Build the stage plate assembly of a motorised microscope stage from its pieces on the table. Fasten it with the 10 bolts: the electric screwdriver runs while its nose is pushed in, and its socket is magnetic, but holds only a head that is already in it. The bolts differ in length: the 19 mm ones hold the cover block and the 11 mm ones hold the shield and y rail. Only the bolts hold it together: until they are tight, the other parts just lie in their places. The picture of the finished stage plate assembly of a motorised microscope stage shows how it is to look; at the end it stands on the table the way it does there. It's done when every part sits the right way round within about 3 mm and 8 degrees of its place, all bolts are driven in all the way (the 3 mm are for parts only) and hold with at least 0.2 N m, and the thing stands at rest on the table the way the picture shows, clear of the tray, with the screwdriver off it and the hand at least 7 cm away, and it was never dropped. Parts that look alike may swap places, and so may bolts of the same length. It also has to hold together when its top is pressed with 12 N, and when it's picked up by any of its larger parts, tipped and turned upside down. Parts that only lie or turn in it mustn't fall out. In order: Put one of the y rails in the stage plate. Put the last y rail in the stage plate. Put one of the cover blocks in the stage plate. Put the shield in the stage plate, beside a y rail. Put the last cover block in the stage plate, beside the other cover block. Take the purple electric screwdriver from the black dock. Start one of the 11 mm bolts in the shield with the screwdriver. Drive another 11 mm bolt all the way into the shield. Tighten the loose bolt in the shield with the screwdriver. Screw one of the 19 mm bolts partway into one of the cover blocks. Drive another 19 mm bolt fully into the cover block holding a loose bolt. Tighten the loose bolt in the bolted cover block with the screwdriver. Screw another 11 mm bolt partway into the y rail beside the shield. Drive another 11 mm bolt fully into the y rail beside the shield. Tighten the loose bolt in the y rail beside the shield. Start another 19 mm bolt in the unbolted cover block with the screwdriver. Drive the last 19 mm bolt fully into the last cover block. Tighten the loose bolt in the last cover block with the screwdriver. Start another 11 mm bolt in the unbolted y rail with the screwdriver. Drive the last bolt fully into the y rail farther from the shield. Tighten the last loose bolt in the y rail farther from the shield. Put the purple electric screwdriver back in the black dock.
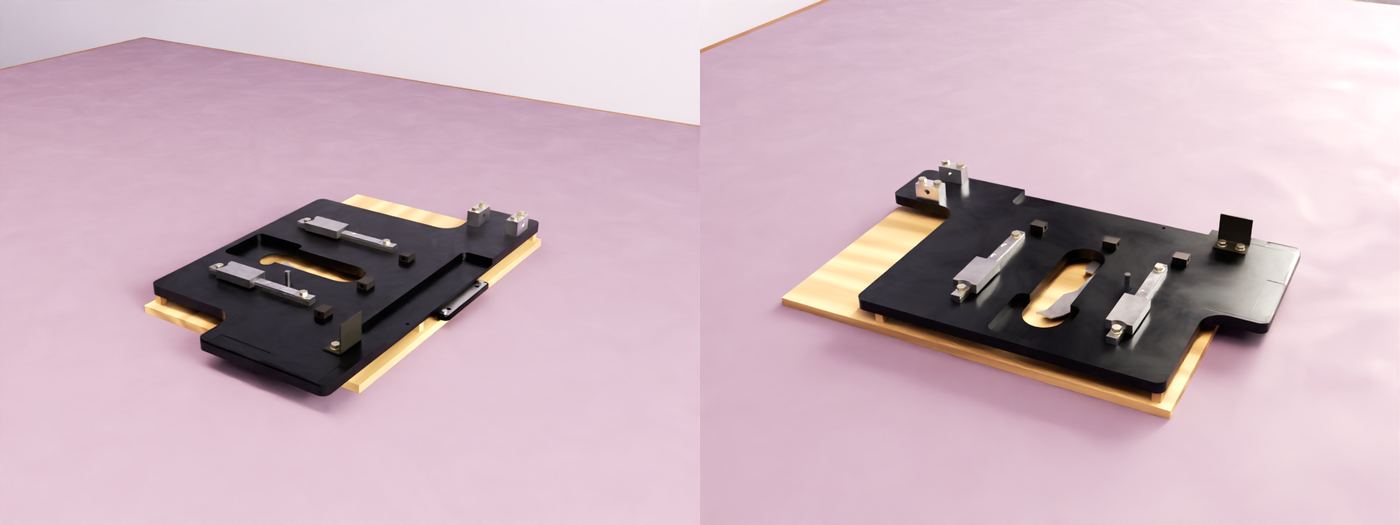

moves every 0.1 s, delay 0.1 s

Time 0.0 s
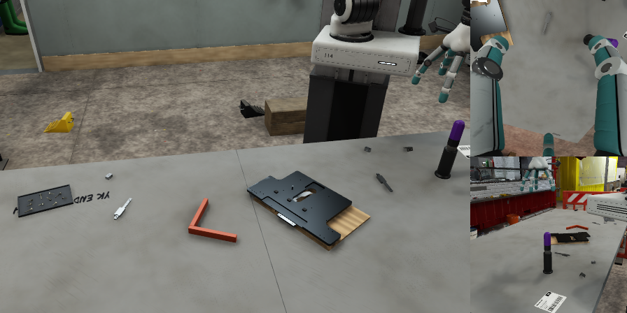C533 R635605490500600500593500463158t500410647i585472647m553573647r447573647l415472647e606499577

R499499501
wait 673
B500495505
B500485512
B500474521
B500465529
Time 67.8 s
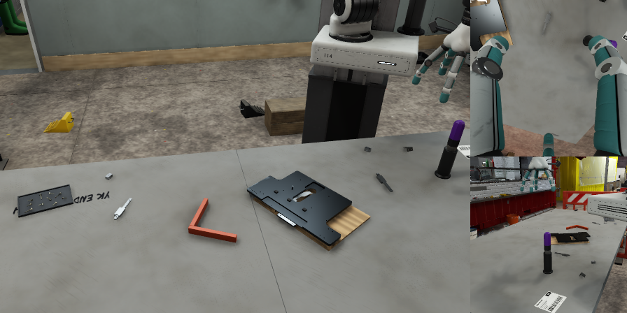C533 R635606491500600500594500465158t500410647i585472647m553573647r447573647l415472647e604499578

B501457536
B502449543
B502443548
B502438552
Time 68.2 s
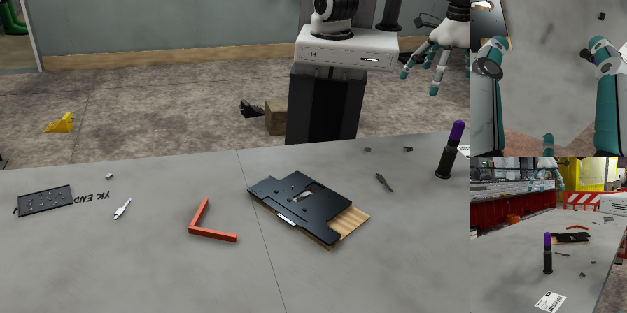C533 R629605503500600500597500477158t500410647i585472647m553573647r447573647l415472647e585499587

B503435554
B503434556
B503435556
B503436554
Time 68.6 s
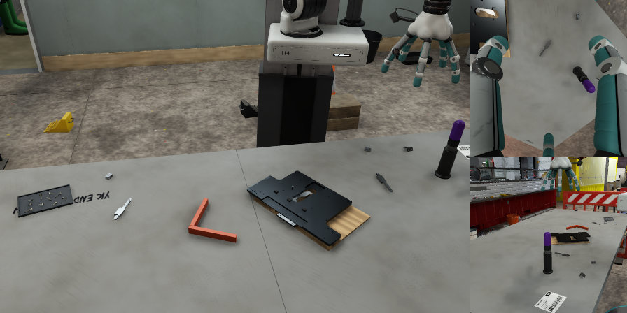C533 R621605516500600500600500492158t500410647i585472647m553573647r447573647l415472647e568499591

B502440551
B502445546
B501452540
B501460534
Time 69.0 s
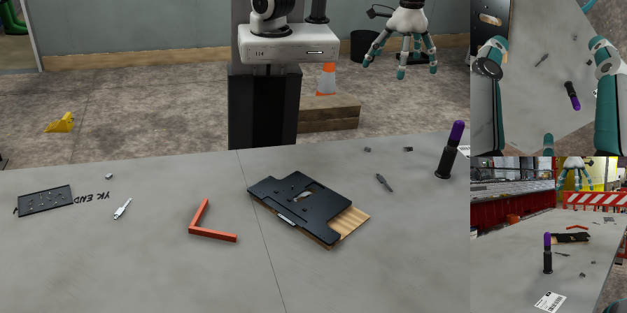C533 R611605528500600500600500508158t500410647i585472647m553573647r447573647l415472647e547499594

B501469527
B500478519
B500488510
hold
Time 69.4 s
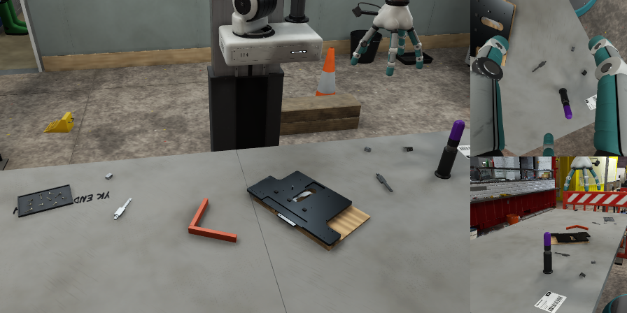C533 R605605534500600500599500516158t500410647i585472647m553573647r447573647l415472647e535499594

hold
hold
hold
hold
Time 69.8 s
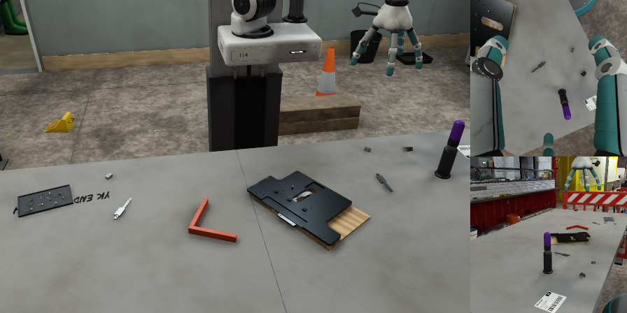C533 R605605534500600500599500517158t500410647i585472647m553573647r447573647l415472647e535499594

hold
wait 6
Ri501500500l499500500
Ri506498497l494498497
Ri514496493l486496493
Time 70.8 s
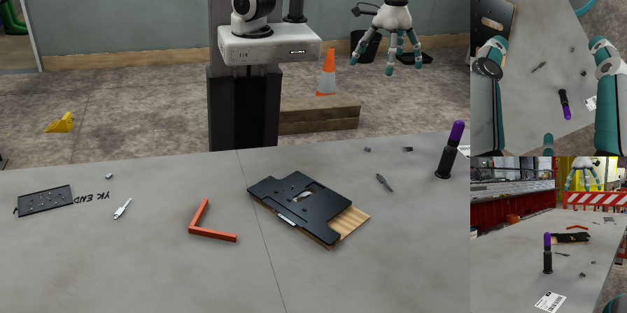C533 R605605534500600500599500517158t500410647i586472647m553573647r447573647l414472647e535499594

Ri517494490l483494490
Ri519494487l481494487
Ri514496490l486496490
Ri510497492l490497492
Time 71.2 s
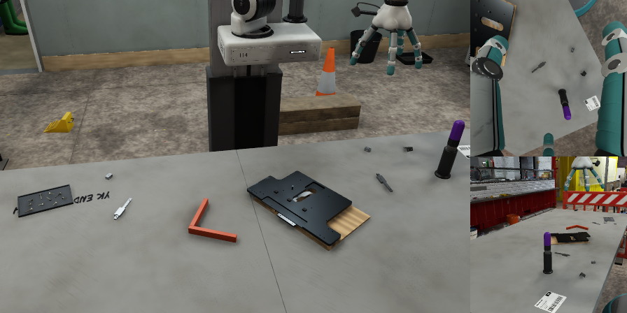C533 R605605534500600500599500517158t500410647i603467637m553573647r447573647l397467637e535499594

hold
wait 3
R499498501t500501500m499499500r501499500
R499493500500502500500t500505500m497496500r503496500
R499488500500505500500t500508500m495494500r505494500
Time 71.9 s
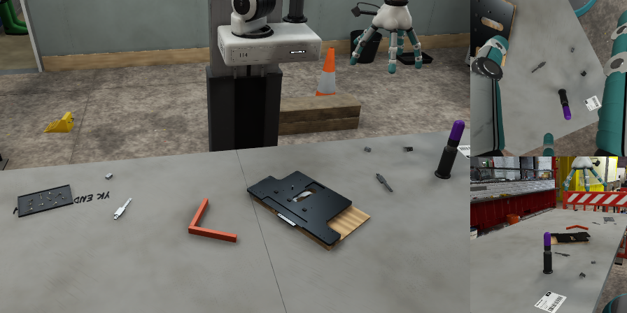C533 R605605534500600500599500517158t500410647i612464630m553572647r447572647l388464630e534499594

R500498498500513500500t500510500m494492500r506492500
R501514497500521500500t500510500m494492500r506492500
R502524496500525500500t500508500m494492500r506492500
R502527495499527500500t500506500m494492500r506492500
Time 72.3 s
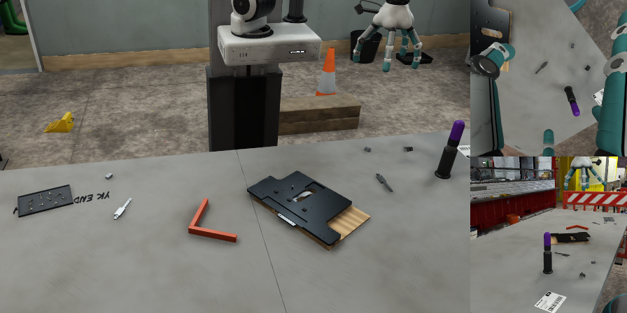C533 R605607533500600501600500492137t500424647i612464630m545562647r455562647l388464630e537500592

R502527496499527500500t500505500m494491500r506491500
R502527497500526499500t500506500m494491500r506491500
R501527496500526499500t500507500m494491500r506491500
R501527496499527500500t500508500m493491500r507491500
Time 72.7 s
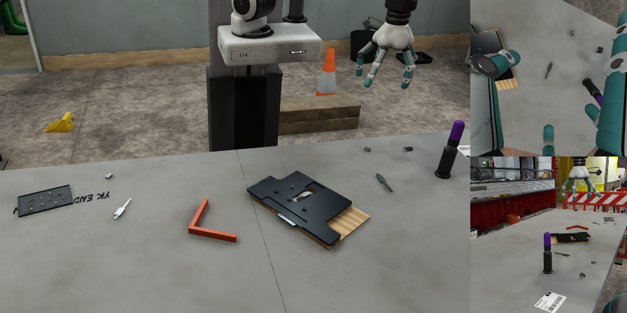C533 R607618531500600500590500457118t500430647i612464630m538553647r462553647l388464630e541502588

R501527496499527500500t500508500m493491500r507491500
R502527496500527500500t500508500m493491500r507491500
R502527496500527500500t500508500m493491500r507491500
R502527496499526499500t500508500m493490496r507490496
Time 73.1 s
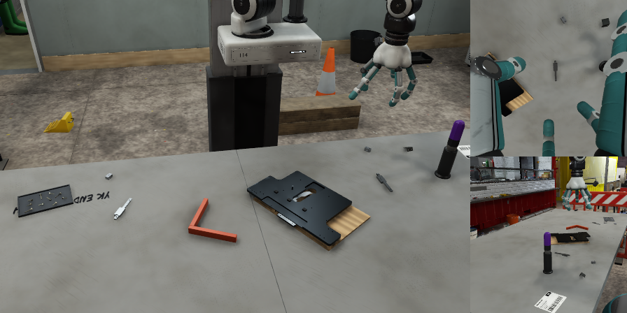C533 R608633529499600501561501421091t500441647i612464630m530541647r470541647l388464630e549508581

R502527496499526499500t500509499m493490491r507490491
R501526496500527500500t500510499m493491488r507491488
R502526496500527500500t500510498m494492490r506492490
R502526496499526500500t500510494m494492494r506492494
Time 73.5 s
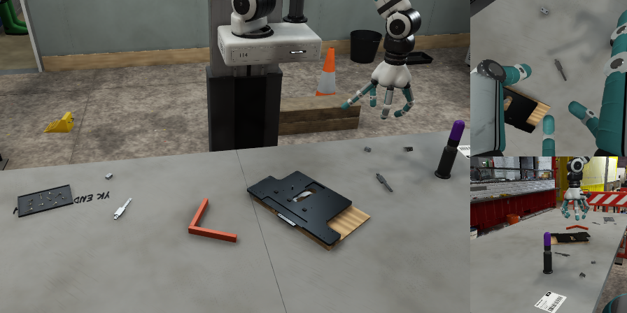C533 R610645526499600501523501403062t500453646i612464630m520528637r480528637l388464630e555513575

R502526496499526499500t500511490m494491497r506491497
R502526496499527499500t500511489m496494499r504495499
R501527496500527500500t500510492r502496499
R502527496500527500500t500509496r501498500
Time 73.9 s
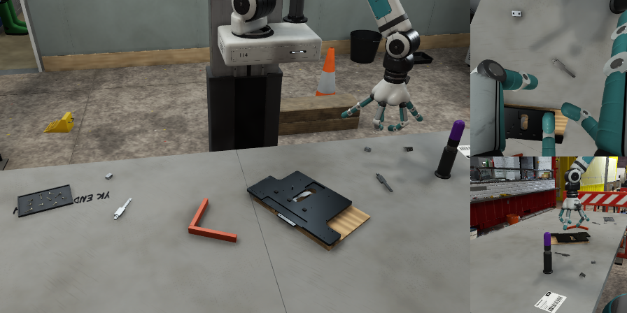C533 R611657524499600500482500402039t500467635i612464630m514520633r486520633l388464630e561520569

R502527496499527499500t500508499
R501527496499526499500t500496502m499498499r501499499
R501527496500526500500t500499499i499500501m496494497r504495497l501500501
R502527497500527500500t500503499i501499499m500499500r500500501l499499499
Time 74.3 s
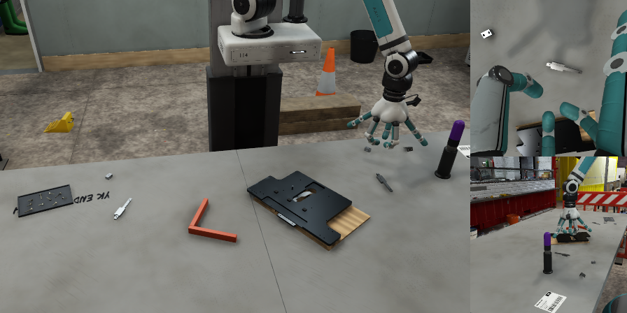C533 R612670522499600500444500417033t500472634i612464630m513518632r487518632l388464630e566529564

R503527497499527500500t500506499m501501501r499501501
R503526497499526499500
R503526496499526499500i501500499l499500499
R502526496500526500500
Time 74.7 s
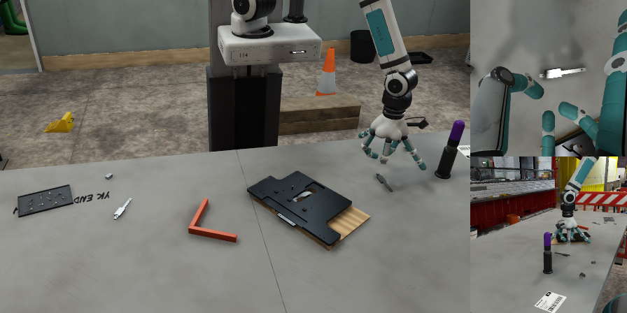C533 R614681521499600501418500443030t500476633i612463630m513518632r487518633l388463630e570536561

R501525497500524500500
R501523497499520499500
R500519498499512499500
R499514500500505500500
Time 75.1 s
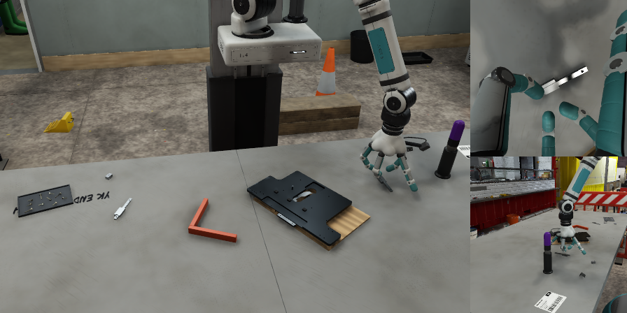C533 R615693519499600501403500476030t500477633i611464631m514518633r486518633l389464631e573545557

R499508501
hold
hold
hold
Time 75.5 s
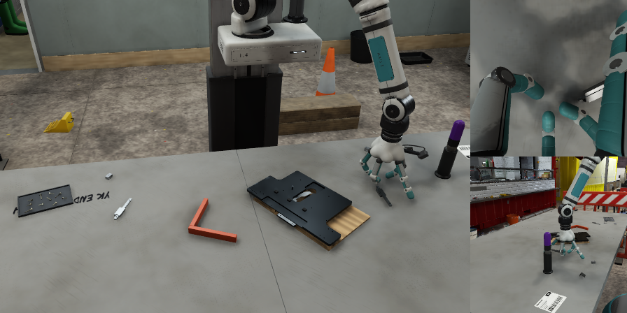C533 R615697518499600501402500480030t500477633i611464631m514518633r486518633l389464631e575549556

hold
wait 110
R499494500
R498487497
R495485488499501499500
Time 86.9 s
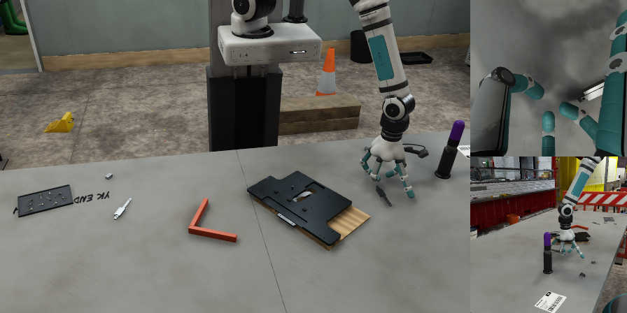C533 R615695518499600501402500480030t500477633i611464631m514518633r486518633l389464631e574547556

R492490475499502499500
R490498468499503500500
R491503468499503500500
R493506476
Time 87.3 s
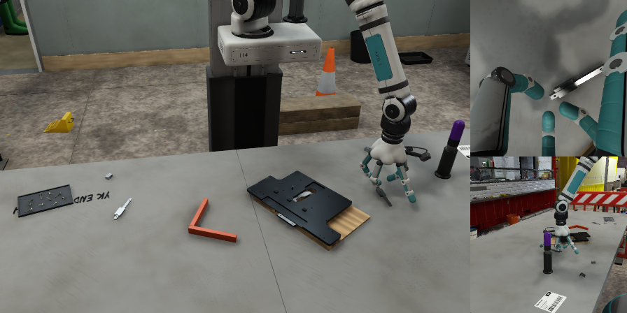C533 R612693505500600499401500484030t500477633i611464631m514518633r486518633l389464631e570549551

R495510487
R498509496
R499504499
hold
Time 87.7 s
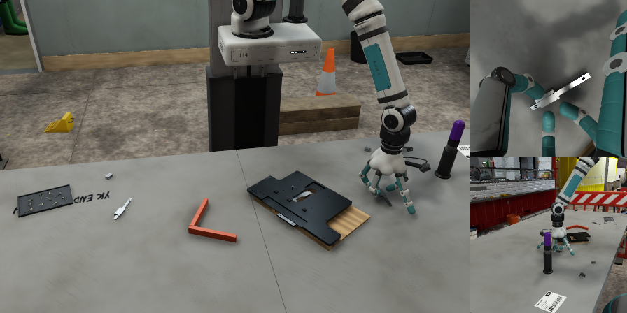C533 R611697501500600499401500484030t500477633i611464631m514518633r486518633l389464631e570553548

hold
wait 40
R499501501
R499504501
R499505501
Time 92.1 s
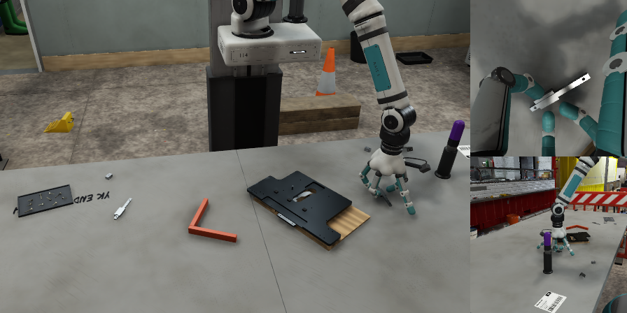C533 R611698501500600499401500484030t500477633i611464631m514518633r486518633l389464631e570554548

R499503501
R499501501500501500500
R499501501
hold
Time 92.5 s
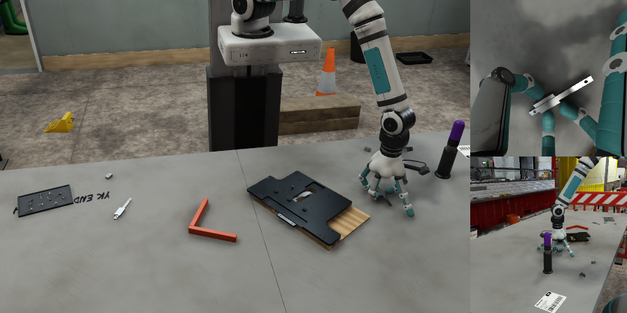C533 R611700501500600499401500485030t500477633i611464631m514518633r486518633l389464631e570555548

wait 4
Rt500502500m499499500r501499500
Rt500505500m497496500r503496500
hold
Rt500505500m497496500r503496500
Rt500505500m497496500r503496500
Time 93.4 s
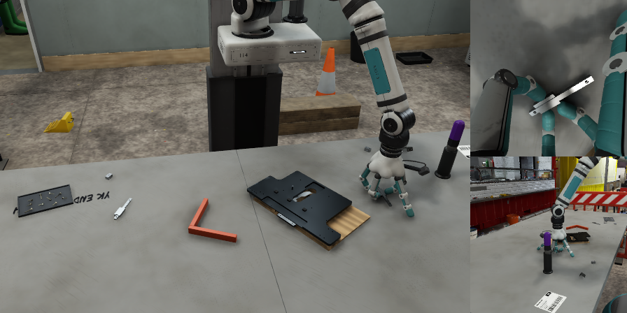C533 R611700501500600499401500485023t500481633i611464631m512515633r488516633l389464631e570555548

Rm497496500r503496500
Rt500500499m499499499r501499499
Rt500502497i499500501m498498497r501498497l501500501
R499500500t500503497i496501504r501498497l504501504
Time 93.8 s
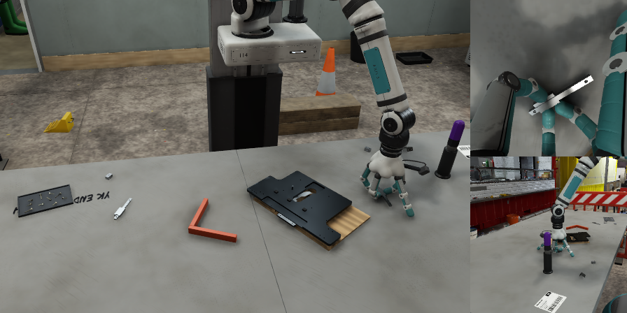C533 R611700501500600499401500485018t500483633i611464631m510514634r490514633l389464631e570555548

R499497500t500504498i494502505m498497498r501497498l506502505
R499493501i494502505m499497499l506502505
R499490501i495502504l506502505
R499489501i495502504l506502504
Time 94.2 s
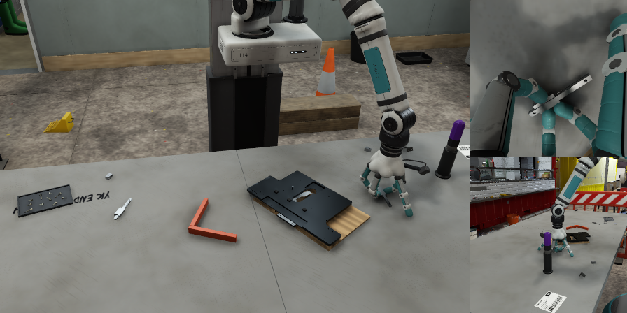C533 R611698501500600499401500485017t500484632i605466636m509514633r490514632l395466636e570553548

R499492500m500496498l504501503
R499496500i497501502
Rl503501502
Rl501501501
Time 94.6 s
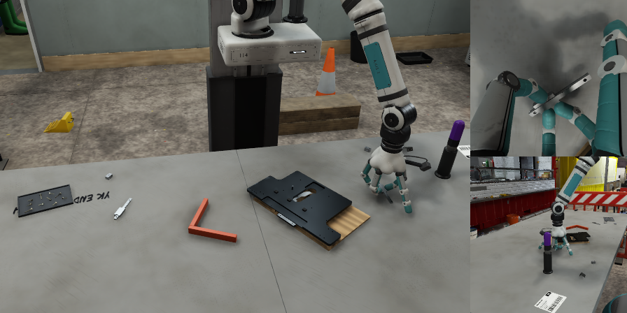C533 R611696501500600499401500485017t500484632i600468640m509513633r491514632l400467640e569552549

Ri498501501
Rl501500500
Ri497501502l499499499
Ri497501502l499500499
Rl502501501
Rm500496498r500496499l502501501
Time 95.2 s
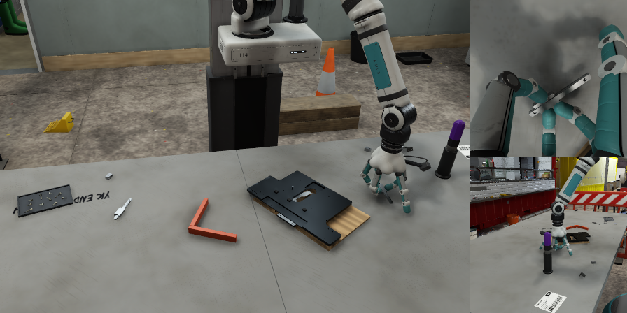C533 R611696501500600499401500485017t500484632i597469642m509513633r491514632l400467639e569552549

Rl503501502
Rl503501502
hold
Rr500497498
Rm501496498
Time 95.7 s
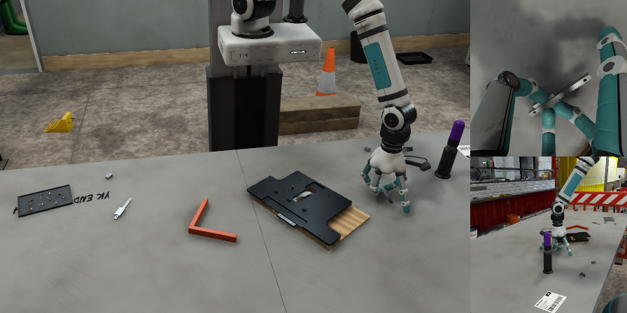C533 R611696501500600499401500485017t500484633i596469642m509513633r491513633l404469642e569552549

hold
hold
hold
hold
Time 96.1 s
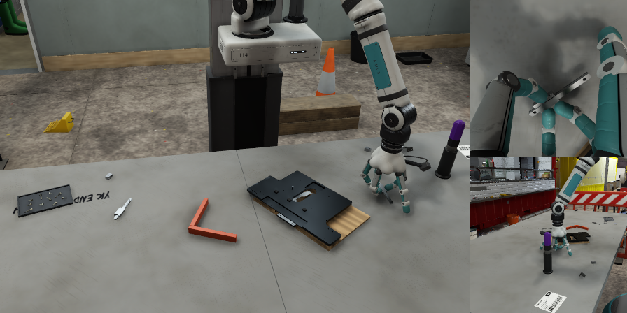C533 R611696501500600499401500485017t500483633i596469642m510513633r491513633l405469642e569552549

hold
R495497500500498500500
R486492497500493500500
R475488494500488500500
R464487491500483500500r499496498
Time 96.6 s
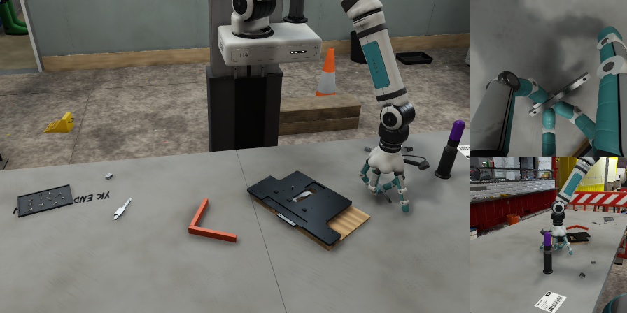C533 R608695500500600499402500480017t500483633i596469642m510513633r491513633l405469642e568550548

R457488488500479500500
R454488487500478500500
R456490488500479500500
R462494490500481501500
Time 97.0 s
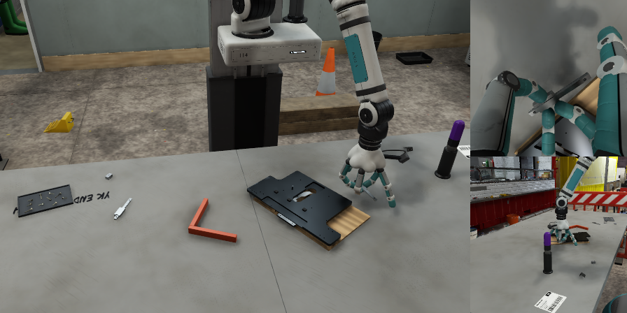C533 R588689494501600499414500449017t500483633i596469642m510513633r490513633l405469642e555542544

R471499493500486501500
R483507496500493500500
R493511499500497500500
R498507501
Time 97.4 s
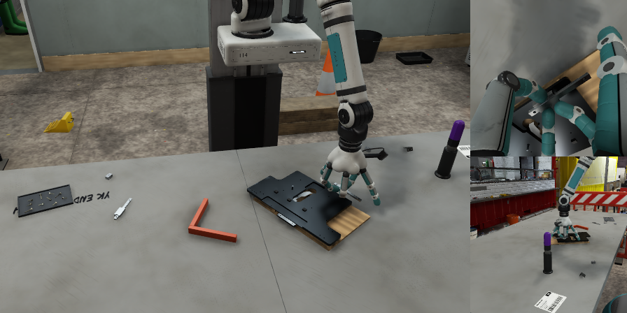C533 R577691492501600499425500434017t500483633i596469642m510513633r490513633l405469642e551543541

hold
hold
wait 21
R499500500t500503498i500500499m501497498r500497498l500500499
R499502501500499500500i501499499l499499499
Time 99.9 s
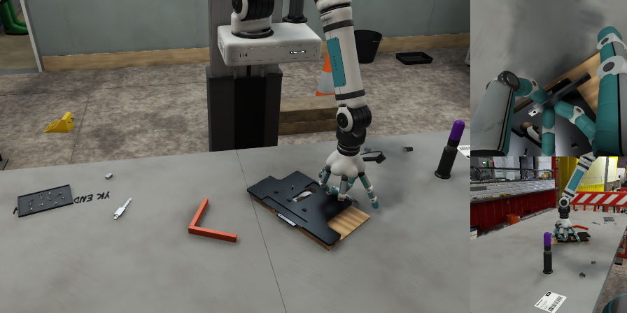C533 R577692492500600499425500434017t500483633i596469642m510513633r490513633l405469642e551543541

R499503501i503499498m501498499r500498499l497499498
R499502501t500502498i504499498l496499497
R499501501t500502499i504499497l495499497
R499501501i504499497l495499497
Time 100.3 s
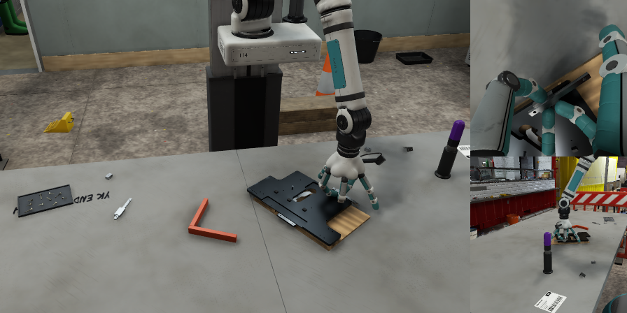C533 R577693492500600499426500433017t500483633i598468641m510513633r490513633l403468641e552544541

Ri504498497m500499499r500499499l496498497
Rl497499498
Ri503499498
Rl498499499
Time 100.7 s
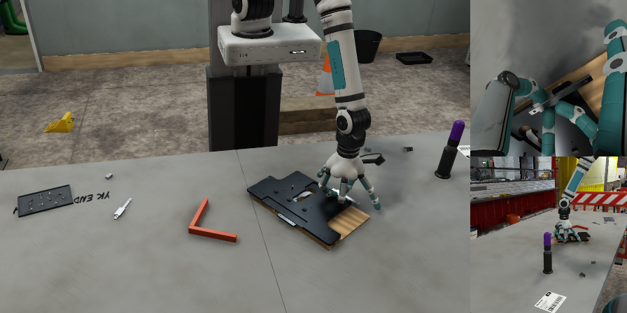C533 R577694492500600499426500433018t500483633i604466637m510513632r490513633l396466636e552545540

hold
Ri501500499l499500499
hold
Ri501500499m500499500
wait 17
Rm499499499
hold
hold
hold
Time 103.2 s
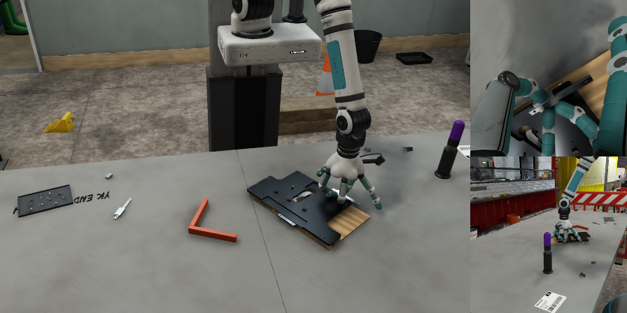C533 R577694492500600499426500433018t500483633i605466636m510514633r490513633l395466636e552545540

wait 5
Rm500499500
hold
hold
Rt500501500r500499500
Rt500499500m500500499r499500500
Rm500501500r500501500
Rm501501500r499501500
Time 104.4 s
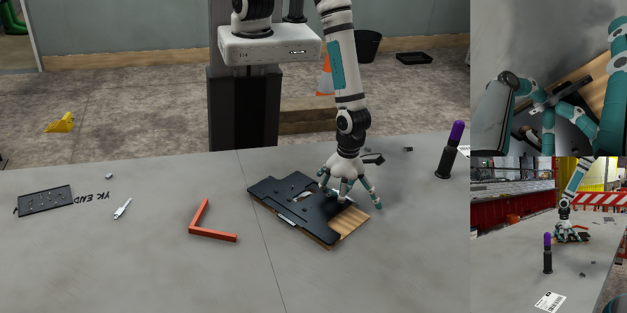C533 R577694492500600499426500433019t500482633i605466636m510514633r490514633l395466636e552545540

Rt500499500m501502500r499502500
Rt500498500m502502500r498502500
Rt500496500m502503500r498503500
Ri504499497l496499497
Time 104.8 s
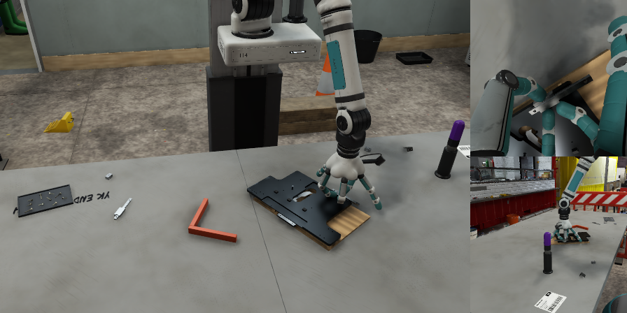C533 R577694492500600499426500433023t500481633i605466636m512516633r489516633l395466636e552545540

Ri506498496l494498496
Ri506498496l494498495
Ri504498497l496498496
hold
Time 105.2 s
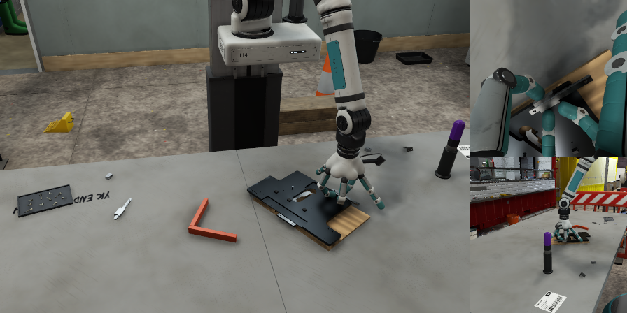C533 R577694492500600499426500433027t500478633i611464631m513517633r487517633l390464631e552545540

Rl498499498
Ri501500499
Ri501500499
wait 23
R499500501497500503500
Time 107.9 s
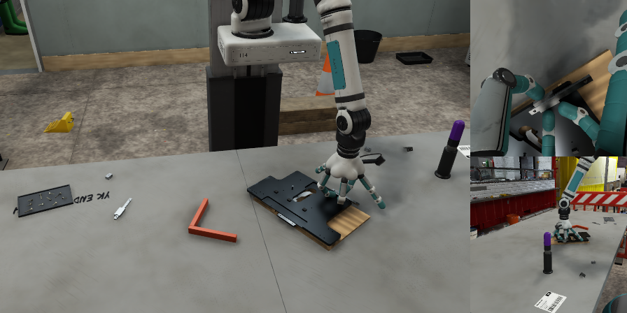C533 R577694492500600499426500433027t500478633i613463629m513517633r487517633l387463629e552545540

R499500501493500508500
R500500501490500512500
R500500501489500513500
R500500501488500512500
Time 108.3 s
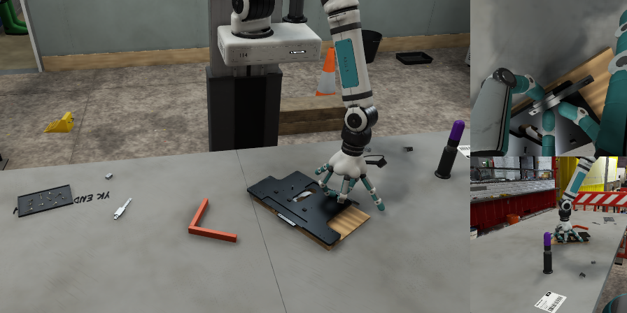C533 R577694492487598489427483434027t500478633i613463629m513517633r487517633l387463629e556545543

R500500501488500512500
R499500501488500513500
R500500501488500513500
R500500501488500512500
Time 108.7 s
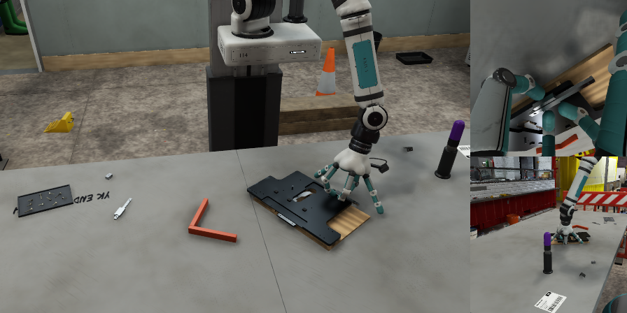C533 R576695491469591472433458439027t500478633i613463629m513517633r487517633l387463629e564547547

R500500501489500511500
R499499500492500508500
R499500501
hold
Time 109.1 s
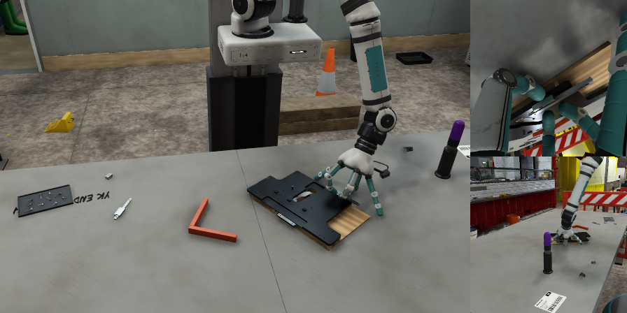C533 R577694491457581460440441446027t500479632i613463629m513517633r487517633l387463629e571552550

R498500500500500501500
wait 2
Rt500500501m499499500r501499500
Rt500504501m497496500r503496500
R498501501
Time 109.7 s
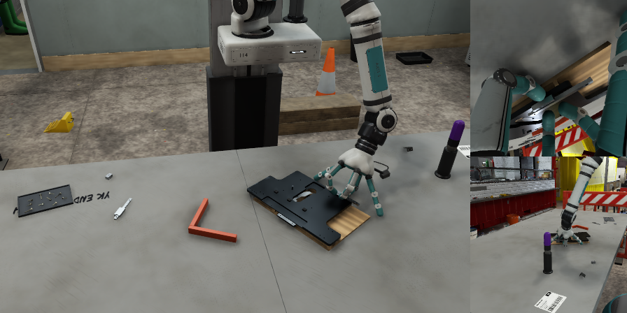C533 R577694491457581460440441446026t500479632i613463629m513517633r487517633l387463629e572553550

Rt500505500m497496500r503496500
Rt500505500m497496500r503496500
Rt500501499m499499499r501499499
Rt500502498i496501503m499498498r501498498l504501504
Rt500502497i494502505l505502505
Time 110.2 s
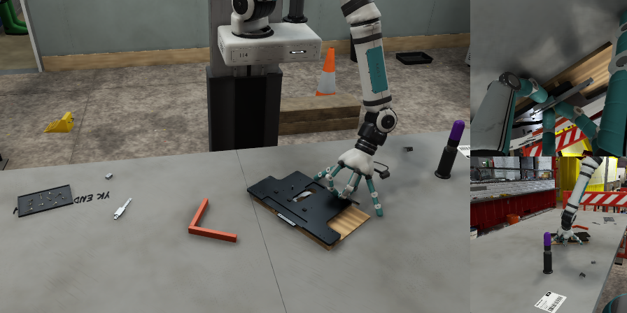C533 R577695491456581460440441446017t500483634i612463629m509514633r491514633l387463629e572553550

Ri494502505m500499499l506502505
hold
Ri495501504r500499499l505501504
Ri495501504l506502505
Ri494501504
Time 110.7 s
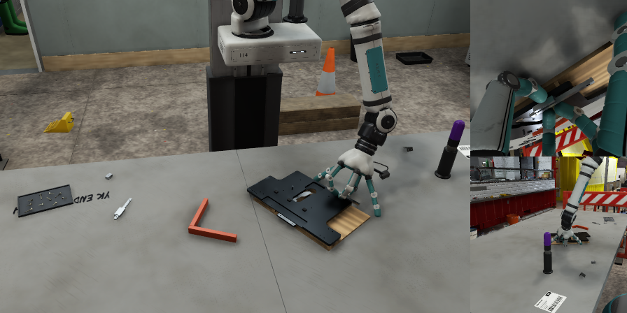C533 R576695491456581460440441446017t500483633i609465633m509513632r491514632l390465632e572553550

R499499500502500497500i494502505r499499500
R498498500505500494500l506501505
R498498500506500493500
R498498500506500493500i496501502m501499500l503500502
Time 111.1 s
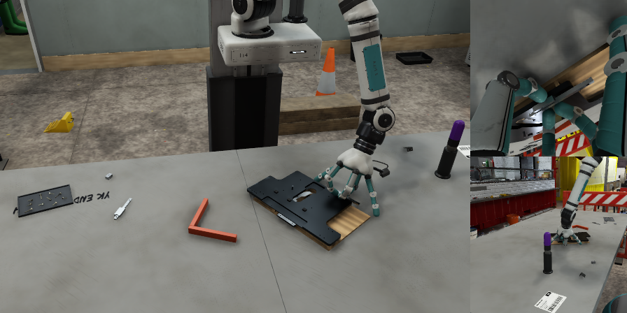C533 R577694491461585464437447443017t500483633i604467636m509513632r490513632l394466635e570551549

R498498500506500493500i498500501m500499499l500499499
R498498500506500493500l499499499
R498498500506500492500m499499499l501500501
R498498500507500492500r501499499l503501502
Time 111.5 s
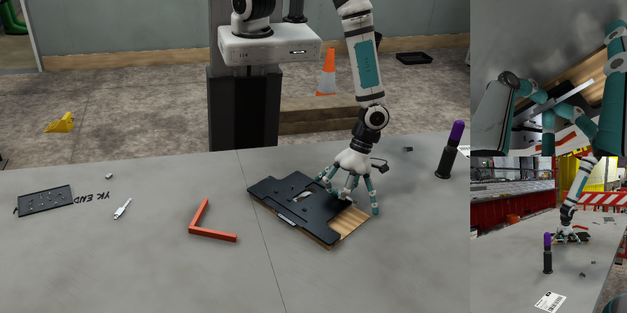C533 R577694491471592473432460439016t500484632i602467638m510513632r490513632l395465636e565548547

R498498500507500493500l501501501
R498498500507500493500
R498498500507500493500l500501500
R498498500506500492500l500500499
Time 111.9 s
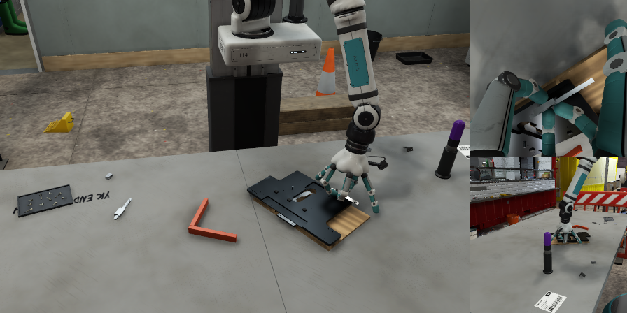C533 R577694491481597483428474435015t500485632i602467638m509512631r491513631l396466637e560545545

R498498500506500492500
R499498500507500493500l501500500
R499499500507500493500l501500501
R498499500507500492500
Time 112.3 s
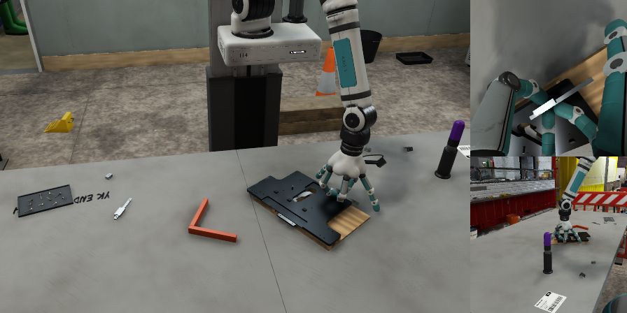C533 R577694491492599493426489433015t500485631i602467638m509512631r491512631l397467637e555544543

R498499499506500492500
R498499499506500493500
R497499499507500493500
R497498499507500493500
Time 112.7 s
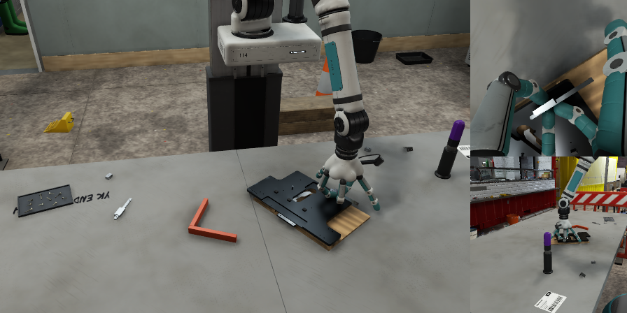C533 R577694491503600502426504433014t500485631i602467638m509512631r491512631l398467638e551545540

R498498500504500495500
hold
R499499501500500499500
hold
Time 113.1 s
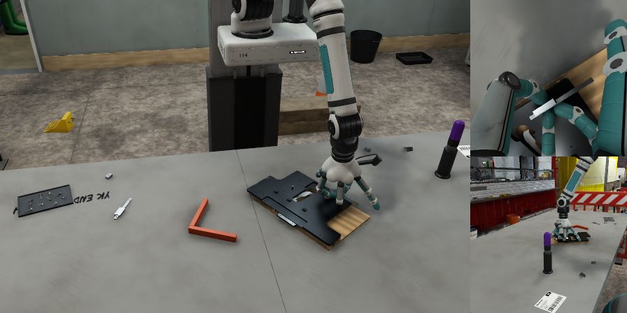C533 R576694491509599507426511433014t500485631i602467638m509512631r491512631l398467638e548546538

hold
hold
Rt500503499m499498499r502498499
R498499500501500499500t500507495i499500501m496494496r505494496
R497498498502500498500t500508494m495494495r505494495l501500501
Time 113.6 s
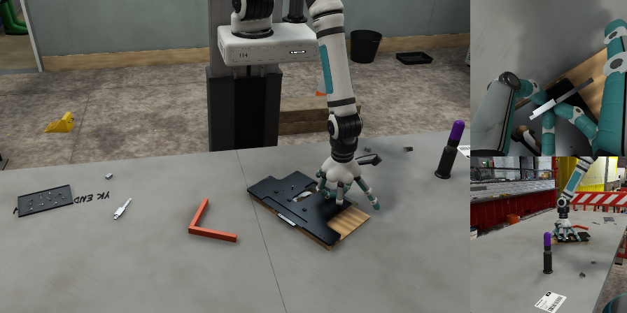C533 R576694491509599508426512434012t500487631i602467638m509512631r492512631l398467638e547546537

R496498497502500497500t500502498i503499498m498498498r501498498l497499498
R496497497502500497500t500496502i508497493m501502501r498502501l492497494
R495497497502500498500t500490504i511497491m505507503r494507503l490497491
R495497497502500498500t500489504m506508503r494509503
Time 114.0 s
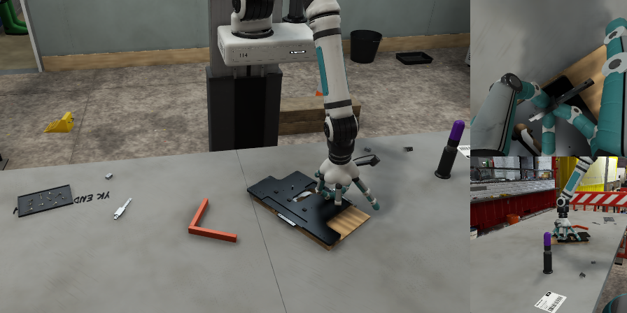C533 R575693490513599511427517434009t500488629i604466636m507510630r493510630l395466636e545547536

R495497497500500500500t500492502r496506502
R495497497498500502500t500497501l496499496
R495497497497500503500m501501500l496499496
R495497497496500505500t500501500
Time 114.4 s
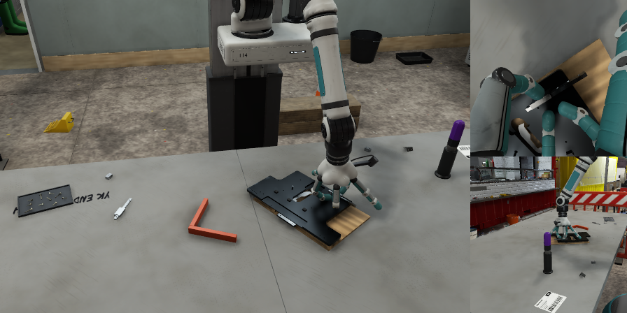C533 R573692488512599510427516434029t500477633i613464629m513518633r487518633l391465633e544547536

R495497498495500506500
R496498498495500505500
R497498499496500503500
hold
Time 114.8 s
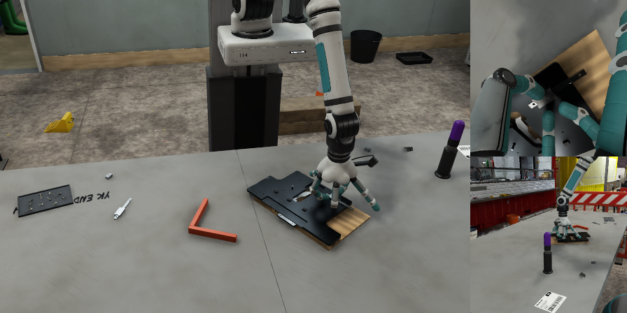C533 R571692486505600504426506433028t500478633i613464629m513518633r487518633l391465633e546545538

hold
hold
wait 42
R500496501
R500494502500499501500t500499500m500501500r499501500
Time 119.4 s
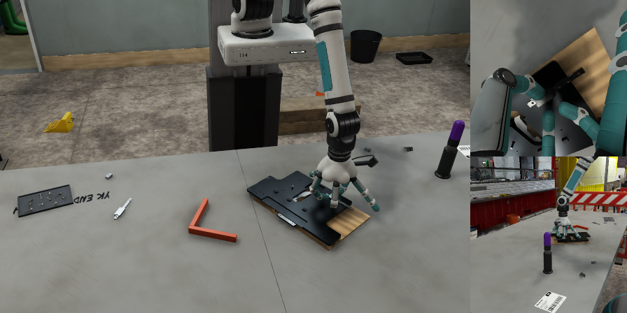C533 R571691486504600503426505433028t500478633i613464629m513518633r487518633l391465633e546544538

R501494503499499502500
R501497504498498502500
R501500504498498502500
R501501502498499501500
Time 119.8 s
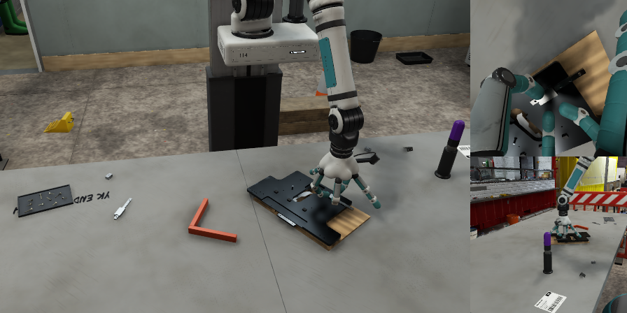C533 R572690487501600501427502432030t500477633i613464629m513519633r486518633l391465633e547543539

R500501501
R499502501
R499502501500500501500
R499502501
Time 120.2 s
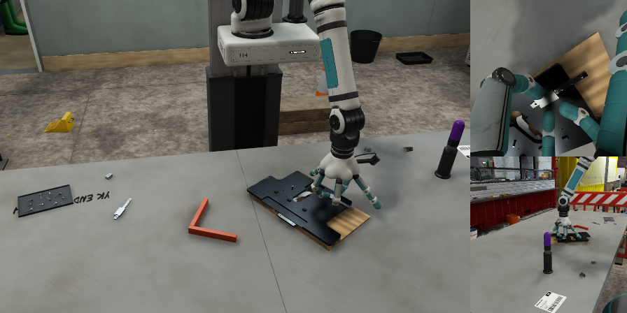C533 R572691487501600500427500431030t500477633i613464629m513519633r486519633l391465633e548543539

R499504501
R499505501
R499504500
hold
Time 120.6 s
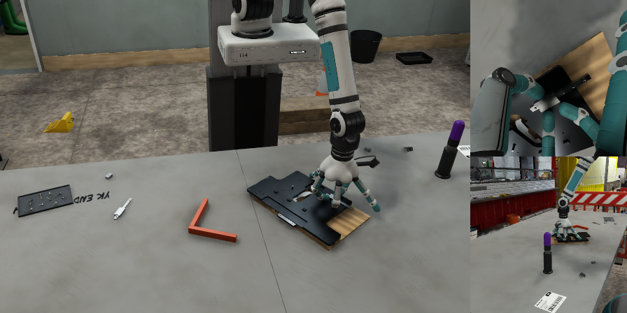C533 R572693487500600500427500431030t500477633i613464629m513519633r486519633l391465633e548545539

R499501501
R499501501
hold
hold
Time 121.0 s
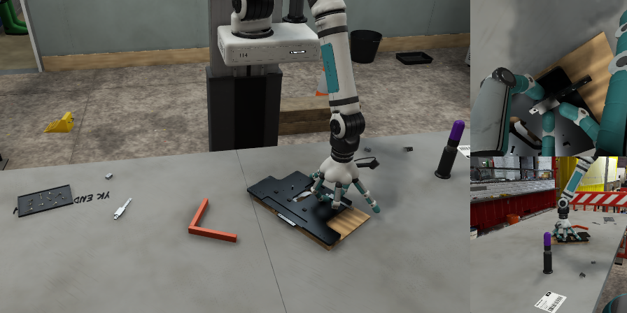C533 R572694487500600500427500431030t500477633i613464629m513519633r486519633l391465633e549546538

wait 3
Rt500504500m498497500r502497500
Rt500505500m497495500r503496500
Rt500505500r503496500
Rt500505500m497495500r503496500
Rt500505500m497495500r503496500
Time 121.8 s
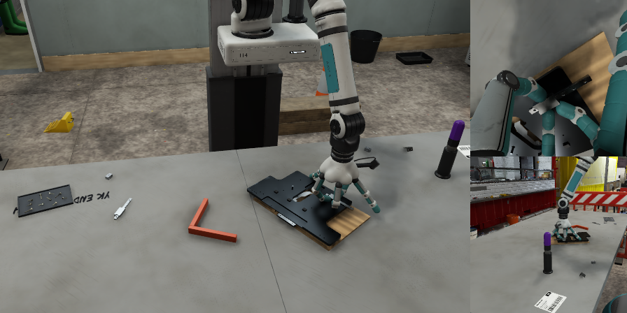C533 R572694487500600500427500431019t500483633i613464629m510514633r489515633l391465633e549546538

Rt500501499m500499499r501499499
Rt500502498i499500501m499498498r501498498l497499497
Rt500504496i494502505m498497496r502497497l500499500
Rt500504497m498497497l503501502
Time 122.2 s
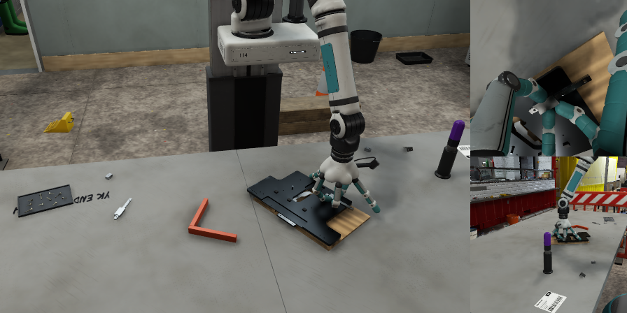C533 R572694487500600500427500431018t500484633i612464630m510514633r490514633l391465633e549546538

Ri494502505l504501503
Ri494502505l505502504
Ri494502505l506502505
Ri494502504m499497499l506502505
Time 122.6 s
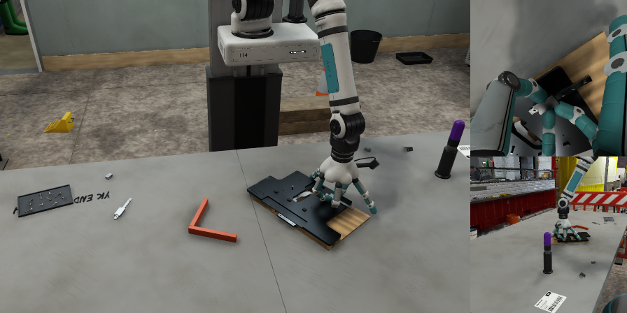C533 R572694487500600500427500431017t500484633i604467637m509514632r490514632l393465635e549546538

Ri494502504
R499498501l504501503
R499495501i495501503r501497498
R499492500499500499500
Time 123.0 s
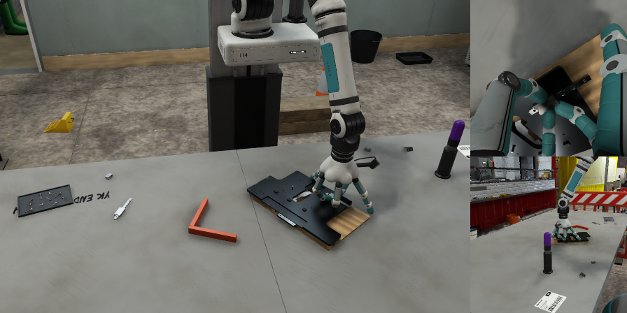C533 R572694487500600500427500431017t500484633i598468641m510513633r491514632l396466637e549546538

R499489500
R499490500i498501501
hold
Ri498501501
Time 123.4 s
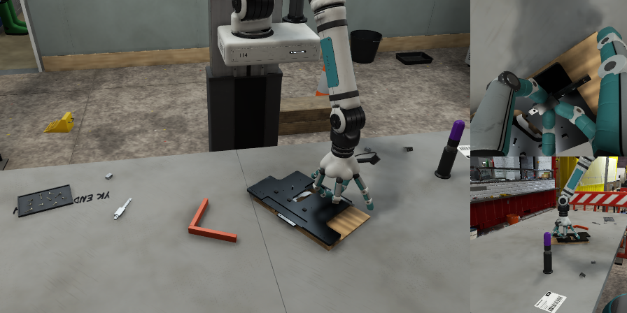C533 R572690487500600499427500431017t500484633i594470643m510513633r490514632l400467640e548543540

hold
hold
hold
Rm499496498r500497499
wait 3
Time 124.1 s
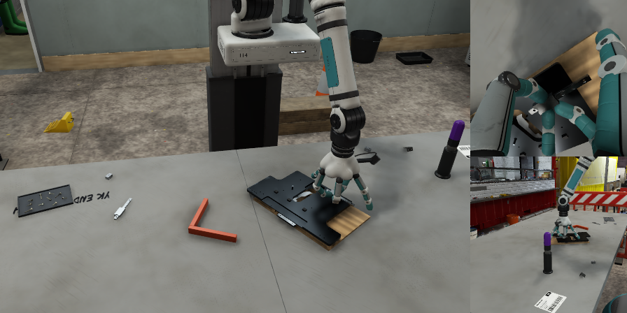C533 R572690487500600499427500431017t500484633i593470643m510513633r490513633l400467640e548543540

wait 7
R499498501500501500500r501497498
R498495501500508500500
R496493501500516500500
R494494501500524500500
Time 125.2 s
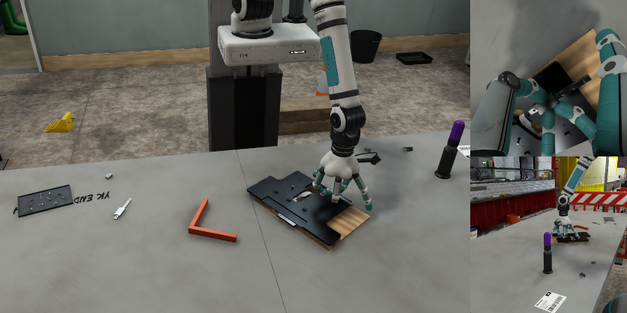C533 R572689487500600500422500438017t500484633i593470643m510513633r490513632l400467640e548542540

R494496502500530500500
R494498502500532500500
R494498501500532500500
R494497501500532500500
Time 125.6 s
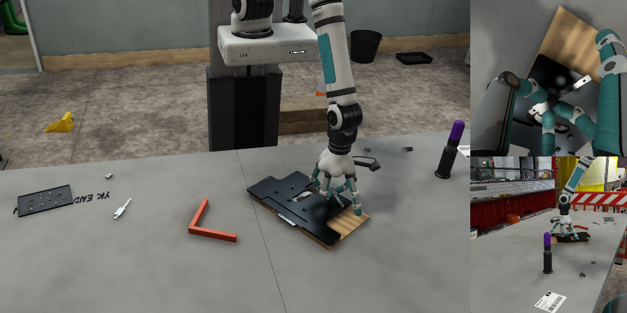C533 R569688488500600500401500485017t500484633i593470643m510513633r490513632l400467640e546541540

R494497502500532500500
R494498502500531500500
R494498501500531500500
R494498501499532500500
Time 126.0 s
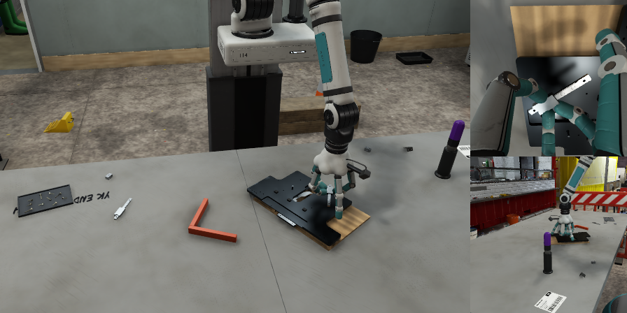C533 R567688488500600500404500527017t500484633i593470643m510513633r490513632l400467640e545540540

R494498501499532500500
R494500501500529500500
R495504501500524500500
R497509501500515500500
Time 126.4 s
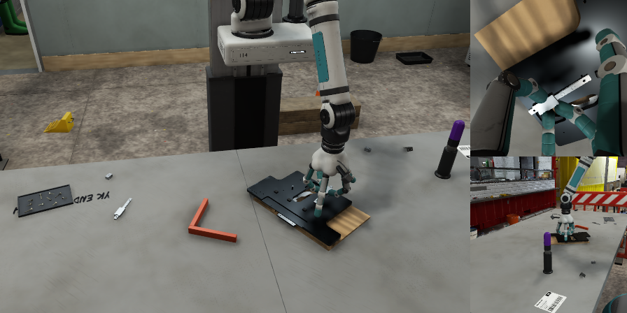C533 R565688488500600500426500568017t500484633i593470643m510513633r490513632l400467640e544539540

R498511500
R499508501500501500500
hold
hold
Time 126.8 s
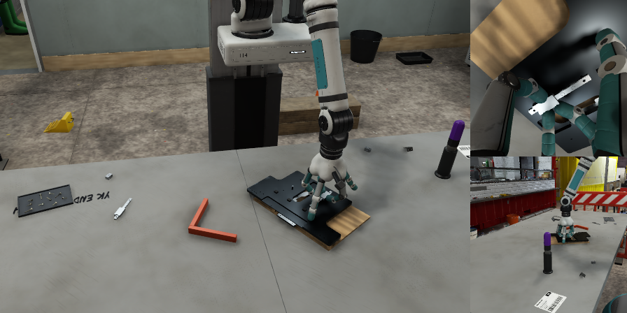C533 R565692488499600500433500574017t500484633i594470643m510513633r490513632l400467640e544543538

hold
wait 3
Rr500497499
hold
hold
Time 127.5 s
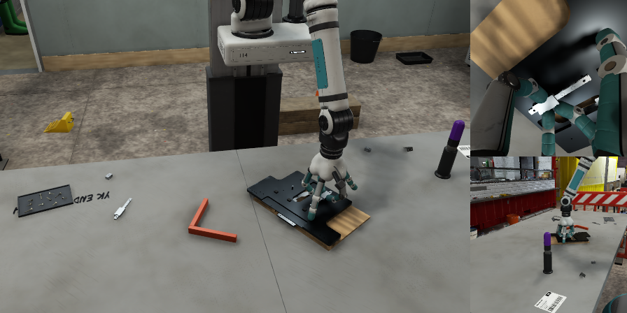C533 R565692488499600500433500574017t500484633i594470643m510513633r490513633l400467640e544543538

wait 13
Rr501498499
R498502500t500503498i501499499l498499498
R498504501500501499500i503499498m500497498r500498499l497499497
R499504501t500502499i505498497l495499496
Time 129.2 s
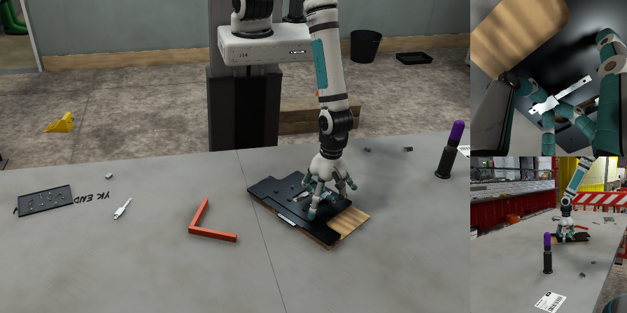C533 R565692488499600500433500574017t500484633i594470643m510513633r490514633l400467640e544543538

R499504500i506499497
R498503500i505499497m500498499l493498495
R498503501i503499498r500499499l493498495
Ri503499498l494498495
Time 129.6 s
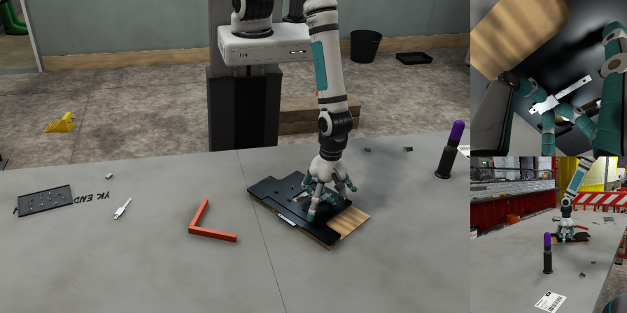C533 R565693488500600499433500575017t500483633i601467639m510513633r490513633l399467639e545544538

Rr500499500
Ri502500499l497499498
hold
hold
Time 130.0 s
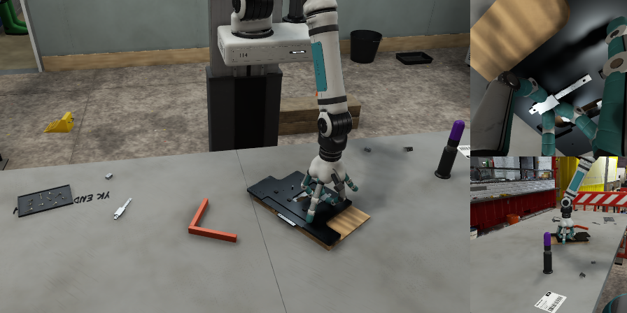C533 R565694488500600499433500575018t500483633i604466636m510513633r490514633l395466636e545544538

Rl498499498
hold
Rl501500500
Rl502501501
Rm500499499l502501502
Ri500500499
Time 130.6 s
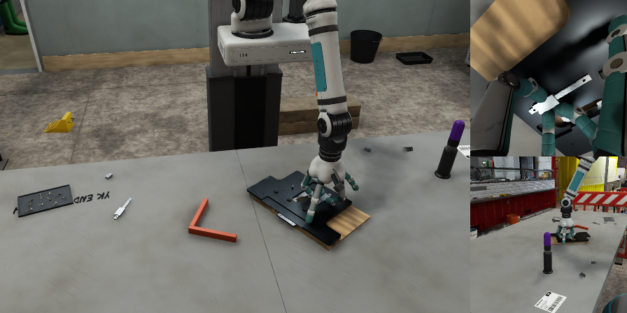C533 R565694488500600499433500575018t500483633i605466636m510513633r490514633l394466635e545544537

hold
Rl501500500
R499500500500500500500l499499499
Rl500500499
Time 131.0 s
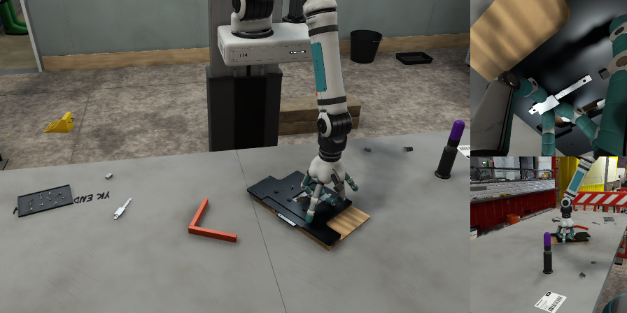C533 R564694488500600499433500575017t500484633i605466635m510513632r490513633l395466635e545544537

Ri501500500m499499499r501499499
R499499501
Ri500500501
Rm499499500
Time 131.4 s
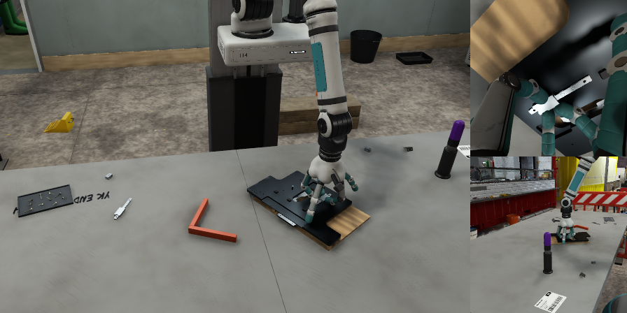C533 R565694488500600499433500575015t500485632i607465634m510513632r490513632l395466635e545544537

hold
hold
Rl500500501
Ri500500499
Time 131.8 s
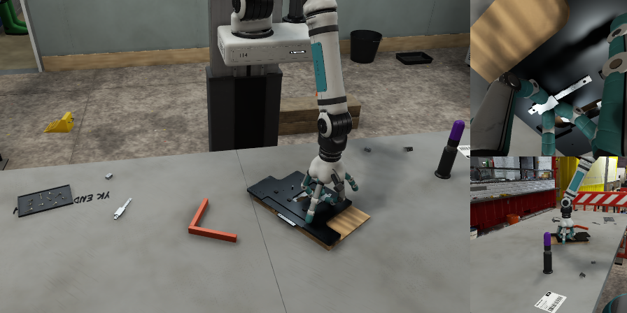C533 R565694488500600499433500575015t500485632i607465635m509512632r490513632l395466635e545544537

Rt500499500i501500499l499500500
Rt500497500i503499497m502502500r499502500l497499497
Rt500494500i505498496m503505500r497504500l494498495
Rt500494501i505498496r497505501l494498494
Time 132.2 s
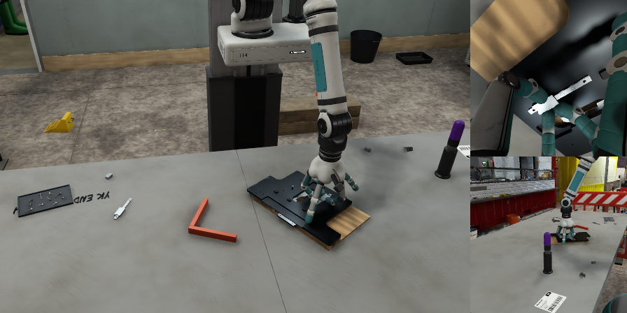C533 R565694488500600499433500575017t500483632i608465633m510513632r490513632l393465634e545544537

hold
hold
Rm501501500l496499496
Rl496499496
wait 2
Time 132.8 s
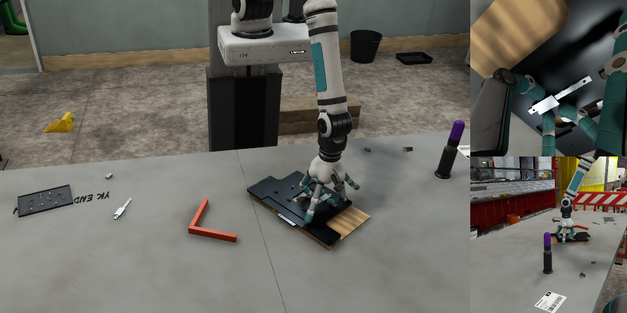C533 R565694488500600500433500575027t500478633i613463629m513518632r488517633l390465632e545544537

Rr499500500
hold
hold
hold
hold
hold
hold
hold
hold
hold
hold
Rt500500499
hold
hold
Rt500500501
Rt500500501r501500500
hold
hold
hold
hold
hold
hold
hold
hold
hold
hold
hold
hold
hold
hold
hold
hold
Rt500500499
hold
hold
Rt500500501
Rt500500501
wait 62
R499493501
R499483500r499501500
R490480500500499500500t500498500m501501500
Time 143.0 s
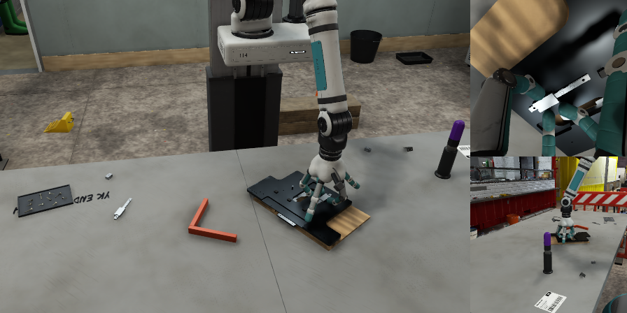C533 R565692488500600500433500575027t500479633i613463629m513518632r488517633l390465632e544543538

R475484499500497500500
R463491499500496500500t500499500r499501500
R456497498500495500500
R454499498500495500500
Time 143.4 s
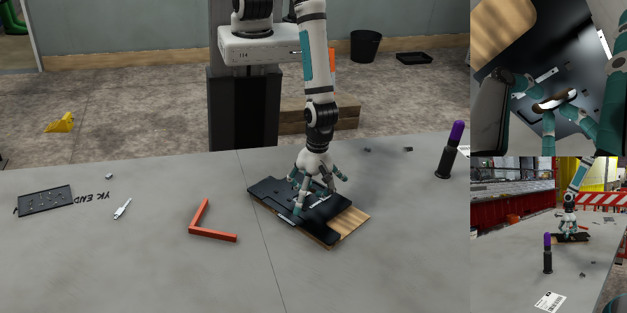C533 R553687487500600499430500571030t500477633i613463629m513519632r487518633l390465632e538537539

R453499497500495500500
R453499498500495500500
R453499498500495500500
R453499498500495500500
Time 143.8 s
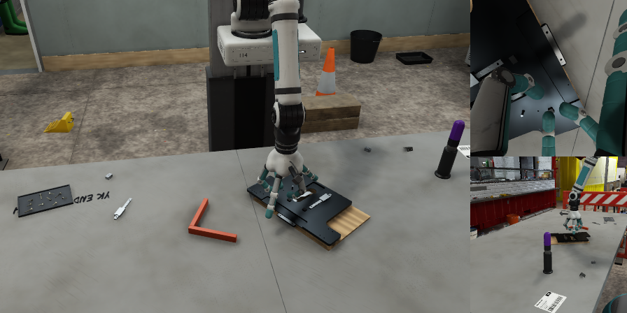C533 R529687486500600499424501565030t500477633i613463629m513519632r486519633l390465632e523536537

R452499498500495501500
R452498498500495501500
R453498498500495500500
R453499498500495500500
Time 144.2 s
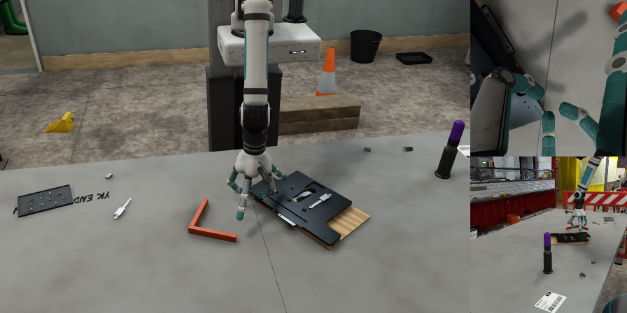C533 R511686484500600500419501559030t500477633i613463629m513519632r486519633l390465632e514536537

R453500498500495501500
R453500498500495501500
R453500498500495500500
R453499497500495500500
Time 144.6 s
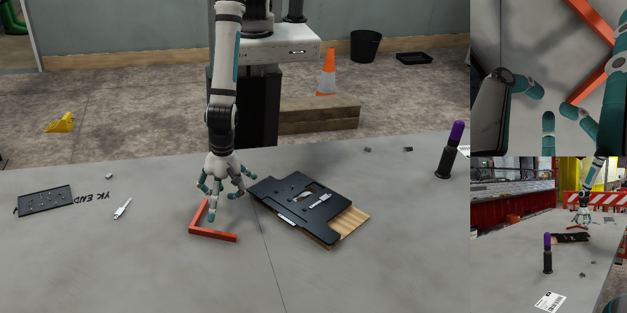C533 R490687483500600500415500553030t500477633i613463629m513519632r486519633l390465632e502537537

R454499498500495501500
R454499498499495501500
R454499498499495500500
R453499498500495500500
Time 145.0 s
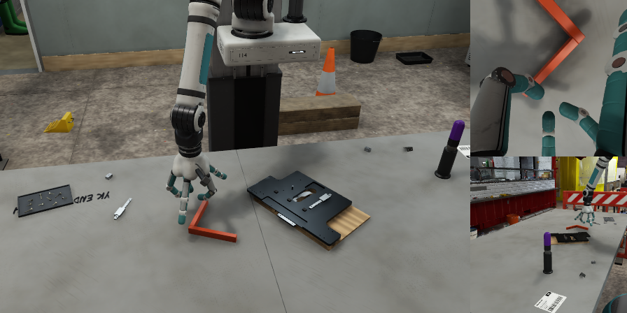C533 R467687482501600499411501545030t500477633i613463629m513519632r486519633l390465632e487541538

R453499499500495501500
R454499498500495501500
R454499498500495501500
R453499498500495500500
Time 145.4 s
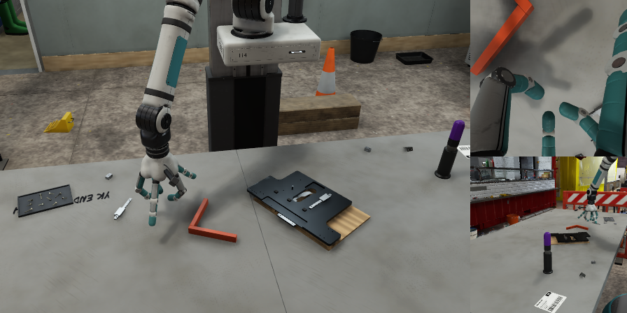C533 R446687480500600500407500537030t500477633i613463629m513519632r486519633l390465632e477547540

R453499499500495500500
R454500498499495501500
R454502498499495501500
R464510498500496501500
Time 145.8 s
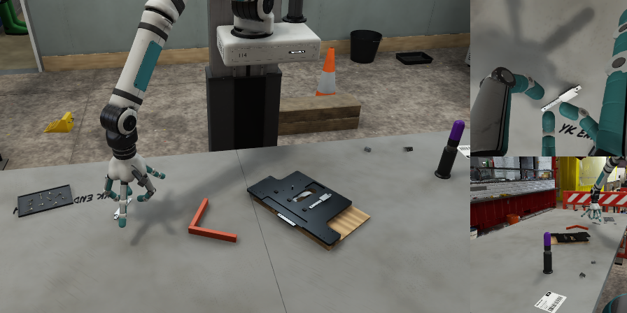C533 R425687479500600499405501530030t500477633i613463629m513519632r486519633l390465632e467556542

R478518499500497501500
R491520500
R498518500
R501511500
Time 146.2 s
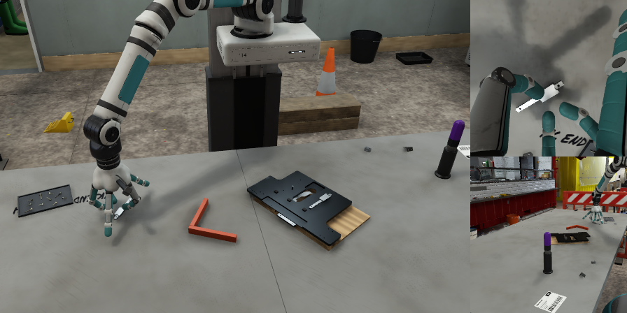C533 R418695479500600500404500527030t500477633i613463629m513519632r486519633l390465632e464564541

R502504501
R501499501
hold
hold
hold
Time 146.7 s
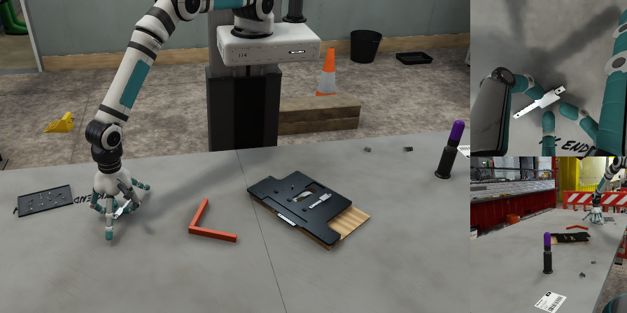C533 R418697479500600499404500527030t500477633i613463629m513519632r486519633l390465632e464567541

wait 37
R501500501
R501503502
R501505503
hold
R501501501
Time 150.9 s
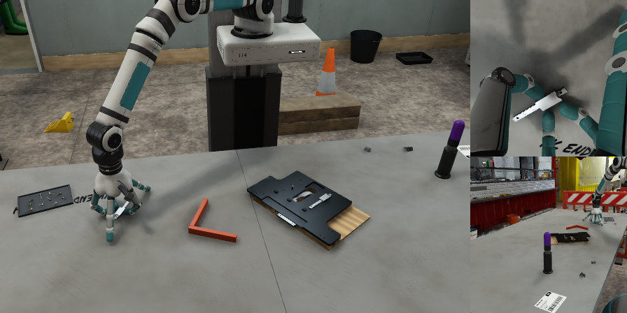C533 R419699479500600499404500527030t500477633i613463629m513519632r486519633l390465632e463567541

R501501501
R501501501
R500500501
hold
hold
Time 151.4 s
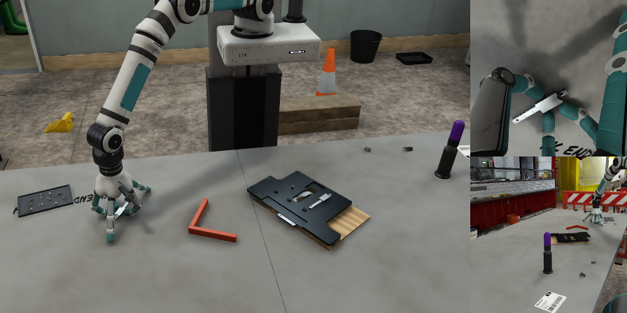C533 R419700479500600499404500527030t500477633i613463629m513519632r486518632l390465632e463568540

hold
R501499501500500500500t500501500l497499497
Rt500504500m498497500r502497500
Rt500505500m497496500r503496500
R500499501500500500500t500505500
Rt500505500m497496500r503496500
Rt500499500m497496500r503496500
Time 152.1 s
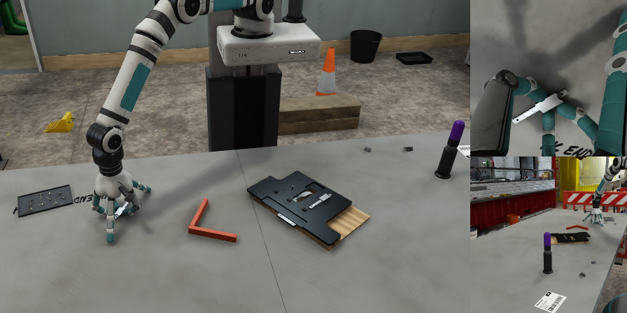C533 R419700479500600500404500527022t500482632i613463629m511515632r489515632l390465632e463568540

Rm499498500r501498500
Rt500502499m500499499r500499499l498499498
Rt500506497i496501503m500499498r500499498l501500501
R501497501i494502506l504501503
R501494501t500504498i494502505r501498499l505501504
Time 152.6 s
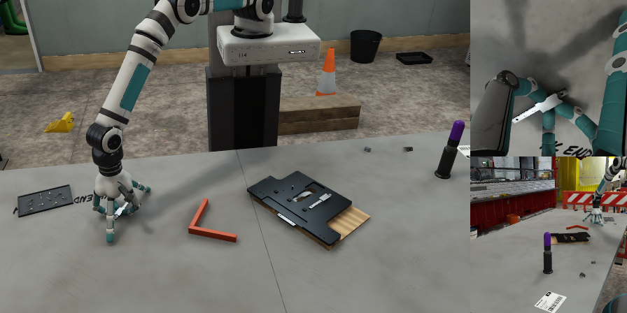C533 R419700479500600500404500527017t500484632i610464632m510514632r490514632l391465633e463568541

R501490501i494502505m499498499l505501504
R501488501i494502505l506502504
R501491501i494502505
Rm500497499
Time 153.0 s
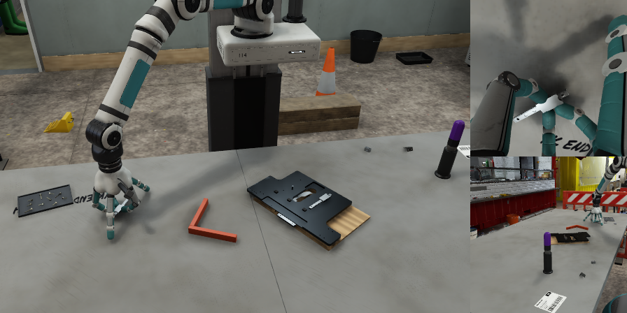C533 R419696479500600499404500527017t500484632i604466637m509514632r490514632l398467638e464565541

Ri499501500l505502503
Rl506502504
Rr500497498
Rl504501502
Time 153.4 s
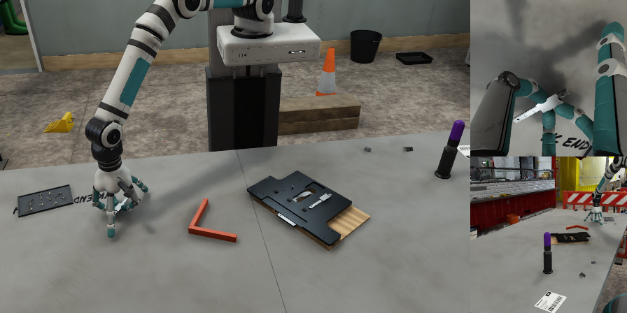C533 R419696479500600500404500527017t500484632i598468641m510514632r491514632l404469642e464565541

hold
hold
hold
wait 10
R500494501
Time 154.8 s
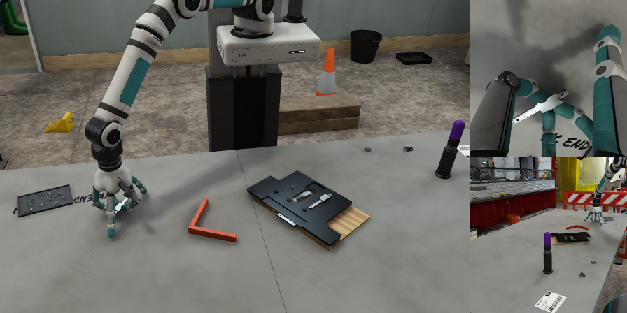C533 R419696479500600500404500527017t500484632i597469642m510514632r490514632l407470643e464565541

R501484501
R508478502500496500500
R521479505500488500500
R533484508500481500500
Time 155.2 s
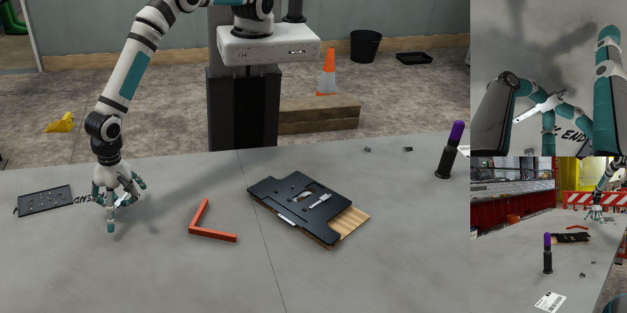C533 R420691479500600499403500525017t500484632i597469642m510514632r490514632l407470643e465560542

R542491509500477500500
R546497510500474500500
R547499511500473499500
R547498511500473499500m500497499r499497499
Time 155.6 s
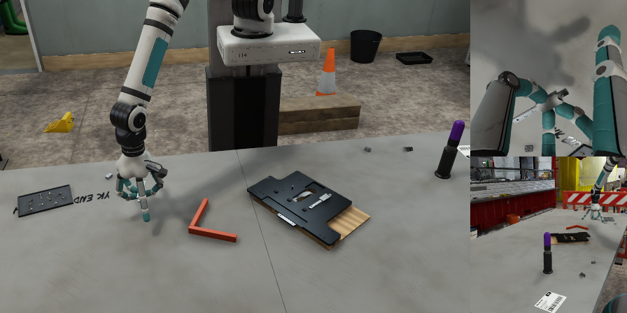C533 R440687484500600499401500486017t500484632i597469642m510514632r490514632l407470643e475546542

R546498511500473500500
R546499511500474500500
R547499511501474500500
R547499511501473500500
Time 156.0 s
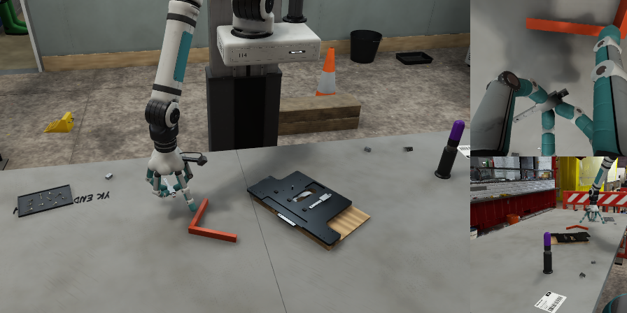C533 R458687488500600499413500452017t500484632i597469642m510514632r490513632l407470643e482540541

R546499511500473499500
R546499511500474499500
R546500511500474499500
R546500511500473499500
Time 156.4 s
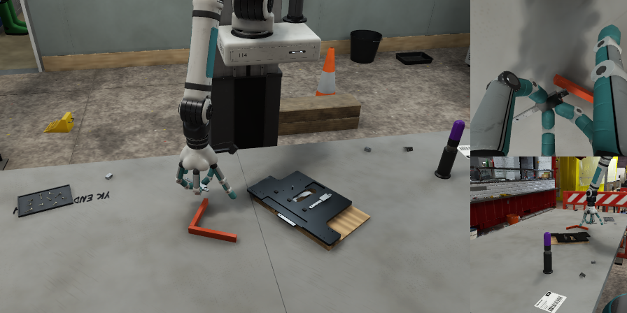C533 R478687492500600500440500420017t500484632i597469642m510514632r490513632l407470643e493535540

R546499512500473500500r500498499
R546499512500473500500
R546499512500474499500
R546499512500474499500
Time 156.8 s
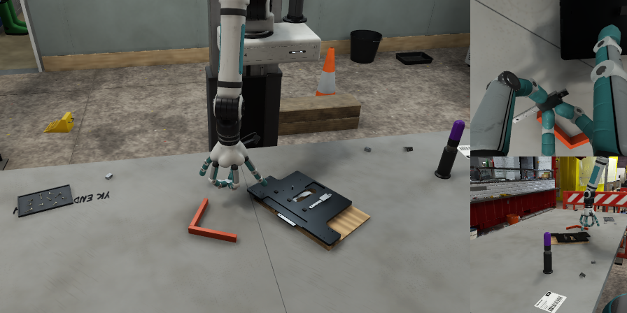C533 R499687497500600500478500403017t500484632i597469642m510514632r490513632l407470643e505532540

R546499511500473499500
R546500510500473500500
R545500510500474500500
R545499511500474499500
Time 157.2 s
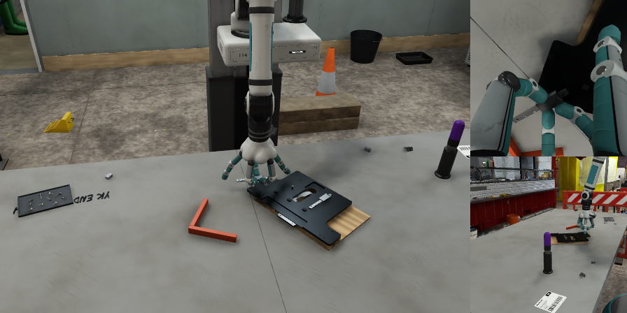C533 R522687502500600500524500403017t500484632i597469642m510514632r490513632l407470643e522530541

R545499511500473499500
R542500510500475499500
R535503509500480499500
R524507506500486499500
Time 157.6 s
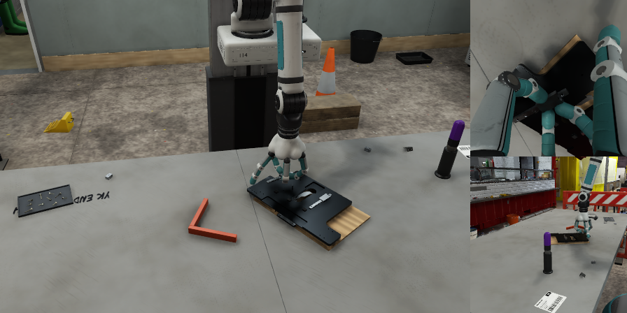C533 R542687507500600500559500419017t500484632i597469642m510514632r490513632l407470643e533530543

R511511503500492500500
R503510501
R500505501500500499500
hold
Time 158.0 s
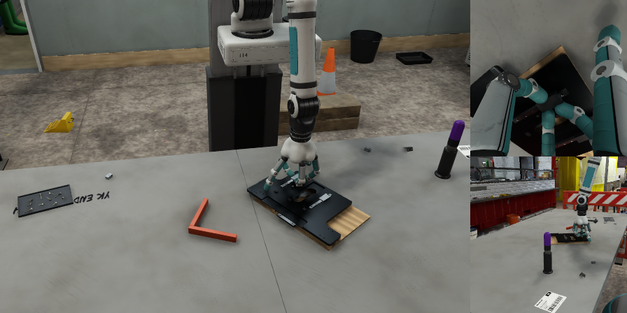C533 R547692508500600500567500426017t500484632i597469642m510514632r490513632l407470643e536533542

hold
hold
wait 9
Rm501497499
hold
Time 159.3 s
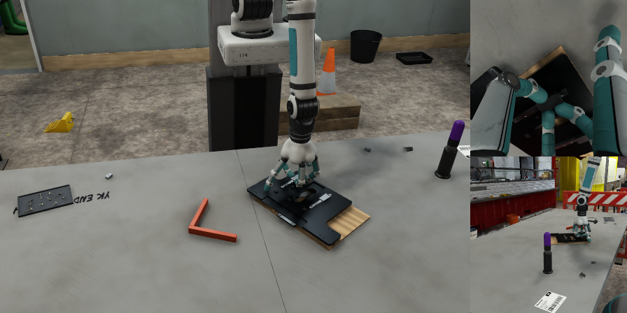C533 R547692508500600500567500426017t500484632i597469642m510514632r490513632l406469643e536533541

hold
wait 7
R499500501
R499502500500499500500t500503498i506498496m500498499l498500499
R500504499t500502498i507497495m501499499r499499500l497499498
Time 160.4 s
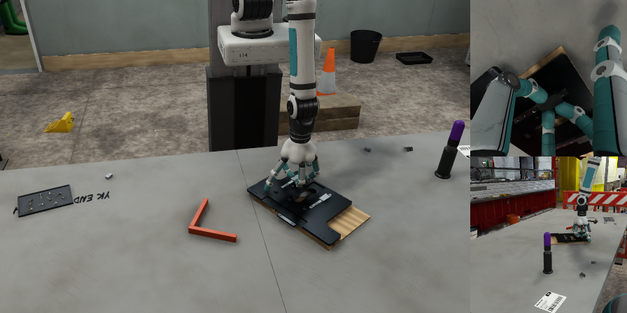C533 R547692508500600500567500426017t500484632i597469642m510513632r490513632l406469643e536534541

R500504500i507497495l495499497
R499504500501499499500i505498496l495499497
Rt500502499i504499497l495499497
R499503500m500499500l496500498
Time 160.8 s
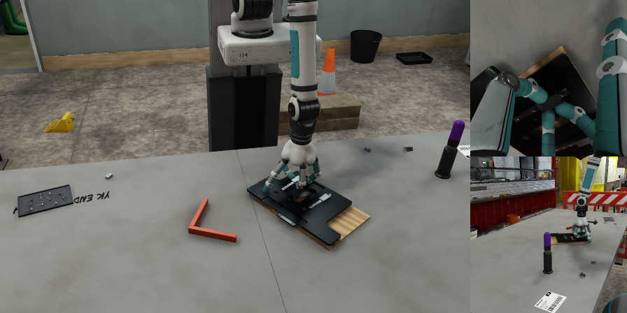C533 R547693507499600500568500427018t500484632i604466637m511514632r490514633l401467639e537535541

R499502501i503499497
Rl498500499
Ri502499498
Rl499500499
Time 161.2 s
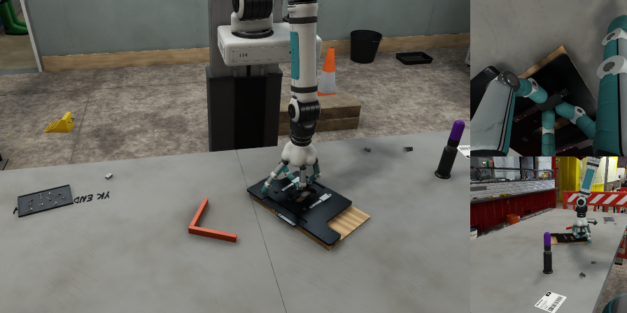C533 R547694507499600500568501427018t500483632i605466636m510514632r490514633l397466637e537535540

hold
Rl499500500
Ri504499497
hold
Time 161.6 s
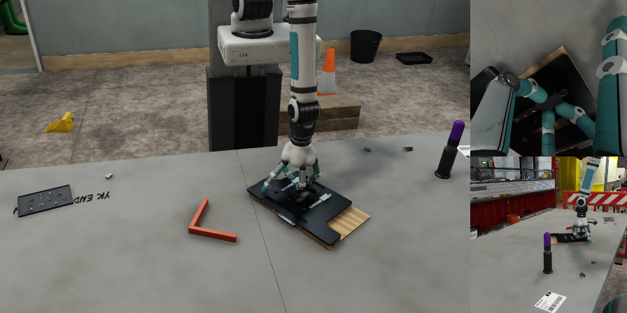C533 R547694507500600500568500427018t500484632i605466636m510514632r490514633l394465635e537535540

Rl500501500
Rl499500499
hold
Rl501500501
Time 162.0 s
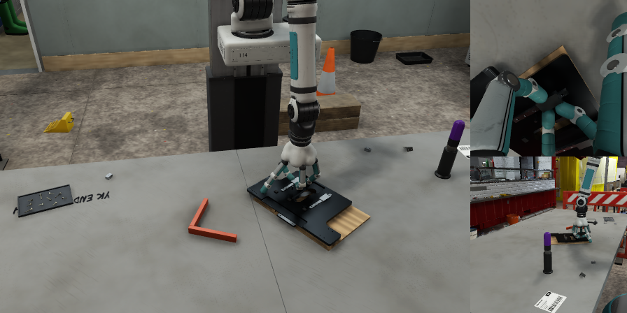C533 R547694507500600501568500427018t500484632i608465634m510514632r490514633l393465634e537535540

hold
Rr500499499l501500501
Rl499500499
hold
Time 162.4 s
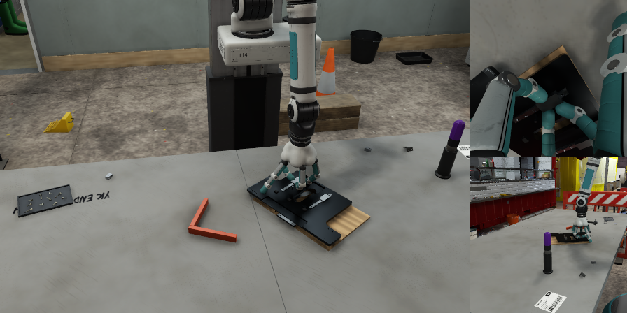C533 R547694507500600501568500427018t500484632i608465633m510514632r490514632l393465634e537535540

hold
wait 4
Rt500501499m500499500r500499500l496499497
Rt500501500l499500500
Rt500499500m500501500r500501500
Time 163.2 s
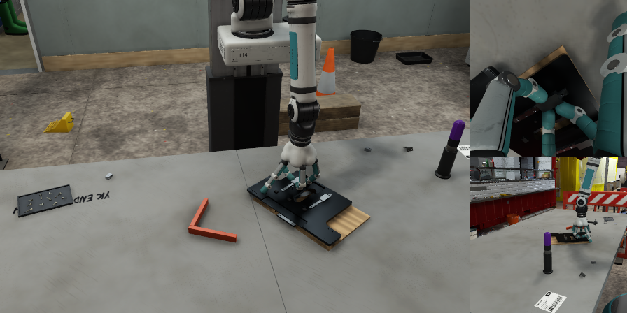C533 R547694507500600501568500427019t500483632i608465633m510514633r490514633l393465634e537535540

Rm501501500r499501500l501500501
Rt500499500l498499498
Rt500499500m501501500r499501500l498499498
Rt500497500m502503500r498502500l499500499
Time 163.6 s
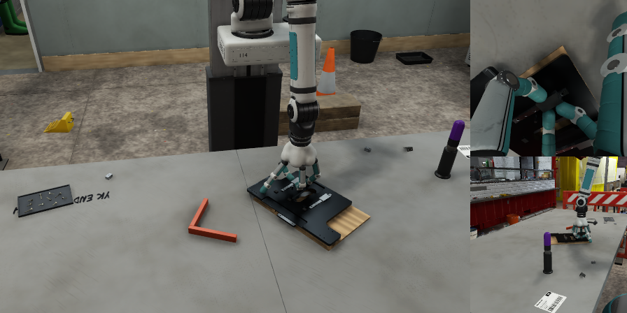C533 R547694507500600501568500427021t500482633i608465633m511515633r489515633l392465633e537535540

Rm502502500l502501502
Rt500497500i502499498l500500501
hold
Rl499500499
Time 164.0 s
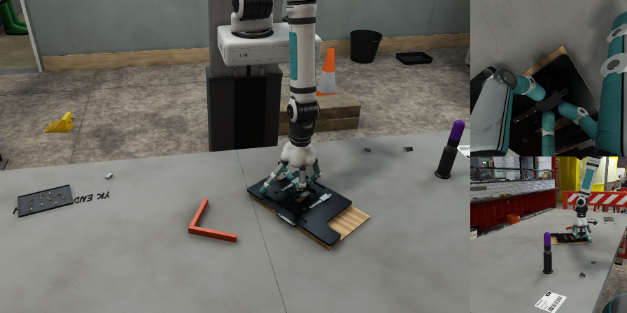C533 R547694507500600501568500427027t500478633i609464633m513517633r487517633l392465633e537535540

hold
hold
Rl498499498
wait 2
Rl497499498
Rl497499497
Rl498499498
Ri503499498
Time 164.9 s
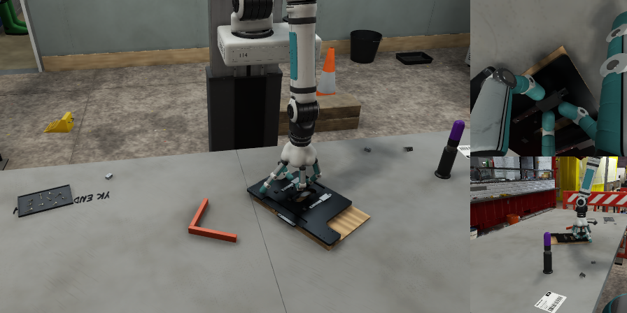C533 R547694507500600501568500427027t500478633i608464633m513517633r487517633l390464632e537535540

Ri503499497l499500499
Ri503499497l499500499
hold
Ri502500498l498500499
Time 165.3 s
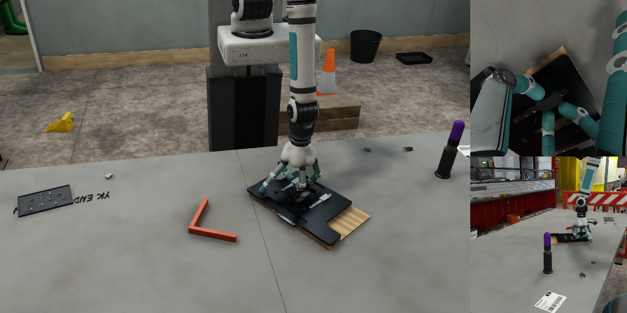C533 R547694507501600501568500427027t500478633i611464630m513517633r487517633l388464630e537535540

Rl499500499
hold
Rl499500499
Rl498499498
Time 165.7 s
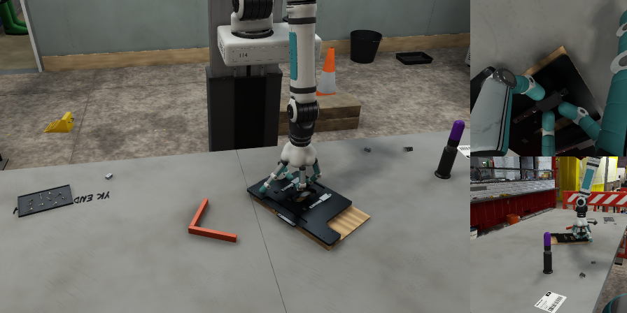C533 R547694507501600501568500427027t500478633i613464629m513517633r487517633l389464631e537535540

hold
Rl497499497
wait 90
R499494501
R499486501
R499478501
R499473500
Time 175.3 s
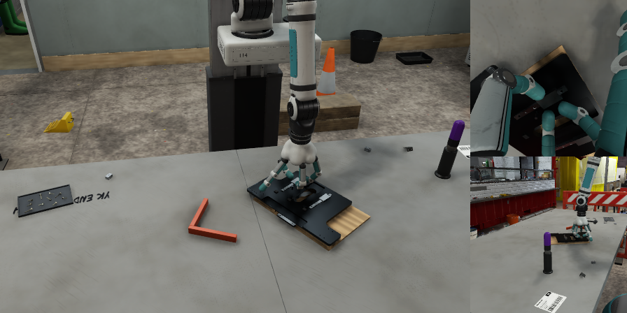C533 R547691507501600501568500427027t500478633i613464629m513517633r487517633l389464631e536533541

R499475501
R499480501
R499488500
R499495500
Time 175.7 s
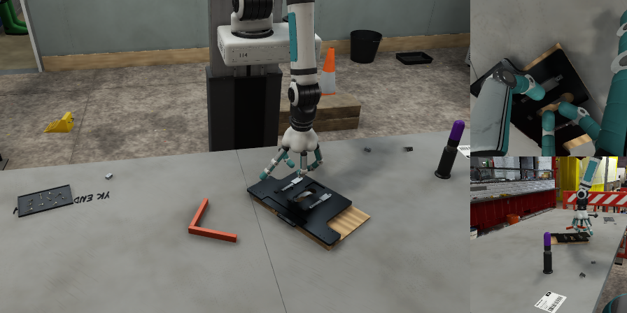C533 R547681508501600501568500427027t500478633i613464629m513517633r487517633l389464631e534525547

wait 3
Rr500501500
Rt500493505m504506505r496506505
Rt500478513m515522515r484522515
Rt500455516m527538516r472538516
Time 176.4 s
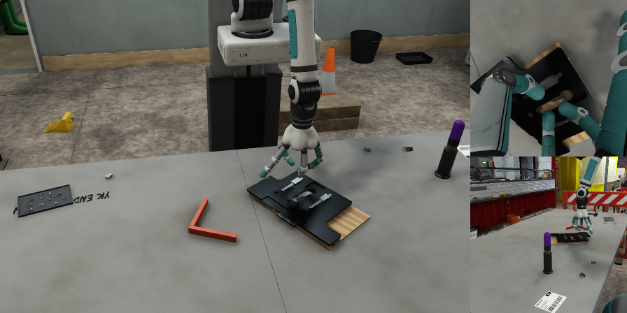C533 R547680507501600501568500427030t500477634i613464629m514518634r487518634l389464631e534525548

Rt500447509m533546508r466546508
Rt500457500m524533500r476533500
Rt500475496m515520496r486520496
hold
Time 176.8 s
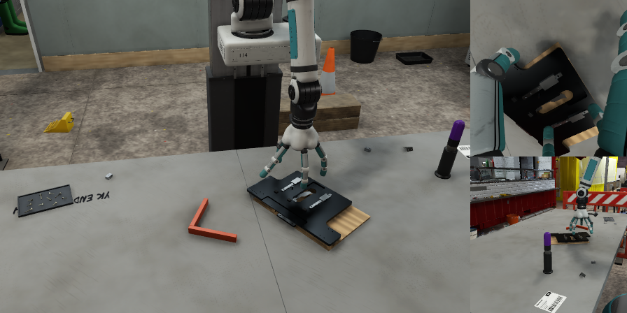C533 R547680507501600501568500427143t500421649i613464629m547564649r453564649l389464631e534525548

hold
Rt500499500
hold
hold
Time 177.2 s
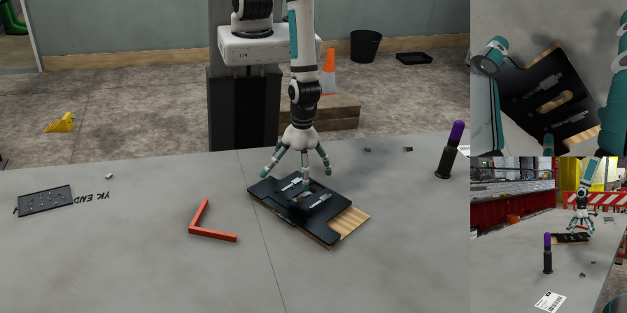C533 R547680507501600501568500427158t500410646i613464629m553572647r448572647l388464630e534525548

hold
Rt500502500m499499500r501499500l499499499
R500494501t500505500m497496500r503496500
R501487502499501500500t500508500m495494500r505494500
R506487506499505500500t500510500m494493500r505492500l499500499
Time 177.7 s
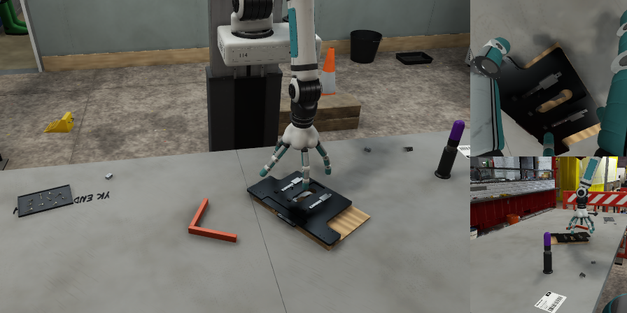C533 R547678507501600501568500427156t500414647i613464629m551569647r450569647l388463630e534524548

R513492512500510500500t500510500m494492500r506492500
R520498516499514501500t500508500m494492500r506492500
R524503519499516501500t500506500m494491500r506491500
R526504521499516500500t500505500m494491500r506491500
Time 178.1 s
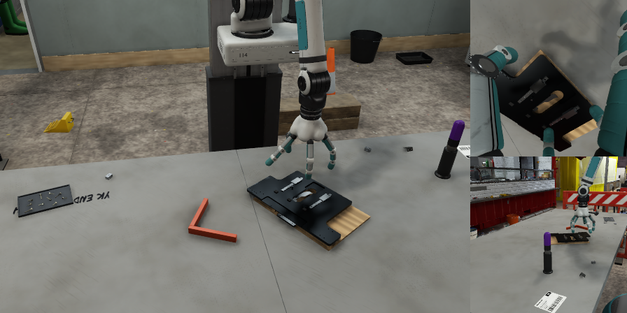C533 R554676513499600499555500416131t500426647i613464629m543560647r457559647l389464631e537521553

R525505521499517500500t500506500m494491500r507491500
R525505521499517500500t500507500m494491500r507491500
R526505521499517500500t500508500m493491500r507491500
R526504521499517500500t500508500m493491500r507491500
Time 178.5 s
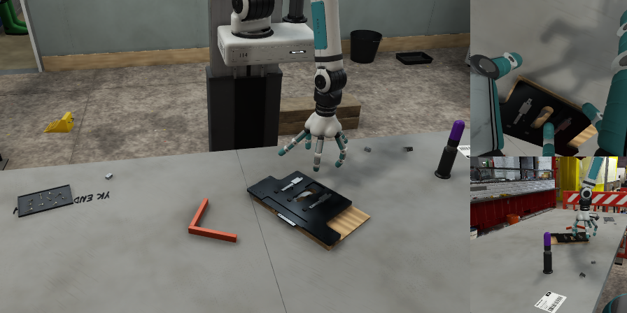C533 R568679523498600498528498404105t500435647i613464629m535547647r466547647l389464631e549522557

R525504521499517500500t500508500m493491500r507491500
R525504521499517499500t500508500m493491500r507490500
R525505521498517499500t500508500m493490500r507490500
R525505521498517500500t500509500m493490500r507490500
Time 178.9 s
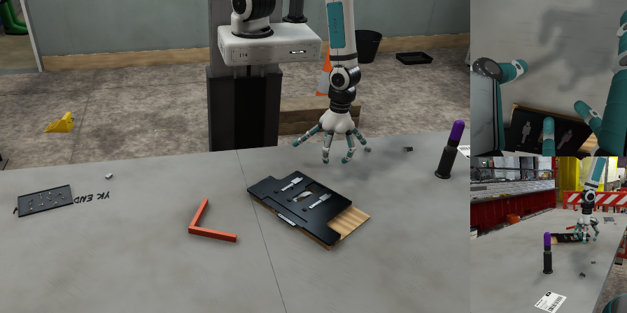C533 R579681532497600496502496400080t500445647i613464629m526537647r474536647l389464631e557523562

R525504521499517500500t500510500m497495500r503495500
R524504520499517499500t500511500m497496500r503496500
R524504520498517499500t500511500
R524504521498517499500t500502499m498497499r502497499
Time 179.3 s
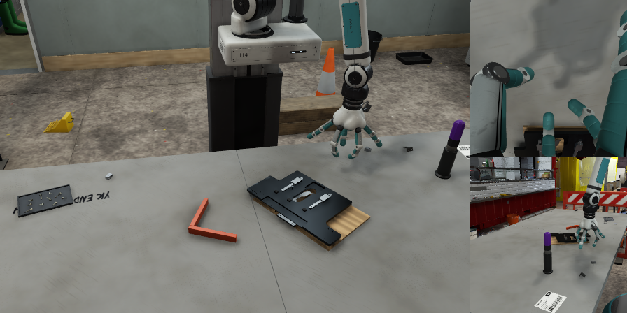C533 R590683540496600495479494402063t500457647i613464629m522531647r478530647l389464631e564525566

R524504521499517499500t500508497i497501503m495492497r505493497l500500499
R525504521499517499500t500514495i495501504m492488495r508489495l503501503
R525505521498516500500t500516495i494502505m492489495r508489495l506502505
R525505520498516500500t500508498i494502505m496495498r504495498l506502505
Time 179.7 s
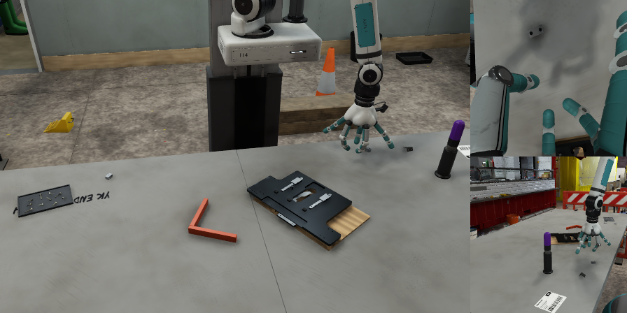C533 R601686549495600493454492411040t500469643i609465632m516521644r484522643l392465634e572528573

R524504520498516499500t500492504i504499497m506509504r493509504l495498495
R520504517499514499500l494498494
R515506513499510499500l494498494
R508508508499506499500i502499498l496499496
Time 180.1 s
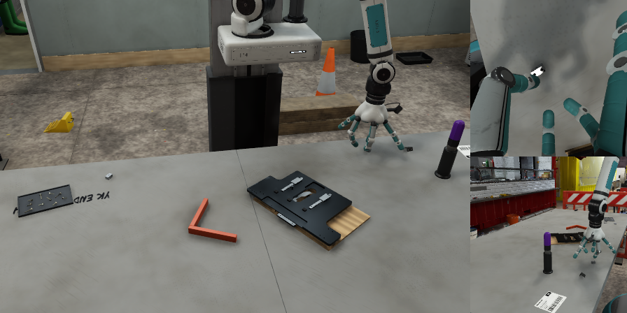C533 R612689558493599492435489425053t500465646i612464630m520527646r480528646l390464631e580532580

R503510503
R500506501
hold
hold
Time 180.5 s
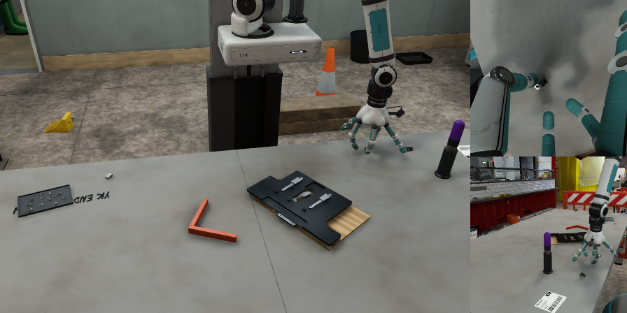C533 R613692558493599492433489426055t500464646i613463629m521528647r479529647l388464629e582535580

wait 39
R499502500
R500505500500501500500
R500506499
R499504498
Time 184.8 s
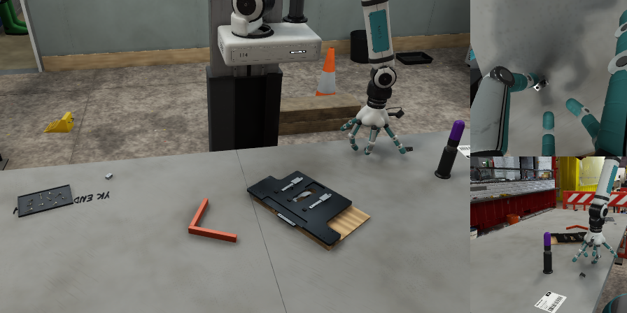C533 R613693558493599492433490427055t500464646i613463629m521528647r479529647l388464629e583536579

R497502498
R496500498
R496498498
R497496498
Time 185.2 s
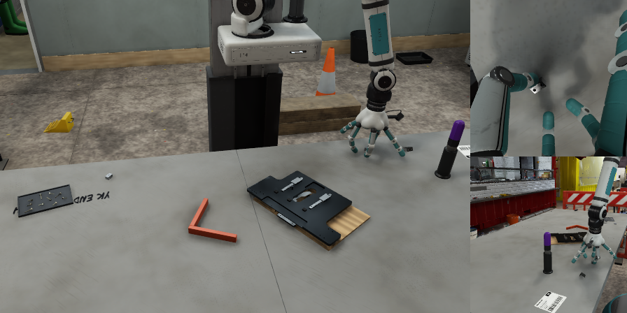C533 R612694557493599492433490427055t500464646i613463629m521528647r479529647l388464629e583537578

R497496498
R497497498
R496498498
R496498497
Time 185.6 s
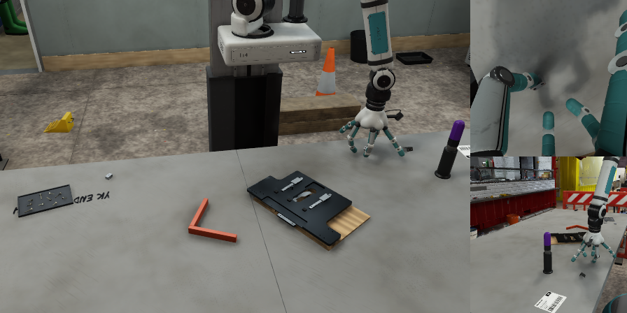C533 R611693556493599492432490427055t500464646i613463629m521528647r479529647l388464629e582536578

R497497498
R497496499
R498493500
R499489501
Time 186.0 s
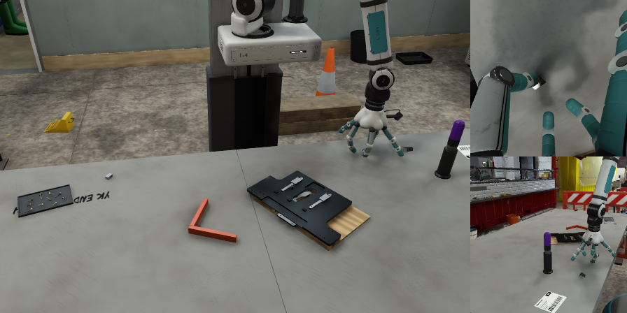C533 R610692555493599492433490427055t500464646i613463629m521528647r479529647l388464629e580534577

R500490502
hold
hold
hold
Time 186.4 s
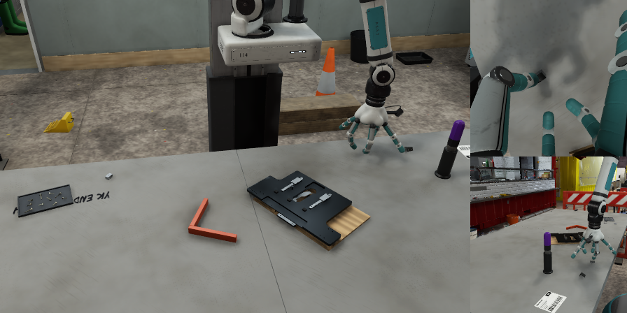C533 R610689555493599492433490427055t500464646i613463629m521528647r479529647l388464629e579533578

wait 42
R500500501
R501501502
R501502502
R500502502500499500500
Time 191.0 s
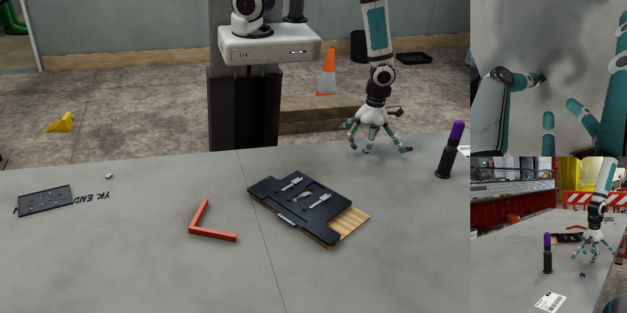C533 R611690556493599492433490427055t500464646i613463629m521528647r479529647l388464629e580533578

R500502502
hold
R499501501
R499502501
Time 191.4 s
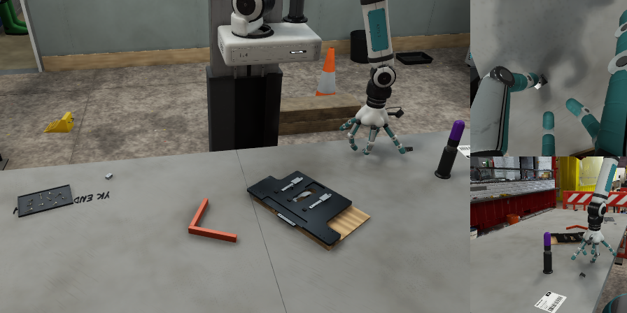C533 R611691556493599492433490426055t500464646i613463629m521528647r479529647l388464629e581534578

R499502501
R499502501
R499503500
R499505500
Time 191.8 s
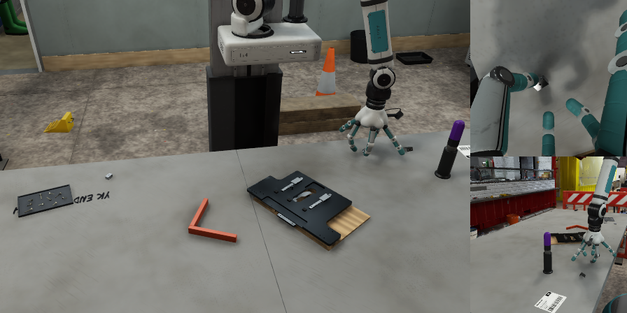C533 R611693556493599492433490426055t500464646i613463629m521528647r479529647l388464629e581535578

R499505500
R498503499
R497500498
R496497498
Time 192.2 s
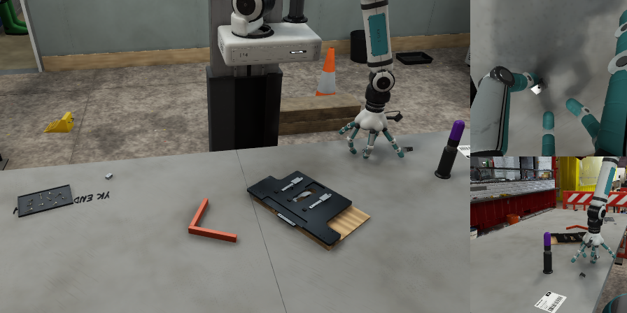C533 R611695556493599492433490426055t500464646i613463629m521528647r479529647l388464629e582537577

R496496498
R496496498
R496496498
R496497497
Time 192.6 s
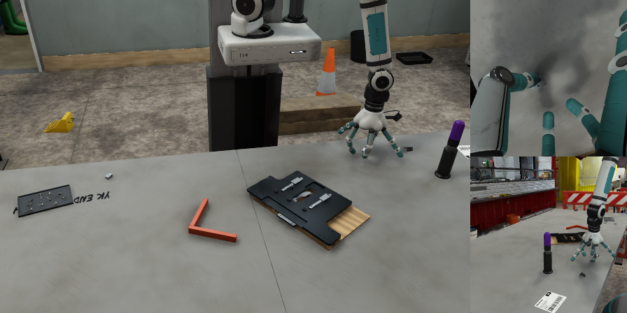C533 R610693554493599492433490426055t500464646i613463629m521528647r479529647l388464629e581536576

R497497497
R497497498
R496497498
R496496498
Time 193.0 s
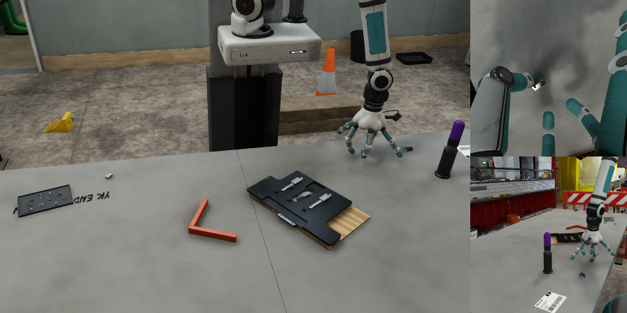C533 R609693553493599492433490426055t500464646i613463629m521528647r479529647l388464629e580535576

R498493499
R500489502
R501490502
R500495501
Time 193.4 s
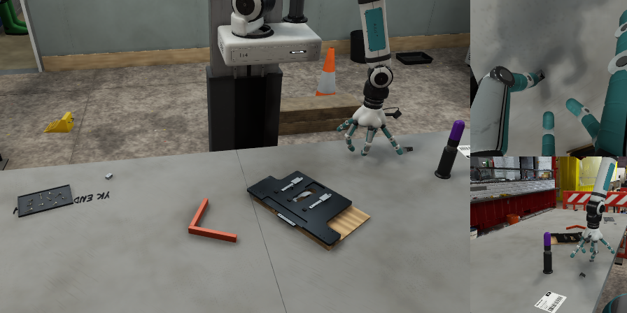C533 R608689553493599492433490426055t500464646i613463629m521528647r479529647l388464629e578532576

hold
hold
R499499501
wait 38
Rt500501500m499499500r501499500
R501500502501500499500t500505500m497496500r503496500
R502500503502500498500t500508500m495493500r505493500
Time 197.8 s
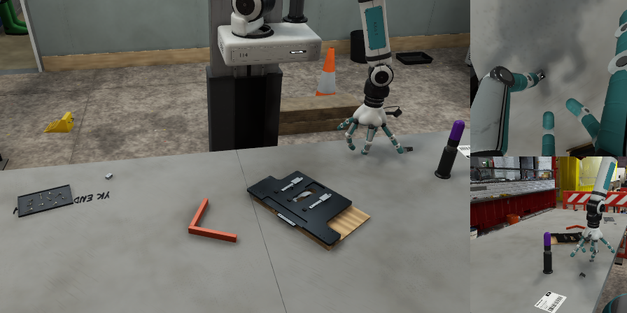C533 R608689553493599492433490426055t500464646i613463629m521528647r479529647l388464629e578532577

R503500504502500498500t500510500m494491500r506491500
R504501505503500498500t500511500m494491500r507491500
R504501506503500497500t500503499m498497499r502497499l500500501
R503501505503500497500t500511495i496501504m493491495r507491495l502501502
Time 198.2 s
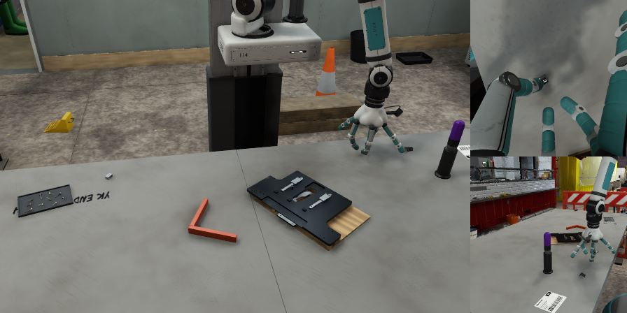C533 R610689555496600496433494426034t500475646i613463629m515520647r485520647l388464629e578532576

R502501504502500498500t500518490i494502505m489486491r510486491l505502505
R502501504502500498500t500520489i494502505m488484490r512484490l506502505
R501501503i494502505r508490493l506502505
R500501502t500503499i494502505m496496498r504497498l506502505
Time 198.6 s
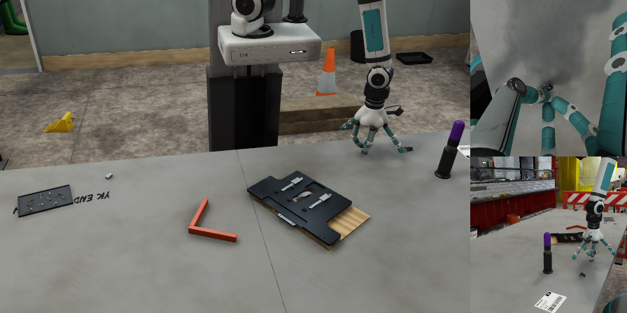C533 R612690557500600499433499426000t500494637i607465634m506506639r494506639l392465633e578533576

R500501501t500498503i494502505m498500501r502500501l506502505
R500502501t500485509i508497493m506511507r494511507l493497494
R499502501t500486508i510497491
R499503501l492497493
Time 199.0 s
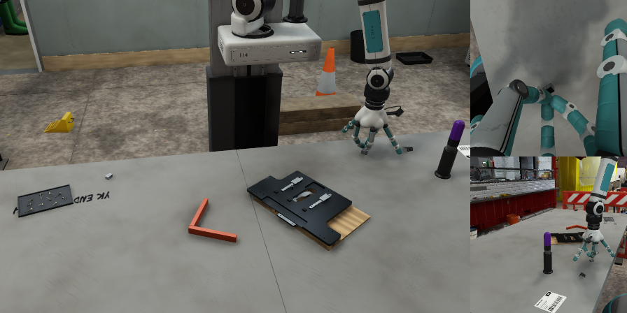C533 R612691557500600500433500426005t500490641i604466637m507508642r492508642l395466636e579534575

R499505500
R499506500
R498504500
R498502501
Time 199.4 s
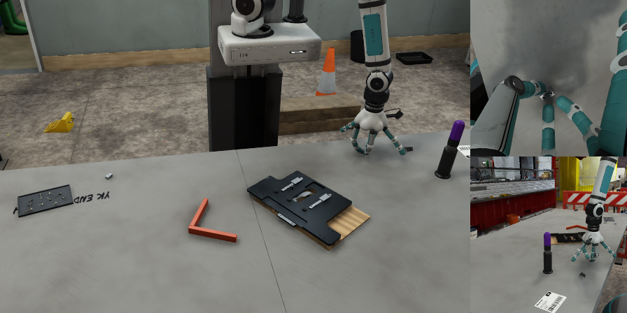C533 R612694557500600500433500426025t500480646i612464629m512516646r488516646l388463630e580536575

R499502501
R499502501
hold
hold
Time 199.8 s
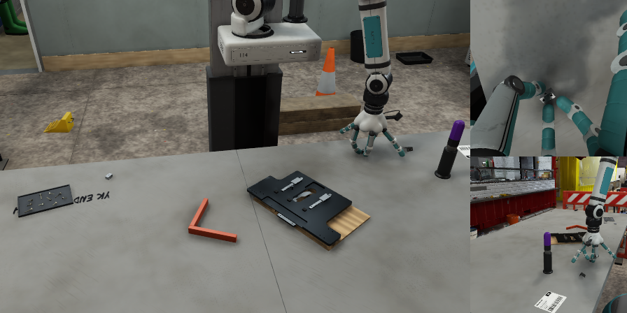C533 R612695557500600500433500426025t500479646i613463629m512516646r488516646l388463630e581537574

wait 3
Rt500502500m499498500r501499500
Rt500504500m497496500r503497500
Rt500504500
Rt500504500m497496500r503496500
Rt500504500m497496500r503496500
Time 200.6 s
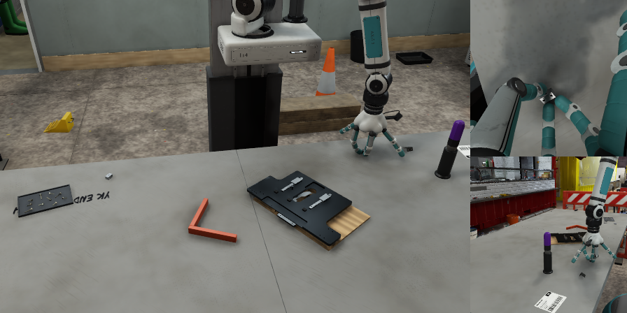C533 R612695557500600500433500426017t500483646i613463629m510513647r490514646l388463630e581537574

Rt500504500m497496500r503496500
Rt500504500m497496500r503496500
Rt500499500m499499499r503496500
Rt500502499i499500501m498497498r501498499
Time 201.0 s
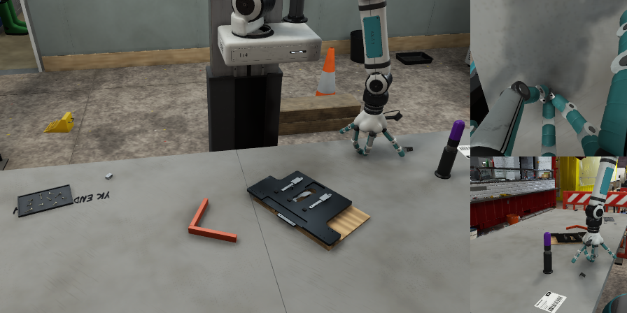C533 R612695557500600500433500426010t500487647i613463629m507510648r492511647l388463630e581537574

Rt500504498i497501503r501498498l502501502
Rt500505498i496501504m497497498r501498498l504501503
Ri495502505l504502504
Ri494502505m498496498l504501503
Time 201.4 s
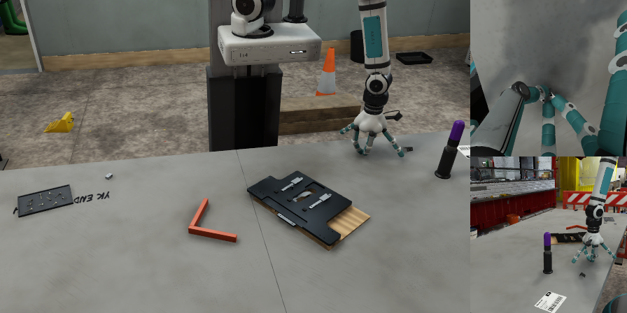C533 R612695557500600500433500426009t500487647i610464632m507510647r493510647l391464632e581537574

Ri496501503l505502504
R499498500l503501502
R499495500i498501502l504501503
R499493501i497501502l503501502
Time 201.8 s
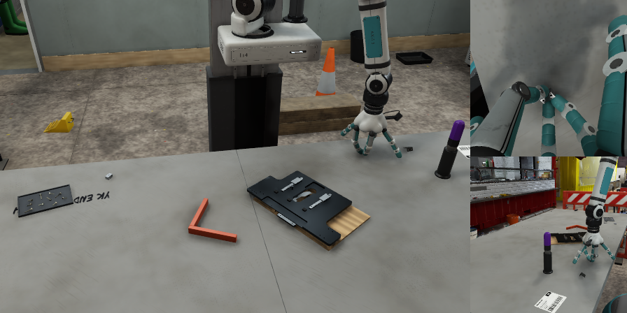C533 R612695557500600500433500426009t500487647i605466636m507509647r493510647l395466636e580536575

R499490501i498501501l503501502
R499490501i500500499
R499493501i499500500r502498498
hold
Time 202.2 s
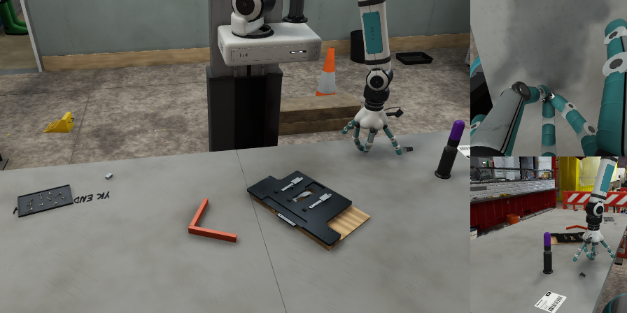C533 R612691557500600499433500426009t500487647i603467637m507509647r493510647l398467638e579534575

hold
hold
hold
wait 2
Rm499496498
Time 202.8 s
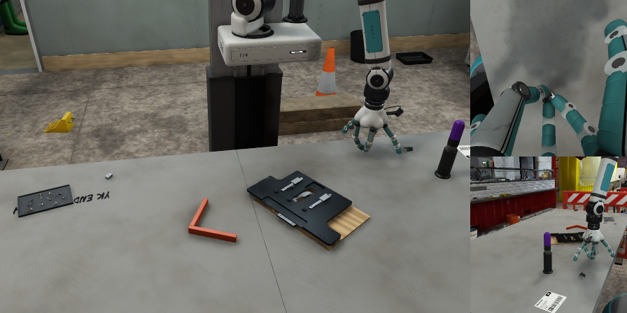C533 R612691557500600500433500426009t500487647i602467637m507509647r493510646l398467638e579534576

hold
hold
Rr501498499
R498499499500499499500m498497498
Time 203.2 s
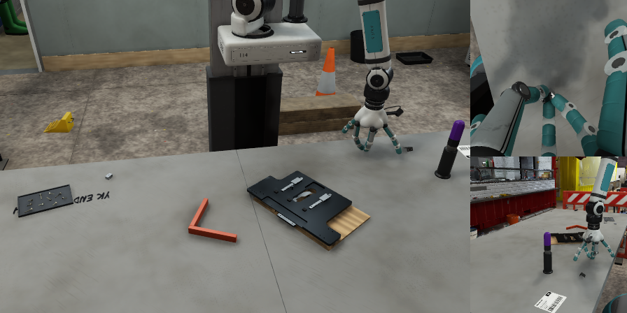C533 R612691557500600500433500426009t500487647i602467637m508509647r493510646l398467638e579534576

R495496492500493500500
R490493483500486500500
R485493473500478500500t500504498
R481494465500471500500
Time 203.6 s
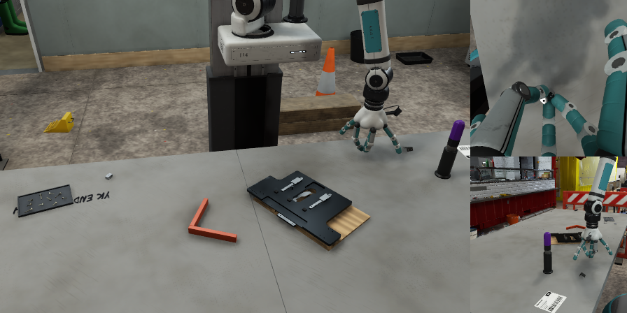C533 R609690552500600500445500416009t500487647i602467638m507509647r493510646l398467638e575532571

R480496461500469500500
R479497460500468500500
R478498461500468501500
R478497462500468501500
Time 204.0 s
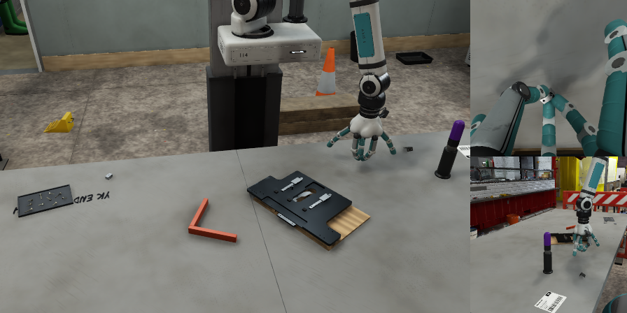C533 R602688536500600500484500401009t500487647i602467638m507509647r493510646l398467638e569533563

R479497463500468500500
R480497462500468500500
R479496462500468501500r500498500
R480496462499468500500
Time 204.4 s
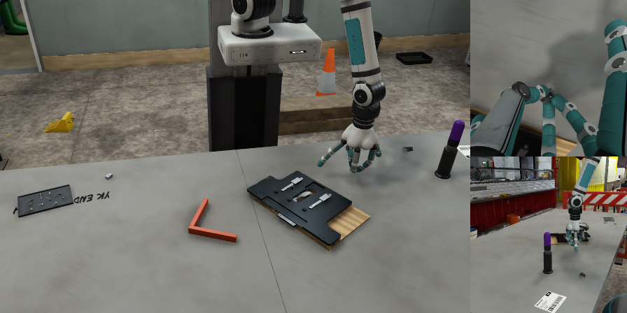C533 R591687517500600501538501408009t500487647i602467638m507509647r493510646l398467638e560535553

R480497462500468500500
R479497461500468501500r501497499
R479497461500468500500
R479496462500468500500
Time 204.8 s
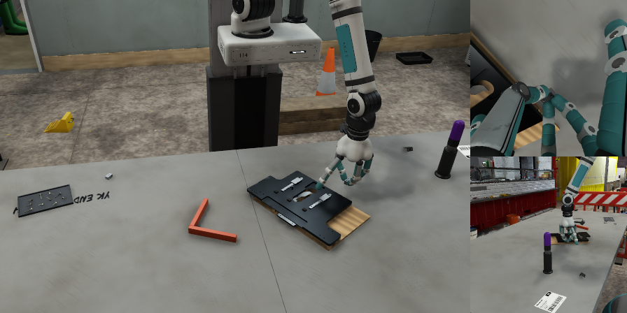C533 R584687501499600501574501432009t500487647i602467638m507509647r493510647l398467638e555537547

R479496462500468500500
R480496462500468500500
R480497462500468500500
R480497463500468501500t500505498
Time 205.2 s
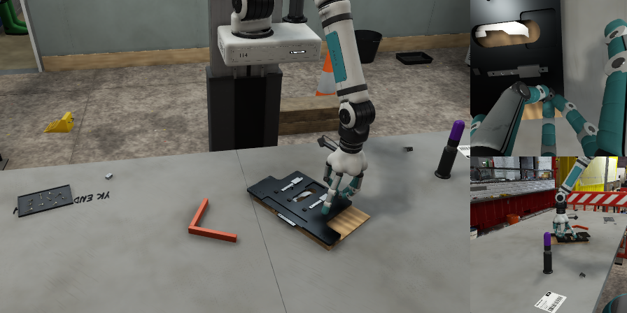C533 R575685483499600501597501476009t500487647i602467638m507509647r493510647l398467638e548542540

R480497462500468500500m499497499
R479496462500468500500
R478497462500468500500
R479497463500469500500m498496498
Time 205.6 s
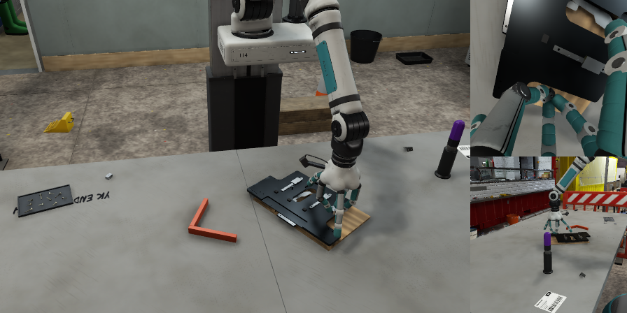C533 R566684466498600502597501525009t500487647i602467638m507510647r493510647l398467638e543550534

R482500468500473500500r501497498
R486503475500479500500
R492508487499488500500
R496511496499495500500
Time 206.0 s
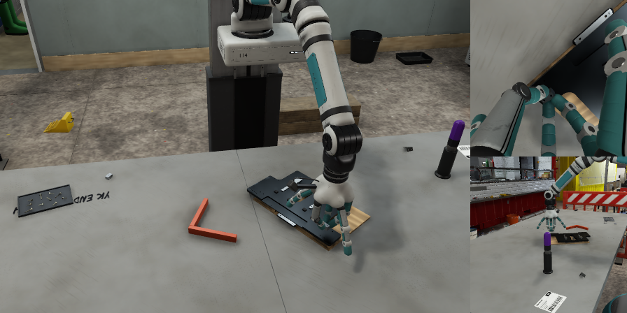C533 R558685451498600502578501563009t500487647i602467638m507509647r493510647l398467638e538561528

R499507500
R499502501
hold
hold
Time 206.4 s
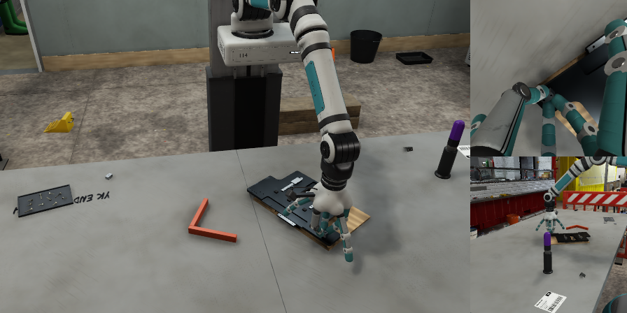C533 R558688450497600501576501565009t500487647i602467638m507509647r493510647l398467638e538563528

Rr501498499
hold
hold
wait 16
Rt500504498m499497499
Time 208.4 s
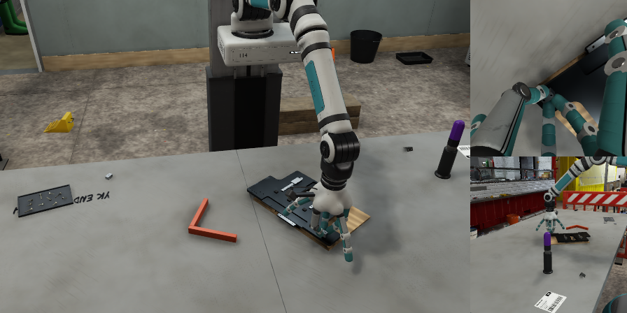C533 R558688450497600501576501565009t500487647i602467638m507509647r493510647l398467638e538563528

R498501501500501499500t500503498i501500500r501499499l499500499
R498502501i502500499l498499499
R498502501i502499499l497499498
Ri502499498
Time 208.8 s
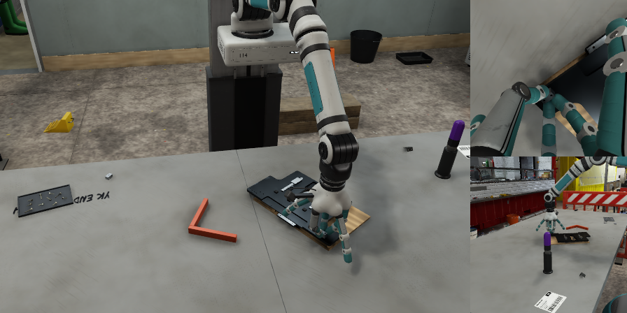C533 R558689450498600501577501564009t500487647i603467637m507510648r493511647l397466637e537563528

R499501501i502499498l498499498
hold
Rt500502499i502500499r500499500
Rl498500499
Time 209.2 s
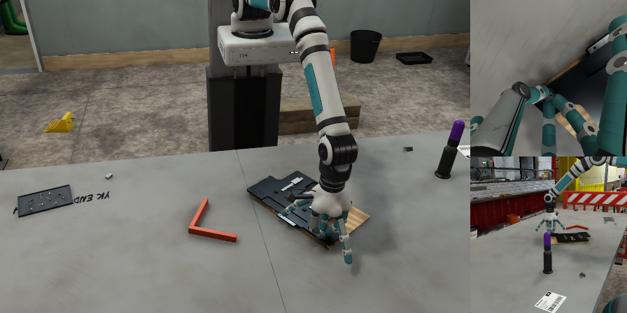C533 R558690450498600501577501564010t500487647i606466635m507510648r493511647l395465635e537564528

hold
Ri501500500
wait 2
Ri501499498
Ri502499498r500498499
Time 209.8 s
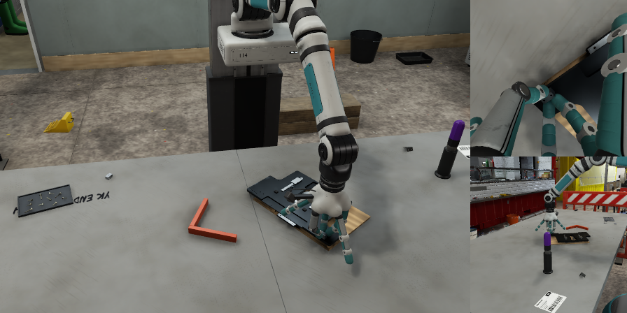C533 R558690450498600501577501564010t500487647i607465634m507509648r493511647l393465634e537564528

Ri501499499
Ri499500500
hold
hold
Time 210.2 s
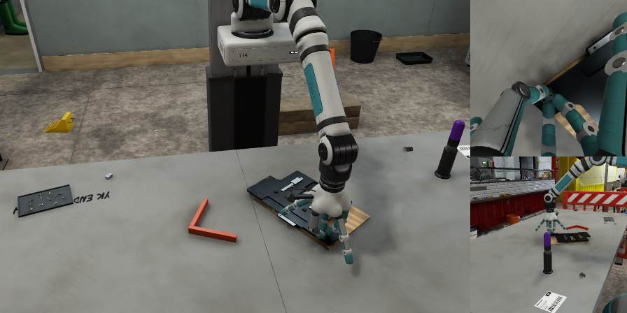C533 R558690450498600501577501564010t500487647i607465634m507509648r492511647l393465634e537564528

hold
Ri501500500
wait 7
Rm498497498
hold
Rt500501499m499499499r500500499
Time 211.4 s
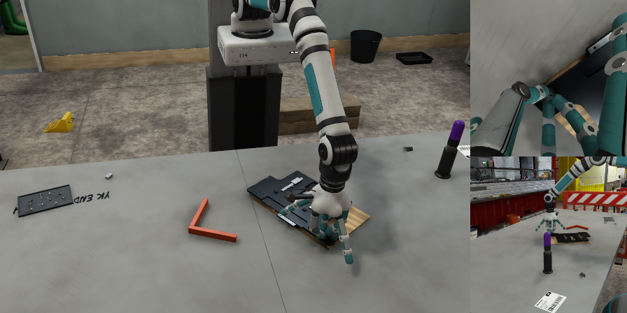C533 R558690450498600501577501564009t500487647i608465634m507509647r492511647l393465634e537564528

Rt500500499m501500500r500501500
Rt500499500m501501500
Rr499501500
Rt500499500m501501500r499501500
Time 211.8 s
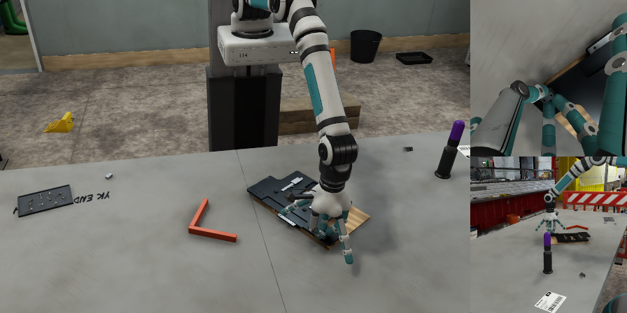C533 R558690450498600501577501564012t500485647i608465634m508510647r492511647l393465634e537564528

Rt500498500m501502500r498502500
Rt500497500m502503500r498503500
Rt500498500i503499498m502504500r498502500l497499497
Ri504499497m502502500r499501500l496498496
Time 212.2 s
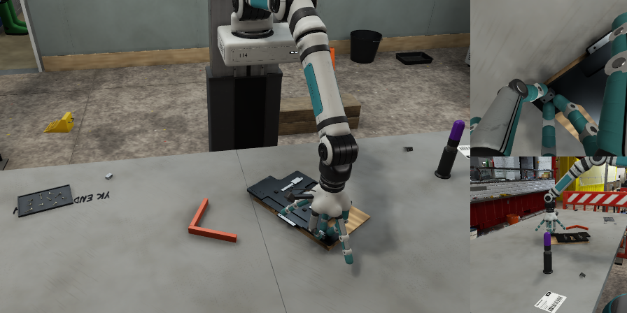C533 R558690450498600501577501564017t500483647i608465634m509512647r490514647l393465634e537564528

Ri504499497l495498496
Ri502499498
Rm500500499
hold
Ri501500499
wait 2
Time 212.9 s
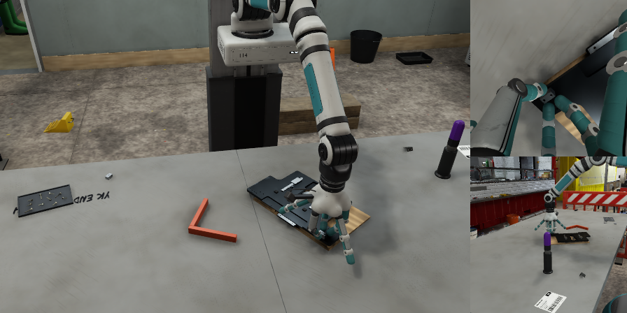C533 R558690450498600501577501564019t500483647i612463630m510513646r490514647l388463630e537564528

hold
hold
hold
Rl500500499
hold
Rl499500499
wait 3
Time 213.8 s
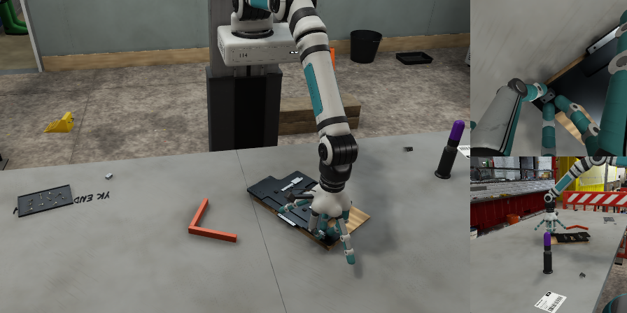C533 R558690450498600501577501564019t500483647i613463629m510513646r490514647l387463629e537564528

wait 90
R499493501t500497500m502503500r498503500
R500484501t500493500m504506500r496506500
R506482508500502500500t500493500m504506500r496506500
R516489521500504500500r497504500
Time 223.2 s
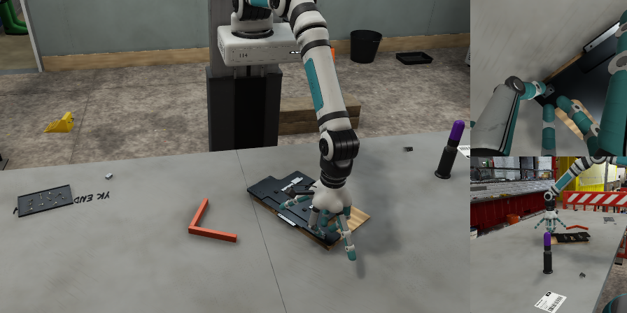C533 R559685452498600501578501563029t500477647i613463629m513518646r487518646l387463629e538559529

R524495531500505500500
R529498535500506500500
R530500537500506500500
R529501537500506499500
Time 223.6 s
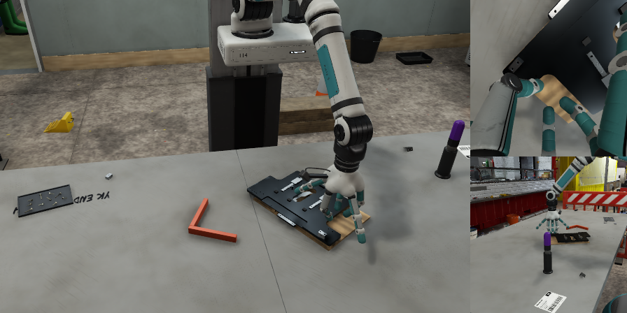C533 R570684464498600501582501557034t500475647i613463629m515520646r486520647l387463629e543552533

R529501536500507499500
R529500535500507500500
R530500535500506500500
R530500536500506499500
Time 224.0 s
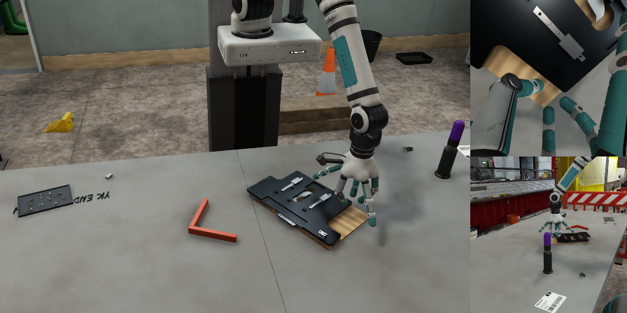C533 R585685482498600500588501548034t500475647i613463629m515520646r485520647l387463629e553545541

R530500537500506499500
R530500537501506499500
R529501537501507500500
R529500536500507500500
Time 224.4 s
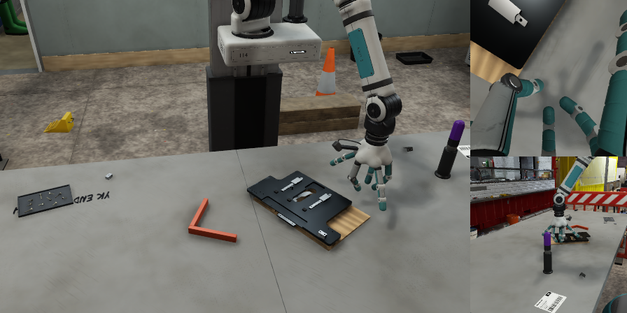C533 R597686496499600501592501540034t500475647i613463629m515520646r485520647l387463629e560542546

R530500536500506499500
R530500537500506499500
R530501537500506500500
R530501536500506499500
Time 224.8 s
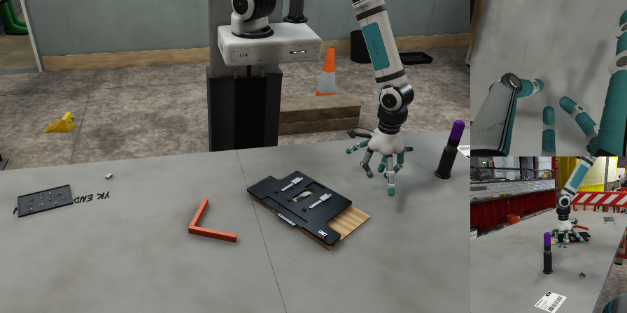C533 R611686513499600500595501530034t500475647i613463629m515520646r485520647l387463629e568541554

R529501536501507499500
R529500537501507500500
R530500537500506500500
R530501536500506499500
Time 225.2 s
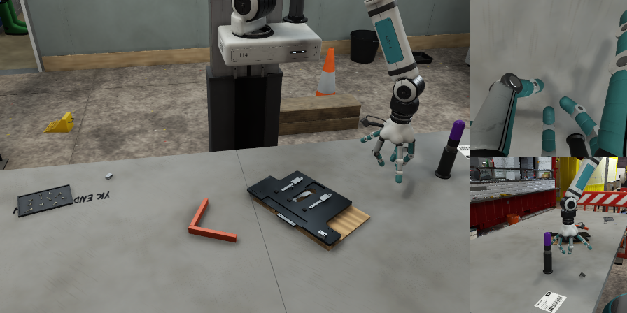C533 R626687531499600500598501519034t500475647i613463629m515520646r485520647l387463629e578541566

R530501536500507499500
R530501536500507499500
R529501537500506499500
R529501536500506499500
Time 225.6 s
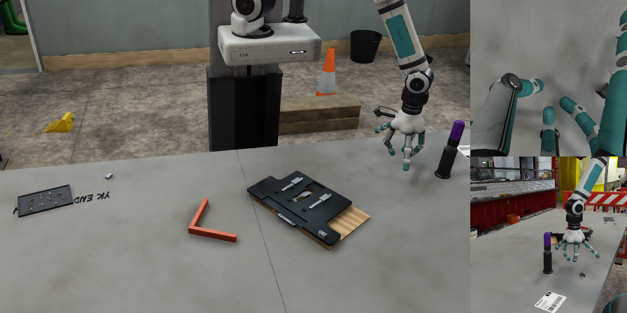C533 R640688547500600500600500509034t500475647i613463629m515520646r485520647l387463629e585543575

R528501535501506499500
R526502532501506500500
R520504524500504500500
R511509514500502499500
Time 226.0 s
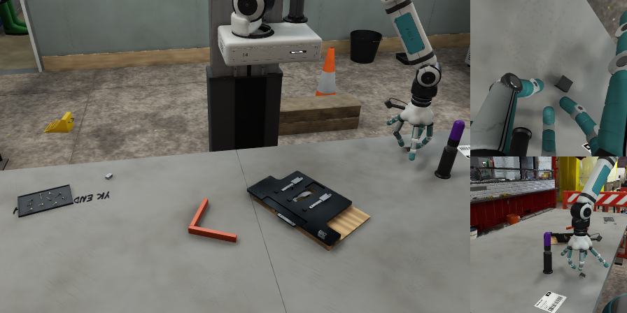C533 R651690560499600500600501500034t500475647i613463629m515520646r485520647l387463629e591548583

R504509506
R500505502
R500500501
hold
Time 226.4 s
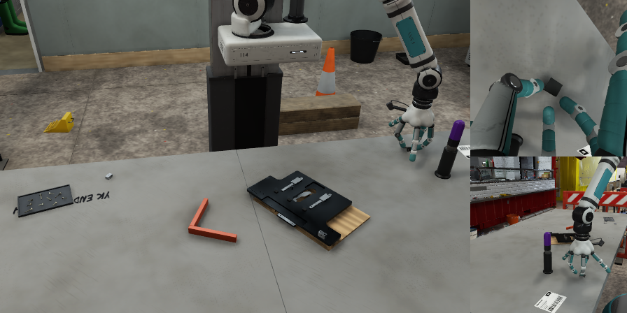C533 R653692562500600501600500500034t500475647i613463629m515520646r485520647l387463629e592550583

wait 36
R499499500
R499502500500501500500
R499505500
R499506500499501501500
R499505501
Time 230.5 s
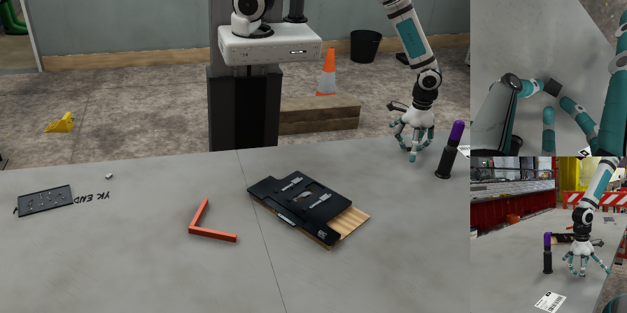C533 R653694562500600501600500499034t500475647i613463629m515520646r485520647l387463629e592551583

R499503501
R500501500
R499500500
hold
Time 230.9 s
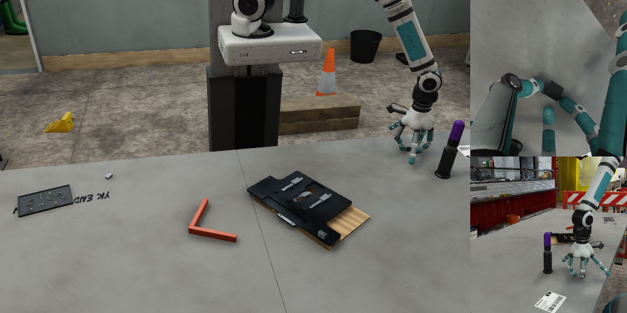C533 R653696562499600500600501498034t500475647i613463629m515520646r485520647l387463629e593553583

R499499501
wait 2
Rt500503500m499499500r501498500
Rt500505500m497497500r503496500
Rt500505500
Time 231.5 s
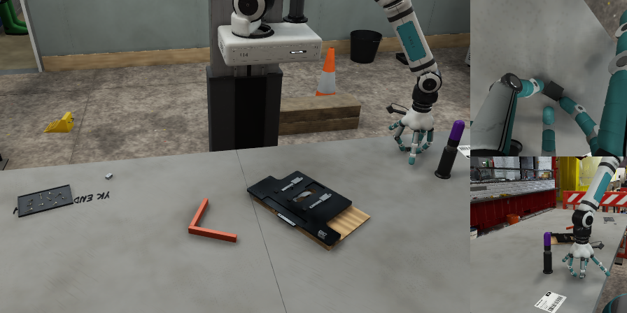C533 R653696562499600500600501498033t500476647i613463629m515520646r485520646l387463629e593553583

Rt500505500m497497500r503496500
Rt500505500m497496500r503496500
Rt500505500r503496500
Rt500500499m501500500r503496500
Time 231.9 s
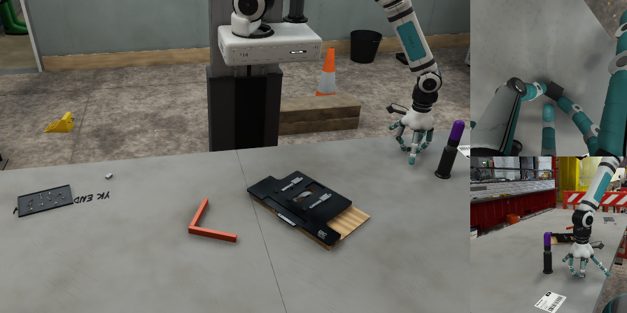C533 R653696562499600500600501498023t500482647i613463629m512517647r489515647l387463629e593553583

Rr503496500
R499499500r503496500
R499496501r503496500
R499493501r503495500
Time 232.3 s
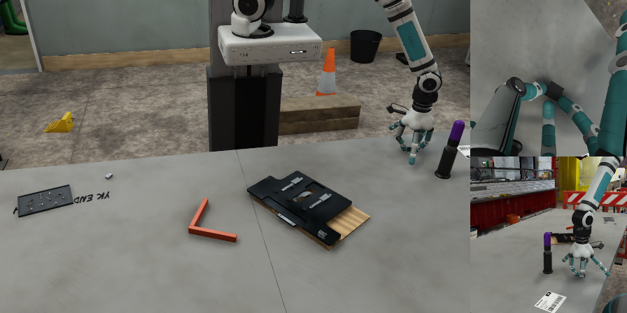C533 R653696562499600500600501498020t500481646i613463629m512517647r492511647l387463629e593553583

R499490501r504495499
R499491500r504494502
R499495500t500502499i499500501m498497499r503497500l501500501
Ri497501503r501499497l504501503
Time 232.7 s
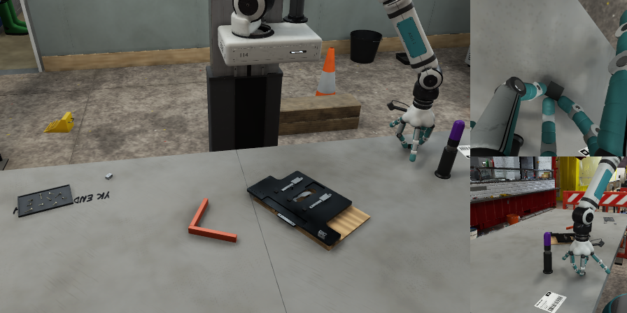C533 R653693562500600500600500498016t500481646i613463629m513517647r495506648l387463629e592550583

Ri495501504l505501504
Rt500502500i497501503l504501504
Ri498501502r499502500
Ri498501502r500501500l503501503
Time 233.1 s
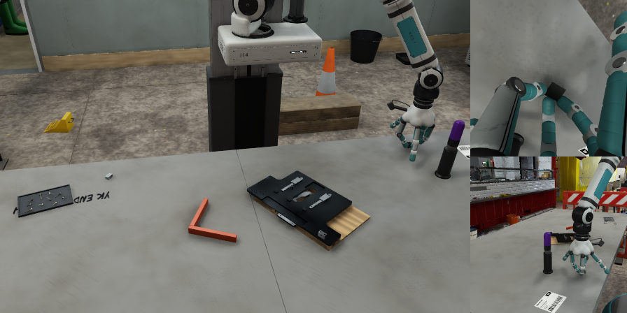C533 R653692562499600500600501498013t500482646i609464633m512516647r497505646l391464632e592550583

R494496494500495500500t500502499i499500500r500499500l501500500
R488494486500489500500
R481495476499482501500i500500499l500500499
R475497467499477501500i498501501l501501501
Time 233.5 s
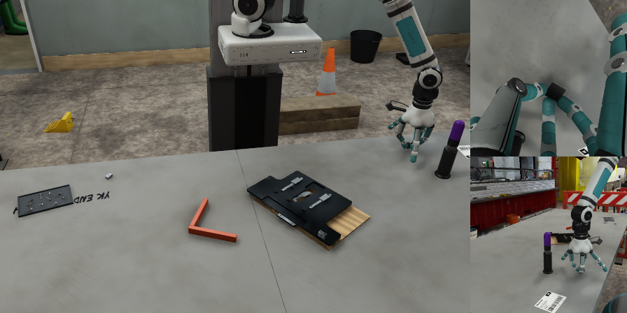C533 R650691557499600500599501510013t500483646i607465634m512516647r496505646l393465634e590548580

R472498463499474502500i498501502
R472498463499473502500
R471498464499472502500
R471498463499472502500
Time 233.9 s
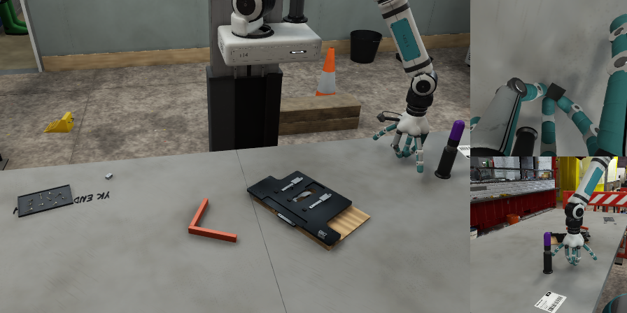C533 R638691541497600498587503549013t500483646i606466635m512516647r496504646l394466635e584546571

R471498463499473503500
R471498463499473503500
R471498463500473503500
R471499463500472503500
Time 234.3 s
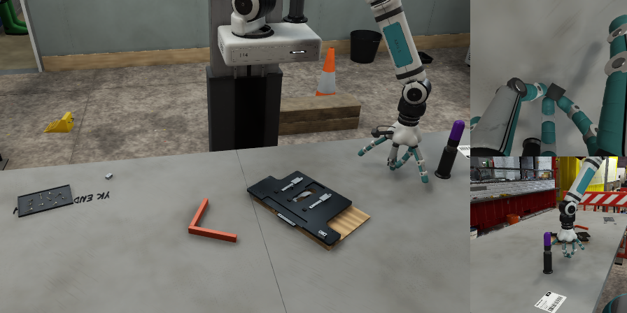C533 R625690523495600496559506580013t500483646i606466635m512516647r496504646l394466635e578546562

R471499463500472503500r501500500
R472499463500473503500
R472499463500473503500m499497499
R471499464500473503500
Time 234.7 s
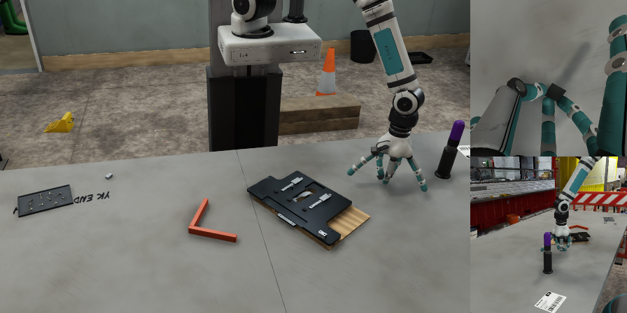C533 R614690509493600494526507596013t500483646i605466635m512516647r496505646l394466635e573547555

R471499464500473503500
R472499463500473503500m498498499
R474500466501474504500
R476500471501477503500
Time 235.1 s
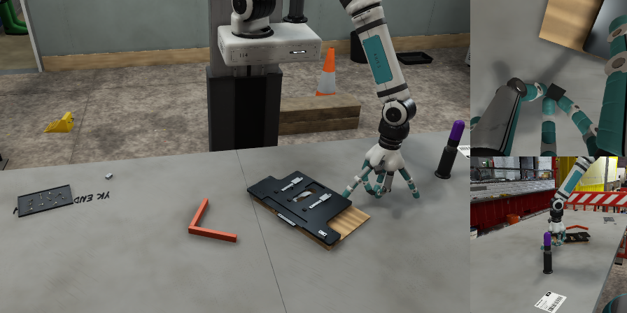C533 R602691492492599492484507598013t500483646i605466635m512516647r497505646l394466635e566549547

R484504481500485502500
R492509491500492501500
R497508497
hold
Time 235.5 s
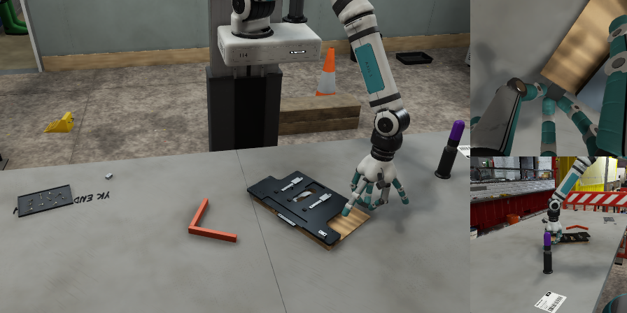C533 R595694482490599491459504591013t500483646i605466635m512516647r497505646l394466635e563554542

R499499501499500500500
Rm499497499
hold
hold
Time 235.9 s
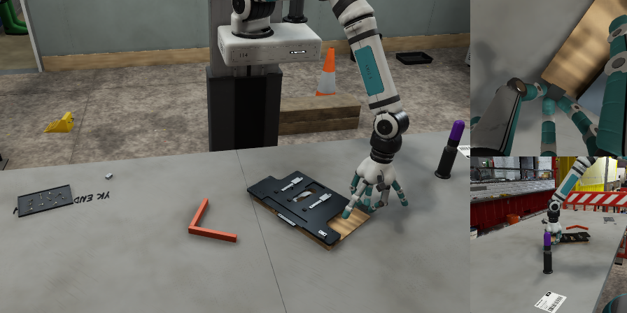C533 R595694482490599490459505591013t500483646i605466635m512516647r496505646l394466635e563554543

hold
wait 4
R499500500
R499502500
R499503500500501501500
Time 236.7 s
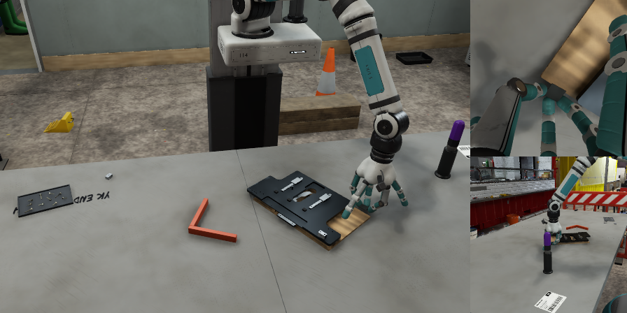C533 R595694482490599490459505591013t500483646i605466635m512516647r497505646l394466635e563554542

R499502500
R500501500500500500500
hold
hold
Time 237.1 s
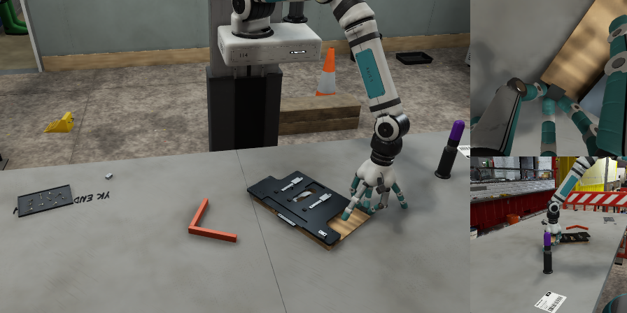C533 R595696482489599491459504591013t500483646i605466635m512516647r497505646l394466635e563556542

hold
hold
hold
Rt500501500m499499500
Rt500499500m500499500
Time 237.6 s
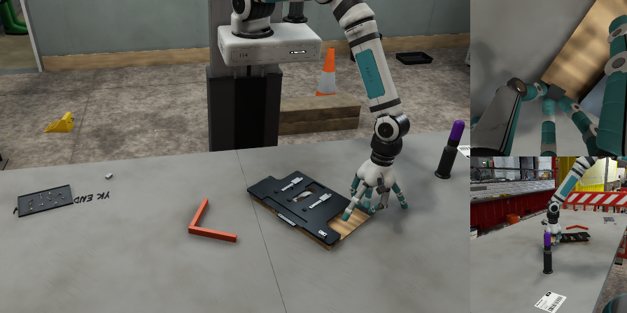C533 R595696482489599491459504591013t500483646i605466635m512516647r497505646l394466635e563556542

Rm500501500r500501500
Rm501501500r499501500
Rt500499500r499502500
Rt500498500m501501500r498502500
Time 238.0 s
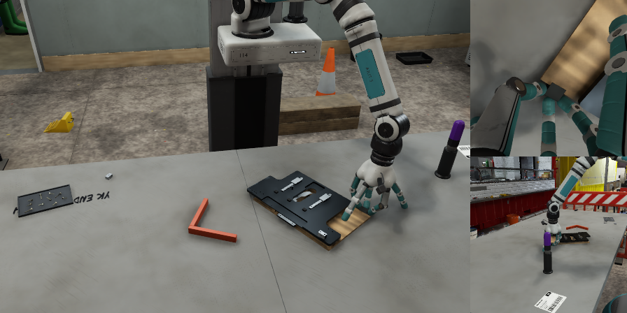C533 R595696482489599491459504591015t500481646i605466635m513517647r496505646l394466635e563556542

Rt500495500m503504499r496505500
Rt500495500i504499497r494508500l497499497
Ri505498496m502503500r493510501l495498496
Rt500499500i506498495m500501500r493509501l494498495
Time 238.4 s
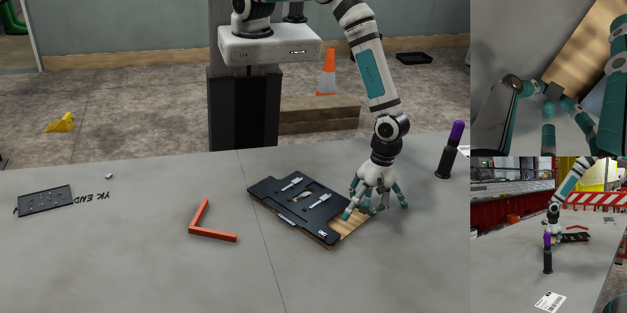C533 R595696482489599491459504591027t500476646i608465633m515520647r491512646l392465633e563556542

Rt500501500m499499500
Rr496506501
Rm499498500
Ri501500499m499499500r497505502
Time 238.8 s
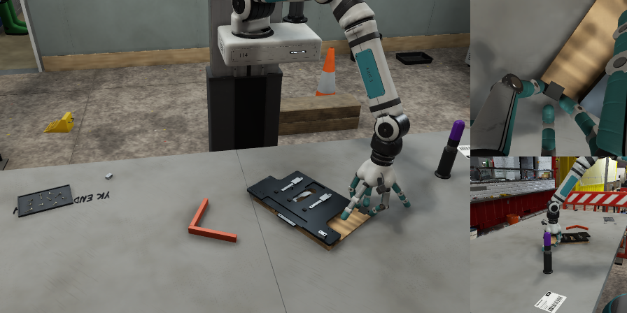C533 R595696482489599491460504591030t500477646i612464630m514520647r487517645l388464630e563556542

R499498501
R499494501
R499490501r498503502
R499488500r500499500
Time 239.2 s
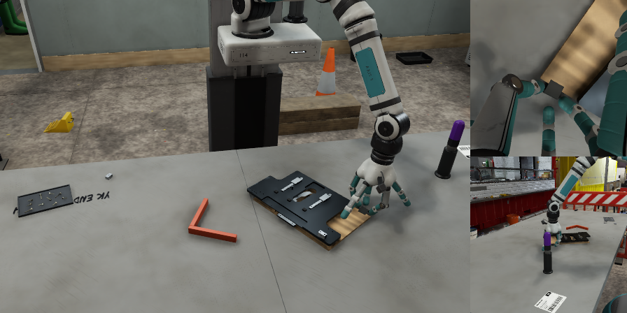C533 R595694482489599491460504591032t500477646i613464629m514519647r485521647l388464630e563555542

R499491500r501498499
hold
hold
Rr501499500
hold
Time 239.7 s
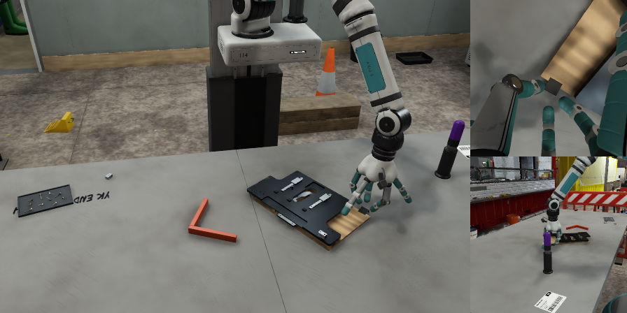C533 R595692482489599491459504591030t500477646i613464629m514519647r487519647l388464630e562553543

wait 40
R498493500
R498486499t500499500m501501500r499501500
R497485492500498499500t500496500m503503500r497504500
R494491484501497499500t500492500m505506500r495506500
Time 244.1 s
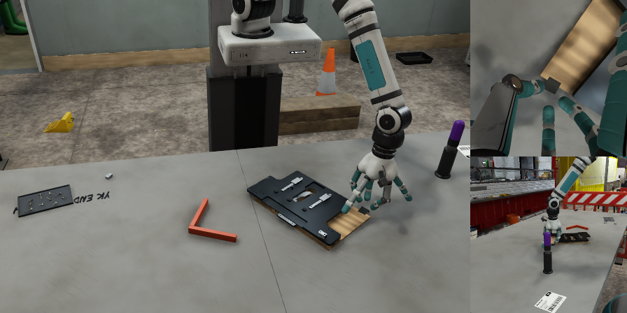C533 R595688481489599491459504591031t500476646i613464629m514519647r486519647l388464630e561550543

R493496481501497499500t500490500m506508500r494508500
R494499483500497499500t500491500m505508500r495508500
R496501489
R497503495r498503500
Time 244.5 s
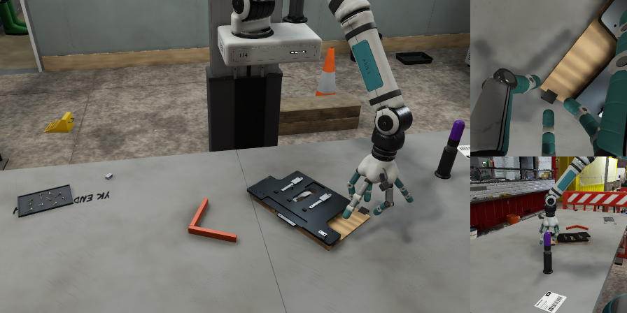C533 R593687474491599491455504589050t500466646i613464629m519526646r481526647l388464630e559552541

R498504498500500500500
R499504500
R499505501
R499505501
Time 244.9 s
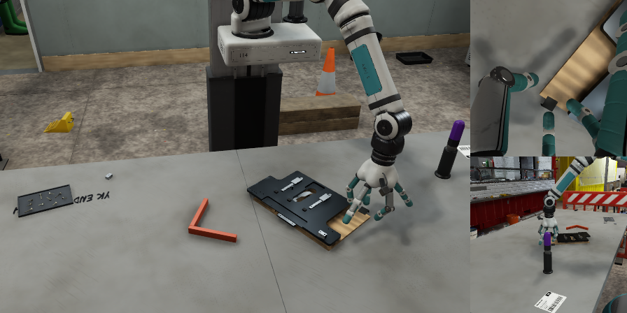C533 R592689472491599491455504589056t500464646i613464629m521529646r479529647l388464630e559555540

R499504500
R499504500
R499504501
R499502501
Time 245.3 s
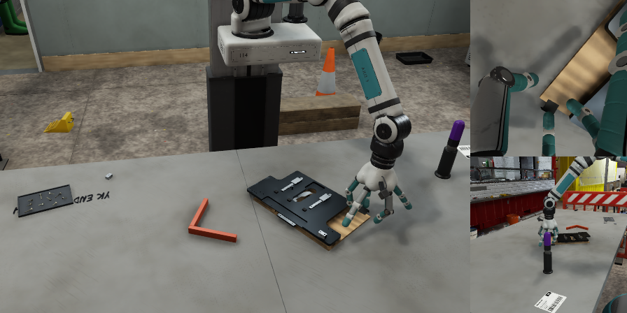C533 R592692472491599491455504589056t500464646i613464629m521529647r479529647l388464630e559557539

R499501501
hold
R499500501
R500500501
R501499502r498501501
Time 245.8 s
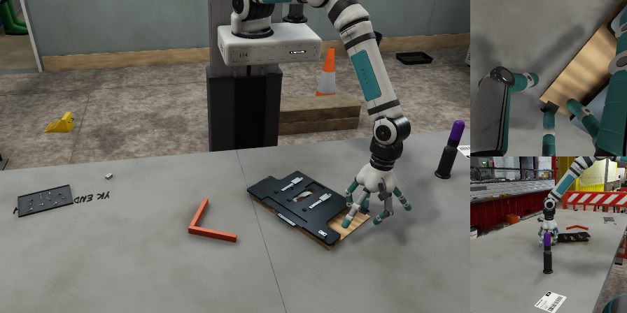C533 R592692472491599491455504589055t500464646i613464629m521529647r480528646l388464630e559557539

R502499504
R503499504r497501502
R503499504r496502502
R503500504r495502502
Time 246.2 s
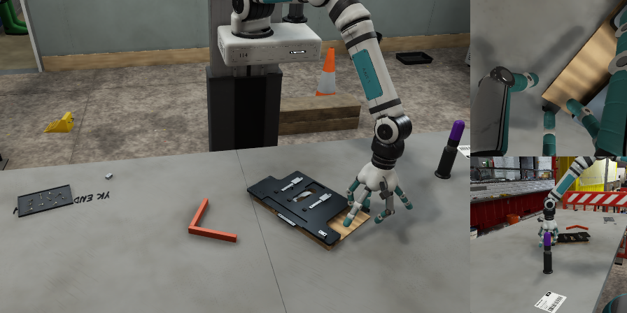C533 R593692473491599491455504589055t500464646i613464629m521529647r481528646l388464630e560557539

R502501505
R502502505r495502502
R503502505r495503502
R503503505
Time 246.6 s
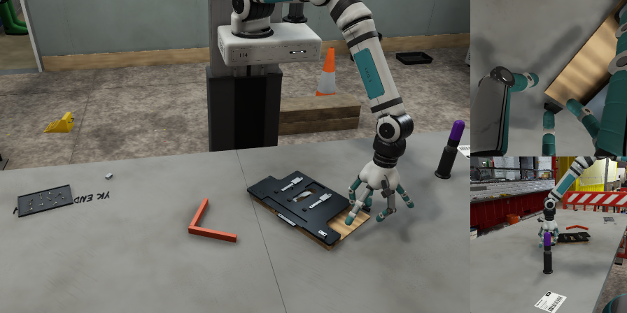C533 R595692475491599491455504589055t500464646i613464629m521529647r480528646l388464630e561557540

R502503504
R502500504r501500499
R502499504r503499499
R502497504r503499499
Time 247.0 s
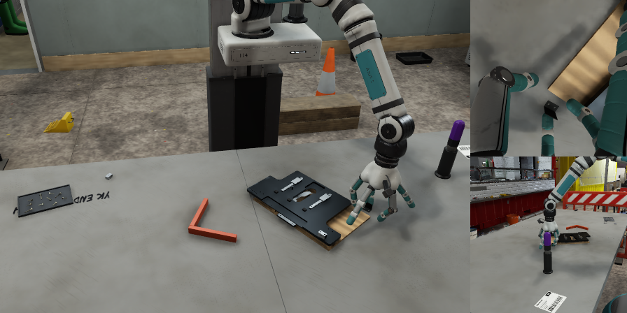C533 R596693476491599491455504589057t500464646i613464629m521529647r476530647l388464630e562557541

R502495504
R502491503
R501487502
R500488501
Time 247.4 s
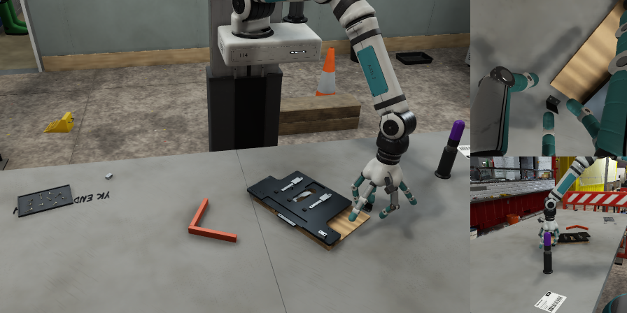C533 R598691477491599491455504589056t500464646i613464629m521529647r479530647l388464630e562556542

hold
hold
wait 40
Rt500501500m500499500r501499500
R498496502500506499500t500504500m498496500r503496500
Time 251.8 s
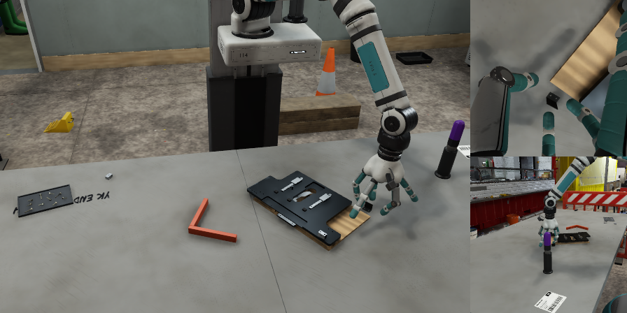C533 R598689477491599491455504589056t500464646i613464629m521529647r479530647l388464630e562554542

R498492504500514497500t500508500m496494500r505493500
R498493505500522496500t500510500m494492500r506491500
R498497506500529496500t500511500m493491500r507491500
R498500506500532496500t500505498i499500501m497496498r503495498
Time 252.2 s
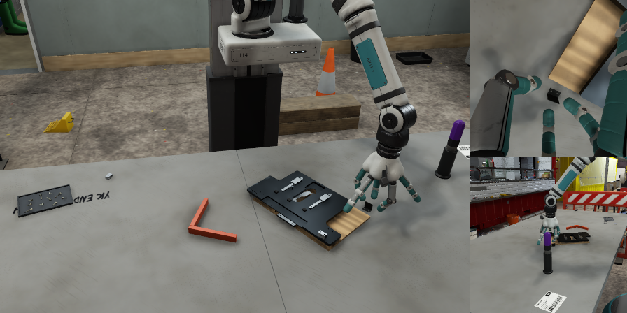C533 R597687479493600493479505598039t500473647i613464629m517523647r484522647l388464630e561551543

R498500506500533496500t500513494i495501504m492490495r508489494l505501504
R498500507501533496500t500520488i494502505m489484490r512484489l506502505
R498500507501532497500t500520489i494502505m489485491r511485490l506502505
R498500506501531497500t500509495i494502505m494491495r506492495l506502505
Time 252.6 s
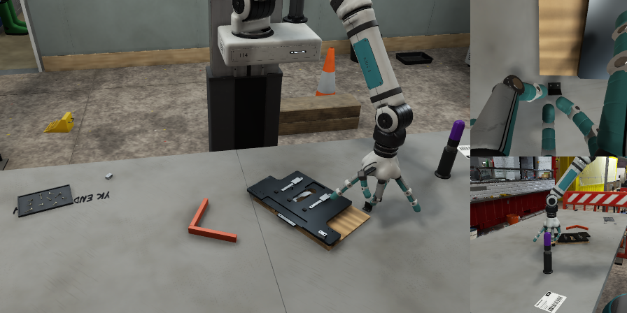C533 R597687481496600496524505597012t500488640i609465633m509512642r492511642l391465633e560550542

R498500506502531497500t500500502i494502505m497498500r503498500l506502505
R498501506502525498500t500484510i505498496m506511507r493511508l494498495
R499502504501517498500t500485509i509497492r494511507l491497492
R499505503500509499500i508497493
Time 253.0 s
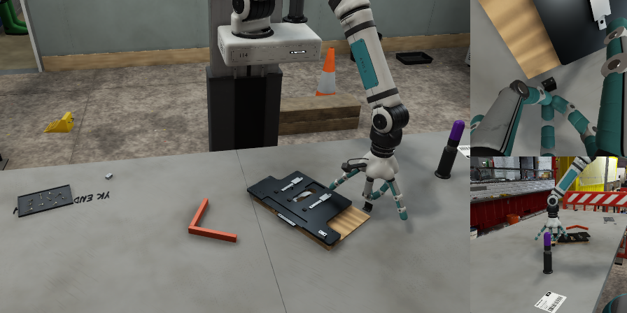C533 R597688484499600500566501575012t500486643i607465635m509511643r491510643l393465635e559550542

R499507501500503500500t500497501
R500508501i503499497
R499508501
R499506501t500499500
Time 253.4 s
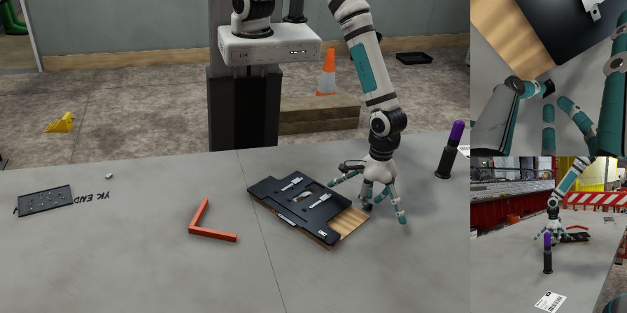C533 R597692484500600500570500571025t500480646i612464630m512517646r488517646l387463629e560553541

R499503501t500499501
R499502501
R499502501
hold
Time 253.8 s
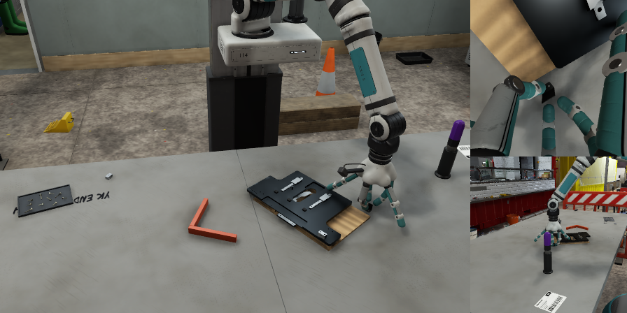C533 R597694484500600500570500571026t500479647i611464631m512517646r488517646l387463629e560554541

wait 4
Rt500503500m499499500r501498500
Rt500505500m498497500r503496500
Rt500505500
Rt500505500m497497500r503496500
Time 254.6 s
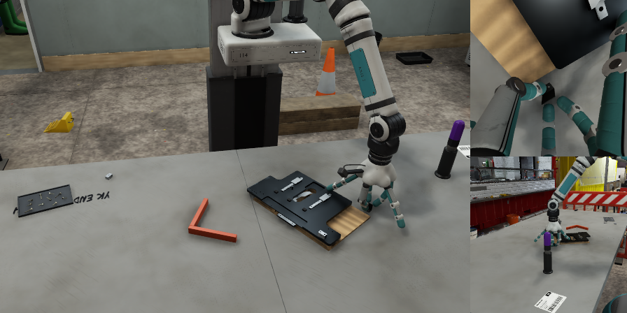C533 R597694484500600500570500571022t500482647i611464631m512516646r489515647l387463629e560554541

Rt500505500m497497500r503496500
Rt500505500m497496500r503496500
Rt500505500m498496500r503495500
Rt500505500m497496500r503495500
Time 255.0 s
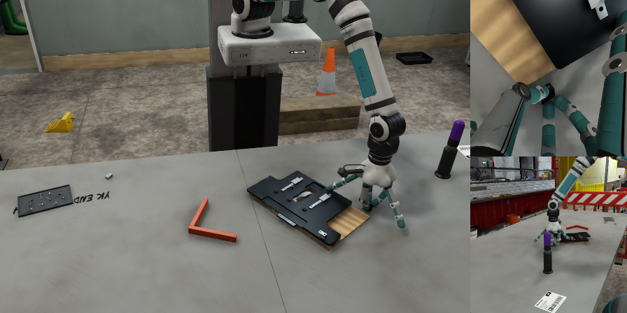C533 R597694484500600500570500571011t500488647i611464631m509513647r492511647l387463629e560554541

Rt500506500m497496500r504495500
Rm497496500r505494502
Rt500501499m496495499
Rt500503498m498498498r504496496l500500501
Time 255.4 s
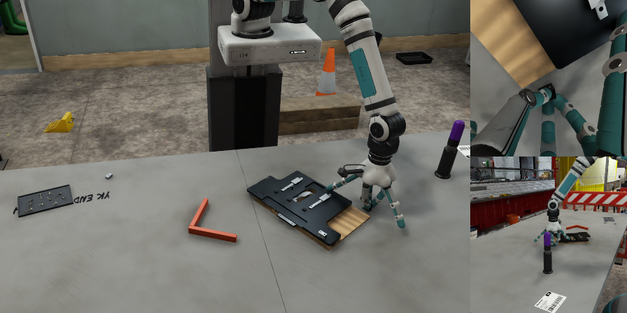C533 R597694484500600500570500571003t500493648i611464631m507509648r494507651l387463629e560554541

Rt500505497i499500501m497497497r505495494l503501503
Ri498501502l505502504
Ri497501502r504496496l506502505
Ri497501502l506502505
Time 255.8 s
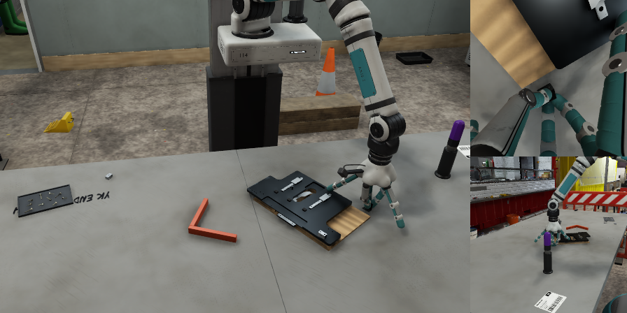C533 R597694484500600500570500571001t500494647i610464632m507509647r494507649l391465632e560554541

Ri498501502
Ri495502504l504501503
R499498500l504501503
R499496500i498501502
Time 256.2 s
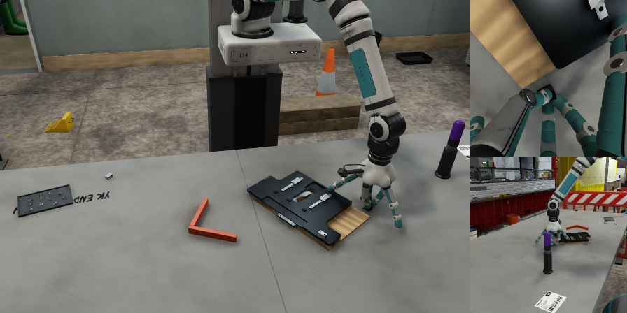C533 R597694484500600500570500571001t500494647i607465634m507509647r494507649l395466636e560554541

R499493501i497501502
R499490501i498500501r504496497
R499489501i500499500
R499492501i499500501
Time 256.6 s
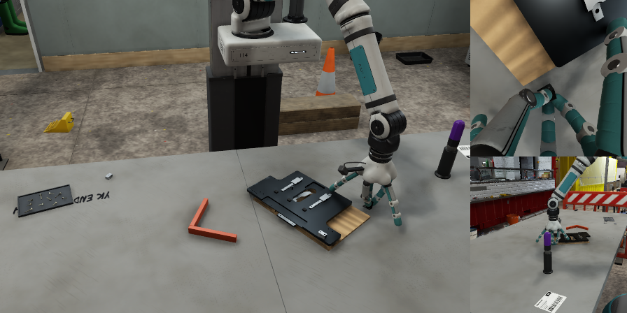C533 R597691484500600500570500571001t500494647i603467637m507509647r494507649l398467638e560551542

R499497501i499501501
Ri501500499
hold
Ri501500499
Ri498500501
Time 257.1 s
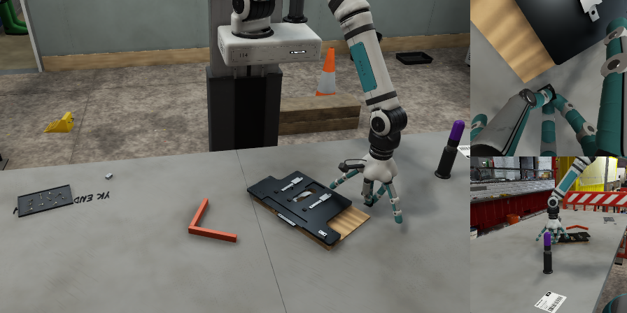C533 R597690484500600500570500571001t500494647i605466636m507509647r494507649l398467638e560551542

Ri498501502
Ri498501501
hold
Ri501500499r504496497
Ri500499500
hold
Ri499500501
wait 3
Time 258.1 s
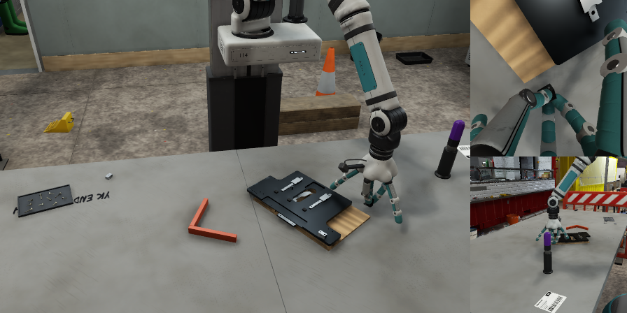C533 R597690484500600500570500571001t500495647i602467638m507509647r494507649l398467638e560551542

Ri500500499
hold
Ri500501500
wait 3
R499498501
R499490500i500499500
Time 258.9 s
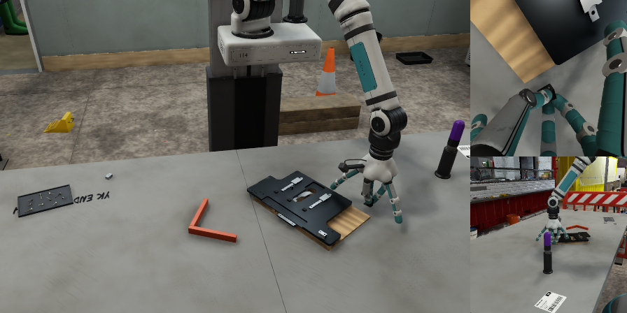C533 R597690484500600500570500571001t500495647i602468638m507509647r494507649l398467638e560551542

R497480500500502500500
R489478501500512500500
R480483503500522500500
R474490504500528500500
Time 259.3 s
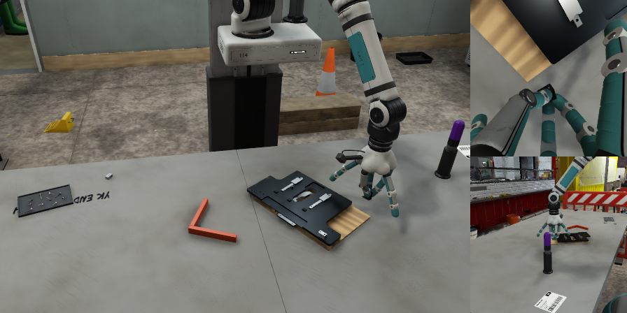C533 R592682485500600500582500558001t500495647i602467638m507509647r494507649l398467638e556544543

R472496505500531500500
R472498505500532500500
R472498504500532500500
R472498504500532500500
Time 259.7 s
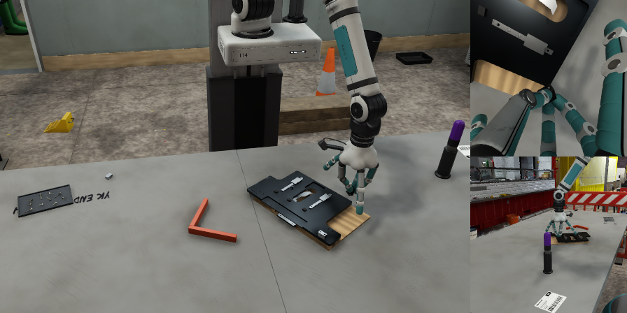C533 R582681486500600500598500519001t500495647i602467638m507509647r494507649l398467638e552540543

R471499504500532500500
R471500503500531500500
R472499503500531500500
R472499504500532500500
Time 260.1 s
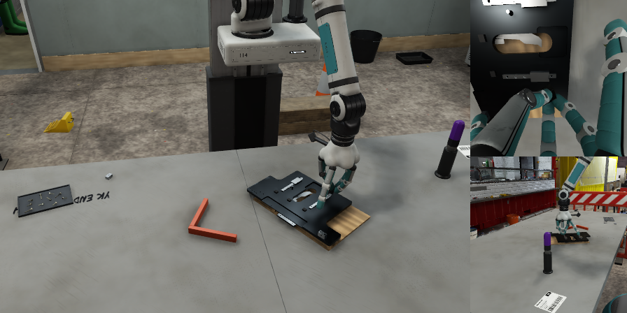C533 R569682487500600500595500470001t500495647i602467638m507509647r494507649l398467638e546536543

R471499504500532500500
R471499504500532500500
R471499505500532500500
R472499505500532500500
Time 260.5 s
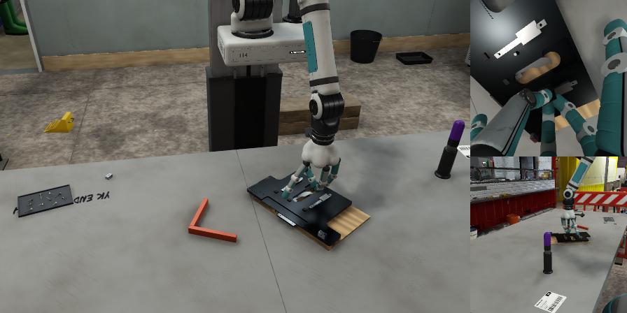C533 R555682489500600500565500424001t500495647i602467638m507509647r494507649l398467638e538533542

R473499504500532500500
R472499504500532500500
R471499504500532500500
R471499504500532500500
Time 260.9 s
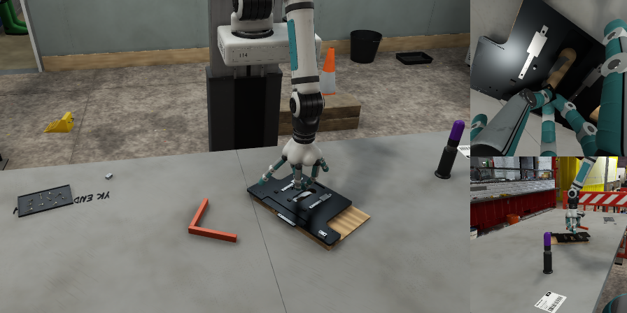C533 R545681491501600500526500404001t500495647i602467638m507509647r494507649l398467638e533531542

R471499504500531501500
R471499504500531501500
R472499503500532500500
R472500504500532500500
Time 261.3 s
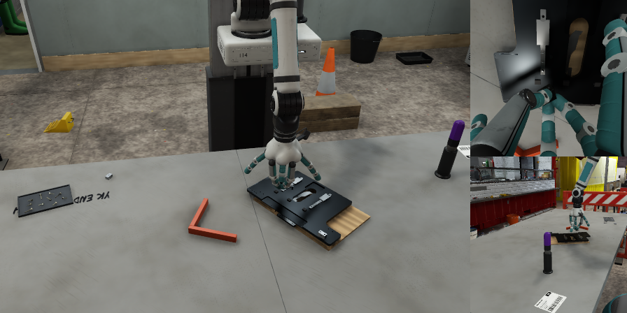C533 R532681492500600500478500403001t500495647i602467638m507509647r494507649l398467638e526530542

R472500505500531500500
R476503504500527500500
R481507503500522500500
R488512502500513500500
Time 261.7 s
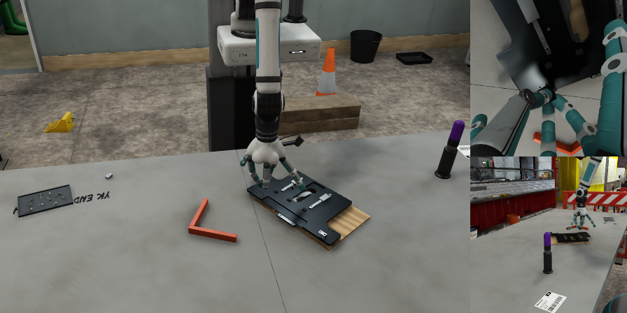C533 R521683493501600500438500422001t500495647i602467638m507509647r494507649l398467638e519529541

R495513501500505500500
R499508501
hold
hold
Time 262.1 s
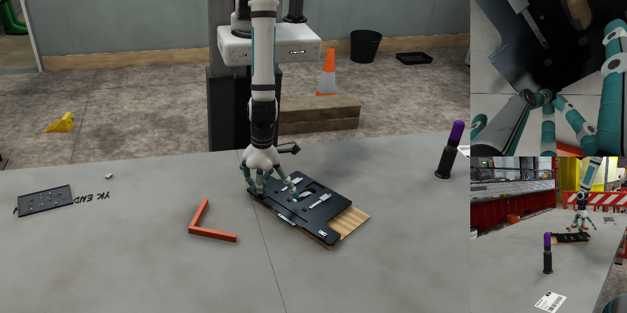C533 R519687494501600500431501427001t500495647i602467638m507509647r494507649l398467638e517533538

hold
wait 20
R500500501
R500502501499500500500i501500499l499500499
R500503501t500503498i502500499m498498498l498499499
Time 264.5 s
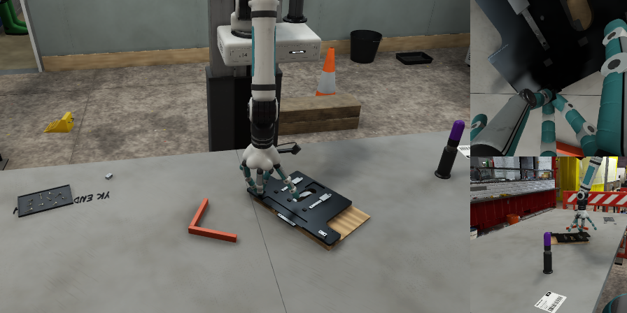C533 R519687494501600500431500427001t500495647i602467638m507509647r494507649l398467638e517533538

Rt500503499i503499498r503497498l497499498
R499501501
R499501501i502499498m498498499l498500498
hold
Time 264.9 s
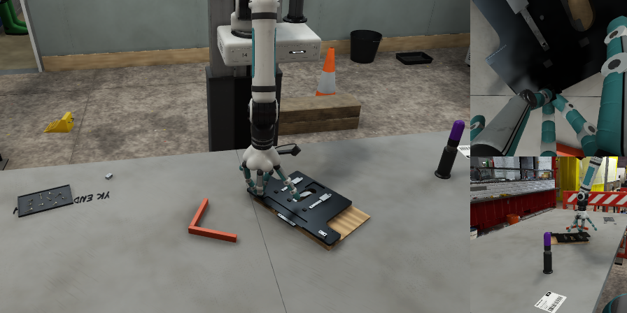C533 R519689494501600499432500427002t500495647i605466636m507509647r494508649l396466636e517534538

R500500501
Rt500502498i501500499l498499499
Ri501500499
Rt500502499
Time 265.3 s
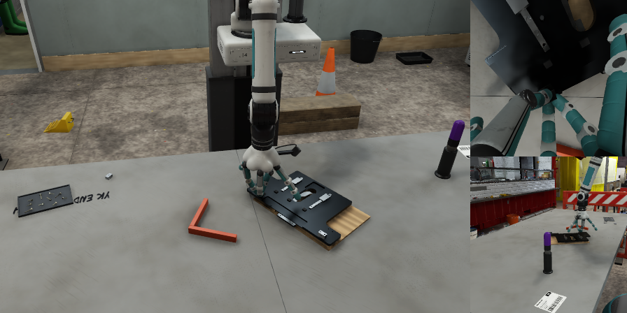C533 R519689494501600499431500427002t500495647i606465635m507509647r494508649l393465634e517534538

Rt500502499l500500499
Rt500501499m499499499r501499499
Rt500500499m500501500r500500499
Rt500499500i499500501m501501500r499501499
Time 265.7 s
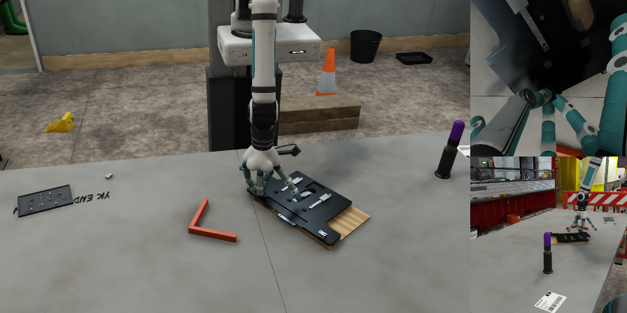C533 R519689494501600499432500427003t500494646i606465634m507510647r494508649l396466637e517534538

Rt500499500
Rt500499500m501501500r499501500l496499497
Rt500497500m501502500r499502500
Rt500493500i502500499m503505500r497505499
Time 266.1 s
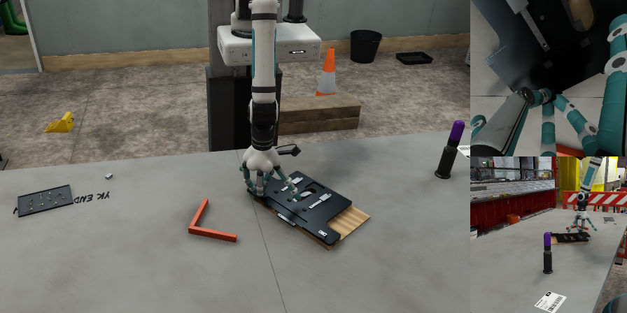C533 R519689494501600499432500427006t500493646i606465635m508511647r493509649l395466637e517534538

Rt500491500i504499496m504506499r496506498l496498496
Ri505499496m502504500r497504499l496498496
Ri504498496m501501500
Ri504499497m499499500
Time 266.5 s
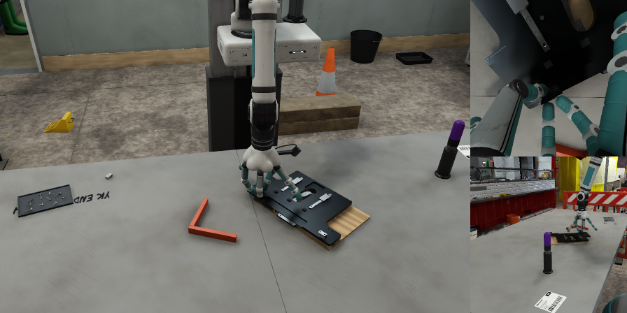C533 R519689494501600499432500427020t500483646i611464631m511516647r490514647l393465634e517534538

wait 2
Rm499499500r501500500l496499497
hold
Rl496499496
Rl497499497
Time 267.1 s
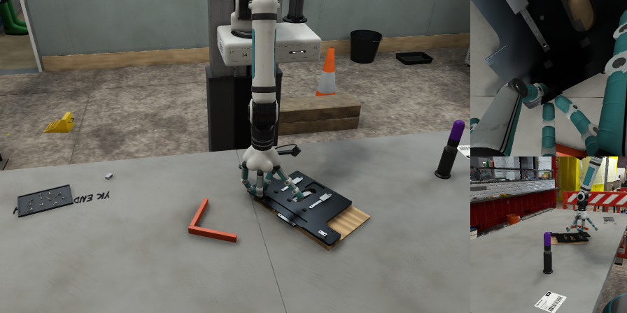C533 R519689494501600499432500427018t500483646i613464629m510514647r490514647l390464632e517534538

hold
hold
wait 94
R499491500
R498481501500500501500t500499500m501501500r499501500
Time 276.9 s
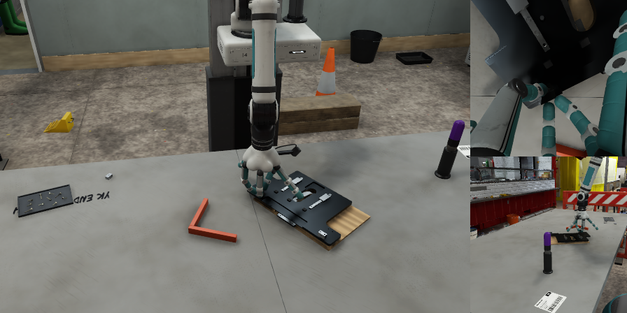C533 R519689494501600499432500427018t500483646i613464629m510514647r490514647l388463629e517533538

R488481503500503501500t500495500m503504500r497503500
R474488507500507500500t500492500m505506500r495506500
R462495509500511501500t500490500m506508500r494508500
R455500511500513501500t500489500m506509500r493509500
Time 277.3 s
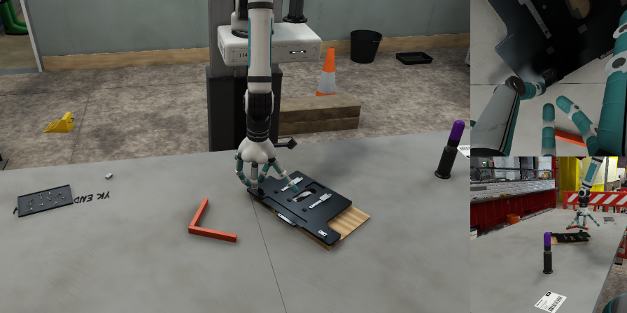C533 R512682496500600499426499432029t500477646i613464629m513518646r487518647l388463629e512528542

R453502512501514501500t500489500m507510500r493510500
R453501512501514501500t500492500
R453501512500514502500
R453502512500514502500
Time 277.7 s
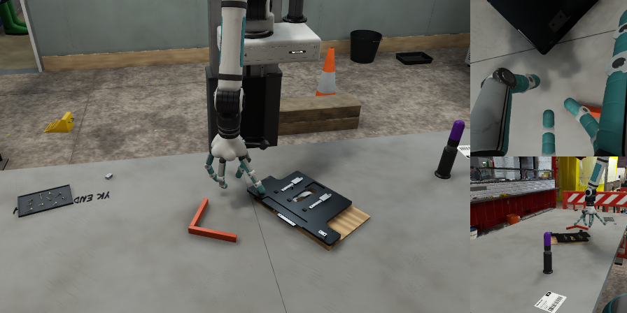C533 R494683500499600501415499447051t500466646i613464629m520527646r480527647l388463629e502528543

R453503512500514502500r499501500
R453502512500514502500
R454502512500514502500
R454502512500514502500
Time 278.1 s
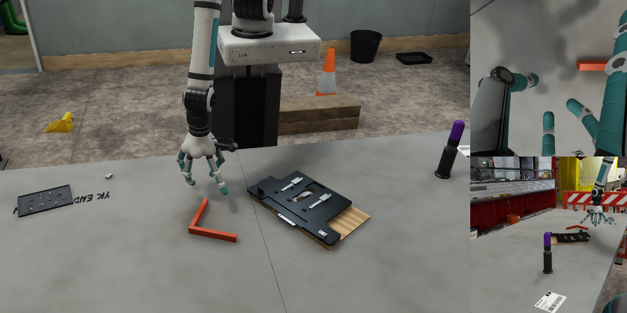C533 R472684505497600501406497467056t500464646i613464629m521529646r479529647l388463629e490529545

R454502512500514502500
R454502512500514502500
R454502513500514502500
R453502512500514502500
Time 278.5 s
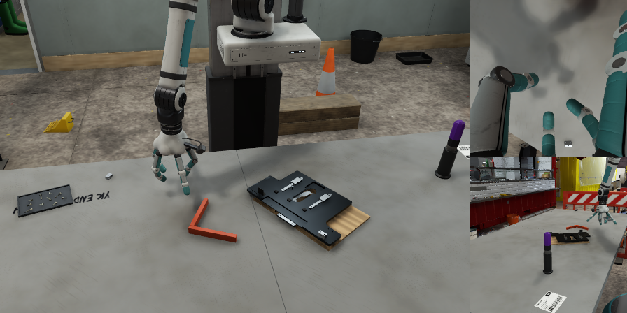C533 R449686511495600502401495491056t500464646i613464629m521529646r479529647l388463629e476533550

R453501512499513502500
R454501512499513502500
R455501512500514502500
R454501511500514503500
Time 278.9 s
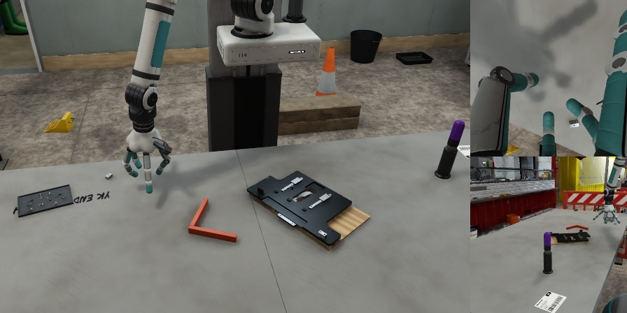C533 R428687516493600503401493512056t500464646i613464629m521529646r479529647l388463629e465537554

R454502512500514503500
R454502512499514502500
R457501512499513502500
R461502511499512502500
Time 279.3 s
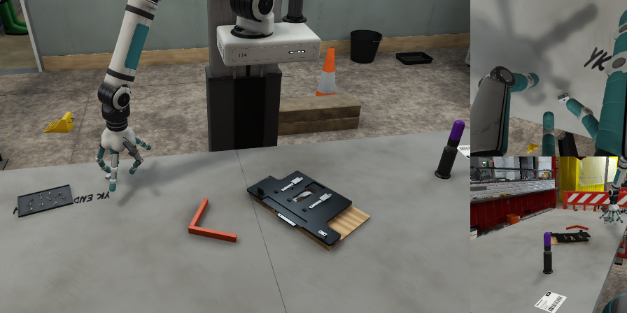C533 R407688520491600504406491533056t500464646i613464629m521529646r479529647l388463629e456543559

R473506508500508502500
R486511505500504501500
R496509502
hold
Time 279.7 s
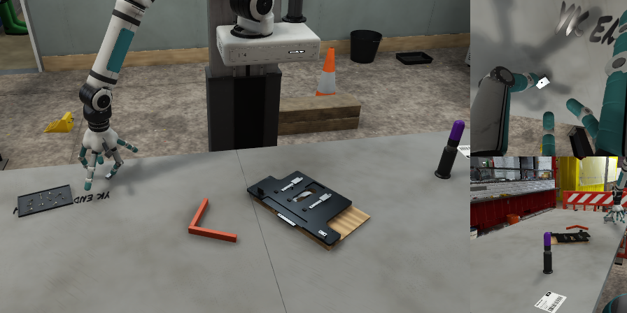C533 R397692523491599504410490543056t500464646i613464629m521529646r479529647l388463629e451549560

hold
hold
R500499501
hold
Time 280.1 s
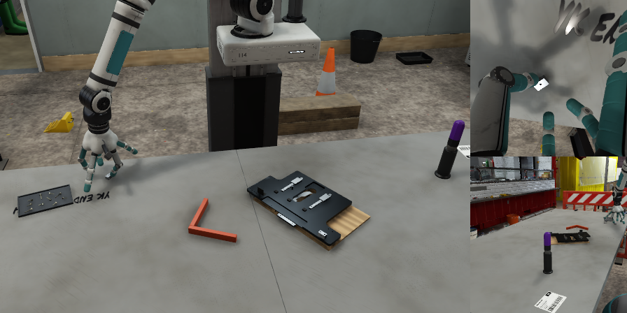C533 R397692523490599504410489543056t500464646i613464629m521529646r479529647l388463629e451549560

hold
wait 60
R501502501
R501505501
R499505501499501500500
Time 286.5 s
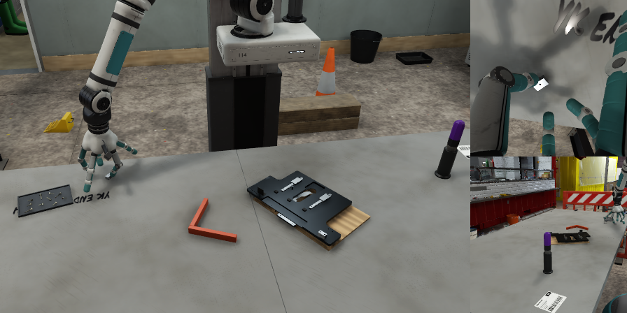C533 R397693523490599504410489543056t500464646i613464629m521529646r479529647l388463629e451550559

R498503501
R498500502
R498497502
R497496502
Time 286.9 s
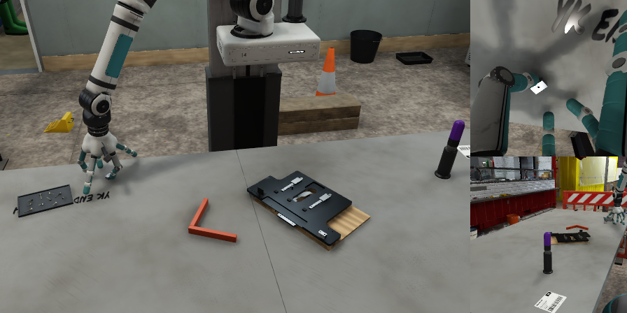C533 R395694524490599504411490544056t500464646i613464629m521529646r479529647l388463629e450551560

R497496502
R497496503
R497496503
R497497503
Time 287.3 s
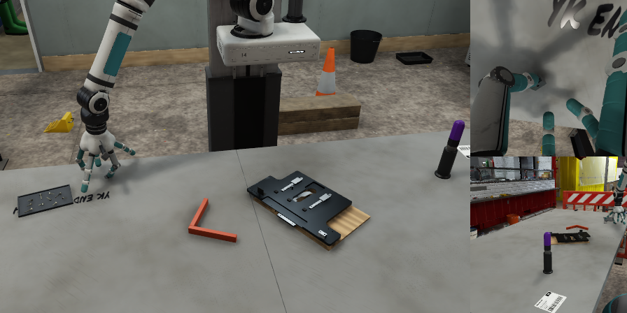C533 R394693524490599504411490544056t500464646i613464629m521529646r479529647l388463629e450550561

R497497503
R497497503
R498496502
R500492501
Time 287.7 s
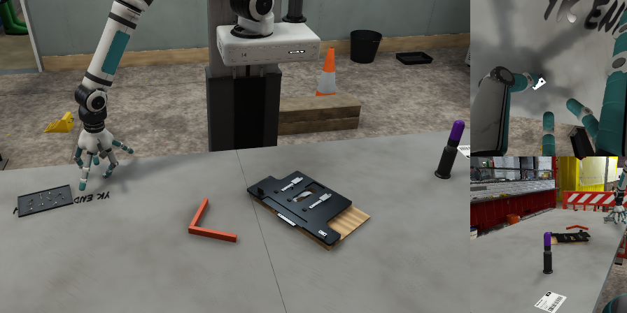C533 R392692525490599504411490544056t500464646i613464629m521529646r479529647l388463629e450550561

R502488500
R502490500
hold
hold
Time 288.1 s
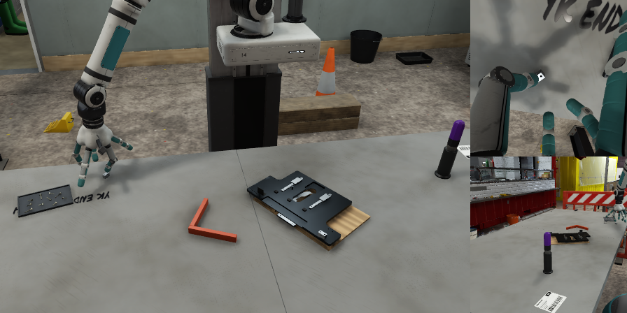C533 R393689525490599504411490544056t500464646i613464629m521529646r479529647l388463629e451548562

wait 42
R501499500t500503500m498498500r502497500
R503499499500500499500t500506500m496495500r504494500
R505500499499500497500t500509500m494492500r506492500
R506501498498500497500t500510500m494491500r507491500
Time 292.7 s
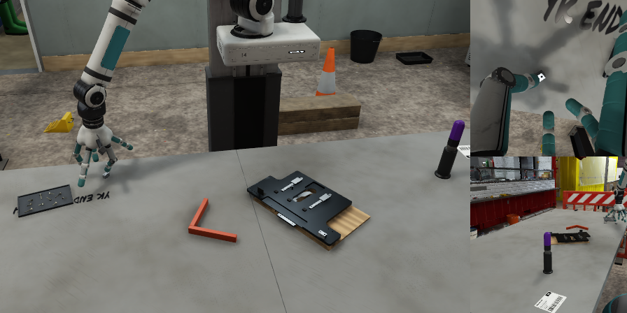C533 R393689525491600504411490544051t500467646i613464629m520527647r480527647l388463629e451548562

R507501498498500497500t500504499m498497499r501498499
R507501498499500496500t500509496i498500501m495493496r506492496l503501502
R506501499499500497500t500517491i496501504m490487492r510486492l506502505
R505502499499500498500t500523487i494502505m487482489r514482488l506502505
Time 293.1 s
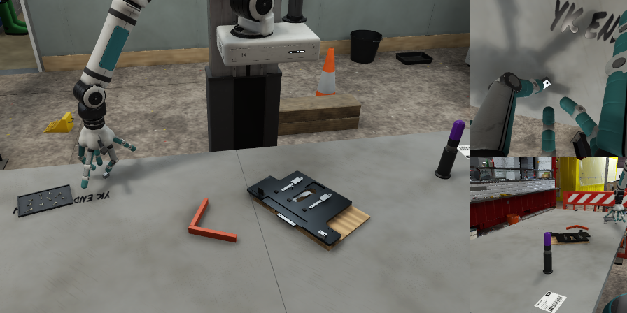C533 R396690523497600501410497544027t500479644i611464631m513518644r487518645l389464631e450549562

R504501499499500498500t500516491i494502505m491487492r510487491l506502505
R503501499t500507497i494502505m495493496r505493496l506502505
R502501500499500499500t500501501i494502505m496497499r504497499l506502504
R502501501t500500502i494502504m497498500r503498500l506502504
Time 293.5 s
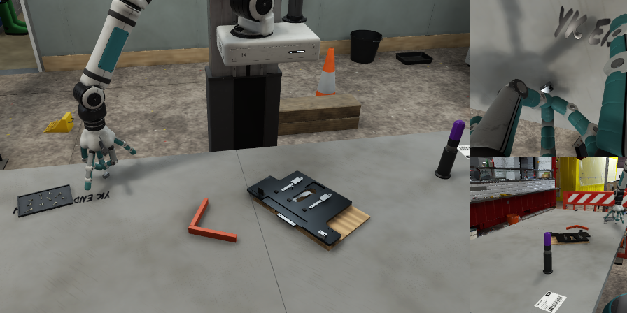C533 R397691523499600500410499544000t500495636i605466636m507506639r494506639l396466636e450549562

R501501501t500486508i507498494m505510507r494511507l490497492
R501502501t500487508i508497493
R501504501i510497491m505509505l490497492
R501506501i506498495l496499496
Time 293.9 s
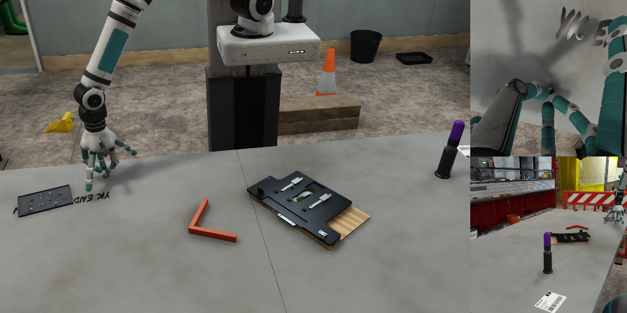C533 R398692523500600500410500544016t500484644i607465634m510513644r490513644l391465633e450550561

R500506501
R500504501t500499500
hold
R501500500
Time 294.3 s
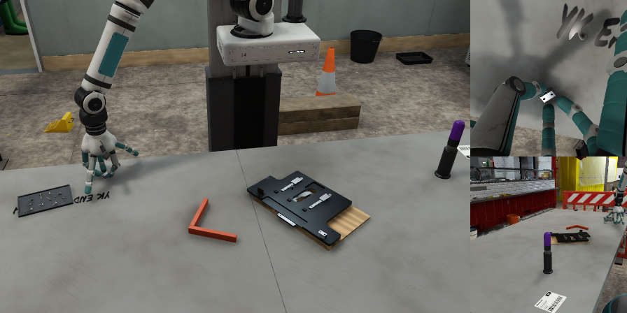C533 R398695523500600500410500544024t500481646i613463629m512516646r488516646l388464629e449552561

R501501500
hold
hold
hold
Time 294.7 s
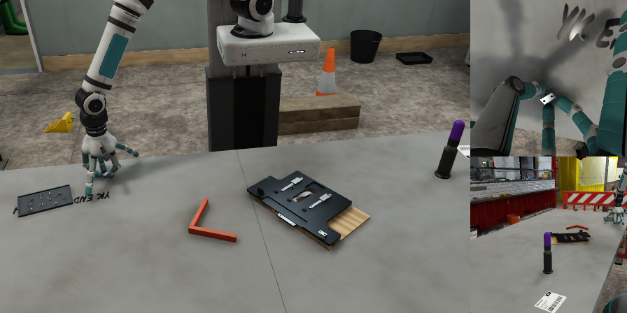C533 R398695522500600500410500544024t500480646i613463629m512516646r488516646l387463629e449553561

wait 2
Rt500504500m498497500r502497500
Rm497497500
Rt500504500m497496500r503496500
Rt500504500m497496500r503496500
Rt500504500m497496500r503496500
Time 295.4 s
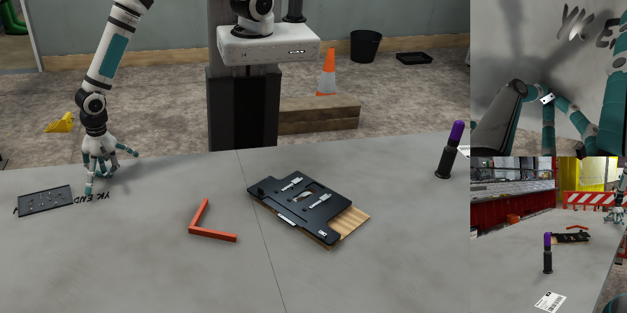C533 R398695522500600500410500544015t500485646i613463629m509513647r491513647l387463629e449553561

Rt500504500m497496500r503496500
Rt500505500m497496500r503496500
Rt500502499m499498499r501498499l500500501
Rt500503497i497501502m498497497r502497497l502501502
Rt500503497i496501504l504501504
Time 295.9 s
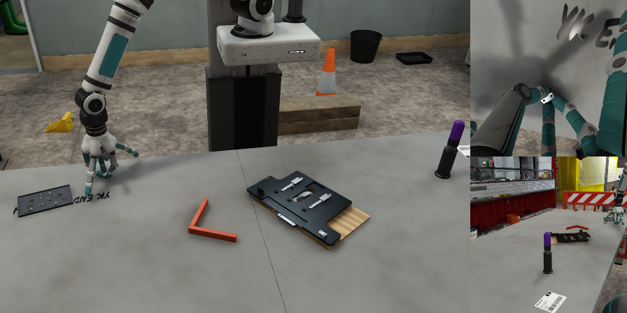C533 R398695522500600500410500544010t500487647i613463629m507511648r492511648l387463629e449553561

Ri495501504m499498498r501498498l506502505
Ri494502505l506502505
Rl506502505
Ri495502504l505502504
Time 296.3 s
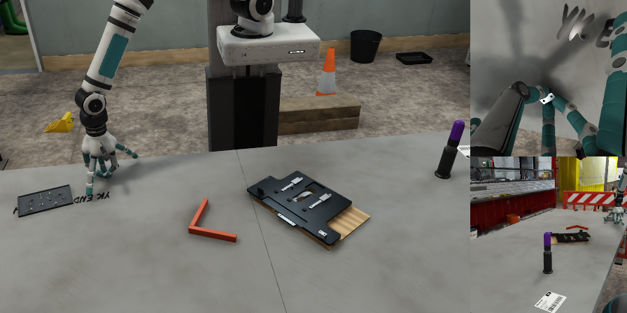C533 R398695522500600500410500544010t500487646i606465635m507510646r492510646l393465634e449553561

Rl504501503
Ri497501502
R500496501
R500493501
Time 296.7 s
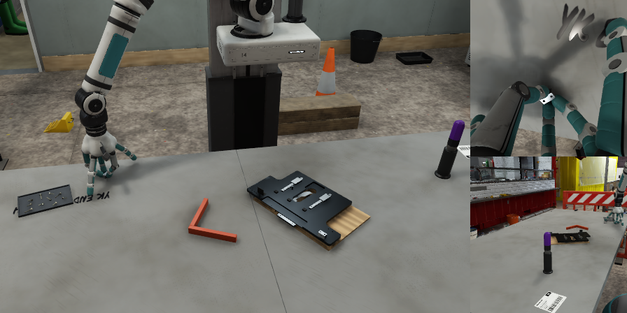C533 R398695522500600500410500544010t500487646i603467637m507510646r492510646l398467638e449553561

R501491501r501498499
R501490501
R501492501
hold
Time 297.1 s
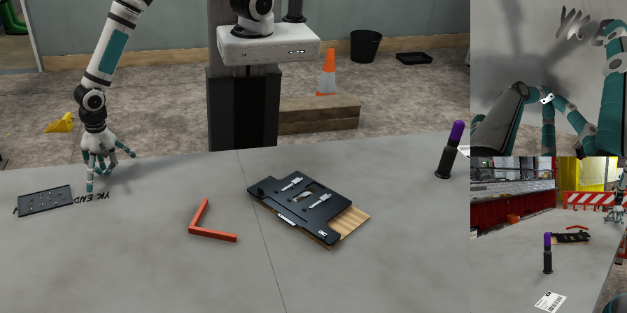C533 R398692522499600500410500544010t500487646i602467638m507510646r492510646l398467638e449550561

hold
hold
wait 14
R501496501
R501486500
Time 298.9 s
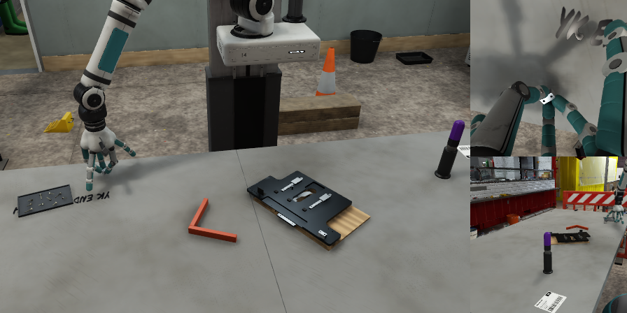C533 R398691523500600500410500544010t500487646i602467638m507510646r492510646l398467638e450550562

R505478498500499500500
R516478495500497500500m500498499
R528483491500495500500
R537490486500493500500r500498499
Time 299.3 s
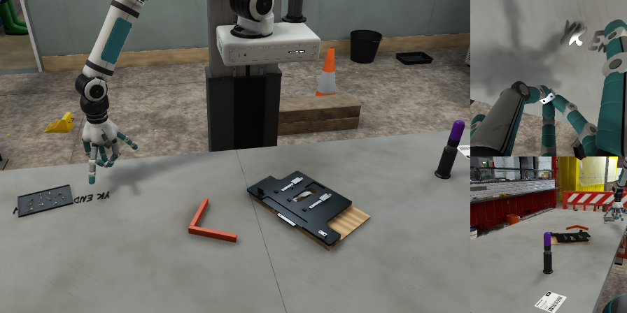C533 R402683521499600500409500541010t500487646i602467638m508510646r492510646l398467638e453543562

R543496483501491500500m499498499
R544498483500491500500
R544499484500491499500
R543499483500491499500r501498499
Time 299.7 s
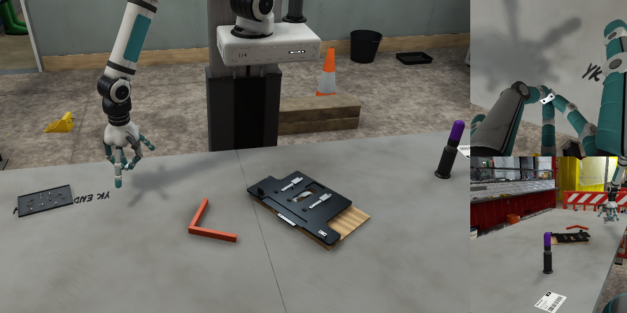C533 R423682512499600500404499527010t500487646i602467638m508511646r492510646l398467638e464536556

R544499483500491500500
R544499483500491500500
R544499483500491499500
R544499483500491499500
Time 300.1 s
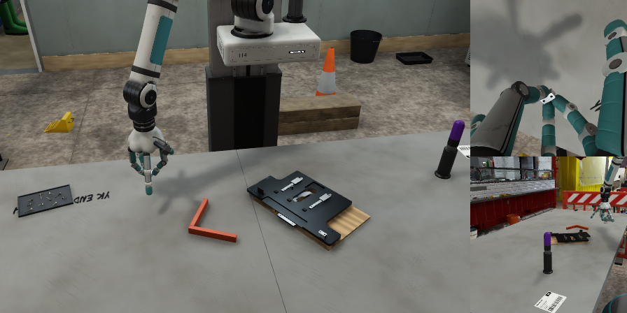C533 R440682505499600501401499515010t500487646i602467638m508511646r492511646l398467638e472534552

R543499484499491500500
R543499484499491500500
R544498484500491499500
R545498483500491499500
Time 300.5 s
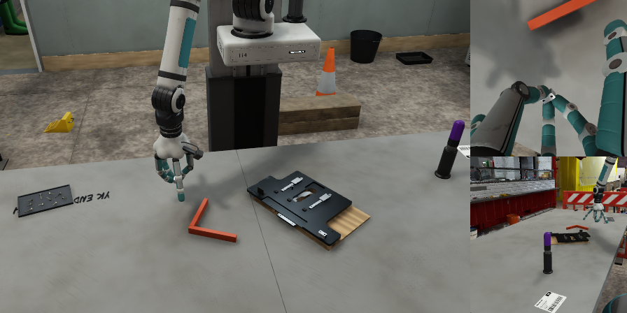C533 R462682497499600500400499499010t500487646i602467638m508511646r492511646l398467638e485532545

R544499483500491500500
R543500484500491500500
R543499483500491499500
R543498483500491499500
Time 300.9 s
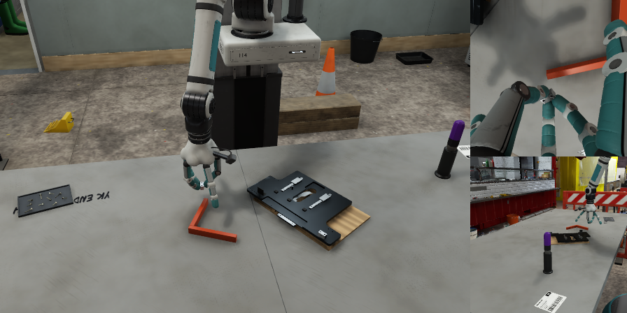C533 R482682489499600501401499485010t500487646i602467638m508511646r492511646l398467638e496533541

R543499483500490499500
R543499483499491499500
R544499483499491499500
R544499484500491500500
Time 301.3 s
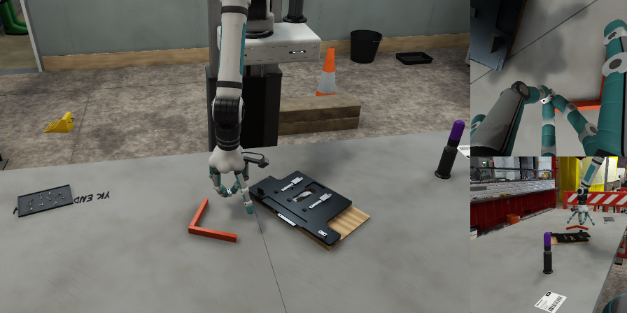C533 R499681482500600500404500473010t500487646i602467638m508511646r492511646l398467638e505534538

R544500483500491500500
R543500483500491499500
R543499484500491499500
R543499483500491499500
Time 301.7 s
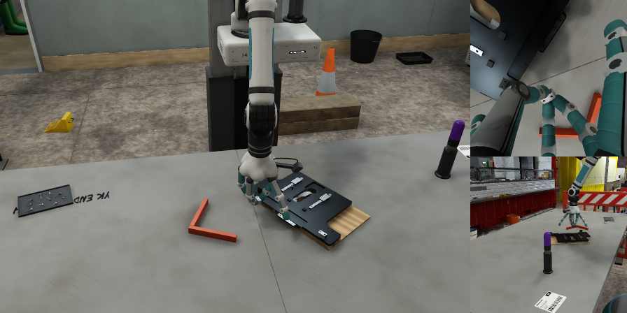C533 R521682473500600501409500458010t500487646i602467638m508511646r492511646l398467638e518538535

R543499483499491499500
R543500483499491499500
R543500483500491500500
R543500484500491500500
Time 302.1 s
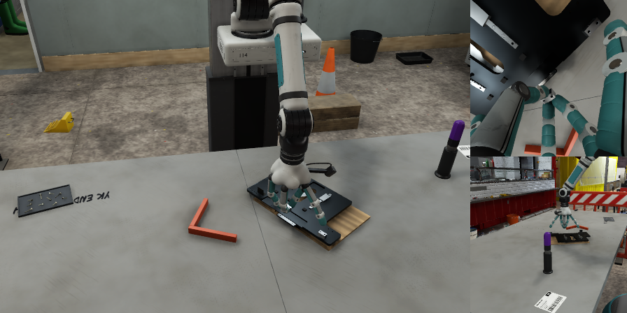C533 R541682465500600501416500446010t500487646i602467638m508511646r492511646l398467638e529544533

R542499484500491499500
R541499484500491499500
R537502485499492499500
R527506489499494499500
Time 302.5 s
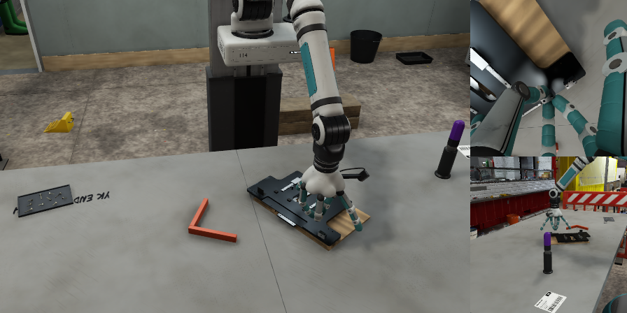C533 R557682459500600501423500436010t500487646i602467638m508511646r492511646l398467638e536550532

R516510494500496499500
R507513498
R502512500
R499506500
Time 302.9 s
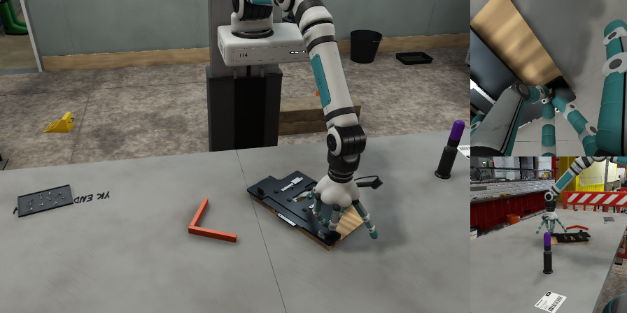C533 R564687456500600501427501432010t500487646i602467638m508511646r492511646l398467638e540558530

hold
hold
hold
R499499501
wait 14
Rm499499500r501499500
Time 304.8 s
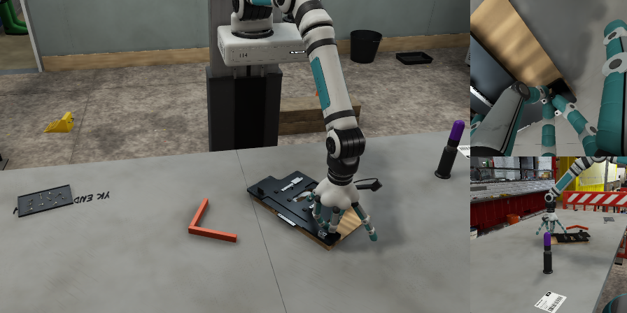C533 R564688456501600501426501432010t500487646i602467638m508511646r492511646l398467638e540559530

R499500501499500500500
R498501501t500502499i501500499l499500499
R498502501i502499498l498500499
R499502501i503499498r500498499l498499498
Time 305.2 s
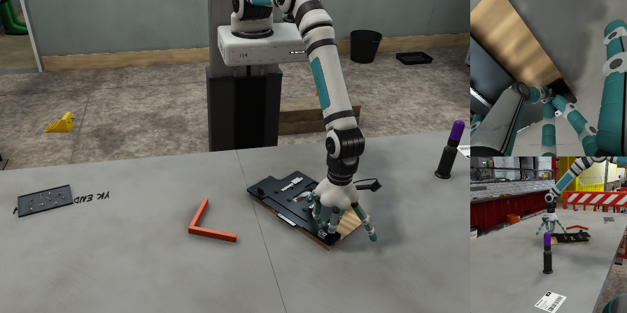C533 R564689456500600500426500432010t500488646i602467638m508511647r492511647l398467638e540559530

R499501500i503499498l498499498
R499500500l498499498
Ri502500499m500499499
R499499501t500501499r501499499
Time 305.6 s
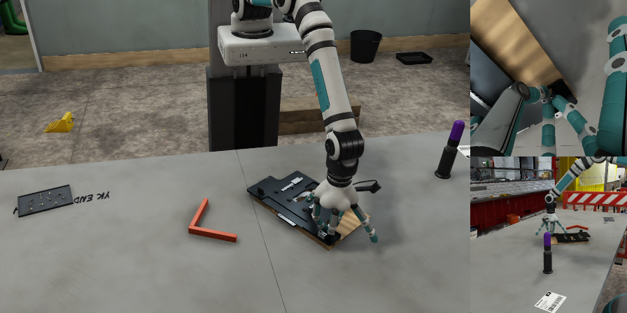C533 R564690456500600500426500432010t500488646i605466636m507511647r492511647l395466635e540560529

Rl498500499
Ri500500499
Rr500499500
Ri501499499
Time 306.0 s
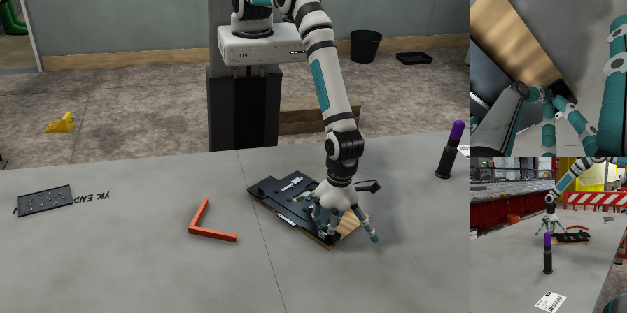C533 R564690456500600500426500432011t500487646i606466635m508511646r492511646l393465634e540560529

hold
hold
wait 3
Rt500501500
hold
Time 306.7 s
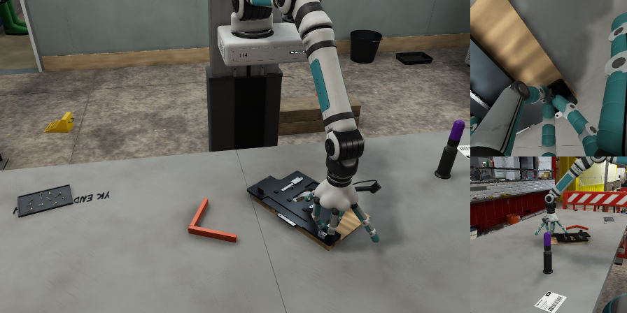C533 R564690456500600500426500432011t500487646i607465634m508511646r492511647l393466634e540560529

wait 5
Rm500499500
Rt500501500
Rt500499500m500501500r500501500
hold
Rt500499500m501501500r499501500
Rt500499500m501501500r499501500
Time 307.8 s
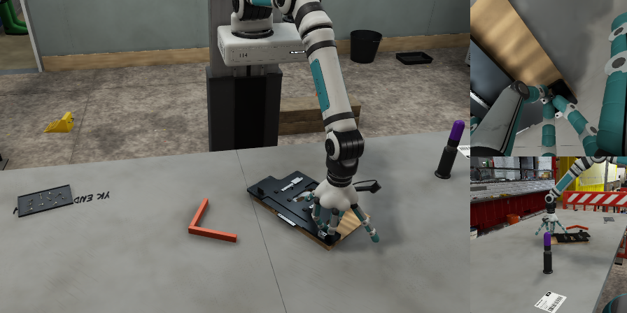C533 R564690456500600500426500432013t500486646i607465634m508512647r492512647l393466634e540560529

Rt500498500m502502500r498502500
Rt500498500i503499498l497499498
Rt500498500i504499497l496498496
Ri504499497l496498496
Ri502499498l497499497
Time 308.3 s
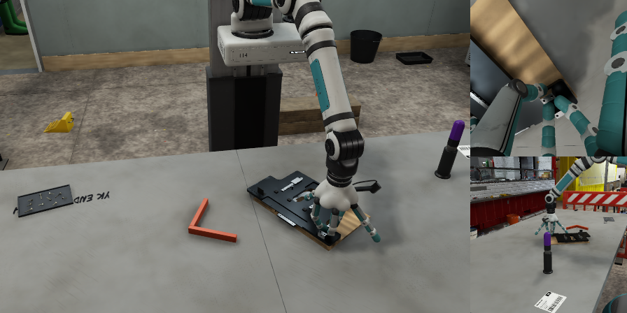C533 R564690456500600500426500432018t500483646i611464631m510514647r490514647l390464631e540560529

hold
Ri502499498
hold
hold
Ri501500499
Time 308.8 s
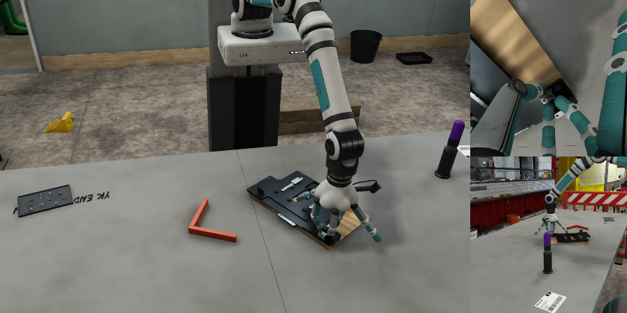C533 R564690456500600500426500432018t500483646i613463629m510514647r490514647l388464630e540560529

hold
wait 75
R499492501
R499482501
R499477501
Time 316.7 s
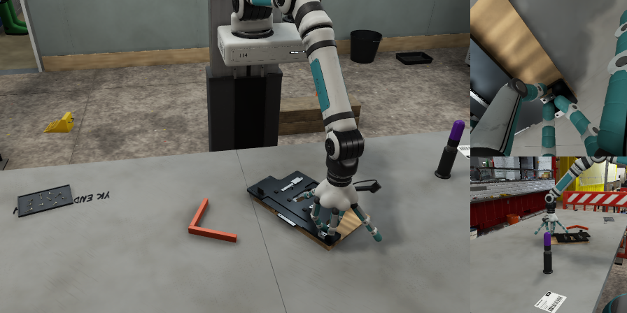C533 R564689456500600500426500432018t500483646i613463629m510514647r490514647l388464630e540559530

R499478500
R499485501
hold
hold
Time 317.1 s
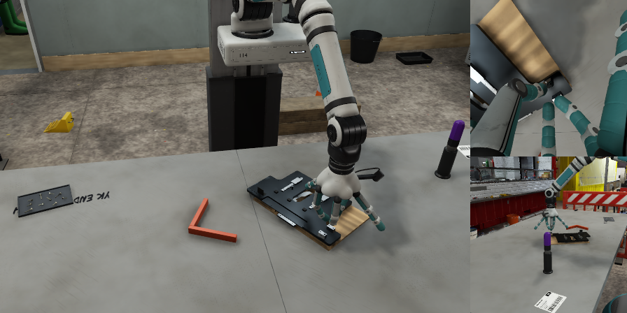C533 R564680456501600500426500432018t500483646i613463629m510514647r490514647l388464630e540553532

R499499500
hold
hold
Rt500494502i498501502m504505502r496505502l501500501
Rt500474507i491503508m516521507r485521507l509503507
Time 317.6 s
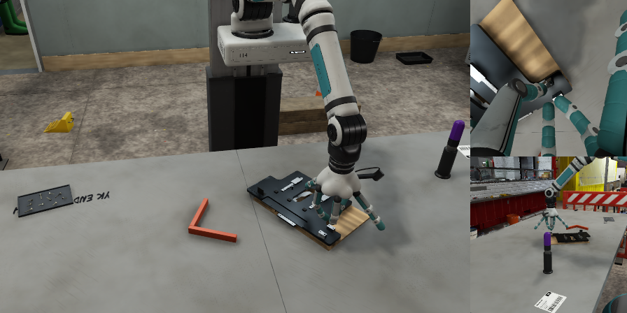C533 R564680456500600500426500432018t500483646i613463629m510514647r490514647l388464630e540553531

Rt500451506i481506513m531542505r470542505l518506513
Rt500446501i476508515m535549499r465548499l523507515
Rt500455494i481506510m529540493r471540493l518506510
Rt500473493
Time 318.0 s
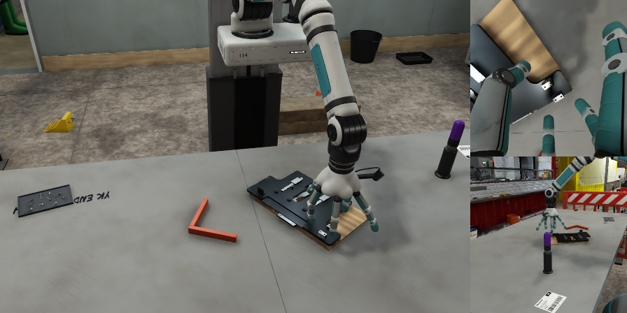C533 R564680456500600500426500432125t500429653i593470643m542557652r459557652l407470643e540553531

Rl505502502
Rt500495498
hold
hold
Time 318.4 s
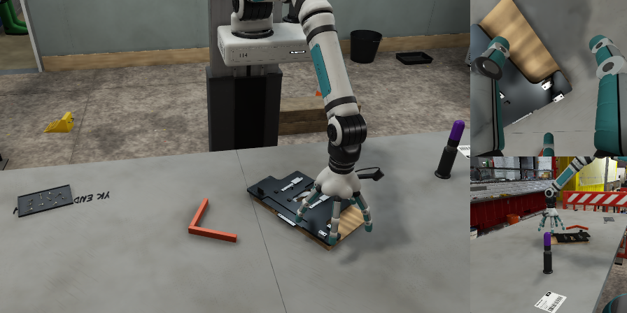C533 R564680456500600500426500432158t500410647i586472646m553573646r448572647l414472646e540553531

hold
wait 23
R499496501t500502500i497501500m498498500r501498500l503501500
R499487501t500506500i494502500m496495500r503495500l506502500
R499478501t500509500i491503500m495493500r505493500l508503500
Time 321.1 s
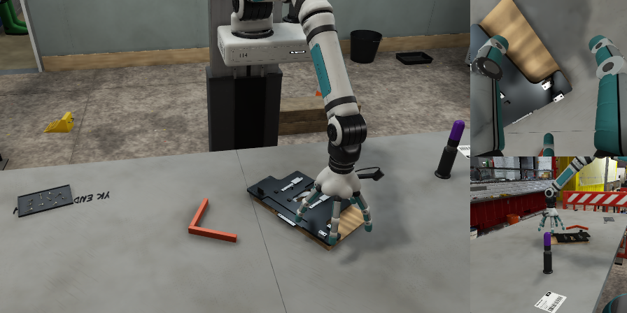C533 R564680456500600500426500432158t500410647i585472646m553572646r448572647l415473647e540553532

R499472501t500510500i490503500m494492500r506492500l509503500
R500471502t500509500i490503500m494492500r506492500l510503500
R502471503t500507500i490503500m494491500r506492500l510503500
R507472506t500506500i490503500m494491500r506491500l510503500
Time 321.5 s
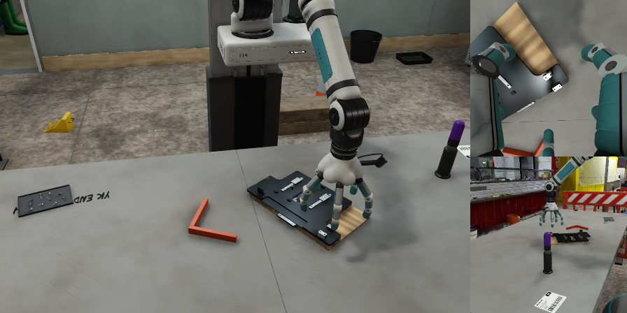C533 R564668456501600500426500432136t500424647i572477646m544561647r455561647l428477647e539544536

R514473511t500506500i489503500m494491500r507491500l511503500
R521474515t500506500i489504500m493491500r507491500l511503500
R528477521t500507500i489504500m493491500r507491500l511503500
R534480525t500508500i489504500m493491500r507491500l511504500
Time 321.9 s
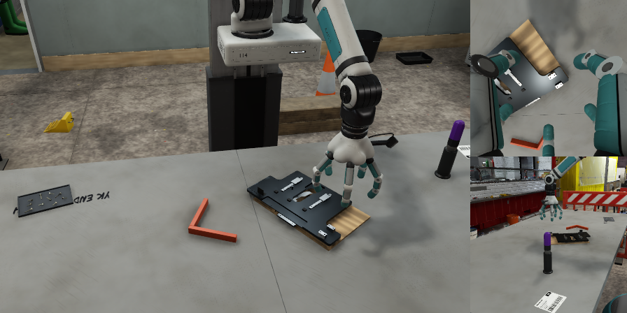C533 R570658460501600500426500432116t500430647i560480646m538552647r462552647l439480647e541537540

R537484526500500500500t500509500i489503500m493490500r507491500l511504500
R537487526t500509500i489503500m493490500r507490500l511504500
R537490527t500509500i489504500m493490500r507490500l511504500
R538493528t500509500i489504500m493491500r507490500l511504500
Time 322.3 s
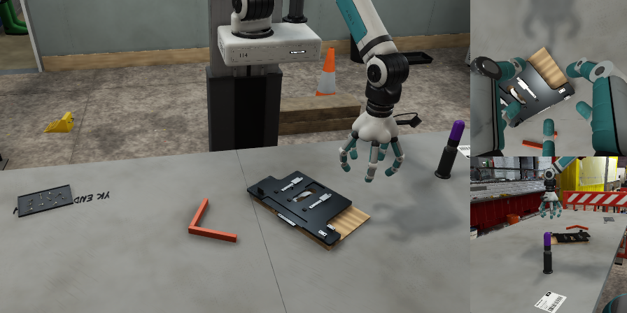C533 R589650473500600500426500432087t500442647i546485647m528539647r472539647l454485647e549530549

R539494528t500509500i489504500m493491500r507490500l511504500
R538495528t500510500i495501500m497496500r503495500l505501500
R538495528t500511500i495501500m497495500r503495500l505501500
R538495528t500511500i497501500l504501500
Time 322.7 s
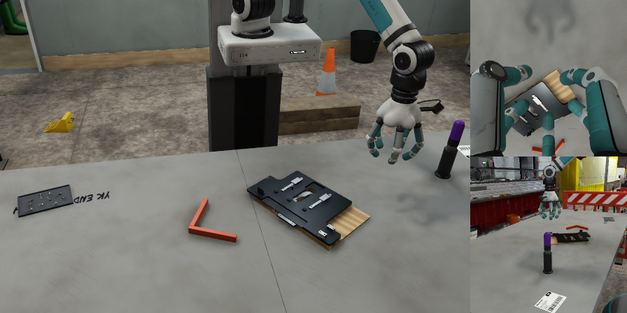C533 R606648485500600500426500432064t500454647i535488647m522531647r478530647l464488647e557529555

R539495527t500502500i499501500m499499500r501498500l502501500
R539496527t500507497i489504496m493490496r507491496l512504496
R538495527t500514494i479507491m487483491r513483491l520507491
R538495527t500518493i477508489m486480489r514481489l523507489
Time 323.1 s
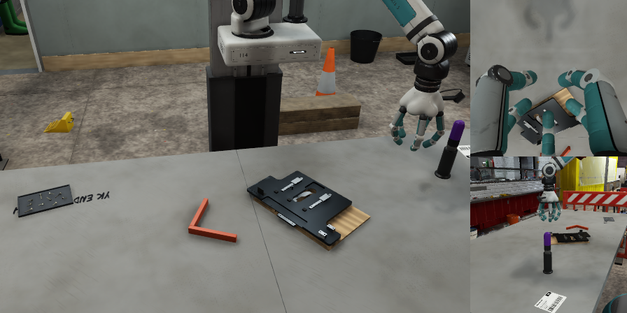C533 R622646496500600500426500432053t500461646i532490646m519527646r481526646l469490646e563530559

R539494527t500511496i486504493m492488493r508489493l514504493
R538495528t500492505i516495507m510514507r490514507l484495507
R538496528
R538495528
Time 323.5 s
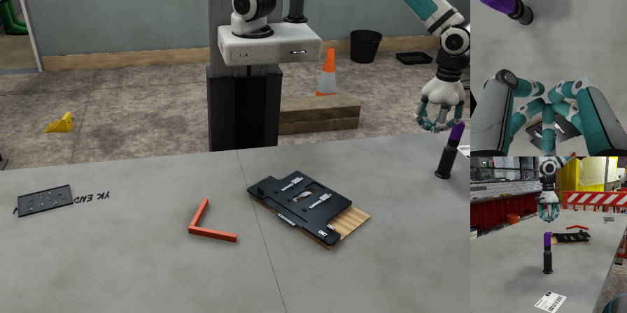C533 R640645508500600500426500432022t500475642i515495639m509513639r491513639l486495639e570532565

R538494528499500500500
R538495528i503499501l497499501
R537496526
R531500522
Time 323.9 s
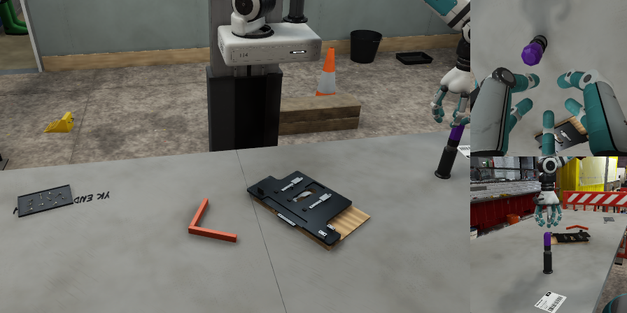C533 R657643520499600499426499432051t500466647i532490646m520527646r480527646l468490646e579538570

R519510514
R508521507
R501527502
R499530501
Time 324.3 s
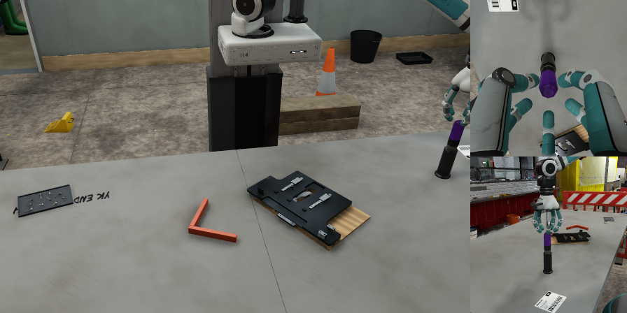C533 R667648526499600499426499432052t500466647i532490647m520527646r480527647l468490647e585545572

R499532501
R499531501
R498526501
R498520501
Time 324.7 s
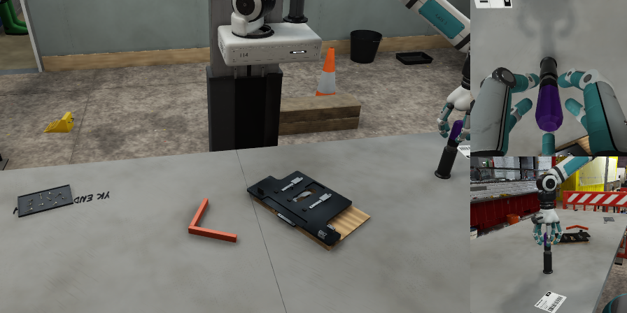C533 R667662527499600499426499432052t500466647i532490647m520527646r480527647l468490647e588553571

R499515501
R499511501
hold
R498500501
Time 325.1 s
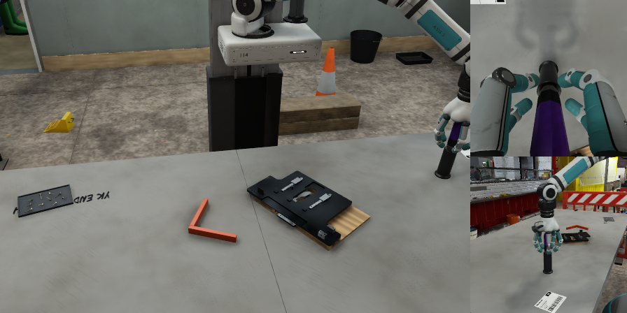C533 R667670527500600499426499432052t500466647i532490647m520527646r480527647l468490647e589557570

hold
hold
hold
hold
hold
hold
hold
hold
R499499501
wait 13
R499498500
Rt500502500i498500500m499499500r501499500l502500500
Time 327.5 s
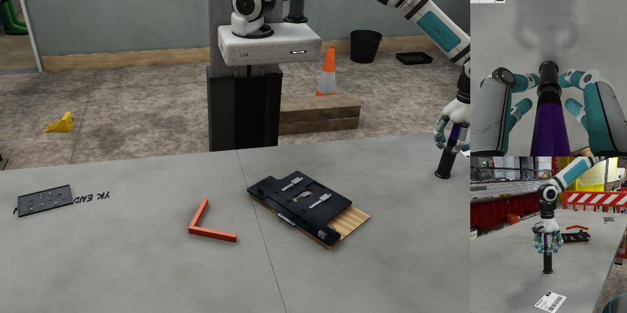C533 R667670526500600499426499432052t500466647i532490647m520527646r480527647l468490647e589558570

R499499500t500505500i495501500m498496500r503496500l505501500
Rt500505500
Rt500505500i495502500m497496500r503496500l505502500
Rt500505500i495502500m497496500r503496500l505502500
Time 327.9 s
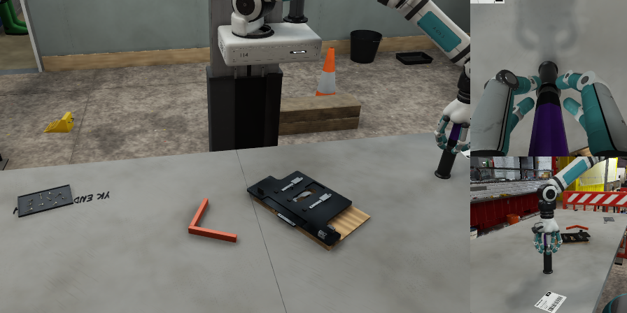C533 R667671526500600499426499432044t500470647i528491647m518524646r483524647l472491647e589558570

Rt500505500i495502500r503496500l505502500
Rt500505500i495502500m497496500r503496500l505502500
Rt500505500i495502500m497496500r503496500l505502500
Rt500505500i495502500m497496500r503496500l505502500
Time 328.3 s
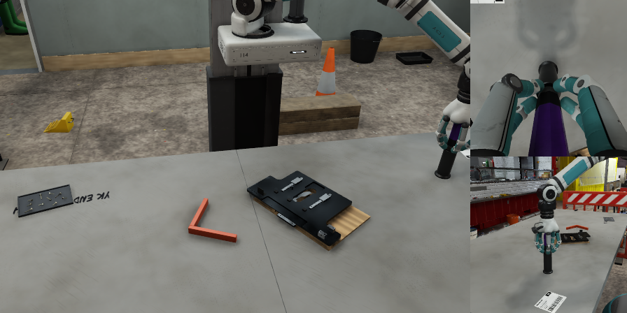C533 R667671526500600499426499432031t500477647i522493647m514520647r486519647l478493647e589558570

Rt500505500i495502500m497496500r503496500l506502500
Rt500500499i499500500m497496500r500499500l501500500
Rt500506496i491502495m495494496r505493495l509503495
R498499500t500516491i478507487m488483488r513482487l522507486
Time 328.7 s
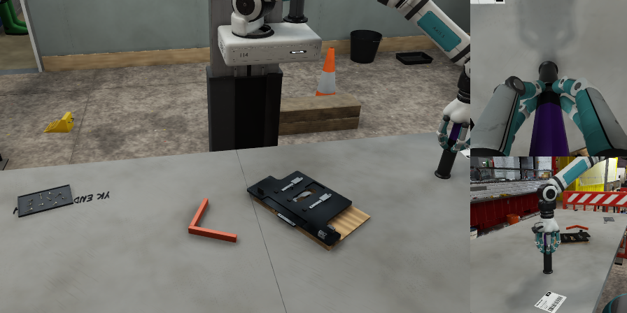C533 R667670526500600499426499432028t500478647i521493648m513518648r487518648l479494648e589558570

R498494501t500524486i468510477m481475478r519474478l532510477
R499487501t500525484i467511474m481473476r520473476l534511474
R499477500i467511475l533510475
R499468501t500524485
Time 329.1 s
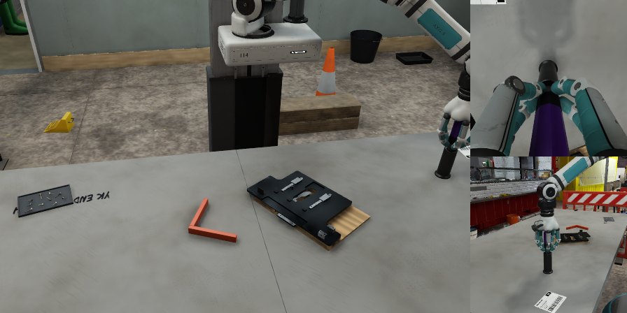C533 R667666526500600499426499432024t500481646i519494646m512517646r488516646l481494646e588555570

R499462501
R499462501
R499463501
R499465500r519473477
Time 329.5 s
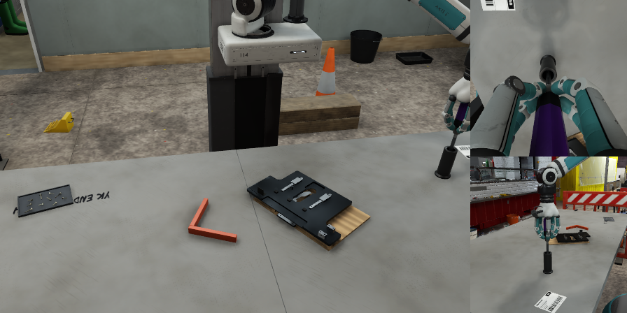C533 R667650526500600499426499432024t500481646i519494646m512517646r488516646l481494646e585546572

R499472500
R499481501
R498491501
R499496501
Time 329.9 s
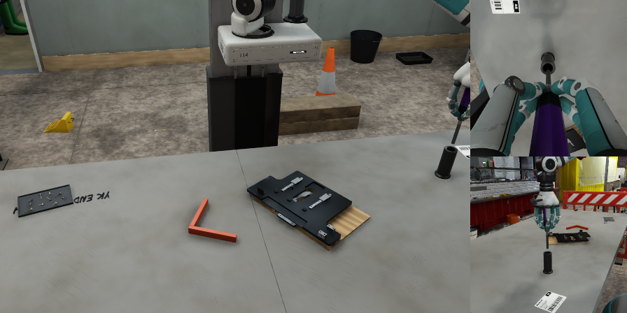C533 R667642526500600499426499432024t500481646i519494646m512517646r488516646l481494646e584543573

hold
hold
hold
hold
hold
hold
Rm482472476
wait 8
Rm483472476
hold
Ri468512475
hold
hold
hold
hold
hold
hold
Rl533509475
Rt500523486
hold
hold
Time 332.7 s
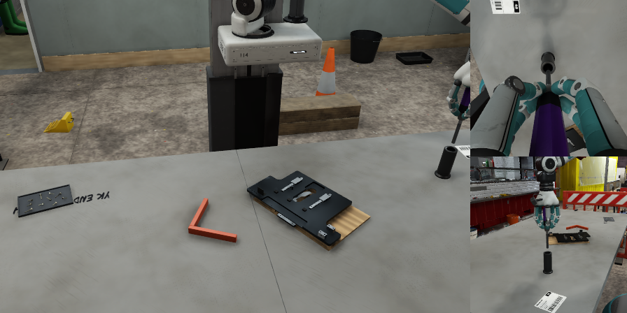C533 R667642526500600499426499432024t500481646i519494646m512516646r488516646l481494646e584543573

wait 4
B500499500
Rr519473478 B501493500
B503482500
Rm483472476 B504470500
B505460500
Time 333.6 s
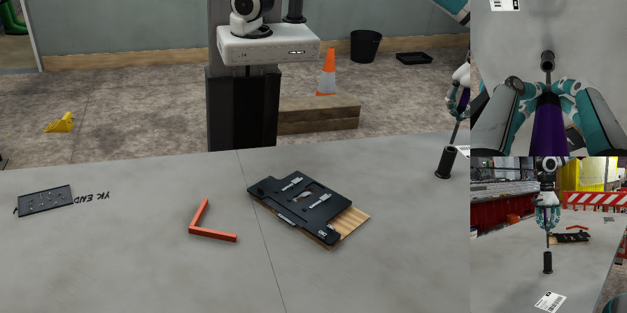C533 R665642525499600499427499432024t500480646i519494646m512516646r488516646l481494646e580542572

B506452500
B508445500
B508440500
B508438501
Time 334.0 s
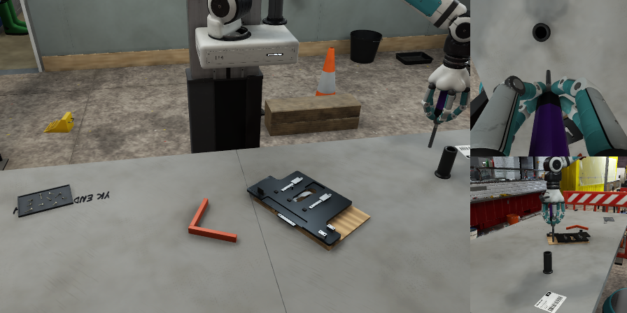C533 R644642519500600499426499432024t500480646i519494646m512516646r488516646l481494646e560542566

B509437500
Rm483471476 B509438500
B508441500
B507446500
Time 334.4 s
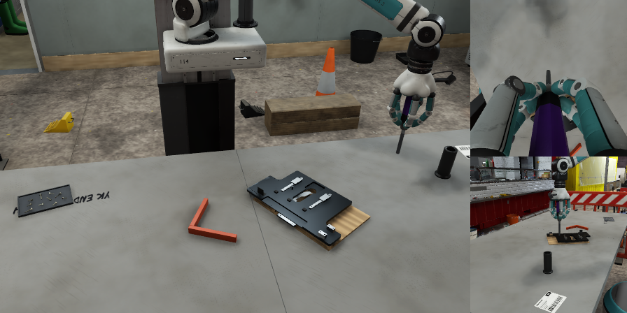C533 R614642509500600499427499432024t500480646i519494646m512516646r488516646l481494646e527543555

Rr519474478 B506453500
B505462500
B504472500
B502483500
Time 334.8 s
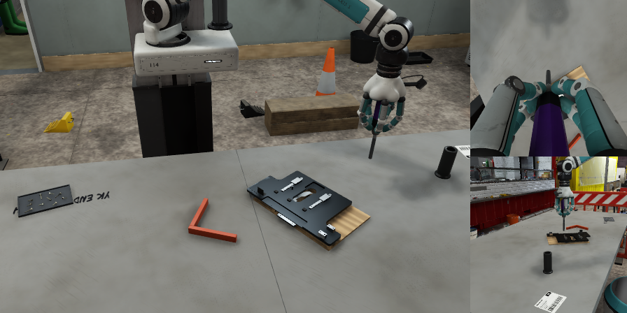C533 R595642504500600499427499432024t500480646i519494646m512516646r488516646l481494646e511543550

hold
hold
hold
hold
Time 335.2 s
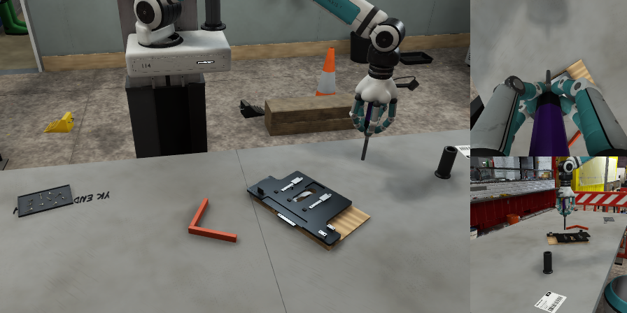C533 R593642503500600499427499432024t500480646i519494646m512516646r488516646l481494646e509543550

hold
hold
hold
hold
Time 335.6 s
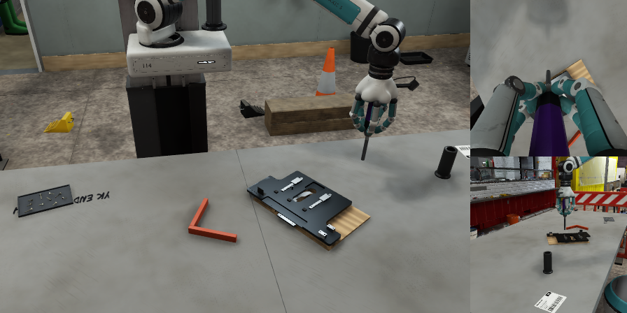C533 R593642503500600499427499432024t500480646i519494646m512516646r488516646l481494646e509543550

hold
hold
hold
hold
hold
hold
hold
hold
hold
Rm483471475
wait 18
R495498501
R485499502m482471475r518474479
R473500502
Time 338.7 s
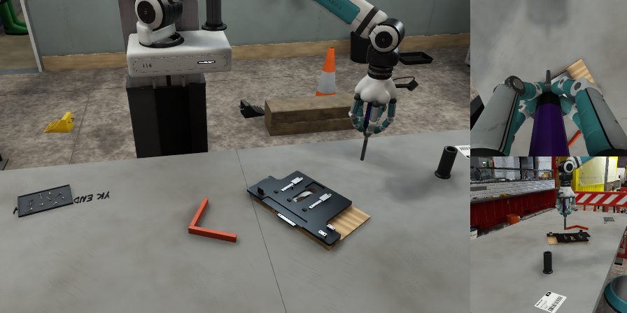C533 R591642503500600499427499432024t500480646i519494646m512516646r488516646l481494646e509542550

R461502501
R454503501
R452503501
R451503501
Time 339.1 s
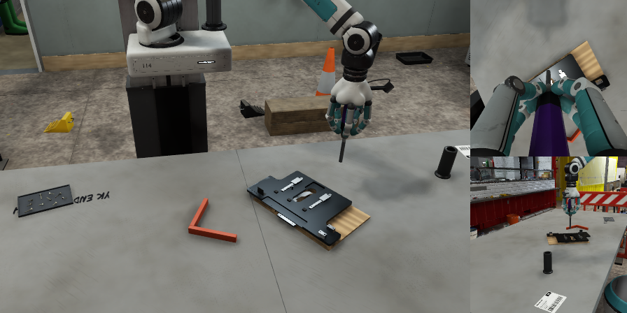C533 R571644503500600499427499432024t500480646i519494646m512516646r488516646l481494646e498528551

R451502501
R451502501
R451502502
R452502502
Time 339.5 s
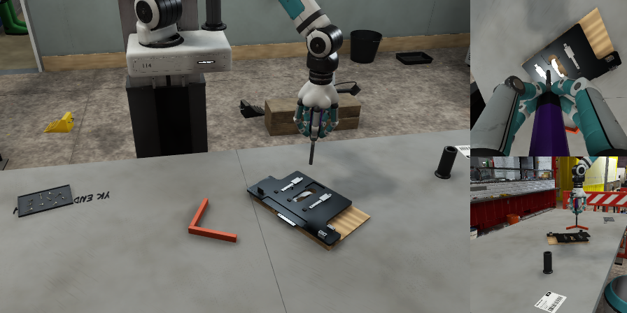C533 R553646503500600499426500432024t500480646i519494646m512516646r488516646l481494646e490520551

R451502502
R451503501
R451503501
R451503502
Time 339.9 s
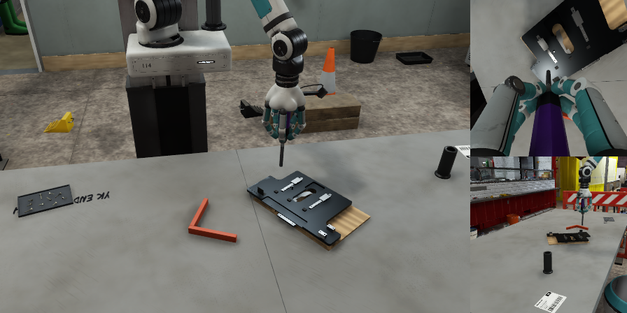C533 R531648504500600499426500432024t500480646i519494646m512516646r488516646l481494646e480513552

R450503502
R450503501
R451503501m483471475
R451504502
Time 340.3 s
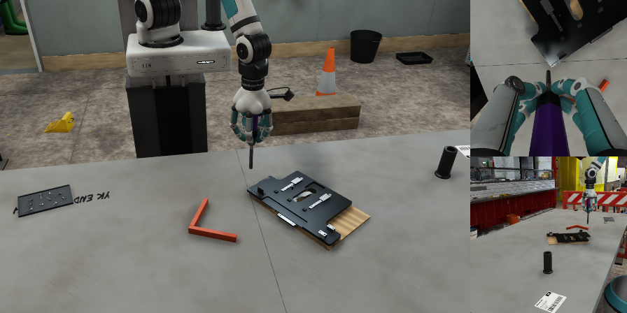C533 R507651504500600499426500432024t500480646i519494646m512516646r488516646l482494646e468507553

R451504502
R451502501
R451502501
R451503501r519475479
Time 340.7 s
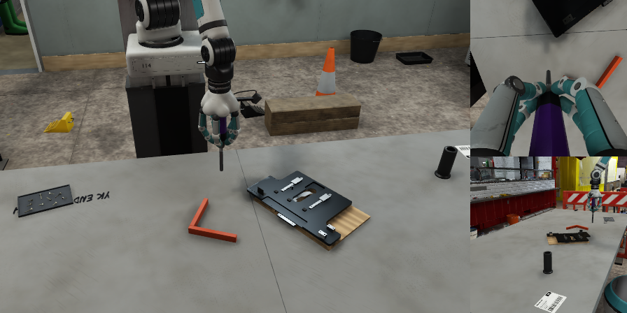C533 R485653504500600499426500432024t500480646i519494646m512516646r488516646l482494646e459504553

R451503501
R452503501
R452504501
R451504501
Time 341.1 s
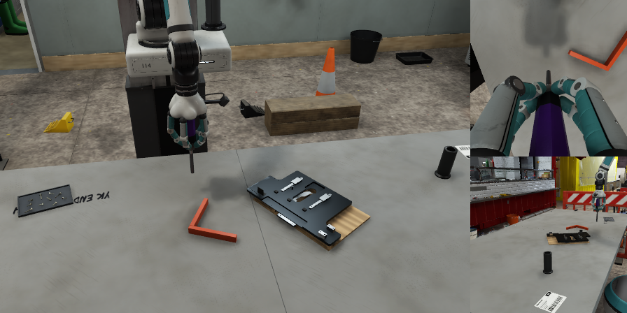C533 R464655504500600499426500432024t500480646i519494646m512516646r488516646l482494646e450503552

R451504500
R451504500i467513475
R451504501
R451503502
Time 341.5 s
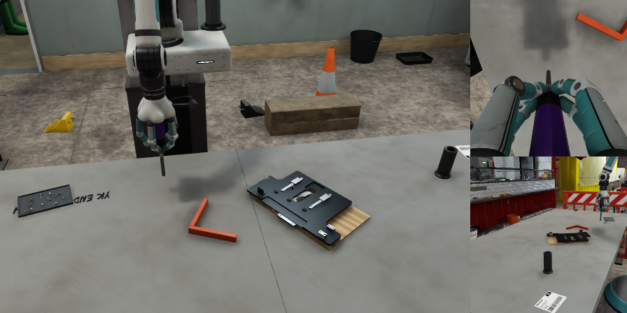C533 R445657504501600499426500432024t500481646i519494646m512516646r488516646l482494646e443503551

R451503501
R451503501
R452503501
R452502500
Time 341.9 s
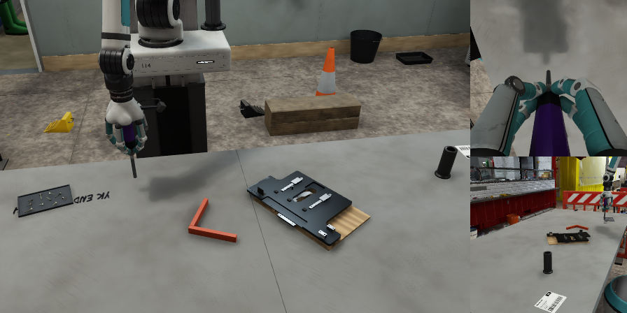C533 R421659504501600499426499432024t500481646i519494646m512516646r488516646l482494646e431505548

R451503501
R451504501
R452504501
R452503500
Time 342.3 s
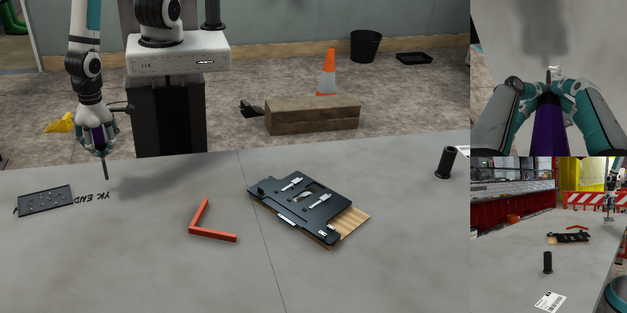C533 R402661505501600499426499432024t500481646i519494646m512516646r488516646l482494646e423507547

R452503500
R453503500
R454504500i467513474
R459506501
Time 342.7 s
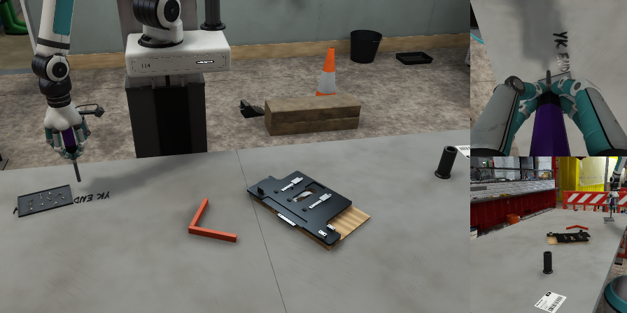C533 R379664505500600499426499432024t500481646i519494646m512516646r488516646l482494646e409512546

R472511501
R485513500
R495511500
R499508501
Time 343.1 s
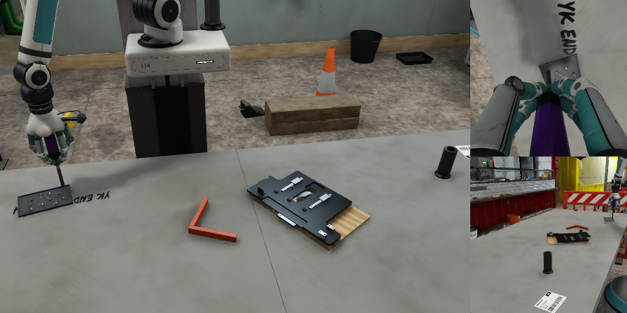C533 R370669505500600499426499432024t500481646i519494646m512516646r488516646l482494646e403516544

R500506501
R500504501l532509476
hold
R501499501
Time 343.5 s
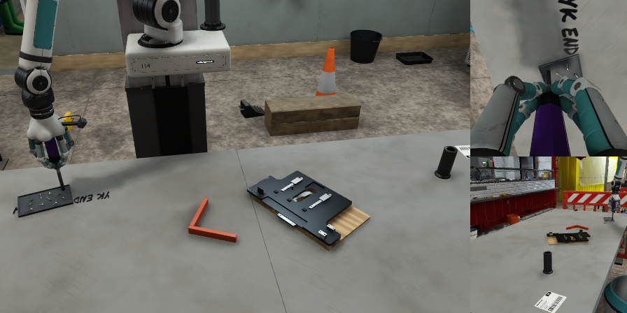C533 R370672505500600499426499432023t500481646i519494646m512516646r488516646l482494646e401519542

Ri468514474
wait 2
Rt500517491i474512482m487476482r515482487l525507484
Rt500512494i481510487m491481487r511487491l519505489
Rt500508497i485509491m493484491r508491495l514503493
Rt500506498i488508493m495488493r506494497l511502495
Rt500505498i490507494m496491495r504496498l508501496
Rt500504498i492506495m496493496r504497498l507501497
R501501501t500503498i493504496m497494497r503497498l506501497
R500502501t500503499i494504497m497495498r503497499l505500498
R500503501t500502499i495503498m498496498r502498499l504500498
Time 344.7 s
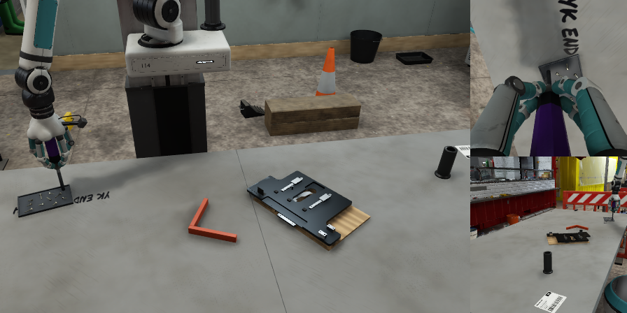C533 R370672505500600499426499432026t500479647i520494646m513517646r488517647l481494647e401519542

R500504500
R501505501i496503498m498497498l503500499
R501505501r502498499
R501505501i496502498m499497499
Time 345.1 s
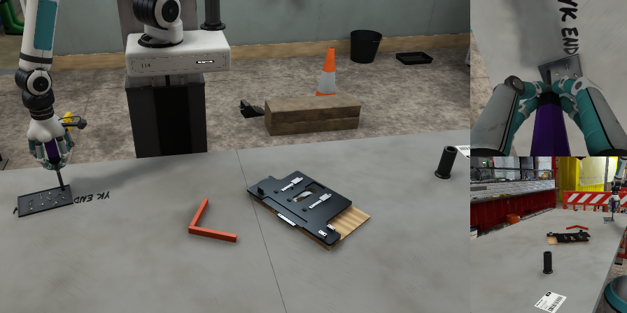C533 R370672504499600499426499432027t500479646i520494647m513518646r487517647l481493647e401519541

R500506501
R501506502
R501507502501500499500t500501500
hold
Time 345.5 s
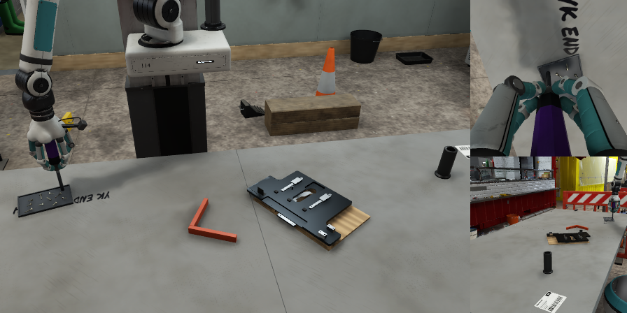C533 R370673505500600499426499432027t500480646i520494646m513518646r487517647l481493647e400520541

Rl502501499
Rt500501500i498500500m498499500l502502499
hold
Rt500501499
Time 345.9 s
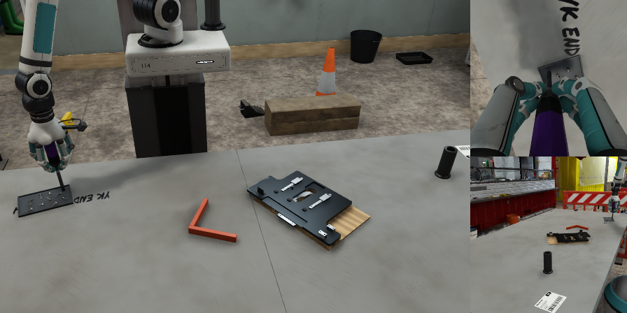C533 R370674504500600499426499432026t500480646i520495646m513517646r488517647l481494647e400521540

Rt500502499i495501498m497496498r503496498l505501498
Rt500510495i486504492m491488492r509487492l514504492
Rt500518490i475507484m484479484r516478483l525508483
Rt500522485i468510476m480473476r520472475l532511475
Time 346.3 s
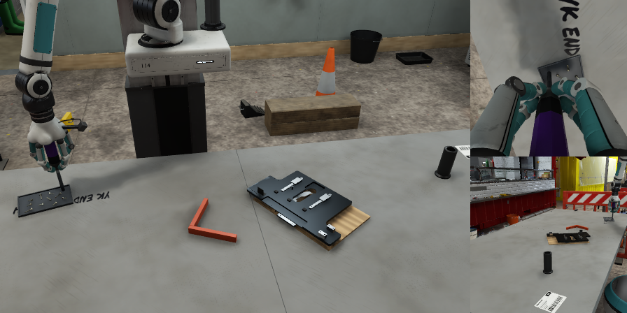C533 R370674504500600499426499432024t500482646i518495646m512517646r488517647l482494646e400521540

R501500501m481474477
R501498501i470509477r520473476l531510476
R501497501
R500493501
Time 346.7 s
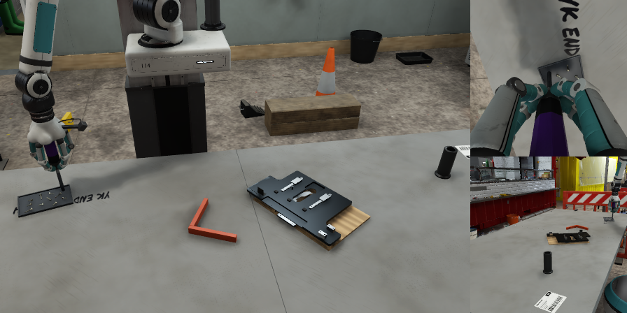C533 R370674505500600499426500432021t500483645i517495645m512516646r488516646l483494645e400520540

R500488501
R500486501
R501486500l530511476
R501490500
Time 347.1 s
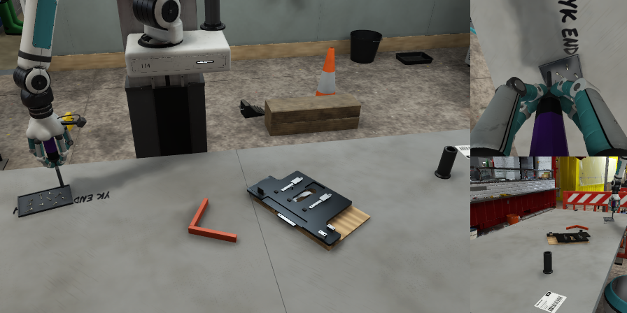C533 R370670505500600499426500432021t500483645i517495645m512516646r488516646l483494645e402517543

hold
Rl530511477
Rm480475478
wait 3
Rr521474476
hold
hold
Rt500520487
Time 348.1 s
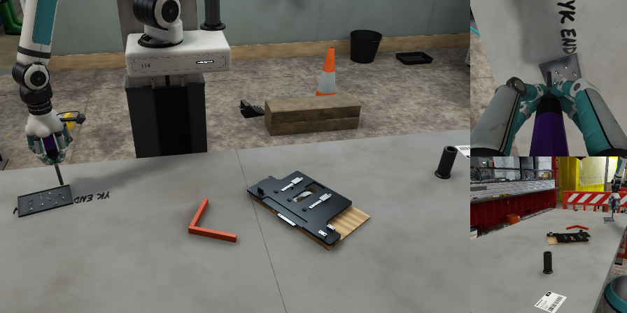C533 R370668504500600499426500432021t500483645i517495645m512516646r489516646l483495645e403517543

hold
Ri470510478
hold
hold
hold
Ri470510477
Rl530512476
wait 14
Rr521474475
hold
Rm479475477
hold
hold
hold
hold
hold
hold
Rr522474475
hold
hold
hold
hold
hold
hold
hold
hold
Rr522473475
hold
hold
hold
hold
hold
hold
Rm479476477
hold
Rr522473474
Rl530512476
hold
hold
hold
hold
hold
hold
hold
hold
hold
hold
hold
hold
hold
Ri471511477
Rl530513476
hold
hold
hold
hold
hold
Rr523473473
hold
hold
Rt499519488
Rt499519488
Rt499519488
Rt499519488
Rt499519488
Rt499519488
Rt499519488
Rt499519488
Rt499519488
Rt499519488
Rt499519488
Rt499519488
Rt499519488i471510478m478476477
Rt499519488
Rt499519488
Rt499519488
Rt499519488
Rt499519488
Rt499519488
Rt499519488
Rt499519488
Rt499519488
Rt499519488
Rt499519488
Rt499519488
Rt499519488
Rt499519488
Rt499519488
Rt499519488
Rt499519488
Rt499518488
Rt499518488
Rt499518488
Rt499518488
Rt499518488
Rt499518488
Rt499518488
Rt499518488
Rt499518489
Rt499518489
Rt499518489
Rt499518488
Rt499518488r523473472
Rt499518488
Rt499518489
R500496500t499518489r523473473
R501490498500497500500t499518489
R503487492500492501500t499518489
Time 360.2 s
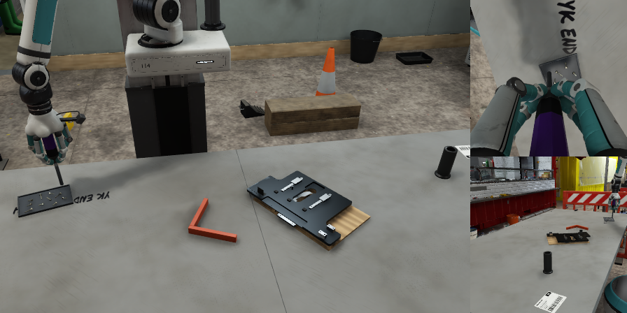C533 R370668504500600499426500432022t500483645i517495645m512516646r489516646l483495645e403517543

R507493483500485501500t499518489
R509501478500481501500t499518489
R507505482500485501500t499518488
R504505489500490501500t499518488i471511478
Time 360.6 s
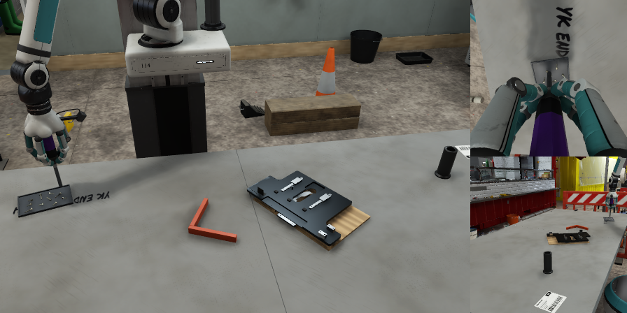C533 R372666497499600500442499419022t500483645i517495645m512516646r489516646l483495645e406517541

R502503496t499518488
Rt499518489
R500498501t499518489
Rt499518489
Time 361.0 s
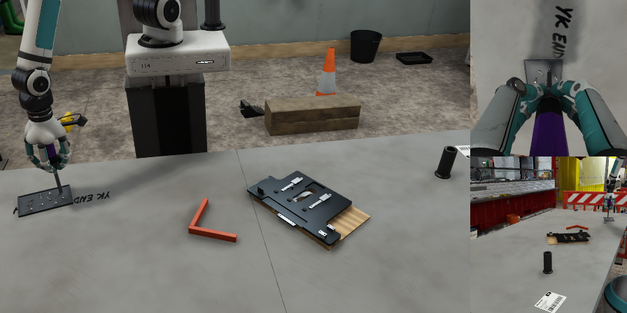C533 R373668494498600500449499414022t500483645i517495645m512516646r489516646l483495645e406518539

Rt499518489
Rt499518489
Rt499518489
Rt499518489
Rt499518489
Rt499518489
Rt499518489
Rt499518489
Rt499518489
Rt499518489
Rt499518489
Rt499518489
Rt499518489
Rt499518489
Rt499518489
Rt499518489
Rt499518488
Rt499518488r524473472
Rt499518488
Rt499518489r523473473
Rt499518489
Rt499518489
Rt499518489
Rt499518489
Rt499518489
Rt499518489
Rt499518488r524473472
Rt499518488
Rt499518489
Rt499518489r523473473
R501499501t499518489
R501505501t499518489
R501511501t499518489
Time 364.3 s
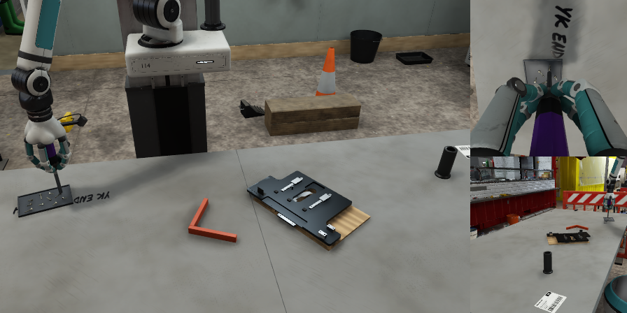C533 R373669494498600500449499414022t500484645i517495645m512516646r489516646l483495645e405519538

R500510501t499518489r524473472
R500506500t499518489
R500503500499501500500t499518489
R501502501499503500500t499518489r523473473
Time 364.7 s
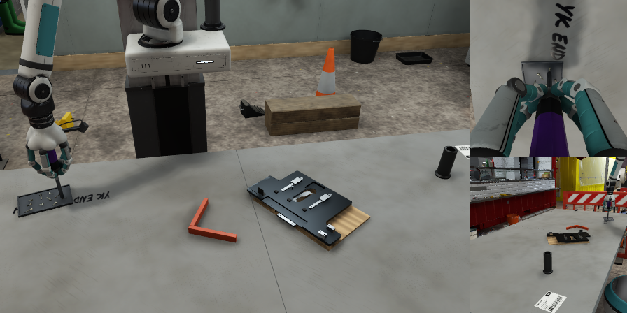C533 R373673494498600500449499414022t500484645i517495645m512516646r489516646l483495645e404521536

R501500501500509500500t499518488
R501500500500515500500t499518489r524473472
R501500499500517500500t499518489
R501500499500518500500t499518489
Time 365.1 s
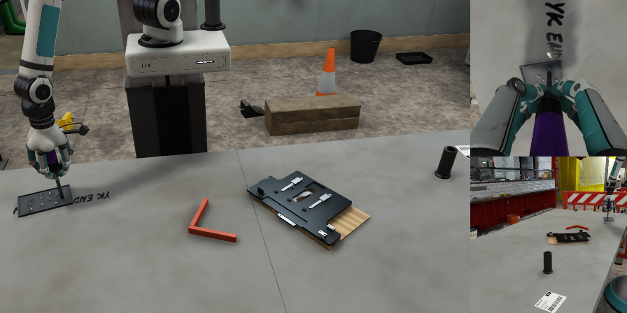C533 R374673494498600499435499424021t500484645i517495645m512516646r489516646l483495645e404522536

R501500500500518500500t499518489r523473473
R501500500499518500500t499518489
R501500500499518500500t499518489
R501500499500518499500t499518489r524473472
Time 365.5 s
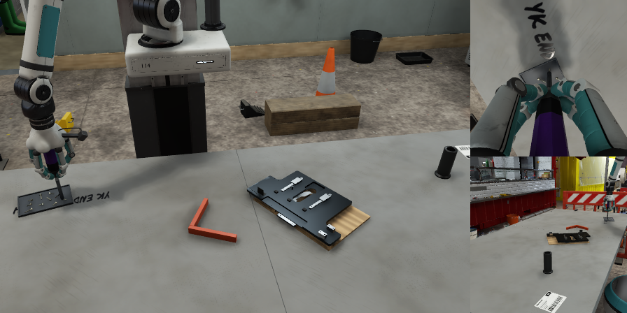C533 R374673493498600500417498444021t500484645i517495645m512516646r489516646l483495645e404522535

R501500499500519499500t499518489
R501500499500519500500t499518489r523473473
R502499500500518500500t499518489
R502499499500518500500t499518489
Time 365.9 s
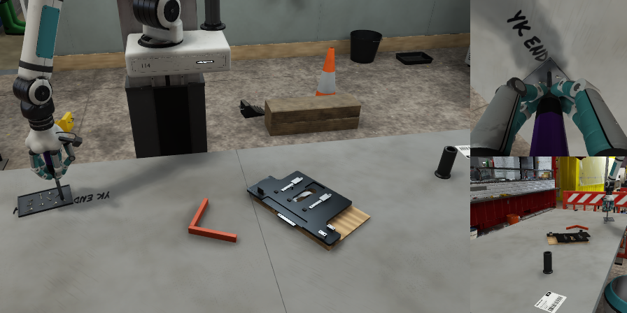C533 R374673492499600500405499470021t500484645i517495645m512516646r489516646l483495645e404522535

R501500499500518500500t499518489
R501500499500518500500t499518489
R501499499500518500500t499518489r524473472
R501500499500518500500t499518489
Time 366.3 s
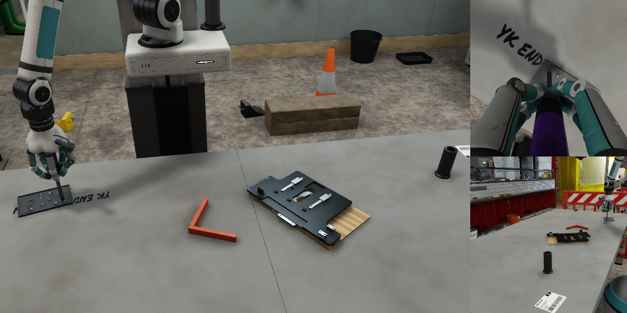C533 R375673491499600501400499501021t500484645i517495645m512516646r489516646l483495645e405523534

R501500499499518500500t499518489r523473473
R501499499499518500500t499518489
R501500499500518500500t499518489
R501500498500517500500t499518489
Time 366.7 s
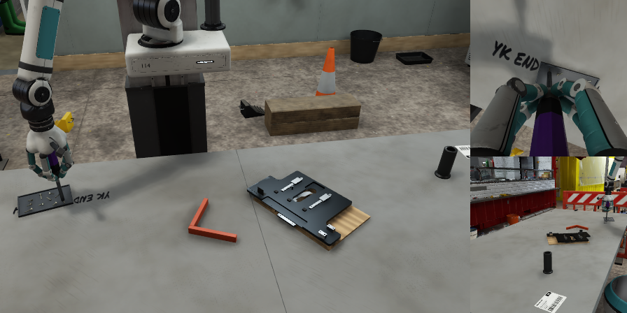C533 R375673491499600501403499526021t500484645i517495645m512516646r489516646l483495645e405523534

R501499499500517500500t499518489r523473472
R501499500500515500500t499518489
R500498500500509500500t499518489
R500496501499504500500t499518489r523473473
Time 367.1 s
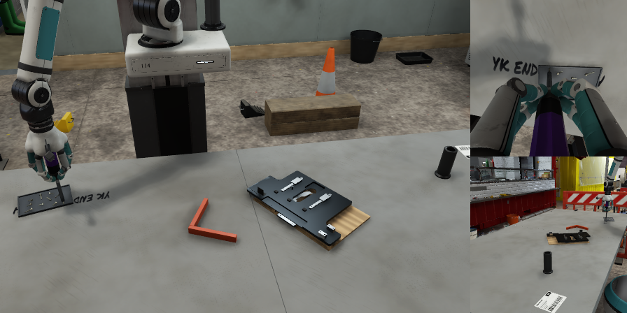C533 R375673490500600501412499547021t500484645i517495645m512516646r489516646l483495645e405523534

R499492504497502499500t499518489
R498490507494501497500t499518489
R496493510491502495500t499518489r524473472
R495498514489503494500t499518489
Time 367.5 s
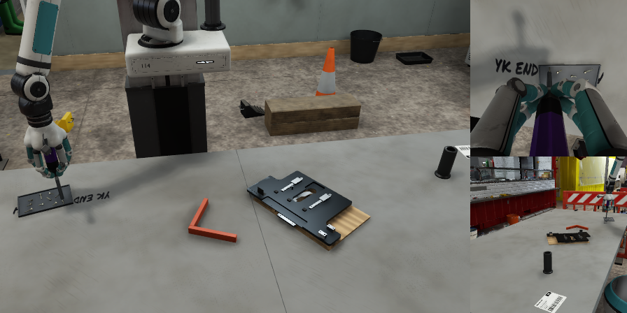C533 R375670492504600493414507551022t500484645i517495645m512516646r489516646l483495645e403520538

R493499515487503494500t499518488i472511478
R493500515487502494500t499518489r523473473
R494502514488502494500t499518489m477476477
R495503514488503493500t499518489r523473472
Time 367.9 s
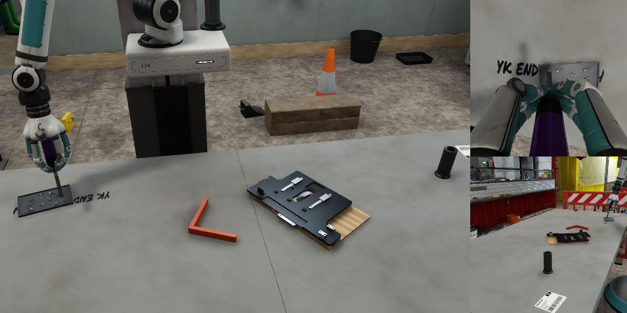C533 R372671497512596474418524551021t500484645i517496645m512516646r489516646l483495645e396519545

R494503514487503493500t499518489
R493506518483503491500t499517489r523473473
R491509521479504488500t499517489
R489512521477504487500t499517488
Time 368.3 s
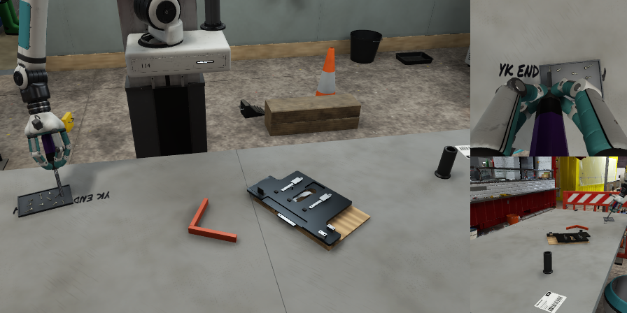C533 R369673503522586454424545548021t500484645i517496645m511516646r489516646l483495645e388523550

R490514520477504486500t499517489r523473472
R492516519478504486500t499517489
R493518517478504486500t499517489m478476477
R495519515480503486500t499517489
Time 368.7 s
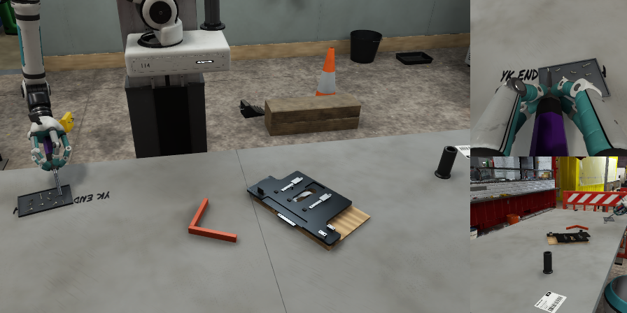C533 R365679511534559427440573532021t500484645i517496645m511516646r489516646l483495645e368540562

R497519512483502488500t499517489
R499515507489501492500t499517489
R500511503495501497500t499517489
R501506501t499517489r523473473
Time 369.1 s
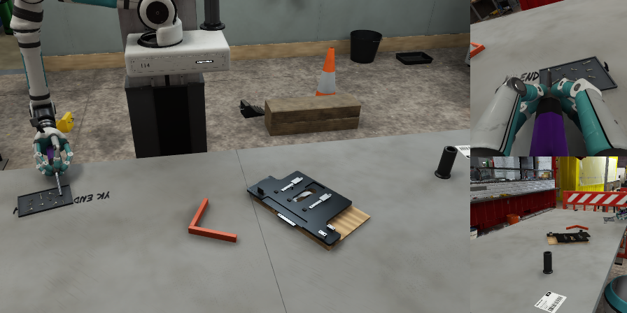C533 R363686515539536415453587515021t500484645i517496645m511516646r489516646l483495645e356562571

R501502500500500500500t499517489
Rt499517489
Rt499517489
Rt499517489
Rt499517489
Rt499517489r523473472
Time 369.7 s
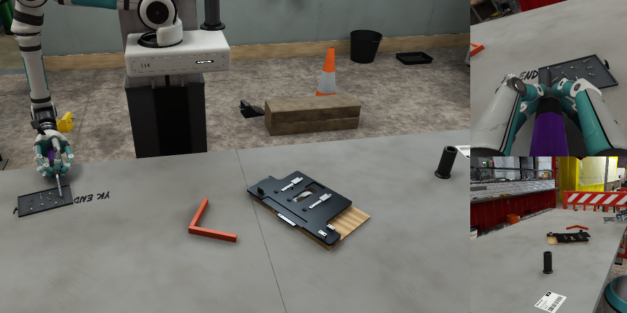C533 R363688515539536415453587515021t500484645i517496645m511516646r489516646l483495645e355565571

Rt499517489
Rt499517489
Rt499517489
Rt499517489
Rt499517489
Rt499517489
Rt499517489
Rt499517489
Rt499517489
Rt499517489
Rt499517489i472510479
Rt499517489
Rt499517489
Rt499517489
Rt499517489
Rt499517489
Rt499517489
Rt499517489
Rt499517490
Rt499517490
Rt499517489
Rt499517489
Rt499517489
Rt499517489
Rt499517489
Rt499517489
Rt499517489
R501498499500499500500t499517489
R498498496500495500500t499517489
R496499493501492501500t499517489
R498501493501494501500t499517489
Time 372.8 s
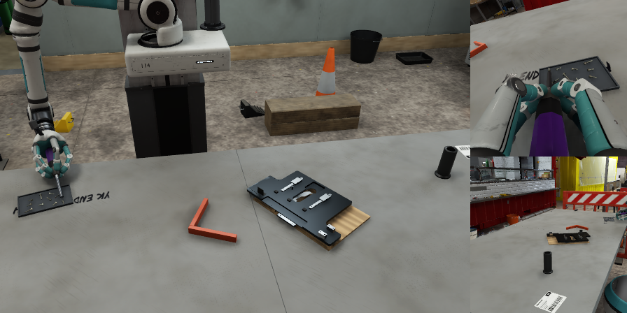C533 R363688513543536417452587512021t500484645i517496645m511516646r489516646l483495645e355565570

R501502495t499517489
R503501497t499517489
R503499498t499517489r524472471
Rt499517489r523473472
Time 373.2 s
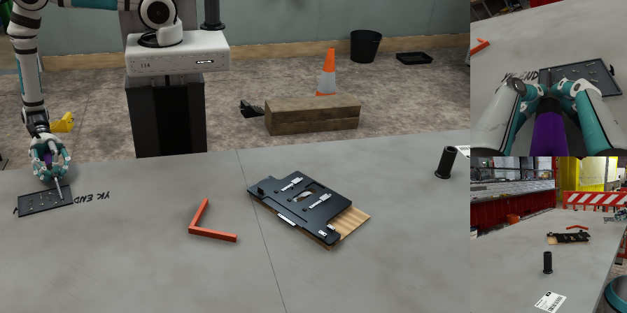C533 R363688511546536419452587511021t500484645i517496645m511516646r489516646l483495645e356566567

R501499499t499517489
R501499498t499517489
R502499498t499517489
R502499499t499517489
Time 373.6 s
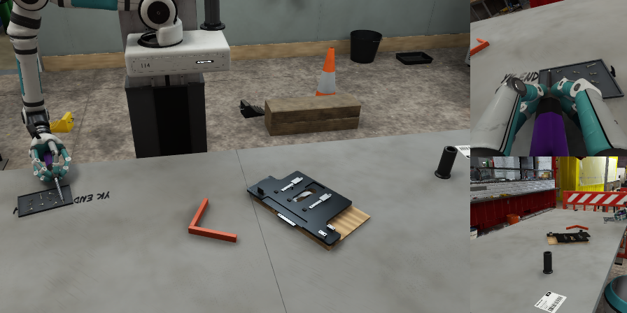C533 R363688511546536419452587511021t500484645i517496645m511516646r489516646l483495645e356566567

R501499499t499517489
R501499498t499517489
R502499498t499517489
R502499499501501499500t499517489
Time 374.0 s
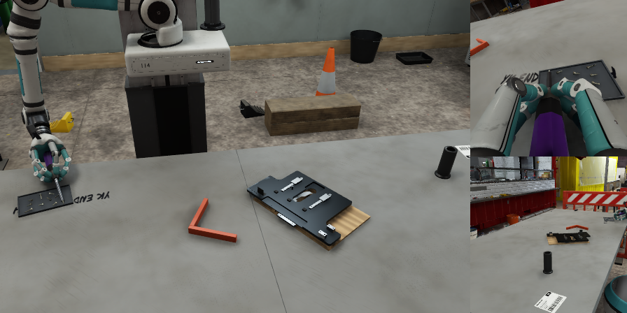C533 R364688510546536419452587511021t500484645i517496645m511516646r489516646l483495645e356566566

R502499499503502497500t499517489
R501499499505503492500t499517489
R501499498506505488500t499517489
R501499499507506487500t499517489
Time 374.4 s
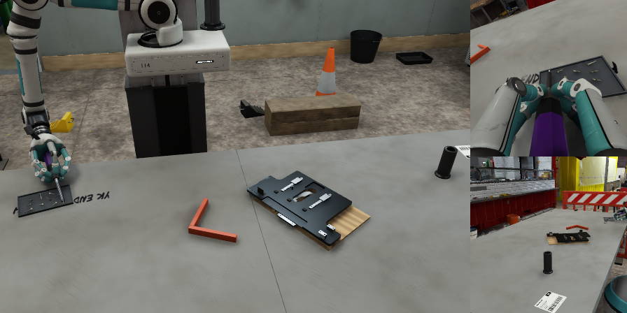C533 R364688510546536419460590517021t500484645i517496645m511516646r489516646l483495645e356566566

R501499499507506489500t499517490
R501499499503503495500t499517490
R501499499499499502500t499517489
R501500499495496509500t499517489
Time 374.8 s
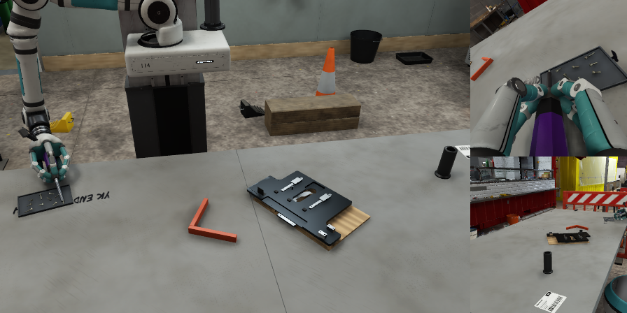C533 R364688510546536419472593525021t500484645i517496645m511516646r489516646l483495645e356566566

R502500499493495513500t499517489
R502499499493494514500t498517489
R502499499493494514500t498517489
R502500499492494514500t498517489
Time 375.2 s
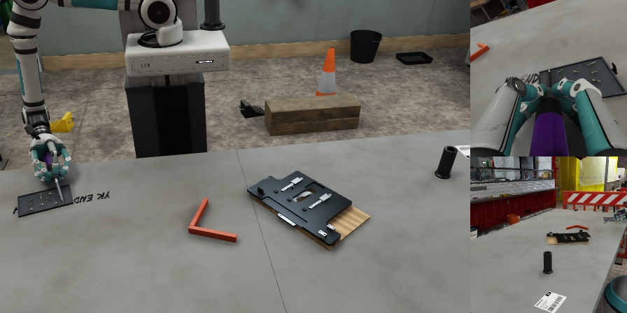C533 R364688510546537419454588513021t500484645i517496645m511516646r489516646l483495645e356566566

R502500499492494514500t498517489
R501500499493494514500t498517489
R501499499494494513500t498517489
R501499499497497506500t498517489
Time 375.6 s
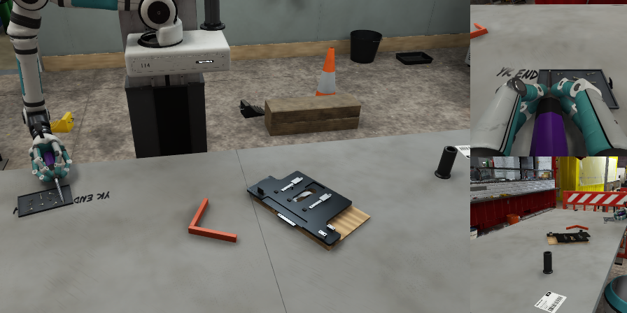C533 R364688510546537419436577499021t500484645i517496645m511516646r489516646l483495645e356566566

R501499500501501499500t498517489r523472471
R501499500505504493500t498517489
R501499500507505488500t498517489
R501499500508506487500t498517489
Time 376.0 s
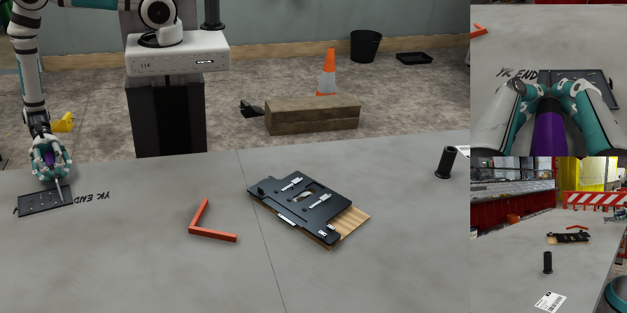C533 R364688510546537419440580502021t500484645i517496645m511516646r489516646l483495645e356566566

R501499500507506488500t498517489
R500499500505504491500t498517489
R500498501504502495500t498517489
R499497502502501498500t498517489
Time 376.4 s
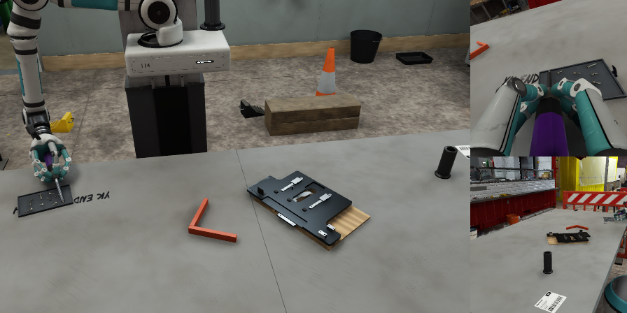C533 R364688510546536419455588514021t500484645i517496645m511516646r489516646l483495645e356566566

R499495503t498517489
R499490504t498517489
R498487504t498517489
R499491503t498517489
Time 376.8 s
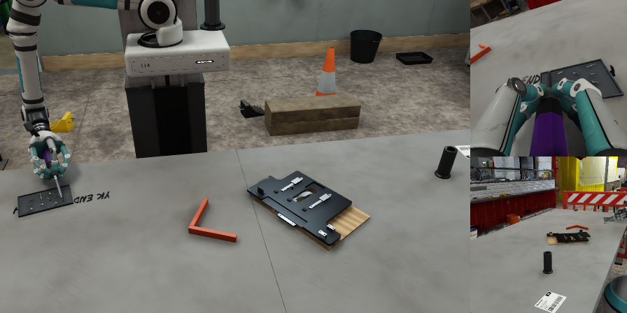C533 R363685511546536419456588515021t500484645i517496645m511516646r489516646l483495645e356563567

Rt498517489
Rt498517489
Rt498517489
Rt498517489
Rt498517489
Rt498517489
Rt498517489
Rt498517489
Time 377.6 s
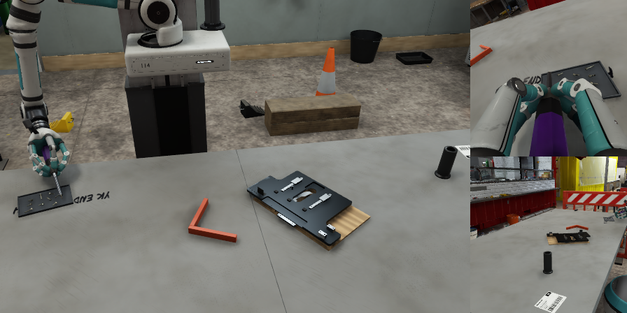C533 R363684511546536419456588515021t500484645i517496645m511516646r489516646l483495645e357562568

Rt498517489
Rt498517489
Rt498517489
Rt498517489
Rt498517489
Rt498517489
Rt498517489
Rt498517489
Rt498517489
Rt498517489
Rt498517489
Rt498517489
Rt498517489
Rt498517489
Rt498517489
Rt498517489
Rt498517489
Rt498517489
Rt498517489
R503494500502500501500t498517489
R508483500505500504500t498517489
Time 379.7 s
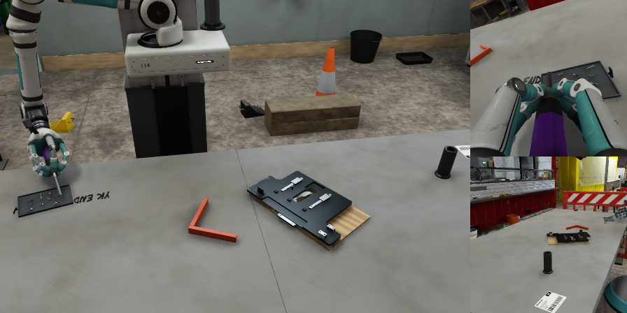C533 R363684511546537419456588515021t500484645i517496645m511516646r489516646l483495645e357561567

R516474498510499507500t498517489
R526474493516499511500t498517489
R533477489520498514500t498517489
R538478487522498515500t498517489
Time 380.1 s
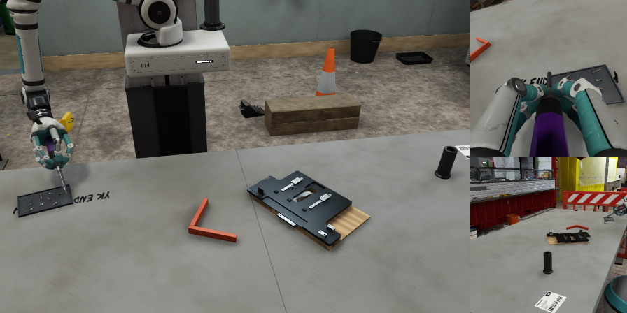C533 R371675510540557428444577530021t500484645i517496645m511516646r489516646l483495645e370536560

R540479485523497515500t498517489
R541482484523497514500t498517489
R539485485520497513500t498517489
R537487486518497512500t498517489
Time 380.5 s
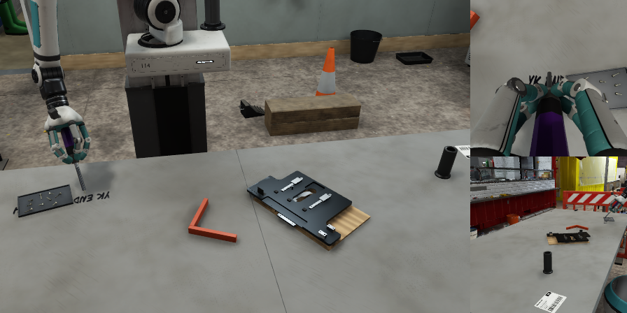C533 R389668504526585455429549550021t500484645i517496645m511516646r489516646l483495645e398516550

R533490488515498510500t498517489
R529493491511498507500t498517489
R528495494508497505500t498517489i473511479
R529496495508497505500t498517489
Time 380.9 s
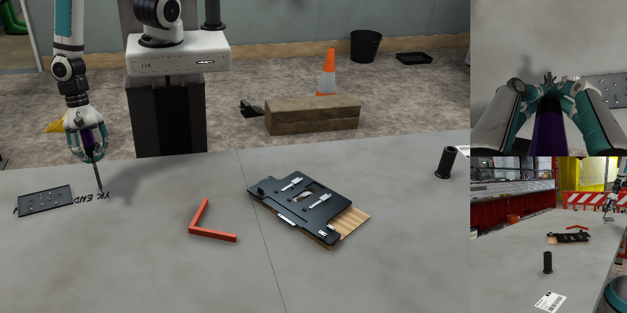C533 R401665500516595473422529555021t500484645i517496645m511516646r489516646l483495645e412510547

R532495495507497504500t498517489
R536495495506497504500t498517490i473511480
R540496497506497504500t498517490
R545496498504496503500t498517489
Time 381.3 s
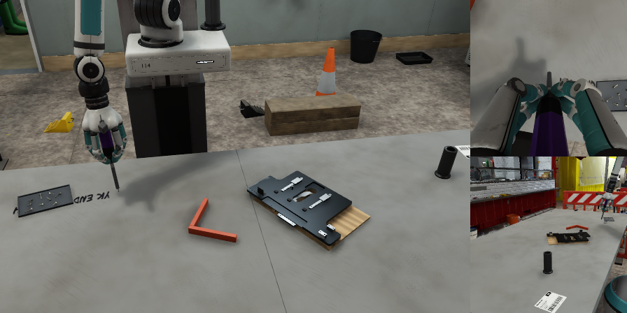C533 R418664497509598485417516553021t500484645i517496645m511516646r489516646l483495645e427508544

R548496499503496502500t498517489
R548496500502496501500t498517489
R548496501502495500500t498517489
R548496501502495500500t498517489
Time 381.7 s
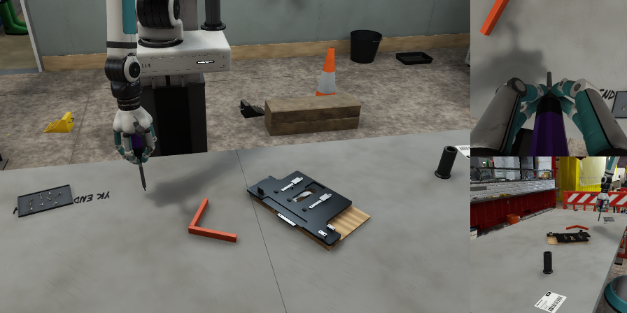C533 R439663497506599490413510548021t500484645i517496645m511516646r489516646l483495645e439507544

R547496500501496501500t498517489
R548495500501496501500t498517489
R549495501502495500500t498517489
R549496501502495500500t498517489
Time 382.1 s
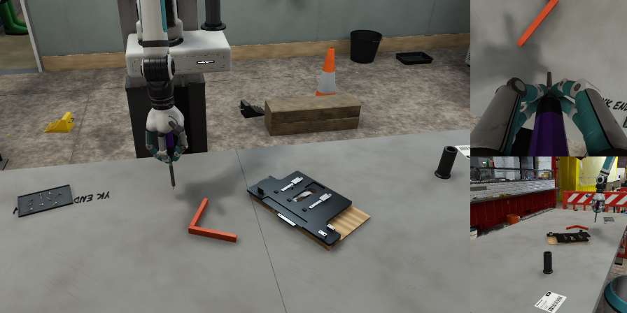C533 R458662497504600492410507542021t500484645i517496645m511516646r489516646l483495645e448507544

R549496500502495500500t498517490
R548496501502495500500t498517490
R547496501502496500500t498517490
R547496500502496500500t498517489
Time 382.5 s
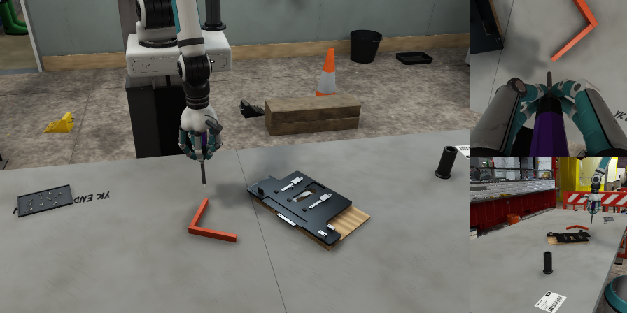C533 R483661497503600496406504534021t500484645i517496645m511516646r489516646l483495645e461509545

R548496500502495501500t498517489
R548496501502495501500t498517489
R547497501502495500500t498517490
R545497501502496500500t498517490
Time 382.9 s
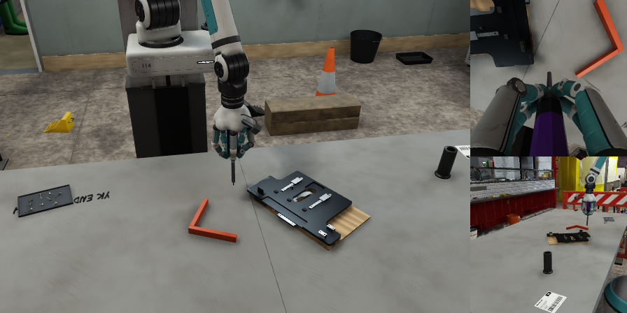C533 R505660497501600499404501527021t500484645i517496645m511516646r489516646l483495645e472513545

R539499501502496500500t498517490i473510480
R528504501t498517489
R515507500501498499500t498517489r524472471
R505508500500499499500t498517490
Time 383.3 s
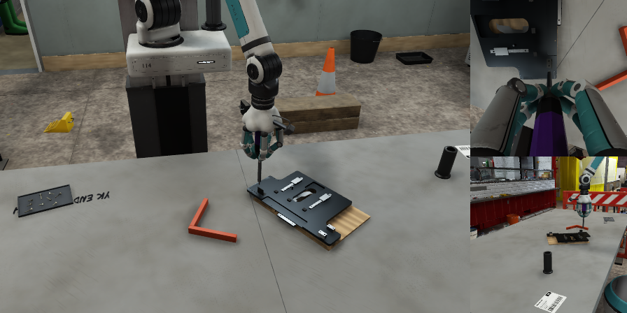C533 R520661497500600501403500522021t500484645i517496645m511516646r489516646l483495645e478517544

R500507500t498517489
R498504501t498517489
R498502500t498517489
R499501500t498517489
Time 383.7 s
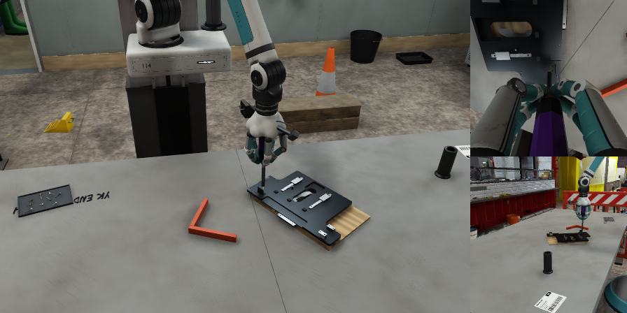C533 R521664497501600501402500521021t500484645i517496645m511516646r489516646l483495645e480520542

R499500500t498517489
R499499501t498517489
Rt498517489
Rt498517489
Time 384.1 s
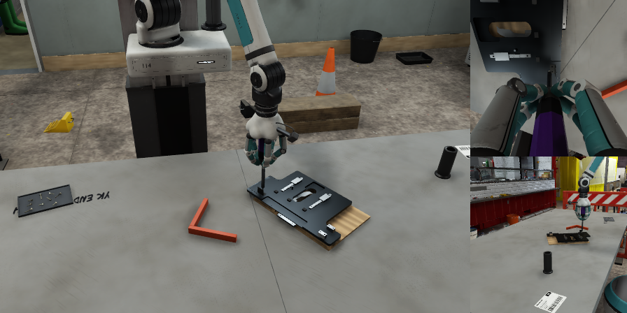C533 R521665497501600501402501521021t500484645i517496645m511516646r489516646l483495645e481520541

Rt498517489
Rt498517489
Rt498517489
Rt498517489
Rt498517489
Rt498517489
Rt498517489
Rt498517489l530512477
Rt498517489
Rt498517489
Rt498517489
Rt498517489i473511480r523472471
Rt498517489
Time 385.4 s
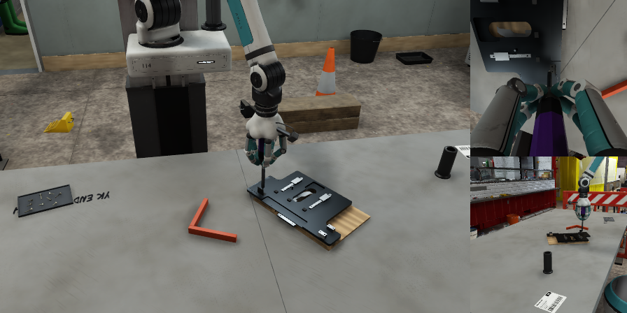C533 R521665497501600501402501521021t500484645i517496645m511516646r489516646l483495645e481520541

Rt498517489
Rt498517489
Rt498517489
Rt498517489
Rt498517489
Rt498517489
Rt498517489
Rt498517489
Rt498517489
Rt498517489
Rt498517489
Rt498517489
Rt498517489
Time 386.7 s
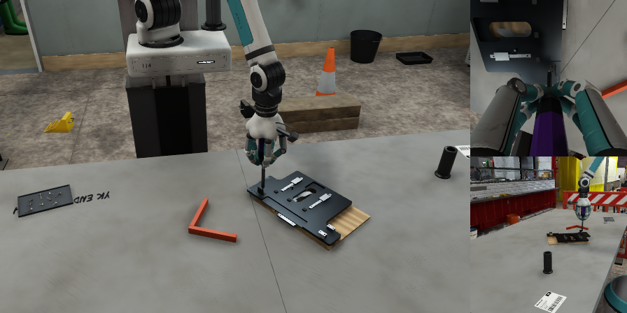C533 R521665497501600501402501521021t500484645i517496645m511516646r489516646l483495645e481520541

R497499500t498517489
R496499499t498517489
R496499499t498517489
R496500499t498517489
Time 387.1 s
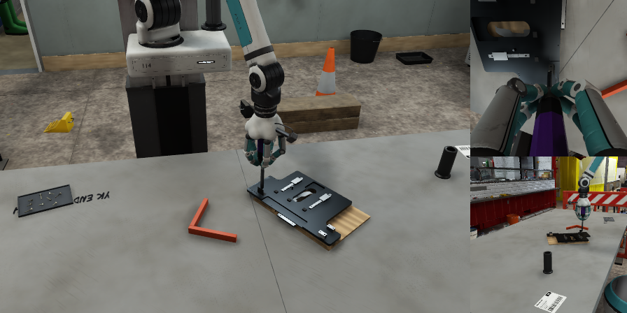C533 R521665497501600501402501521021t500484645i517496645m511516646r489516646l483495645e480520541

Rt498517489
R498500500t498517489
Rt498517489
R498499501t498517489
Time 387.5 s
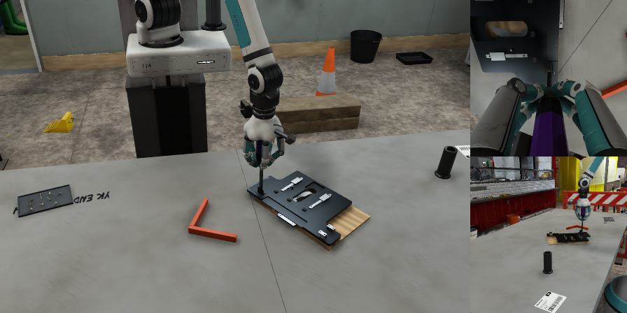C533 R520666496501600501402501521021t500484645i517496645m511516646r489516646l483495645e480520541

Rt498517489l529512477
R499499500t498517489
R500499500t498517489
R500498501t498517489
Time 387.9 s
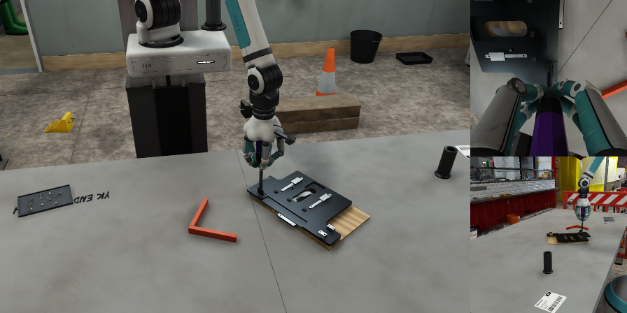C533 R520666496501600501402501521021t500484645i517496645m511516646r489516646l483495645e480521540

R500498502t498517489
R499498502t498517489
R498498502t498517489i473510480
R498498502t498517489
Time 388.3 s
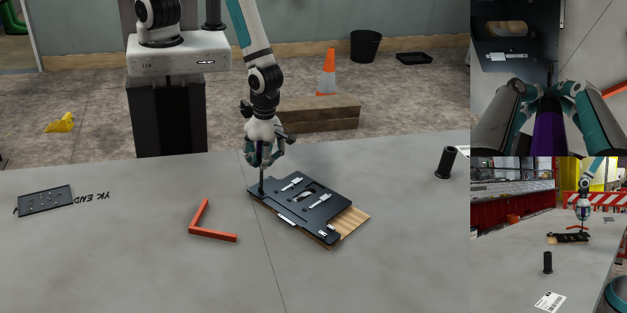C533 R520666496501600501402501521021t500484645i517496645m511516646r489516646l483495645e480520541

R498498501t498517489
R498498500t498517489
R498499499t498517489
R499499499t498517489
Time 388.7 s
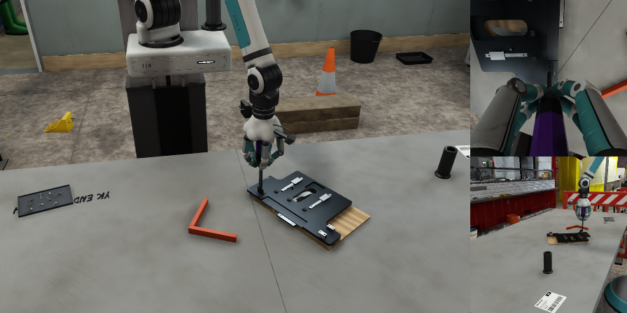C533 R520666496501600501402501521021t500484645i517496645m511516646r489516646l483495645e480520541

Rt498517489
R500498501t498517489
R500498502t498517489
Rt498517489
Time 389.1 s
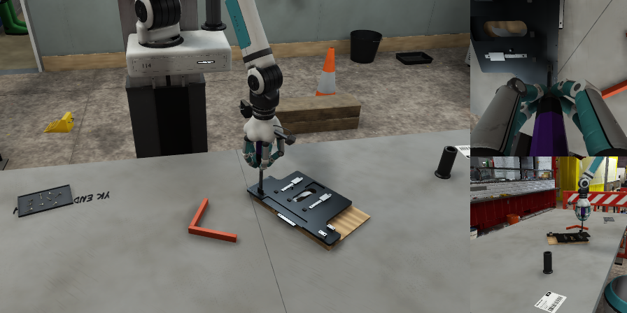C533 R520667496501600501402501521021t500484645i517496645m511516646r489516646l483495645e480521540

R499498502t498517489
R498498502t498517489
Rt498517489
R498499501t498517489
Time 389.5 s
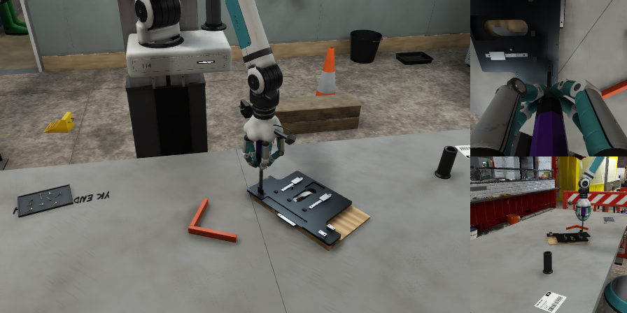C533 R520667497501600501402501521021t500484645i517496645m511516646r489516646l483495645e480520541

R498499500t498517489
R498498500t498517489
Rt498517489
R499498500t498517489
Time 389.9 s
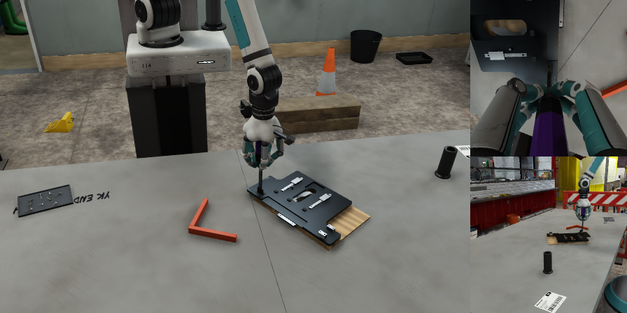C533 R519667496501600501402501521021t500484645i517496645m511516646r489516646l483495645e480521540

Rt498517489
Rt498517489
R499499502t498517489
R500499502t498517489
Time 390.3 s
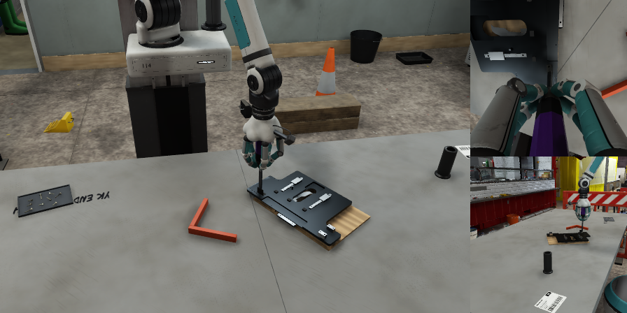C533 R520667496501600501402501521021t500484645i517496645m511516646r489516646l483495645e480521540

Rt498517489
Rt498517489
Rt498517489
Rt498517489
Rt498517489
Rt498517489
Rt498517489
Rt498517489
Rt498517489
Rt498517489
Rt498517489
Rt498517489
Rt498517489
Rt498517489
Rt498517489
Rt498517489
Rt498517489
Rt498517489
Rt498517489
Rt498517489
Rt498517489
Rt498517489
Rt498517489
Rt498517489
Rt498517489
Rt498517489
R498499501t498517489
R498500501t498517489
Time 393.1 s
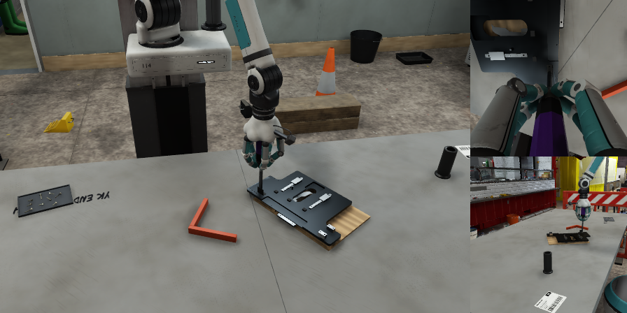C533 R520667497501600501402501521021t500484645i517496645m511516646r489516646l483495645e481521540

R499500500t498517489
R499500500t498517489
Rt498517489
R500499501t498517489m478476478
Rt498517489
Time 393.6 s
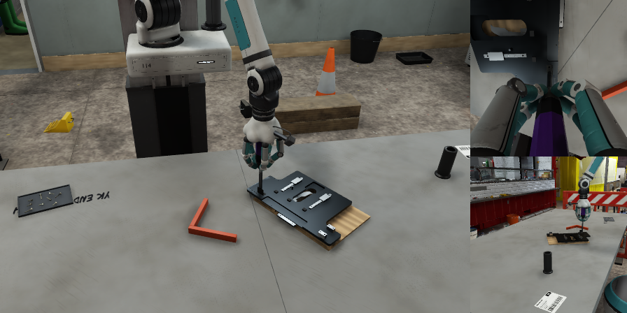C533 R520668496501600501402501521021t500484645i517496645m511516646r489516646l483495645e481521540

R500499501t498517489
R499499502500500500500t498517489
Rt498517489
R498499501t498517489
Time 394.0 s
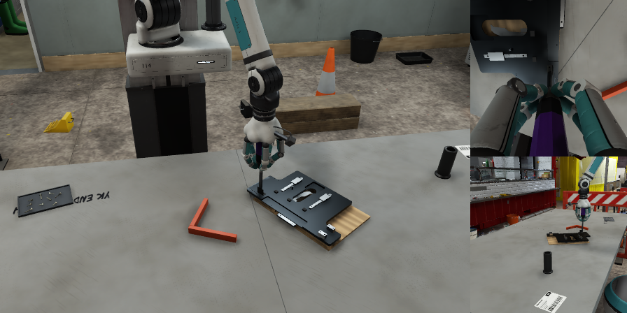C533 R520668497500600501402500521021t500484645i517496645m511516646r489516646l484496645e481521540

R497499501t498517488
Rt498517489
R498499500t498517489i473511480r524472470
R499499499t498517489
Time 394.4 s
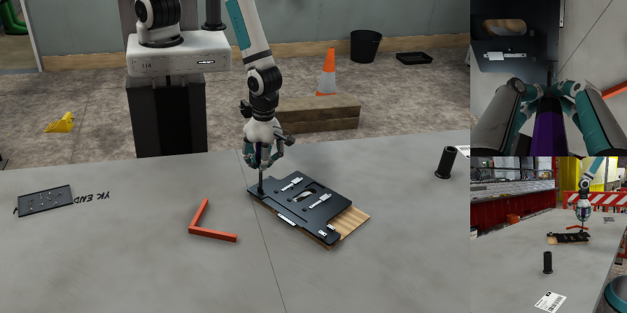C533 R520668497501600501402501521021t500484645i517496645m511516646r489516646l483495645e481521540

R500499499t498517489r523472471
R501499500t498517489
R501499501t498517489
R500499502t498517489
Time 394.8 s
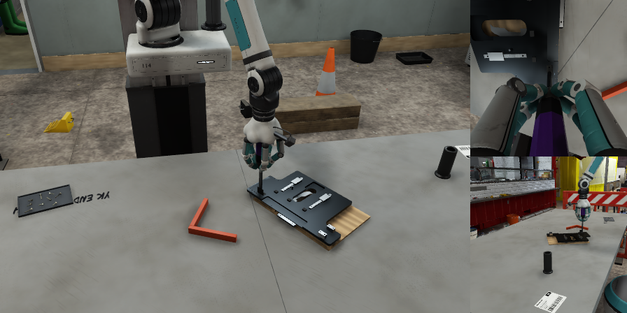C533 R520668496501600502402500522021t500484645i517496645m511516646r489516646l483496645e481521540

R498499501t498517489m478476477
R498499501t498517489
Rt498517489
R499500501t498517489
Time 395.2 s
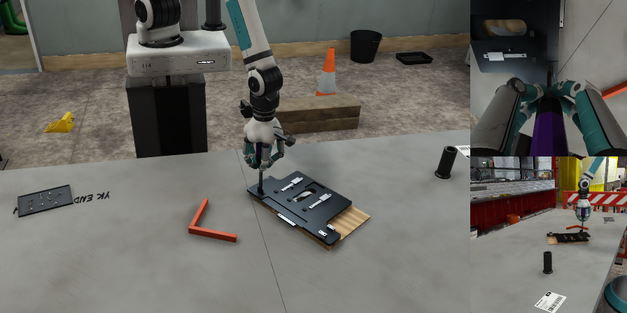C533 R520668496501600502402500521021t500484645i517496645m511516646r489516646l483496645e481521540

Rt498517489
Rt498517489
Rt498517489
Rt498517489
Rt498517489
Rt498517489
Rt498517489
Rt498517489
Rt498517489
Rt498517489
Rt498517489
Rt498517489
Rt498517489
Rt498517489
Rt498517489
Rt498517489
Rt498517489
Rt498517489
Rt498517489
Rt498517489
Rt498517489
Rt498517489
Rt498517489
Rt498517489i473510480
Rt498517489
R499501501t498517489
R499502501t498517489
R499503500t498517489
R499504500t498517489
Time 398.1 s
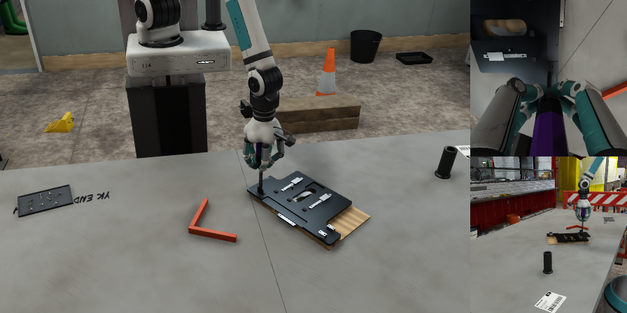C533 R520668496500600502402500521021t500484645i517496645m511516646r489516646l483496645e481522540

Rt498517489
R499502501t498517489
Rt498517489
Rt498517489
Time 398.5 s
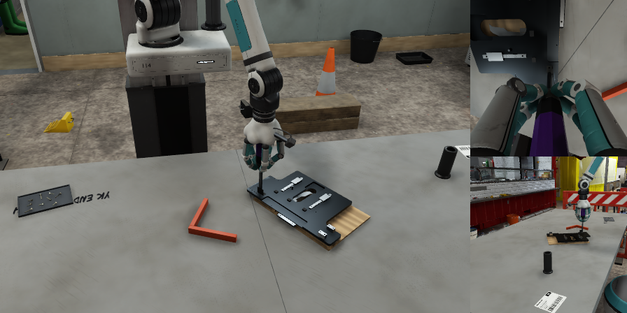C533 R520669496500600502402500521021t500484645i517496645m511516646r489516646l483496645e481522539

Rt498517489
Rt498517489
Rt498517489
Rt498517489
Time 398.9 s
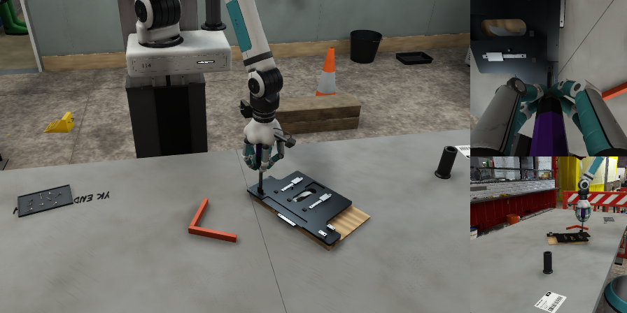C533 R520669496500600502402500521021t500484645i517496645m511516646r489516646l483496645e481522539

R499498501t498517489
R499495501t498517489
R499493501t498517489
R499490500t498517489
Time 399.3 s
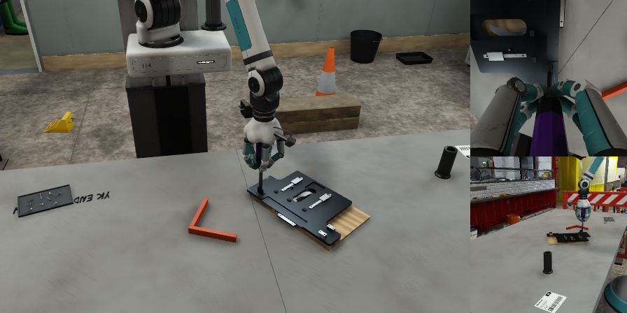C533 R520668496500600502402500521021t500484645i517496645m511516646r489516646l483496645e481522540

R499485500t498517489
R498484501t498517489
R499489501t498517489
Rt498517489
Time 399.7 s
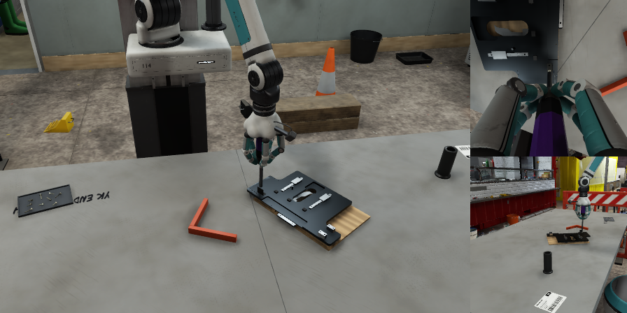C533 R520663496501600501402500521021t500484645i517496645m511516646r489516646l483496645e479519542

Rt498517489
Rt498517489
Rt498517489
Rt498517489
Rt498517489
Rt498517489
Rt498517489
Rt498517489
Rt498517489
Rt498517489
Rt498517489
Rt498517489m478475477
Rt498517489i473511480
Rt498517489
Rt498517489
Rt498517489
Rt498517489
Rt498517489
Rt498517489
Rt498517489
Rt498517489
Rt498517489
Rt498517489
Rt498517489
Rt498517489
Rt498517489
Rt498517489
Rt498517489
Rt498517489
Rt498517489
Rt498517489
Rt498517489
Rt498517489
Rt498517489
Rt498517489
Rt498517489
Rt498517489
Rt498517489
Rt498517489
Rt498517489
Rt498517489
Rt498517489
Rt498517489
Rt498517489
Rt498517489
Rt498517489
Rt498517489
Rt498517490
Rt498517490
Rt498517489
Rt498517489
Rt498517489
Rt498517489
Rt498517489
Rt498517489
Rt498517489
Rt498517489
Rt498517489
Rt498517489
Rt498517489
Rt498517489
Rt498517489
Rt498517489
Rt498517489
Rt498517489
Rt498517489
Rt498517489
Rt498517489
Rt498517489
Rt498517489
Rt498517490
Rt498517490
Rt498517489
Rt498517489
Rt498517489
Rt498517489
Rt498517489l529511477
Rt498517489
Rt498517489
Rt498517489
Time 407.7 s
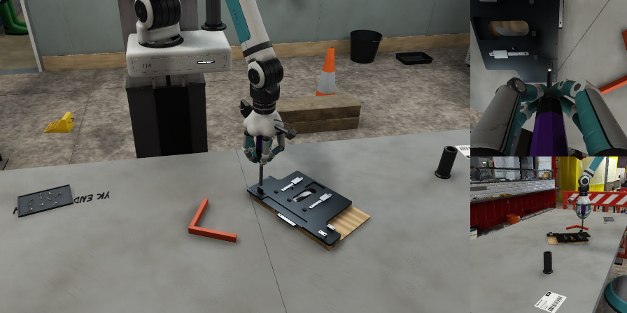C533 R520663496501600502402500521021t500484645i517496645m511516646r489516646l483495645e479518542

Rt498517489
Rt498517489
Rt498517489
Rt498517489
Rt498517489
Rt498517489
Rt498517489l529512477
Rt498517489
Rt498517489
Rt498517489
R497496500t498517489
R490489500500502500500t498517489
R480486500500505500500t498517489
R466491500500508500500t498517489
R455498499500510500500t498517489
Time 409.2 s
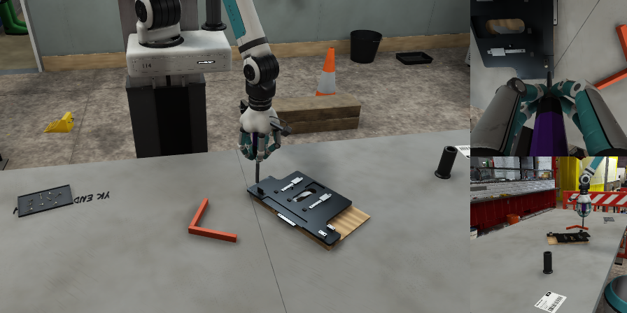C533 R514659496501600501404500526021t500484645i517496645m511516646r489516646l483495645e473514544

R451501498500511500500t498517489
R451501498500512501500t498517489
R451500498500512501500t498517489
R450500498500511501500t498517489
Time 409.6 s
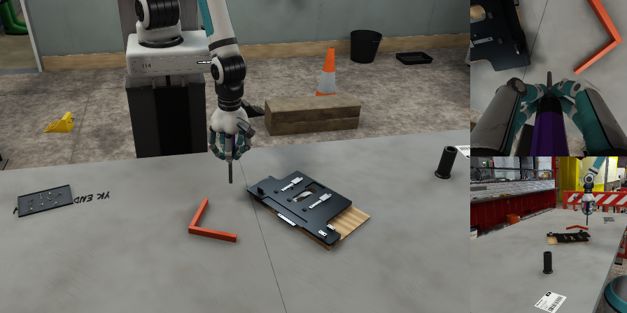C533 R495660495501600502409500541021t500484645i517496645m511516646r489516646l484495645e466512543

R450501498499511500500t498517489
R450501498499512500500t498517489
R449501498500512501500t498517489
R450501498500511501500t498517489
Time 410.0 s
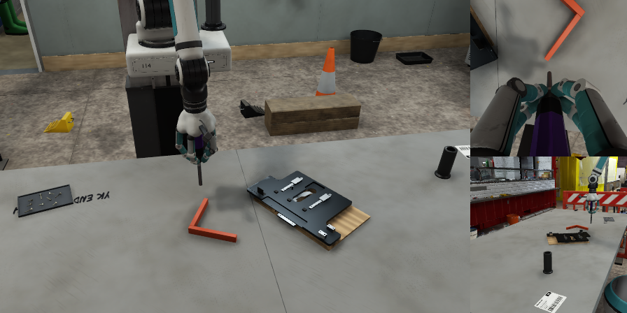C533 R473661494502600501418501557021t500484645i517496645m511516646r489516646l484495645e456510542

R451501498500511501500t498517489r524472470
R451501498500512501500t498517489
R451501498500512501500t498517489m479475476
R450501498500511501500t498517489r523472471
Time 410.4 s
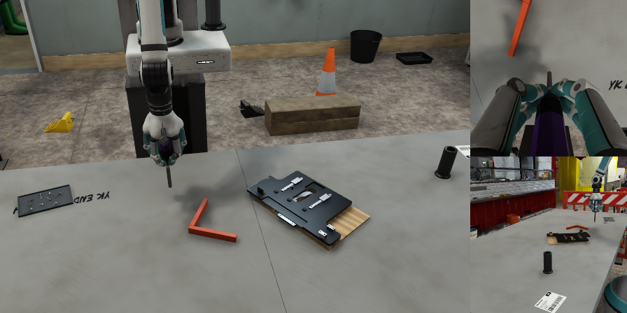C533 R449662492501600501431500572021t500484645i517496645m511516646r489516646l484496645e442510539

R450501498500511501500t498517489
R450501498500511501500t498517489
R450501497500511501500t498517489r523472470
R451501497500512501500t498517489
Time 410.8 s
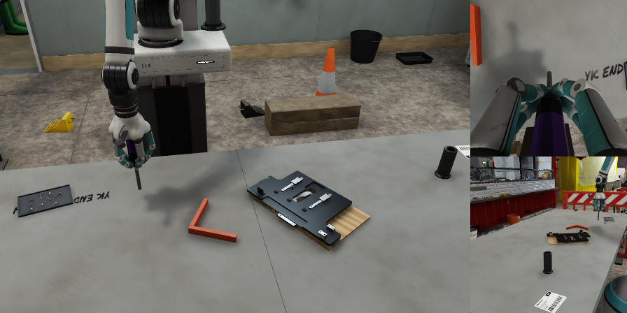C533 R427663491501600501444500583021t500484645i517496645m511516646r489516646l484496645e431511538

R451500497500512501500t498517489r523472471
R451500497500511501500t498517489
R451500497500511501500t498517489
R451501498500512501500t498517489
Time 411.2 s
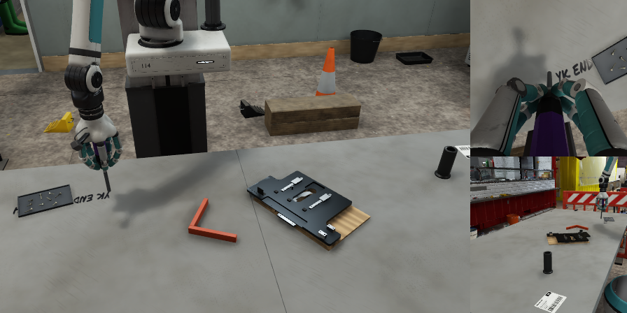C533 R405664490501600501460500592021t500484645i517496645m511516646r489516646l484496645e420514537

R450501498500512501500t498517489
R451501498500511501500t498517489
R452501498500511501500t498517489
R457502498500510501500t498517489
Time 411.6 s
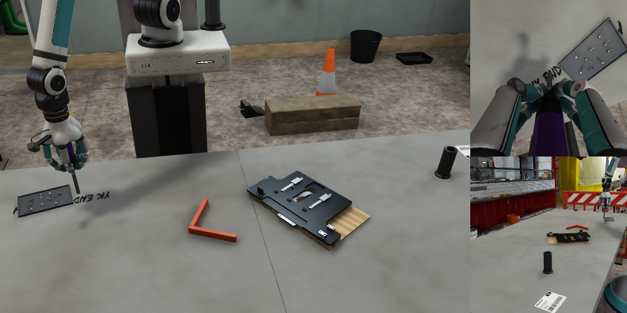C533 R383665488501600501477499597021t500484645i517496645m511516646r489516646l484496645e409518537

R468504498500507501500t498517489
R481504499500505500500t498517489
R492502500t498517489
R498499501t498517489
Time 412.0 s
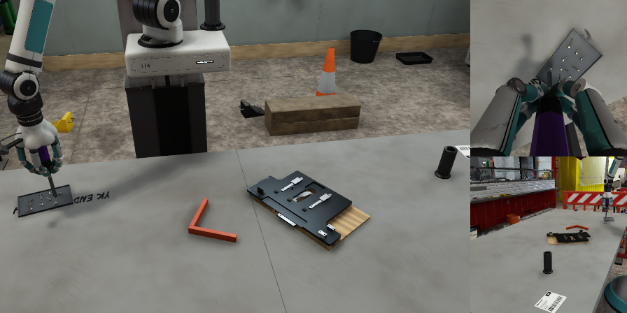C533 R371667487502600501487499599021t500484645i517496645m511516646r489516646l484496645e404522536

Rt498517489
R501498501500500501500t498517489l529511478
Rt498517489
Rt498517489
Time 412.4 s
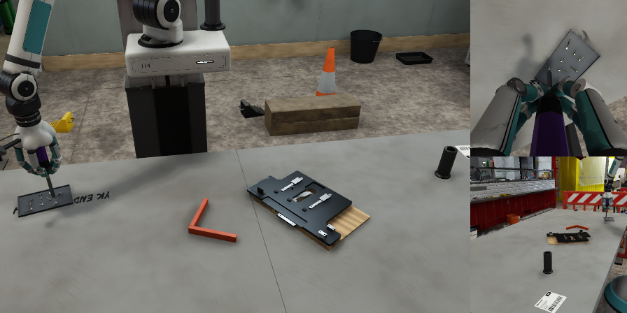C533 R370667487501600501488499599021t500484645i517496645m511516646r489516646l484496645e404522536

Rt498517489
Rt498517489
Rt498517489
Rt498517489
Rt498517489
Rt498517489
Rt498517489i472511479m479474476
Rt498517489
Rt498518489
Rt498518489
Rt498518489
Rt498518488
Rt498518488
Rt498518488
Rt498518489
Rt498517489
Rt498518489
Rt498518489
Rt498518489
Rt498518489
Rt498518489
Rt498518489
Rt498518489m480474476
Rt498518489
Rt498518489
Rt498518489
Rt498518489
Rt498518488
Rt498518488
Rt498518488
R501500501t498518489
R501505501t498518489
R501510502t498518489
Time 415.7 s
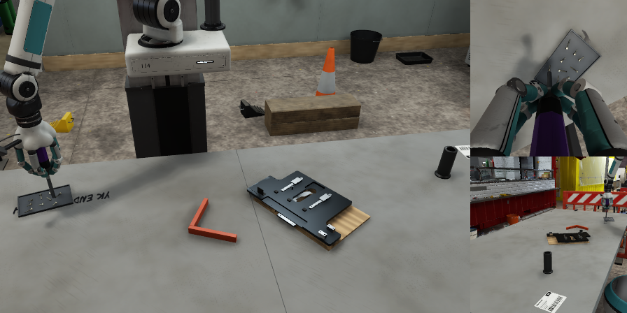C533 R370669487501600501488499599021t500484645i517496645m511516646r489516646l484496645e403523535

R501510502t498518489
R501507502t498518488
R501503501500499500500t498518488
R501501501500496500500t498518488
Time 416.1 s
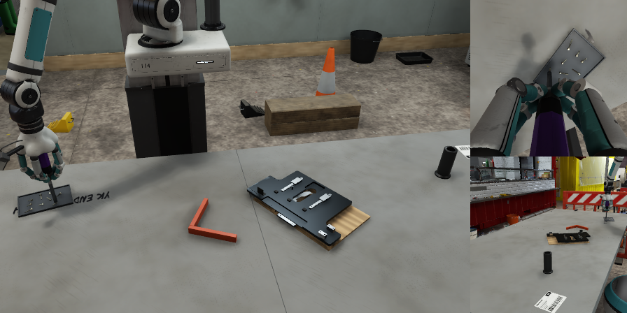C533 R371673488501600501488499599021t500484645i517496645m511516646r489516646l484496645e402525534

R502500501499491500500t498518489
R503500502499486500500t498518489
R503499503500483500500t498518489
R502500503500481500500t498518488
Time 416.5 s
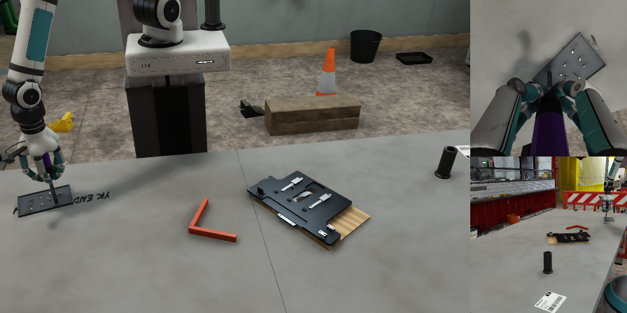C533 R371673488501600501468499595021t500484645i517496645m512516646r490516645l484496645e403525533

R502500502500481500500t498518488
R502500502500482500500t498518488
R503500502500482500500t498518488
R503500502500482500500t498518489
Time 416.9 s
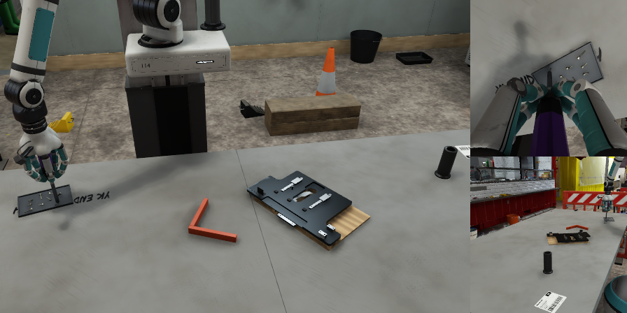C533 R372673488500600501446499584021t500484645i517496645m512516646r490516645l484496645e403524533

R502500502500482500500t498518489
R502500502500482500500t498518489
R503500502500481500500t498518488
R503500501500481500500t498518489
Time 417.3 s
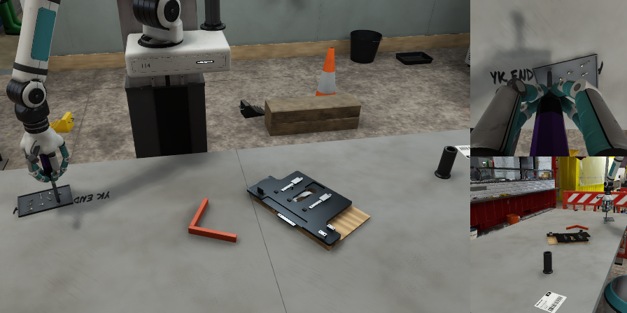C533 R373673489499600501425499566021t500484645i517496645m512516646r490516645l484496645e404524534

R502500501500482499500t498518489
R502500502500482499500t498518489r522472472
R502500502500482500500t498518489
R503500502500482500500t498518488r522471471
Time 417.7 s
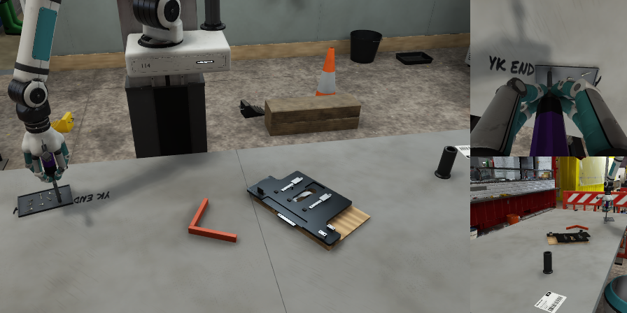C533 R374673489499600501408499539021t500484645i517496645m511516646r489516646l484496645e404524534

R502499502500484500500t498518488
R502499502500488500500t498518488l529510478
R501497501500493500500t498518488
R500494502499498499500t498518489r522472472
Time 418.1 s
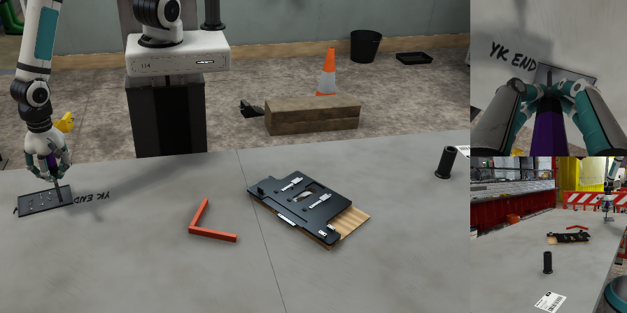C533 R374673490499600501402499521021t500484645i517496645m511516646r489516646l484495645e405523534

R498492507495503497500t498518488l529511478
R495491512490505495500t498518488r523472471
R493494514488506494500t498518488
R493499515487506493500t498518488
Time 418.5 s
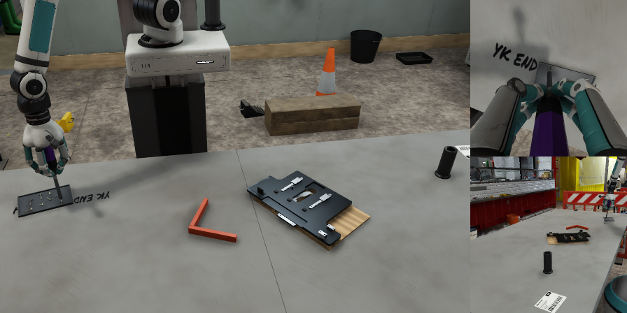C533 R373670492504599491403507525021t500484645i517496645m511516646r489516646l484495645e403520538

R494501515487506493500t498518489
R494502515487506492500t498518489
R494503515487506491500t498518488r522472472
R493504515486507491500t498518488
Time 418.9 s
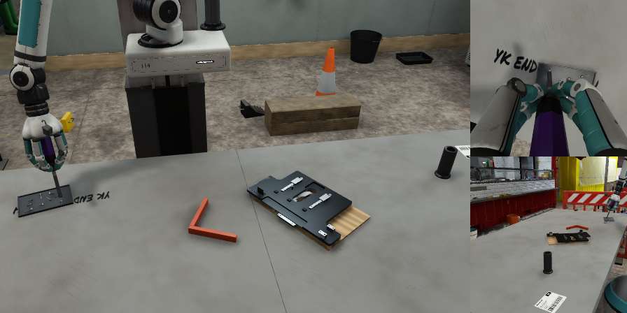C533 R370671498514595471408524532021t500484645i517496645m511516646r489516646l484495645e396520546

R492506517484508489500t498518488
R492510520482508486500t498518489
R491512520480508485500t498518489
R491514519480508484500t498518489
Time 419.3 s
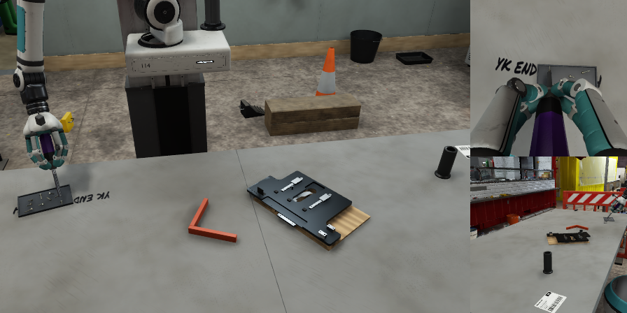C533 R367675506527577442421552532021t500484645i517496645m511516646r489516646l484496645e377530556

R492515518481508483500t498518488i472511478
R494516517481507483500t498518488
R495517514483506484500t498518488
R497518511485504485500t498518488
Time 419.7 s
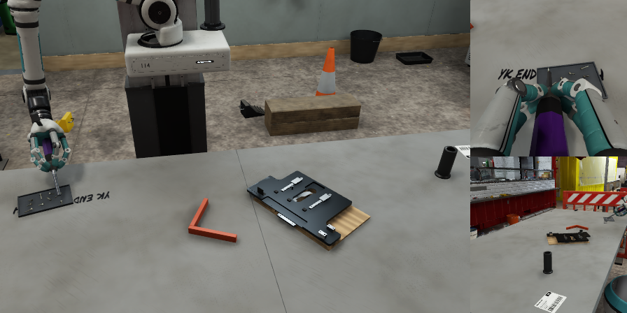C533 R363682512536549421441578521021t500484645i517496645m511516646r489516646l484496645e360551567

R499515507489502489500t498518489l529510478
R500512503495501495500t498518489
R501506500499501499500t498518488
R501502500t498518488
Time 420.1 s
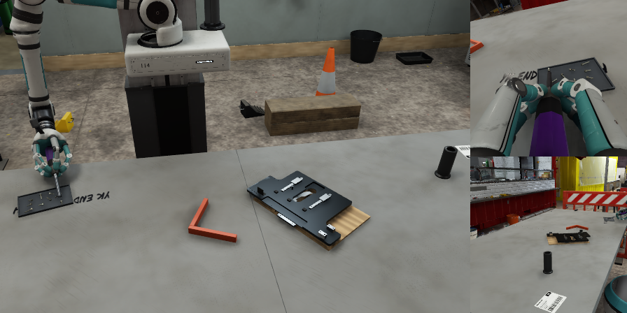C533 R363687514539536415450585514021t500484645i517496645m511516646r489516646l484496645e355564570

Rt498518488
Rt498518488
Rt498518488
Rt498518488
Rt498518488
Rt498518488
Rt498518488
Rt498518488
Rt498518488
Rt498518488
Rt498518488
Rt498518488
Rt498518488
Rt498518488
Rt498518488
Rt498518488
Rt498518488
Rt498518488m479474476
Rt498518488
Rt498518488
Rt498518488
Rt498518488
Rt498518488
Rt498518488
Rt498518488i471511478
Rt498518488
Rt498518489
Rt499518489
Rt499518489
Rt499518488
Rt499518488
Rt499518489
Rt499518489
R501499498500498500500t499518489
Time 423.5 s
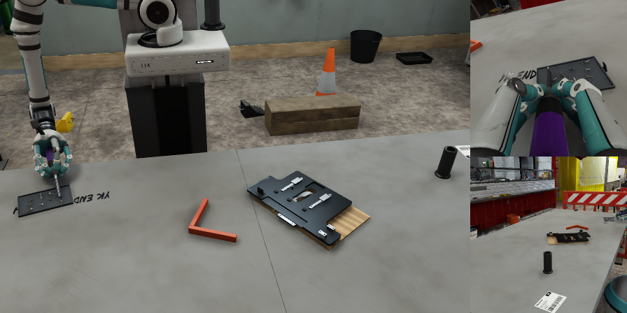C533 R363688514539537415450585514021t500484645i517496645m511516646r489516646l484495645e355564571

R500500495500496500500t499518488
R501501494500496500500t499518488r522472473
R501502496t499518488
R502501497t499518489
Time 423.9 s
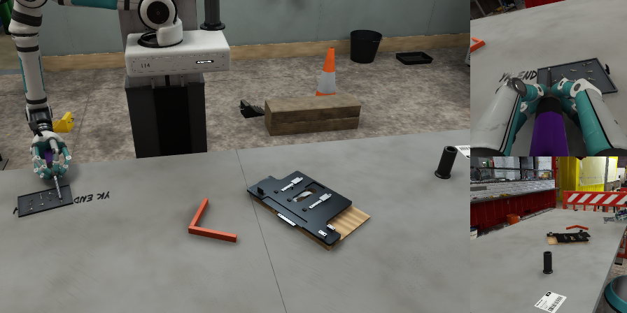C533 R363688512543537417449585512021t500484645i517496645m511516646r489516646l484495645e356566568

R502500497t499518489
R502499498t499518488
R502499498t499518488
Rt499518488
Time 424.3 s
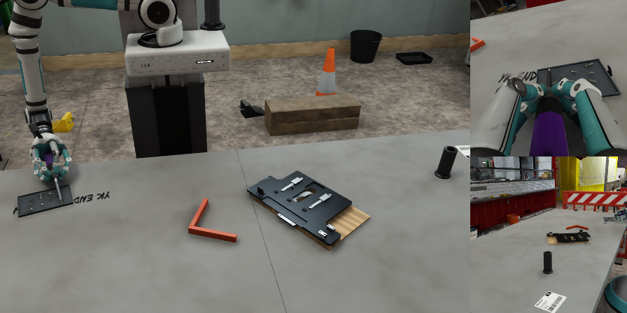C533 R363689511543536417450586511021t500484645i517496645m511516646r489516646l484495645e356566568

R501499499t499518488
R501499499t499518488
R502499498t499518488
R502499498t499518489l529511478
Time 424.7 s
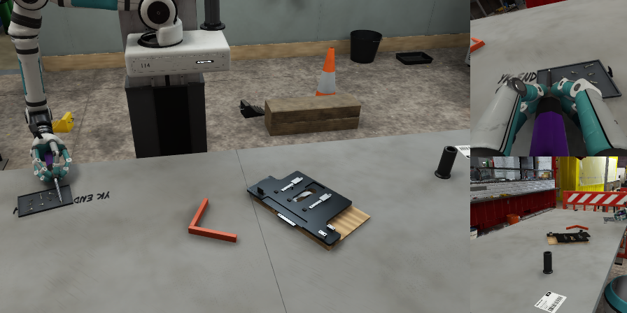C533 R364689510543536417450586511021t500484645i517496645m511516646r489516646l484495645e356566567

Rt499518489
R501499499502501498500t499518488r522473473
R501499499504503494500t499518488
R501499500505504492500t499518488m480474476
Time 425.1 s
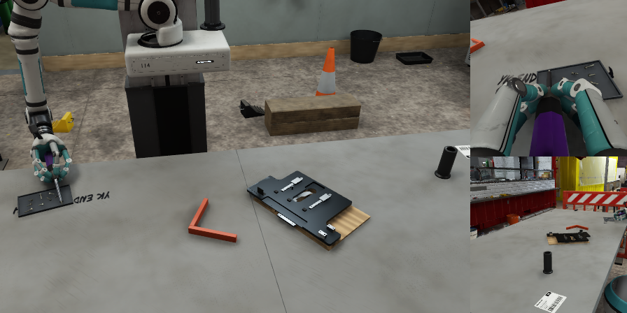C533 R364689510543536417452587513021t500484645i517496645m511516646r489516646l484495645e356566566

R501499500505504492500t499518488
R501499500502502497500t499518488
R501499500498498505500t499518488
R501499500496496510500t499518488
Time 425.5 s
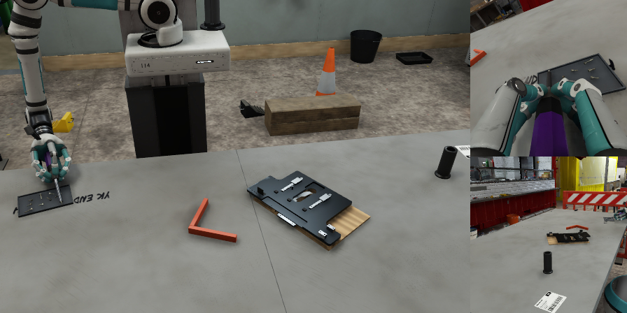C533 R364688510542536417459589518021t500484645i517496645m511516646r489516646l484495645e356566566

R501499500495495512500t499518488
R501500500494495512500t499518488
R501500500494495512500t499518488
R501499499497496508500t499518488
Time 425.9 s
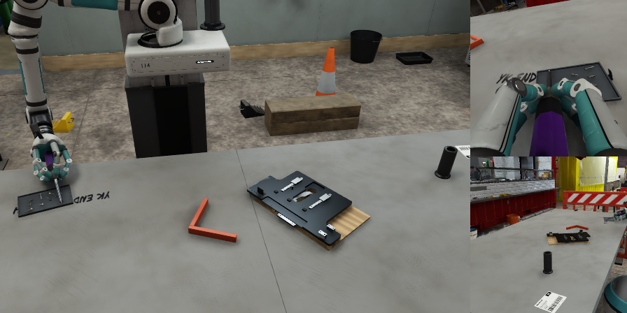C533 R364689510542536417443582507021t500484645i517496645m511516646r489516645l484495645e356566566

R501499499500499502500t499518488
R502499500503502496500t499518489
R502500500505504491500t499518489
R501499500505504491500t499518489
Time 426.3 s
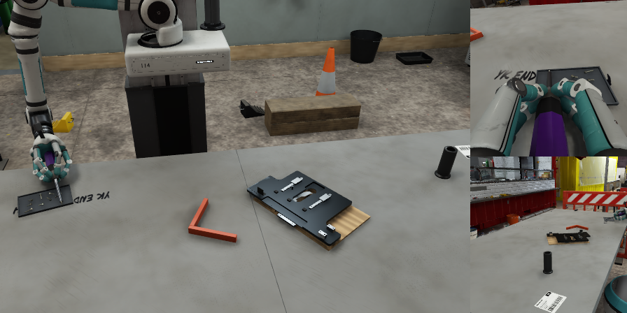C533 R364689510542537417442581506021t500484645i517496645m512516646r489516645l484496645e356565566

R500499500504503493500t499518488
R500497501503502496500t499518488
R499496503t499518489
R499492504t499518489l529510478
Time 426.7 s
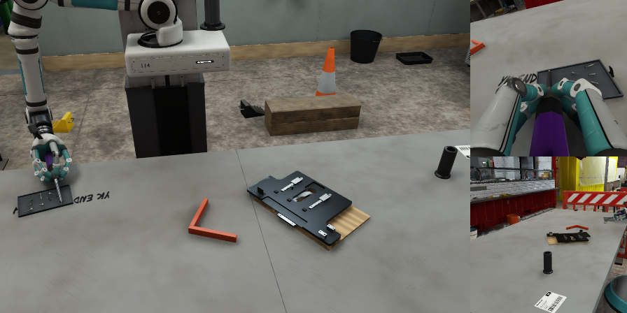C533 R364688510542537417452587514021t500484645i517496645m512516646r489516646l484496645e356565567

R499488505t499518489
R499489503t499518489
Rt499518488
Rt499518488
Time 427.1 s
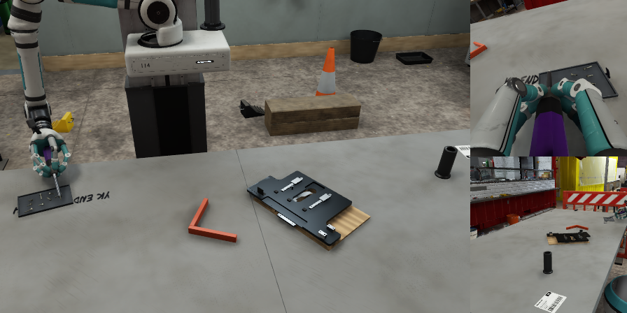C533 R363684511542537417452586514021t500484645i517496645m512516646r489516646l484495645e357561568

Rt499518488
Rt499518489
R501499501t499518489
Rt499518489
Rt499518488
Rt499518488
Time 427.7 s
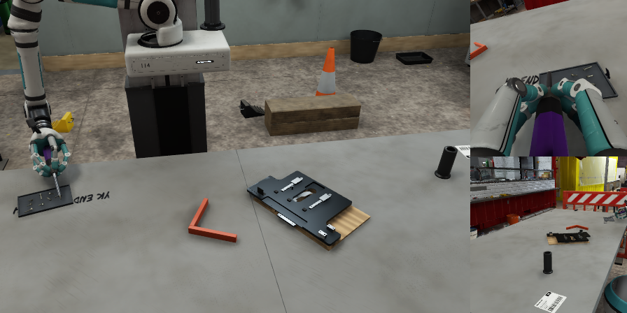C533 R363685512542537417452586514021t500484645i517496645m511516646r489516646l484495645e357562568

Rt499518488
Rt499518488m479474475
Rt499518489
Rt499518489r522473474
Rt499518489
Rt499518488
Rt499518488
Rt499518488
Rt499518488
Rt499518489
Rt499518489
Rt499518489
Rt499518488
Rt499518488
Rt499518488
Rt499518488
Rt499518488
Rt499518488
R501497500t499518488
R506487500504500503500t499518488
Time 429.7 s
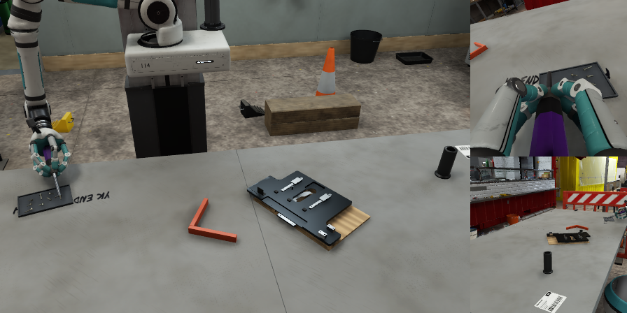C533 R363684512542537417452586514021t500484645i517496645m511516646r489516646l484495645e357561568

R512476499509499506500t499518488
R522473495514499509500t499518488
R532476490519499512500t499518488
R537478487522498514500t499518488
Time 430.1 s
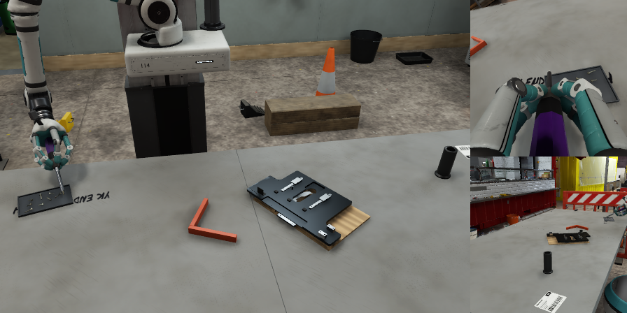C533 R368677511539550423445580524021t500484645i517496645m511516646r489516646l484495645e364546565

R538479485523497514500t499518488
R539480485523497514500t499518488
R538483485521497512500t499518488i471511477
R536487486518497510500t499518488
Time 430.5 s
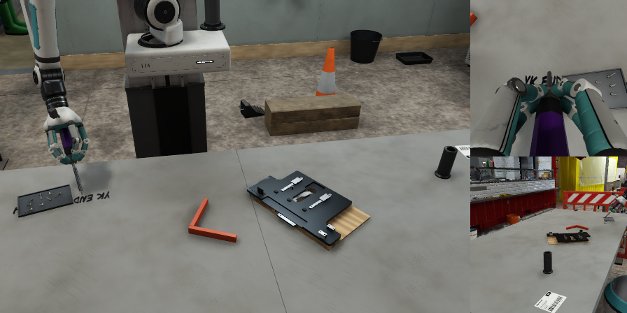C533 R387668504526583451427550547021t500484645i517496645m511516646r489516646l484495645e396517551

R534490487516497510500t499518488
R530492490513498508500t499518488
R527494492509498506500t499518488
R525495493508498504500t499518488
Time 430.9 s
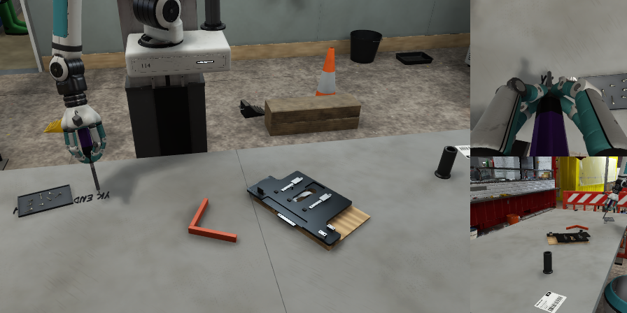C533 R399666500516594470421530553021t500484645i517496645m511516646r489516646l484495645e410511547

R526495494507498504500t499518488
R530495495506498504500t499518488
R535495496506497503500t499518488
R539495496506496503500t499518488
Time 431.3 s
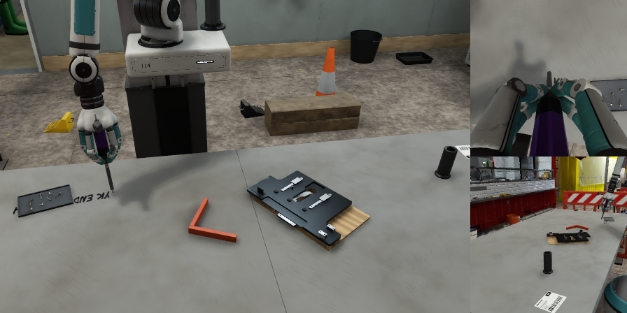C533 R412664497510598481417519553021t500484645i517496645m511516646r489516646l484495645e421509545

R544496497505496503500t499518488
R548496499503496502500t499518488
R549496501502496501500t499518488
R548496501501495501500t499518488
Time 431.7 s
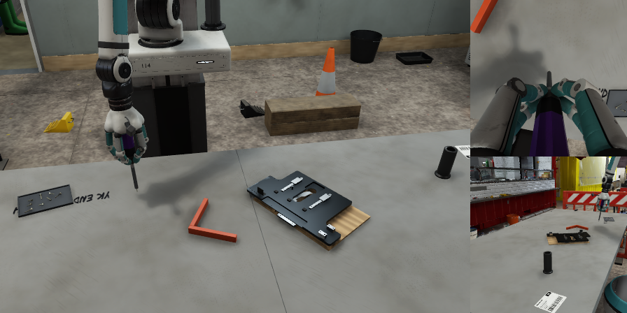C533 R434663496506599489413510548021t500484645i517496645m511516646r489516646l484495645e436507544

R548497500501495500500t499518488
R548497500502496500500t499518488
R548496500502496500500t499518488
R549496500502495500500t499518488
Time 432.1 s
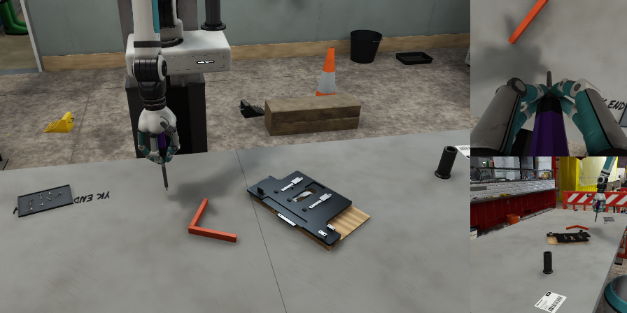C533 R453662496504600491410508542021t500484645i517496645m511516646r489516646l484495645e445507544

R549496499502495501500t499518488
R549497500502495501500t499518488
R549497500502496500500t499518488m480473475
R548496500502496500500t499518488
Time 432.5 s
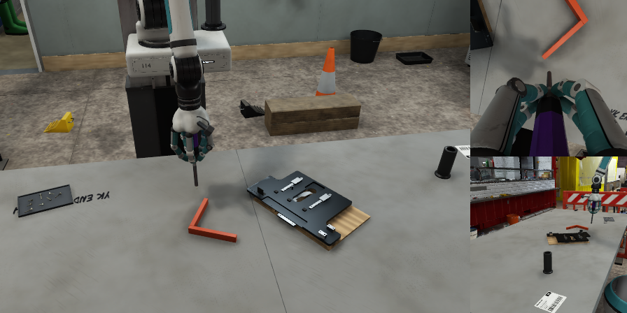C533 R475661496503600495406504535021t500484645i517496645m511516646r489516646l484495645e457509544

R548497500502495500500t499518488
R549497499502495500500t499518488
R549496499502495500500t499518488r522474475
R548495499502495500500t499518488
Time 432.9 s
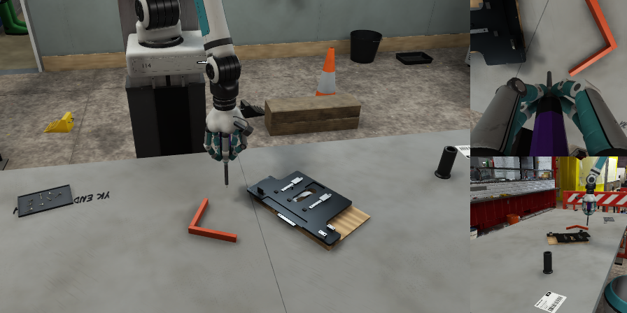C533 R500660495501600498404502527021t500484645i517496645m511516646r489516646l484495645e470513544

R546496499502496500500t499518488i470511477
R541498500502496500500t499518488
R529502500t499518488
R517506500500498499500t499518488
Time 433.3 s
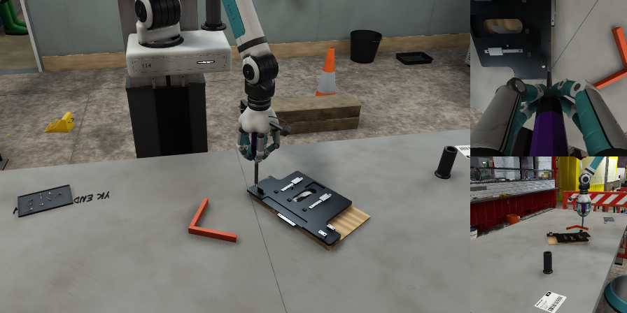C533 R518660495500600501402500521021t500484645i517496645m511516646r490516646l484495645e477517543

R507508501500499499500t499518488
R501507501t499518488
R499505500t499518488
R499502500t499518488
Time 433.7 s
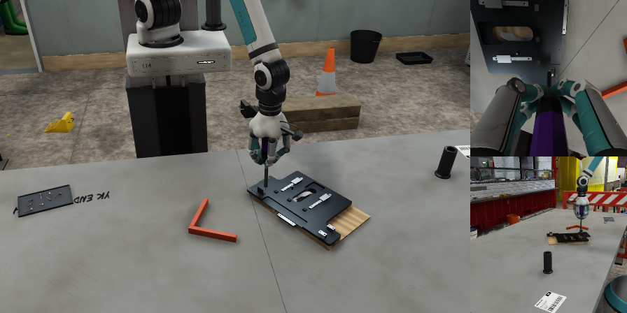C533 R523664495500600501402500519021t500484645i517496645m511516646r490516646l484495645e481521541

R498501501t499518488
R498500501t499518488
Rt499518488
Rt499518488
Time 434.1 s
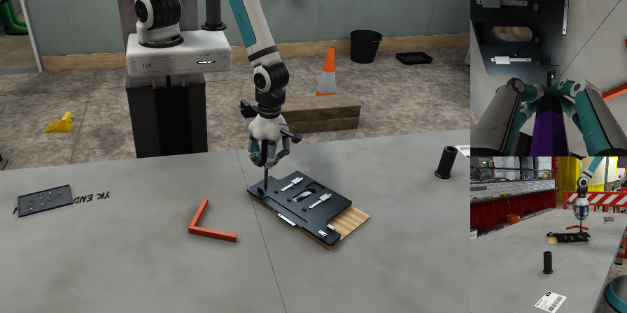C533 R523665495501600501402500519021t500484645i517496645m511516646r490516646l484495645e481521541

Rt499518488
Rt499518488
Rt499518488
Rt499518488
Rt499518488
Rt499518488
Rt499518488
Rt499518488r521474475
Rt499518488
Rt499518488
Rt499518488
Rt499518488
Rt499518488
Rt499518488
Rt499518488
Rt499518488
Rt499518488
Rt499518488
Rt499518488
Rt499518488
Rt499518488
Rt499518488
Rt499518488
Rt499518488
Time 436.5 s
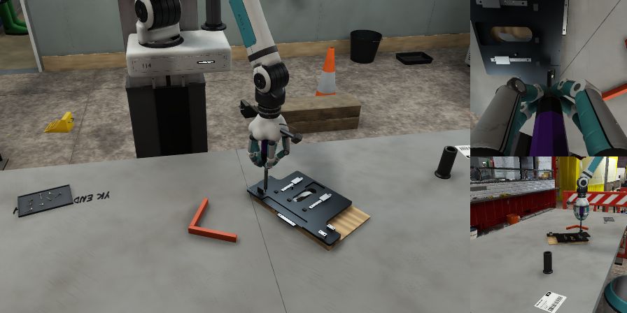C533 R523665495501600501402500519021t500484645i517496645m511516646r489516645l484495645e481521541

Rt499518488
Rt499518488
Rt499518488
R498499500t499518488
R497500499t499518488
R496500499t499518488
R496500500t499518488
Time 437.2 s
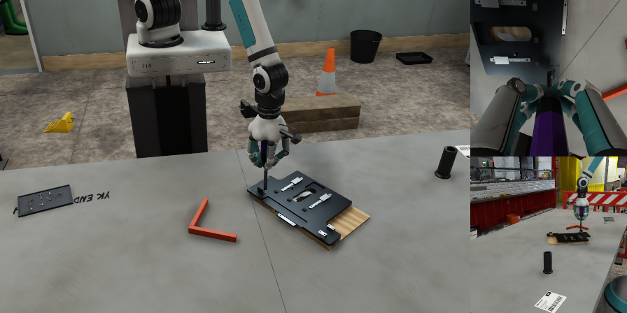C533 R523666495501600501402500519021t500484645i517496645m511516646r489516645l484495645e481521540

R497500500t499518488
R498500500t499518488r521474476
Rt499518488
R499499500t499518488
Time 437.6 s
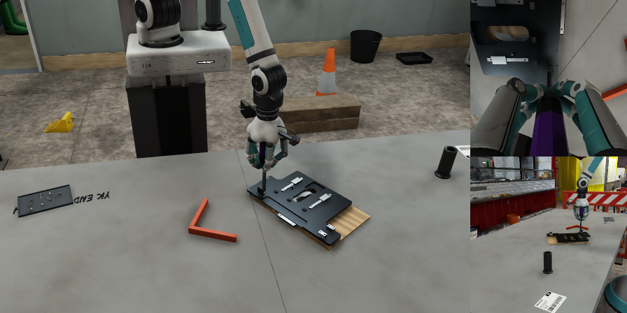C533 R522666494501600501402500519021t500484645i517496645m511516646r489516646l484495645e481522540

Rt499518488
Rt499518488
R500498501t499518488
R500498502t499518488
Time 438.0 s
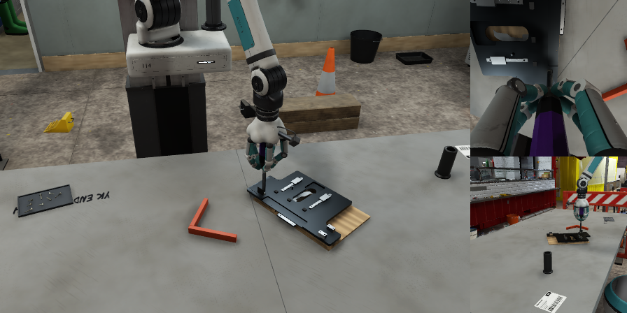C533 R522667494500600501402500519021t500484645i517496645m511516646r489516646l484495645e481522540

R499498502t499518488
R498498502t499518488
R497498501t499518488
R497498500t499518488
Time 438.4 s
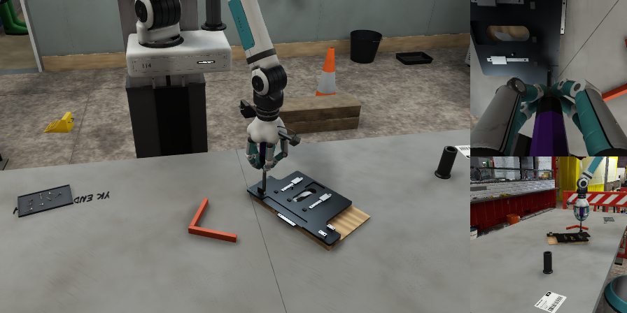C533 R522667495501600501402500519021t500484645i517496645m511516646r489516646l484495645e481522540

Rt499518488
R499498499t499518488
R500498499t499518488
R501499500t499518488
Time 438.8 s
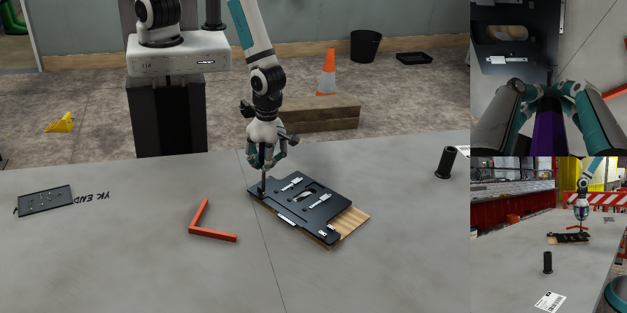C533 R522666494501600501402500519021t500484645i517496645m511516646r489516646l484495645e481522540

Rt499518488
R500498501t499518488m481473475
R499498502t499518488
Rt499518488
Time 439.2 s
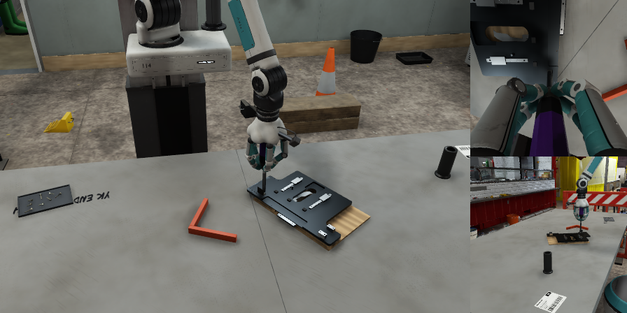C533 R522667494500600501402500519021t500484645i517496645m511516646r489516646l484495645e482522539

R498498501t499518488
R498498501t499518488m480473475
R498498501t499518488
R498498501t499518488
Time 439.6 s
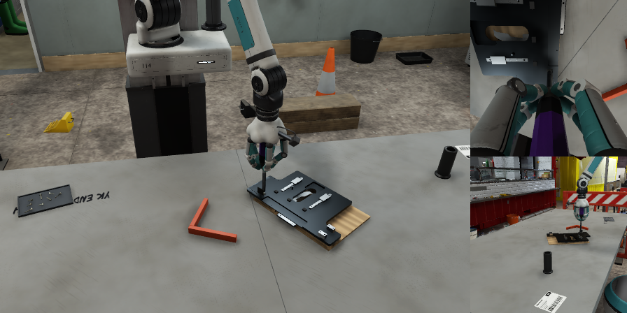C533 R522667494501600501402500519021t500484645i517496645m512516646r489516646l484495645e481522540

R498499500t499518488
R498499500t499518488
R499498500t499518488
R500497500t499518488
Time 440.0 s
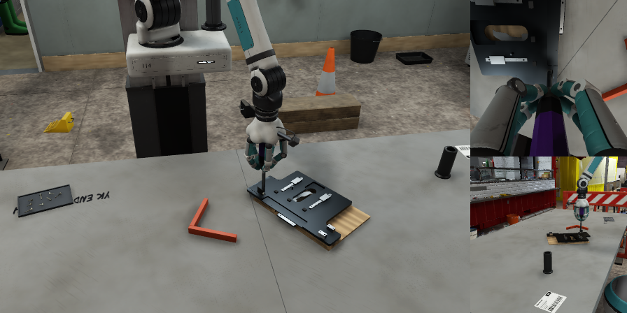C533 R521667494501600501402500519021t500484645i517496645m511516646r489516646l484495645e481522539

Rt499518488
R500499501t499518488
Rt499518488
R499498501t499518488
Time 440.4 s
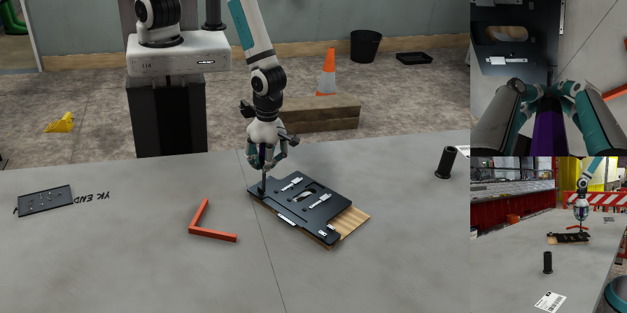C533 R522667494500600501402500519021t500484645i517496645m511516646r489516646l484495645e481522539

R498498501t499518488
Rt499518488
R499499501t499518488i470512476
Rt499518488
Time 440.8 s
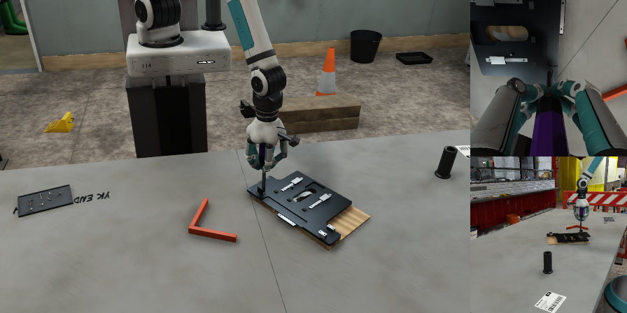C533 R522667494501600501402500519021t500484645i517496645m511516646r489516646l484495645e481522539

Rt499518488
Rt499518488
Rt499518488
Rt499518488
Rt499518488
Rt499518488
Rt499518488
Rt499518488
Rt499518488
Rt499518488
Rt499518488
Rt499518488
Rt499518488
Rt499518488
Rt499518488
Rt499518488
Rt499518488
Rt499518488
Rt499518488
Rt499518488
Rt499518488
Rt499518488
Rt499518488
Rt499518488
Rt499518488
Rt499518488
hold
R499499501
R499500501
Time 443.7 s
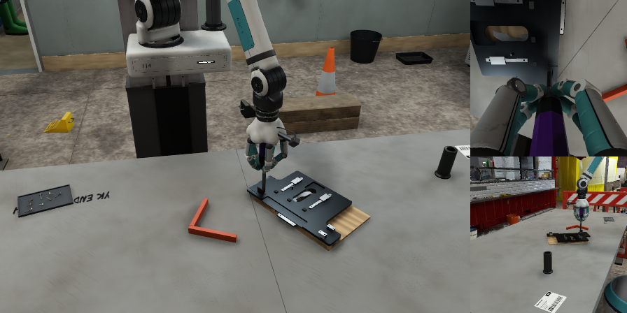C533 R522667494501600501402500519021t500484645i517496645m511516646r489516646l484495645e482522539

R499500500
hold
R499499500
hold
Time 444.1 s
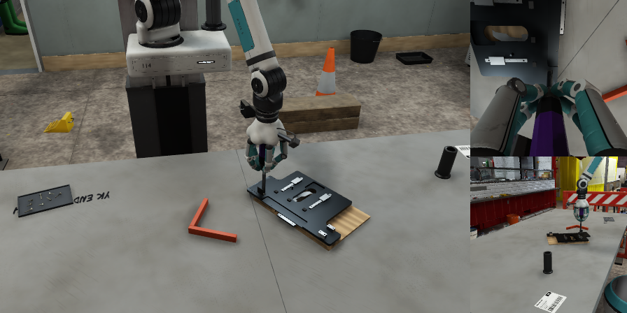C533 R522668494501600501402500519021t500484645i517496645m511516646r489516646l484495645e482522539

R500499501
R500499502
R499499502
R498499502
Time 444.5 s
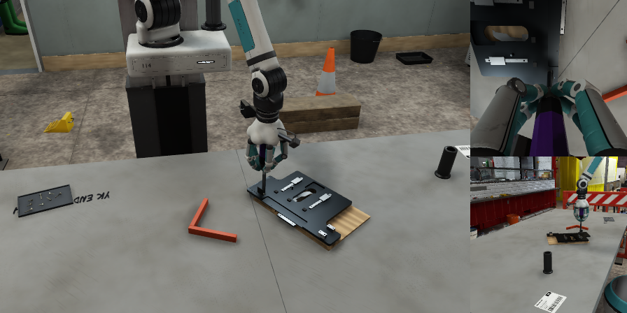C533 R522668494500600501402500519021t500484645i517496645m511516646r489516646l484496645e482523539

R497499501
hold
R498499500r521475477
R499499499
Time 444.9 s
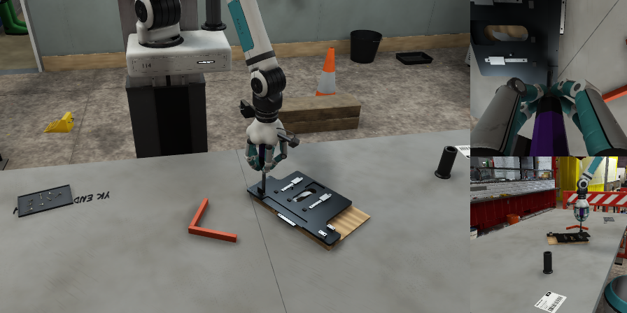C533 R522668494501600501402501519021t500484645i517496645m511516646r489516646l484495645e482522539

hold
R500499500
hold
R500499501
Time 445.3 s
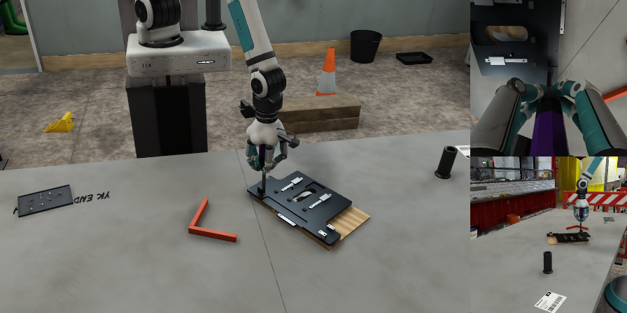C533 R522668494501600502402500519021t500484645i517496645m511516646r489516646l484496645e482523539

R499499501
hold
R498500501
hold
R499500501
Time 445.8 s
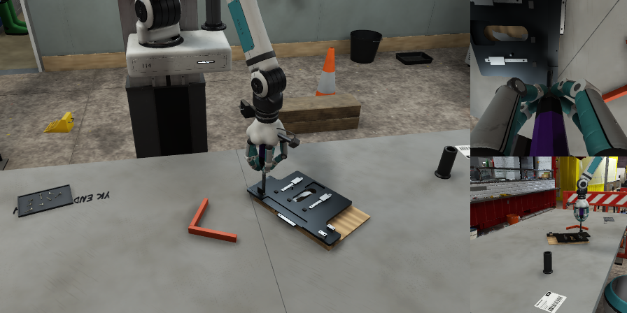C533 R522668494501600501402500519021t500484645i517496645m511516646r489516646l484496645e482523539

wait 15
Ri470511476
hold
hold
hold
hold
hold
hold
hold
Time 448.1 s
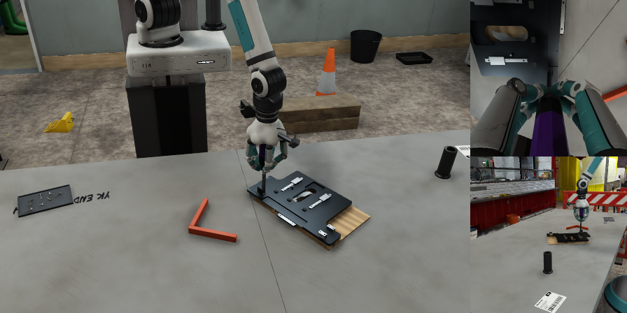C533 R522668494501600501402500519021t500484645i517496645m511516646r489516646l484496645e482523539

hold
R499502501
R499505501
R499505501
R499504500
hold
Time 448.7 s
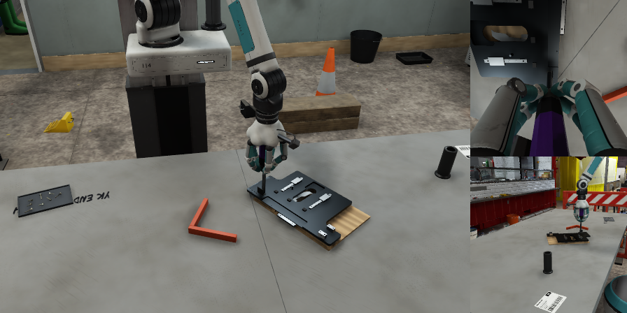C533 R522669494500600501402500519021t500484645i517496645m511516646r489516646l484496645e482523539

R499503501
hold
hold
R498503501
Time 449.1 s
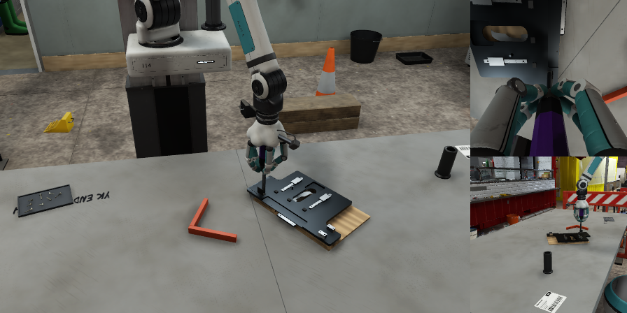C533 R522669494500600502402500519021t500484645i517496645m511516646r489516646l484496645e482524538

hold
R499503501
R499503501
hold
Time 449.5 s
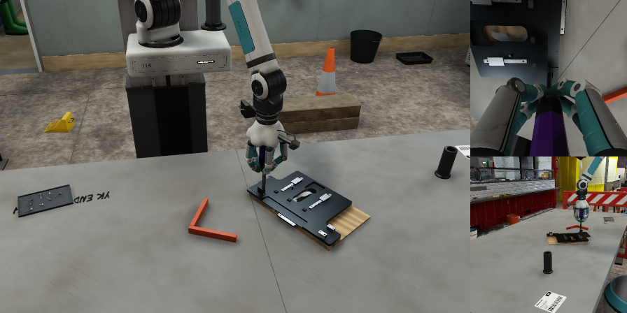C533 R522669494500600501402500519021t500484645i517496645m511516646r489516646l484496645e483524538

hold
R499503501r520474477l529509478
hold
hold
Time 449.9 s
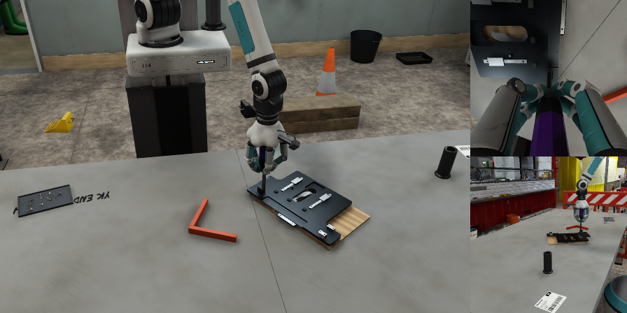C533 R522669494500600501402500519021t500484645i517496645m511516646r489516646l484496645e483524538

R499503501
Rm481472475
hold
hold
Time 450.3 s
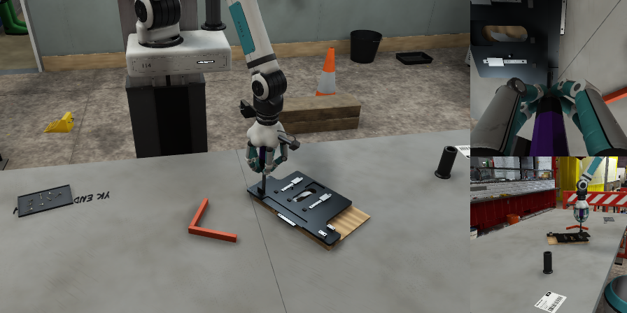C533 R522669494500600501402500519021t500484645i517496645m511516646r489516646l484495645e483524538

R499503501
hold
hold
hold
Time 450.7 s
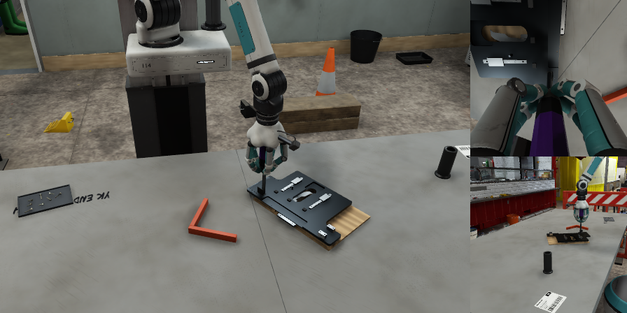C533 R522670494500600501402500519021t500484645i517496645m512516646r489516646l484495645e483524538

R498503501
Rm480473475
Rr521475477
R499503501
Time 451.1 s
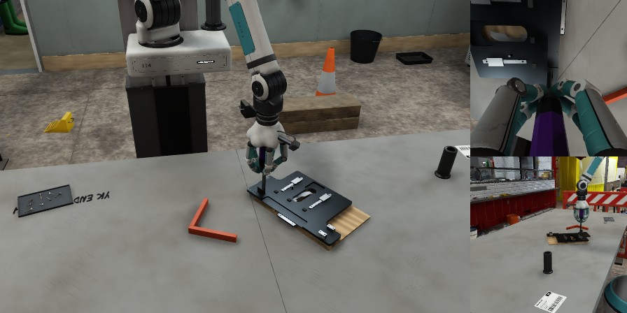C533 R522670494500600501402500519021t500484645i517496645m511516646r489516646l484495645e483524538

hold
hold
R498503501
Ri470513476r519474477
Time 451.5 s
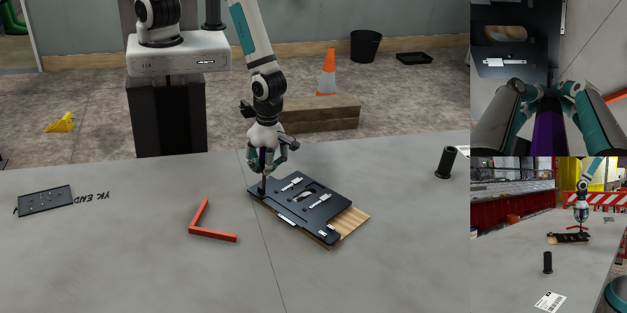C533 R522670494500600501402500519021t500484645i517495645m512516646r491517645l484497645e483524538

R498503500l530506478
Rl529508478
hold
Ri470513476
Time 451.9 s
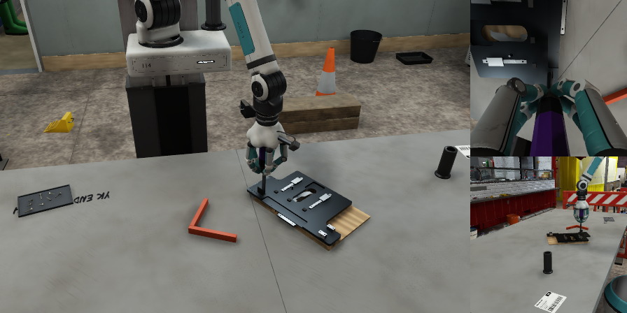C533 R522670494500600502402500519021t500484645i517495645m512516646r490516645l484496645e483524538

R499502501
R499499501l530507478
R498495501r519474478
R498493500
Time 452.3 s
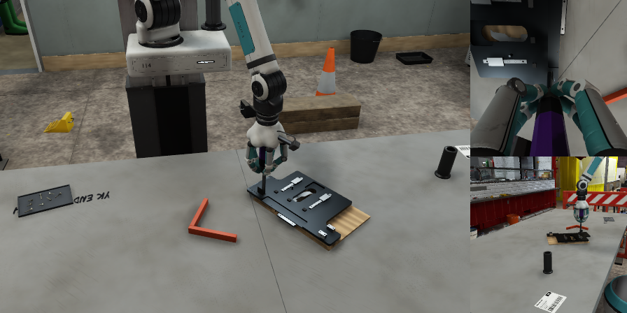C533 R522669494500600502402500519021t500484645i517495645m512516646r490516645l484496645e483524538

R499491500
R499485501r519474477
R497483503
R494487507i470514475
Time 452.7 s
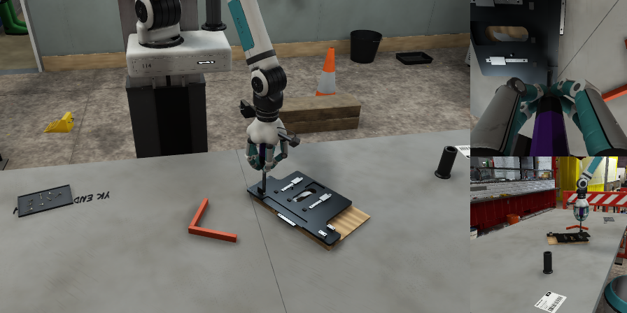C533 R522666494501600501402500519021t500484645i517495645m512516646r490516646l484495645e481521540

R492491509
hold
R497498502
hold
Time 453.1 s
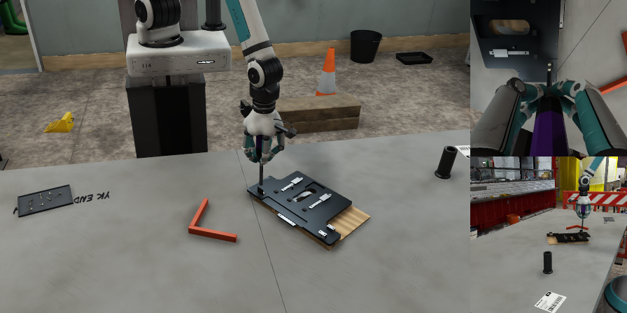C533 R520662497501600501402500519021t500484645i517495645m512516646r490516646l484495645e479518542

hold
hold
Rm479473474
hold
hold
Rr519474477
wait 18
R499500501
R499506501
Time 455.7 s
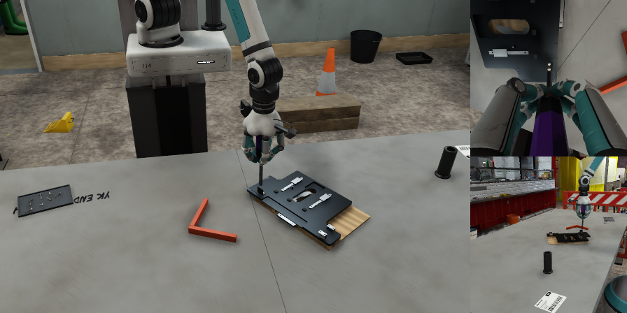C533 R520663497501600501402500519021t500484645i517495645m512516646r490516646l484495645e479518542

R499510501
R499508501r518474477
R499504501
R499501501
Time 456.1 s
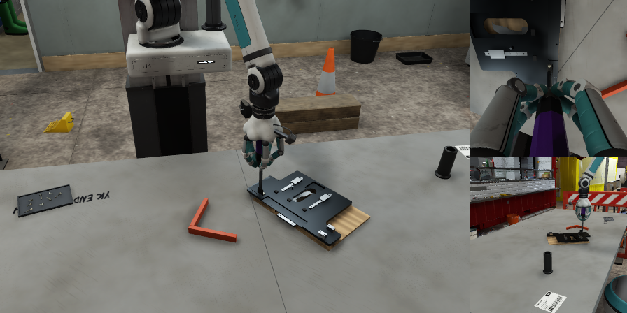C533 R520667497500600501402500519021t500484645i517496645m511516646r489516646l484495645e480520541

R499500501
R499500500
R499500500
hold
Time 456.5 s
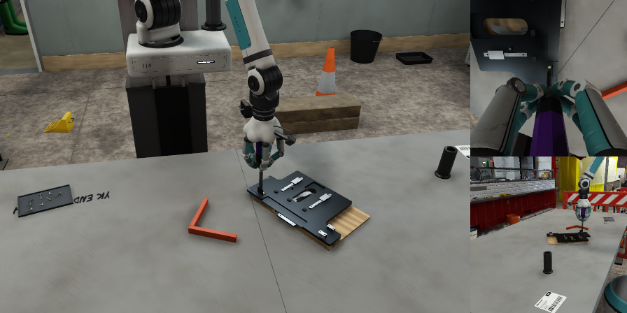C533 R520668496501600501402500519021t500484645i517496645m511516646r489516646l484495645e481521540

R499499501r519474477
hold
R499499502
hold
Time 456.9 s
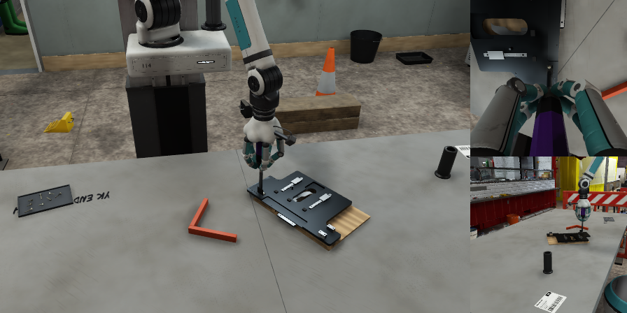C533 R520668497501600501402500519021t500484645i517496645m511516646r489516646l484495645e481521540

R498499502l530509477
hold
R498500500
R498499499
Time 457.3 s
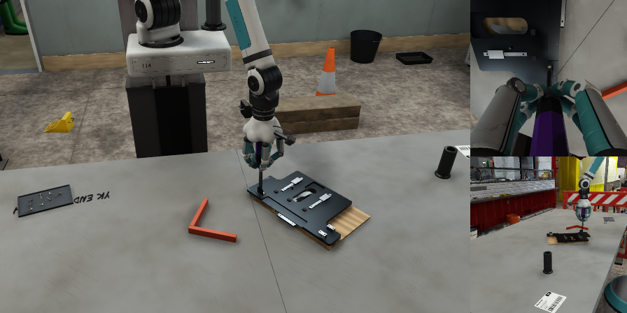C533 R519668497501600501402500519021t500484645i517496645m511516646r489516646l484495645e481521540

hold
R499499500
R500499500
hold
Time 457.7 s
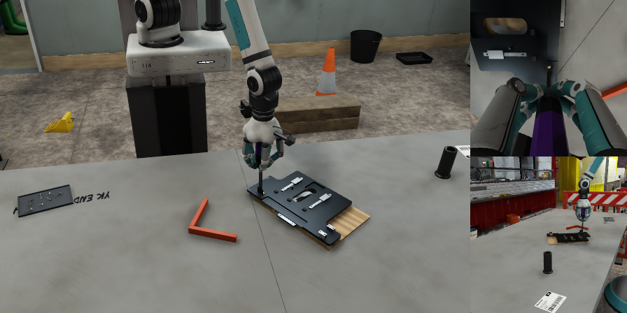C533 R519668496501600502402500519021t500484645i517496645m511516646r489516646l484495645e481521540

R500499501
R500500501
R499501501
R498503501
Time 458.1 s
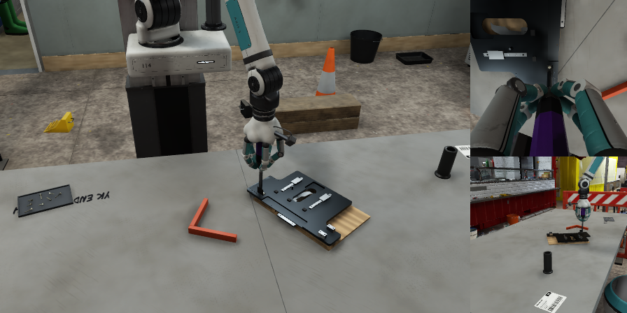C533 R520668497500600501402500519021t500484645i517496645m511516646r489516646l484495645e481521540

R498505501
R498505501
R499504501
R499503501
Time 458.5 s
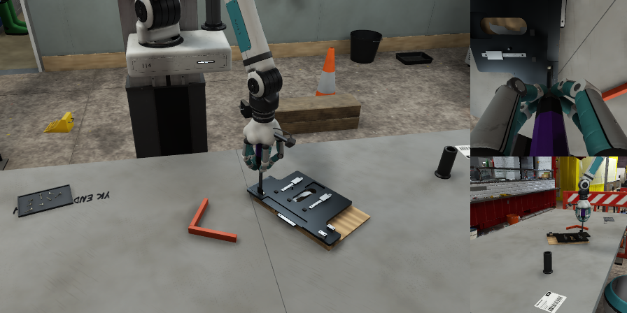C533 R520669497501600501402500519021t500484645i517496645m511516646r489516646l484495645e481522539

hold
hold
hold
Rm480472474
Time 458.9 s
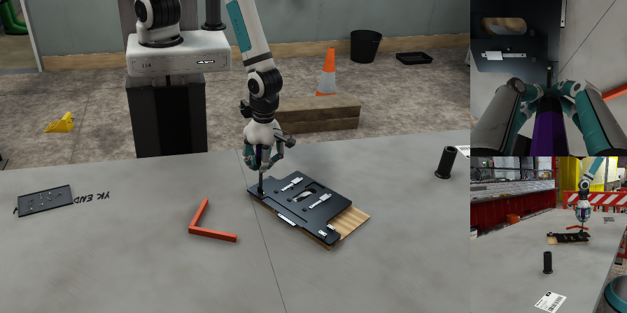C533 R520669497500600501402500519021t500484645i517496645m511516646r489516646l484495645e482522539

hold
R499503501i470513475
hold
hold
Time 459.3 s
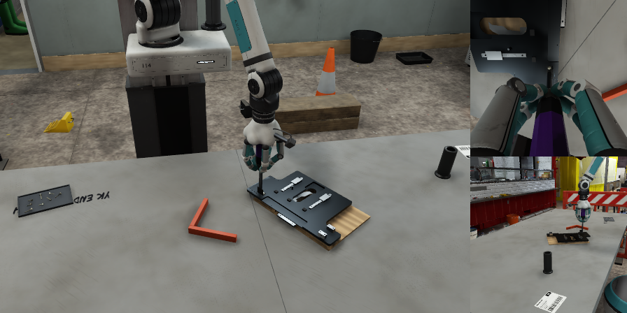C533 R520669497500600501402500519021t500484645i517496645m511516646r489516646l484495645e482522539

hold
hold
hold
hold
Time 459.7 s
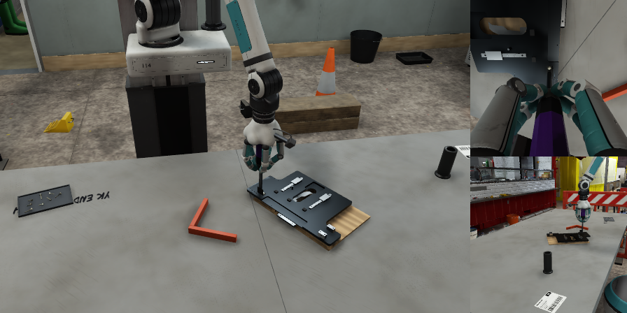C533 R520670497500600501402500519021t500484645i517496645m511516646r489516646l484495645e482522539

R498503501
hold
hold
hold
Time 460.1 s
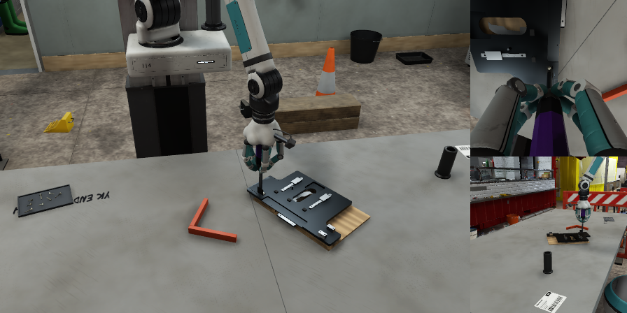C533 R520670497500600501402500519021t500484645i517496645m511516646r489516646l484495645e482523539

R499503501
hold
Rl530507477
Rt501518489m479473475
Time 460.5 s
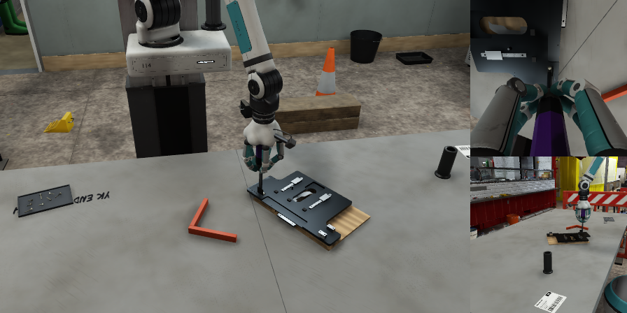C533 R520670497500600501402500519021t500484645i517496645m512516646r490516646l484495645e482523539

hold
hold
R499503501
hold
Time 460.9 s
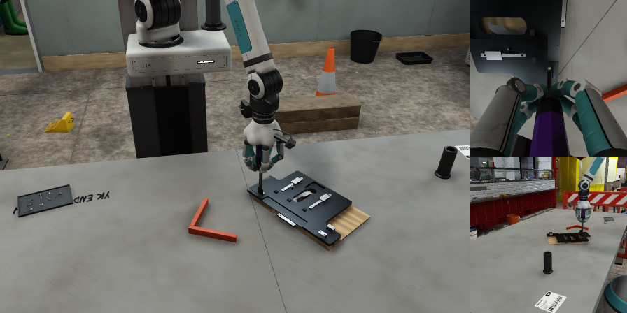C533 R520670497500600501402500519021t500484645i517496645m512516646r490516646l484495645e482523539

hold
Rt501518488
Rt501518488
hold
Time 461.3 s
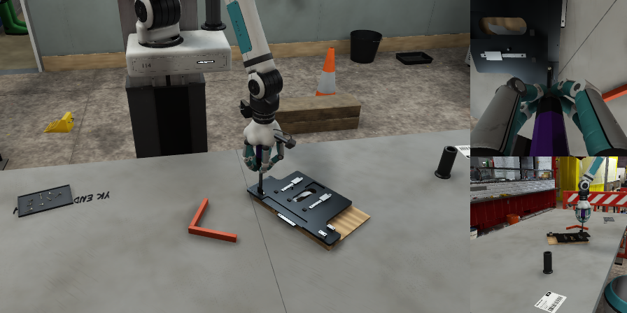C533 R520670497500600501402500519021t500484645i517496645m512516646r490516646l484495645e482523539

R499501500
R498498500t501518489
R498496501t501518489
R499494501
R499492500t501518489
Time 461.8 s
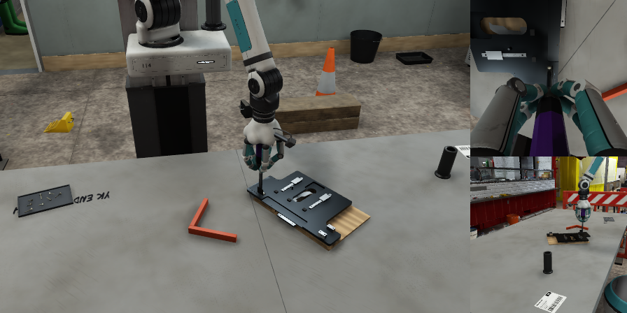C533 R520669497500600501402500519021t500484645i517495645m512516646r490516646l484495645e481522540

R499489500t501518488
R499486501t501518489
R498485502t501518489
R499487501t501518489r519475478
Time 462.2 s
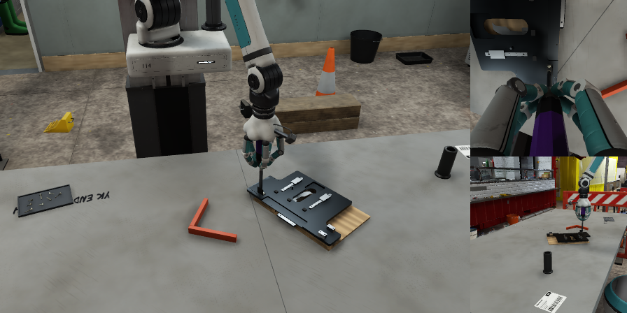C533 R520665497501600501402500519021t500484645i517496645m512516646r489515646l484495645e480520541

Rt501518489
Rt501518489
Rt501518489
Rt501518489
Rt501518489
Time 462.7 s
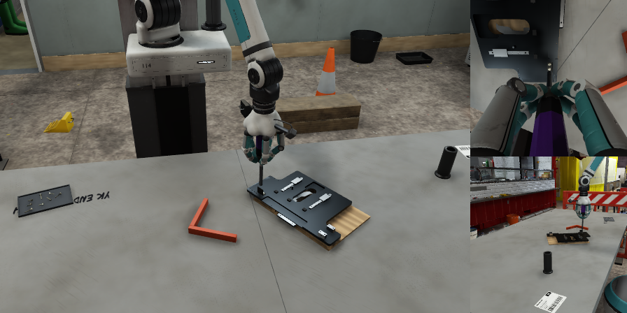C533 R520663497501600501402500519021t500484645i517496645m512516646r489516646l484495645e479518542

Rt501518489
Rt501518489
Rt501518489l529509478
Rt501518489
Rt501518488m480473474
Rt501518488
Rt501518489
Rt501518489
Rt501518489
Rt501518489
Rt501518489
Rt501518489
Rt501518489
Rt501518489
Rt501518489
Rt501518489
Rt501518489i469513475
Rt501518489
Rt501518488
Rt501518488
Rt501518489
Rt501518489
Rt501518489
Rt501518489
Rt501518488
Rt501518488
Rt501518488
Rt501518489
Rt501518489
Rt501518489
Rt501518488
Rt501518488
Rt501518488
Rt501518488
Rt501518489
Rt501518489
Rt501518488i469513474
Rt501518488
Rt501518488
Rt501518488
Rt501518488
Rt501518488
Rt501518488
Rt501518488
Rt501518488
Rt501518488
Rt501518488
Rt501518488l529508478
Rt501518488
Rt501518488
Rt501518488
Rt501518488
Rt501518488
Rt501518488
Rt501518488m480472474
Rt501518488
Rt501518488
Rt501518488
Rt501518488
Rt501518488
Rt501518488
Rt501518488
Rt501518488
Rt501518488
Rt501518488
Rt501518488
Rt501518488
Rt501518488
Rt501518488
Rt502518488
Rt502518488
Rt502518488
Rt502518488
Rt502518488
Rt502518488
Rt502518488
Rt502518488
Rt502518488
Rt502518488
Rt502518488
Rt502518488
Rt502518488
R498496501t502518488
R492490501500502500500t502518488
R483486501500504500500t502518488
R468490501500506500500t502518488
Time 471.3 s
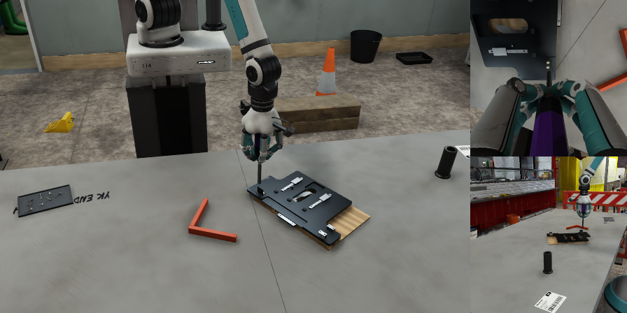C533 R518660497501600501402500521021t500484645i517495645m512516646r490516646l484495645e478517543

R456497501500509500500t502518488
R451500501500510500500t502518488
R451501502500511501500t502518488
R452501502500511501500t502518488
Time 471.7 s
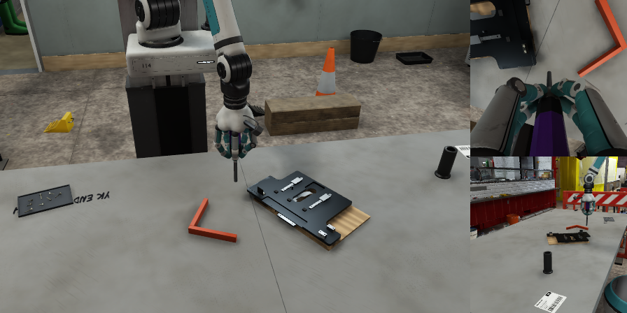C533 R496660497501600501407500537021t500484645i517495645m512516646r490516646l484495645e466511544

R451501502500511501500t502518488
R450500502500511500500t502518488
R450501502500510500500t502518488
R450501502500510501500t502518488l529509478
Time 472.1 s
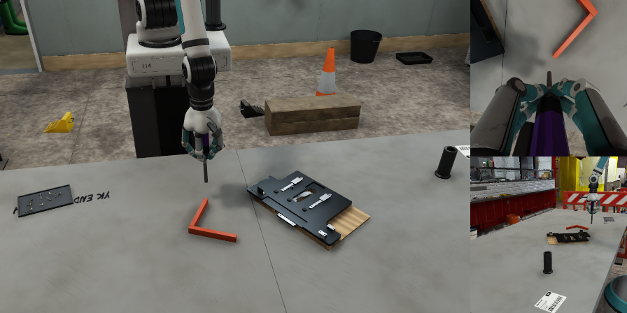C533 R474661497501600501414501552021t500484645i517496645m512516646r490516646l484495645e456509543

R450501502500511501500t502518488
R450501501500511501500t502518489
R449501502500510501500t502518489
R450501501500510501500t502518488
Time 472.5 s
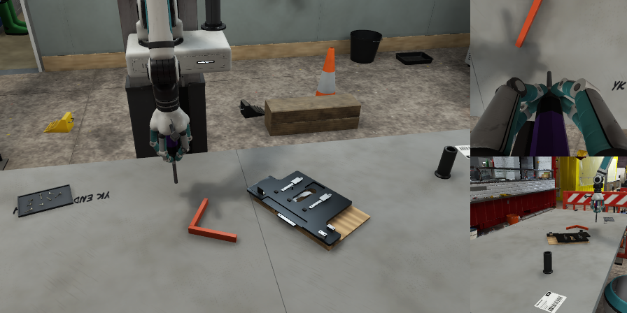C533 R455662497501600501423500563021t500484645i517496645m512516646r490516646l484495645e448508542

R451501500500511501500t502518488
R451501500500511501500t502518488
R450501501500511501500t502518488
R450501502500511501500t502518488
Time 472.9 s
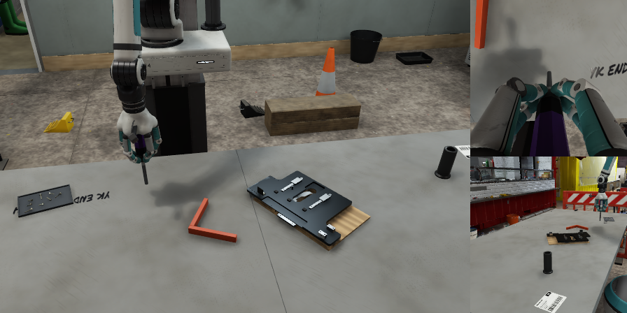C533 R433663498501600501434500575021t500484645i517496645m511516646r490515646l484495645e437508541

R450501502500510501500t502518488
R450501502500510501500t502518489r518475479
R451501502500511501500t502518489
R451501501500511501500t502518489
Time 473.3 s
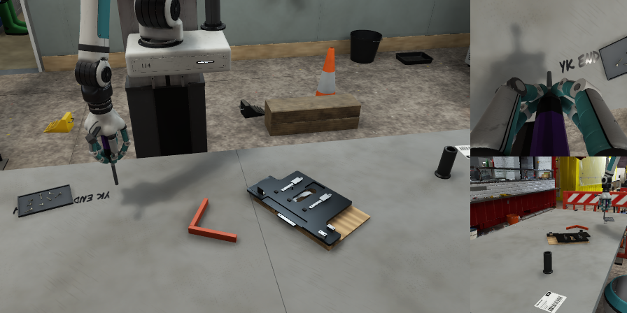C533 R411664498501600501448500585021t500484645i517496645m511516646r490515646l484495645e426510541

R451501500500510501500t502518488i468513473
R451501501501510501500t502518488
R450501501501511501500t502518488
R451501501500511501500t502518488
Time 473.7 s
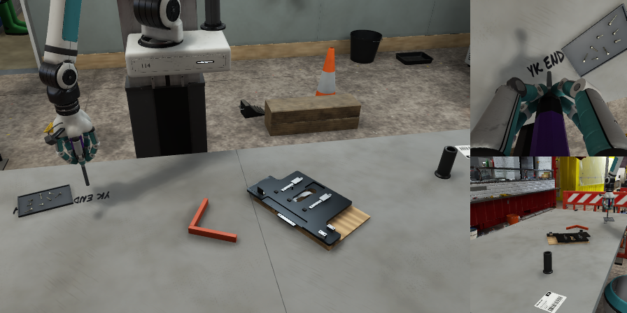C533 R386665498501600502464499593021t500484645i517496645m511516646r489515646l484495645e412514541

R455501501500510501500t502518488
R465503501500507501500t502518488
R477505501500504501500t502518488
R490503501500502501500t502518488
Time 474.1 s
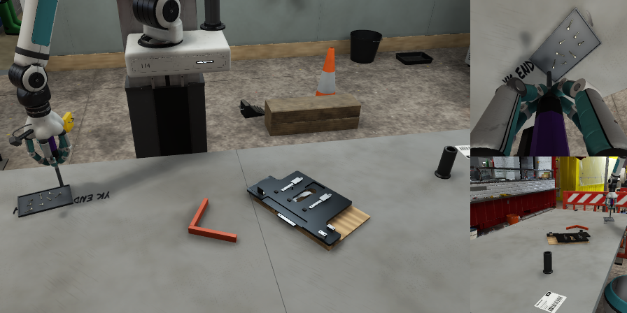C533 R371667499501600502475499597021t500484645i517496645m511516646r489515646l484495645e405517541

Rt502518488
Rt502518488
Rt502518488
R500498501t502518488
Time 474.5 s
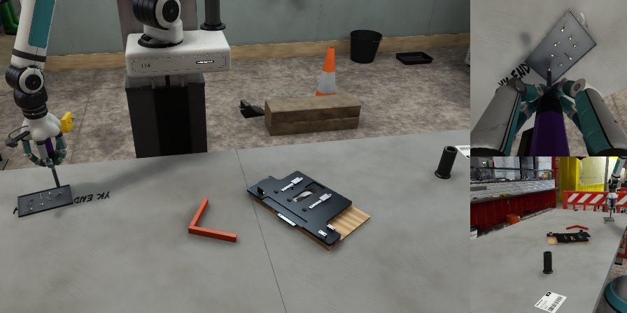C533 R370668499501600502476498597021t500484645i517496645m511516646r489515646l484495645e403519540

Rt502518488m481471474r518476479
Rt502518488
Rt502518488
Rt502518488
Rt502518488
Rt502518488
Rt502518488
Rt502518488
Rt502518488
Rt502518488
Rt502518488
Rt502518488
Rt502518488
Rt502518488
Rt502518488
Rt502518488
Rt502518488
Rt502518488
Rt502518488i468512473
Rt502518488l528509478
Rt502518488
Rt502518489m482471474
Rt502518488
Rt502518488
Rt502518488m481471474
Rt502518488
Rt502518488i468513473r518476480
Rt502518488
Rt502518488
R500500501t502518488
R501505501t502518488
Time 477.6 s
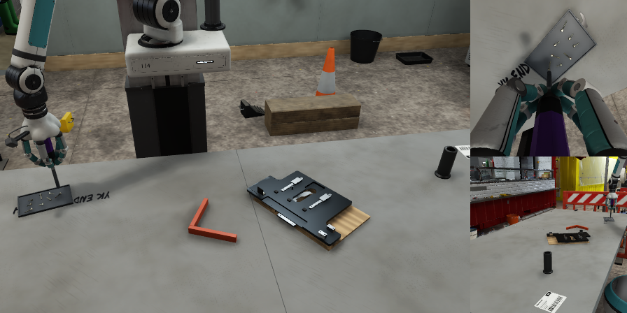C533 R370668499501600502476498597021t500484645i517495645m512516646r490515646l484495645e403519540

R501510501t502518488
R501510501t502518488
R500506501t502518488
R500503500t502518488
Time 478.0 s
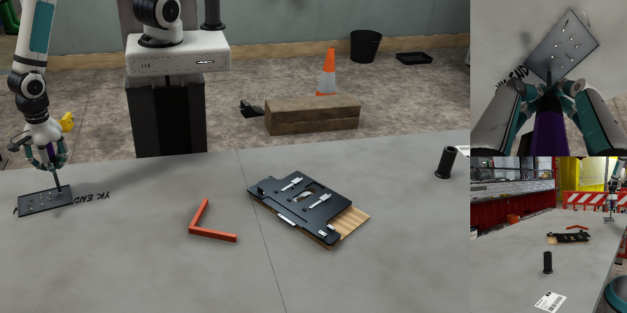C533 R370672499501600502476498597021t500484645i517495645m512516646r490515646l484495645e402521538

R501502500500497500500t502518488
R502500499500491500500t502518488
R503500498499485500500t502518489
R503500497499483500500t502518489
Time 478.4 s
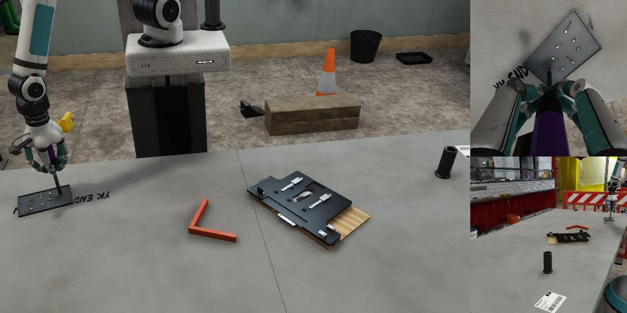C533 R370673498500600502467498594021t500484645i517495645m512516646r490515646l484495645e401522537

R503500497500482500500t502518489
R503500497500481500500t502518488
R503500497499482500500t502518488
R503500496499482500500t502518489
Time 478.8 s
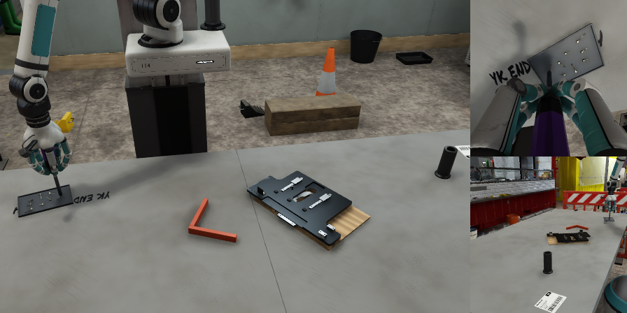C533 R371673496500600502442498581021t500484645i517495645m512516646r490515646l484495645e402522537

R503500496500482500500t502518488
R502500497500482500500t502518488
R502500497500482500500t502518488
R503500497500481500500t502518488
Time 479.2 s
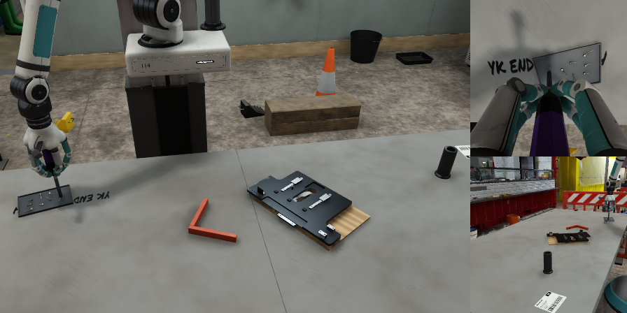C533 R372673494499600502422498562021t500484645i517495645m511516646r490515646l484495645e403522536

R503499496500481500500t502518488i468513472
R502499496500482499500t502518489
R502499497500483499500t502518488i468513473
R502499498499484500500t502518488
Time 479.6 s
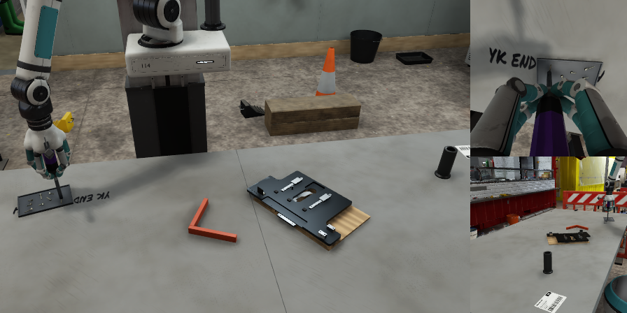C533 R373673493499600502409498541021t500484645i517495645m512516646r490515646l484495645e404523535

R502498499499487500500t502518488
R501496499500493500500t502518489
R500494500499499500500t502518488
R498492506495504498500t502518488
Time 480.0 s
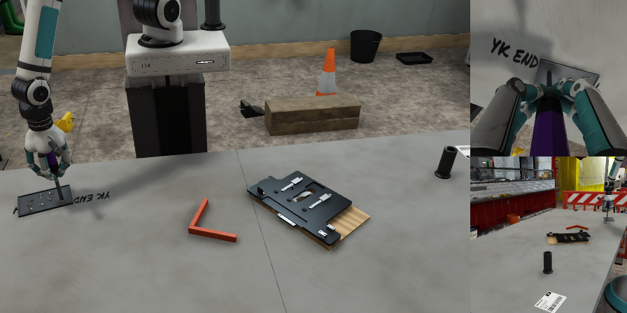C533 R374672492499600501403499523021t500484645i517495645m512516646r490515646l484495645e404523535

R496491511491507495500t502518488
R494494514489509493500t502518488
R494498514488509493500t502518488
R494501514488509493500t502518488
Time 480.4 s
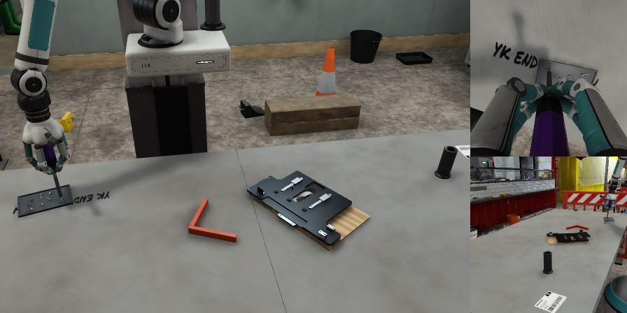C533 R372670495505599490405508531021t500484645i517495645m512516646r490515646l484495645e402519541

R494502514488510492500t502518488
R494503515487510491500t502518488
R494504515487510490500t502518488
R493506517486511488500t502518488
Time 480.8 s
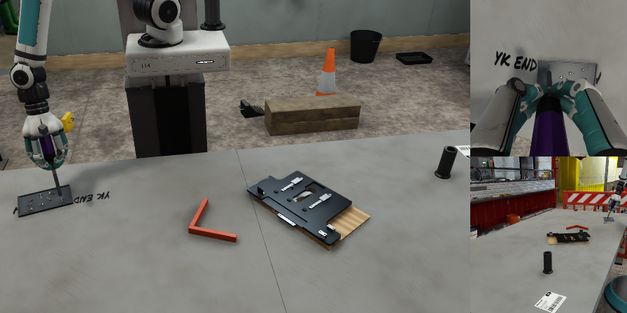C533 R369672501515593467414529543020t500484645i517495645m511516646r490515646l484495645e391521549

R492507518484512486500t502518489
R492509518483512484500t502518489
R492511518483512483500t502518489
R493513517484512481500t502518488
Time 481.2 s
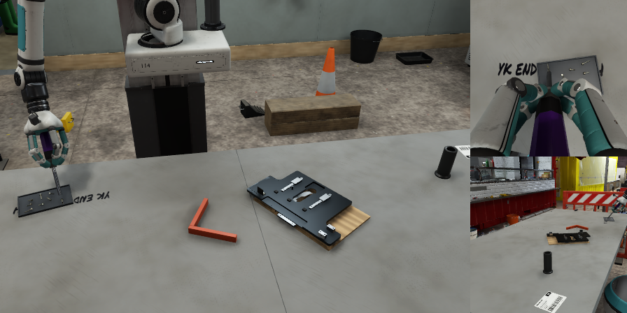C533 R366675508526578443433557547020t500484645i517496645m512516646r490515646l484495645e375531558

R494514516485510481500t502518488i468513472
R495516515485509480500t502518488
R496517513485508479500t502518488
R497517511487507481500t502518488i468513473
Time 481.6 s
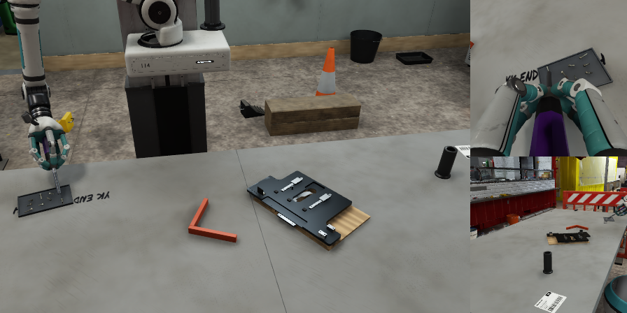C533 R363680513535556425457581540020t500484645i517496645m512516646r490515646l484495645e363546566

R498516508489505484500t502518488
R499513505493503489500t502518489
R500510502497502495500t502518489
R501506500t502518488
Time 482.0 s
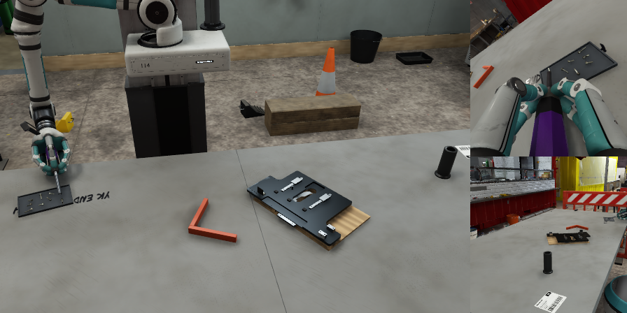C533 R362688516540532414483595527020t500484645i517496645m512516646r490515646l484495645e354568573

Rt502518488l528508478
Rt502518488
Rt502518488
Rt502518488
Rt502518488
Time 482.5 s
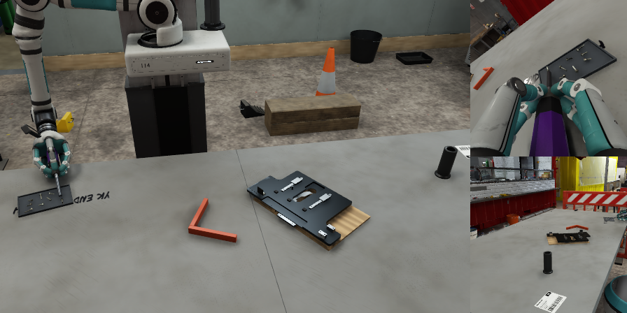C533 R362689516539532414483595527020t500484645i517496645m512516646r490515646l484495645e354568573

Rt502518488
Rt502518489
Rt502518489
Rt502518488
Rt502518488i468512472
Rt502518488
Rt502518489
Rt502518488i468512473
Rt502518488
Rt502518488
Rt502518488
Rt502518488
Rt502518488
Rt502518488
Rt502518488
Rt502518488
Rt502518488
Rt502518488
Rt502518488
Rt502518488
Rt502518488
Rt502518489
Rt502518489
Rt502518488
Rt502518488
Rt502518488
Rt502518488
Rt502518488
R501499500501499500500t502518488
R500498497503497498500t502518488
R499498494504496497500t502518488
R500500495t502518488
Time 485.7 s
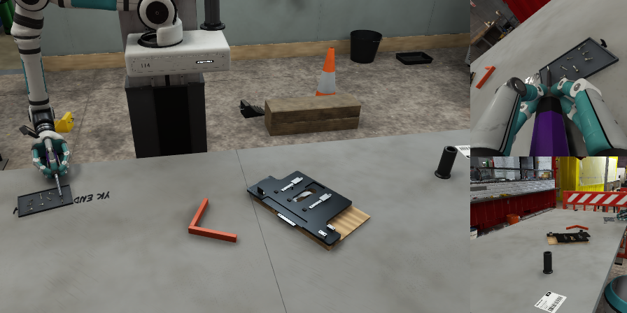C533 R362689515543534416485594530020t500484645i517496645m512516646r490515646l484495645e354568571

R502501496t502518489
R503501497t502518489
R502500498t502518488
R501499498t502518488
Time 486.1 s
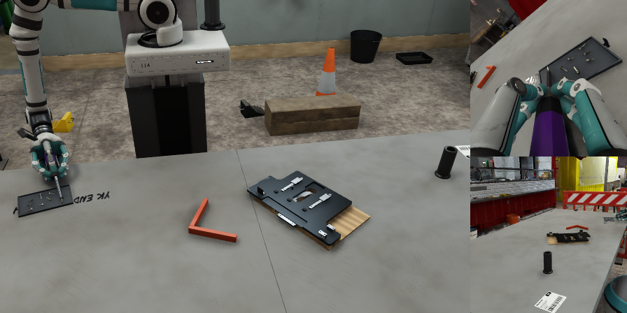C533 R362689514544534417485594530020t500484645i517495645m511516645r490515646l484495645e355568570

R501499498501500500500t502518488r518477480
R502499499t502518488
R502499499t502518488
Rt502518488
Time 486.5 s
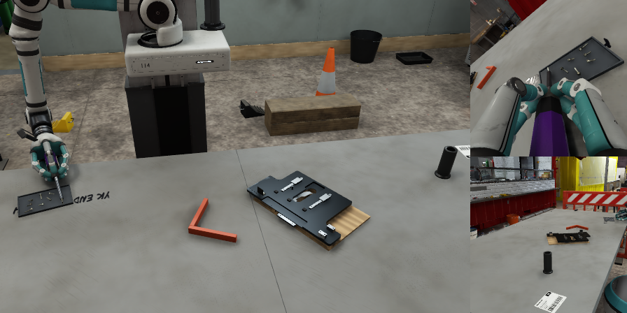C533 R363689513544534417485594530020t500484645i517495645m512516645r490515646l484495645e355568570

R501499498t502518488
R502499498t502518488
Rt502518488
R502499499t502518488
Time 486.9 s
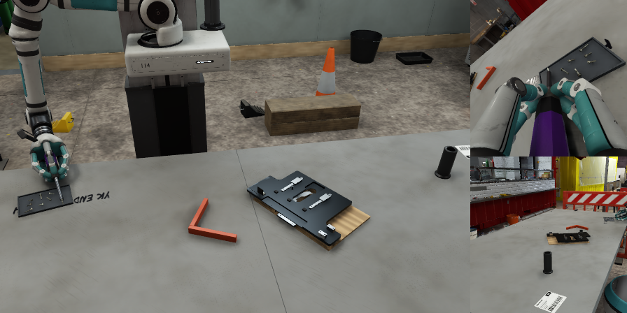C533 R363689512544534417485594530020t500484645i517495645m512516645r490515646l484495645e355568569

R501499498501500499500t502518488
R501499499503502495500t502518488
R501499500505503492500t502518488
R501499500505504492500t502518488
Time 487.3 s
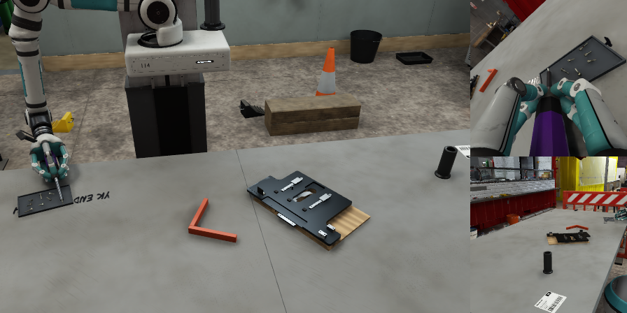C533 R363689512544534417493594534020t500484645i517495645m512516645r490515646l484495645e355568568

R501499500503503494500t503518488
R501499500499499502500t503518488
R501499500496496509500t503518488
R501499500495496511500t503518488
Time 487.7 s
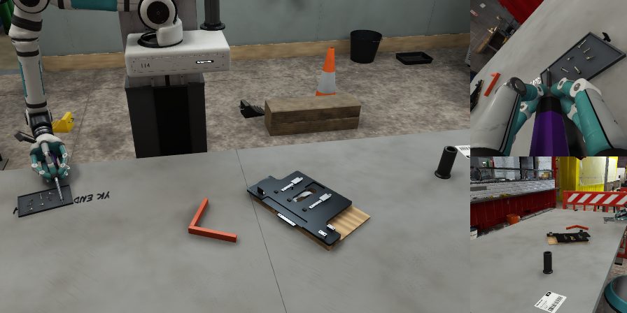C533 R363689512544534417492594533020t500484645i517495645m512516645r490515646l484495645e355568568

R501499500495496512500t503518488
R501499500494495513500t503518488
R501499500495495511500t503518488
R501499500498498504500t503518488
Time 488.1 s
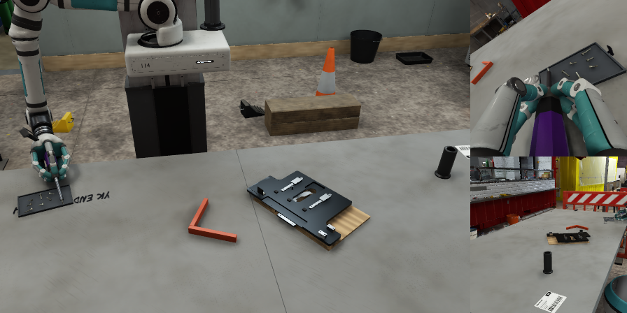C533 R363689512544534417473593524020t500484645i517495645m512516645r490515646l484495645e355568568

R501499499502501497500t503518488
R501499499505503492500t503518488
R501499500506504490500t503518488
R501499500504504492500t503518488
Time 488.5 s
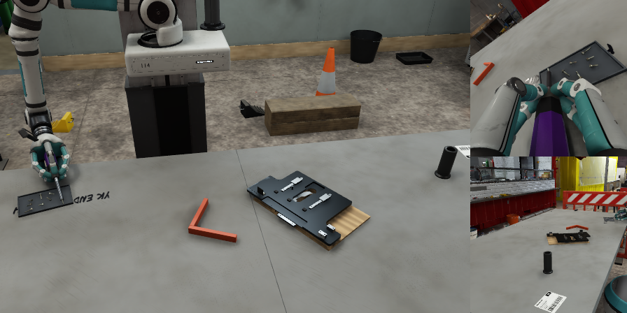C533 R363689512544534417481594529020t500484645i517495645m512516645r490515646l484495645e355568568

R500498501503502495500t503518488
R500497502502501498500t503518489
R499494503t503518488
R499490504t503518488
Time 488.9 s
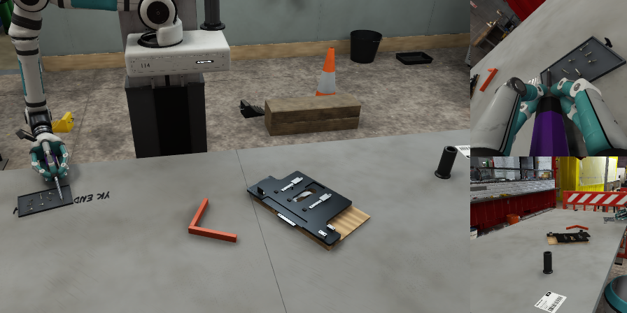C533 R363688512544534417488594532020t500484645i517495645m512516645r490515646l484495645e355568569

R499488504t503518488
R499491503t503518488
Rt503518488
R501499500t503518489
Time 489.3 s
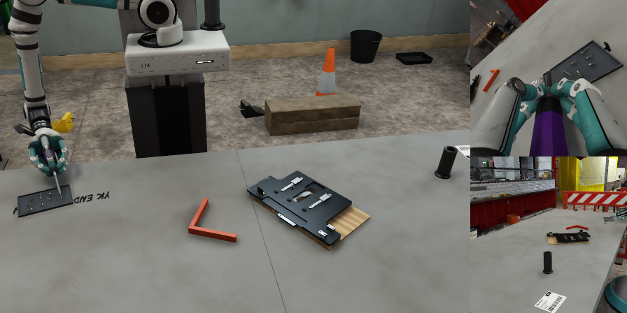C533 R362685514544534417488594533020t500484645i517495645m512516645r490515646l484495645e356564570

Rt503518489
Rt503518488
Rt503518488
Rt503518488
Rt503518488
Rt503518488
Rt503518488
Rt503518488
Rt503518489
Rt503518489
Rt503518488
Rt503518488
Rt503518488
Rt503518488
Rt503518488
Rt503518489
Rt503518489
Rt503518488
Rt503518488
Rt503518488
Rt503518488
Rt503518489
Rt503518489
Rt503518488
Rt503518488
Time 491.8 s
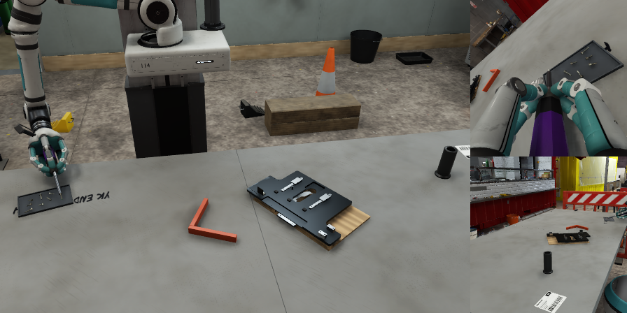C533 R362685514544534417488594532020t500484645i517495645m512516645r490515646l484495645e356564570

R501497500t503518488
R503487500504500503500t503518488
R506476498509500506500t503518489
R511473493515499509500t503518489
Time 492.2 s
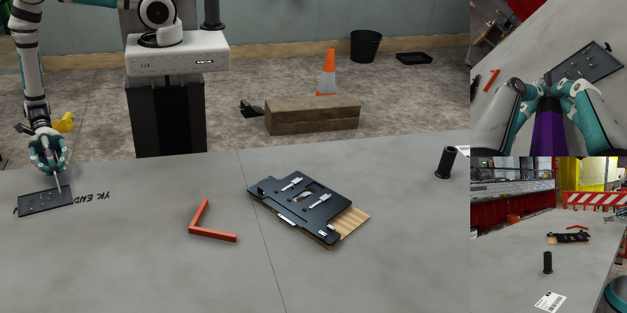C533 R363683514543537418487593535020t500484645i517495645m512516645r490515646l484495645e357560570

R517475487521499511500t503518489
R521477483524499513500t503518488
R524478481525499514500t503518488
R526479479525499514500t503518488
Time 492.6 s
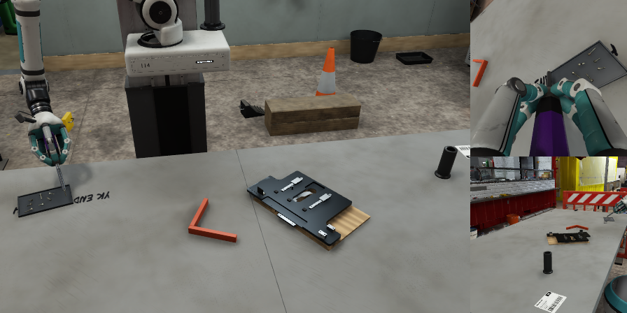C533 R369673509536565433472576559020t500484645i517495645m512516645r490515646l484495645e372534561

R529482478523498513500t503518488
R533486478520498512500t503518489
R536489479516498510500t503518489
R539490480513497508500t503518489
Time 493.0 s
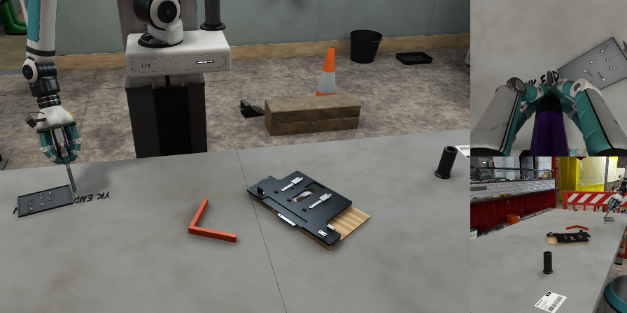C533 R382667500521590462459544580020t500484645i517495645m512516645r490515646l484495645e397516550

R542492482511497507500t503518488
R545494483508497505500t503518488
R547495484507497504500t503518488
R548494486506497504500t503518488m480472474
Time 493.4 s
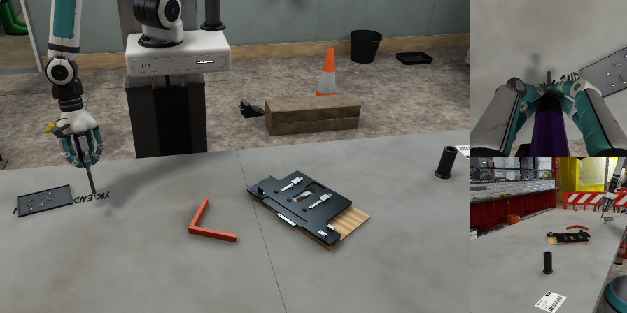C533 R400664492512597478451525583020t500484645i517495645m512515645r490515646l484495645e415511544

R549494486504496503500t503518489
R549495487504496502500t503518489
R547495487503497501500t503518488
R546495487502497501500t503518488
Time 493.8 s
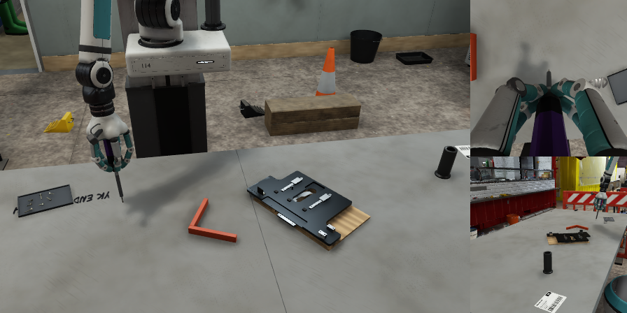C533 R425662485507599488444514582020t500484645i517495645m511516645r489515646l484495645e431510539

R546495489502496501500t503518488
R547495489501496500500t503518488
R547495488501497500500t503518488i467512472
R547495488501497500500t503518488
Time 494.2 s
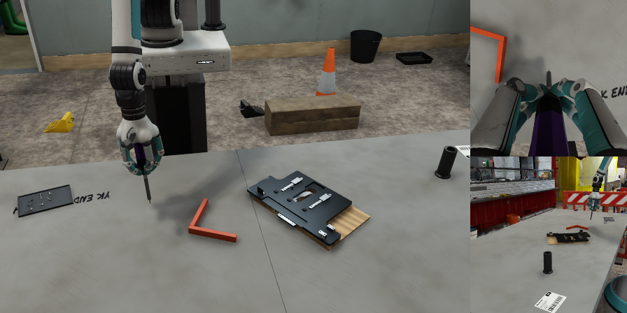C533 R443661480506599490440511579020t500484645i517495645m511516645r489515646l484495645e440511538

R547496489501496500500t503518489i468512473
R547496489501496500500t503518489
R546496489501496500500t503518489
R546495489501496500500t503518488
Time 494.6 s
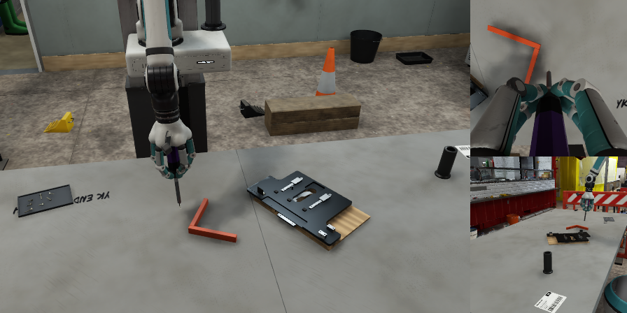C533 R465660475505600492435509576020t500484645i517495645m511516645r489515646l484495645e450513535

R547495489501496500500t503518488
R547496489501496500500t503518488
R546496489501496501500t503518488
R545496489501497500500t503518488i467512472
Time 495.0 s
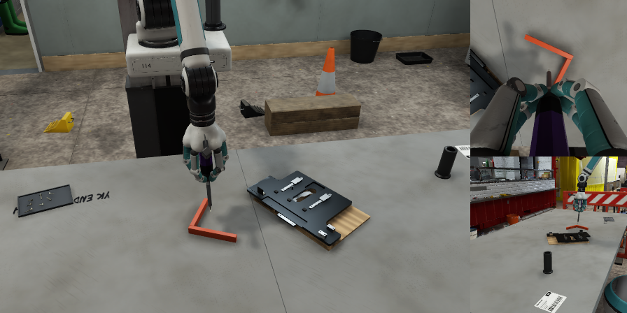C533 R489659469504600495430506571020t500484645i517495645m511516645r489515646l484495645e463518533

R546496489501497500500t503518488
R546495488501496500500t503518489i468512473
R546495488500496500500t503518489
R546495489500496500500t503518489
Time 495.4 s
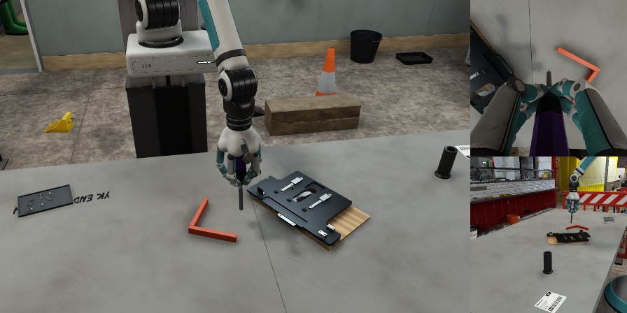C533 R507658464503600497426504568020t500484645i517495645m511516645r489515646l484495645e471523530

R546494489501496500500t503518488
R546494488501496500500t503518488l528509478
R546495488501496500500t503518488
R546496489501496500500t503518488
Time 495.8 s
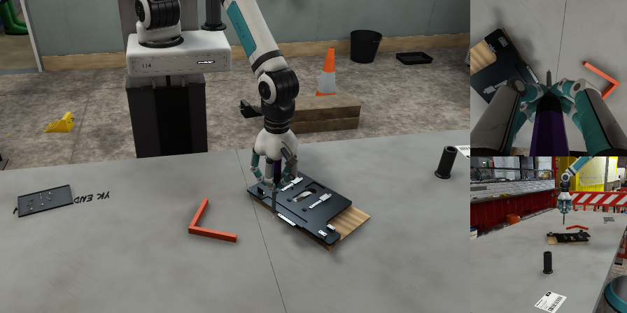C533 R528656459502600499422502563020t500484645i517495645m511516645r489515646l484495645e481532528

R545496490501496500500t503518488
R542496490501497500500t503518488
R536498491501497500500t503518488i467512472
R526502494t503518488
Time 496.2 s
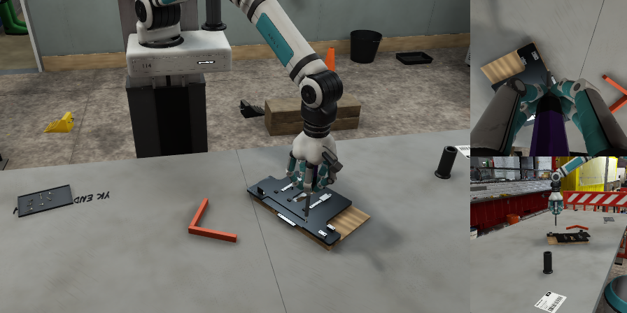C533 R549655454501600501419500559020t500484645i517495645m511516645r489515646l484495645e491547525

R515506497500499499500t503518489i468512473m481471474
R505508499t503518488
R500506500t503518489
R499503500t503518489
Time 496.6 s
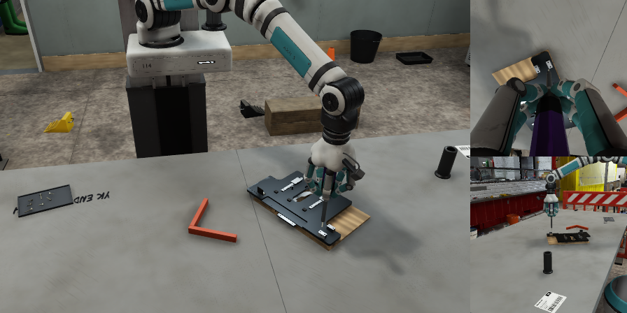C533 R557659452501600502418499557020t500484645i517495645m511516645r489515646l484495645e495558523

R499501501t503518489
R499501501t503518489
Rt503518488
R498498501t503518488
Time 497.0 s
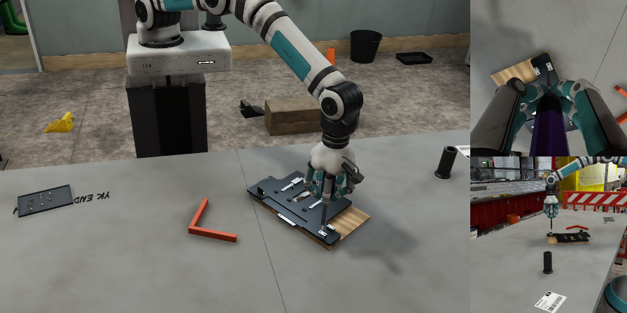C533 R557660452501600502418500557020t500484645i517495645m511516645r489515646l484495645e495558523

Rt503518488
Rt503518489
R499498501t503518489
Rt503518489
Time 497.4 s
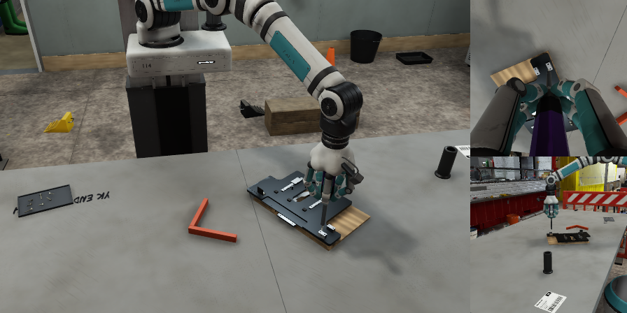C533 R557660452501600502418500557020t500484645i517495645m511516645r489515646l484495645e495558523

Rt503518489
Rt503518489
Rt503518489
Rt503518489r518478481
Rt503518489
Rt503518489
Rt503518489
Rt503518489
Rt503518488
Rt503518488
Rt503518489
Rt503518489
Rt503518489
Rt503518489
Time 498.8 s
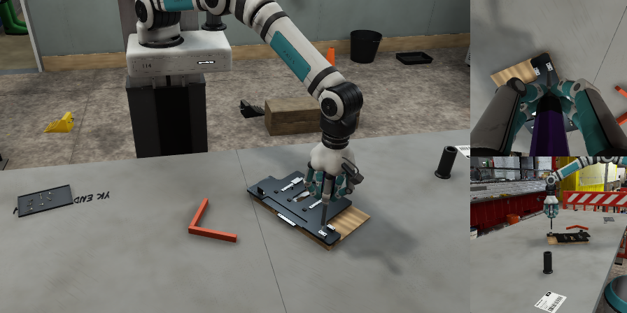C533 R557660452501600502418500557020t500484645i517495645m511516645r490515646l484495645e495558523

Rt503518489
Rt503518488
Rt503518488
Rt503518489
Rt503518489
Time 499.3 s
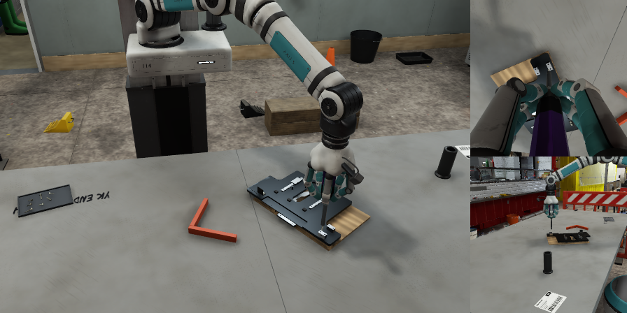C533 R557660452501600502418500557020t500484645i517495645m511516645r490515646l484495645e495558523

Rt503518488
Rt503518488
Rt503518489
R498498501t503518488
R497499500t503518488
R497500499t503518488
R497500500t503518489
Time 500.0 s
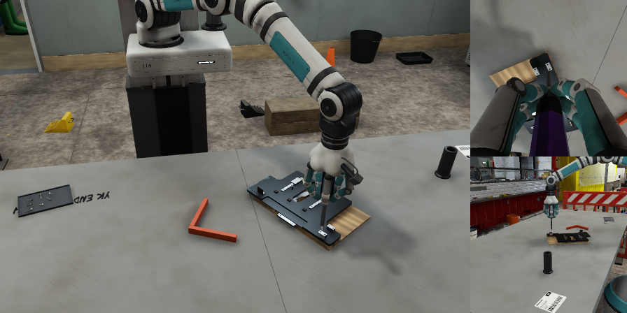C533 R556661451501600502418500557020t500484645i517495645m511516645r490515646l484495645e495559522

R498500501t503518489
Rt503518489
R500499501t503518489
R499499502t503518489
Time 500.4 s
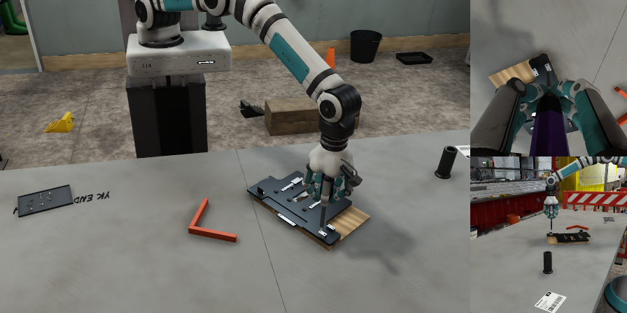C533 R556661451501600502418500557020t500484645i517495645m511516645r490515646l484495645e495559522

Rt503518489m482471475
Rt503518489
R498498500t503518488m481471474
Rt503518488
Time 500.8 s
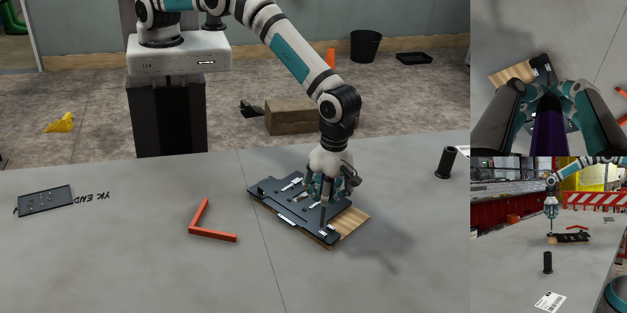C533 R556662452501600502418500557020t500484645i517495645m512515645r490515646l484495645e495559522

R498497500t503518488
R499497500t503518488
Rt503518489
R500499500t503518489
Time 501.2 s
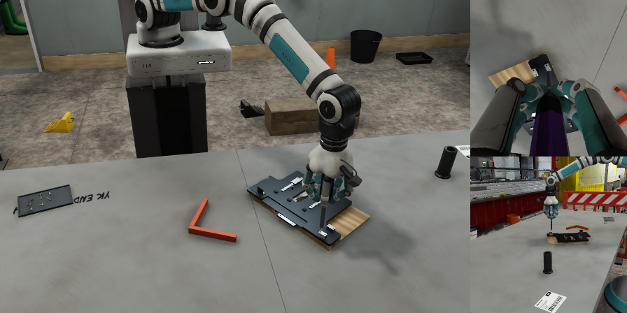C533 R556662451501600502418500557020t500484645i517495645m512515645r490515646l484495645e495559522

R500498501t503518489
R499498503t503518488
Rt503518488
R498498502t503518488
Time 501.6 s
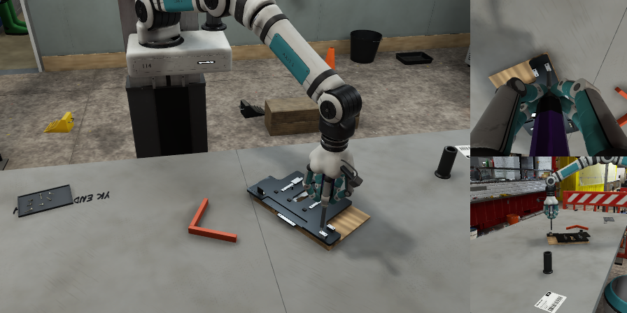C533 R556662451501600502418500557020t500484645i517495645m512515645r490515646l484495645e495559522

Rt503518488
Rt503518488
R498498500t503518489
Rt503518489
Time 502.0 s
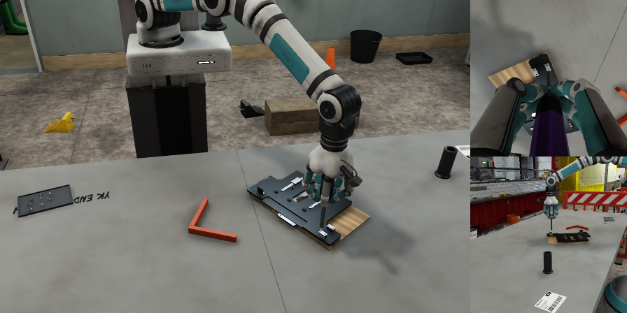C533 R556662451501600502418500557020t500484645i517495645m512515645r490515646l484495645e495559522

Rt503518489
R499498501t503518488
Rt503518488
Rt503518488
Rt503518488
Rt503518488
Rt503518488
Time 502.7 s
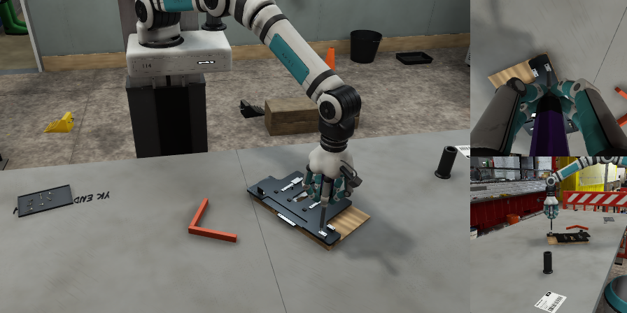C533 R556662451501600502418500557020t500484645i517495645m511516645r490515646l484495645e495559522

Rt503518489m481472475
Rt503518489
Rt503518489
Rt503518488m481471474
Rt503518488
Rt503518488
Rt503518489
Rt503518489
Rt503518489
Rt503518488
Rt503518488
Rt503518488
Rt503518489
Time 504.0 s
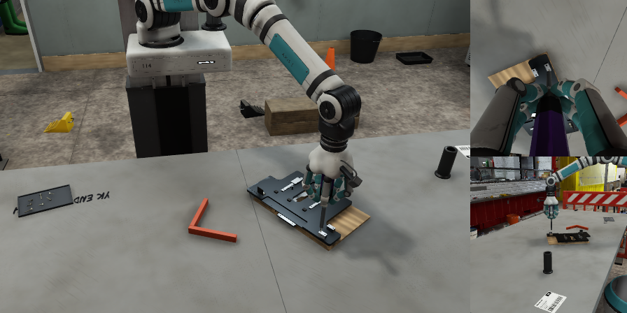C533 R556662451501600502418500557020t500484645i517495645m511516645r490515646l484495645e495559522

Rt503518489
Rt503518488m481472475
Rt503518488
R499498501t503518488m481471474
R499500501t503518488
R499502501t503518489
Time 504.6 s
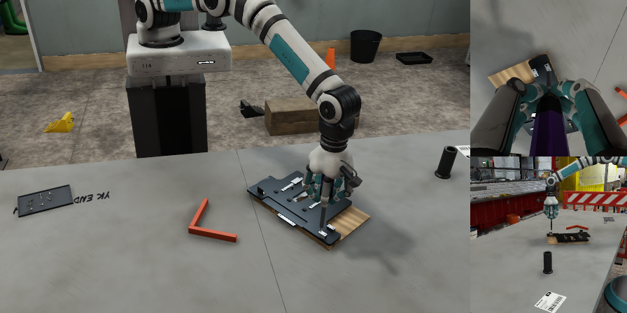C533 R556662451501600502418500557020t500484645i517495645m511516645r490515646l484495645e495559522

R499503501t503518489m481472475
R499503501t503518488
R499501501t503518488m481471474
R499499501t503518488
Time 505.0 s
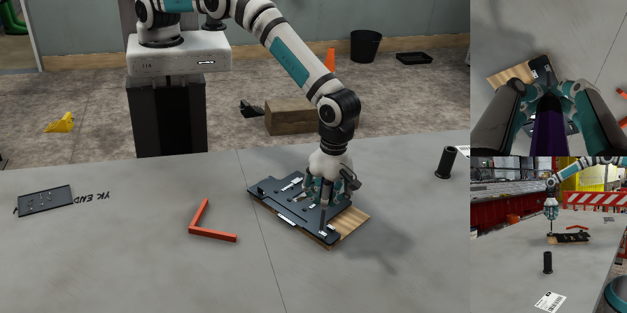C533 R556664451501600502418500557020t500484645i517495645m511516645r490515646l484495645e495561522

Rt503518489
R499500501t503518489m482472475
Rt503518489
Rt503518489i467512473m481471475
R499500502t503518488m481471474
R498500502t503518488i468512473
Rt503518489m481471475
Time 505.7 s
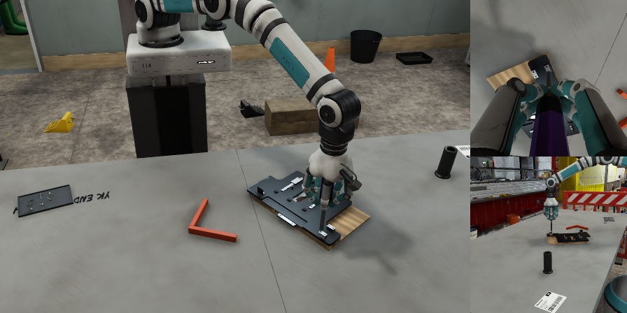C533 R556664451501600502418500557020t500484645i517495645m511516645r490515646l484495645e495561522

R497500501t503518488
Rt503518489
R498500500t503518489
Rt503518489
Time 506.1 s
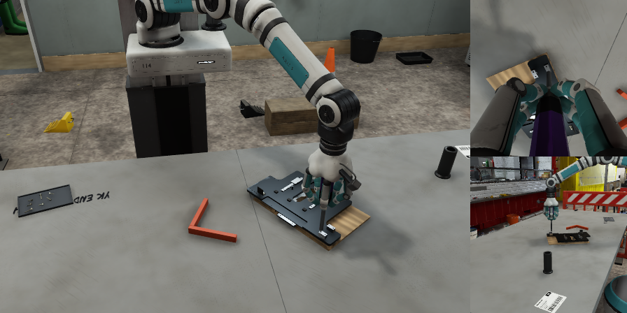C533 R556664451501600502418500557020t500484645i517495645m511515645r490515646l484495645e495560522

R499500500t503518488i467512472m482472475
R500500501t503518489
Rt503518488i468512473
Rt503518488
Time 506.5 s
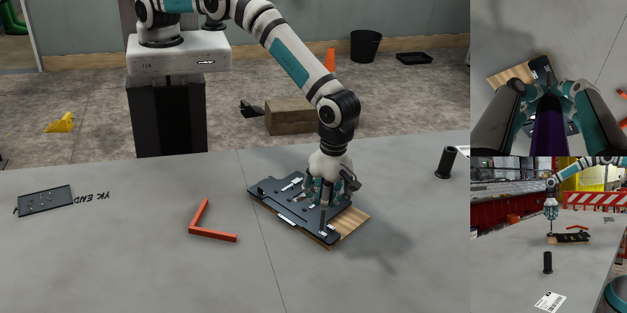C533 R556664451501600502418500557020t500484645i517495645m511516645r490515646l484495645e495561522

R498500502t503518488
Rt503518488
R498501501t503518488
Rt503518489
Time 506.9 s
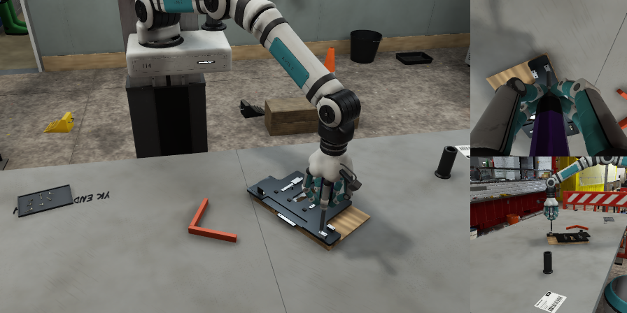C533 R556664451501600502418500557020t500484645i517495645m511515645r490515646l484495645e495561522

Rt503518489
Rt503518489
Rt503518489
Rt503518489
Rt503518489
Rt503518489
Rt503518489
Rt503518488
Rt503518488
Rt503518489
Rt503518489
Rt503518489
Rt504518488
Rt504518488
Rt504518489
Rt504518489
Rt504518488
Rt504518488
Rt504518488m481472475
Rt504518489
Rt504518488
Rt504518488
Rt504518489
Rt504518489
Rt504518488
Rt504518488
R498499502t504518488
R498498502t504518488
R498499501t504518488
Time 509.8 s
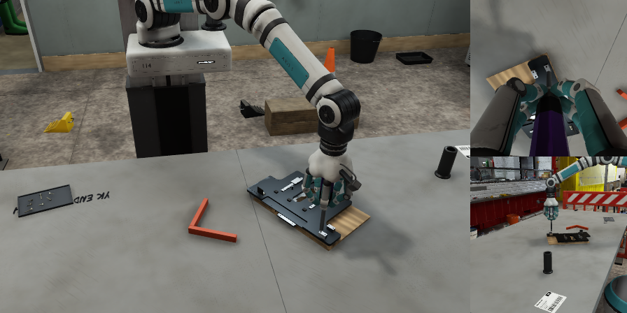C533 R556664451501600502418500557020t500484645i517495645m511516645r490515646l484495645e495561522

Rt503518488
Rt503518488m482472475
R500499501t503518488
Rt503518488
R499499502t504518489m482472476
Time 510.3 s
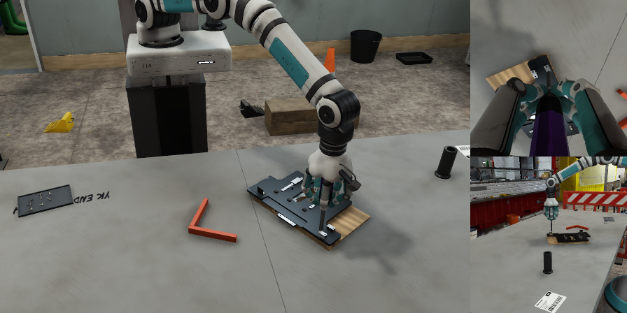C533 R556664451501600502418500557020t500484645i517495645m511516645r490515646l484495645e495561522

Rt503518488
R498499502t504518488m482472475
Rt504518488
R498499501t503518489i468512474
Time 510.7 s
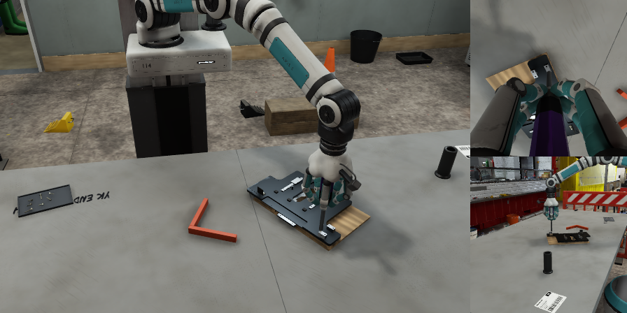C533 R556664451501600501418500557020t500484645i517495645m511515645r490515646l484495645e495560522

R498499500t503518488
Rt504518488
R499499500t503518488i468513473
R500499500t503518488
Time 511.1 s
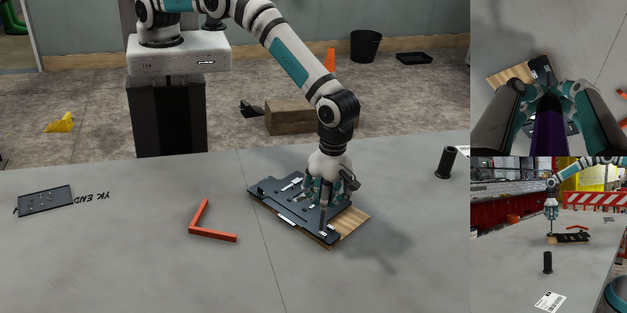C533 R556664451501600502418500557020t500484645i517495645m511515645r490515646l484495645e495560522

Rt503518488
R500499501t504518488m482472476
Rt504518488
R499500502t504518488i468512473
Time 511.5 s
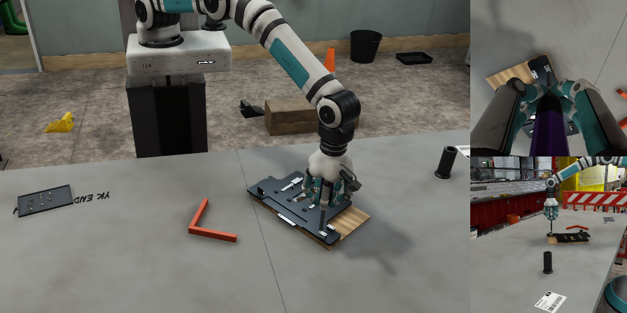C533 R556664451501600502418500557020t500484645i517495645m512516646r490515646l484495645e495561522

Rt504518488
R498500501t504518489
Rt504518488
Rt504518488m482472475
Rt504518488
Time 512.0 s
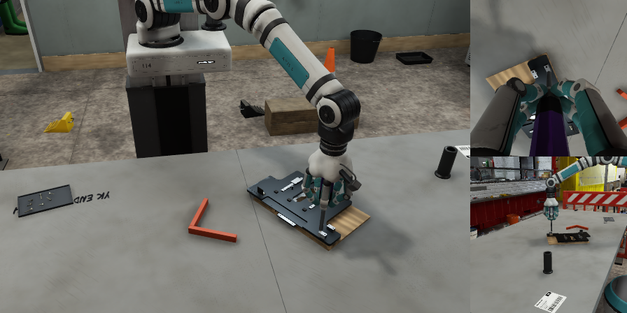C533 R556664451501600502418500557020t500484645i517495645m512515645r490515646l484495645e495561522

Rt504518488
Rt504518488
Rt504518489
Rt504518489
Rt504518489
Rt504518488
Rt504518488
Rt504518488
Rt504518488
Rt504518488
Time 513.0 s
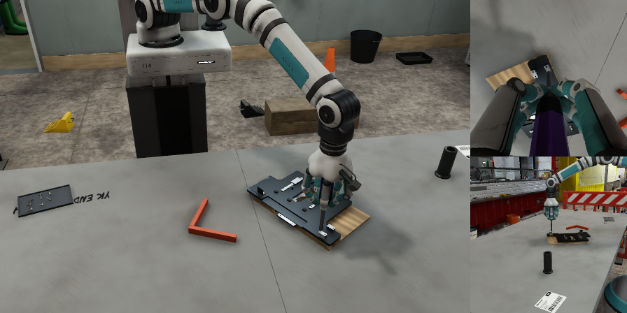C533 R556664451501600502418500557020t500484645i517495645m512515645r490515646l484495645e495561522

Rt504518489
Rt504518489
Rt504518489
Rt504518488
Rt504518488
Rt504518488
Rt504518488
Rt504518489
Rt504518489
Rt504518489
Rt504518488
R499501501t504518488
R499503501t504518488
R499505501t504518488i468513473m482472476
R499505501t504518489
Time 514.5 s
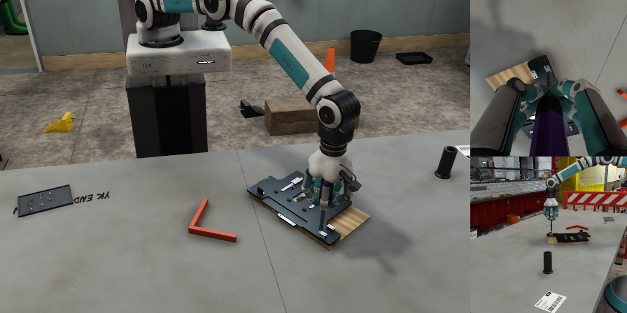C533 R556665451501600502418500557020t500484645i517495645m512515645r490515646l484495645e495561522

Rt504518489
Rt504518489
R498504502t504518489
Rt504518488
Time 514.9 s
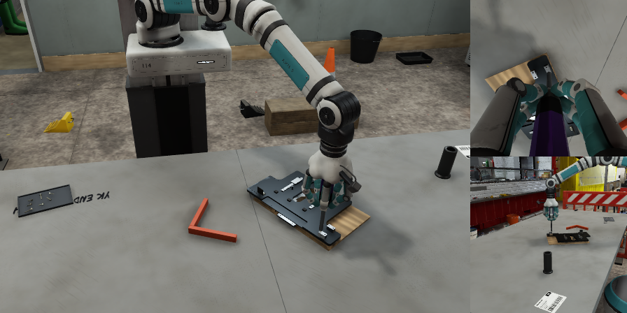C533 R556665451501600502418500557020t500484645i517495645m512515645r490515646l484495645e495562522

Rt504518488
Rt504518488
Rt504518488
Rt504518489
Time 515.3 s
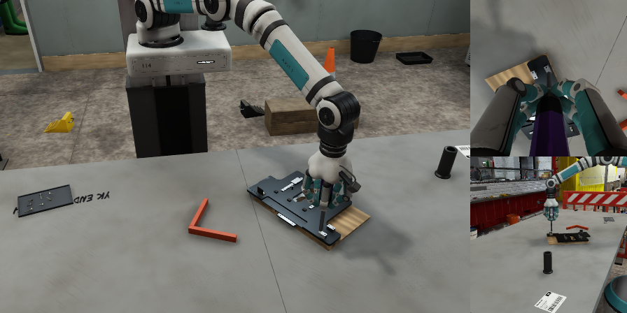C533 R556666451501600502418500557020t500484645i517495645m512516646r490515646l484495645e495562522

Rt504518489
Rt504518489
Rt504518488
Rt504518488
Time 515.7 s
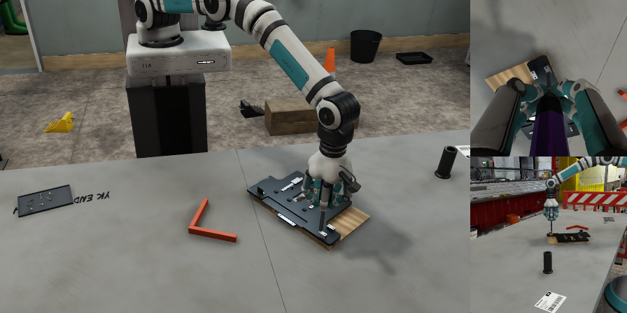C533 R556666451501600502418500557020t500484645i517495645m512516646r490515646l484495645e495562522

Rt504518488
Rt504518488
R499501502t504518488
R499498501t504518489
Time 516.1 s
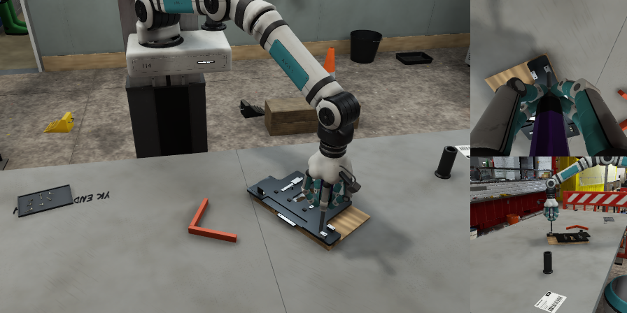C533 R556666451501600502418500557020t500484645i517495645m512516646r490515646l484495645e495562522

R499495501t504518489m482473476
R499492501t504518489
R499487501t504518488i469512474m481472476
R498481501t504518488m481472475
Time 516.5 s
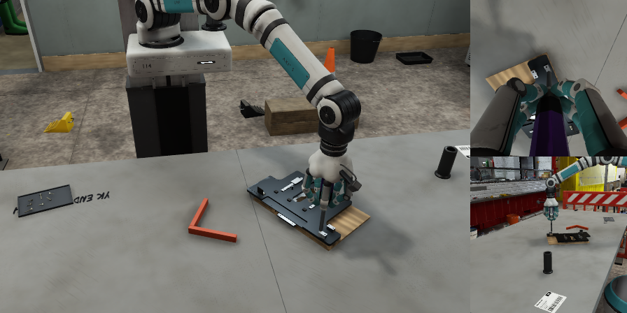C533 R556663451501600502418500557020t500484645i517495645m511516646r490515646l484495645e495560522

R498485501t504518488i468513473
R498493501t504518488
Rt504518488m482472476
Rt504518489
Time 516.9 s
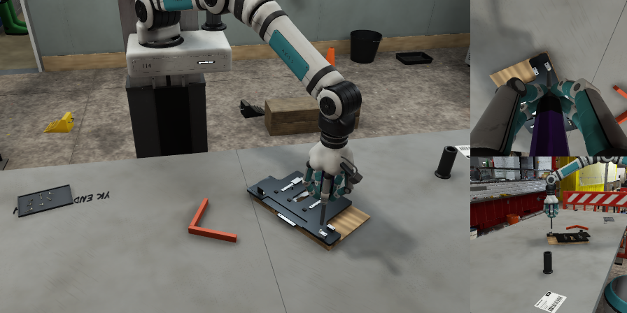C533 R556660451501600502418500557020t500484645i517495645m511516646r490515646l484495645e494558523

Rt504518489
Rt504518489
Rt504518488i468512474m481472475
Rt504518488
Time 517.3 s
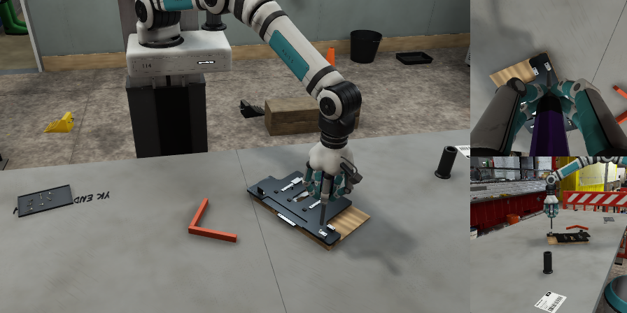C533 R556660451501600502418500557020t500484645i517495645m511516646r490515646l484495645e494558523

Rt504518488
Rt504518488i468513473
Rt504518488
Rt504518488m482472476
Rt504518488
Rt504518489
Rt504518489
Rt504518488
Rt504518488m481472475
Rt504518488
Rt504518488
Rt504518489m482472476
Rt504518489
Rt504518488
Rt504518488
Rt504518488m481472475
Rt504518488
Rt504518488m482472476
Rt504518488
Rt504518488
Rt504518488
Rt504518488
Rt504518488
Rt504518488
Rt504518488
Rt504518488
Rt504518488
Rt504518488
Rt504518488
Rt504518488
Rt504518488
Rt504518488
Rt504518488
Rt504518488
Rt504518488
Rt504518488
Rt504518488
Rt504518488i468513474
Rt504518488
Rt504518489
Rt504518489
Rt504518489
Rt504518488
Rt504518488m482472475
Rt504518488
Rt504518488
Rt504518488m482472476
Rt504518488
Rt504518489
Rt504518489
Rt504518489
Rt504518488
Rt504518488
Rt504518488
Rt504518488
Rt504518488
Rt504518489
Rt504518489
Rt504518488
Rt504518488
Rt504518488
Rt504518488
Rt504518488
Rt504518489
Rt504518489
Rt504518488
Rt504518488
Rt504518488
Rt504518488
Rt504518488
Rt504518488
Rt504518489
Rt504518489
Rt504518488
Rt504518488
Rt504518488
Rt504518488
R499497501t504518488
R494492502t504518488
R487486503499501500500t504518489
R473487505499504500500t504518489
R459494507500506500500t504518488
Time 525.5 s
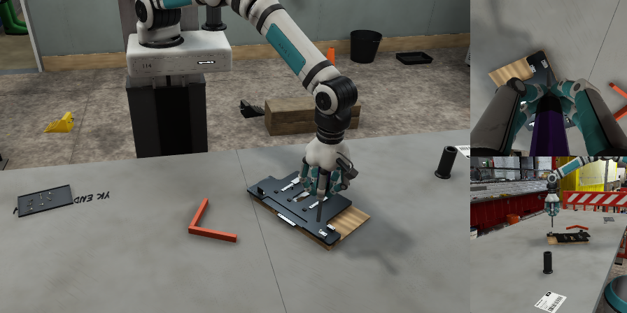C533 R552657452501600501419500558020t500484645i517495645m511516646r490515646l484495645e493553523

R452499508501506500500t504518488
R451501508501507501500t504518488
R451501508500507501500t504518488
R451500508500507500500t504518488
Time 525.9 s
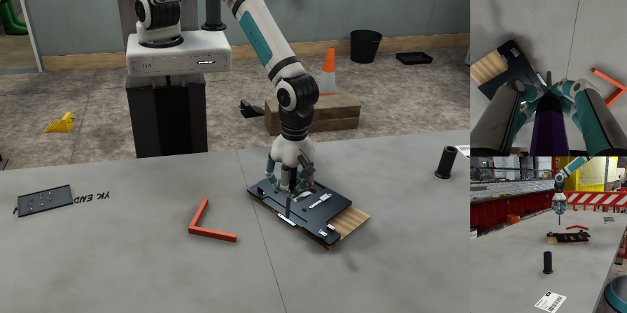C533 R532657455501600501425500566020t500484645i517495645m511516646r490515646l484495645e484539525

R450500508500507500500t504518489
R450500508500506501500t504518489
R451500508500506501500t504518488
R452500508500507501500t504518488
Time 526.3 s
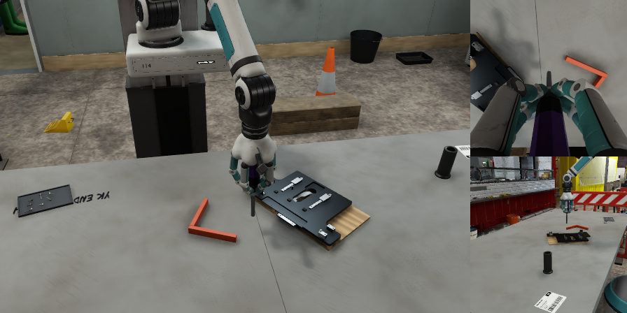C533 R507658458501600501433500574020t500484645i517495645m511516646r490515646l484495645e471528526

R452500509500507500500t504518488
R452500509500507500500t504518488
R452501508500507501500t504518488
R452501508501506501500t504518488
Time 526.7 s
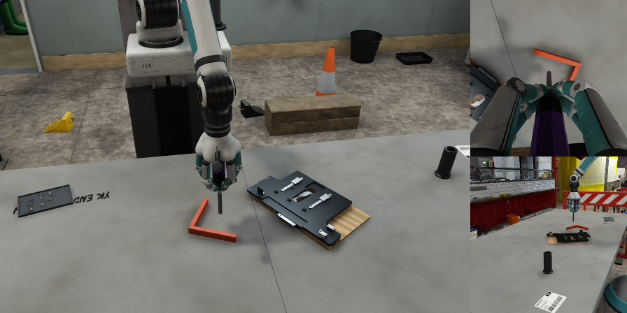C533 R486659462501600501442500581020t500484645i517495645m511516646r490515646l484495645e462522528

R451501508501506501500t504518488
R451500508500507501500t504518488
R451501508500507500500t504518488
R451501508500507500500t504518488
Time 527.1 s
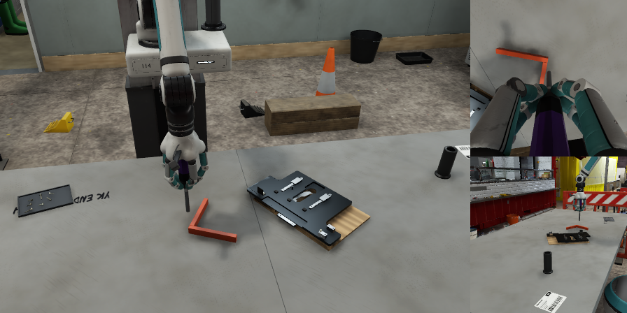C533 R467660464500600501449499586020t500484645i517495645m511516646r490515646l484495645e454520528

R451502508500507501500t504518488
R451501508500506501500t504518488
R452501508500506501500t504518488
R452501509500507500500t504518488
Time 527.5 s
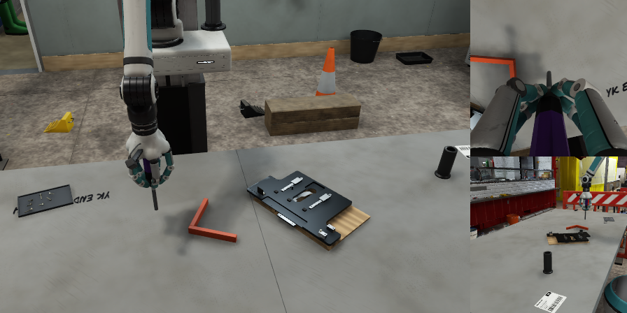C533 R443662468500600501459499591020t500484645i517495645m511516646r490515646l484495645e441517529

R452501508500507500500t504518488
R452500508500507501500t504518488
R452500508500507501500t504518488r517478481
R451501508500506501500t504518488
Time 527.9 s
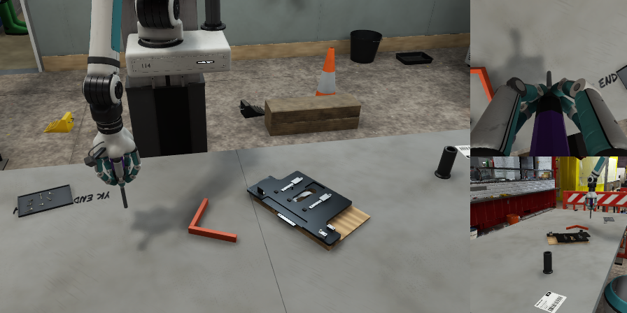C533 R422662471501600501470499595020t500484645i517495645m511516646r490515646l484495645e431517530

R452501508500506501500t504518488i468513473
R453501508500507501500t504518488
R453501508500507501500t504518488
R452501508500507501500t504518488
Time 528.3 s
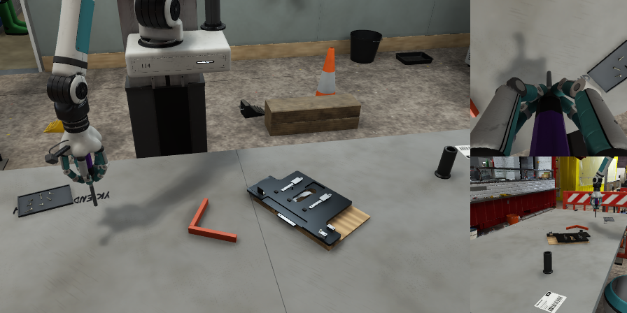C533 R400664474500600501480499598020t500484645i517495645m511516646r490515646l484495645e420519531

R452501507500507500500t504518488m482471475
R452501508500506500500t504518488
R452501508500507501500t504518488
R452501508500507501500t504518488
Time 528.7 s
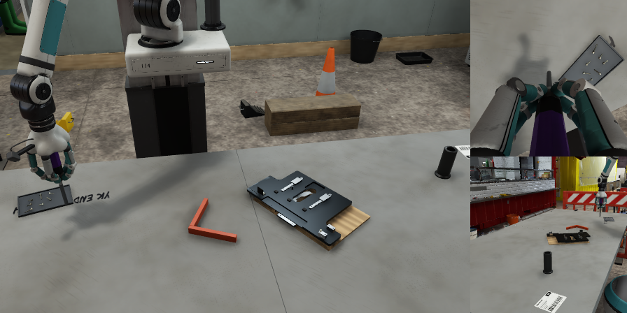C533 R381665477501600501488499599020t500484645i517495645m511516646r490515646l484495645e412521532

R453501508500506501500t504518488
R455501509500506501500t504518488
R464502507500506501500t504518488
R475504505500504501500t504518488
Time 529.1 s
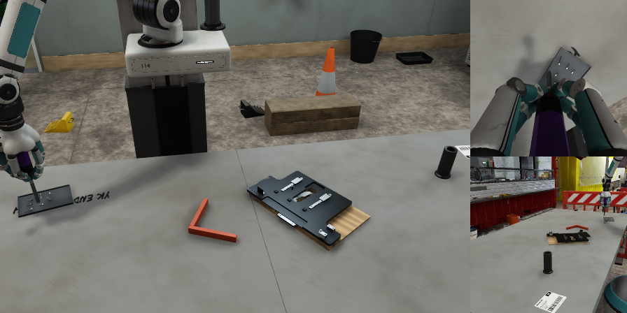C533 R359666481501600501500499600020t500484645i517495645m511516646r490515646l484495645e399527533

R487503503t504518488
Rt504518488
Rt504518488
Rt504518488
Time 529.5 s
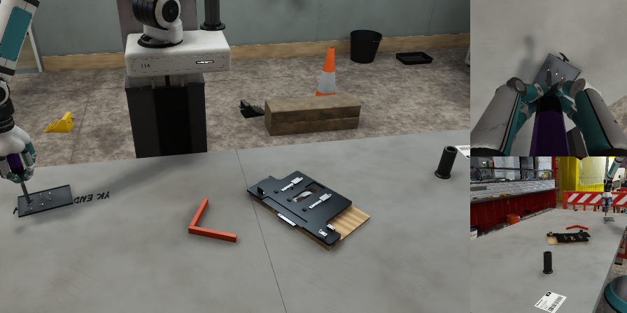C533 R355668481500600501501499600020t500484645i517495645m511516646r490515646l484495645e397528533

R500498501t504518488
Rt504518488
Rt504518488
R501498501t504518488
Rt504518488
Rt504518488
Rt504518488
Rt504518488
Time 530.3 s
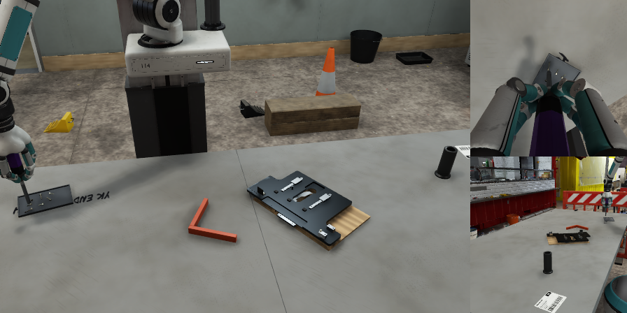C533 R355668481500600501501499600020t500484645i517495645m511516646r490515646l484495645e397528533

Rt504518488
Rt504518488
Rt504518488
Rt504518488m483471475
Rt504518488
Rt504518488
Rt504518488
Rt503518488
Rt503519488
Rt503519488
Rt504518488
Rt504518488m483471476
Rt503518488r517478482
Rt503519488m483471475
Rt503519488i468513474
Rt503519488
Rt504519488
Rt504519488
Rt504519488
Rt504519488
Rt504519488
Rt504519488
Rt503519488
R501502501t503519488
R502508501t503519488
R502510501t503519488
R501508501t503519488
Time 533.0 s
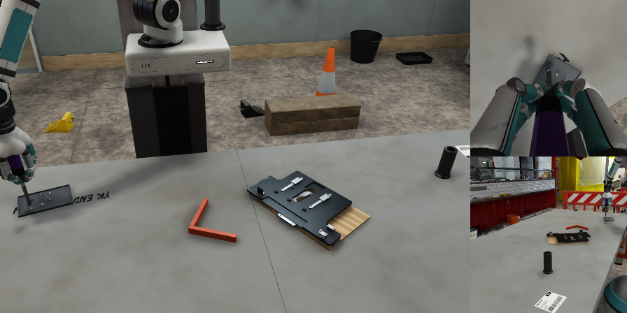C533 R356670481500600501501499600020t500484645i517495645m511516645r490515646l484495645e397530532

R500504501499500500500t503519488
R500502501499499500500t503519488
R501500502500495500500t503519488
R501500503500488500500t503519488i468513473
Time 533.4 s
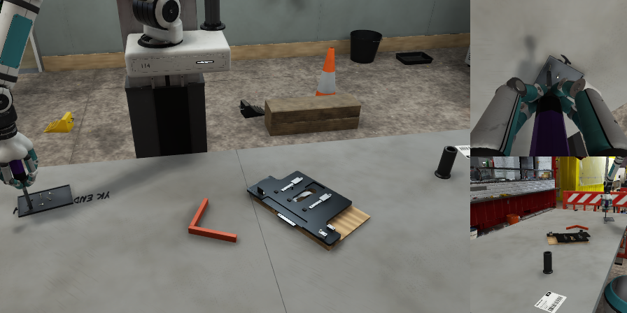C533 R355673481500600501500499600020t500484645i517495645m511516645r490515646l484495645e396531532

R501500504500484500500t503519488i468513474
R500500504500482500500t503519488
R500500504500482500500t503519488
R500500504500482500500t503519488i468513473
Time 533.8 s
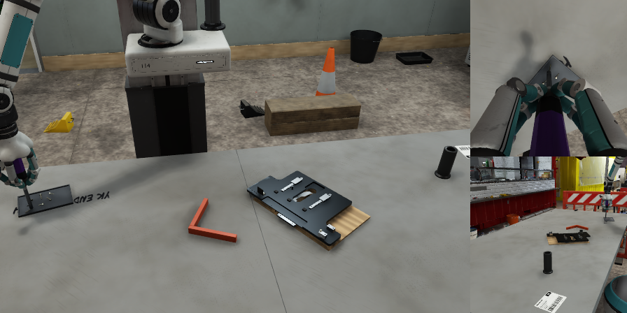C533 R355673482500600501478499598020t500484645i517495645m511515645r490515646l484495645e396531532

R500500505500482500500t503519488
R500500505500482500500t503519488i468513474
R501500504500482500500t503519488i469513474
R501500503500481500500t503519488
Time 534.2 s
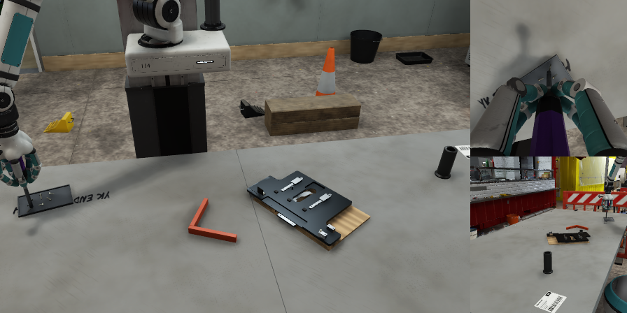C533 R355673483499600500449499586020t500484645i517495645m511515645r490515646l484495645e396530533

R501500503500481500500t503519488i468513474
R502500502500482500500t503519488
R503500502501482500500t503519488
R503500502501482500500t503519488m483471476
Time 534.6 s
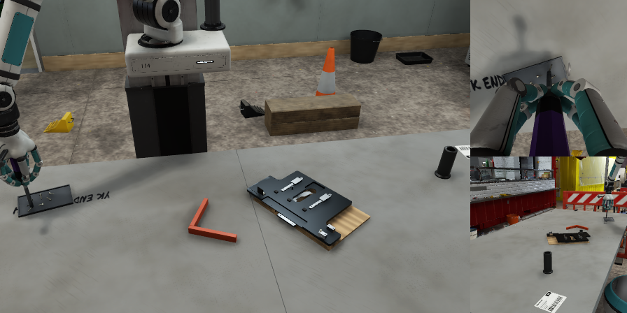C533 R355673484499600500430500571020t500484645i517495645m511516645r490515646l484495645e396530533

R503500502500482500500t503519488r516478482
R503500502500482500500t503519488
R503500502500482499500t503519488
R503500502500482499500t503519488
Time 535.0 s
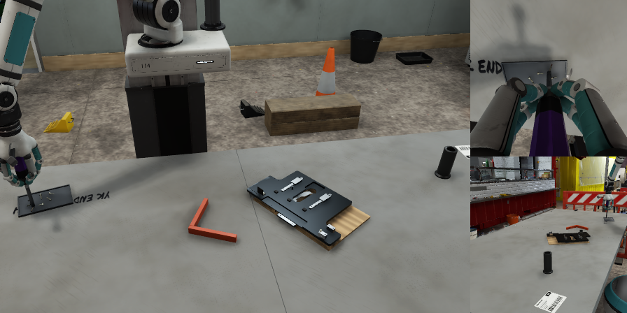C533 R356673484499600500411499546020t500484645i517495645m511516646r490515646l484495645e396529533

R502500502500483500500t503519488i468513473m483471475
R502500502500484500500t503519488
R502499501500489500500t503519488
R502497501500495500500t503519488m483471476
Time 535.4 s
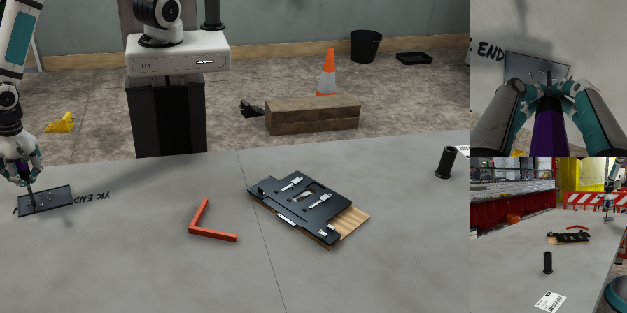C533 R357673485499600500403499524020t500484645i517495645m511516645r490515646l484495645e396529533

R500494504498498499500t503519488
R497490508493497497500t503519488i468513474m483471475
R495491512489496495500t503519488
R494496515487496494500t503519488
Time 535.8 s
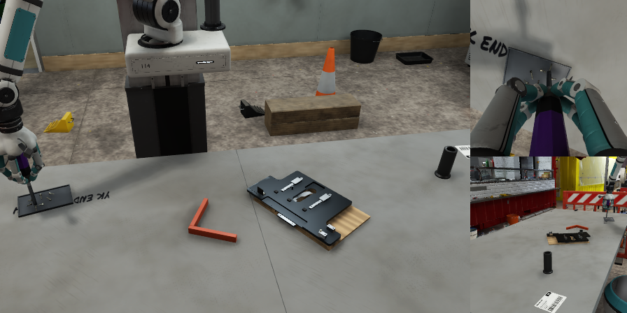C533 R356671487502600493402503517020t500484645i517495645m511515645r490515646l484495645e395526538

R493500516486495494500t503519487
R493502516485494495500t503519487
R493503516484495495500t503519487
R493504516484495495500t503519488i468513473
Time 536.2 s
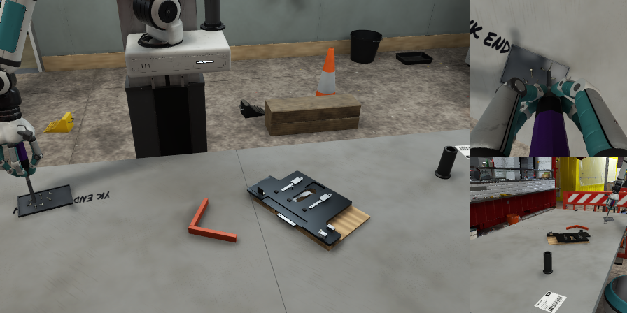C533 R353671493512595472401515508020t500484645i517495645m511515645r490515646l484495645e387526546

R493505517484494495500t503519488
R493507518481493495500t503519488r517479482
R492510519478493495500t503519488
R491513519476494495500t503519488
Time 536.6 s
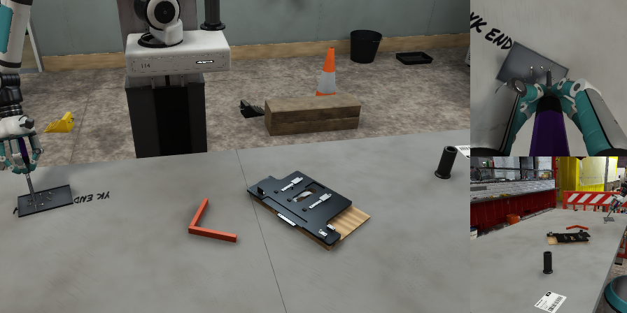C533 R350674499523583449403523494020t500484645i517495645m511515645r490515646l484495645e375533555

R492515518474494495500t503519488
R493517517474494496500t503519488
R494518515474495496500t503519488
R495518512476496497500t503519488
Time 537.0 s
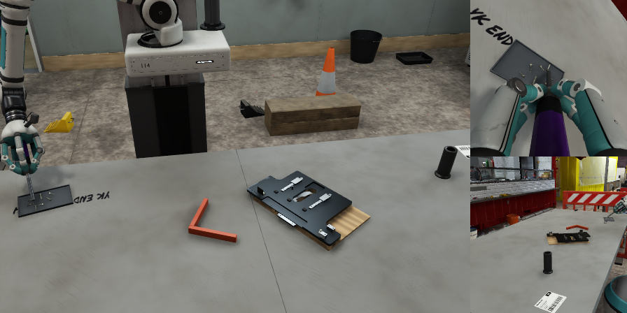C533 R347680505533560427406524478020t500484645i517495645m511515645r490515646l484495645e363548563

R497518510480497498500t503519488
R499515506488498499500t503519488
R501510502495499499500t503519488
R501504500499500500500t503519488
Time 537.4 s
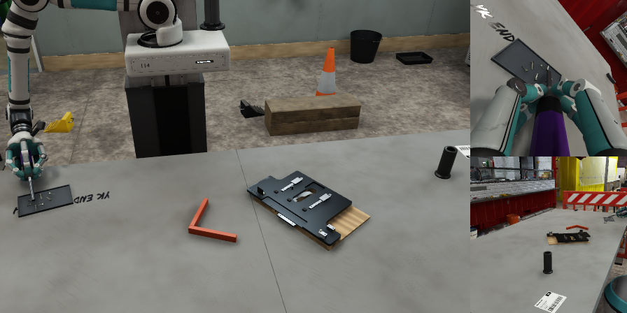C533 R345688509539535414408519466020t500484645i517495645m511515645r490515646l484495645e354571570

R501501500t503519488
Rt503519488
Rt503519488
Rt503519488
Rt503519488
Rt503519488
Rt503519488
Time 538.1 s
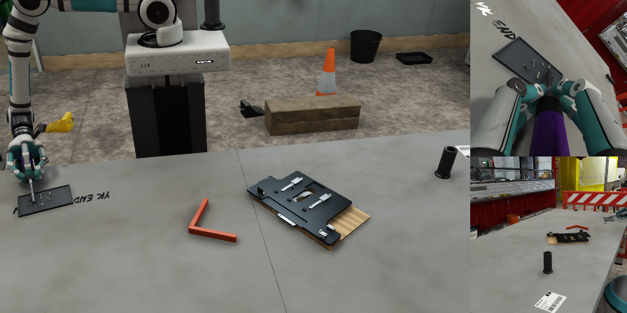C533 R345689509539534414408519466020t500484645i517495645m511515645r490515646l484495645e354571570

Rt503519488
Rt503519488
Rt503519488
Rt503519488r516478482l528509477
Rt503519488
Rt503519488
Rt503519488
Rt503519488
Rt503519488
Rt503519488
Rt503519488
Rt503519488
Rt503519488
Rt503519488
Rt503519488r516479482
Rt503519488
Rt503519488
Rt503519488
Rt503519488
Rt503519488
Rt503519488
Rt503519488
Rt503519488
Rt503519488
Rt503519488l528508478
Rt503519488
Rt503519488
R502498499501500499500t503519488
R504498497503500499500t503519488
R505499496503501499500t503519488
R503501496t503519488
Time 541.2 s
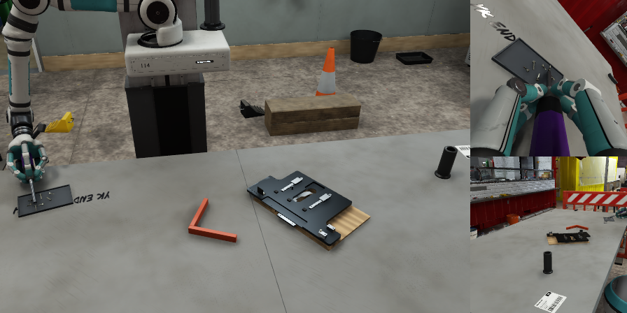C533 R346689508539536415408522467020t500484645i517495645m511515645r490515646l484495645e355569568

R502501497500500500500t503519488
R502500497t503519488
R502499497t503519488
R502499498t503519488i468512473m483470475
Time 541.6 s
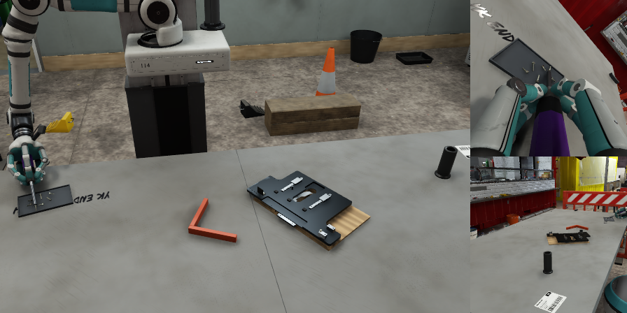C533 R347689506539536415408522467020t500484645i517495645m511515645r490515646l484495645e355570567

R502499499t503519488
R502499499t503519488
Rt503519488m484471476
R501499499t503519488
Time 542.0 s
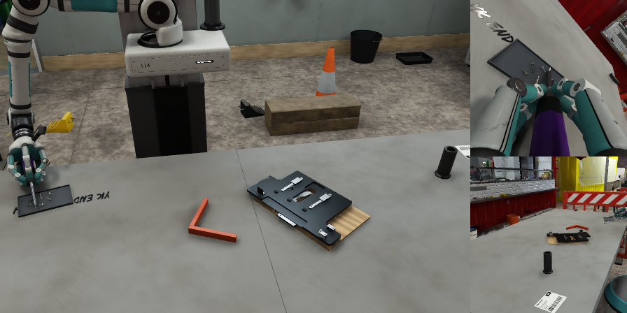C533 R347689506539536415408522467020t500484645i517495645m511515645r490515646l484495645e355570567

R502499498t503519488
R502499498t503519488
R501499499501500500500t503519487
R501499499t503519487m483471475
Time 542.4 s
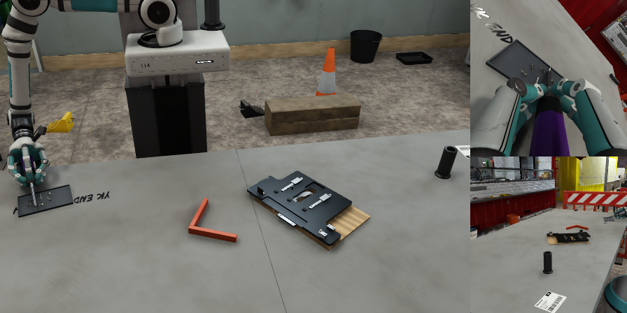C533 R347689505539536415408522467020t500484645i517495645m512515645r490515645l484495645e355570566

R501499499502502496500t503519488
R501499500504504491500t503519488m483471476
R501499500505504491500t503519488
R501499500504503494500t503519488
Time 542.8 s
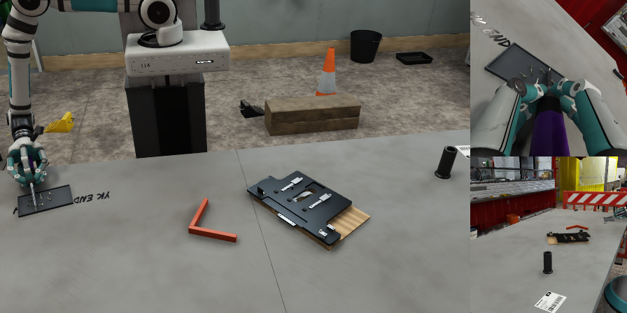C533 R347689505539536415409531472020t500484645i517495645m511515645r490515645l484495645e355570566

R501499500500500501500t503519488
R501499500497497508500t503519488
R501499500496495511500t503519488
R501499500495495512500t503519488
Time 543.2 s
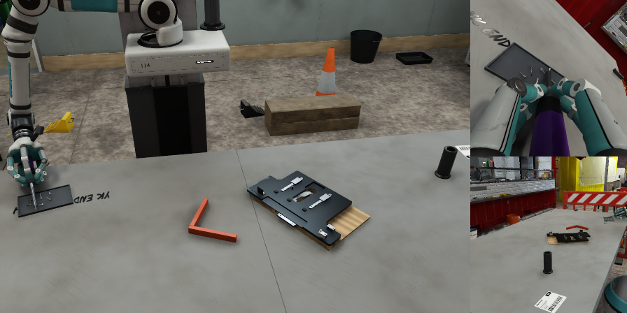C533 R348689505539536415408525469020t500484645i517495645m511515645r490515645l484495645e355570566

R501499500495495512500t503519488
R501499500495495512500t503519488
Rt503519488
R500499500501500499500t503519488
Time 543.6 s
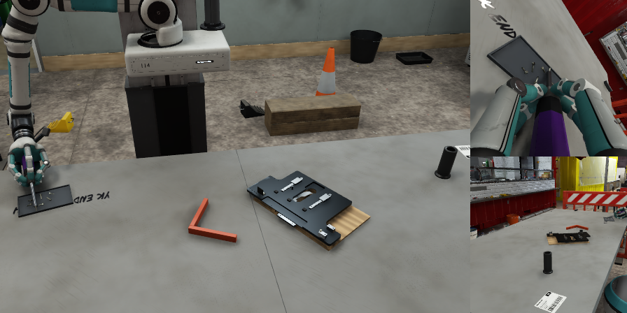C533 R348689505538536415408508462020t500484645i517495645m511515645r490515645l484495645e355570566

R500499500504503493500t503519488
R501499500505504490500t503519487
R501499500505504491500t503519487
R501498501503503494500t503519488i468513473
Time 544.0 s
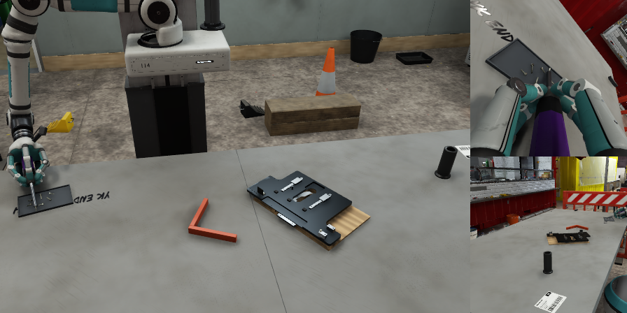C533 R347689505539536415408521466020t500484645i517495645m511515645r490515645l484495645e355570566

R500497502t503519488
R499495503t503519488
R499491504501500500500t503519488
R499488505t503519488
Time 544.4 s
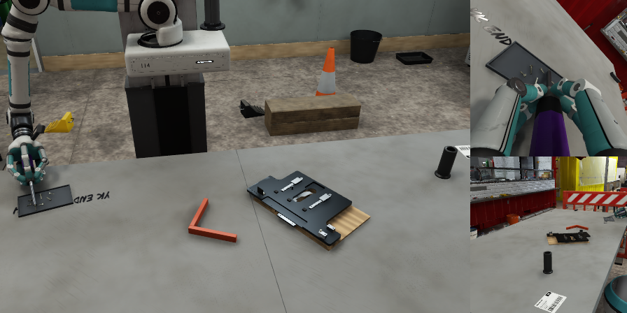C533 R347687506539536415408525469020t500484645i517495645m511515645r490515646l484495645e355568567

R499490503t503519488
R500495501t503519488
Rt503519488
Rt503519488
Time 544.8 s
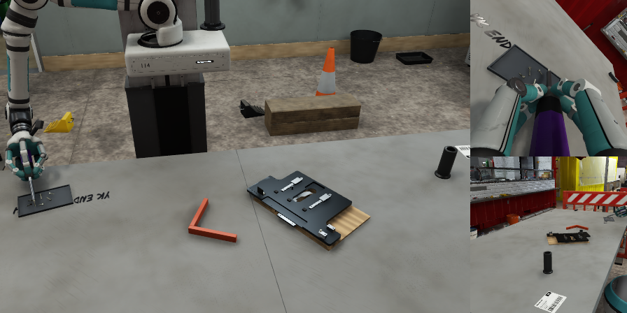C533 R347685507539536415408525469020t500484645i517495645m511515645r490515646l484495645e356566568

Rt503519488
Rt503519488
Rt503519488
Rt503519488
Rt503519488
Rt503519488
Rt503519488
Rt503519488
Rt503519488
Rt503519488
Rt503519488
Rt503519488
Rt503519488
Rt503519488
Rt503519488
Rt503519488
Rt503519488
Rt503519488
Rt503519488
Rt503519488
R502497500t503519488
R507487500504500502500t503519488r517479483
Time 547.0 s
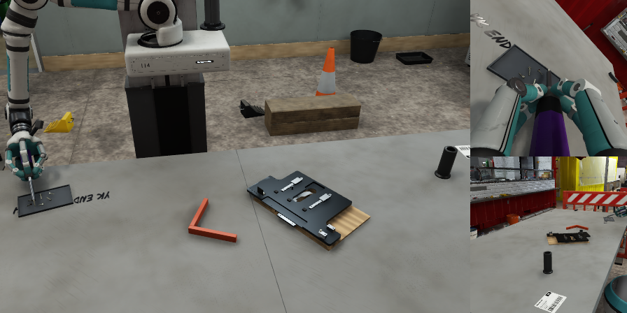C533 R347685507539536415408525469020t500484645i517495645m511515645r490515646l484495645e356566568

R514477497508500504500t503519488
R526474491514500507500t503519488
R537476485519500509500t503519488
R543477481522500510500t503519488
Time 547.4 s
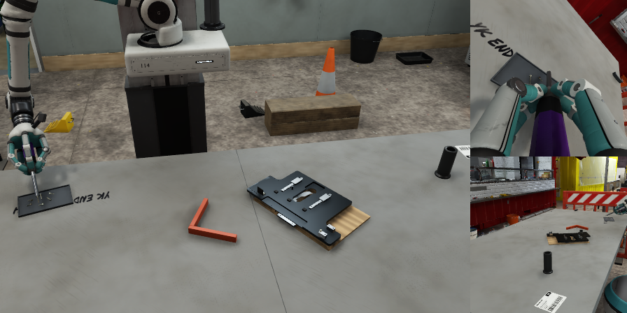C533 R355677504535552422406522473020t500484645i517495645m511515645r490515646l484495645e366543561

R546478479523500510500t503519488
R547480478523499510500t503519488
R547482477523499510500t503519488
R542484479520500509500t503519487
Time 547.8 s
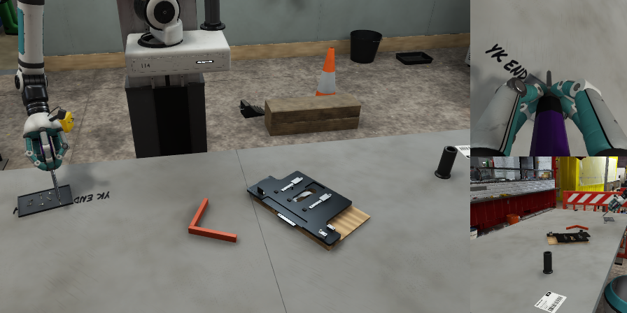C533 R372670496526578442404517479020t500484645i517495645m511515645r490515646l484495645e385525551

R535488483516500507500t503519487
R531491486513500506500t503519487
R529492487511500505500t503519488
R529493488509500504500t503519488
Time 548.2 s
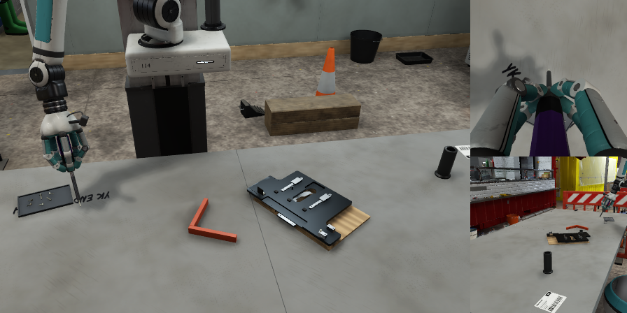C533 R389665489515592465402510483020t500484645i517495645m511515645r490515646l484495645e406515544

R529494488508500503500t503519488m483472476r516479482
R531494488507500503500t503519488
R538494488507500503500t503519488
R544495487507501503500t503519487m483471475
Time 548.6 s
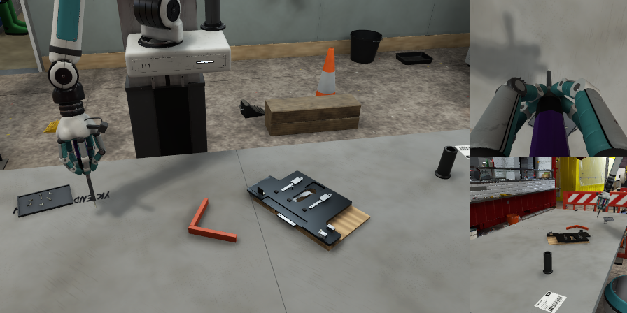C533 R402663483510597478402506483020t500484645i517495645m511515645r490515646l484495645e417512541

R548495487505501502500t503519487
R550495489503500501500t503519488m483471476
R549495491502500500500t503519488
R548495491t503519488
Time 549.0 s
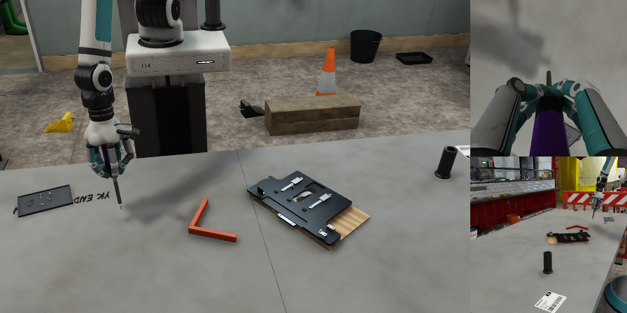C533 R423662478506599486401503484020t500484645i517495645m511515645r490515646l484495645e430512537

R548496491501500500500t503519488
R548496491502500500500t503519488
R548496490t503519488
R547495490501500500500t503519487
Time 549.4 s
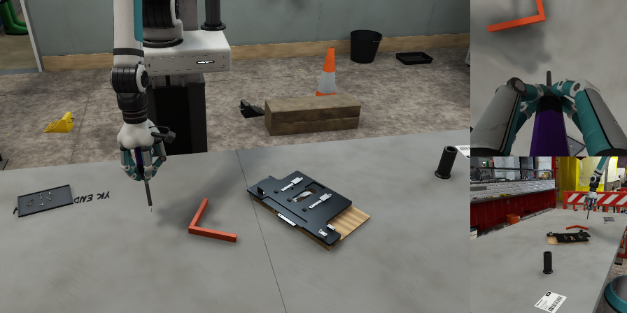C533 R448660473505599489401503484020t500484645i517495645m511515645r490515646l484495645e443513535

R547495491501500500500t503519487
R547495490501500500500t503519488
R547496490502500500500t503519488
R548496490t503519488
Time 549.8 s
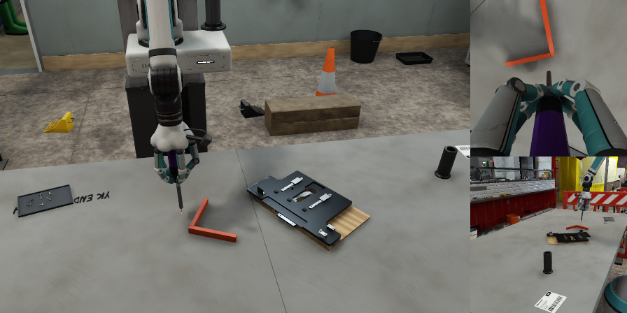C533 R469659468504599491401502484020t500484645i517495645m511515645r490515646l484495645e454515533

R548495491501500500500t503519488
R547495491501500500500t503519488
R547496490501500500500t503519488
R548496490501500500500t503519488
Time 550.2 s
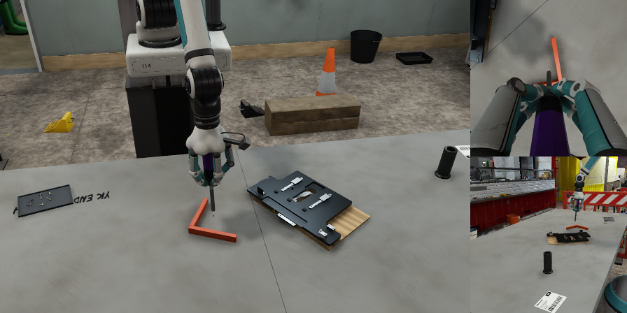C533 R488658464503600493401502484020t500484645i517495645m511515645r490515646l484495645e462519532

R548495490501500500500t503519488
R547495490501500500500t503519488
R546496490501500500500t503519488
R547496490501500500500t503519488
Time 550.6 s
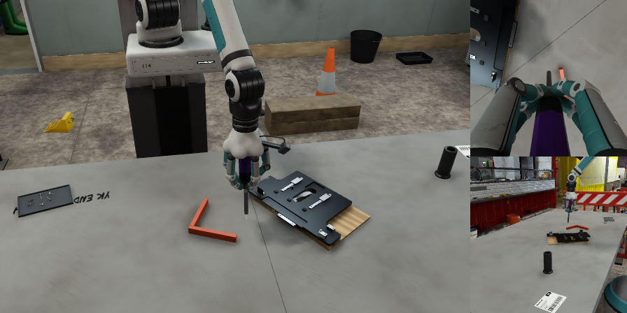C533 R510657460502600495401501484020t500484645i517495645m511515645r490515646l484495645e472525529

R548495491501500500500t503519488
R548495491501500500500t503519488
R547495490501500500500t503519488
R546496490501500500500t503519488
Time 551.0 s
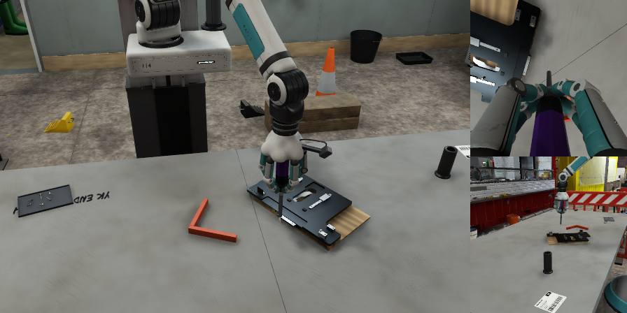C533 R532656455501600497401500485020t500484645i517495645m511515645r490515646l484495645e483536527

R546496491501500499500t503519488
R544497492501500499500t503519488
R533501494501500500500t503519488
R521505496t503519488
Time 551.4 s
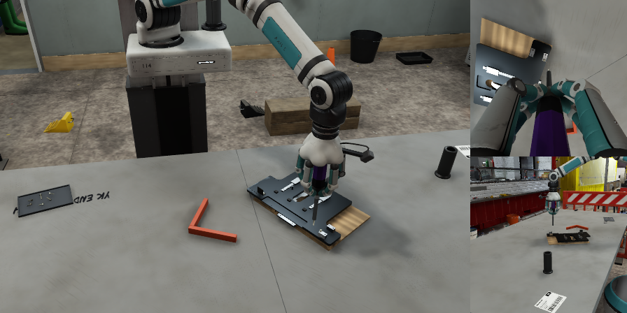C533 R553655451500600499401500485020t500484645i517495645m511515645r490515646l484495645e493552524

R510507498t503519488
R503507500t503519488
R499505501t503519488
R499502501t503519488
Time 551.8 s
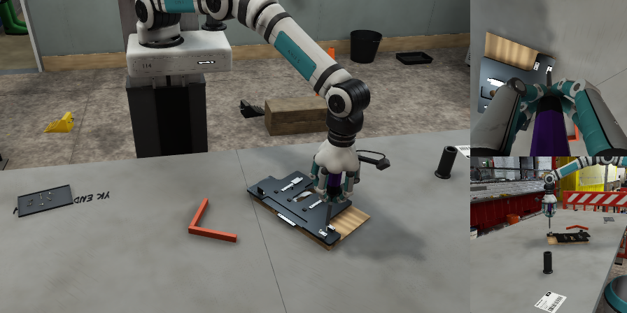C533 R559659450500600500401500484020t500484645i517495645m511515645r490515646l484495645e496561523

R498501501t503519488
R498501501t503519488
Rt503519488
R499498501t503519488
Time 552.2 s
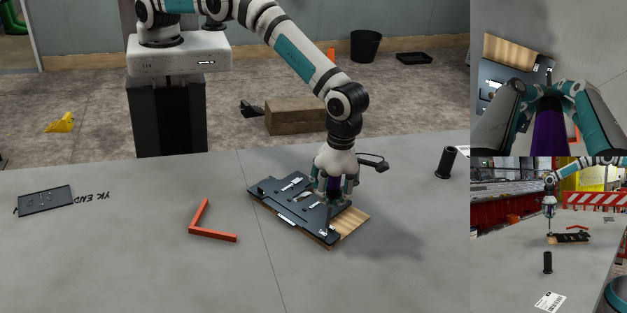C533 R559660450500600500401500485020t500484645i517495645m511515645r490515646l484495645e496562522

Rt503519488
Rt504519487
Rt504519488
Rt503519488
Rt503519488
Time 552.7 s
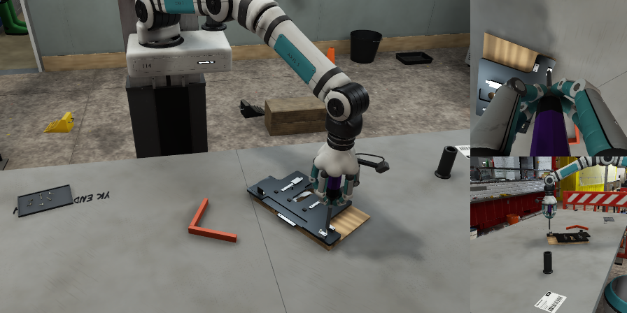C533 R559660450500600500401500485020t500484645i517495645m511515645r490515646l484495645e496562523

Rt503519488
Rt503519488
Rt504519488
Rt504519488
Rt504519488
Rt504519488
Rt504519488
Rt504519488
Rt504519488
Rt504519488
Rt504519488
Rt504519488
Rt504519488
Rt504519488
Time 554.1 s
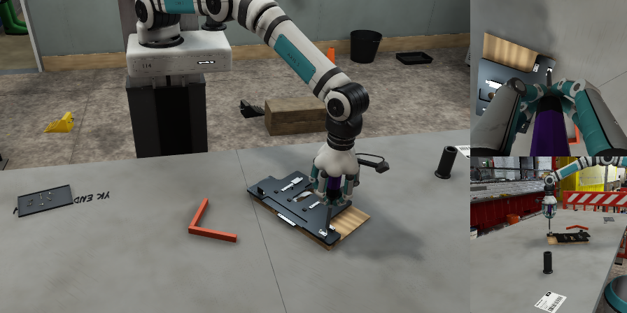C533 R559660450500600500401500485020t500484645i517495645m511515645r490515646l484495645e496562522

Rt504519488
Rt504519488
Rt504519488
Rt504519488
Rt504519488
Rt504519488
R498498501t504519488r517479482
R497499501t504519488
R496500500t504519488
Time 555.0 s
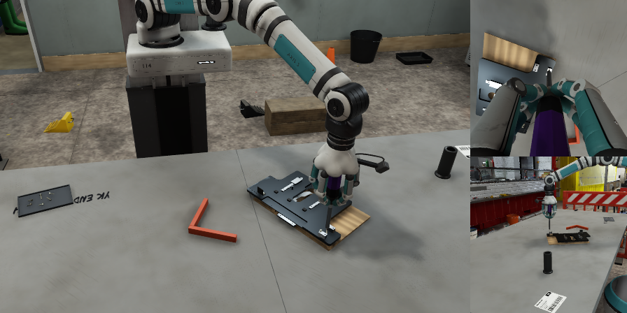C533 R559660450500600500401500485020t500484645i517495645m511515645r490515646l484495645e496562522

R497500500t504519488
R498500501t504519488
R499499501t504519488
Rt504519488
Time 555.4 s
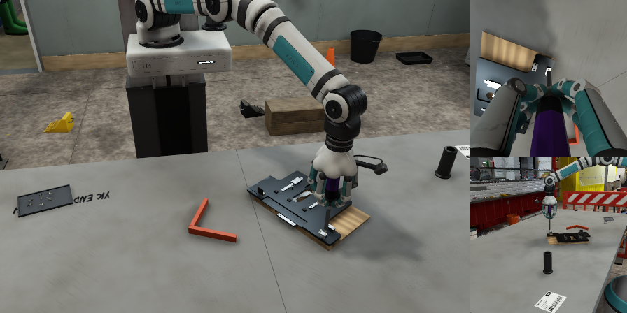C533 R558661449500600500401500485019t500484645i517495645m511515645r490515646l484495645e496562522

R500499501t504519488
R500499502t504519488
Rt504519488m483472476l528508479
R498499502t504519488
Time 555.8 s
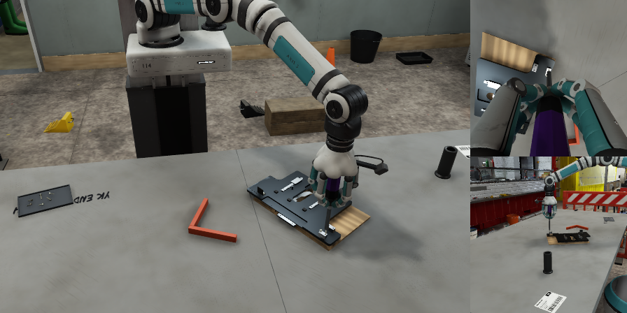C533 R559661449500600500401500485019t500484645i517495645m511515645r490515646l484495645e496563522

R498499502t504519488
R497499502t504519488m483471476
R497498501t504519488
Rt504519488
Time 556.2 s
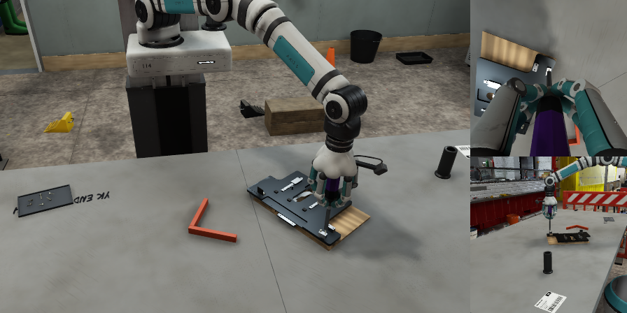C533 R558662450500600500401500484020t500484645i517495645m511515645r490515646l484495645e496562522

R498497500t504519488
R499497499t504519488
R500498500t504519488
Rt504519488
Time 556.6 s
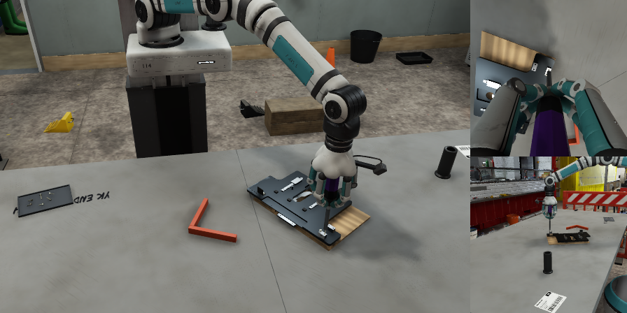C533 R558661449500600500401500485020t500484645i517495645m511515645r490515646l484495645e496562522

R500498502t504519488r516478482
Rt504519488
Rt504519488
R498498501t504519488
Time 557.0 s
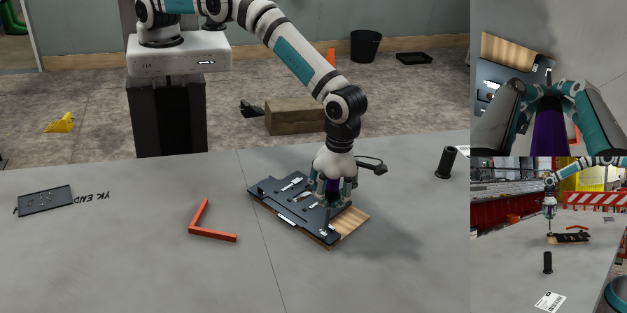C533 R559662450500600500401500485019t500484645i517495645m511515645r490515646l484495645e496562522

Rt504519488
Rt504519488
Rt504519488
Rt504519488
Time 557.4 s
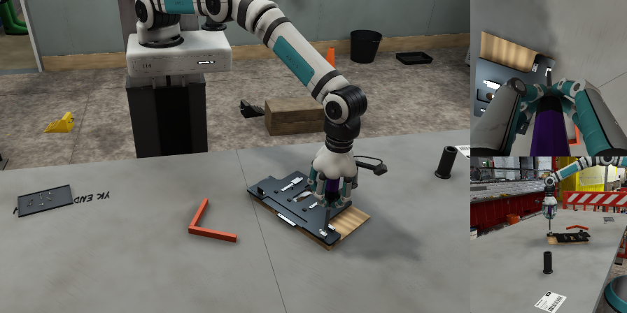C533 R558662450500600500401500485019t500484645i517495645m511515645r490515646l484495645e496562522

Rt504519488
Rt504519488
Rt504519488
Rt504519488
Rt504519488
Rt504519488
Rt504519488
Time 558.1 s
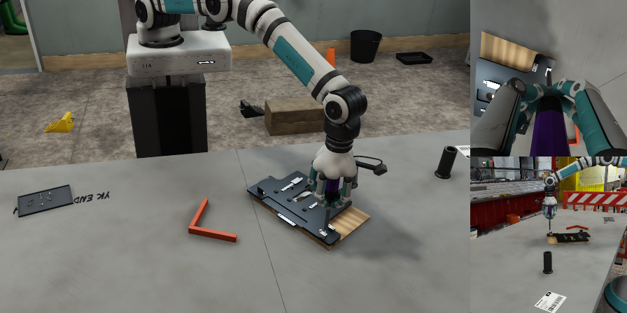C533 R558662450500600500401500485019t500484645i517495645m511515645r490515646l484495645e496562522

Rt504519488
Rt504519488
Rt504519488
Rt504519488
Rt504519488
Rt504519488
Rt504519488
Rt504519488
Rt504519488
Rt504519488l527508479
Rt504519488
Rt504519488
Rt503519487i468513472r517479481
Rt503519487
Rt503519488
Rt503519488i468513473
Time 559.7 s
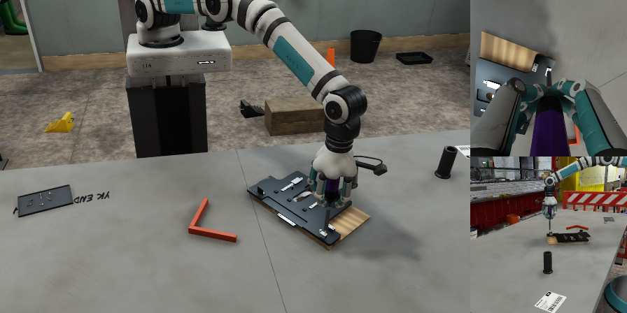C533 R558662450500600500401500485019t500484645i517495645m511515645r490515646l484495645e496562522

Rt503519488
Rt504519488
Rt504519488
Rt504519488
R499499501t504519488
R499500501t504519488
R498502501t504519488
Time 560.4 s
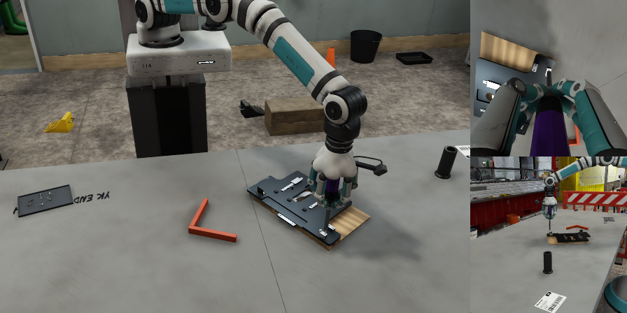C533 R558662450500600500401500485019t500484645i517495645m511515645r490515646l484495645e496563522

R498502500t504519488
R498502500t504519488
R499501500t504519488
Rt504519488
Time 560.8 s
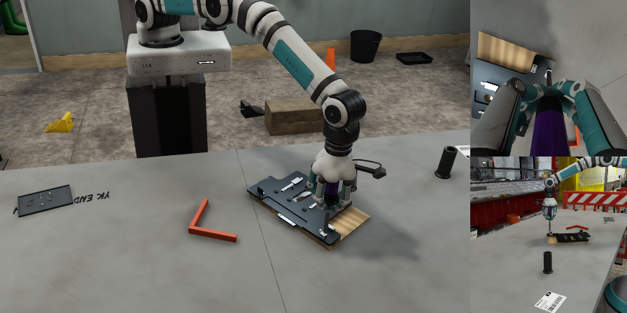C533 R558664449500600500401500485019t500484645i517495645m511515645r490515646l484495645e496564522

R499499501t504519487i468513472
R499499501t504519487
Rt504519487
R499499502t504519488i468513473
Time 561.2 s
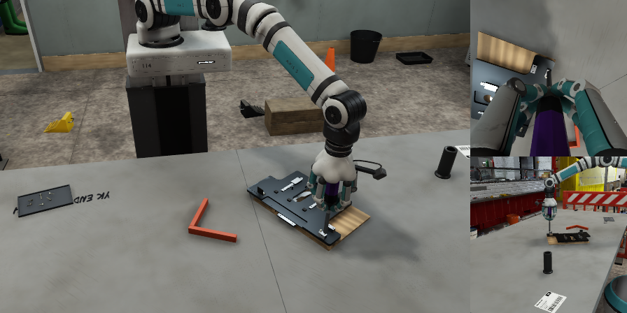C533 R558664449500600500401500485019t500484645i517495645m511515645r490515646l484495645e496565522

R499499503t503519488
Rt504519487
R498499502t504519487m483472476
R497499501t504519488
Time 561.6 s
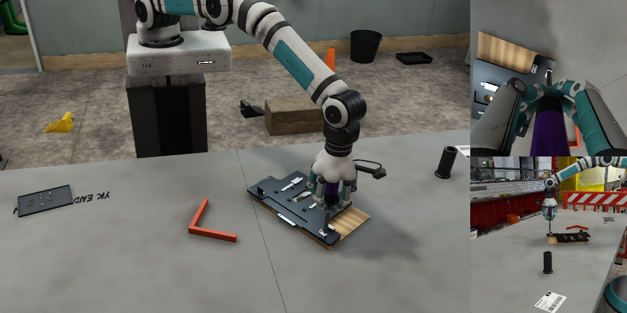C533 R558664450500600500401500485019t500484645i517495645m511515645r490515646l484495645e496564522

R497499500t504519488
R498499499t504519487
R499499500t504519488m483471476
R500499500t504519488
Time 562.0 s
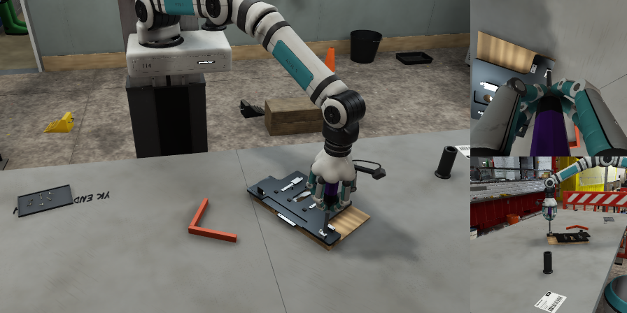C533 R558664449500600500401500485019t500484645i517495645m511515645r490515646l484495645e496564522

R500499501t504519488
Rt504519488
Rt504519487m483472476
R498499502t504519488
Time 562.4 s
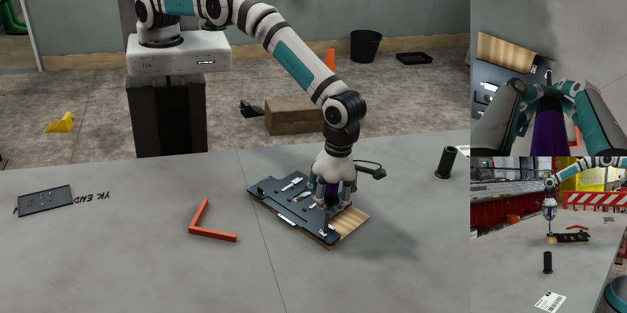C533 R558664449500600500401500485019t500484645i517495645m511515645r490515646l484495645e496565522

R498500501t504519487i468513472
Rt504519487i468513473
Rt504519487i468513472
R499500501t504519488m483471476
Rt504519488
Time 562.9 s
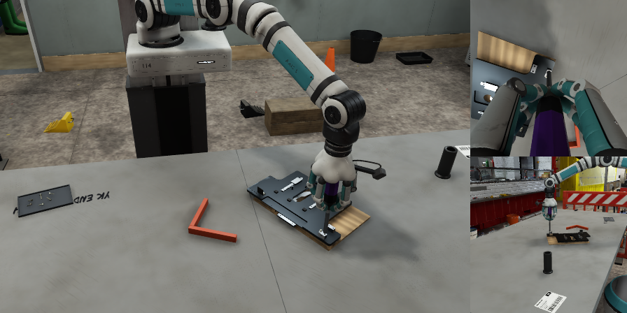C533 R558664449500600500401500485019t500484645i517495645m511515645r490515646l484495645e496564522

Rt504519488i468513473
Rt504519488
Rt504519488
Rt504519488
Rt504519488
Rt504519488
Rt504519488
Rt504519488
Rt504519488
Rt504519488
Rt504519488
Rt504519488
Rt504519488
Rt504519488
Rt504519488
Rt504519488
Rt504519488
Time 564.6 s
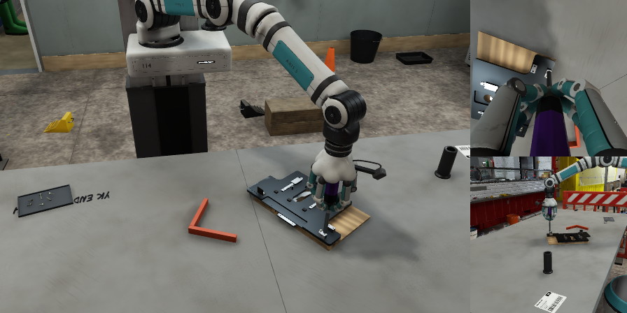C533 R558664449500600500401500485019t500484645i517495645m511515645r490515646l484495645e496564522

Rt504519488
Rt504519488
Rt504519488r516478482
Rt504519488
Rt504519488
Rt504519487r517478481
R499502501t504519487
R499504501t504519488
R499504501t504519488
R498504501t504519488
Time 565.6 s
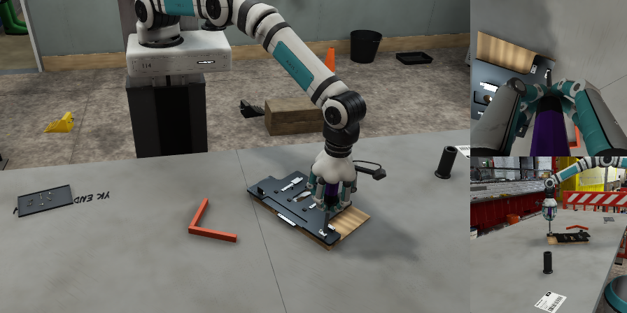C533 R558665449500600500401500485019t500484645i517495645m511515645r490515646l484495645e496565522

R498504501t504519488i468513472
Rt504519487
Rt504519487
R499503501t504519488i468513473
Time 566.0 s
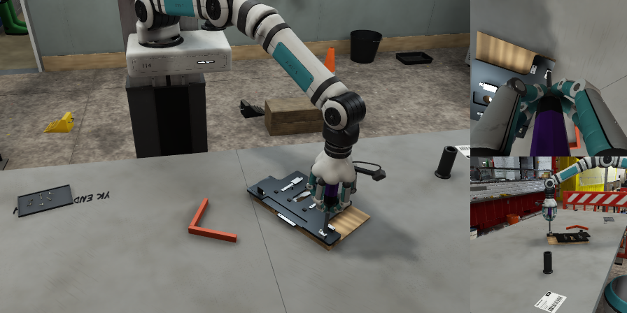C533 R558665449500600500401500484019t500484645i517495645m511515645r490515646l484495645e496565522

Rt503519488
R499503501t504519488
Rt504519488l527507480
R499503501t504519488
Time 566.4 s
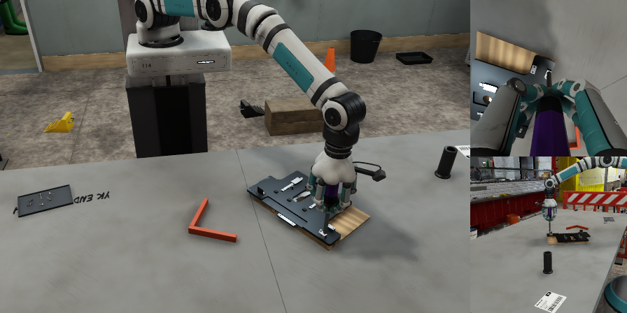C533 R558666449500600500401500484019t500484645i517495645m511515645r490515646l484495645e496566522

Rt504519488
R499503501t504519488
Rt504519488
R498504501t504519488
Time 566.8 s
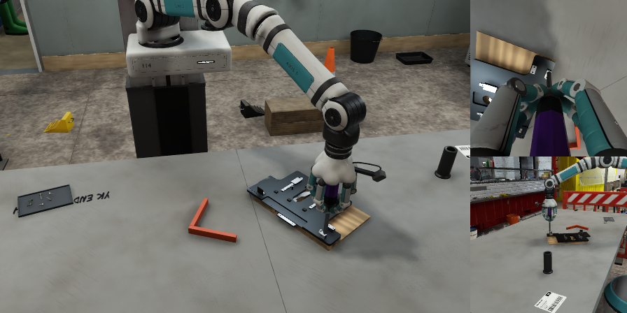C533 R558666449500600500401500484019t500484645i517495645m511515645r490515646l484495645e496566522

Rt504519488
R499503501t504519488
Rt504519488
Rt504519488m483472476
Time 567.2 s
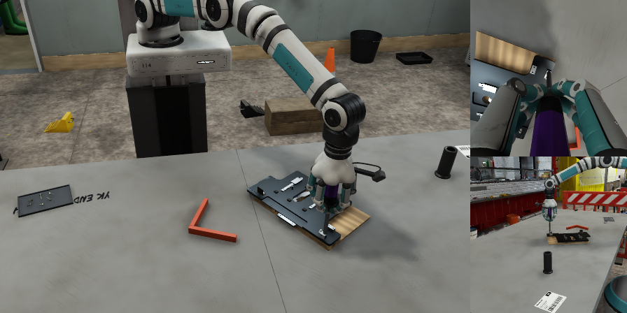C533 R558666449500600500401500484019t500484645i517495645m511515645r490515646l484495645e496566521

Rt504519488
R499503501t504519488
Rt504519488m483471476
Rt504519487i468513472
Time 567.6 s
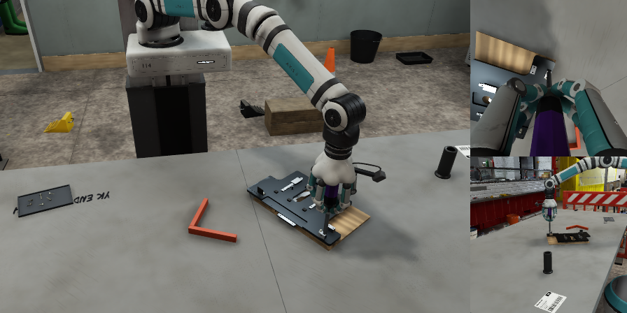C533 R558666449500600500401500484019t500484645i517495645m511515645r490515646l484495645e497566521

R498503501t504519488
Rt503519488
Rt503519488i468513473
Rt503519488
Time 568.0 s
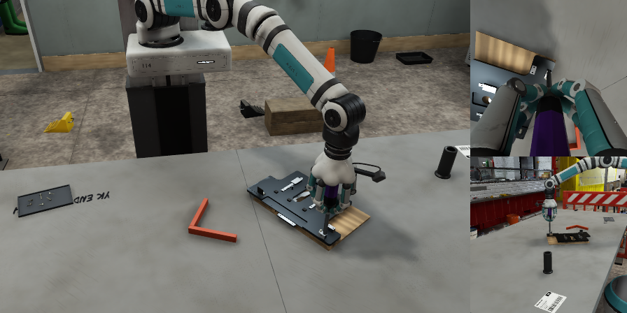C533 R558666449500600500401500484019t500484645i517495645m511515645r490515646l484495645e496566521

R499503501t503519488
Rt503519488l527508480
Rt503519488i468513472
R498503501t503519488
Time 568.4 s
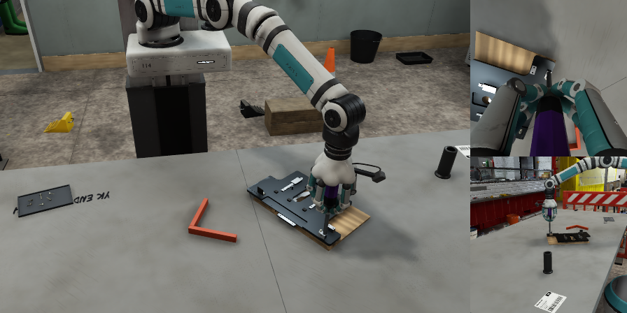C533 R558666449500600500401500484019t500484645i517495645m511515645r490515646l484495645e497566521

Rt503519488
R499503501t503519488i468513473
Rt503519488
R498503501t503519488i468513472
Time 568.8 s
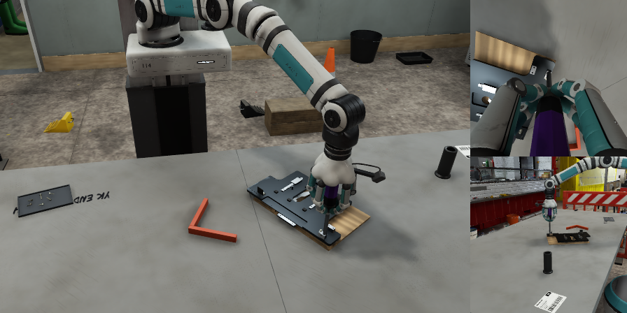C533 R558667449500600500401500484019t500484645i517495645m511515645r490515646l484495645e497566521

R498504501t503519488
Rt503519488i468513473
Rt503519488
R499503501t503519488
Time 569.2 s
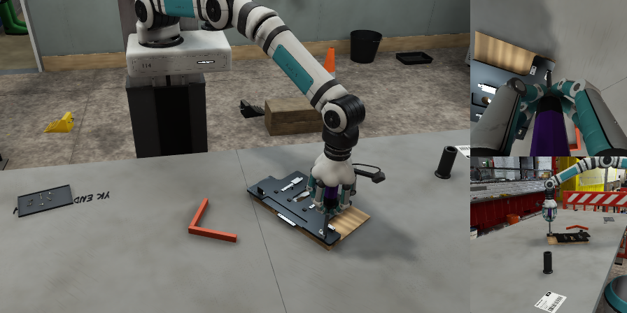C533 R558667449500600500401500484019t500484645i517495645m511515645r490515646l484495645e496566521

Rt503519488
Rt503519488i468513472
Rt503519488
Rt503519488i468513473
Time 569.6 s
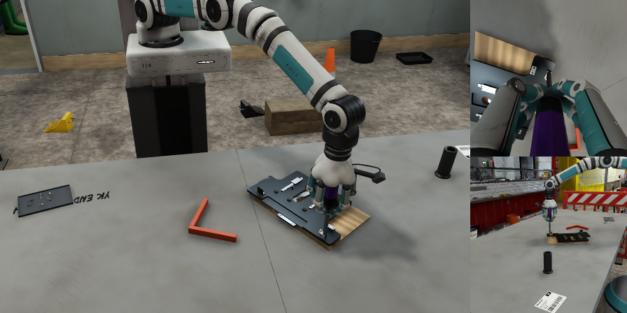C533 R558667449500600500401500484019t500484645i517495645m511515645r490515646l484495645e497567521

R498503501t504519488i469513474m482472476l527507480
Rt504519488i470515475m482474477r515477481l528505480
Rt504519488i469514473m482472476l527506480
Rt504519488i468514473
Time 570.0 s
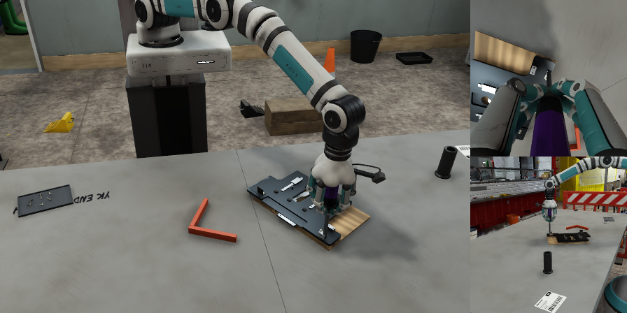C533 R558667449500600500401500484019t500484645i516495645m512515645r490515645l484495645e497567521

Rt504519488
Rt504519487i469514473
R499500501t504519487
R499496501t504519488
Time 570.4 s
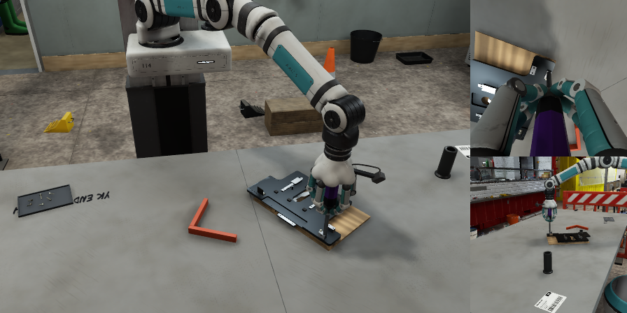C533 R558667449500600500401500484019t500484645i516495645m512515645r490515645l484495645e496567521

R499493501t504519488
R499491501t504519488
R499486501t504519488i470514475
R498481502t504519488
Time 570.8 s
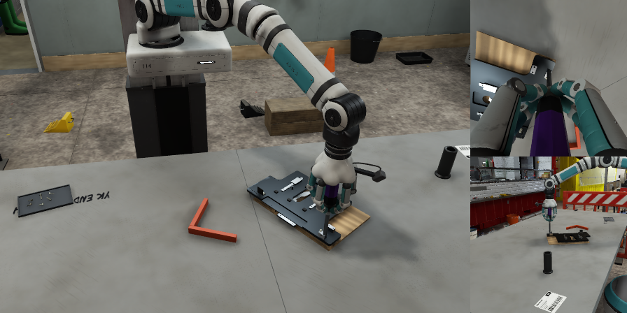C533 R558666449500600500401500484020t500484645i517495645m512515645r490515646l484495645e496565522

R494485507t504519488i469514474
R491489510t504519487i469514473
R493493507t504519488
Rt504519488i469514474
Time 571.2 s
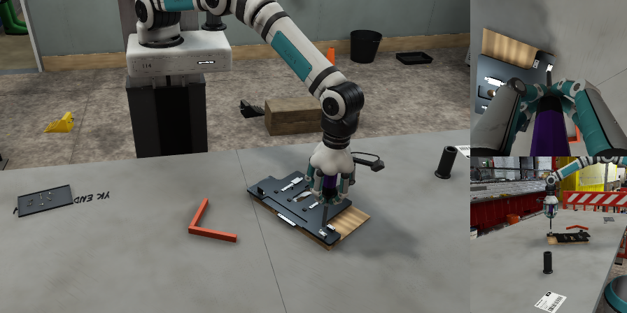C533 R556660452500600500401500485019t500484645i517495645m512515645r490515646l484495645e495556524

Rt504519488
Rt504519488
Rt504519488
Rt504519488
Rt504519488
Rt504519488
Rt504519488
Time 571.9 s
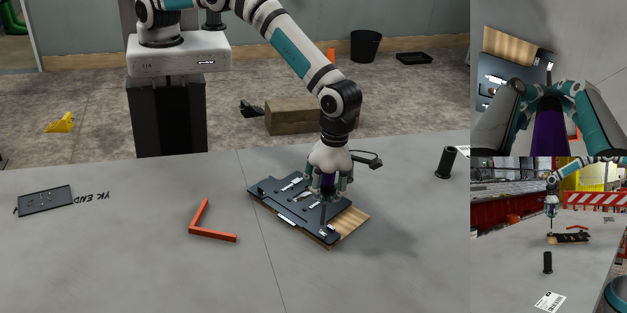C533 R556660452500600500401500485019t500484645i517495645m512515645r490515646l484495645e495556523

Rt504519488
Rt504519488
Rt504519487r516477481
Rt504519487
Rt504519488
Rt504519488
Rt504519488
Rt504519488
Rt504519488
Rt504519488
Rt504519488
Rt504519488
Rt504519488
Rt504519488
Rt504519488l527506480
Rt504519488
R499499501t504519488
R499505501t504519488
R499510502t504519488
R498508502t504519488
R498502501t504519488
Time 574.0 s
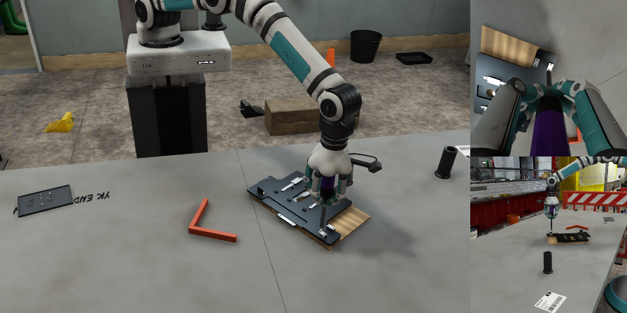C533 R556663452500600500401500485019t500484645i517495645m511515645r490515646l484495645e495558523

R498500500t504519488
R499500500t504519488
R499500501t504519488
R499500501t504519487m482472475
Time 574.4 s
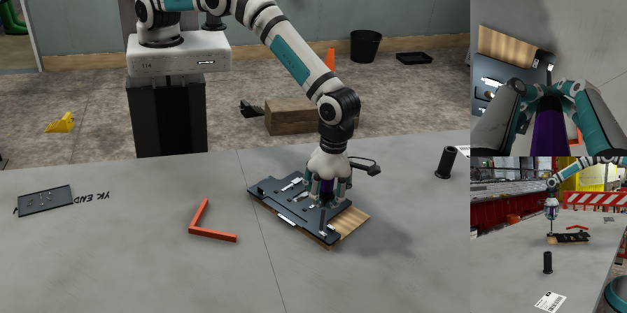C533 R556664452500600500401500485019t500484645i517495645m511515645r490515646l484495645e495559523

Rt504519487
Rt504519487i469515473
R499498501t504519487
Rt504519488
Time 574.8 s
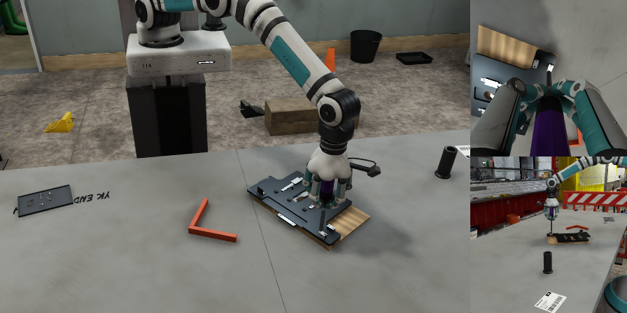C533 R556665452500600500401500485019t500484645i517495645m511515645r490515646l484495645e495559523

R499498502t504519488m482472476
R498499502t504519488
Rt504519487i469514474
R497499501t504519487
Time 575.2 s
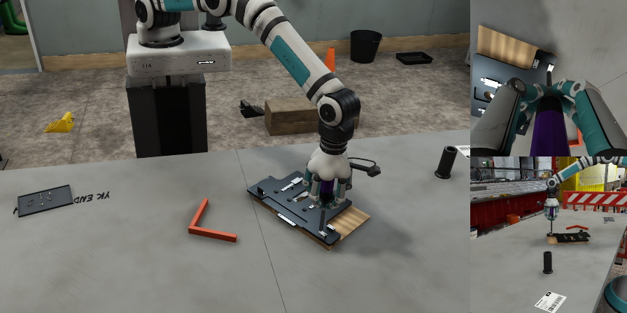C533 R556665452500600500401500485019t500484645i517495645m511515645r490515646l484495645e495559523

Rt504519487m482472475
R498499500t504519487
R499499499t504519487l527507480
R500499500t504519487i469514473
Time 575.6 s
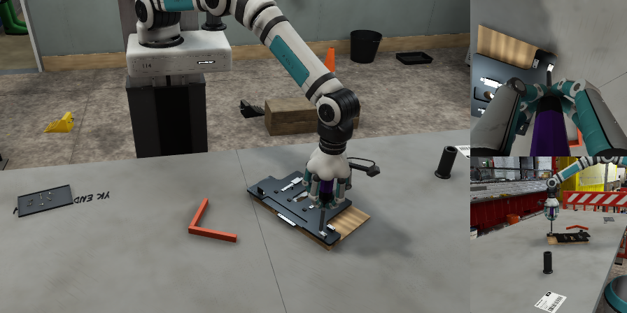C533 R556665452500600500401500485019t500484645i517495645m511515645r490514646l484494645e495559523

Rt504519487i468514472
Rt504519488
R499498502t504519487i469514473
R499499502t504519487
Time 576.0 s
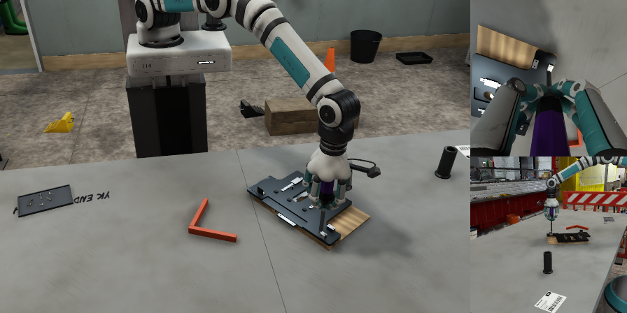C533 R556665452500600500401500485019t500484645i517495645m511515645r490514646l484495645e495560523

R499501501t504519488
R499503501t504519488m483472476
R498504501t504519488i468514473r517478481
R498504501t504519487
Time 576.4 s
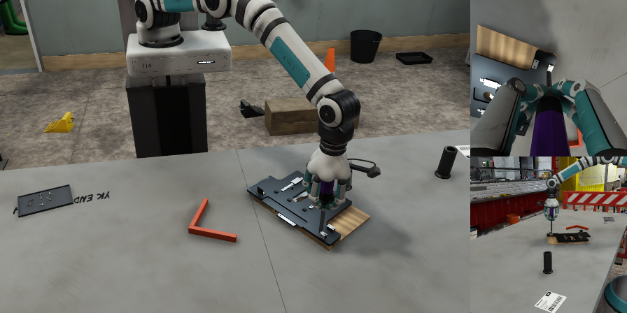C533 R556666452500600500401500485019t500484645i517495645m511515645r490514646l484495645e496560523

Rt504519487
R499503501t504519487i469514473
Rt504519487m483471475
R498503501t504519488i468514473
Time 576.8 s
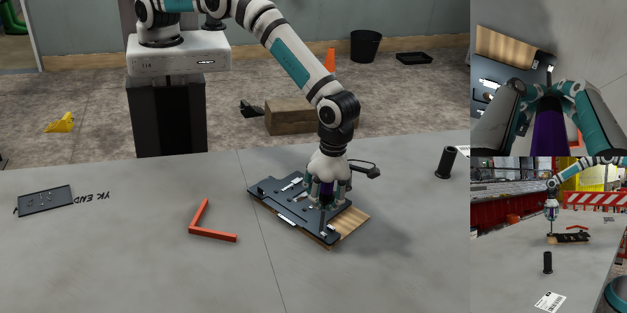C533 R556666452500600500401500484019t500484645i517495645m511515645r490515646l484495645e496561522

Rt504519488m483472476
Rt504519488
Rt504519487i469513473m483471475
Rt504519487l527508480
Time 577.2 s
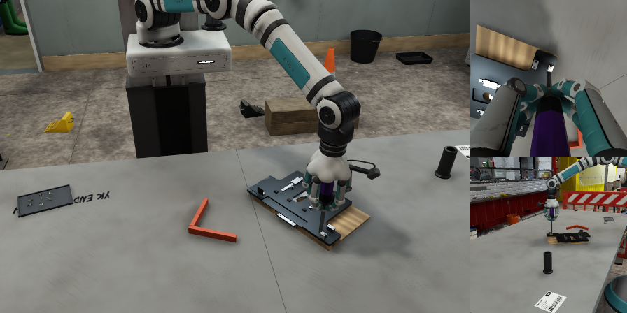C533 R556666452500600500401500484019t500484645i517495645m511515645r490515646l484495645e496561522

R499503501t504519487
Rt504519488i468513473
Rt504519488i468513472m483472476
Rt504519488
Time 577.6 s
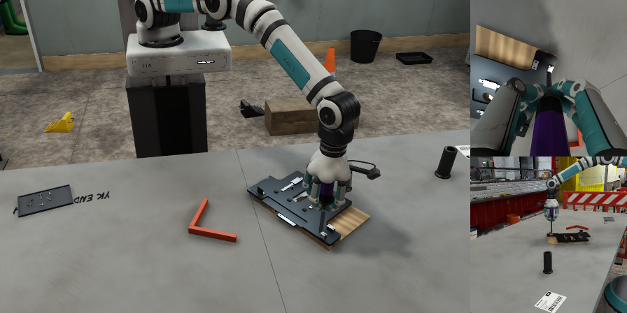C533 R556666452500600500401500484019t500484645i516495645m511515645r490515646l484495645e496561522

R498503501t504519488i468513473
Rt504519488
R498503502t504519488m483471475
Rt504519488
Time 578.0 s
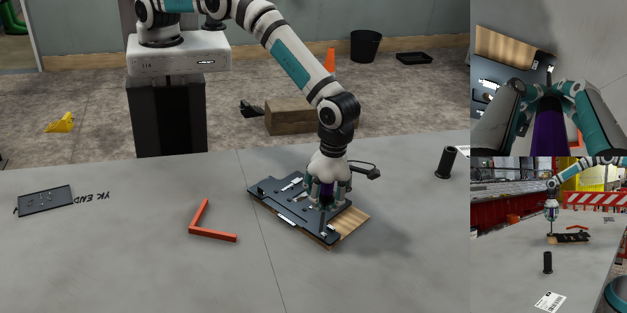C533 R556666452500600500401500484019t500484645i516495645m511515645r490515646l484495645e496561522

Rt504519488m483472476
R499503501t504519488
Rt504519488m483471476
Rt504519487
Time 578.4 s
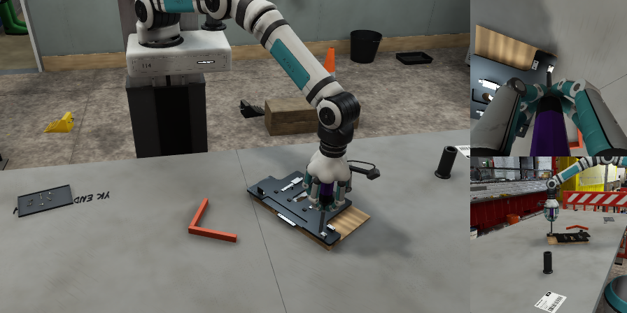C533 R556667452500600500401500484019t500484645i516495645m511515645r490515646l484495645e496561522

Rt504519488
R498503501t504519488
Rt504519488
Rt504519488
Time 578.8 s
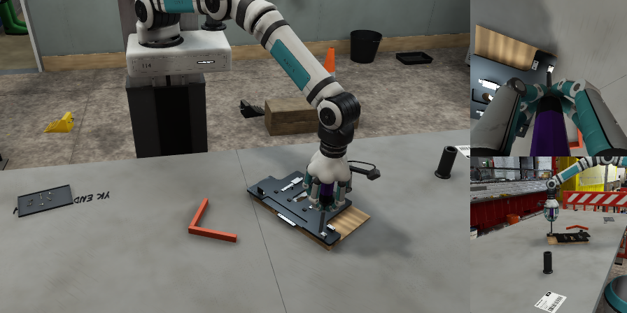C533 R556667452500600500401500484019t500484645i516495645m511515645r490515646l484495645e496561522

Rt504519487
R498504501t504519488i470514475
Rt504519488m481473476l527505480
Rt504519487i469514473m482472475l527507480
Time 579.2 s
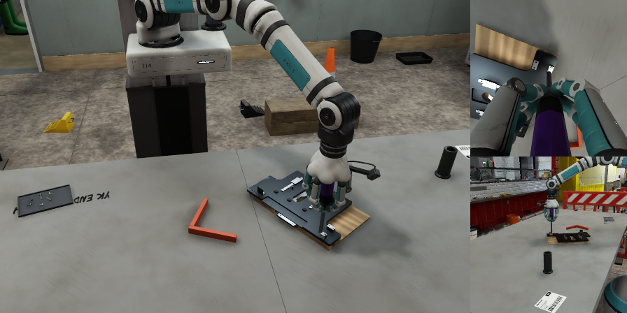C533 R556667452500600500401500484019t500484645i516495645m512515645r490515646l484495645e496561522

Rt504519487i468514472
Rt504519488i468514473m482471475
Rt504519487i469514473
Rt504519487
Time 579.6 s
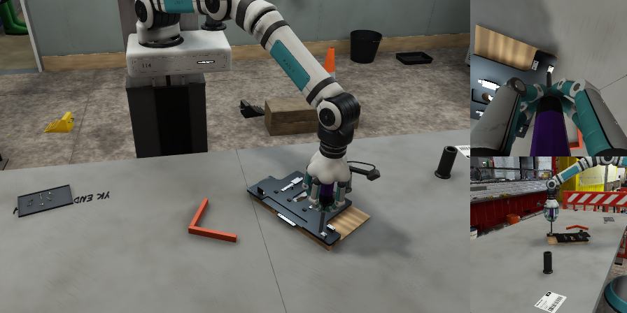C533 R556667452500600500401500484019t500484645i516495645m511515645r490515646l484495645e496561522

Rt504519487
Rt504519487
Rt504519487
R498502502t504519487
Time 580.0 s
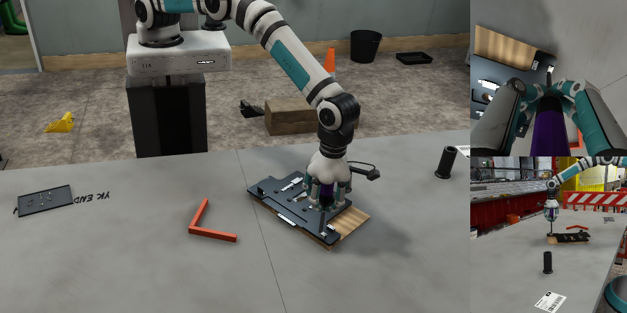C533 R556667452500600500401500484019t500484645i516495645m511515645r490515646l484495645e496561522

R498499502t504519487
R498497501t504519488i469514474m483472476
R498495501t504519488
R498492501t504519488m482471475
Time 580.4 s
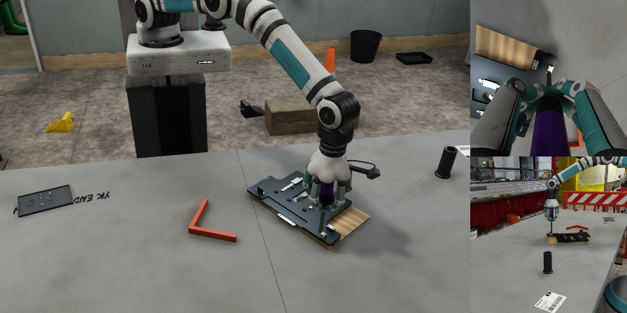C533 R556666452500600500401500484019t500484645i517495645m511515645r490515646l484495645e496560522

R498488501t504519487
R499484501t504519487
R499485502t504519487i469514473m483472476
R499487501t504519488
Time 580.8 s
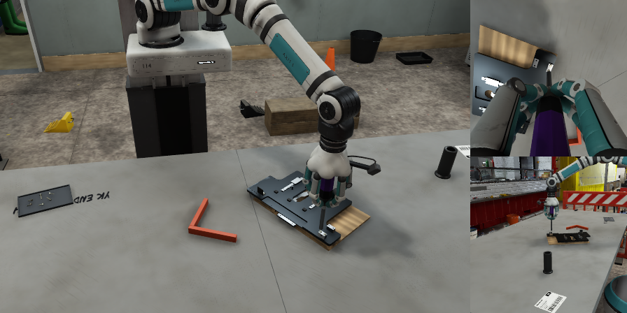C533 R556662452500600500401500485019t500484645i517495645m511515646r490515646l484495645e495557523

R499492500t504519487
Rt504519487m482472475
R499498501t504519487
Rt504519487
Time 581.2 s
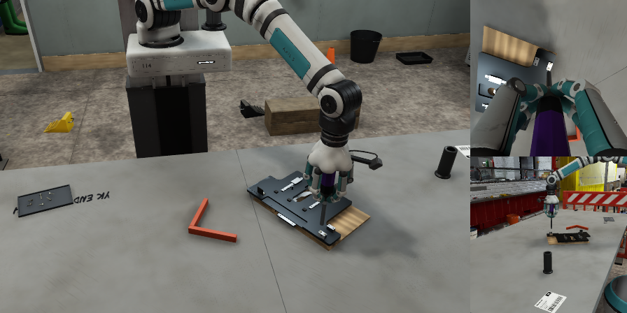C533 R556660452500600500401500485020t500484645i517495645m511515646r490515646l484495645e495556523

Rt504519487
Rt504519487
Rt504519487
Rt504519487
Rt504519487
Rt504519487
Rt504519487
Rt504519487
Rt504519487
Rt504519487
Rt504519487
Rt504519487
Rt504519487
Rt504519487
Rt504519487
Rt504519487
Rt504519487
Rt504519487
Rt504519487
Rt504519487
Rt504519487
Rt504519487
Rt504519487
Rt504519488r516477481
Rt504519488
Rt504519488
Rt504519488i468514473m483471475
Rt504519488
Rt504519487i469514473
Rt504519487
Rt504519487
Rt504519487
Rt504519487
Rt504519487
Rt504519487
Rt504519487
Rt504519487
Rt504519487
Rt504519487
Rt504519487
Rt504519487
Rt504519487
Rt504519487
Rt504519487
Rt504519488l526508481
Rt504519488
Rt504519487
Rt504519487i468514473
Rt504519488
Rt504519487
Rt504519487
Rt504519487
Rt504519487
Rt504519487
Rt504519487
Rt504519487
Rt504519487
Rt504519487
Rt504519488
Rt504519488r517478481
Rt504519487
Rt504519487
Rt504519487
Rt504519487
Rt504519487
Rt504519487
Rt504519487
Rt504519487
Rt504519487
Rt504519487
Rt504519487
Rt504519487
Rt504519487
Rt504519487i469514473
Rt504519487
Rt504519487
R498497501t504519488
R493491502500501500500t504519488
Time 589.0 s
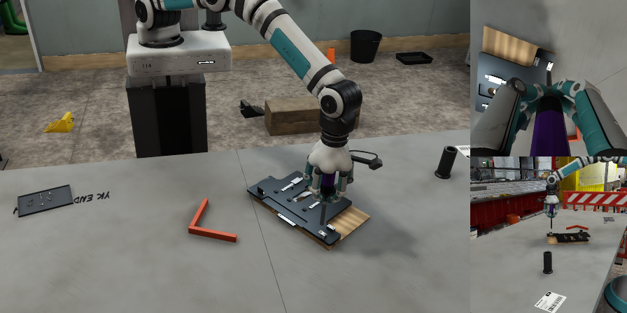C533 R556660452500600500401500485020t500484645i517495645m511515646r490515646l484495645e495556523

R486485503500504500500t504519488
R472488506500507500500t504519488
R460495508500510500500t504519487
R454499509500512500500t504519487
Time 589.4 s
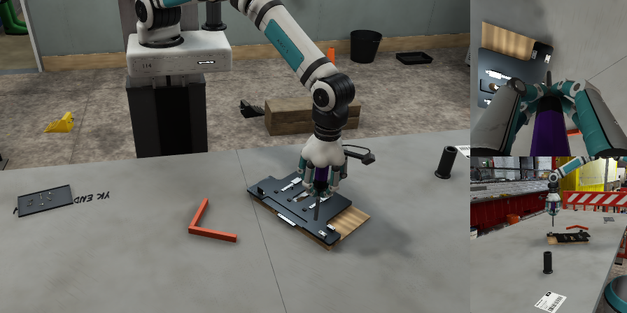C533 R550656453500600500400500490019t500484645i517495645m511515646r490515646l484495645e491548524

R453500510500513500500t504519487
R453501510500513500500t504519488
R453500509500512500500t504519488
R453500509501512501500t504519488
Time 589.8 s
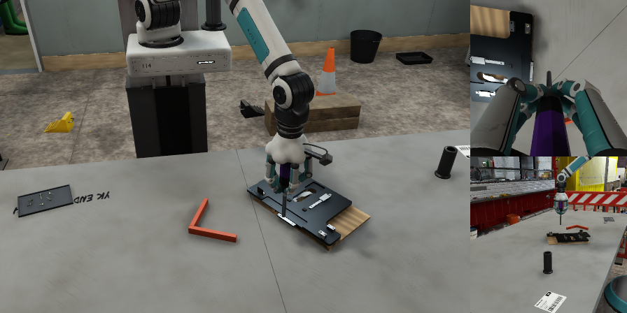C533 R529657457500600500400500510019t500484645i517495645m511515646r490515646l484495645e482535526

R453501509501513501500t504519488
R453501509500513500500t504519488
R453500509500512500500t504519488l526507481
R453500509500512501500t504519488
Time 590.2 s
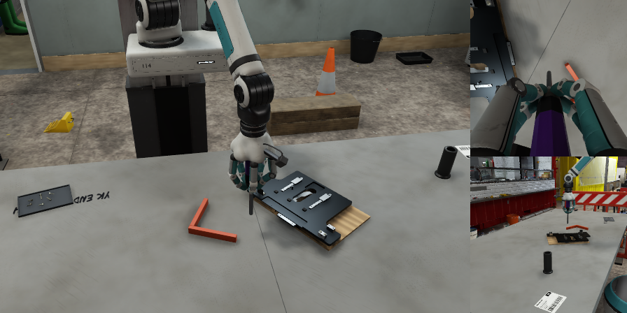C533 R509658460500600500404500529019t500484645i517495645m511515646r490515646l484495645e472527527

R453500509500512501500t504519488
R453500509500513500500t504519488
R453500509500513500500t504519488
R453500508500512501500t504519488
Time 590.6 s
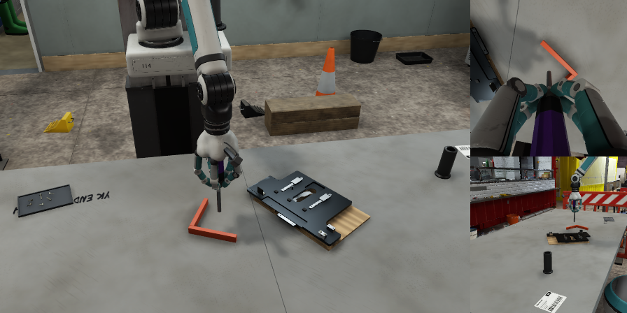C533 R485659464500600500413500549019t500484645i517495645m511515646r490515646l484495645e460520529

R453501508500512501500t504519488
R453501509501512500500t504519488
R453501509501512500500t504519488
R453501509500513501500t504519488
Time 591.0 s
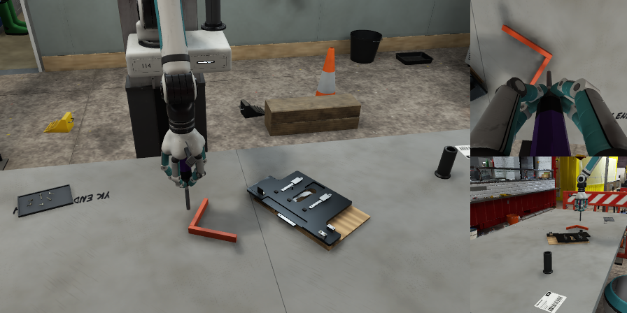C533 R467660467500600501422500563019t500484645i517495645m511515646r490515646l484495645e453518530

R453501509500513501500t504519488
R453501509500512500500t504519488
R453501508500512500500t504519488
R453500508500512501500t504519487
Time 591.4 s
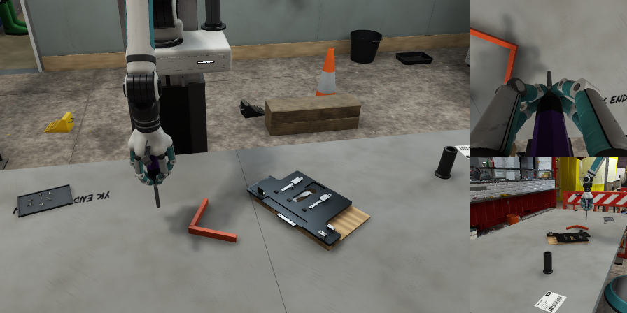C533 R447661471500600501436500577019t500484645i517495645m511515646r490515646l484495645e443516531

R453500509500512501500t504519488i468513473
R454501509500513501500t504519488
R454501509500513501500t504519488
R454501509500512501500t504519488
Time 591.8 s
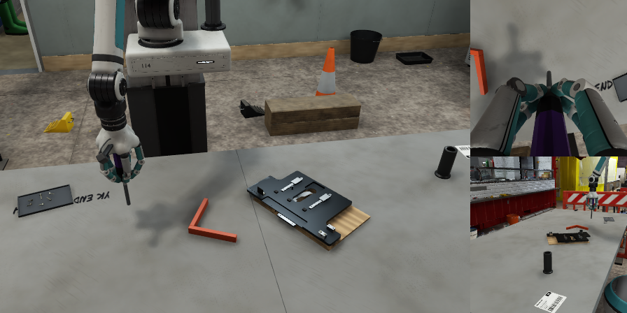C533 R423662474500600501454499589019t500484645i517495645m511515646r490515645l484495645e430516532

R454501509500512500500t504519488
R454501509500513500500t504519487
R454501509500513501500t504519487
R454501508500512501500t504519488
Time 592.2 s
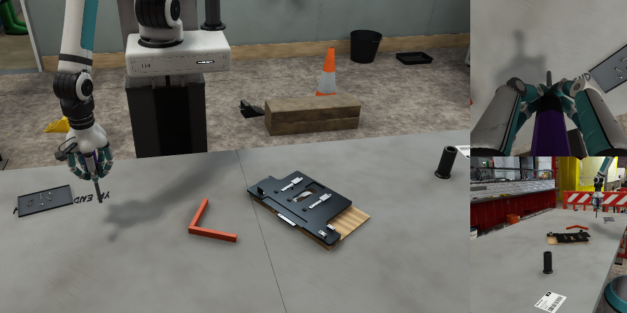C533 R403664478501600501473499596019t500484645i517495645m511515646r490515645l484495645e420517533

R453501508500512501500t504519488
R454501508500512501500t504519488l526508481
R455500508500513501500t504519487
R454500509500513500500t504519487
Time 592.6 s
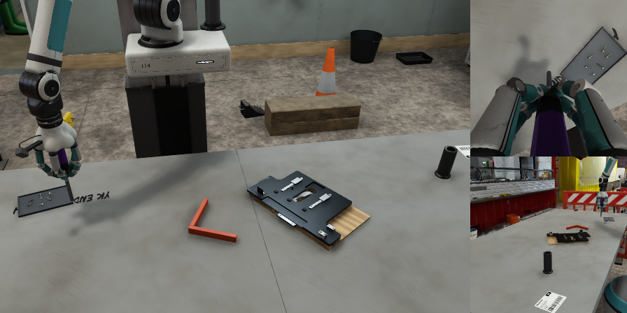C533 R382665481500600501491499600019t500484645i517495645m511515646r490515645l484495645e409520534

R454500509501512500500t504519488
R455501509501512501500t504519488
R458501508500511501500t504519488
R468502506500509501500t504519488
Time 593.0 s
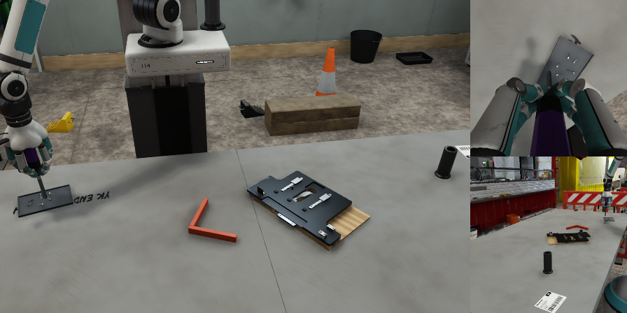C533 R364666484501600502508498600019t500484645i517495645m511515646r490515645l484495645e401524535

R479504504500506501500t504519488
R490503503500503501500t504519487
Rt504519487
Rt504519488
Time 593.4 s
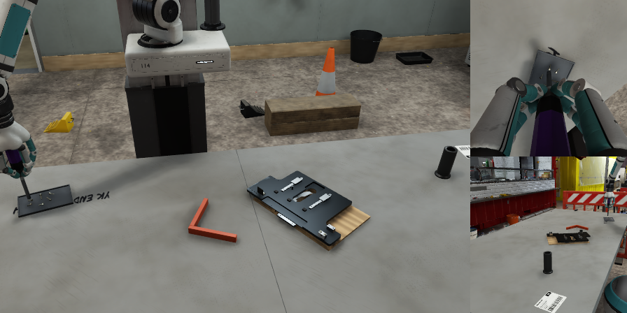C533 R353668486501600502518498598019t500484645i517495645m511515646r490515645l484495645e396527536

Rt504519488
Rt504519488
Rt504519488
Rt504519488r516478481
Rt504519488
Rt504519488
Rt504519487
Rt504519487
Rt504519487
Rt504519487
Rt504519487i468514472
Rt504519487
Rt504519488
Rt504519488i468513473
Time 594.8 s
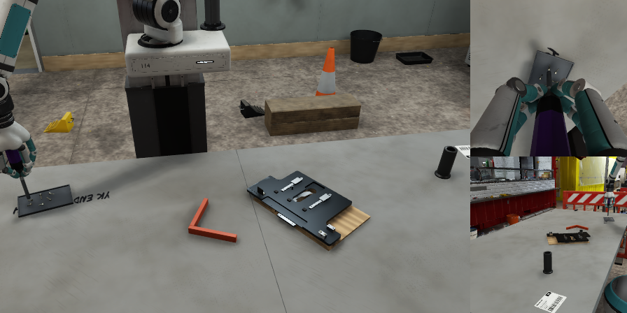C533 R353668486500600502518498598019t500484645i517495645m511515646r490514645l484495645e396527536

Rt504519487
Rt504519488
Rt504519487
Rt504519487
Rt504519487
Rt504519487
Rt504519487
Rt504519487
Rt504519487
Rt504519487
Rt504519487
Rt504519487
Rt504519487
Rt504519487
Rt504519487
Rt504519487
Rt504519487
R500500501t504519487
R501505502t504519487
R501510502t504519487
R501509501t504519487
R501506500t504519487
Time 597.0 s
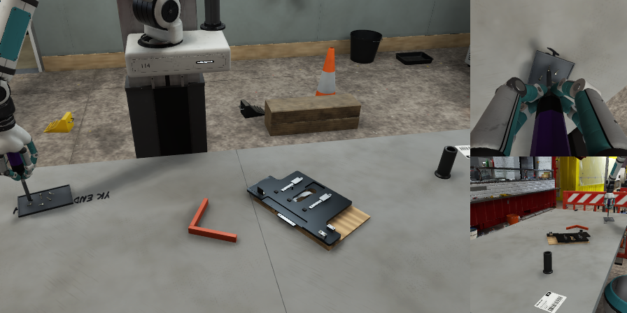C533 R353671486500600502518498598019t500484645i517495645m511515646r490514645l484495645e395530534

R501503501499499500500t504519488l526507481
R501501501499496500500t504519488
R501500500500490500500t504519488
R502499500500485500500t504519487i468513472
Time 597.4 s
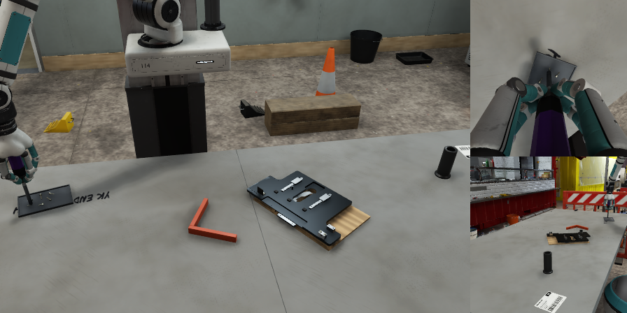C533 R353673486500600501515499599019t500484645i517495645m511515645r490514645l484495645e394530534

R503500500500483500500t504519487
R503500499500482500500t504519487i468513473
R503499499500482500500t504519488
R503500499499482500500t504519487
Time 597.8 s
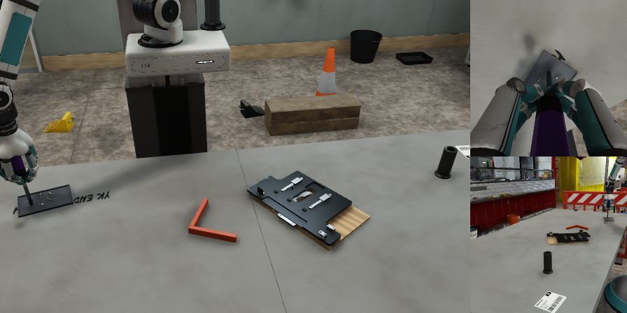C533 R354673485500600501487499599019t500484645i517495645m511515645r490514645l484495645e395530533

R502500500499482500500t504519487l526508481
R502499500500482500500t504519488
R503500499500481500500t504519487
R503500499500481500500t504519488
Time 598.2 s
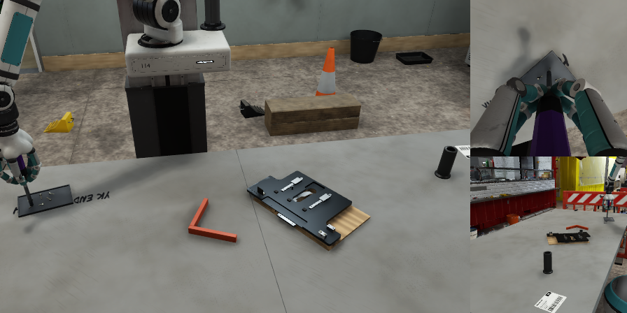C533 R355673485499600501460499592019t500484645i517495645m511515646r490514645l484495645e396530533

R502500500500482500500t504519487i468513472
R502500500500482500500t504519488
R503500499499482500500t504519487
R503500499499482499500t504519488i468513473
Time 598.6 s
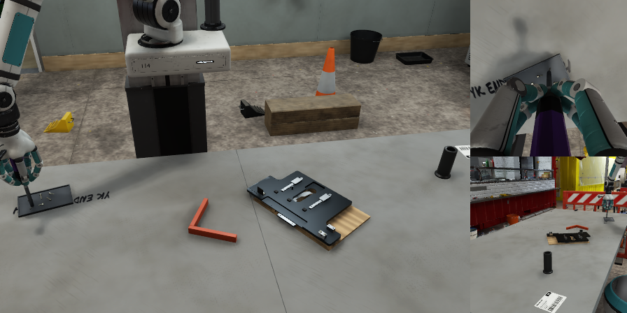C533 R355673484499600501438498579019t500484645i517495645m511515645r490514645l484495645e396530533

R502499499500482499500t503519488
R502499499500482500500t503519488
R502500499500482500500t504519487
R502500500500482500500t503519487
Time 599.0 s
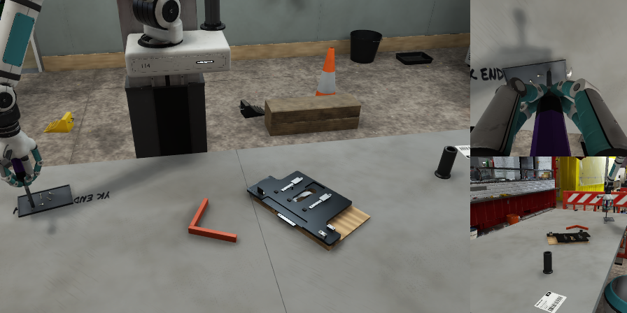C533 R356673483499600500417499555019t500484645i516495645m511515645r490514645l484495645e396530532

R502499500500482500500t503519487i468513472
R503499499500482500500t503519487
R502500499500483500500t503519488i468513473
R502499499500485500500t503519488
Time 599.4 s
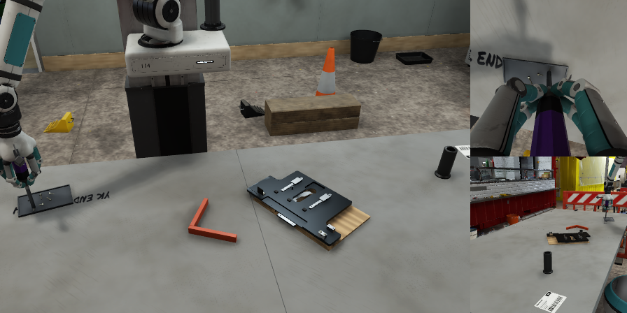C533 R357673483499600500406499533019t500484645i516495645m511515646r490514645l484495645e397530532

R502498500500490500500t503519487i468513472m483471474
R501496501499495500500t503519487
R499492504497498499500t503519488i468513473m483471475
R498489507494499497500t503519488
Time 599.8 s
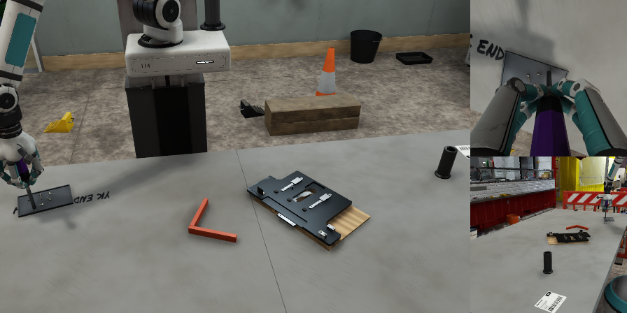C533 R357672482499600499401499517019t500484645i517495645m511515645r490514645l484495645e397529533

R496493512490499495500t503519488
R494498515486498494500t503519487m483471474
R493500517485498494500t503519487
R493501517485498494500t503519488
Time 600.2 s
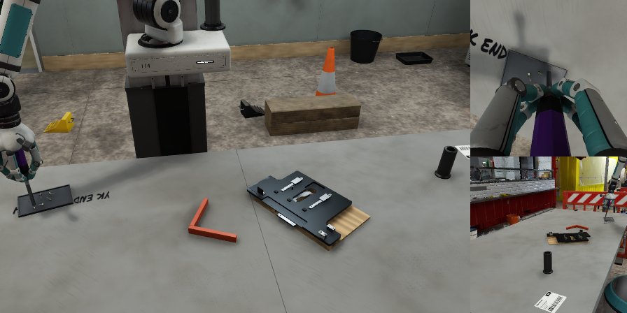C533 R356671486506599486401508515019t500484645i516495645m511515645r490514645l484495645e394526539

R493503517484497494500t503519488
R494504517484497494500t503519488m483471475
R493506517482497493500t503519488
R492509519480497492500t503519487
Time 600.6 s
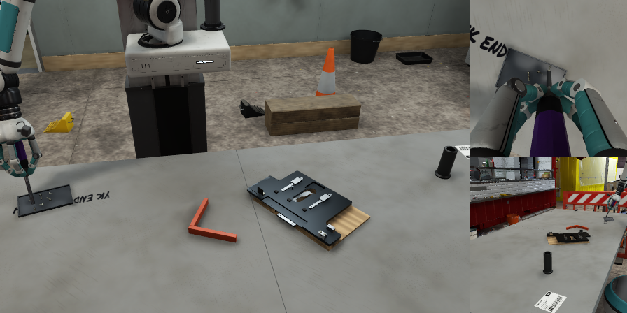C533 R353672493515592464402520508019t500484645i516495645m511515645r490514645l484495645e386527547

R491511520477497492500t503519487m483471474
R492514520475497492500t503519487
R492517519474497492500t503519487
R493519517474498492500t503519488
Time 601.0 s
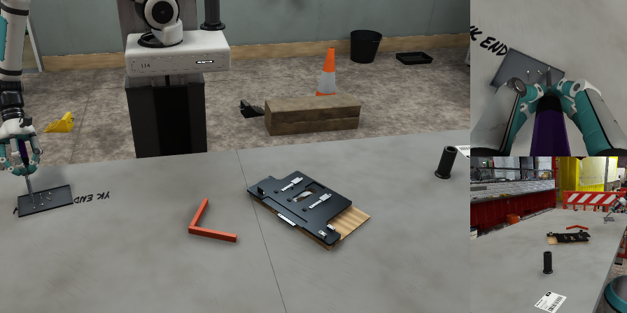C533 R349677500528572436405532495019t500484645i516495645m511515645r490514645l484495645e370539557

R495519515476498493500t503519488
R496519513478499494500t503519488r517479482
R498517509484499496500t503519488
R500513504492499498500t503519487
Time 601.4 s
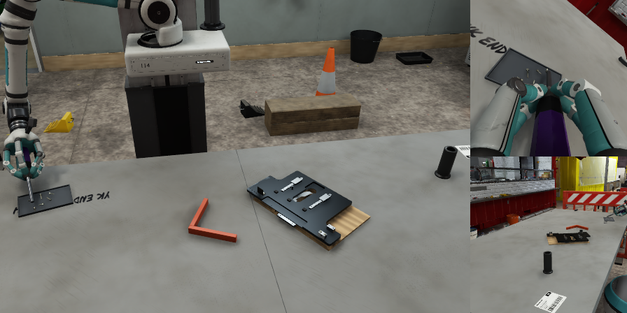C533 R346685506536541416410538479019t500484645i516495645m511515645r490514645l484495645e357563567

R501508501497500499500t503519488m483471475
Rt503519487
Rt503519487
Rt503519487m483471474
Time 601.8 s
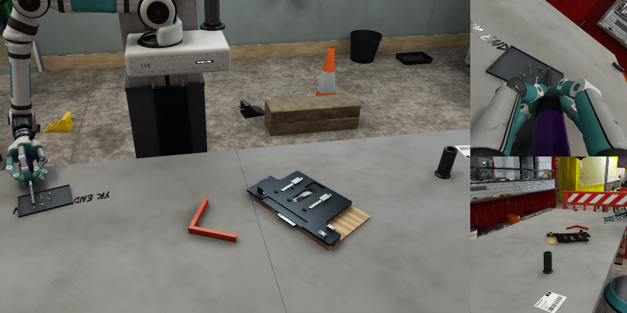C533 R346689507538533413411538476019t500484645i516495645m511515645r490515645l484495645e354572568

Rt503519487i468513472
Rt503519487
Rt503519488m483471475
Rt503519488i468513473
Rt503519488
Rt503519487m483471474
Rt503519487
Rt503519487
Rt503519488
Rt503519488m483471475
Rt503519488
Rt503519487
Rt503519487m483471474
Rt503519487
Rt503519487
Rt503519488
Rt503519488
Rt503519488
Rt503519488
Rt503519488
Rt503519488
Rt503519488
Rt503519488
Rt503519488
Rt503519488
Rt503519488
Rt503519488
Rt503519488
Rt503519488
Rt503519488
Rt503519488
R501499499501499502500t503519487
R500498496501496504500t503519487
R500498494501494505500t503519487
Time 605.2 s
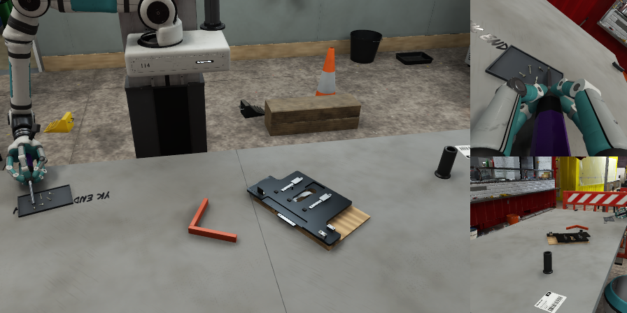C533 R346689507538534414410537475019t500484645i516495645m511515645r490515645l484495645e355571568

R501500495t503519488
R502501497500499501500t503519488
R503500498t503519488
R502499498t503519488
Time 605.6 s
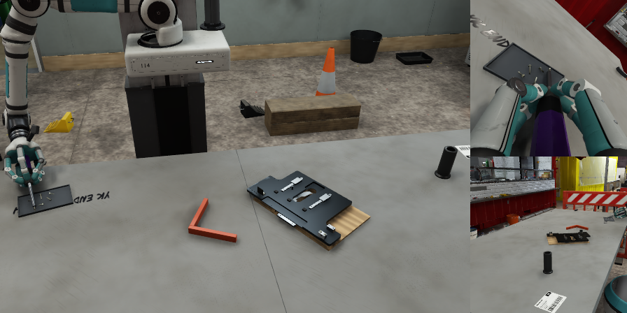C533 R346689504541536416410533471019t500484645i516495645m511515645r490515645l484495645e355571566

R502499498t503519488
Rt503519488
R501499499t503519488
R501499498t503519487
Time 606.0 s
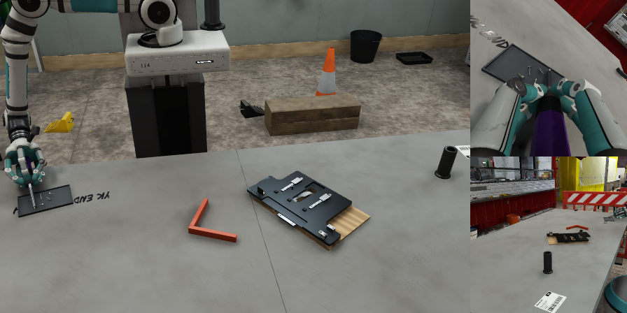C533 R347689504541536416410533471019t500484645i516495645m511515645r490514645l484495645e355571565

R502499498t503519487
R502499499t503519488
R501499499t503519488
R501499498t503519488
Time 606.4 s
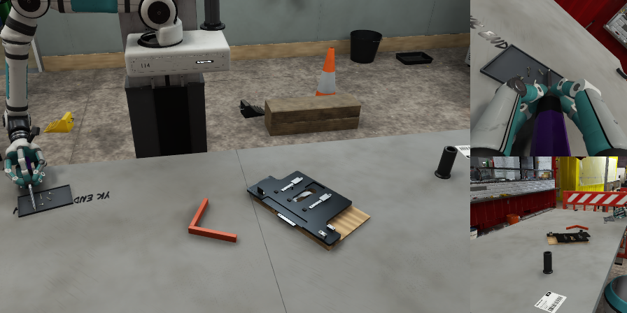C533 R347689503541536416410533471019t500484645i516495645m511515645r490515645l484495645e355571565

R502499498501500500500t503519488
R502499499502501497500t503519488
R501499500504503493500t503519488m483471475
R501499500505504491500t503519488
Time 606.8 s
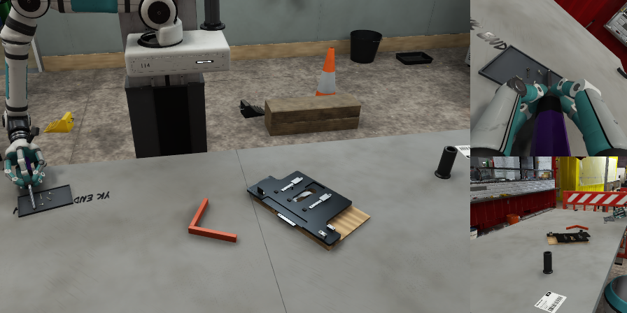C533 R347689502541536416411537472019t500484645i516495645m511515645r490515645l484495645e356571564

R501499500504503493500t503519487m483470474
R501499500502501498500t503519488
R501499500498498505500t503519488m483471475
R501499500495496510500t503519488
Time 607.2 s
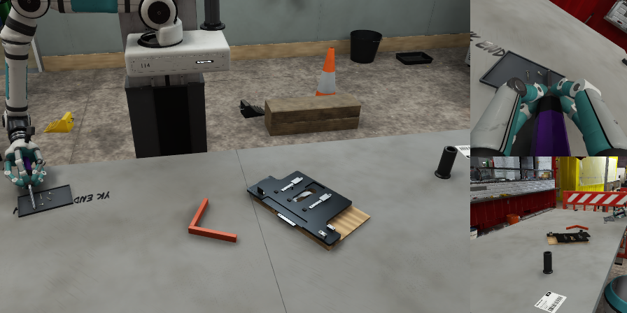C533 R347689502541536416413544476019t500484645i516495645m511515645r490515645l484495645e356571564

R501500500495495512500t503519488
R501499499495495512500t503519488m483470474
R501499499495495512500t503519488
R501499500496496509500t503519487
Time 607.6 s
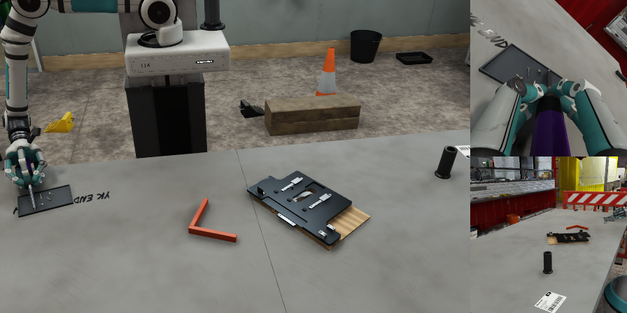C533 R347689502541536416410528468019t500484645i516495645m511515645r490514645l484495645e356571564

R501499500500499502500t503519487i469513473
R501499500503502496500t503519488m483471475
R501499500505504491500t503519488
R501499500505505490500t503519488i468513473
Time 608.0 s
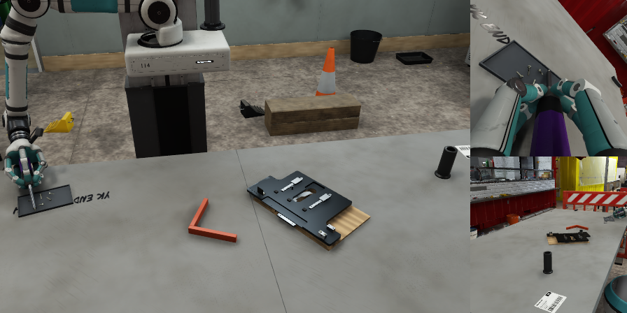C533 R347689502541536416409526467019t500484645i516495645m511515645r490515645l484495645e356571564

R500499501504503493500t503519488m483470474
R500498501503502496500t503519488
R500496502t503519487
R499493503t503519488m483471475
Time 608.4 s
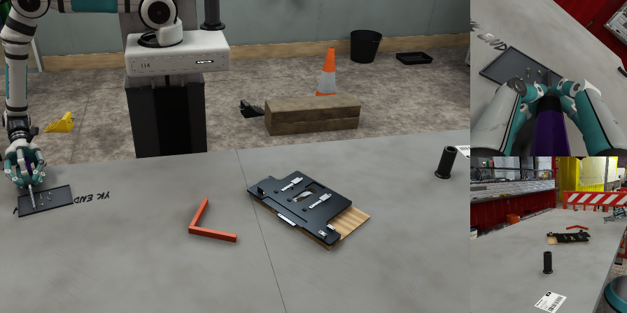C533 R347689503541536416411537472019t500484645i516495645m511515645r490515645l484495645e356570565

R499489504t503519488
R499488504t503519488m483470474
Rt503519488
Rt503519488
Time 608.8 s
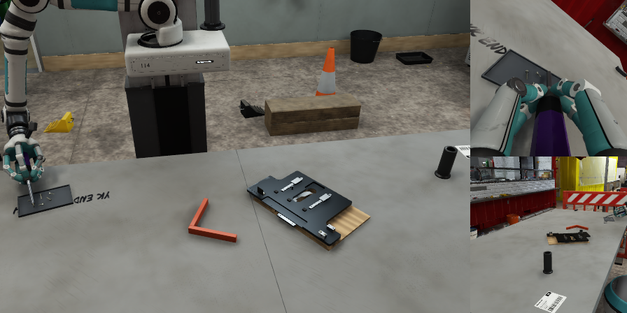C533 R346685504541536416411536473019t500484645i516495645m511515645r490515645l484495645e356567566

R501499500t503519488m483471475r516479482
Rt503519488
Rt503519487m483470474
Rt503519487
Rt503519487
Rt503519488
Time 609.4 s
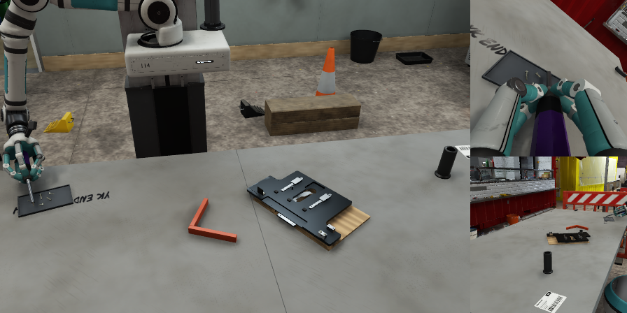C533 R346685504541536416411536472019t500484645i516495645m511515645r490514645l484495645e356567566

Rt503519488m483471475
Rt503519488
Rt503519487m483470474
Rt503519488
Rt503519487
Rt503519488
Rt503519488
Rt503519488
Rt503519488
Rt503519488
Rt503519488
Rt503519488
Rt503519487
Rt503519487
Rt503519487
Rt503519488
Rt503519488
Rt503519488
Rt503519488
Rt503519487
Rt503519487
R504491501502500502500t503519487
R510479501506500503500t503519487
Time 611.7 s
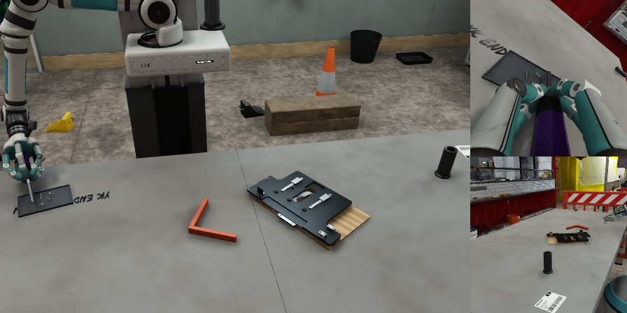C533 R347685504541537416411536473019t500484645i516495645m511515645r490514645l484495645e356567566

R520473498512500506500t503519488
R531475495518500509500t503519488
R538477492521500510500t503519488
R542478489523499511500t503519488
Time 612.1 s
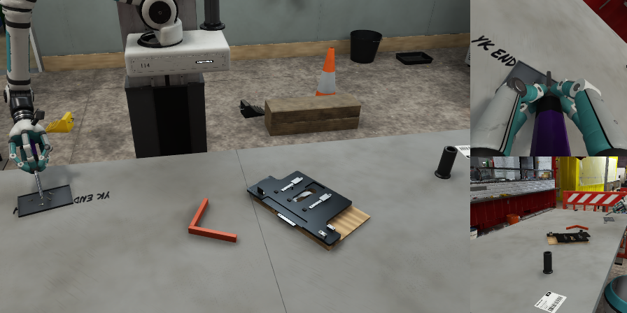C533 R357675503535558426407532480019t500484645i516495645m511515645r490514645l484495645e364546562

R545479487525499512500t503519487
R547481486525500512500t503519487
R547483486524500511500t503519487
R542486488519500509500t503519487
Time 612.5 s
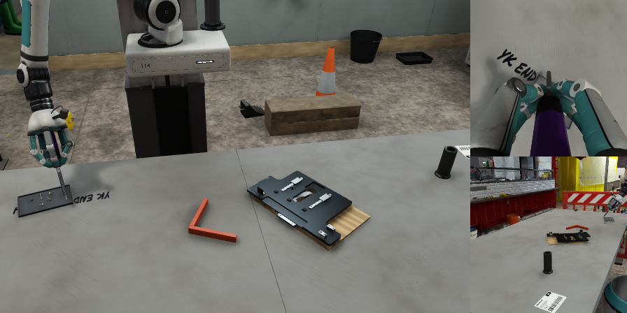C533 R379667497521588457402519491019t500484645i516495645m511515645r490514645l484495645e395518549

R535490490514500507500t503519488
R532493492512499505500t503519488
R534494493510500505500t503519488
R536495494508500504500t503519488
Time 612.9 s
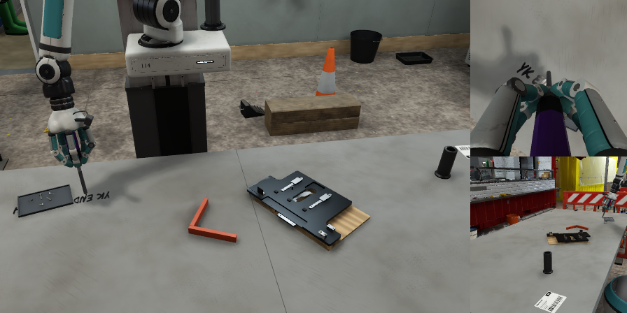C533 R392665494513596474401511493019t500484645i516495645m511515645r490514645l484495645e408513546

R538495496508500503500t503519488
R542495498507500503500t503519488
R548496500505500502500t503519488
R550496501503501501500t503519488
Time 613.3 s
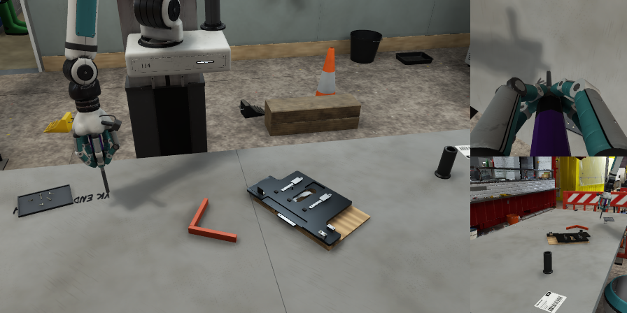C533 R410663493507599485400506494019t500484645i516495645m511515645r490514645l484495645e421510543

R550496503502501500500t503519488
R549496504t503519488
R548496504501500500500t503519488r517479482
R548496503502500500500t503519488
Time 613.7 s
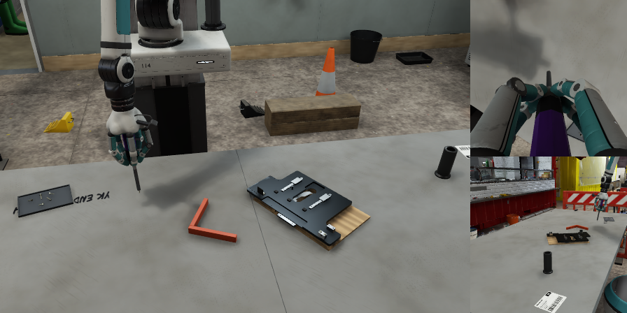C533 R433662494506599487400505494019t500484645i516495645m511515645r490514645l484495645e433508543

R548497503502500500500t503519488
R547497503t503519488
R548496503501501500500t503519488
R548496503502501500500t503519488
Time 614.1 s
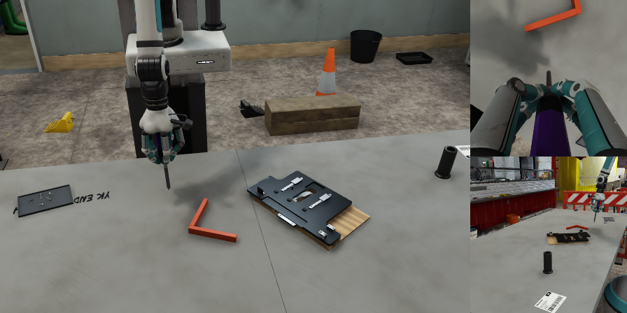C533 R457662495504599490400503494019t500484645i516495645m511515645r490514645l484495645e447507544

R548496503502500500500t503519488
R548497503502500500500t503519488
R548497504t503519488
R547497502502500499500t503519488
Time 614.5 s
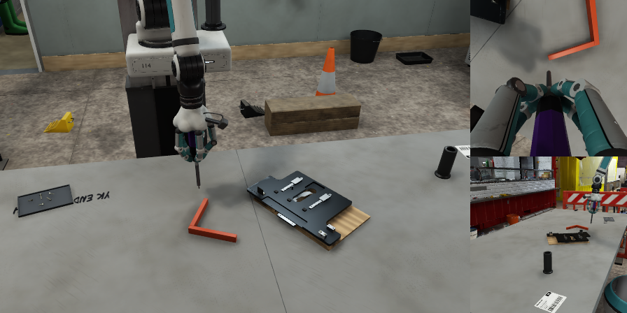C533 R476661496503600493400502494019t500484645i516495645m511515645r490514645l484495645e456508545

R547496501502500500500t503519488
R547497502502501500500t503519488
R547497502t503519488
R547496502502500500500t503519488
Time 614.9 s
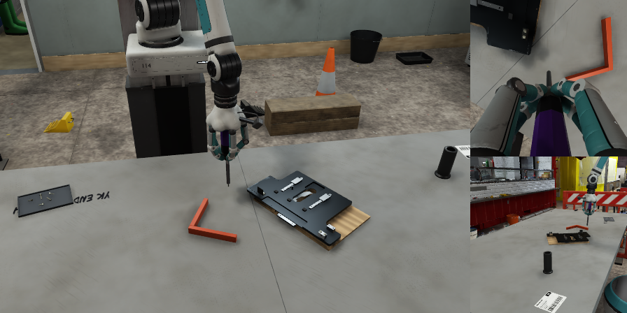C533 R498660497502600495400501495019t500484645i516495645m511515645r490514645l484495645e466510545

R547495503t503519488
R547496504502500500500t503519488
R547496504t503519488
R545497503501500500500t503519488
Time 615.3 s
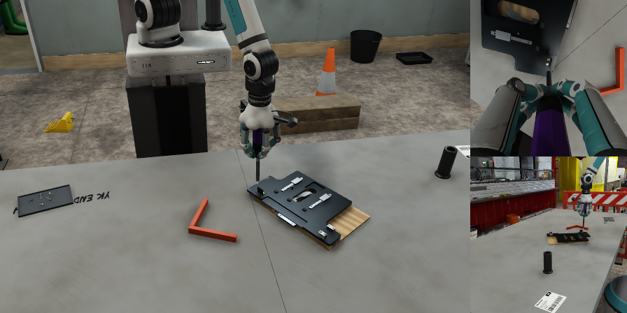C533 R522659498500600498400500495019t500484645i516495645m511515645r490514645l484495645e479516546

R541498502501500500500t503519488
R530502502501500499500t503519488
R519506502501500499500t503519488
R507508501t503519488
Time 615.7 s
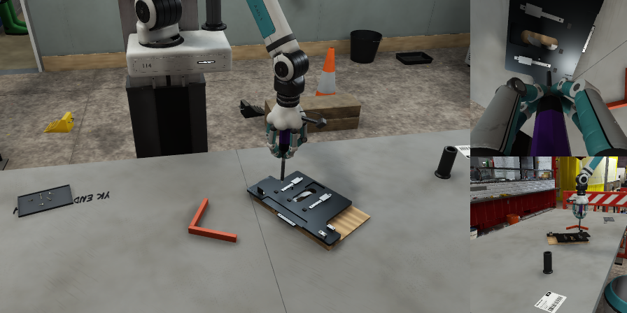C533 R536660499500600500400500495019t500484645i516495645m511515645r490514645l484495645e485520546

R501507500t503519488
R499504500t503519488
R499502501t503519488
R499501501t503519488
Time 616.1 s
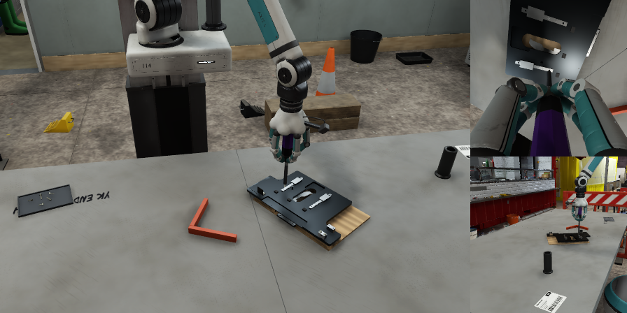C533 R537664499500600500400500495019t500484645i516495645m511515645r490514645l484495645e488523544

R499501501t503519488
Rt503519488
Rt503519488
Rt503519488
Rt503519488
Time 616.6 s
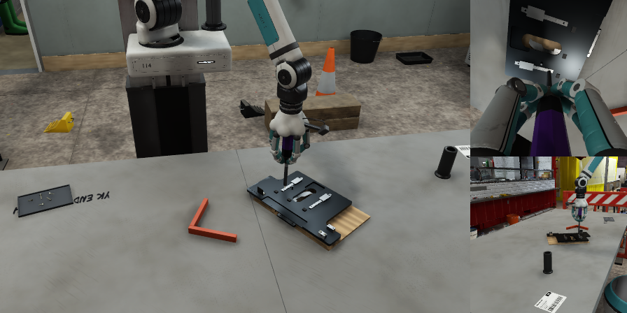C533 R537664499500600500400500495019t500484645i516495645m511515645r490514645l484495645e488524544

Rt503519488
Rt503519488
Rt503519488
Rt503519488
Rt503519488
Rt503519488
Rt503519488
Rt503519488
Rt503519488
Rt503519488
Rt503519488
Rt503519488
Rt503519488
Rt503519488
Rt503519488
Rt503519488
Rt503519488
Rt503519488
Rt503519488
Rt503519488
Rt503519488
Rt503519488
Rt503519488
Rt503519488l526507481
Rt503519488
Rt503519487
Rt503519487
Rt503519487r516479482
R498499500t503519487
R496500500t503519488
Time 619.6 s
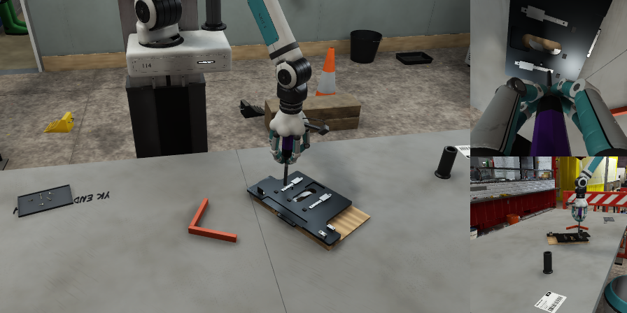C533 R537664499500600500400500495019t500484645i516495645m511515645r490514645l484495645e488524544

R497500500t503519488
R498500501t503519488
R498500501t503519487
R498499500t503519487
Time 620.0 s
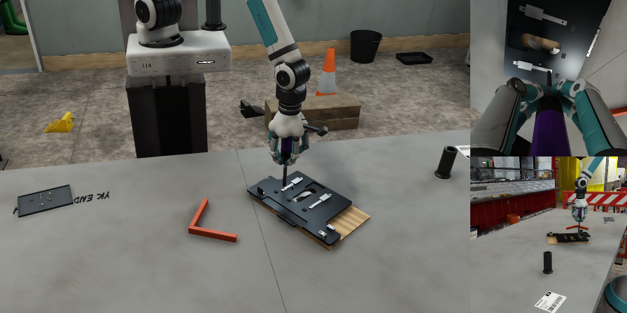C533 R537665499500600500400500495019t500484645i516495645m511515645r490514645l484495645e488524543

Rt503519488l526508481
R499498500t503519488m482470473
R500498501t503519488
Rt503519488m483470474
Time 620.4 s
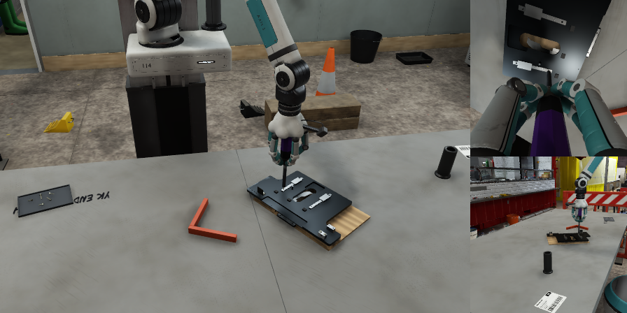C533 R537665499500600500400500495019t500484645i516495645m511515645r490514645l484495645e488524543

R500498502t503519487m483471474
R499499502t503519488
R498499502t503519488m483470473
R498498502t503519488
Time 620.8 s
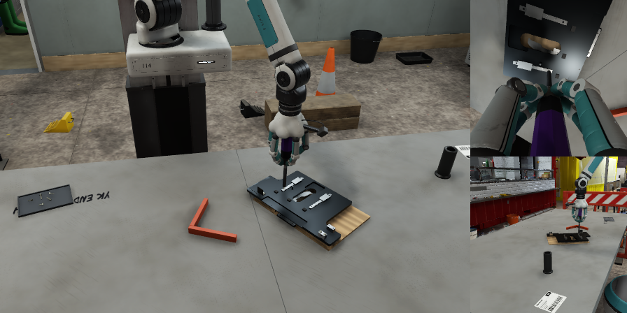C533 R537666499500600500400500495019t500484645i516495645m511515645r490514645l484495645e488524543

R498497501t503519487
R498498500t503519487m483471474
Rt503519488
R499498499t503519488
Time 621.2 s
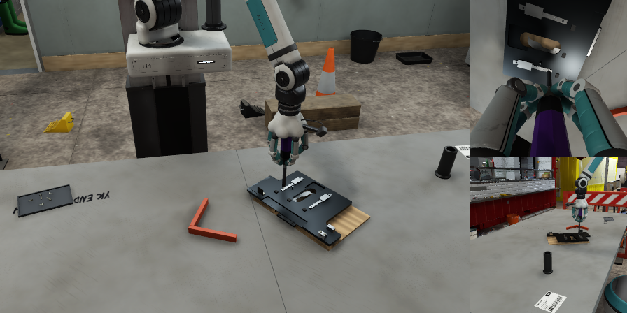C533 R536666499500600500400500495019t500484645i516495645m511515645r490514645l484495645e488524543

Rt503519488m483470473
R500499500t503519488
R500499501t503519488m483470474
R499498502t503519487m483471474
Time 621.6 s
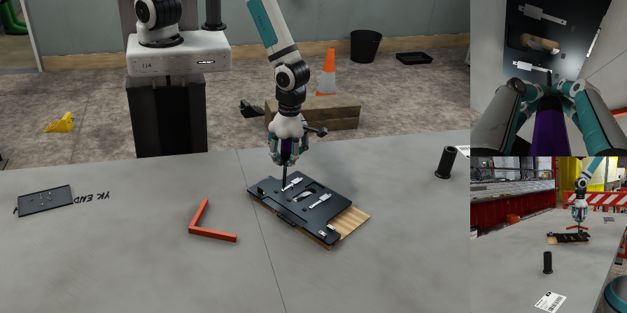C533 R537666499500600500400500495019t500484645i516495645m511515645r490514645l484495645e488524543

Rt503519488
R499499501t503519488
R499499501t503519488m483470473
Rt503519488
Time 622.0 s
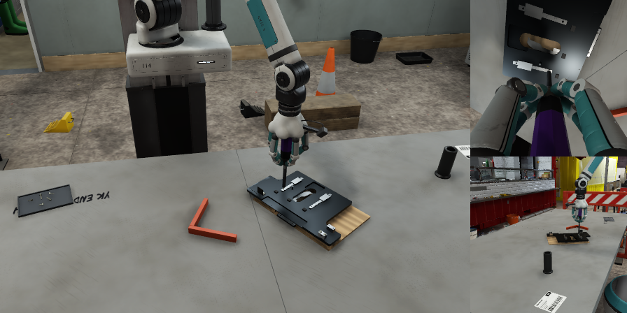C533 R537666499500600500400500495019t500484645i516495645m511515645r490514645l484495645e488524543

Rt503519488m483471474
Rt503519487
Rt503519488
Rt503519488m483470473
Rt503519488
Rt503519488m483471474
Rt503519487
Rt503519488
Rt503519488m482470473
Rt503519488
Rt503519488m483471474
Rt503519488
Rt503519488
Rt503519487m483470473r517480482
Rt503519487
Rt503519488m483471474
Rt503519488
Rt503519488
Rt503519488
Rt503519488
Rt503519488
Rt503519488
Rt503519488
Rt503519488
Rt503519488
Rt503519488
Rt503519488
Rt503519488
Rt503519488
R499499501t503519488
R498500501t503519488
R498500501t503519487
R499500500t503519487
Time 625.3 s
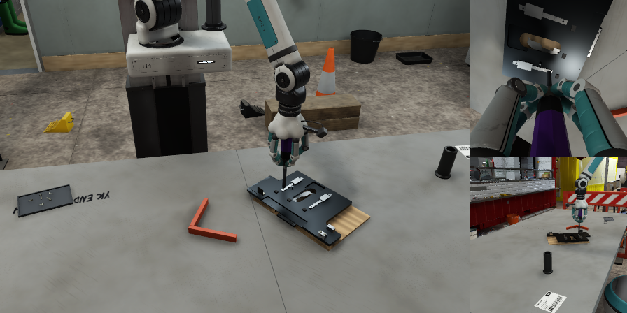C533 R536666499500600500400500495019t500484645i516495645m511515645r490515645l484495645e488525543

Rt503519488
Rt503519488
Rt503519488
R500499501t503519488
Rt503519488
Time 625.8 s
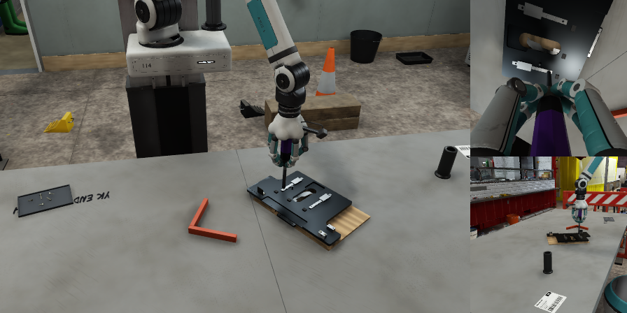C533 R537667499500600500400500495019t500484645i516495645m511515645r490515645l484495645e489525543

R499498502t503519487
R498498502t503519488
Rt503519488
R497499501t503519488
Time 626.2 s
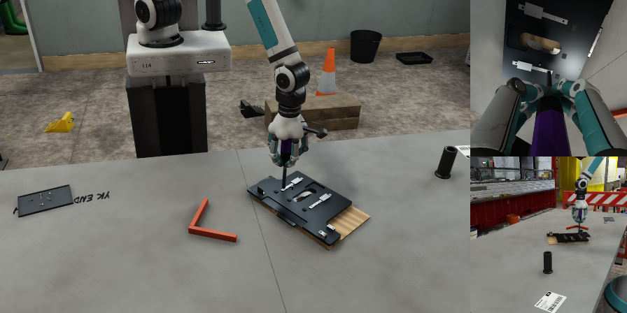C533 R536667499500600500400500495019t500484645i516495645m511515645r490515645l484495645e489525543

R497499500t503519488i469513474
R498499499t503519488m482470473r516479483
R499499499t503519488
Rt503519487i468513472
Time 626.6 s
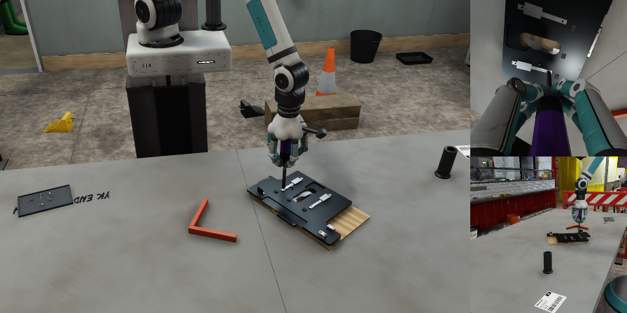C533 R536667499501600500400501495019t500484645i516495645m511515645r490514645l484495645e488525542

R500499500t503519487
R501499501t503519488i468513473
Rt503519488
R499499501t503519488m483471475
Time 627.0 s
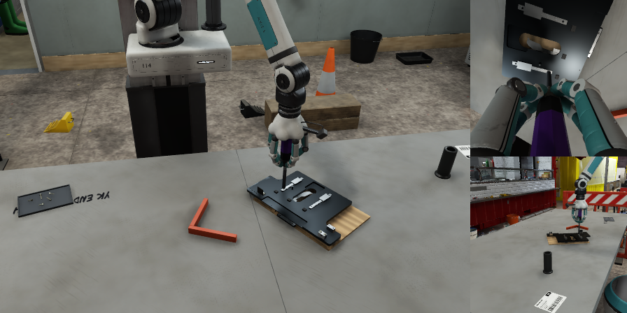C533 R537667499500600500400500495019t500484645i516495645m511515645r490514645l484495645e489525542

R498499501t503519488
Rt503519487m483470473
R498500501t503519488i469513474m482470473
Rt503519487
R499500501t503519487i469513473
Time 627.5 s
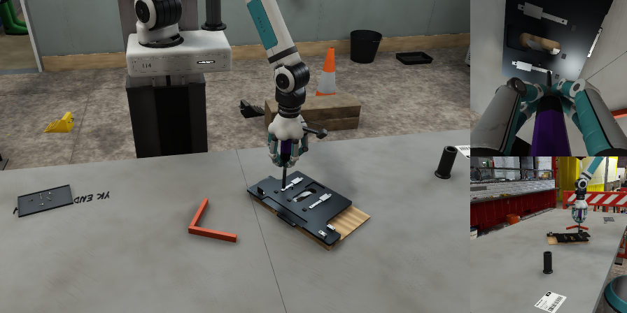C533 R536667499500600500400500495019t500484645i516495645m511515645r490514645l484495645e489525543

Rt503519488
Rt503519488i468513473m483471474
Rt503519488
Rt503519487
Rt503519487i469513473m482470473
Rt503519487
Rt503519488
Rt503519488m483471474
Rt503519488
Rt503519487
Rt503519487m482470473
Rt503519487
Rt503519488
Rt503519488m483471474
Rt503519488
Rt503519487
Rt503519487m482470473
Rt503519488
Rt503519488
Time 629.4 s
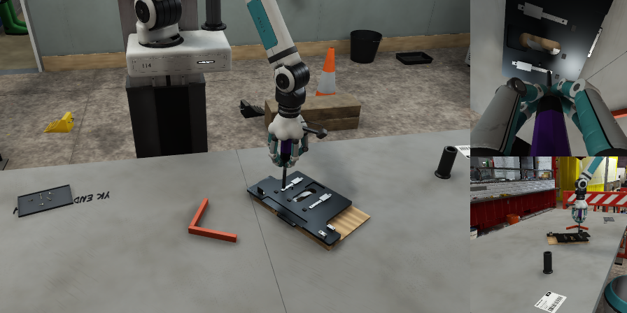C533 R536667499500600500400500495019t500484645i516495645m511515645r490514645l484495645e489525543

Rt503519488m483471474
Rt503519488
Rt503519487
Rt503519487m482470473
Rt503519487
Rt503519488
Rt503519488m483471474
Rt503519488
Rt503519488
Rt503519487m482470473
R499502501t503519487
R499503501t503519488
R499504501t503519488m483471474
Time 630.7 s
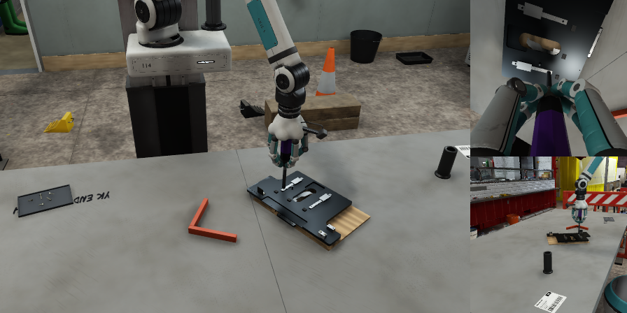C533 R536667499500600500400500495019t500484645i516495645m511515645r490514645l484495645e489525542

R499504501t503519488
Rt503519488
Rt503519488
Rt503519488
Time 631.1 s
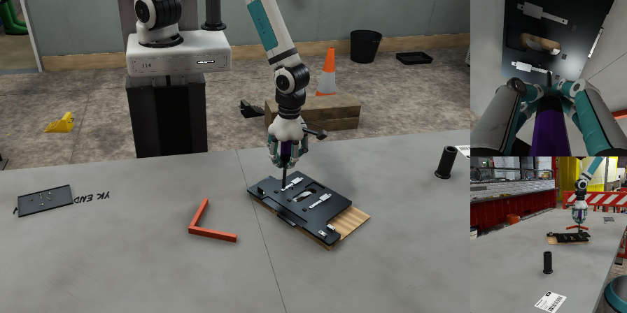C533 R537668499500600500400500495019t500484645i516495645m511515645r490514645l484495645e489526542

Rt503519488
Rt503519488
Rt503519488
Rt503519488
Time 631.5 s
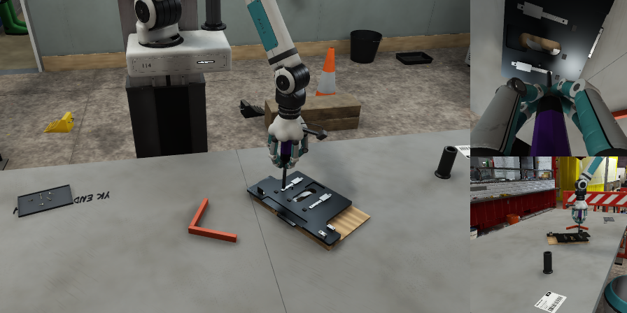C533 R537668499500600500400500495019t500484645i516495645m511515645r490514645l484495645e489526542

R499500501t503519488
R499496501t503519488
R499493501t503519488
R499491501t503519488i469512475
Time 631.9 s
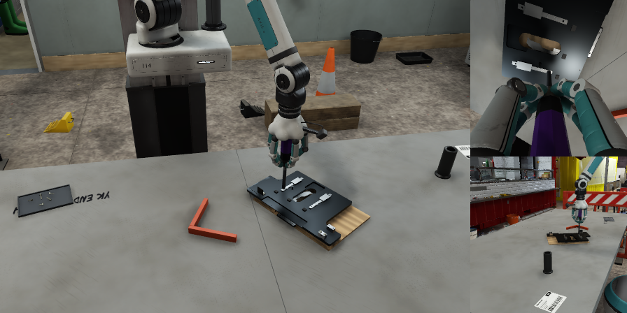C533 R536667499500600500400500495019t500484645i516495645m511515645r490514645l484495645e489525542

R499486501t503519488i469512474r517480482
R499484501t503519488i469513474
R499487500t503519488
Rt503519488
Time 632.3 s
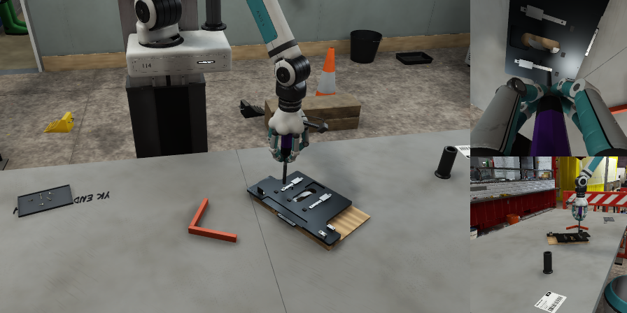C533 R537662499500600500400500495019t500484645i516495645m511515645r490515645l484495645e487523544

R499497501t503519488
R499498501t503519488
Rt503519488
Rt503519488
Rt503519488
Rt503519488
Rt503519487
Rt503519487
Rt503519488
Rt503519488
Rt503519488
Rt503519488
Rt503519488
Rt503519487
Rt503519487
Rt503519488
Rt503519488
Rt503519488
Rt503519488
Rt503519487
Rt503519487
Rt503519487r516479482
Rt503519488
Rt503519488
Rt503519488
Rt503519488
Rt503519488
Rt503519488
Rt503519488
Rt503519488
Rt503519488
Rt503519488
Rt503519488
Rt503519488
Rt503519488
Rt503519488
Rt503519488
Rt503519488
Rt503519488
Rt503519488
Rt503519488
Rt503519488
Rt503519488
Rt503519488
Rt503519488
Rt503519488
Rt503519488
Rt503519488
Rt503519488
Rt503519488
Rt503519487
Rt503519487
Rt503519488
Rt503519488
Rt503519488
Rt503519488
Rt503519487
Rt503519487
Rt503519488
Rt503519488
Rt503519488
Rt503519487
Rt503519487
Rt503519488
Rt503519488
Rt503519488
Rt503519487
Rt503519487
Rt503519487
Rt503519488
Rt503519488
Rt503519488
Rt503519487
Rt503519487
Rt503519488
Rt503519488
Rt503519488
Rt503519487
Rt503519487
Rt503519488
Rt503519488
Rt503519488
Rt503519487
Rt503519488
Rt503519488
R497496501t503519488
R492490500500502500500t503519488
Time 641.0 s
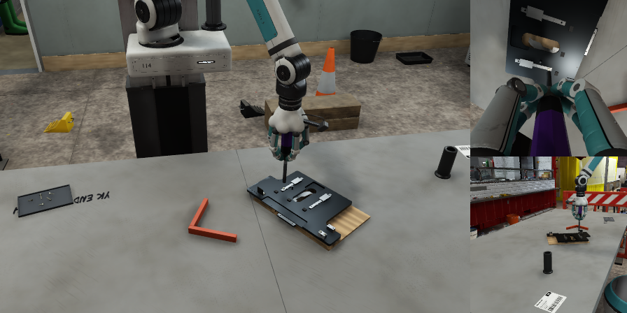C533 R537662499500600500400500495019t500484645i516495645m511515645r490514645l484495645e487522544

R484486499500505500500t503519488
R470490499500508500500t503519488
R458497499500511500500t503519487
R453500498500512500500t503519488
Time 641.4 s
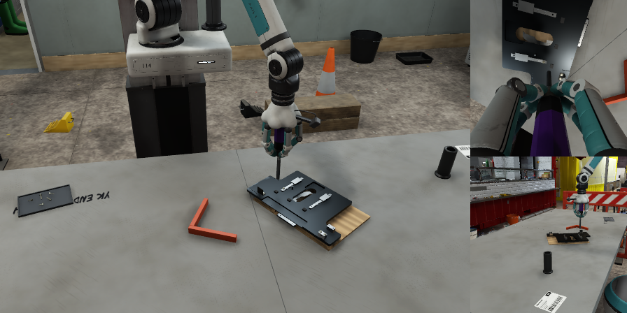C533 R529658498500600500400500502019t500484645i516495645m511515645r490514645l484495645e482518546

R452500498500512501500t503519488
R452500497500513501500t503519488
R452500497500513500500t503519487r517480482
R452501498500512500500t503519487
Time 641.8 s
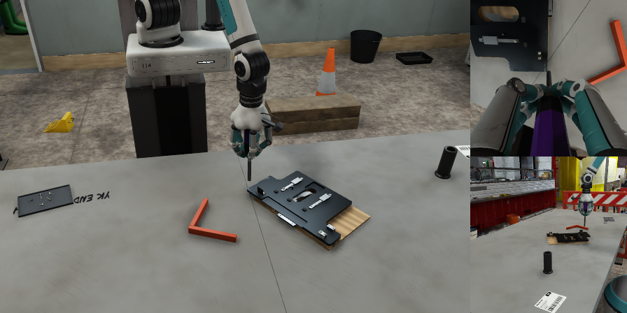C533 R508659497500600500402500521019t500484645i516495645m511515645r490514645l484495645e472513545

R452501499500512501500t503519487
R452500499500513501500t503519487
R452500498500513501500t503519487
R452501498500513501500t503519487
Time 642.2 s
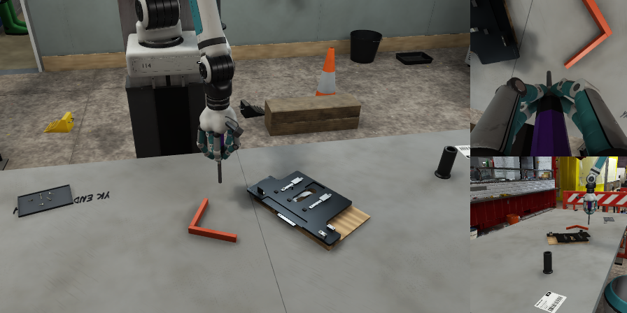C533 R485660495500600501409500542019t500484645i516495645m511515645r490514645l484495645e460510543

R452502497499512501500t503519488
R453501497500512500500t503519488
R453500497500513500500t503519487
R452500497500513501500t503519487
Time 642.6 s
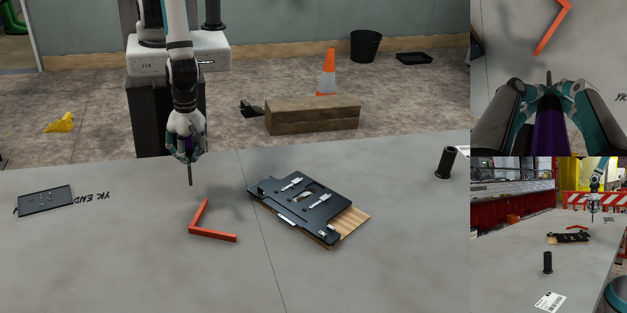C533 R466661494500600501418500557019t500484645i516495645m511515645r490514645l484495645e453509542

R452500497500512501500t503519487
R452501497500512501500t503519488
R452501498500513501500t503519488
R452501498500513501500t503519488
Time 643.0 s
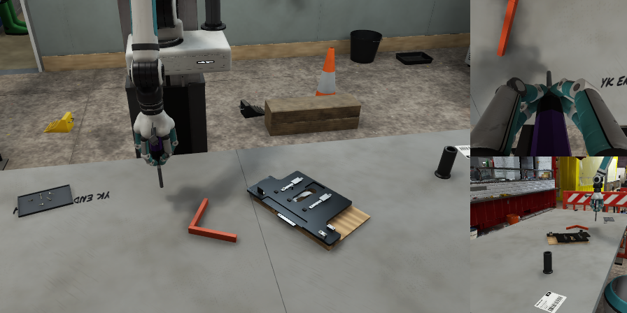C533 R445662492500600501430500572019t500484645i516495645m511515645r490514645l484495645e442509540

R452502498500512501500t503519488
R453502498500512501500t503519488
R453501497500513501500t503519488
R453501497500513501500t503519488
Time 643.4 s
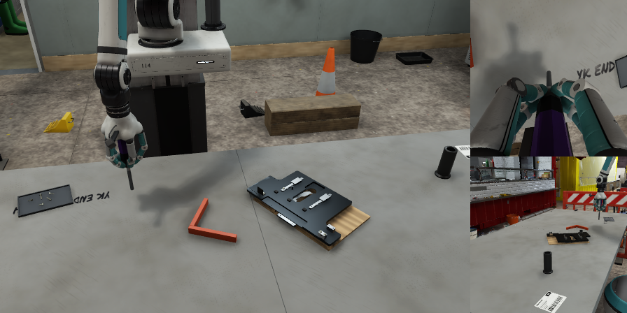C533 R422663491500600501448499585019t500484645i516495645m511515645r490514645l484495645e429511538

R453501497500512501500t503519488
R453500497500512501500t503519488
R453500497500513501500t503519488
R453500497500513501500t503519488r516479483
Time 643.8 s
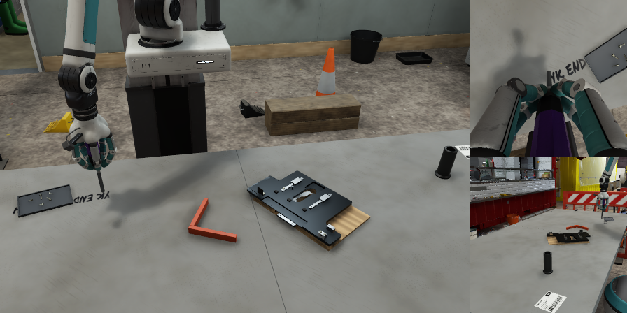C533 R403664490500600501463499593019t500484645i516495645m511515645r490514645l484495645e421513537

R453501497500512501500t503519488
R452501496500512501500t503519488
R452501496500512501500t503519487
R454501497500512501500t503519487
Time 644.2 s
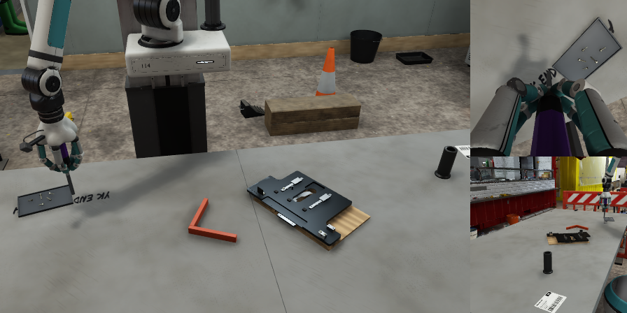C533 R382665488500600501482499598019t500484645i516495645m511515645r490514645l484495645e410518537

R459501498500511501500t503519488
R469503499500509501500t503519488
R480504499500506501500t503519488
R491502500t503519488
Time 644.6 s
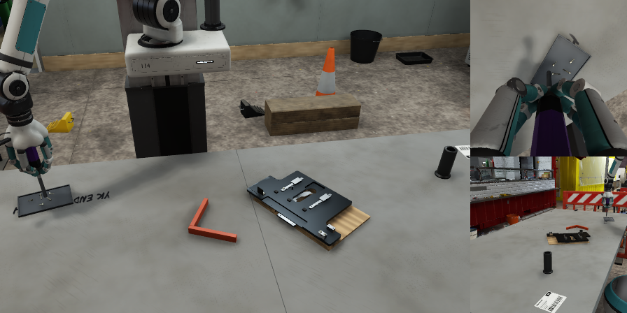C533 R363667486500600502500498600019t500484645i516495645m511515645r490514645l484495645e400524535

Rt503519488r516480483
Rt503519488
Rt503519487
Rt503519487
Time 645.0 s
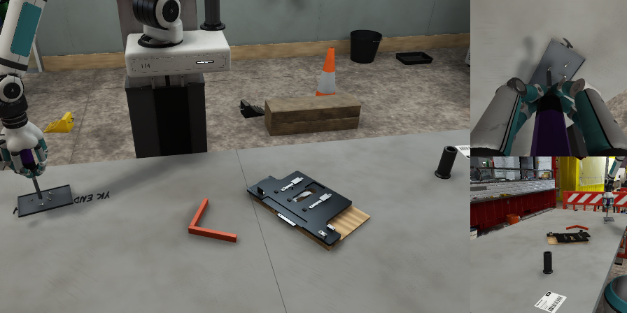C533 R361668486500600502501498600019t500484645i516495645m511515645r490514645l484495645e400525535

Rt503519488
Rt503519488
Rt503519488
Rt503519488
Rt503519487
Rt503519487
Rt503519487
Rt503519488
Rt503519488
Rt503519488
Rt503519488
Rt503519487
Rt503519487
Rt503519487
Rt503519488
Rt503519488
Rt503519488
Rt503519487
Rt503519487
Rt503519487
Rt503519488
Rt503519488
Rt503519488
Rt503519487
Rt503519487
Rt503519487
Rt503519487
Rt503519488
Rt503519488
R501500501t503519488
R501506501t503519487
R501510501t503519487
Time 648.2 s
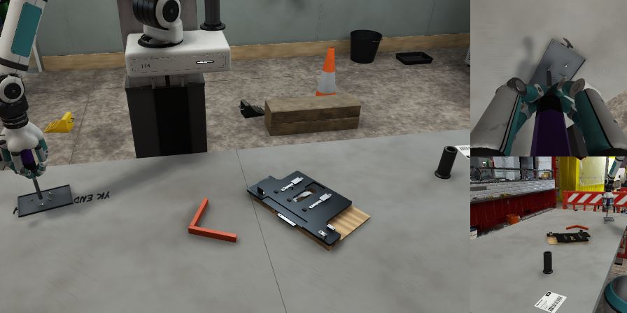C533 R362668486499600502501498600019t500484645i516495645m511515645r490514645l484495645e400525535

R501509501t503519487i469514474
R501505501t503519487
R501503501499499500500t503519487
R501501501499496500500t503519487
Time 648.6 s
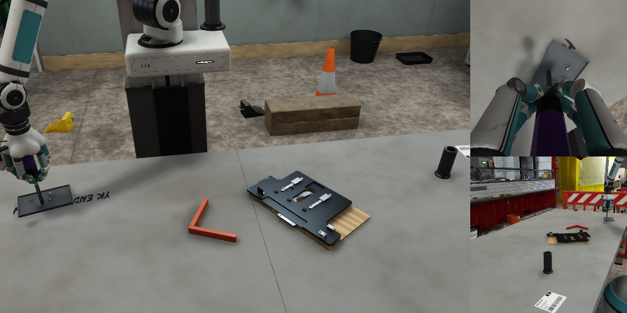C533 R362673486500600502501498600019t500484645i516495645m511515645r490514645l484495645e399527533

R500500501500490500500t503519487
R500500500500485500500t503519487
R500500500500483500500t503519488i469513474
R499500500500482500500t503519487
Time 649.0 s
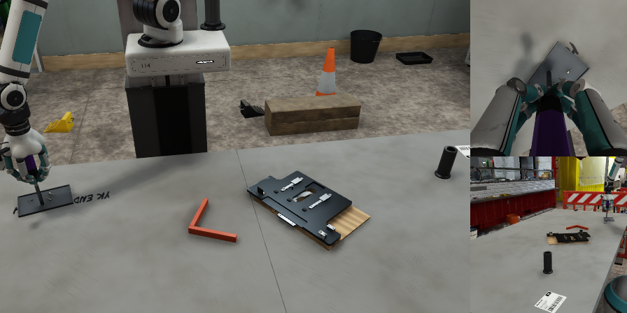C533 R362673486499600501484499599019t500484645i516496645m511515645r490514645l484495645e398528533

R499500500500481500500t503519488
R499500501499481500500t503519488
R499500501499482500500t503519488
R499500500500482500500t503519488
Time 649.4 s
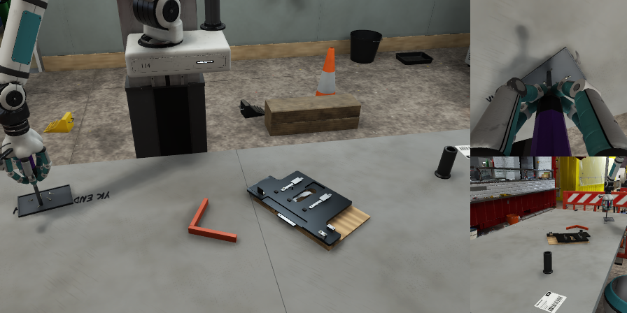C533 R361673486499600501456499590019t500484645i516496645m511515645r490514645l484495645e398528533

R499500500500482500500t503519488
R499500500500482500500t503519488
R499500500500481500500t503519488
R499500500499481500500t503519487
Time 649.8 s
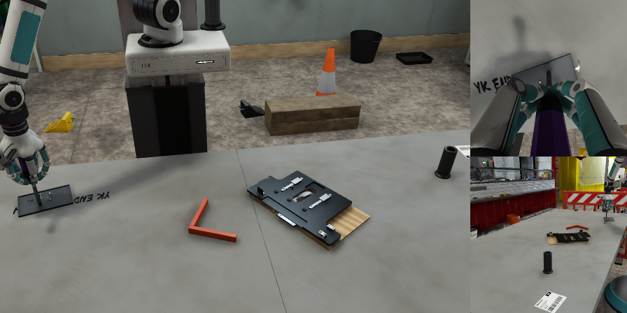C533 R360673485499600501430499572019t500484645i516496645m511515645r490514645l484495645e398528533

R499500500499482500500t503519487
R499500500500482500500t503519488m483470474
R499500500500481500500t503519487
R499500500500481500500t503519487
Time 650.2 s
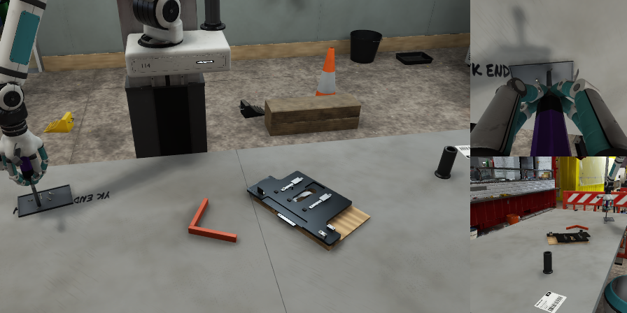C533 R360673485499600500413499549019t500484645i516496645m511515645r490514645l484495645e398528533

R499500499500482500500t503519487
R499500499500482501500t503519487
R499500500499482501500t503519487
R499500500499481500500t503519487
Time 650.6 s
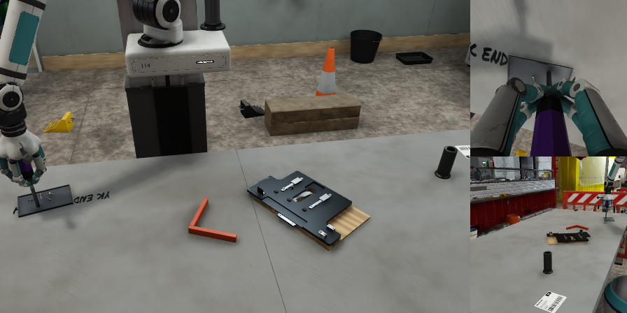C533 R359673484498600499403499523019t500484645i516496645m511515645r490514645l484495645e398529533

R499500499500481500500t503519487
R499500499500482500500t503519487
R499500500500482500500t503519487
R499500500500482500500t503519487
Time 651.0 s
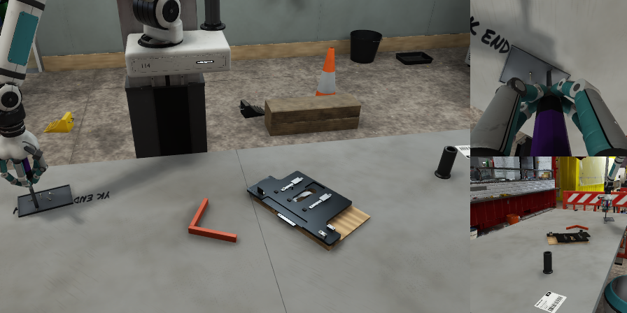C533 R359673483499600499400499498019t500484645i516496645m511515645r490514645l484495645e398529533

R499500500500482500500t503519487
R499500500500482500500t503519487
R499499500500485501500t503519487
R499498500500489501500t503519487l526508480
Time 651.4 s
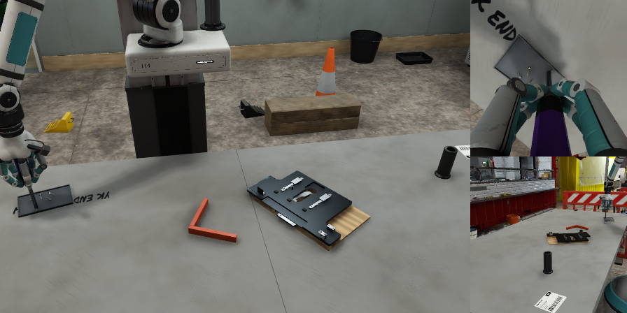C533 R358673483499600499405498469019t500484645i516495645m511515645r490514645l484495645e397529533

R500496501500494500500t503519487
R500493502499500499500t503519487
R498491506495507498500t503519487
R496492511490513495500t503519487
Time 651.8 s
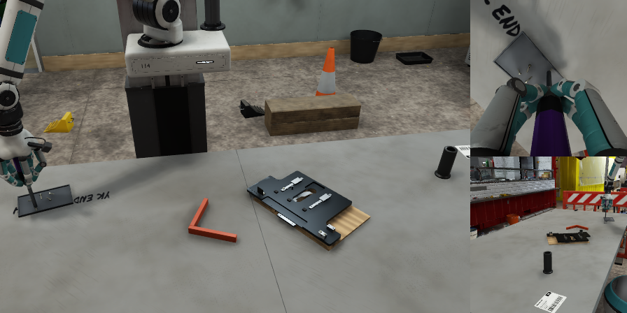C533 R358671483500600498406499466019t500484645i516495645m511515645r490514645l484495645e397529533

R495496516487517492500t503519487m483471474
R494500517486520490500t503519487
R493502517487520489500t503519487
R493503517487520488500t503519487
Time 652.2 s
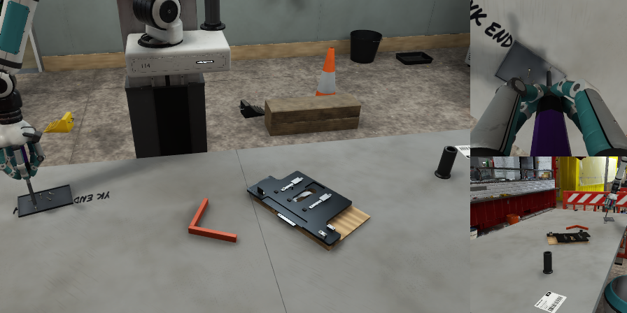C533 R355671489509597478401507493019t500484645i516496645m511515645r490514645l484495645e393525541

R494504517487520486500t503519487
R494505516488519485500t503519487m483470473
R494506515488519484500t503519487i467512472
R495507515489518484500t503519487
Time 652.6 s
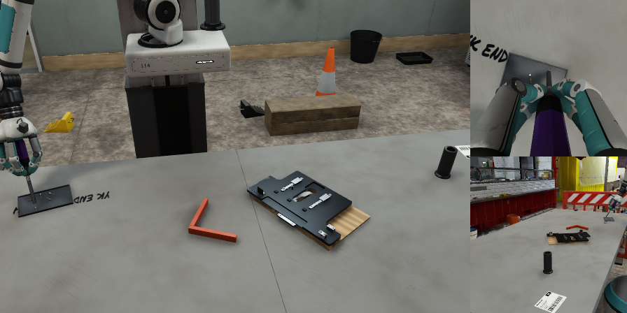C533 R353673495519588456406530519019t500484645i516496645m511515645r490514645l484495645e383528549

R495507514489517483500t503519487i468512473m483471474
R495508514490516481500t503519487i469511474
R495509513490515480500t503519487m483470473
R496510512491515480500t503519487i468511473
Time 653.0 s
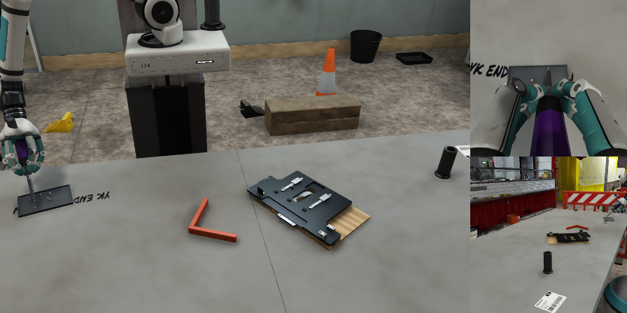C533 R350677501529570435429561535019t500484645i516496645m511515645r490514645l484495645e369540558

R497511512491514479500t503519487
R497512511491512478500t503519487
R497512510492511477500t503519487
R497512509493510477500t503519487
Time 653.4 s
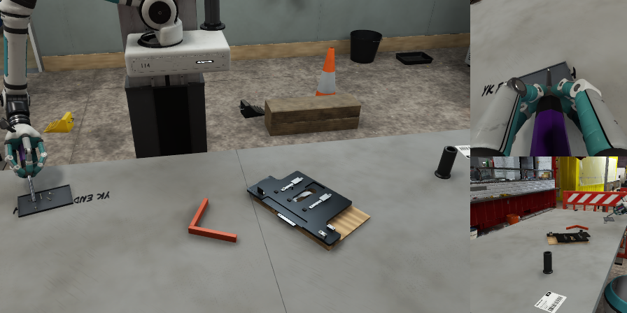C533 R348682505535550421462585536019t500484645i516496645m511515645r490514645l484495645e360555564

R498513507494508479500t503519487
R499512506494506482500t503519487
R500511504496504489500t503519487
R501509502499502496500t503519488m483471474
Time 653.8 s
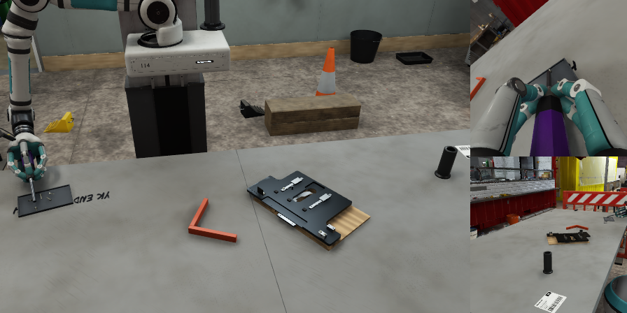C533 R347687507538533414489594531019t500484645i516496645m511515645r490514645l484495645e355570568

R501504500t503519487
Rt503519487r516481483l526509480
Rt503519487m483470473
Rt503519487i468510473
Rt503519487m483471474
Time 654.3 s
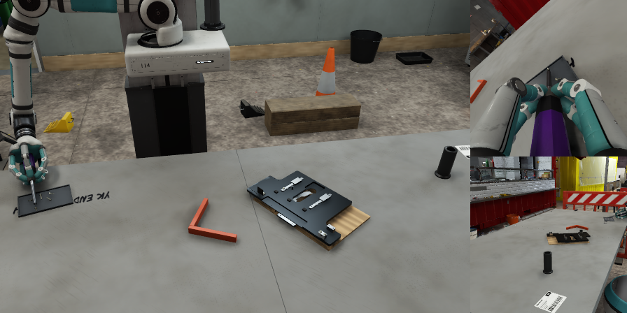C533 R347689507538533413490594531019t500484645i516496645m511515645r490514645l484495645e354571568

Rt503519487i468510474
Rt504519488l527508480
Rt504519488
Rt504519488
Rt504519487m482470473
Rt504519487
Rt504519487r516481484
Rt504519487m483471474
Rt504519487
Rt504519487
Rt504519487m482470473
Rt504519487
Rt504519487m483471474
Rt504519487
Rt504519487
Rt504519487i468509474m482471473
Rt504519487
Rt504519487
Rt504519487
Rt504519487
Rt504519487
Rt504519487
Rt504519487
Rt504519487
Rt504519487
Rt504519487
Rt504519487
Rt504519487
Rt504519487
Rt504519487
R497498497501495501500t504519487l527509479
R492497493502489502500t504519487
R493499492502490501500t504519487
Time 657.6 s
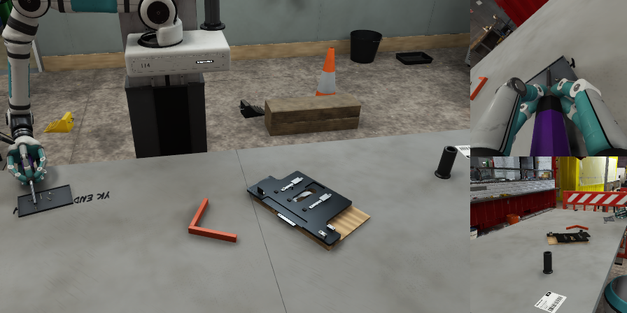C533 R346688506542534416487594531019t500484645i516496645m511515645r490514645l484495645e355572568

R498502494501495500500t504519487l527508479
R502501496t504519487
R503500497t504519487
R502499498500500501500t504519487
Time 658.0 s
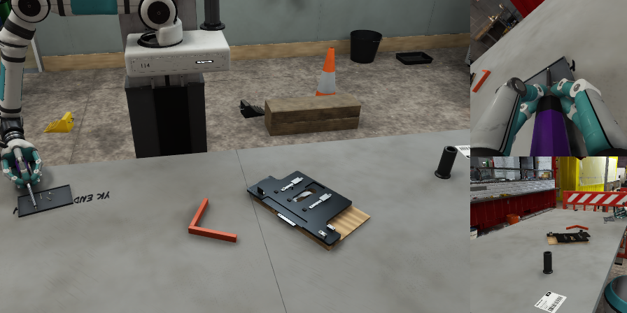C533 R346689504548535420485594531019t500484645i516496645m511515645r490514645l484495645e355574565

R502499498t504519487
Rt504519487i468509474
R501499499t504519487
R501499499t504519487
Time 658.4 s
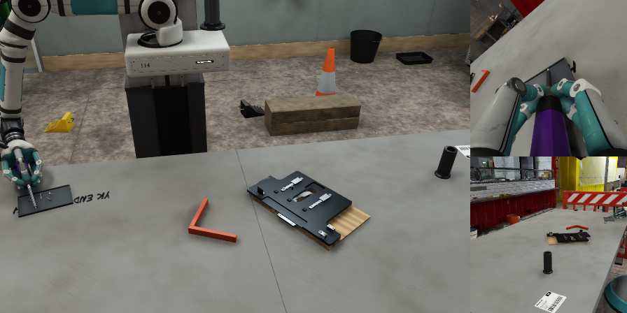C533 R346689503548535420484594531019t500484645i516496645m511515645r490514645l484495645e355574564

R502499499t504519487
R502499499t504519487
R502499498t504519487
Rt504519487
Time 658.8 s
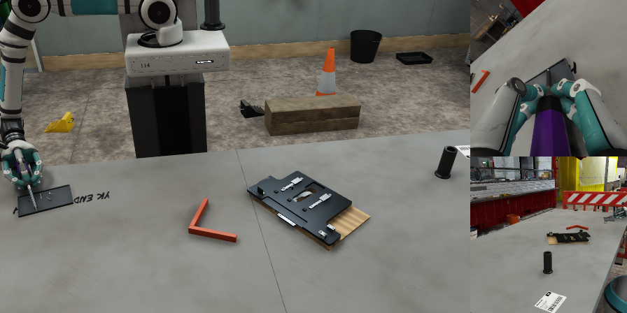C533 R346689502548535420484594531019t500484645i516496645m511515645r490514645l484495645e355574564

R501499499t504520487
R501499499502502496500t504520487
R502499500505503492500t504520487
R502499500506503492500t504519487
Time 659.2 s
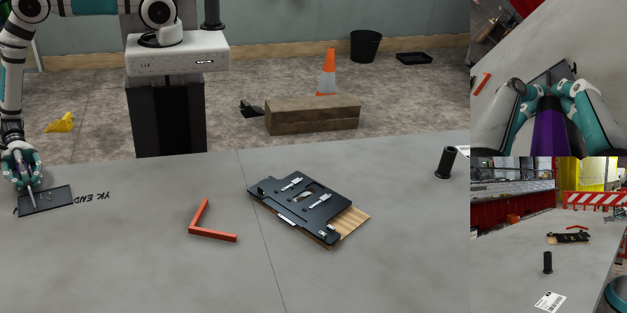C533 R347689502549534420491593535019t500484645i516496645m511515645r490514645l484495645e355574564

R501499499505503494500t504520487i468508474
R501499500501501500500t504520487
R501499500496497507500t504520487i467509474
R501499500494496511500t504520487i468509474
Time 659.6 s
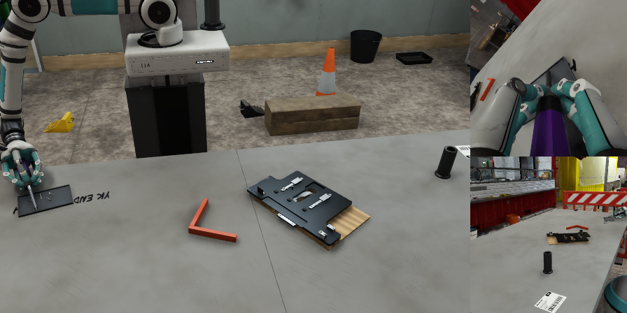C533 R347689502548535420494593537019t500484645i516496645m511515645r490514645l484495645e355574563

R501499500494495511500t504520487i468508475
R501499499494495511500t504520487i468508474
R501500499494495512500t504520487
Rt504520487r515481484
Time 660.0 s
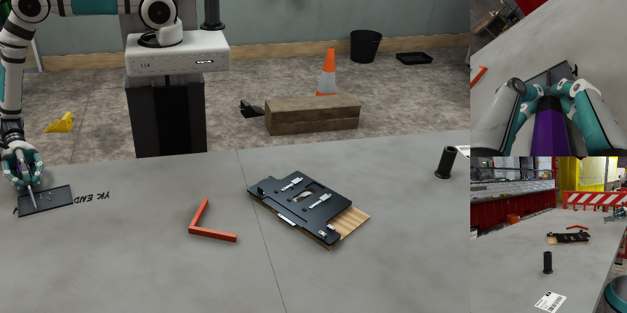C533 R347689502548535420476593526019t500484645i516496645m511515645r490514645l484495645e355574563

R501499500500501500500t504520487m482471473
R501499500504503494500t504520487
R501499500506504490500t504520487l528508479
R500498500506504491500t504520487
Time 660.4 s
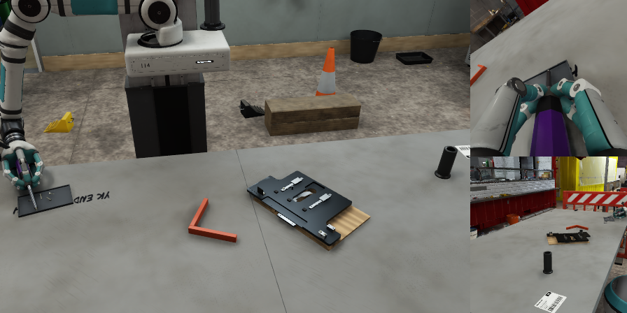C533 R347689502548535420481594529019t500484645i516496645m511515645r490514645l484495645e355574563

R500498501504503495500t504520487
R500497502502501498500t504520487
R500495503t504520487i468508475m482471474
R499491503t504520487
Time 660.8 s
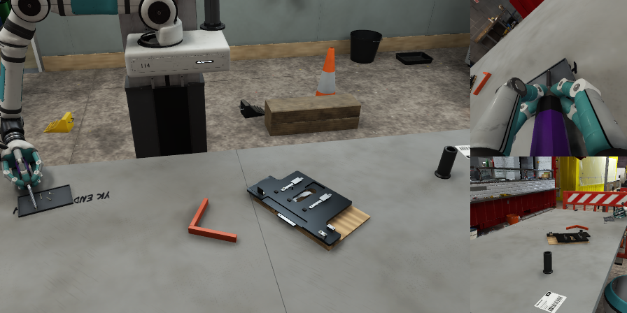C533 R346689502548535420487593533019t500484645i516496645m511515645r490514645l484495645e355573564

R498488504t504520486
R498490503t504520486i468508474m482471473
Rt504520486
Rt504520487
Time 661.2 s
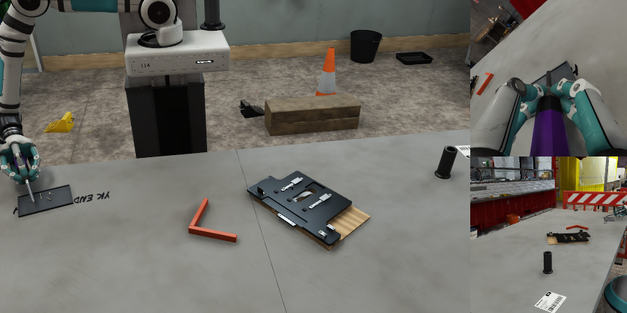C533 R345685504548535420487593533019t500484645i516496645m511515645r490514645l484495645e356570565

Rt504520487m482471474
Rt504520487
Rt504520487i468508475
Rt504520486m482471473
Rt504520486
Rt504520486i468508474
Rt504520486
Rt504520487m482471474
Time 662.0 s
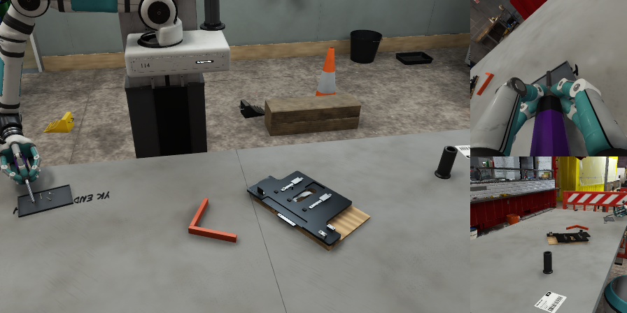C533 R345685503548535420487593533019t500484645i516496645m511515645r490514645l484495645e356570565

Rt504520487
Rt504520487
Rt504520486
Rt504520486m482471473
Rt504520486
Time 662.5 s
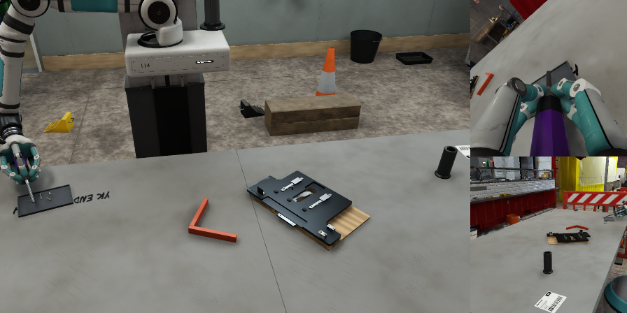C533 R345685503548535420487593533019t500484645i516496645m511515645r490514645l484495645e356570565

Rt504520487
Rt504520487m482471474
Rt504520487
Rt504520486
Rt504520486l528508478
Rt504520486
Rt504520486
Rt504520486
Rt504520486
Rt504520486
Rt504520486
R501498501t504520486
R506490501502500502500t504520486
R512479502506500505500t504520486
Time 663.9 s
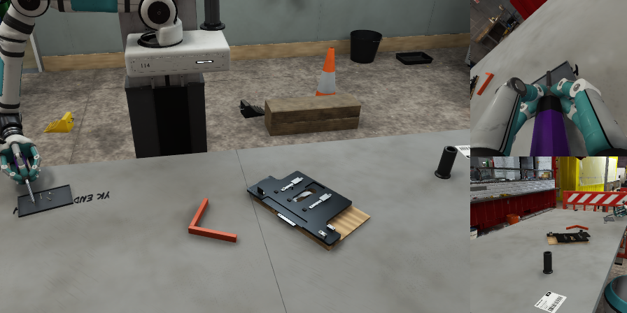C533 R346685504548536420486593533019t500484645i516496645m511515645r490514645l484495645e356570565

R521474500511499510500t504520486
R532476497515497514500t504520486
R540478494517497515500t504520486
R544479492519496516500t504520486
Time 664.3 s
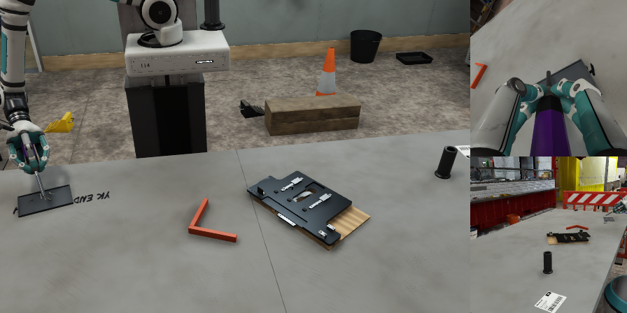C533 R357675503542557429471582549019t500484645i516496645m511515645r490514645l484495645e363548561

R548479490521495517500t504520486
R550480489522495518500t504520486
R551482489521495517500t504520486m481471473
R548486490518495514500t504520486
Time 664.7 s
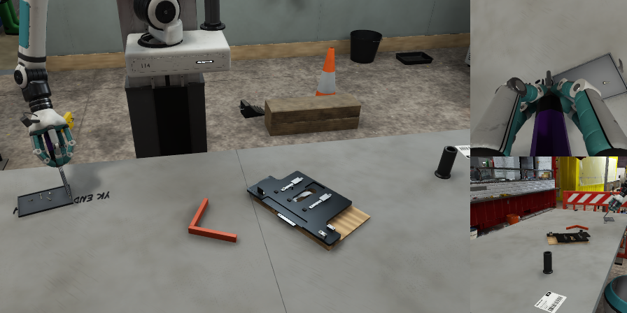C533 R380667499525587458447548569019t500484645i516496645m511515645r490514645l484495645e394518550

R545489492516494512500t504520486i467508474
R543491494513494510500t504520486
R542493496509495508500t504520486
R544495498508495506500t504520486i468508474
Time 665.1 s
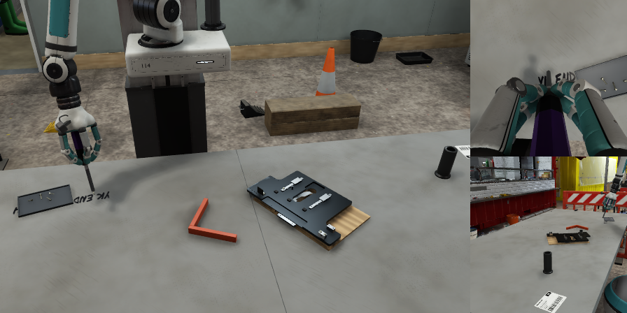C533 R397665497513596477436526572019t500484645i516496645m511515645r490514645l484495645e410511546

R548495500507493505500t504520486
R550495501504493504500t504520486
R551496504502493503500t504520486i467508474
R550496506502493501500t504520486
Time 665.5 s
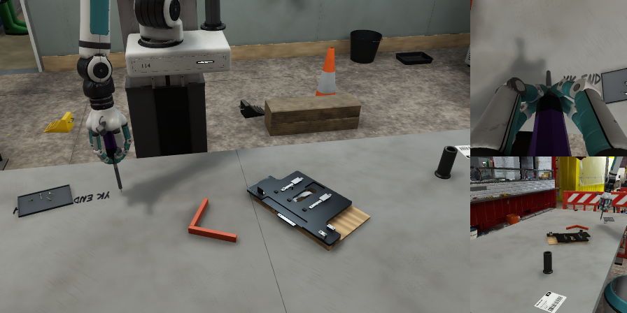C533 R422663497506599486426514566019t500484645i516496645m511515645r490514645l484495645e428507544

R549496507502493501500t504520486
R548496507501493501500t504520486
R548496506501493501500t504520486l529508478
R548496506501492501500t504520486
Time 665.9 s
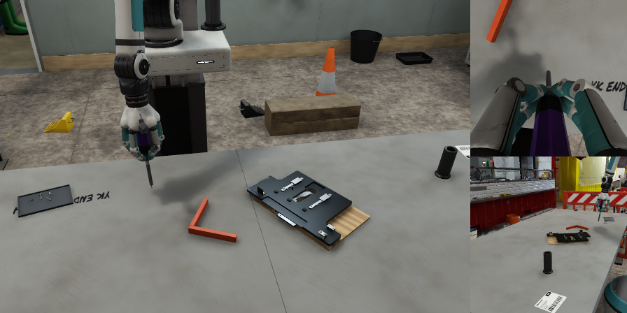C533 R444662500505599489419510557019t500484645i516496645m511515645r490514645l484495645e440506546

R548496506501492500500t504520487r514481485
R548497507501493500500t504520487
R548497506501493501500t504520487
R548497506501493501500t504520487
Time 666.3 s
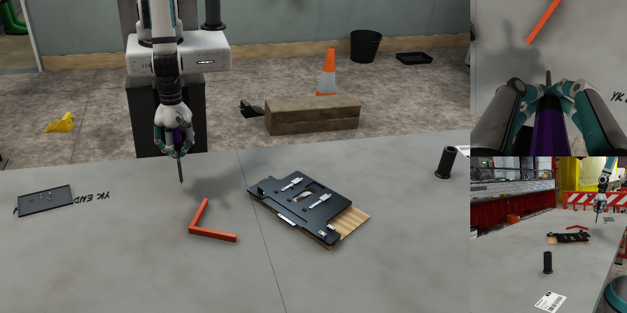C533 R463662502504599491413508548019t500484645i516496645m511515645r490514645l484495645e449506547

R548497506501493500500t504520487
R548496505502493500500t504520487
R548496506502493500500t504520487
R548496506502493500500t504520487
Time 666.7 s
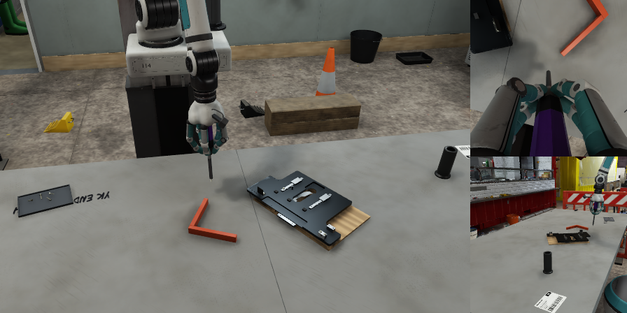C533 R488661505503600493407505537019t500484645i516496645m511515645r490514645l484495645e462507549

R548497506502493501500t504520487
R548497506501493501500t504520487
R548497505501492500500t504520487m481472474
R548496506502492500500t504520487
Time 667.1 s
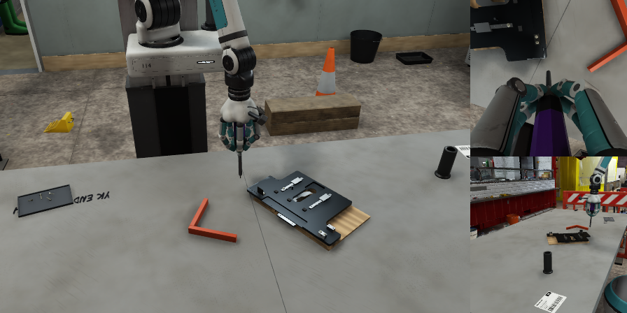C533 R507660507501600495404502527019t500484645i516496645m511515645r490514645l484495645e470509550

R548496506502493500500t504520487
R547496506502493500500t504520487
R547496506502493500500t504520487
R548497506501493500500t504520486
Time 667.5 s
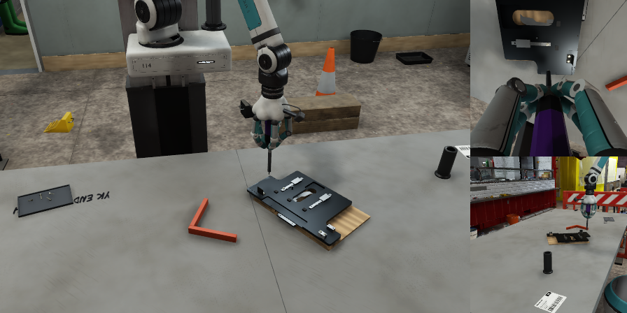C533 R529659510500600498401501516019t500484645i516496645m511515645r490514645l484495645e481514551

R546497505501493500500t504520486i468507475
R541499504501493500500t504520486
R530503503501495500500t504520486
R517507503501497499500t504520486i467507474
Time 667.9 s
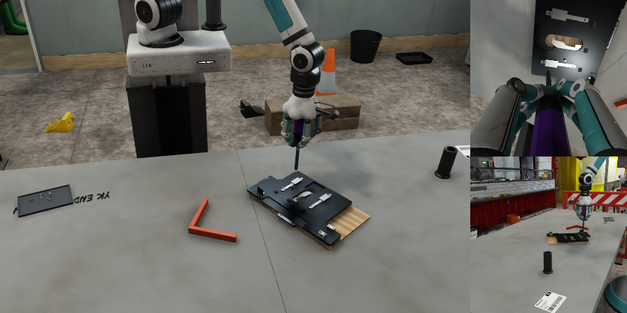C533 R549660512499600500400499505019t500484645i516496645m511515645r490514645l484495645e492522551

R506508501t504520486m482472474
R501507500t504520486i468507475
R499504501t504520486
R499501501t504520486
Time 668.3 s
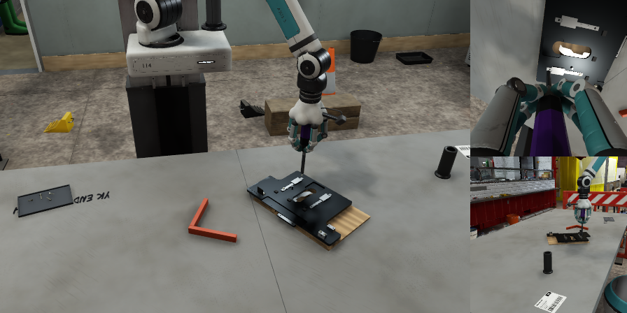C533 R552663512500600501400500504019t500484645i516495645m511515645r490514645l484495645e495525550

R498501501t504520486
R499501500t504520486i467507474
Rt504520486
Rt504520486i468507475
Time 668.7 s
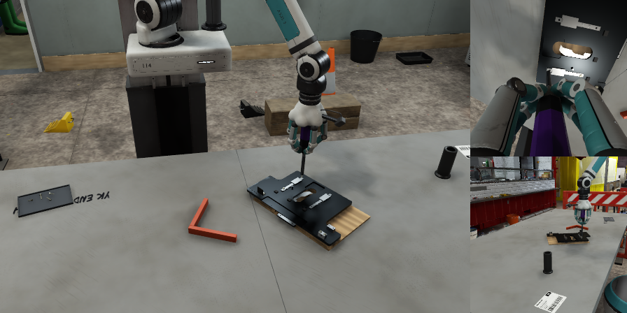C533 R552664512500600500400500504019t500484645i516495645m511515645r490514645l484495645e495525550

Rt504520486
Rt504520486
Rt504520486i467507474
Rt504520486
Rt504520486i468507475
Rt504520486
Rt504520486
Rt504520486i467507474
Rt504520486l529508477
Rt504520486
Rt504520486i468507475
Rt504520486
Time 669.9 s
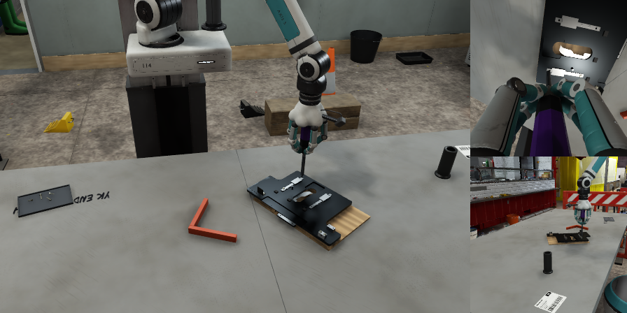C533 R552664512500600500400500504019t500484645i516495645m511515645r490514645l484495645e495525550

Rt504520486
Rt504520486i467507474
Rt504520486
Rt504520486
Rt504520486i468507475
Rt504520486
Rt504520486
Rt504520486i467507474
Rt504520486
Rt504520486
Rt504520486i468507475
Rt504520486
Rt504521486
Rt504521486i467507474
Rt504520486
Rt504520486
Rt504521486i468507475
R498498500t504521486
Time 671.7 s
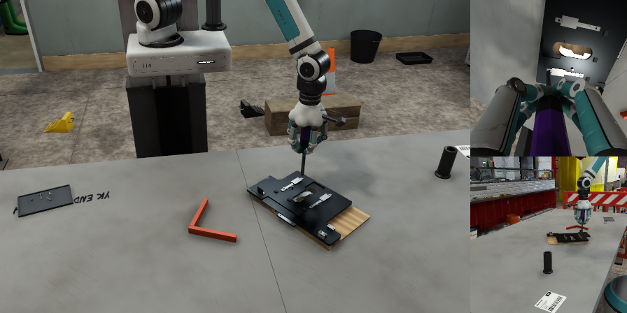C533 R552664512500600500400500504018t500484645i516495645m511515645r490514645l484495645e495525550

R497499500t504521486
R496500499t504521486i467507474
R497501500t504521486
R498500500t504521486
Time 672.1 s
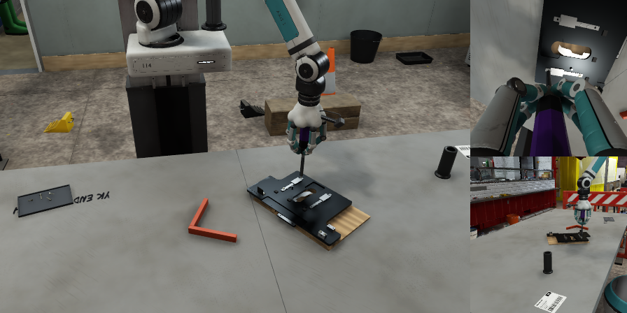C533 R551665512500600500400500504018t500484645i516495645m511515645r490514645l484495645e495526550

Rt504521486i468507475
R499499500t504521486
Rt504521486
Rt504521486i467507474
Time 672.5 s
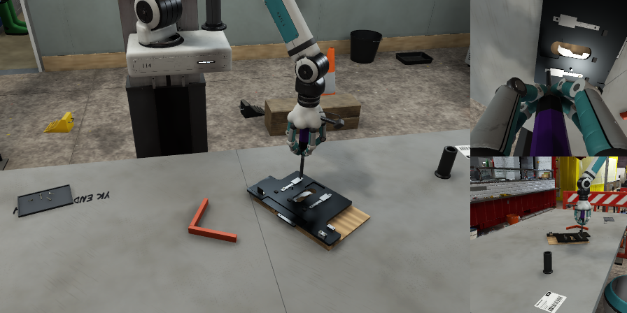C533 R551666511500600500400500504018t500484645i516495645m511515645r490514645l484495645e495526549

R500498500t504521486
R500498501t504521486r513482486
R500498502t504521486i468507475
Rt504521486
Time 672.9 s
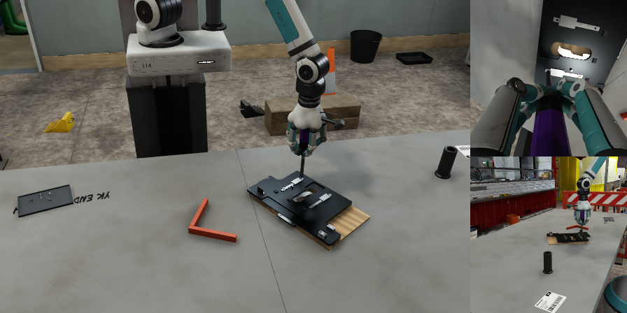C533 R551666511500600500400500504018t500484645i516495645m511515645r490514645l484495645e495526549

R499498502t504521486
R498498502t504521486i467507474
R497498502t504521486
R497498501500500500500t504521486
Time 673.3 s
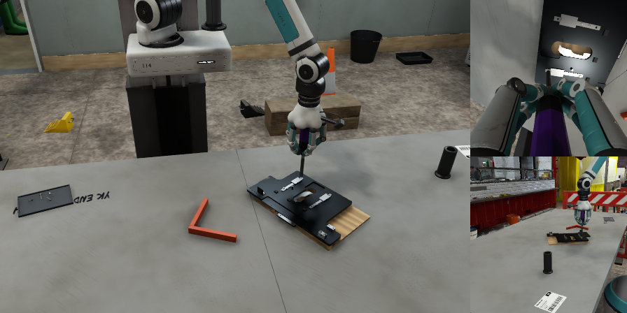C533 R551666512500600500400500504018t500484645i516495645m511515645r490514645l484495645e495526550

R498498499t504521486
Rt504521486
R500498499t504521486
Rt504521486
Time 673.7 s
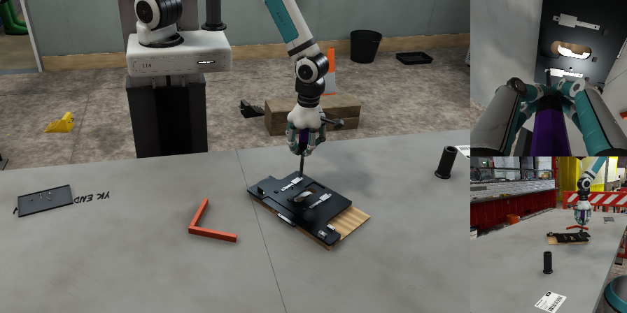C533 R551666511500600500400500504018t500484645i516495645m511515645r490514645l484495645e495526549

R499498501t504521486m483472475
R499499502t504521486
R499499502t504521486
Rt504521486i468506475
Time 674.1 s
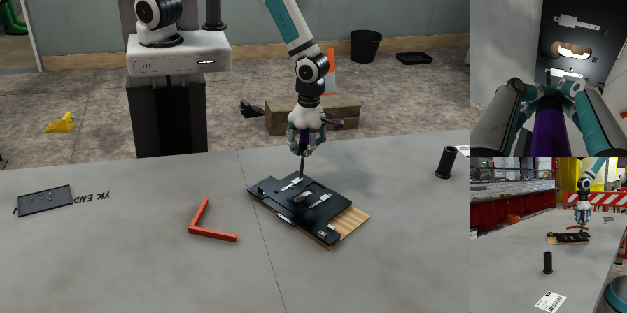C533 R551666512500600500400500504019t500484645i516495645m511515645r490514645l484495645e495526549

Rt504521486
Rt504521486l530507477
Rt504521486
Rt504521486
Rt504521486
Rt504521486
Rt504521486
Rt504521486
Rt504521486
Rt504521486
Rt504521486
Rt504521486
Rt504521486
Rt504521486
Rt504521486
Rt504521486
Rt504521486
Rt504521486
Rt504521486
Rt504521486
Rt504521486
Rt504521486
Rt504521486
Rt504521485i467507474
Rt504521485
Rt504521486i468506475
Rt504521486
Rt504521486
Rt504521485i467507474
Rt504521485
R499499501t504521485
R499500501t504521486i468506475
R499500501t504521486
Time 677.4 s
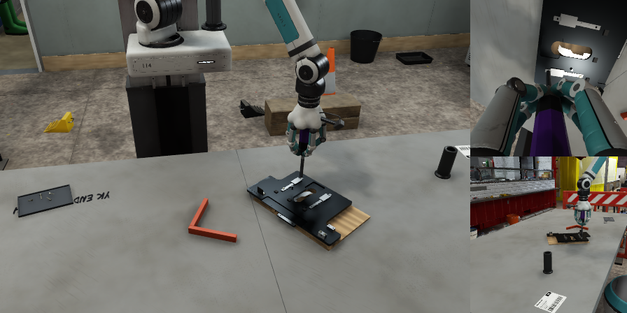C533 R551666512500600500400500504018t500484645i516495645m511515645r490514645l484495645e495526549

R498500501t504521485
R498499500t504521485i467506474
Rt504521485
R500498500t504521485
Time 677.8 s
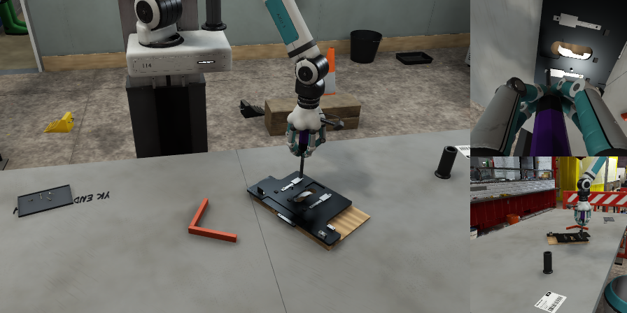C533 R551667512500600500400500504018t500484645i516495645m511515645r490514645l484495645e496526549

R500499501t504521486i468506475l530508476
Rt504521486
R499499502t504521485
Rt504521485
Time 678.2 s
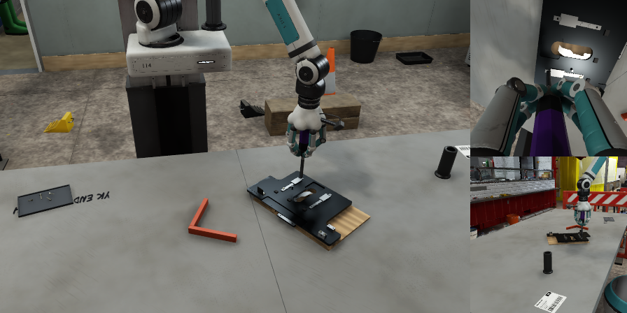C533 R551667512499600500400499504018t500484645i516495645m511515645r490514645l484495645e496527549

R498499502t504521486
R497499501t504521486
Rt504521485
R498499500t504521485
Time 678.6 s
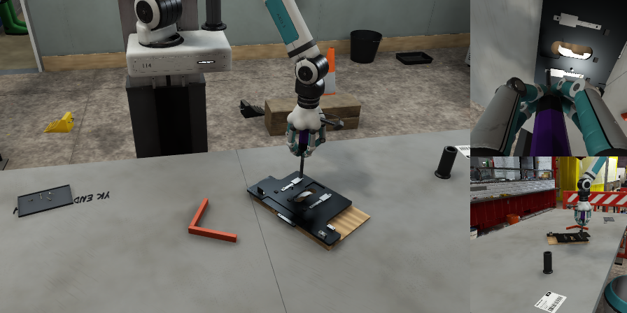C533 R550667512500600500400500504018t500484645i516495645m511515645r490514645l484495645e496526549

R499499499t504521485
Rt504521486i468507475
R500499500t504521485i467507474
Rt504521485
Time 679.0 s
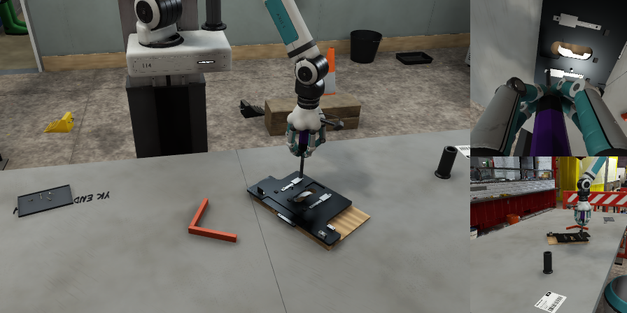C533 R551667511500600501400500504018t500484645i516495645m511515645r490514645l484495645e496527549

R500499501t504521485
Rt504521486
R498499501499500500500t504521486i468507475
Rt504521486l530507476
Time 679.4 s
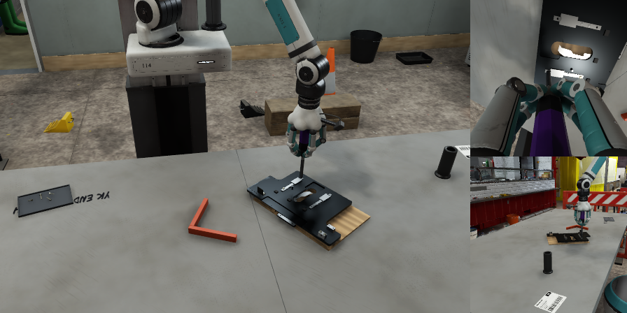C533 R551667512499600501400499504018t500484645i516495645m511515645r490514645l484495645e496527549

R499500501t504521486i467507474
Rt504521486
Rt504521485
Rt504521486i468507475
Rt504521486
Rt504521486i467507474
Rt504521486m482473476
Rt504521485
Rt504521486
Rt504521486
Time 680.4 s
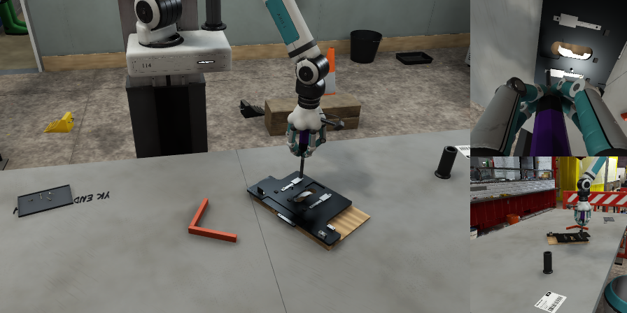C533 R551667512499600500400499504018t500484645i516495645m511515645r490514645l484495645e496527549

Rt504521486
Rt504521486
Rt504521486
Rt504521486
Rt504521486
Rt504521486
Rt504521486
Rt504521486
Rt504521486
Rt504521486
Rt504521486
Rt504521486r512482487
Rt504521486
Rt504521486m483473476
Rt504521486
Rt504521486
Rt504521486
Rt504521486
Rt504521486
R498501501t504521486
R498503501t504521486
R498504501t504521486
R499504501t504521486l530508476
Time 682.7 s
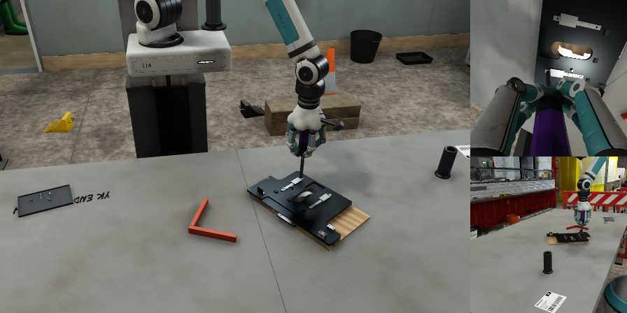C533 R551667512500600500400500504018t500484645i516495645m511515645r490514645l484495645e496527549

R499504501t504521486r513482487
Rt504521486
R498503500t504521486
Rt504521486
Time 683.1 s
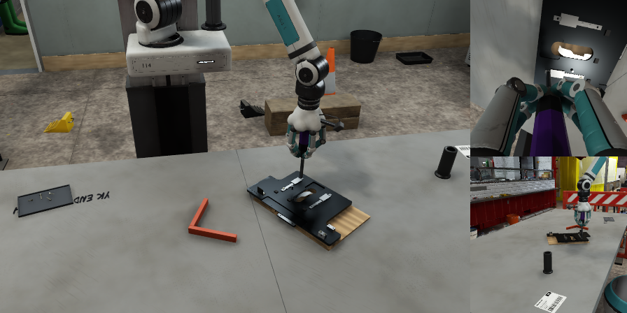C533 R551668512499600500400499504018t500484645i516495645m511515645r490514645l484495645e496527549

R498503501t504521486i467507473
Rt504521486i467507474
Rt504521486
R498503501t504521486
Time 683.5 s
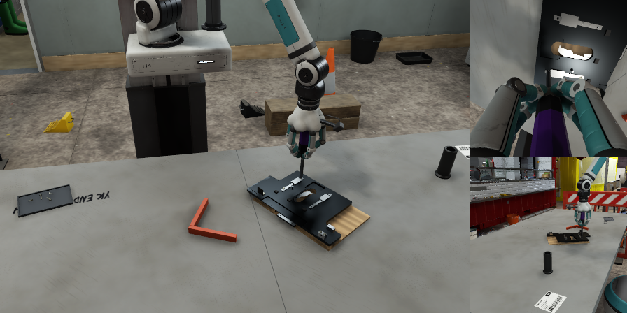C533 R551668512500600500400500504018t500484645i516495645m511515645r490514645l484495645e496527549

Rt504521486
Rt504521486
R499504500t504521486
Rt504521486
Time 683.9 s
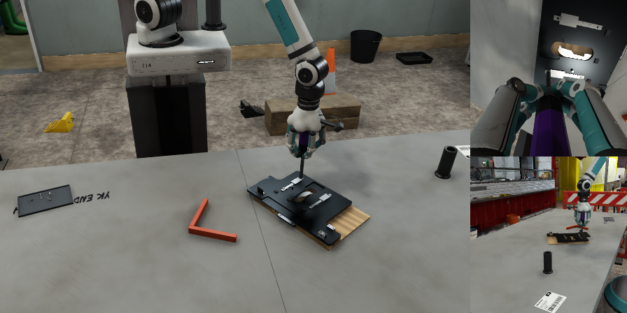C533 R551668512500600500400500504018t500484645i516495645m511515645r490514645l484495645e497528549

Rt504521486
Rt504521486
Rt504521486
R498503501t504521486
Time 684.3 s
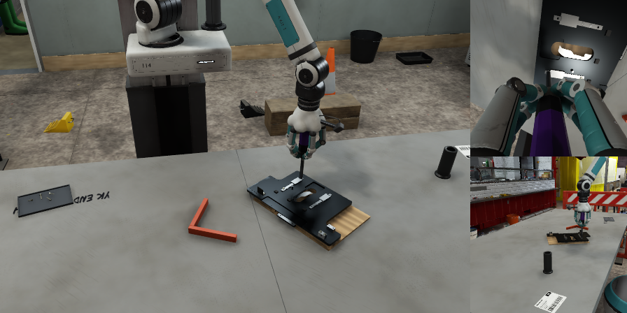C533 R551668512499600500400499504018t500484645i516495645m511515645r490514645l484495645e497528549

Rt504521486
Rt504521486
Rt504521486
R498504500t504521486
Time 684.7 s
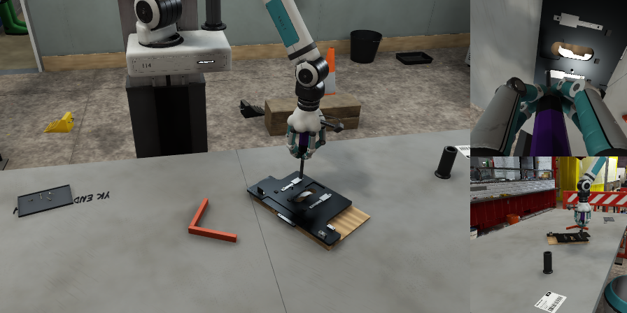C533 R551669512500600500400500504018t500484645i516495645m511515645r490514645l484495645e497528549

Rt504521486
Rt504521486
R499503501t504521486
Rt504521486
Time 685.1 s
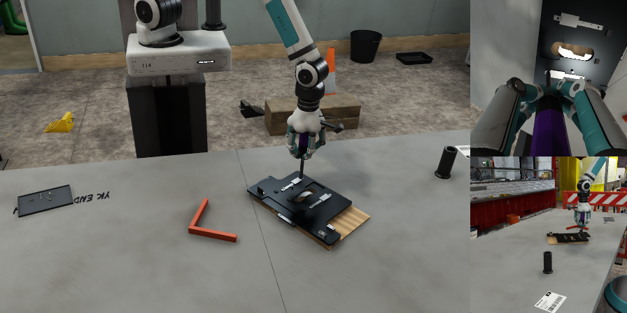C533 R551669512500600500400500504018t500484645i516495645m511515645r490514645l484495645e497528548

Rt504521486
Rt504521486
Rt504521486
Rt504521486l530507476
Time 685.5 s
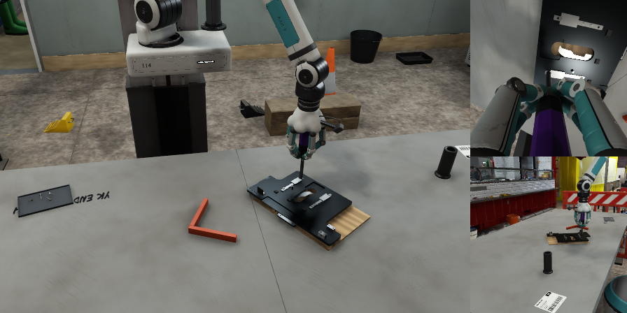C533 R551669512499600500400499504018t500484645i516495645m511515645r490514645l484495645e497528549

Rt504521486
R498503500t504521486i469508476r511481486l531505476
Rt504521486i469507477
Rt504521486i468508475
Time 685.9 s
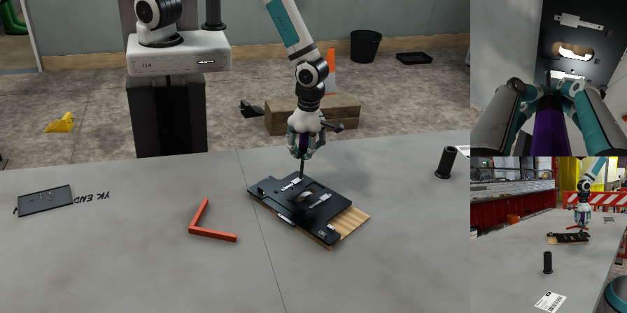C533 R551669512499600500400499504018t500484645i516495645m512514645r491514645l484495645e497528549

Rt504521486i467508474
Rt504521486
R499501500t504521486i468508475
R499497500t504521486
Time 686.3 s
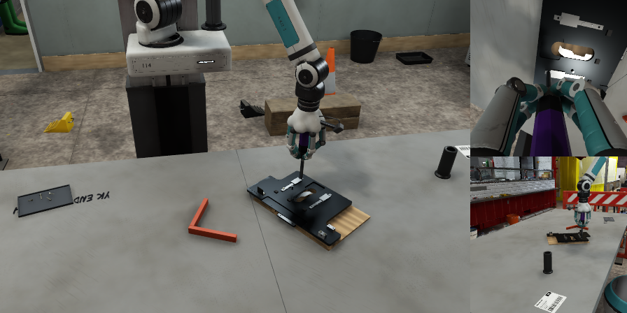C533 R551669512499600500400499504018t500484645i516495645m512514645r491514645l484495645e497528549

R499494501t504521486
R498493500t504521486i468508474
R498487500t504521486i468508475
R498481499t504521485i468508474
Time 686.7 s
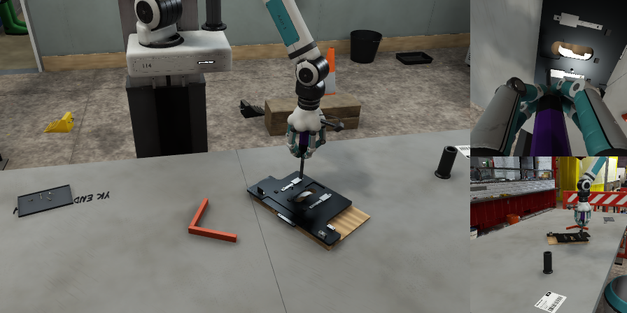C533 R551668512499600500400499504018t500484645i516495645m512514645r491514645l484495645e496527549

R492484495t504521486m482474477
R483490487t504521486
R477494481t504521486i468508475
R474497479t504521486
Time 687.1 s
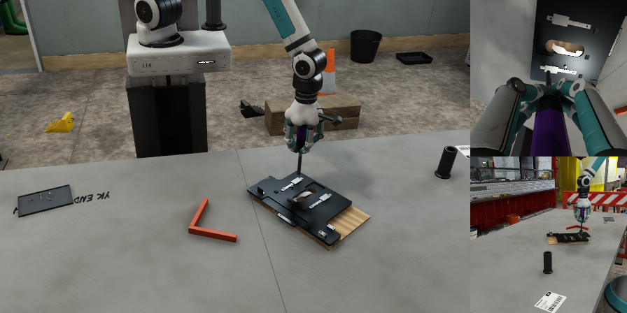C533 R547662508500600500400500504018t500484645i516495645m512514645r491514645l484495645e492523549

R477498481t504521485i468508474
R481498484t504521485
R488498490t504521485
R494498496t504521486l531505476
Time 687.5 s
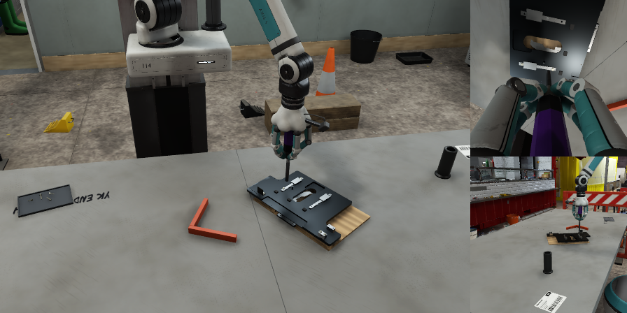C533 R537662499500600500400500504018t500484645i516495645m512514645r491514645l484495645e487522544

Rt504521486
Rt504521486
Rt504521486
Rt504521486
Rt504521486
Rt504521485
Rt504521485
Rt504521485
Rt504521485
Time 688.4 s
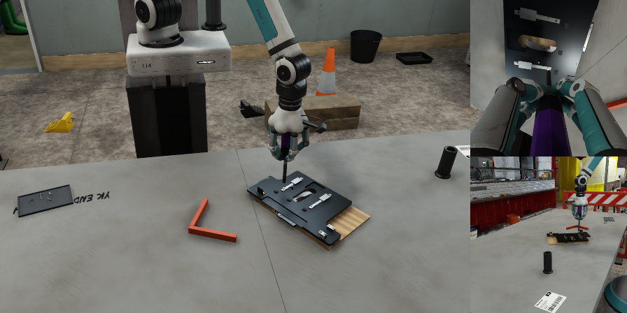C533 R536662498499600500400499504018t500484645i516495645m512514645r490514645l484494645e487522544

Rt504521486r511481486
Rt504521486
Rt504521486
Rt504521486
Rt504521486
Rt504521486m482475477
Rt504521486
Rt504521486
Rt504521486i467508474
Rt504521485
Rt504521486
Rt504521486
Rt504521486
Rt504521486
Rt504521486
Rt504521486
Rt504521486
Rt504521486
Rt504521485
R499502501t504521485
R499509501t504521485
R499510502t504521486
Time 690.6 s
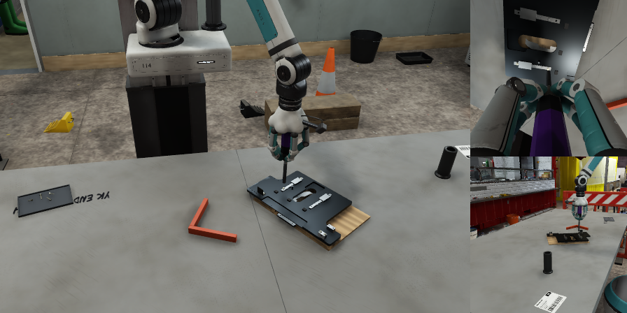C533 R536662499499600500400499504018t500484645i516495645m511515645r490513645l484494645e487522544

R499506502t504521485
R499502501t504521486
R499501500t504521486
R499500500t504521486
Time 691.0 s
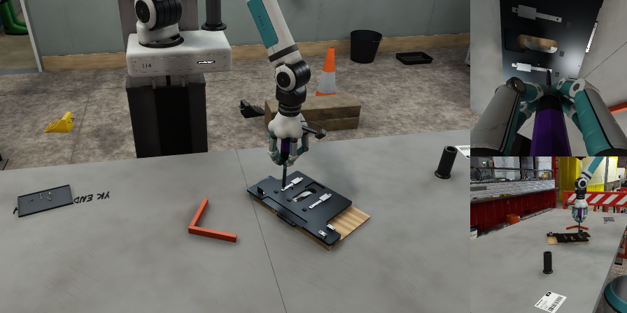C533 R536666499499600500400499504018t500484645i516495645m511515645r490513645l484494645e488524543

R499500501t504521486
R499500501t504521486
R499499500t504521486l531506476
R499499500t504521486i467508473
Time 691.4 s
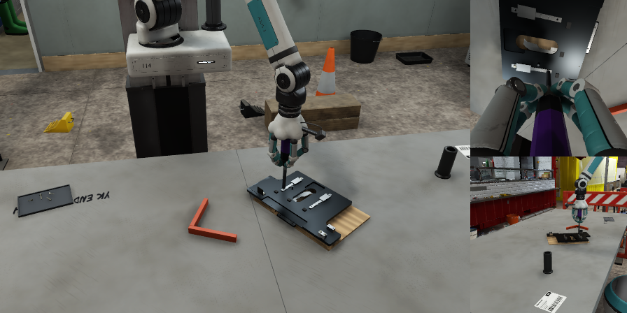C533 R536667499499600500400499504018t500484645i516495645m511515645r490513645l484494645e489525543

Rt504521486
R499499501t504521486
R499499502t504521486
Rt504521486
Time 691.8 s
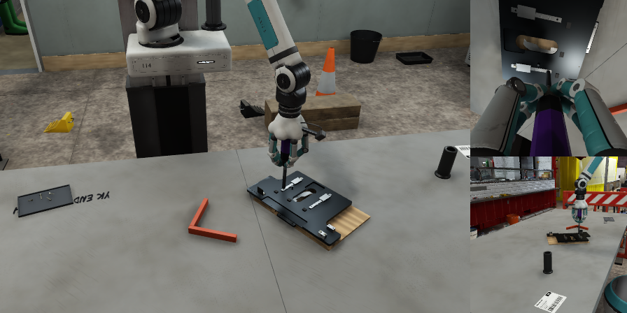C533 R536667499499600500400499504018t500484645i516495645m511515645r490513645l484494645e489525543

R498499502t504521486
Rt504521486r512482486
R498499500t504521486i468508474
Rt504521486
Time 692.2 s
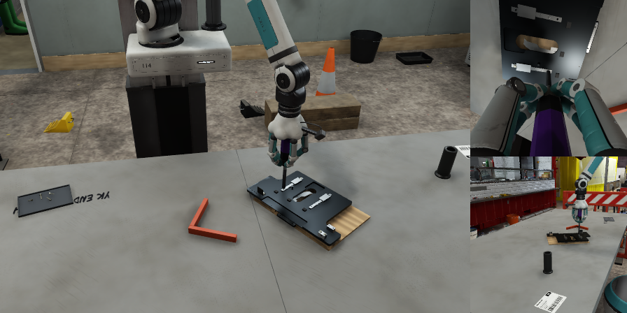C533 R536667499500600500400500504018t500484645i516495645m511515645r490513645l484494645e489525543

R499499499t504521486i467508473
R500499500t504521486
Rt504521486
R500500501t504521486
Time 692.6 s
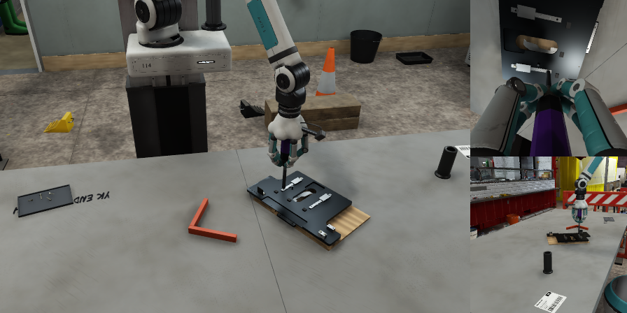C533 R536667499500600500400499504018t500484645i516495645m511515645r490514645l484494645e489525542

Rt504521486
R499501501t504521486
R498502501t504521486
R498504501t504521486m483474478
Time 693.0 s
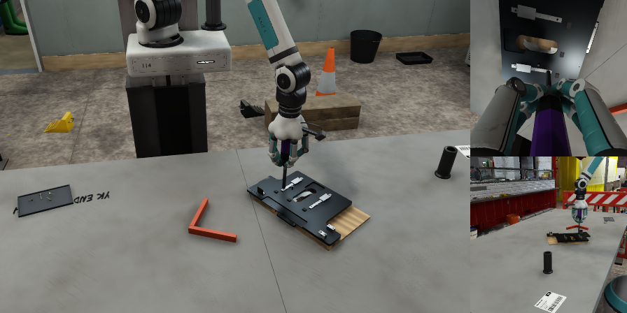C533 R536667499499600500400499504018t500484645i516495645m511515645r490514645l484494645e489525542

R498506501t504521486
R499504501t504521486
R499503501t504521486
Rt504521486
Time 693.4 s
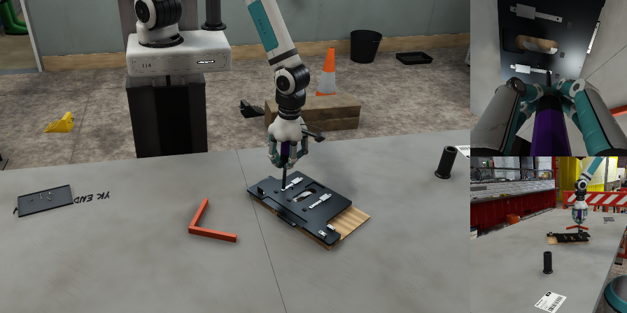C533 R536668499500600500400500504018t500484645i516495645m511515645r490514645l484494645e489526542

Rt504521486
Rt504521486
Rt504521486
Rt504521486
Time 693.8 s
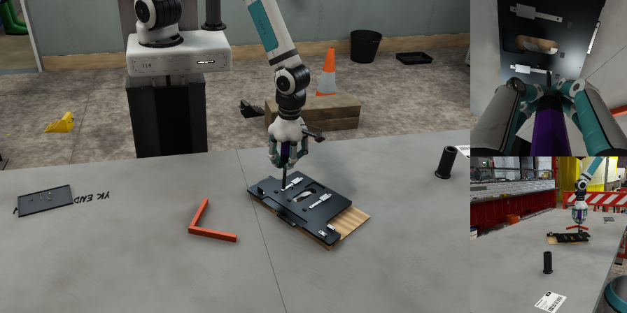C533 R536668499499600500400499504018t500484645i516495645m511515645r490514645l484494645e489526542

R498503501t504521486
Rt504521486
Rt504521486
Rt504521486
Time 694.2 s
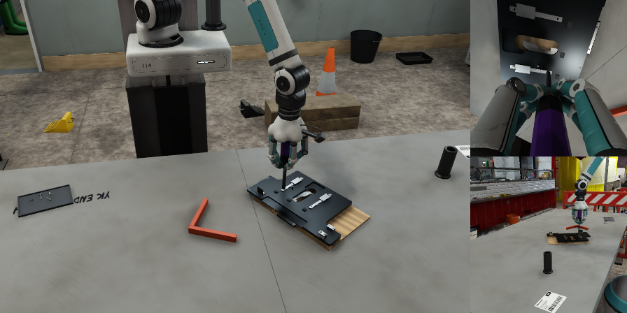C533 R536669499500600500400500504018t500484645i516495645m511514645r490513645l484494645e490526542

Rt504521486
R499503501t504521486
Rt504521486
Rt504521486
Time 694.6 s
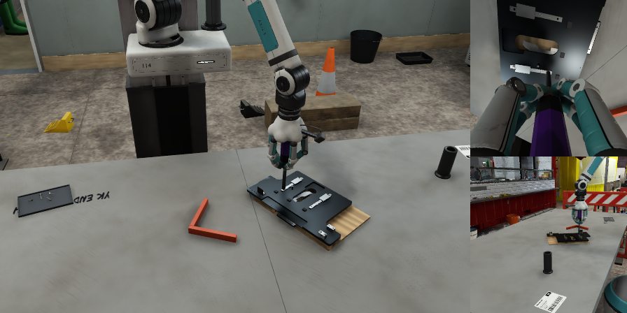C533 R536669499500600500400500504018t500484645i516495645m511514645r490514645l484494645e490526542

Rt504521486
Rt504521486
Rt504521486
Rt504521486
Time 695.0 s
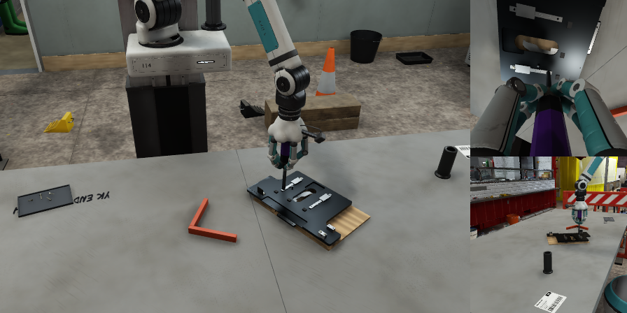C533 R536669499499600500400499504018t500484645i516495645m511514645r490514645l484494645e490526542

R498503501t504521486
Rt504521486i469509475m481476478r510480486
Rt504521486i468508474r511481486
Rt504521486i467508473
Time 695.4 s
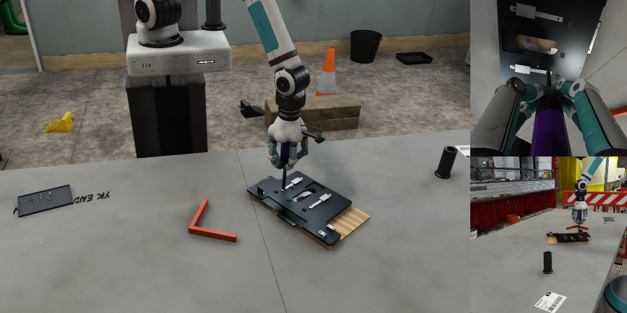C533 R536669499500600500400500504018t500484645i516495645m511514645r490513645l484494645e490526542

R499503501t504521486i466508472
Rt504521486
Rt504521486i467508473
Rt504521486
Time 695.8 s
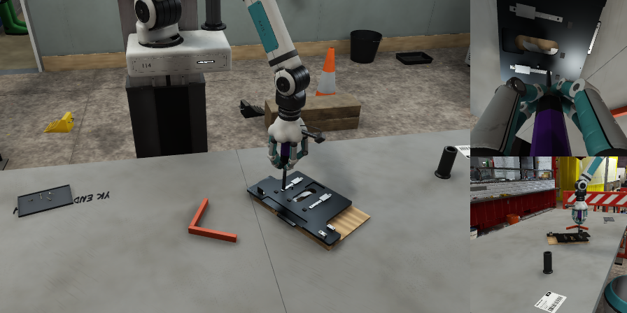C533 R536669499499600500400499504018t500484645i516495645m511515645r490513645l484494645e490526542

Rt504521486
Rt504521486
Rt504521486
R498500501t504521486
R499497501t504521486
R499495501t504521486
R499494501t504521486
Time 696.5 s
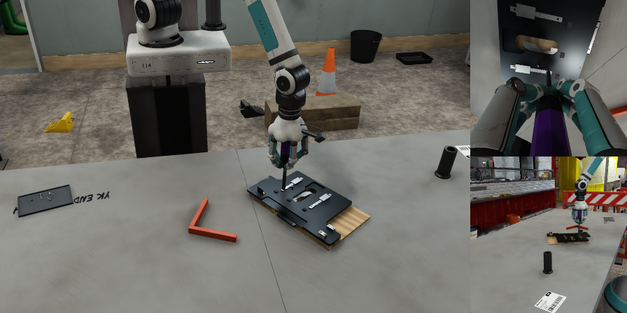C533 R536668499499600500400499504018t500484645i516495645m511515645r490514645l484494645e489526542

R499491501t504521486i468508474
R499487501t504522485
R499485501t504522485i467508473
R499485501t504521485i467508472
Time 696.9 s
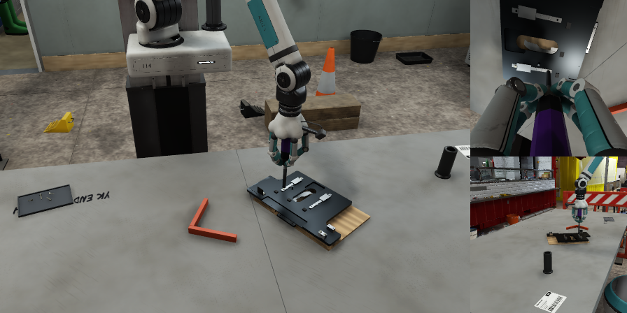C533 R536665499499600500400499504018t500484645i516495645m511515645r490513645l484494645e488524543

R499489501t504521486i467508473
Rt504521486
Rt504522485
Rt504522485
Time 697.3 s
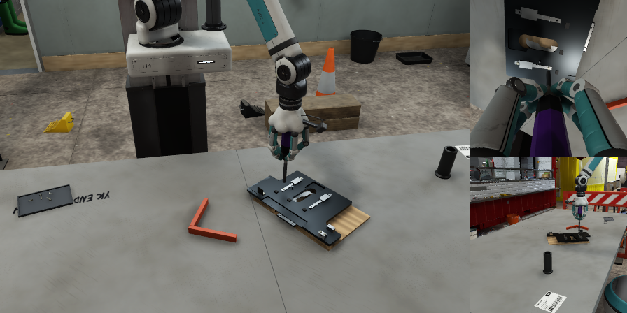C533 R536662499499600500400499504018t500484645i516495645m511515645r490513645l484494645e487522545

Rt504521485
Rt504521485
Rt504522485
Rt504522485
Rt504521485
Rt504521485
Rt504521485
Rt504522486
Rt504522486
Rt504521486
Rt504522485
Rt504522485
Rt504522485
Rt504522485
Rt504522485
Rt504522485
Rt504522485
Rt504522485m483475479
Rt504522485
Rt504522485
Rt504522485r512482486
Rt504522485
Rt504522485
Rt504522485
Rt504522485
Rt504522485
Rt504522485
Rt504522485
Rt504522485
Rt504522485
Rt504522485
Rt504522485
Rt504522485
Rt504522485
Rt504522485
Rt504522485
Rt504522485
Rt504522485
Rt504522485
Rt504522485
Rt504522485
Rt504522485
Rt504522485
Rt504522485
Rt504522485
Rt504522485
Rt504522485l530507476
Rt504522485
Rt504522485
Rt504522485
Rt504522485i466508472
Rt504522485
Rt504522485i467507473
Rt504522485
Rt504522485
Rt504522485
Rt504522485
Rt504522485
Rt504522485
Rt504522485i467508472
Rt504522485
Rt504522485
R497496501t504522485
R490489500t504522485
R480486500500501500500t504522485
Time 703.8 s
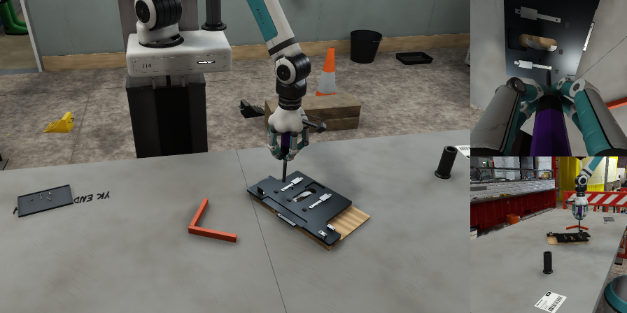C533 R535660499499600500400499504018t500484645i516495645m511515645r490514645l484494645e485521545

R466491500t504522485
R455498500500502500500t504522485
R452500500t504522485
R452500501500502500500t504522485
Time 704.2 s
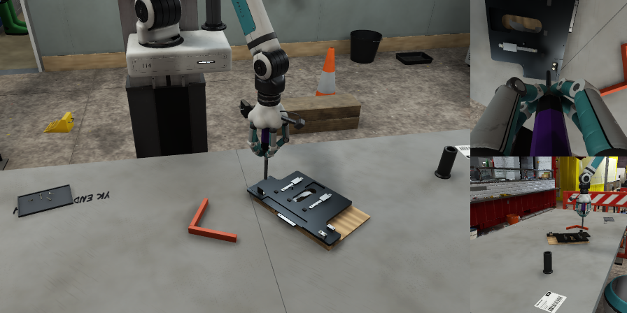C533 R517659498500600500400500506018t500484645i516495645m511515645r490513645l484494645e476515546

R451500502500502501500t504522485
R450500502500502501500t504522484
R450500501t504522484
R450501500500502500500t504522485
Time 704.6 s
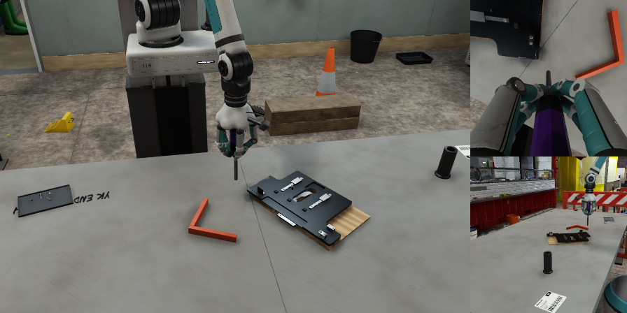C533 R498659499500600500400500509018t500484645i516495645m511515645r490513645l484494645e469511545

R451501500t504522485
R451501501500502501500t504522485i467507473
R451500501t504522485l531506476
R450500501499502501500t504522485
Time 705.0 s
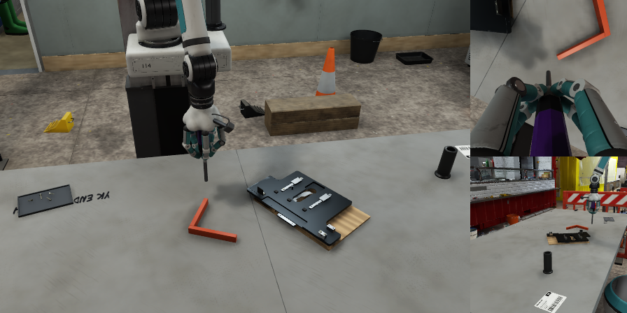C533 R477660499500600500401500512018t500484645i516495645m511515645r490513645l484494645e459509544

R450500500499502501500t504522485r512482487
R451501500500502501500t504522485
R451501501t504522485
R451501501500502501500t504522485
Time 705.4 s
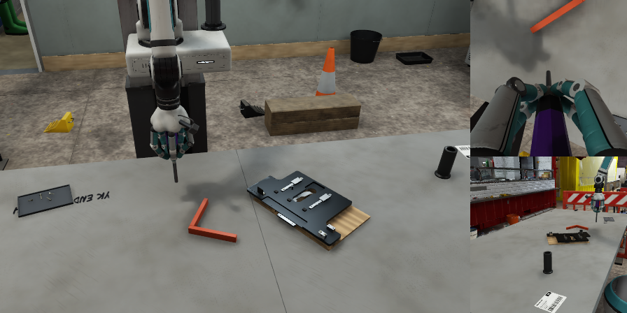C533 R455661498499600500401499515018t500484645i516495645m511515645r490514645l484494645e449507544

R450501500t504522485
R450501500500502501500t504522485
R451501500t504522485
R451501500500502501500t504522485
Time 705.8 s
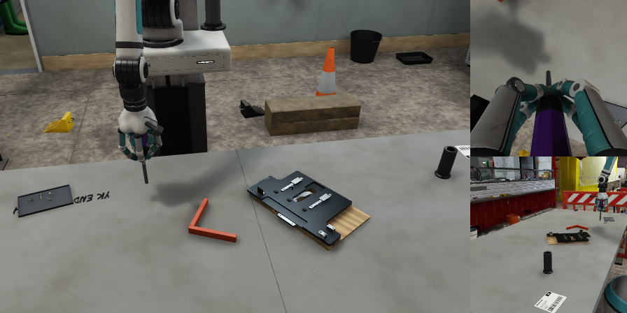C533 R433662498499600500402499518018t500484645i516495645m511515645r490513645l484494645e438508543

R450501500t504522485
R450500500499502501500t504522485
R451500500t504522485m484475479
R452501500500502501500t504522485
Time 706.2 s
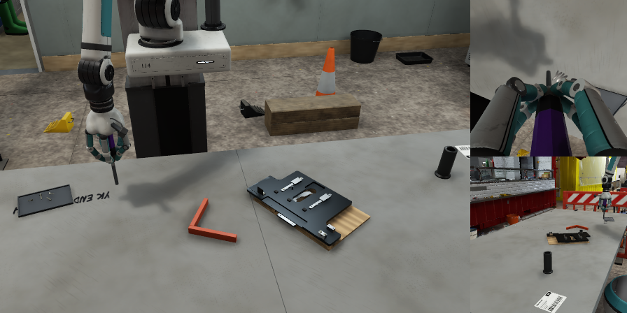C533 R411663498499600499402499521018t500484645i516495645m511515645r490513645l484494645e427509542

R451501500t504522485
R450501500500502501500t504522485
R450501500t504522485l530506476
R450501500500502501500t504522485
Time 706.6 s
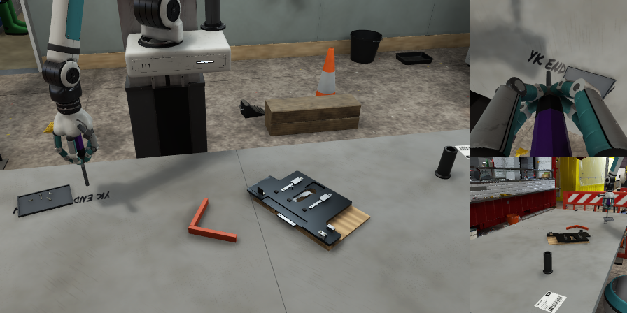C533 R387665498499600500403499523018t500484645i516495645m511515645r490513645l484494645e413513542

R451501500500502501500t504522485
R452501500500502501500t504522485
R453501500t504522485
R457501500500501501500t504522485
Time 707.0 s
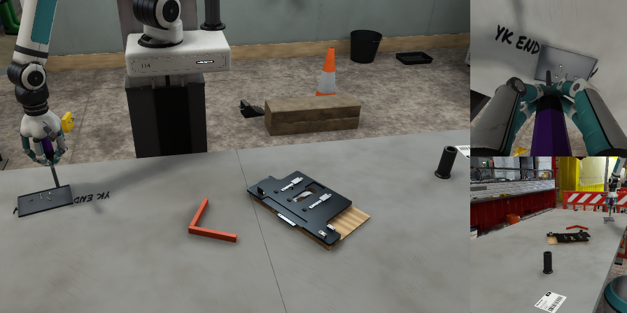C533 R368666498499600500403499526018t500484645i516495645m511515645r490513645l484494645e405517542

R468503500t504522485
R480504501500501500500t504522485
R492502501t504522485
Rt504522485
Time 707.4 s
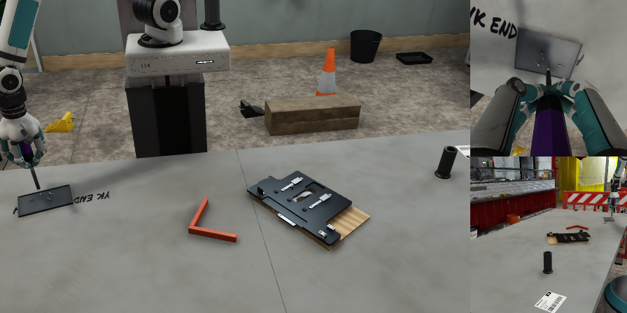C533 R355668498499600500404499527018t500484645i516495645m511515645r490513645l484494645e396522541

Rt504522485
Rt504522485
R500498501t504522485
Rt504522485
Rt504522485
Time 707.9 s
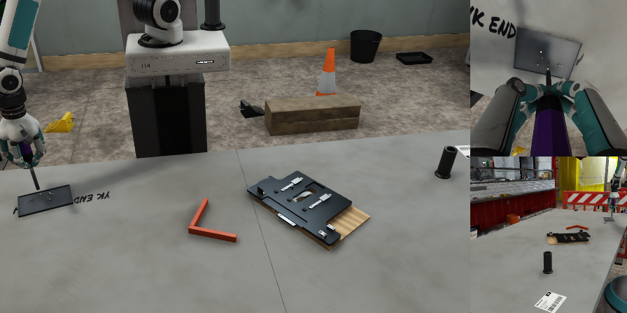C533 R355668498499600500404499527018t500484645i516495645m511515645r490513645l484494645e397522541

Rt504522485
Rt504522485
Rt504522485
Rt504522485
Rt504522485
Rt504522485
Rt504522485
Rt504522485
Rt504522485
Rt504522485
Rt504522485
Rt504522485
Rt504522485l530506477
Rt504522485
Rt504522485
Rt504522485
Rt504522485
Rt504522485
Rt504522485m484475480
Rt504522485
Rt504522485
Rt504522485
Rt504522485r512483487
Rt504522485
Rt504522485
Rt504522485
Rt504522485
Rt504522485
R501499501t504522485
R501505501t504522485
R501510501t504522485
R501510501t504522485
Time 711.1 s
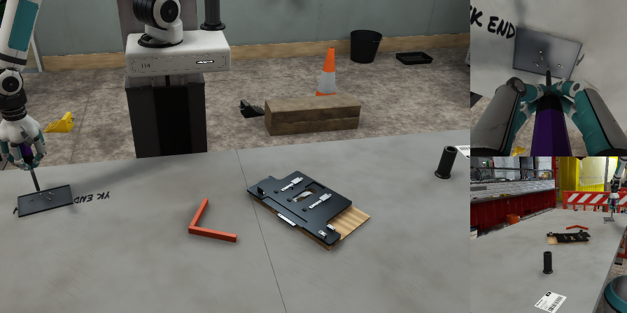C533 R355670498499600500404499527018t500484645i516495645m511515645r490513645l484494645e396523541

R501507501t504522485
R501503501t504522485
R502501500t504522485
R504500496499501500500t504522485
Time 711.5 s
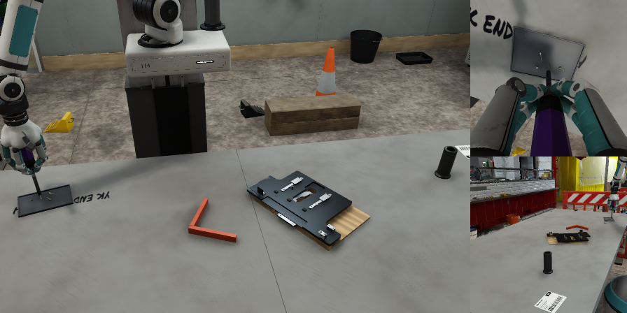C533 R355673498499600500404499527018t500484645i516495645m511515645r490513645l484494645e395525539

R505500493500502500500t504522485i466507472
R505500492500502500500t504522485
R505500491500502500500t504522485
R505500492500502500500t504522485i467507473
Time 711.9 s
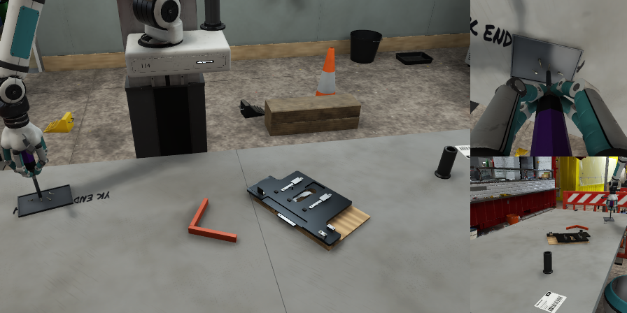C533 R357673494498600500405499530018t500484645i516495645m511515645r490513645l484494645e396526538

R505500492499502500500t504522485
R505500492499502500500t504522485i466507472
R505500492500502500500t504522485
R505500492500502500500t504522485
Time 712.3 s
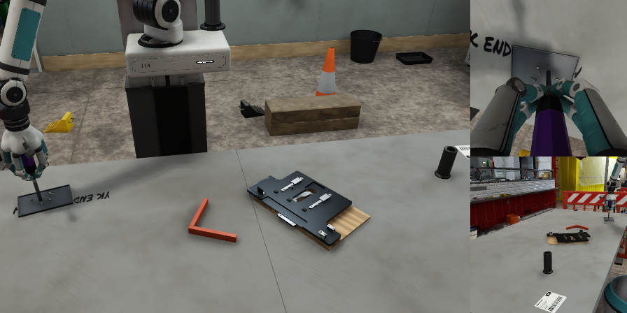C533 R359673490498600500406498533018t500484645i516495645m511515645r490513645l484494645e397527535

R505500492500502500500t504522485i467507473
R504500493500502500500t504522485
R503499495499502500500t504522485i466507472
R502497498t504522485
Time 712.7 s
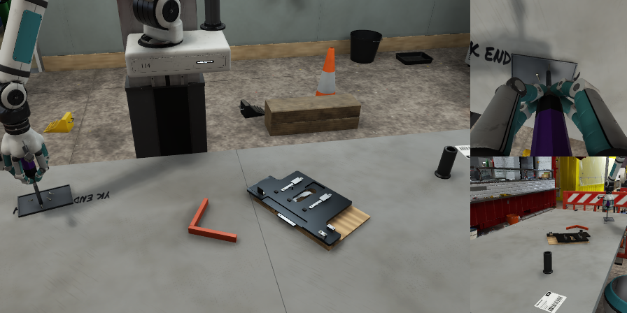C533 R360673487498600500407498536018t500484645i516495645m511515645r490513645l484494645e398527534

R501494501498501499500t504522485
R498492508493503496500t504522485i467507473
R494492514488505494500t504522485
R493496517486506493500t504522485
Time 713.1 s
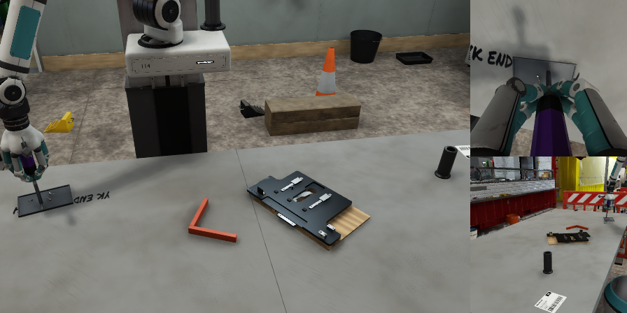C533 R360671489503599490409507540018t500484645i516495645m511515645r490513645l484494645e396524539

R493500518486506492500t504522485m485474479
R493502517485507491500t504522485i466507472
R493504517484507490500t504522485
R493505518483507490500t504522485i467507473
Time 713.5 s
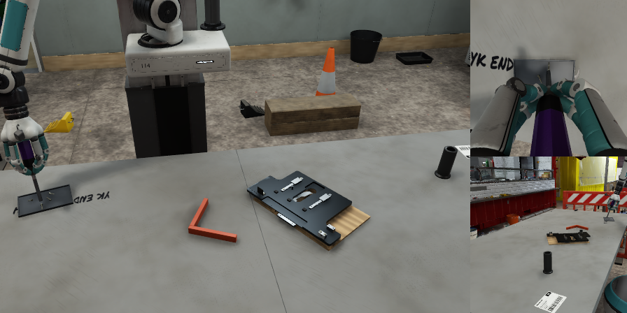C533 R357672495514594467415528545018t500484645i516495645m511515645r490513645l484494645e388525547

R493507519482508488500t504522485
R492509520481508486500t504522485
R491512519480508485500t504522485i466507472r513483487
R492514518480508485500t504522485
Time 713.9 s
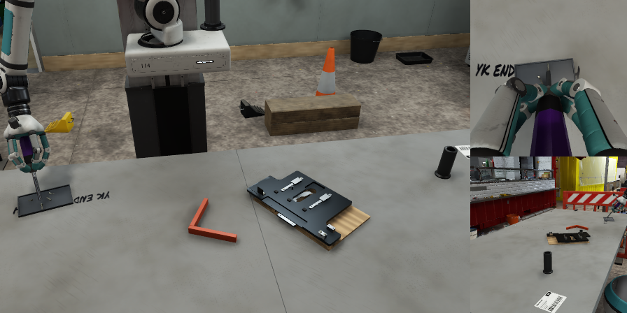C533 R353676503526576440430557543018t500484645i516495645m511515645r490513645l484494645e373535557

R493516517480507484500t504522485i467507473
R495517516481506483500t504522485
R496517514483505484500t504522485
R497517511485504486500t504522485i466507472
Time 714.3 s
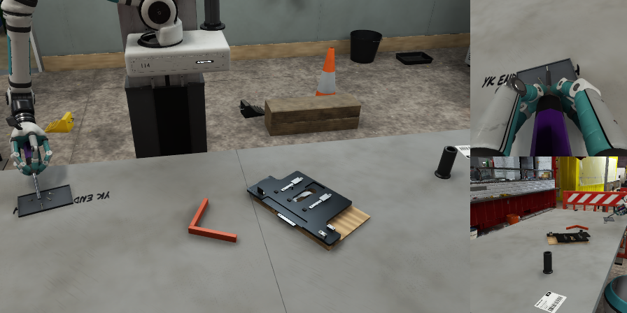C533 R350683509535548419451582528018t500484645i516495645m511515645r491514645l484494645e359556567

R499515507490502490500t504522485
R501512503495501495500t504522485
R501506501t504522485
Rt504522485
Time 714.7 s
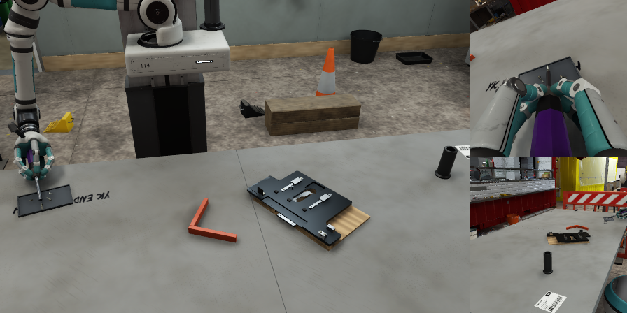C533 R350688511537536414460589520018t500484645i516495645m511515645r491514645l484494645e355568570

Rt504522485
R501499500t504522485
Rt504522485
Rt504522485
Rt504522485
Rt504522485
Rt504522485
Rt504522485
Rt504522485
Rt504522485
Rt504522485i467507472
Rt504522485
Rt504522485
Rt504522485
Rt504522485
Rt504522485
Rt504522485
Rt504522485
Rt504522485
Rt504522485
Rt504522485
Rt504522485
Rt504522485
Rt504522485
Rt504522485
Rt504522485i466507472
Rt504522485
Rt504522485
Rt504522485i467507472
Rt504522485
Rt504522485
Rt504522486i466507472m484475480
R501499500501500500500t504522486
R502499498503502498500t504522485r512482486
R504499496504504495500t504522485
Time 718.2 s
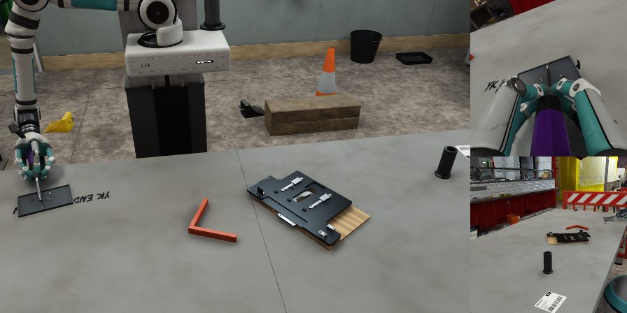C533 R350688511537537415460589521018t500484645i516495645m511515645r490514645l484494645e355567570

R504499496503503496500t504522485
R503500497t504522485
R502501497t504522485
R502500497t504522485
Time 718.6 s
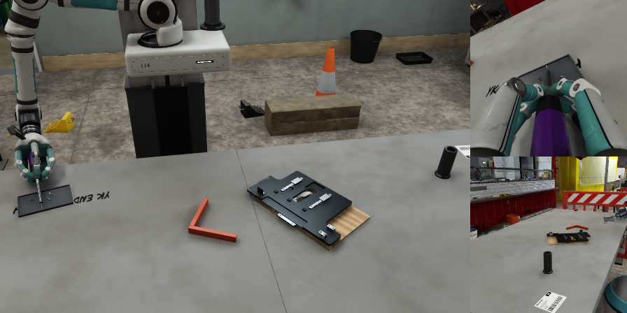C533 R351689509536538415466590526018t500484645i516495645m511515645r490513645l484494645e355566568

Rt504522485m485475480
R502499499501500500500t504522485
R502499499t504522485
R502499498t504522485r512483487
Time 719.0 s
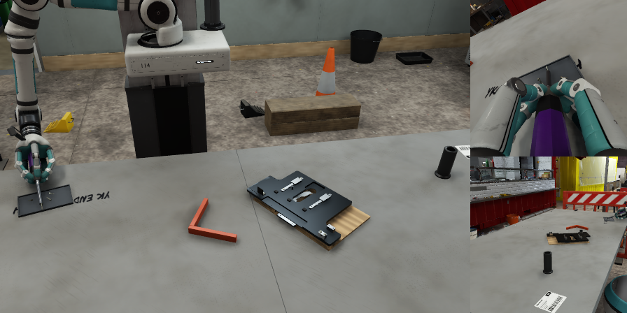C533 R351689508536538415466590526018t500484645i516495645m511515645r490513645l484494645e356567568

Rt504522485
R501499498t504522485
Rt504522485
R502500498t504522485
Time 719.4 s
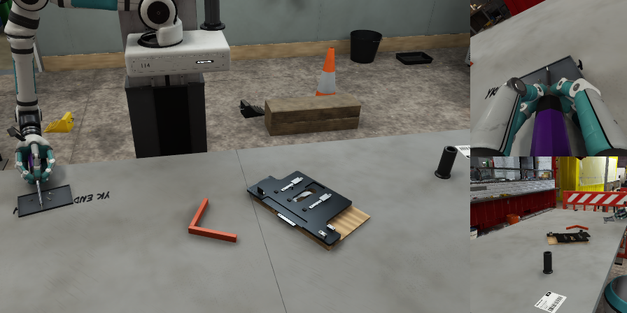C533 R352689507536538415466590526018t500484645i516495645m511515645r490513645l484494645e356567567

Rt504522485
R502499499500499501500t504522485
R501499499499498505500t504522485
R501499499497496509500t504522485
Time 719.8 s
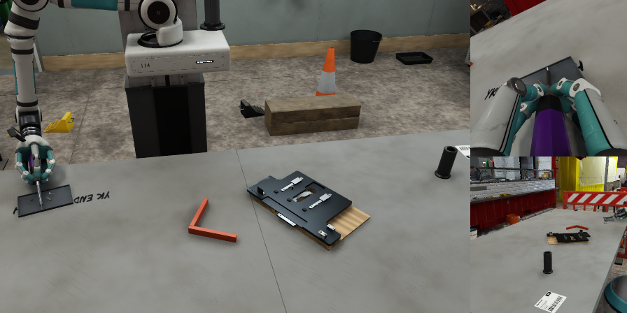C533 R352689507536538415465590526018t500484645i516495645m511515645r490513645l484494645e356567567

R501500499496496509500t504522485
R501500499498497507500t504522485l529506478
R501499499501500500500t504522485
R502499499504503493500t504522485
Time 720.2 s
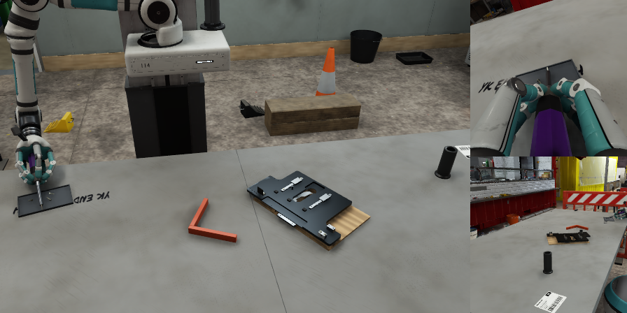C533 R352689507536538415454587519018t500484645i516495645m511514645r490513645l484494645e356567567

R502499500505505489500t504522485
R502499499506505488500t504522485
R501499499506505488500t504522485
R501499499505505489500t504522485
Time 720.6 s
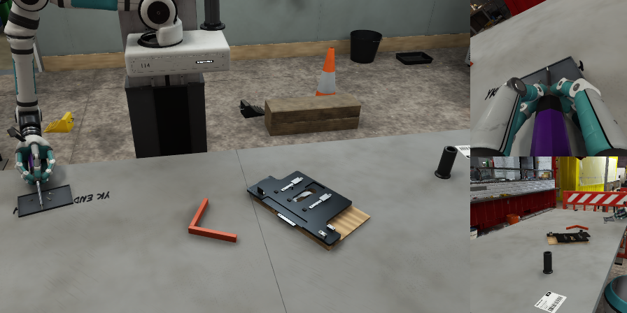C533 R352689507536538415470591529018t500484645i516495645m511515645r490513645l484494645e356566566

Rt504522485r513483487
R501500499500500502500t504522485i466507471
R501500499497497508500t504522485
R501500499496495511500t504522485i466507472
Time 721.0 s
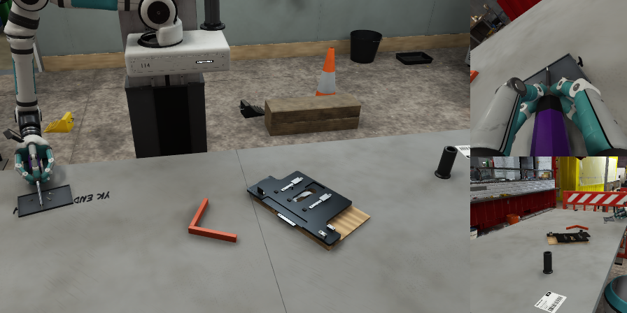C533 R352689507536538415477592532018t500484645i516495645m511514645r490513645l484494645e356566567

R501499499497496509500t504522485
R501499500498498506500t504522485
R500497502499499503500t504522485
R499495503t504522485
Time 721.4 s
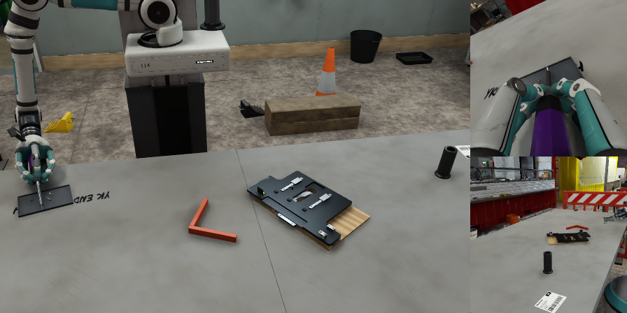C533 R352689507536538415463590525018t500484645i516495645m511515645r490514645l484494645e356566567

R498491504t504522485
R499488504t504522485
R500490503t504522485
Rt504522485
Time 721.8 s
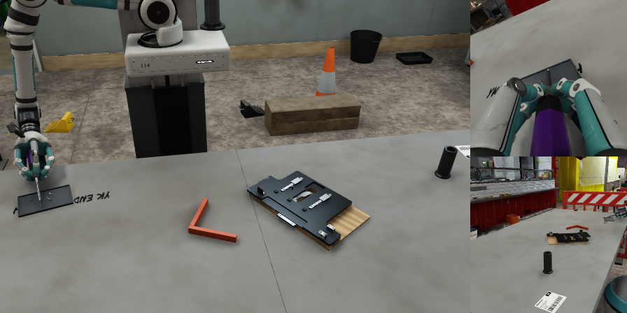C533 R351686508536538415463590525018t500484645i516495645m511515645r490514645l484494645e356564568

Rt504522485
Rt504522485
Rt504522485
Rt504522485
Rt504522485
Rt504522485
Rt504522485
Rt504522485
Rt504522485
Rt504522485
Rt504522485
Rt504522485
Rt504522485
Rt504522485
Rt504522485
Rt504522485
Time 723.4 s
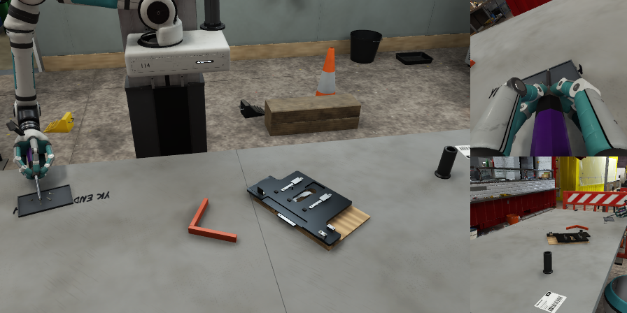C533 R351685508536538415463590525018t500484645i516495645m511515645r490514645l484494645e356563568

Rt504522485
Rt504522485
Rt504522485
Rt504522485
Rt504522485
Rt504522485
Rt504522485
Rt504522485
R501493501t504522485
R502483501501500501500t504522485
R510475498506499504500t504522485
R525472493513499507500t504522484i466507471
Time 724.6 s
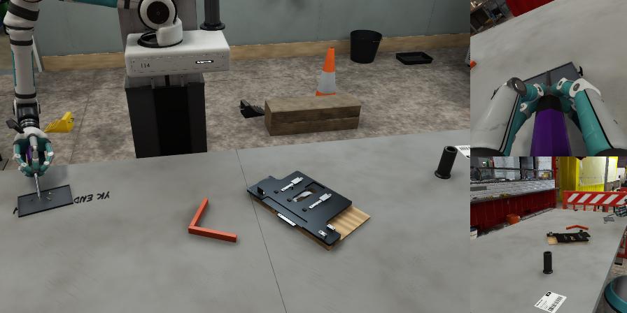C533 R351682509535539415463589525018t500484645i516495645m511515645r490514645l484494645e357559568

R536472488518499510500t504522484
R542474483521498511500t504522485
R545477480522498512500t504522485
R547480479522498512500t504522485
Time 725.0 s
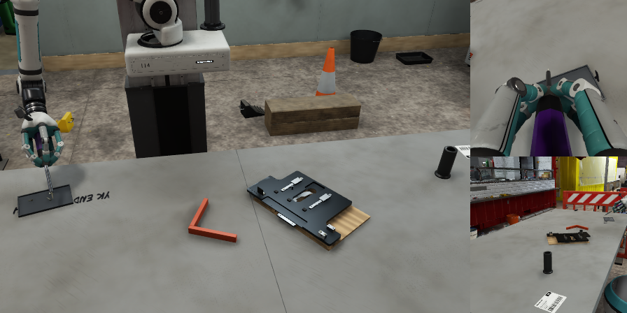C533 R368670503528567431449571548018t500484645i516495645m511515645r490514645l484495645e380527556

R546482480521498511500t504522485
R541485481519498509500t504522485i466507472
R537488482517497508500t504522485
R532491484514498507500t504522485
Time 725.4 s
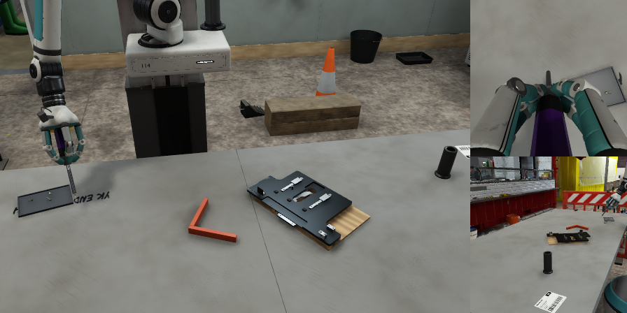C533 R387664494518588457438544565018t500484645i516495645m511515645r490514645l484494645e405513548

R528493487510498505500t504522485
R526494489508498504500t504522485
R526494490508499504500t504522485
R530495490508499503500t504522485
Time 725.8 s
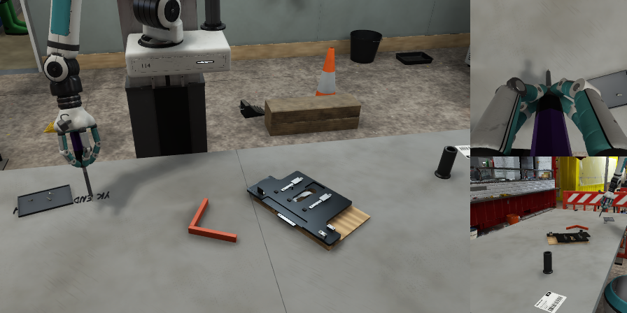C533 R399662489511595472432528568018t500484645i516495645m511515645r490514645l484494645e416510545

R534495489507498503500t504522485r512482486
R538495489506497503500t504522485
R543495489505497503500t504522485
R547495490504497502500t504522485i466507471
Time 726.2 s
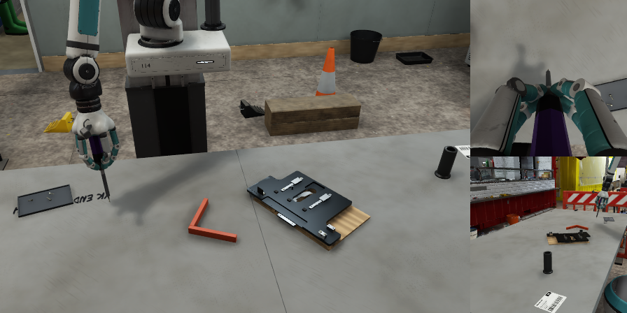C533 R413660485507598481429518568018t500484645i516495645m511515645r490513645l484494645e424509542

R548496492503497501500t504522485
R547497494502497501500t504522485
R547496494501497501500t504522485
R547495493501497500500t504522485
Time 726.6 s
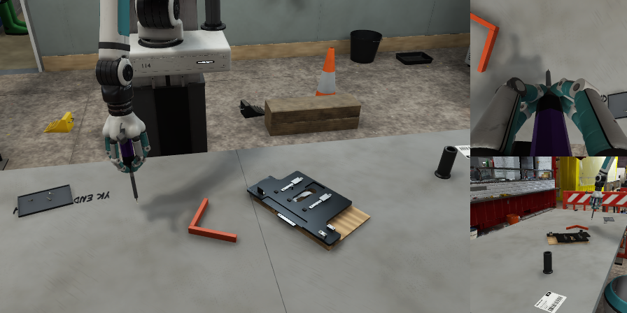C533 R434659481504599487425512565018t500484645i516495645m511515645r490513645l484494645e436509540

R547496492501497500500t504522485
R547497492501497500500t504522485
R547496493501496500500t504522485
R546496493501496500500t504522485r513483486
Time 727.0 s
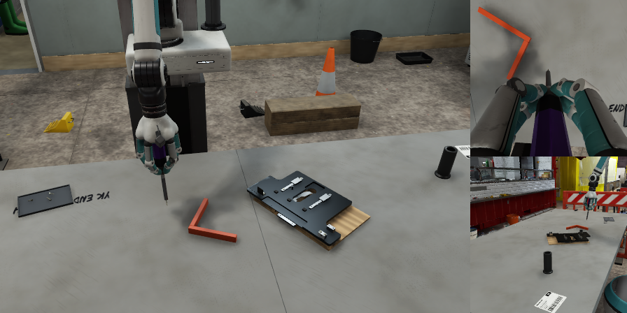C533 R458658477503599489422509562018t500484645i516495645m511515645r490513645l484494645e449511539

R545496493501497500500t504522485
R546496493501497500500t504522485
R547497493501496500500t504522485
R547497492501496500500t504522485
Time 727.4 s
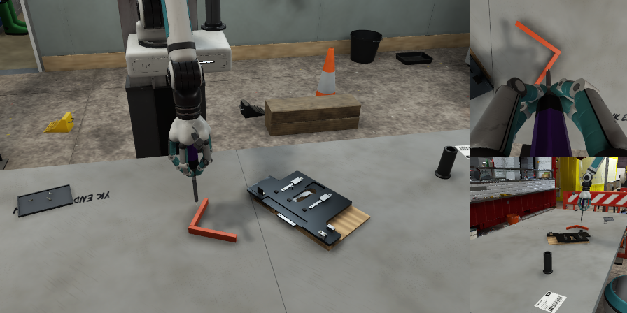C533 R477657474503600491419507558018t500484645i516495645m511515645r490514645l484494645e456513537

R546496491501497500500t504522485m484475480
R546496491502497500500t504522485
R546497492502496500500t504522485
R546497492501496500500t504522485
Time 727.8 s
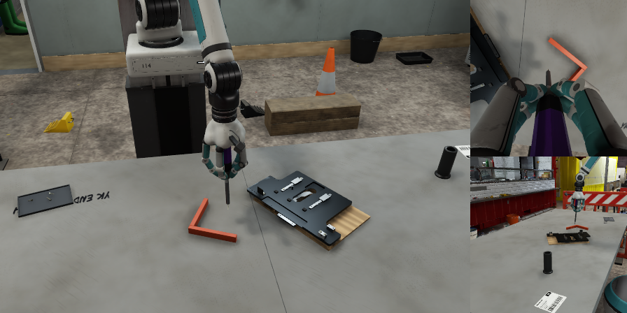C533 R501657469502600494415505553018t500484645i516495645m511515645r490514645l484494645e469519534

R546496492501497500500t504522485i466507472
R546496492501497500500t504522485
R546497492501496500500t504522485
R546497492501496500500t504522485
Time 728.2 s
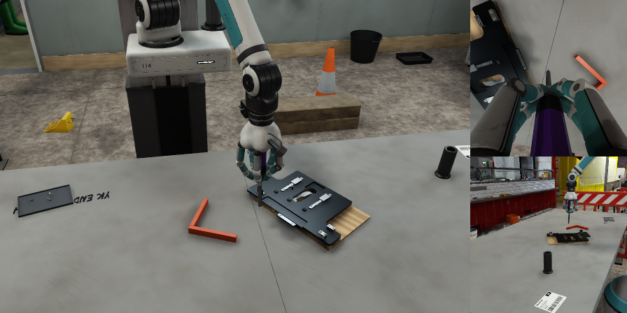C533 R519656466501600496413503549018t500484645i516495645m511515645r490514645l484494645e476525532

R545496492501497500500t504522485
R545495492501497500500t504522485
R545495492501496500500t504522485
R545496493501496500500t504522485
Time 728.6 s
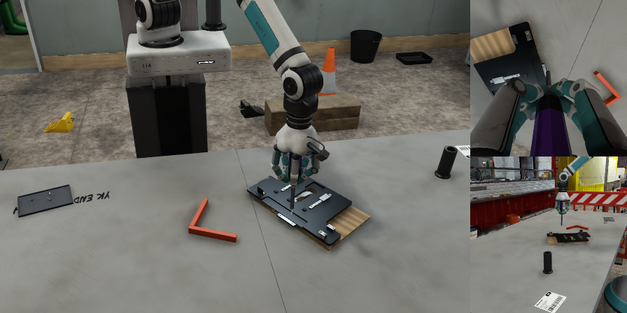C533 R540655462500600498410501544018t500484645i516495645m511515645r490514645l484494645e487535530

R543497493501497500500t504522485
R537499494500498500500t504522485
R525504496500498500500t504522485
R513508498t504522485
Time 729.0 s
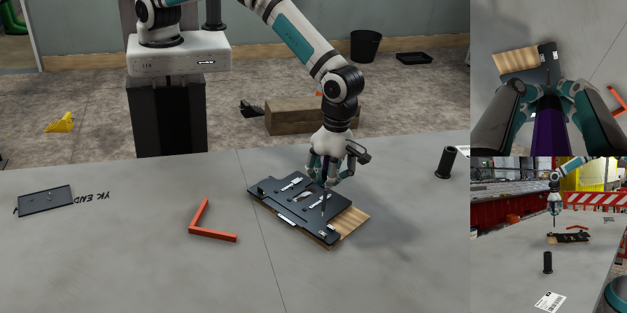C533 R561655459499600500408499539018t500484645i516495645m511515645r490513645l484494645e497553527

R504508499t504522485
R500506500t504522485
R499503501t504522485
R499502501t504522485
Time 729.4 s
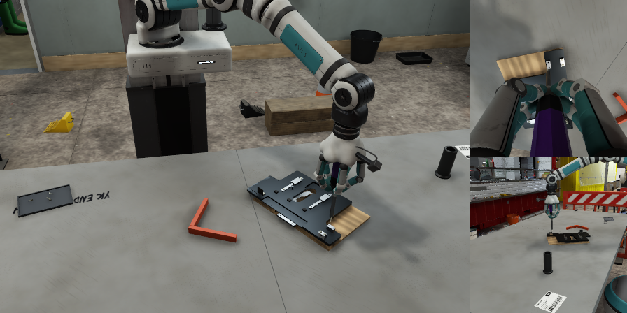C533 R563659458499600500408499539018t500484645i516495645m511515645r490513645l484494645e498557526

R499501501t504522485
Rt504522485
R499498500t504522485
Rt504522485
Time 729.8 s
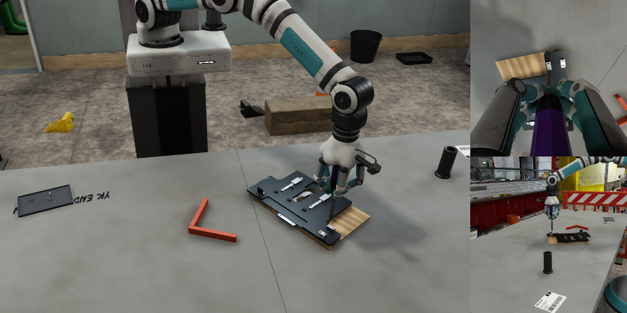C533 R563660458499600500408499539018t500484645i516495645m511515645r490513645l484494645e499558526

Rt504522485
Rt504522485
Rt504522485
Rt504522485
Rt504522485
Rt504522485
Rt504522485
Rt504522485
Rt504522485
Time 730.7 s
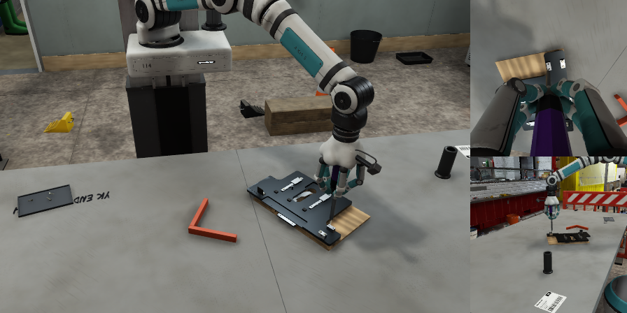C533 R563660458499600500408499539018t500484645i516495645m511515645r490513645l484494645e499558526

Rt504522485
Rt504522485
Rt504522485
Rt504522485
Rt504522485
Rt504522485r512483487
Rt504522485
Rt504522485
Rt504522485
Rt504522485i466508471
Rt504522485l529506479
Rt504522485
Rt504522485
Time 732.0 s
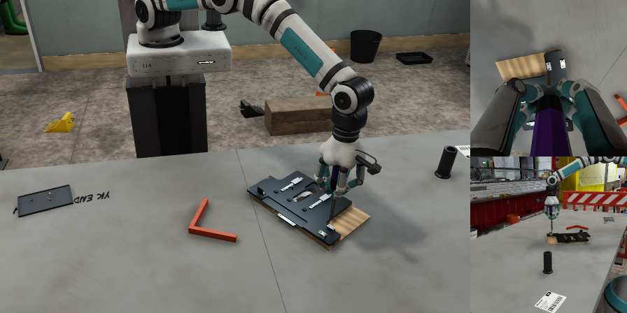C533 R563660458499600500408499539018t500484645i516495645m511515645r490513645l484494645e499558526

Rt504522485
Rt504522485m485475480
Rt504522485
Rt504522485i466507471
R498498501t504522485
R497499500t504522485
R497500500t504522485r513483487
R497501500t504522485
Rt504522485
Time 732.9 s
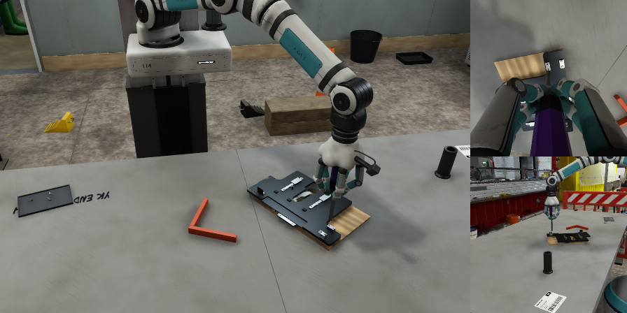C533 R563661458499600500408499539018t500484645i516495645m511515645r490513645l484494645e498558526

Rt504522485
R499498500t504522485
R499499500t504522485
R499499501t504522485
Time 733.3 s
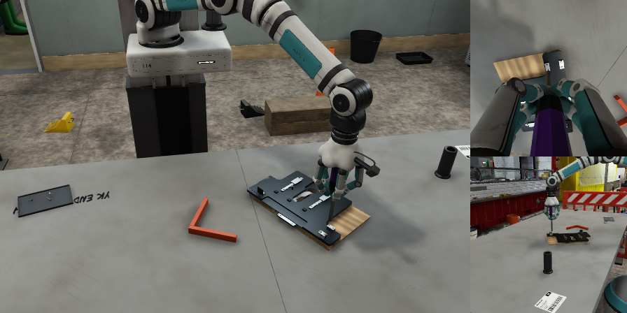C533 R563661457499600500408499539018t500484645i516495645m511515645r490514645l484494645e498558526

R499498502t504522485
R499498503t504522485
Rt504522485
Rt504522485
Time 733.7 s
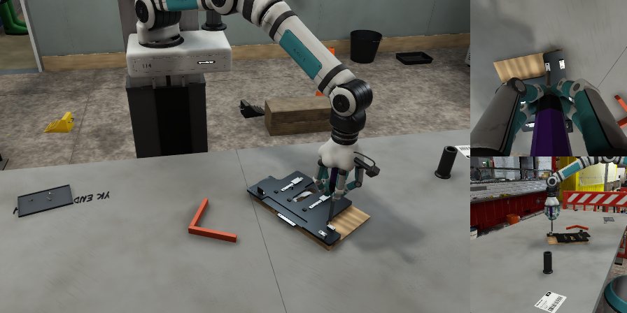C533 R563662458499600500408499539018t500484645i516495645m511515645r490514645l484494645e498558526

R498497501t504522485
R497497501t504522485
R497498500t504522485
Rt504522485
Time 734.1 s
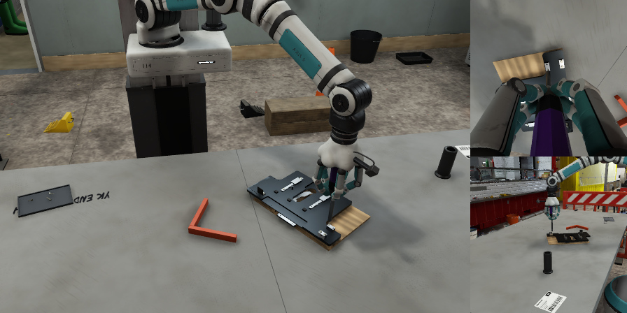C533 R562662458499600500408499539018t500484645i516495645m511515645r490514645l484494645e498558526

R499498499t504522485
R500498500t504522485
R500498501t504522485
Rt504522485
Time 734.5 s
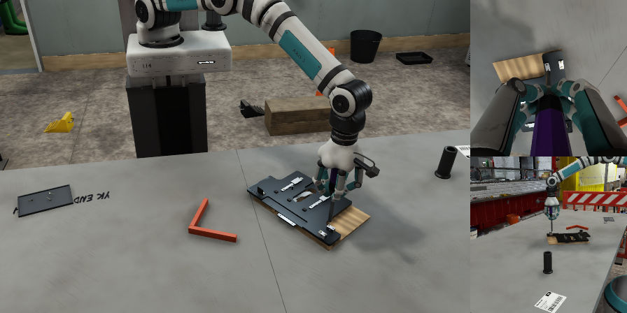C533 R563662457499600500408499539018t500484645i516495645m511515645r490514645l484494645e498559526

R499497502t504522485
R498498502t504522485
Rt504522485
R499499501t504522485
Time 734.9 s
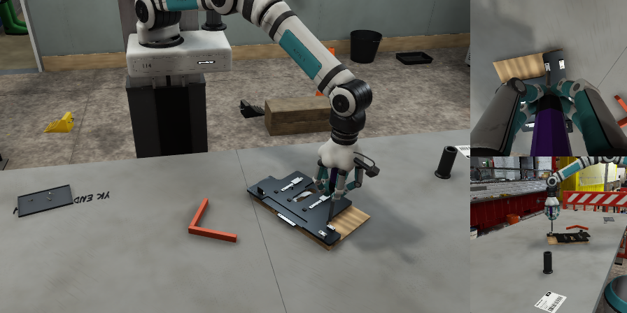C533 R563662458499600500408499539018t500484645i516495645m511515645r490514645l484494645e498558526

Rt504522485
Rt504522485
Rt504522485
Rt504522485
Rt504522485
Rt504522485
Rt504522485
Rt504522485
Rt504522485
Rt504522485
Rt504522485
Rt504522485
Rt504522485
Rt504522485
Rt504522485
Rt504522485
Rt504522485
Rt504522485
Rt504522485
Rt504522485
Rt504522485
Rt504522485
Rt504522485
Rt504522485
Rt504522485
Rt504522485
Rt504522485
R498499501t504522485
R498501501t504522485
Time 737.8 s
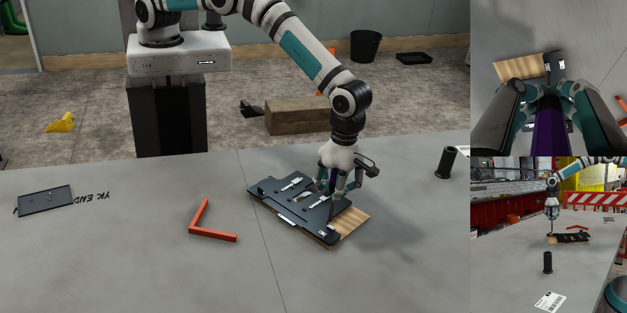C533 R563662458499600500408499539018t500484645i516495645m511515645r490514645l484494645e498559526

R499502501t504522485
R499503501t504522485
R499502501t504522485
Rt504522485
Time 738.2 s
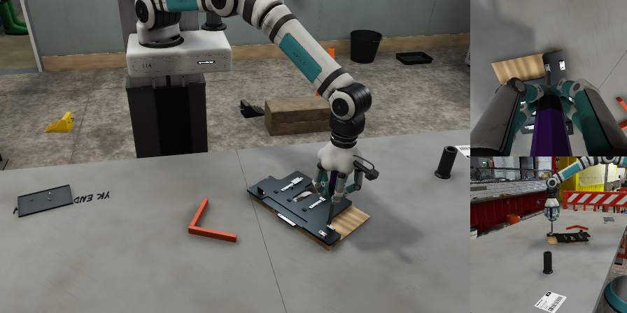C533 R563664458499600500408499539018t500484645i516495645m511515645r490514645l484494645e499560526

R499498500t504522485
Rt504522485
R499498501t504522485
Rt504522485
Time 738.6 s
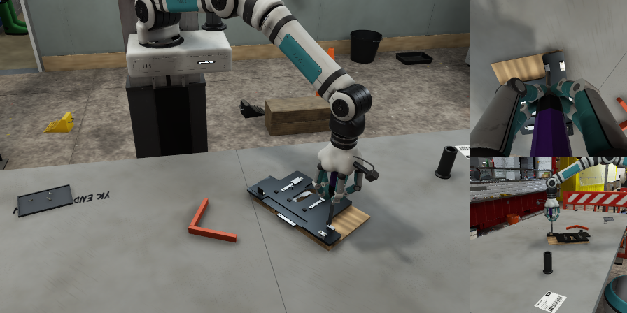C533 R563664457499600500408499539018t500484645i516495645m511515645r490514645l484494645e499560525

R499498502t504522485
R498499502t504522485
R498499502t504522485
Rt504522485
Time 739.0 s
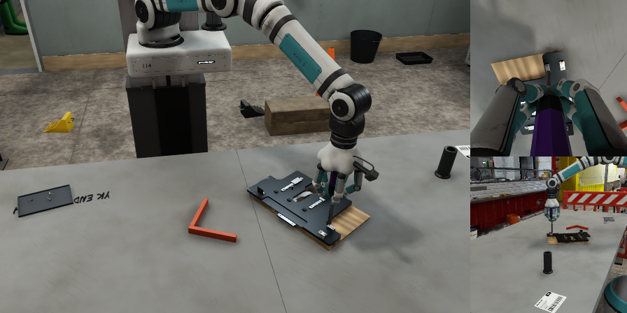C533 R563664458499600500408499539018t500484645i516495645m511515645r490514645l484494645e499560526

R498499501t504522485
R497499500t504522485
R498499500t504522485
R499499500t504522485
R500499500t504522485
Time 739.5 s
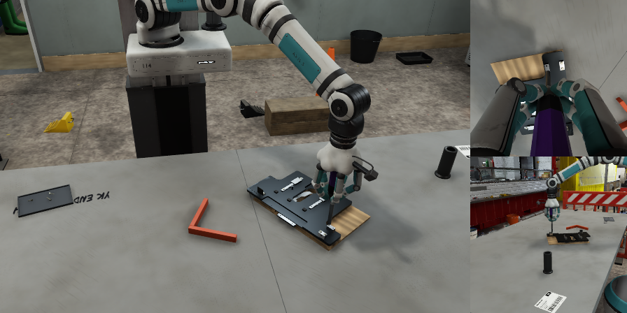C533 R562664457499600500408499539018t500484645i516495645m511515645r490513645l484494645e499560525

R500499501t504522485
Rt504521485
R498499502t504521485
Rt504522485
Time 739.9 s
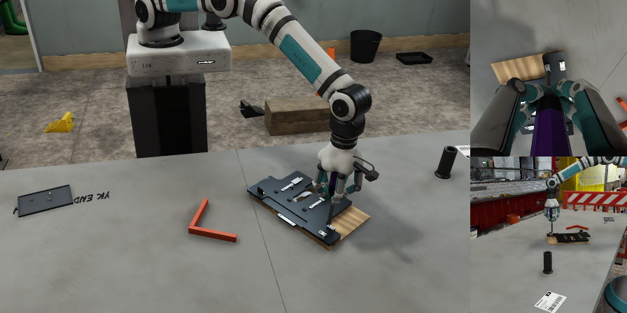C533 R563664457499600500408499539018t500484645i516495645m511515645r490514645l484494645e499560525

R498500501t504522485
Rt504522485
Rt504522485
Rt504522485
Rt504522485
Rt504522485
Rt504522485
Rt504522485
Rt504522485
Rt504522485
Rt504522485
Rt504522485
Rt504522485l528507479
Rt504522485
Rt504521485
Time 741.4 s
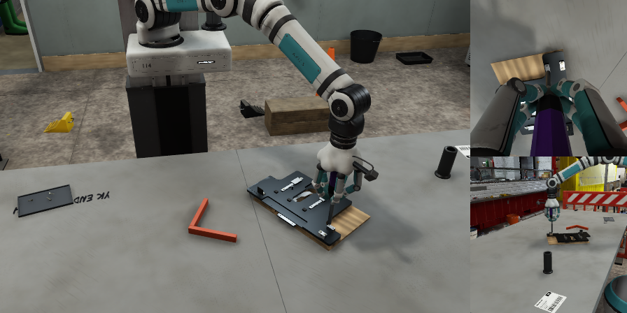C533 R562664458499600500408499539018t500484645i516495645m511515645r490514645l484495645e499560525

Rt504521485
Rt504522485
Rt504522485
Rt504521485
Rt504521485
Rt504521485
Rt504521485
Rt504521485
Rt504521485l528506479
Rt504521485
Rt504521485
Rt504521485
Rt504521485
Rt504521485
R499501501t504521485
R499503501t504521485
R498504501t504521485
R498504501t504521485
R498504501t504521485i466507470
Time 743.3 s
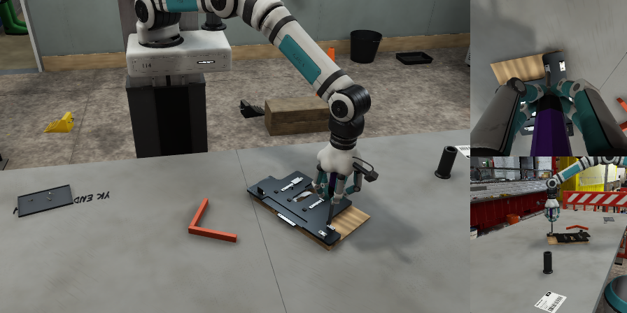C533 R562665457499600500408499539018t500484645i516495645m511515645r490514645l484495645e499561525

Rt504521485
Rt504521485i466507471
R498504501t504521485
Rt504521485
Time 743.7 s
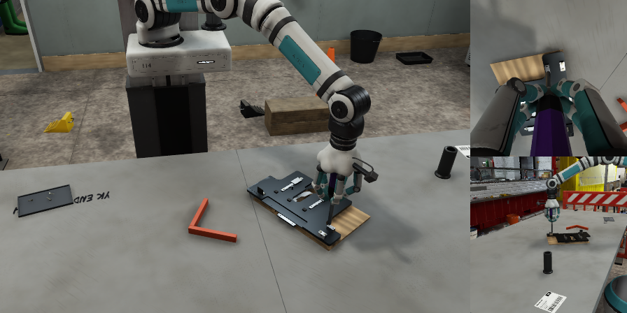C533 R562665457499600500408499539018t500484645i516495645m511515645r490514645l484495645e499561525

Rt504521485
Rt504521486
Rt504521486
Rt504521486
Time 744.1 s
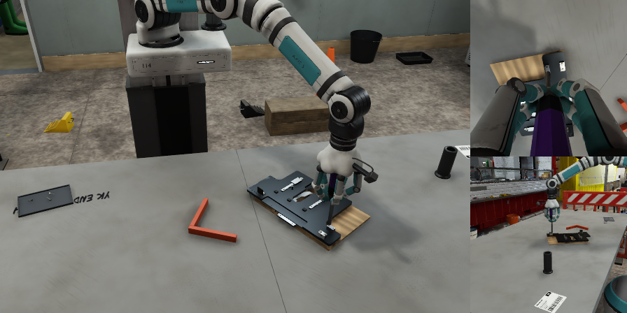C533 R562666457499600500408499539018t500484645i516495645m511515645r490514645l484495645e499561525

Rt504521485
Rt504521485
Rt504521485
Rt504521486
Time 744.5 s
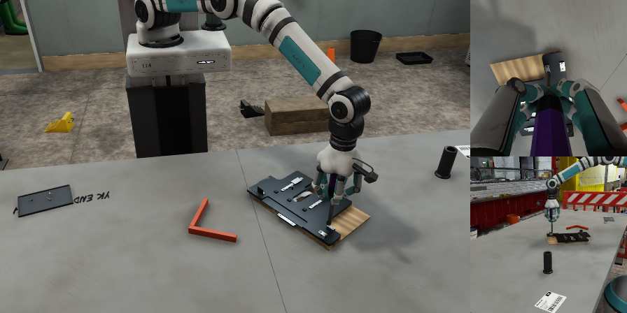C533 R562666457499600500408499539018t500484645i516495645m511515645r490514645l484495645e499561525

Rt504521486
R499500501t504521486
R499497501t504521485
R498494501t504521485
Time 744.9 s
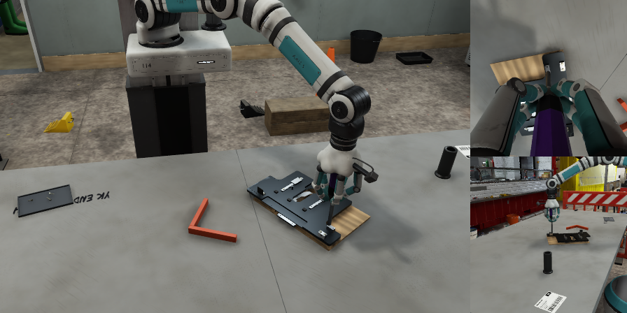C533 R563665457499600500408499539018t500484645i516495645m511515645r490514645l484495645e499561525

R498491501t504521486
R499486501t504521485
R499481501t504521485
R499487502t504521485
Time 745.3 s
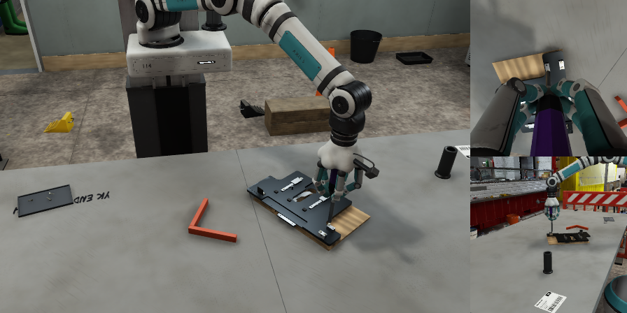C533 R562662457499600500408499539018t500484645i516495645m511515645r490514645l484495645e498559526

R499494501t504521486
R499498501t504521486
Rt504521486
Rt504521485
Rt504521485
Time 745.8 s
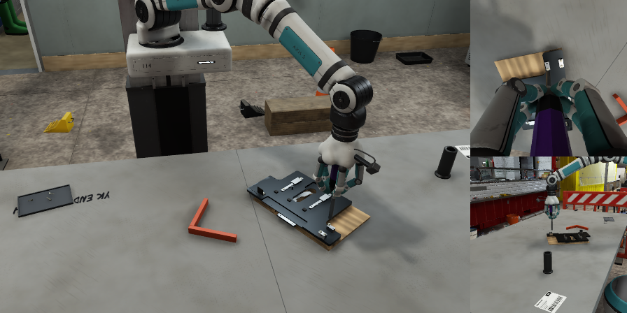C533 R563660458499600500408499539018t500484645i516495645m511515645r490514645l484494645e498557526

Rt504521485
Rt504521486
Rt504521486
Rt504521485l529506479
Rt504521485
Rt504521486
Rt504521486
Rt504521486
Rt504521485
Rt504521485
Rt504521486
Rt504521486
Rt504521486
Rt504521485r513483486
Rt504521485
Rt504521486
Rt504521486
Rt504521486
Rt504521486
Rt504521486
Rt504521486
Rt504521485
Rt504521485
Rt504521486
Rt504521486
Rt504521486
Rt504521485
Rt504521485
Rt504521486
Rt504521486
Rt504521486
Rt504521485
Rt504521485
Rt504521486
Rt504521486
Rt504521486
Rt504521485
Rt504521485
Rt504521486
Rt504521486
Rt504521486
Rt504521485
Rt504521485
Rt504521486
Rt504521486
Rt504521486
Rt504521485
Rt504521485
Rt504521485
Rt504521485
Rt504521485
Rt504521485
Rt504521485
Rt504521485
Rt504521485
Rt504521485
Rt504521485
Rt504521485
Rt504521485
Rt504521485
Rt504521485
Rt504521485
Rt504521485
Rt504521485
R498497501t504521485
R493492502500501500500t504521485
R486486503500503500500t504521485
R473488505500506499500t504521485
R460494508500508500500t504521485
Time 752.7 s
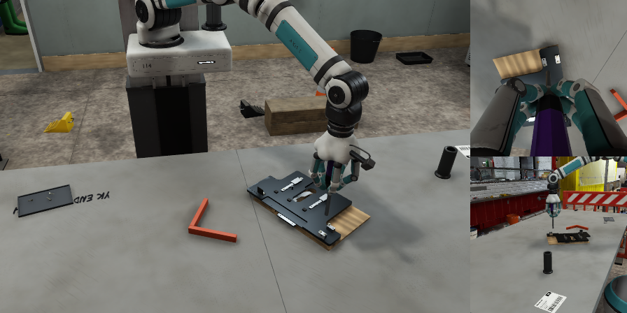C533 R556656459499600500410499543018t500484645i516495645m511515645r490514645l484494645e495549527

R453498509500509500500t504521485
R452500509500510500500t504521485
R451500510500510500500t504521485
R451500510500510501500t504521485
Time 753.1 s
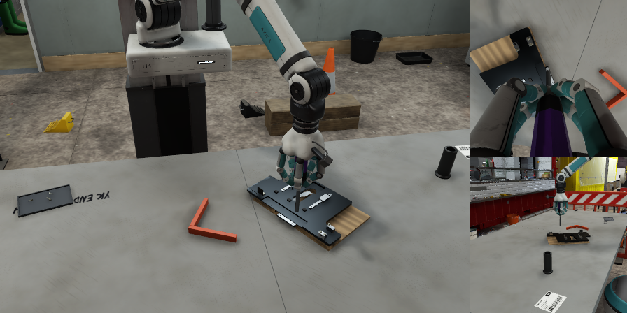C533 R538657462500600500416500555018t500484645i516495645m511515645r490514645l484495645e487538528

R452501509500510501500t504521485
R452502509500510500500t504521485
R452501509500510500500t504521485
R452500510501510501500t504521485
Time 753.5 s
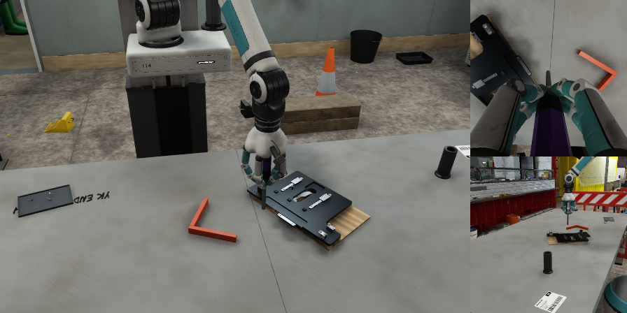C533 R514658466500600500427500568018t500484645i516495645m511515645r490513645l484495645e475526530

R452500510501510501500t504521485
R452500509500510500500t504521485
R452500508500510500500t504521485
R452501508500510501500t504521485
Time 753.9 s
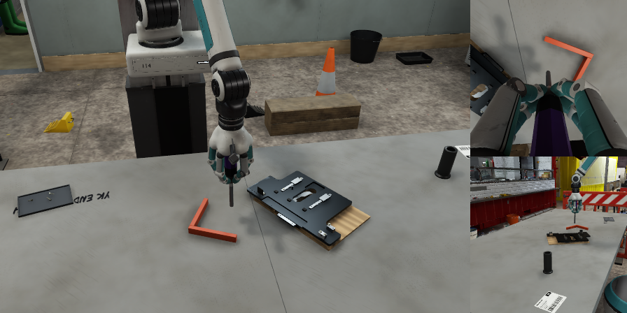C533 R493659470500600501439499579018t500484645i516495645m511515645r490513645l484495645e465520531

R452501509500510501500t504521485
R452500510500510501500t504521485
R452500509500510500500t504521485
R452501510500510500500t504521485
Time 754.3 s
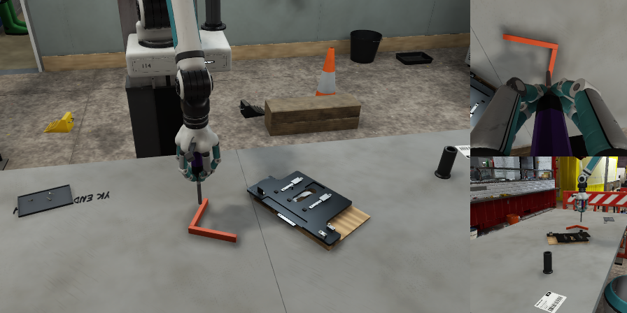C533 R475660473499600501450499587018t500484645i516495645m511515645r491513645l484495645e458517532

R452501510500510501500t504521485
R452501510500510501500t504521485
R452501509500510501500t504521485
R452501509500510501500t504521485
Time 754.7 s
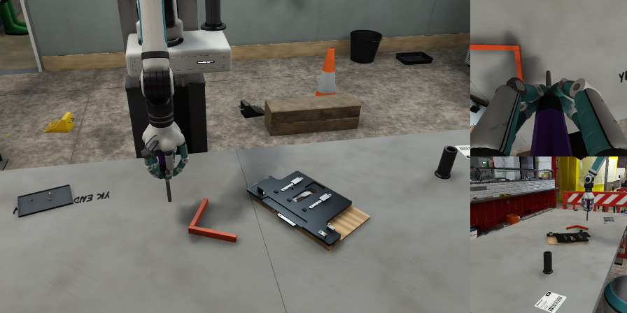C533 R453661477499600501464499593018t500484645i516495645m511515645r491513645l484495645e448514533

R452501509500510501500t504521485
R452501509500510500500t504521485
R452502509500510500500t504521485
R452502508500510501500t504521485
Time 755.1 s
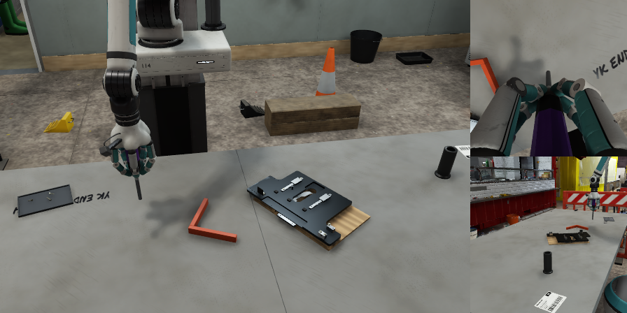C533 R432662480500600501480499598018t500484645i516495645m511515645r491513645l484495645e438513534

R453501508500509501500t504521485
R453501509500510501500t504521485
R453501509500510501500t504521485
R453500508500510501500t504521485
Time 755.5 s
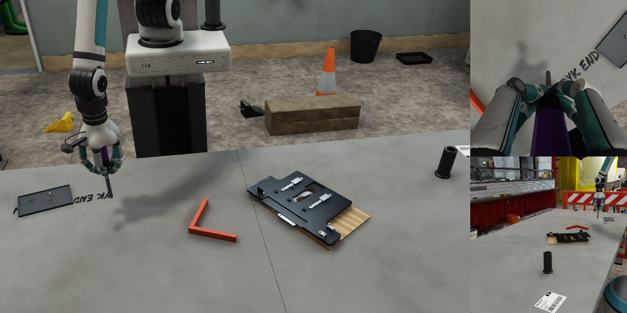C533 R408664484499600501497499600018t500484645i516495645m511515645r491513645l484495645e424514535

R453500508500510501500t504521485
R454501509500510501500t504521485l529506478
R454502509500510501500t504521486r513483487
R453502509500510501500t504521486
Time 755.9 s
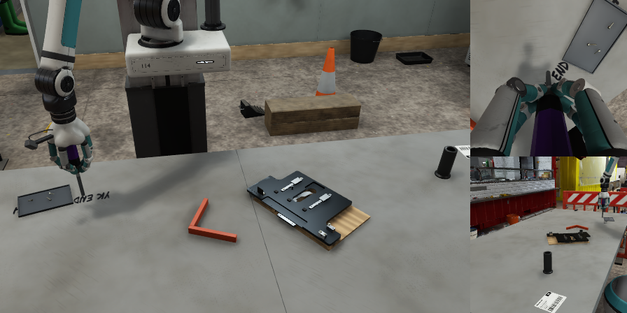C533 R387665488499600501512499599018t500484645i516495645m511515645r491513645l484495645e413517536

R454501508500510501500t504521486
R457501508500509501500t504521485
R466502507500507501500t504521485
R476504505500505500500t504521485
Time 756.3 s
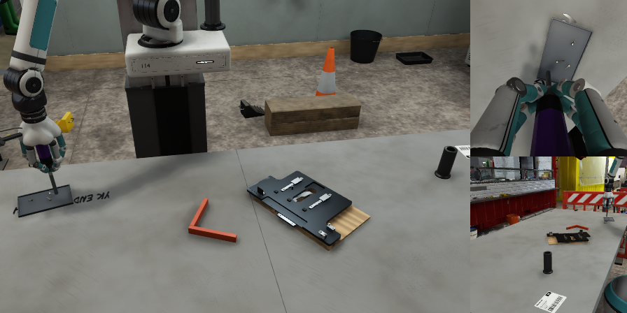C533 R370666490499600501525499597018t500484645i516495645m511515645r491513645l484494645e406519537

R488502503t504521485
R497499502500501501500t504521485
Rt504521485
Rt504521485
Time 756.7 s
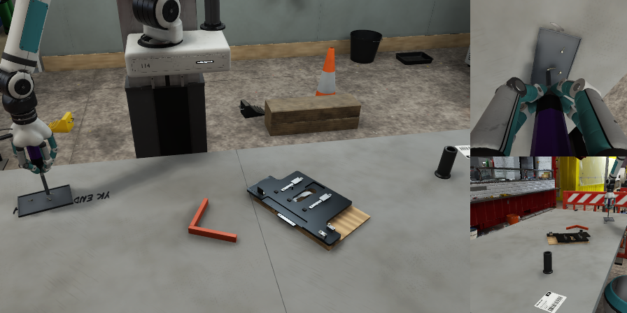C533 R365668491499600502528499596018t500484645i516495645m511515645r491513645l484495645e402522538

Rt504521485
Rt504521485
Rt504521485r512483487
Rt504521485
Rt504521485
Rt504521485
Rt504521485
Rt504521485
Rt504521485
Rt504521485
Rt504521485
Rt504521485
Rt504521485
Rt504521485
Rt504521485
Rt504521485
Rt504521485
Rt504521485
Rt504521485
Rt504521485
Rt504521485i466506471
Rt504521485
Rt504521485
Rt504521485r512484487
Rt504521485
Rt504521485
Rt504521485
Rt504521485l529505478
Rt504521485
Rt504521485
Rt504521485
R501503501t504521485
R501510501t504521485
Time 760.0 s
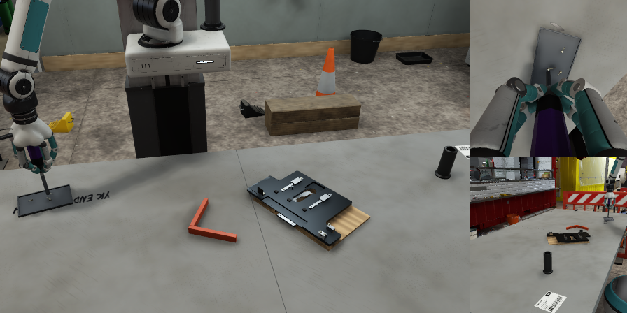C533 R365668491499600502528499596018t500484645i516495645m511514645r491513645l484494645e402522537

R500511501t504521485
R500507501t504521485l529506478
R501503502t504521485
R501502502500498500500t504521485
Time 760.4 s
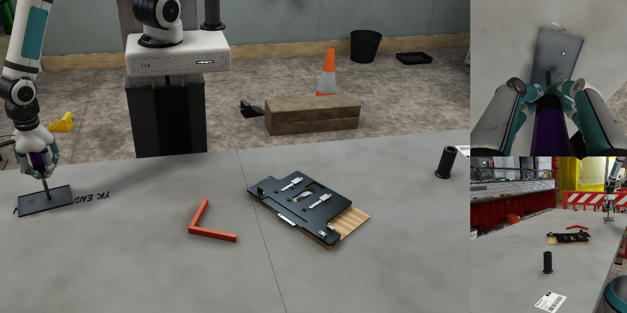C533 R365673491499600502528499596018t500484645i516495645m511515645r491513645l484494645e400525535

R501501501500493500500t504521485
R502499501499487500500t504521485
R503499502499484500500t504521485
R502499502500483500500t504521486
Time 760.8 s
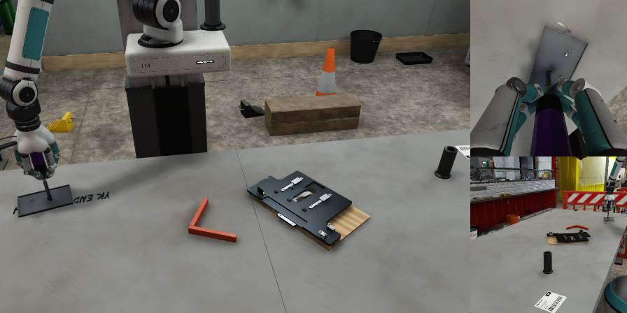C533 R366673491499600501515499599018t500484645i516495645m511514645r491513645l484494645e400525535

R502500501500482500500t504521486r512484488
R502500501500482500500t504521486
R502499501500482500500t504521485
R502499501500482500500t504521485
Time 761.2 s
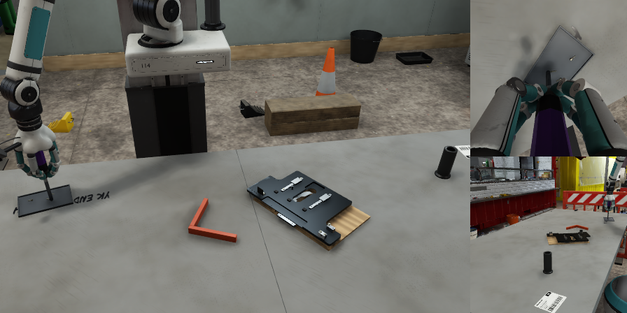C533 R367673492498600501487499599018t500484645i516495645m511515645r491513645l484494645e401524535

R502500502500482500500t504521485
R503500502500482500500t504521486
R503499502500482499500t504521486
R502499502500482499500t504521486
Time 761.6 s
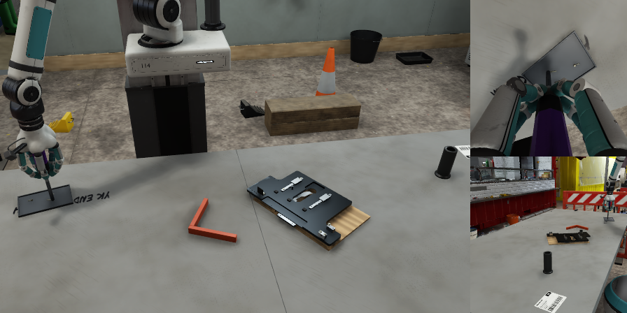C533 R368673492498600500460499592018t500484645i516495645m511515645r491513645l484494645e401524535

R501500501500482500500t504521486
R502500501500482500500t504521486
R503499501500483500500t504521486
R502499501499483500500t504521486
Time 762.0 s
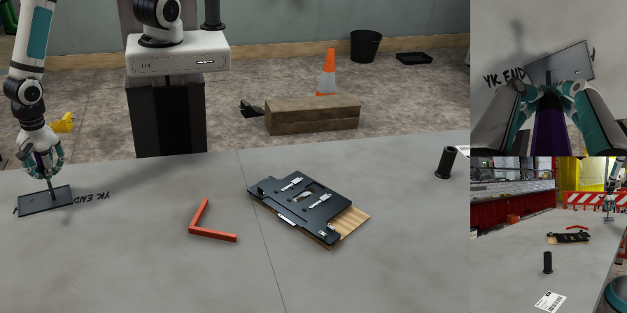C533 R368673492498600500434499575018t500484645i516495645m511515645r491513645l484494645e402523535

R502500501499482500500t504521486
R502500502500482500500t504521486
R502499502500482500500t504521486
R502499502500482500500t504521485
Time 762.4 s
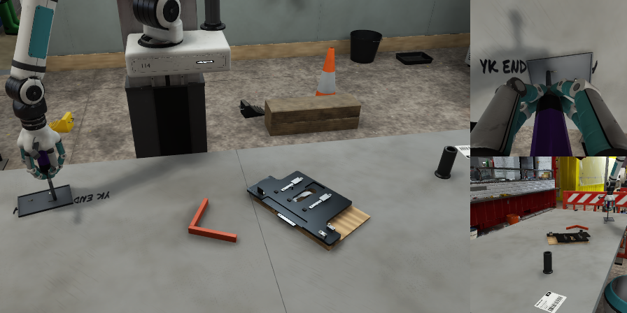C533 R369673492498600499416499554018t500484645i516495645m511515645r491513645l484494645e402523536

R502500501500482500500t504521485
R503500501500482500500t504521486
R503499501500483500500t504521486m485474480
R502499501500483500500t504521486
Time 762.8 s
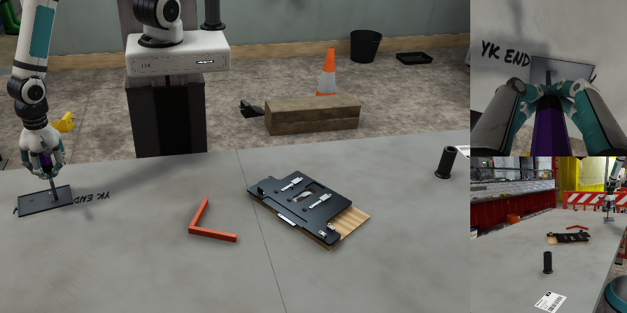C533 R370673492498600498405499532018t500484645i516495645m511515645r491513645l484494645e402523536

R502500501500482500500t504521485
R502500501500482500500t504521485
R502499500500482499500t504521485
R502500500500482499500t504521485
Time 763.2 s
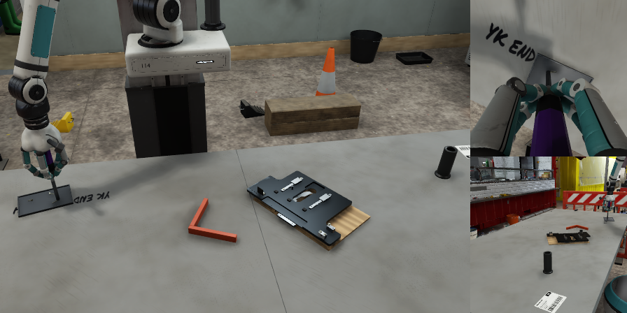C533 R371673492499600498400499501018t500484645i516495645m511514645r491513645l484494645e402523536

R501500501500482500500t504521485
R502500501500482500500t504521485
R502500501500482500500t504521485
R502500501500482500500t504521485
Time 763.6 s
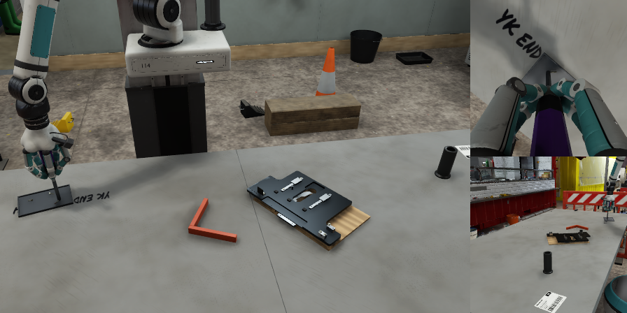C533 R371673492499600498404499473018t500484645i516495645m511514645r491513645l484494645e402523536

R502500501500482500500t504521485
R503500501500483500500t504521485
R503500501500483500500t504521485
R502499500500482500500t504521485
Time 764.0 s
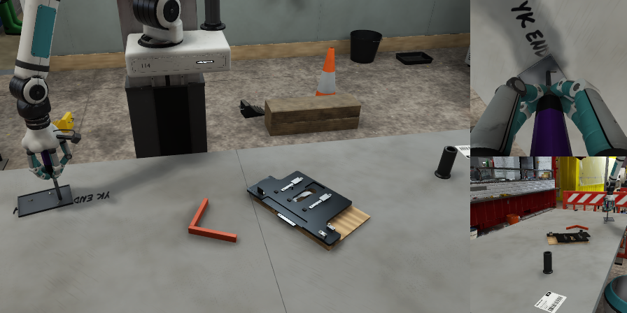C533 R372673492500600498413499451018t500484645i516495645m511514645r491513645l484494645e403522536

R502500500500482500500t504521485
R502500501500482500500t504522485
R503500501500482500500t504521485
R503500501500482500500t504521485
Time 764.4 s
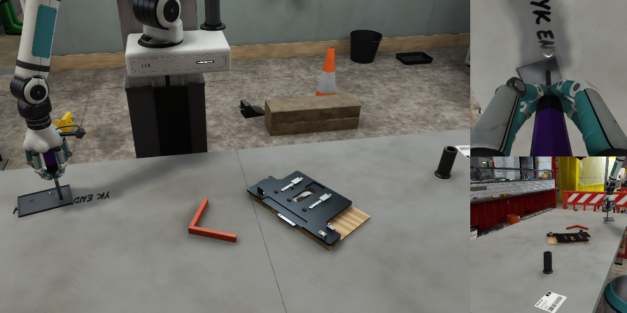C533 R373673492500600498430499429018t500484645i516495645m511514645r491513645l484494645e403522536

R503500501500482500500t504521485
R503500501500483499500t504521485m485474479
R502499501500487499500t504521485
R501497501500493500500t504521485
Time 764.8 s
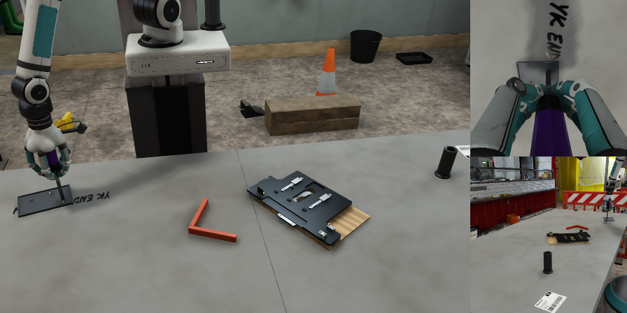C533 R374673492501600498451499413018t500484645i516495645m511514645r491513645l484494645e403522536

R501494502499498500500t504521485
R500490502498501499500t504522485
R498491507495505497500t504522485
R496496512491509494500t504521485
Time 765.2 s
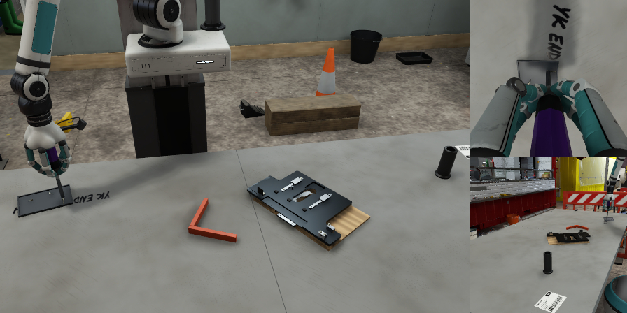C533 R374670493502600496453497412018t500484645i516495645m511514645r491513645l484494645e404521537

R494499515488511493500t504521486r511484488
R493500515488512493500t504522485
R494501514488512492500t504522485
R495502514488512491500t504521485
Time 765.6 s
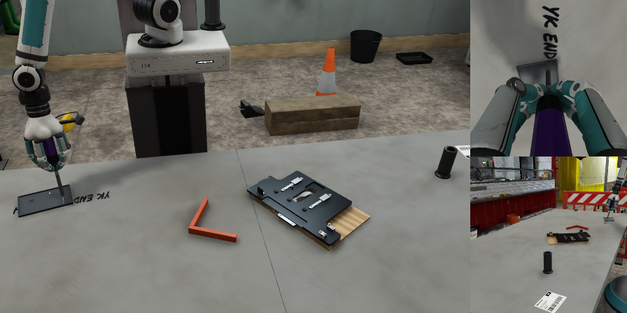C533 R371671498510597478438489423018t500484645i516495645m511514645r490513645l484494645e399519544

R494504517487514489500t504521486
R493506518485515487500t504521486
R492507518484515485500t504521486
R492509518485515484500t504522485
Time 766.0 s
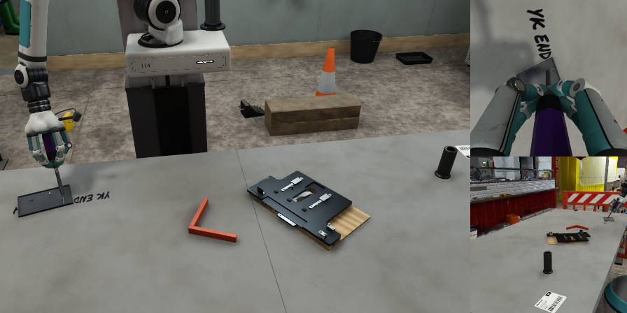C533 R369673504520587455420488441018t500484645i516495645m511514645r490513645l484494645e388522551

R492510517486514483500t504522485
R493511516486513482500t504521486
R494512515486512481500t504521486
R495514514487511480500t504521486
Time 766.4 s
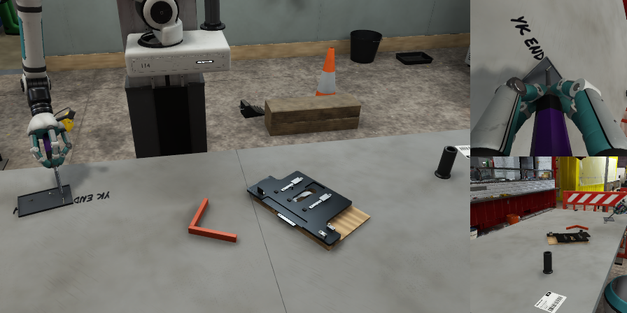C533 R365678511530565430407503463018t500484645i516495645m511514645r490513645l484494645e368538563

R496515513487510480500t504522485
R497515511488509480500t504522485
R497515509490507481500t504522486
R498515507491505484500t504521486
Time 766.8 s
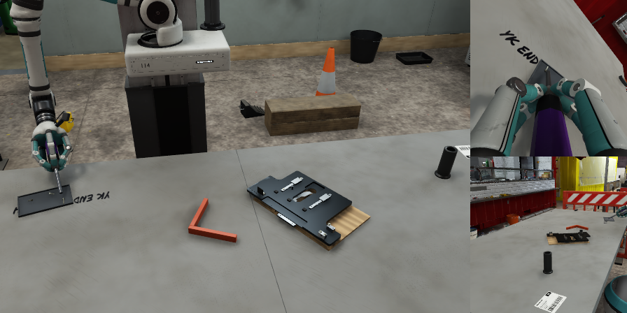C533 R363684515536543417407523472018t500484645i516495645m511514645r490513645l484494645e359554570

R500512504494503490500t504522485r511485489
R501509501t504522485
Rt504522485
Rt504522485l530505478
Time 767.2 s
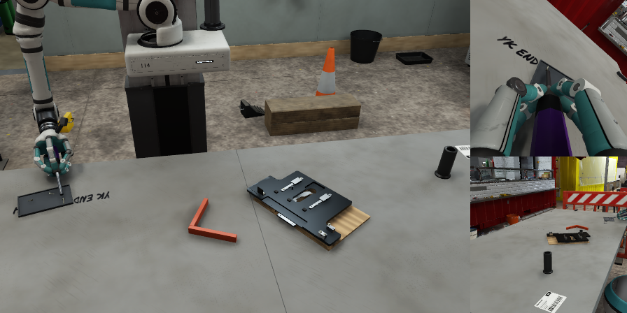C533 R363689517537532413409533473018t500484645i516495645m511514645r490513645l484494645e354567574

R501499500t504522485
Rt504522485
Rt504522485
Rt504522485
Rt504522485
Rt504522485
Rt504522485
Rt504522485
Rt504522485
Rt504522485
Rt504522485
Rt504522485
Rt504522485
Rt504522485
Rt504522485
Rt504522485
Rt504522485
Rt504522485
Rt504522484i465505471
Rt504522484
Rt504522485m486475480
Rt504521486
Rt504521486
Rt504522485
Rt504522485
Rt504522485
Rt504521485
Rt504521485
Rt504522485
Rt504522485
Rt504522485
Rt504522485
R501499500500501500500t504522485
R505499499501504501500t504522485
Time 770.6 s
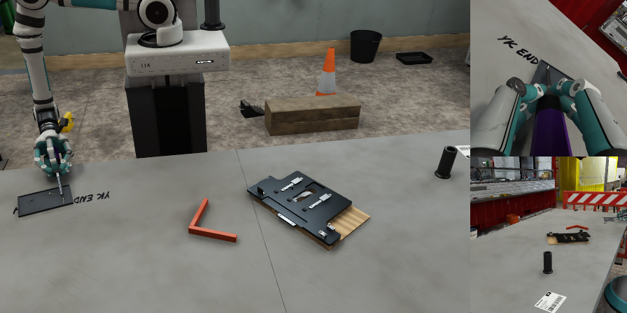C533 R363689517537533413409533474018t500484645i516495645m511514645r490513645l484494645e354567574

R510499499502506502500t504522485
R508500499501504502500t504522485
R504501498t504522485
R502501497t504522485
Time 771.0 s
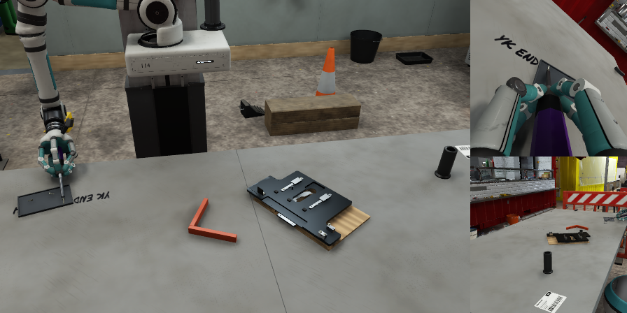C533 R365689516531534411407531480018t500484645i516495645m511514645r490513645l484494645e355566573

R502500497t504522485
R502499498t504522485
Rt504522485
R501499499t504522485
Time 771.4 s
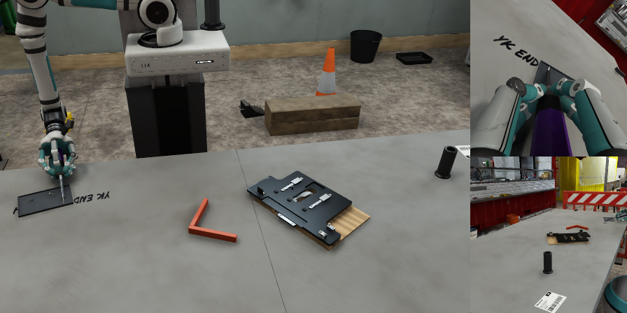C533 R366690515531534411407531479018t500484645i516495645m511514645r491513645l484494645e355566572

R501499498t504522485
R501499498t504522485
R502499498t504522485
Rt504522485r510486490
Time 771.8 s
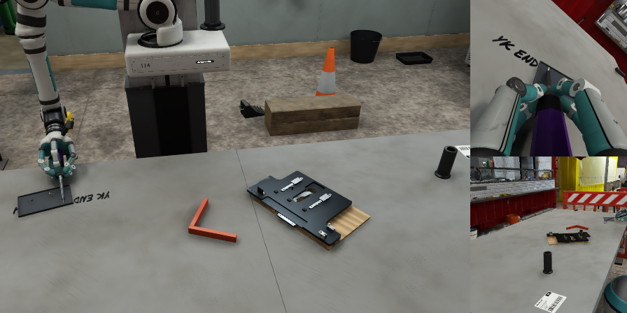C533 R366690514531534411407531480018t500484645i516495645m511514645r491513645l484494645e355566571

R501499499t504522485l530505477
R501499498t504522485
Rt504522485
R502499499499499505500t504522485
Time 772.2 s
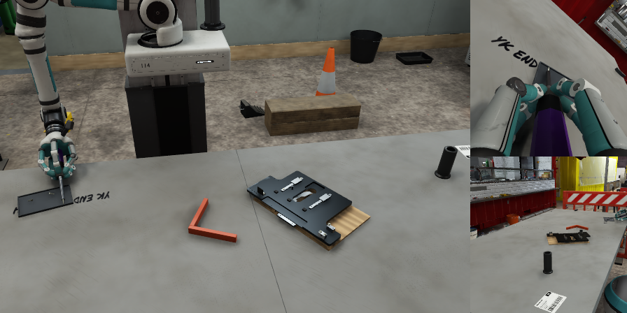C533 R366690513531534411407531479018t500484645i516495645m511514645r490513645l484494645e355566571

R501499499497497509500t504522485
R501499499497496510500t504522485
R501499499498497508500t504522485
R501500500501500500500t504522485
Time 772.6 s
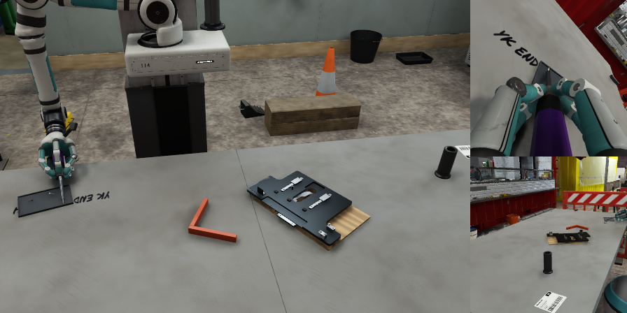C533 R366689513531534411405519475018t500484645i516495645m511514645r490513645l484494645e355566570

R501500500503503492500t504522485
R501500500505504489500t504522485
R501499500505505488500t504522485
R502499499505505487500t504522485
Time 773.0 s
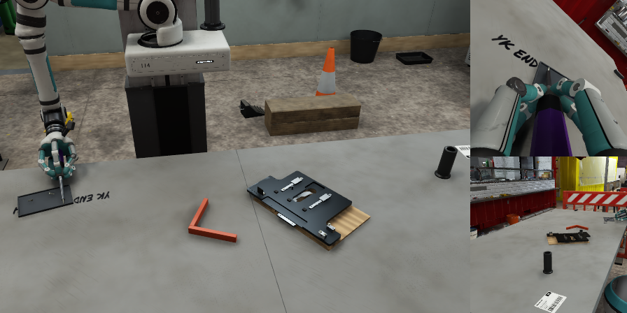C533 R366690513531534411407531480018t500484645i516495645m511514645r491513645l484494645e355566571

R502499500505505489500t504522485
Rt504522485
R501499499500499502500t504522485
R500499499498497508500t504522485
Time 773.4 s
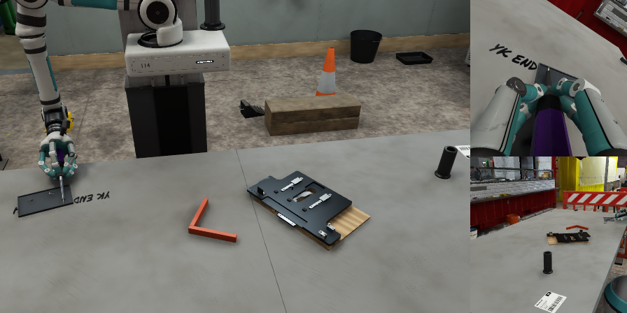C533 R367689513530535411411543486018t500484645i516495645m511514645r490513645l484494645e355566571

R500499499496495511500t504522485
R500499500497496509500t504522485
R500498501498498506500t504522485
R500497502499499503500t504522485
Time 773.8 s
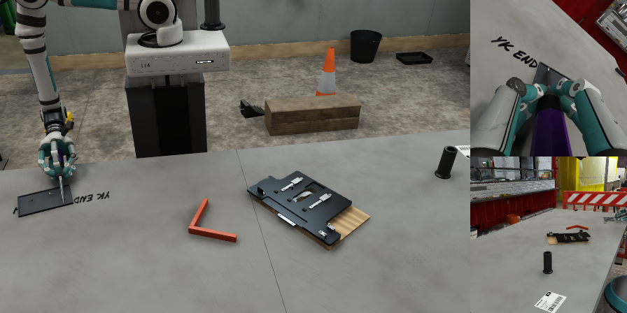C533 R366689513531535411407530479018t500484645i516495645m511514645r490513645l484494645e355566570

R499495503t504522485
R499490504t504522485
R500488505t504522485
R501492503t504522485
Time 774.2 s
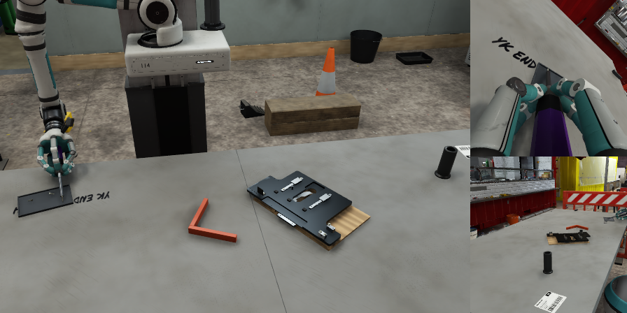C533 R365687515531534411407529479018t500484645i516495645m511514645r490513645l484494645e355564572

R500496501t504522485
Rt504522485
Rt504522485
Rt504522485
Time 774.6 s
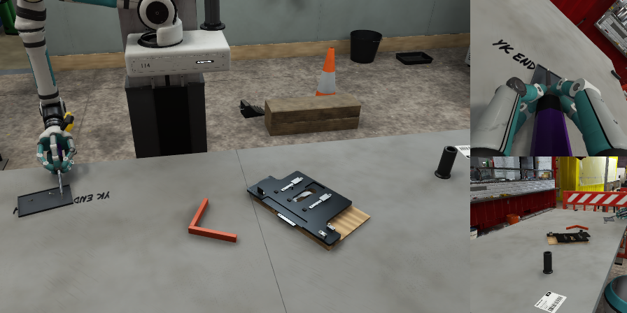C533 R365685515531534411407529479018t500484645i516495645m511514645r490513645l484494645e356562573

Rt504522485
Rt504522485
Rt504522485
Rt504522485
R501499500t504522485
Rt504522485
Rt504522485
Rt504522485l530506477
Rt504522485
Rt504522485
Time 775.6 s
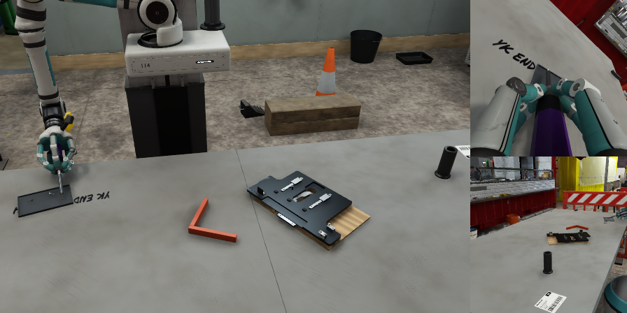C533 R365685515531534411407529479018t500484645i516495645m511514645r490513645l484494645e356562572

Rt504522485
Rt504522485
Rt504522485
Rt504522485
Rt504522485
Rt504522485
Rt504522485
Rt504522485
Rt504522485
R502494500502500501500t504522485
R505482499507500503500t504522485
R509474496513500505500t504522485
R515474491519500507500t504522485
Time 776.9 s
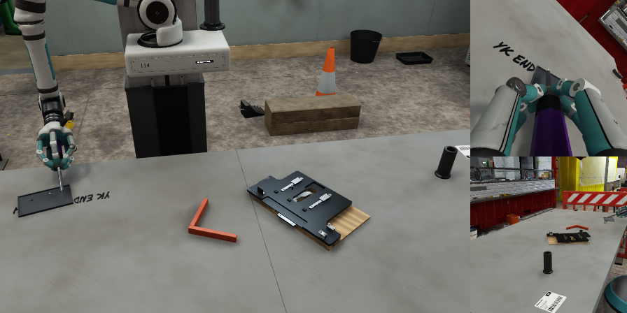C533 R366681515529542414406527481018t500484645i516495645m511514645r490513645l484494645e358556572

R519476486523500508500t504522485
R521478482526500509500t504522485
R522479479527499509500t504522485
R524480479525499509500t504522485r509486490
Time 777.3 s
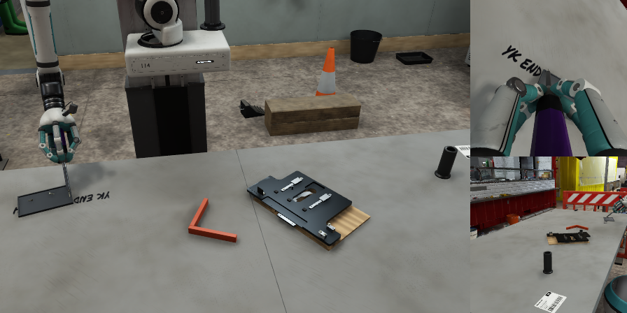C533 R376671508521576439402520491018t500484645i516495645m511514645r490513645l484494645e383524557

R527484480521500508500t504522485
R530488481518500506500t504522485
R530490483515500505500t504522485
R531491485511500505500t504522485
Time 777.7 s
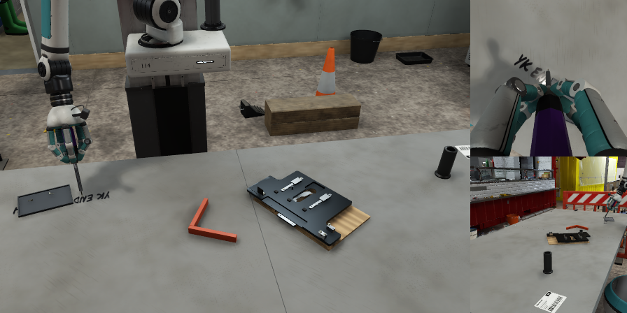C533 R388666500512592464401511495018t500484645i516495645m511514645r490513645l484494645e405512549

R532493487509500503500t504522485l530505477
R533495488508500502500t504522485
R533495488506501502500t504522485
R533495489505501501500t504522485
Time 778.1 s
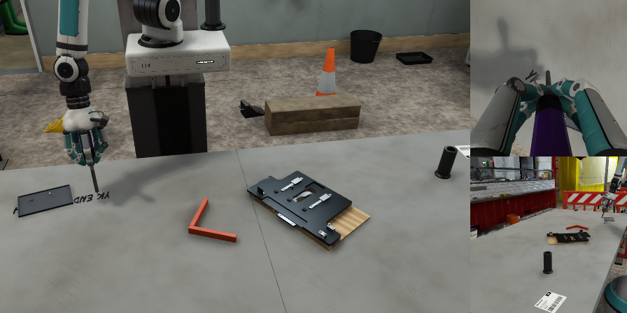C533 R401664495508596475400507496018t500484645i516495645m511514645r490513645l484494645e414510546

R535496490505500501500t504522485
R539496489504500501500t504522485
R543495488504500501500t504522485
R546494488504501501500t504522485
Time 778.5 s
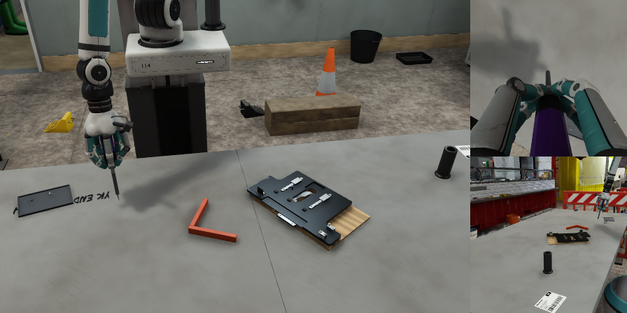C533 R420663489505598482400505496018t500484645i516495645m511514645r490513645l484494645e428509542

R548494488503501501500t504522485
R548494489502500500500t504522485
R548495489502500500500t504522485
R548496489t504522485
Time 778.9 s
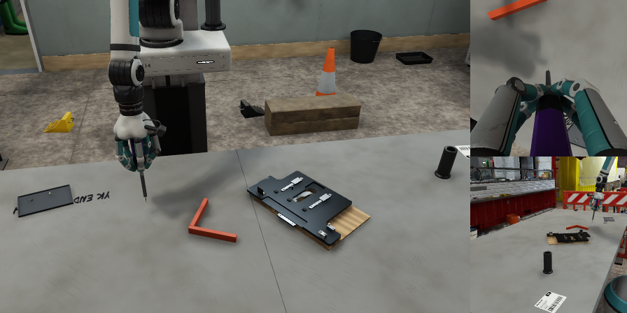C533 R442661484503599487400503497018t500484645i516495645m511514645r490513645l484494645e440509540

R548496490501501499500t504522485
R548495490501501499500t504522485
R547495490501500500500t504522485
R547496490502500500500t504522485
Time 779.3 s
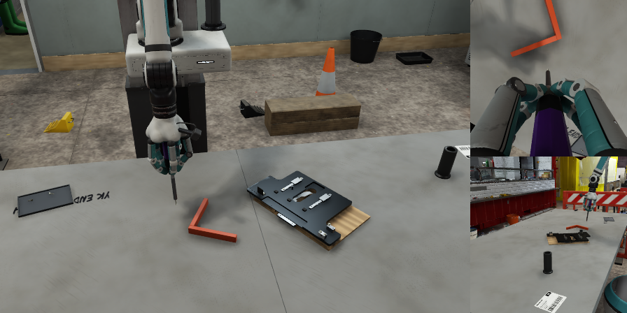C533 R461660479503599488400503497018t500484645i516495645m511514645r490513645l484494645e448510539

R547496489t504522485
R547495489501500499500t504522485r510486491
R546495489501500500500t504522485
R546495489501500500500t504522485
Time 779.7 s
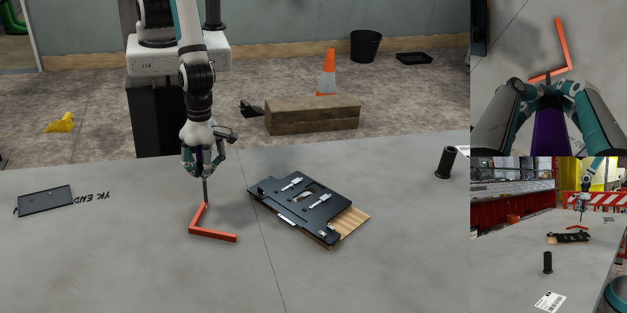C533 R483659474502600491400502497018t500484645i516495645m511514645r490513645l484494645e458513537

R547496489t504522485
R547496489501500499500t504522485
R547495489501500500500t504522485r510486490
R547495489501500500500t504522485
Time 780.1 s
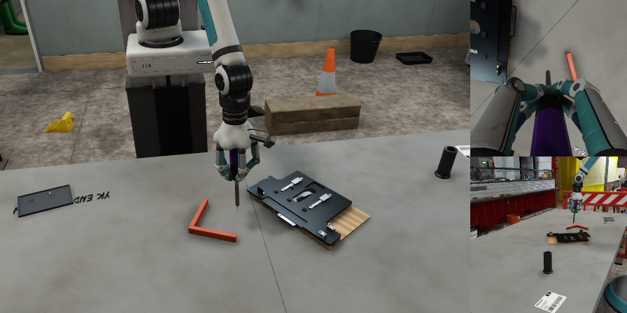C533 R504658469501600493400501498018t500484645i516495645m511514645r490513646l484494645e468519534

R547495489t504522485
R547495489501500499500t504522485
R547495490502500500500t504522485
R546495490t504522485
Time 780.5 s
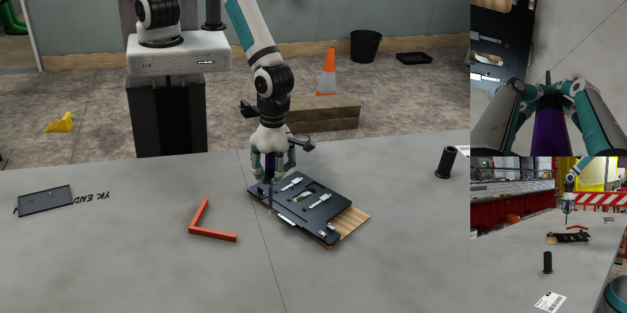C533 R526656464501600495400501498018t500484645i516495645m511514645r490513646l484494645e478527532

R547495490501500500500t504522485
R547495490t504522485
R546496490501500499500t504522485
R545496490501500499500t504522485
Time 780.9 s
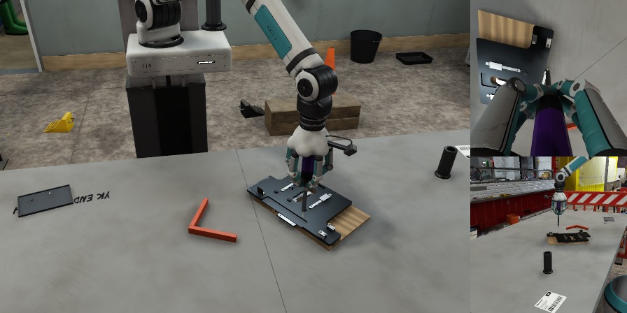C533 R547655460500600497400500498018t500484645i516495645m511514645r490513646l484494645e489539529

R541497491t504522485
R531501493500500500500t504522485
R519505496t504522485
R508507498t504522485
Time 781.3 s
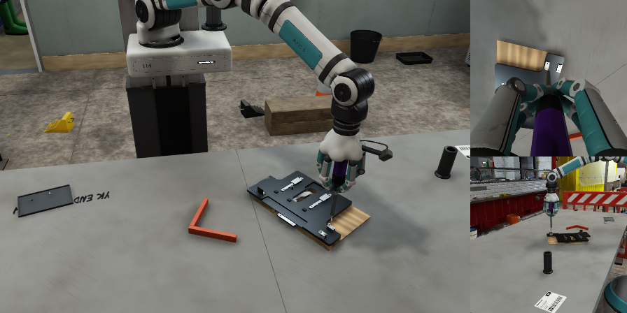C533 R564656456499600499400499497018t500484645i516495645m511514645r490513646l484494645e498558526

R501507500t504522485
R499505501t504522485
R499502501t504522485
R499501501t504522485
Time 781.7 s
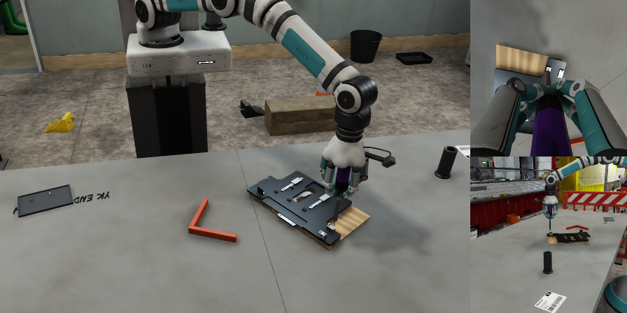C533 R565659455500600498400500497018t500484645i516495645m511514645r490513646l484494645e499560526

Rt504522485
R498499501t504522485
Rt504522485
Rt504522485
Rt504522485
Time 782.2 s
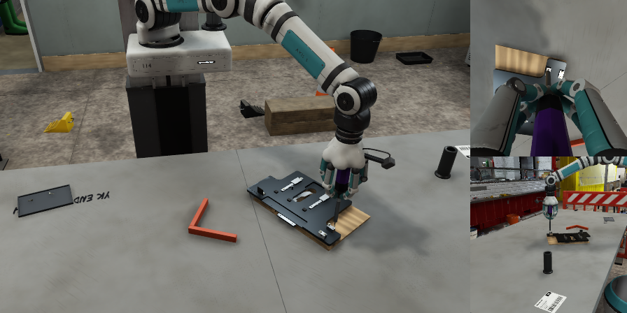C533 R565660455500600498400500497018t500484645i516495645m511514645r490513646l484494645e499560526

Rt504522485
Rt504522485
Rt504522485
Rt504522485
Rt504522485
Rt504522485
Rt504522485
Rt504522485
Rt504522485
Rt504522485
Rt504522485
Rt504522485
Rt504522485
Rt504522485
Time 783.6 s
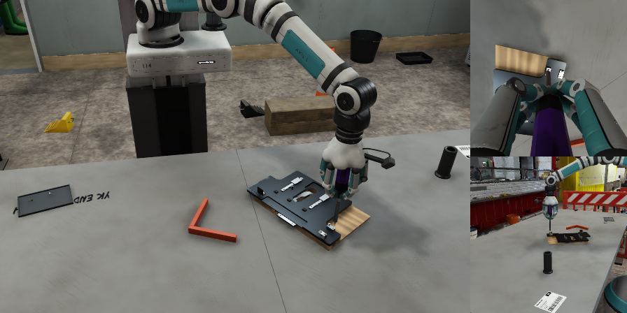C533 R565660455500600498400500497018t500484645i516495645m511514645r490513646l484494645e499560526

Rt504522485
Rt504522485
Rt504522485
Rt504522485
Rt504522485
Rt504522485
Rt504522485
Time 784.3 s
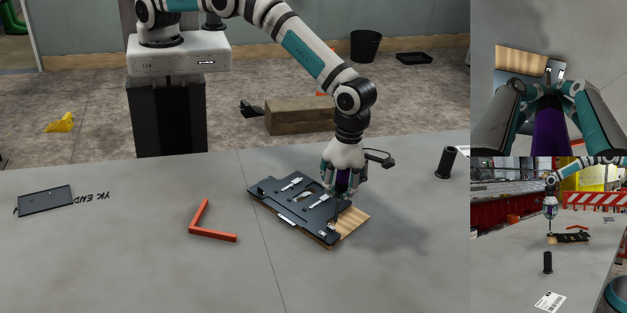C533 R565660455500600498400500497018t500484645i516495645m511514645r490513646l484494645e499560526

Rt504522485
Rt504522485
Rt504522485
Rt504522485
Rt504522485
Rt504522485
R498499501t504522485
R497500501t504522485
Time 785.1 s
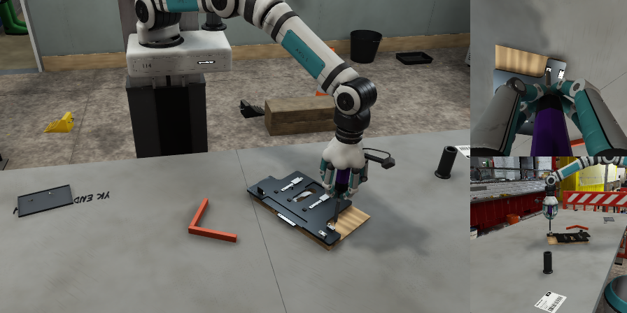C533 R565660455500600498400500497018t500484645i516495645m511514645r490513646l484494645e499560526

R497500500t504522485
R497499500t504522485
R498500501t504522485
Rt504522485
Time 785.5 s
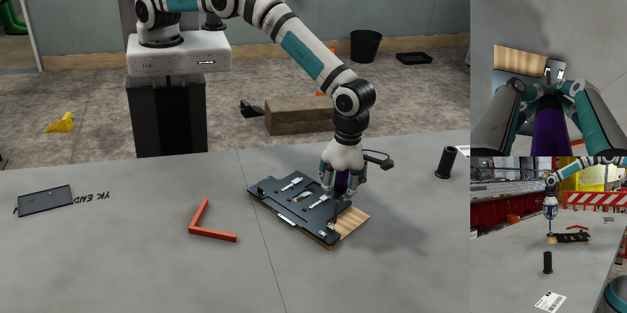C533 R564661455500600498400500497018t500484645i516495645m511514645r490513646l484494645e499560525

R498499502t504522485
Rt504522485
Rt504522485
R498497500t504522485
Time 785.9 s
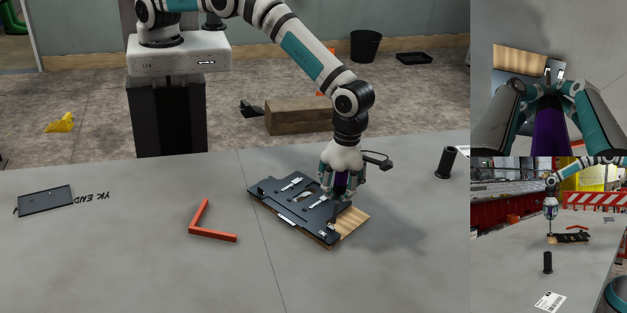C533 R564662455500600498400500497018t500484645i516495645m511514645r490513646l484494645e499560525

R499497500t504522485
R500498500t504522485l530504478
Rt504522485
R500498501t504522485
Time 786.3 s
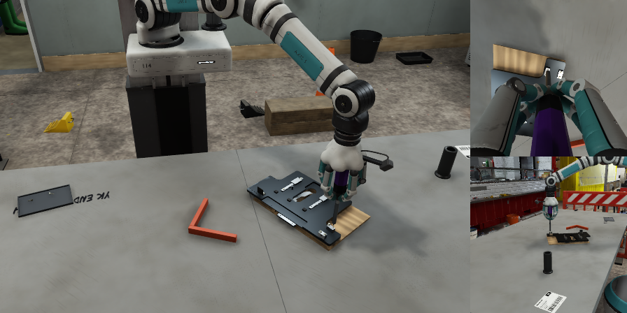C533 R564662455500600498400500497018t500484645i516495645m511514645r490513646l484494645e499561525

Rt504522485
R499498502t504522485
Rt504522485
R498498502t504522485
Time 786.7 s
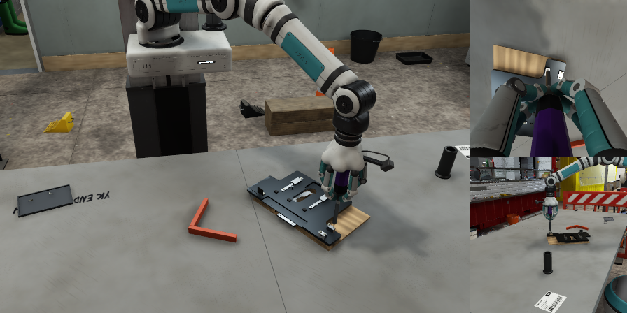C533 R565662455500600498400500497018t500484645i516495645m511514645r490513646l484494645e499561525

R497498502t504522485
R497497501t504522485
R498497500t504522485
R499498500t504522485l530505478
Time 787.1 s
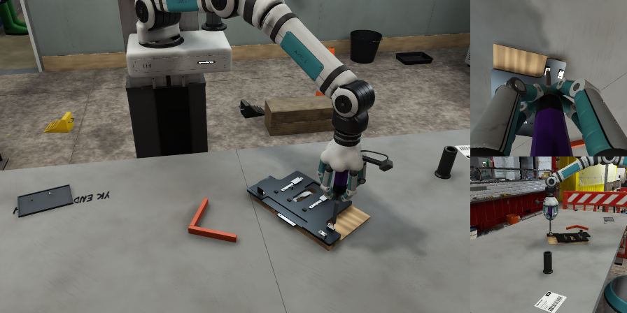C533 R564662455500600498400500497018t500484645i516495645m511514645r490513646l484494645e499560525

Rt504522485
R499499501t504522485
Rt504522485
R499498501t504522485r511486489
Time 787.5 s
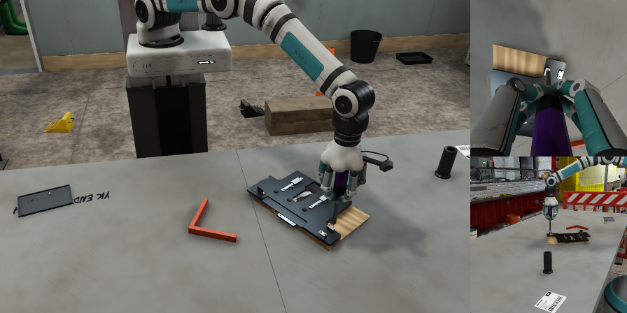C533 R564662455500600498400500497018t500484645i516495645m511514645r490513646l484494645e499561525

Rt504522485
Rt504522485
Rt504522485
Rt504522485
Rt504522485
Rt504522485
Rt504522485
Rt504522485
Rt504522485
Rt504522485
Rt504522485
Rt504522485
Rt504522485r510486490
Rt504522485
Rt504522485
Rt504522485
Rt504522485
Rt504522485
Rt504522485
Rt504522485
Rt504522485m487475480
Rt504522485l530504478
Rt504522485i465506471
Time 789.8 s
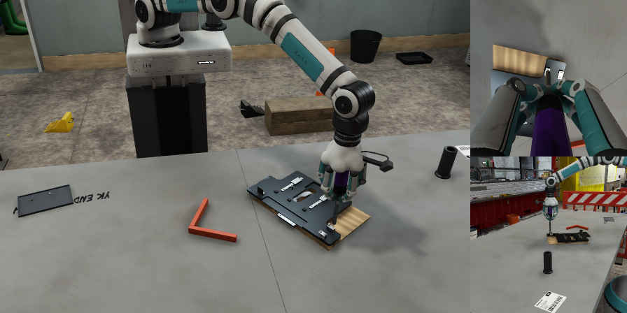C533 R564662455500600498400500497018t500484645i516494645m511514645r490513645l484494645e499561525

Rt504522485
R499499501t504522485
R499501501t504522485
R499502501t504522485
R499502501t504522485
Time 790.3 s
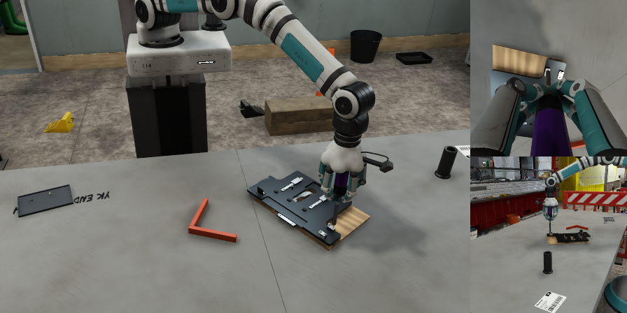C533 R564663455500600498400500497018t500484645i516494645m511514645r490513645l484494645e499562525

R499502501t504522485
R499501501t504522485
Rt504522485
R499499501t504522485
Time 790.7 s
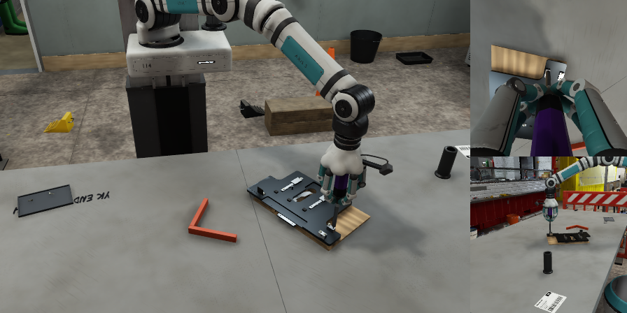C533 R565664455500600498400500497018t500484645i516495645m511514645r490513645l484494645e499563525

Rt504522485
Rt504522485
R499499502t504522485
Rt504522485
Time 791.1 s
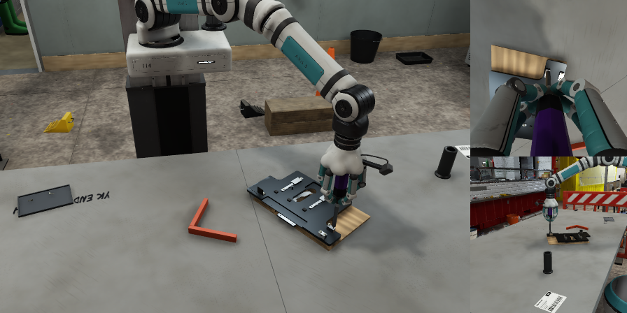C533 R565664455500600498400500497018t500484645i516495645m511514645r490513645l484494645e499563525

R498500502t504522485
R497500501t504522485
Rt504522485
Rt504522486
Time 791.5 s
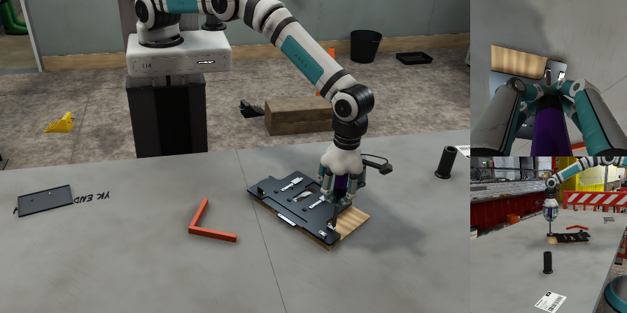C533 R564664455500600498400500497018t500484645i516494645m511514645r490513645l484494645e499562525

R498500500t504522486
Rt504522485
R499500500t504523484
R500500501t504523484
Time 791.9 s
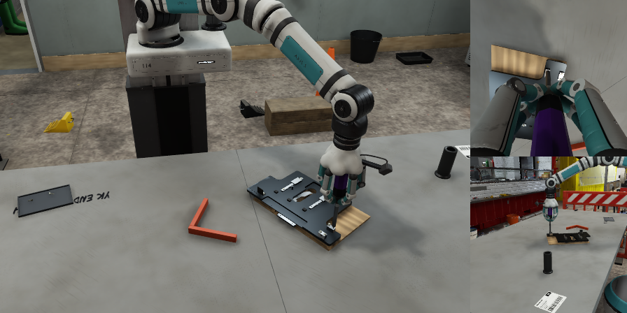C533 R564664455500600498400500497018t500484645i516494645m511514645r490513645l484494645e499563525

Rt504523484
Rt504523484
R498500501t504522485
Rt504522485
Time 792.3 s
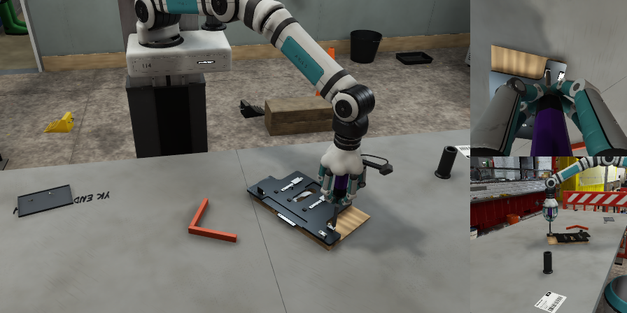C533 R565664455500600498400500497018t500484645i516494645m511514645r490513645l484494645e499563525

R498501501t504522485
Rt504523484m486475481
Rt504523484r511486489
Rt504522485
Rt504522485
Rt504523485
Rt504523484
Rt504523485
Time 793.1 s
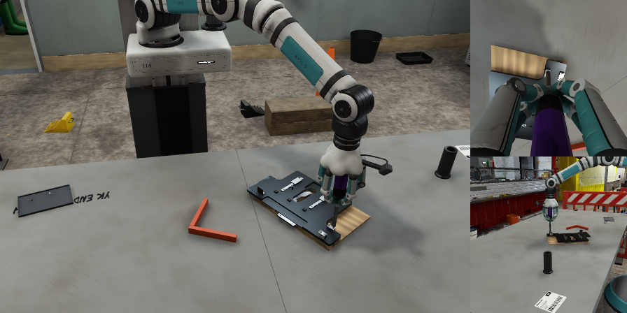C533 R564664455500600498400500497018t500484645i516494645m511514645r491513645l484494645e499563525

Rt504522485
Rt504522485
Rt504523484
Rt504523484
Rt504522485
Rt504522485
Rt504523484
Rt504523484
Rt504522484
Rt504522485
Rt504522485
Rt504522485
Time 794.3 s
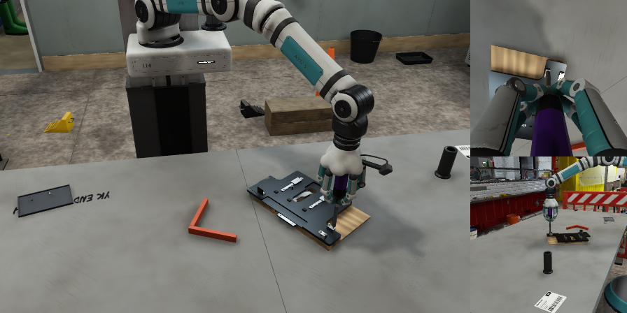C533 R564664455500600498400500497018t500484645i516494645m511514645r491513645l484494645e499563525

Rt504522485
Rt504522485
Rt504522485
Rt504522485
Rt504522485
Rt504522485
R498499501t504522485
R498498502t504522485
Rt504522485
R499499501t504522485
R499499500t504522485
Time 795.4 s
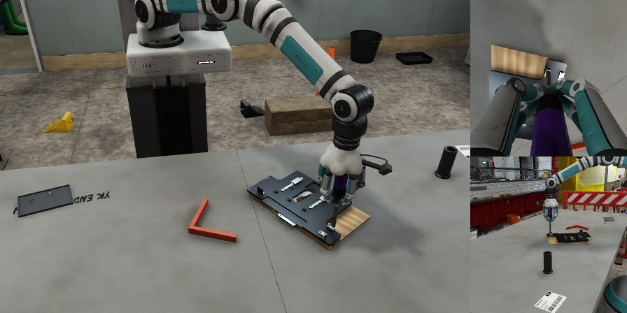C533 R564664455500600498400500497018t500484645i516494645m511514645r491513645l484494645e499562525

Rt504522485
R500499501t504522485
R500499502500500500500t504522485
Rt504523485
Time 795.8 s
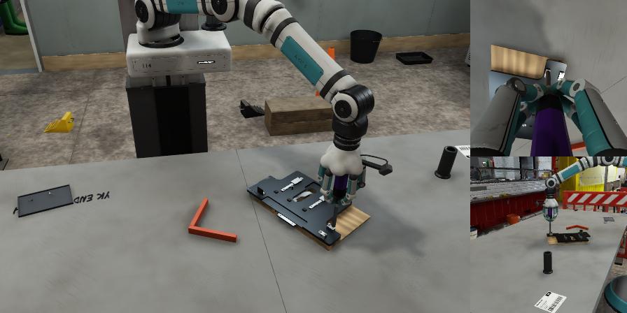C533 R564664455500600498400500497018t500484645i516494645m511514645r491513645l484494645e499563525

R498499502t504522485
Rt504522485
R498499501t504522485
R498499500t504523484r510485489
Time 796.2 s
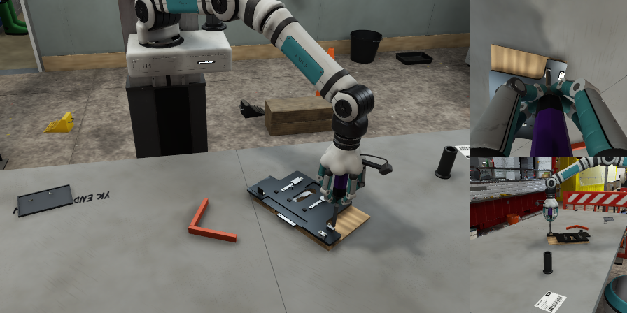C533 R564664456500600498400500497018t500484645i516494645m511514645r491513645l484494645e499562525

R498499500t504523484
R498499500t504522485l530505478
R499499500t504522485
R500499500t504522485
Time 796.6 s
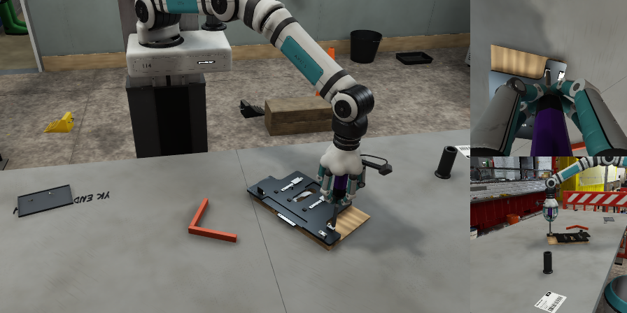C533 R564664455500600498400500497018t500484645i516494645m511514645r490513645l484494645e499563525

R501499501t504522485
R500500502t504523484
R498500502t504523484
Rt504522484
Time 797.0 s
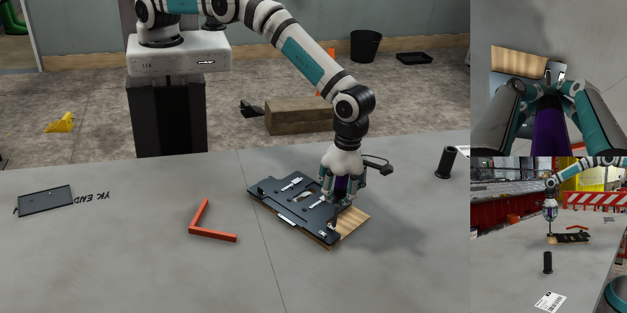C533 R565664455500600498400500497018t500484645i516494645m511514645r490513645l484494645e499563525

Rt504522485
Rt504522485
Rt504522485
Rt504522485
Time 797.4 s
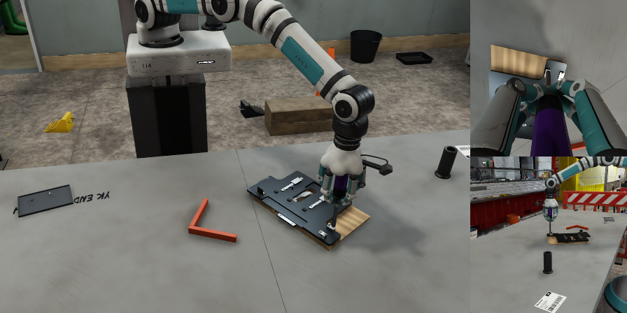C533 R564664455500600498400500497018t500484645i516494645m511514645r490513645l484494645e499563525

Rt504522485
Rt504522485
Rt504522485m486476481
Rt504522485
Rt504522485
Rt504522485
Rt504522485
Rt504522485
Rt504522485
Rt504522485
Rt504522485
Rt504522485
Rt504522485
Rt504522485
Rt504522485
Rt504522485
Rt504522485
Rt504522485
Rt504522485
Rt504522485
Rt504522485
Rt504522485
Rt504522485
Rt504522485
Rt504522485
Rt504522484r511486489
Rt504522484
Rt504522484
R498502501t504522485
R498504501t504522485
R499505501t504522485
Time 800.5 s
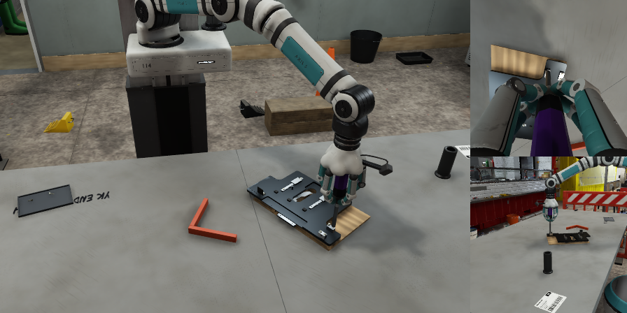C533 R564665455500600498400500497018t500484645i516494645m511514645r491513645l484494645e499563525

R499504501t504522485
R498504501t504522485
Rt504522485
Rt504522485
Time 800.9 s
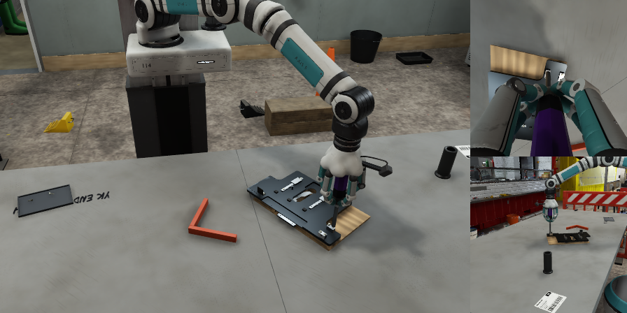C533 R564665455500600498400500497018t500484645i516495645m511514645r491513645l484494645e499564525

Rt504522485
Rt504522485
Rt504522485
R499504501t504522485
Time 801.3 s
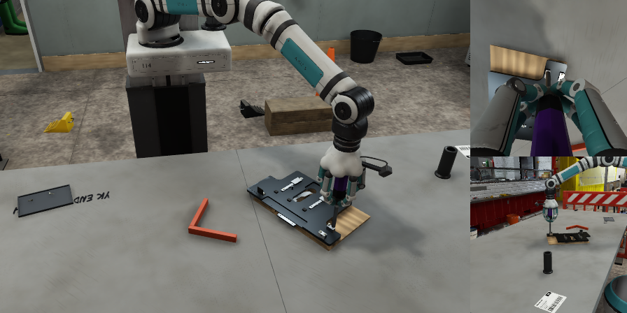C533 R564666455500600498400500497018t500484645i516494645m511514645r491513645l484494645e499564525

Rt504522485
Rt504522485
Rt504522485
Rt504522485
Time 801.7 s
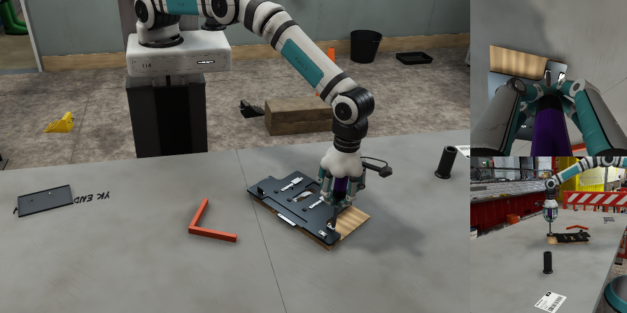C533 R564666455500600499400500497018t500484645i516495645m511514645r491513645l484494645e500565525

R498504502t504522485
Rt504522485
Rt504522485
Rt504522485
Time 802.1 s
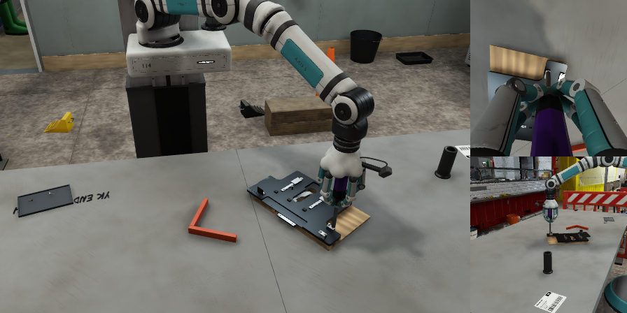C533 R564666455500600498400500497018t500484645i516495645m511514645r491513645l484494645e500564525

Rt504522485r510485489
R498504501t504522485
Rt504522485
Rt504522485
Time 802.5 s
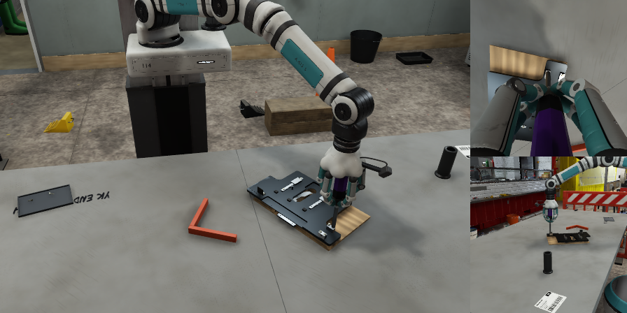C533 R564666455500600498400500497018t500484645i516495645m511514645r490513645l484494645e500564525

Rt504522485
R498504501t504522485
Rt504522485
Rt504522485
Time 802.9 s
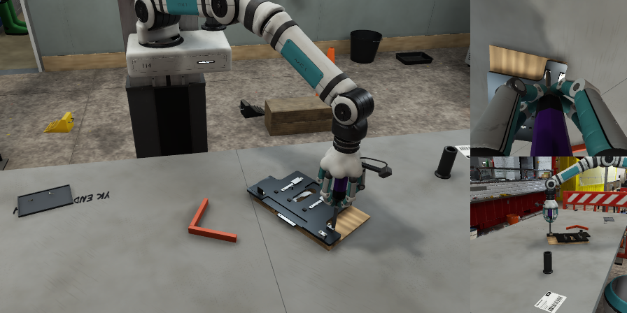C533 R564666455500600498400500497018t500484645i516495645m511514645r490513645l484494645e500565525

Rt504522485
Rt504522485
R498504501t504522485
Rt504522485
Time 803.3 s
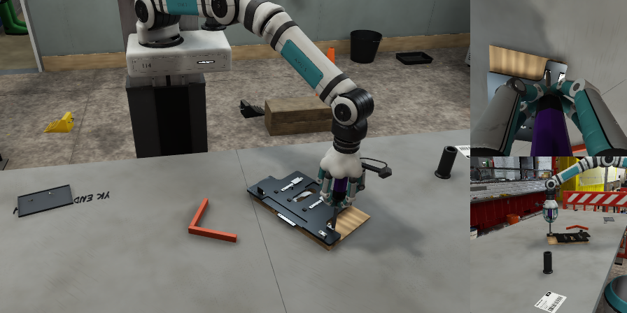C533 R564666455500600498400500497018t500484645i516494645m511514645r490513645l484494645e500565525

R499504502t504522485
Rt504522485
Rt504522485
Rt504522485
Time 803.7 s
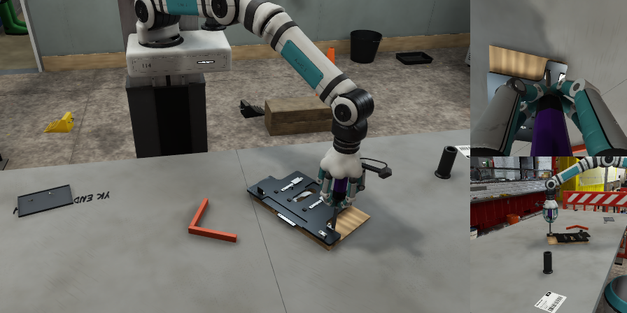C533 R564667455500600498400500497018t500484645i516495645m511514645r490513645l484494645e500565525

R498504501t504522485
Rt504522485
Rt504522485
Rt504522485
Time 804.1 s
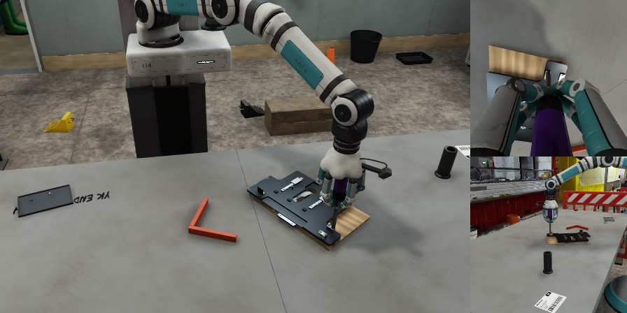C533 R564667455500600498400500497018t500484645i516495645m511514645r490513645l484494645e500565525

Rt504522485
Rt504522485
Rt504522485
Rt504522485
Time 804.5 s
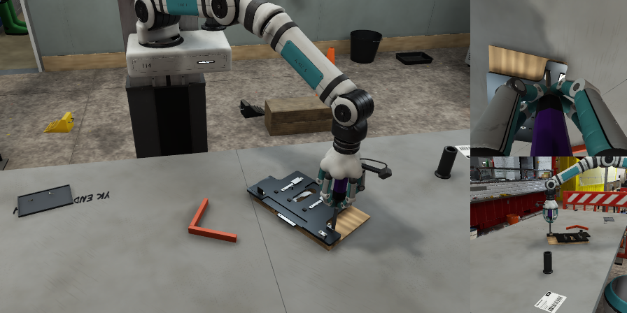C533 R564667455500600498400500497018t500484645i516494645m511514645r490513645l484494645e500565525

Rt504522485
Rt504520487l530504478
R498504501t504520487l530502478
Rt504522485l530503478
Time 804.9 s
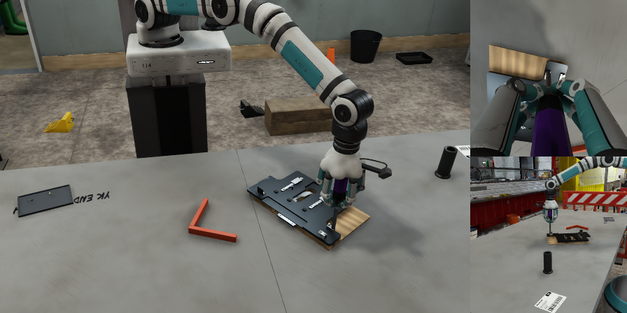C533 R564667455500600498400500497018t500484645i516494645m512514645r491513645l484494645e500565525

R499503501t504523484
R499500501t504522485
R498496501t504522485i465507471
R498494501t504522485
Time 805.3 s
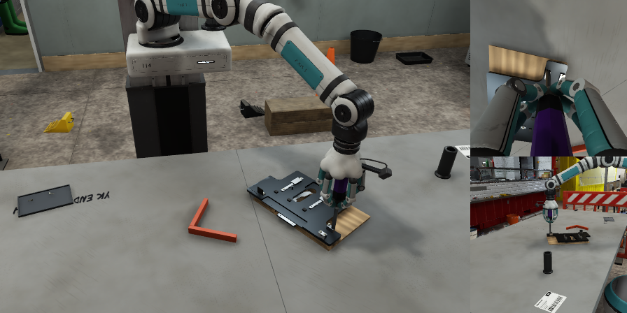C533 R564667455500600498400500497018t500484645i516494645m512514645r491513645l484494645e500565525

R498492501t504521485
R499487501t504521485
R498481502t504522485i465508470
R494483506t504523484
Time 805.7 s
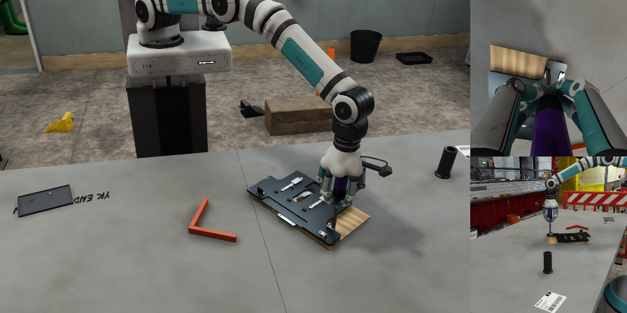C533 R564663455500600498400500497018t500483645i516494645m512514645r491513645l484494645e499561525

R491489509t504523484
R493494507t504522485
Rt504522485
R499498501t504522484m485477481
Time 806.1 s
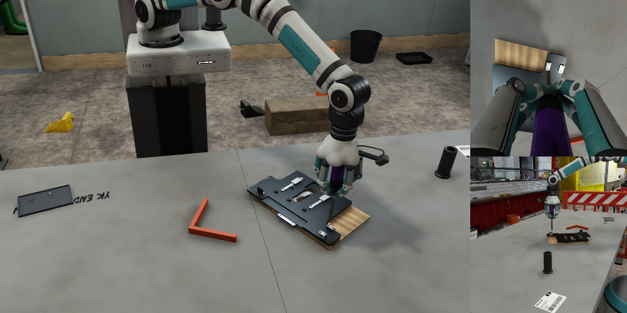C533 R562660458500600498400500497018t500484645i516494645m512514645r491513645l484494645e498555527

Rt504523484
Rt504523484
Rt504522485l530503478
Rt504522485
Rt504522484
Rt504522484
Rt504522484
Rt504522485
Rt504522485
Rt504522485
Rt504522485
Rt504522485r509484489
Rt504522485
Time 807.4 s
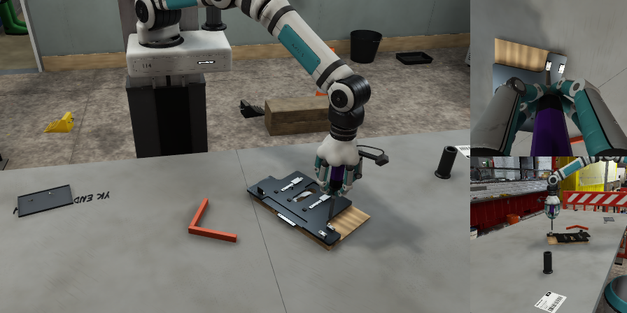C533 R562660458500600498400500497018t500484645i516494645m512514645r491513645l484494645e498555527

Rt504522485
Rt504522485
Rt504522485
Rt504522485
Rt504522485
Rt504522485
Rt504522485
Rt504522485
Rt504522485i466508470r510485489
Rt504522485
Rt504522485
Rt504522485
Rt504522485
Rt504522485
Rt504522485
R499500501t504522485
R499506501t504522485
R498510501t504522485
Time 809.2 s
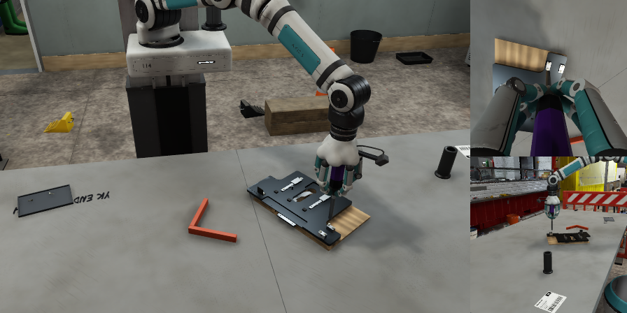C533 R562660458500600498400500497018t500484645i516494645m511514645r490513645l484494645e498556526

R498507501t504522485
R499502501t504522485
R499500501t504522485
R499500501t504522485
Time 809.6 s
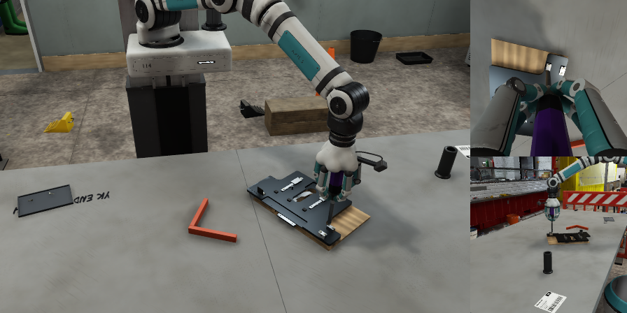C533 R562664458500600498400500497018t500484645i516494645m511514645r490513645l484494645e498558526

R499500501t504522485
Rt504522485
Rt504522485
Rt504522485
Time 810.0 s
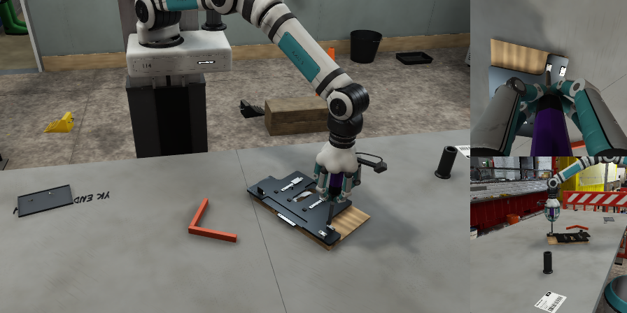C533 R562665458500600498400500497018t500484645i516494645m511514645r490513645l484494645e498558526

Rt504522485
R499499502t504522485
Rt504522485
R498499502t504523484
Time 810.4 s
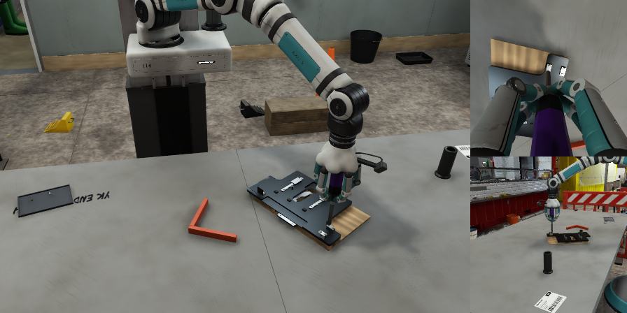C533 R562665458500600498400500497018t500484645i516494645m511514645r490513645l484494645e498558526

Rt504523484
R497499501t504522485
R498499500t504522485
Rt504522485
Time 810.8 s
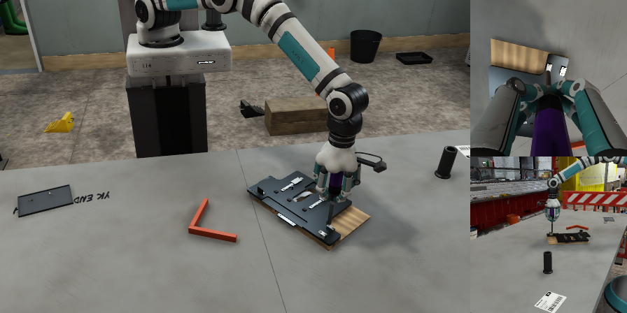C533 R562665458500600498400500497018t500484645i516494645m511514645r491513645l485494645e498558526

R499499500t504522485
R500499500t504522485
Rt504522485
R500499501t504523484
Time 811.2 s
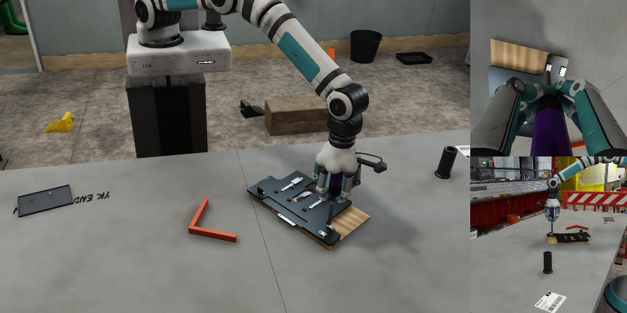C533 R562665458500600499400500497018t500484645i516494645m511514645r490513645l484494645e498559526

R499500502t504523484
R498501502t504522484
R498503501t504522485
R498505501t504522485
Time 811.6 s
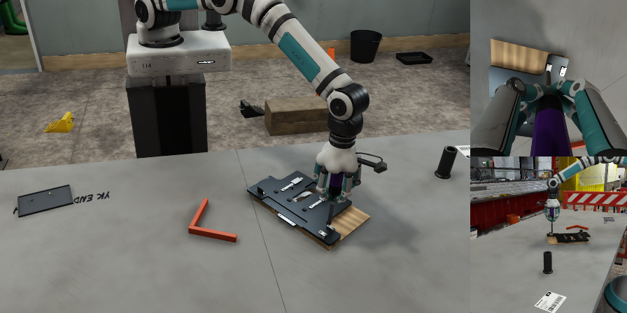C533 R562665458500600498400500497018t500484645i516494645m511514645r490513645l485494645e498558526

R498505501t504522485
R499505501t504523484
Rt504523484
Rt504523484
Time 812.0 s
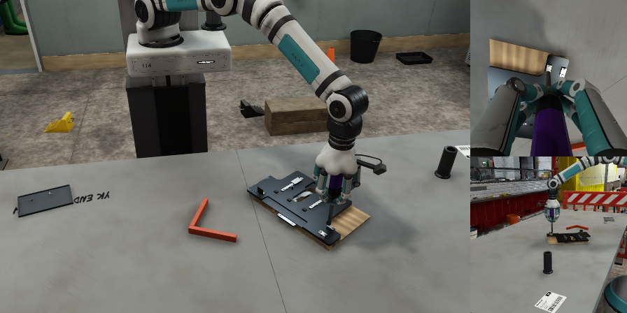C533 R562666458500600498400500497018t500484645i516495645m511514645r490513645l484494645e499560526

Rt504522485
R498503501t504522485
Rt504523484
Rt504523484
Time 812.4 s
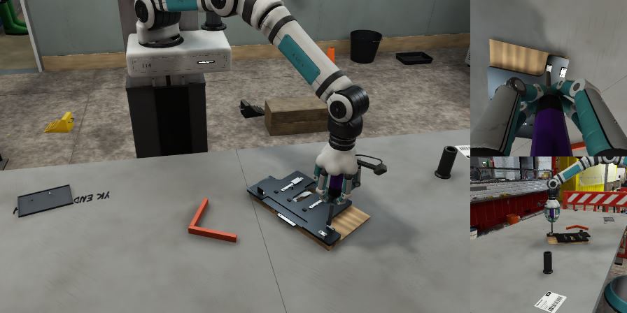C533 R562666458500600498400500497018t500484645i516495645m511514645r490513645l484494645e499560526

R498503502t504522485l530504478
Rt504522485
Rt504522485
R498503501t504523484
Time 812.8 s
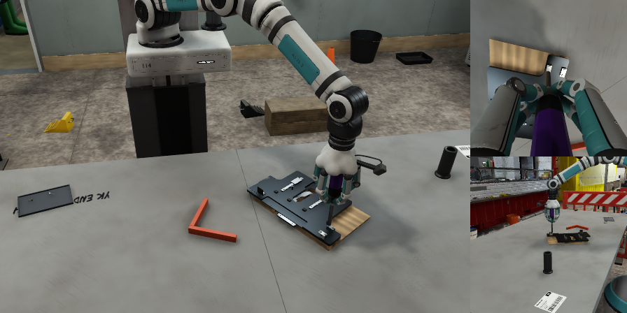C533 R562666458500600498400500497018t500484645i516494645m511514645r490513645l484494645e499559526

Rt504523484
Rt504522485
Rt504522485
R498503501t504522485
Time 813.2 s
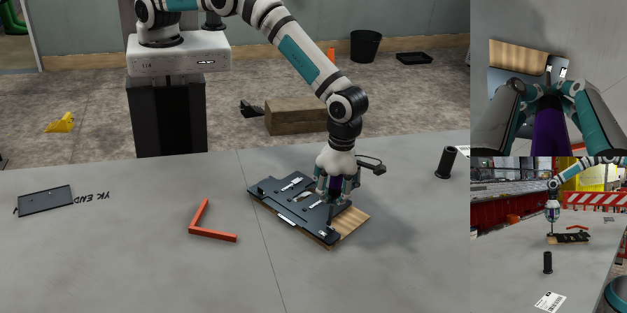C533 R562666458500600498400500497018t500484645i516494645m511514645r490513645l484494645e499560526

Rt504523484
Rt504523484
R499503501t504522485
Rt504522485
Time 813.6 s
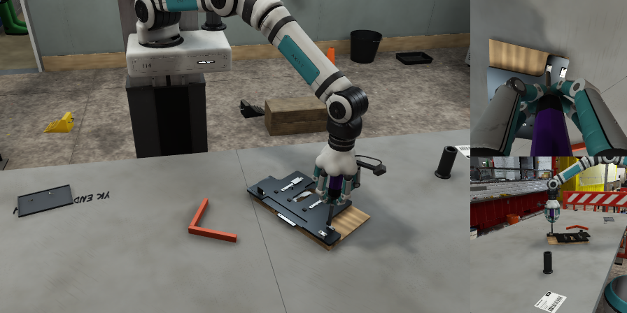C533 R562666458500600498400500497018t500484645i516495645m511514645r490513645l484494645e499560526

Rt504523484
R498503502t504523484
Rt504522485
Rt504522485
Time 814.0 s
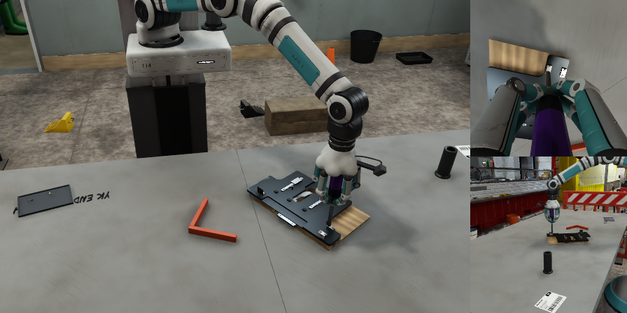C533 R562667458500600498400500497018t500484645i516495645m511514645r490513645l485494645e499560526

Rt504522485l530505478
R499503501t504523484
Rt504523484
Rt504523485
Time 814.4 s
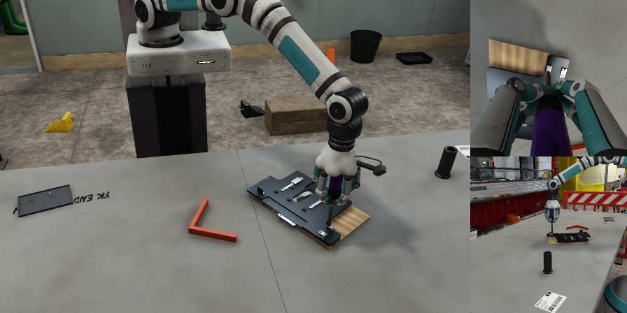C533 R562667458500600498400500497018t500484645i516494645m512514645r491513645l484494645e499560526

R498503501t504521486m484477481l530503477
Rt504520487r509483489
R498504501t504523484
Rt504523484
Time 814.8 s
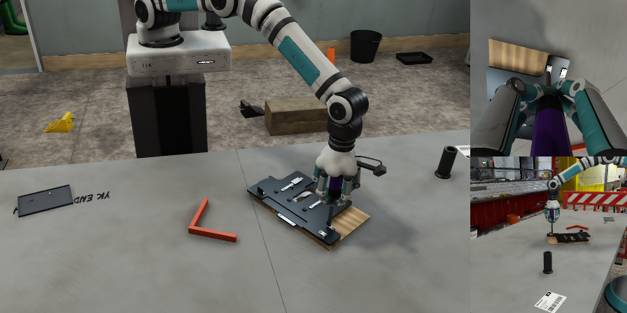C533 R562667458500600498400500497018t500483645i516494645m511514645r490513645l484494645e499560526

Rt504523484
Rt504522485i466508471
Rt504522485
Rt504522485
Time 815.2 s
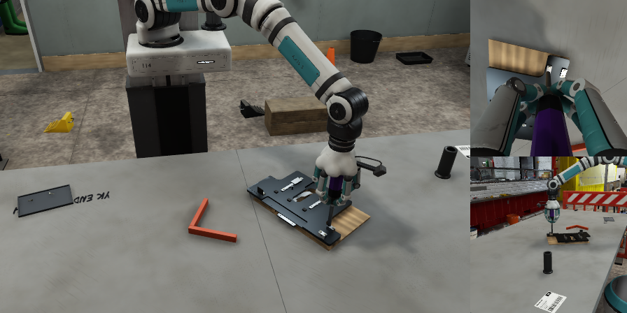C533 R562667458500600498400500497018t500484645i516494645m511514645r490513645l484494645e499560526

Rt504523484
R498501501t504523484
R498498501t504522485
R498496501t504522485
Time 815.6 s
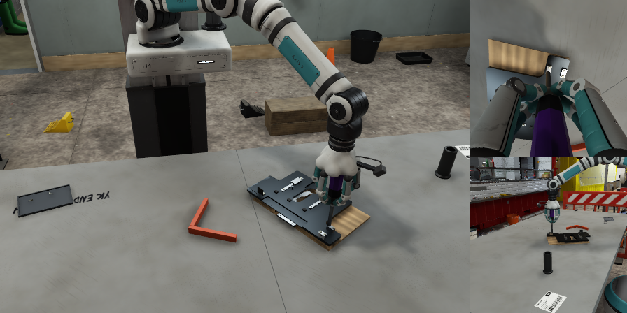C533 R562667458500600498400500497018t500484645i516494645m511514645r490513645l484494645e499560526

R498495501t504522485
R498492501t504522485
R499488501t504522485
R499484501t504522485r510484488
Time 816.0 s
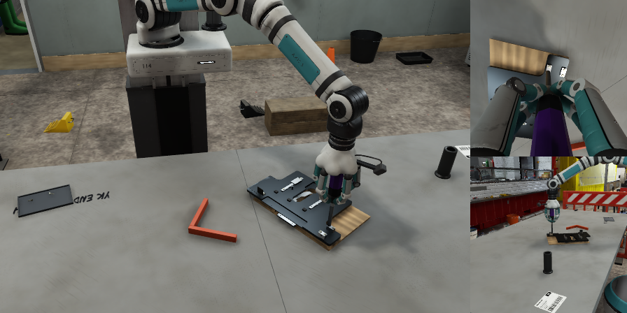C533 R562665458500600498400500497018t500483645i516494645m511514645r490513645l484494645e498558526

R498484502t504522484
R498487502t504523484
R499492501t504522485
Rt504522485
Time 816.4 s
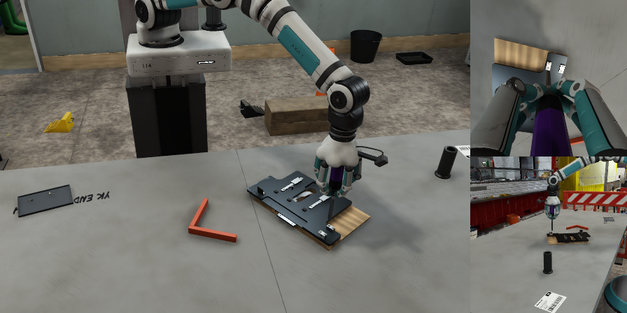C533 R562660458500600498400500497018t500483645i516494645m511514645r490513645l484494645e498555527

Rt504522485
Rt504522484
Rt504523484
Rt504522485
Rt504522485
Rt504522485
Rt504522484
Rt504523484
Rt504522484
Rt504522485
Rt504522485
Rt504522484
Rt504523484
Rt504522484
Rt504522485
Rt504522485
Rt504522485
Rt504523484
Rt504523484
Rt504522485
Rt504522485
Rt504522485r511484488
Rt504523484
Rt504523484
Rt504522485
Rt504522485
Rt504522485
Rt504523484
Rt504523484
Rt504522485
Rt504522485
Rt504522485l530504478
Rt504523484
Rt504523484
Rt504522485
Rt504522485
Rt504522484
Rt504523484
Rt504523484
Rt504522485
Rt504522485
Rt504522485
Rt504523485
Rt504523484
Rt504523484
Rt504523484
Rt504523484
Rt504523484
Rt504523484
Rt504523484
Rt504523484
Rt504523484
Rt504523484l530505478
Rt504523484
Rt504523484
Rt504523484
Rt504523484
Rt504523484
Rt504523484
Rt504523484i466508472
Rt504523484
Rt504523484
Rt504523484
Rt504523484
Rt504523484
Rt504523484
Rt504523484
Rt504523484
Rt504523484
Rt504523484
Rt504523484
Rt504523484
Rt504523484
Rt504523484
Rt504523484
Rt504523484
Rt504523484
Rt504523484
Rt504523484
Rt504523484
Rt504523484
Rt504523484
Rt504523484
Rt504523484
Rt504523484
Rt504523484
Rt504523484
Rt504523484
Rt504523484
Rt504523484
Rt504523484
Rt504523484
Rt504523484
Rt504523484
Rt504523484
Rt504523484
Rt504523484
Rt504523484
Rt504523484
Rt504523484
Rt504523484
Rt504523484
Rt504523484
Rt504523484
Rt504523484
Rt504523484
Rt504523484
Rt504523484
R494493502t504523484
R487486503t504523484
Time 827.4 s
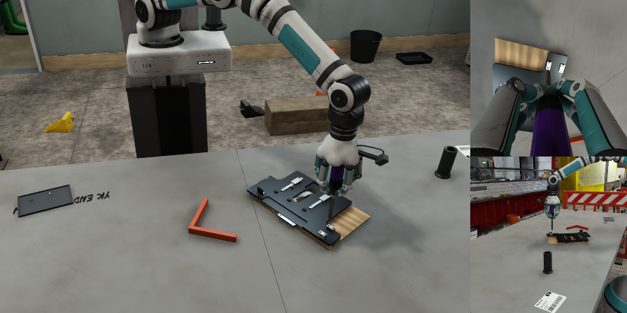C533 R562660458500600498400500497018t500483645i516494645m511514645r490513645l484494645e497554527

R475487506500499500500t504523484
R462494509500498500500t504523484
R455499510500498500500t504523484r511484487
R453499511t504523484
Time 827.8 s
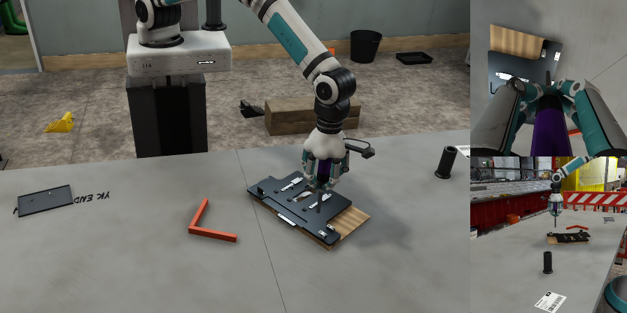C533 R552656460500600498400500496018t500483645i516494645m511514645r490513645l484494645e492544528

R453500511500498500500t504523484
R454500510t504523484
R454501510501498501500t504523484
R454501510t504523484
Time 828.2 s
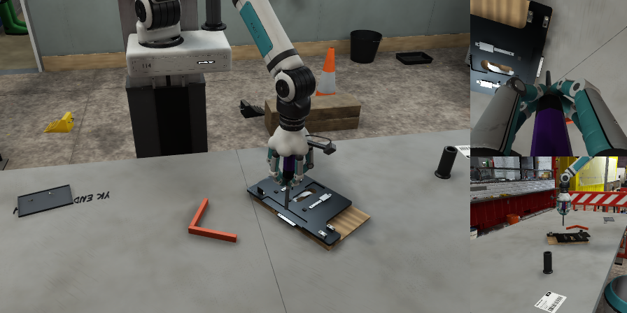C533 R529657465500600498400500493018t500483645i516494645m511514645r490513645l484494645e481529530

R453501510500498500500t504523484
R453500510t504523484
R453500511500498501500t504523484
R454500511500498501500t504523484
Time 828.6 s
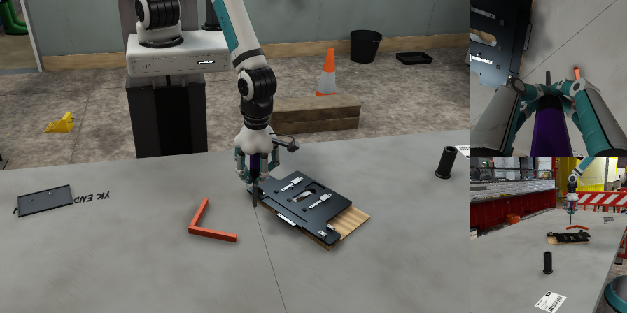C533 R508658469500600498400500490018t500483645i516494645m511514645r490513645l484494645e471522532

R454501511t504523484
R453501510500499500500t504523484
R453501510500498500500t504523484
R453500510500498501500t504523484
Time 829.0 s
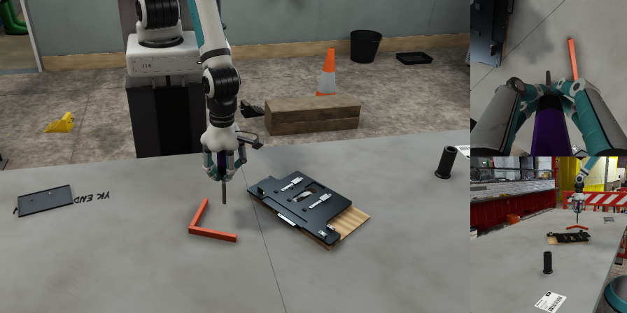C533 R490660473500600498401500488018t500483645i516494645m511514645r490513645l484494645e464518533

R453501510500498501500t504523484
R453501510500498500500t504523484
R453501511500498500500t504523484
R454500510t504523484
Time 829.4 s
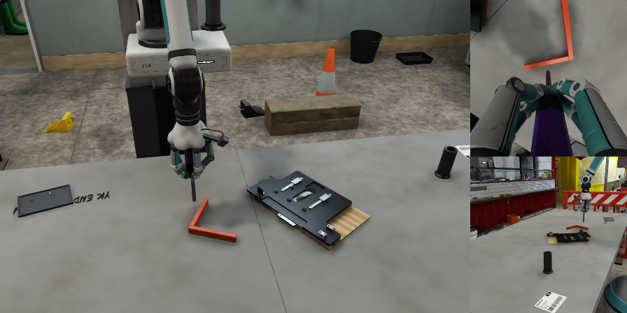C533 R470661477500600498401500485018t500483645i516494645m511514645r490513645l485494645e454514535

R454501510500498501500t504523484
R454500511t504523484
R454500511500498501500t504523484
R454500511t504523484
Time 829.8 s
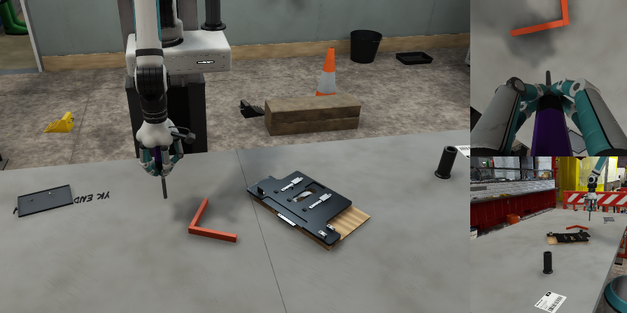C533 R447662481500600498402500482018t500483645i516494645m511514645r490513645l485494645e442512536

R454501511500499500500t504523484
R454501510500498500500t504523484
R453501510500498501500t504523484r512484488
R454501510500498501500t504523484
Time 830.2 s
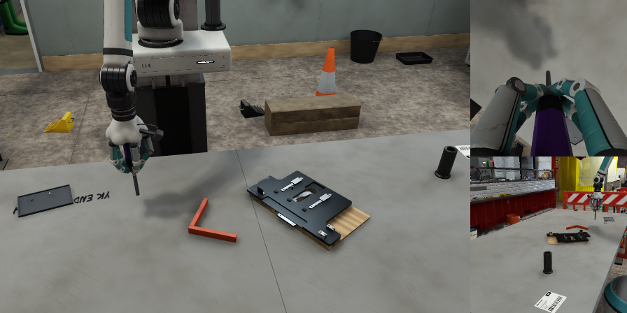C533 R429663485500600498402500480018t500483645i516494645m511514645r490513645l485494645e434511537

R454501511t504523484
R454500511500498501500t504523484
R454500510t504523484
R454501510500498501500t504523484
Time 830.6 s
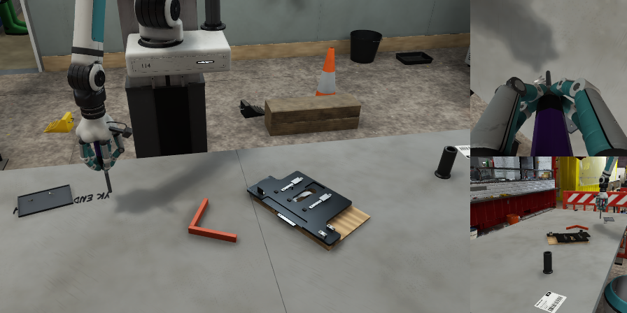C533 R406664490500600498403499477018t500484645i516494645m511514645r490513645l485494645e421512539

R454502510t504523484
R454501510500498500500t504523484i466507472
R454500510t504523484
R454501510500499501500t504523484
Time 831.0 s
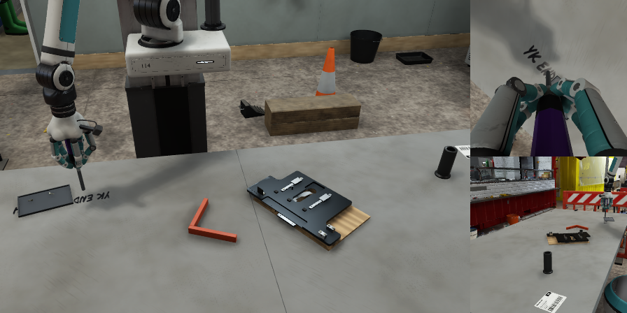C533 R388665494500600498403500474018t500483645i516494645m511514645r490513645l485494645e413514540

R456501510500498501500t504523484l529506478
R458501510500498501500t504523484
R465502508500499501500t504523484
R476504506t504523484
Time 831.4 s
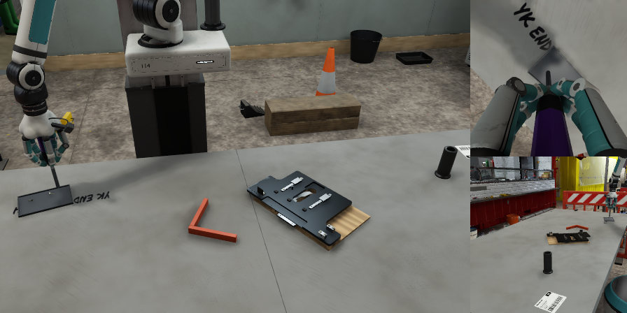C533 R368666498500600497404499472018t500484645i516494645m511514645r490513645l485494645e403517542

R488503503t504523484
Rt504523484
Rt504523484
R501498501t504523484
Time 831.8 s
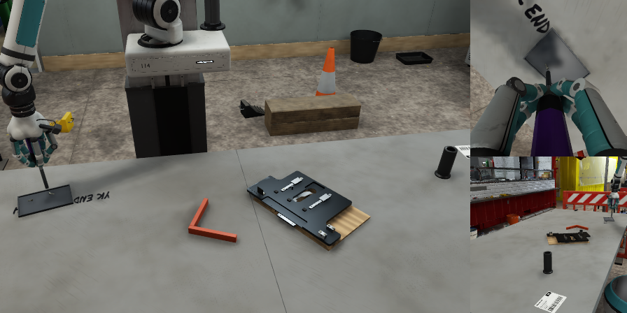C533 R361668499500600498404499471018t500484645i516494645m511514645r490513645l485494645e399520542

Rt504523484
Rt504523484
Rt504523484
Rt504523484
Rt504523484l529505478
Rt504523484
Rt504523484
Rt504523484
Rt504523484
Rt504523484
Rt504523484
Rt504523484
Rt504523484
Rt504523484
Rt504523484
Rt504523484
Rt504523484
Rt504523483
Rt504523483
Rt504523484
Rt504522484
Rt504522484
Rt504523484m485476481
Rt504523484
Rt504523484
Rt504523484
Rt504523484
Rt504523484
Rt504523484
Rt504523484
Rt504523484
R501502501t504523484
R502509501t504523484
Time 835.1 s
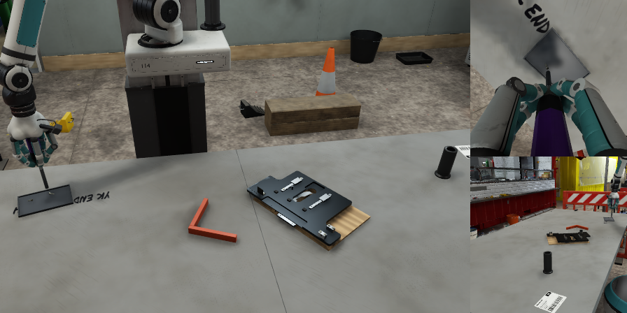C533 R361668499500600498404499471018t500484645i516494645m511514645r490513645l485494645e399520542

R502511501t504523484r512485488
R501508501t504523484
R501504501t504523484m485475480
R501502501500501500500t504523484
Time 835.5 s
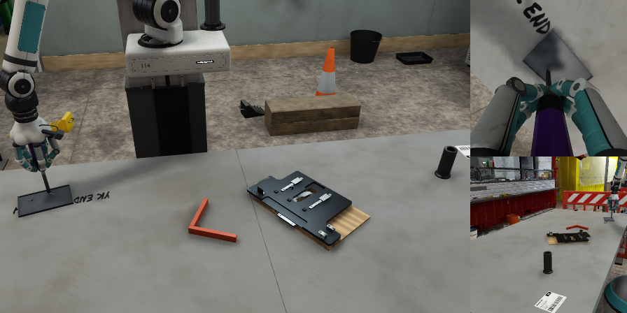C533 R361672499500600498404499471018t500484645i516494645m511514645r490513645l485494645e397523540

R502500499500507500500t504523484
R503500497500513500500t504522484
R503500496500516500500t504523484
R504500495500518500500t504523484
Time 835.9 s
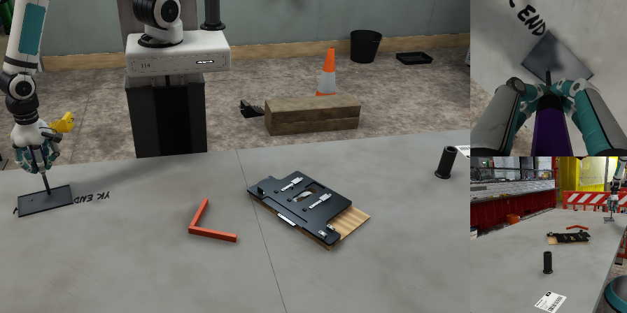C533 R362673498499600498402499482018t500484645i516494645m511514645r490513645l485494645e397523539

R504500495500519500500t504523484
R504500495500518500500t504523484
R504500495499518500500t504523484
R504500494499518500500t504523484
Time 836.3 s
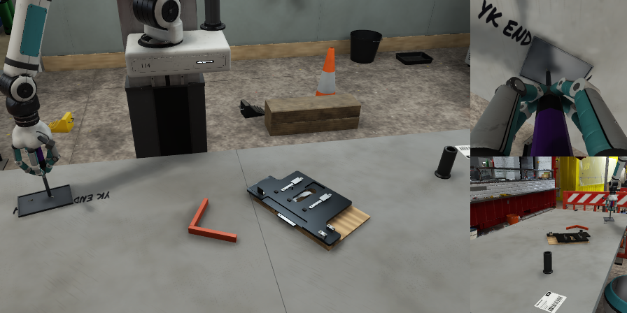C533 R363673496499600499401499513018t500484645i516494645m511514645r490513645l485494645e399524538

R503500494500518500500t504523484
R503500494500519500500t504523484
R504500495499519500500t504523484
R504500495499518500500t504523484
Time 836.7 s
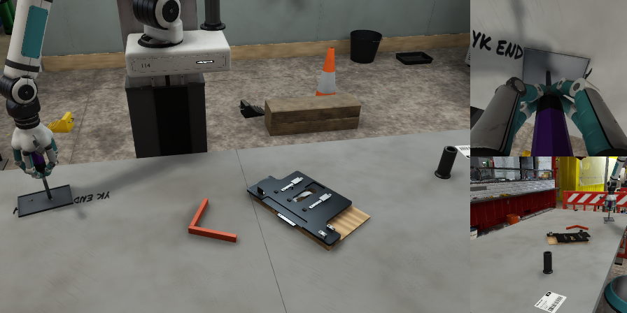C533 R365673493498600499409499541018t500484645i516494645m511514645r490513645l485494645e400524536

R504500495500518500500t504523484
R504500494500518500500t504523484l529505479
R504500494499518500500t504523484
R504500495499518500500t504523484
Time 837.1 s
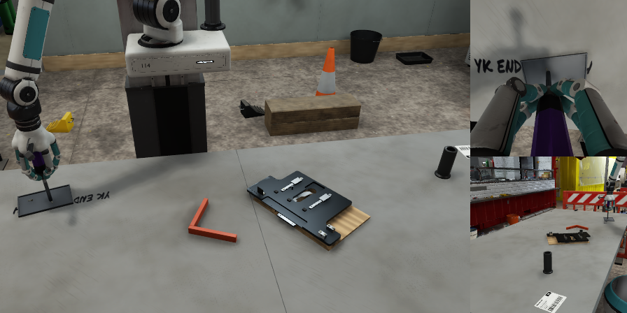C533 R366673490498600500424499564018t500484645i516494645m511514645r490513645l485494645e401525535

R503500495500518500500t504523484
R503500495500518500500t504523484
R503499496499515500500t504523484
R502498498499509500500t504523484i466508472r512484488
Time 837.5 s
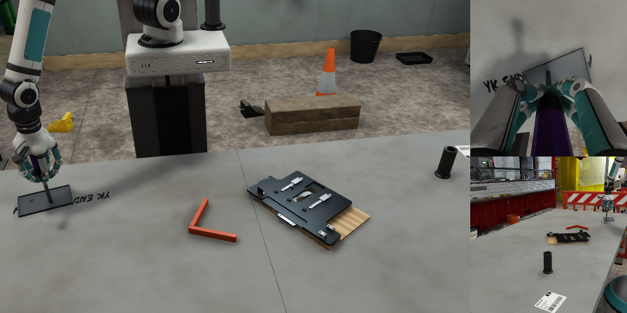C533 R367673488498600500442499581018t500484645i516494645m511514645r490513645l485494645e401525534

R501495500499504500500t504523484
R500491502498501500500t504523484
R498491506495500498500t504523484
R496495511490500495500t504523484
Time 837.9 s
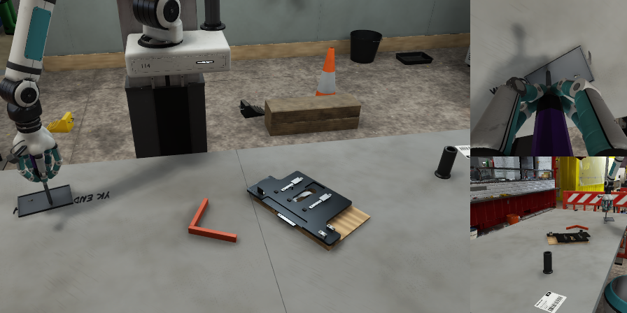C533 R368671487498600498449501586018t500484645i516494645m511514645r490513645l485494645e402523536

R494498515487500494500t504523484
R493499516486500494500t504523484
R494501515487500494500t504523484
R494503514487500494500t504523484
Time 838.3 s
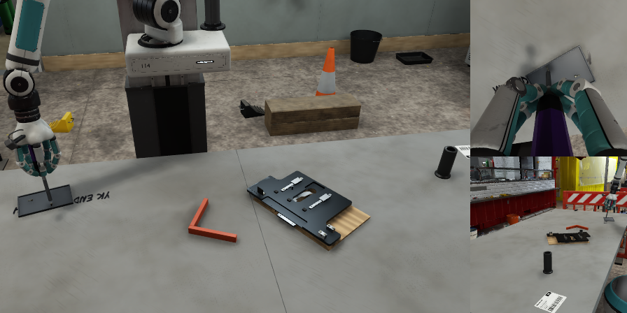C533 R365671493507598479450522584018t500484645i516495645m511514645r490513645l485494645e395521543

R494503514487500494500t504523484
R494504515486499494500t504523484
R493506517483499493500t504523484
R493509519480500491500t504523484
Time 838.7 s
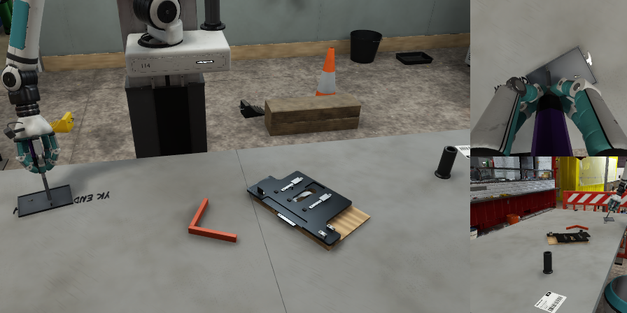C533 R363672497515591462452540578018t500484645i516495645m511514645r490513645l485494645e389523548

R491512520477500490500t504523484
R491515520476500490500t504523484
R492517519475500490500t504523484
R493519517475500489500t504523484
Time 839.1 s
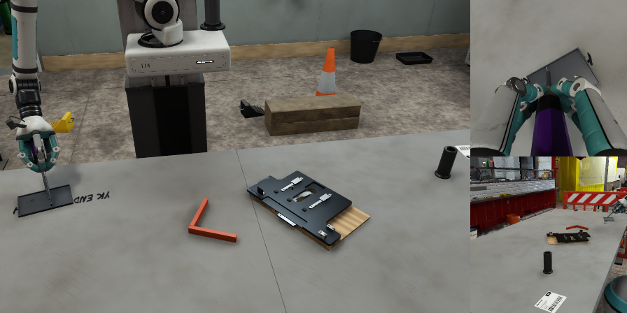C533 R359678506528567432462573556018t500484645i516495645m511514645r490513645l485494645e367542561

R495520515477500490500t504523484
R497519512480500492500t504523484
R499515507488500495500t504523484
R501511503495500497500t504523484
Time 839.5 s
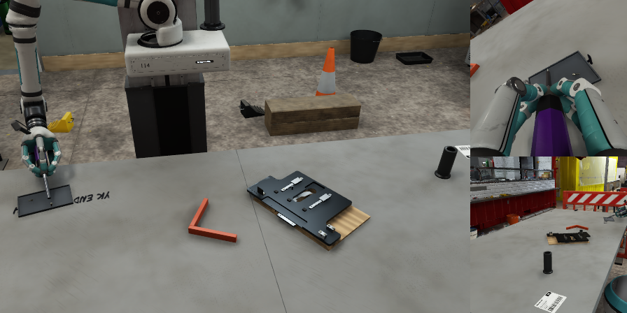C533 R356685511536540415473591531018t500484645i516495645m511514645r490513645l485494645e356561569

R501505500t504523484
Rt504523484
Rt504523484
Rt504523484
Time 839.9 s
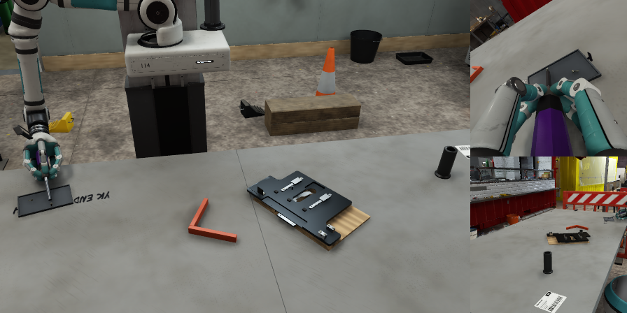C533 R356688511537535414475593527018t500484645i516495645m511514645r490513645l485494645e355567570

Rt504523484
Rt504523484
Rt504523484
Rt504523484l528506479
Rt504523484
Rt504523484
Rt504523484
Rt504523484
Rt504523484
Rt504523484
Rt504523484
Rt504523484
Rt504523484
Rt504523484
Rt504523484
Rt504523484
Rt504523484
Rt504523484
Rt504523484
Rt504523484
Rt504523484
Rt504523484
Rt504523484
Rt504523484
Rt504523484l528505479
Rt504523484
Rt504523484
Rt504523484
Rt504523484
Rt504523484
Rt504523484
R505499501501504500500t504523484m485475479
R512498502502510499500t504523484
R512499501502510499500t504523484
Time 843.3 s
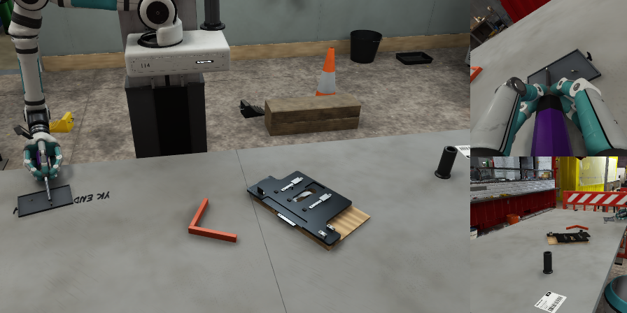C533 R357689511535535413476593528018t500484645i516495645m511514645r490513645l485494645e355566570

R507500499501505499500t504523484
R503501497t504523484
R502501497t504523484i466507472
R502500497t504523484
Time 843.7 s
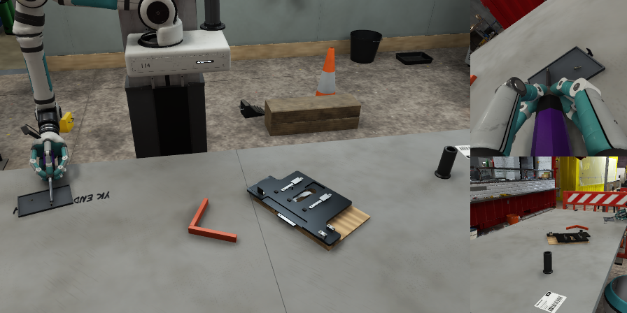C533 R360689511527536411481593532018t500484645i516495645m511514645r490513645l485494645e355565569

R502499498t504522484
R501499498t504523484
R501499498t504523484
Rt504523484r513485487
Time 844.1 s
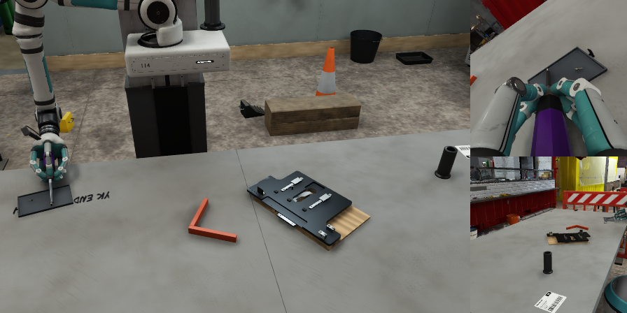C533 R360689510527536411481593531018t500484645i516495645m511514645r490513645l485494645e356565568

R502500499t504523484
R502500498t504523484
R501499498t504522485
R501499498t504522485
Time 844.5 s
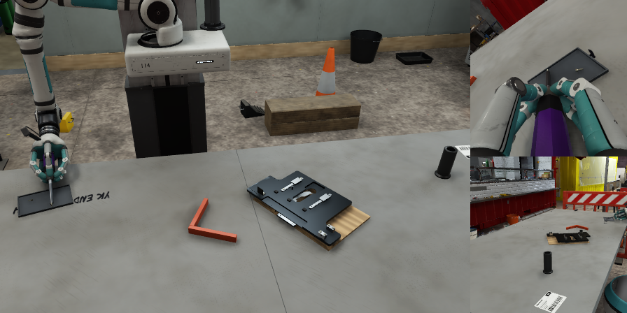C533 R361689509527536411481593531018t500484645i516494645m511514645r491513645l485494645e356566568

Rt504523484
R501499499500500501500t504523484
R501499499500500502500t504523484
R501499499499498506500t504523484
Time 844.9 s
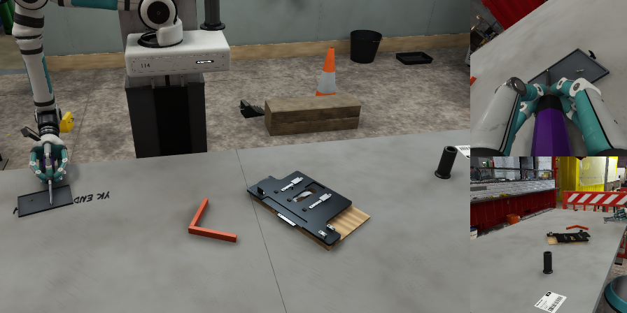C533 R361689508527536410480593531018t500484645i516494645m511514645r491513645l485494645e356566567

R501499499498496510500t504523484
R501500500498497509500t504523484
R501500500499498506500t504523484
R501499500501500499500t504522485r512484488
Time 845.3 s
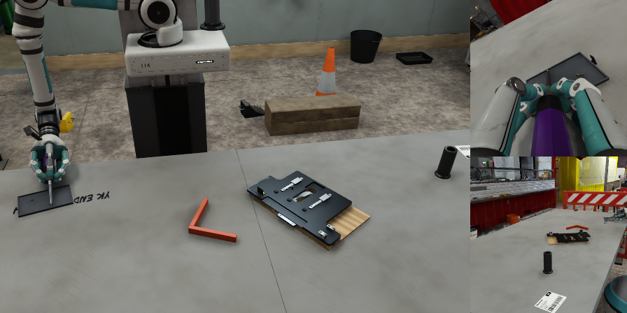C533 R361689508526536410468591527018t500484645i516494645m511514645r491513645l485494645e356566567

R501499500503503492500t504522485
R501499500504505489500t504523484
R501499500505505488500t504523484
R501499499505505488500t504523484
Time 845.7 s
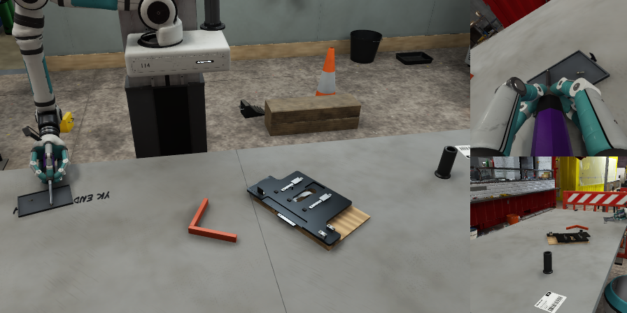C533 R361689508526536410478593530018t500484645i516494645m511514645r491513645l485494645e356566567

R501499499504505489500t504522484
Rt504522484
R501499500500499502500t504523484
R501499500498496508500t504523484
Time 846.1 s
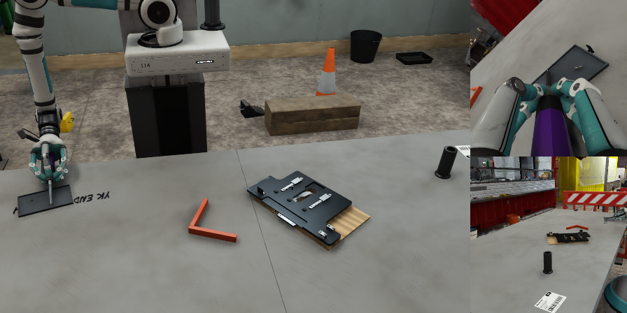C533 R361689508526536410494593536018t500484645i516494645m511514645r491513645l485494645e356565567

R501500500497495511500t504522484
R501499500498496510500t504522484
R500498501499498507500t504522485l528505480
R500497502t504523484
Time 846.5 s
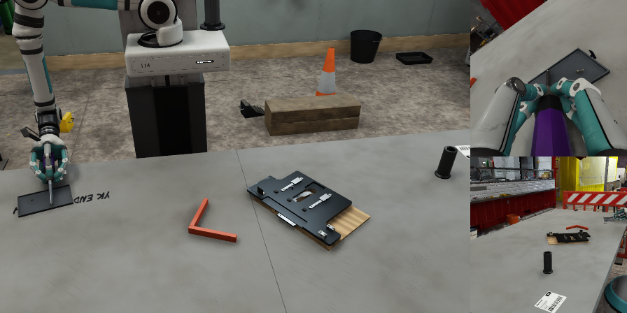C533 R361689508527536411479593531018t500484645i516494645m511514645r491513645l485494645e356565567

R499496503t504523484
R499492504t504523484
R500488504t504522484
R501490503t504522484
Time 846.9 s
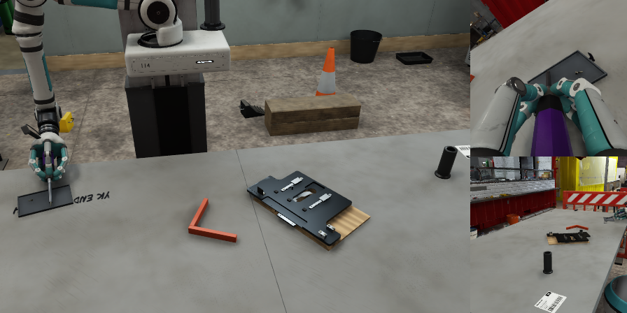C533 R360687510526536411477592531018t500484645i516494645m511514645r491513645l485494645e356562569

Rt504523484
Rt504523484i467508472
Rt504522484
Rt504522484i466508472r512484487
Rt504522484
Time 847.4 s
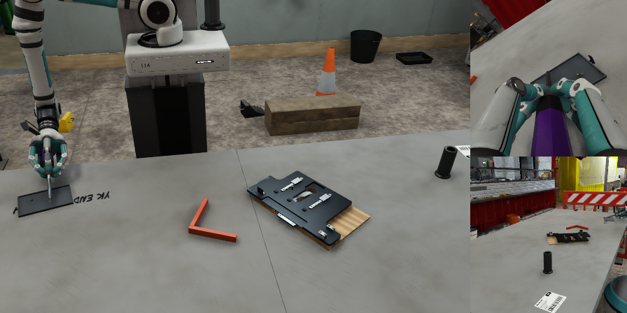C533 R360685510526536411477592531018t500484645i516495645m511514645r491513645l485494645e356561569

Rt504522484
Rt504522484
Rt504522484
Rt504522484
Rt504522484
Rt504522484
Rt504522484
Rt504522485m484475479
Rt504522485
Rt504522485
Rt504522485
Rt504522485
Rt504522485
Rt504522485
Rt504522485
Rt504522485
Rt504522485
Rt504522485
Rt504522485
Rt504522485
Rt504522485
Rt504522485
Rt504522485
Rt504522485
R501494500501500501500t504522485
R504482500506499503500t504522485
R509474497512499505500t504522485
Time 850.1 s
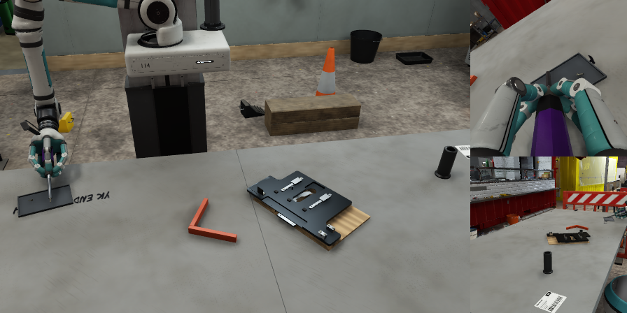C533 R360684510526538411476591533018t500484645i516495645m511514645r490513645l485494645e358556568

R514473491519499507500t504522485
R518476486524499509500t504522485
R521477483527498510500t504522485
R523478481529498510500t504522485
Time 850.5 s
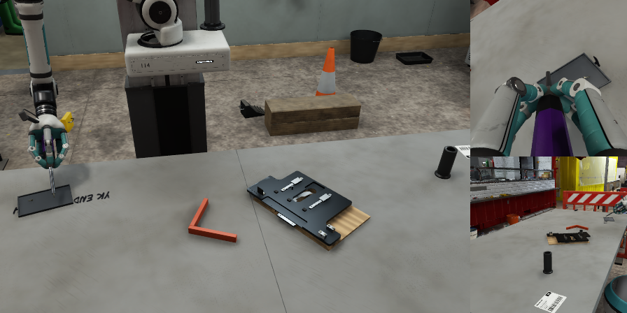C533 R367674506521566428466574558018t500484645i516495645m511514645r490513645l485494645e377529558

R526481480526498510500t504522485
R530485482521497509500t504522485
R532488484518496508500t504522485m485474479
R533491486514495507500t504522485
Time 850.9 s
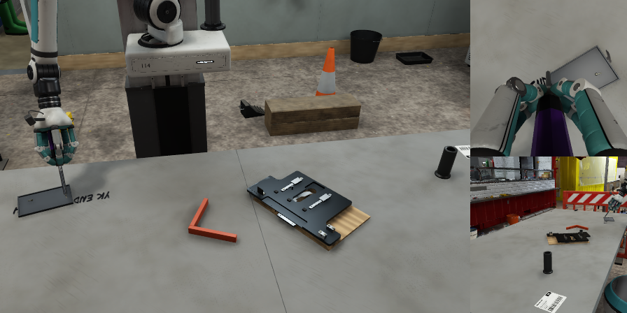C533 R379667499512590458455543578018t500484645i516495645m511514645r490513645l485494645e401515549

R535493488510495505500t504522485l528506480
R538494490508495504500t504522485
R541494491507494504500t504522485
R545495493507494503500t504522485
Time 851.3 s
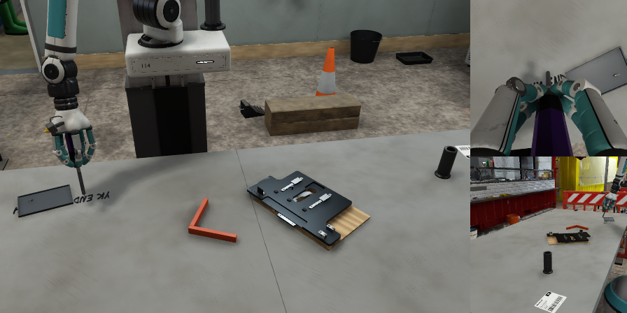C533 R395665494507596474445526580018t500484645i516495645m511514645r490513645l485494645e414511544

R547496494506493503500t504522485
R547496494505493503500t504522485
R547496494504493502500t504522485
R548496495503493501500t504522485
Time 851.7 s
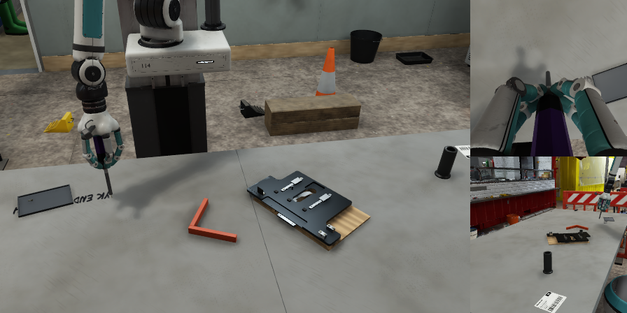C533 R416664491504598483436516575018t500484645i516495645m511514645r490513645l485494645e427509542

R548496497502493501500t504522485
R548495497501493501500t504522485r513484487
R548496497501493501500t504522485
R548496497501492501500t504522485
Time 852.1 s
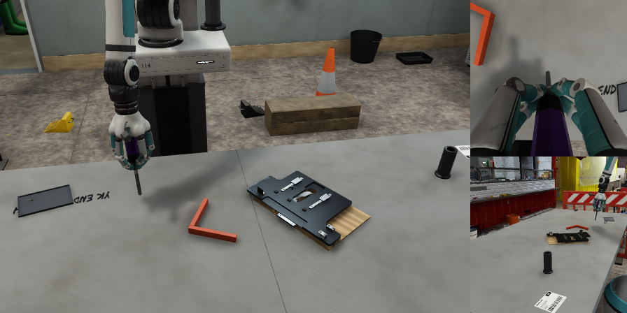C533 R435663489503599486428512568018t500484645i516495645m511514645r491513645l485494645e436509541

R547497496501492500500t504522485
R547497496501493500500t504522485
R547497496502493500500t504522485
R546496496501493500500t504522485
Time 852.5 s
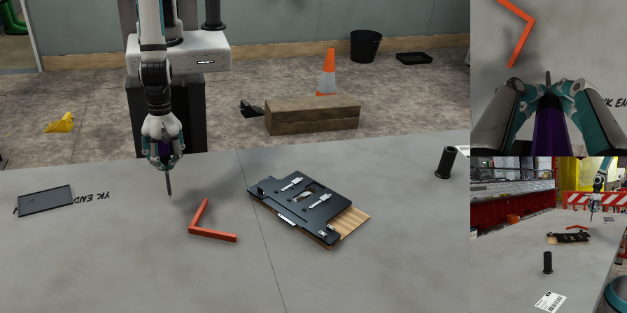C533 R459662487502599488419509559018t500484645i516495645m511514645r491513645l485494645e450510540

R545496497501493501500t504522485
R546496497501492501500t504522485
R546497497501492500500t504522485
R546497497501493500500t504522485
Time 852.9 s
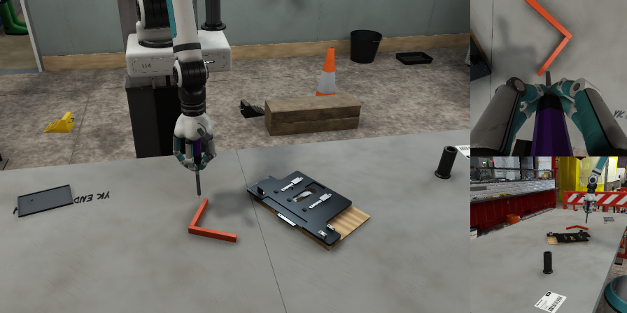C533 R478661485501600490414506550018t500484645i516495645m511514645r491513645l485494645e458511540

R546497496501493500500t504522485
R546497496502492500500t504522485
R546496497502492500500t504522485
R546495497501493500500t504522485
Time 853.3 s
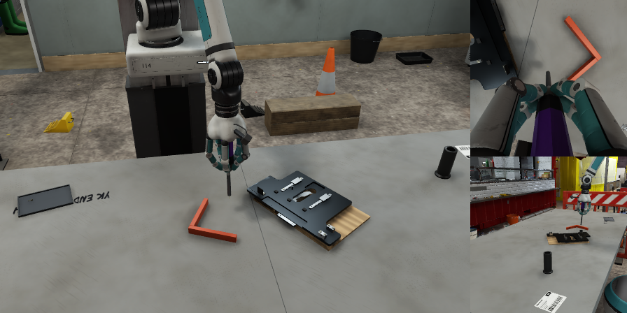C533 R501661484501600493408504538018t500484645i516495645m511514645r491513645l485494645e470516539

R546496497501493500500t504522485
R546496496501492500500t504522485m484475479
R546497497501492500500t504522485
R546497497501493500500t504522485
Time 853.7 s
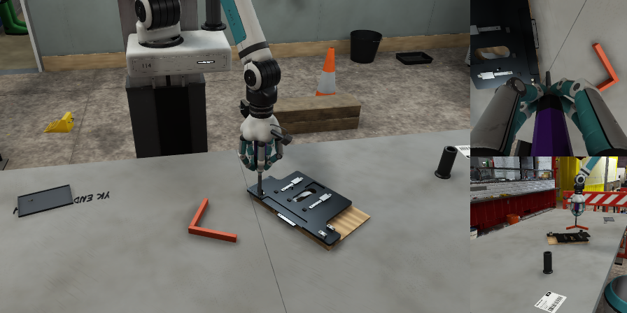C533 R523660482501600495404502527018t500484645i516495645m511514645r491513645l485494645e480522539

R546496497501493500500t504522485r512483487
R546496497501492500500t504522485
R544496497501493500500t504522485
R539498498501494499500t504522485
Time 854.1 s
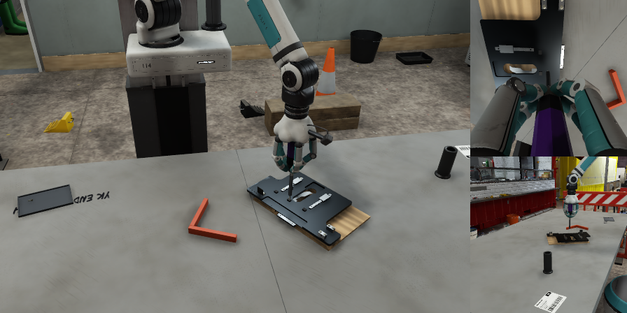C533 R541659481500600497402500517018t500484645i516495645m511514645r490513645l485494645e488528538

R527502498501495499500t504522485
R515507499t504522485i466507472m484475478
R505508500t504522485
R500507500t504522485
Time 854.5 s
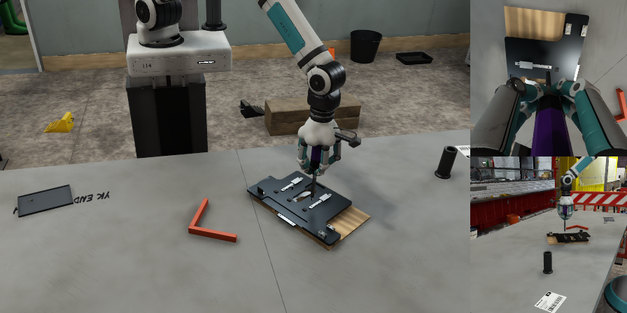C533 R555661480500600499401500511018t500484645i516495645m511514645r490513645l485494645e495537536

R499504501t504522485
R499501501t504522485
R499500501t504522485
R498501500t504522485
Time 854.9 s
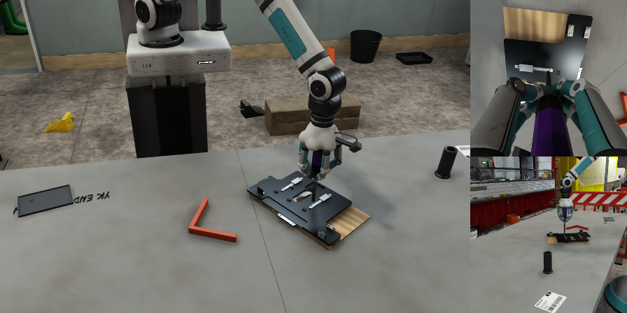C533 R555664480500600499401501511018t500484645i516495645m511514645r490513645l485494645e495538536

Rt504522485
Rt504522485
Rt504522485
Rt504522485
R499498501500499500500t504522485
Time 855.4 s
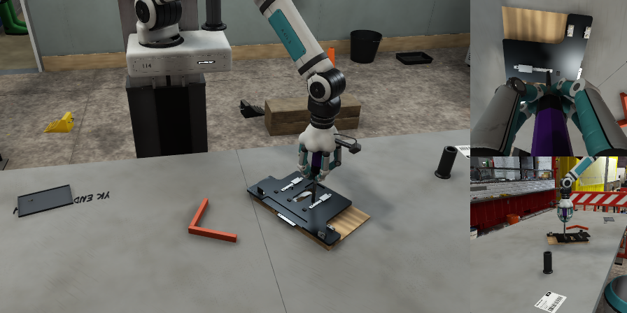C533 R555664479500600498401501511018t500484645i516495645m511514645r490513645l485494645e496538535

Rt504522485
Rt504522485
Rt504522485
Rt504522485
Rt504522485
Rt504522485
Rt504522485
Rt504522485
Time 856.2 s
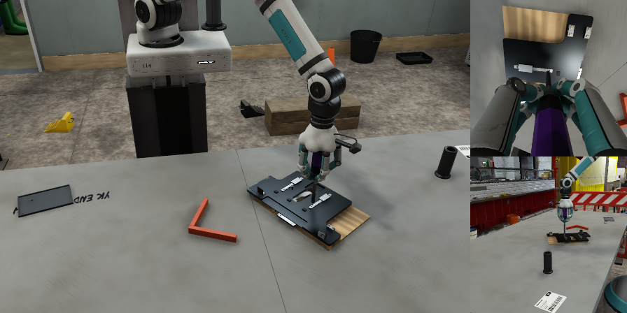C533 R555664480500600499400501510018t500484645i516495645m511514645r490513645l485494645e496538535

Rt504522485
Rt504522485
Rt504522485
Rt504522485
Rt504522485
Rt504522485
Rt504522485
Rt504522485
Rt504522485r513483487
Rt504522485
Rt504522485
Rt504522485
Rt504522485
Rt504522485
Rt504522485
Rt504522485
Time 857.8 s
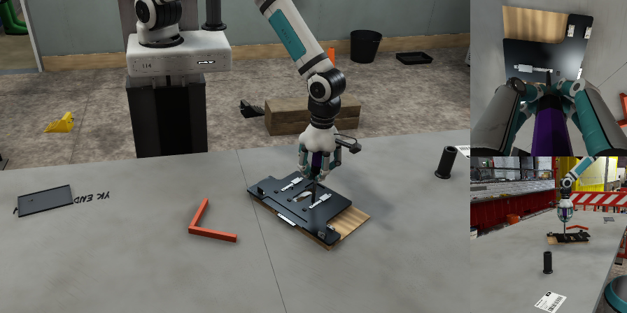C533 R555664480500600499400501510018t500484645i516495645m511514645r491513645l485494645e496538535

Rt504522485
Rt504522485
R497499500t504522485
R497500499t504522485
R497500499t504522485
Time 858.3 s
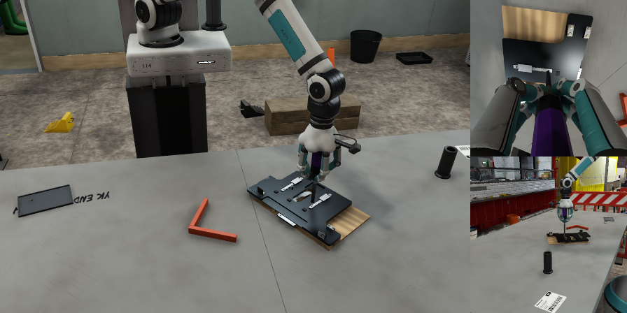C533 R554665479500600499400501510018t500484645i516495645m511514645r491513645l485494645e495538535

R498500500t504522485
R499500501t504522485
Rt504522485
Rt504522485
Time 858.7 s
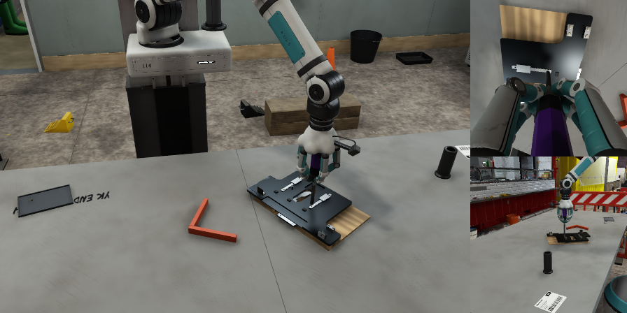C533 R554666479500600499400500510018t500484645i516495645m511514645r491513645l485494645e496539535

R499497502t504522485
Rt504522485
R498498501t504522485
R497499500t504522485
R498499499t504522485
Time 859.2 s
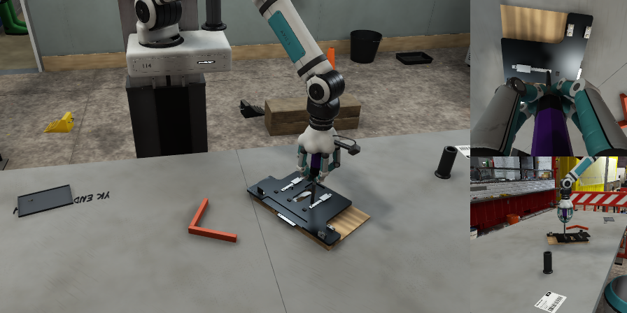C533 R554666479500600498400501510018t500484645i516495645m511514645r491513645l485494645e495539535

Rt504522485
R500498500t504522485
Rt504522485r513483486
R500497501t504522485
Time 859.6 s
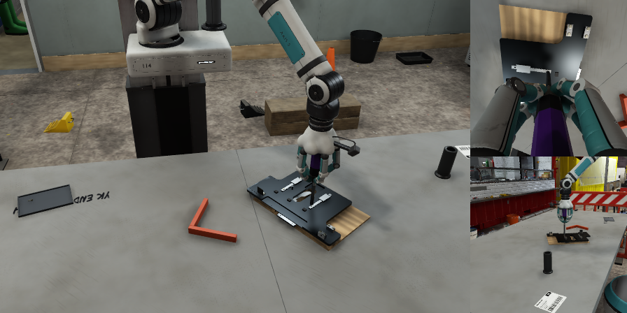C533 R554666479500600499400500510018t500484645i516495645m511514645r491513645l485494645e496539535

R500497501t504522485
R500498502t504522485
Rt504522485
R498498502t504522485
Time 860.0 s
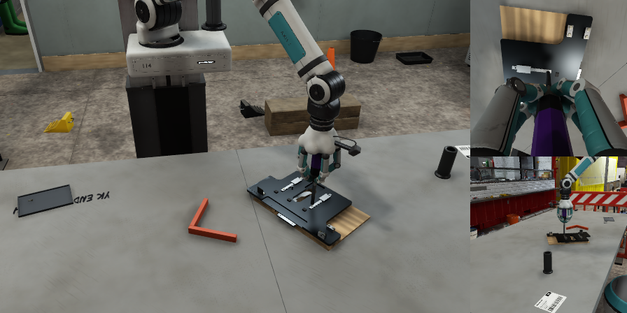C533 R554666479500600499400500510018t500484645i516495645m511514645r491513645l485494645e496539535

R498498501t504522485
R498498500t504522485
Rt504522485
Rt504522485
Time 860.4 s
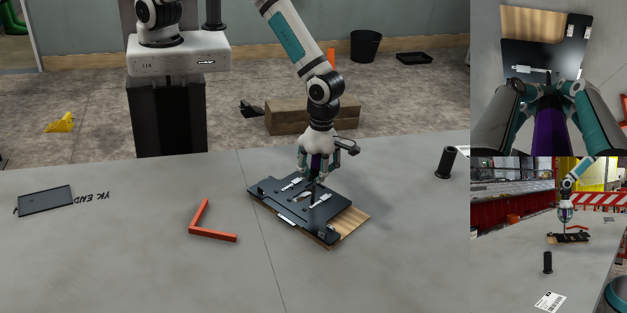C533 R554666479500600499400501510018t500484645i516495645m511514645r491513645l485494645e496539535

Rt504522485
Rt504522485
Rt504522485
Rt504522485
Rt504522485
Rt504522485
Rt504522485
Rt504522485
Rt504522485
Rt504522485
Rt504522485
Rt504522485
Rt504522485
Rt504522485
Rt504521485
Rt504521485
Rt504522486
Rt504522486
Rt504522485
Rt504522485
Rt504522485
Rt504522485
Rt504522485
Rt504522485
Rt504522485
Rt504522485
Rt504522485
Rt504522485
Rt504522485
Rt504522485
R499499500t504522485
Rt504522485
R499500500t504522485
Rt504522485
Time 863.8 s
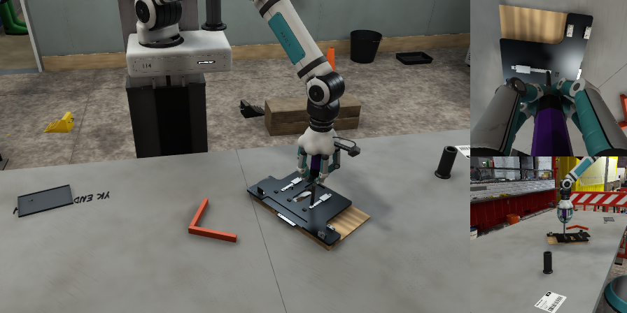C533 R554666479500600499400500510018t500484645i516495645m511514645r491513645l485494645e496539535

R499500501t504522485
Rt504522485
R499499500t504522485
Rt504522485
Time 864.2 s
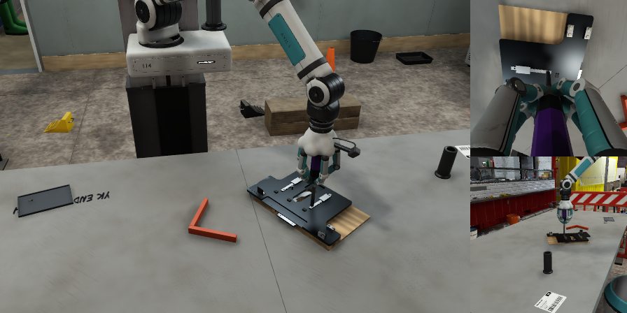C533 R554667479500600499400501510018t500484645i516495645m511514645r491513645l485494645e496540535

R500499501t504522485i466508471
Rt504522485
R499499502t504522485i466507472
R498499502t504522485
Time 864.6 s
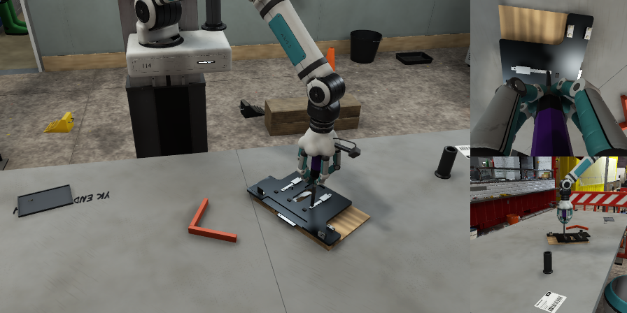C533 R554667479500600499400500510018t500484645i516495645m511514645r491513645l485494645e496540534

R498499502t504522485m483475478
R497499501t504522485
Rt504522485
R498499500t504522485
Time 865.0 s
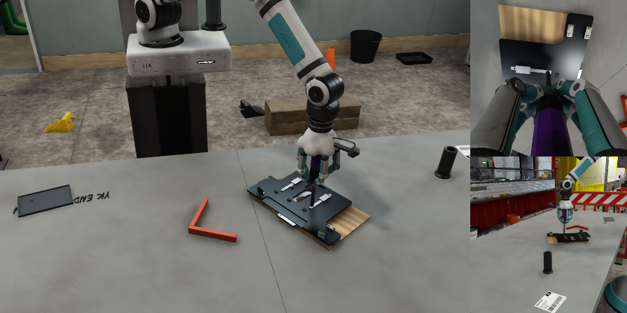C533 R554667479501600498400501510018t500484645i516494645m511514645r491513645l485494645e496540535

Rt504522485
R499499499t504522485i466508472
R500499500t504522485
Rt504522485i465508471
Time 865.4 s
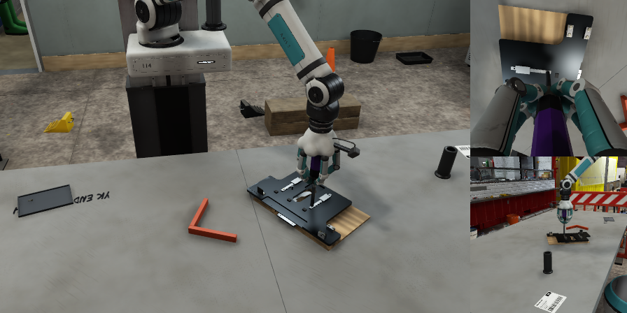C533 R554667479501600499400501510018t500484645i516495645m511514645r490513645l485494645e496540534

R500499501t504522485i466508471
R499499502t504522485
Rt504522485i466507472
R498500501t504522485
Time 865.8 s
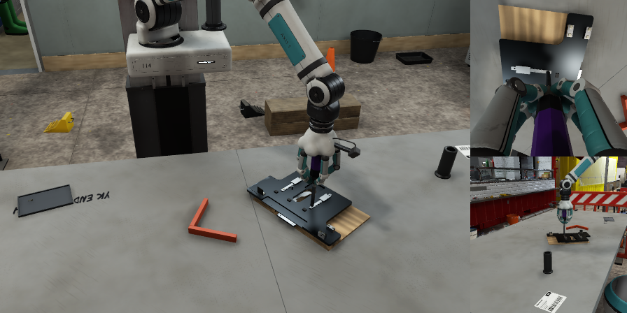C533 R554667479500600499400501510018t500484645i516495645m511514645r490513645l485494645e496540534

Rt504522485
Rt504522485
Rt504522485
Rt504522485
R499500501t504522485
Rt504522485
Rt504522485
Rt504522485
Rt504522485
Rt504522485
Rt504522485m484474478
Rt504522485
Rt504522485
Rt504522485
Rt504522485r512482486
Rt504522485
Rt504522485
Rt504522485l527507480
Rt504522485
Rt504522485
Rt504522485
Rt504522485
Rt504522485
Rt504522485
Rt504522485
Rt504522485
Rt504522485r513483486
R499501501t504522485
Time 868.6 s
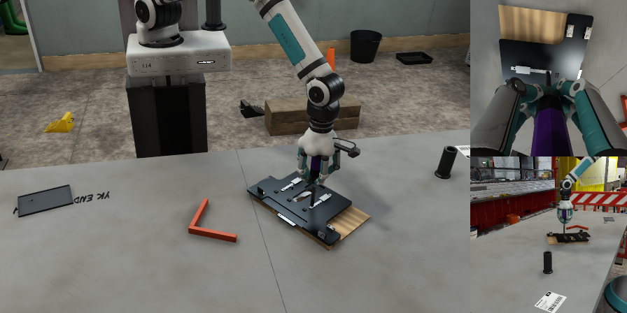C533 R554667479500600498400501510018t500484645i516495645m511514645r490513645l485494645e496540535

R499503501t504522485
R499504501t504522485
R499504501t504522485
Rt504522485i466508471l527506480
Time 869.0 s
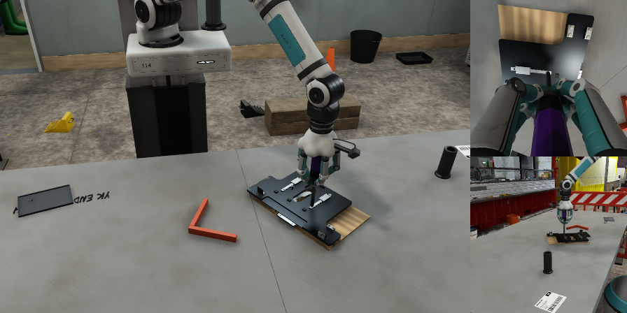C533 R554668479500600498400501510018t500484645i516495645m511514645r491513645l485494645e496541534

Rt504522485
Rt504522485
Rt504522485i466508472
Rt504522485
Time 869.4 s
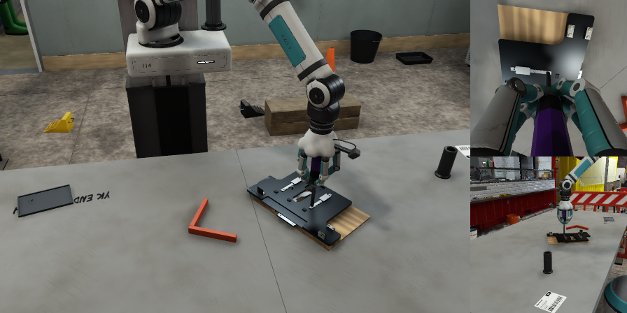C533 R554668479500600499400500510018t500484645i516495645m511514645r491513645l485494645e496541534

Rt504522485
Rt504522485
Rt504522485
R498499501t504522485m483475478
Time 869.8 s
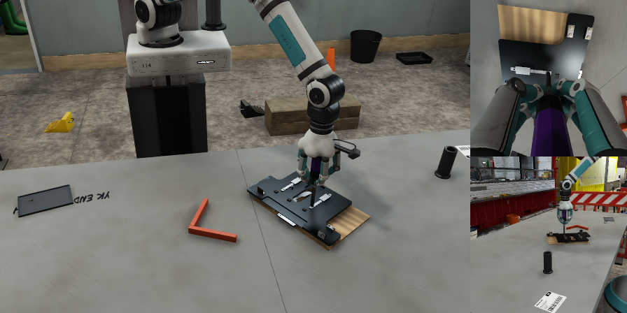C533 R554668479500600499400500510018t500484645i516495645m511514645r491513645l485494645e496541534

R498495501t504522485
R498492501t504522485
R499489501t504522485
R499484501t504522485
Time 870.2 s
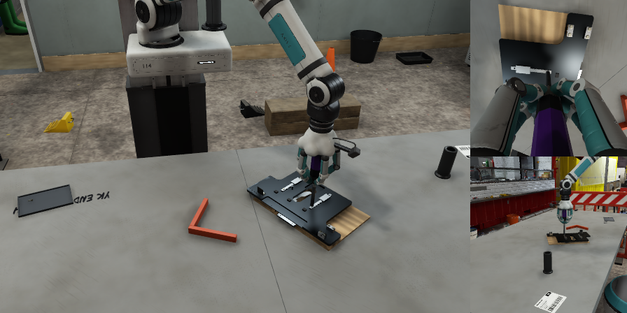C533 R554666479500600499400500510018t500484645i516495645m511514645r490513645l485494645e496540535

R499484501t504522485
R499490501t504522485
Rt504522485
Rt504522485
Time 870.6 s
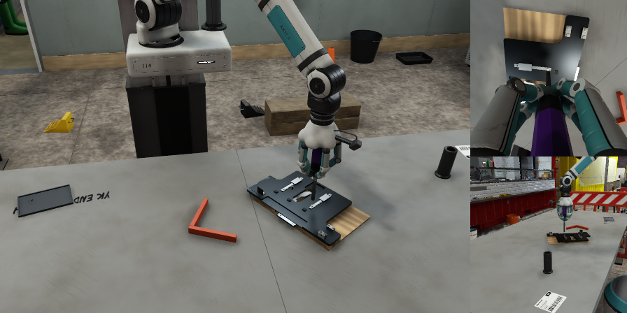C533 R554662479500600498400501510018t500484645i516495645m511514645r490513645l485494645e495537536

Rt504522485
Rt504522485
Rt504522485
Rt504522485
Rt504522485
Rt504522485
Rt504522485
Rt504522485
Rt504522485
Rt504522485
Rt504522485
Rt504522485
Rt504522485
Rt504522485
Rt504522485
Rt504522485m484474478
Rt504522485
Rt504522485i466507472
Rt504522485
Rt504522485
Rt504522485
Rt504522485
Rt504522485
Rt504522485
Rt504522485r512482486
Rt504522485
Rt504522485
Rt504522485
Rt504522485
Rt504522485
Rt504522485
Rt504522485
Rt504522485
Rt504522485
Rt504522485
Rt504522485
Rt504522485
Rt504522485
Rt504522485
Rt504522485
Rt504522485r513483486
Rt504522485
Rt504522485l527506481
Rt504522485
Rt504522485
Rt504522485
Rt504522485
Rt504522485
Rt504522485
Rt504522485
Rt504522485
Rt504522485
Rt504522485
Rt504522485
Rt504522485m483475478
Rt504522485
Rt504522485
Rt504522485
R497496501t504522485
R492490501500502500500t504522485
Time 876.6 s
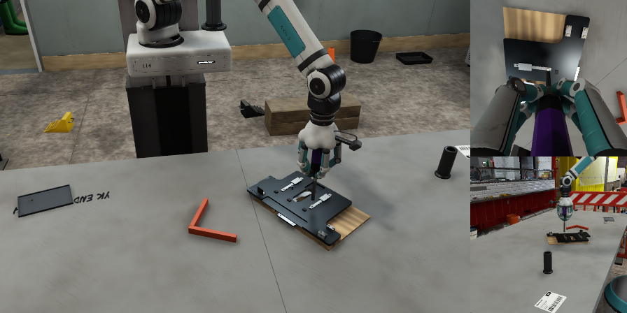C533 R554662479500600499400501510018t500484645i516495645m511514645r490513645l484494645e494537536

R484486502500504500500t504522485
R469489503500507500500t504522485
R456496504500510500500t504522485
R451500504500511500500t504522485
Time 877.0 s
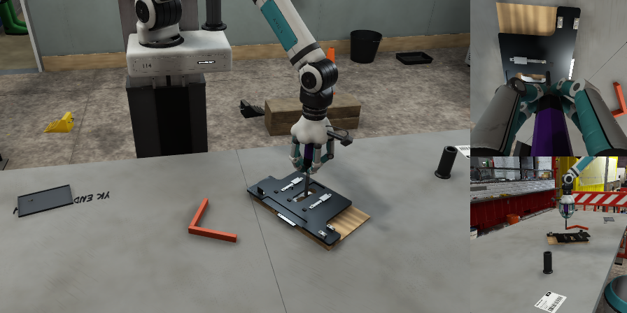C533 R547658479500600499401500516018t500484645i516495645m511514645r490513645l484494645e490531537

R451500505500511500500t504522485
R451500505500510501500t504522485
R451500505500511501500t504522485r513482486
R451500504500511500500t504522485
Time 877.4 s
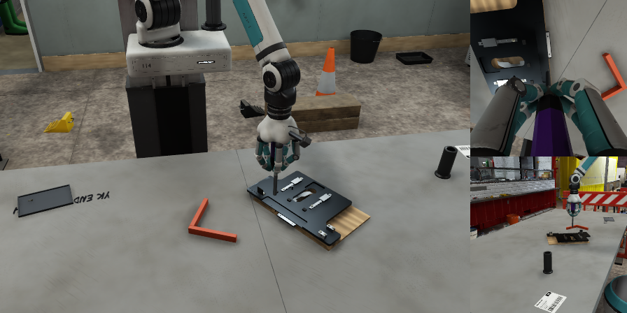C533 R525659481500600499405500532018t500484645i516495645m511514645r490513645l484494645e480523537

R450500504500511500500t504522485i467507473
R450500503500511501500t504522485
R450500503500511501500t504522485
R451500504500511501500t504522484i466508472
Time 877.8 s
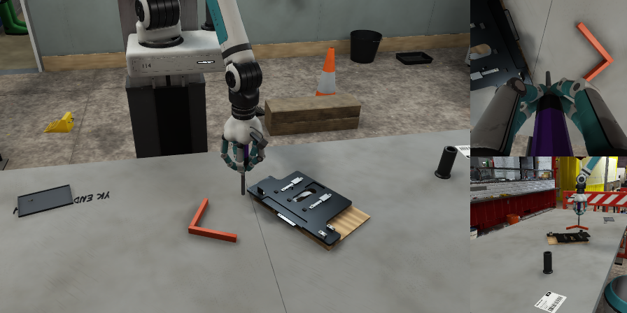C533 R501660482500600499413500550018t500484645i516495645m511514645r490513645l484494645e468516538

R451500504500511501500t504522485
R451500504501511500500t504522485i467507473
R452500504500511500500t504522485m484474478l527507481
R452500504500511501500t504522485
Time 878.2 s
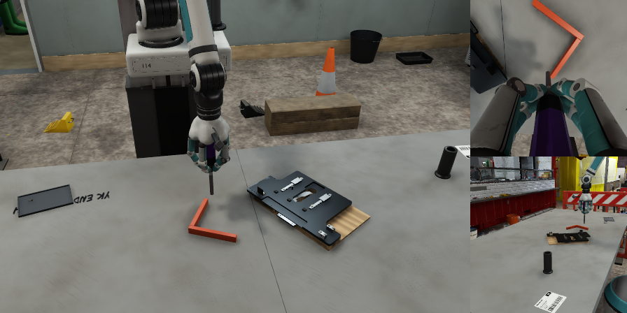C533 R479661484500600499423500564018t500484645i516495645m511514645r490513645l484494645e458513537

R452500504500511501500t504522485
R451501504500510501500t504522485
R451502504500510501500t504522485
R451501504500511501500t504522485
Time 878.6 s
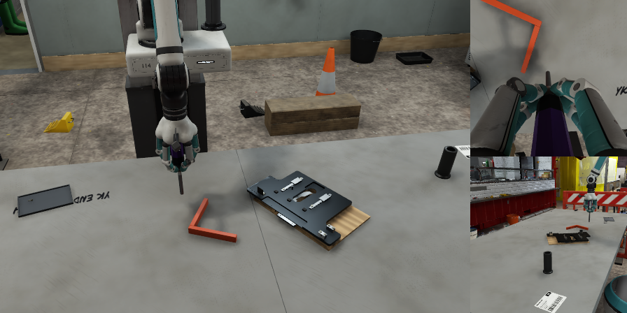C533 R458662485499600500435499576018t500484645i516495645m511514645r490513645l484494645e448512537

R451500504500511501500t504522485
R450500504500511501500t504522485
R450500504500511501500t504522485
R451500504500511501500t504522485
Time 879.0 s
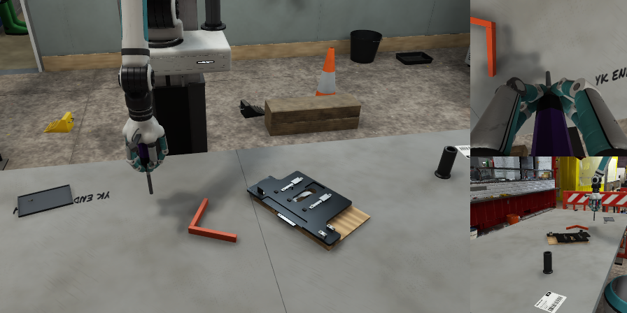C533 R439663486499600500447499585018t500484645i516495645m511514645r490513645l484494645e440511537

R451500504500511501500t504522485
R451500503500511501500t504522485
R451501503500511501500t504522485
R451501503500511501500t504522485
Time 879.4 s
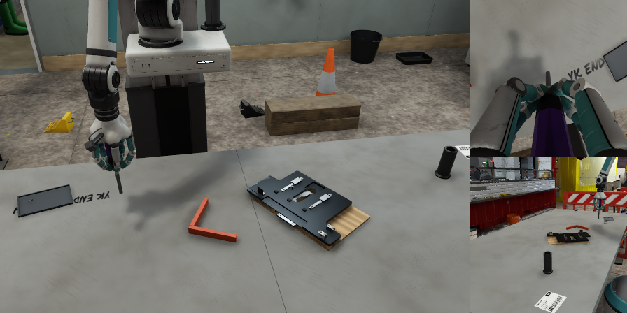C533 R417663488498600501462499593018t500484645i516495645m511514645r490513645l484494645e429512537

R451500503500511501500t504522485
R451500503500511501500t504522485
R451501503499511501500t504522484
R452501503499511501500t504522484
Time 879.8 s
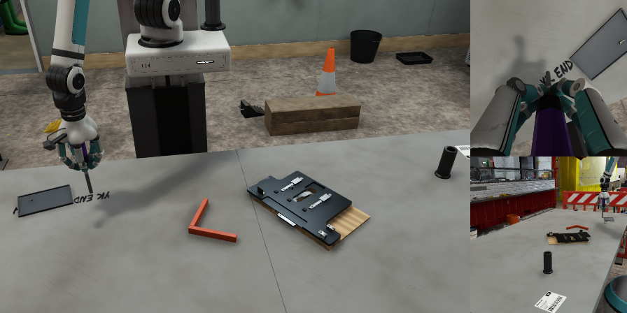C533 R392664489498600501481499598018t500484645i516495645m511514645r490513645l484494645e415515537

R452500503500511501500t504522484r513483486
R452500503500510501500t504522485
R452500503500510501500t504522485
R454500504500511501500t504522485
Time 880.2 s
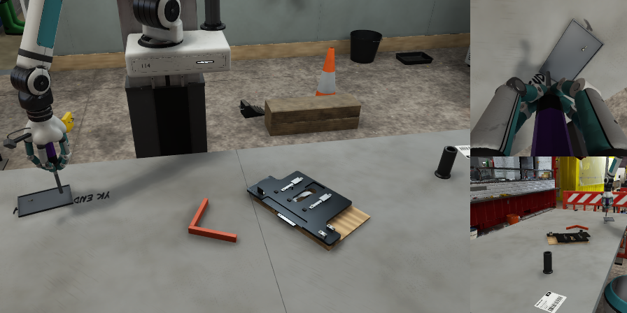C533 R371665490498600501497499600018t500484645i516495645m511514645r491513645l484494645e404520538

R457500504500510501500t504522485
R466502503500508501500t504522485
R478504502500505501500t504522484
R490503501500502501500t504522485
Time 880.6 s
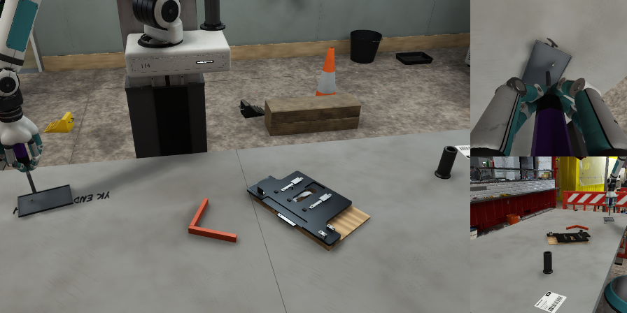C533 R354666491498600501511499599018t500484645i516495645m511514645r491513645l484494645e397524538

Rt504522485
Rt504522485
Rt504522484l528506480
Rt504522484
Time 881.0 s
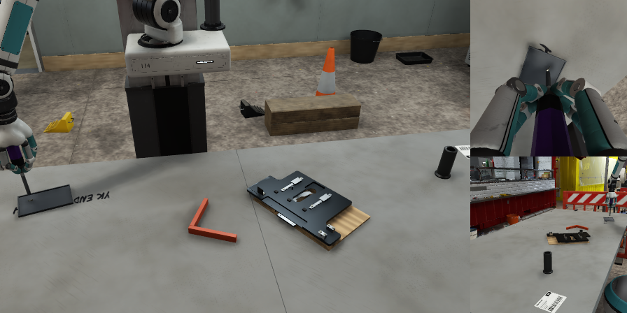C533 R352668491497600501512499599018t500484645i516495645m511514645r491513645l484494645e396525538

Rt504522485
Rt504522485
Rt504522485
Rt504522485
Rt504522485
Rt504522485
Rt504522485
Rt504522485
Rt504522485
Rt504522485
Rt504522485
Rt504522485
Rt504522485
Rt504522485
Rt504522485
Rt504522485
Rt504522485
Rt504522485
Rt504522485
Rt504522485
Rt504522485
Rt504522485
Rt504522485
Rt504522485
Rt504522485
Rt504522484
Rt504522484
Rt504522485
Rt504522485
R501499501t504522485
R501505501t504522484
R502510501t504522484
R502509501t504522485
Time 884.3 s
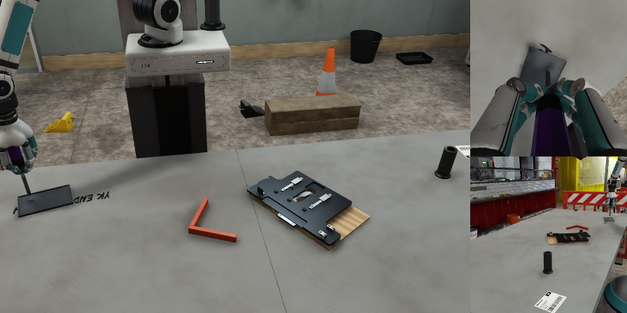C533 R352670491497600501512499599018t500484645i516495645m511514645r491513645l484494645e395527537

R501506501t504522485
R501503501t504522485
R501501501499497500500t504522485
R501500500499491500500t504522485
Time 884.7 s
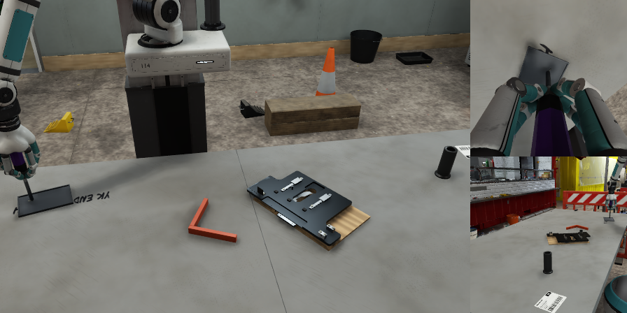C533 R352673491497600501512499599018t500484645i516495645m511514645r491513645l484494645e394528536

R501500499500485500500t504522485
R502500498500482500500t504522485
R502500498500482500500t504522485
R502500499500482500500t504522485
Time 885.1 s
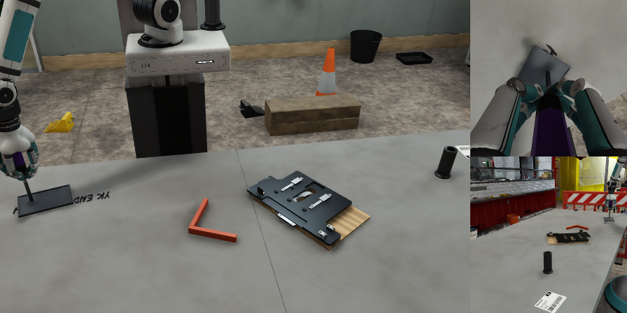C533 R352673490497600500492499600018t500484645i516495645m511514645r491513645l484494645e394528536

R502500498500481499500t504522485
R503500498500481499500t504522485
R502500498500482500500t504522485
R502500499500482500500t504522485
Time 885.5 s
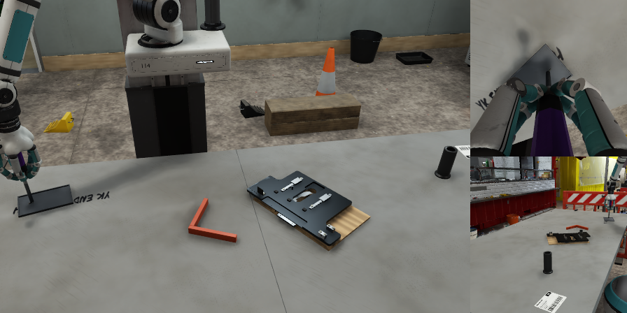C533 R353673489498600500465499594018t500484645i516495645m511514645r491513645l484494645e395529535

R502500499499481500500t504522485
R503500498499481499500t504522485
R503499498500482499500t504522485
R502499498500482500500t504522485
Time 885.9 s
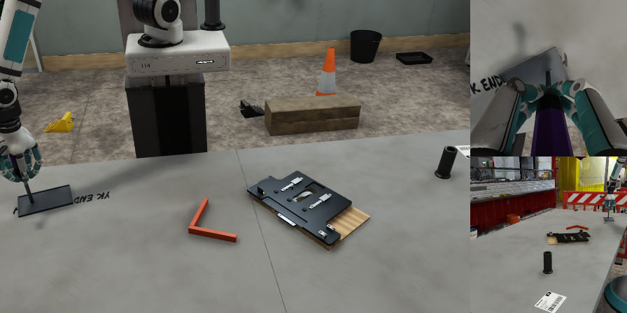C533 R354673488498600499437500578018t500484645i516495645m511514645r491513645l484494645e395529535

R502500498500482500500t504522485
R502500498500482500500t504522485
R502500499499481500500t504522485
R502500499499481500500t504522485
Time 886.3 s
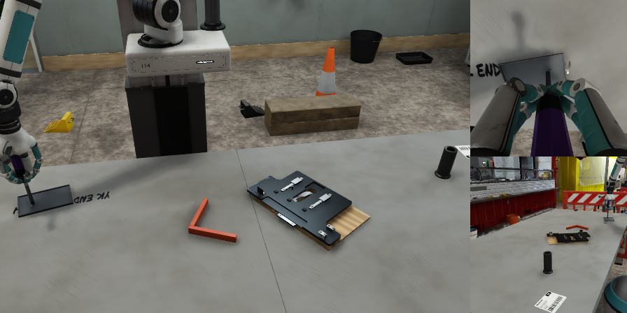C533 R354673487498600499420499560018t500484645i516495645m511514645r491513645l484494645e395529535

R502500498500482500500t504522485
R502500498500482500500t504522485
R502500498500482500500t504522485
R502500498499482499500t504522485
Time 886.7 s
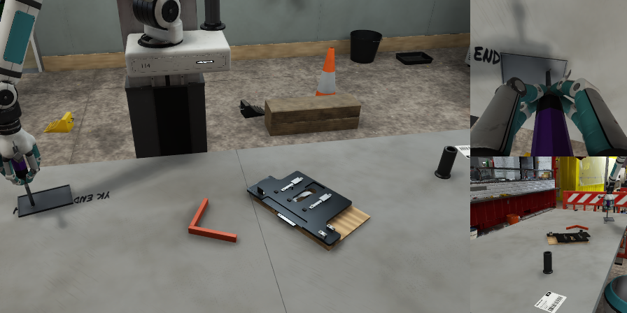C533 R355673485498600498405499531018t500484645i516495645m511514645r491513645l484494645e396529534

R502500498499482499500t504522485
R502500498500482500500t504522485
R502500498500482500500t504522485
R502500498499482500500t504522485
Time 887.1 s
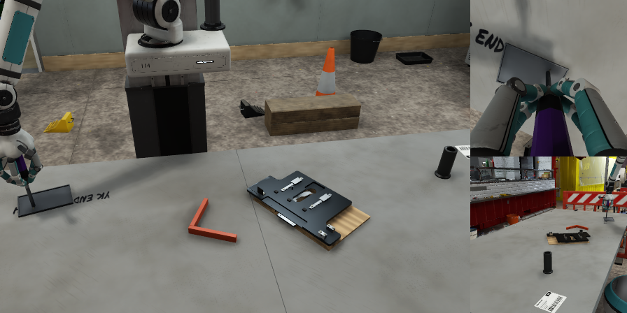C533 R356673484500600497400500507018t500484645i516495645m511514645r491513645l484494645e396529534

R502500498499482500500t504522485
R502500498500482500500t504522485
R502499498500483500500t504522485
R502499499499486500500t504522485
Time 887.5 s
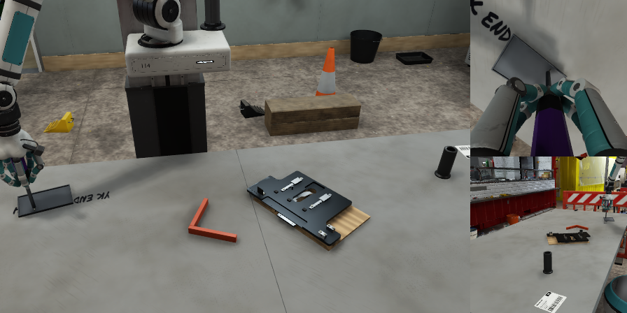C533 R356673483500600497402500479018t500484645i516495645m511514645r491513645l484494645e396530533

R502498499499491500500t504522485
R501494500500496500500t504522485r512483487
R500491502499500500500t504522485
R497492508493506497500t504522485
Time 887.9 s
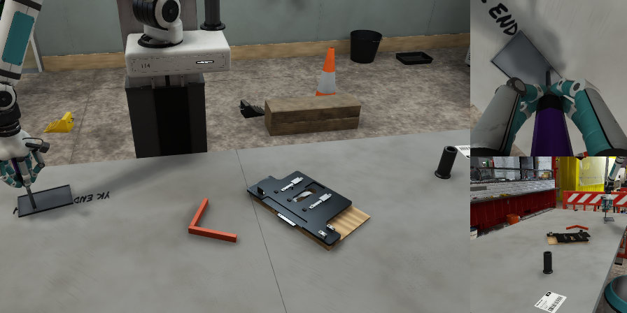C533 R357672482501600497406500465018t500484645i516495645m511514645r490513645l484494645e396529533

R494494515487512493500t504522485
R493498519485516491500t504522485
R493501519485517490500t504522485
R492503519485517488500t504522485
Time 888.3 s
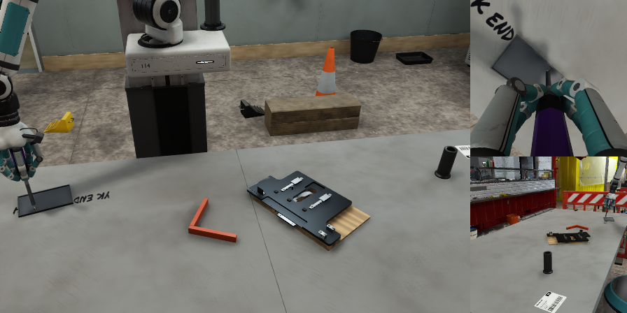C533 R355671488509597478402505483018t500484645i516495645m511514645r490513645l484494645e390526543

R492505519484517487500t504522485
R492506519484516486500t504522485
R493507519485516484500t504522485
R493509518485515483500t504522485
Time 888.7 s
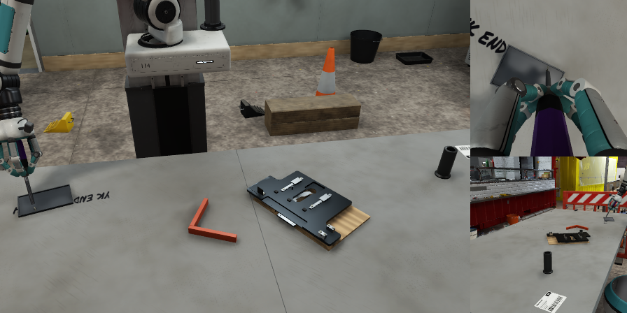C533 R351673495519586453403524504018t500484645i516495645m511514645r490513645l484494645e379531552

R494510517486514482500t504522485
R494511516486514481500t504522485
R495512515487513481500t504522485
R496514514487511480500t504522485
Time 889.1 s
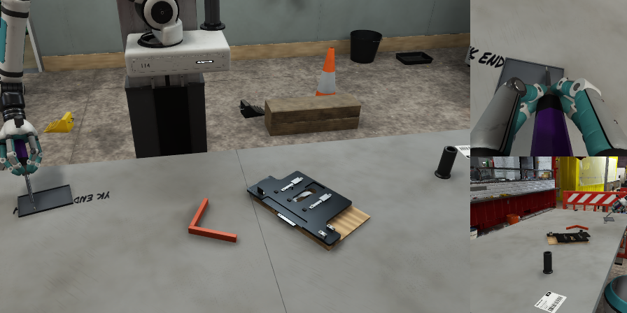C533 R348677500527569433414549516018t500484645i516495645m511514645r490513645l484494645e369540558

R496515512487510479500t504522485
R497515510489509480500t504522485
R498514509491507482500t504522485
R500513506494504488500t504522485
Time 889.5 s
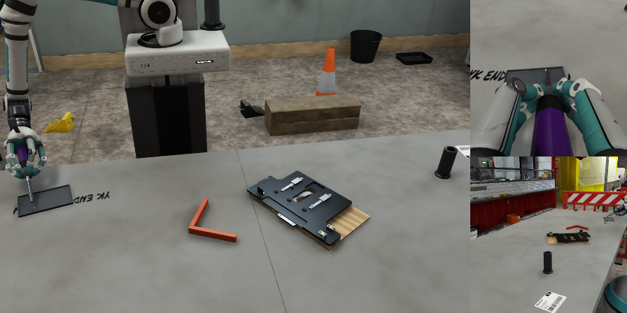C533 R346684506534543416439578515018t500484645i516495645m511514645r490513645l484494645e357563567

R501511503497502494500t504522485
R501506500t504522485i466507472
Rt504522485
Rt504522485
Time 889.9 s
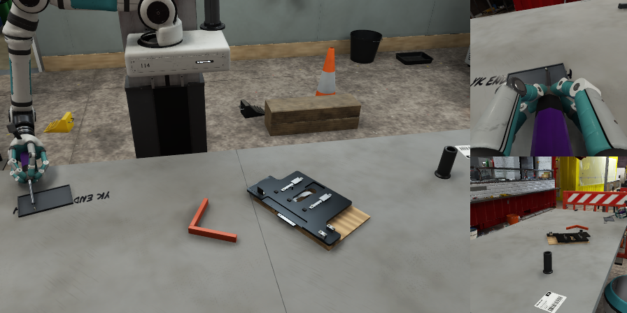C533 R346688507535536414447584513018t500484645i516495645m511514645r490513645l484494645e355568568

Rt504522485i467507473
Rt504522485
Rt504522485
Rt504522485
Rt504522485
Rt504522485
Rt504522485
Rt504522485
Rt504522485
Rt504522485
Rt504522485
Rt504522485
Rt504522485
Rt504522485
Rt504522485
Rt504522485
Rt504522485
Rt504522485
Rt504522485
Rt504522485
Rt504522485i466507473
Rt504522485
Rt504522485
Rt504522485
Rt504522485
Rt504522485
Rt504522485
Rt504522485
Rt504522485
Rt504522485
Rt504522485m484474477r513484487
Rt504522485
R498498498501496501500t504522485
R494497494501489503500t504522485
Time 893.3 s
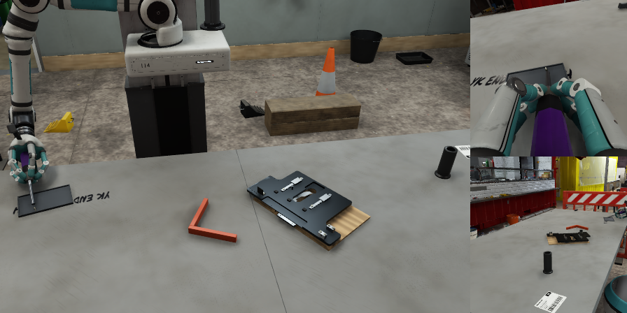C533 R346688506536536414447584513018t500484645i516495645m511514645r491513645l484494645e355568567

R492498492501486504500t504522485
R493499492500488503500t504522485
R497500494500492501500t504522485
R500501496t504522485
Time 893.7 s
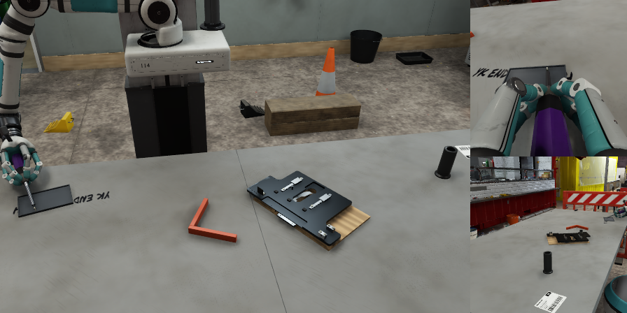C533 R343688504548539421442581504018t500484645i516495645m511514645r491513645l484494645e355571565

R502501497t504522485
R503500498500500501500t504522485
R503500498t504522485
Rt504522485i467507473
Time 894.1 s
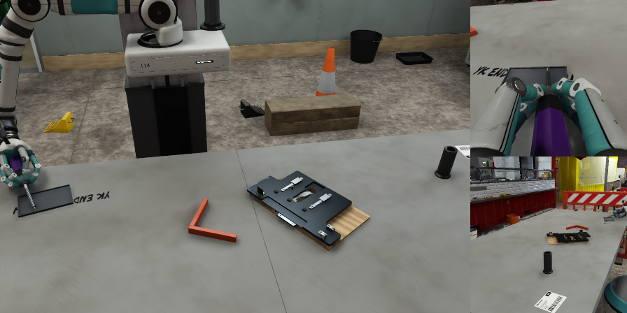C533 R344688502550539423441581502018t500484645i516495645m511514645r491513645l484494645e356573563

R502499499t504521485
Rt504522485l528507480
R502499499t504522484
R502499498t504522484
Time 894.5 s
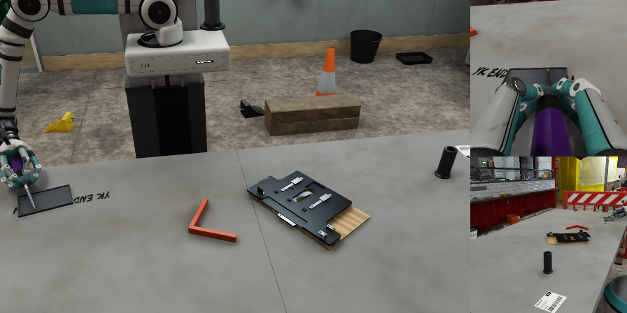C533 R344688501550539423441581502018t500484645i516495645m511514645r491513645l485494645e356573563

R502499498t504522485
Rt504522485i466507473
R502499499t504522485m484474478r512483487
R502499499501501499500t504522485
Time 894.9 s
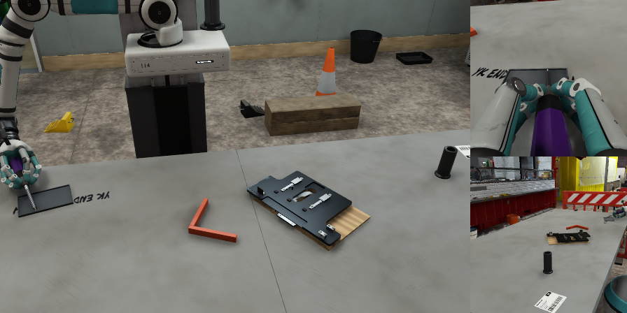C533 R345688501550539423441581502018t500484645i516495645m511514645r491513645l484494645e356572562

R502499499503502496500t504522485
R501499499506504493500t504522485
R501499499506504493500t504522485
R501499500504503495500t504522485r512484487
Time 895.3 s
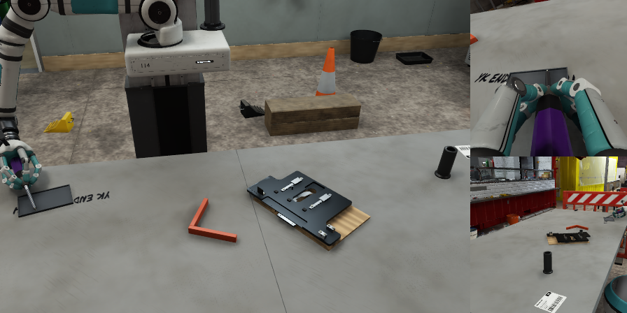C533 R345688500550539423448585509018t500484645i516495645m511514645r490513645l484494645e356572562

R501499500500500501500t504522485
R501500499496497507500t504522485
R500500499494495510500t504522485
R501499500493494511500t504522485
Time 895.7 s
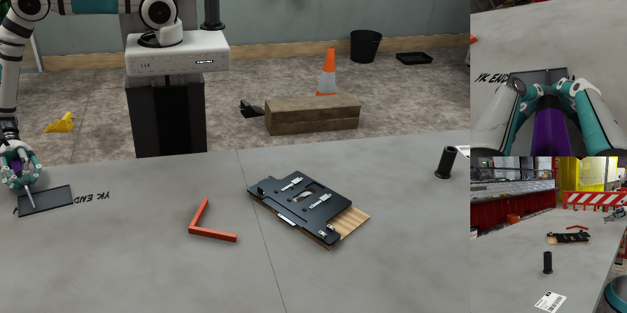C533 R345688500550539423443582504018t500484645i516495645m511514645r490513645l484494645e356573562

R501499499493495511500t504522485
R501500499493495511500t504522485
Rt504522485
R501500500501501499500t504522485
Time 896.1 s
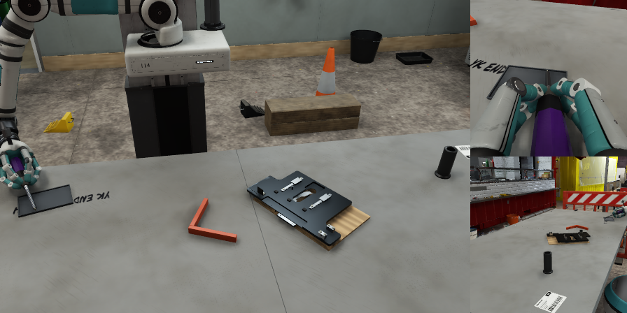C533 R345688500551538423433574492018t500484645i516495645m511514645r490513645l484494645e356573562

R501499500505504494500t504522485
R501499500507505492500t504522485
R501499500507504492500t504522485
R501498501504503495500t504522485
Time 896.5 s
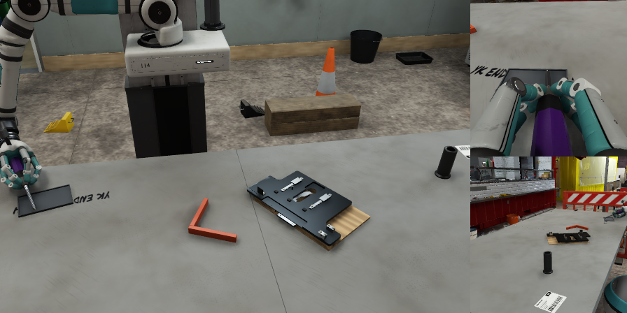C533 R345688500550538423440580501018t500484645i516495645m511514645r491513645l484494645e356573562

R500497502502502498500t504522485
R499495503t504522485
R498492503t504522485
R498488503t504522484
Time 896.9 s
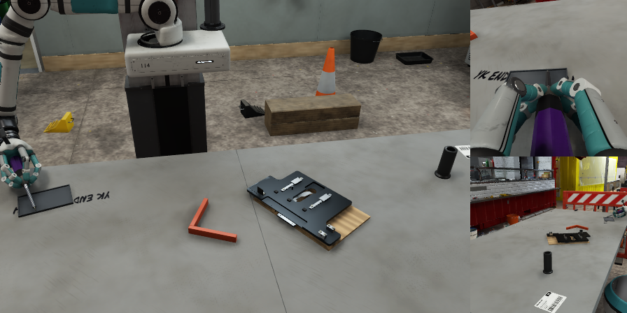C533 R344687501550539422443582505018t500484645i516495645m511514645r490513645l484494645e356571563

R499489503t504522484
Rt504522484
Rt504522484
Rt504522485
Rt504522485
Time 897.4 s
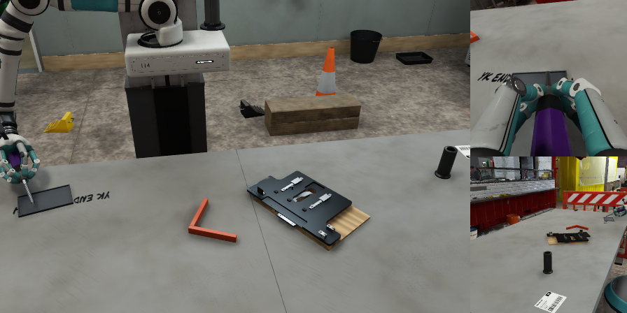C533 R344684502550539422443582505018t500484645i516495645m511514645r490513645l484494645e356569563

Rt504522485
Rt504522484
Rt504522484l528506479
Rt504522485
Rt504522485
Rt504522485
Rt504522485
Rt504522485
Rt504522485
Rt504522485
Rt504522485
Rt504522485
Rt504522485
Rt504522485
Rt504522485
Rt504522485
Rt504522485
Rt504522485
Rt504522485
Rt504522485
Rt504522485
R504492501502499501500t504522485
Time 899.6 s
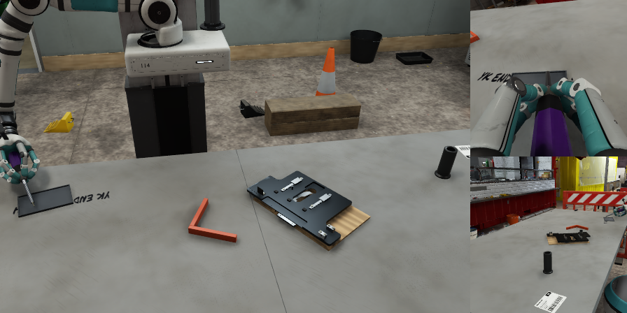C533 R344684502550539422443582505018t500484645i516495645m511514645r490513645l484494645e356569563

R510481501505499503500t504522485
R521475498509500507500t504522484
R535477494514499512500t504522484
R544479491517498514500t504522484i466507472
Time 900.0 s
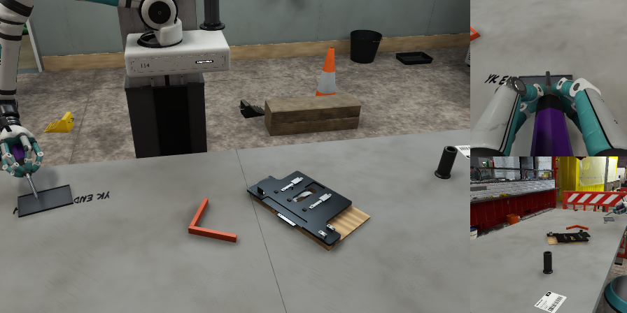C533 R350677502547550427437577513018t500484645i516495645m511514645r490513645l484494645e360556562

R548480490518498515500t504522485
R550480489519498515500t504522485i466507473
R550482488520497515500t504522484i467507473
R550484488519497514500t504522484
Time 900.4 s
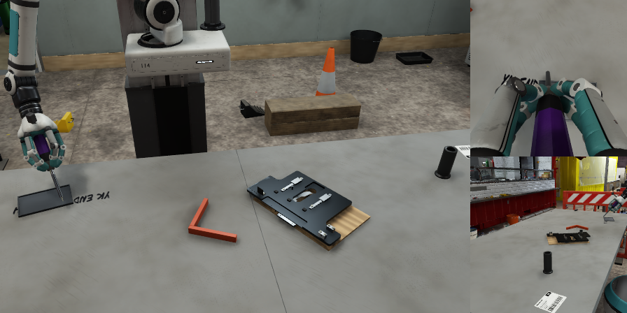C533 R371670497533578447421554530018t500484645i516495645m511514645r490513645l484494645e380529552

R550486488517498513500t504522484
R549488489516498512500t504522485
R546491490513497509500t504522485r512484488
R543493492510497507500t504522485
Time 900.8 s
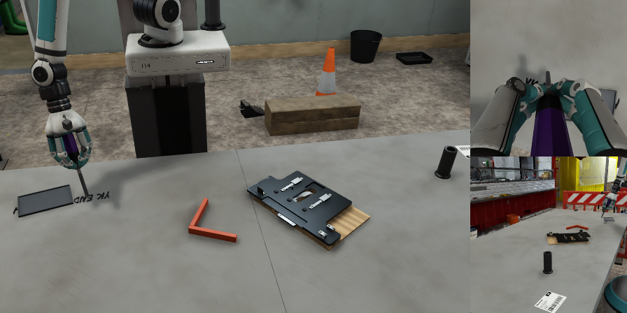C533 R395665492517595472411526537018t500484645i516495645m511514645r491513645l484494645e409513544

R546494494508497506500t504522485
R550494495507497505500t504522485
R551496498505497504500t504522485
R550497500503497503500t504522485
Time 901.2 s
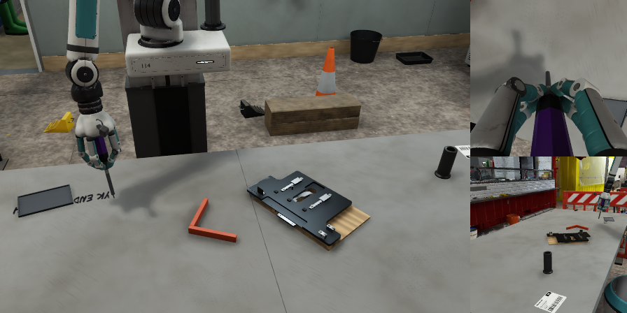C533 R417664490509598484407514535018t500484645i516495645m511514645r491513645l484494645e425510541

R549496500502497501500t504522485
R548495500501497500500t504522485
R548495501501497500500t504522485
R548496501501497501500t504522485
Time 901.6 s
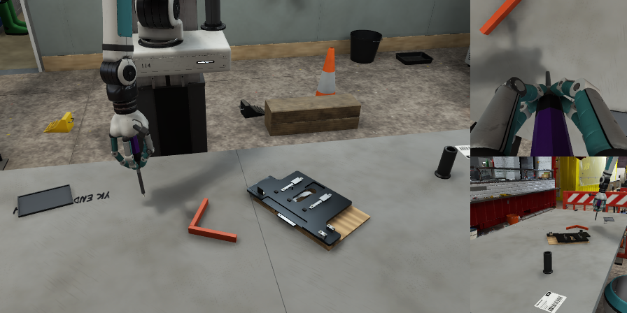C533 R439663490507599486405511531018t500484645i516495645m511514645r491513645l484494645e437508542

R548497501501497501500t504522485
R548497501501497500500t504522485
R548496501501497500500t504522485
R548496501501497500500t504522485
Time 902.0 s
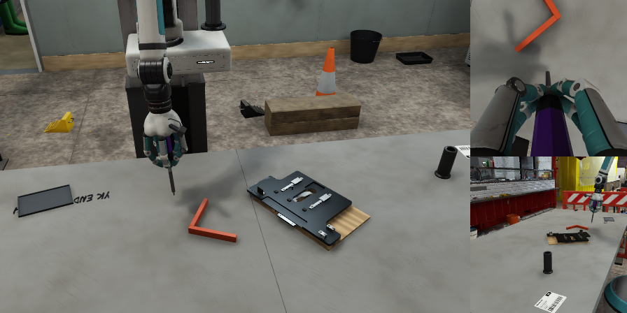C533 R458662490506599488404509526018t500484645i516495645m511514645r491513645l484494645e446508542

R548497501501497500500t504522485
R548498502501497500500t504522485
R548497501501497500500t504522485
R548496501501497500500t504522485
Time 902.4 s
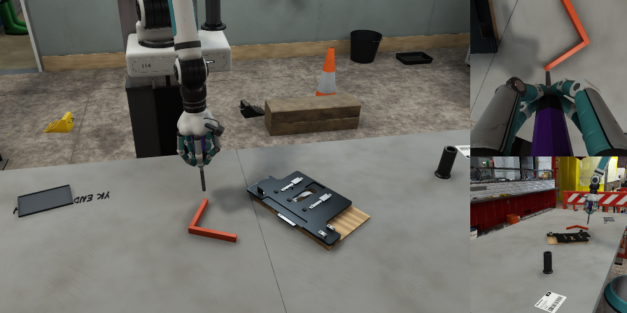C533 R480662491505599490403507522018t500484645i516495645m511514645r491513645l484494645e457509543

R547496501501497500500t504522485
R547497501502497501500t504522485m485474478
R547497501501496501500t504522485
R548496501501496500500t504522485i467506474
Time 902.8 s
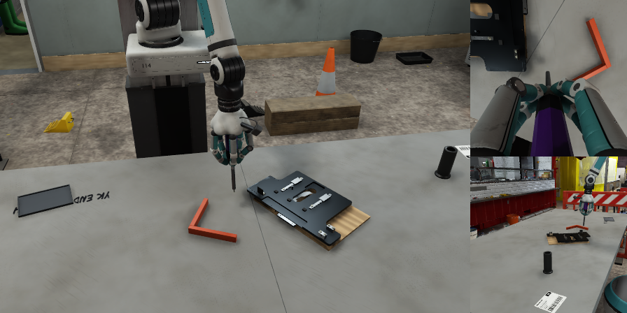C533 R504661491503600492401504516018t500484645i516495645m511514645r491513645l484494645e470513543

R547496501501497500500t504522485
R547496500501497500500t504522485
R547496500501497500500t504522485
R547496501501497500500t504522485
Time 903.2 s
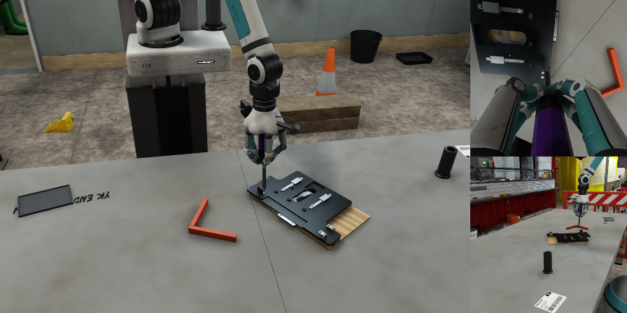C533 R523660491502600494401503512018t500484645i516495645m511514645r491513645l484494645e478517543

R547497502501496500500t504522485
R547497502501496500500t504522485
R547496501501497500500t504522485
R547496500501497500500t504522485
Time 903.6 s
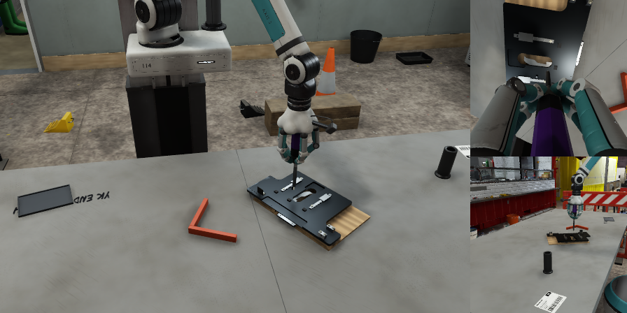C533 R548659492501600496400502506018t500484645i516495645m511514645r491513645l484494645e491526543

R545497501501497500500t504522485
R543497502501497500500t504522485
R533501501501497500500t504522485
R521506501t504522485r511484488
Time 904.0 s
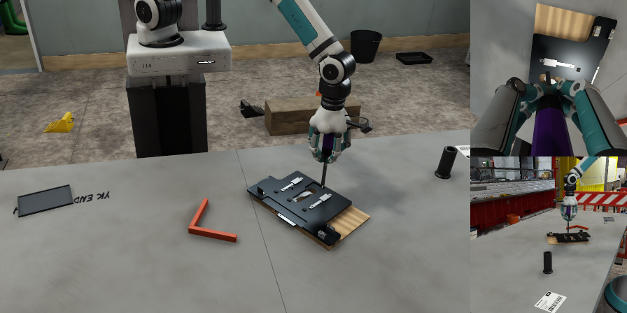C533 R566659492500600498400500501018t500484645i516495645m511514645r491513645l484494645e500536543

R509508501t504522485
R502507501t504522485
R499505500t504522485
R499503500t504522485
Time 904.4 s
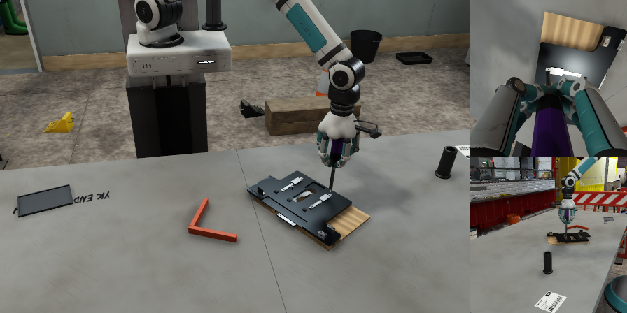C533 R569663492500600498400500501018t500484645i516495645m511514645r490513645l484494645e502540542

R499501500t504522485
R498500501t504522485
Rt504522485
Rt504522485
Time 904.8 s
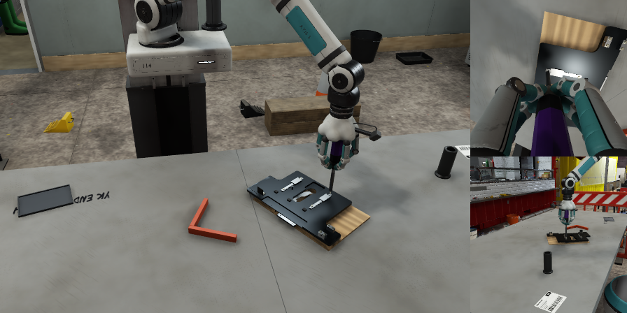C533 R569664492501600498400501501018t500484645i516495645m511514645r490513645l484494645e502540542

R499498501t504522485
Rt504522485
Rt504522485
Rt504522485
Rt504522485l529506479
Rt504522485
Rt504522485
Rt504522485
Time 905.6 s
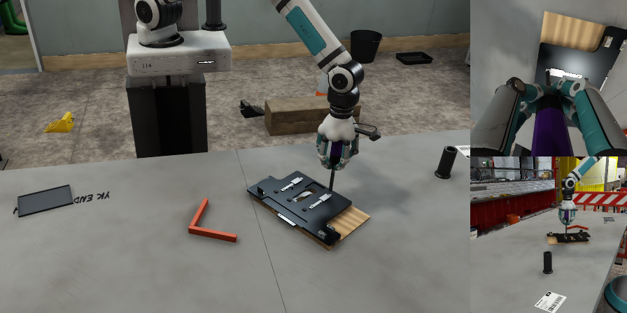C533 R569664492501600498400501501018t500484645i516495645m511514645r490513645l484494645e502540542

Rt504522485
Rt504522485
Rt504522485
Rt504522485
Rt504522485
Rt504522485
Rt504522485
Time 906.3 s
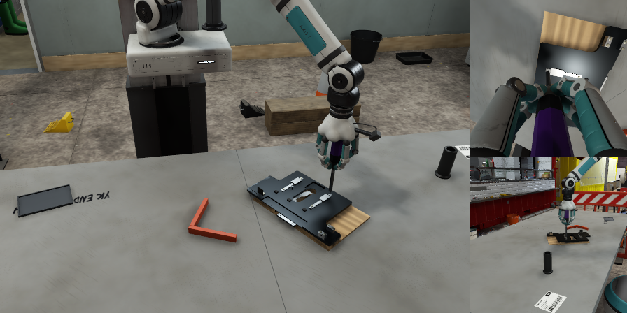C533 R569664492501600498400501501018t500484645i516495645m511514645r490513645l484494645e502540542

Rt504522485
Rt504522485
Rt504522485
Rt504522485
Rt504522485
Rt504522485
Rt504522485l529505479
Rt504522485
Rt504522485
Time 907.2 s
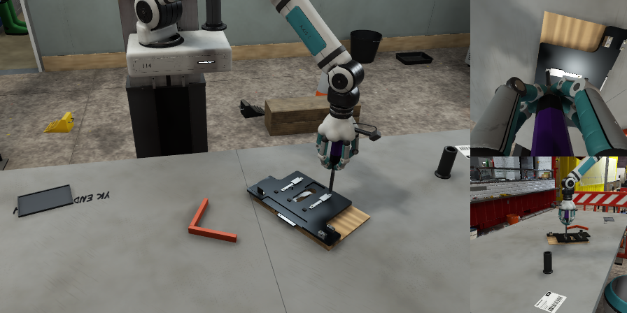C533 R569664492501600498400501501018t500484645i516495645m511514645r490513645l484494645e502540542

Rt504522485
Rt504522485
Rt504522485
Rt504522485
Rt504522485
R498498500t504522485
R498499500t504522485
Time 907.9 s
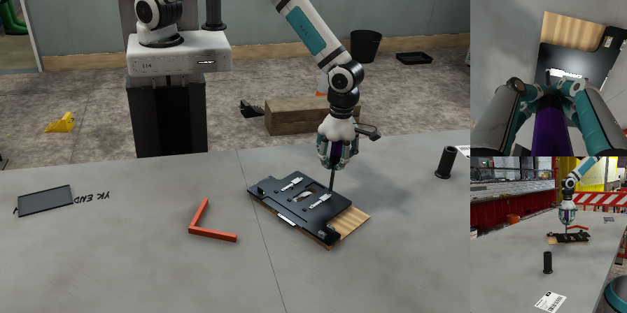C533 R569664492501600498400501501018t500484645i516495645m511514645r490513645l484494645e502540542

R497500500t504522485
R498501500t504522485
Rt504522485l529506479
R498499501t504522485
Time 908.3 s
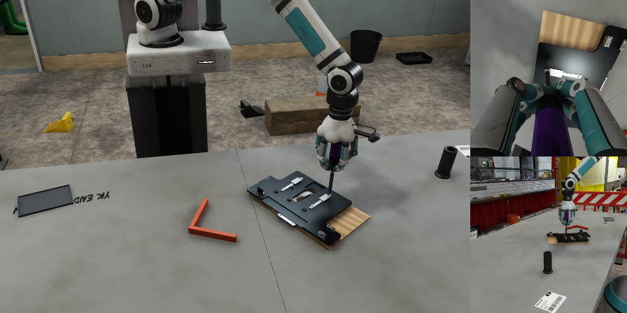C533 R569665492501600498400501501018t500484645i516495645m511514645r490513645l484494645e502541541

R498499501t504522485
R499498500t504522485
R500498500t504522485r512485489
Rt504522485
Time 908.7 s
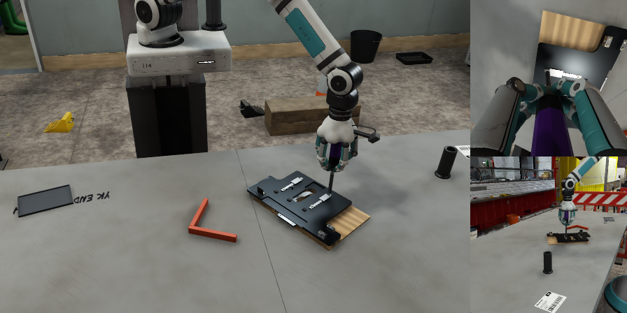C533 R569666491501600498400501501018t500484645i516495645m511514645r491513645l484494645e502541541

R500498501t504522485
R500498502t504522485
Rt504522485
R498498502t504522485
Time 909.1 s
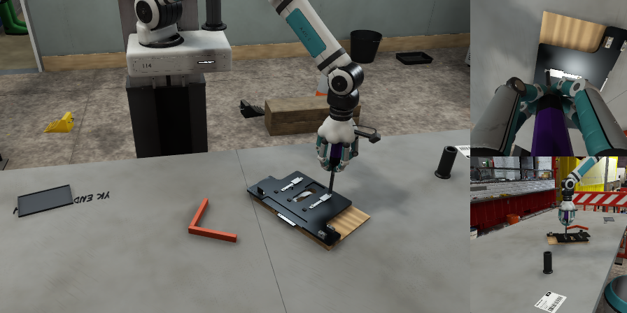C533 R569666492501600498400501501018t500484645i516495645m511514645r491513645l484494645e503541541

Rt504522484
R498498501t504522485
Rt504522485
R497498500t504522485
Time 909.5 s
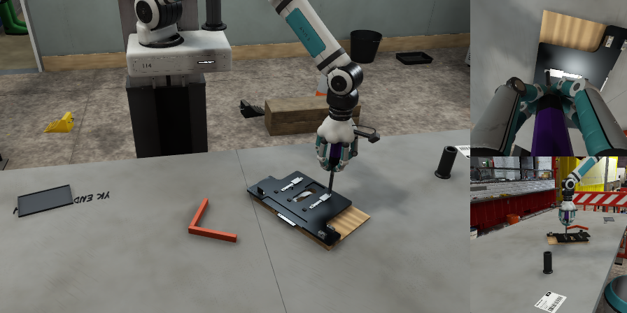C533 R569666492501600498400501501018t500484645i516495645m511514645r491513645l484494645e502541541

R498498499t504522485
Rt504522485
R500498500t504522485
Rt504522485
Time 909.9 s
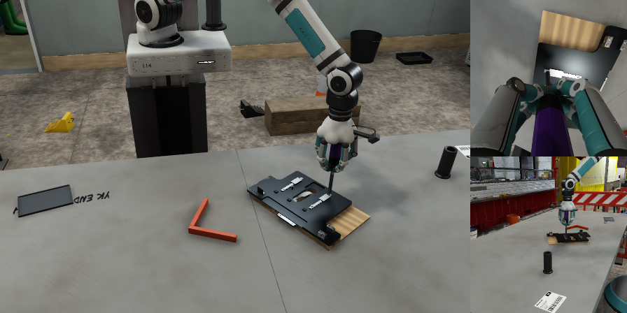C533 R569666491501600498400501501018t500484645i516495645m511514645r491513645l484494645e502541541

R499498502t504522485
R499499502t504522485
Rt504522485
Rt504522485
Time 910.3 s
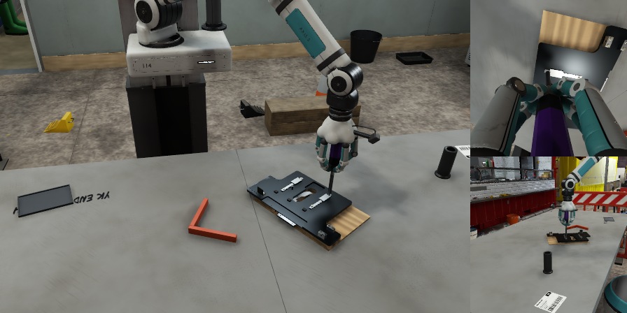C533 R569666492501600498400501501018t500484645i516495645m511514645r491513645l484494645e503541541

Rt504522485
Rt504522485
Rt504522485
Rt504522485
Rt504522485
Rt504522485
Rt504522485
Rt504522485
Rt504522485
Rt504522485
Rt504522485
Rt504522485
Rt504522485
Rt504522485r511484489
Rt504522485m485475479
Rt504522485
Rt504522485r511484488
Rt504522485
Rt504522485
Rt504522485
Rt504522485
Rt504522485
Rt504522485
Rt504522485
Rt504522485
R498499501t504522485
R498500502t504522485
R499500501t504522485
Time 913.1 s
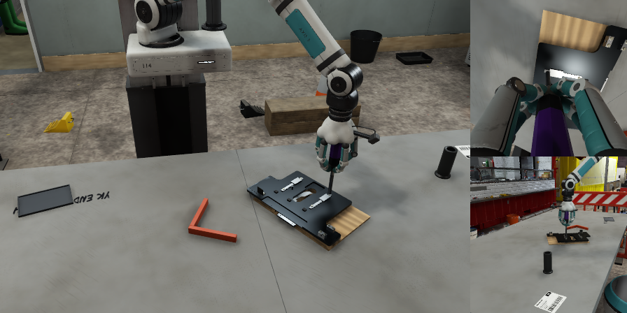C533 R568666492501600498400501501018t500484645i516495645m511514645r490513645l484494645e503541541

Rt504522485
R499499500t504522485
Rt504522485
R500498501t504522485i466506473
Rt504522485
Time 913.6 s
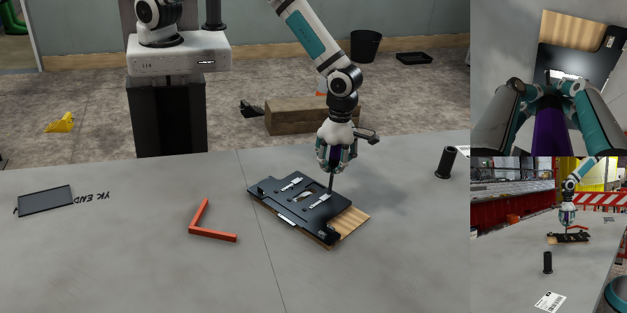C533 R569667492501600498400501501018t500484645i516495645m511514645r490513645l484494645e503542541

R499499502t504522485i467506474
R498499502t504522485
Rt504522485
R497499501t504522485
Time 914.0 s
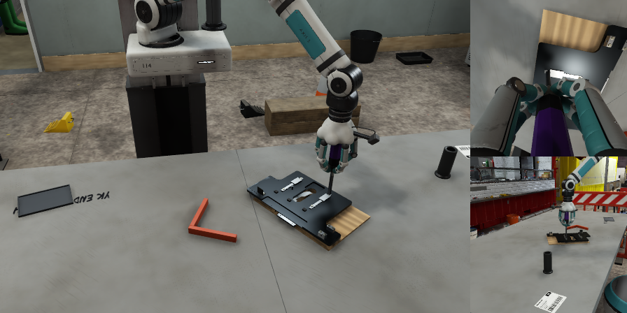C533 R569667492501600498400501501018t500484645i516495645m511514645r491513645l485494645e503542541

R497499500t504522485
R498499499t504522485r511485488
R499499499t504521485i467506473
R500499500t504522485i466506473
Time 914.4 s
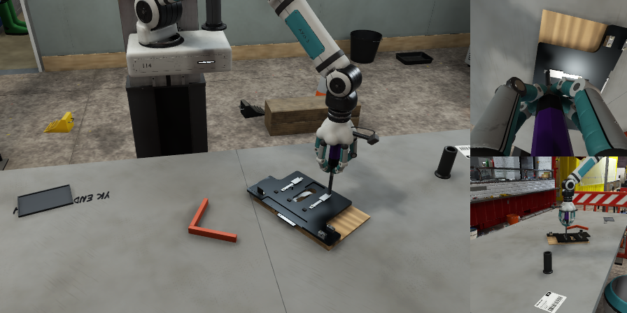C533 R568667492501600498400501501018t500484645i516494645m511514645r490513645l484494645e503541541

R501499501t504522485
Rt504522484
R499499502t504523484i467506473
Rt504523484
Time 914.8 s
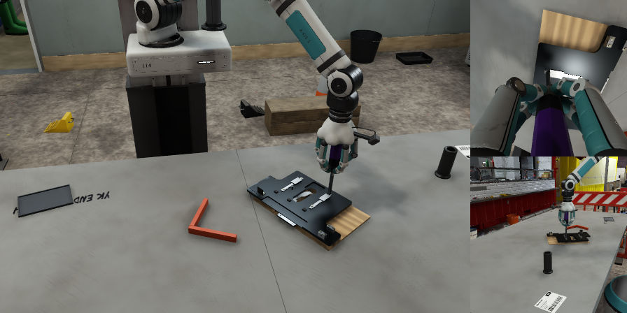C533 R569667492500600498400500501018t500484645i516495645m511514645r491513645l484494645e503542541

R498500501t504522485
Rt504522485
Rt504522485
Rt504522485
Rt504522484
Rt504522484
Rt504522485
Rt504522485l529505478
Rt504522485
Rt504522485
Rt504522485
Rt504522485
Rt504522485
Rt504522485
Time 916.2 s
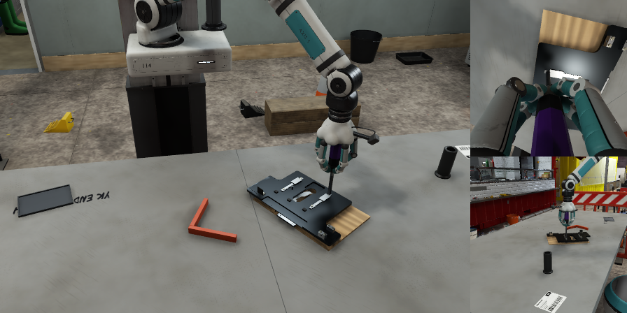C533 R569667492501600498400501501018t500484645i516495645m511514645r491513645l485494645e503542541

Rt504522485
Rt504522485
Rt504522485
Rt504522485
Rt504522485
Rt504522485
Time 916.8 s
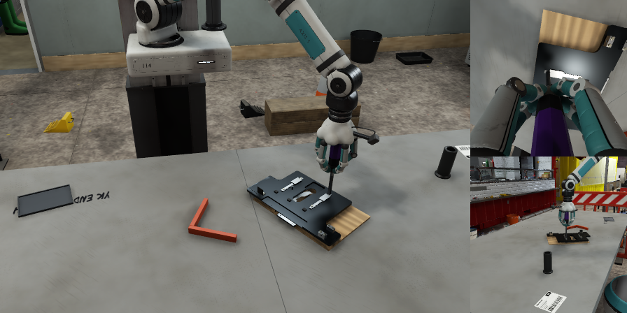C533 R569667492501600498400501501018t500484645i516495645m511514645r491513645l485494645e503542541

Rt504522485
Rt504522485
Rt504522485
Rt504522485
Rt504522485
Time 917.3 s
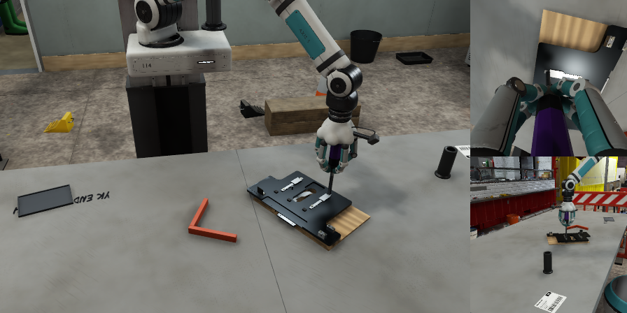C533 R569667492501600498400501501018t500484645i516495645m511514645r491513645l485494645e503542541

Rt504522485
Rt504522485
Rt504522485
Rt504522485
Rt504522485
R499503501t504522485
R499505501t504522485
R499505501t504522484
Rt504522485i466506473
R498504501t504522485
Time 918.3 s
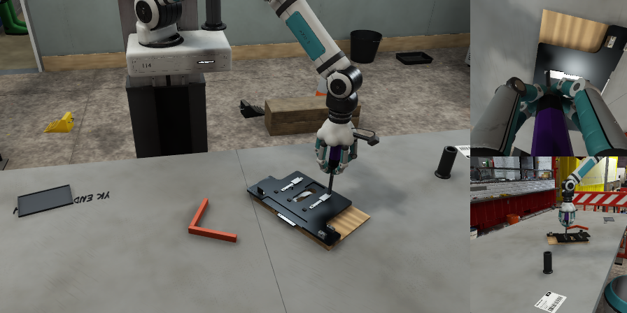C533 R569668492501600498400501501018t500484645i516495645m511514645r491513645l485494645e503542541

Rt504522484
Rt504522485r511485489
Rt504522485
Rt504522485
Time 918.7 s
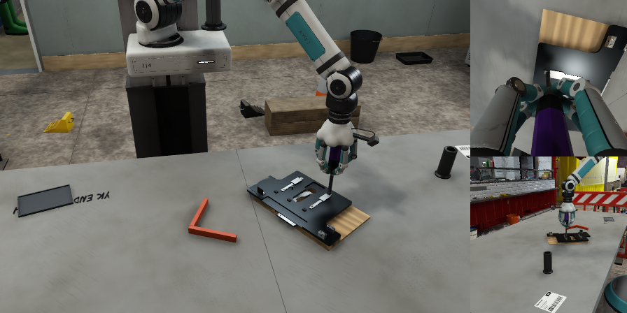C533 R569668492501600498400501501018t500484645i516495645m511514645r491513645l485494645e503543541

Rt504522485
Rt504522485
R499503501t504522485
Rt504522485
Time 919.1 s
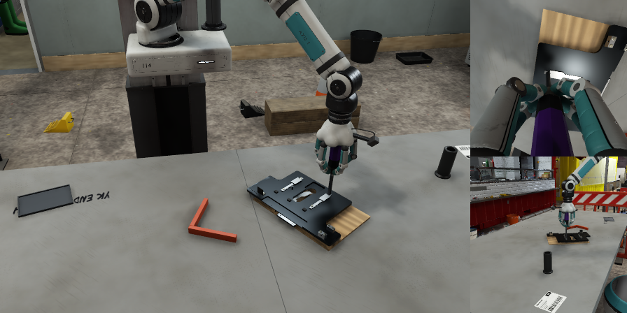C533 R569668492501600498400501501018t500484645i516495645m511514645r491513645l485494645e503543541

Rt504523484
R498503501t504522484
Rt504522485
Rt504522485
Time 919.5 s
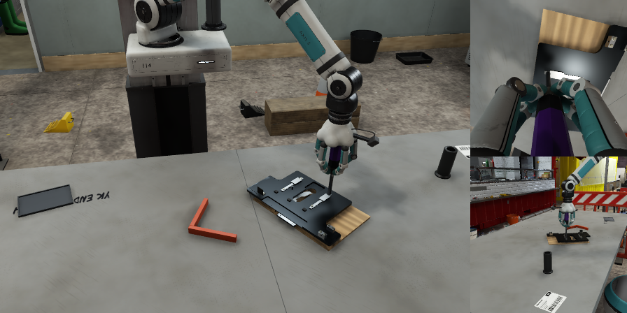C533 R569668492501600498400501501018t500484645i516495645m511514645r491513645l485494645e503543541

R499503501t504522485
Rt504522485
R498504501t504523484
Rt504522484
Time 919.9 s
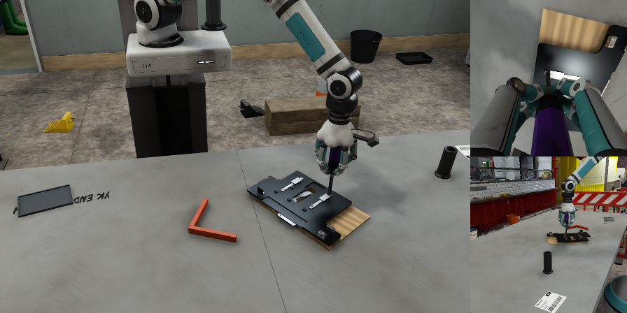C533 R569669492501600498400501501018t500484645i516495645m511514645r491513645l485494645e503543541

Rt504522485
Rt504522485
Rt504522485
Rt504522485
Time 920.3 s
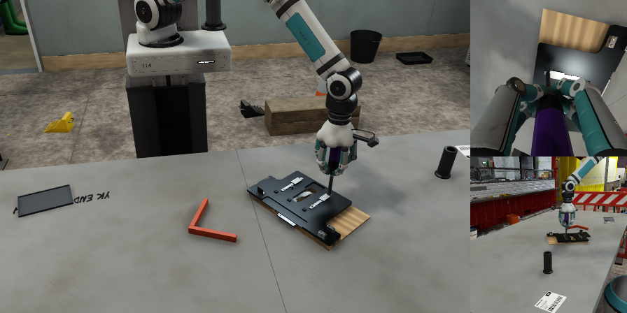C533 R569669492501600498400501501018t500484645i516495645m511514645r491513645l485494645e503543541

Rt504522485
Rt504522485
R498504501t504522485
Rt504522485
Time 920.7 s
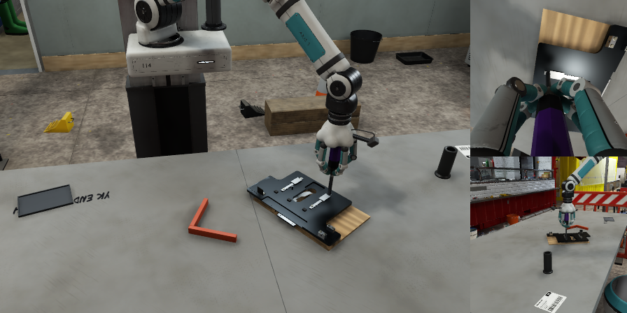C533 R569669492501600498400501501018t500484645i516494645m511514645r491513645l485494645e503543541

Rt504522485
Rt504522485
Rt504522485
Rt504520486i467508473
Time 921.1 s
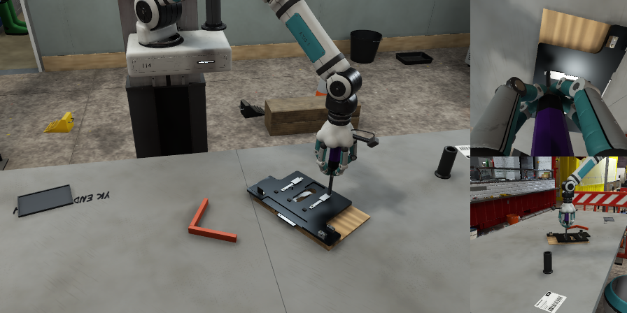C533 R569669492501600498400501501018t500484645i516493645m513513645r492514645l484495645e503543541

Rt504521486r509484489
Rt504522485
Rt504522485
Rt504522485i467508473l529504479
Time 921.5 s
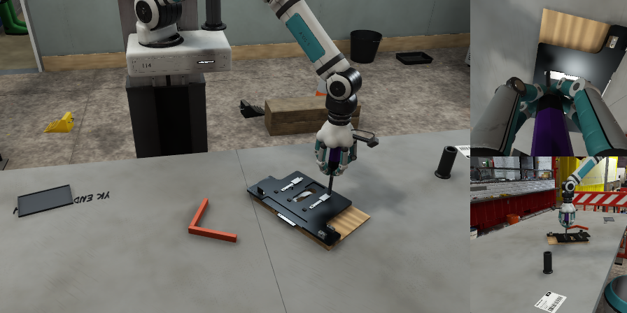C533 R569669492501600498400501501018t500484645i516494645m512514645r491513645l485494645e503543541

R499502501t504522485
R499498501t504522485
R498495501t504522485
R498493500t504522485
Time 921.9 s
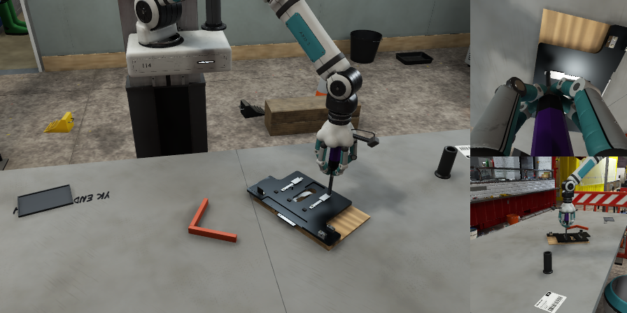C533 R569668492501600498400501501018t500484645i516494645m512514645r491513645l485494645e503542541

R499490500t504521485
R498483500t504521486
R494482497t504523484
R485488488t504523484
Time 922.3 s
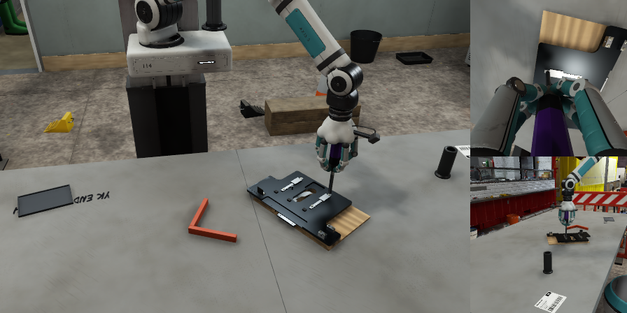C533 R568664491501600498400501501018t500484645i516494645m512514645r491513645l485494645e501539542

R479492481t504522484
R476495480t504522485
R476497481t504522485
R479498484t504522485
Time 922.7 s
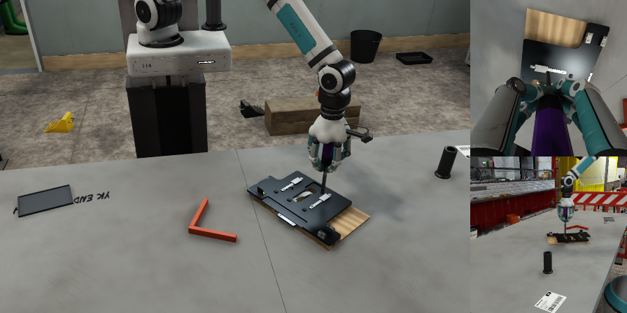C533 R561662484501600498400501501018t500484645i516494645m512514645r491513645l485494645e497537539

R485499488t504522485
R492499495t504522485
Rt504522485
Rt504522485
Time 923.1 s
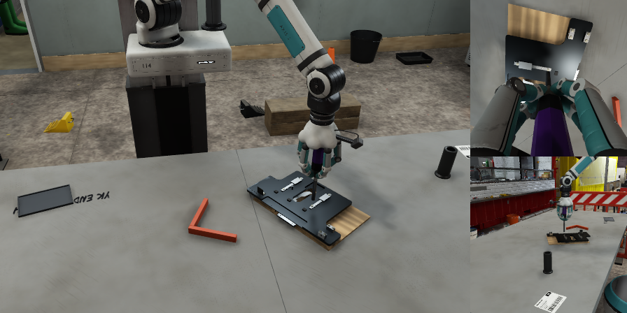C533 R554662479501600498400501501018t500484645i516494645m512514645r491513645l485494645e495537536

Rt504522485
Rt504522485
R499498500t504522485
Rt504522485
Rt504522485m484476480
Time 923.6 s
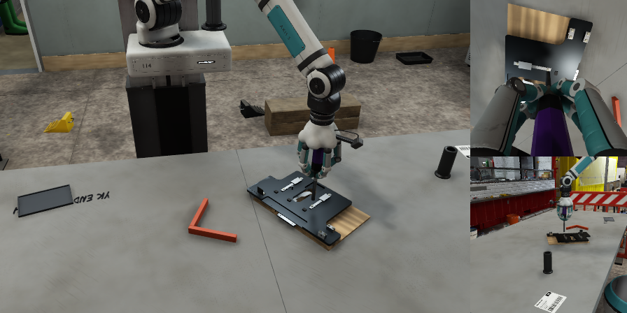C533 R554662479501600498400501501018t500484645i516494645m512514645r491513645l485494645e495537536

Rt504522485
Rt504523484m484476479l530504478
Rt504523484
Rt504522485
Rt504522485
Rt504522485
Rt504523484
Rt504523484
Rt504522485
Rt504522485
Rt504522485
Rt504523484
Rt504523484
Rt504522485
Rt504522485
Rt504522485
Rt504523484
R499500501t504523484
R499506501t504522485
R499510501t504522485
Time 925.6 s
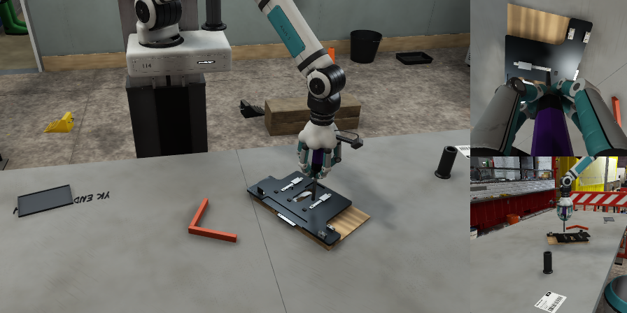C533 R554663479501600498400501501018t500484645i516494645m511514645r491513645l485494645e495538535

R499507500t504522485
R498503500t504523484
R498501501t504523484
Rt504522485
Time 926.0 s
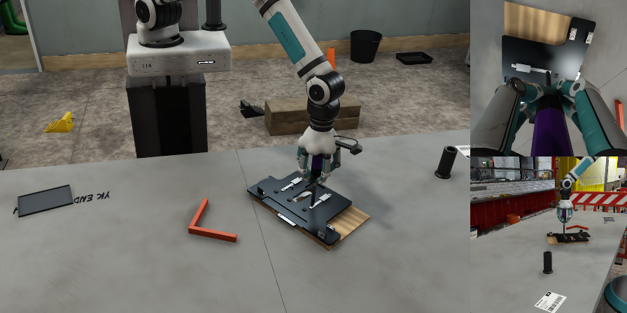C533 R554666479501600498400501501018t500484645i516494645m511514645r491513645l485494645e496539535

R499500501t504522485
Rt504523484
Rt504523484i466508472
R500499501t504522484
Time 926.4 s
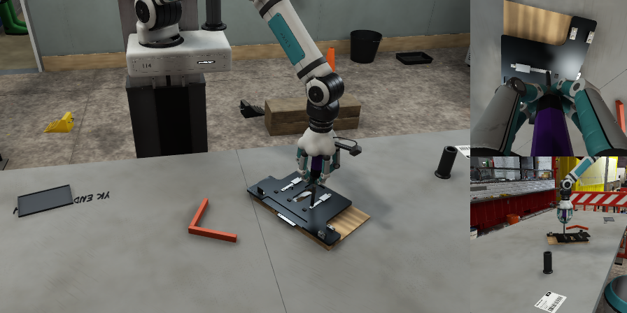C533 R554667479501600498400501501018t500484645i516494645m511514645r490513645l485494645e496540535

Rt504522485
Rt504523484
R499499502t504523484
Rt504523484
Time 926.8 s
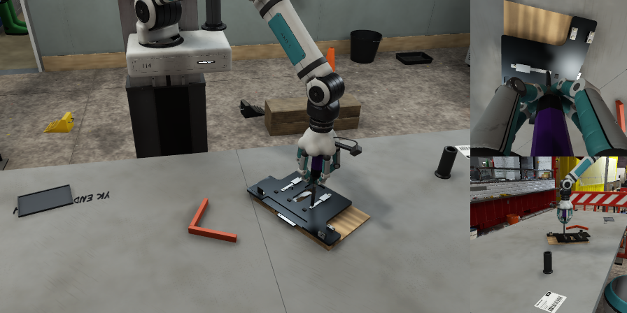C533 R554667479500600498400500501018t500484645i516495645m511514645r490513645l485494645e496540535

R498499501t504523485
R497499501t504522485
R497499500t504522485
R498499499t504523484
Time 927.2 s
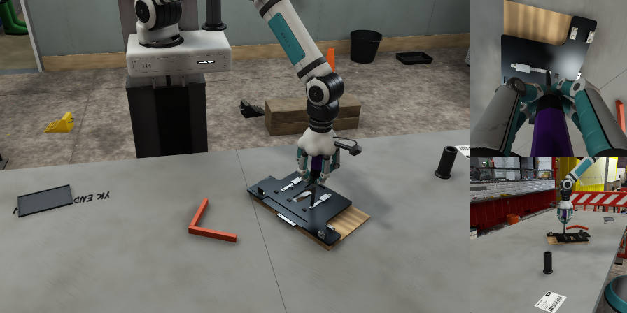C533 R554667479501600498400501501018t500484645i516494645m511514645r490513645l485494645e496539535

R499499499t504523484
R500499500t504523484
Rt504523484
R500499501t504523484
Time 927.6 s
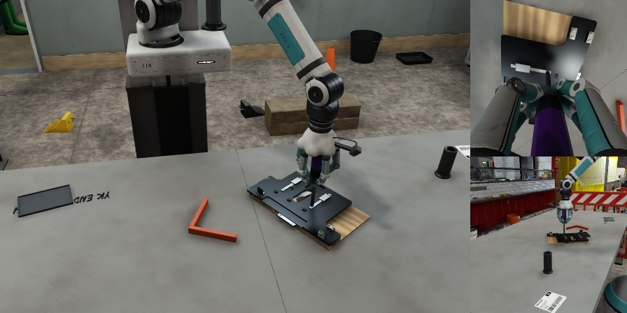C533 R554667479501600498400501501018t500484645i516495645m511514645r490513645l485494645e496540534

R499500502t504523484
R499501502t504523484
R498503501t504523484l529505479
R498505501t504523484
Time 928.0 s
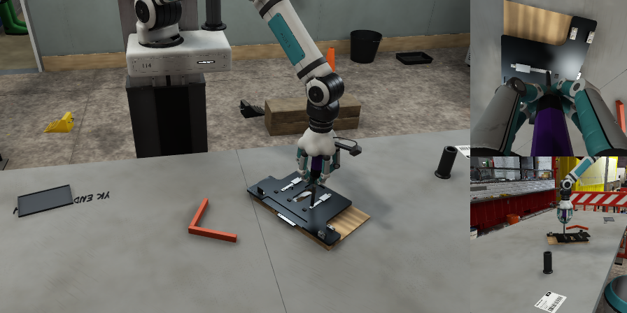C533 R554667479501600498400501501018t500484645i516495645m511514645r490513645l485494645e496540535

R498505501t504523484
Rt504523484
R499503501t504523484
Rt504523484
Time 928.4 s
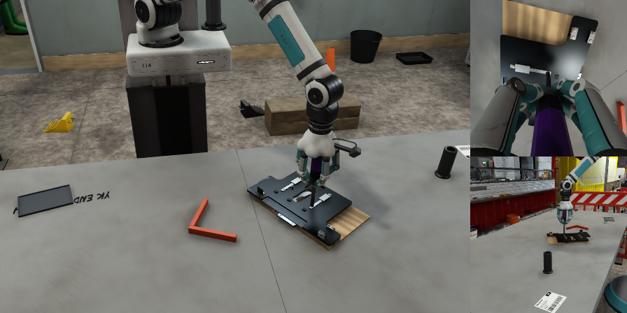C533 R554668479501600498400501501018t500484645i516495645m511514645r490513645l485494645e496541534

Rt504523484
Rt504523484
R498503501t504523484
Rt504523484
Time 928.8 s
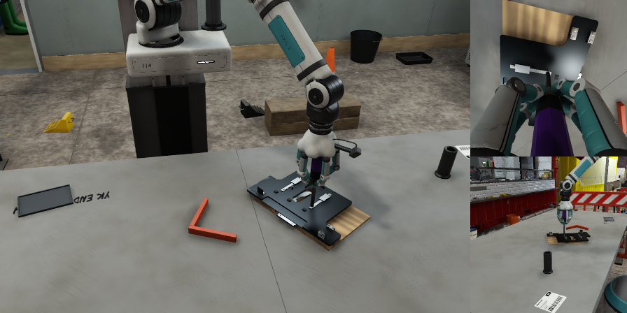C533 R554668479501600498400501501018t500484645i516495645m511514645r490513645l485494645e496541534

R499503501t504523484
Rt504523484
Rt504523484i466507471
Rt504523484r511485489
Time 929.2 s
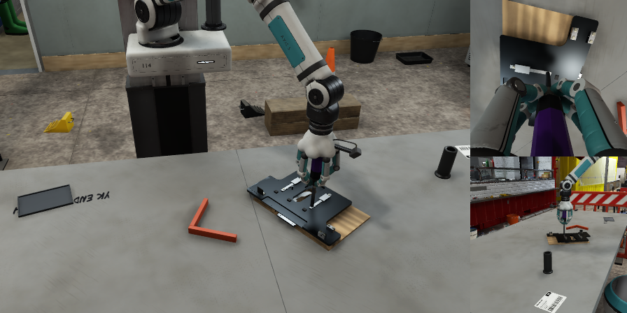C533 R554668479501600498400501501018t500484645i516495645m511514645r490513645l484494645e496541534

R498503501t504523484
Rt504523484i466507472
Rt504523484
Rt504523484
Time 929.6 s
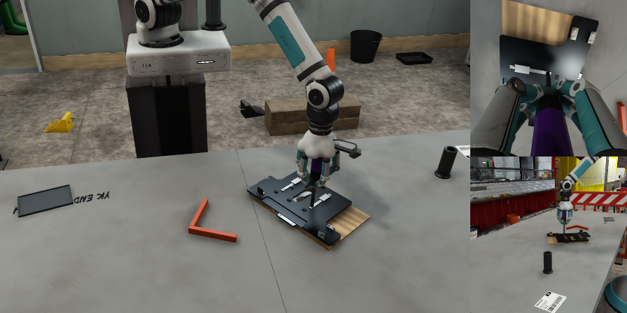C533 R554669479501600498400501501018t500484645i516495645m511514645r490513645l484494645e496541534

R499503501t504523484
Rt504523484
Rt504523484
R498503501t504523484l529506479
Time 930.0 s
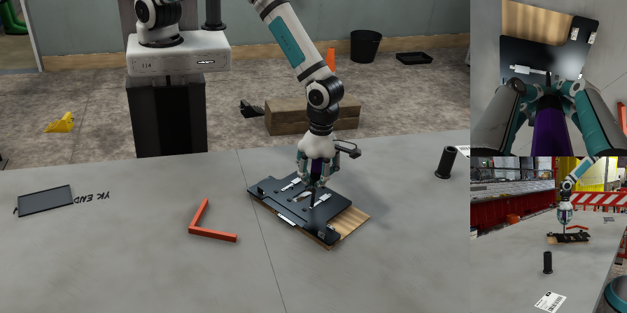C533 R554669479501600498400501501018t500484645i516495645m511514645r490513645l484494645e496541534

Rt504523484
R498503501t504521486i467508473m484476480r509484489l529504479
Rt504522485
Rt504523484i466508472
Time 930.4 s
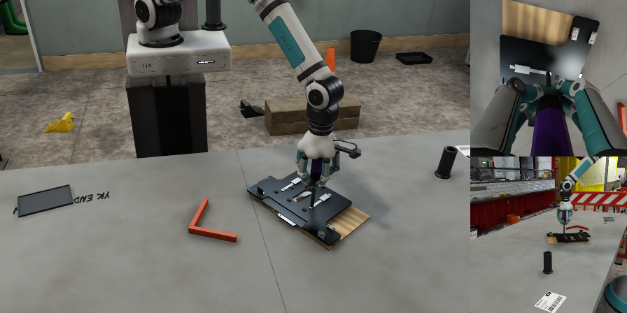C533 R554669479501600498400501501018t500484645i516494645m512514645r491513645l484494645e496541534

Rt504523484
Rt504523484
R499504501t504522485
Rt504522485
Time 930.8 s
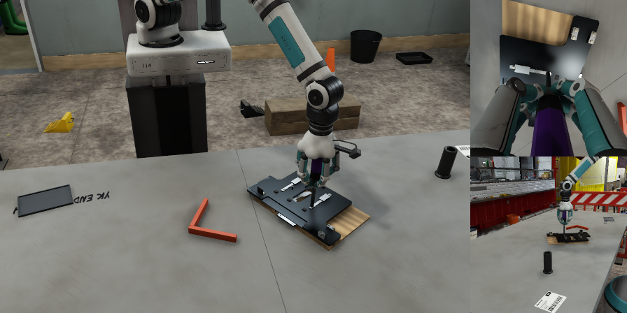C533 R554669479501600498400501501018t500484645i516494645m511514645r491513645l484494645e497541534

Rt504523484
R498503501t504523484
Rt504523484
Rt504523484l530504478
Rt504523484m484476480
R498501501t504523484
R498498501t504523484
R498496501t504523484
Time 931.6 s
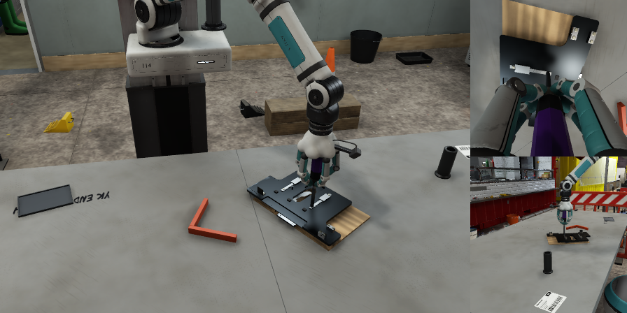C533 R554669479501600498400501501018t500484645i516494645m511514645r491513645l484494645e496541534

R499495501t504522485i467508473
R499492501t504522485
R499488501t504523484
R499484501t504523484
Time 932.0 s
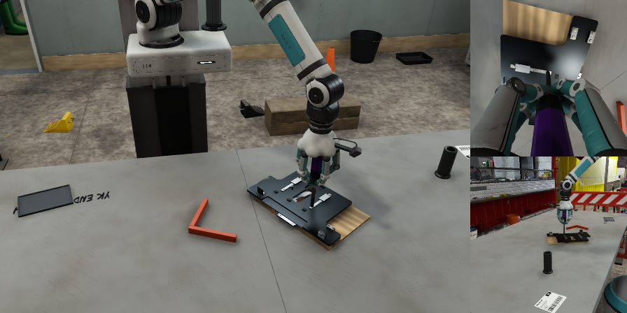C533 R554667479501600498400501501018t500484645i516494645m511514645r490513645l484494645e496540535

R498484501t504523484i466508472
R498488501t504523484
Rt504523484
Rt504523484i467508473
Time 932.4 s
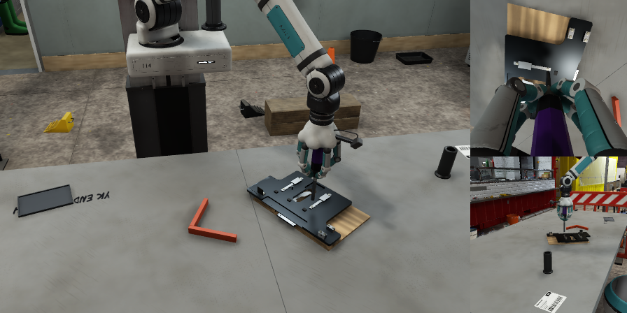C533 R554662479501600498400501501018t500484645i516494645m511514645r490513645l484494645e494537536

Rt504523484
Rt504523484
Rt504523484i466508472
Rt504523484
Rt504523484
Rt504523484
Rt504523484
Rt504523484
Rt504523484
Rt504523484
Rt504523484
Rt504523484
Rt504523484
Rt504523484
Rt504523484
Rt504523484
Rt504523484
Rt504523484
Rt504523484
Rt504523484
Rt504523484
Rt504523484
Rt504523484
Rt504523484
Rt504523484
Rt504523484
Rt504523484
Rt504523484
Rt504523484
Rt504523484
Rt504523484
Rt504523484
Rt504523484
Rt504523484l529505479
Rt504523484i467507473
Rt504523484
Rt504523484i466507472l529505478
Rt504523484
Rt504523484
Rt504523484
Rt504523484
Rt504523484
Rt504523484
Rt504523484
Rt504523484
Rt504523484
Rt504523484
Rt504523484
Rt504523484
Rt504523484
Rt504523484
Rt504523484
Rt504523484
Rt504523484
Rt504523484
Rt504523484
Rt504523484
Rt504523484
Rt504523484
Rt504523484
Rt504523484
Rt504523484
Rt504523484
Rt504523484
Rt504523484
Rt504523484
Rt504523484
Rt504523484
Rt504523484
Rt504523484
Rt504523484
Rt504523484
Rt504523484
Rt504523484
Rt504523484
Rt504523484
Rt504523484
Rt504523484
Rt504523484
Rt504523484
Rt504523484
Rt504523484
Rt504523484
Rt504523484
Rt504523484
Rt504523484
Rt504523484
Rt504523484
Rt504523484
Rt504523484
Rt504523484
Rt504523484
Rt504523484
Rt504523484
Rt504523484
Rt504523484
Rt504523484
Rt504523484
Rt504523484
Rt504523484
Rt504523484m485475480
Rt504523484
Rt504523484
Rt504523484
Rt504523484
Rt504523484
Rt504523484
Rt504523484
Rt504523484
Rt504523484
Rt504523484
Rt504523484
Rt504523484
Rt504523484
Rt504523484
Rt504523484
Rt504523484
Rt504523484
Rt504523484
Rt504523484
Rt504523484
Rt504523484
Rt504523484
Rt504523484
Rt504523484
Rt504523484
Rt504523484
Rt504523484
Rt504523484
Rt504523484
Rt504523484m484476480
Rt504523484
Rt504523484
Rt504523483
Rt504523483
Rt504523484i467508473
Rt504523484
Rt504523484i466508472
Rt504523484
Rt504523484
Rt504523484
Rt504523484
Rt504523484
Rt504523484r511485489
Rt504523484
Rt504523484
Rt504523484
Rt504523484
Rt504523484
Rt504523484
Rt504523484
R499494501t504523484
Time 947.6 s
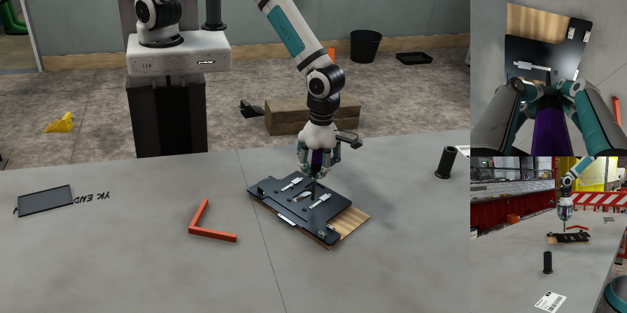C533 R554662479501600498400501501018t500484645i516495645m511514645r491513645l484494645e495537536

R499490501t504523484
R499491501t504523484
Rt504523484
Rt504523484
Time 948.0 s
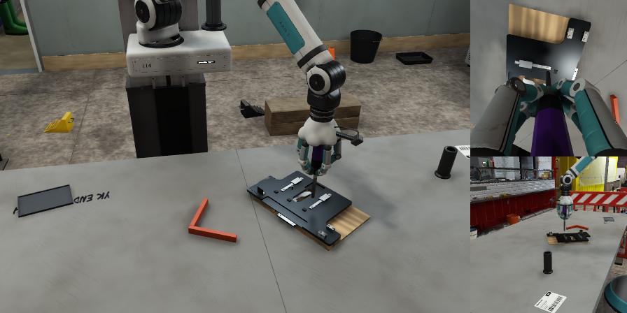C533 R554660479501600498400501501018t500484645i516495645m511514645r491513645l484494645e494535536

Rt504523484
Rt504523484l529506479
Rt504523484m485475480 B500501500
Rt504523484 B502507500
Rt504523484 B504520500
Rt504523484r510484489 B507534500
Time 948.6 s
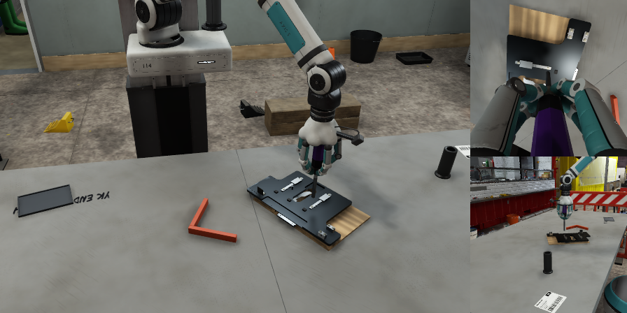C533 R556659479501600498400501501018t500484645i516495645m511514645r491513645l484494645e498536536

R502499501t504523484 B510545500
Rt504523484 B512552500
Rt504523484 B513557499
Rt504523484 B513557499
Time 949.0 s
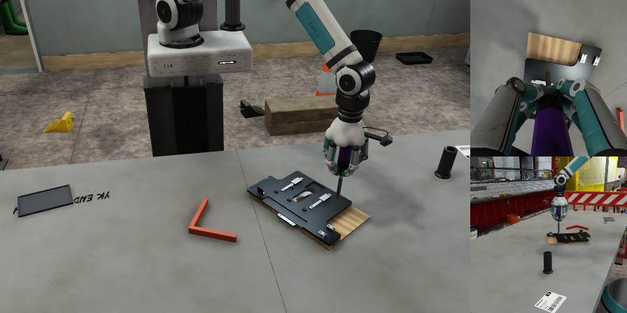C533 R578660478501600498400501501018t500484645i516495645m511514645r490513645l484494645e521536535

Rt504523484 B512553500
Rt504523484 B510546500
Rt504523484 B508537500
Rt504523484 B505524500
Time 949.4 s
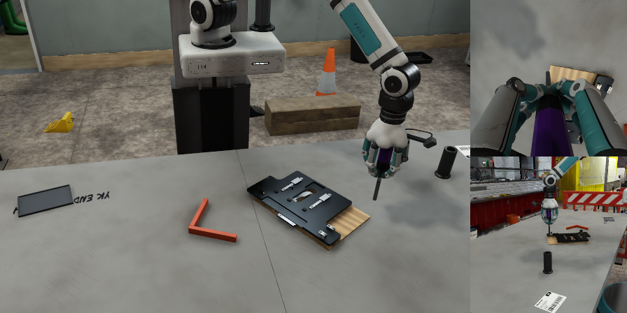C533 R600660476500600498400500501018t500484645i516495645m511514645r490513645l484494645e542535534

Rt504523484 B502510500
Rt504523484
Rt504523484
Rt504523484
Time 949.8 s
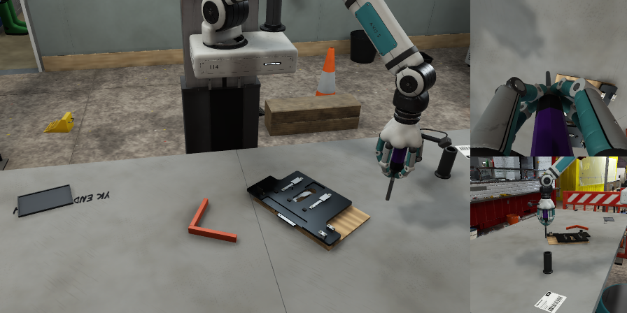C533 R604659476501600498400501501018t500484645i516495645m511514645r490513645l484494645e544535534

Rt504523484
Rt504523484
R499498501t504523484m484476480
Rt504523484
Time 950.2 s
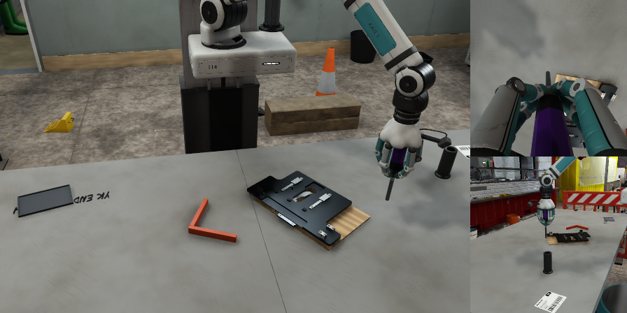C533 R605659476501600498400501501018t500484645i516495645m511514645r490513645l484494645e544535534

Rt504523484
Rt504523484l529505478
Rt504523484
Rt504523484
R500498502t504523484
R507496507500497500500t504523484
R515493514500494500500t504523484
R525490521500492500500t504523484
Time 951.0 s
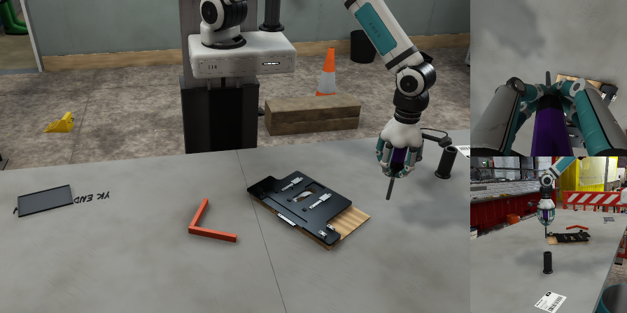C533 R607659478501600498400501498018t500484645i516495645m511514645r490513645l484494645e546535535

R532488526499490500500t504523484
R534488529499489500500t504523484
R534489530500489500500t504523484
R534489529501488499500t504523484
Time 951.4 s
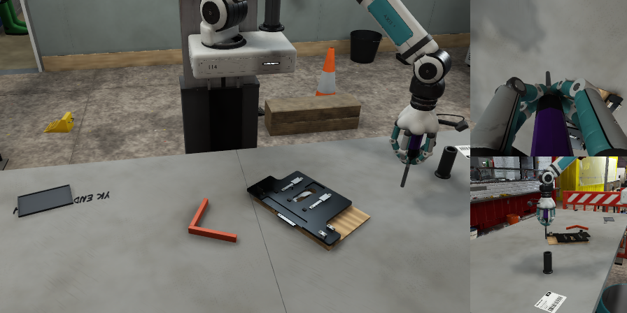C533 R621655490501600497402500483018t500484645i516495645m511514645r490513645l484494645e552536542

R534489530500488499500t504523484
R534488530500488500500t504523484
R535487530500488500500t504523484
R535487530500489500500t504523484
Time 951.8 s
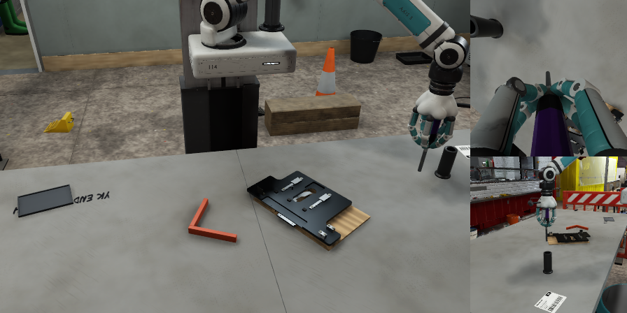C533 R637650503501600498406500465018t500484645i516495645m511514645r490513645l484494645e558540549

R535487530500489499500t504523484
R534487530500488499500t504523484
R533488530500488500500t504523484
R533489529500489500500t504523484
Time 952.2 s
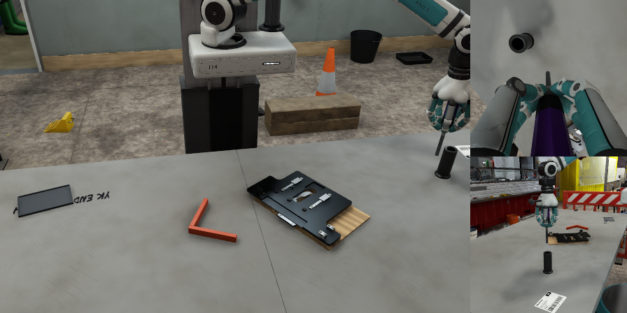C533 R651646514502600498413500450018t500484645i516495645m511514645r490513645l484494645e563544553

R532491527500490499500t504523484r511485489
R523500520500492499500t504523484
R513511512500495500500t504523484m485475480
R505521506t504523484i467507473
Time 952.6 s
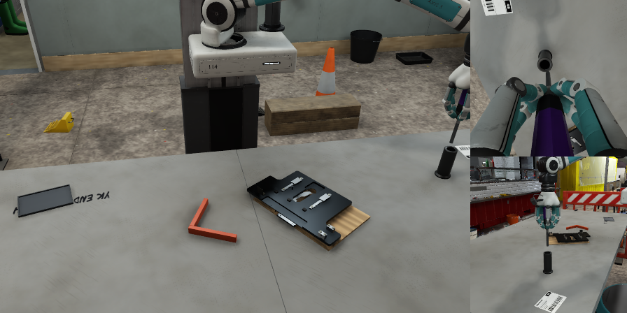C533 R665644525502600498422500438018t500484645i516495645m511514645r490513645l484494645e570554558

R501527502t504523484
R499530500t504523484
R498530500t504523484
R498526501t504523484
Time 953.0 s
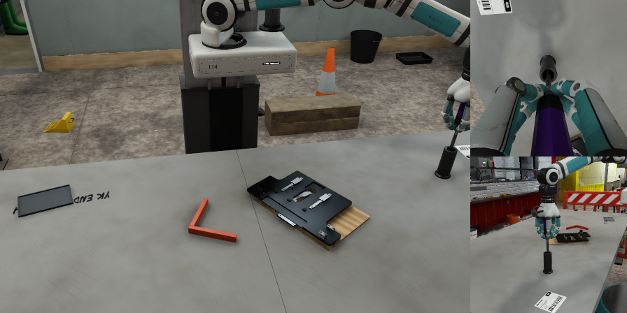C533 R667656526501600498423500436018t500484645i516495645m511514645r491513645l484494645e573563558

R498522501t504523484
R498516500t504523484
R498512500t504523484
R498508501t504523484
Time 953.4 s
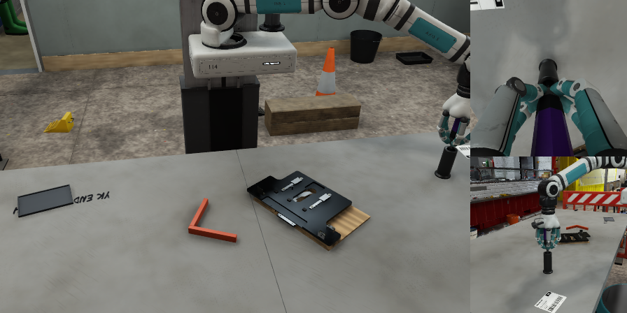C533 R667668526501600498423500437018t500484645i516495645m511514645r490513645l484494645e574571557

R498507501t504523484
R499504501t504523484
R499502501t504523484
Rt504523484
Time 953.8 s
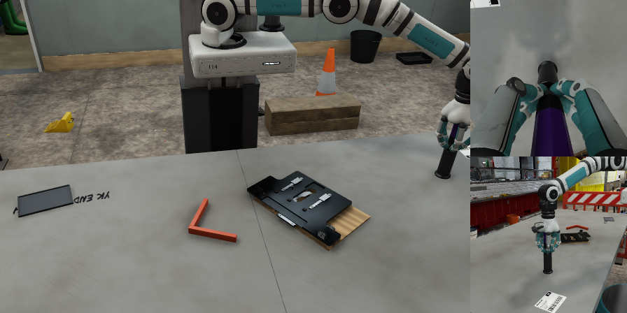C533 R667671526501600498423500437018t500484645i516495645m511514645r490513645l484494645e574573557

R498498501t504523484
Rt504523484
R498498501t504523484
Rt504523484
R498499501t502516490i476505484m489483488r507490493l520504487
Rt501504498i494501497m497496498r502497499l505501498
Rt500499500i501500500m501500500r500501500l499500500
hold
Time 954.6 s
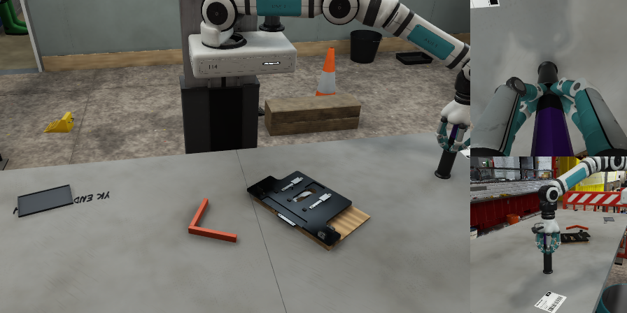C533 R667671526502600498423500437020t500482645i518494646m512515646r490514646l484494646e574573557

Rt500500499m500500499r499501499
Rt500500499i499500499m500501499r499501500l499500500
Rt500498499i501499499m501503499r498503500l497499500
Rt500498499i502499499r498503500
Rl496499500
Rt500499500r498503501
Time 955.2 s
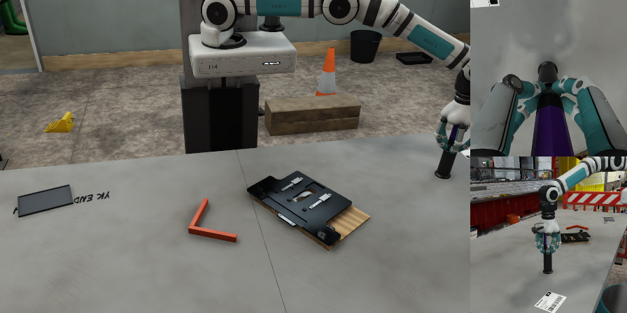C533 R667672526502600498423500437026t500479645i521493646m514518645r489516645l482493645e574573557

Rt500496500i503499499m502502500r497504500l494498500
Rt500491501i507497500m504506501r495507501l489497501
Rt500489501i511496500m506508501r494508500l487496501
R499498501t500492501i508498501r495507501l492498501
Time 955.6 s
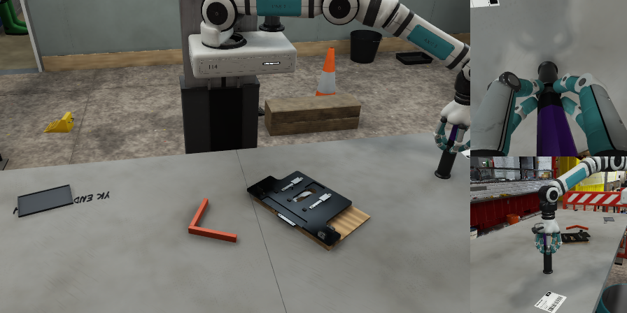C533 R667672526502600498423500437035t500474645i524492645m515520645r485521646l476491645e574573557

Ri504499501m503504501
Rt500499501l499500501
R498497501l500500501
R498494501m500501500
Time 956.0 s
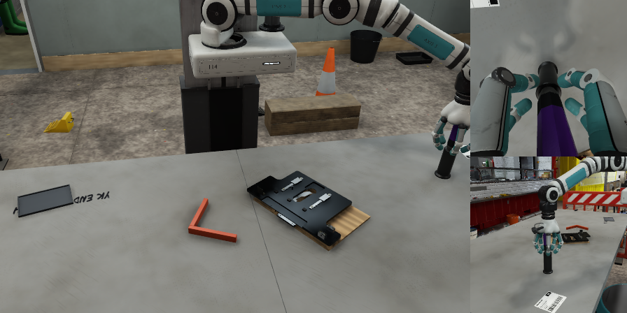C533 R667672526502600498423500437051t500466646i532490646m520527647r481527646l467489646e574573557

R498488501
R498478501
R498468501
R498462501
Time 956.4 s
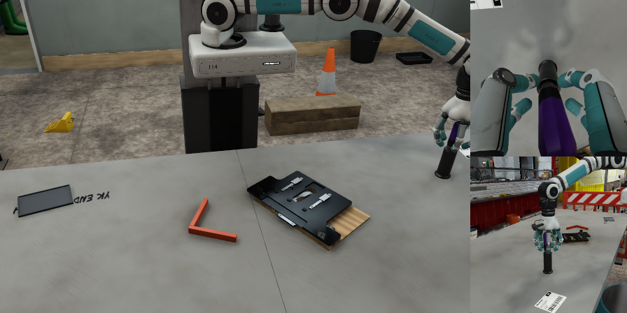C533 R667665526502600498423500437052t500466647i532490646m520527647r481527646l468489647e573566558

R498460501
R499461501
R499467501
R499476501
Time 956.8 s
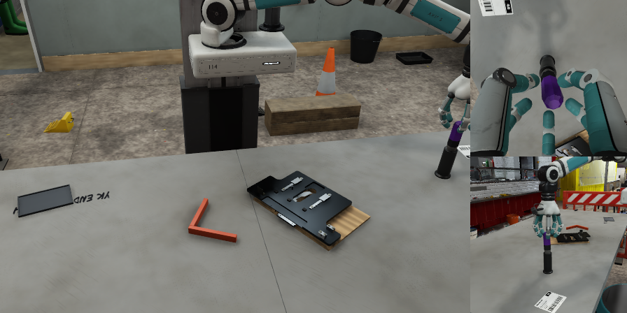C533 R667648526502600498423500437052t500466647i532490646m520527647r481527646l468489647e571558558

R498484501
hold
R498497501
hold
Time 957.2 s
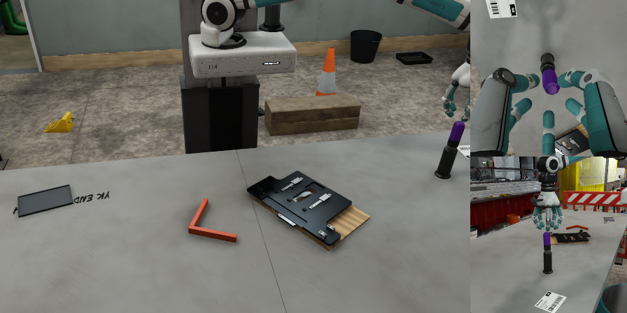C533 R667643526502600498423500436052t500466647i532490646m520527647r481527646l468489647e571556559

hold
hold
hold
hold
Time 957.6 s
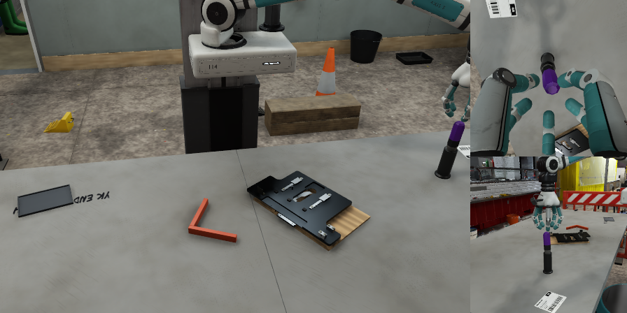C533 R667643526502600498423500437052t500466647i532490646m520527647r481527646l468489647e571556559

hold
hold
hold
hold
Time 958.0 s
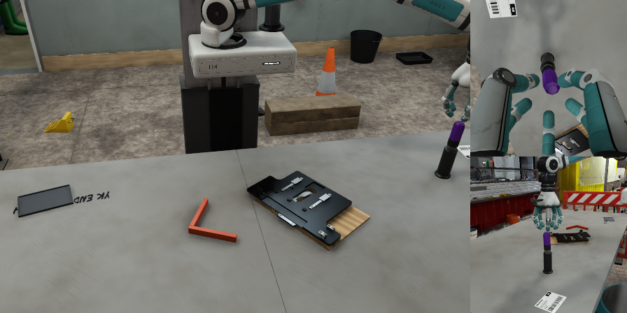C533 R667643526502600498423500437052t500466647i532490646m520527647r481527646l468489647e571556559

done
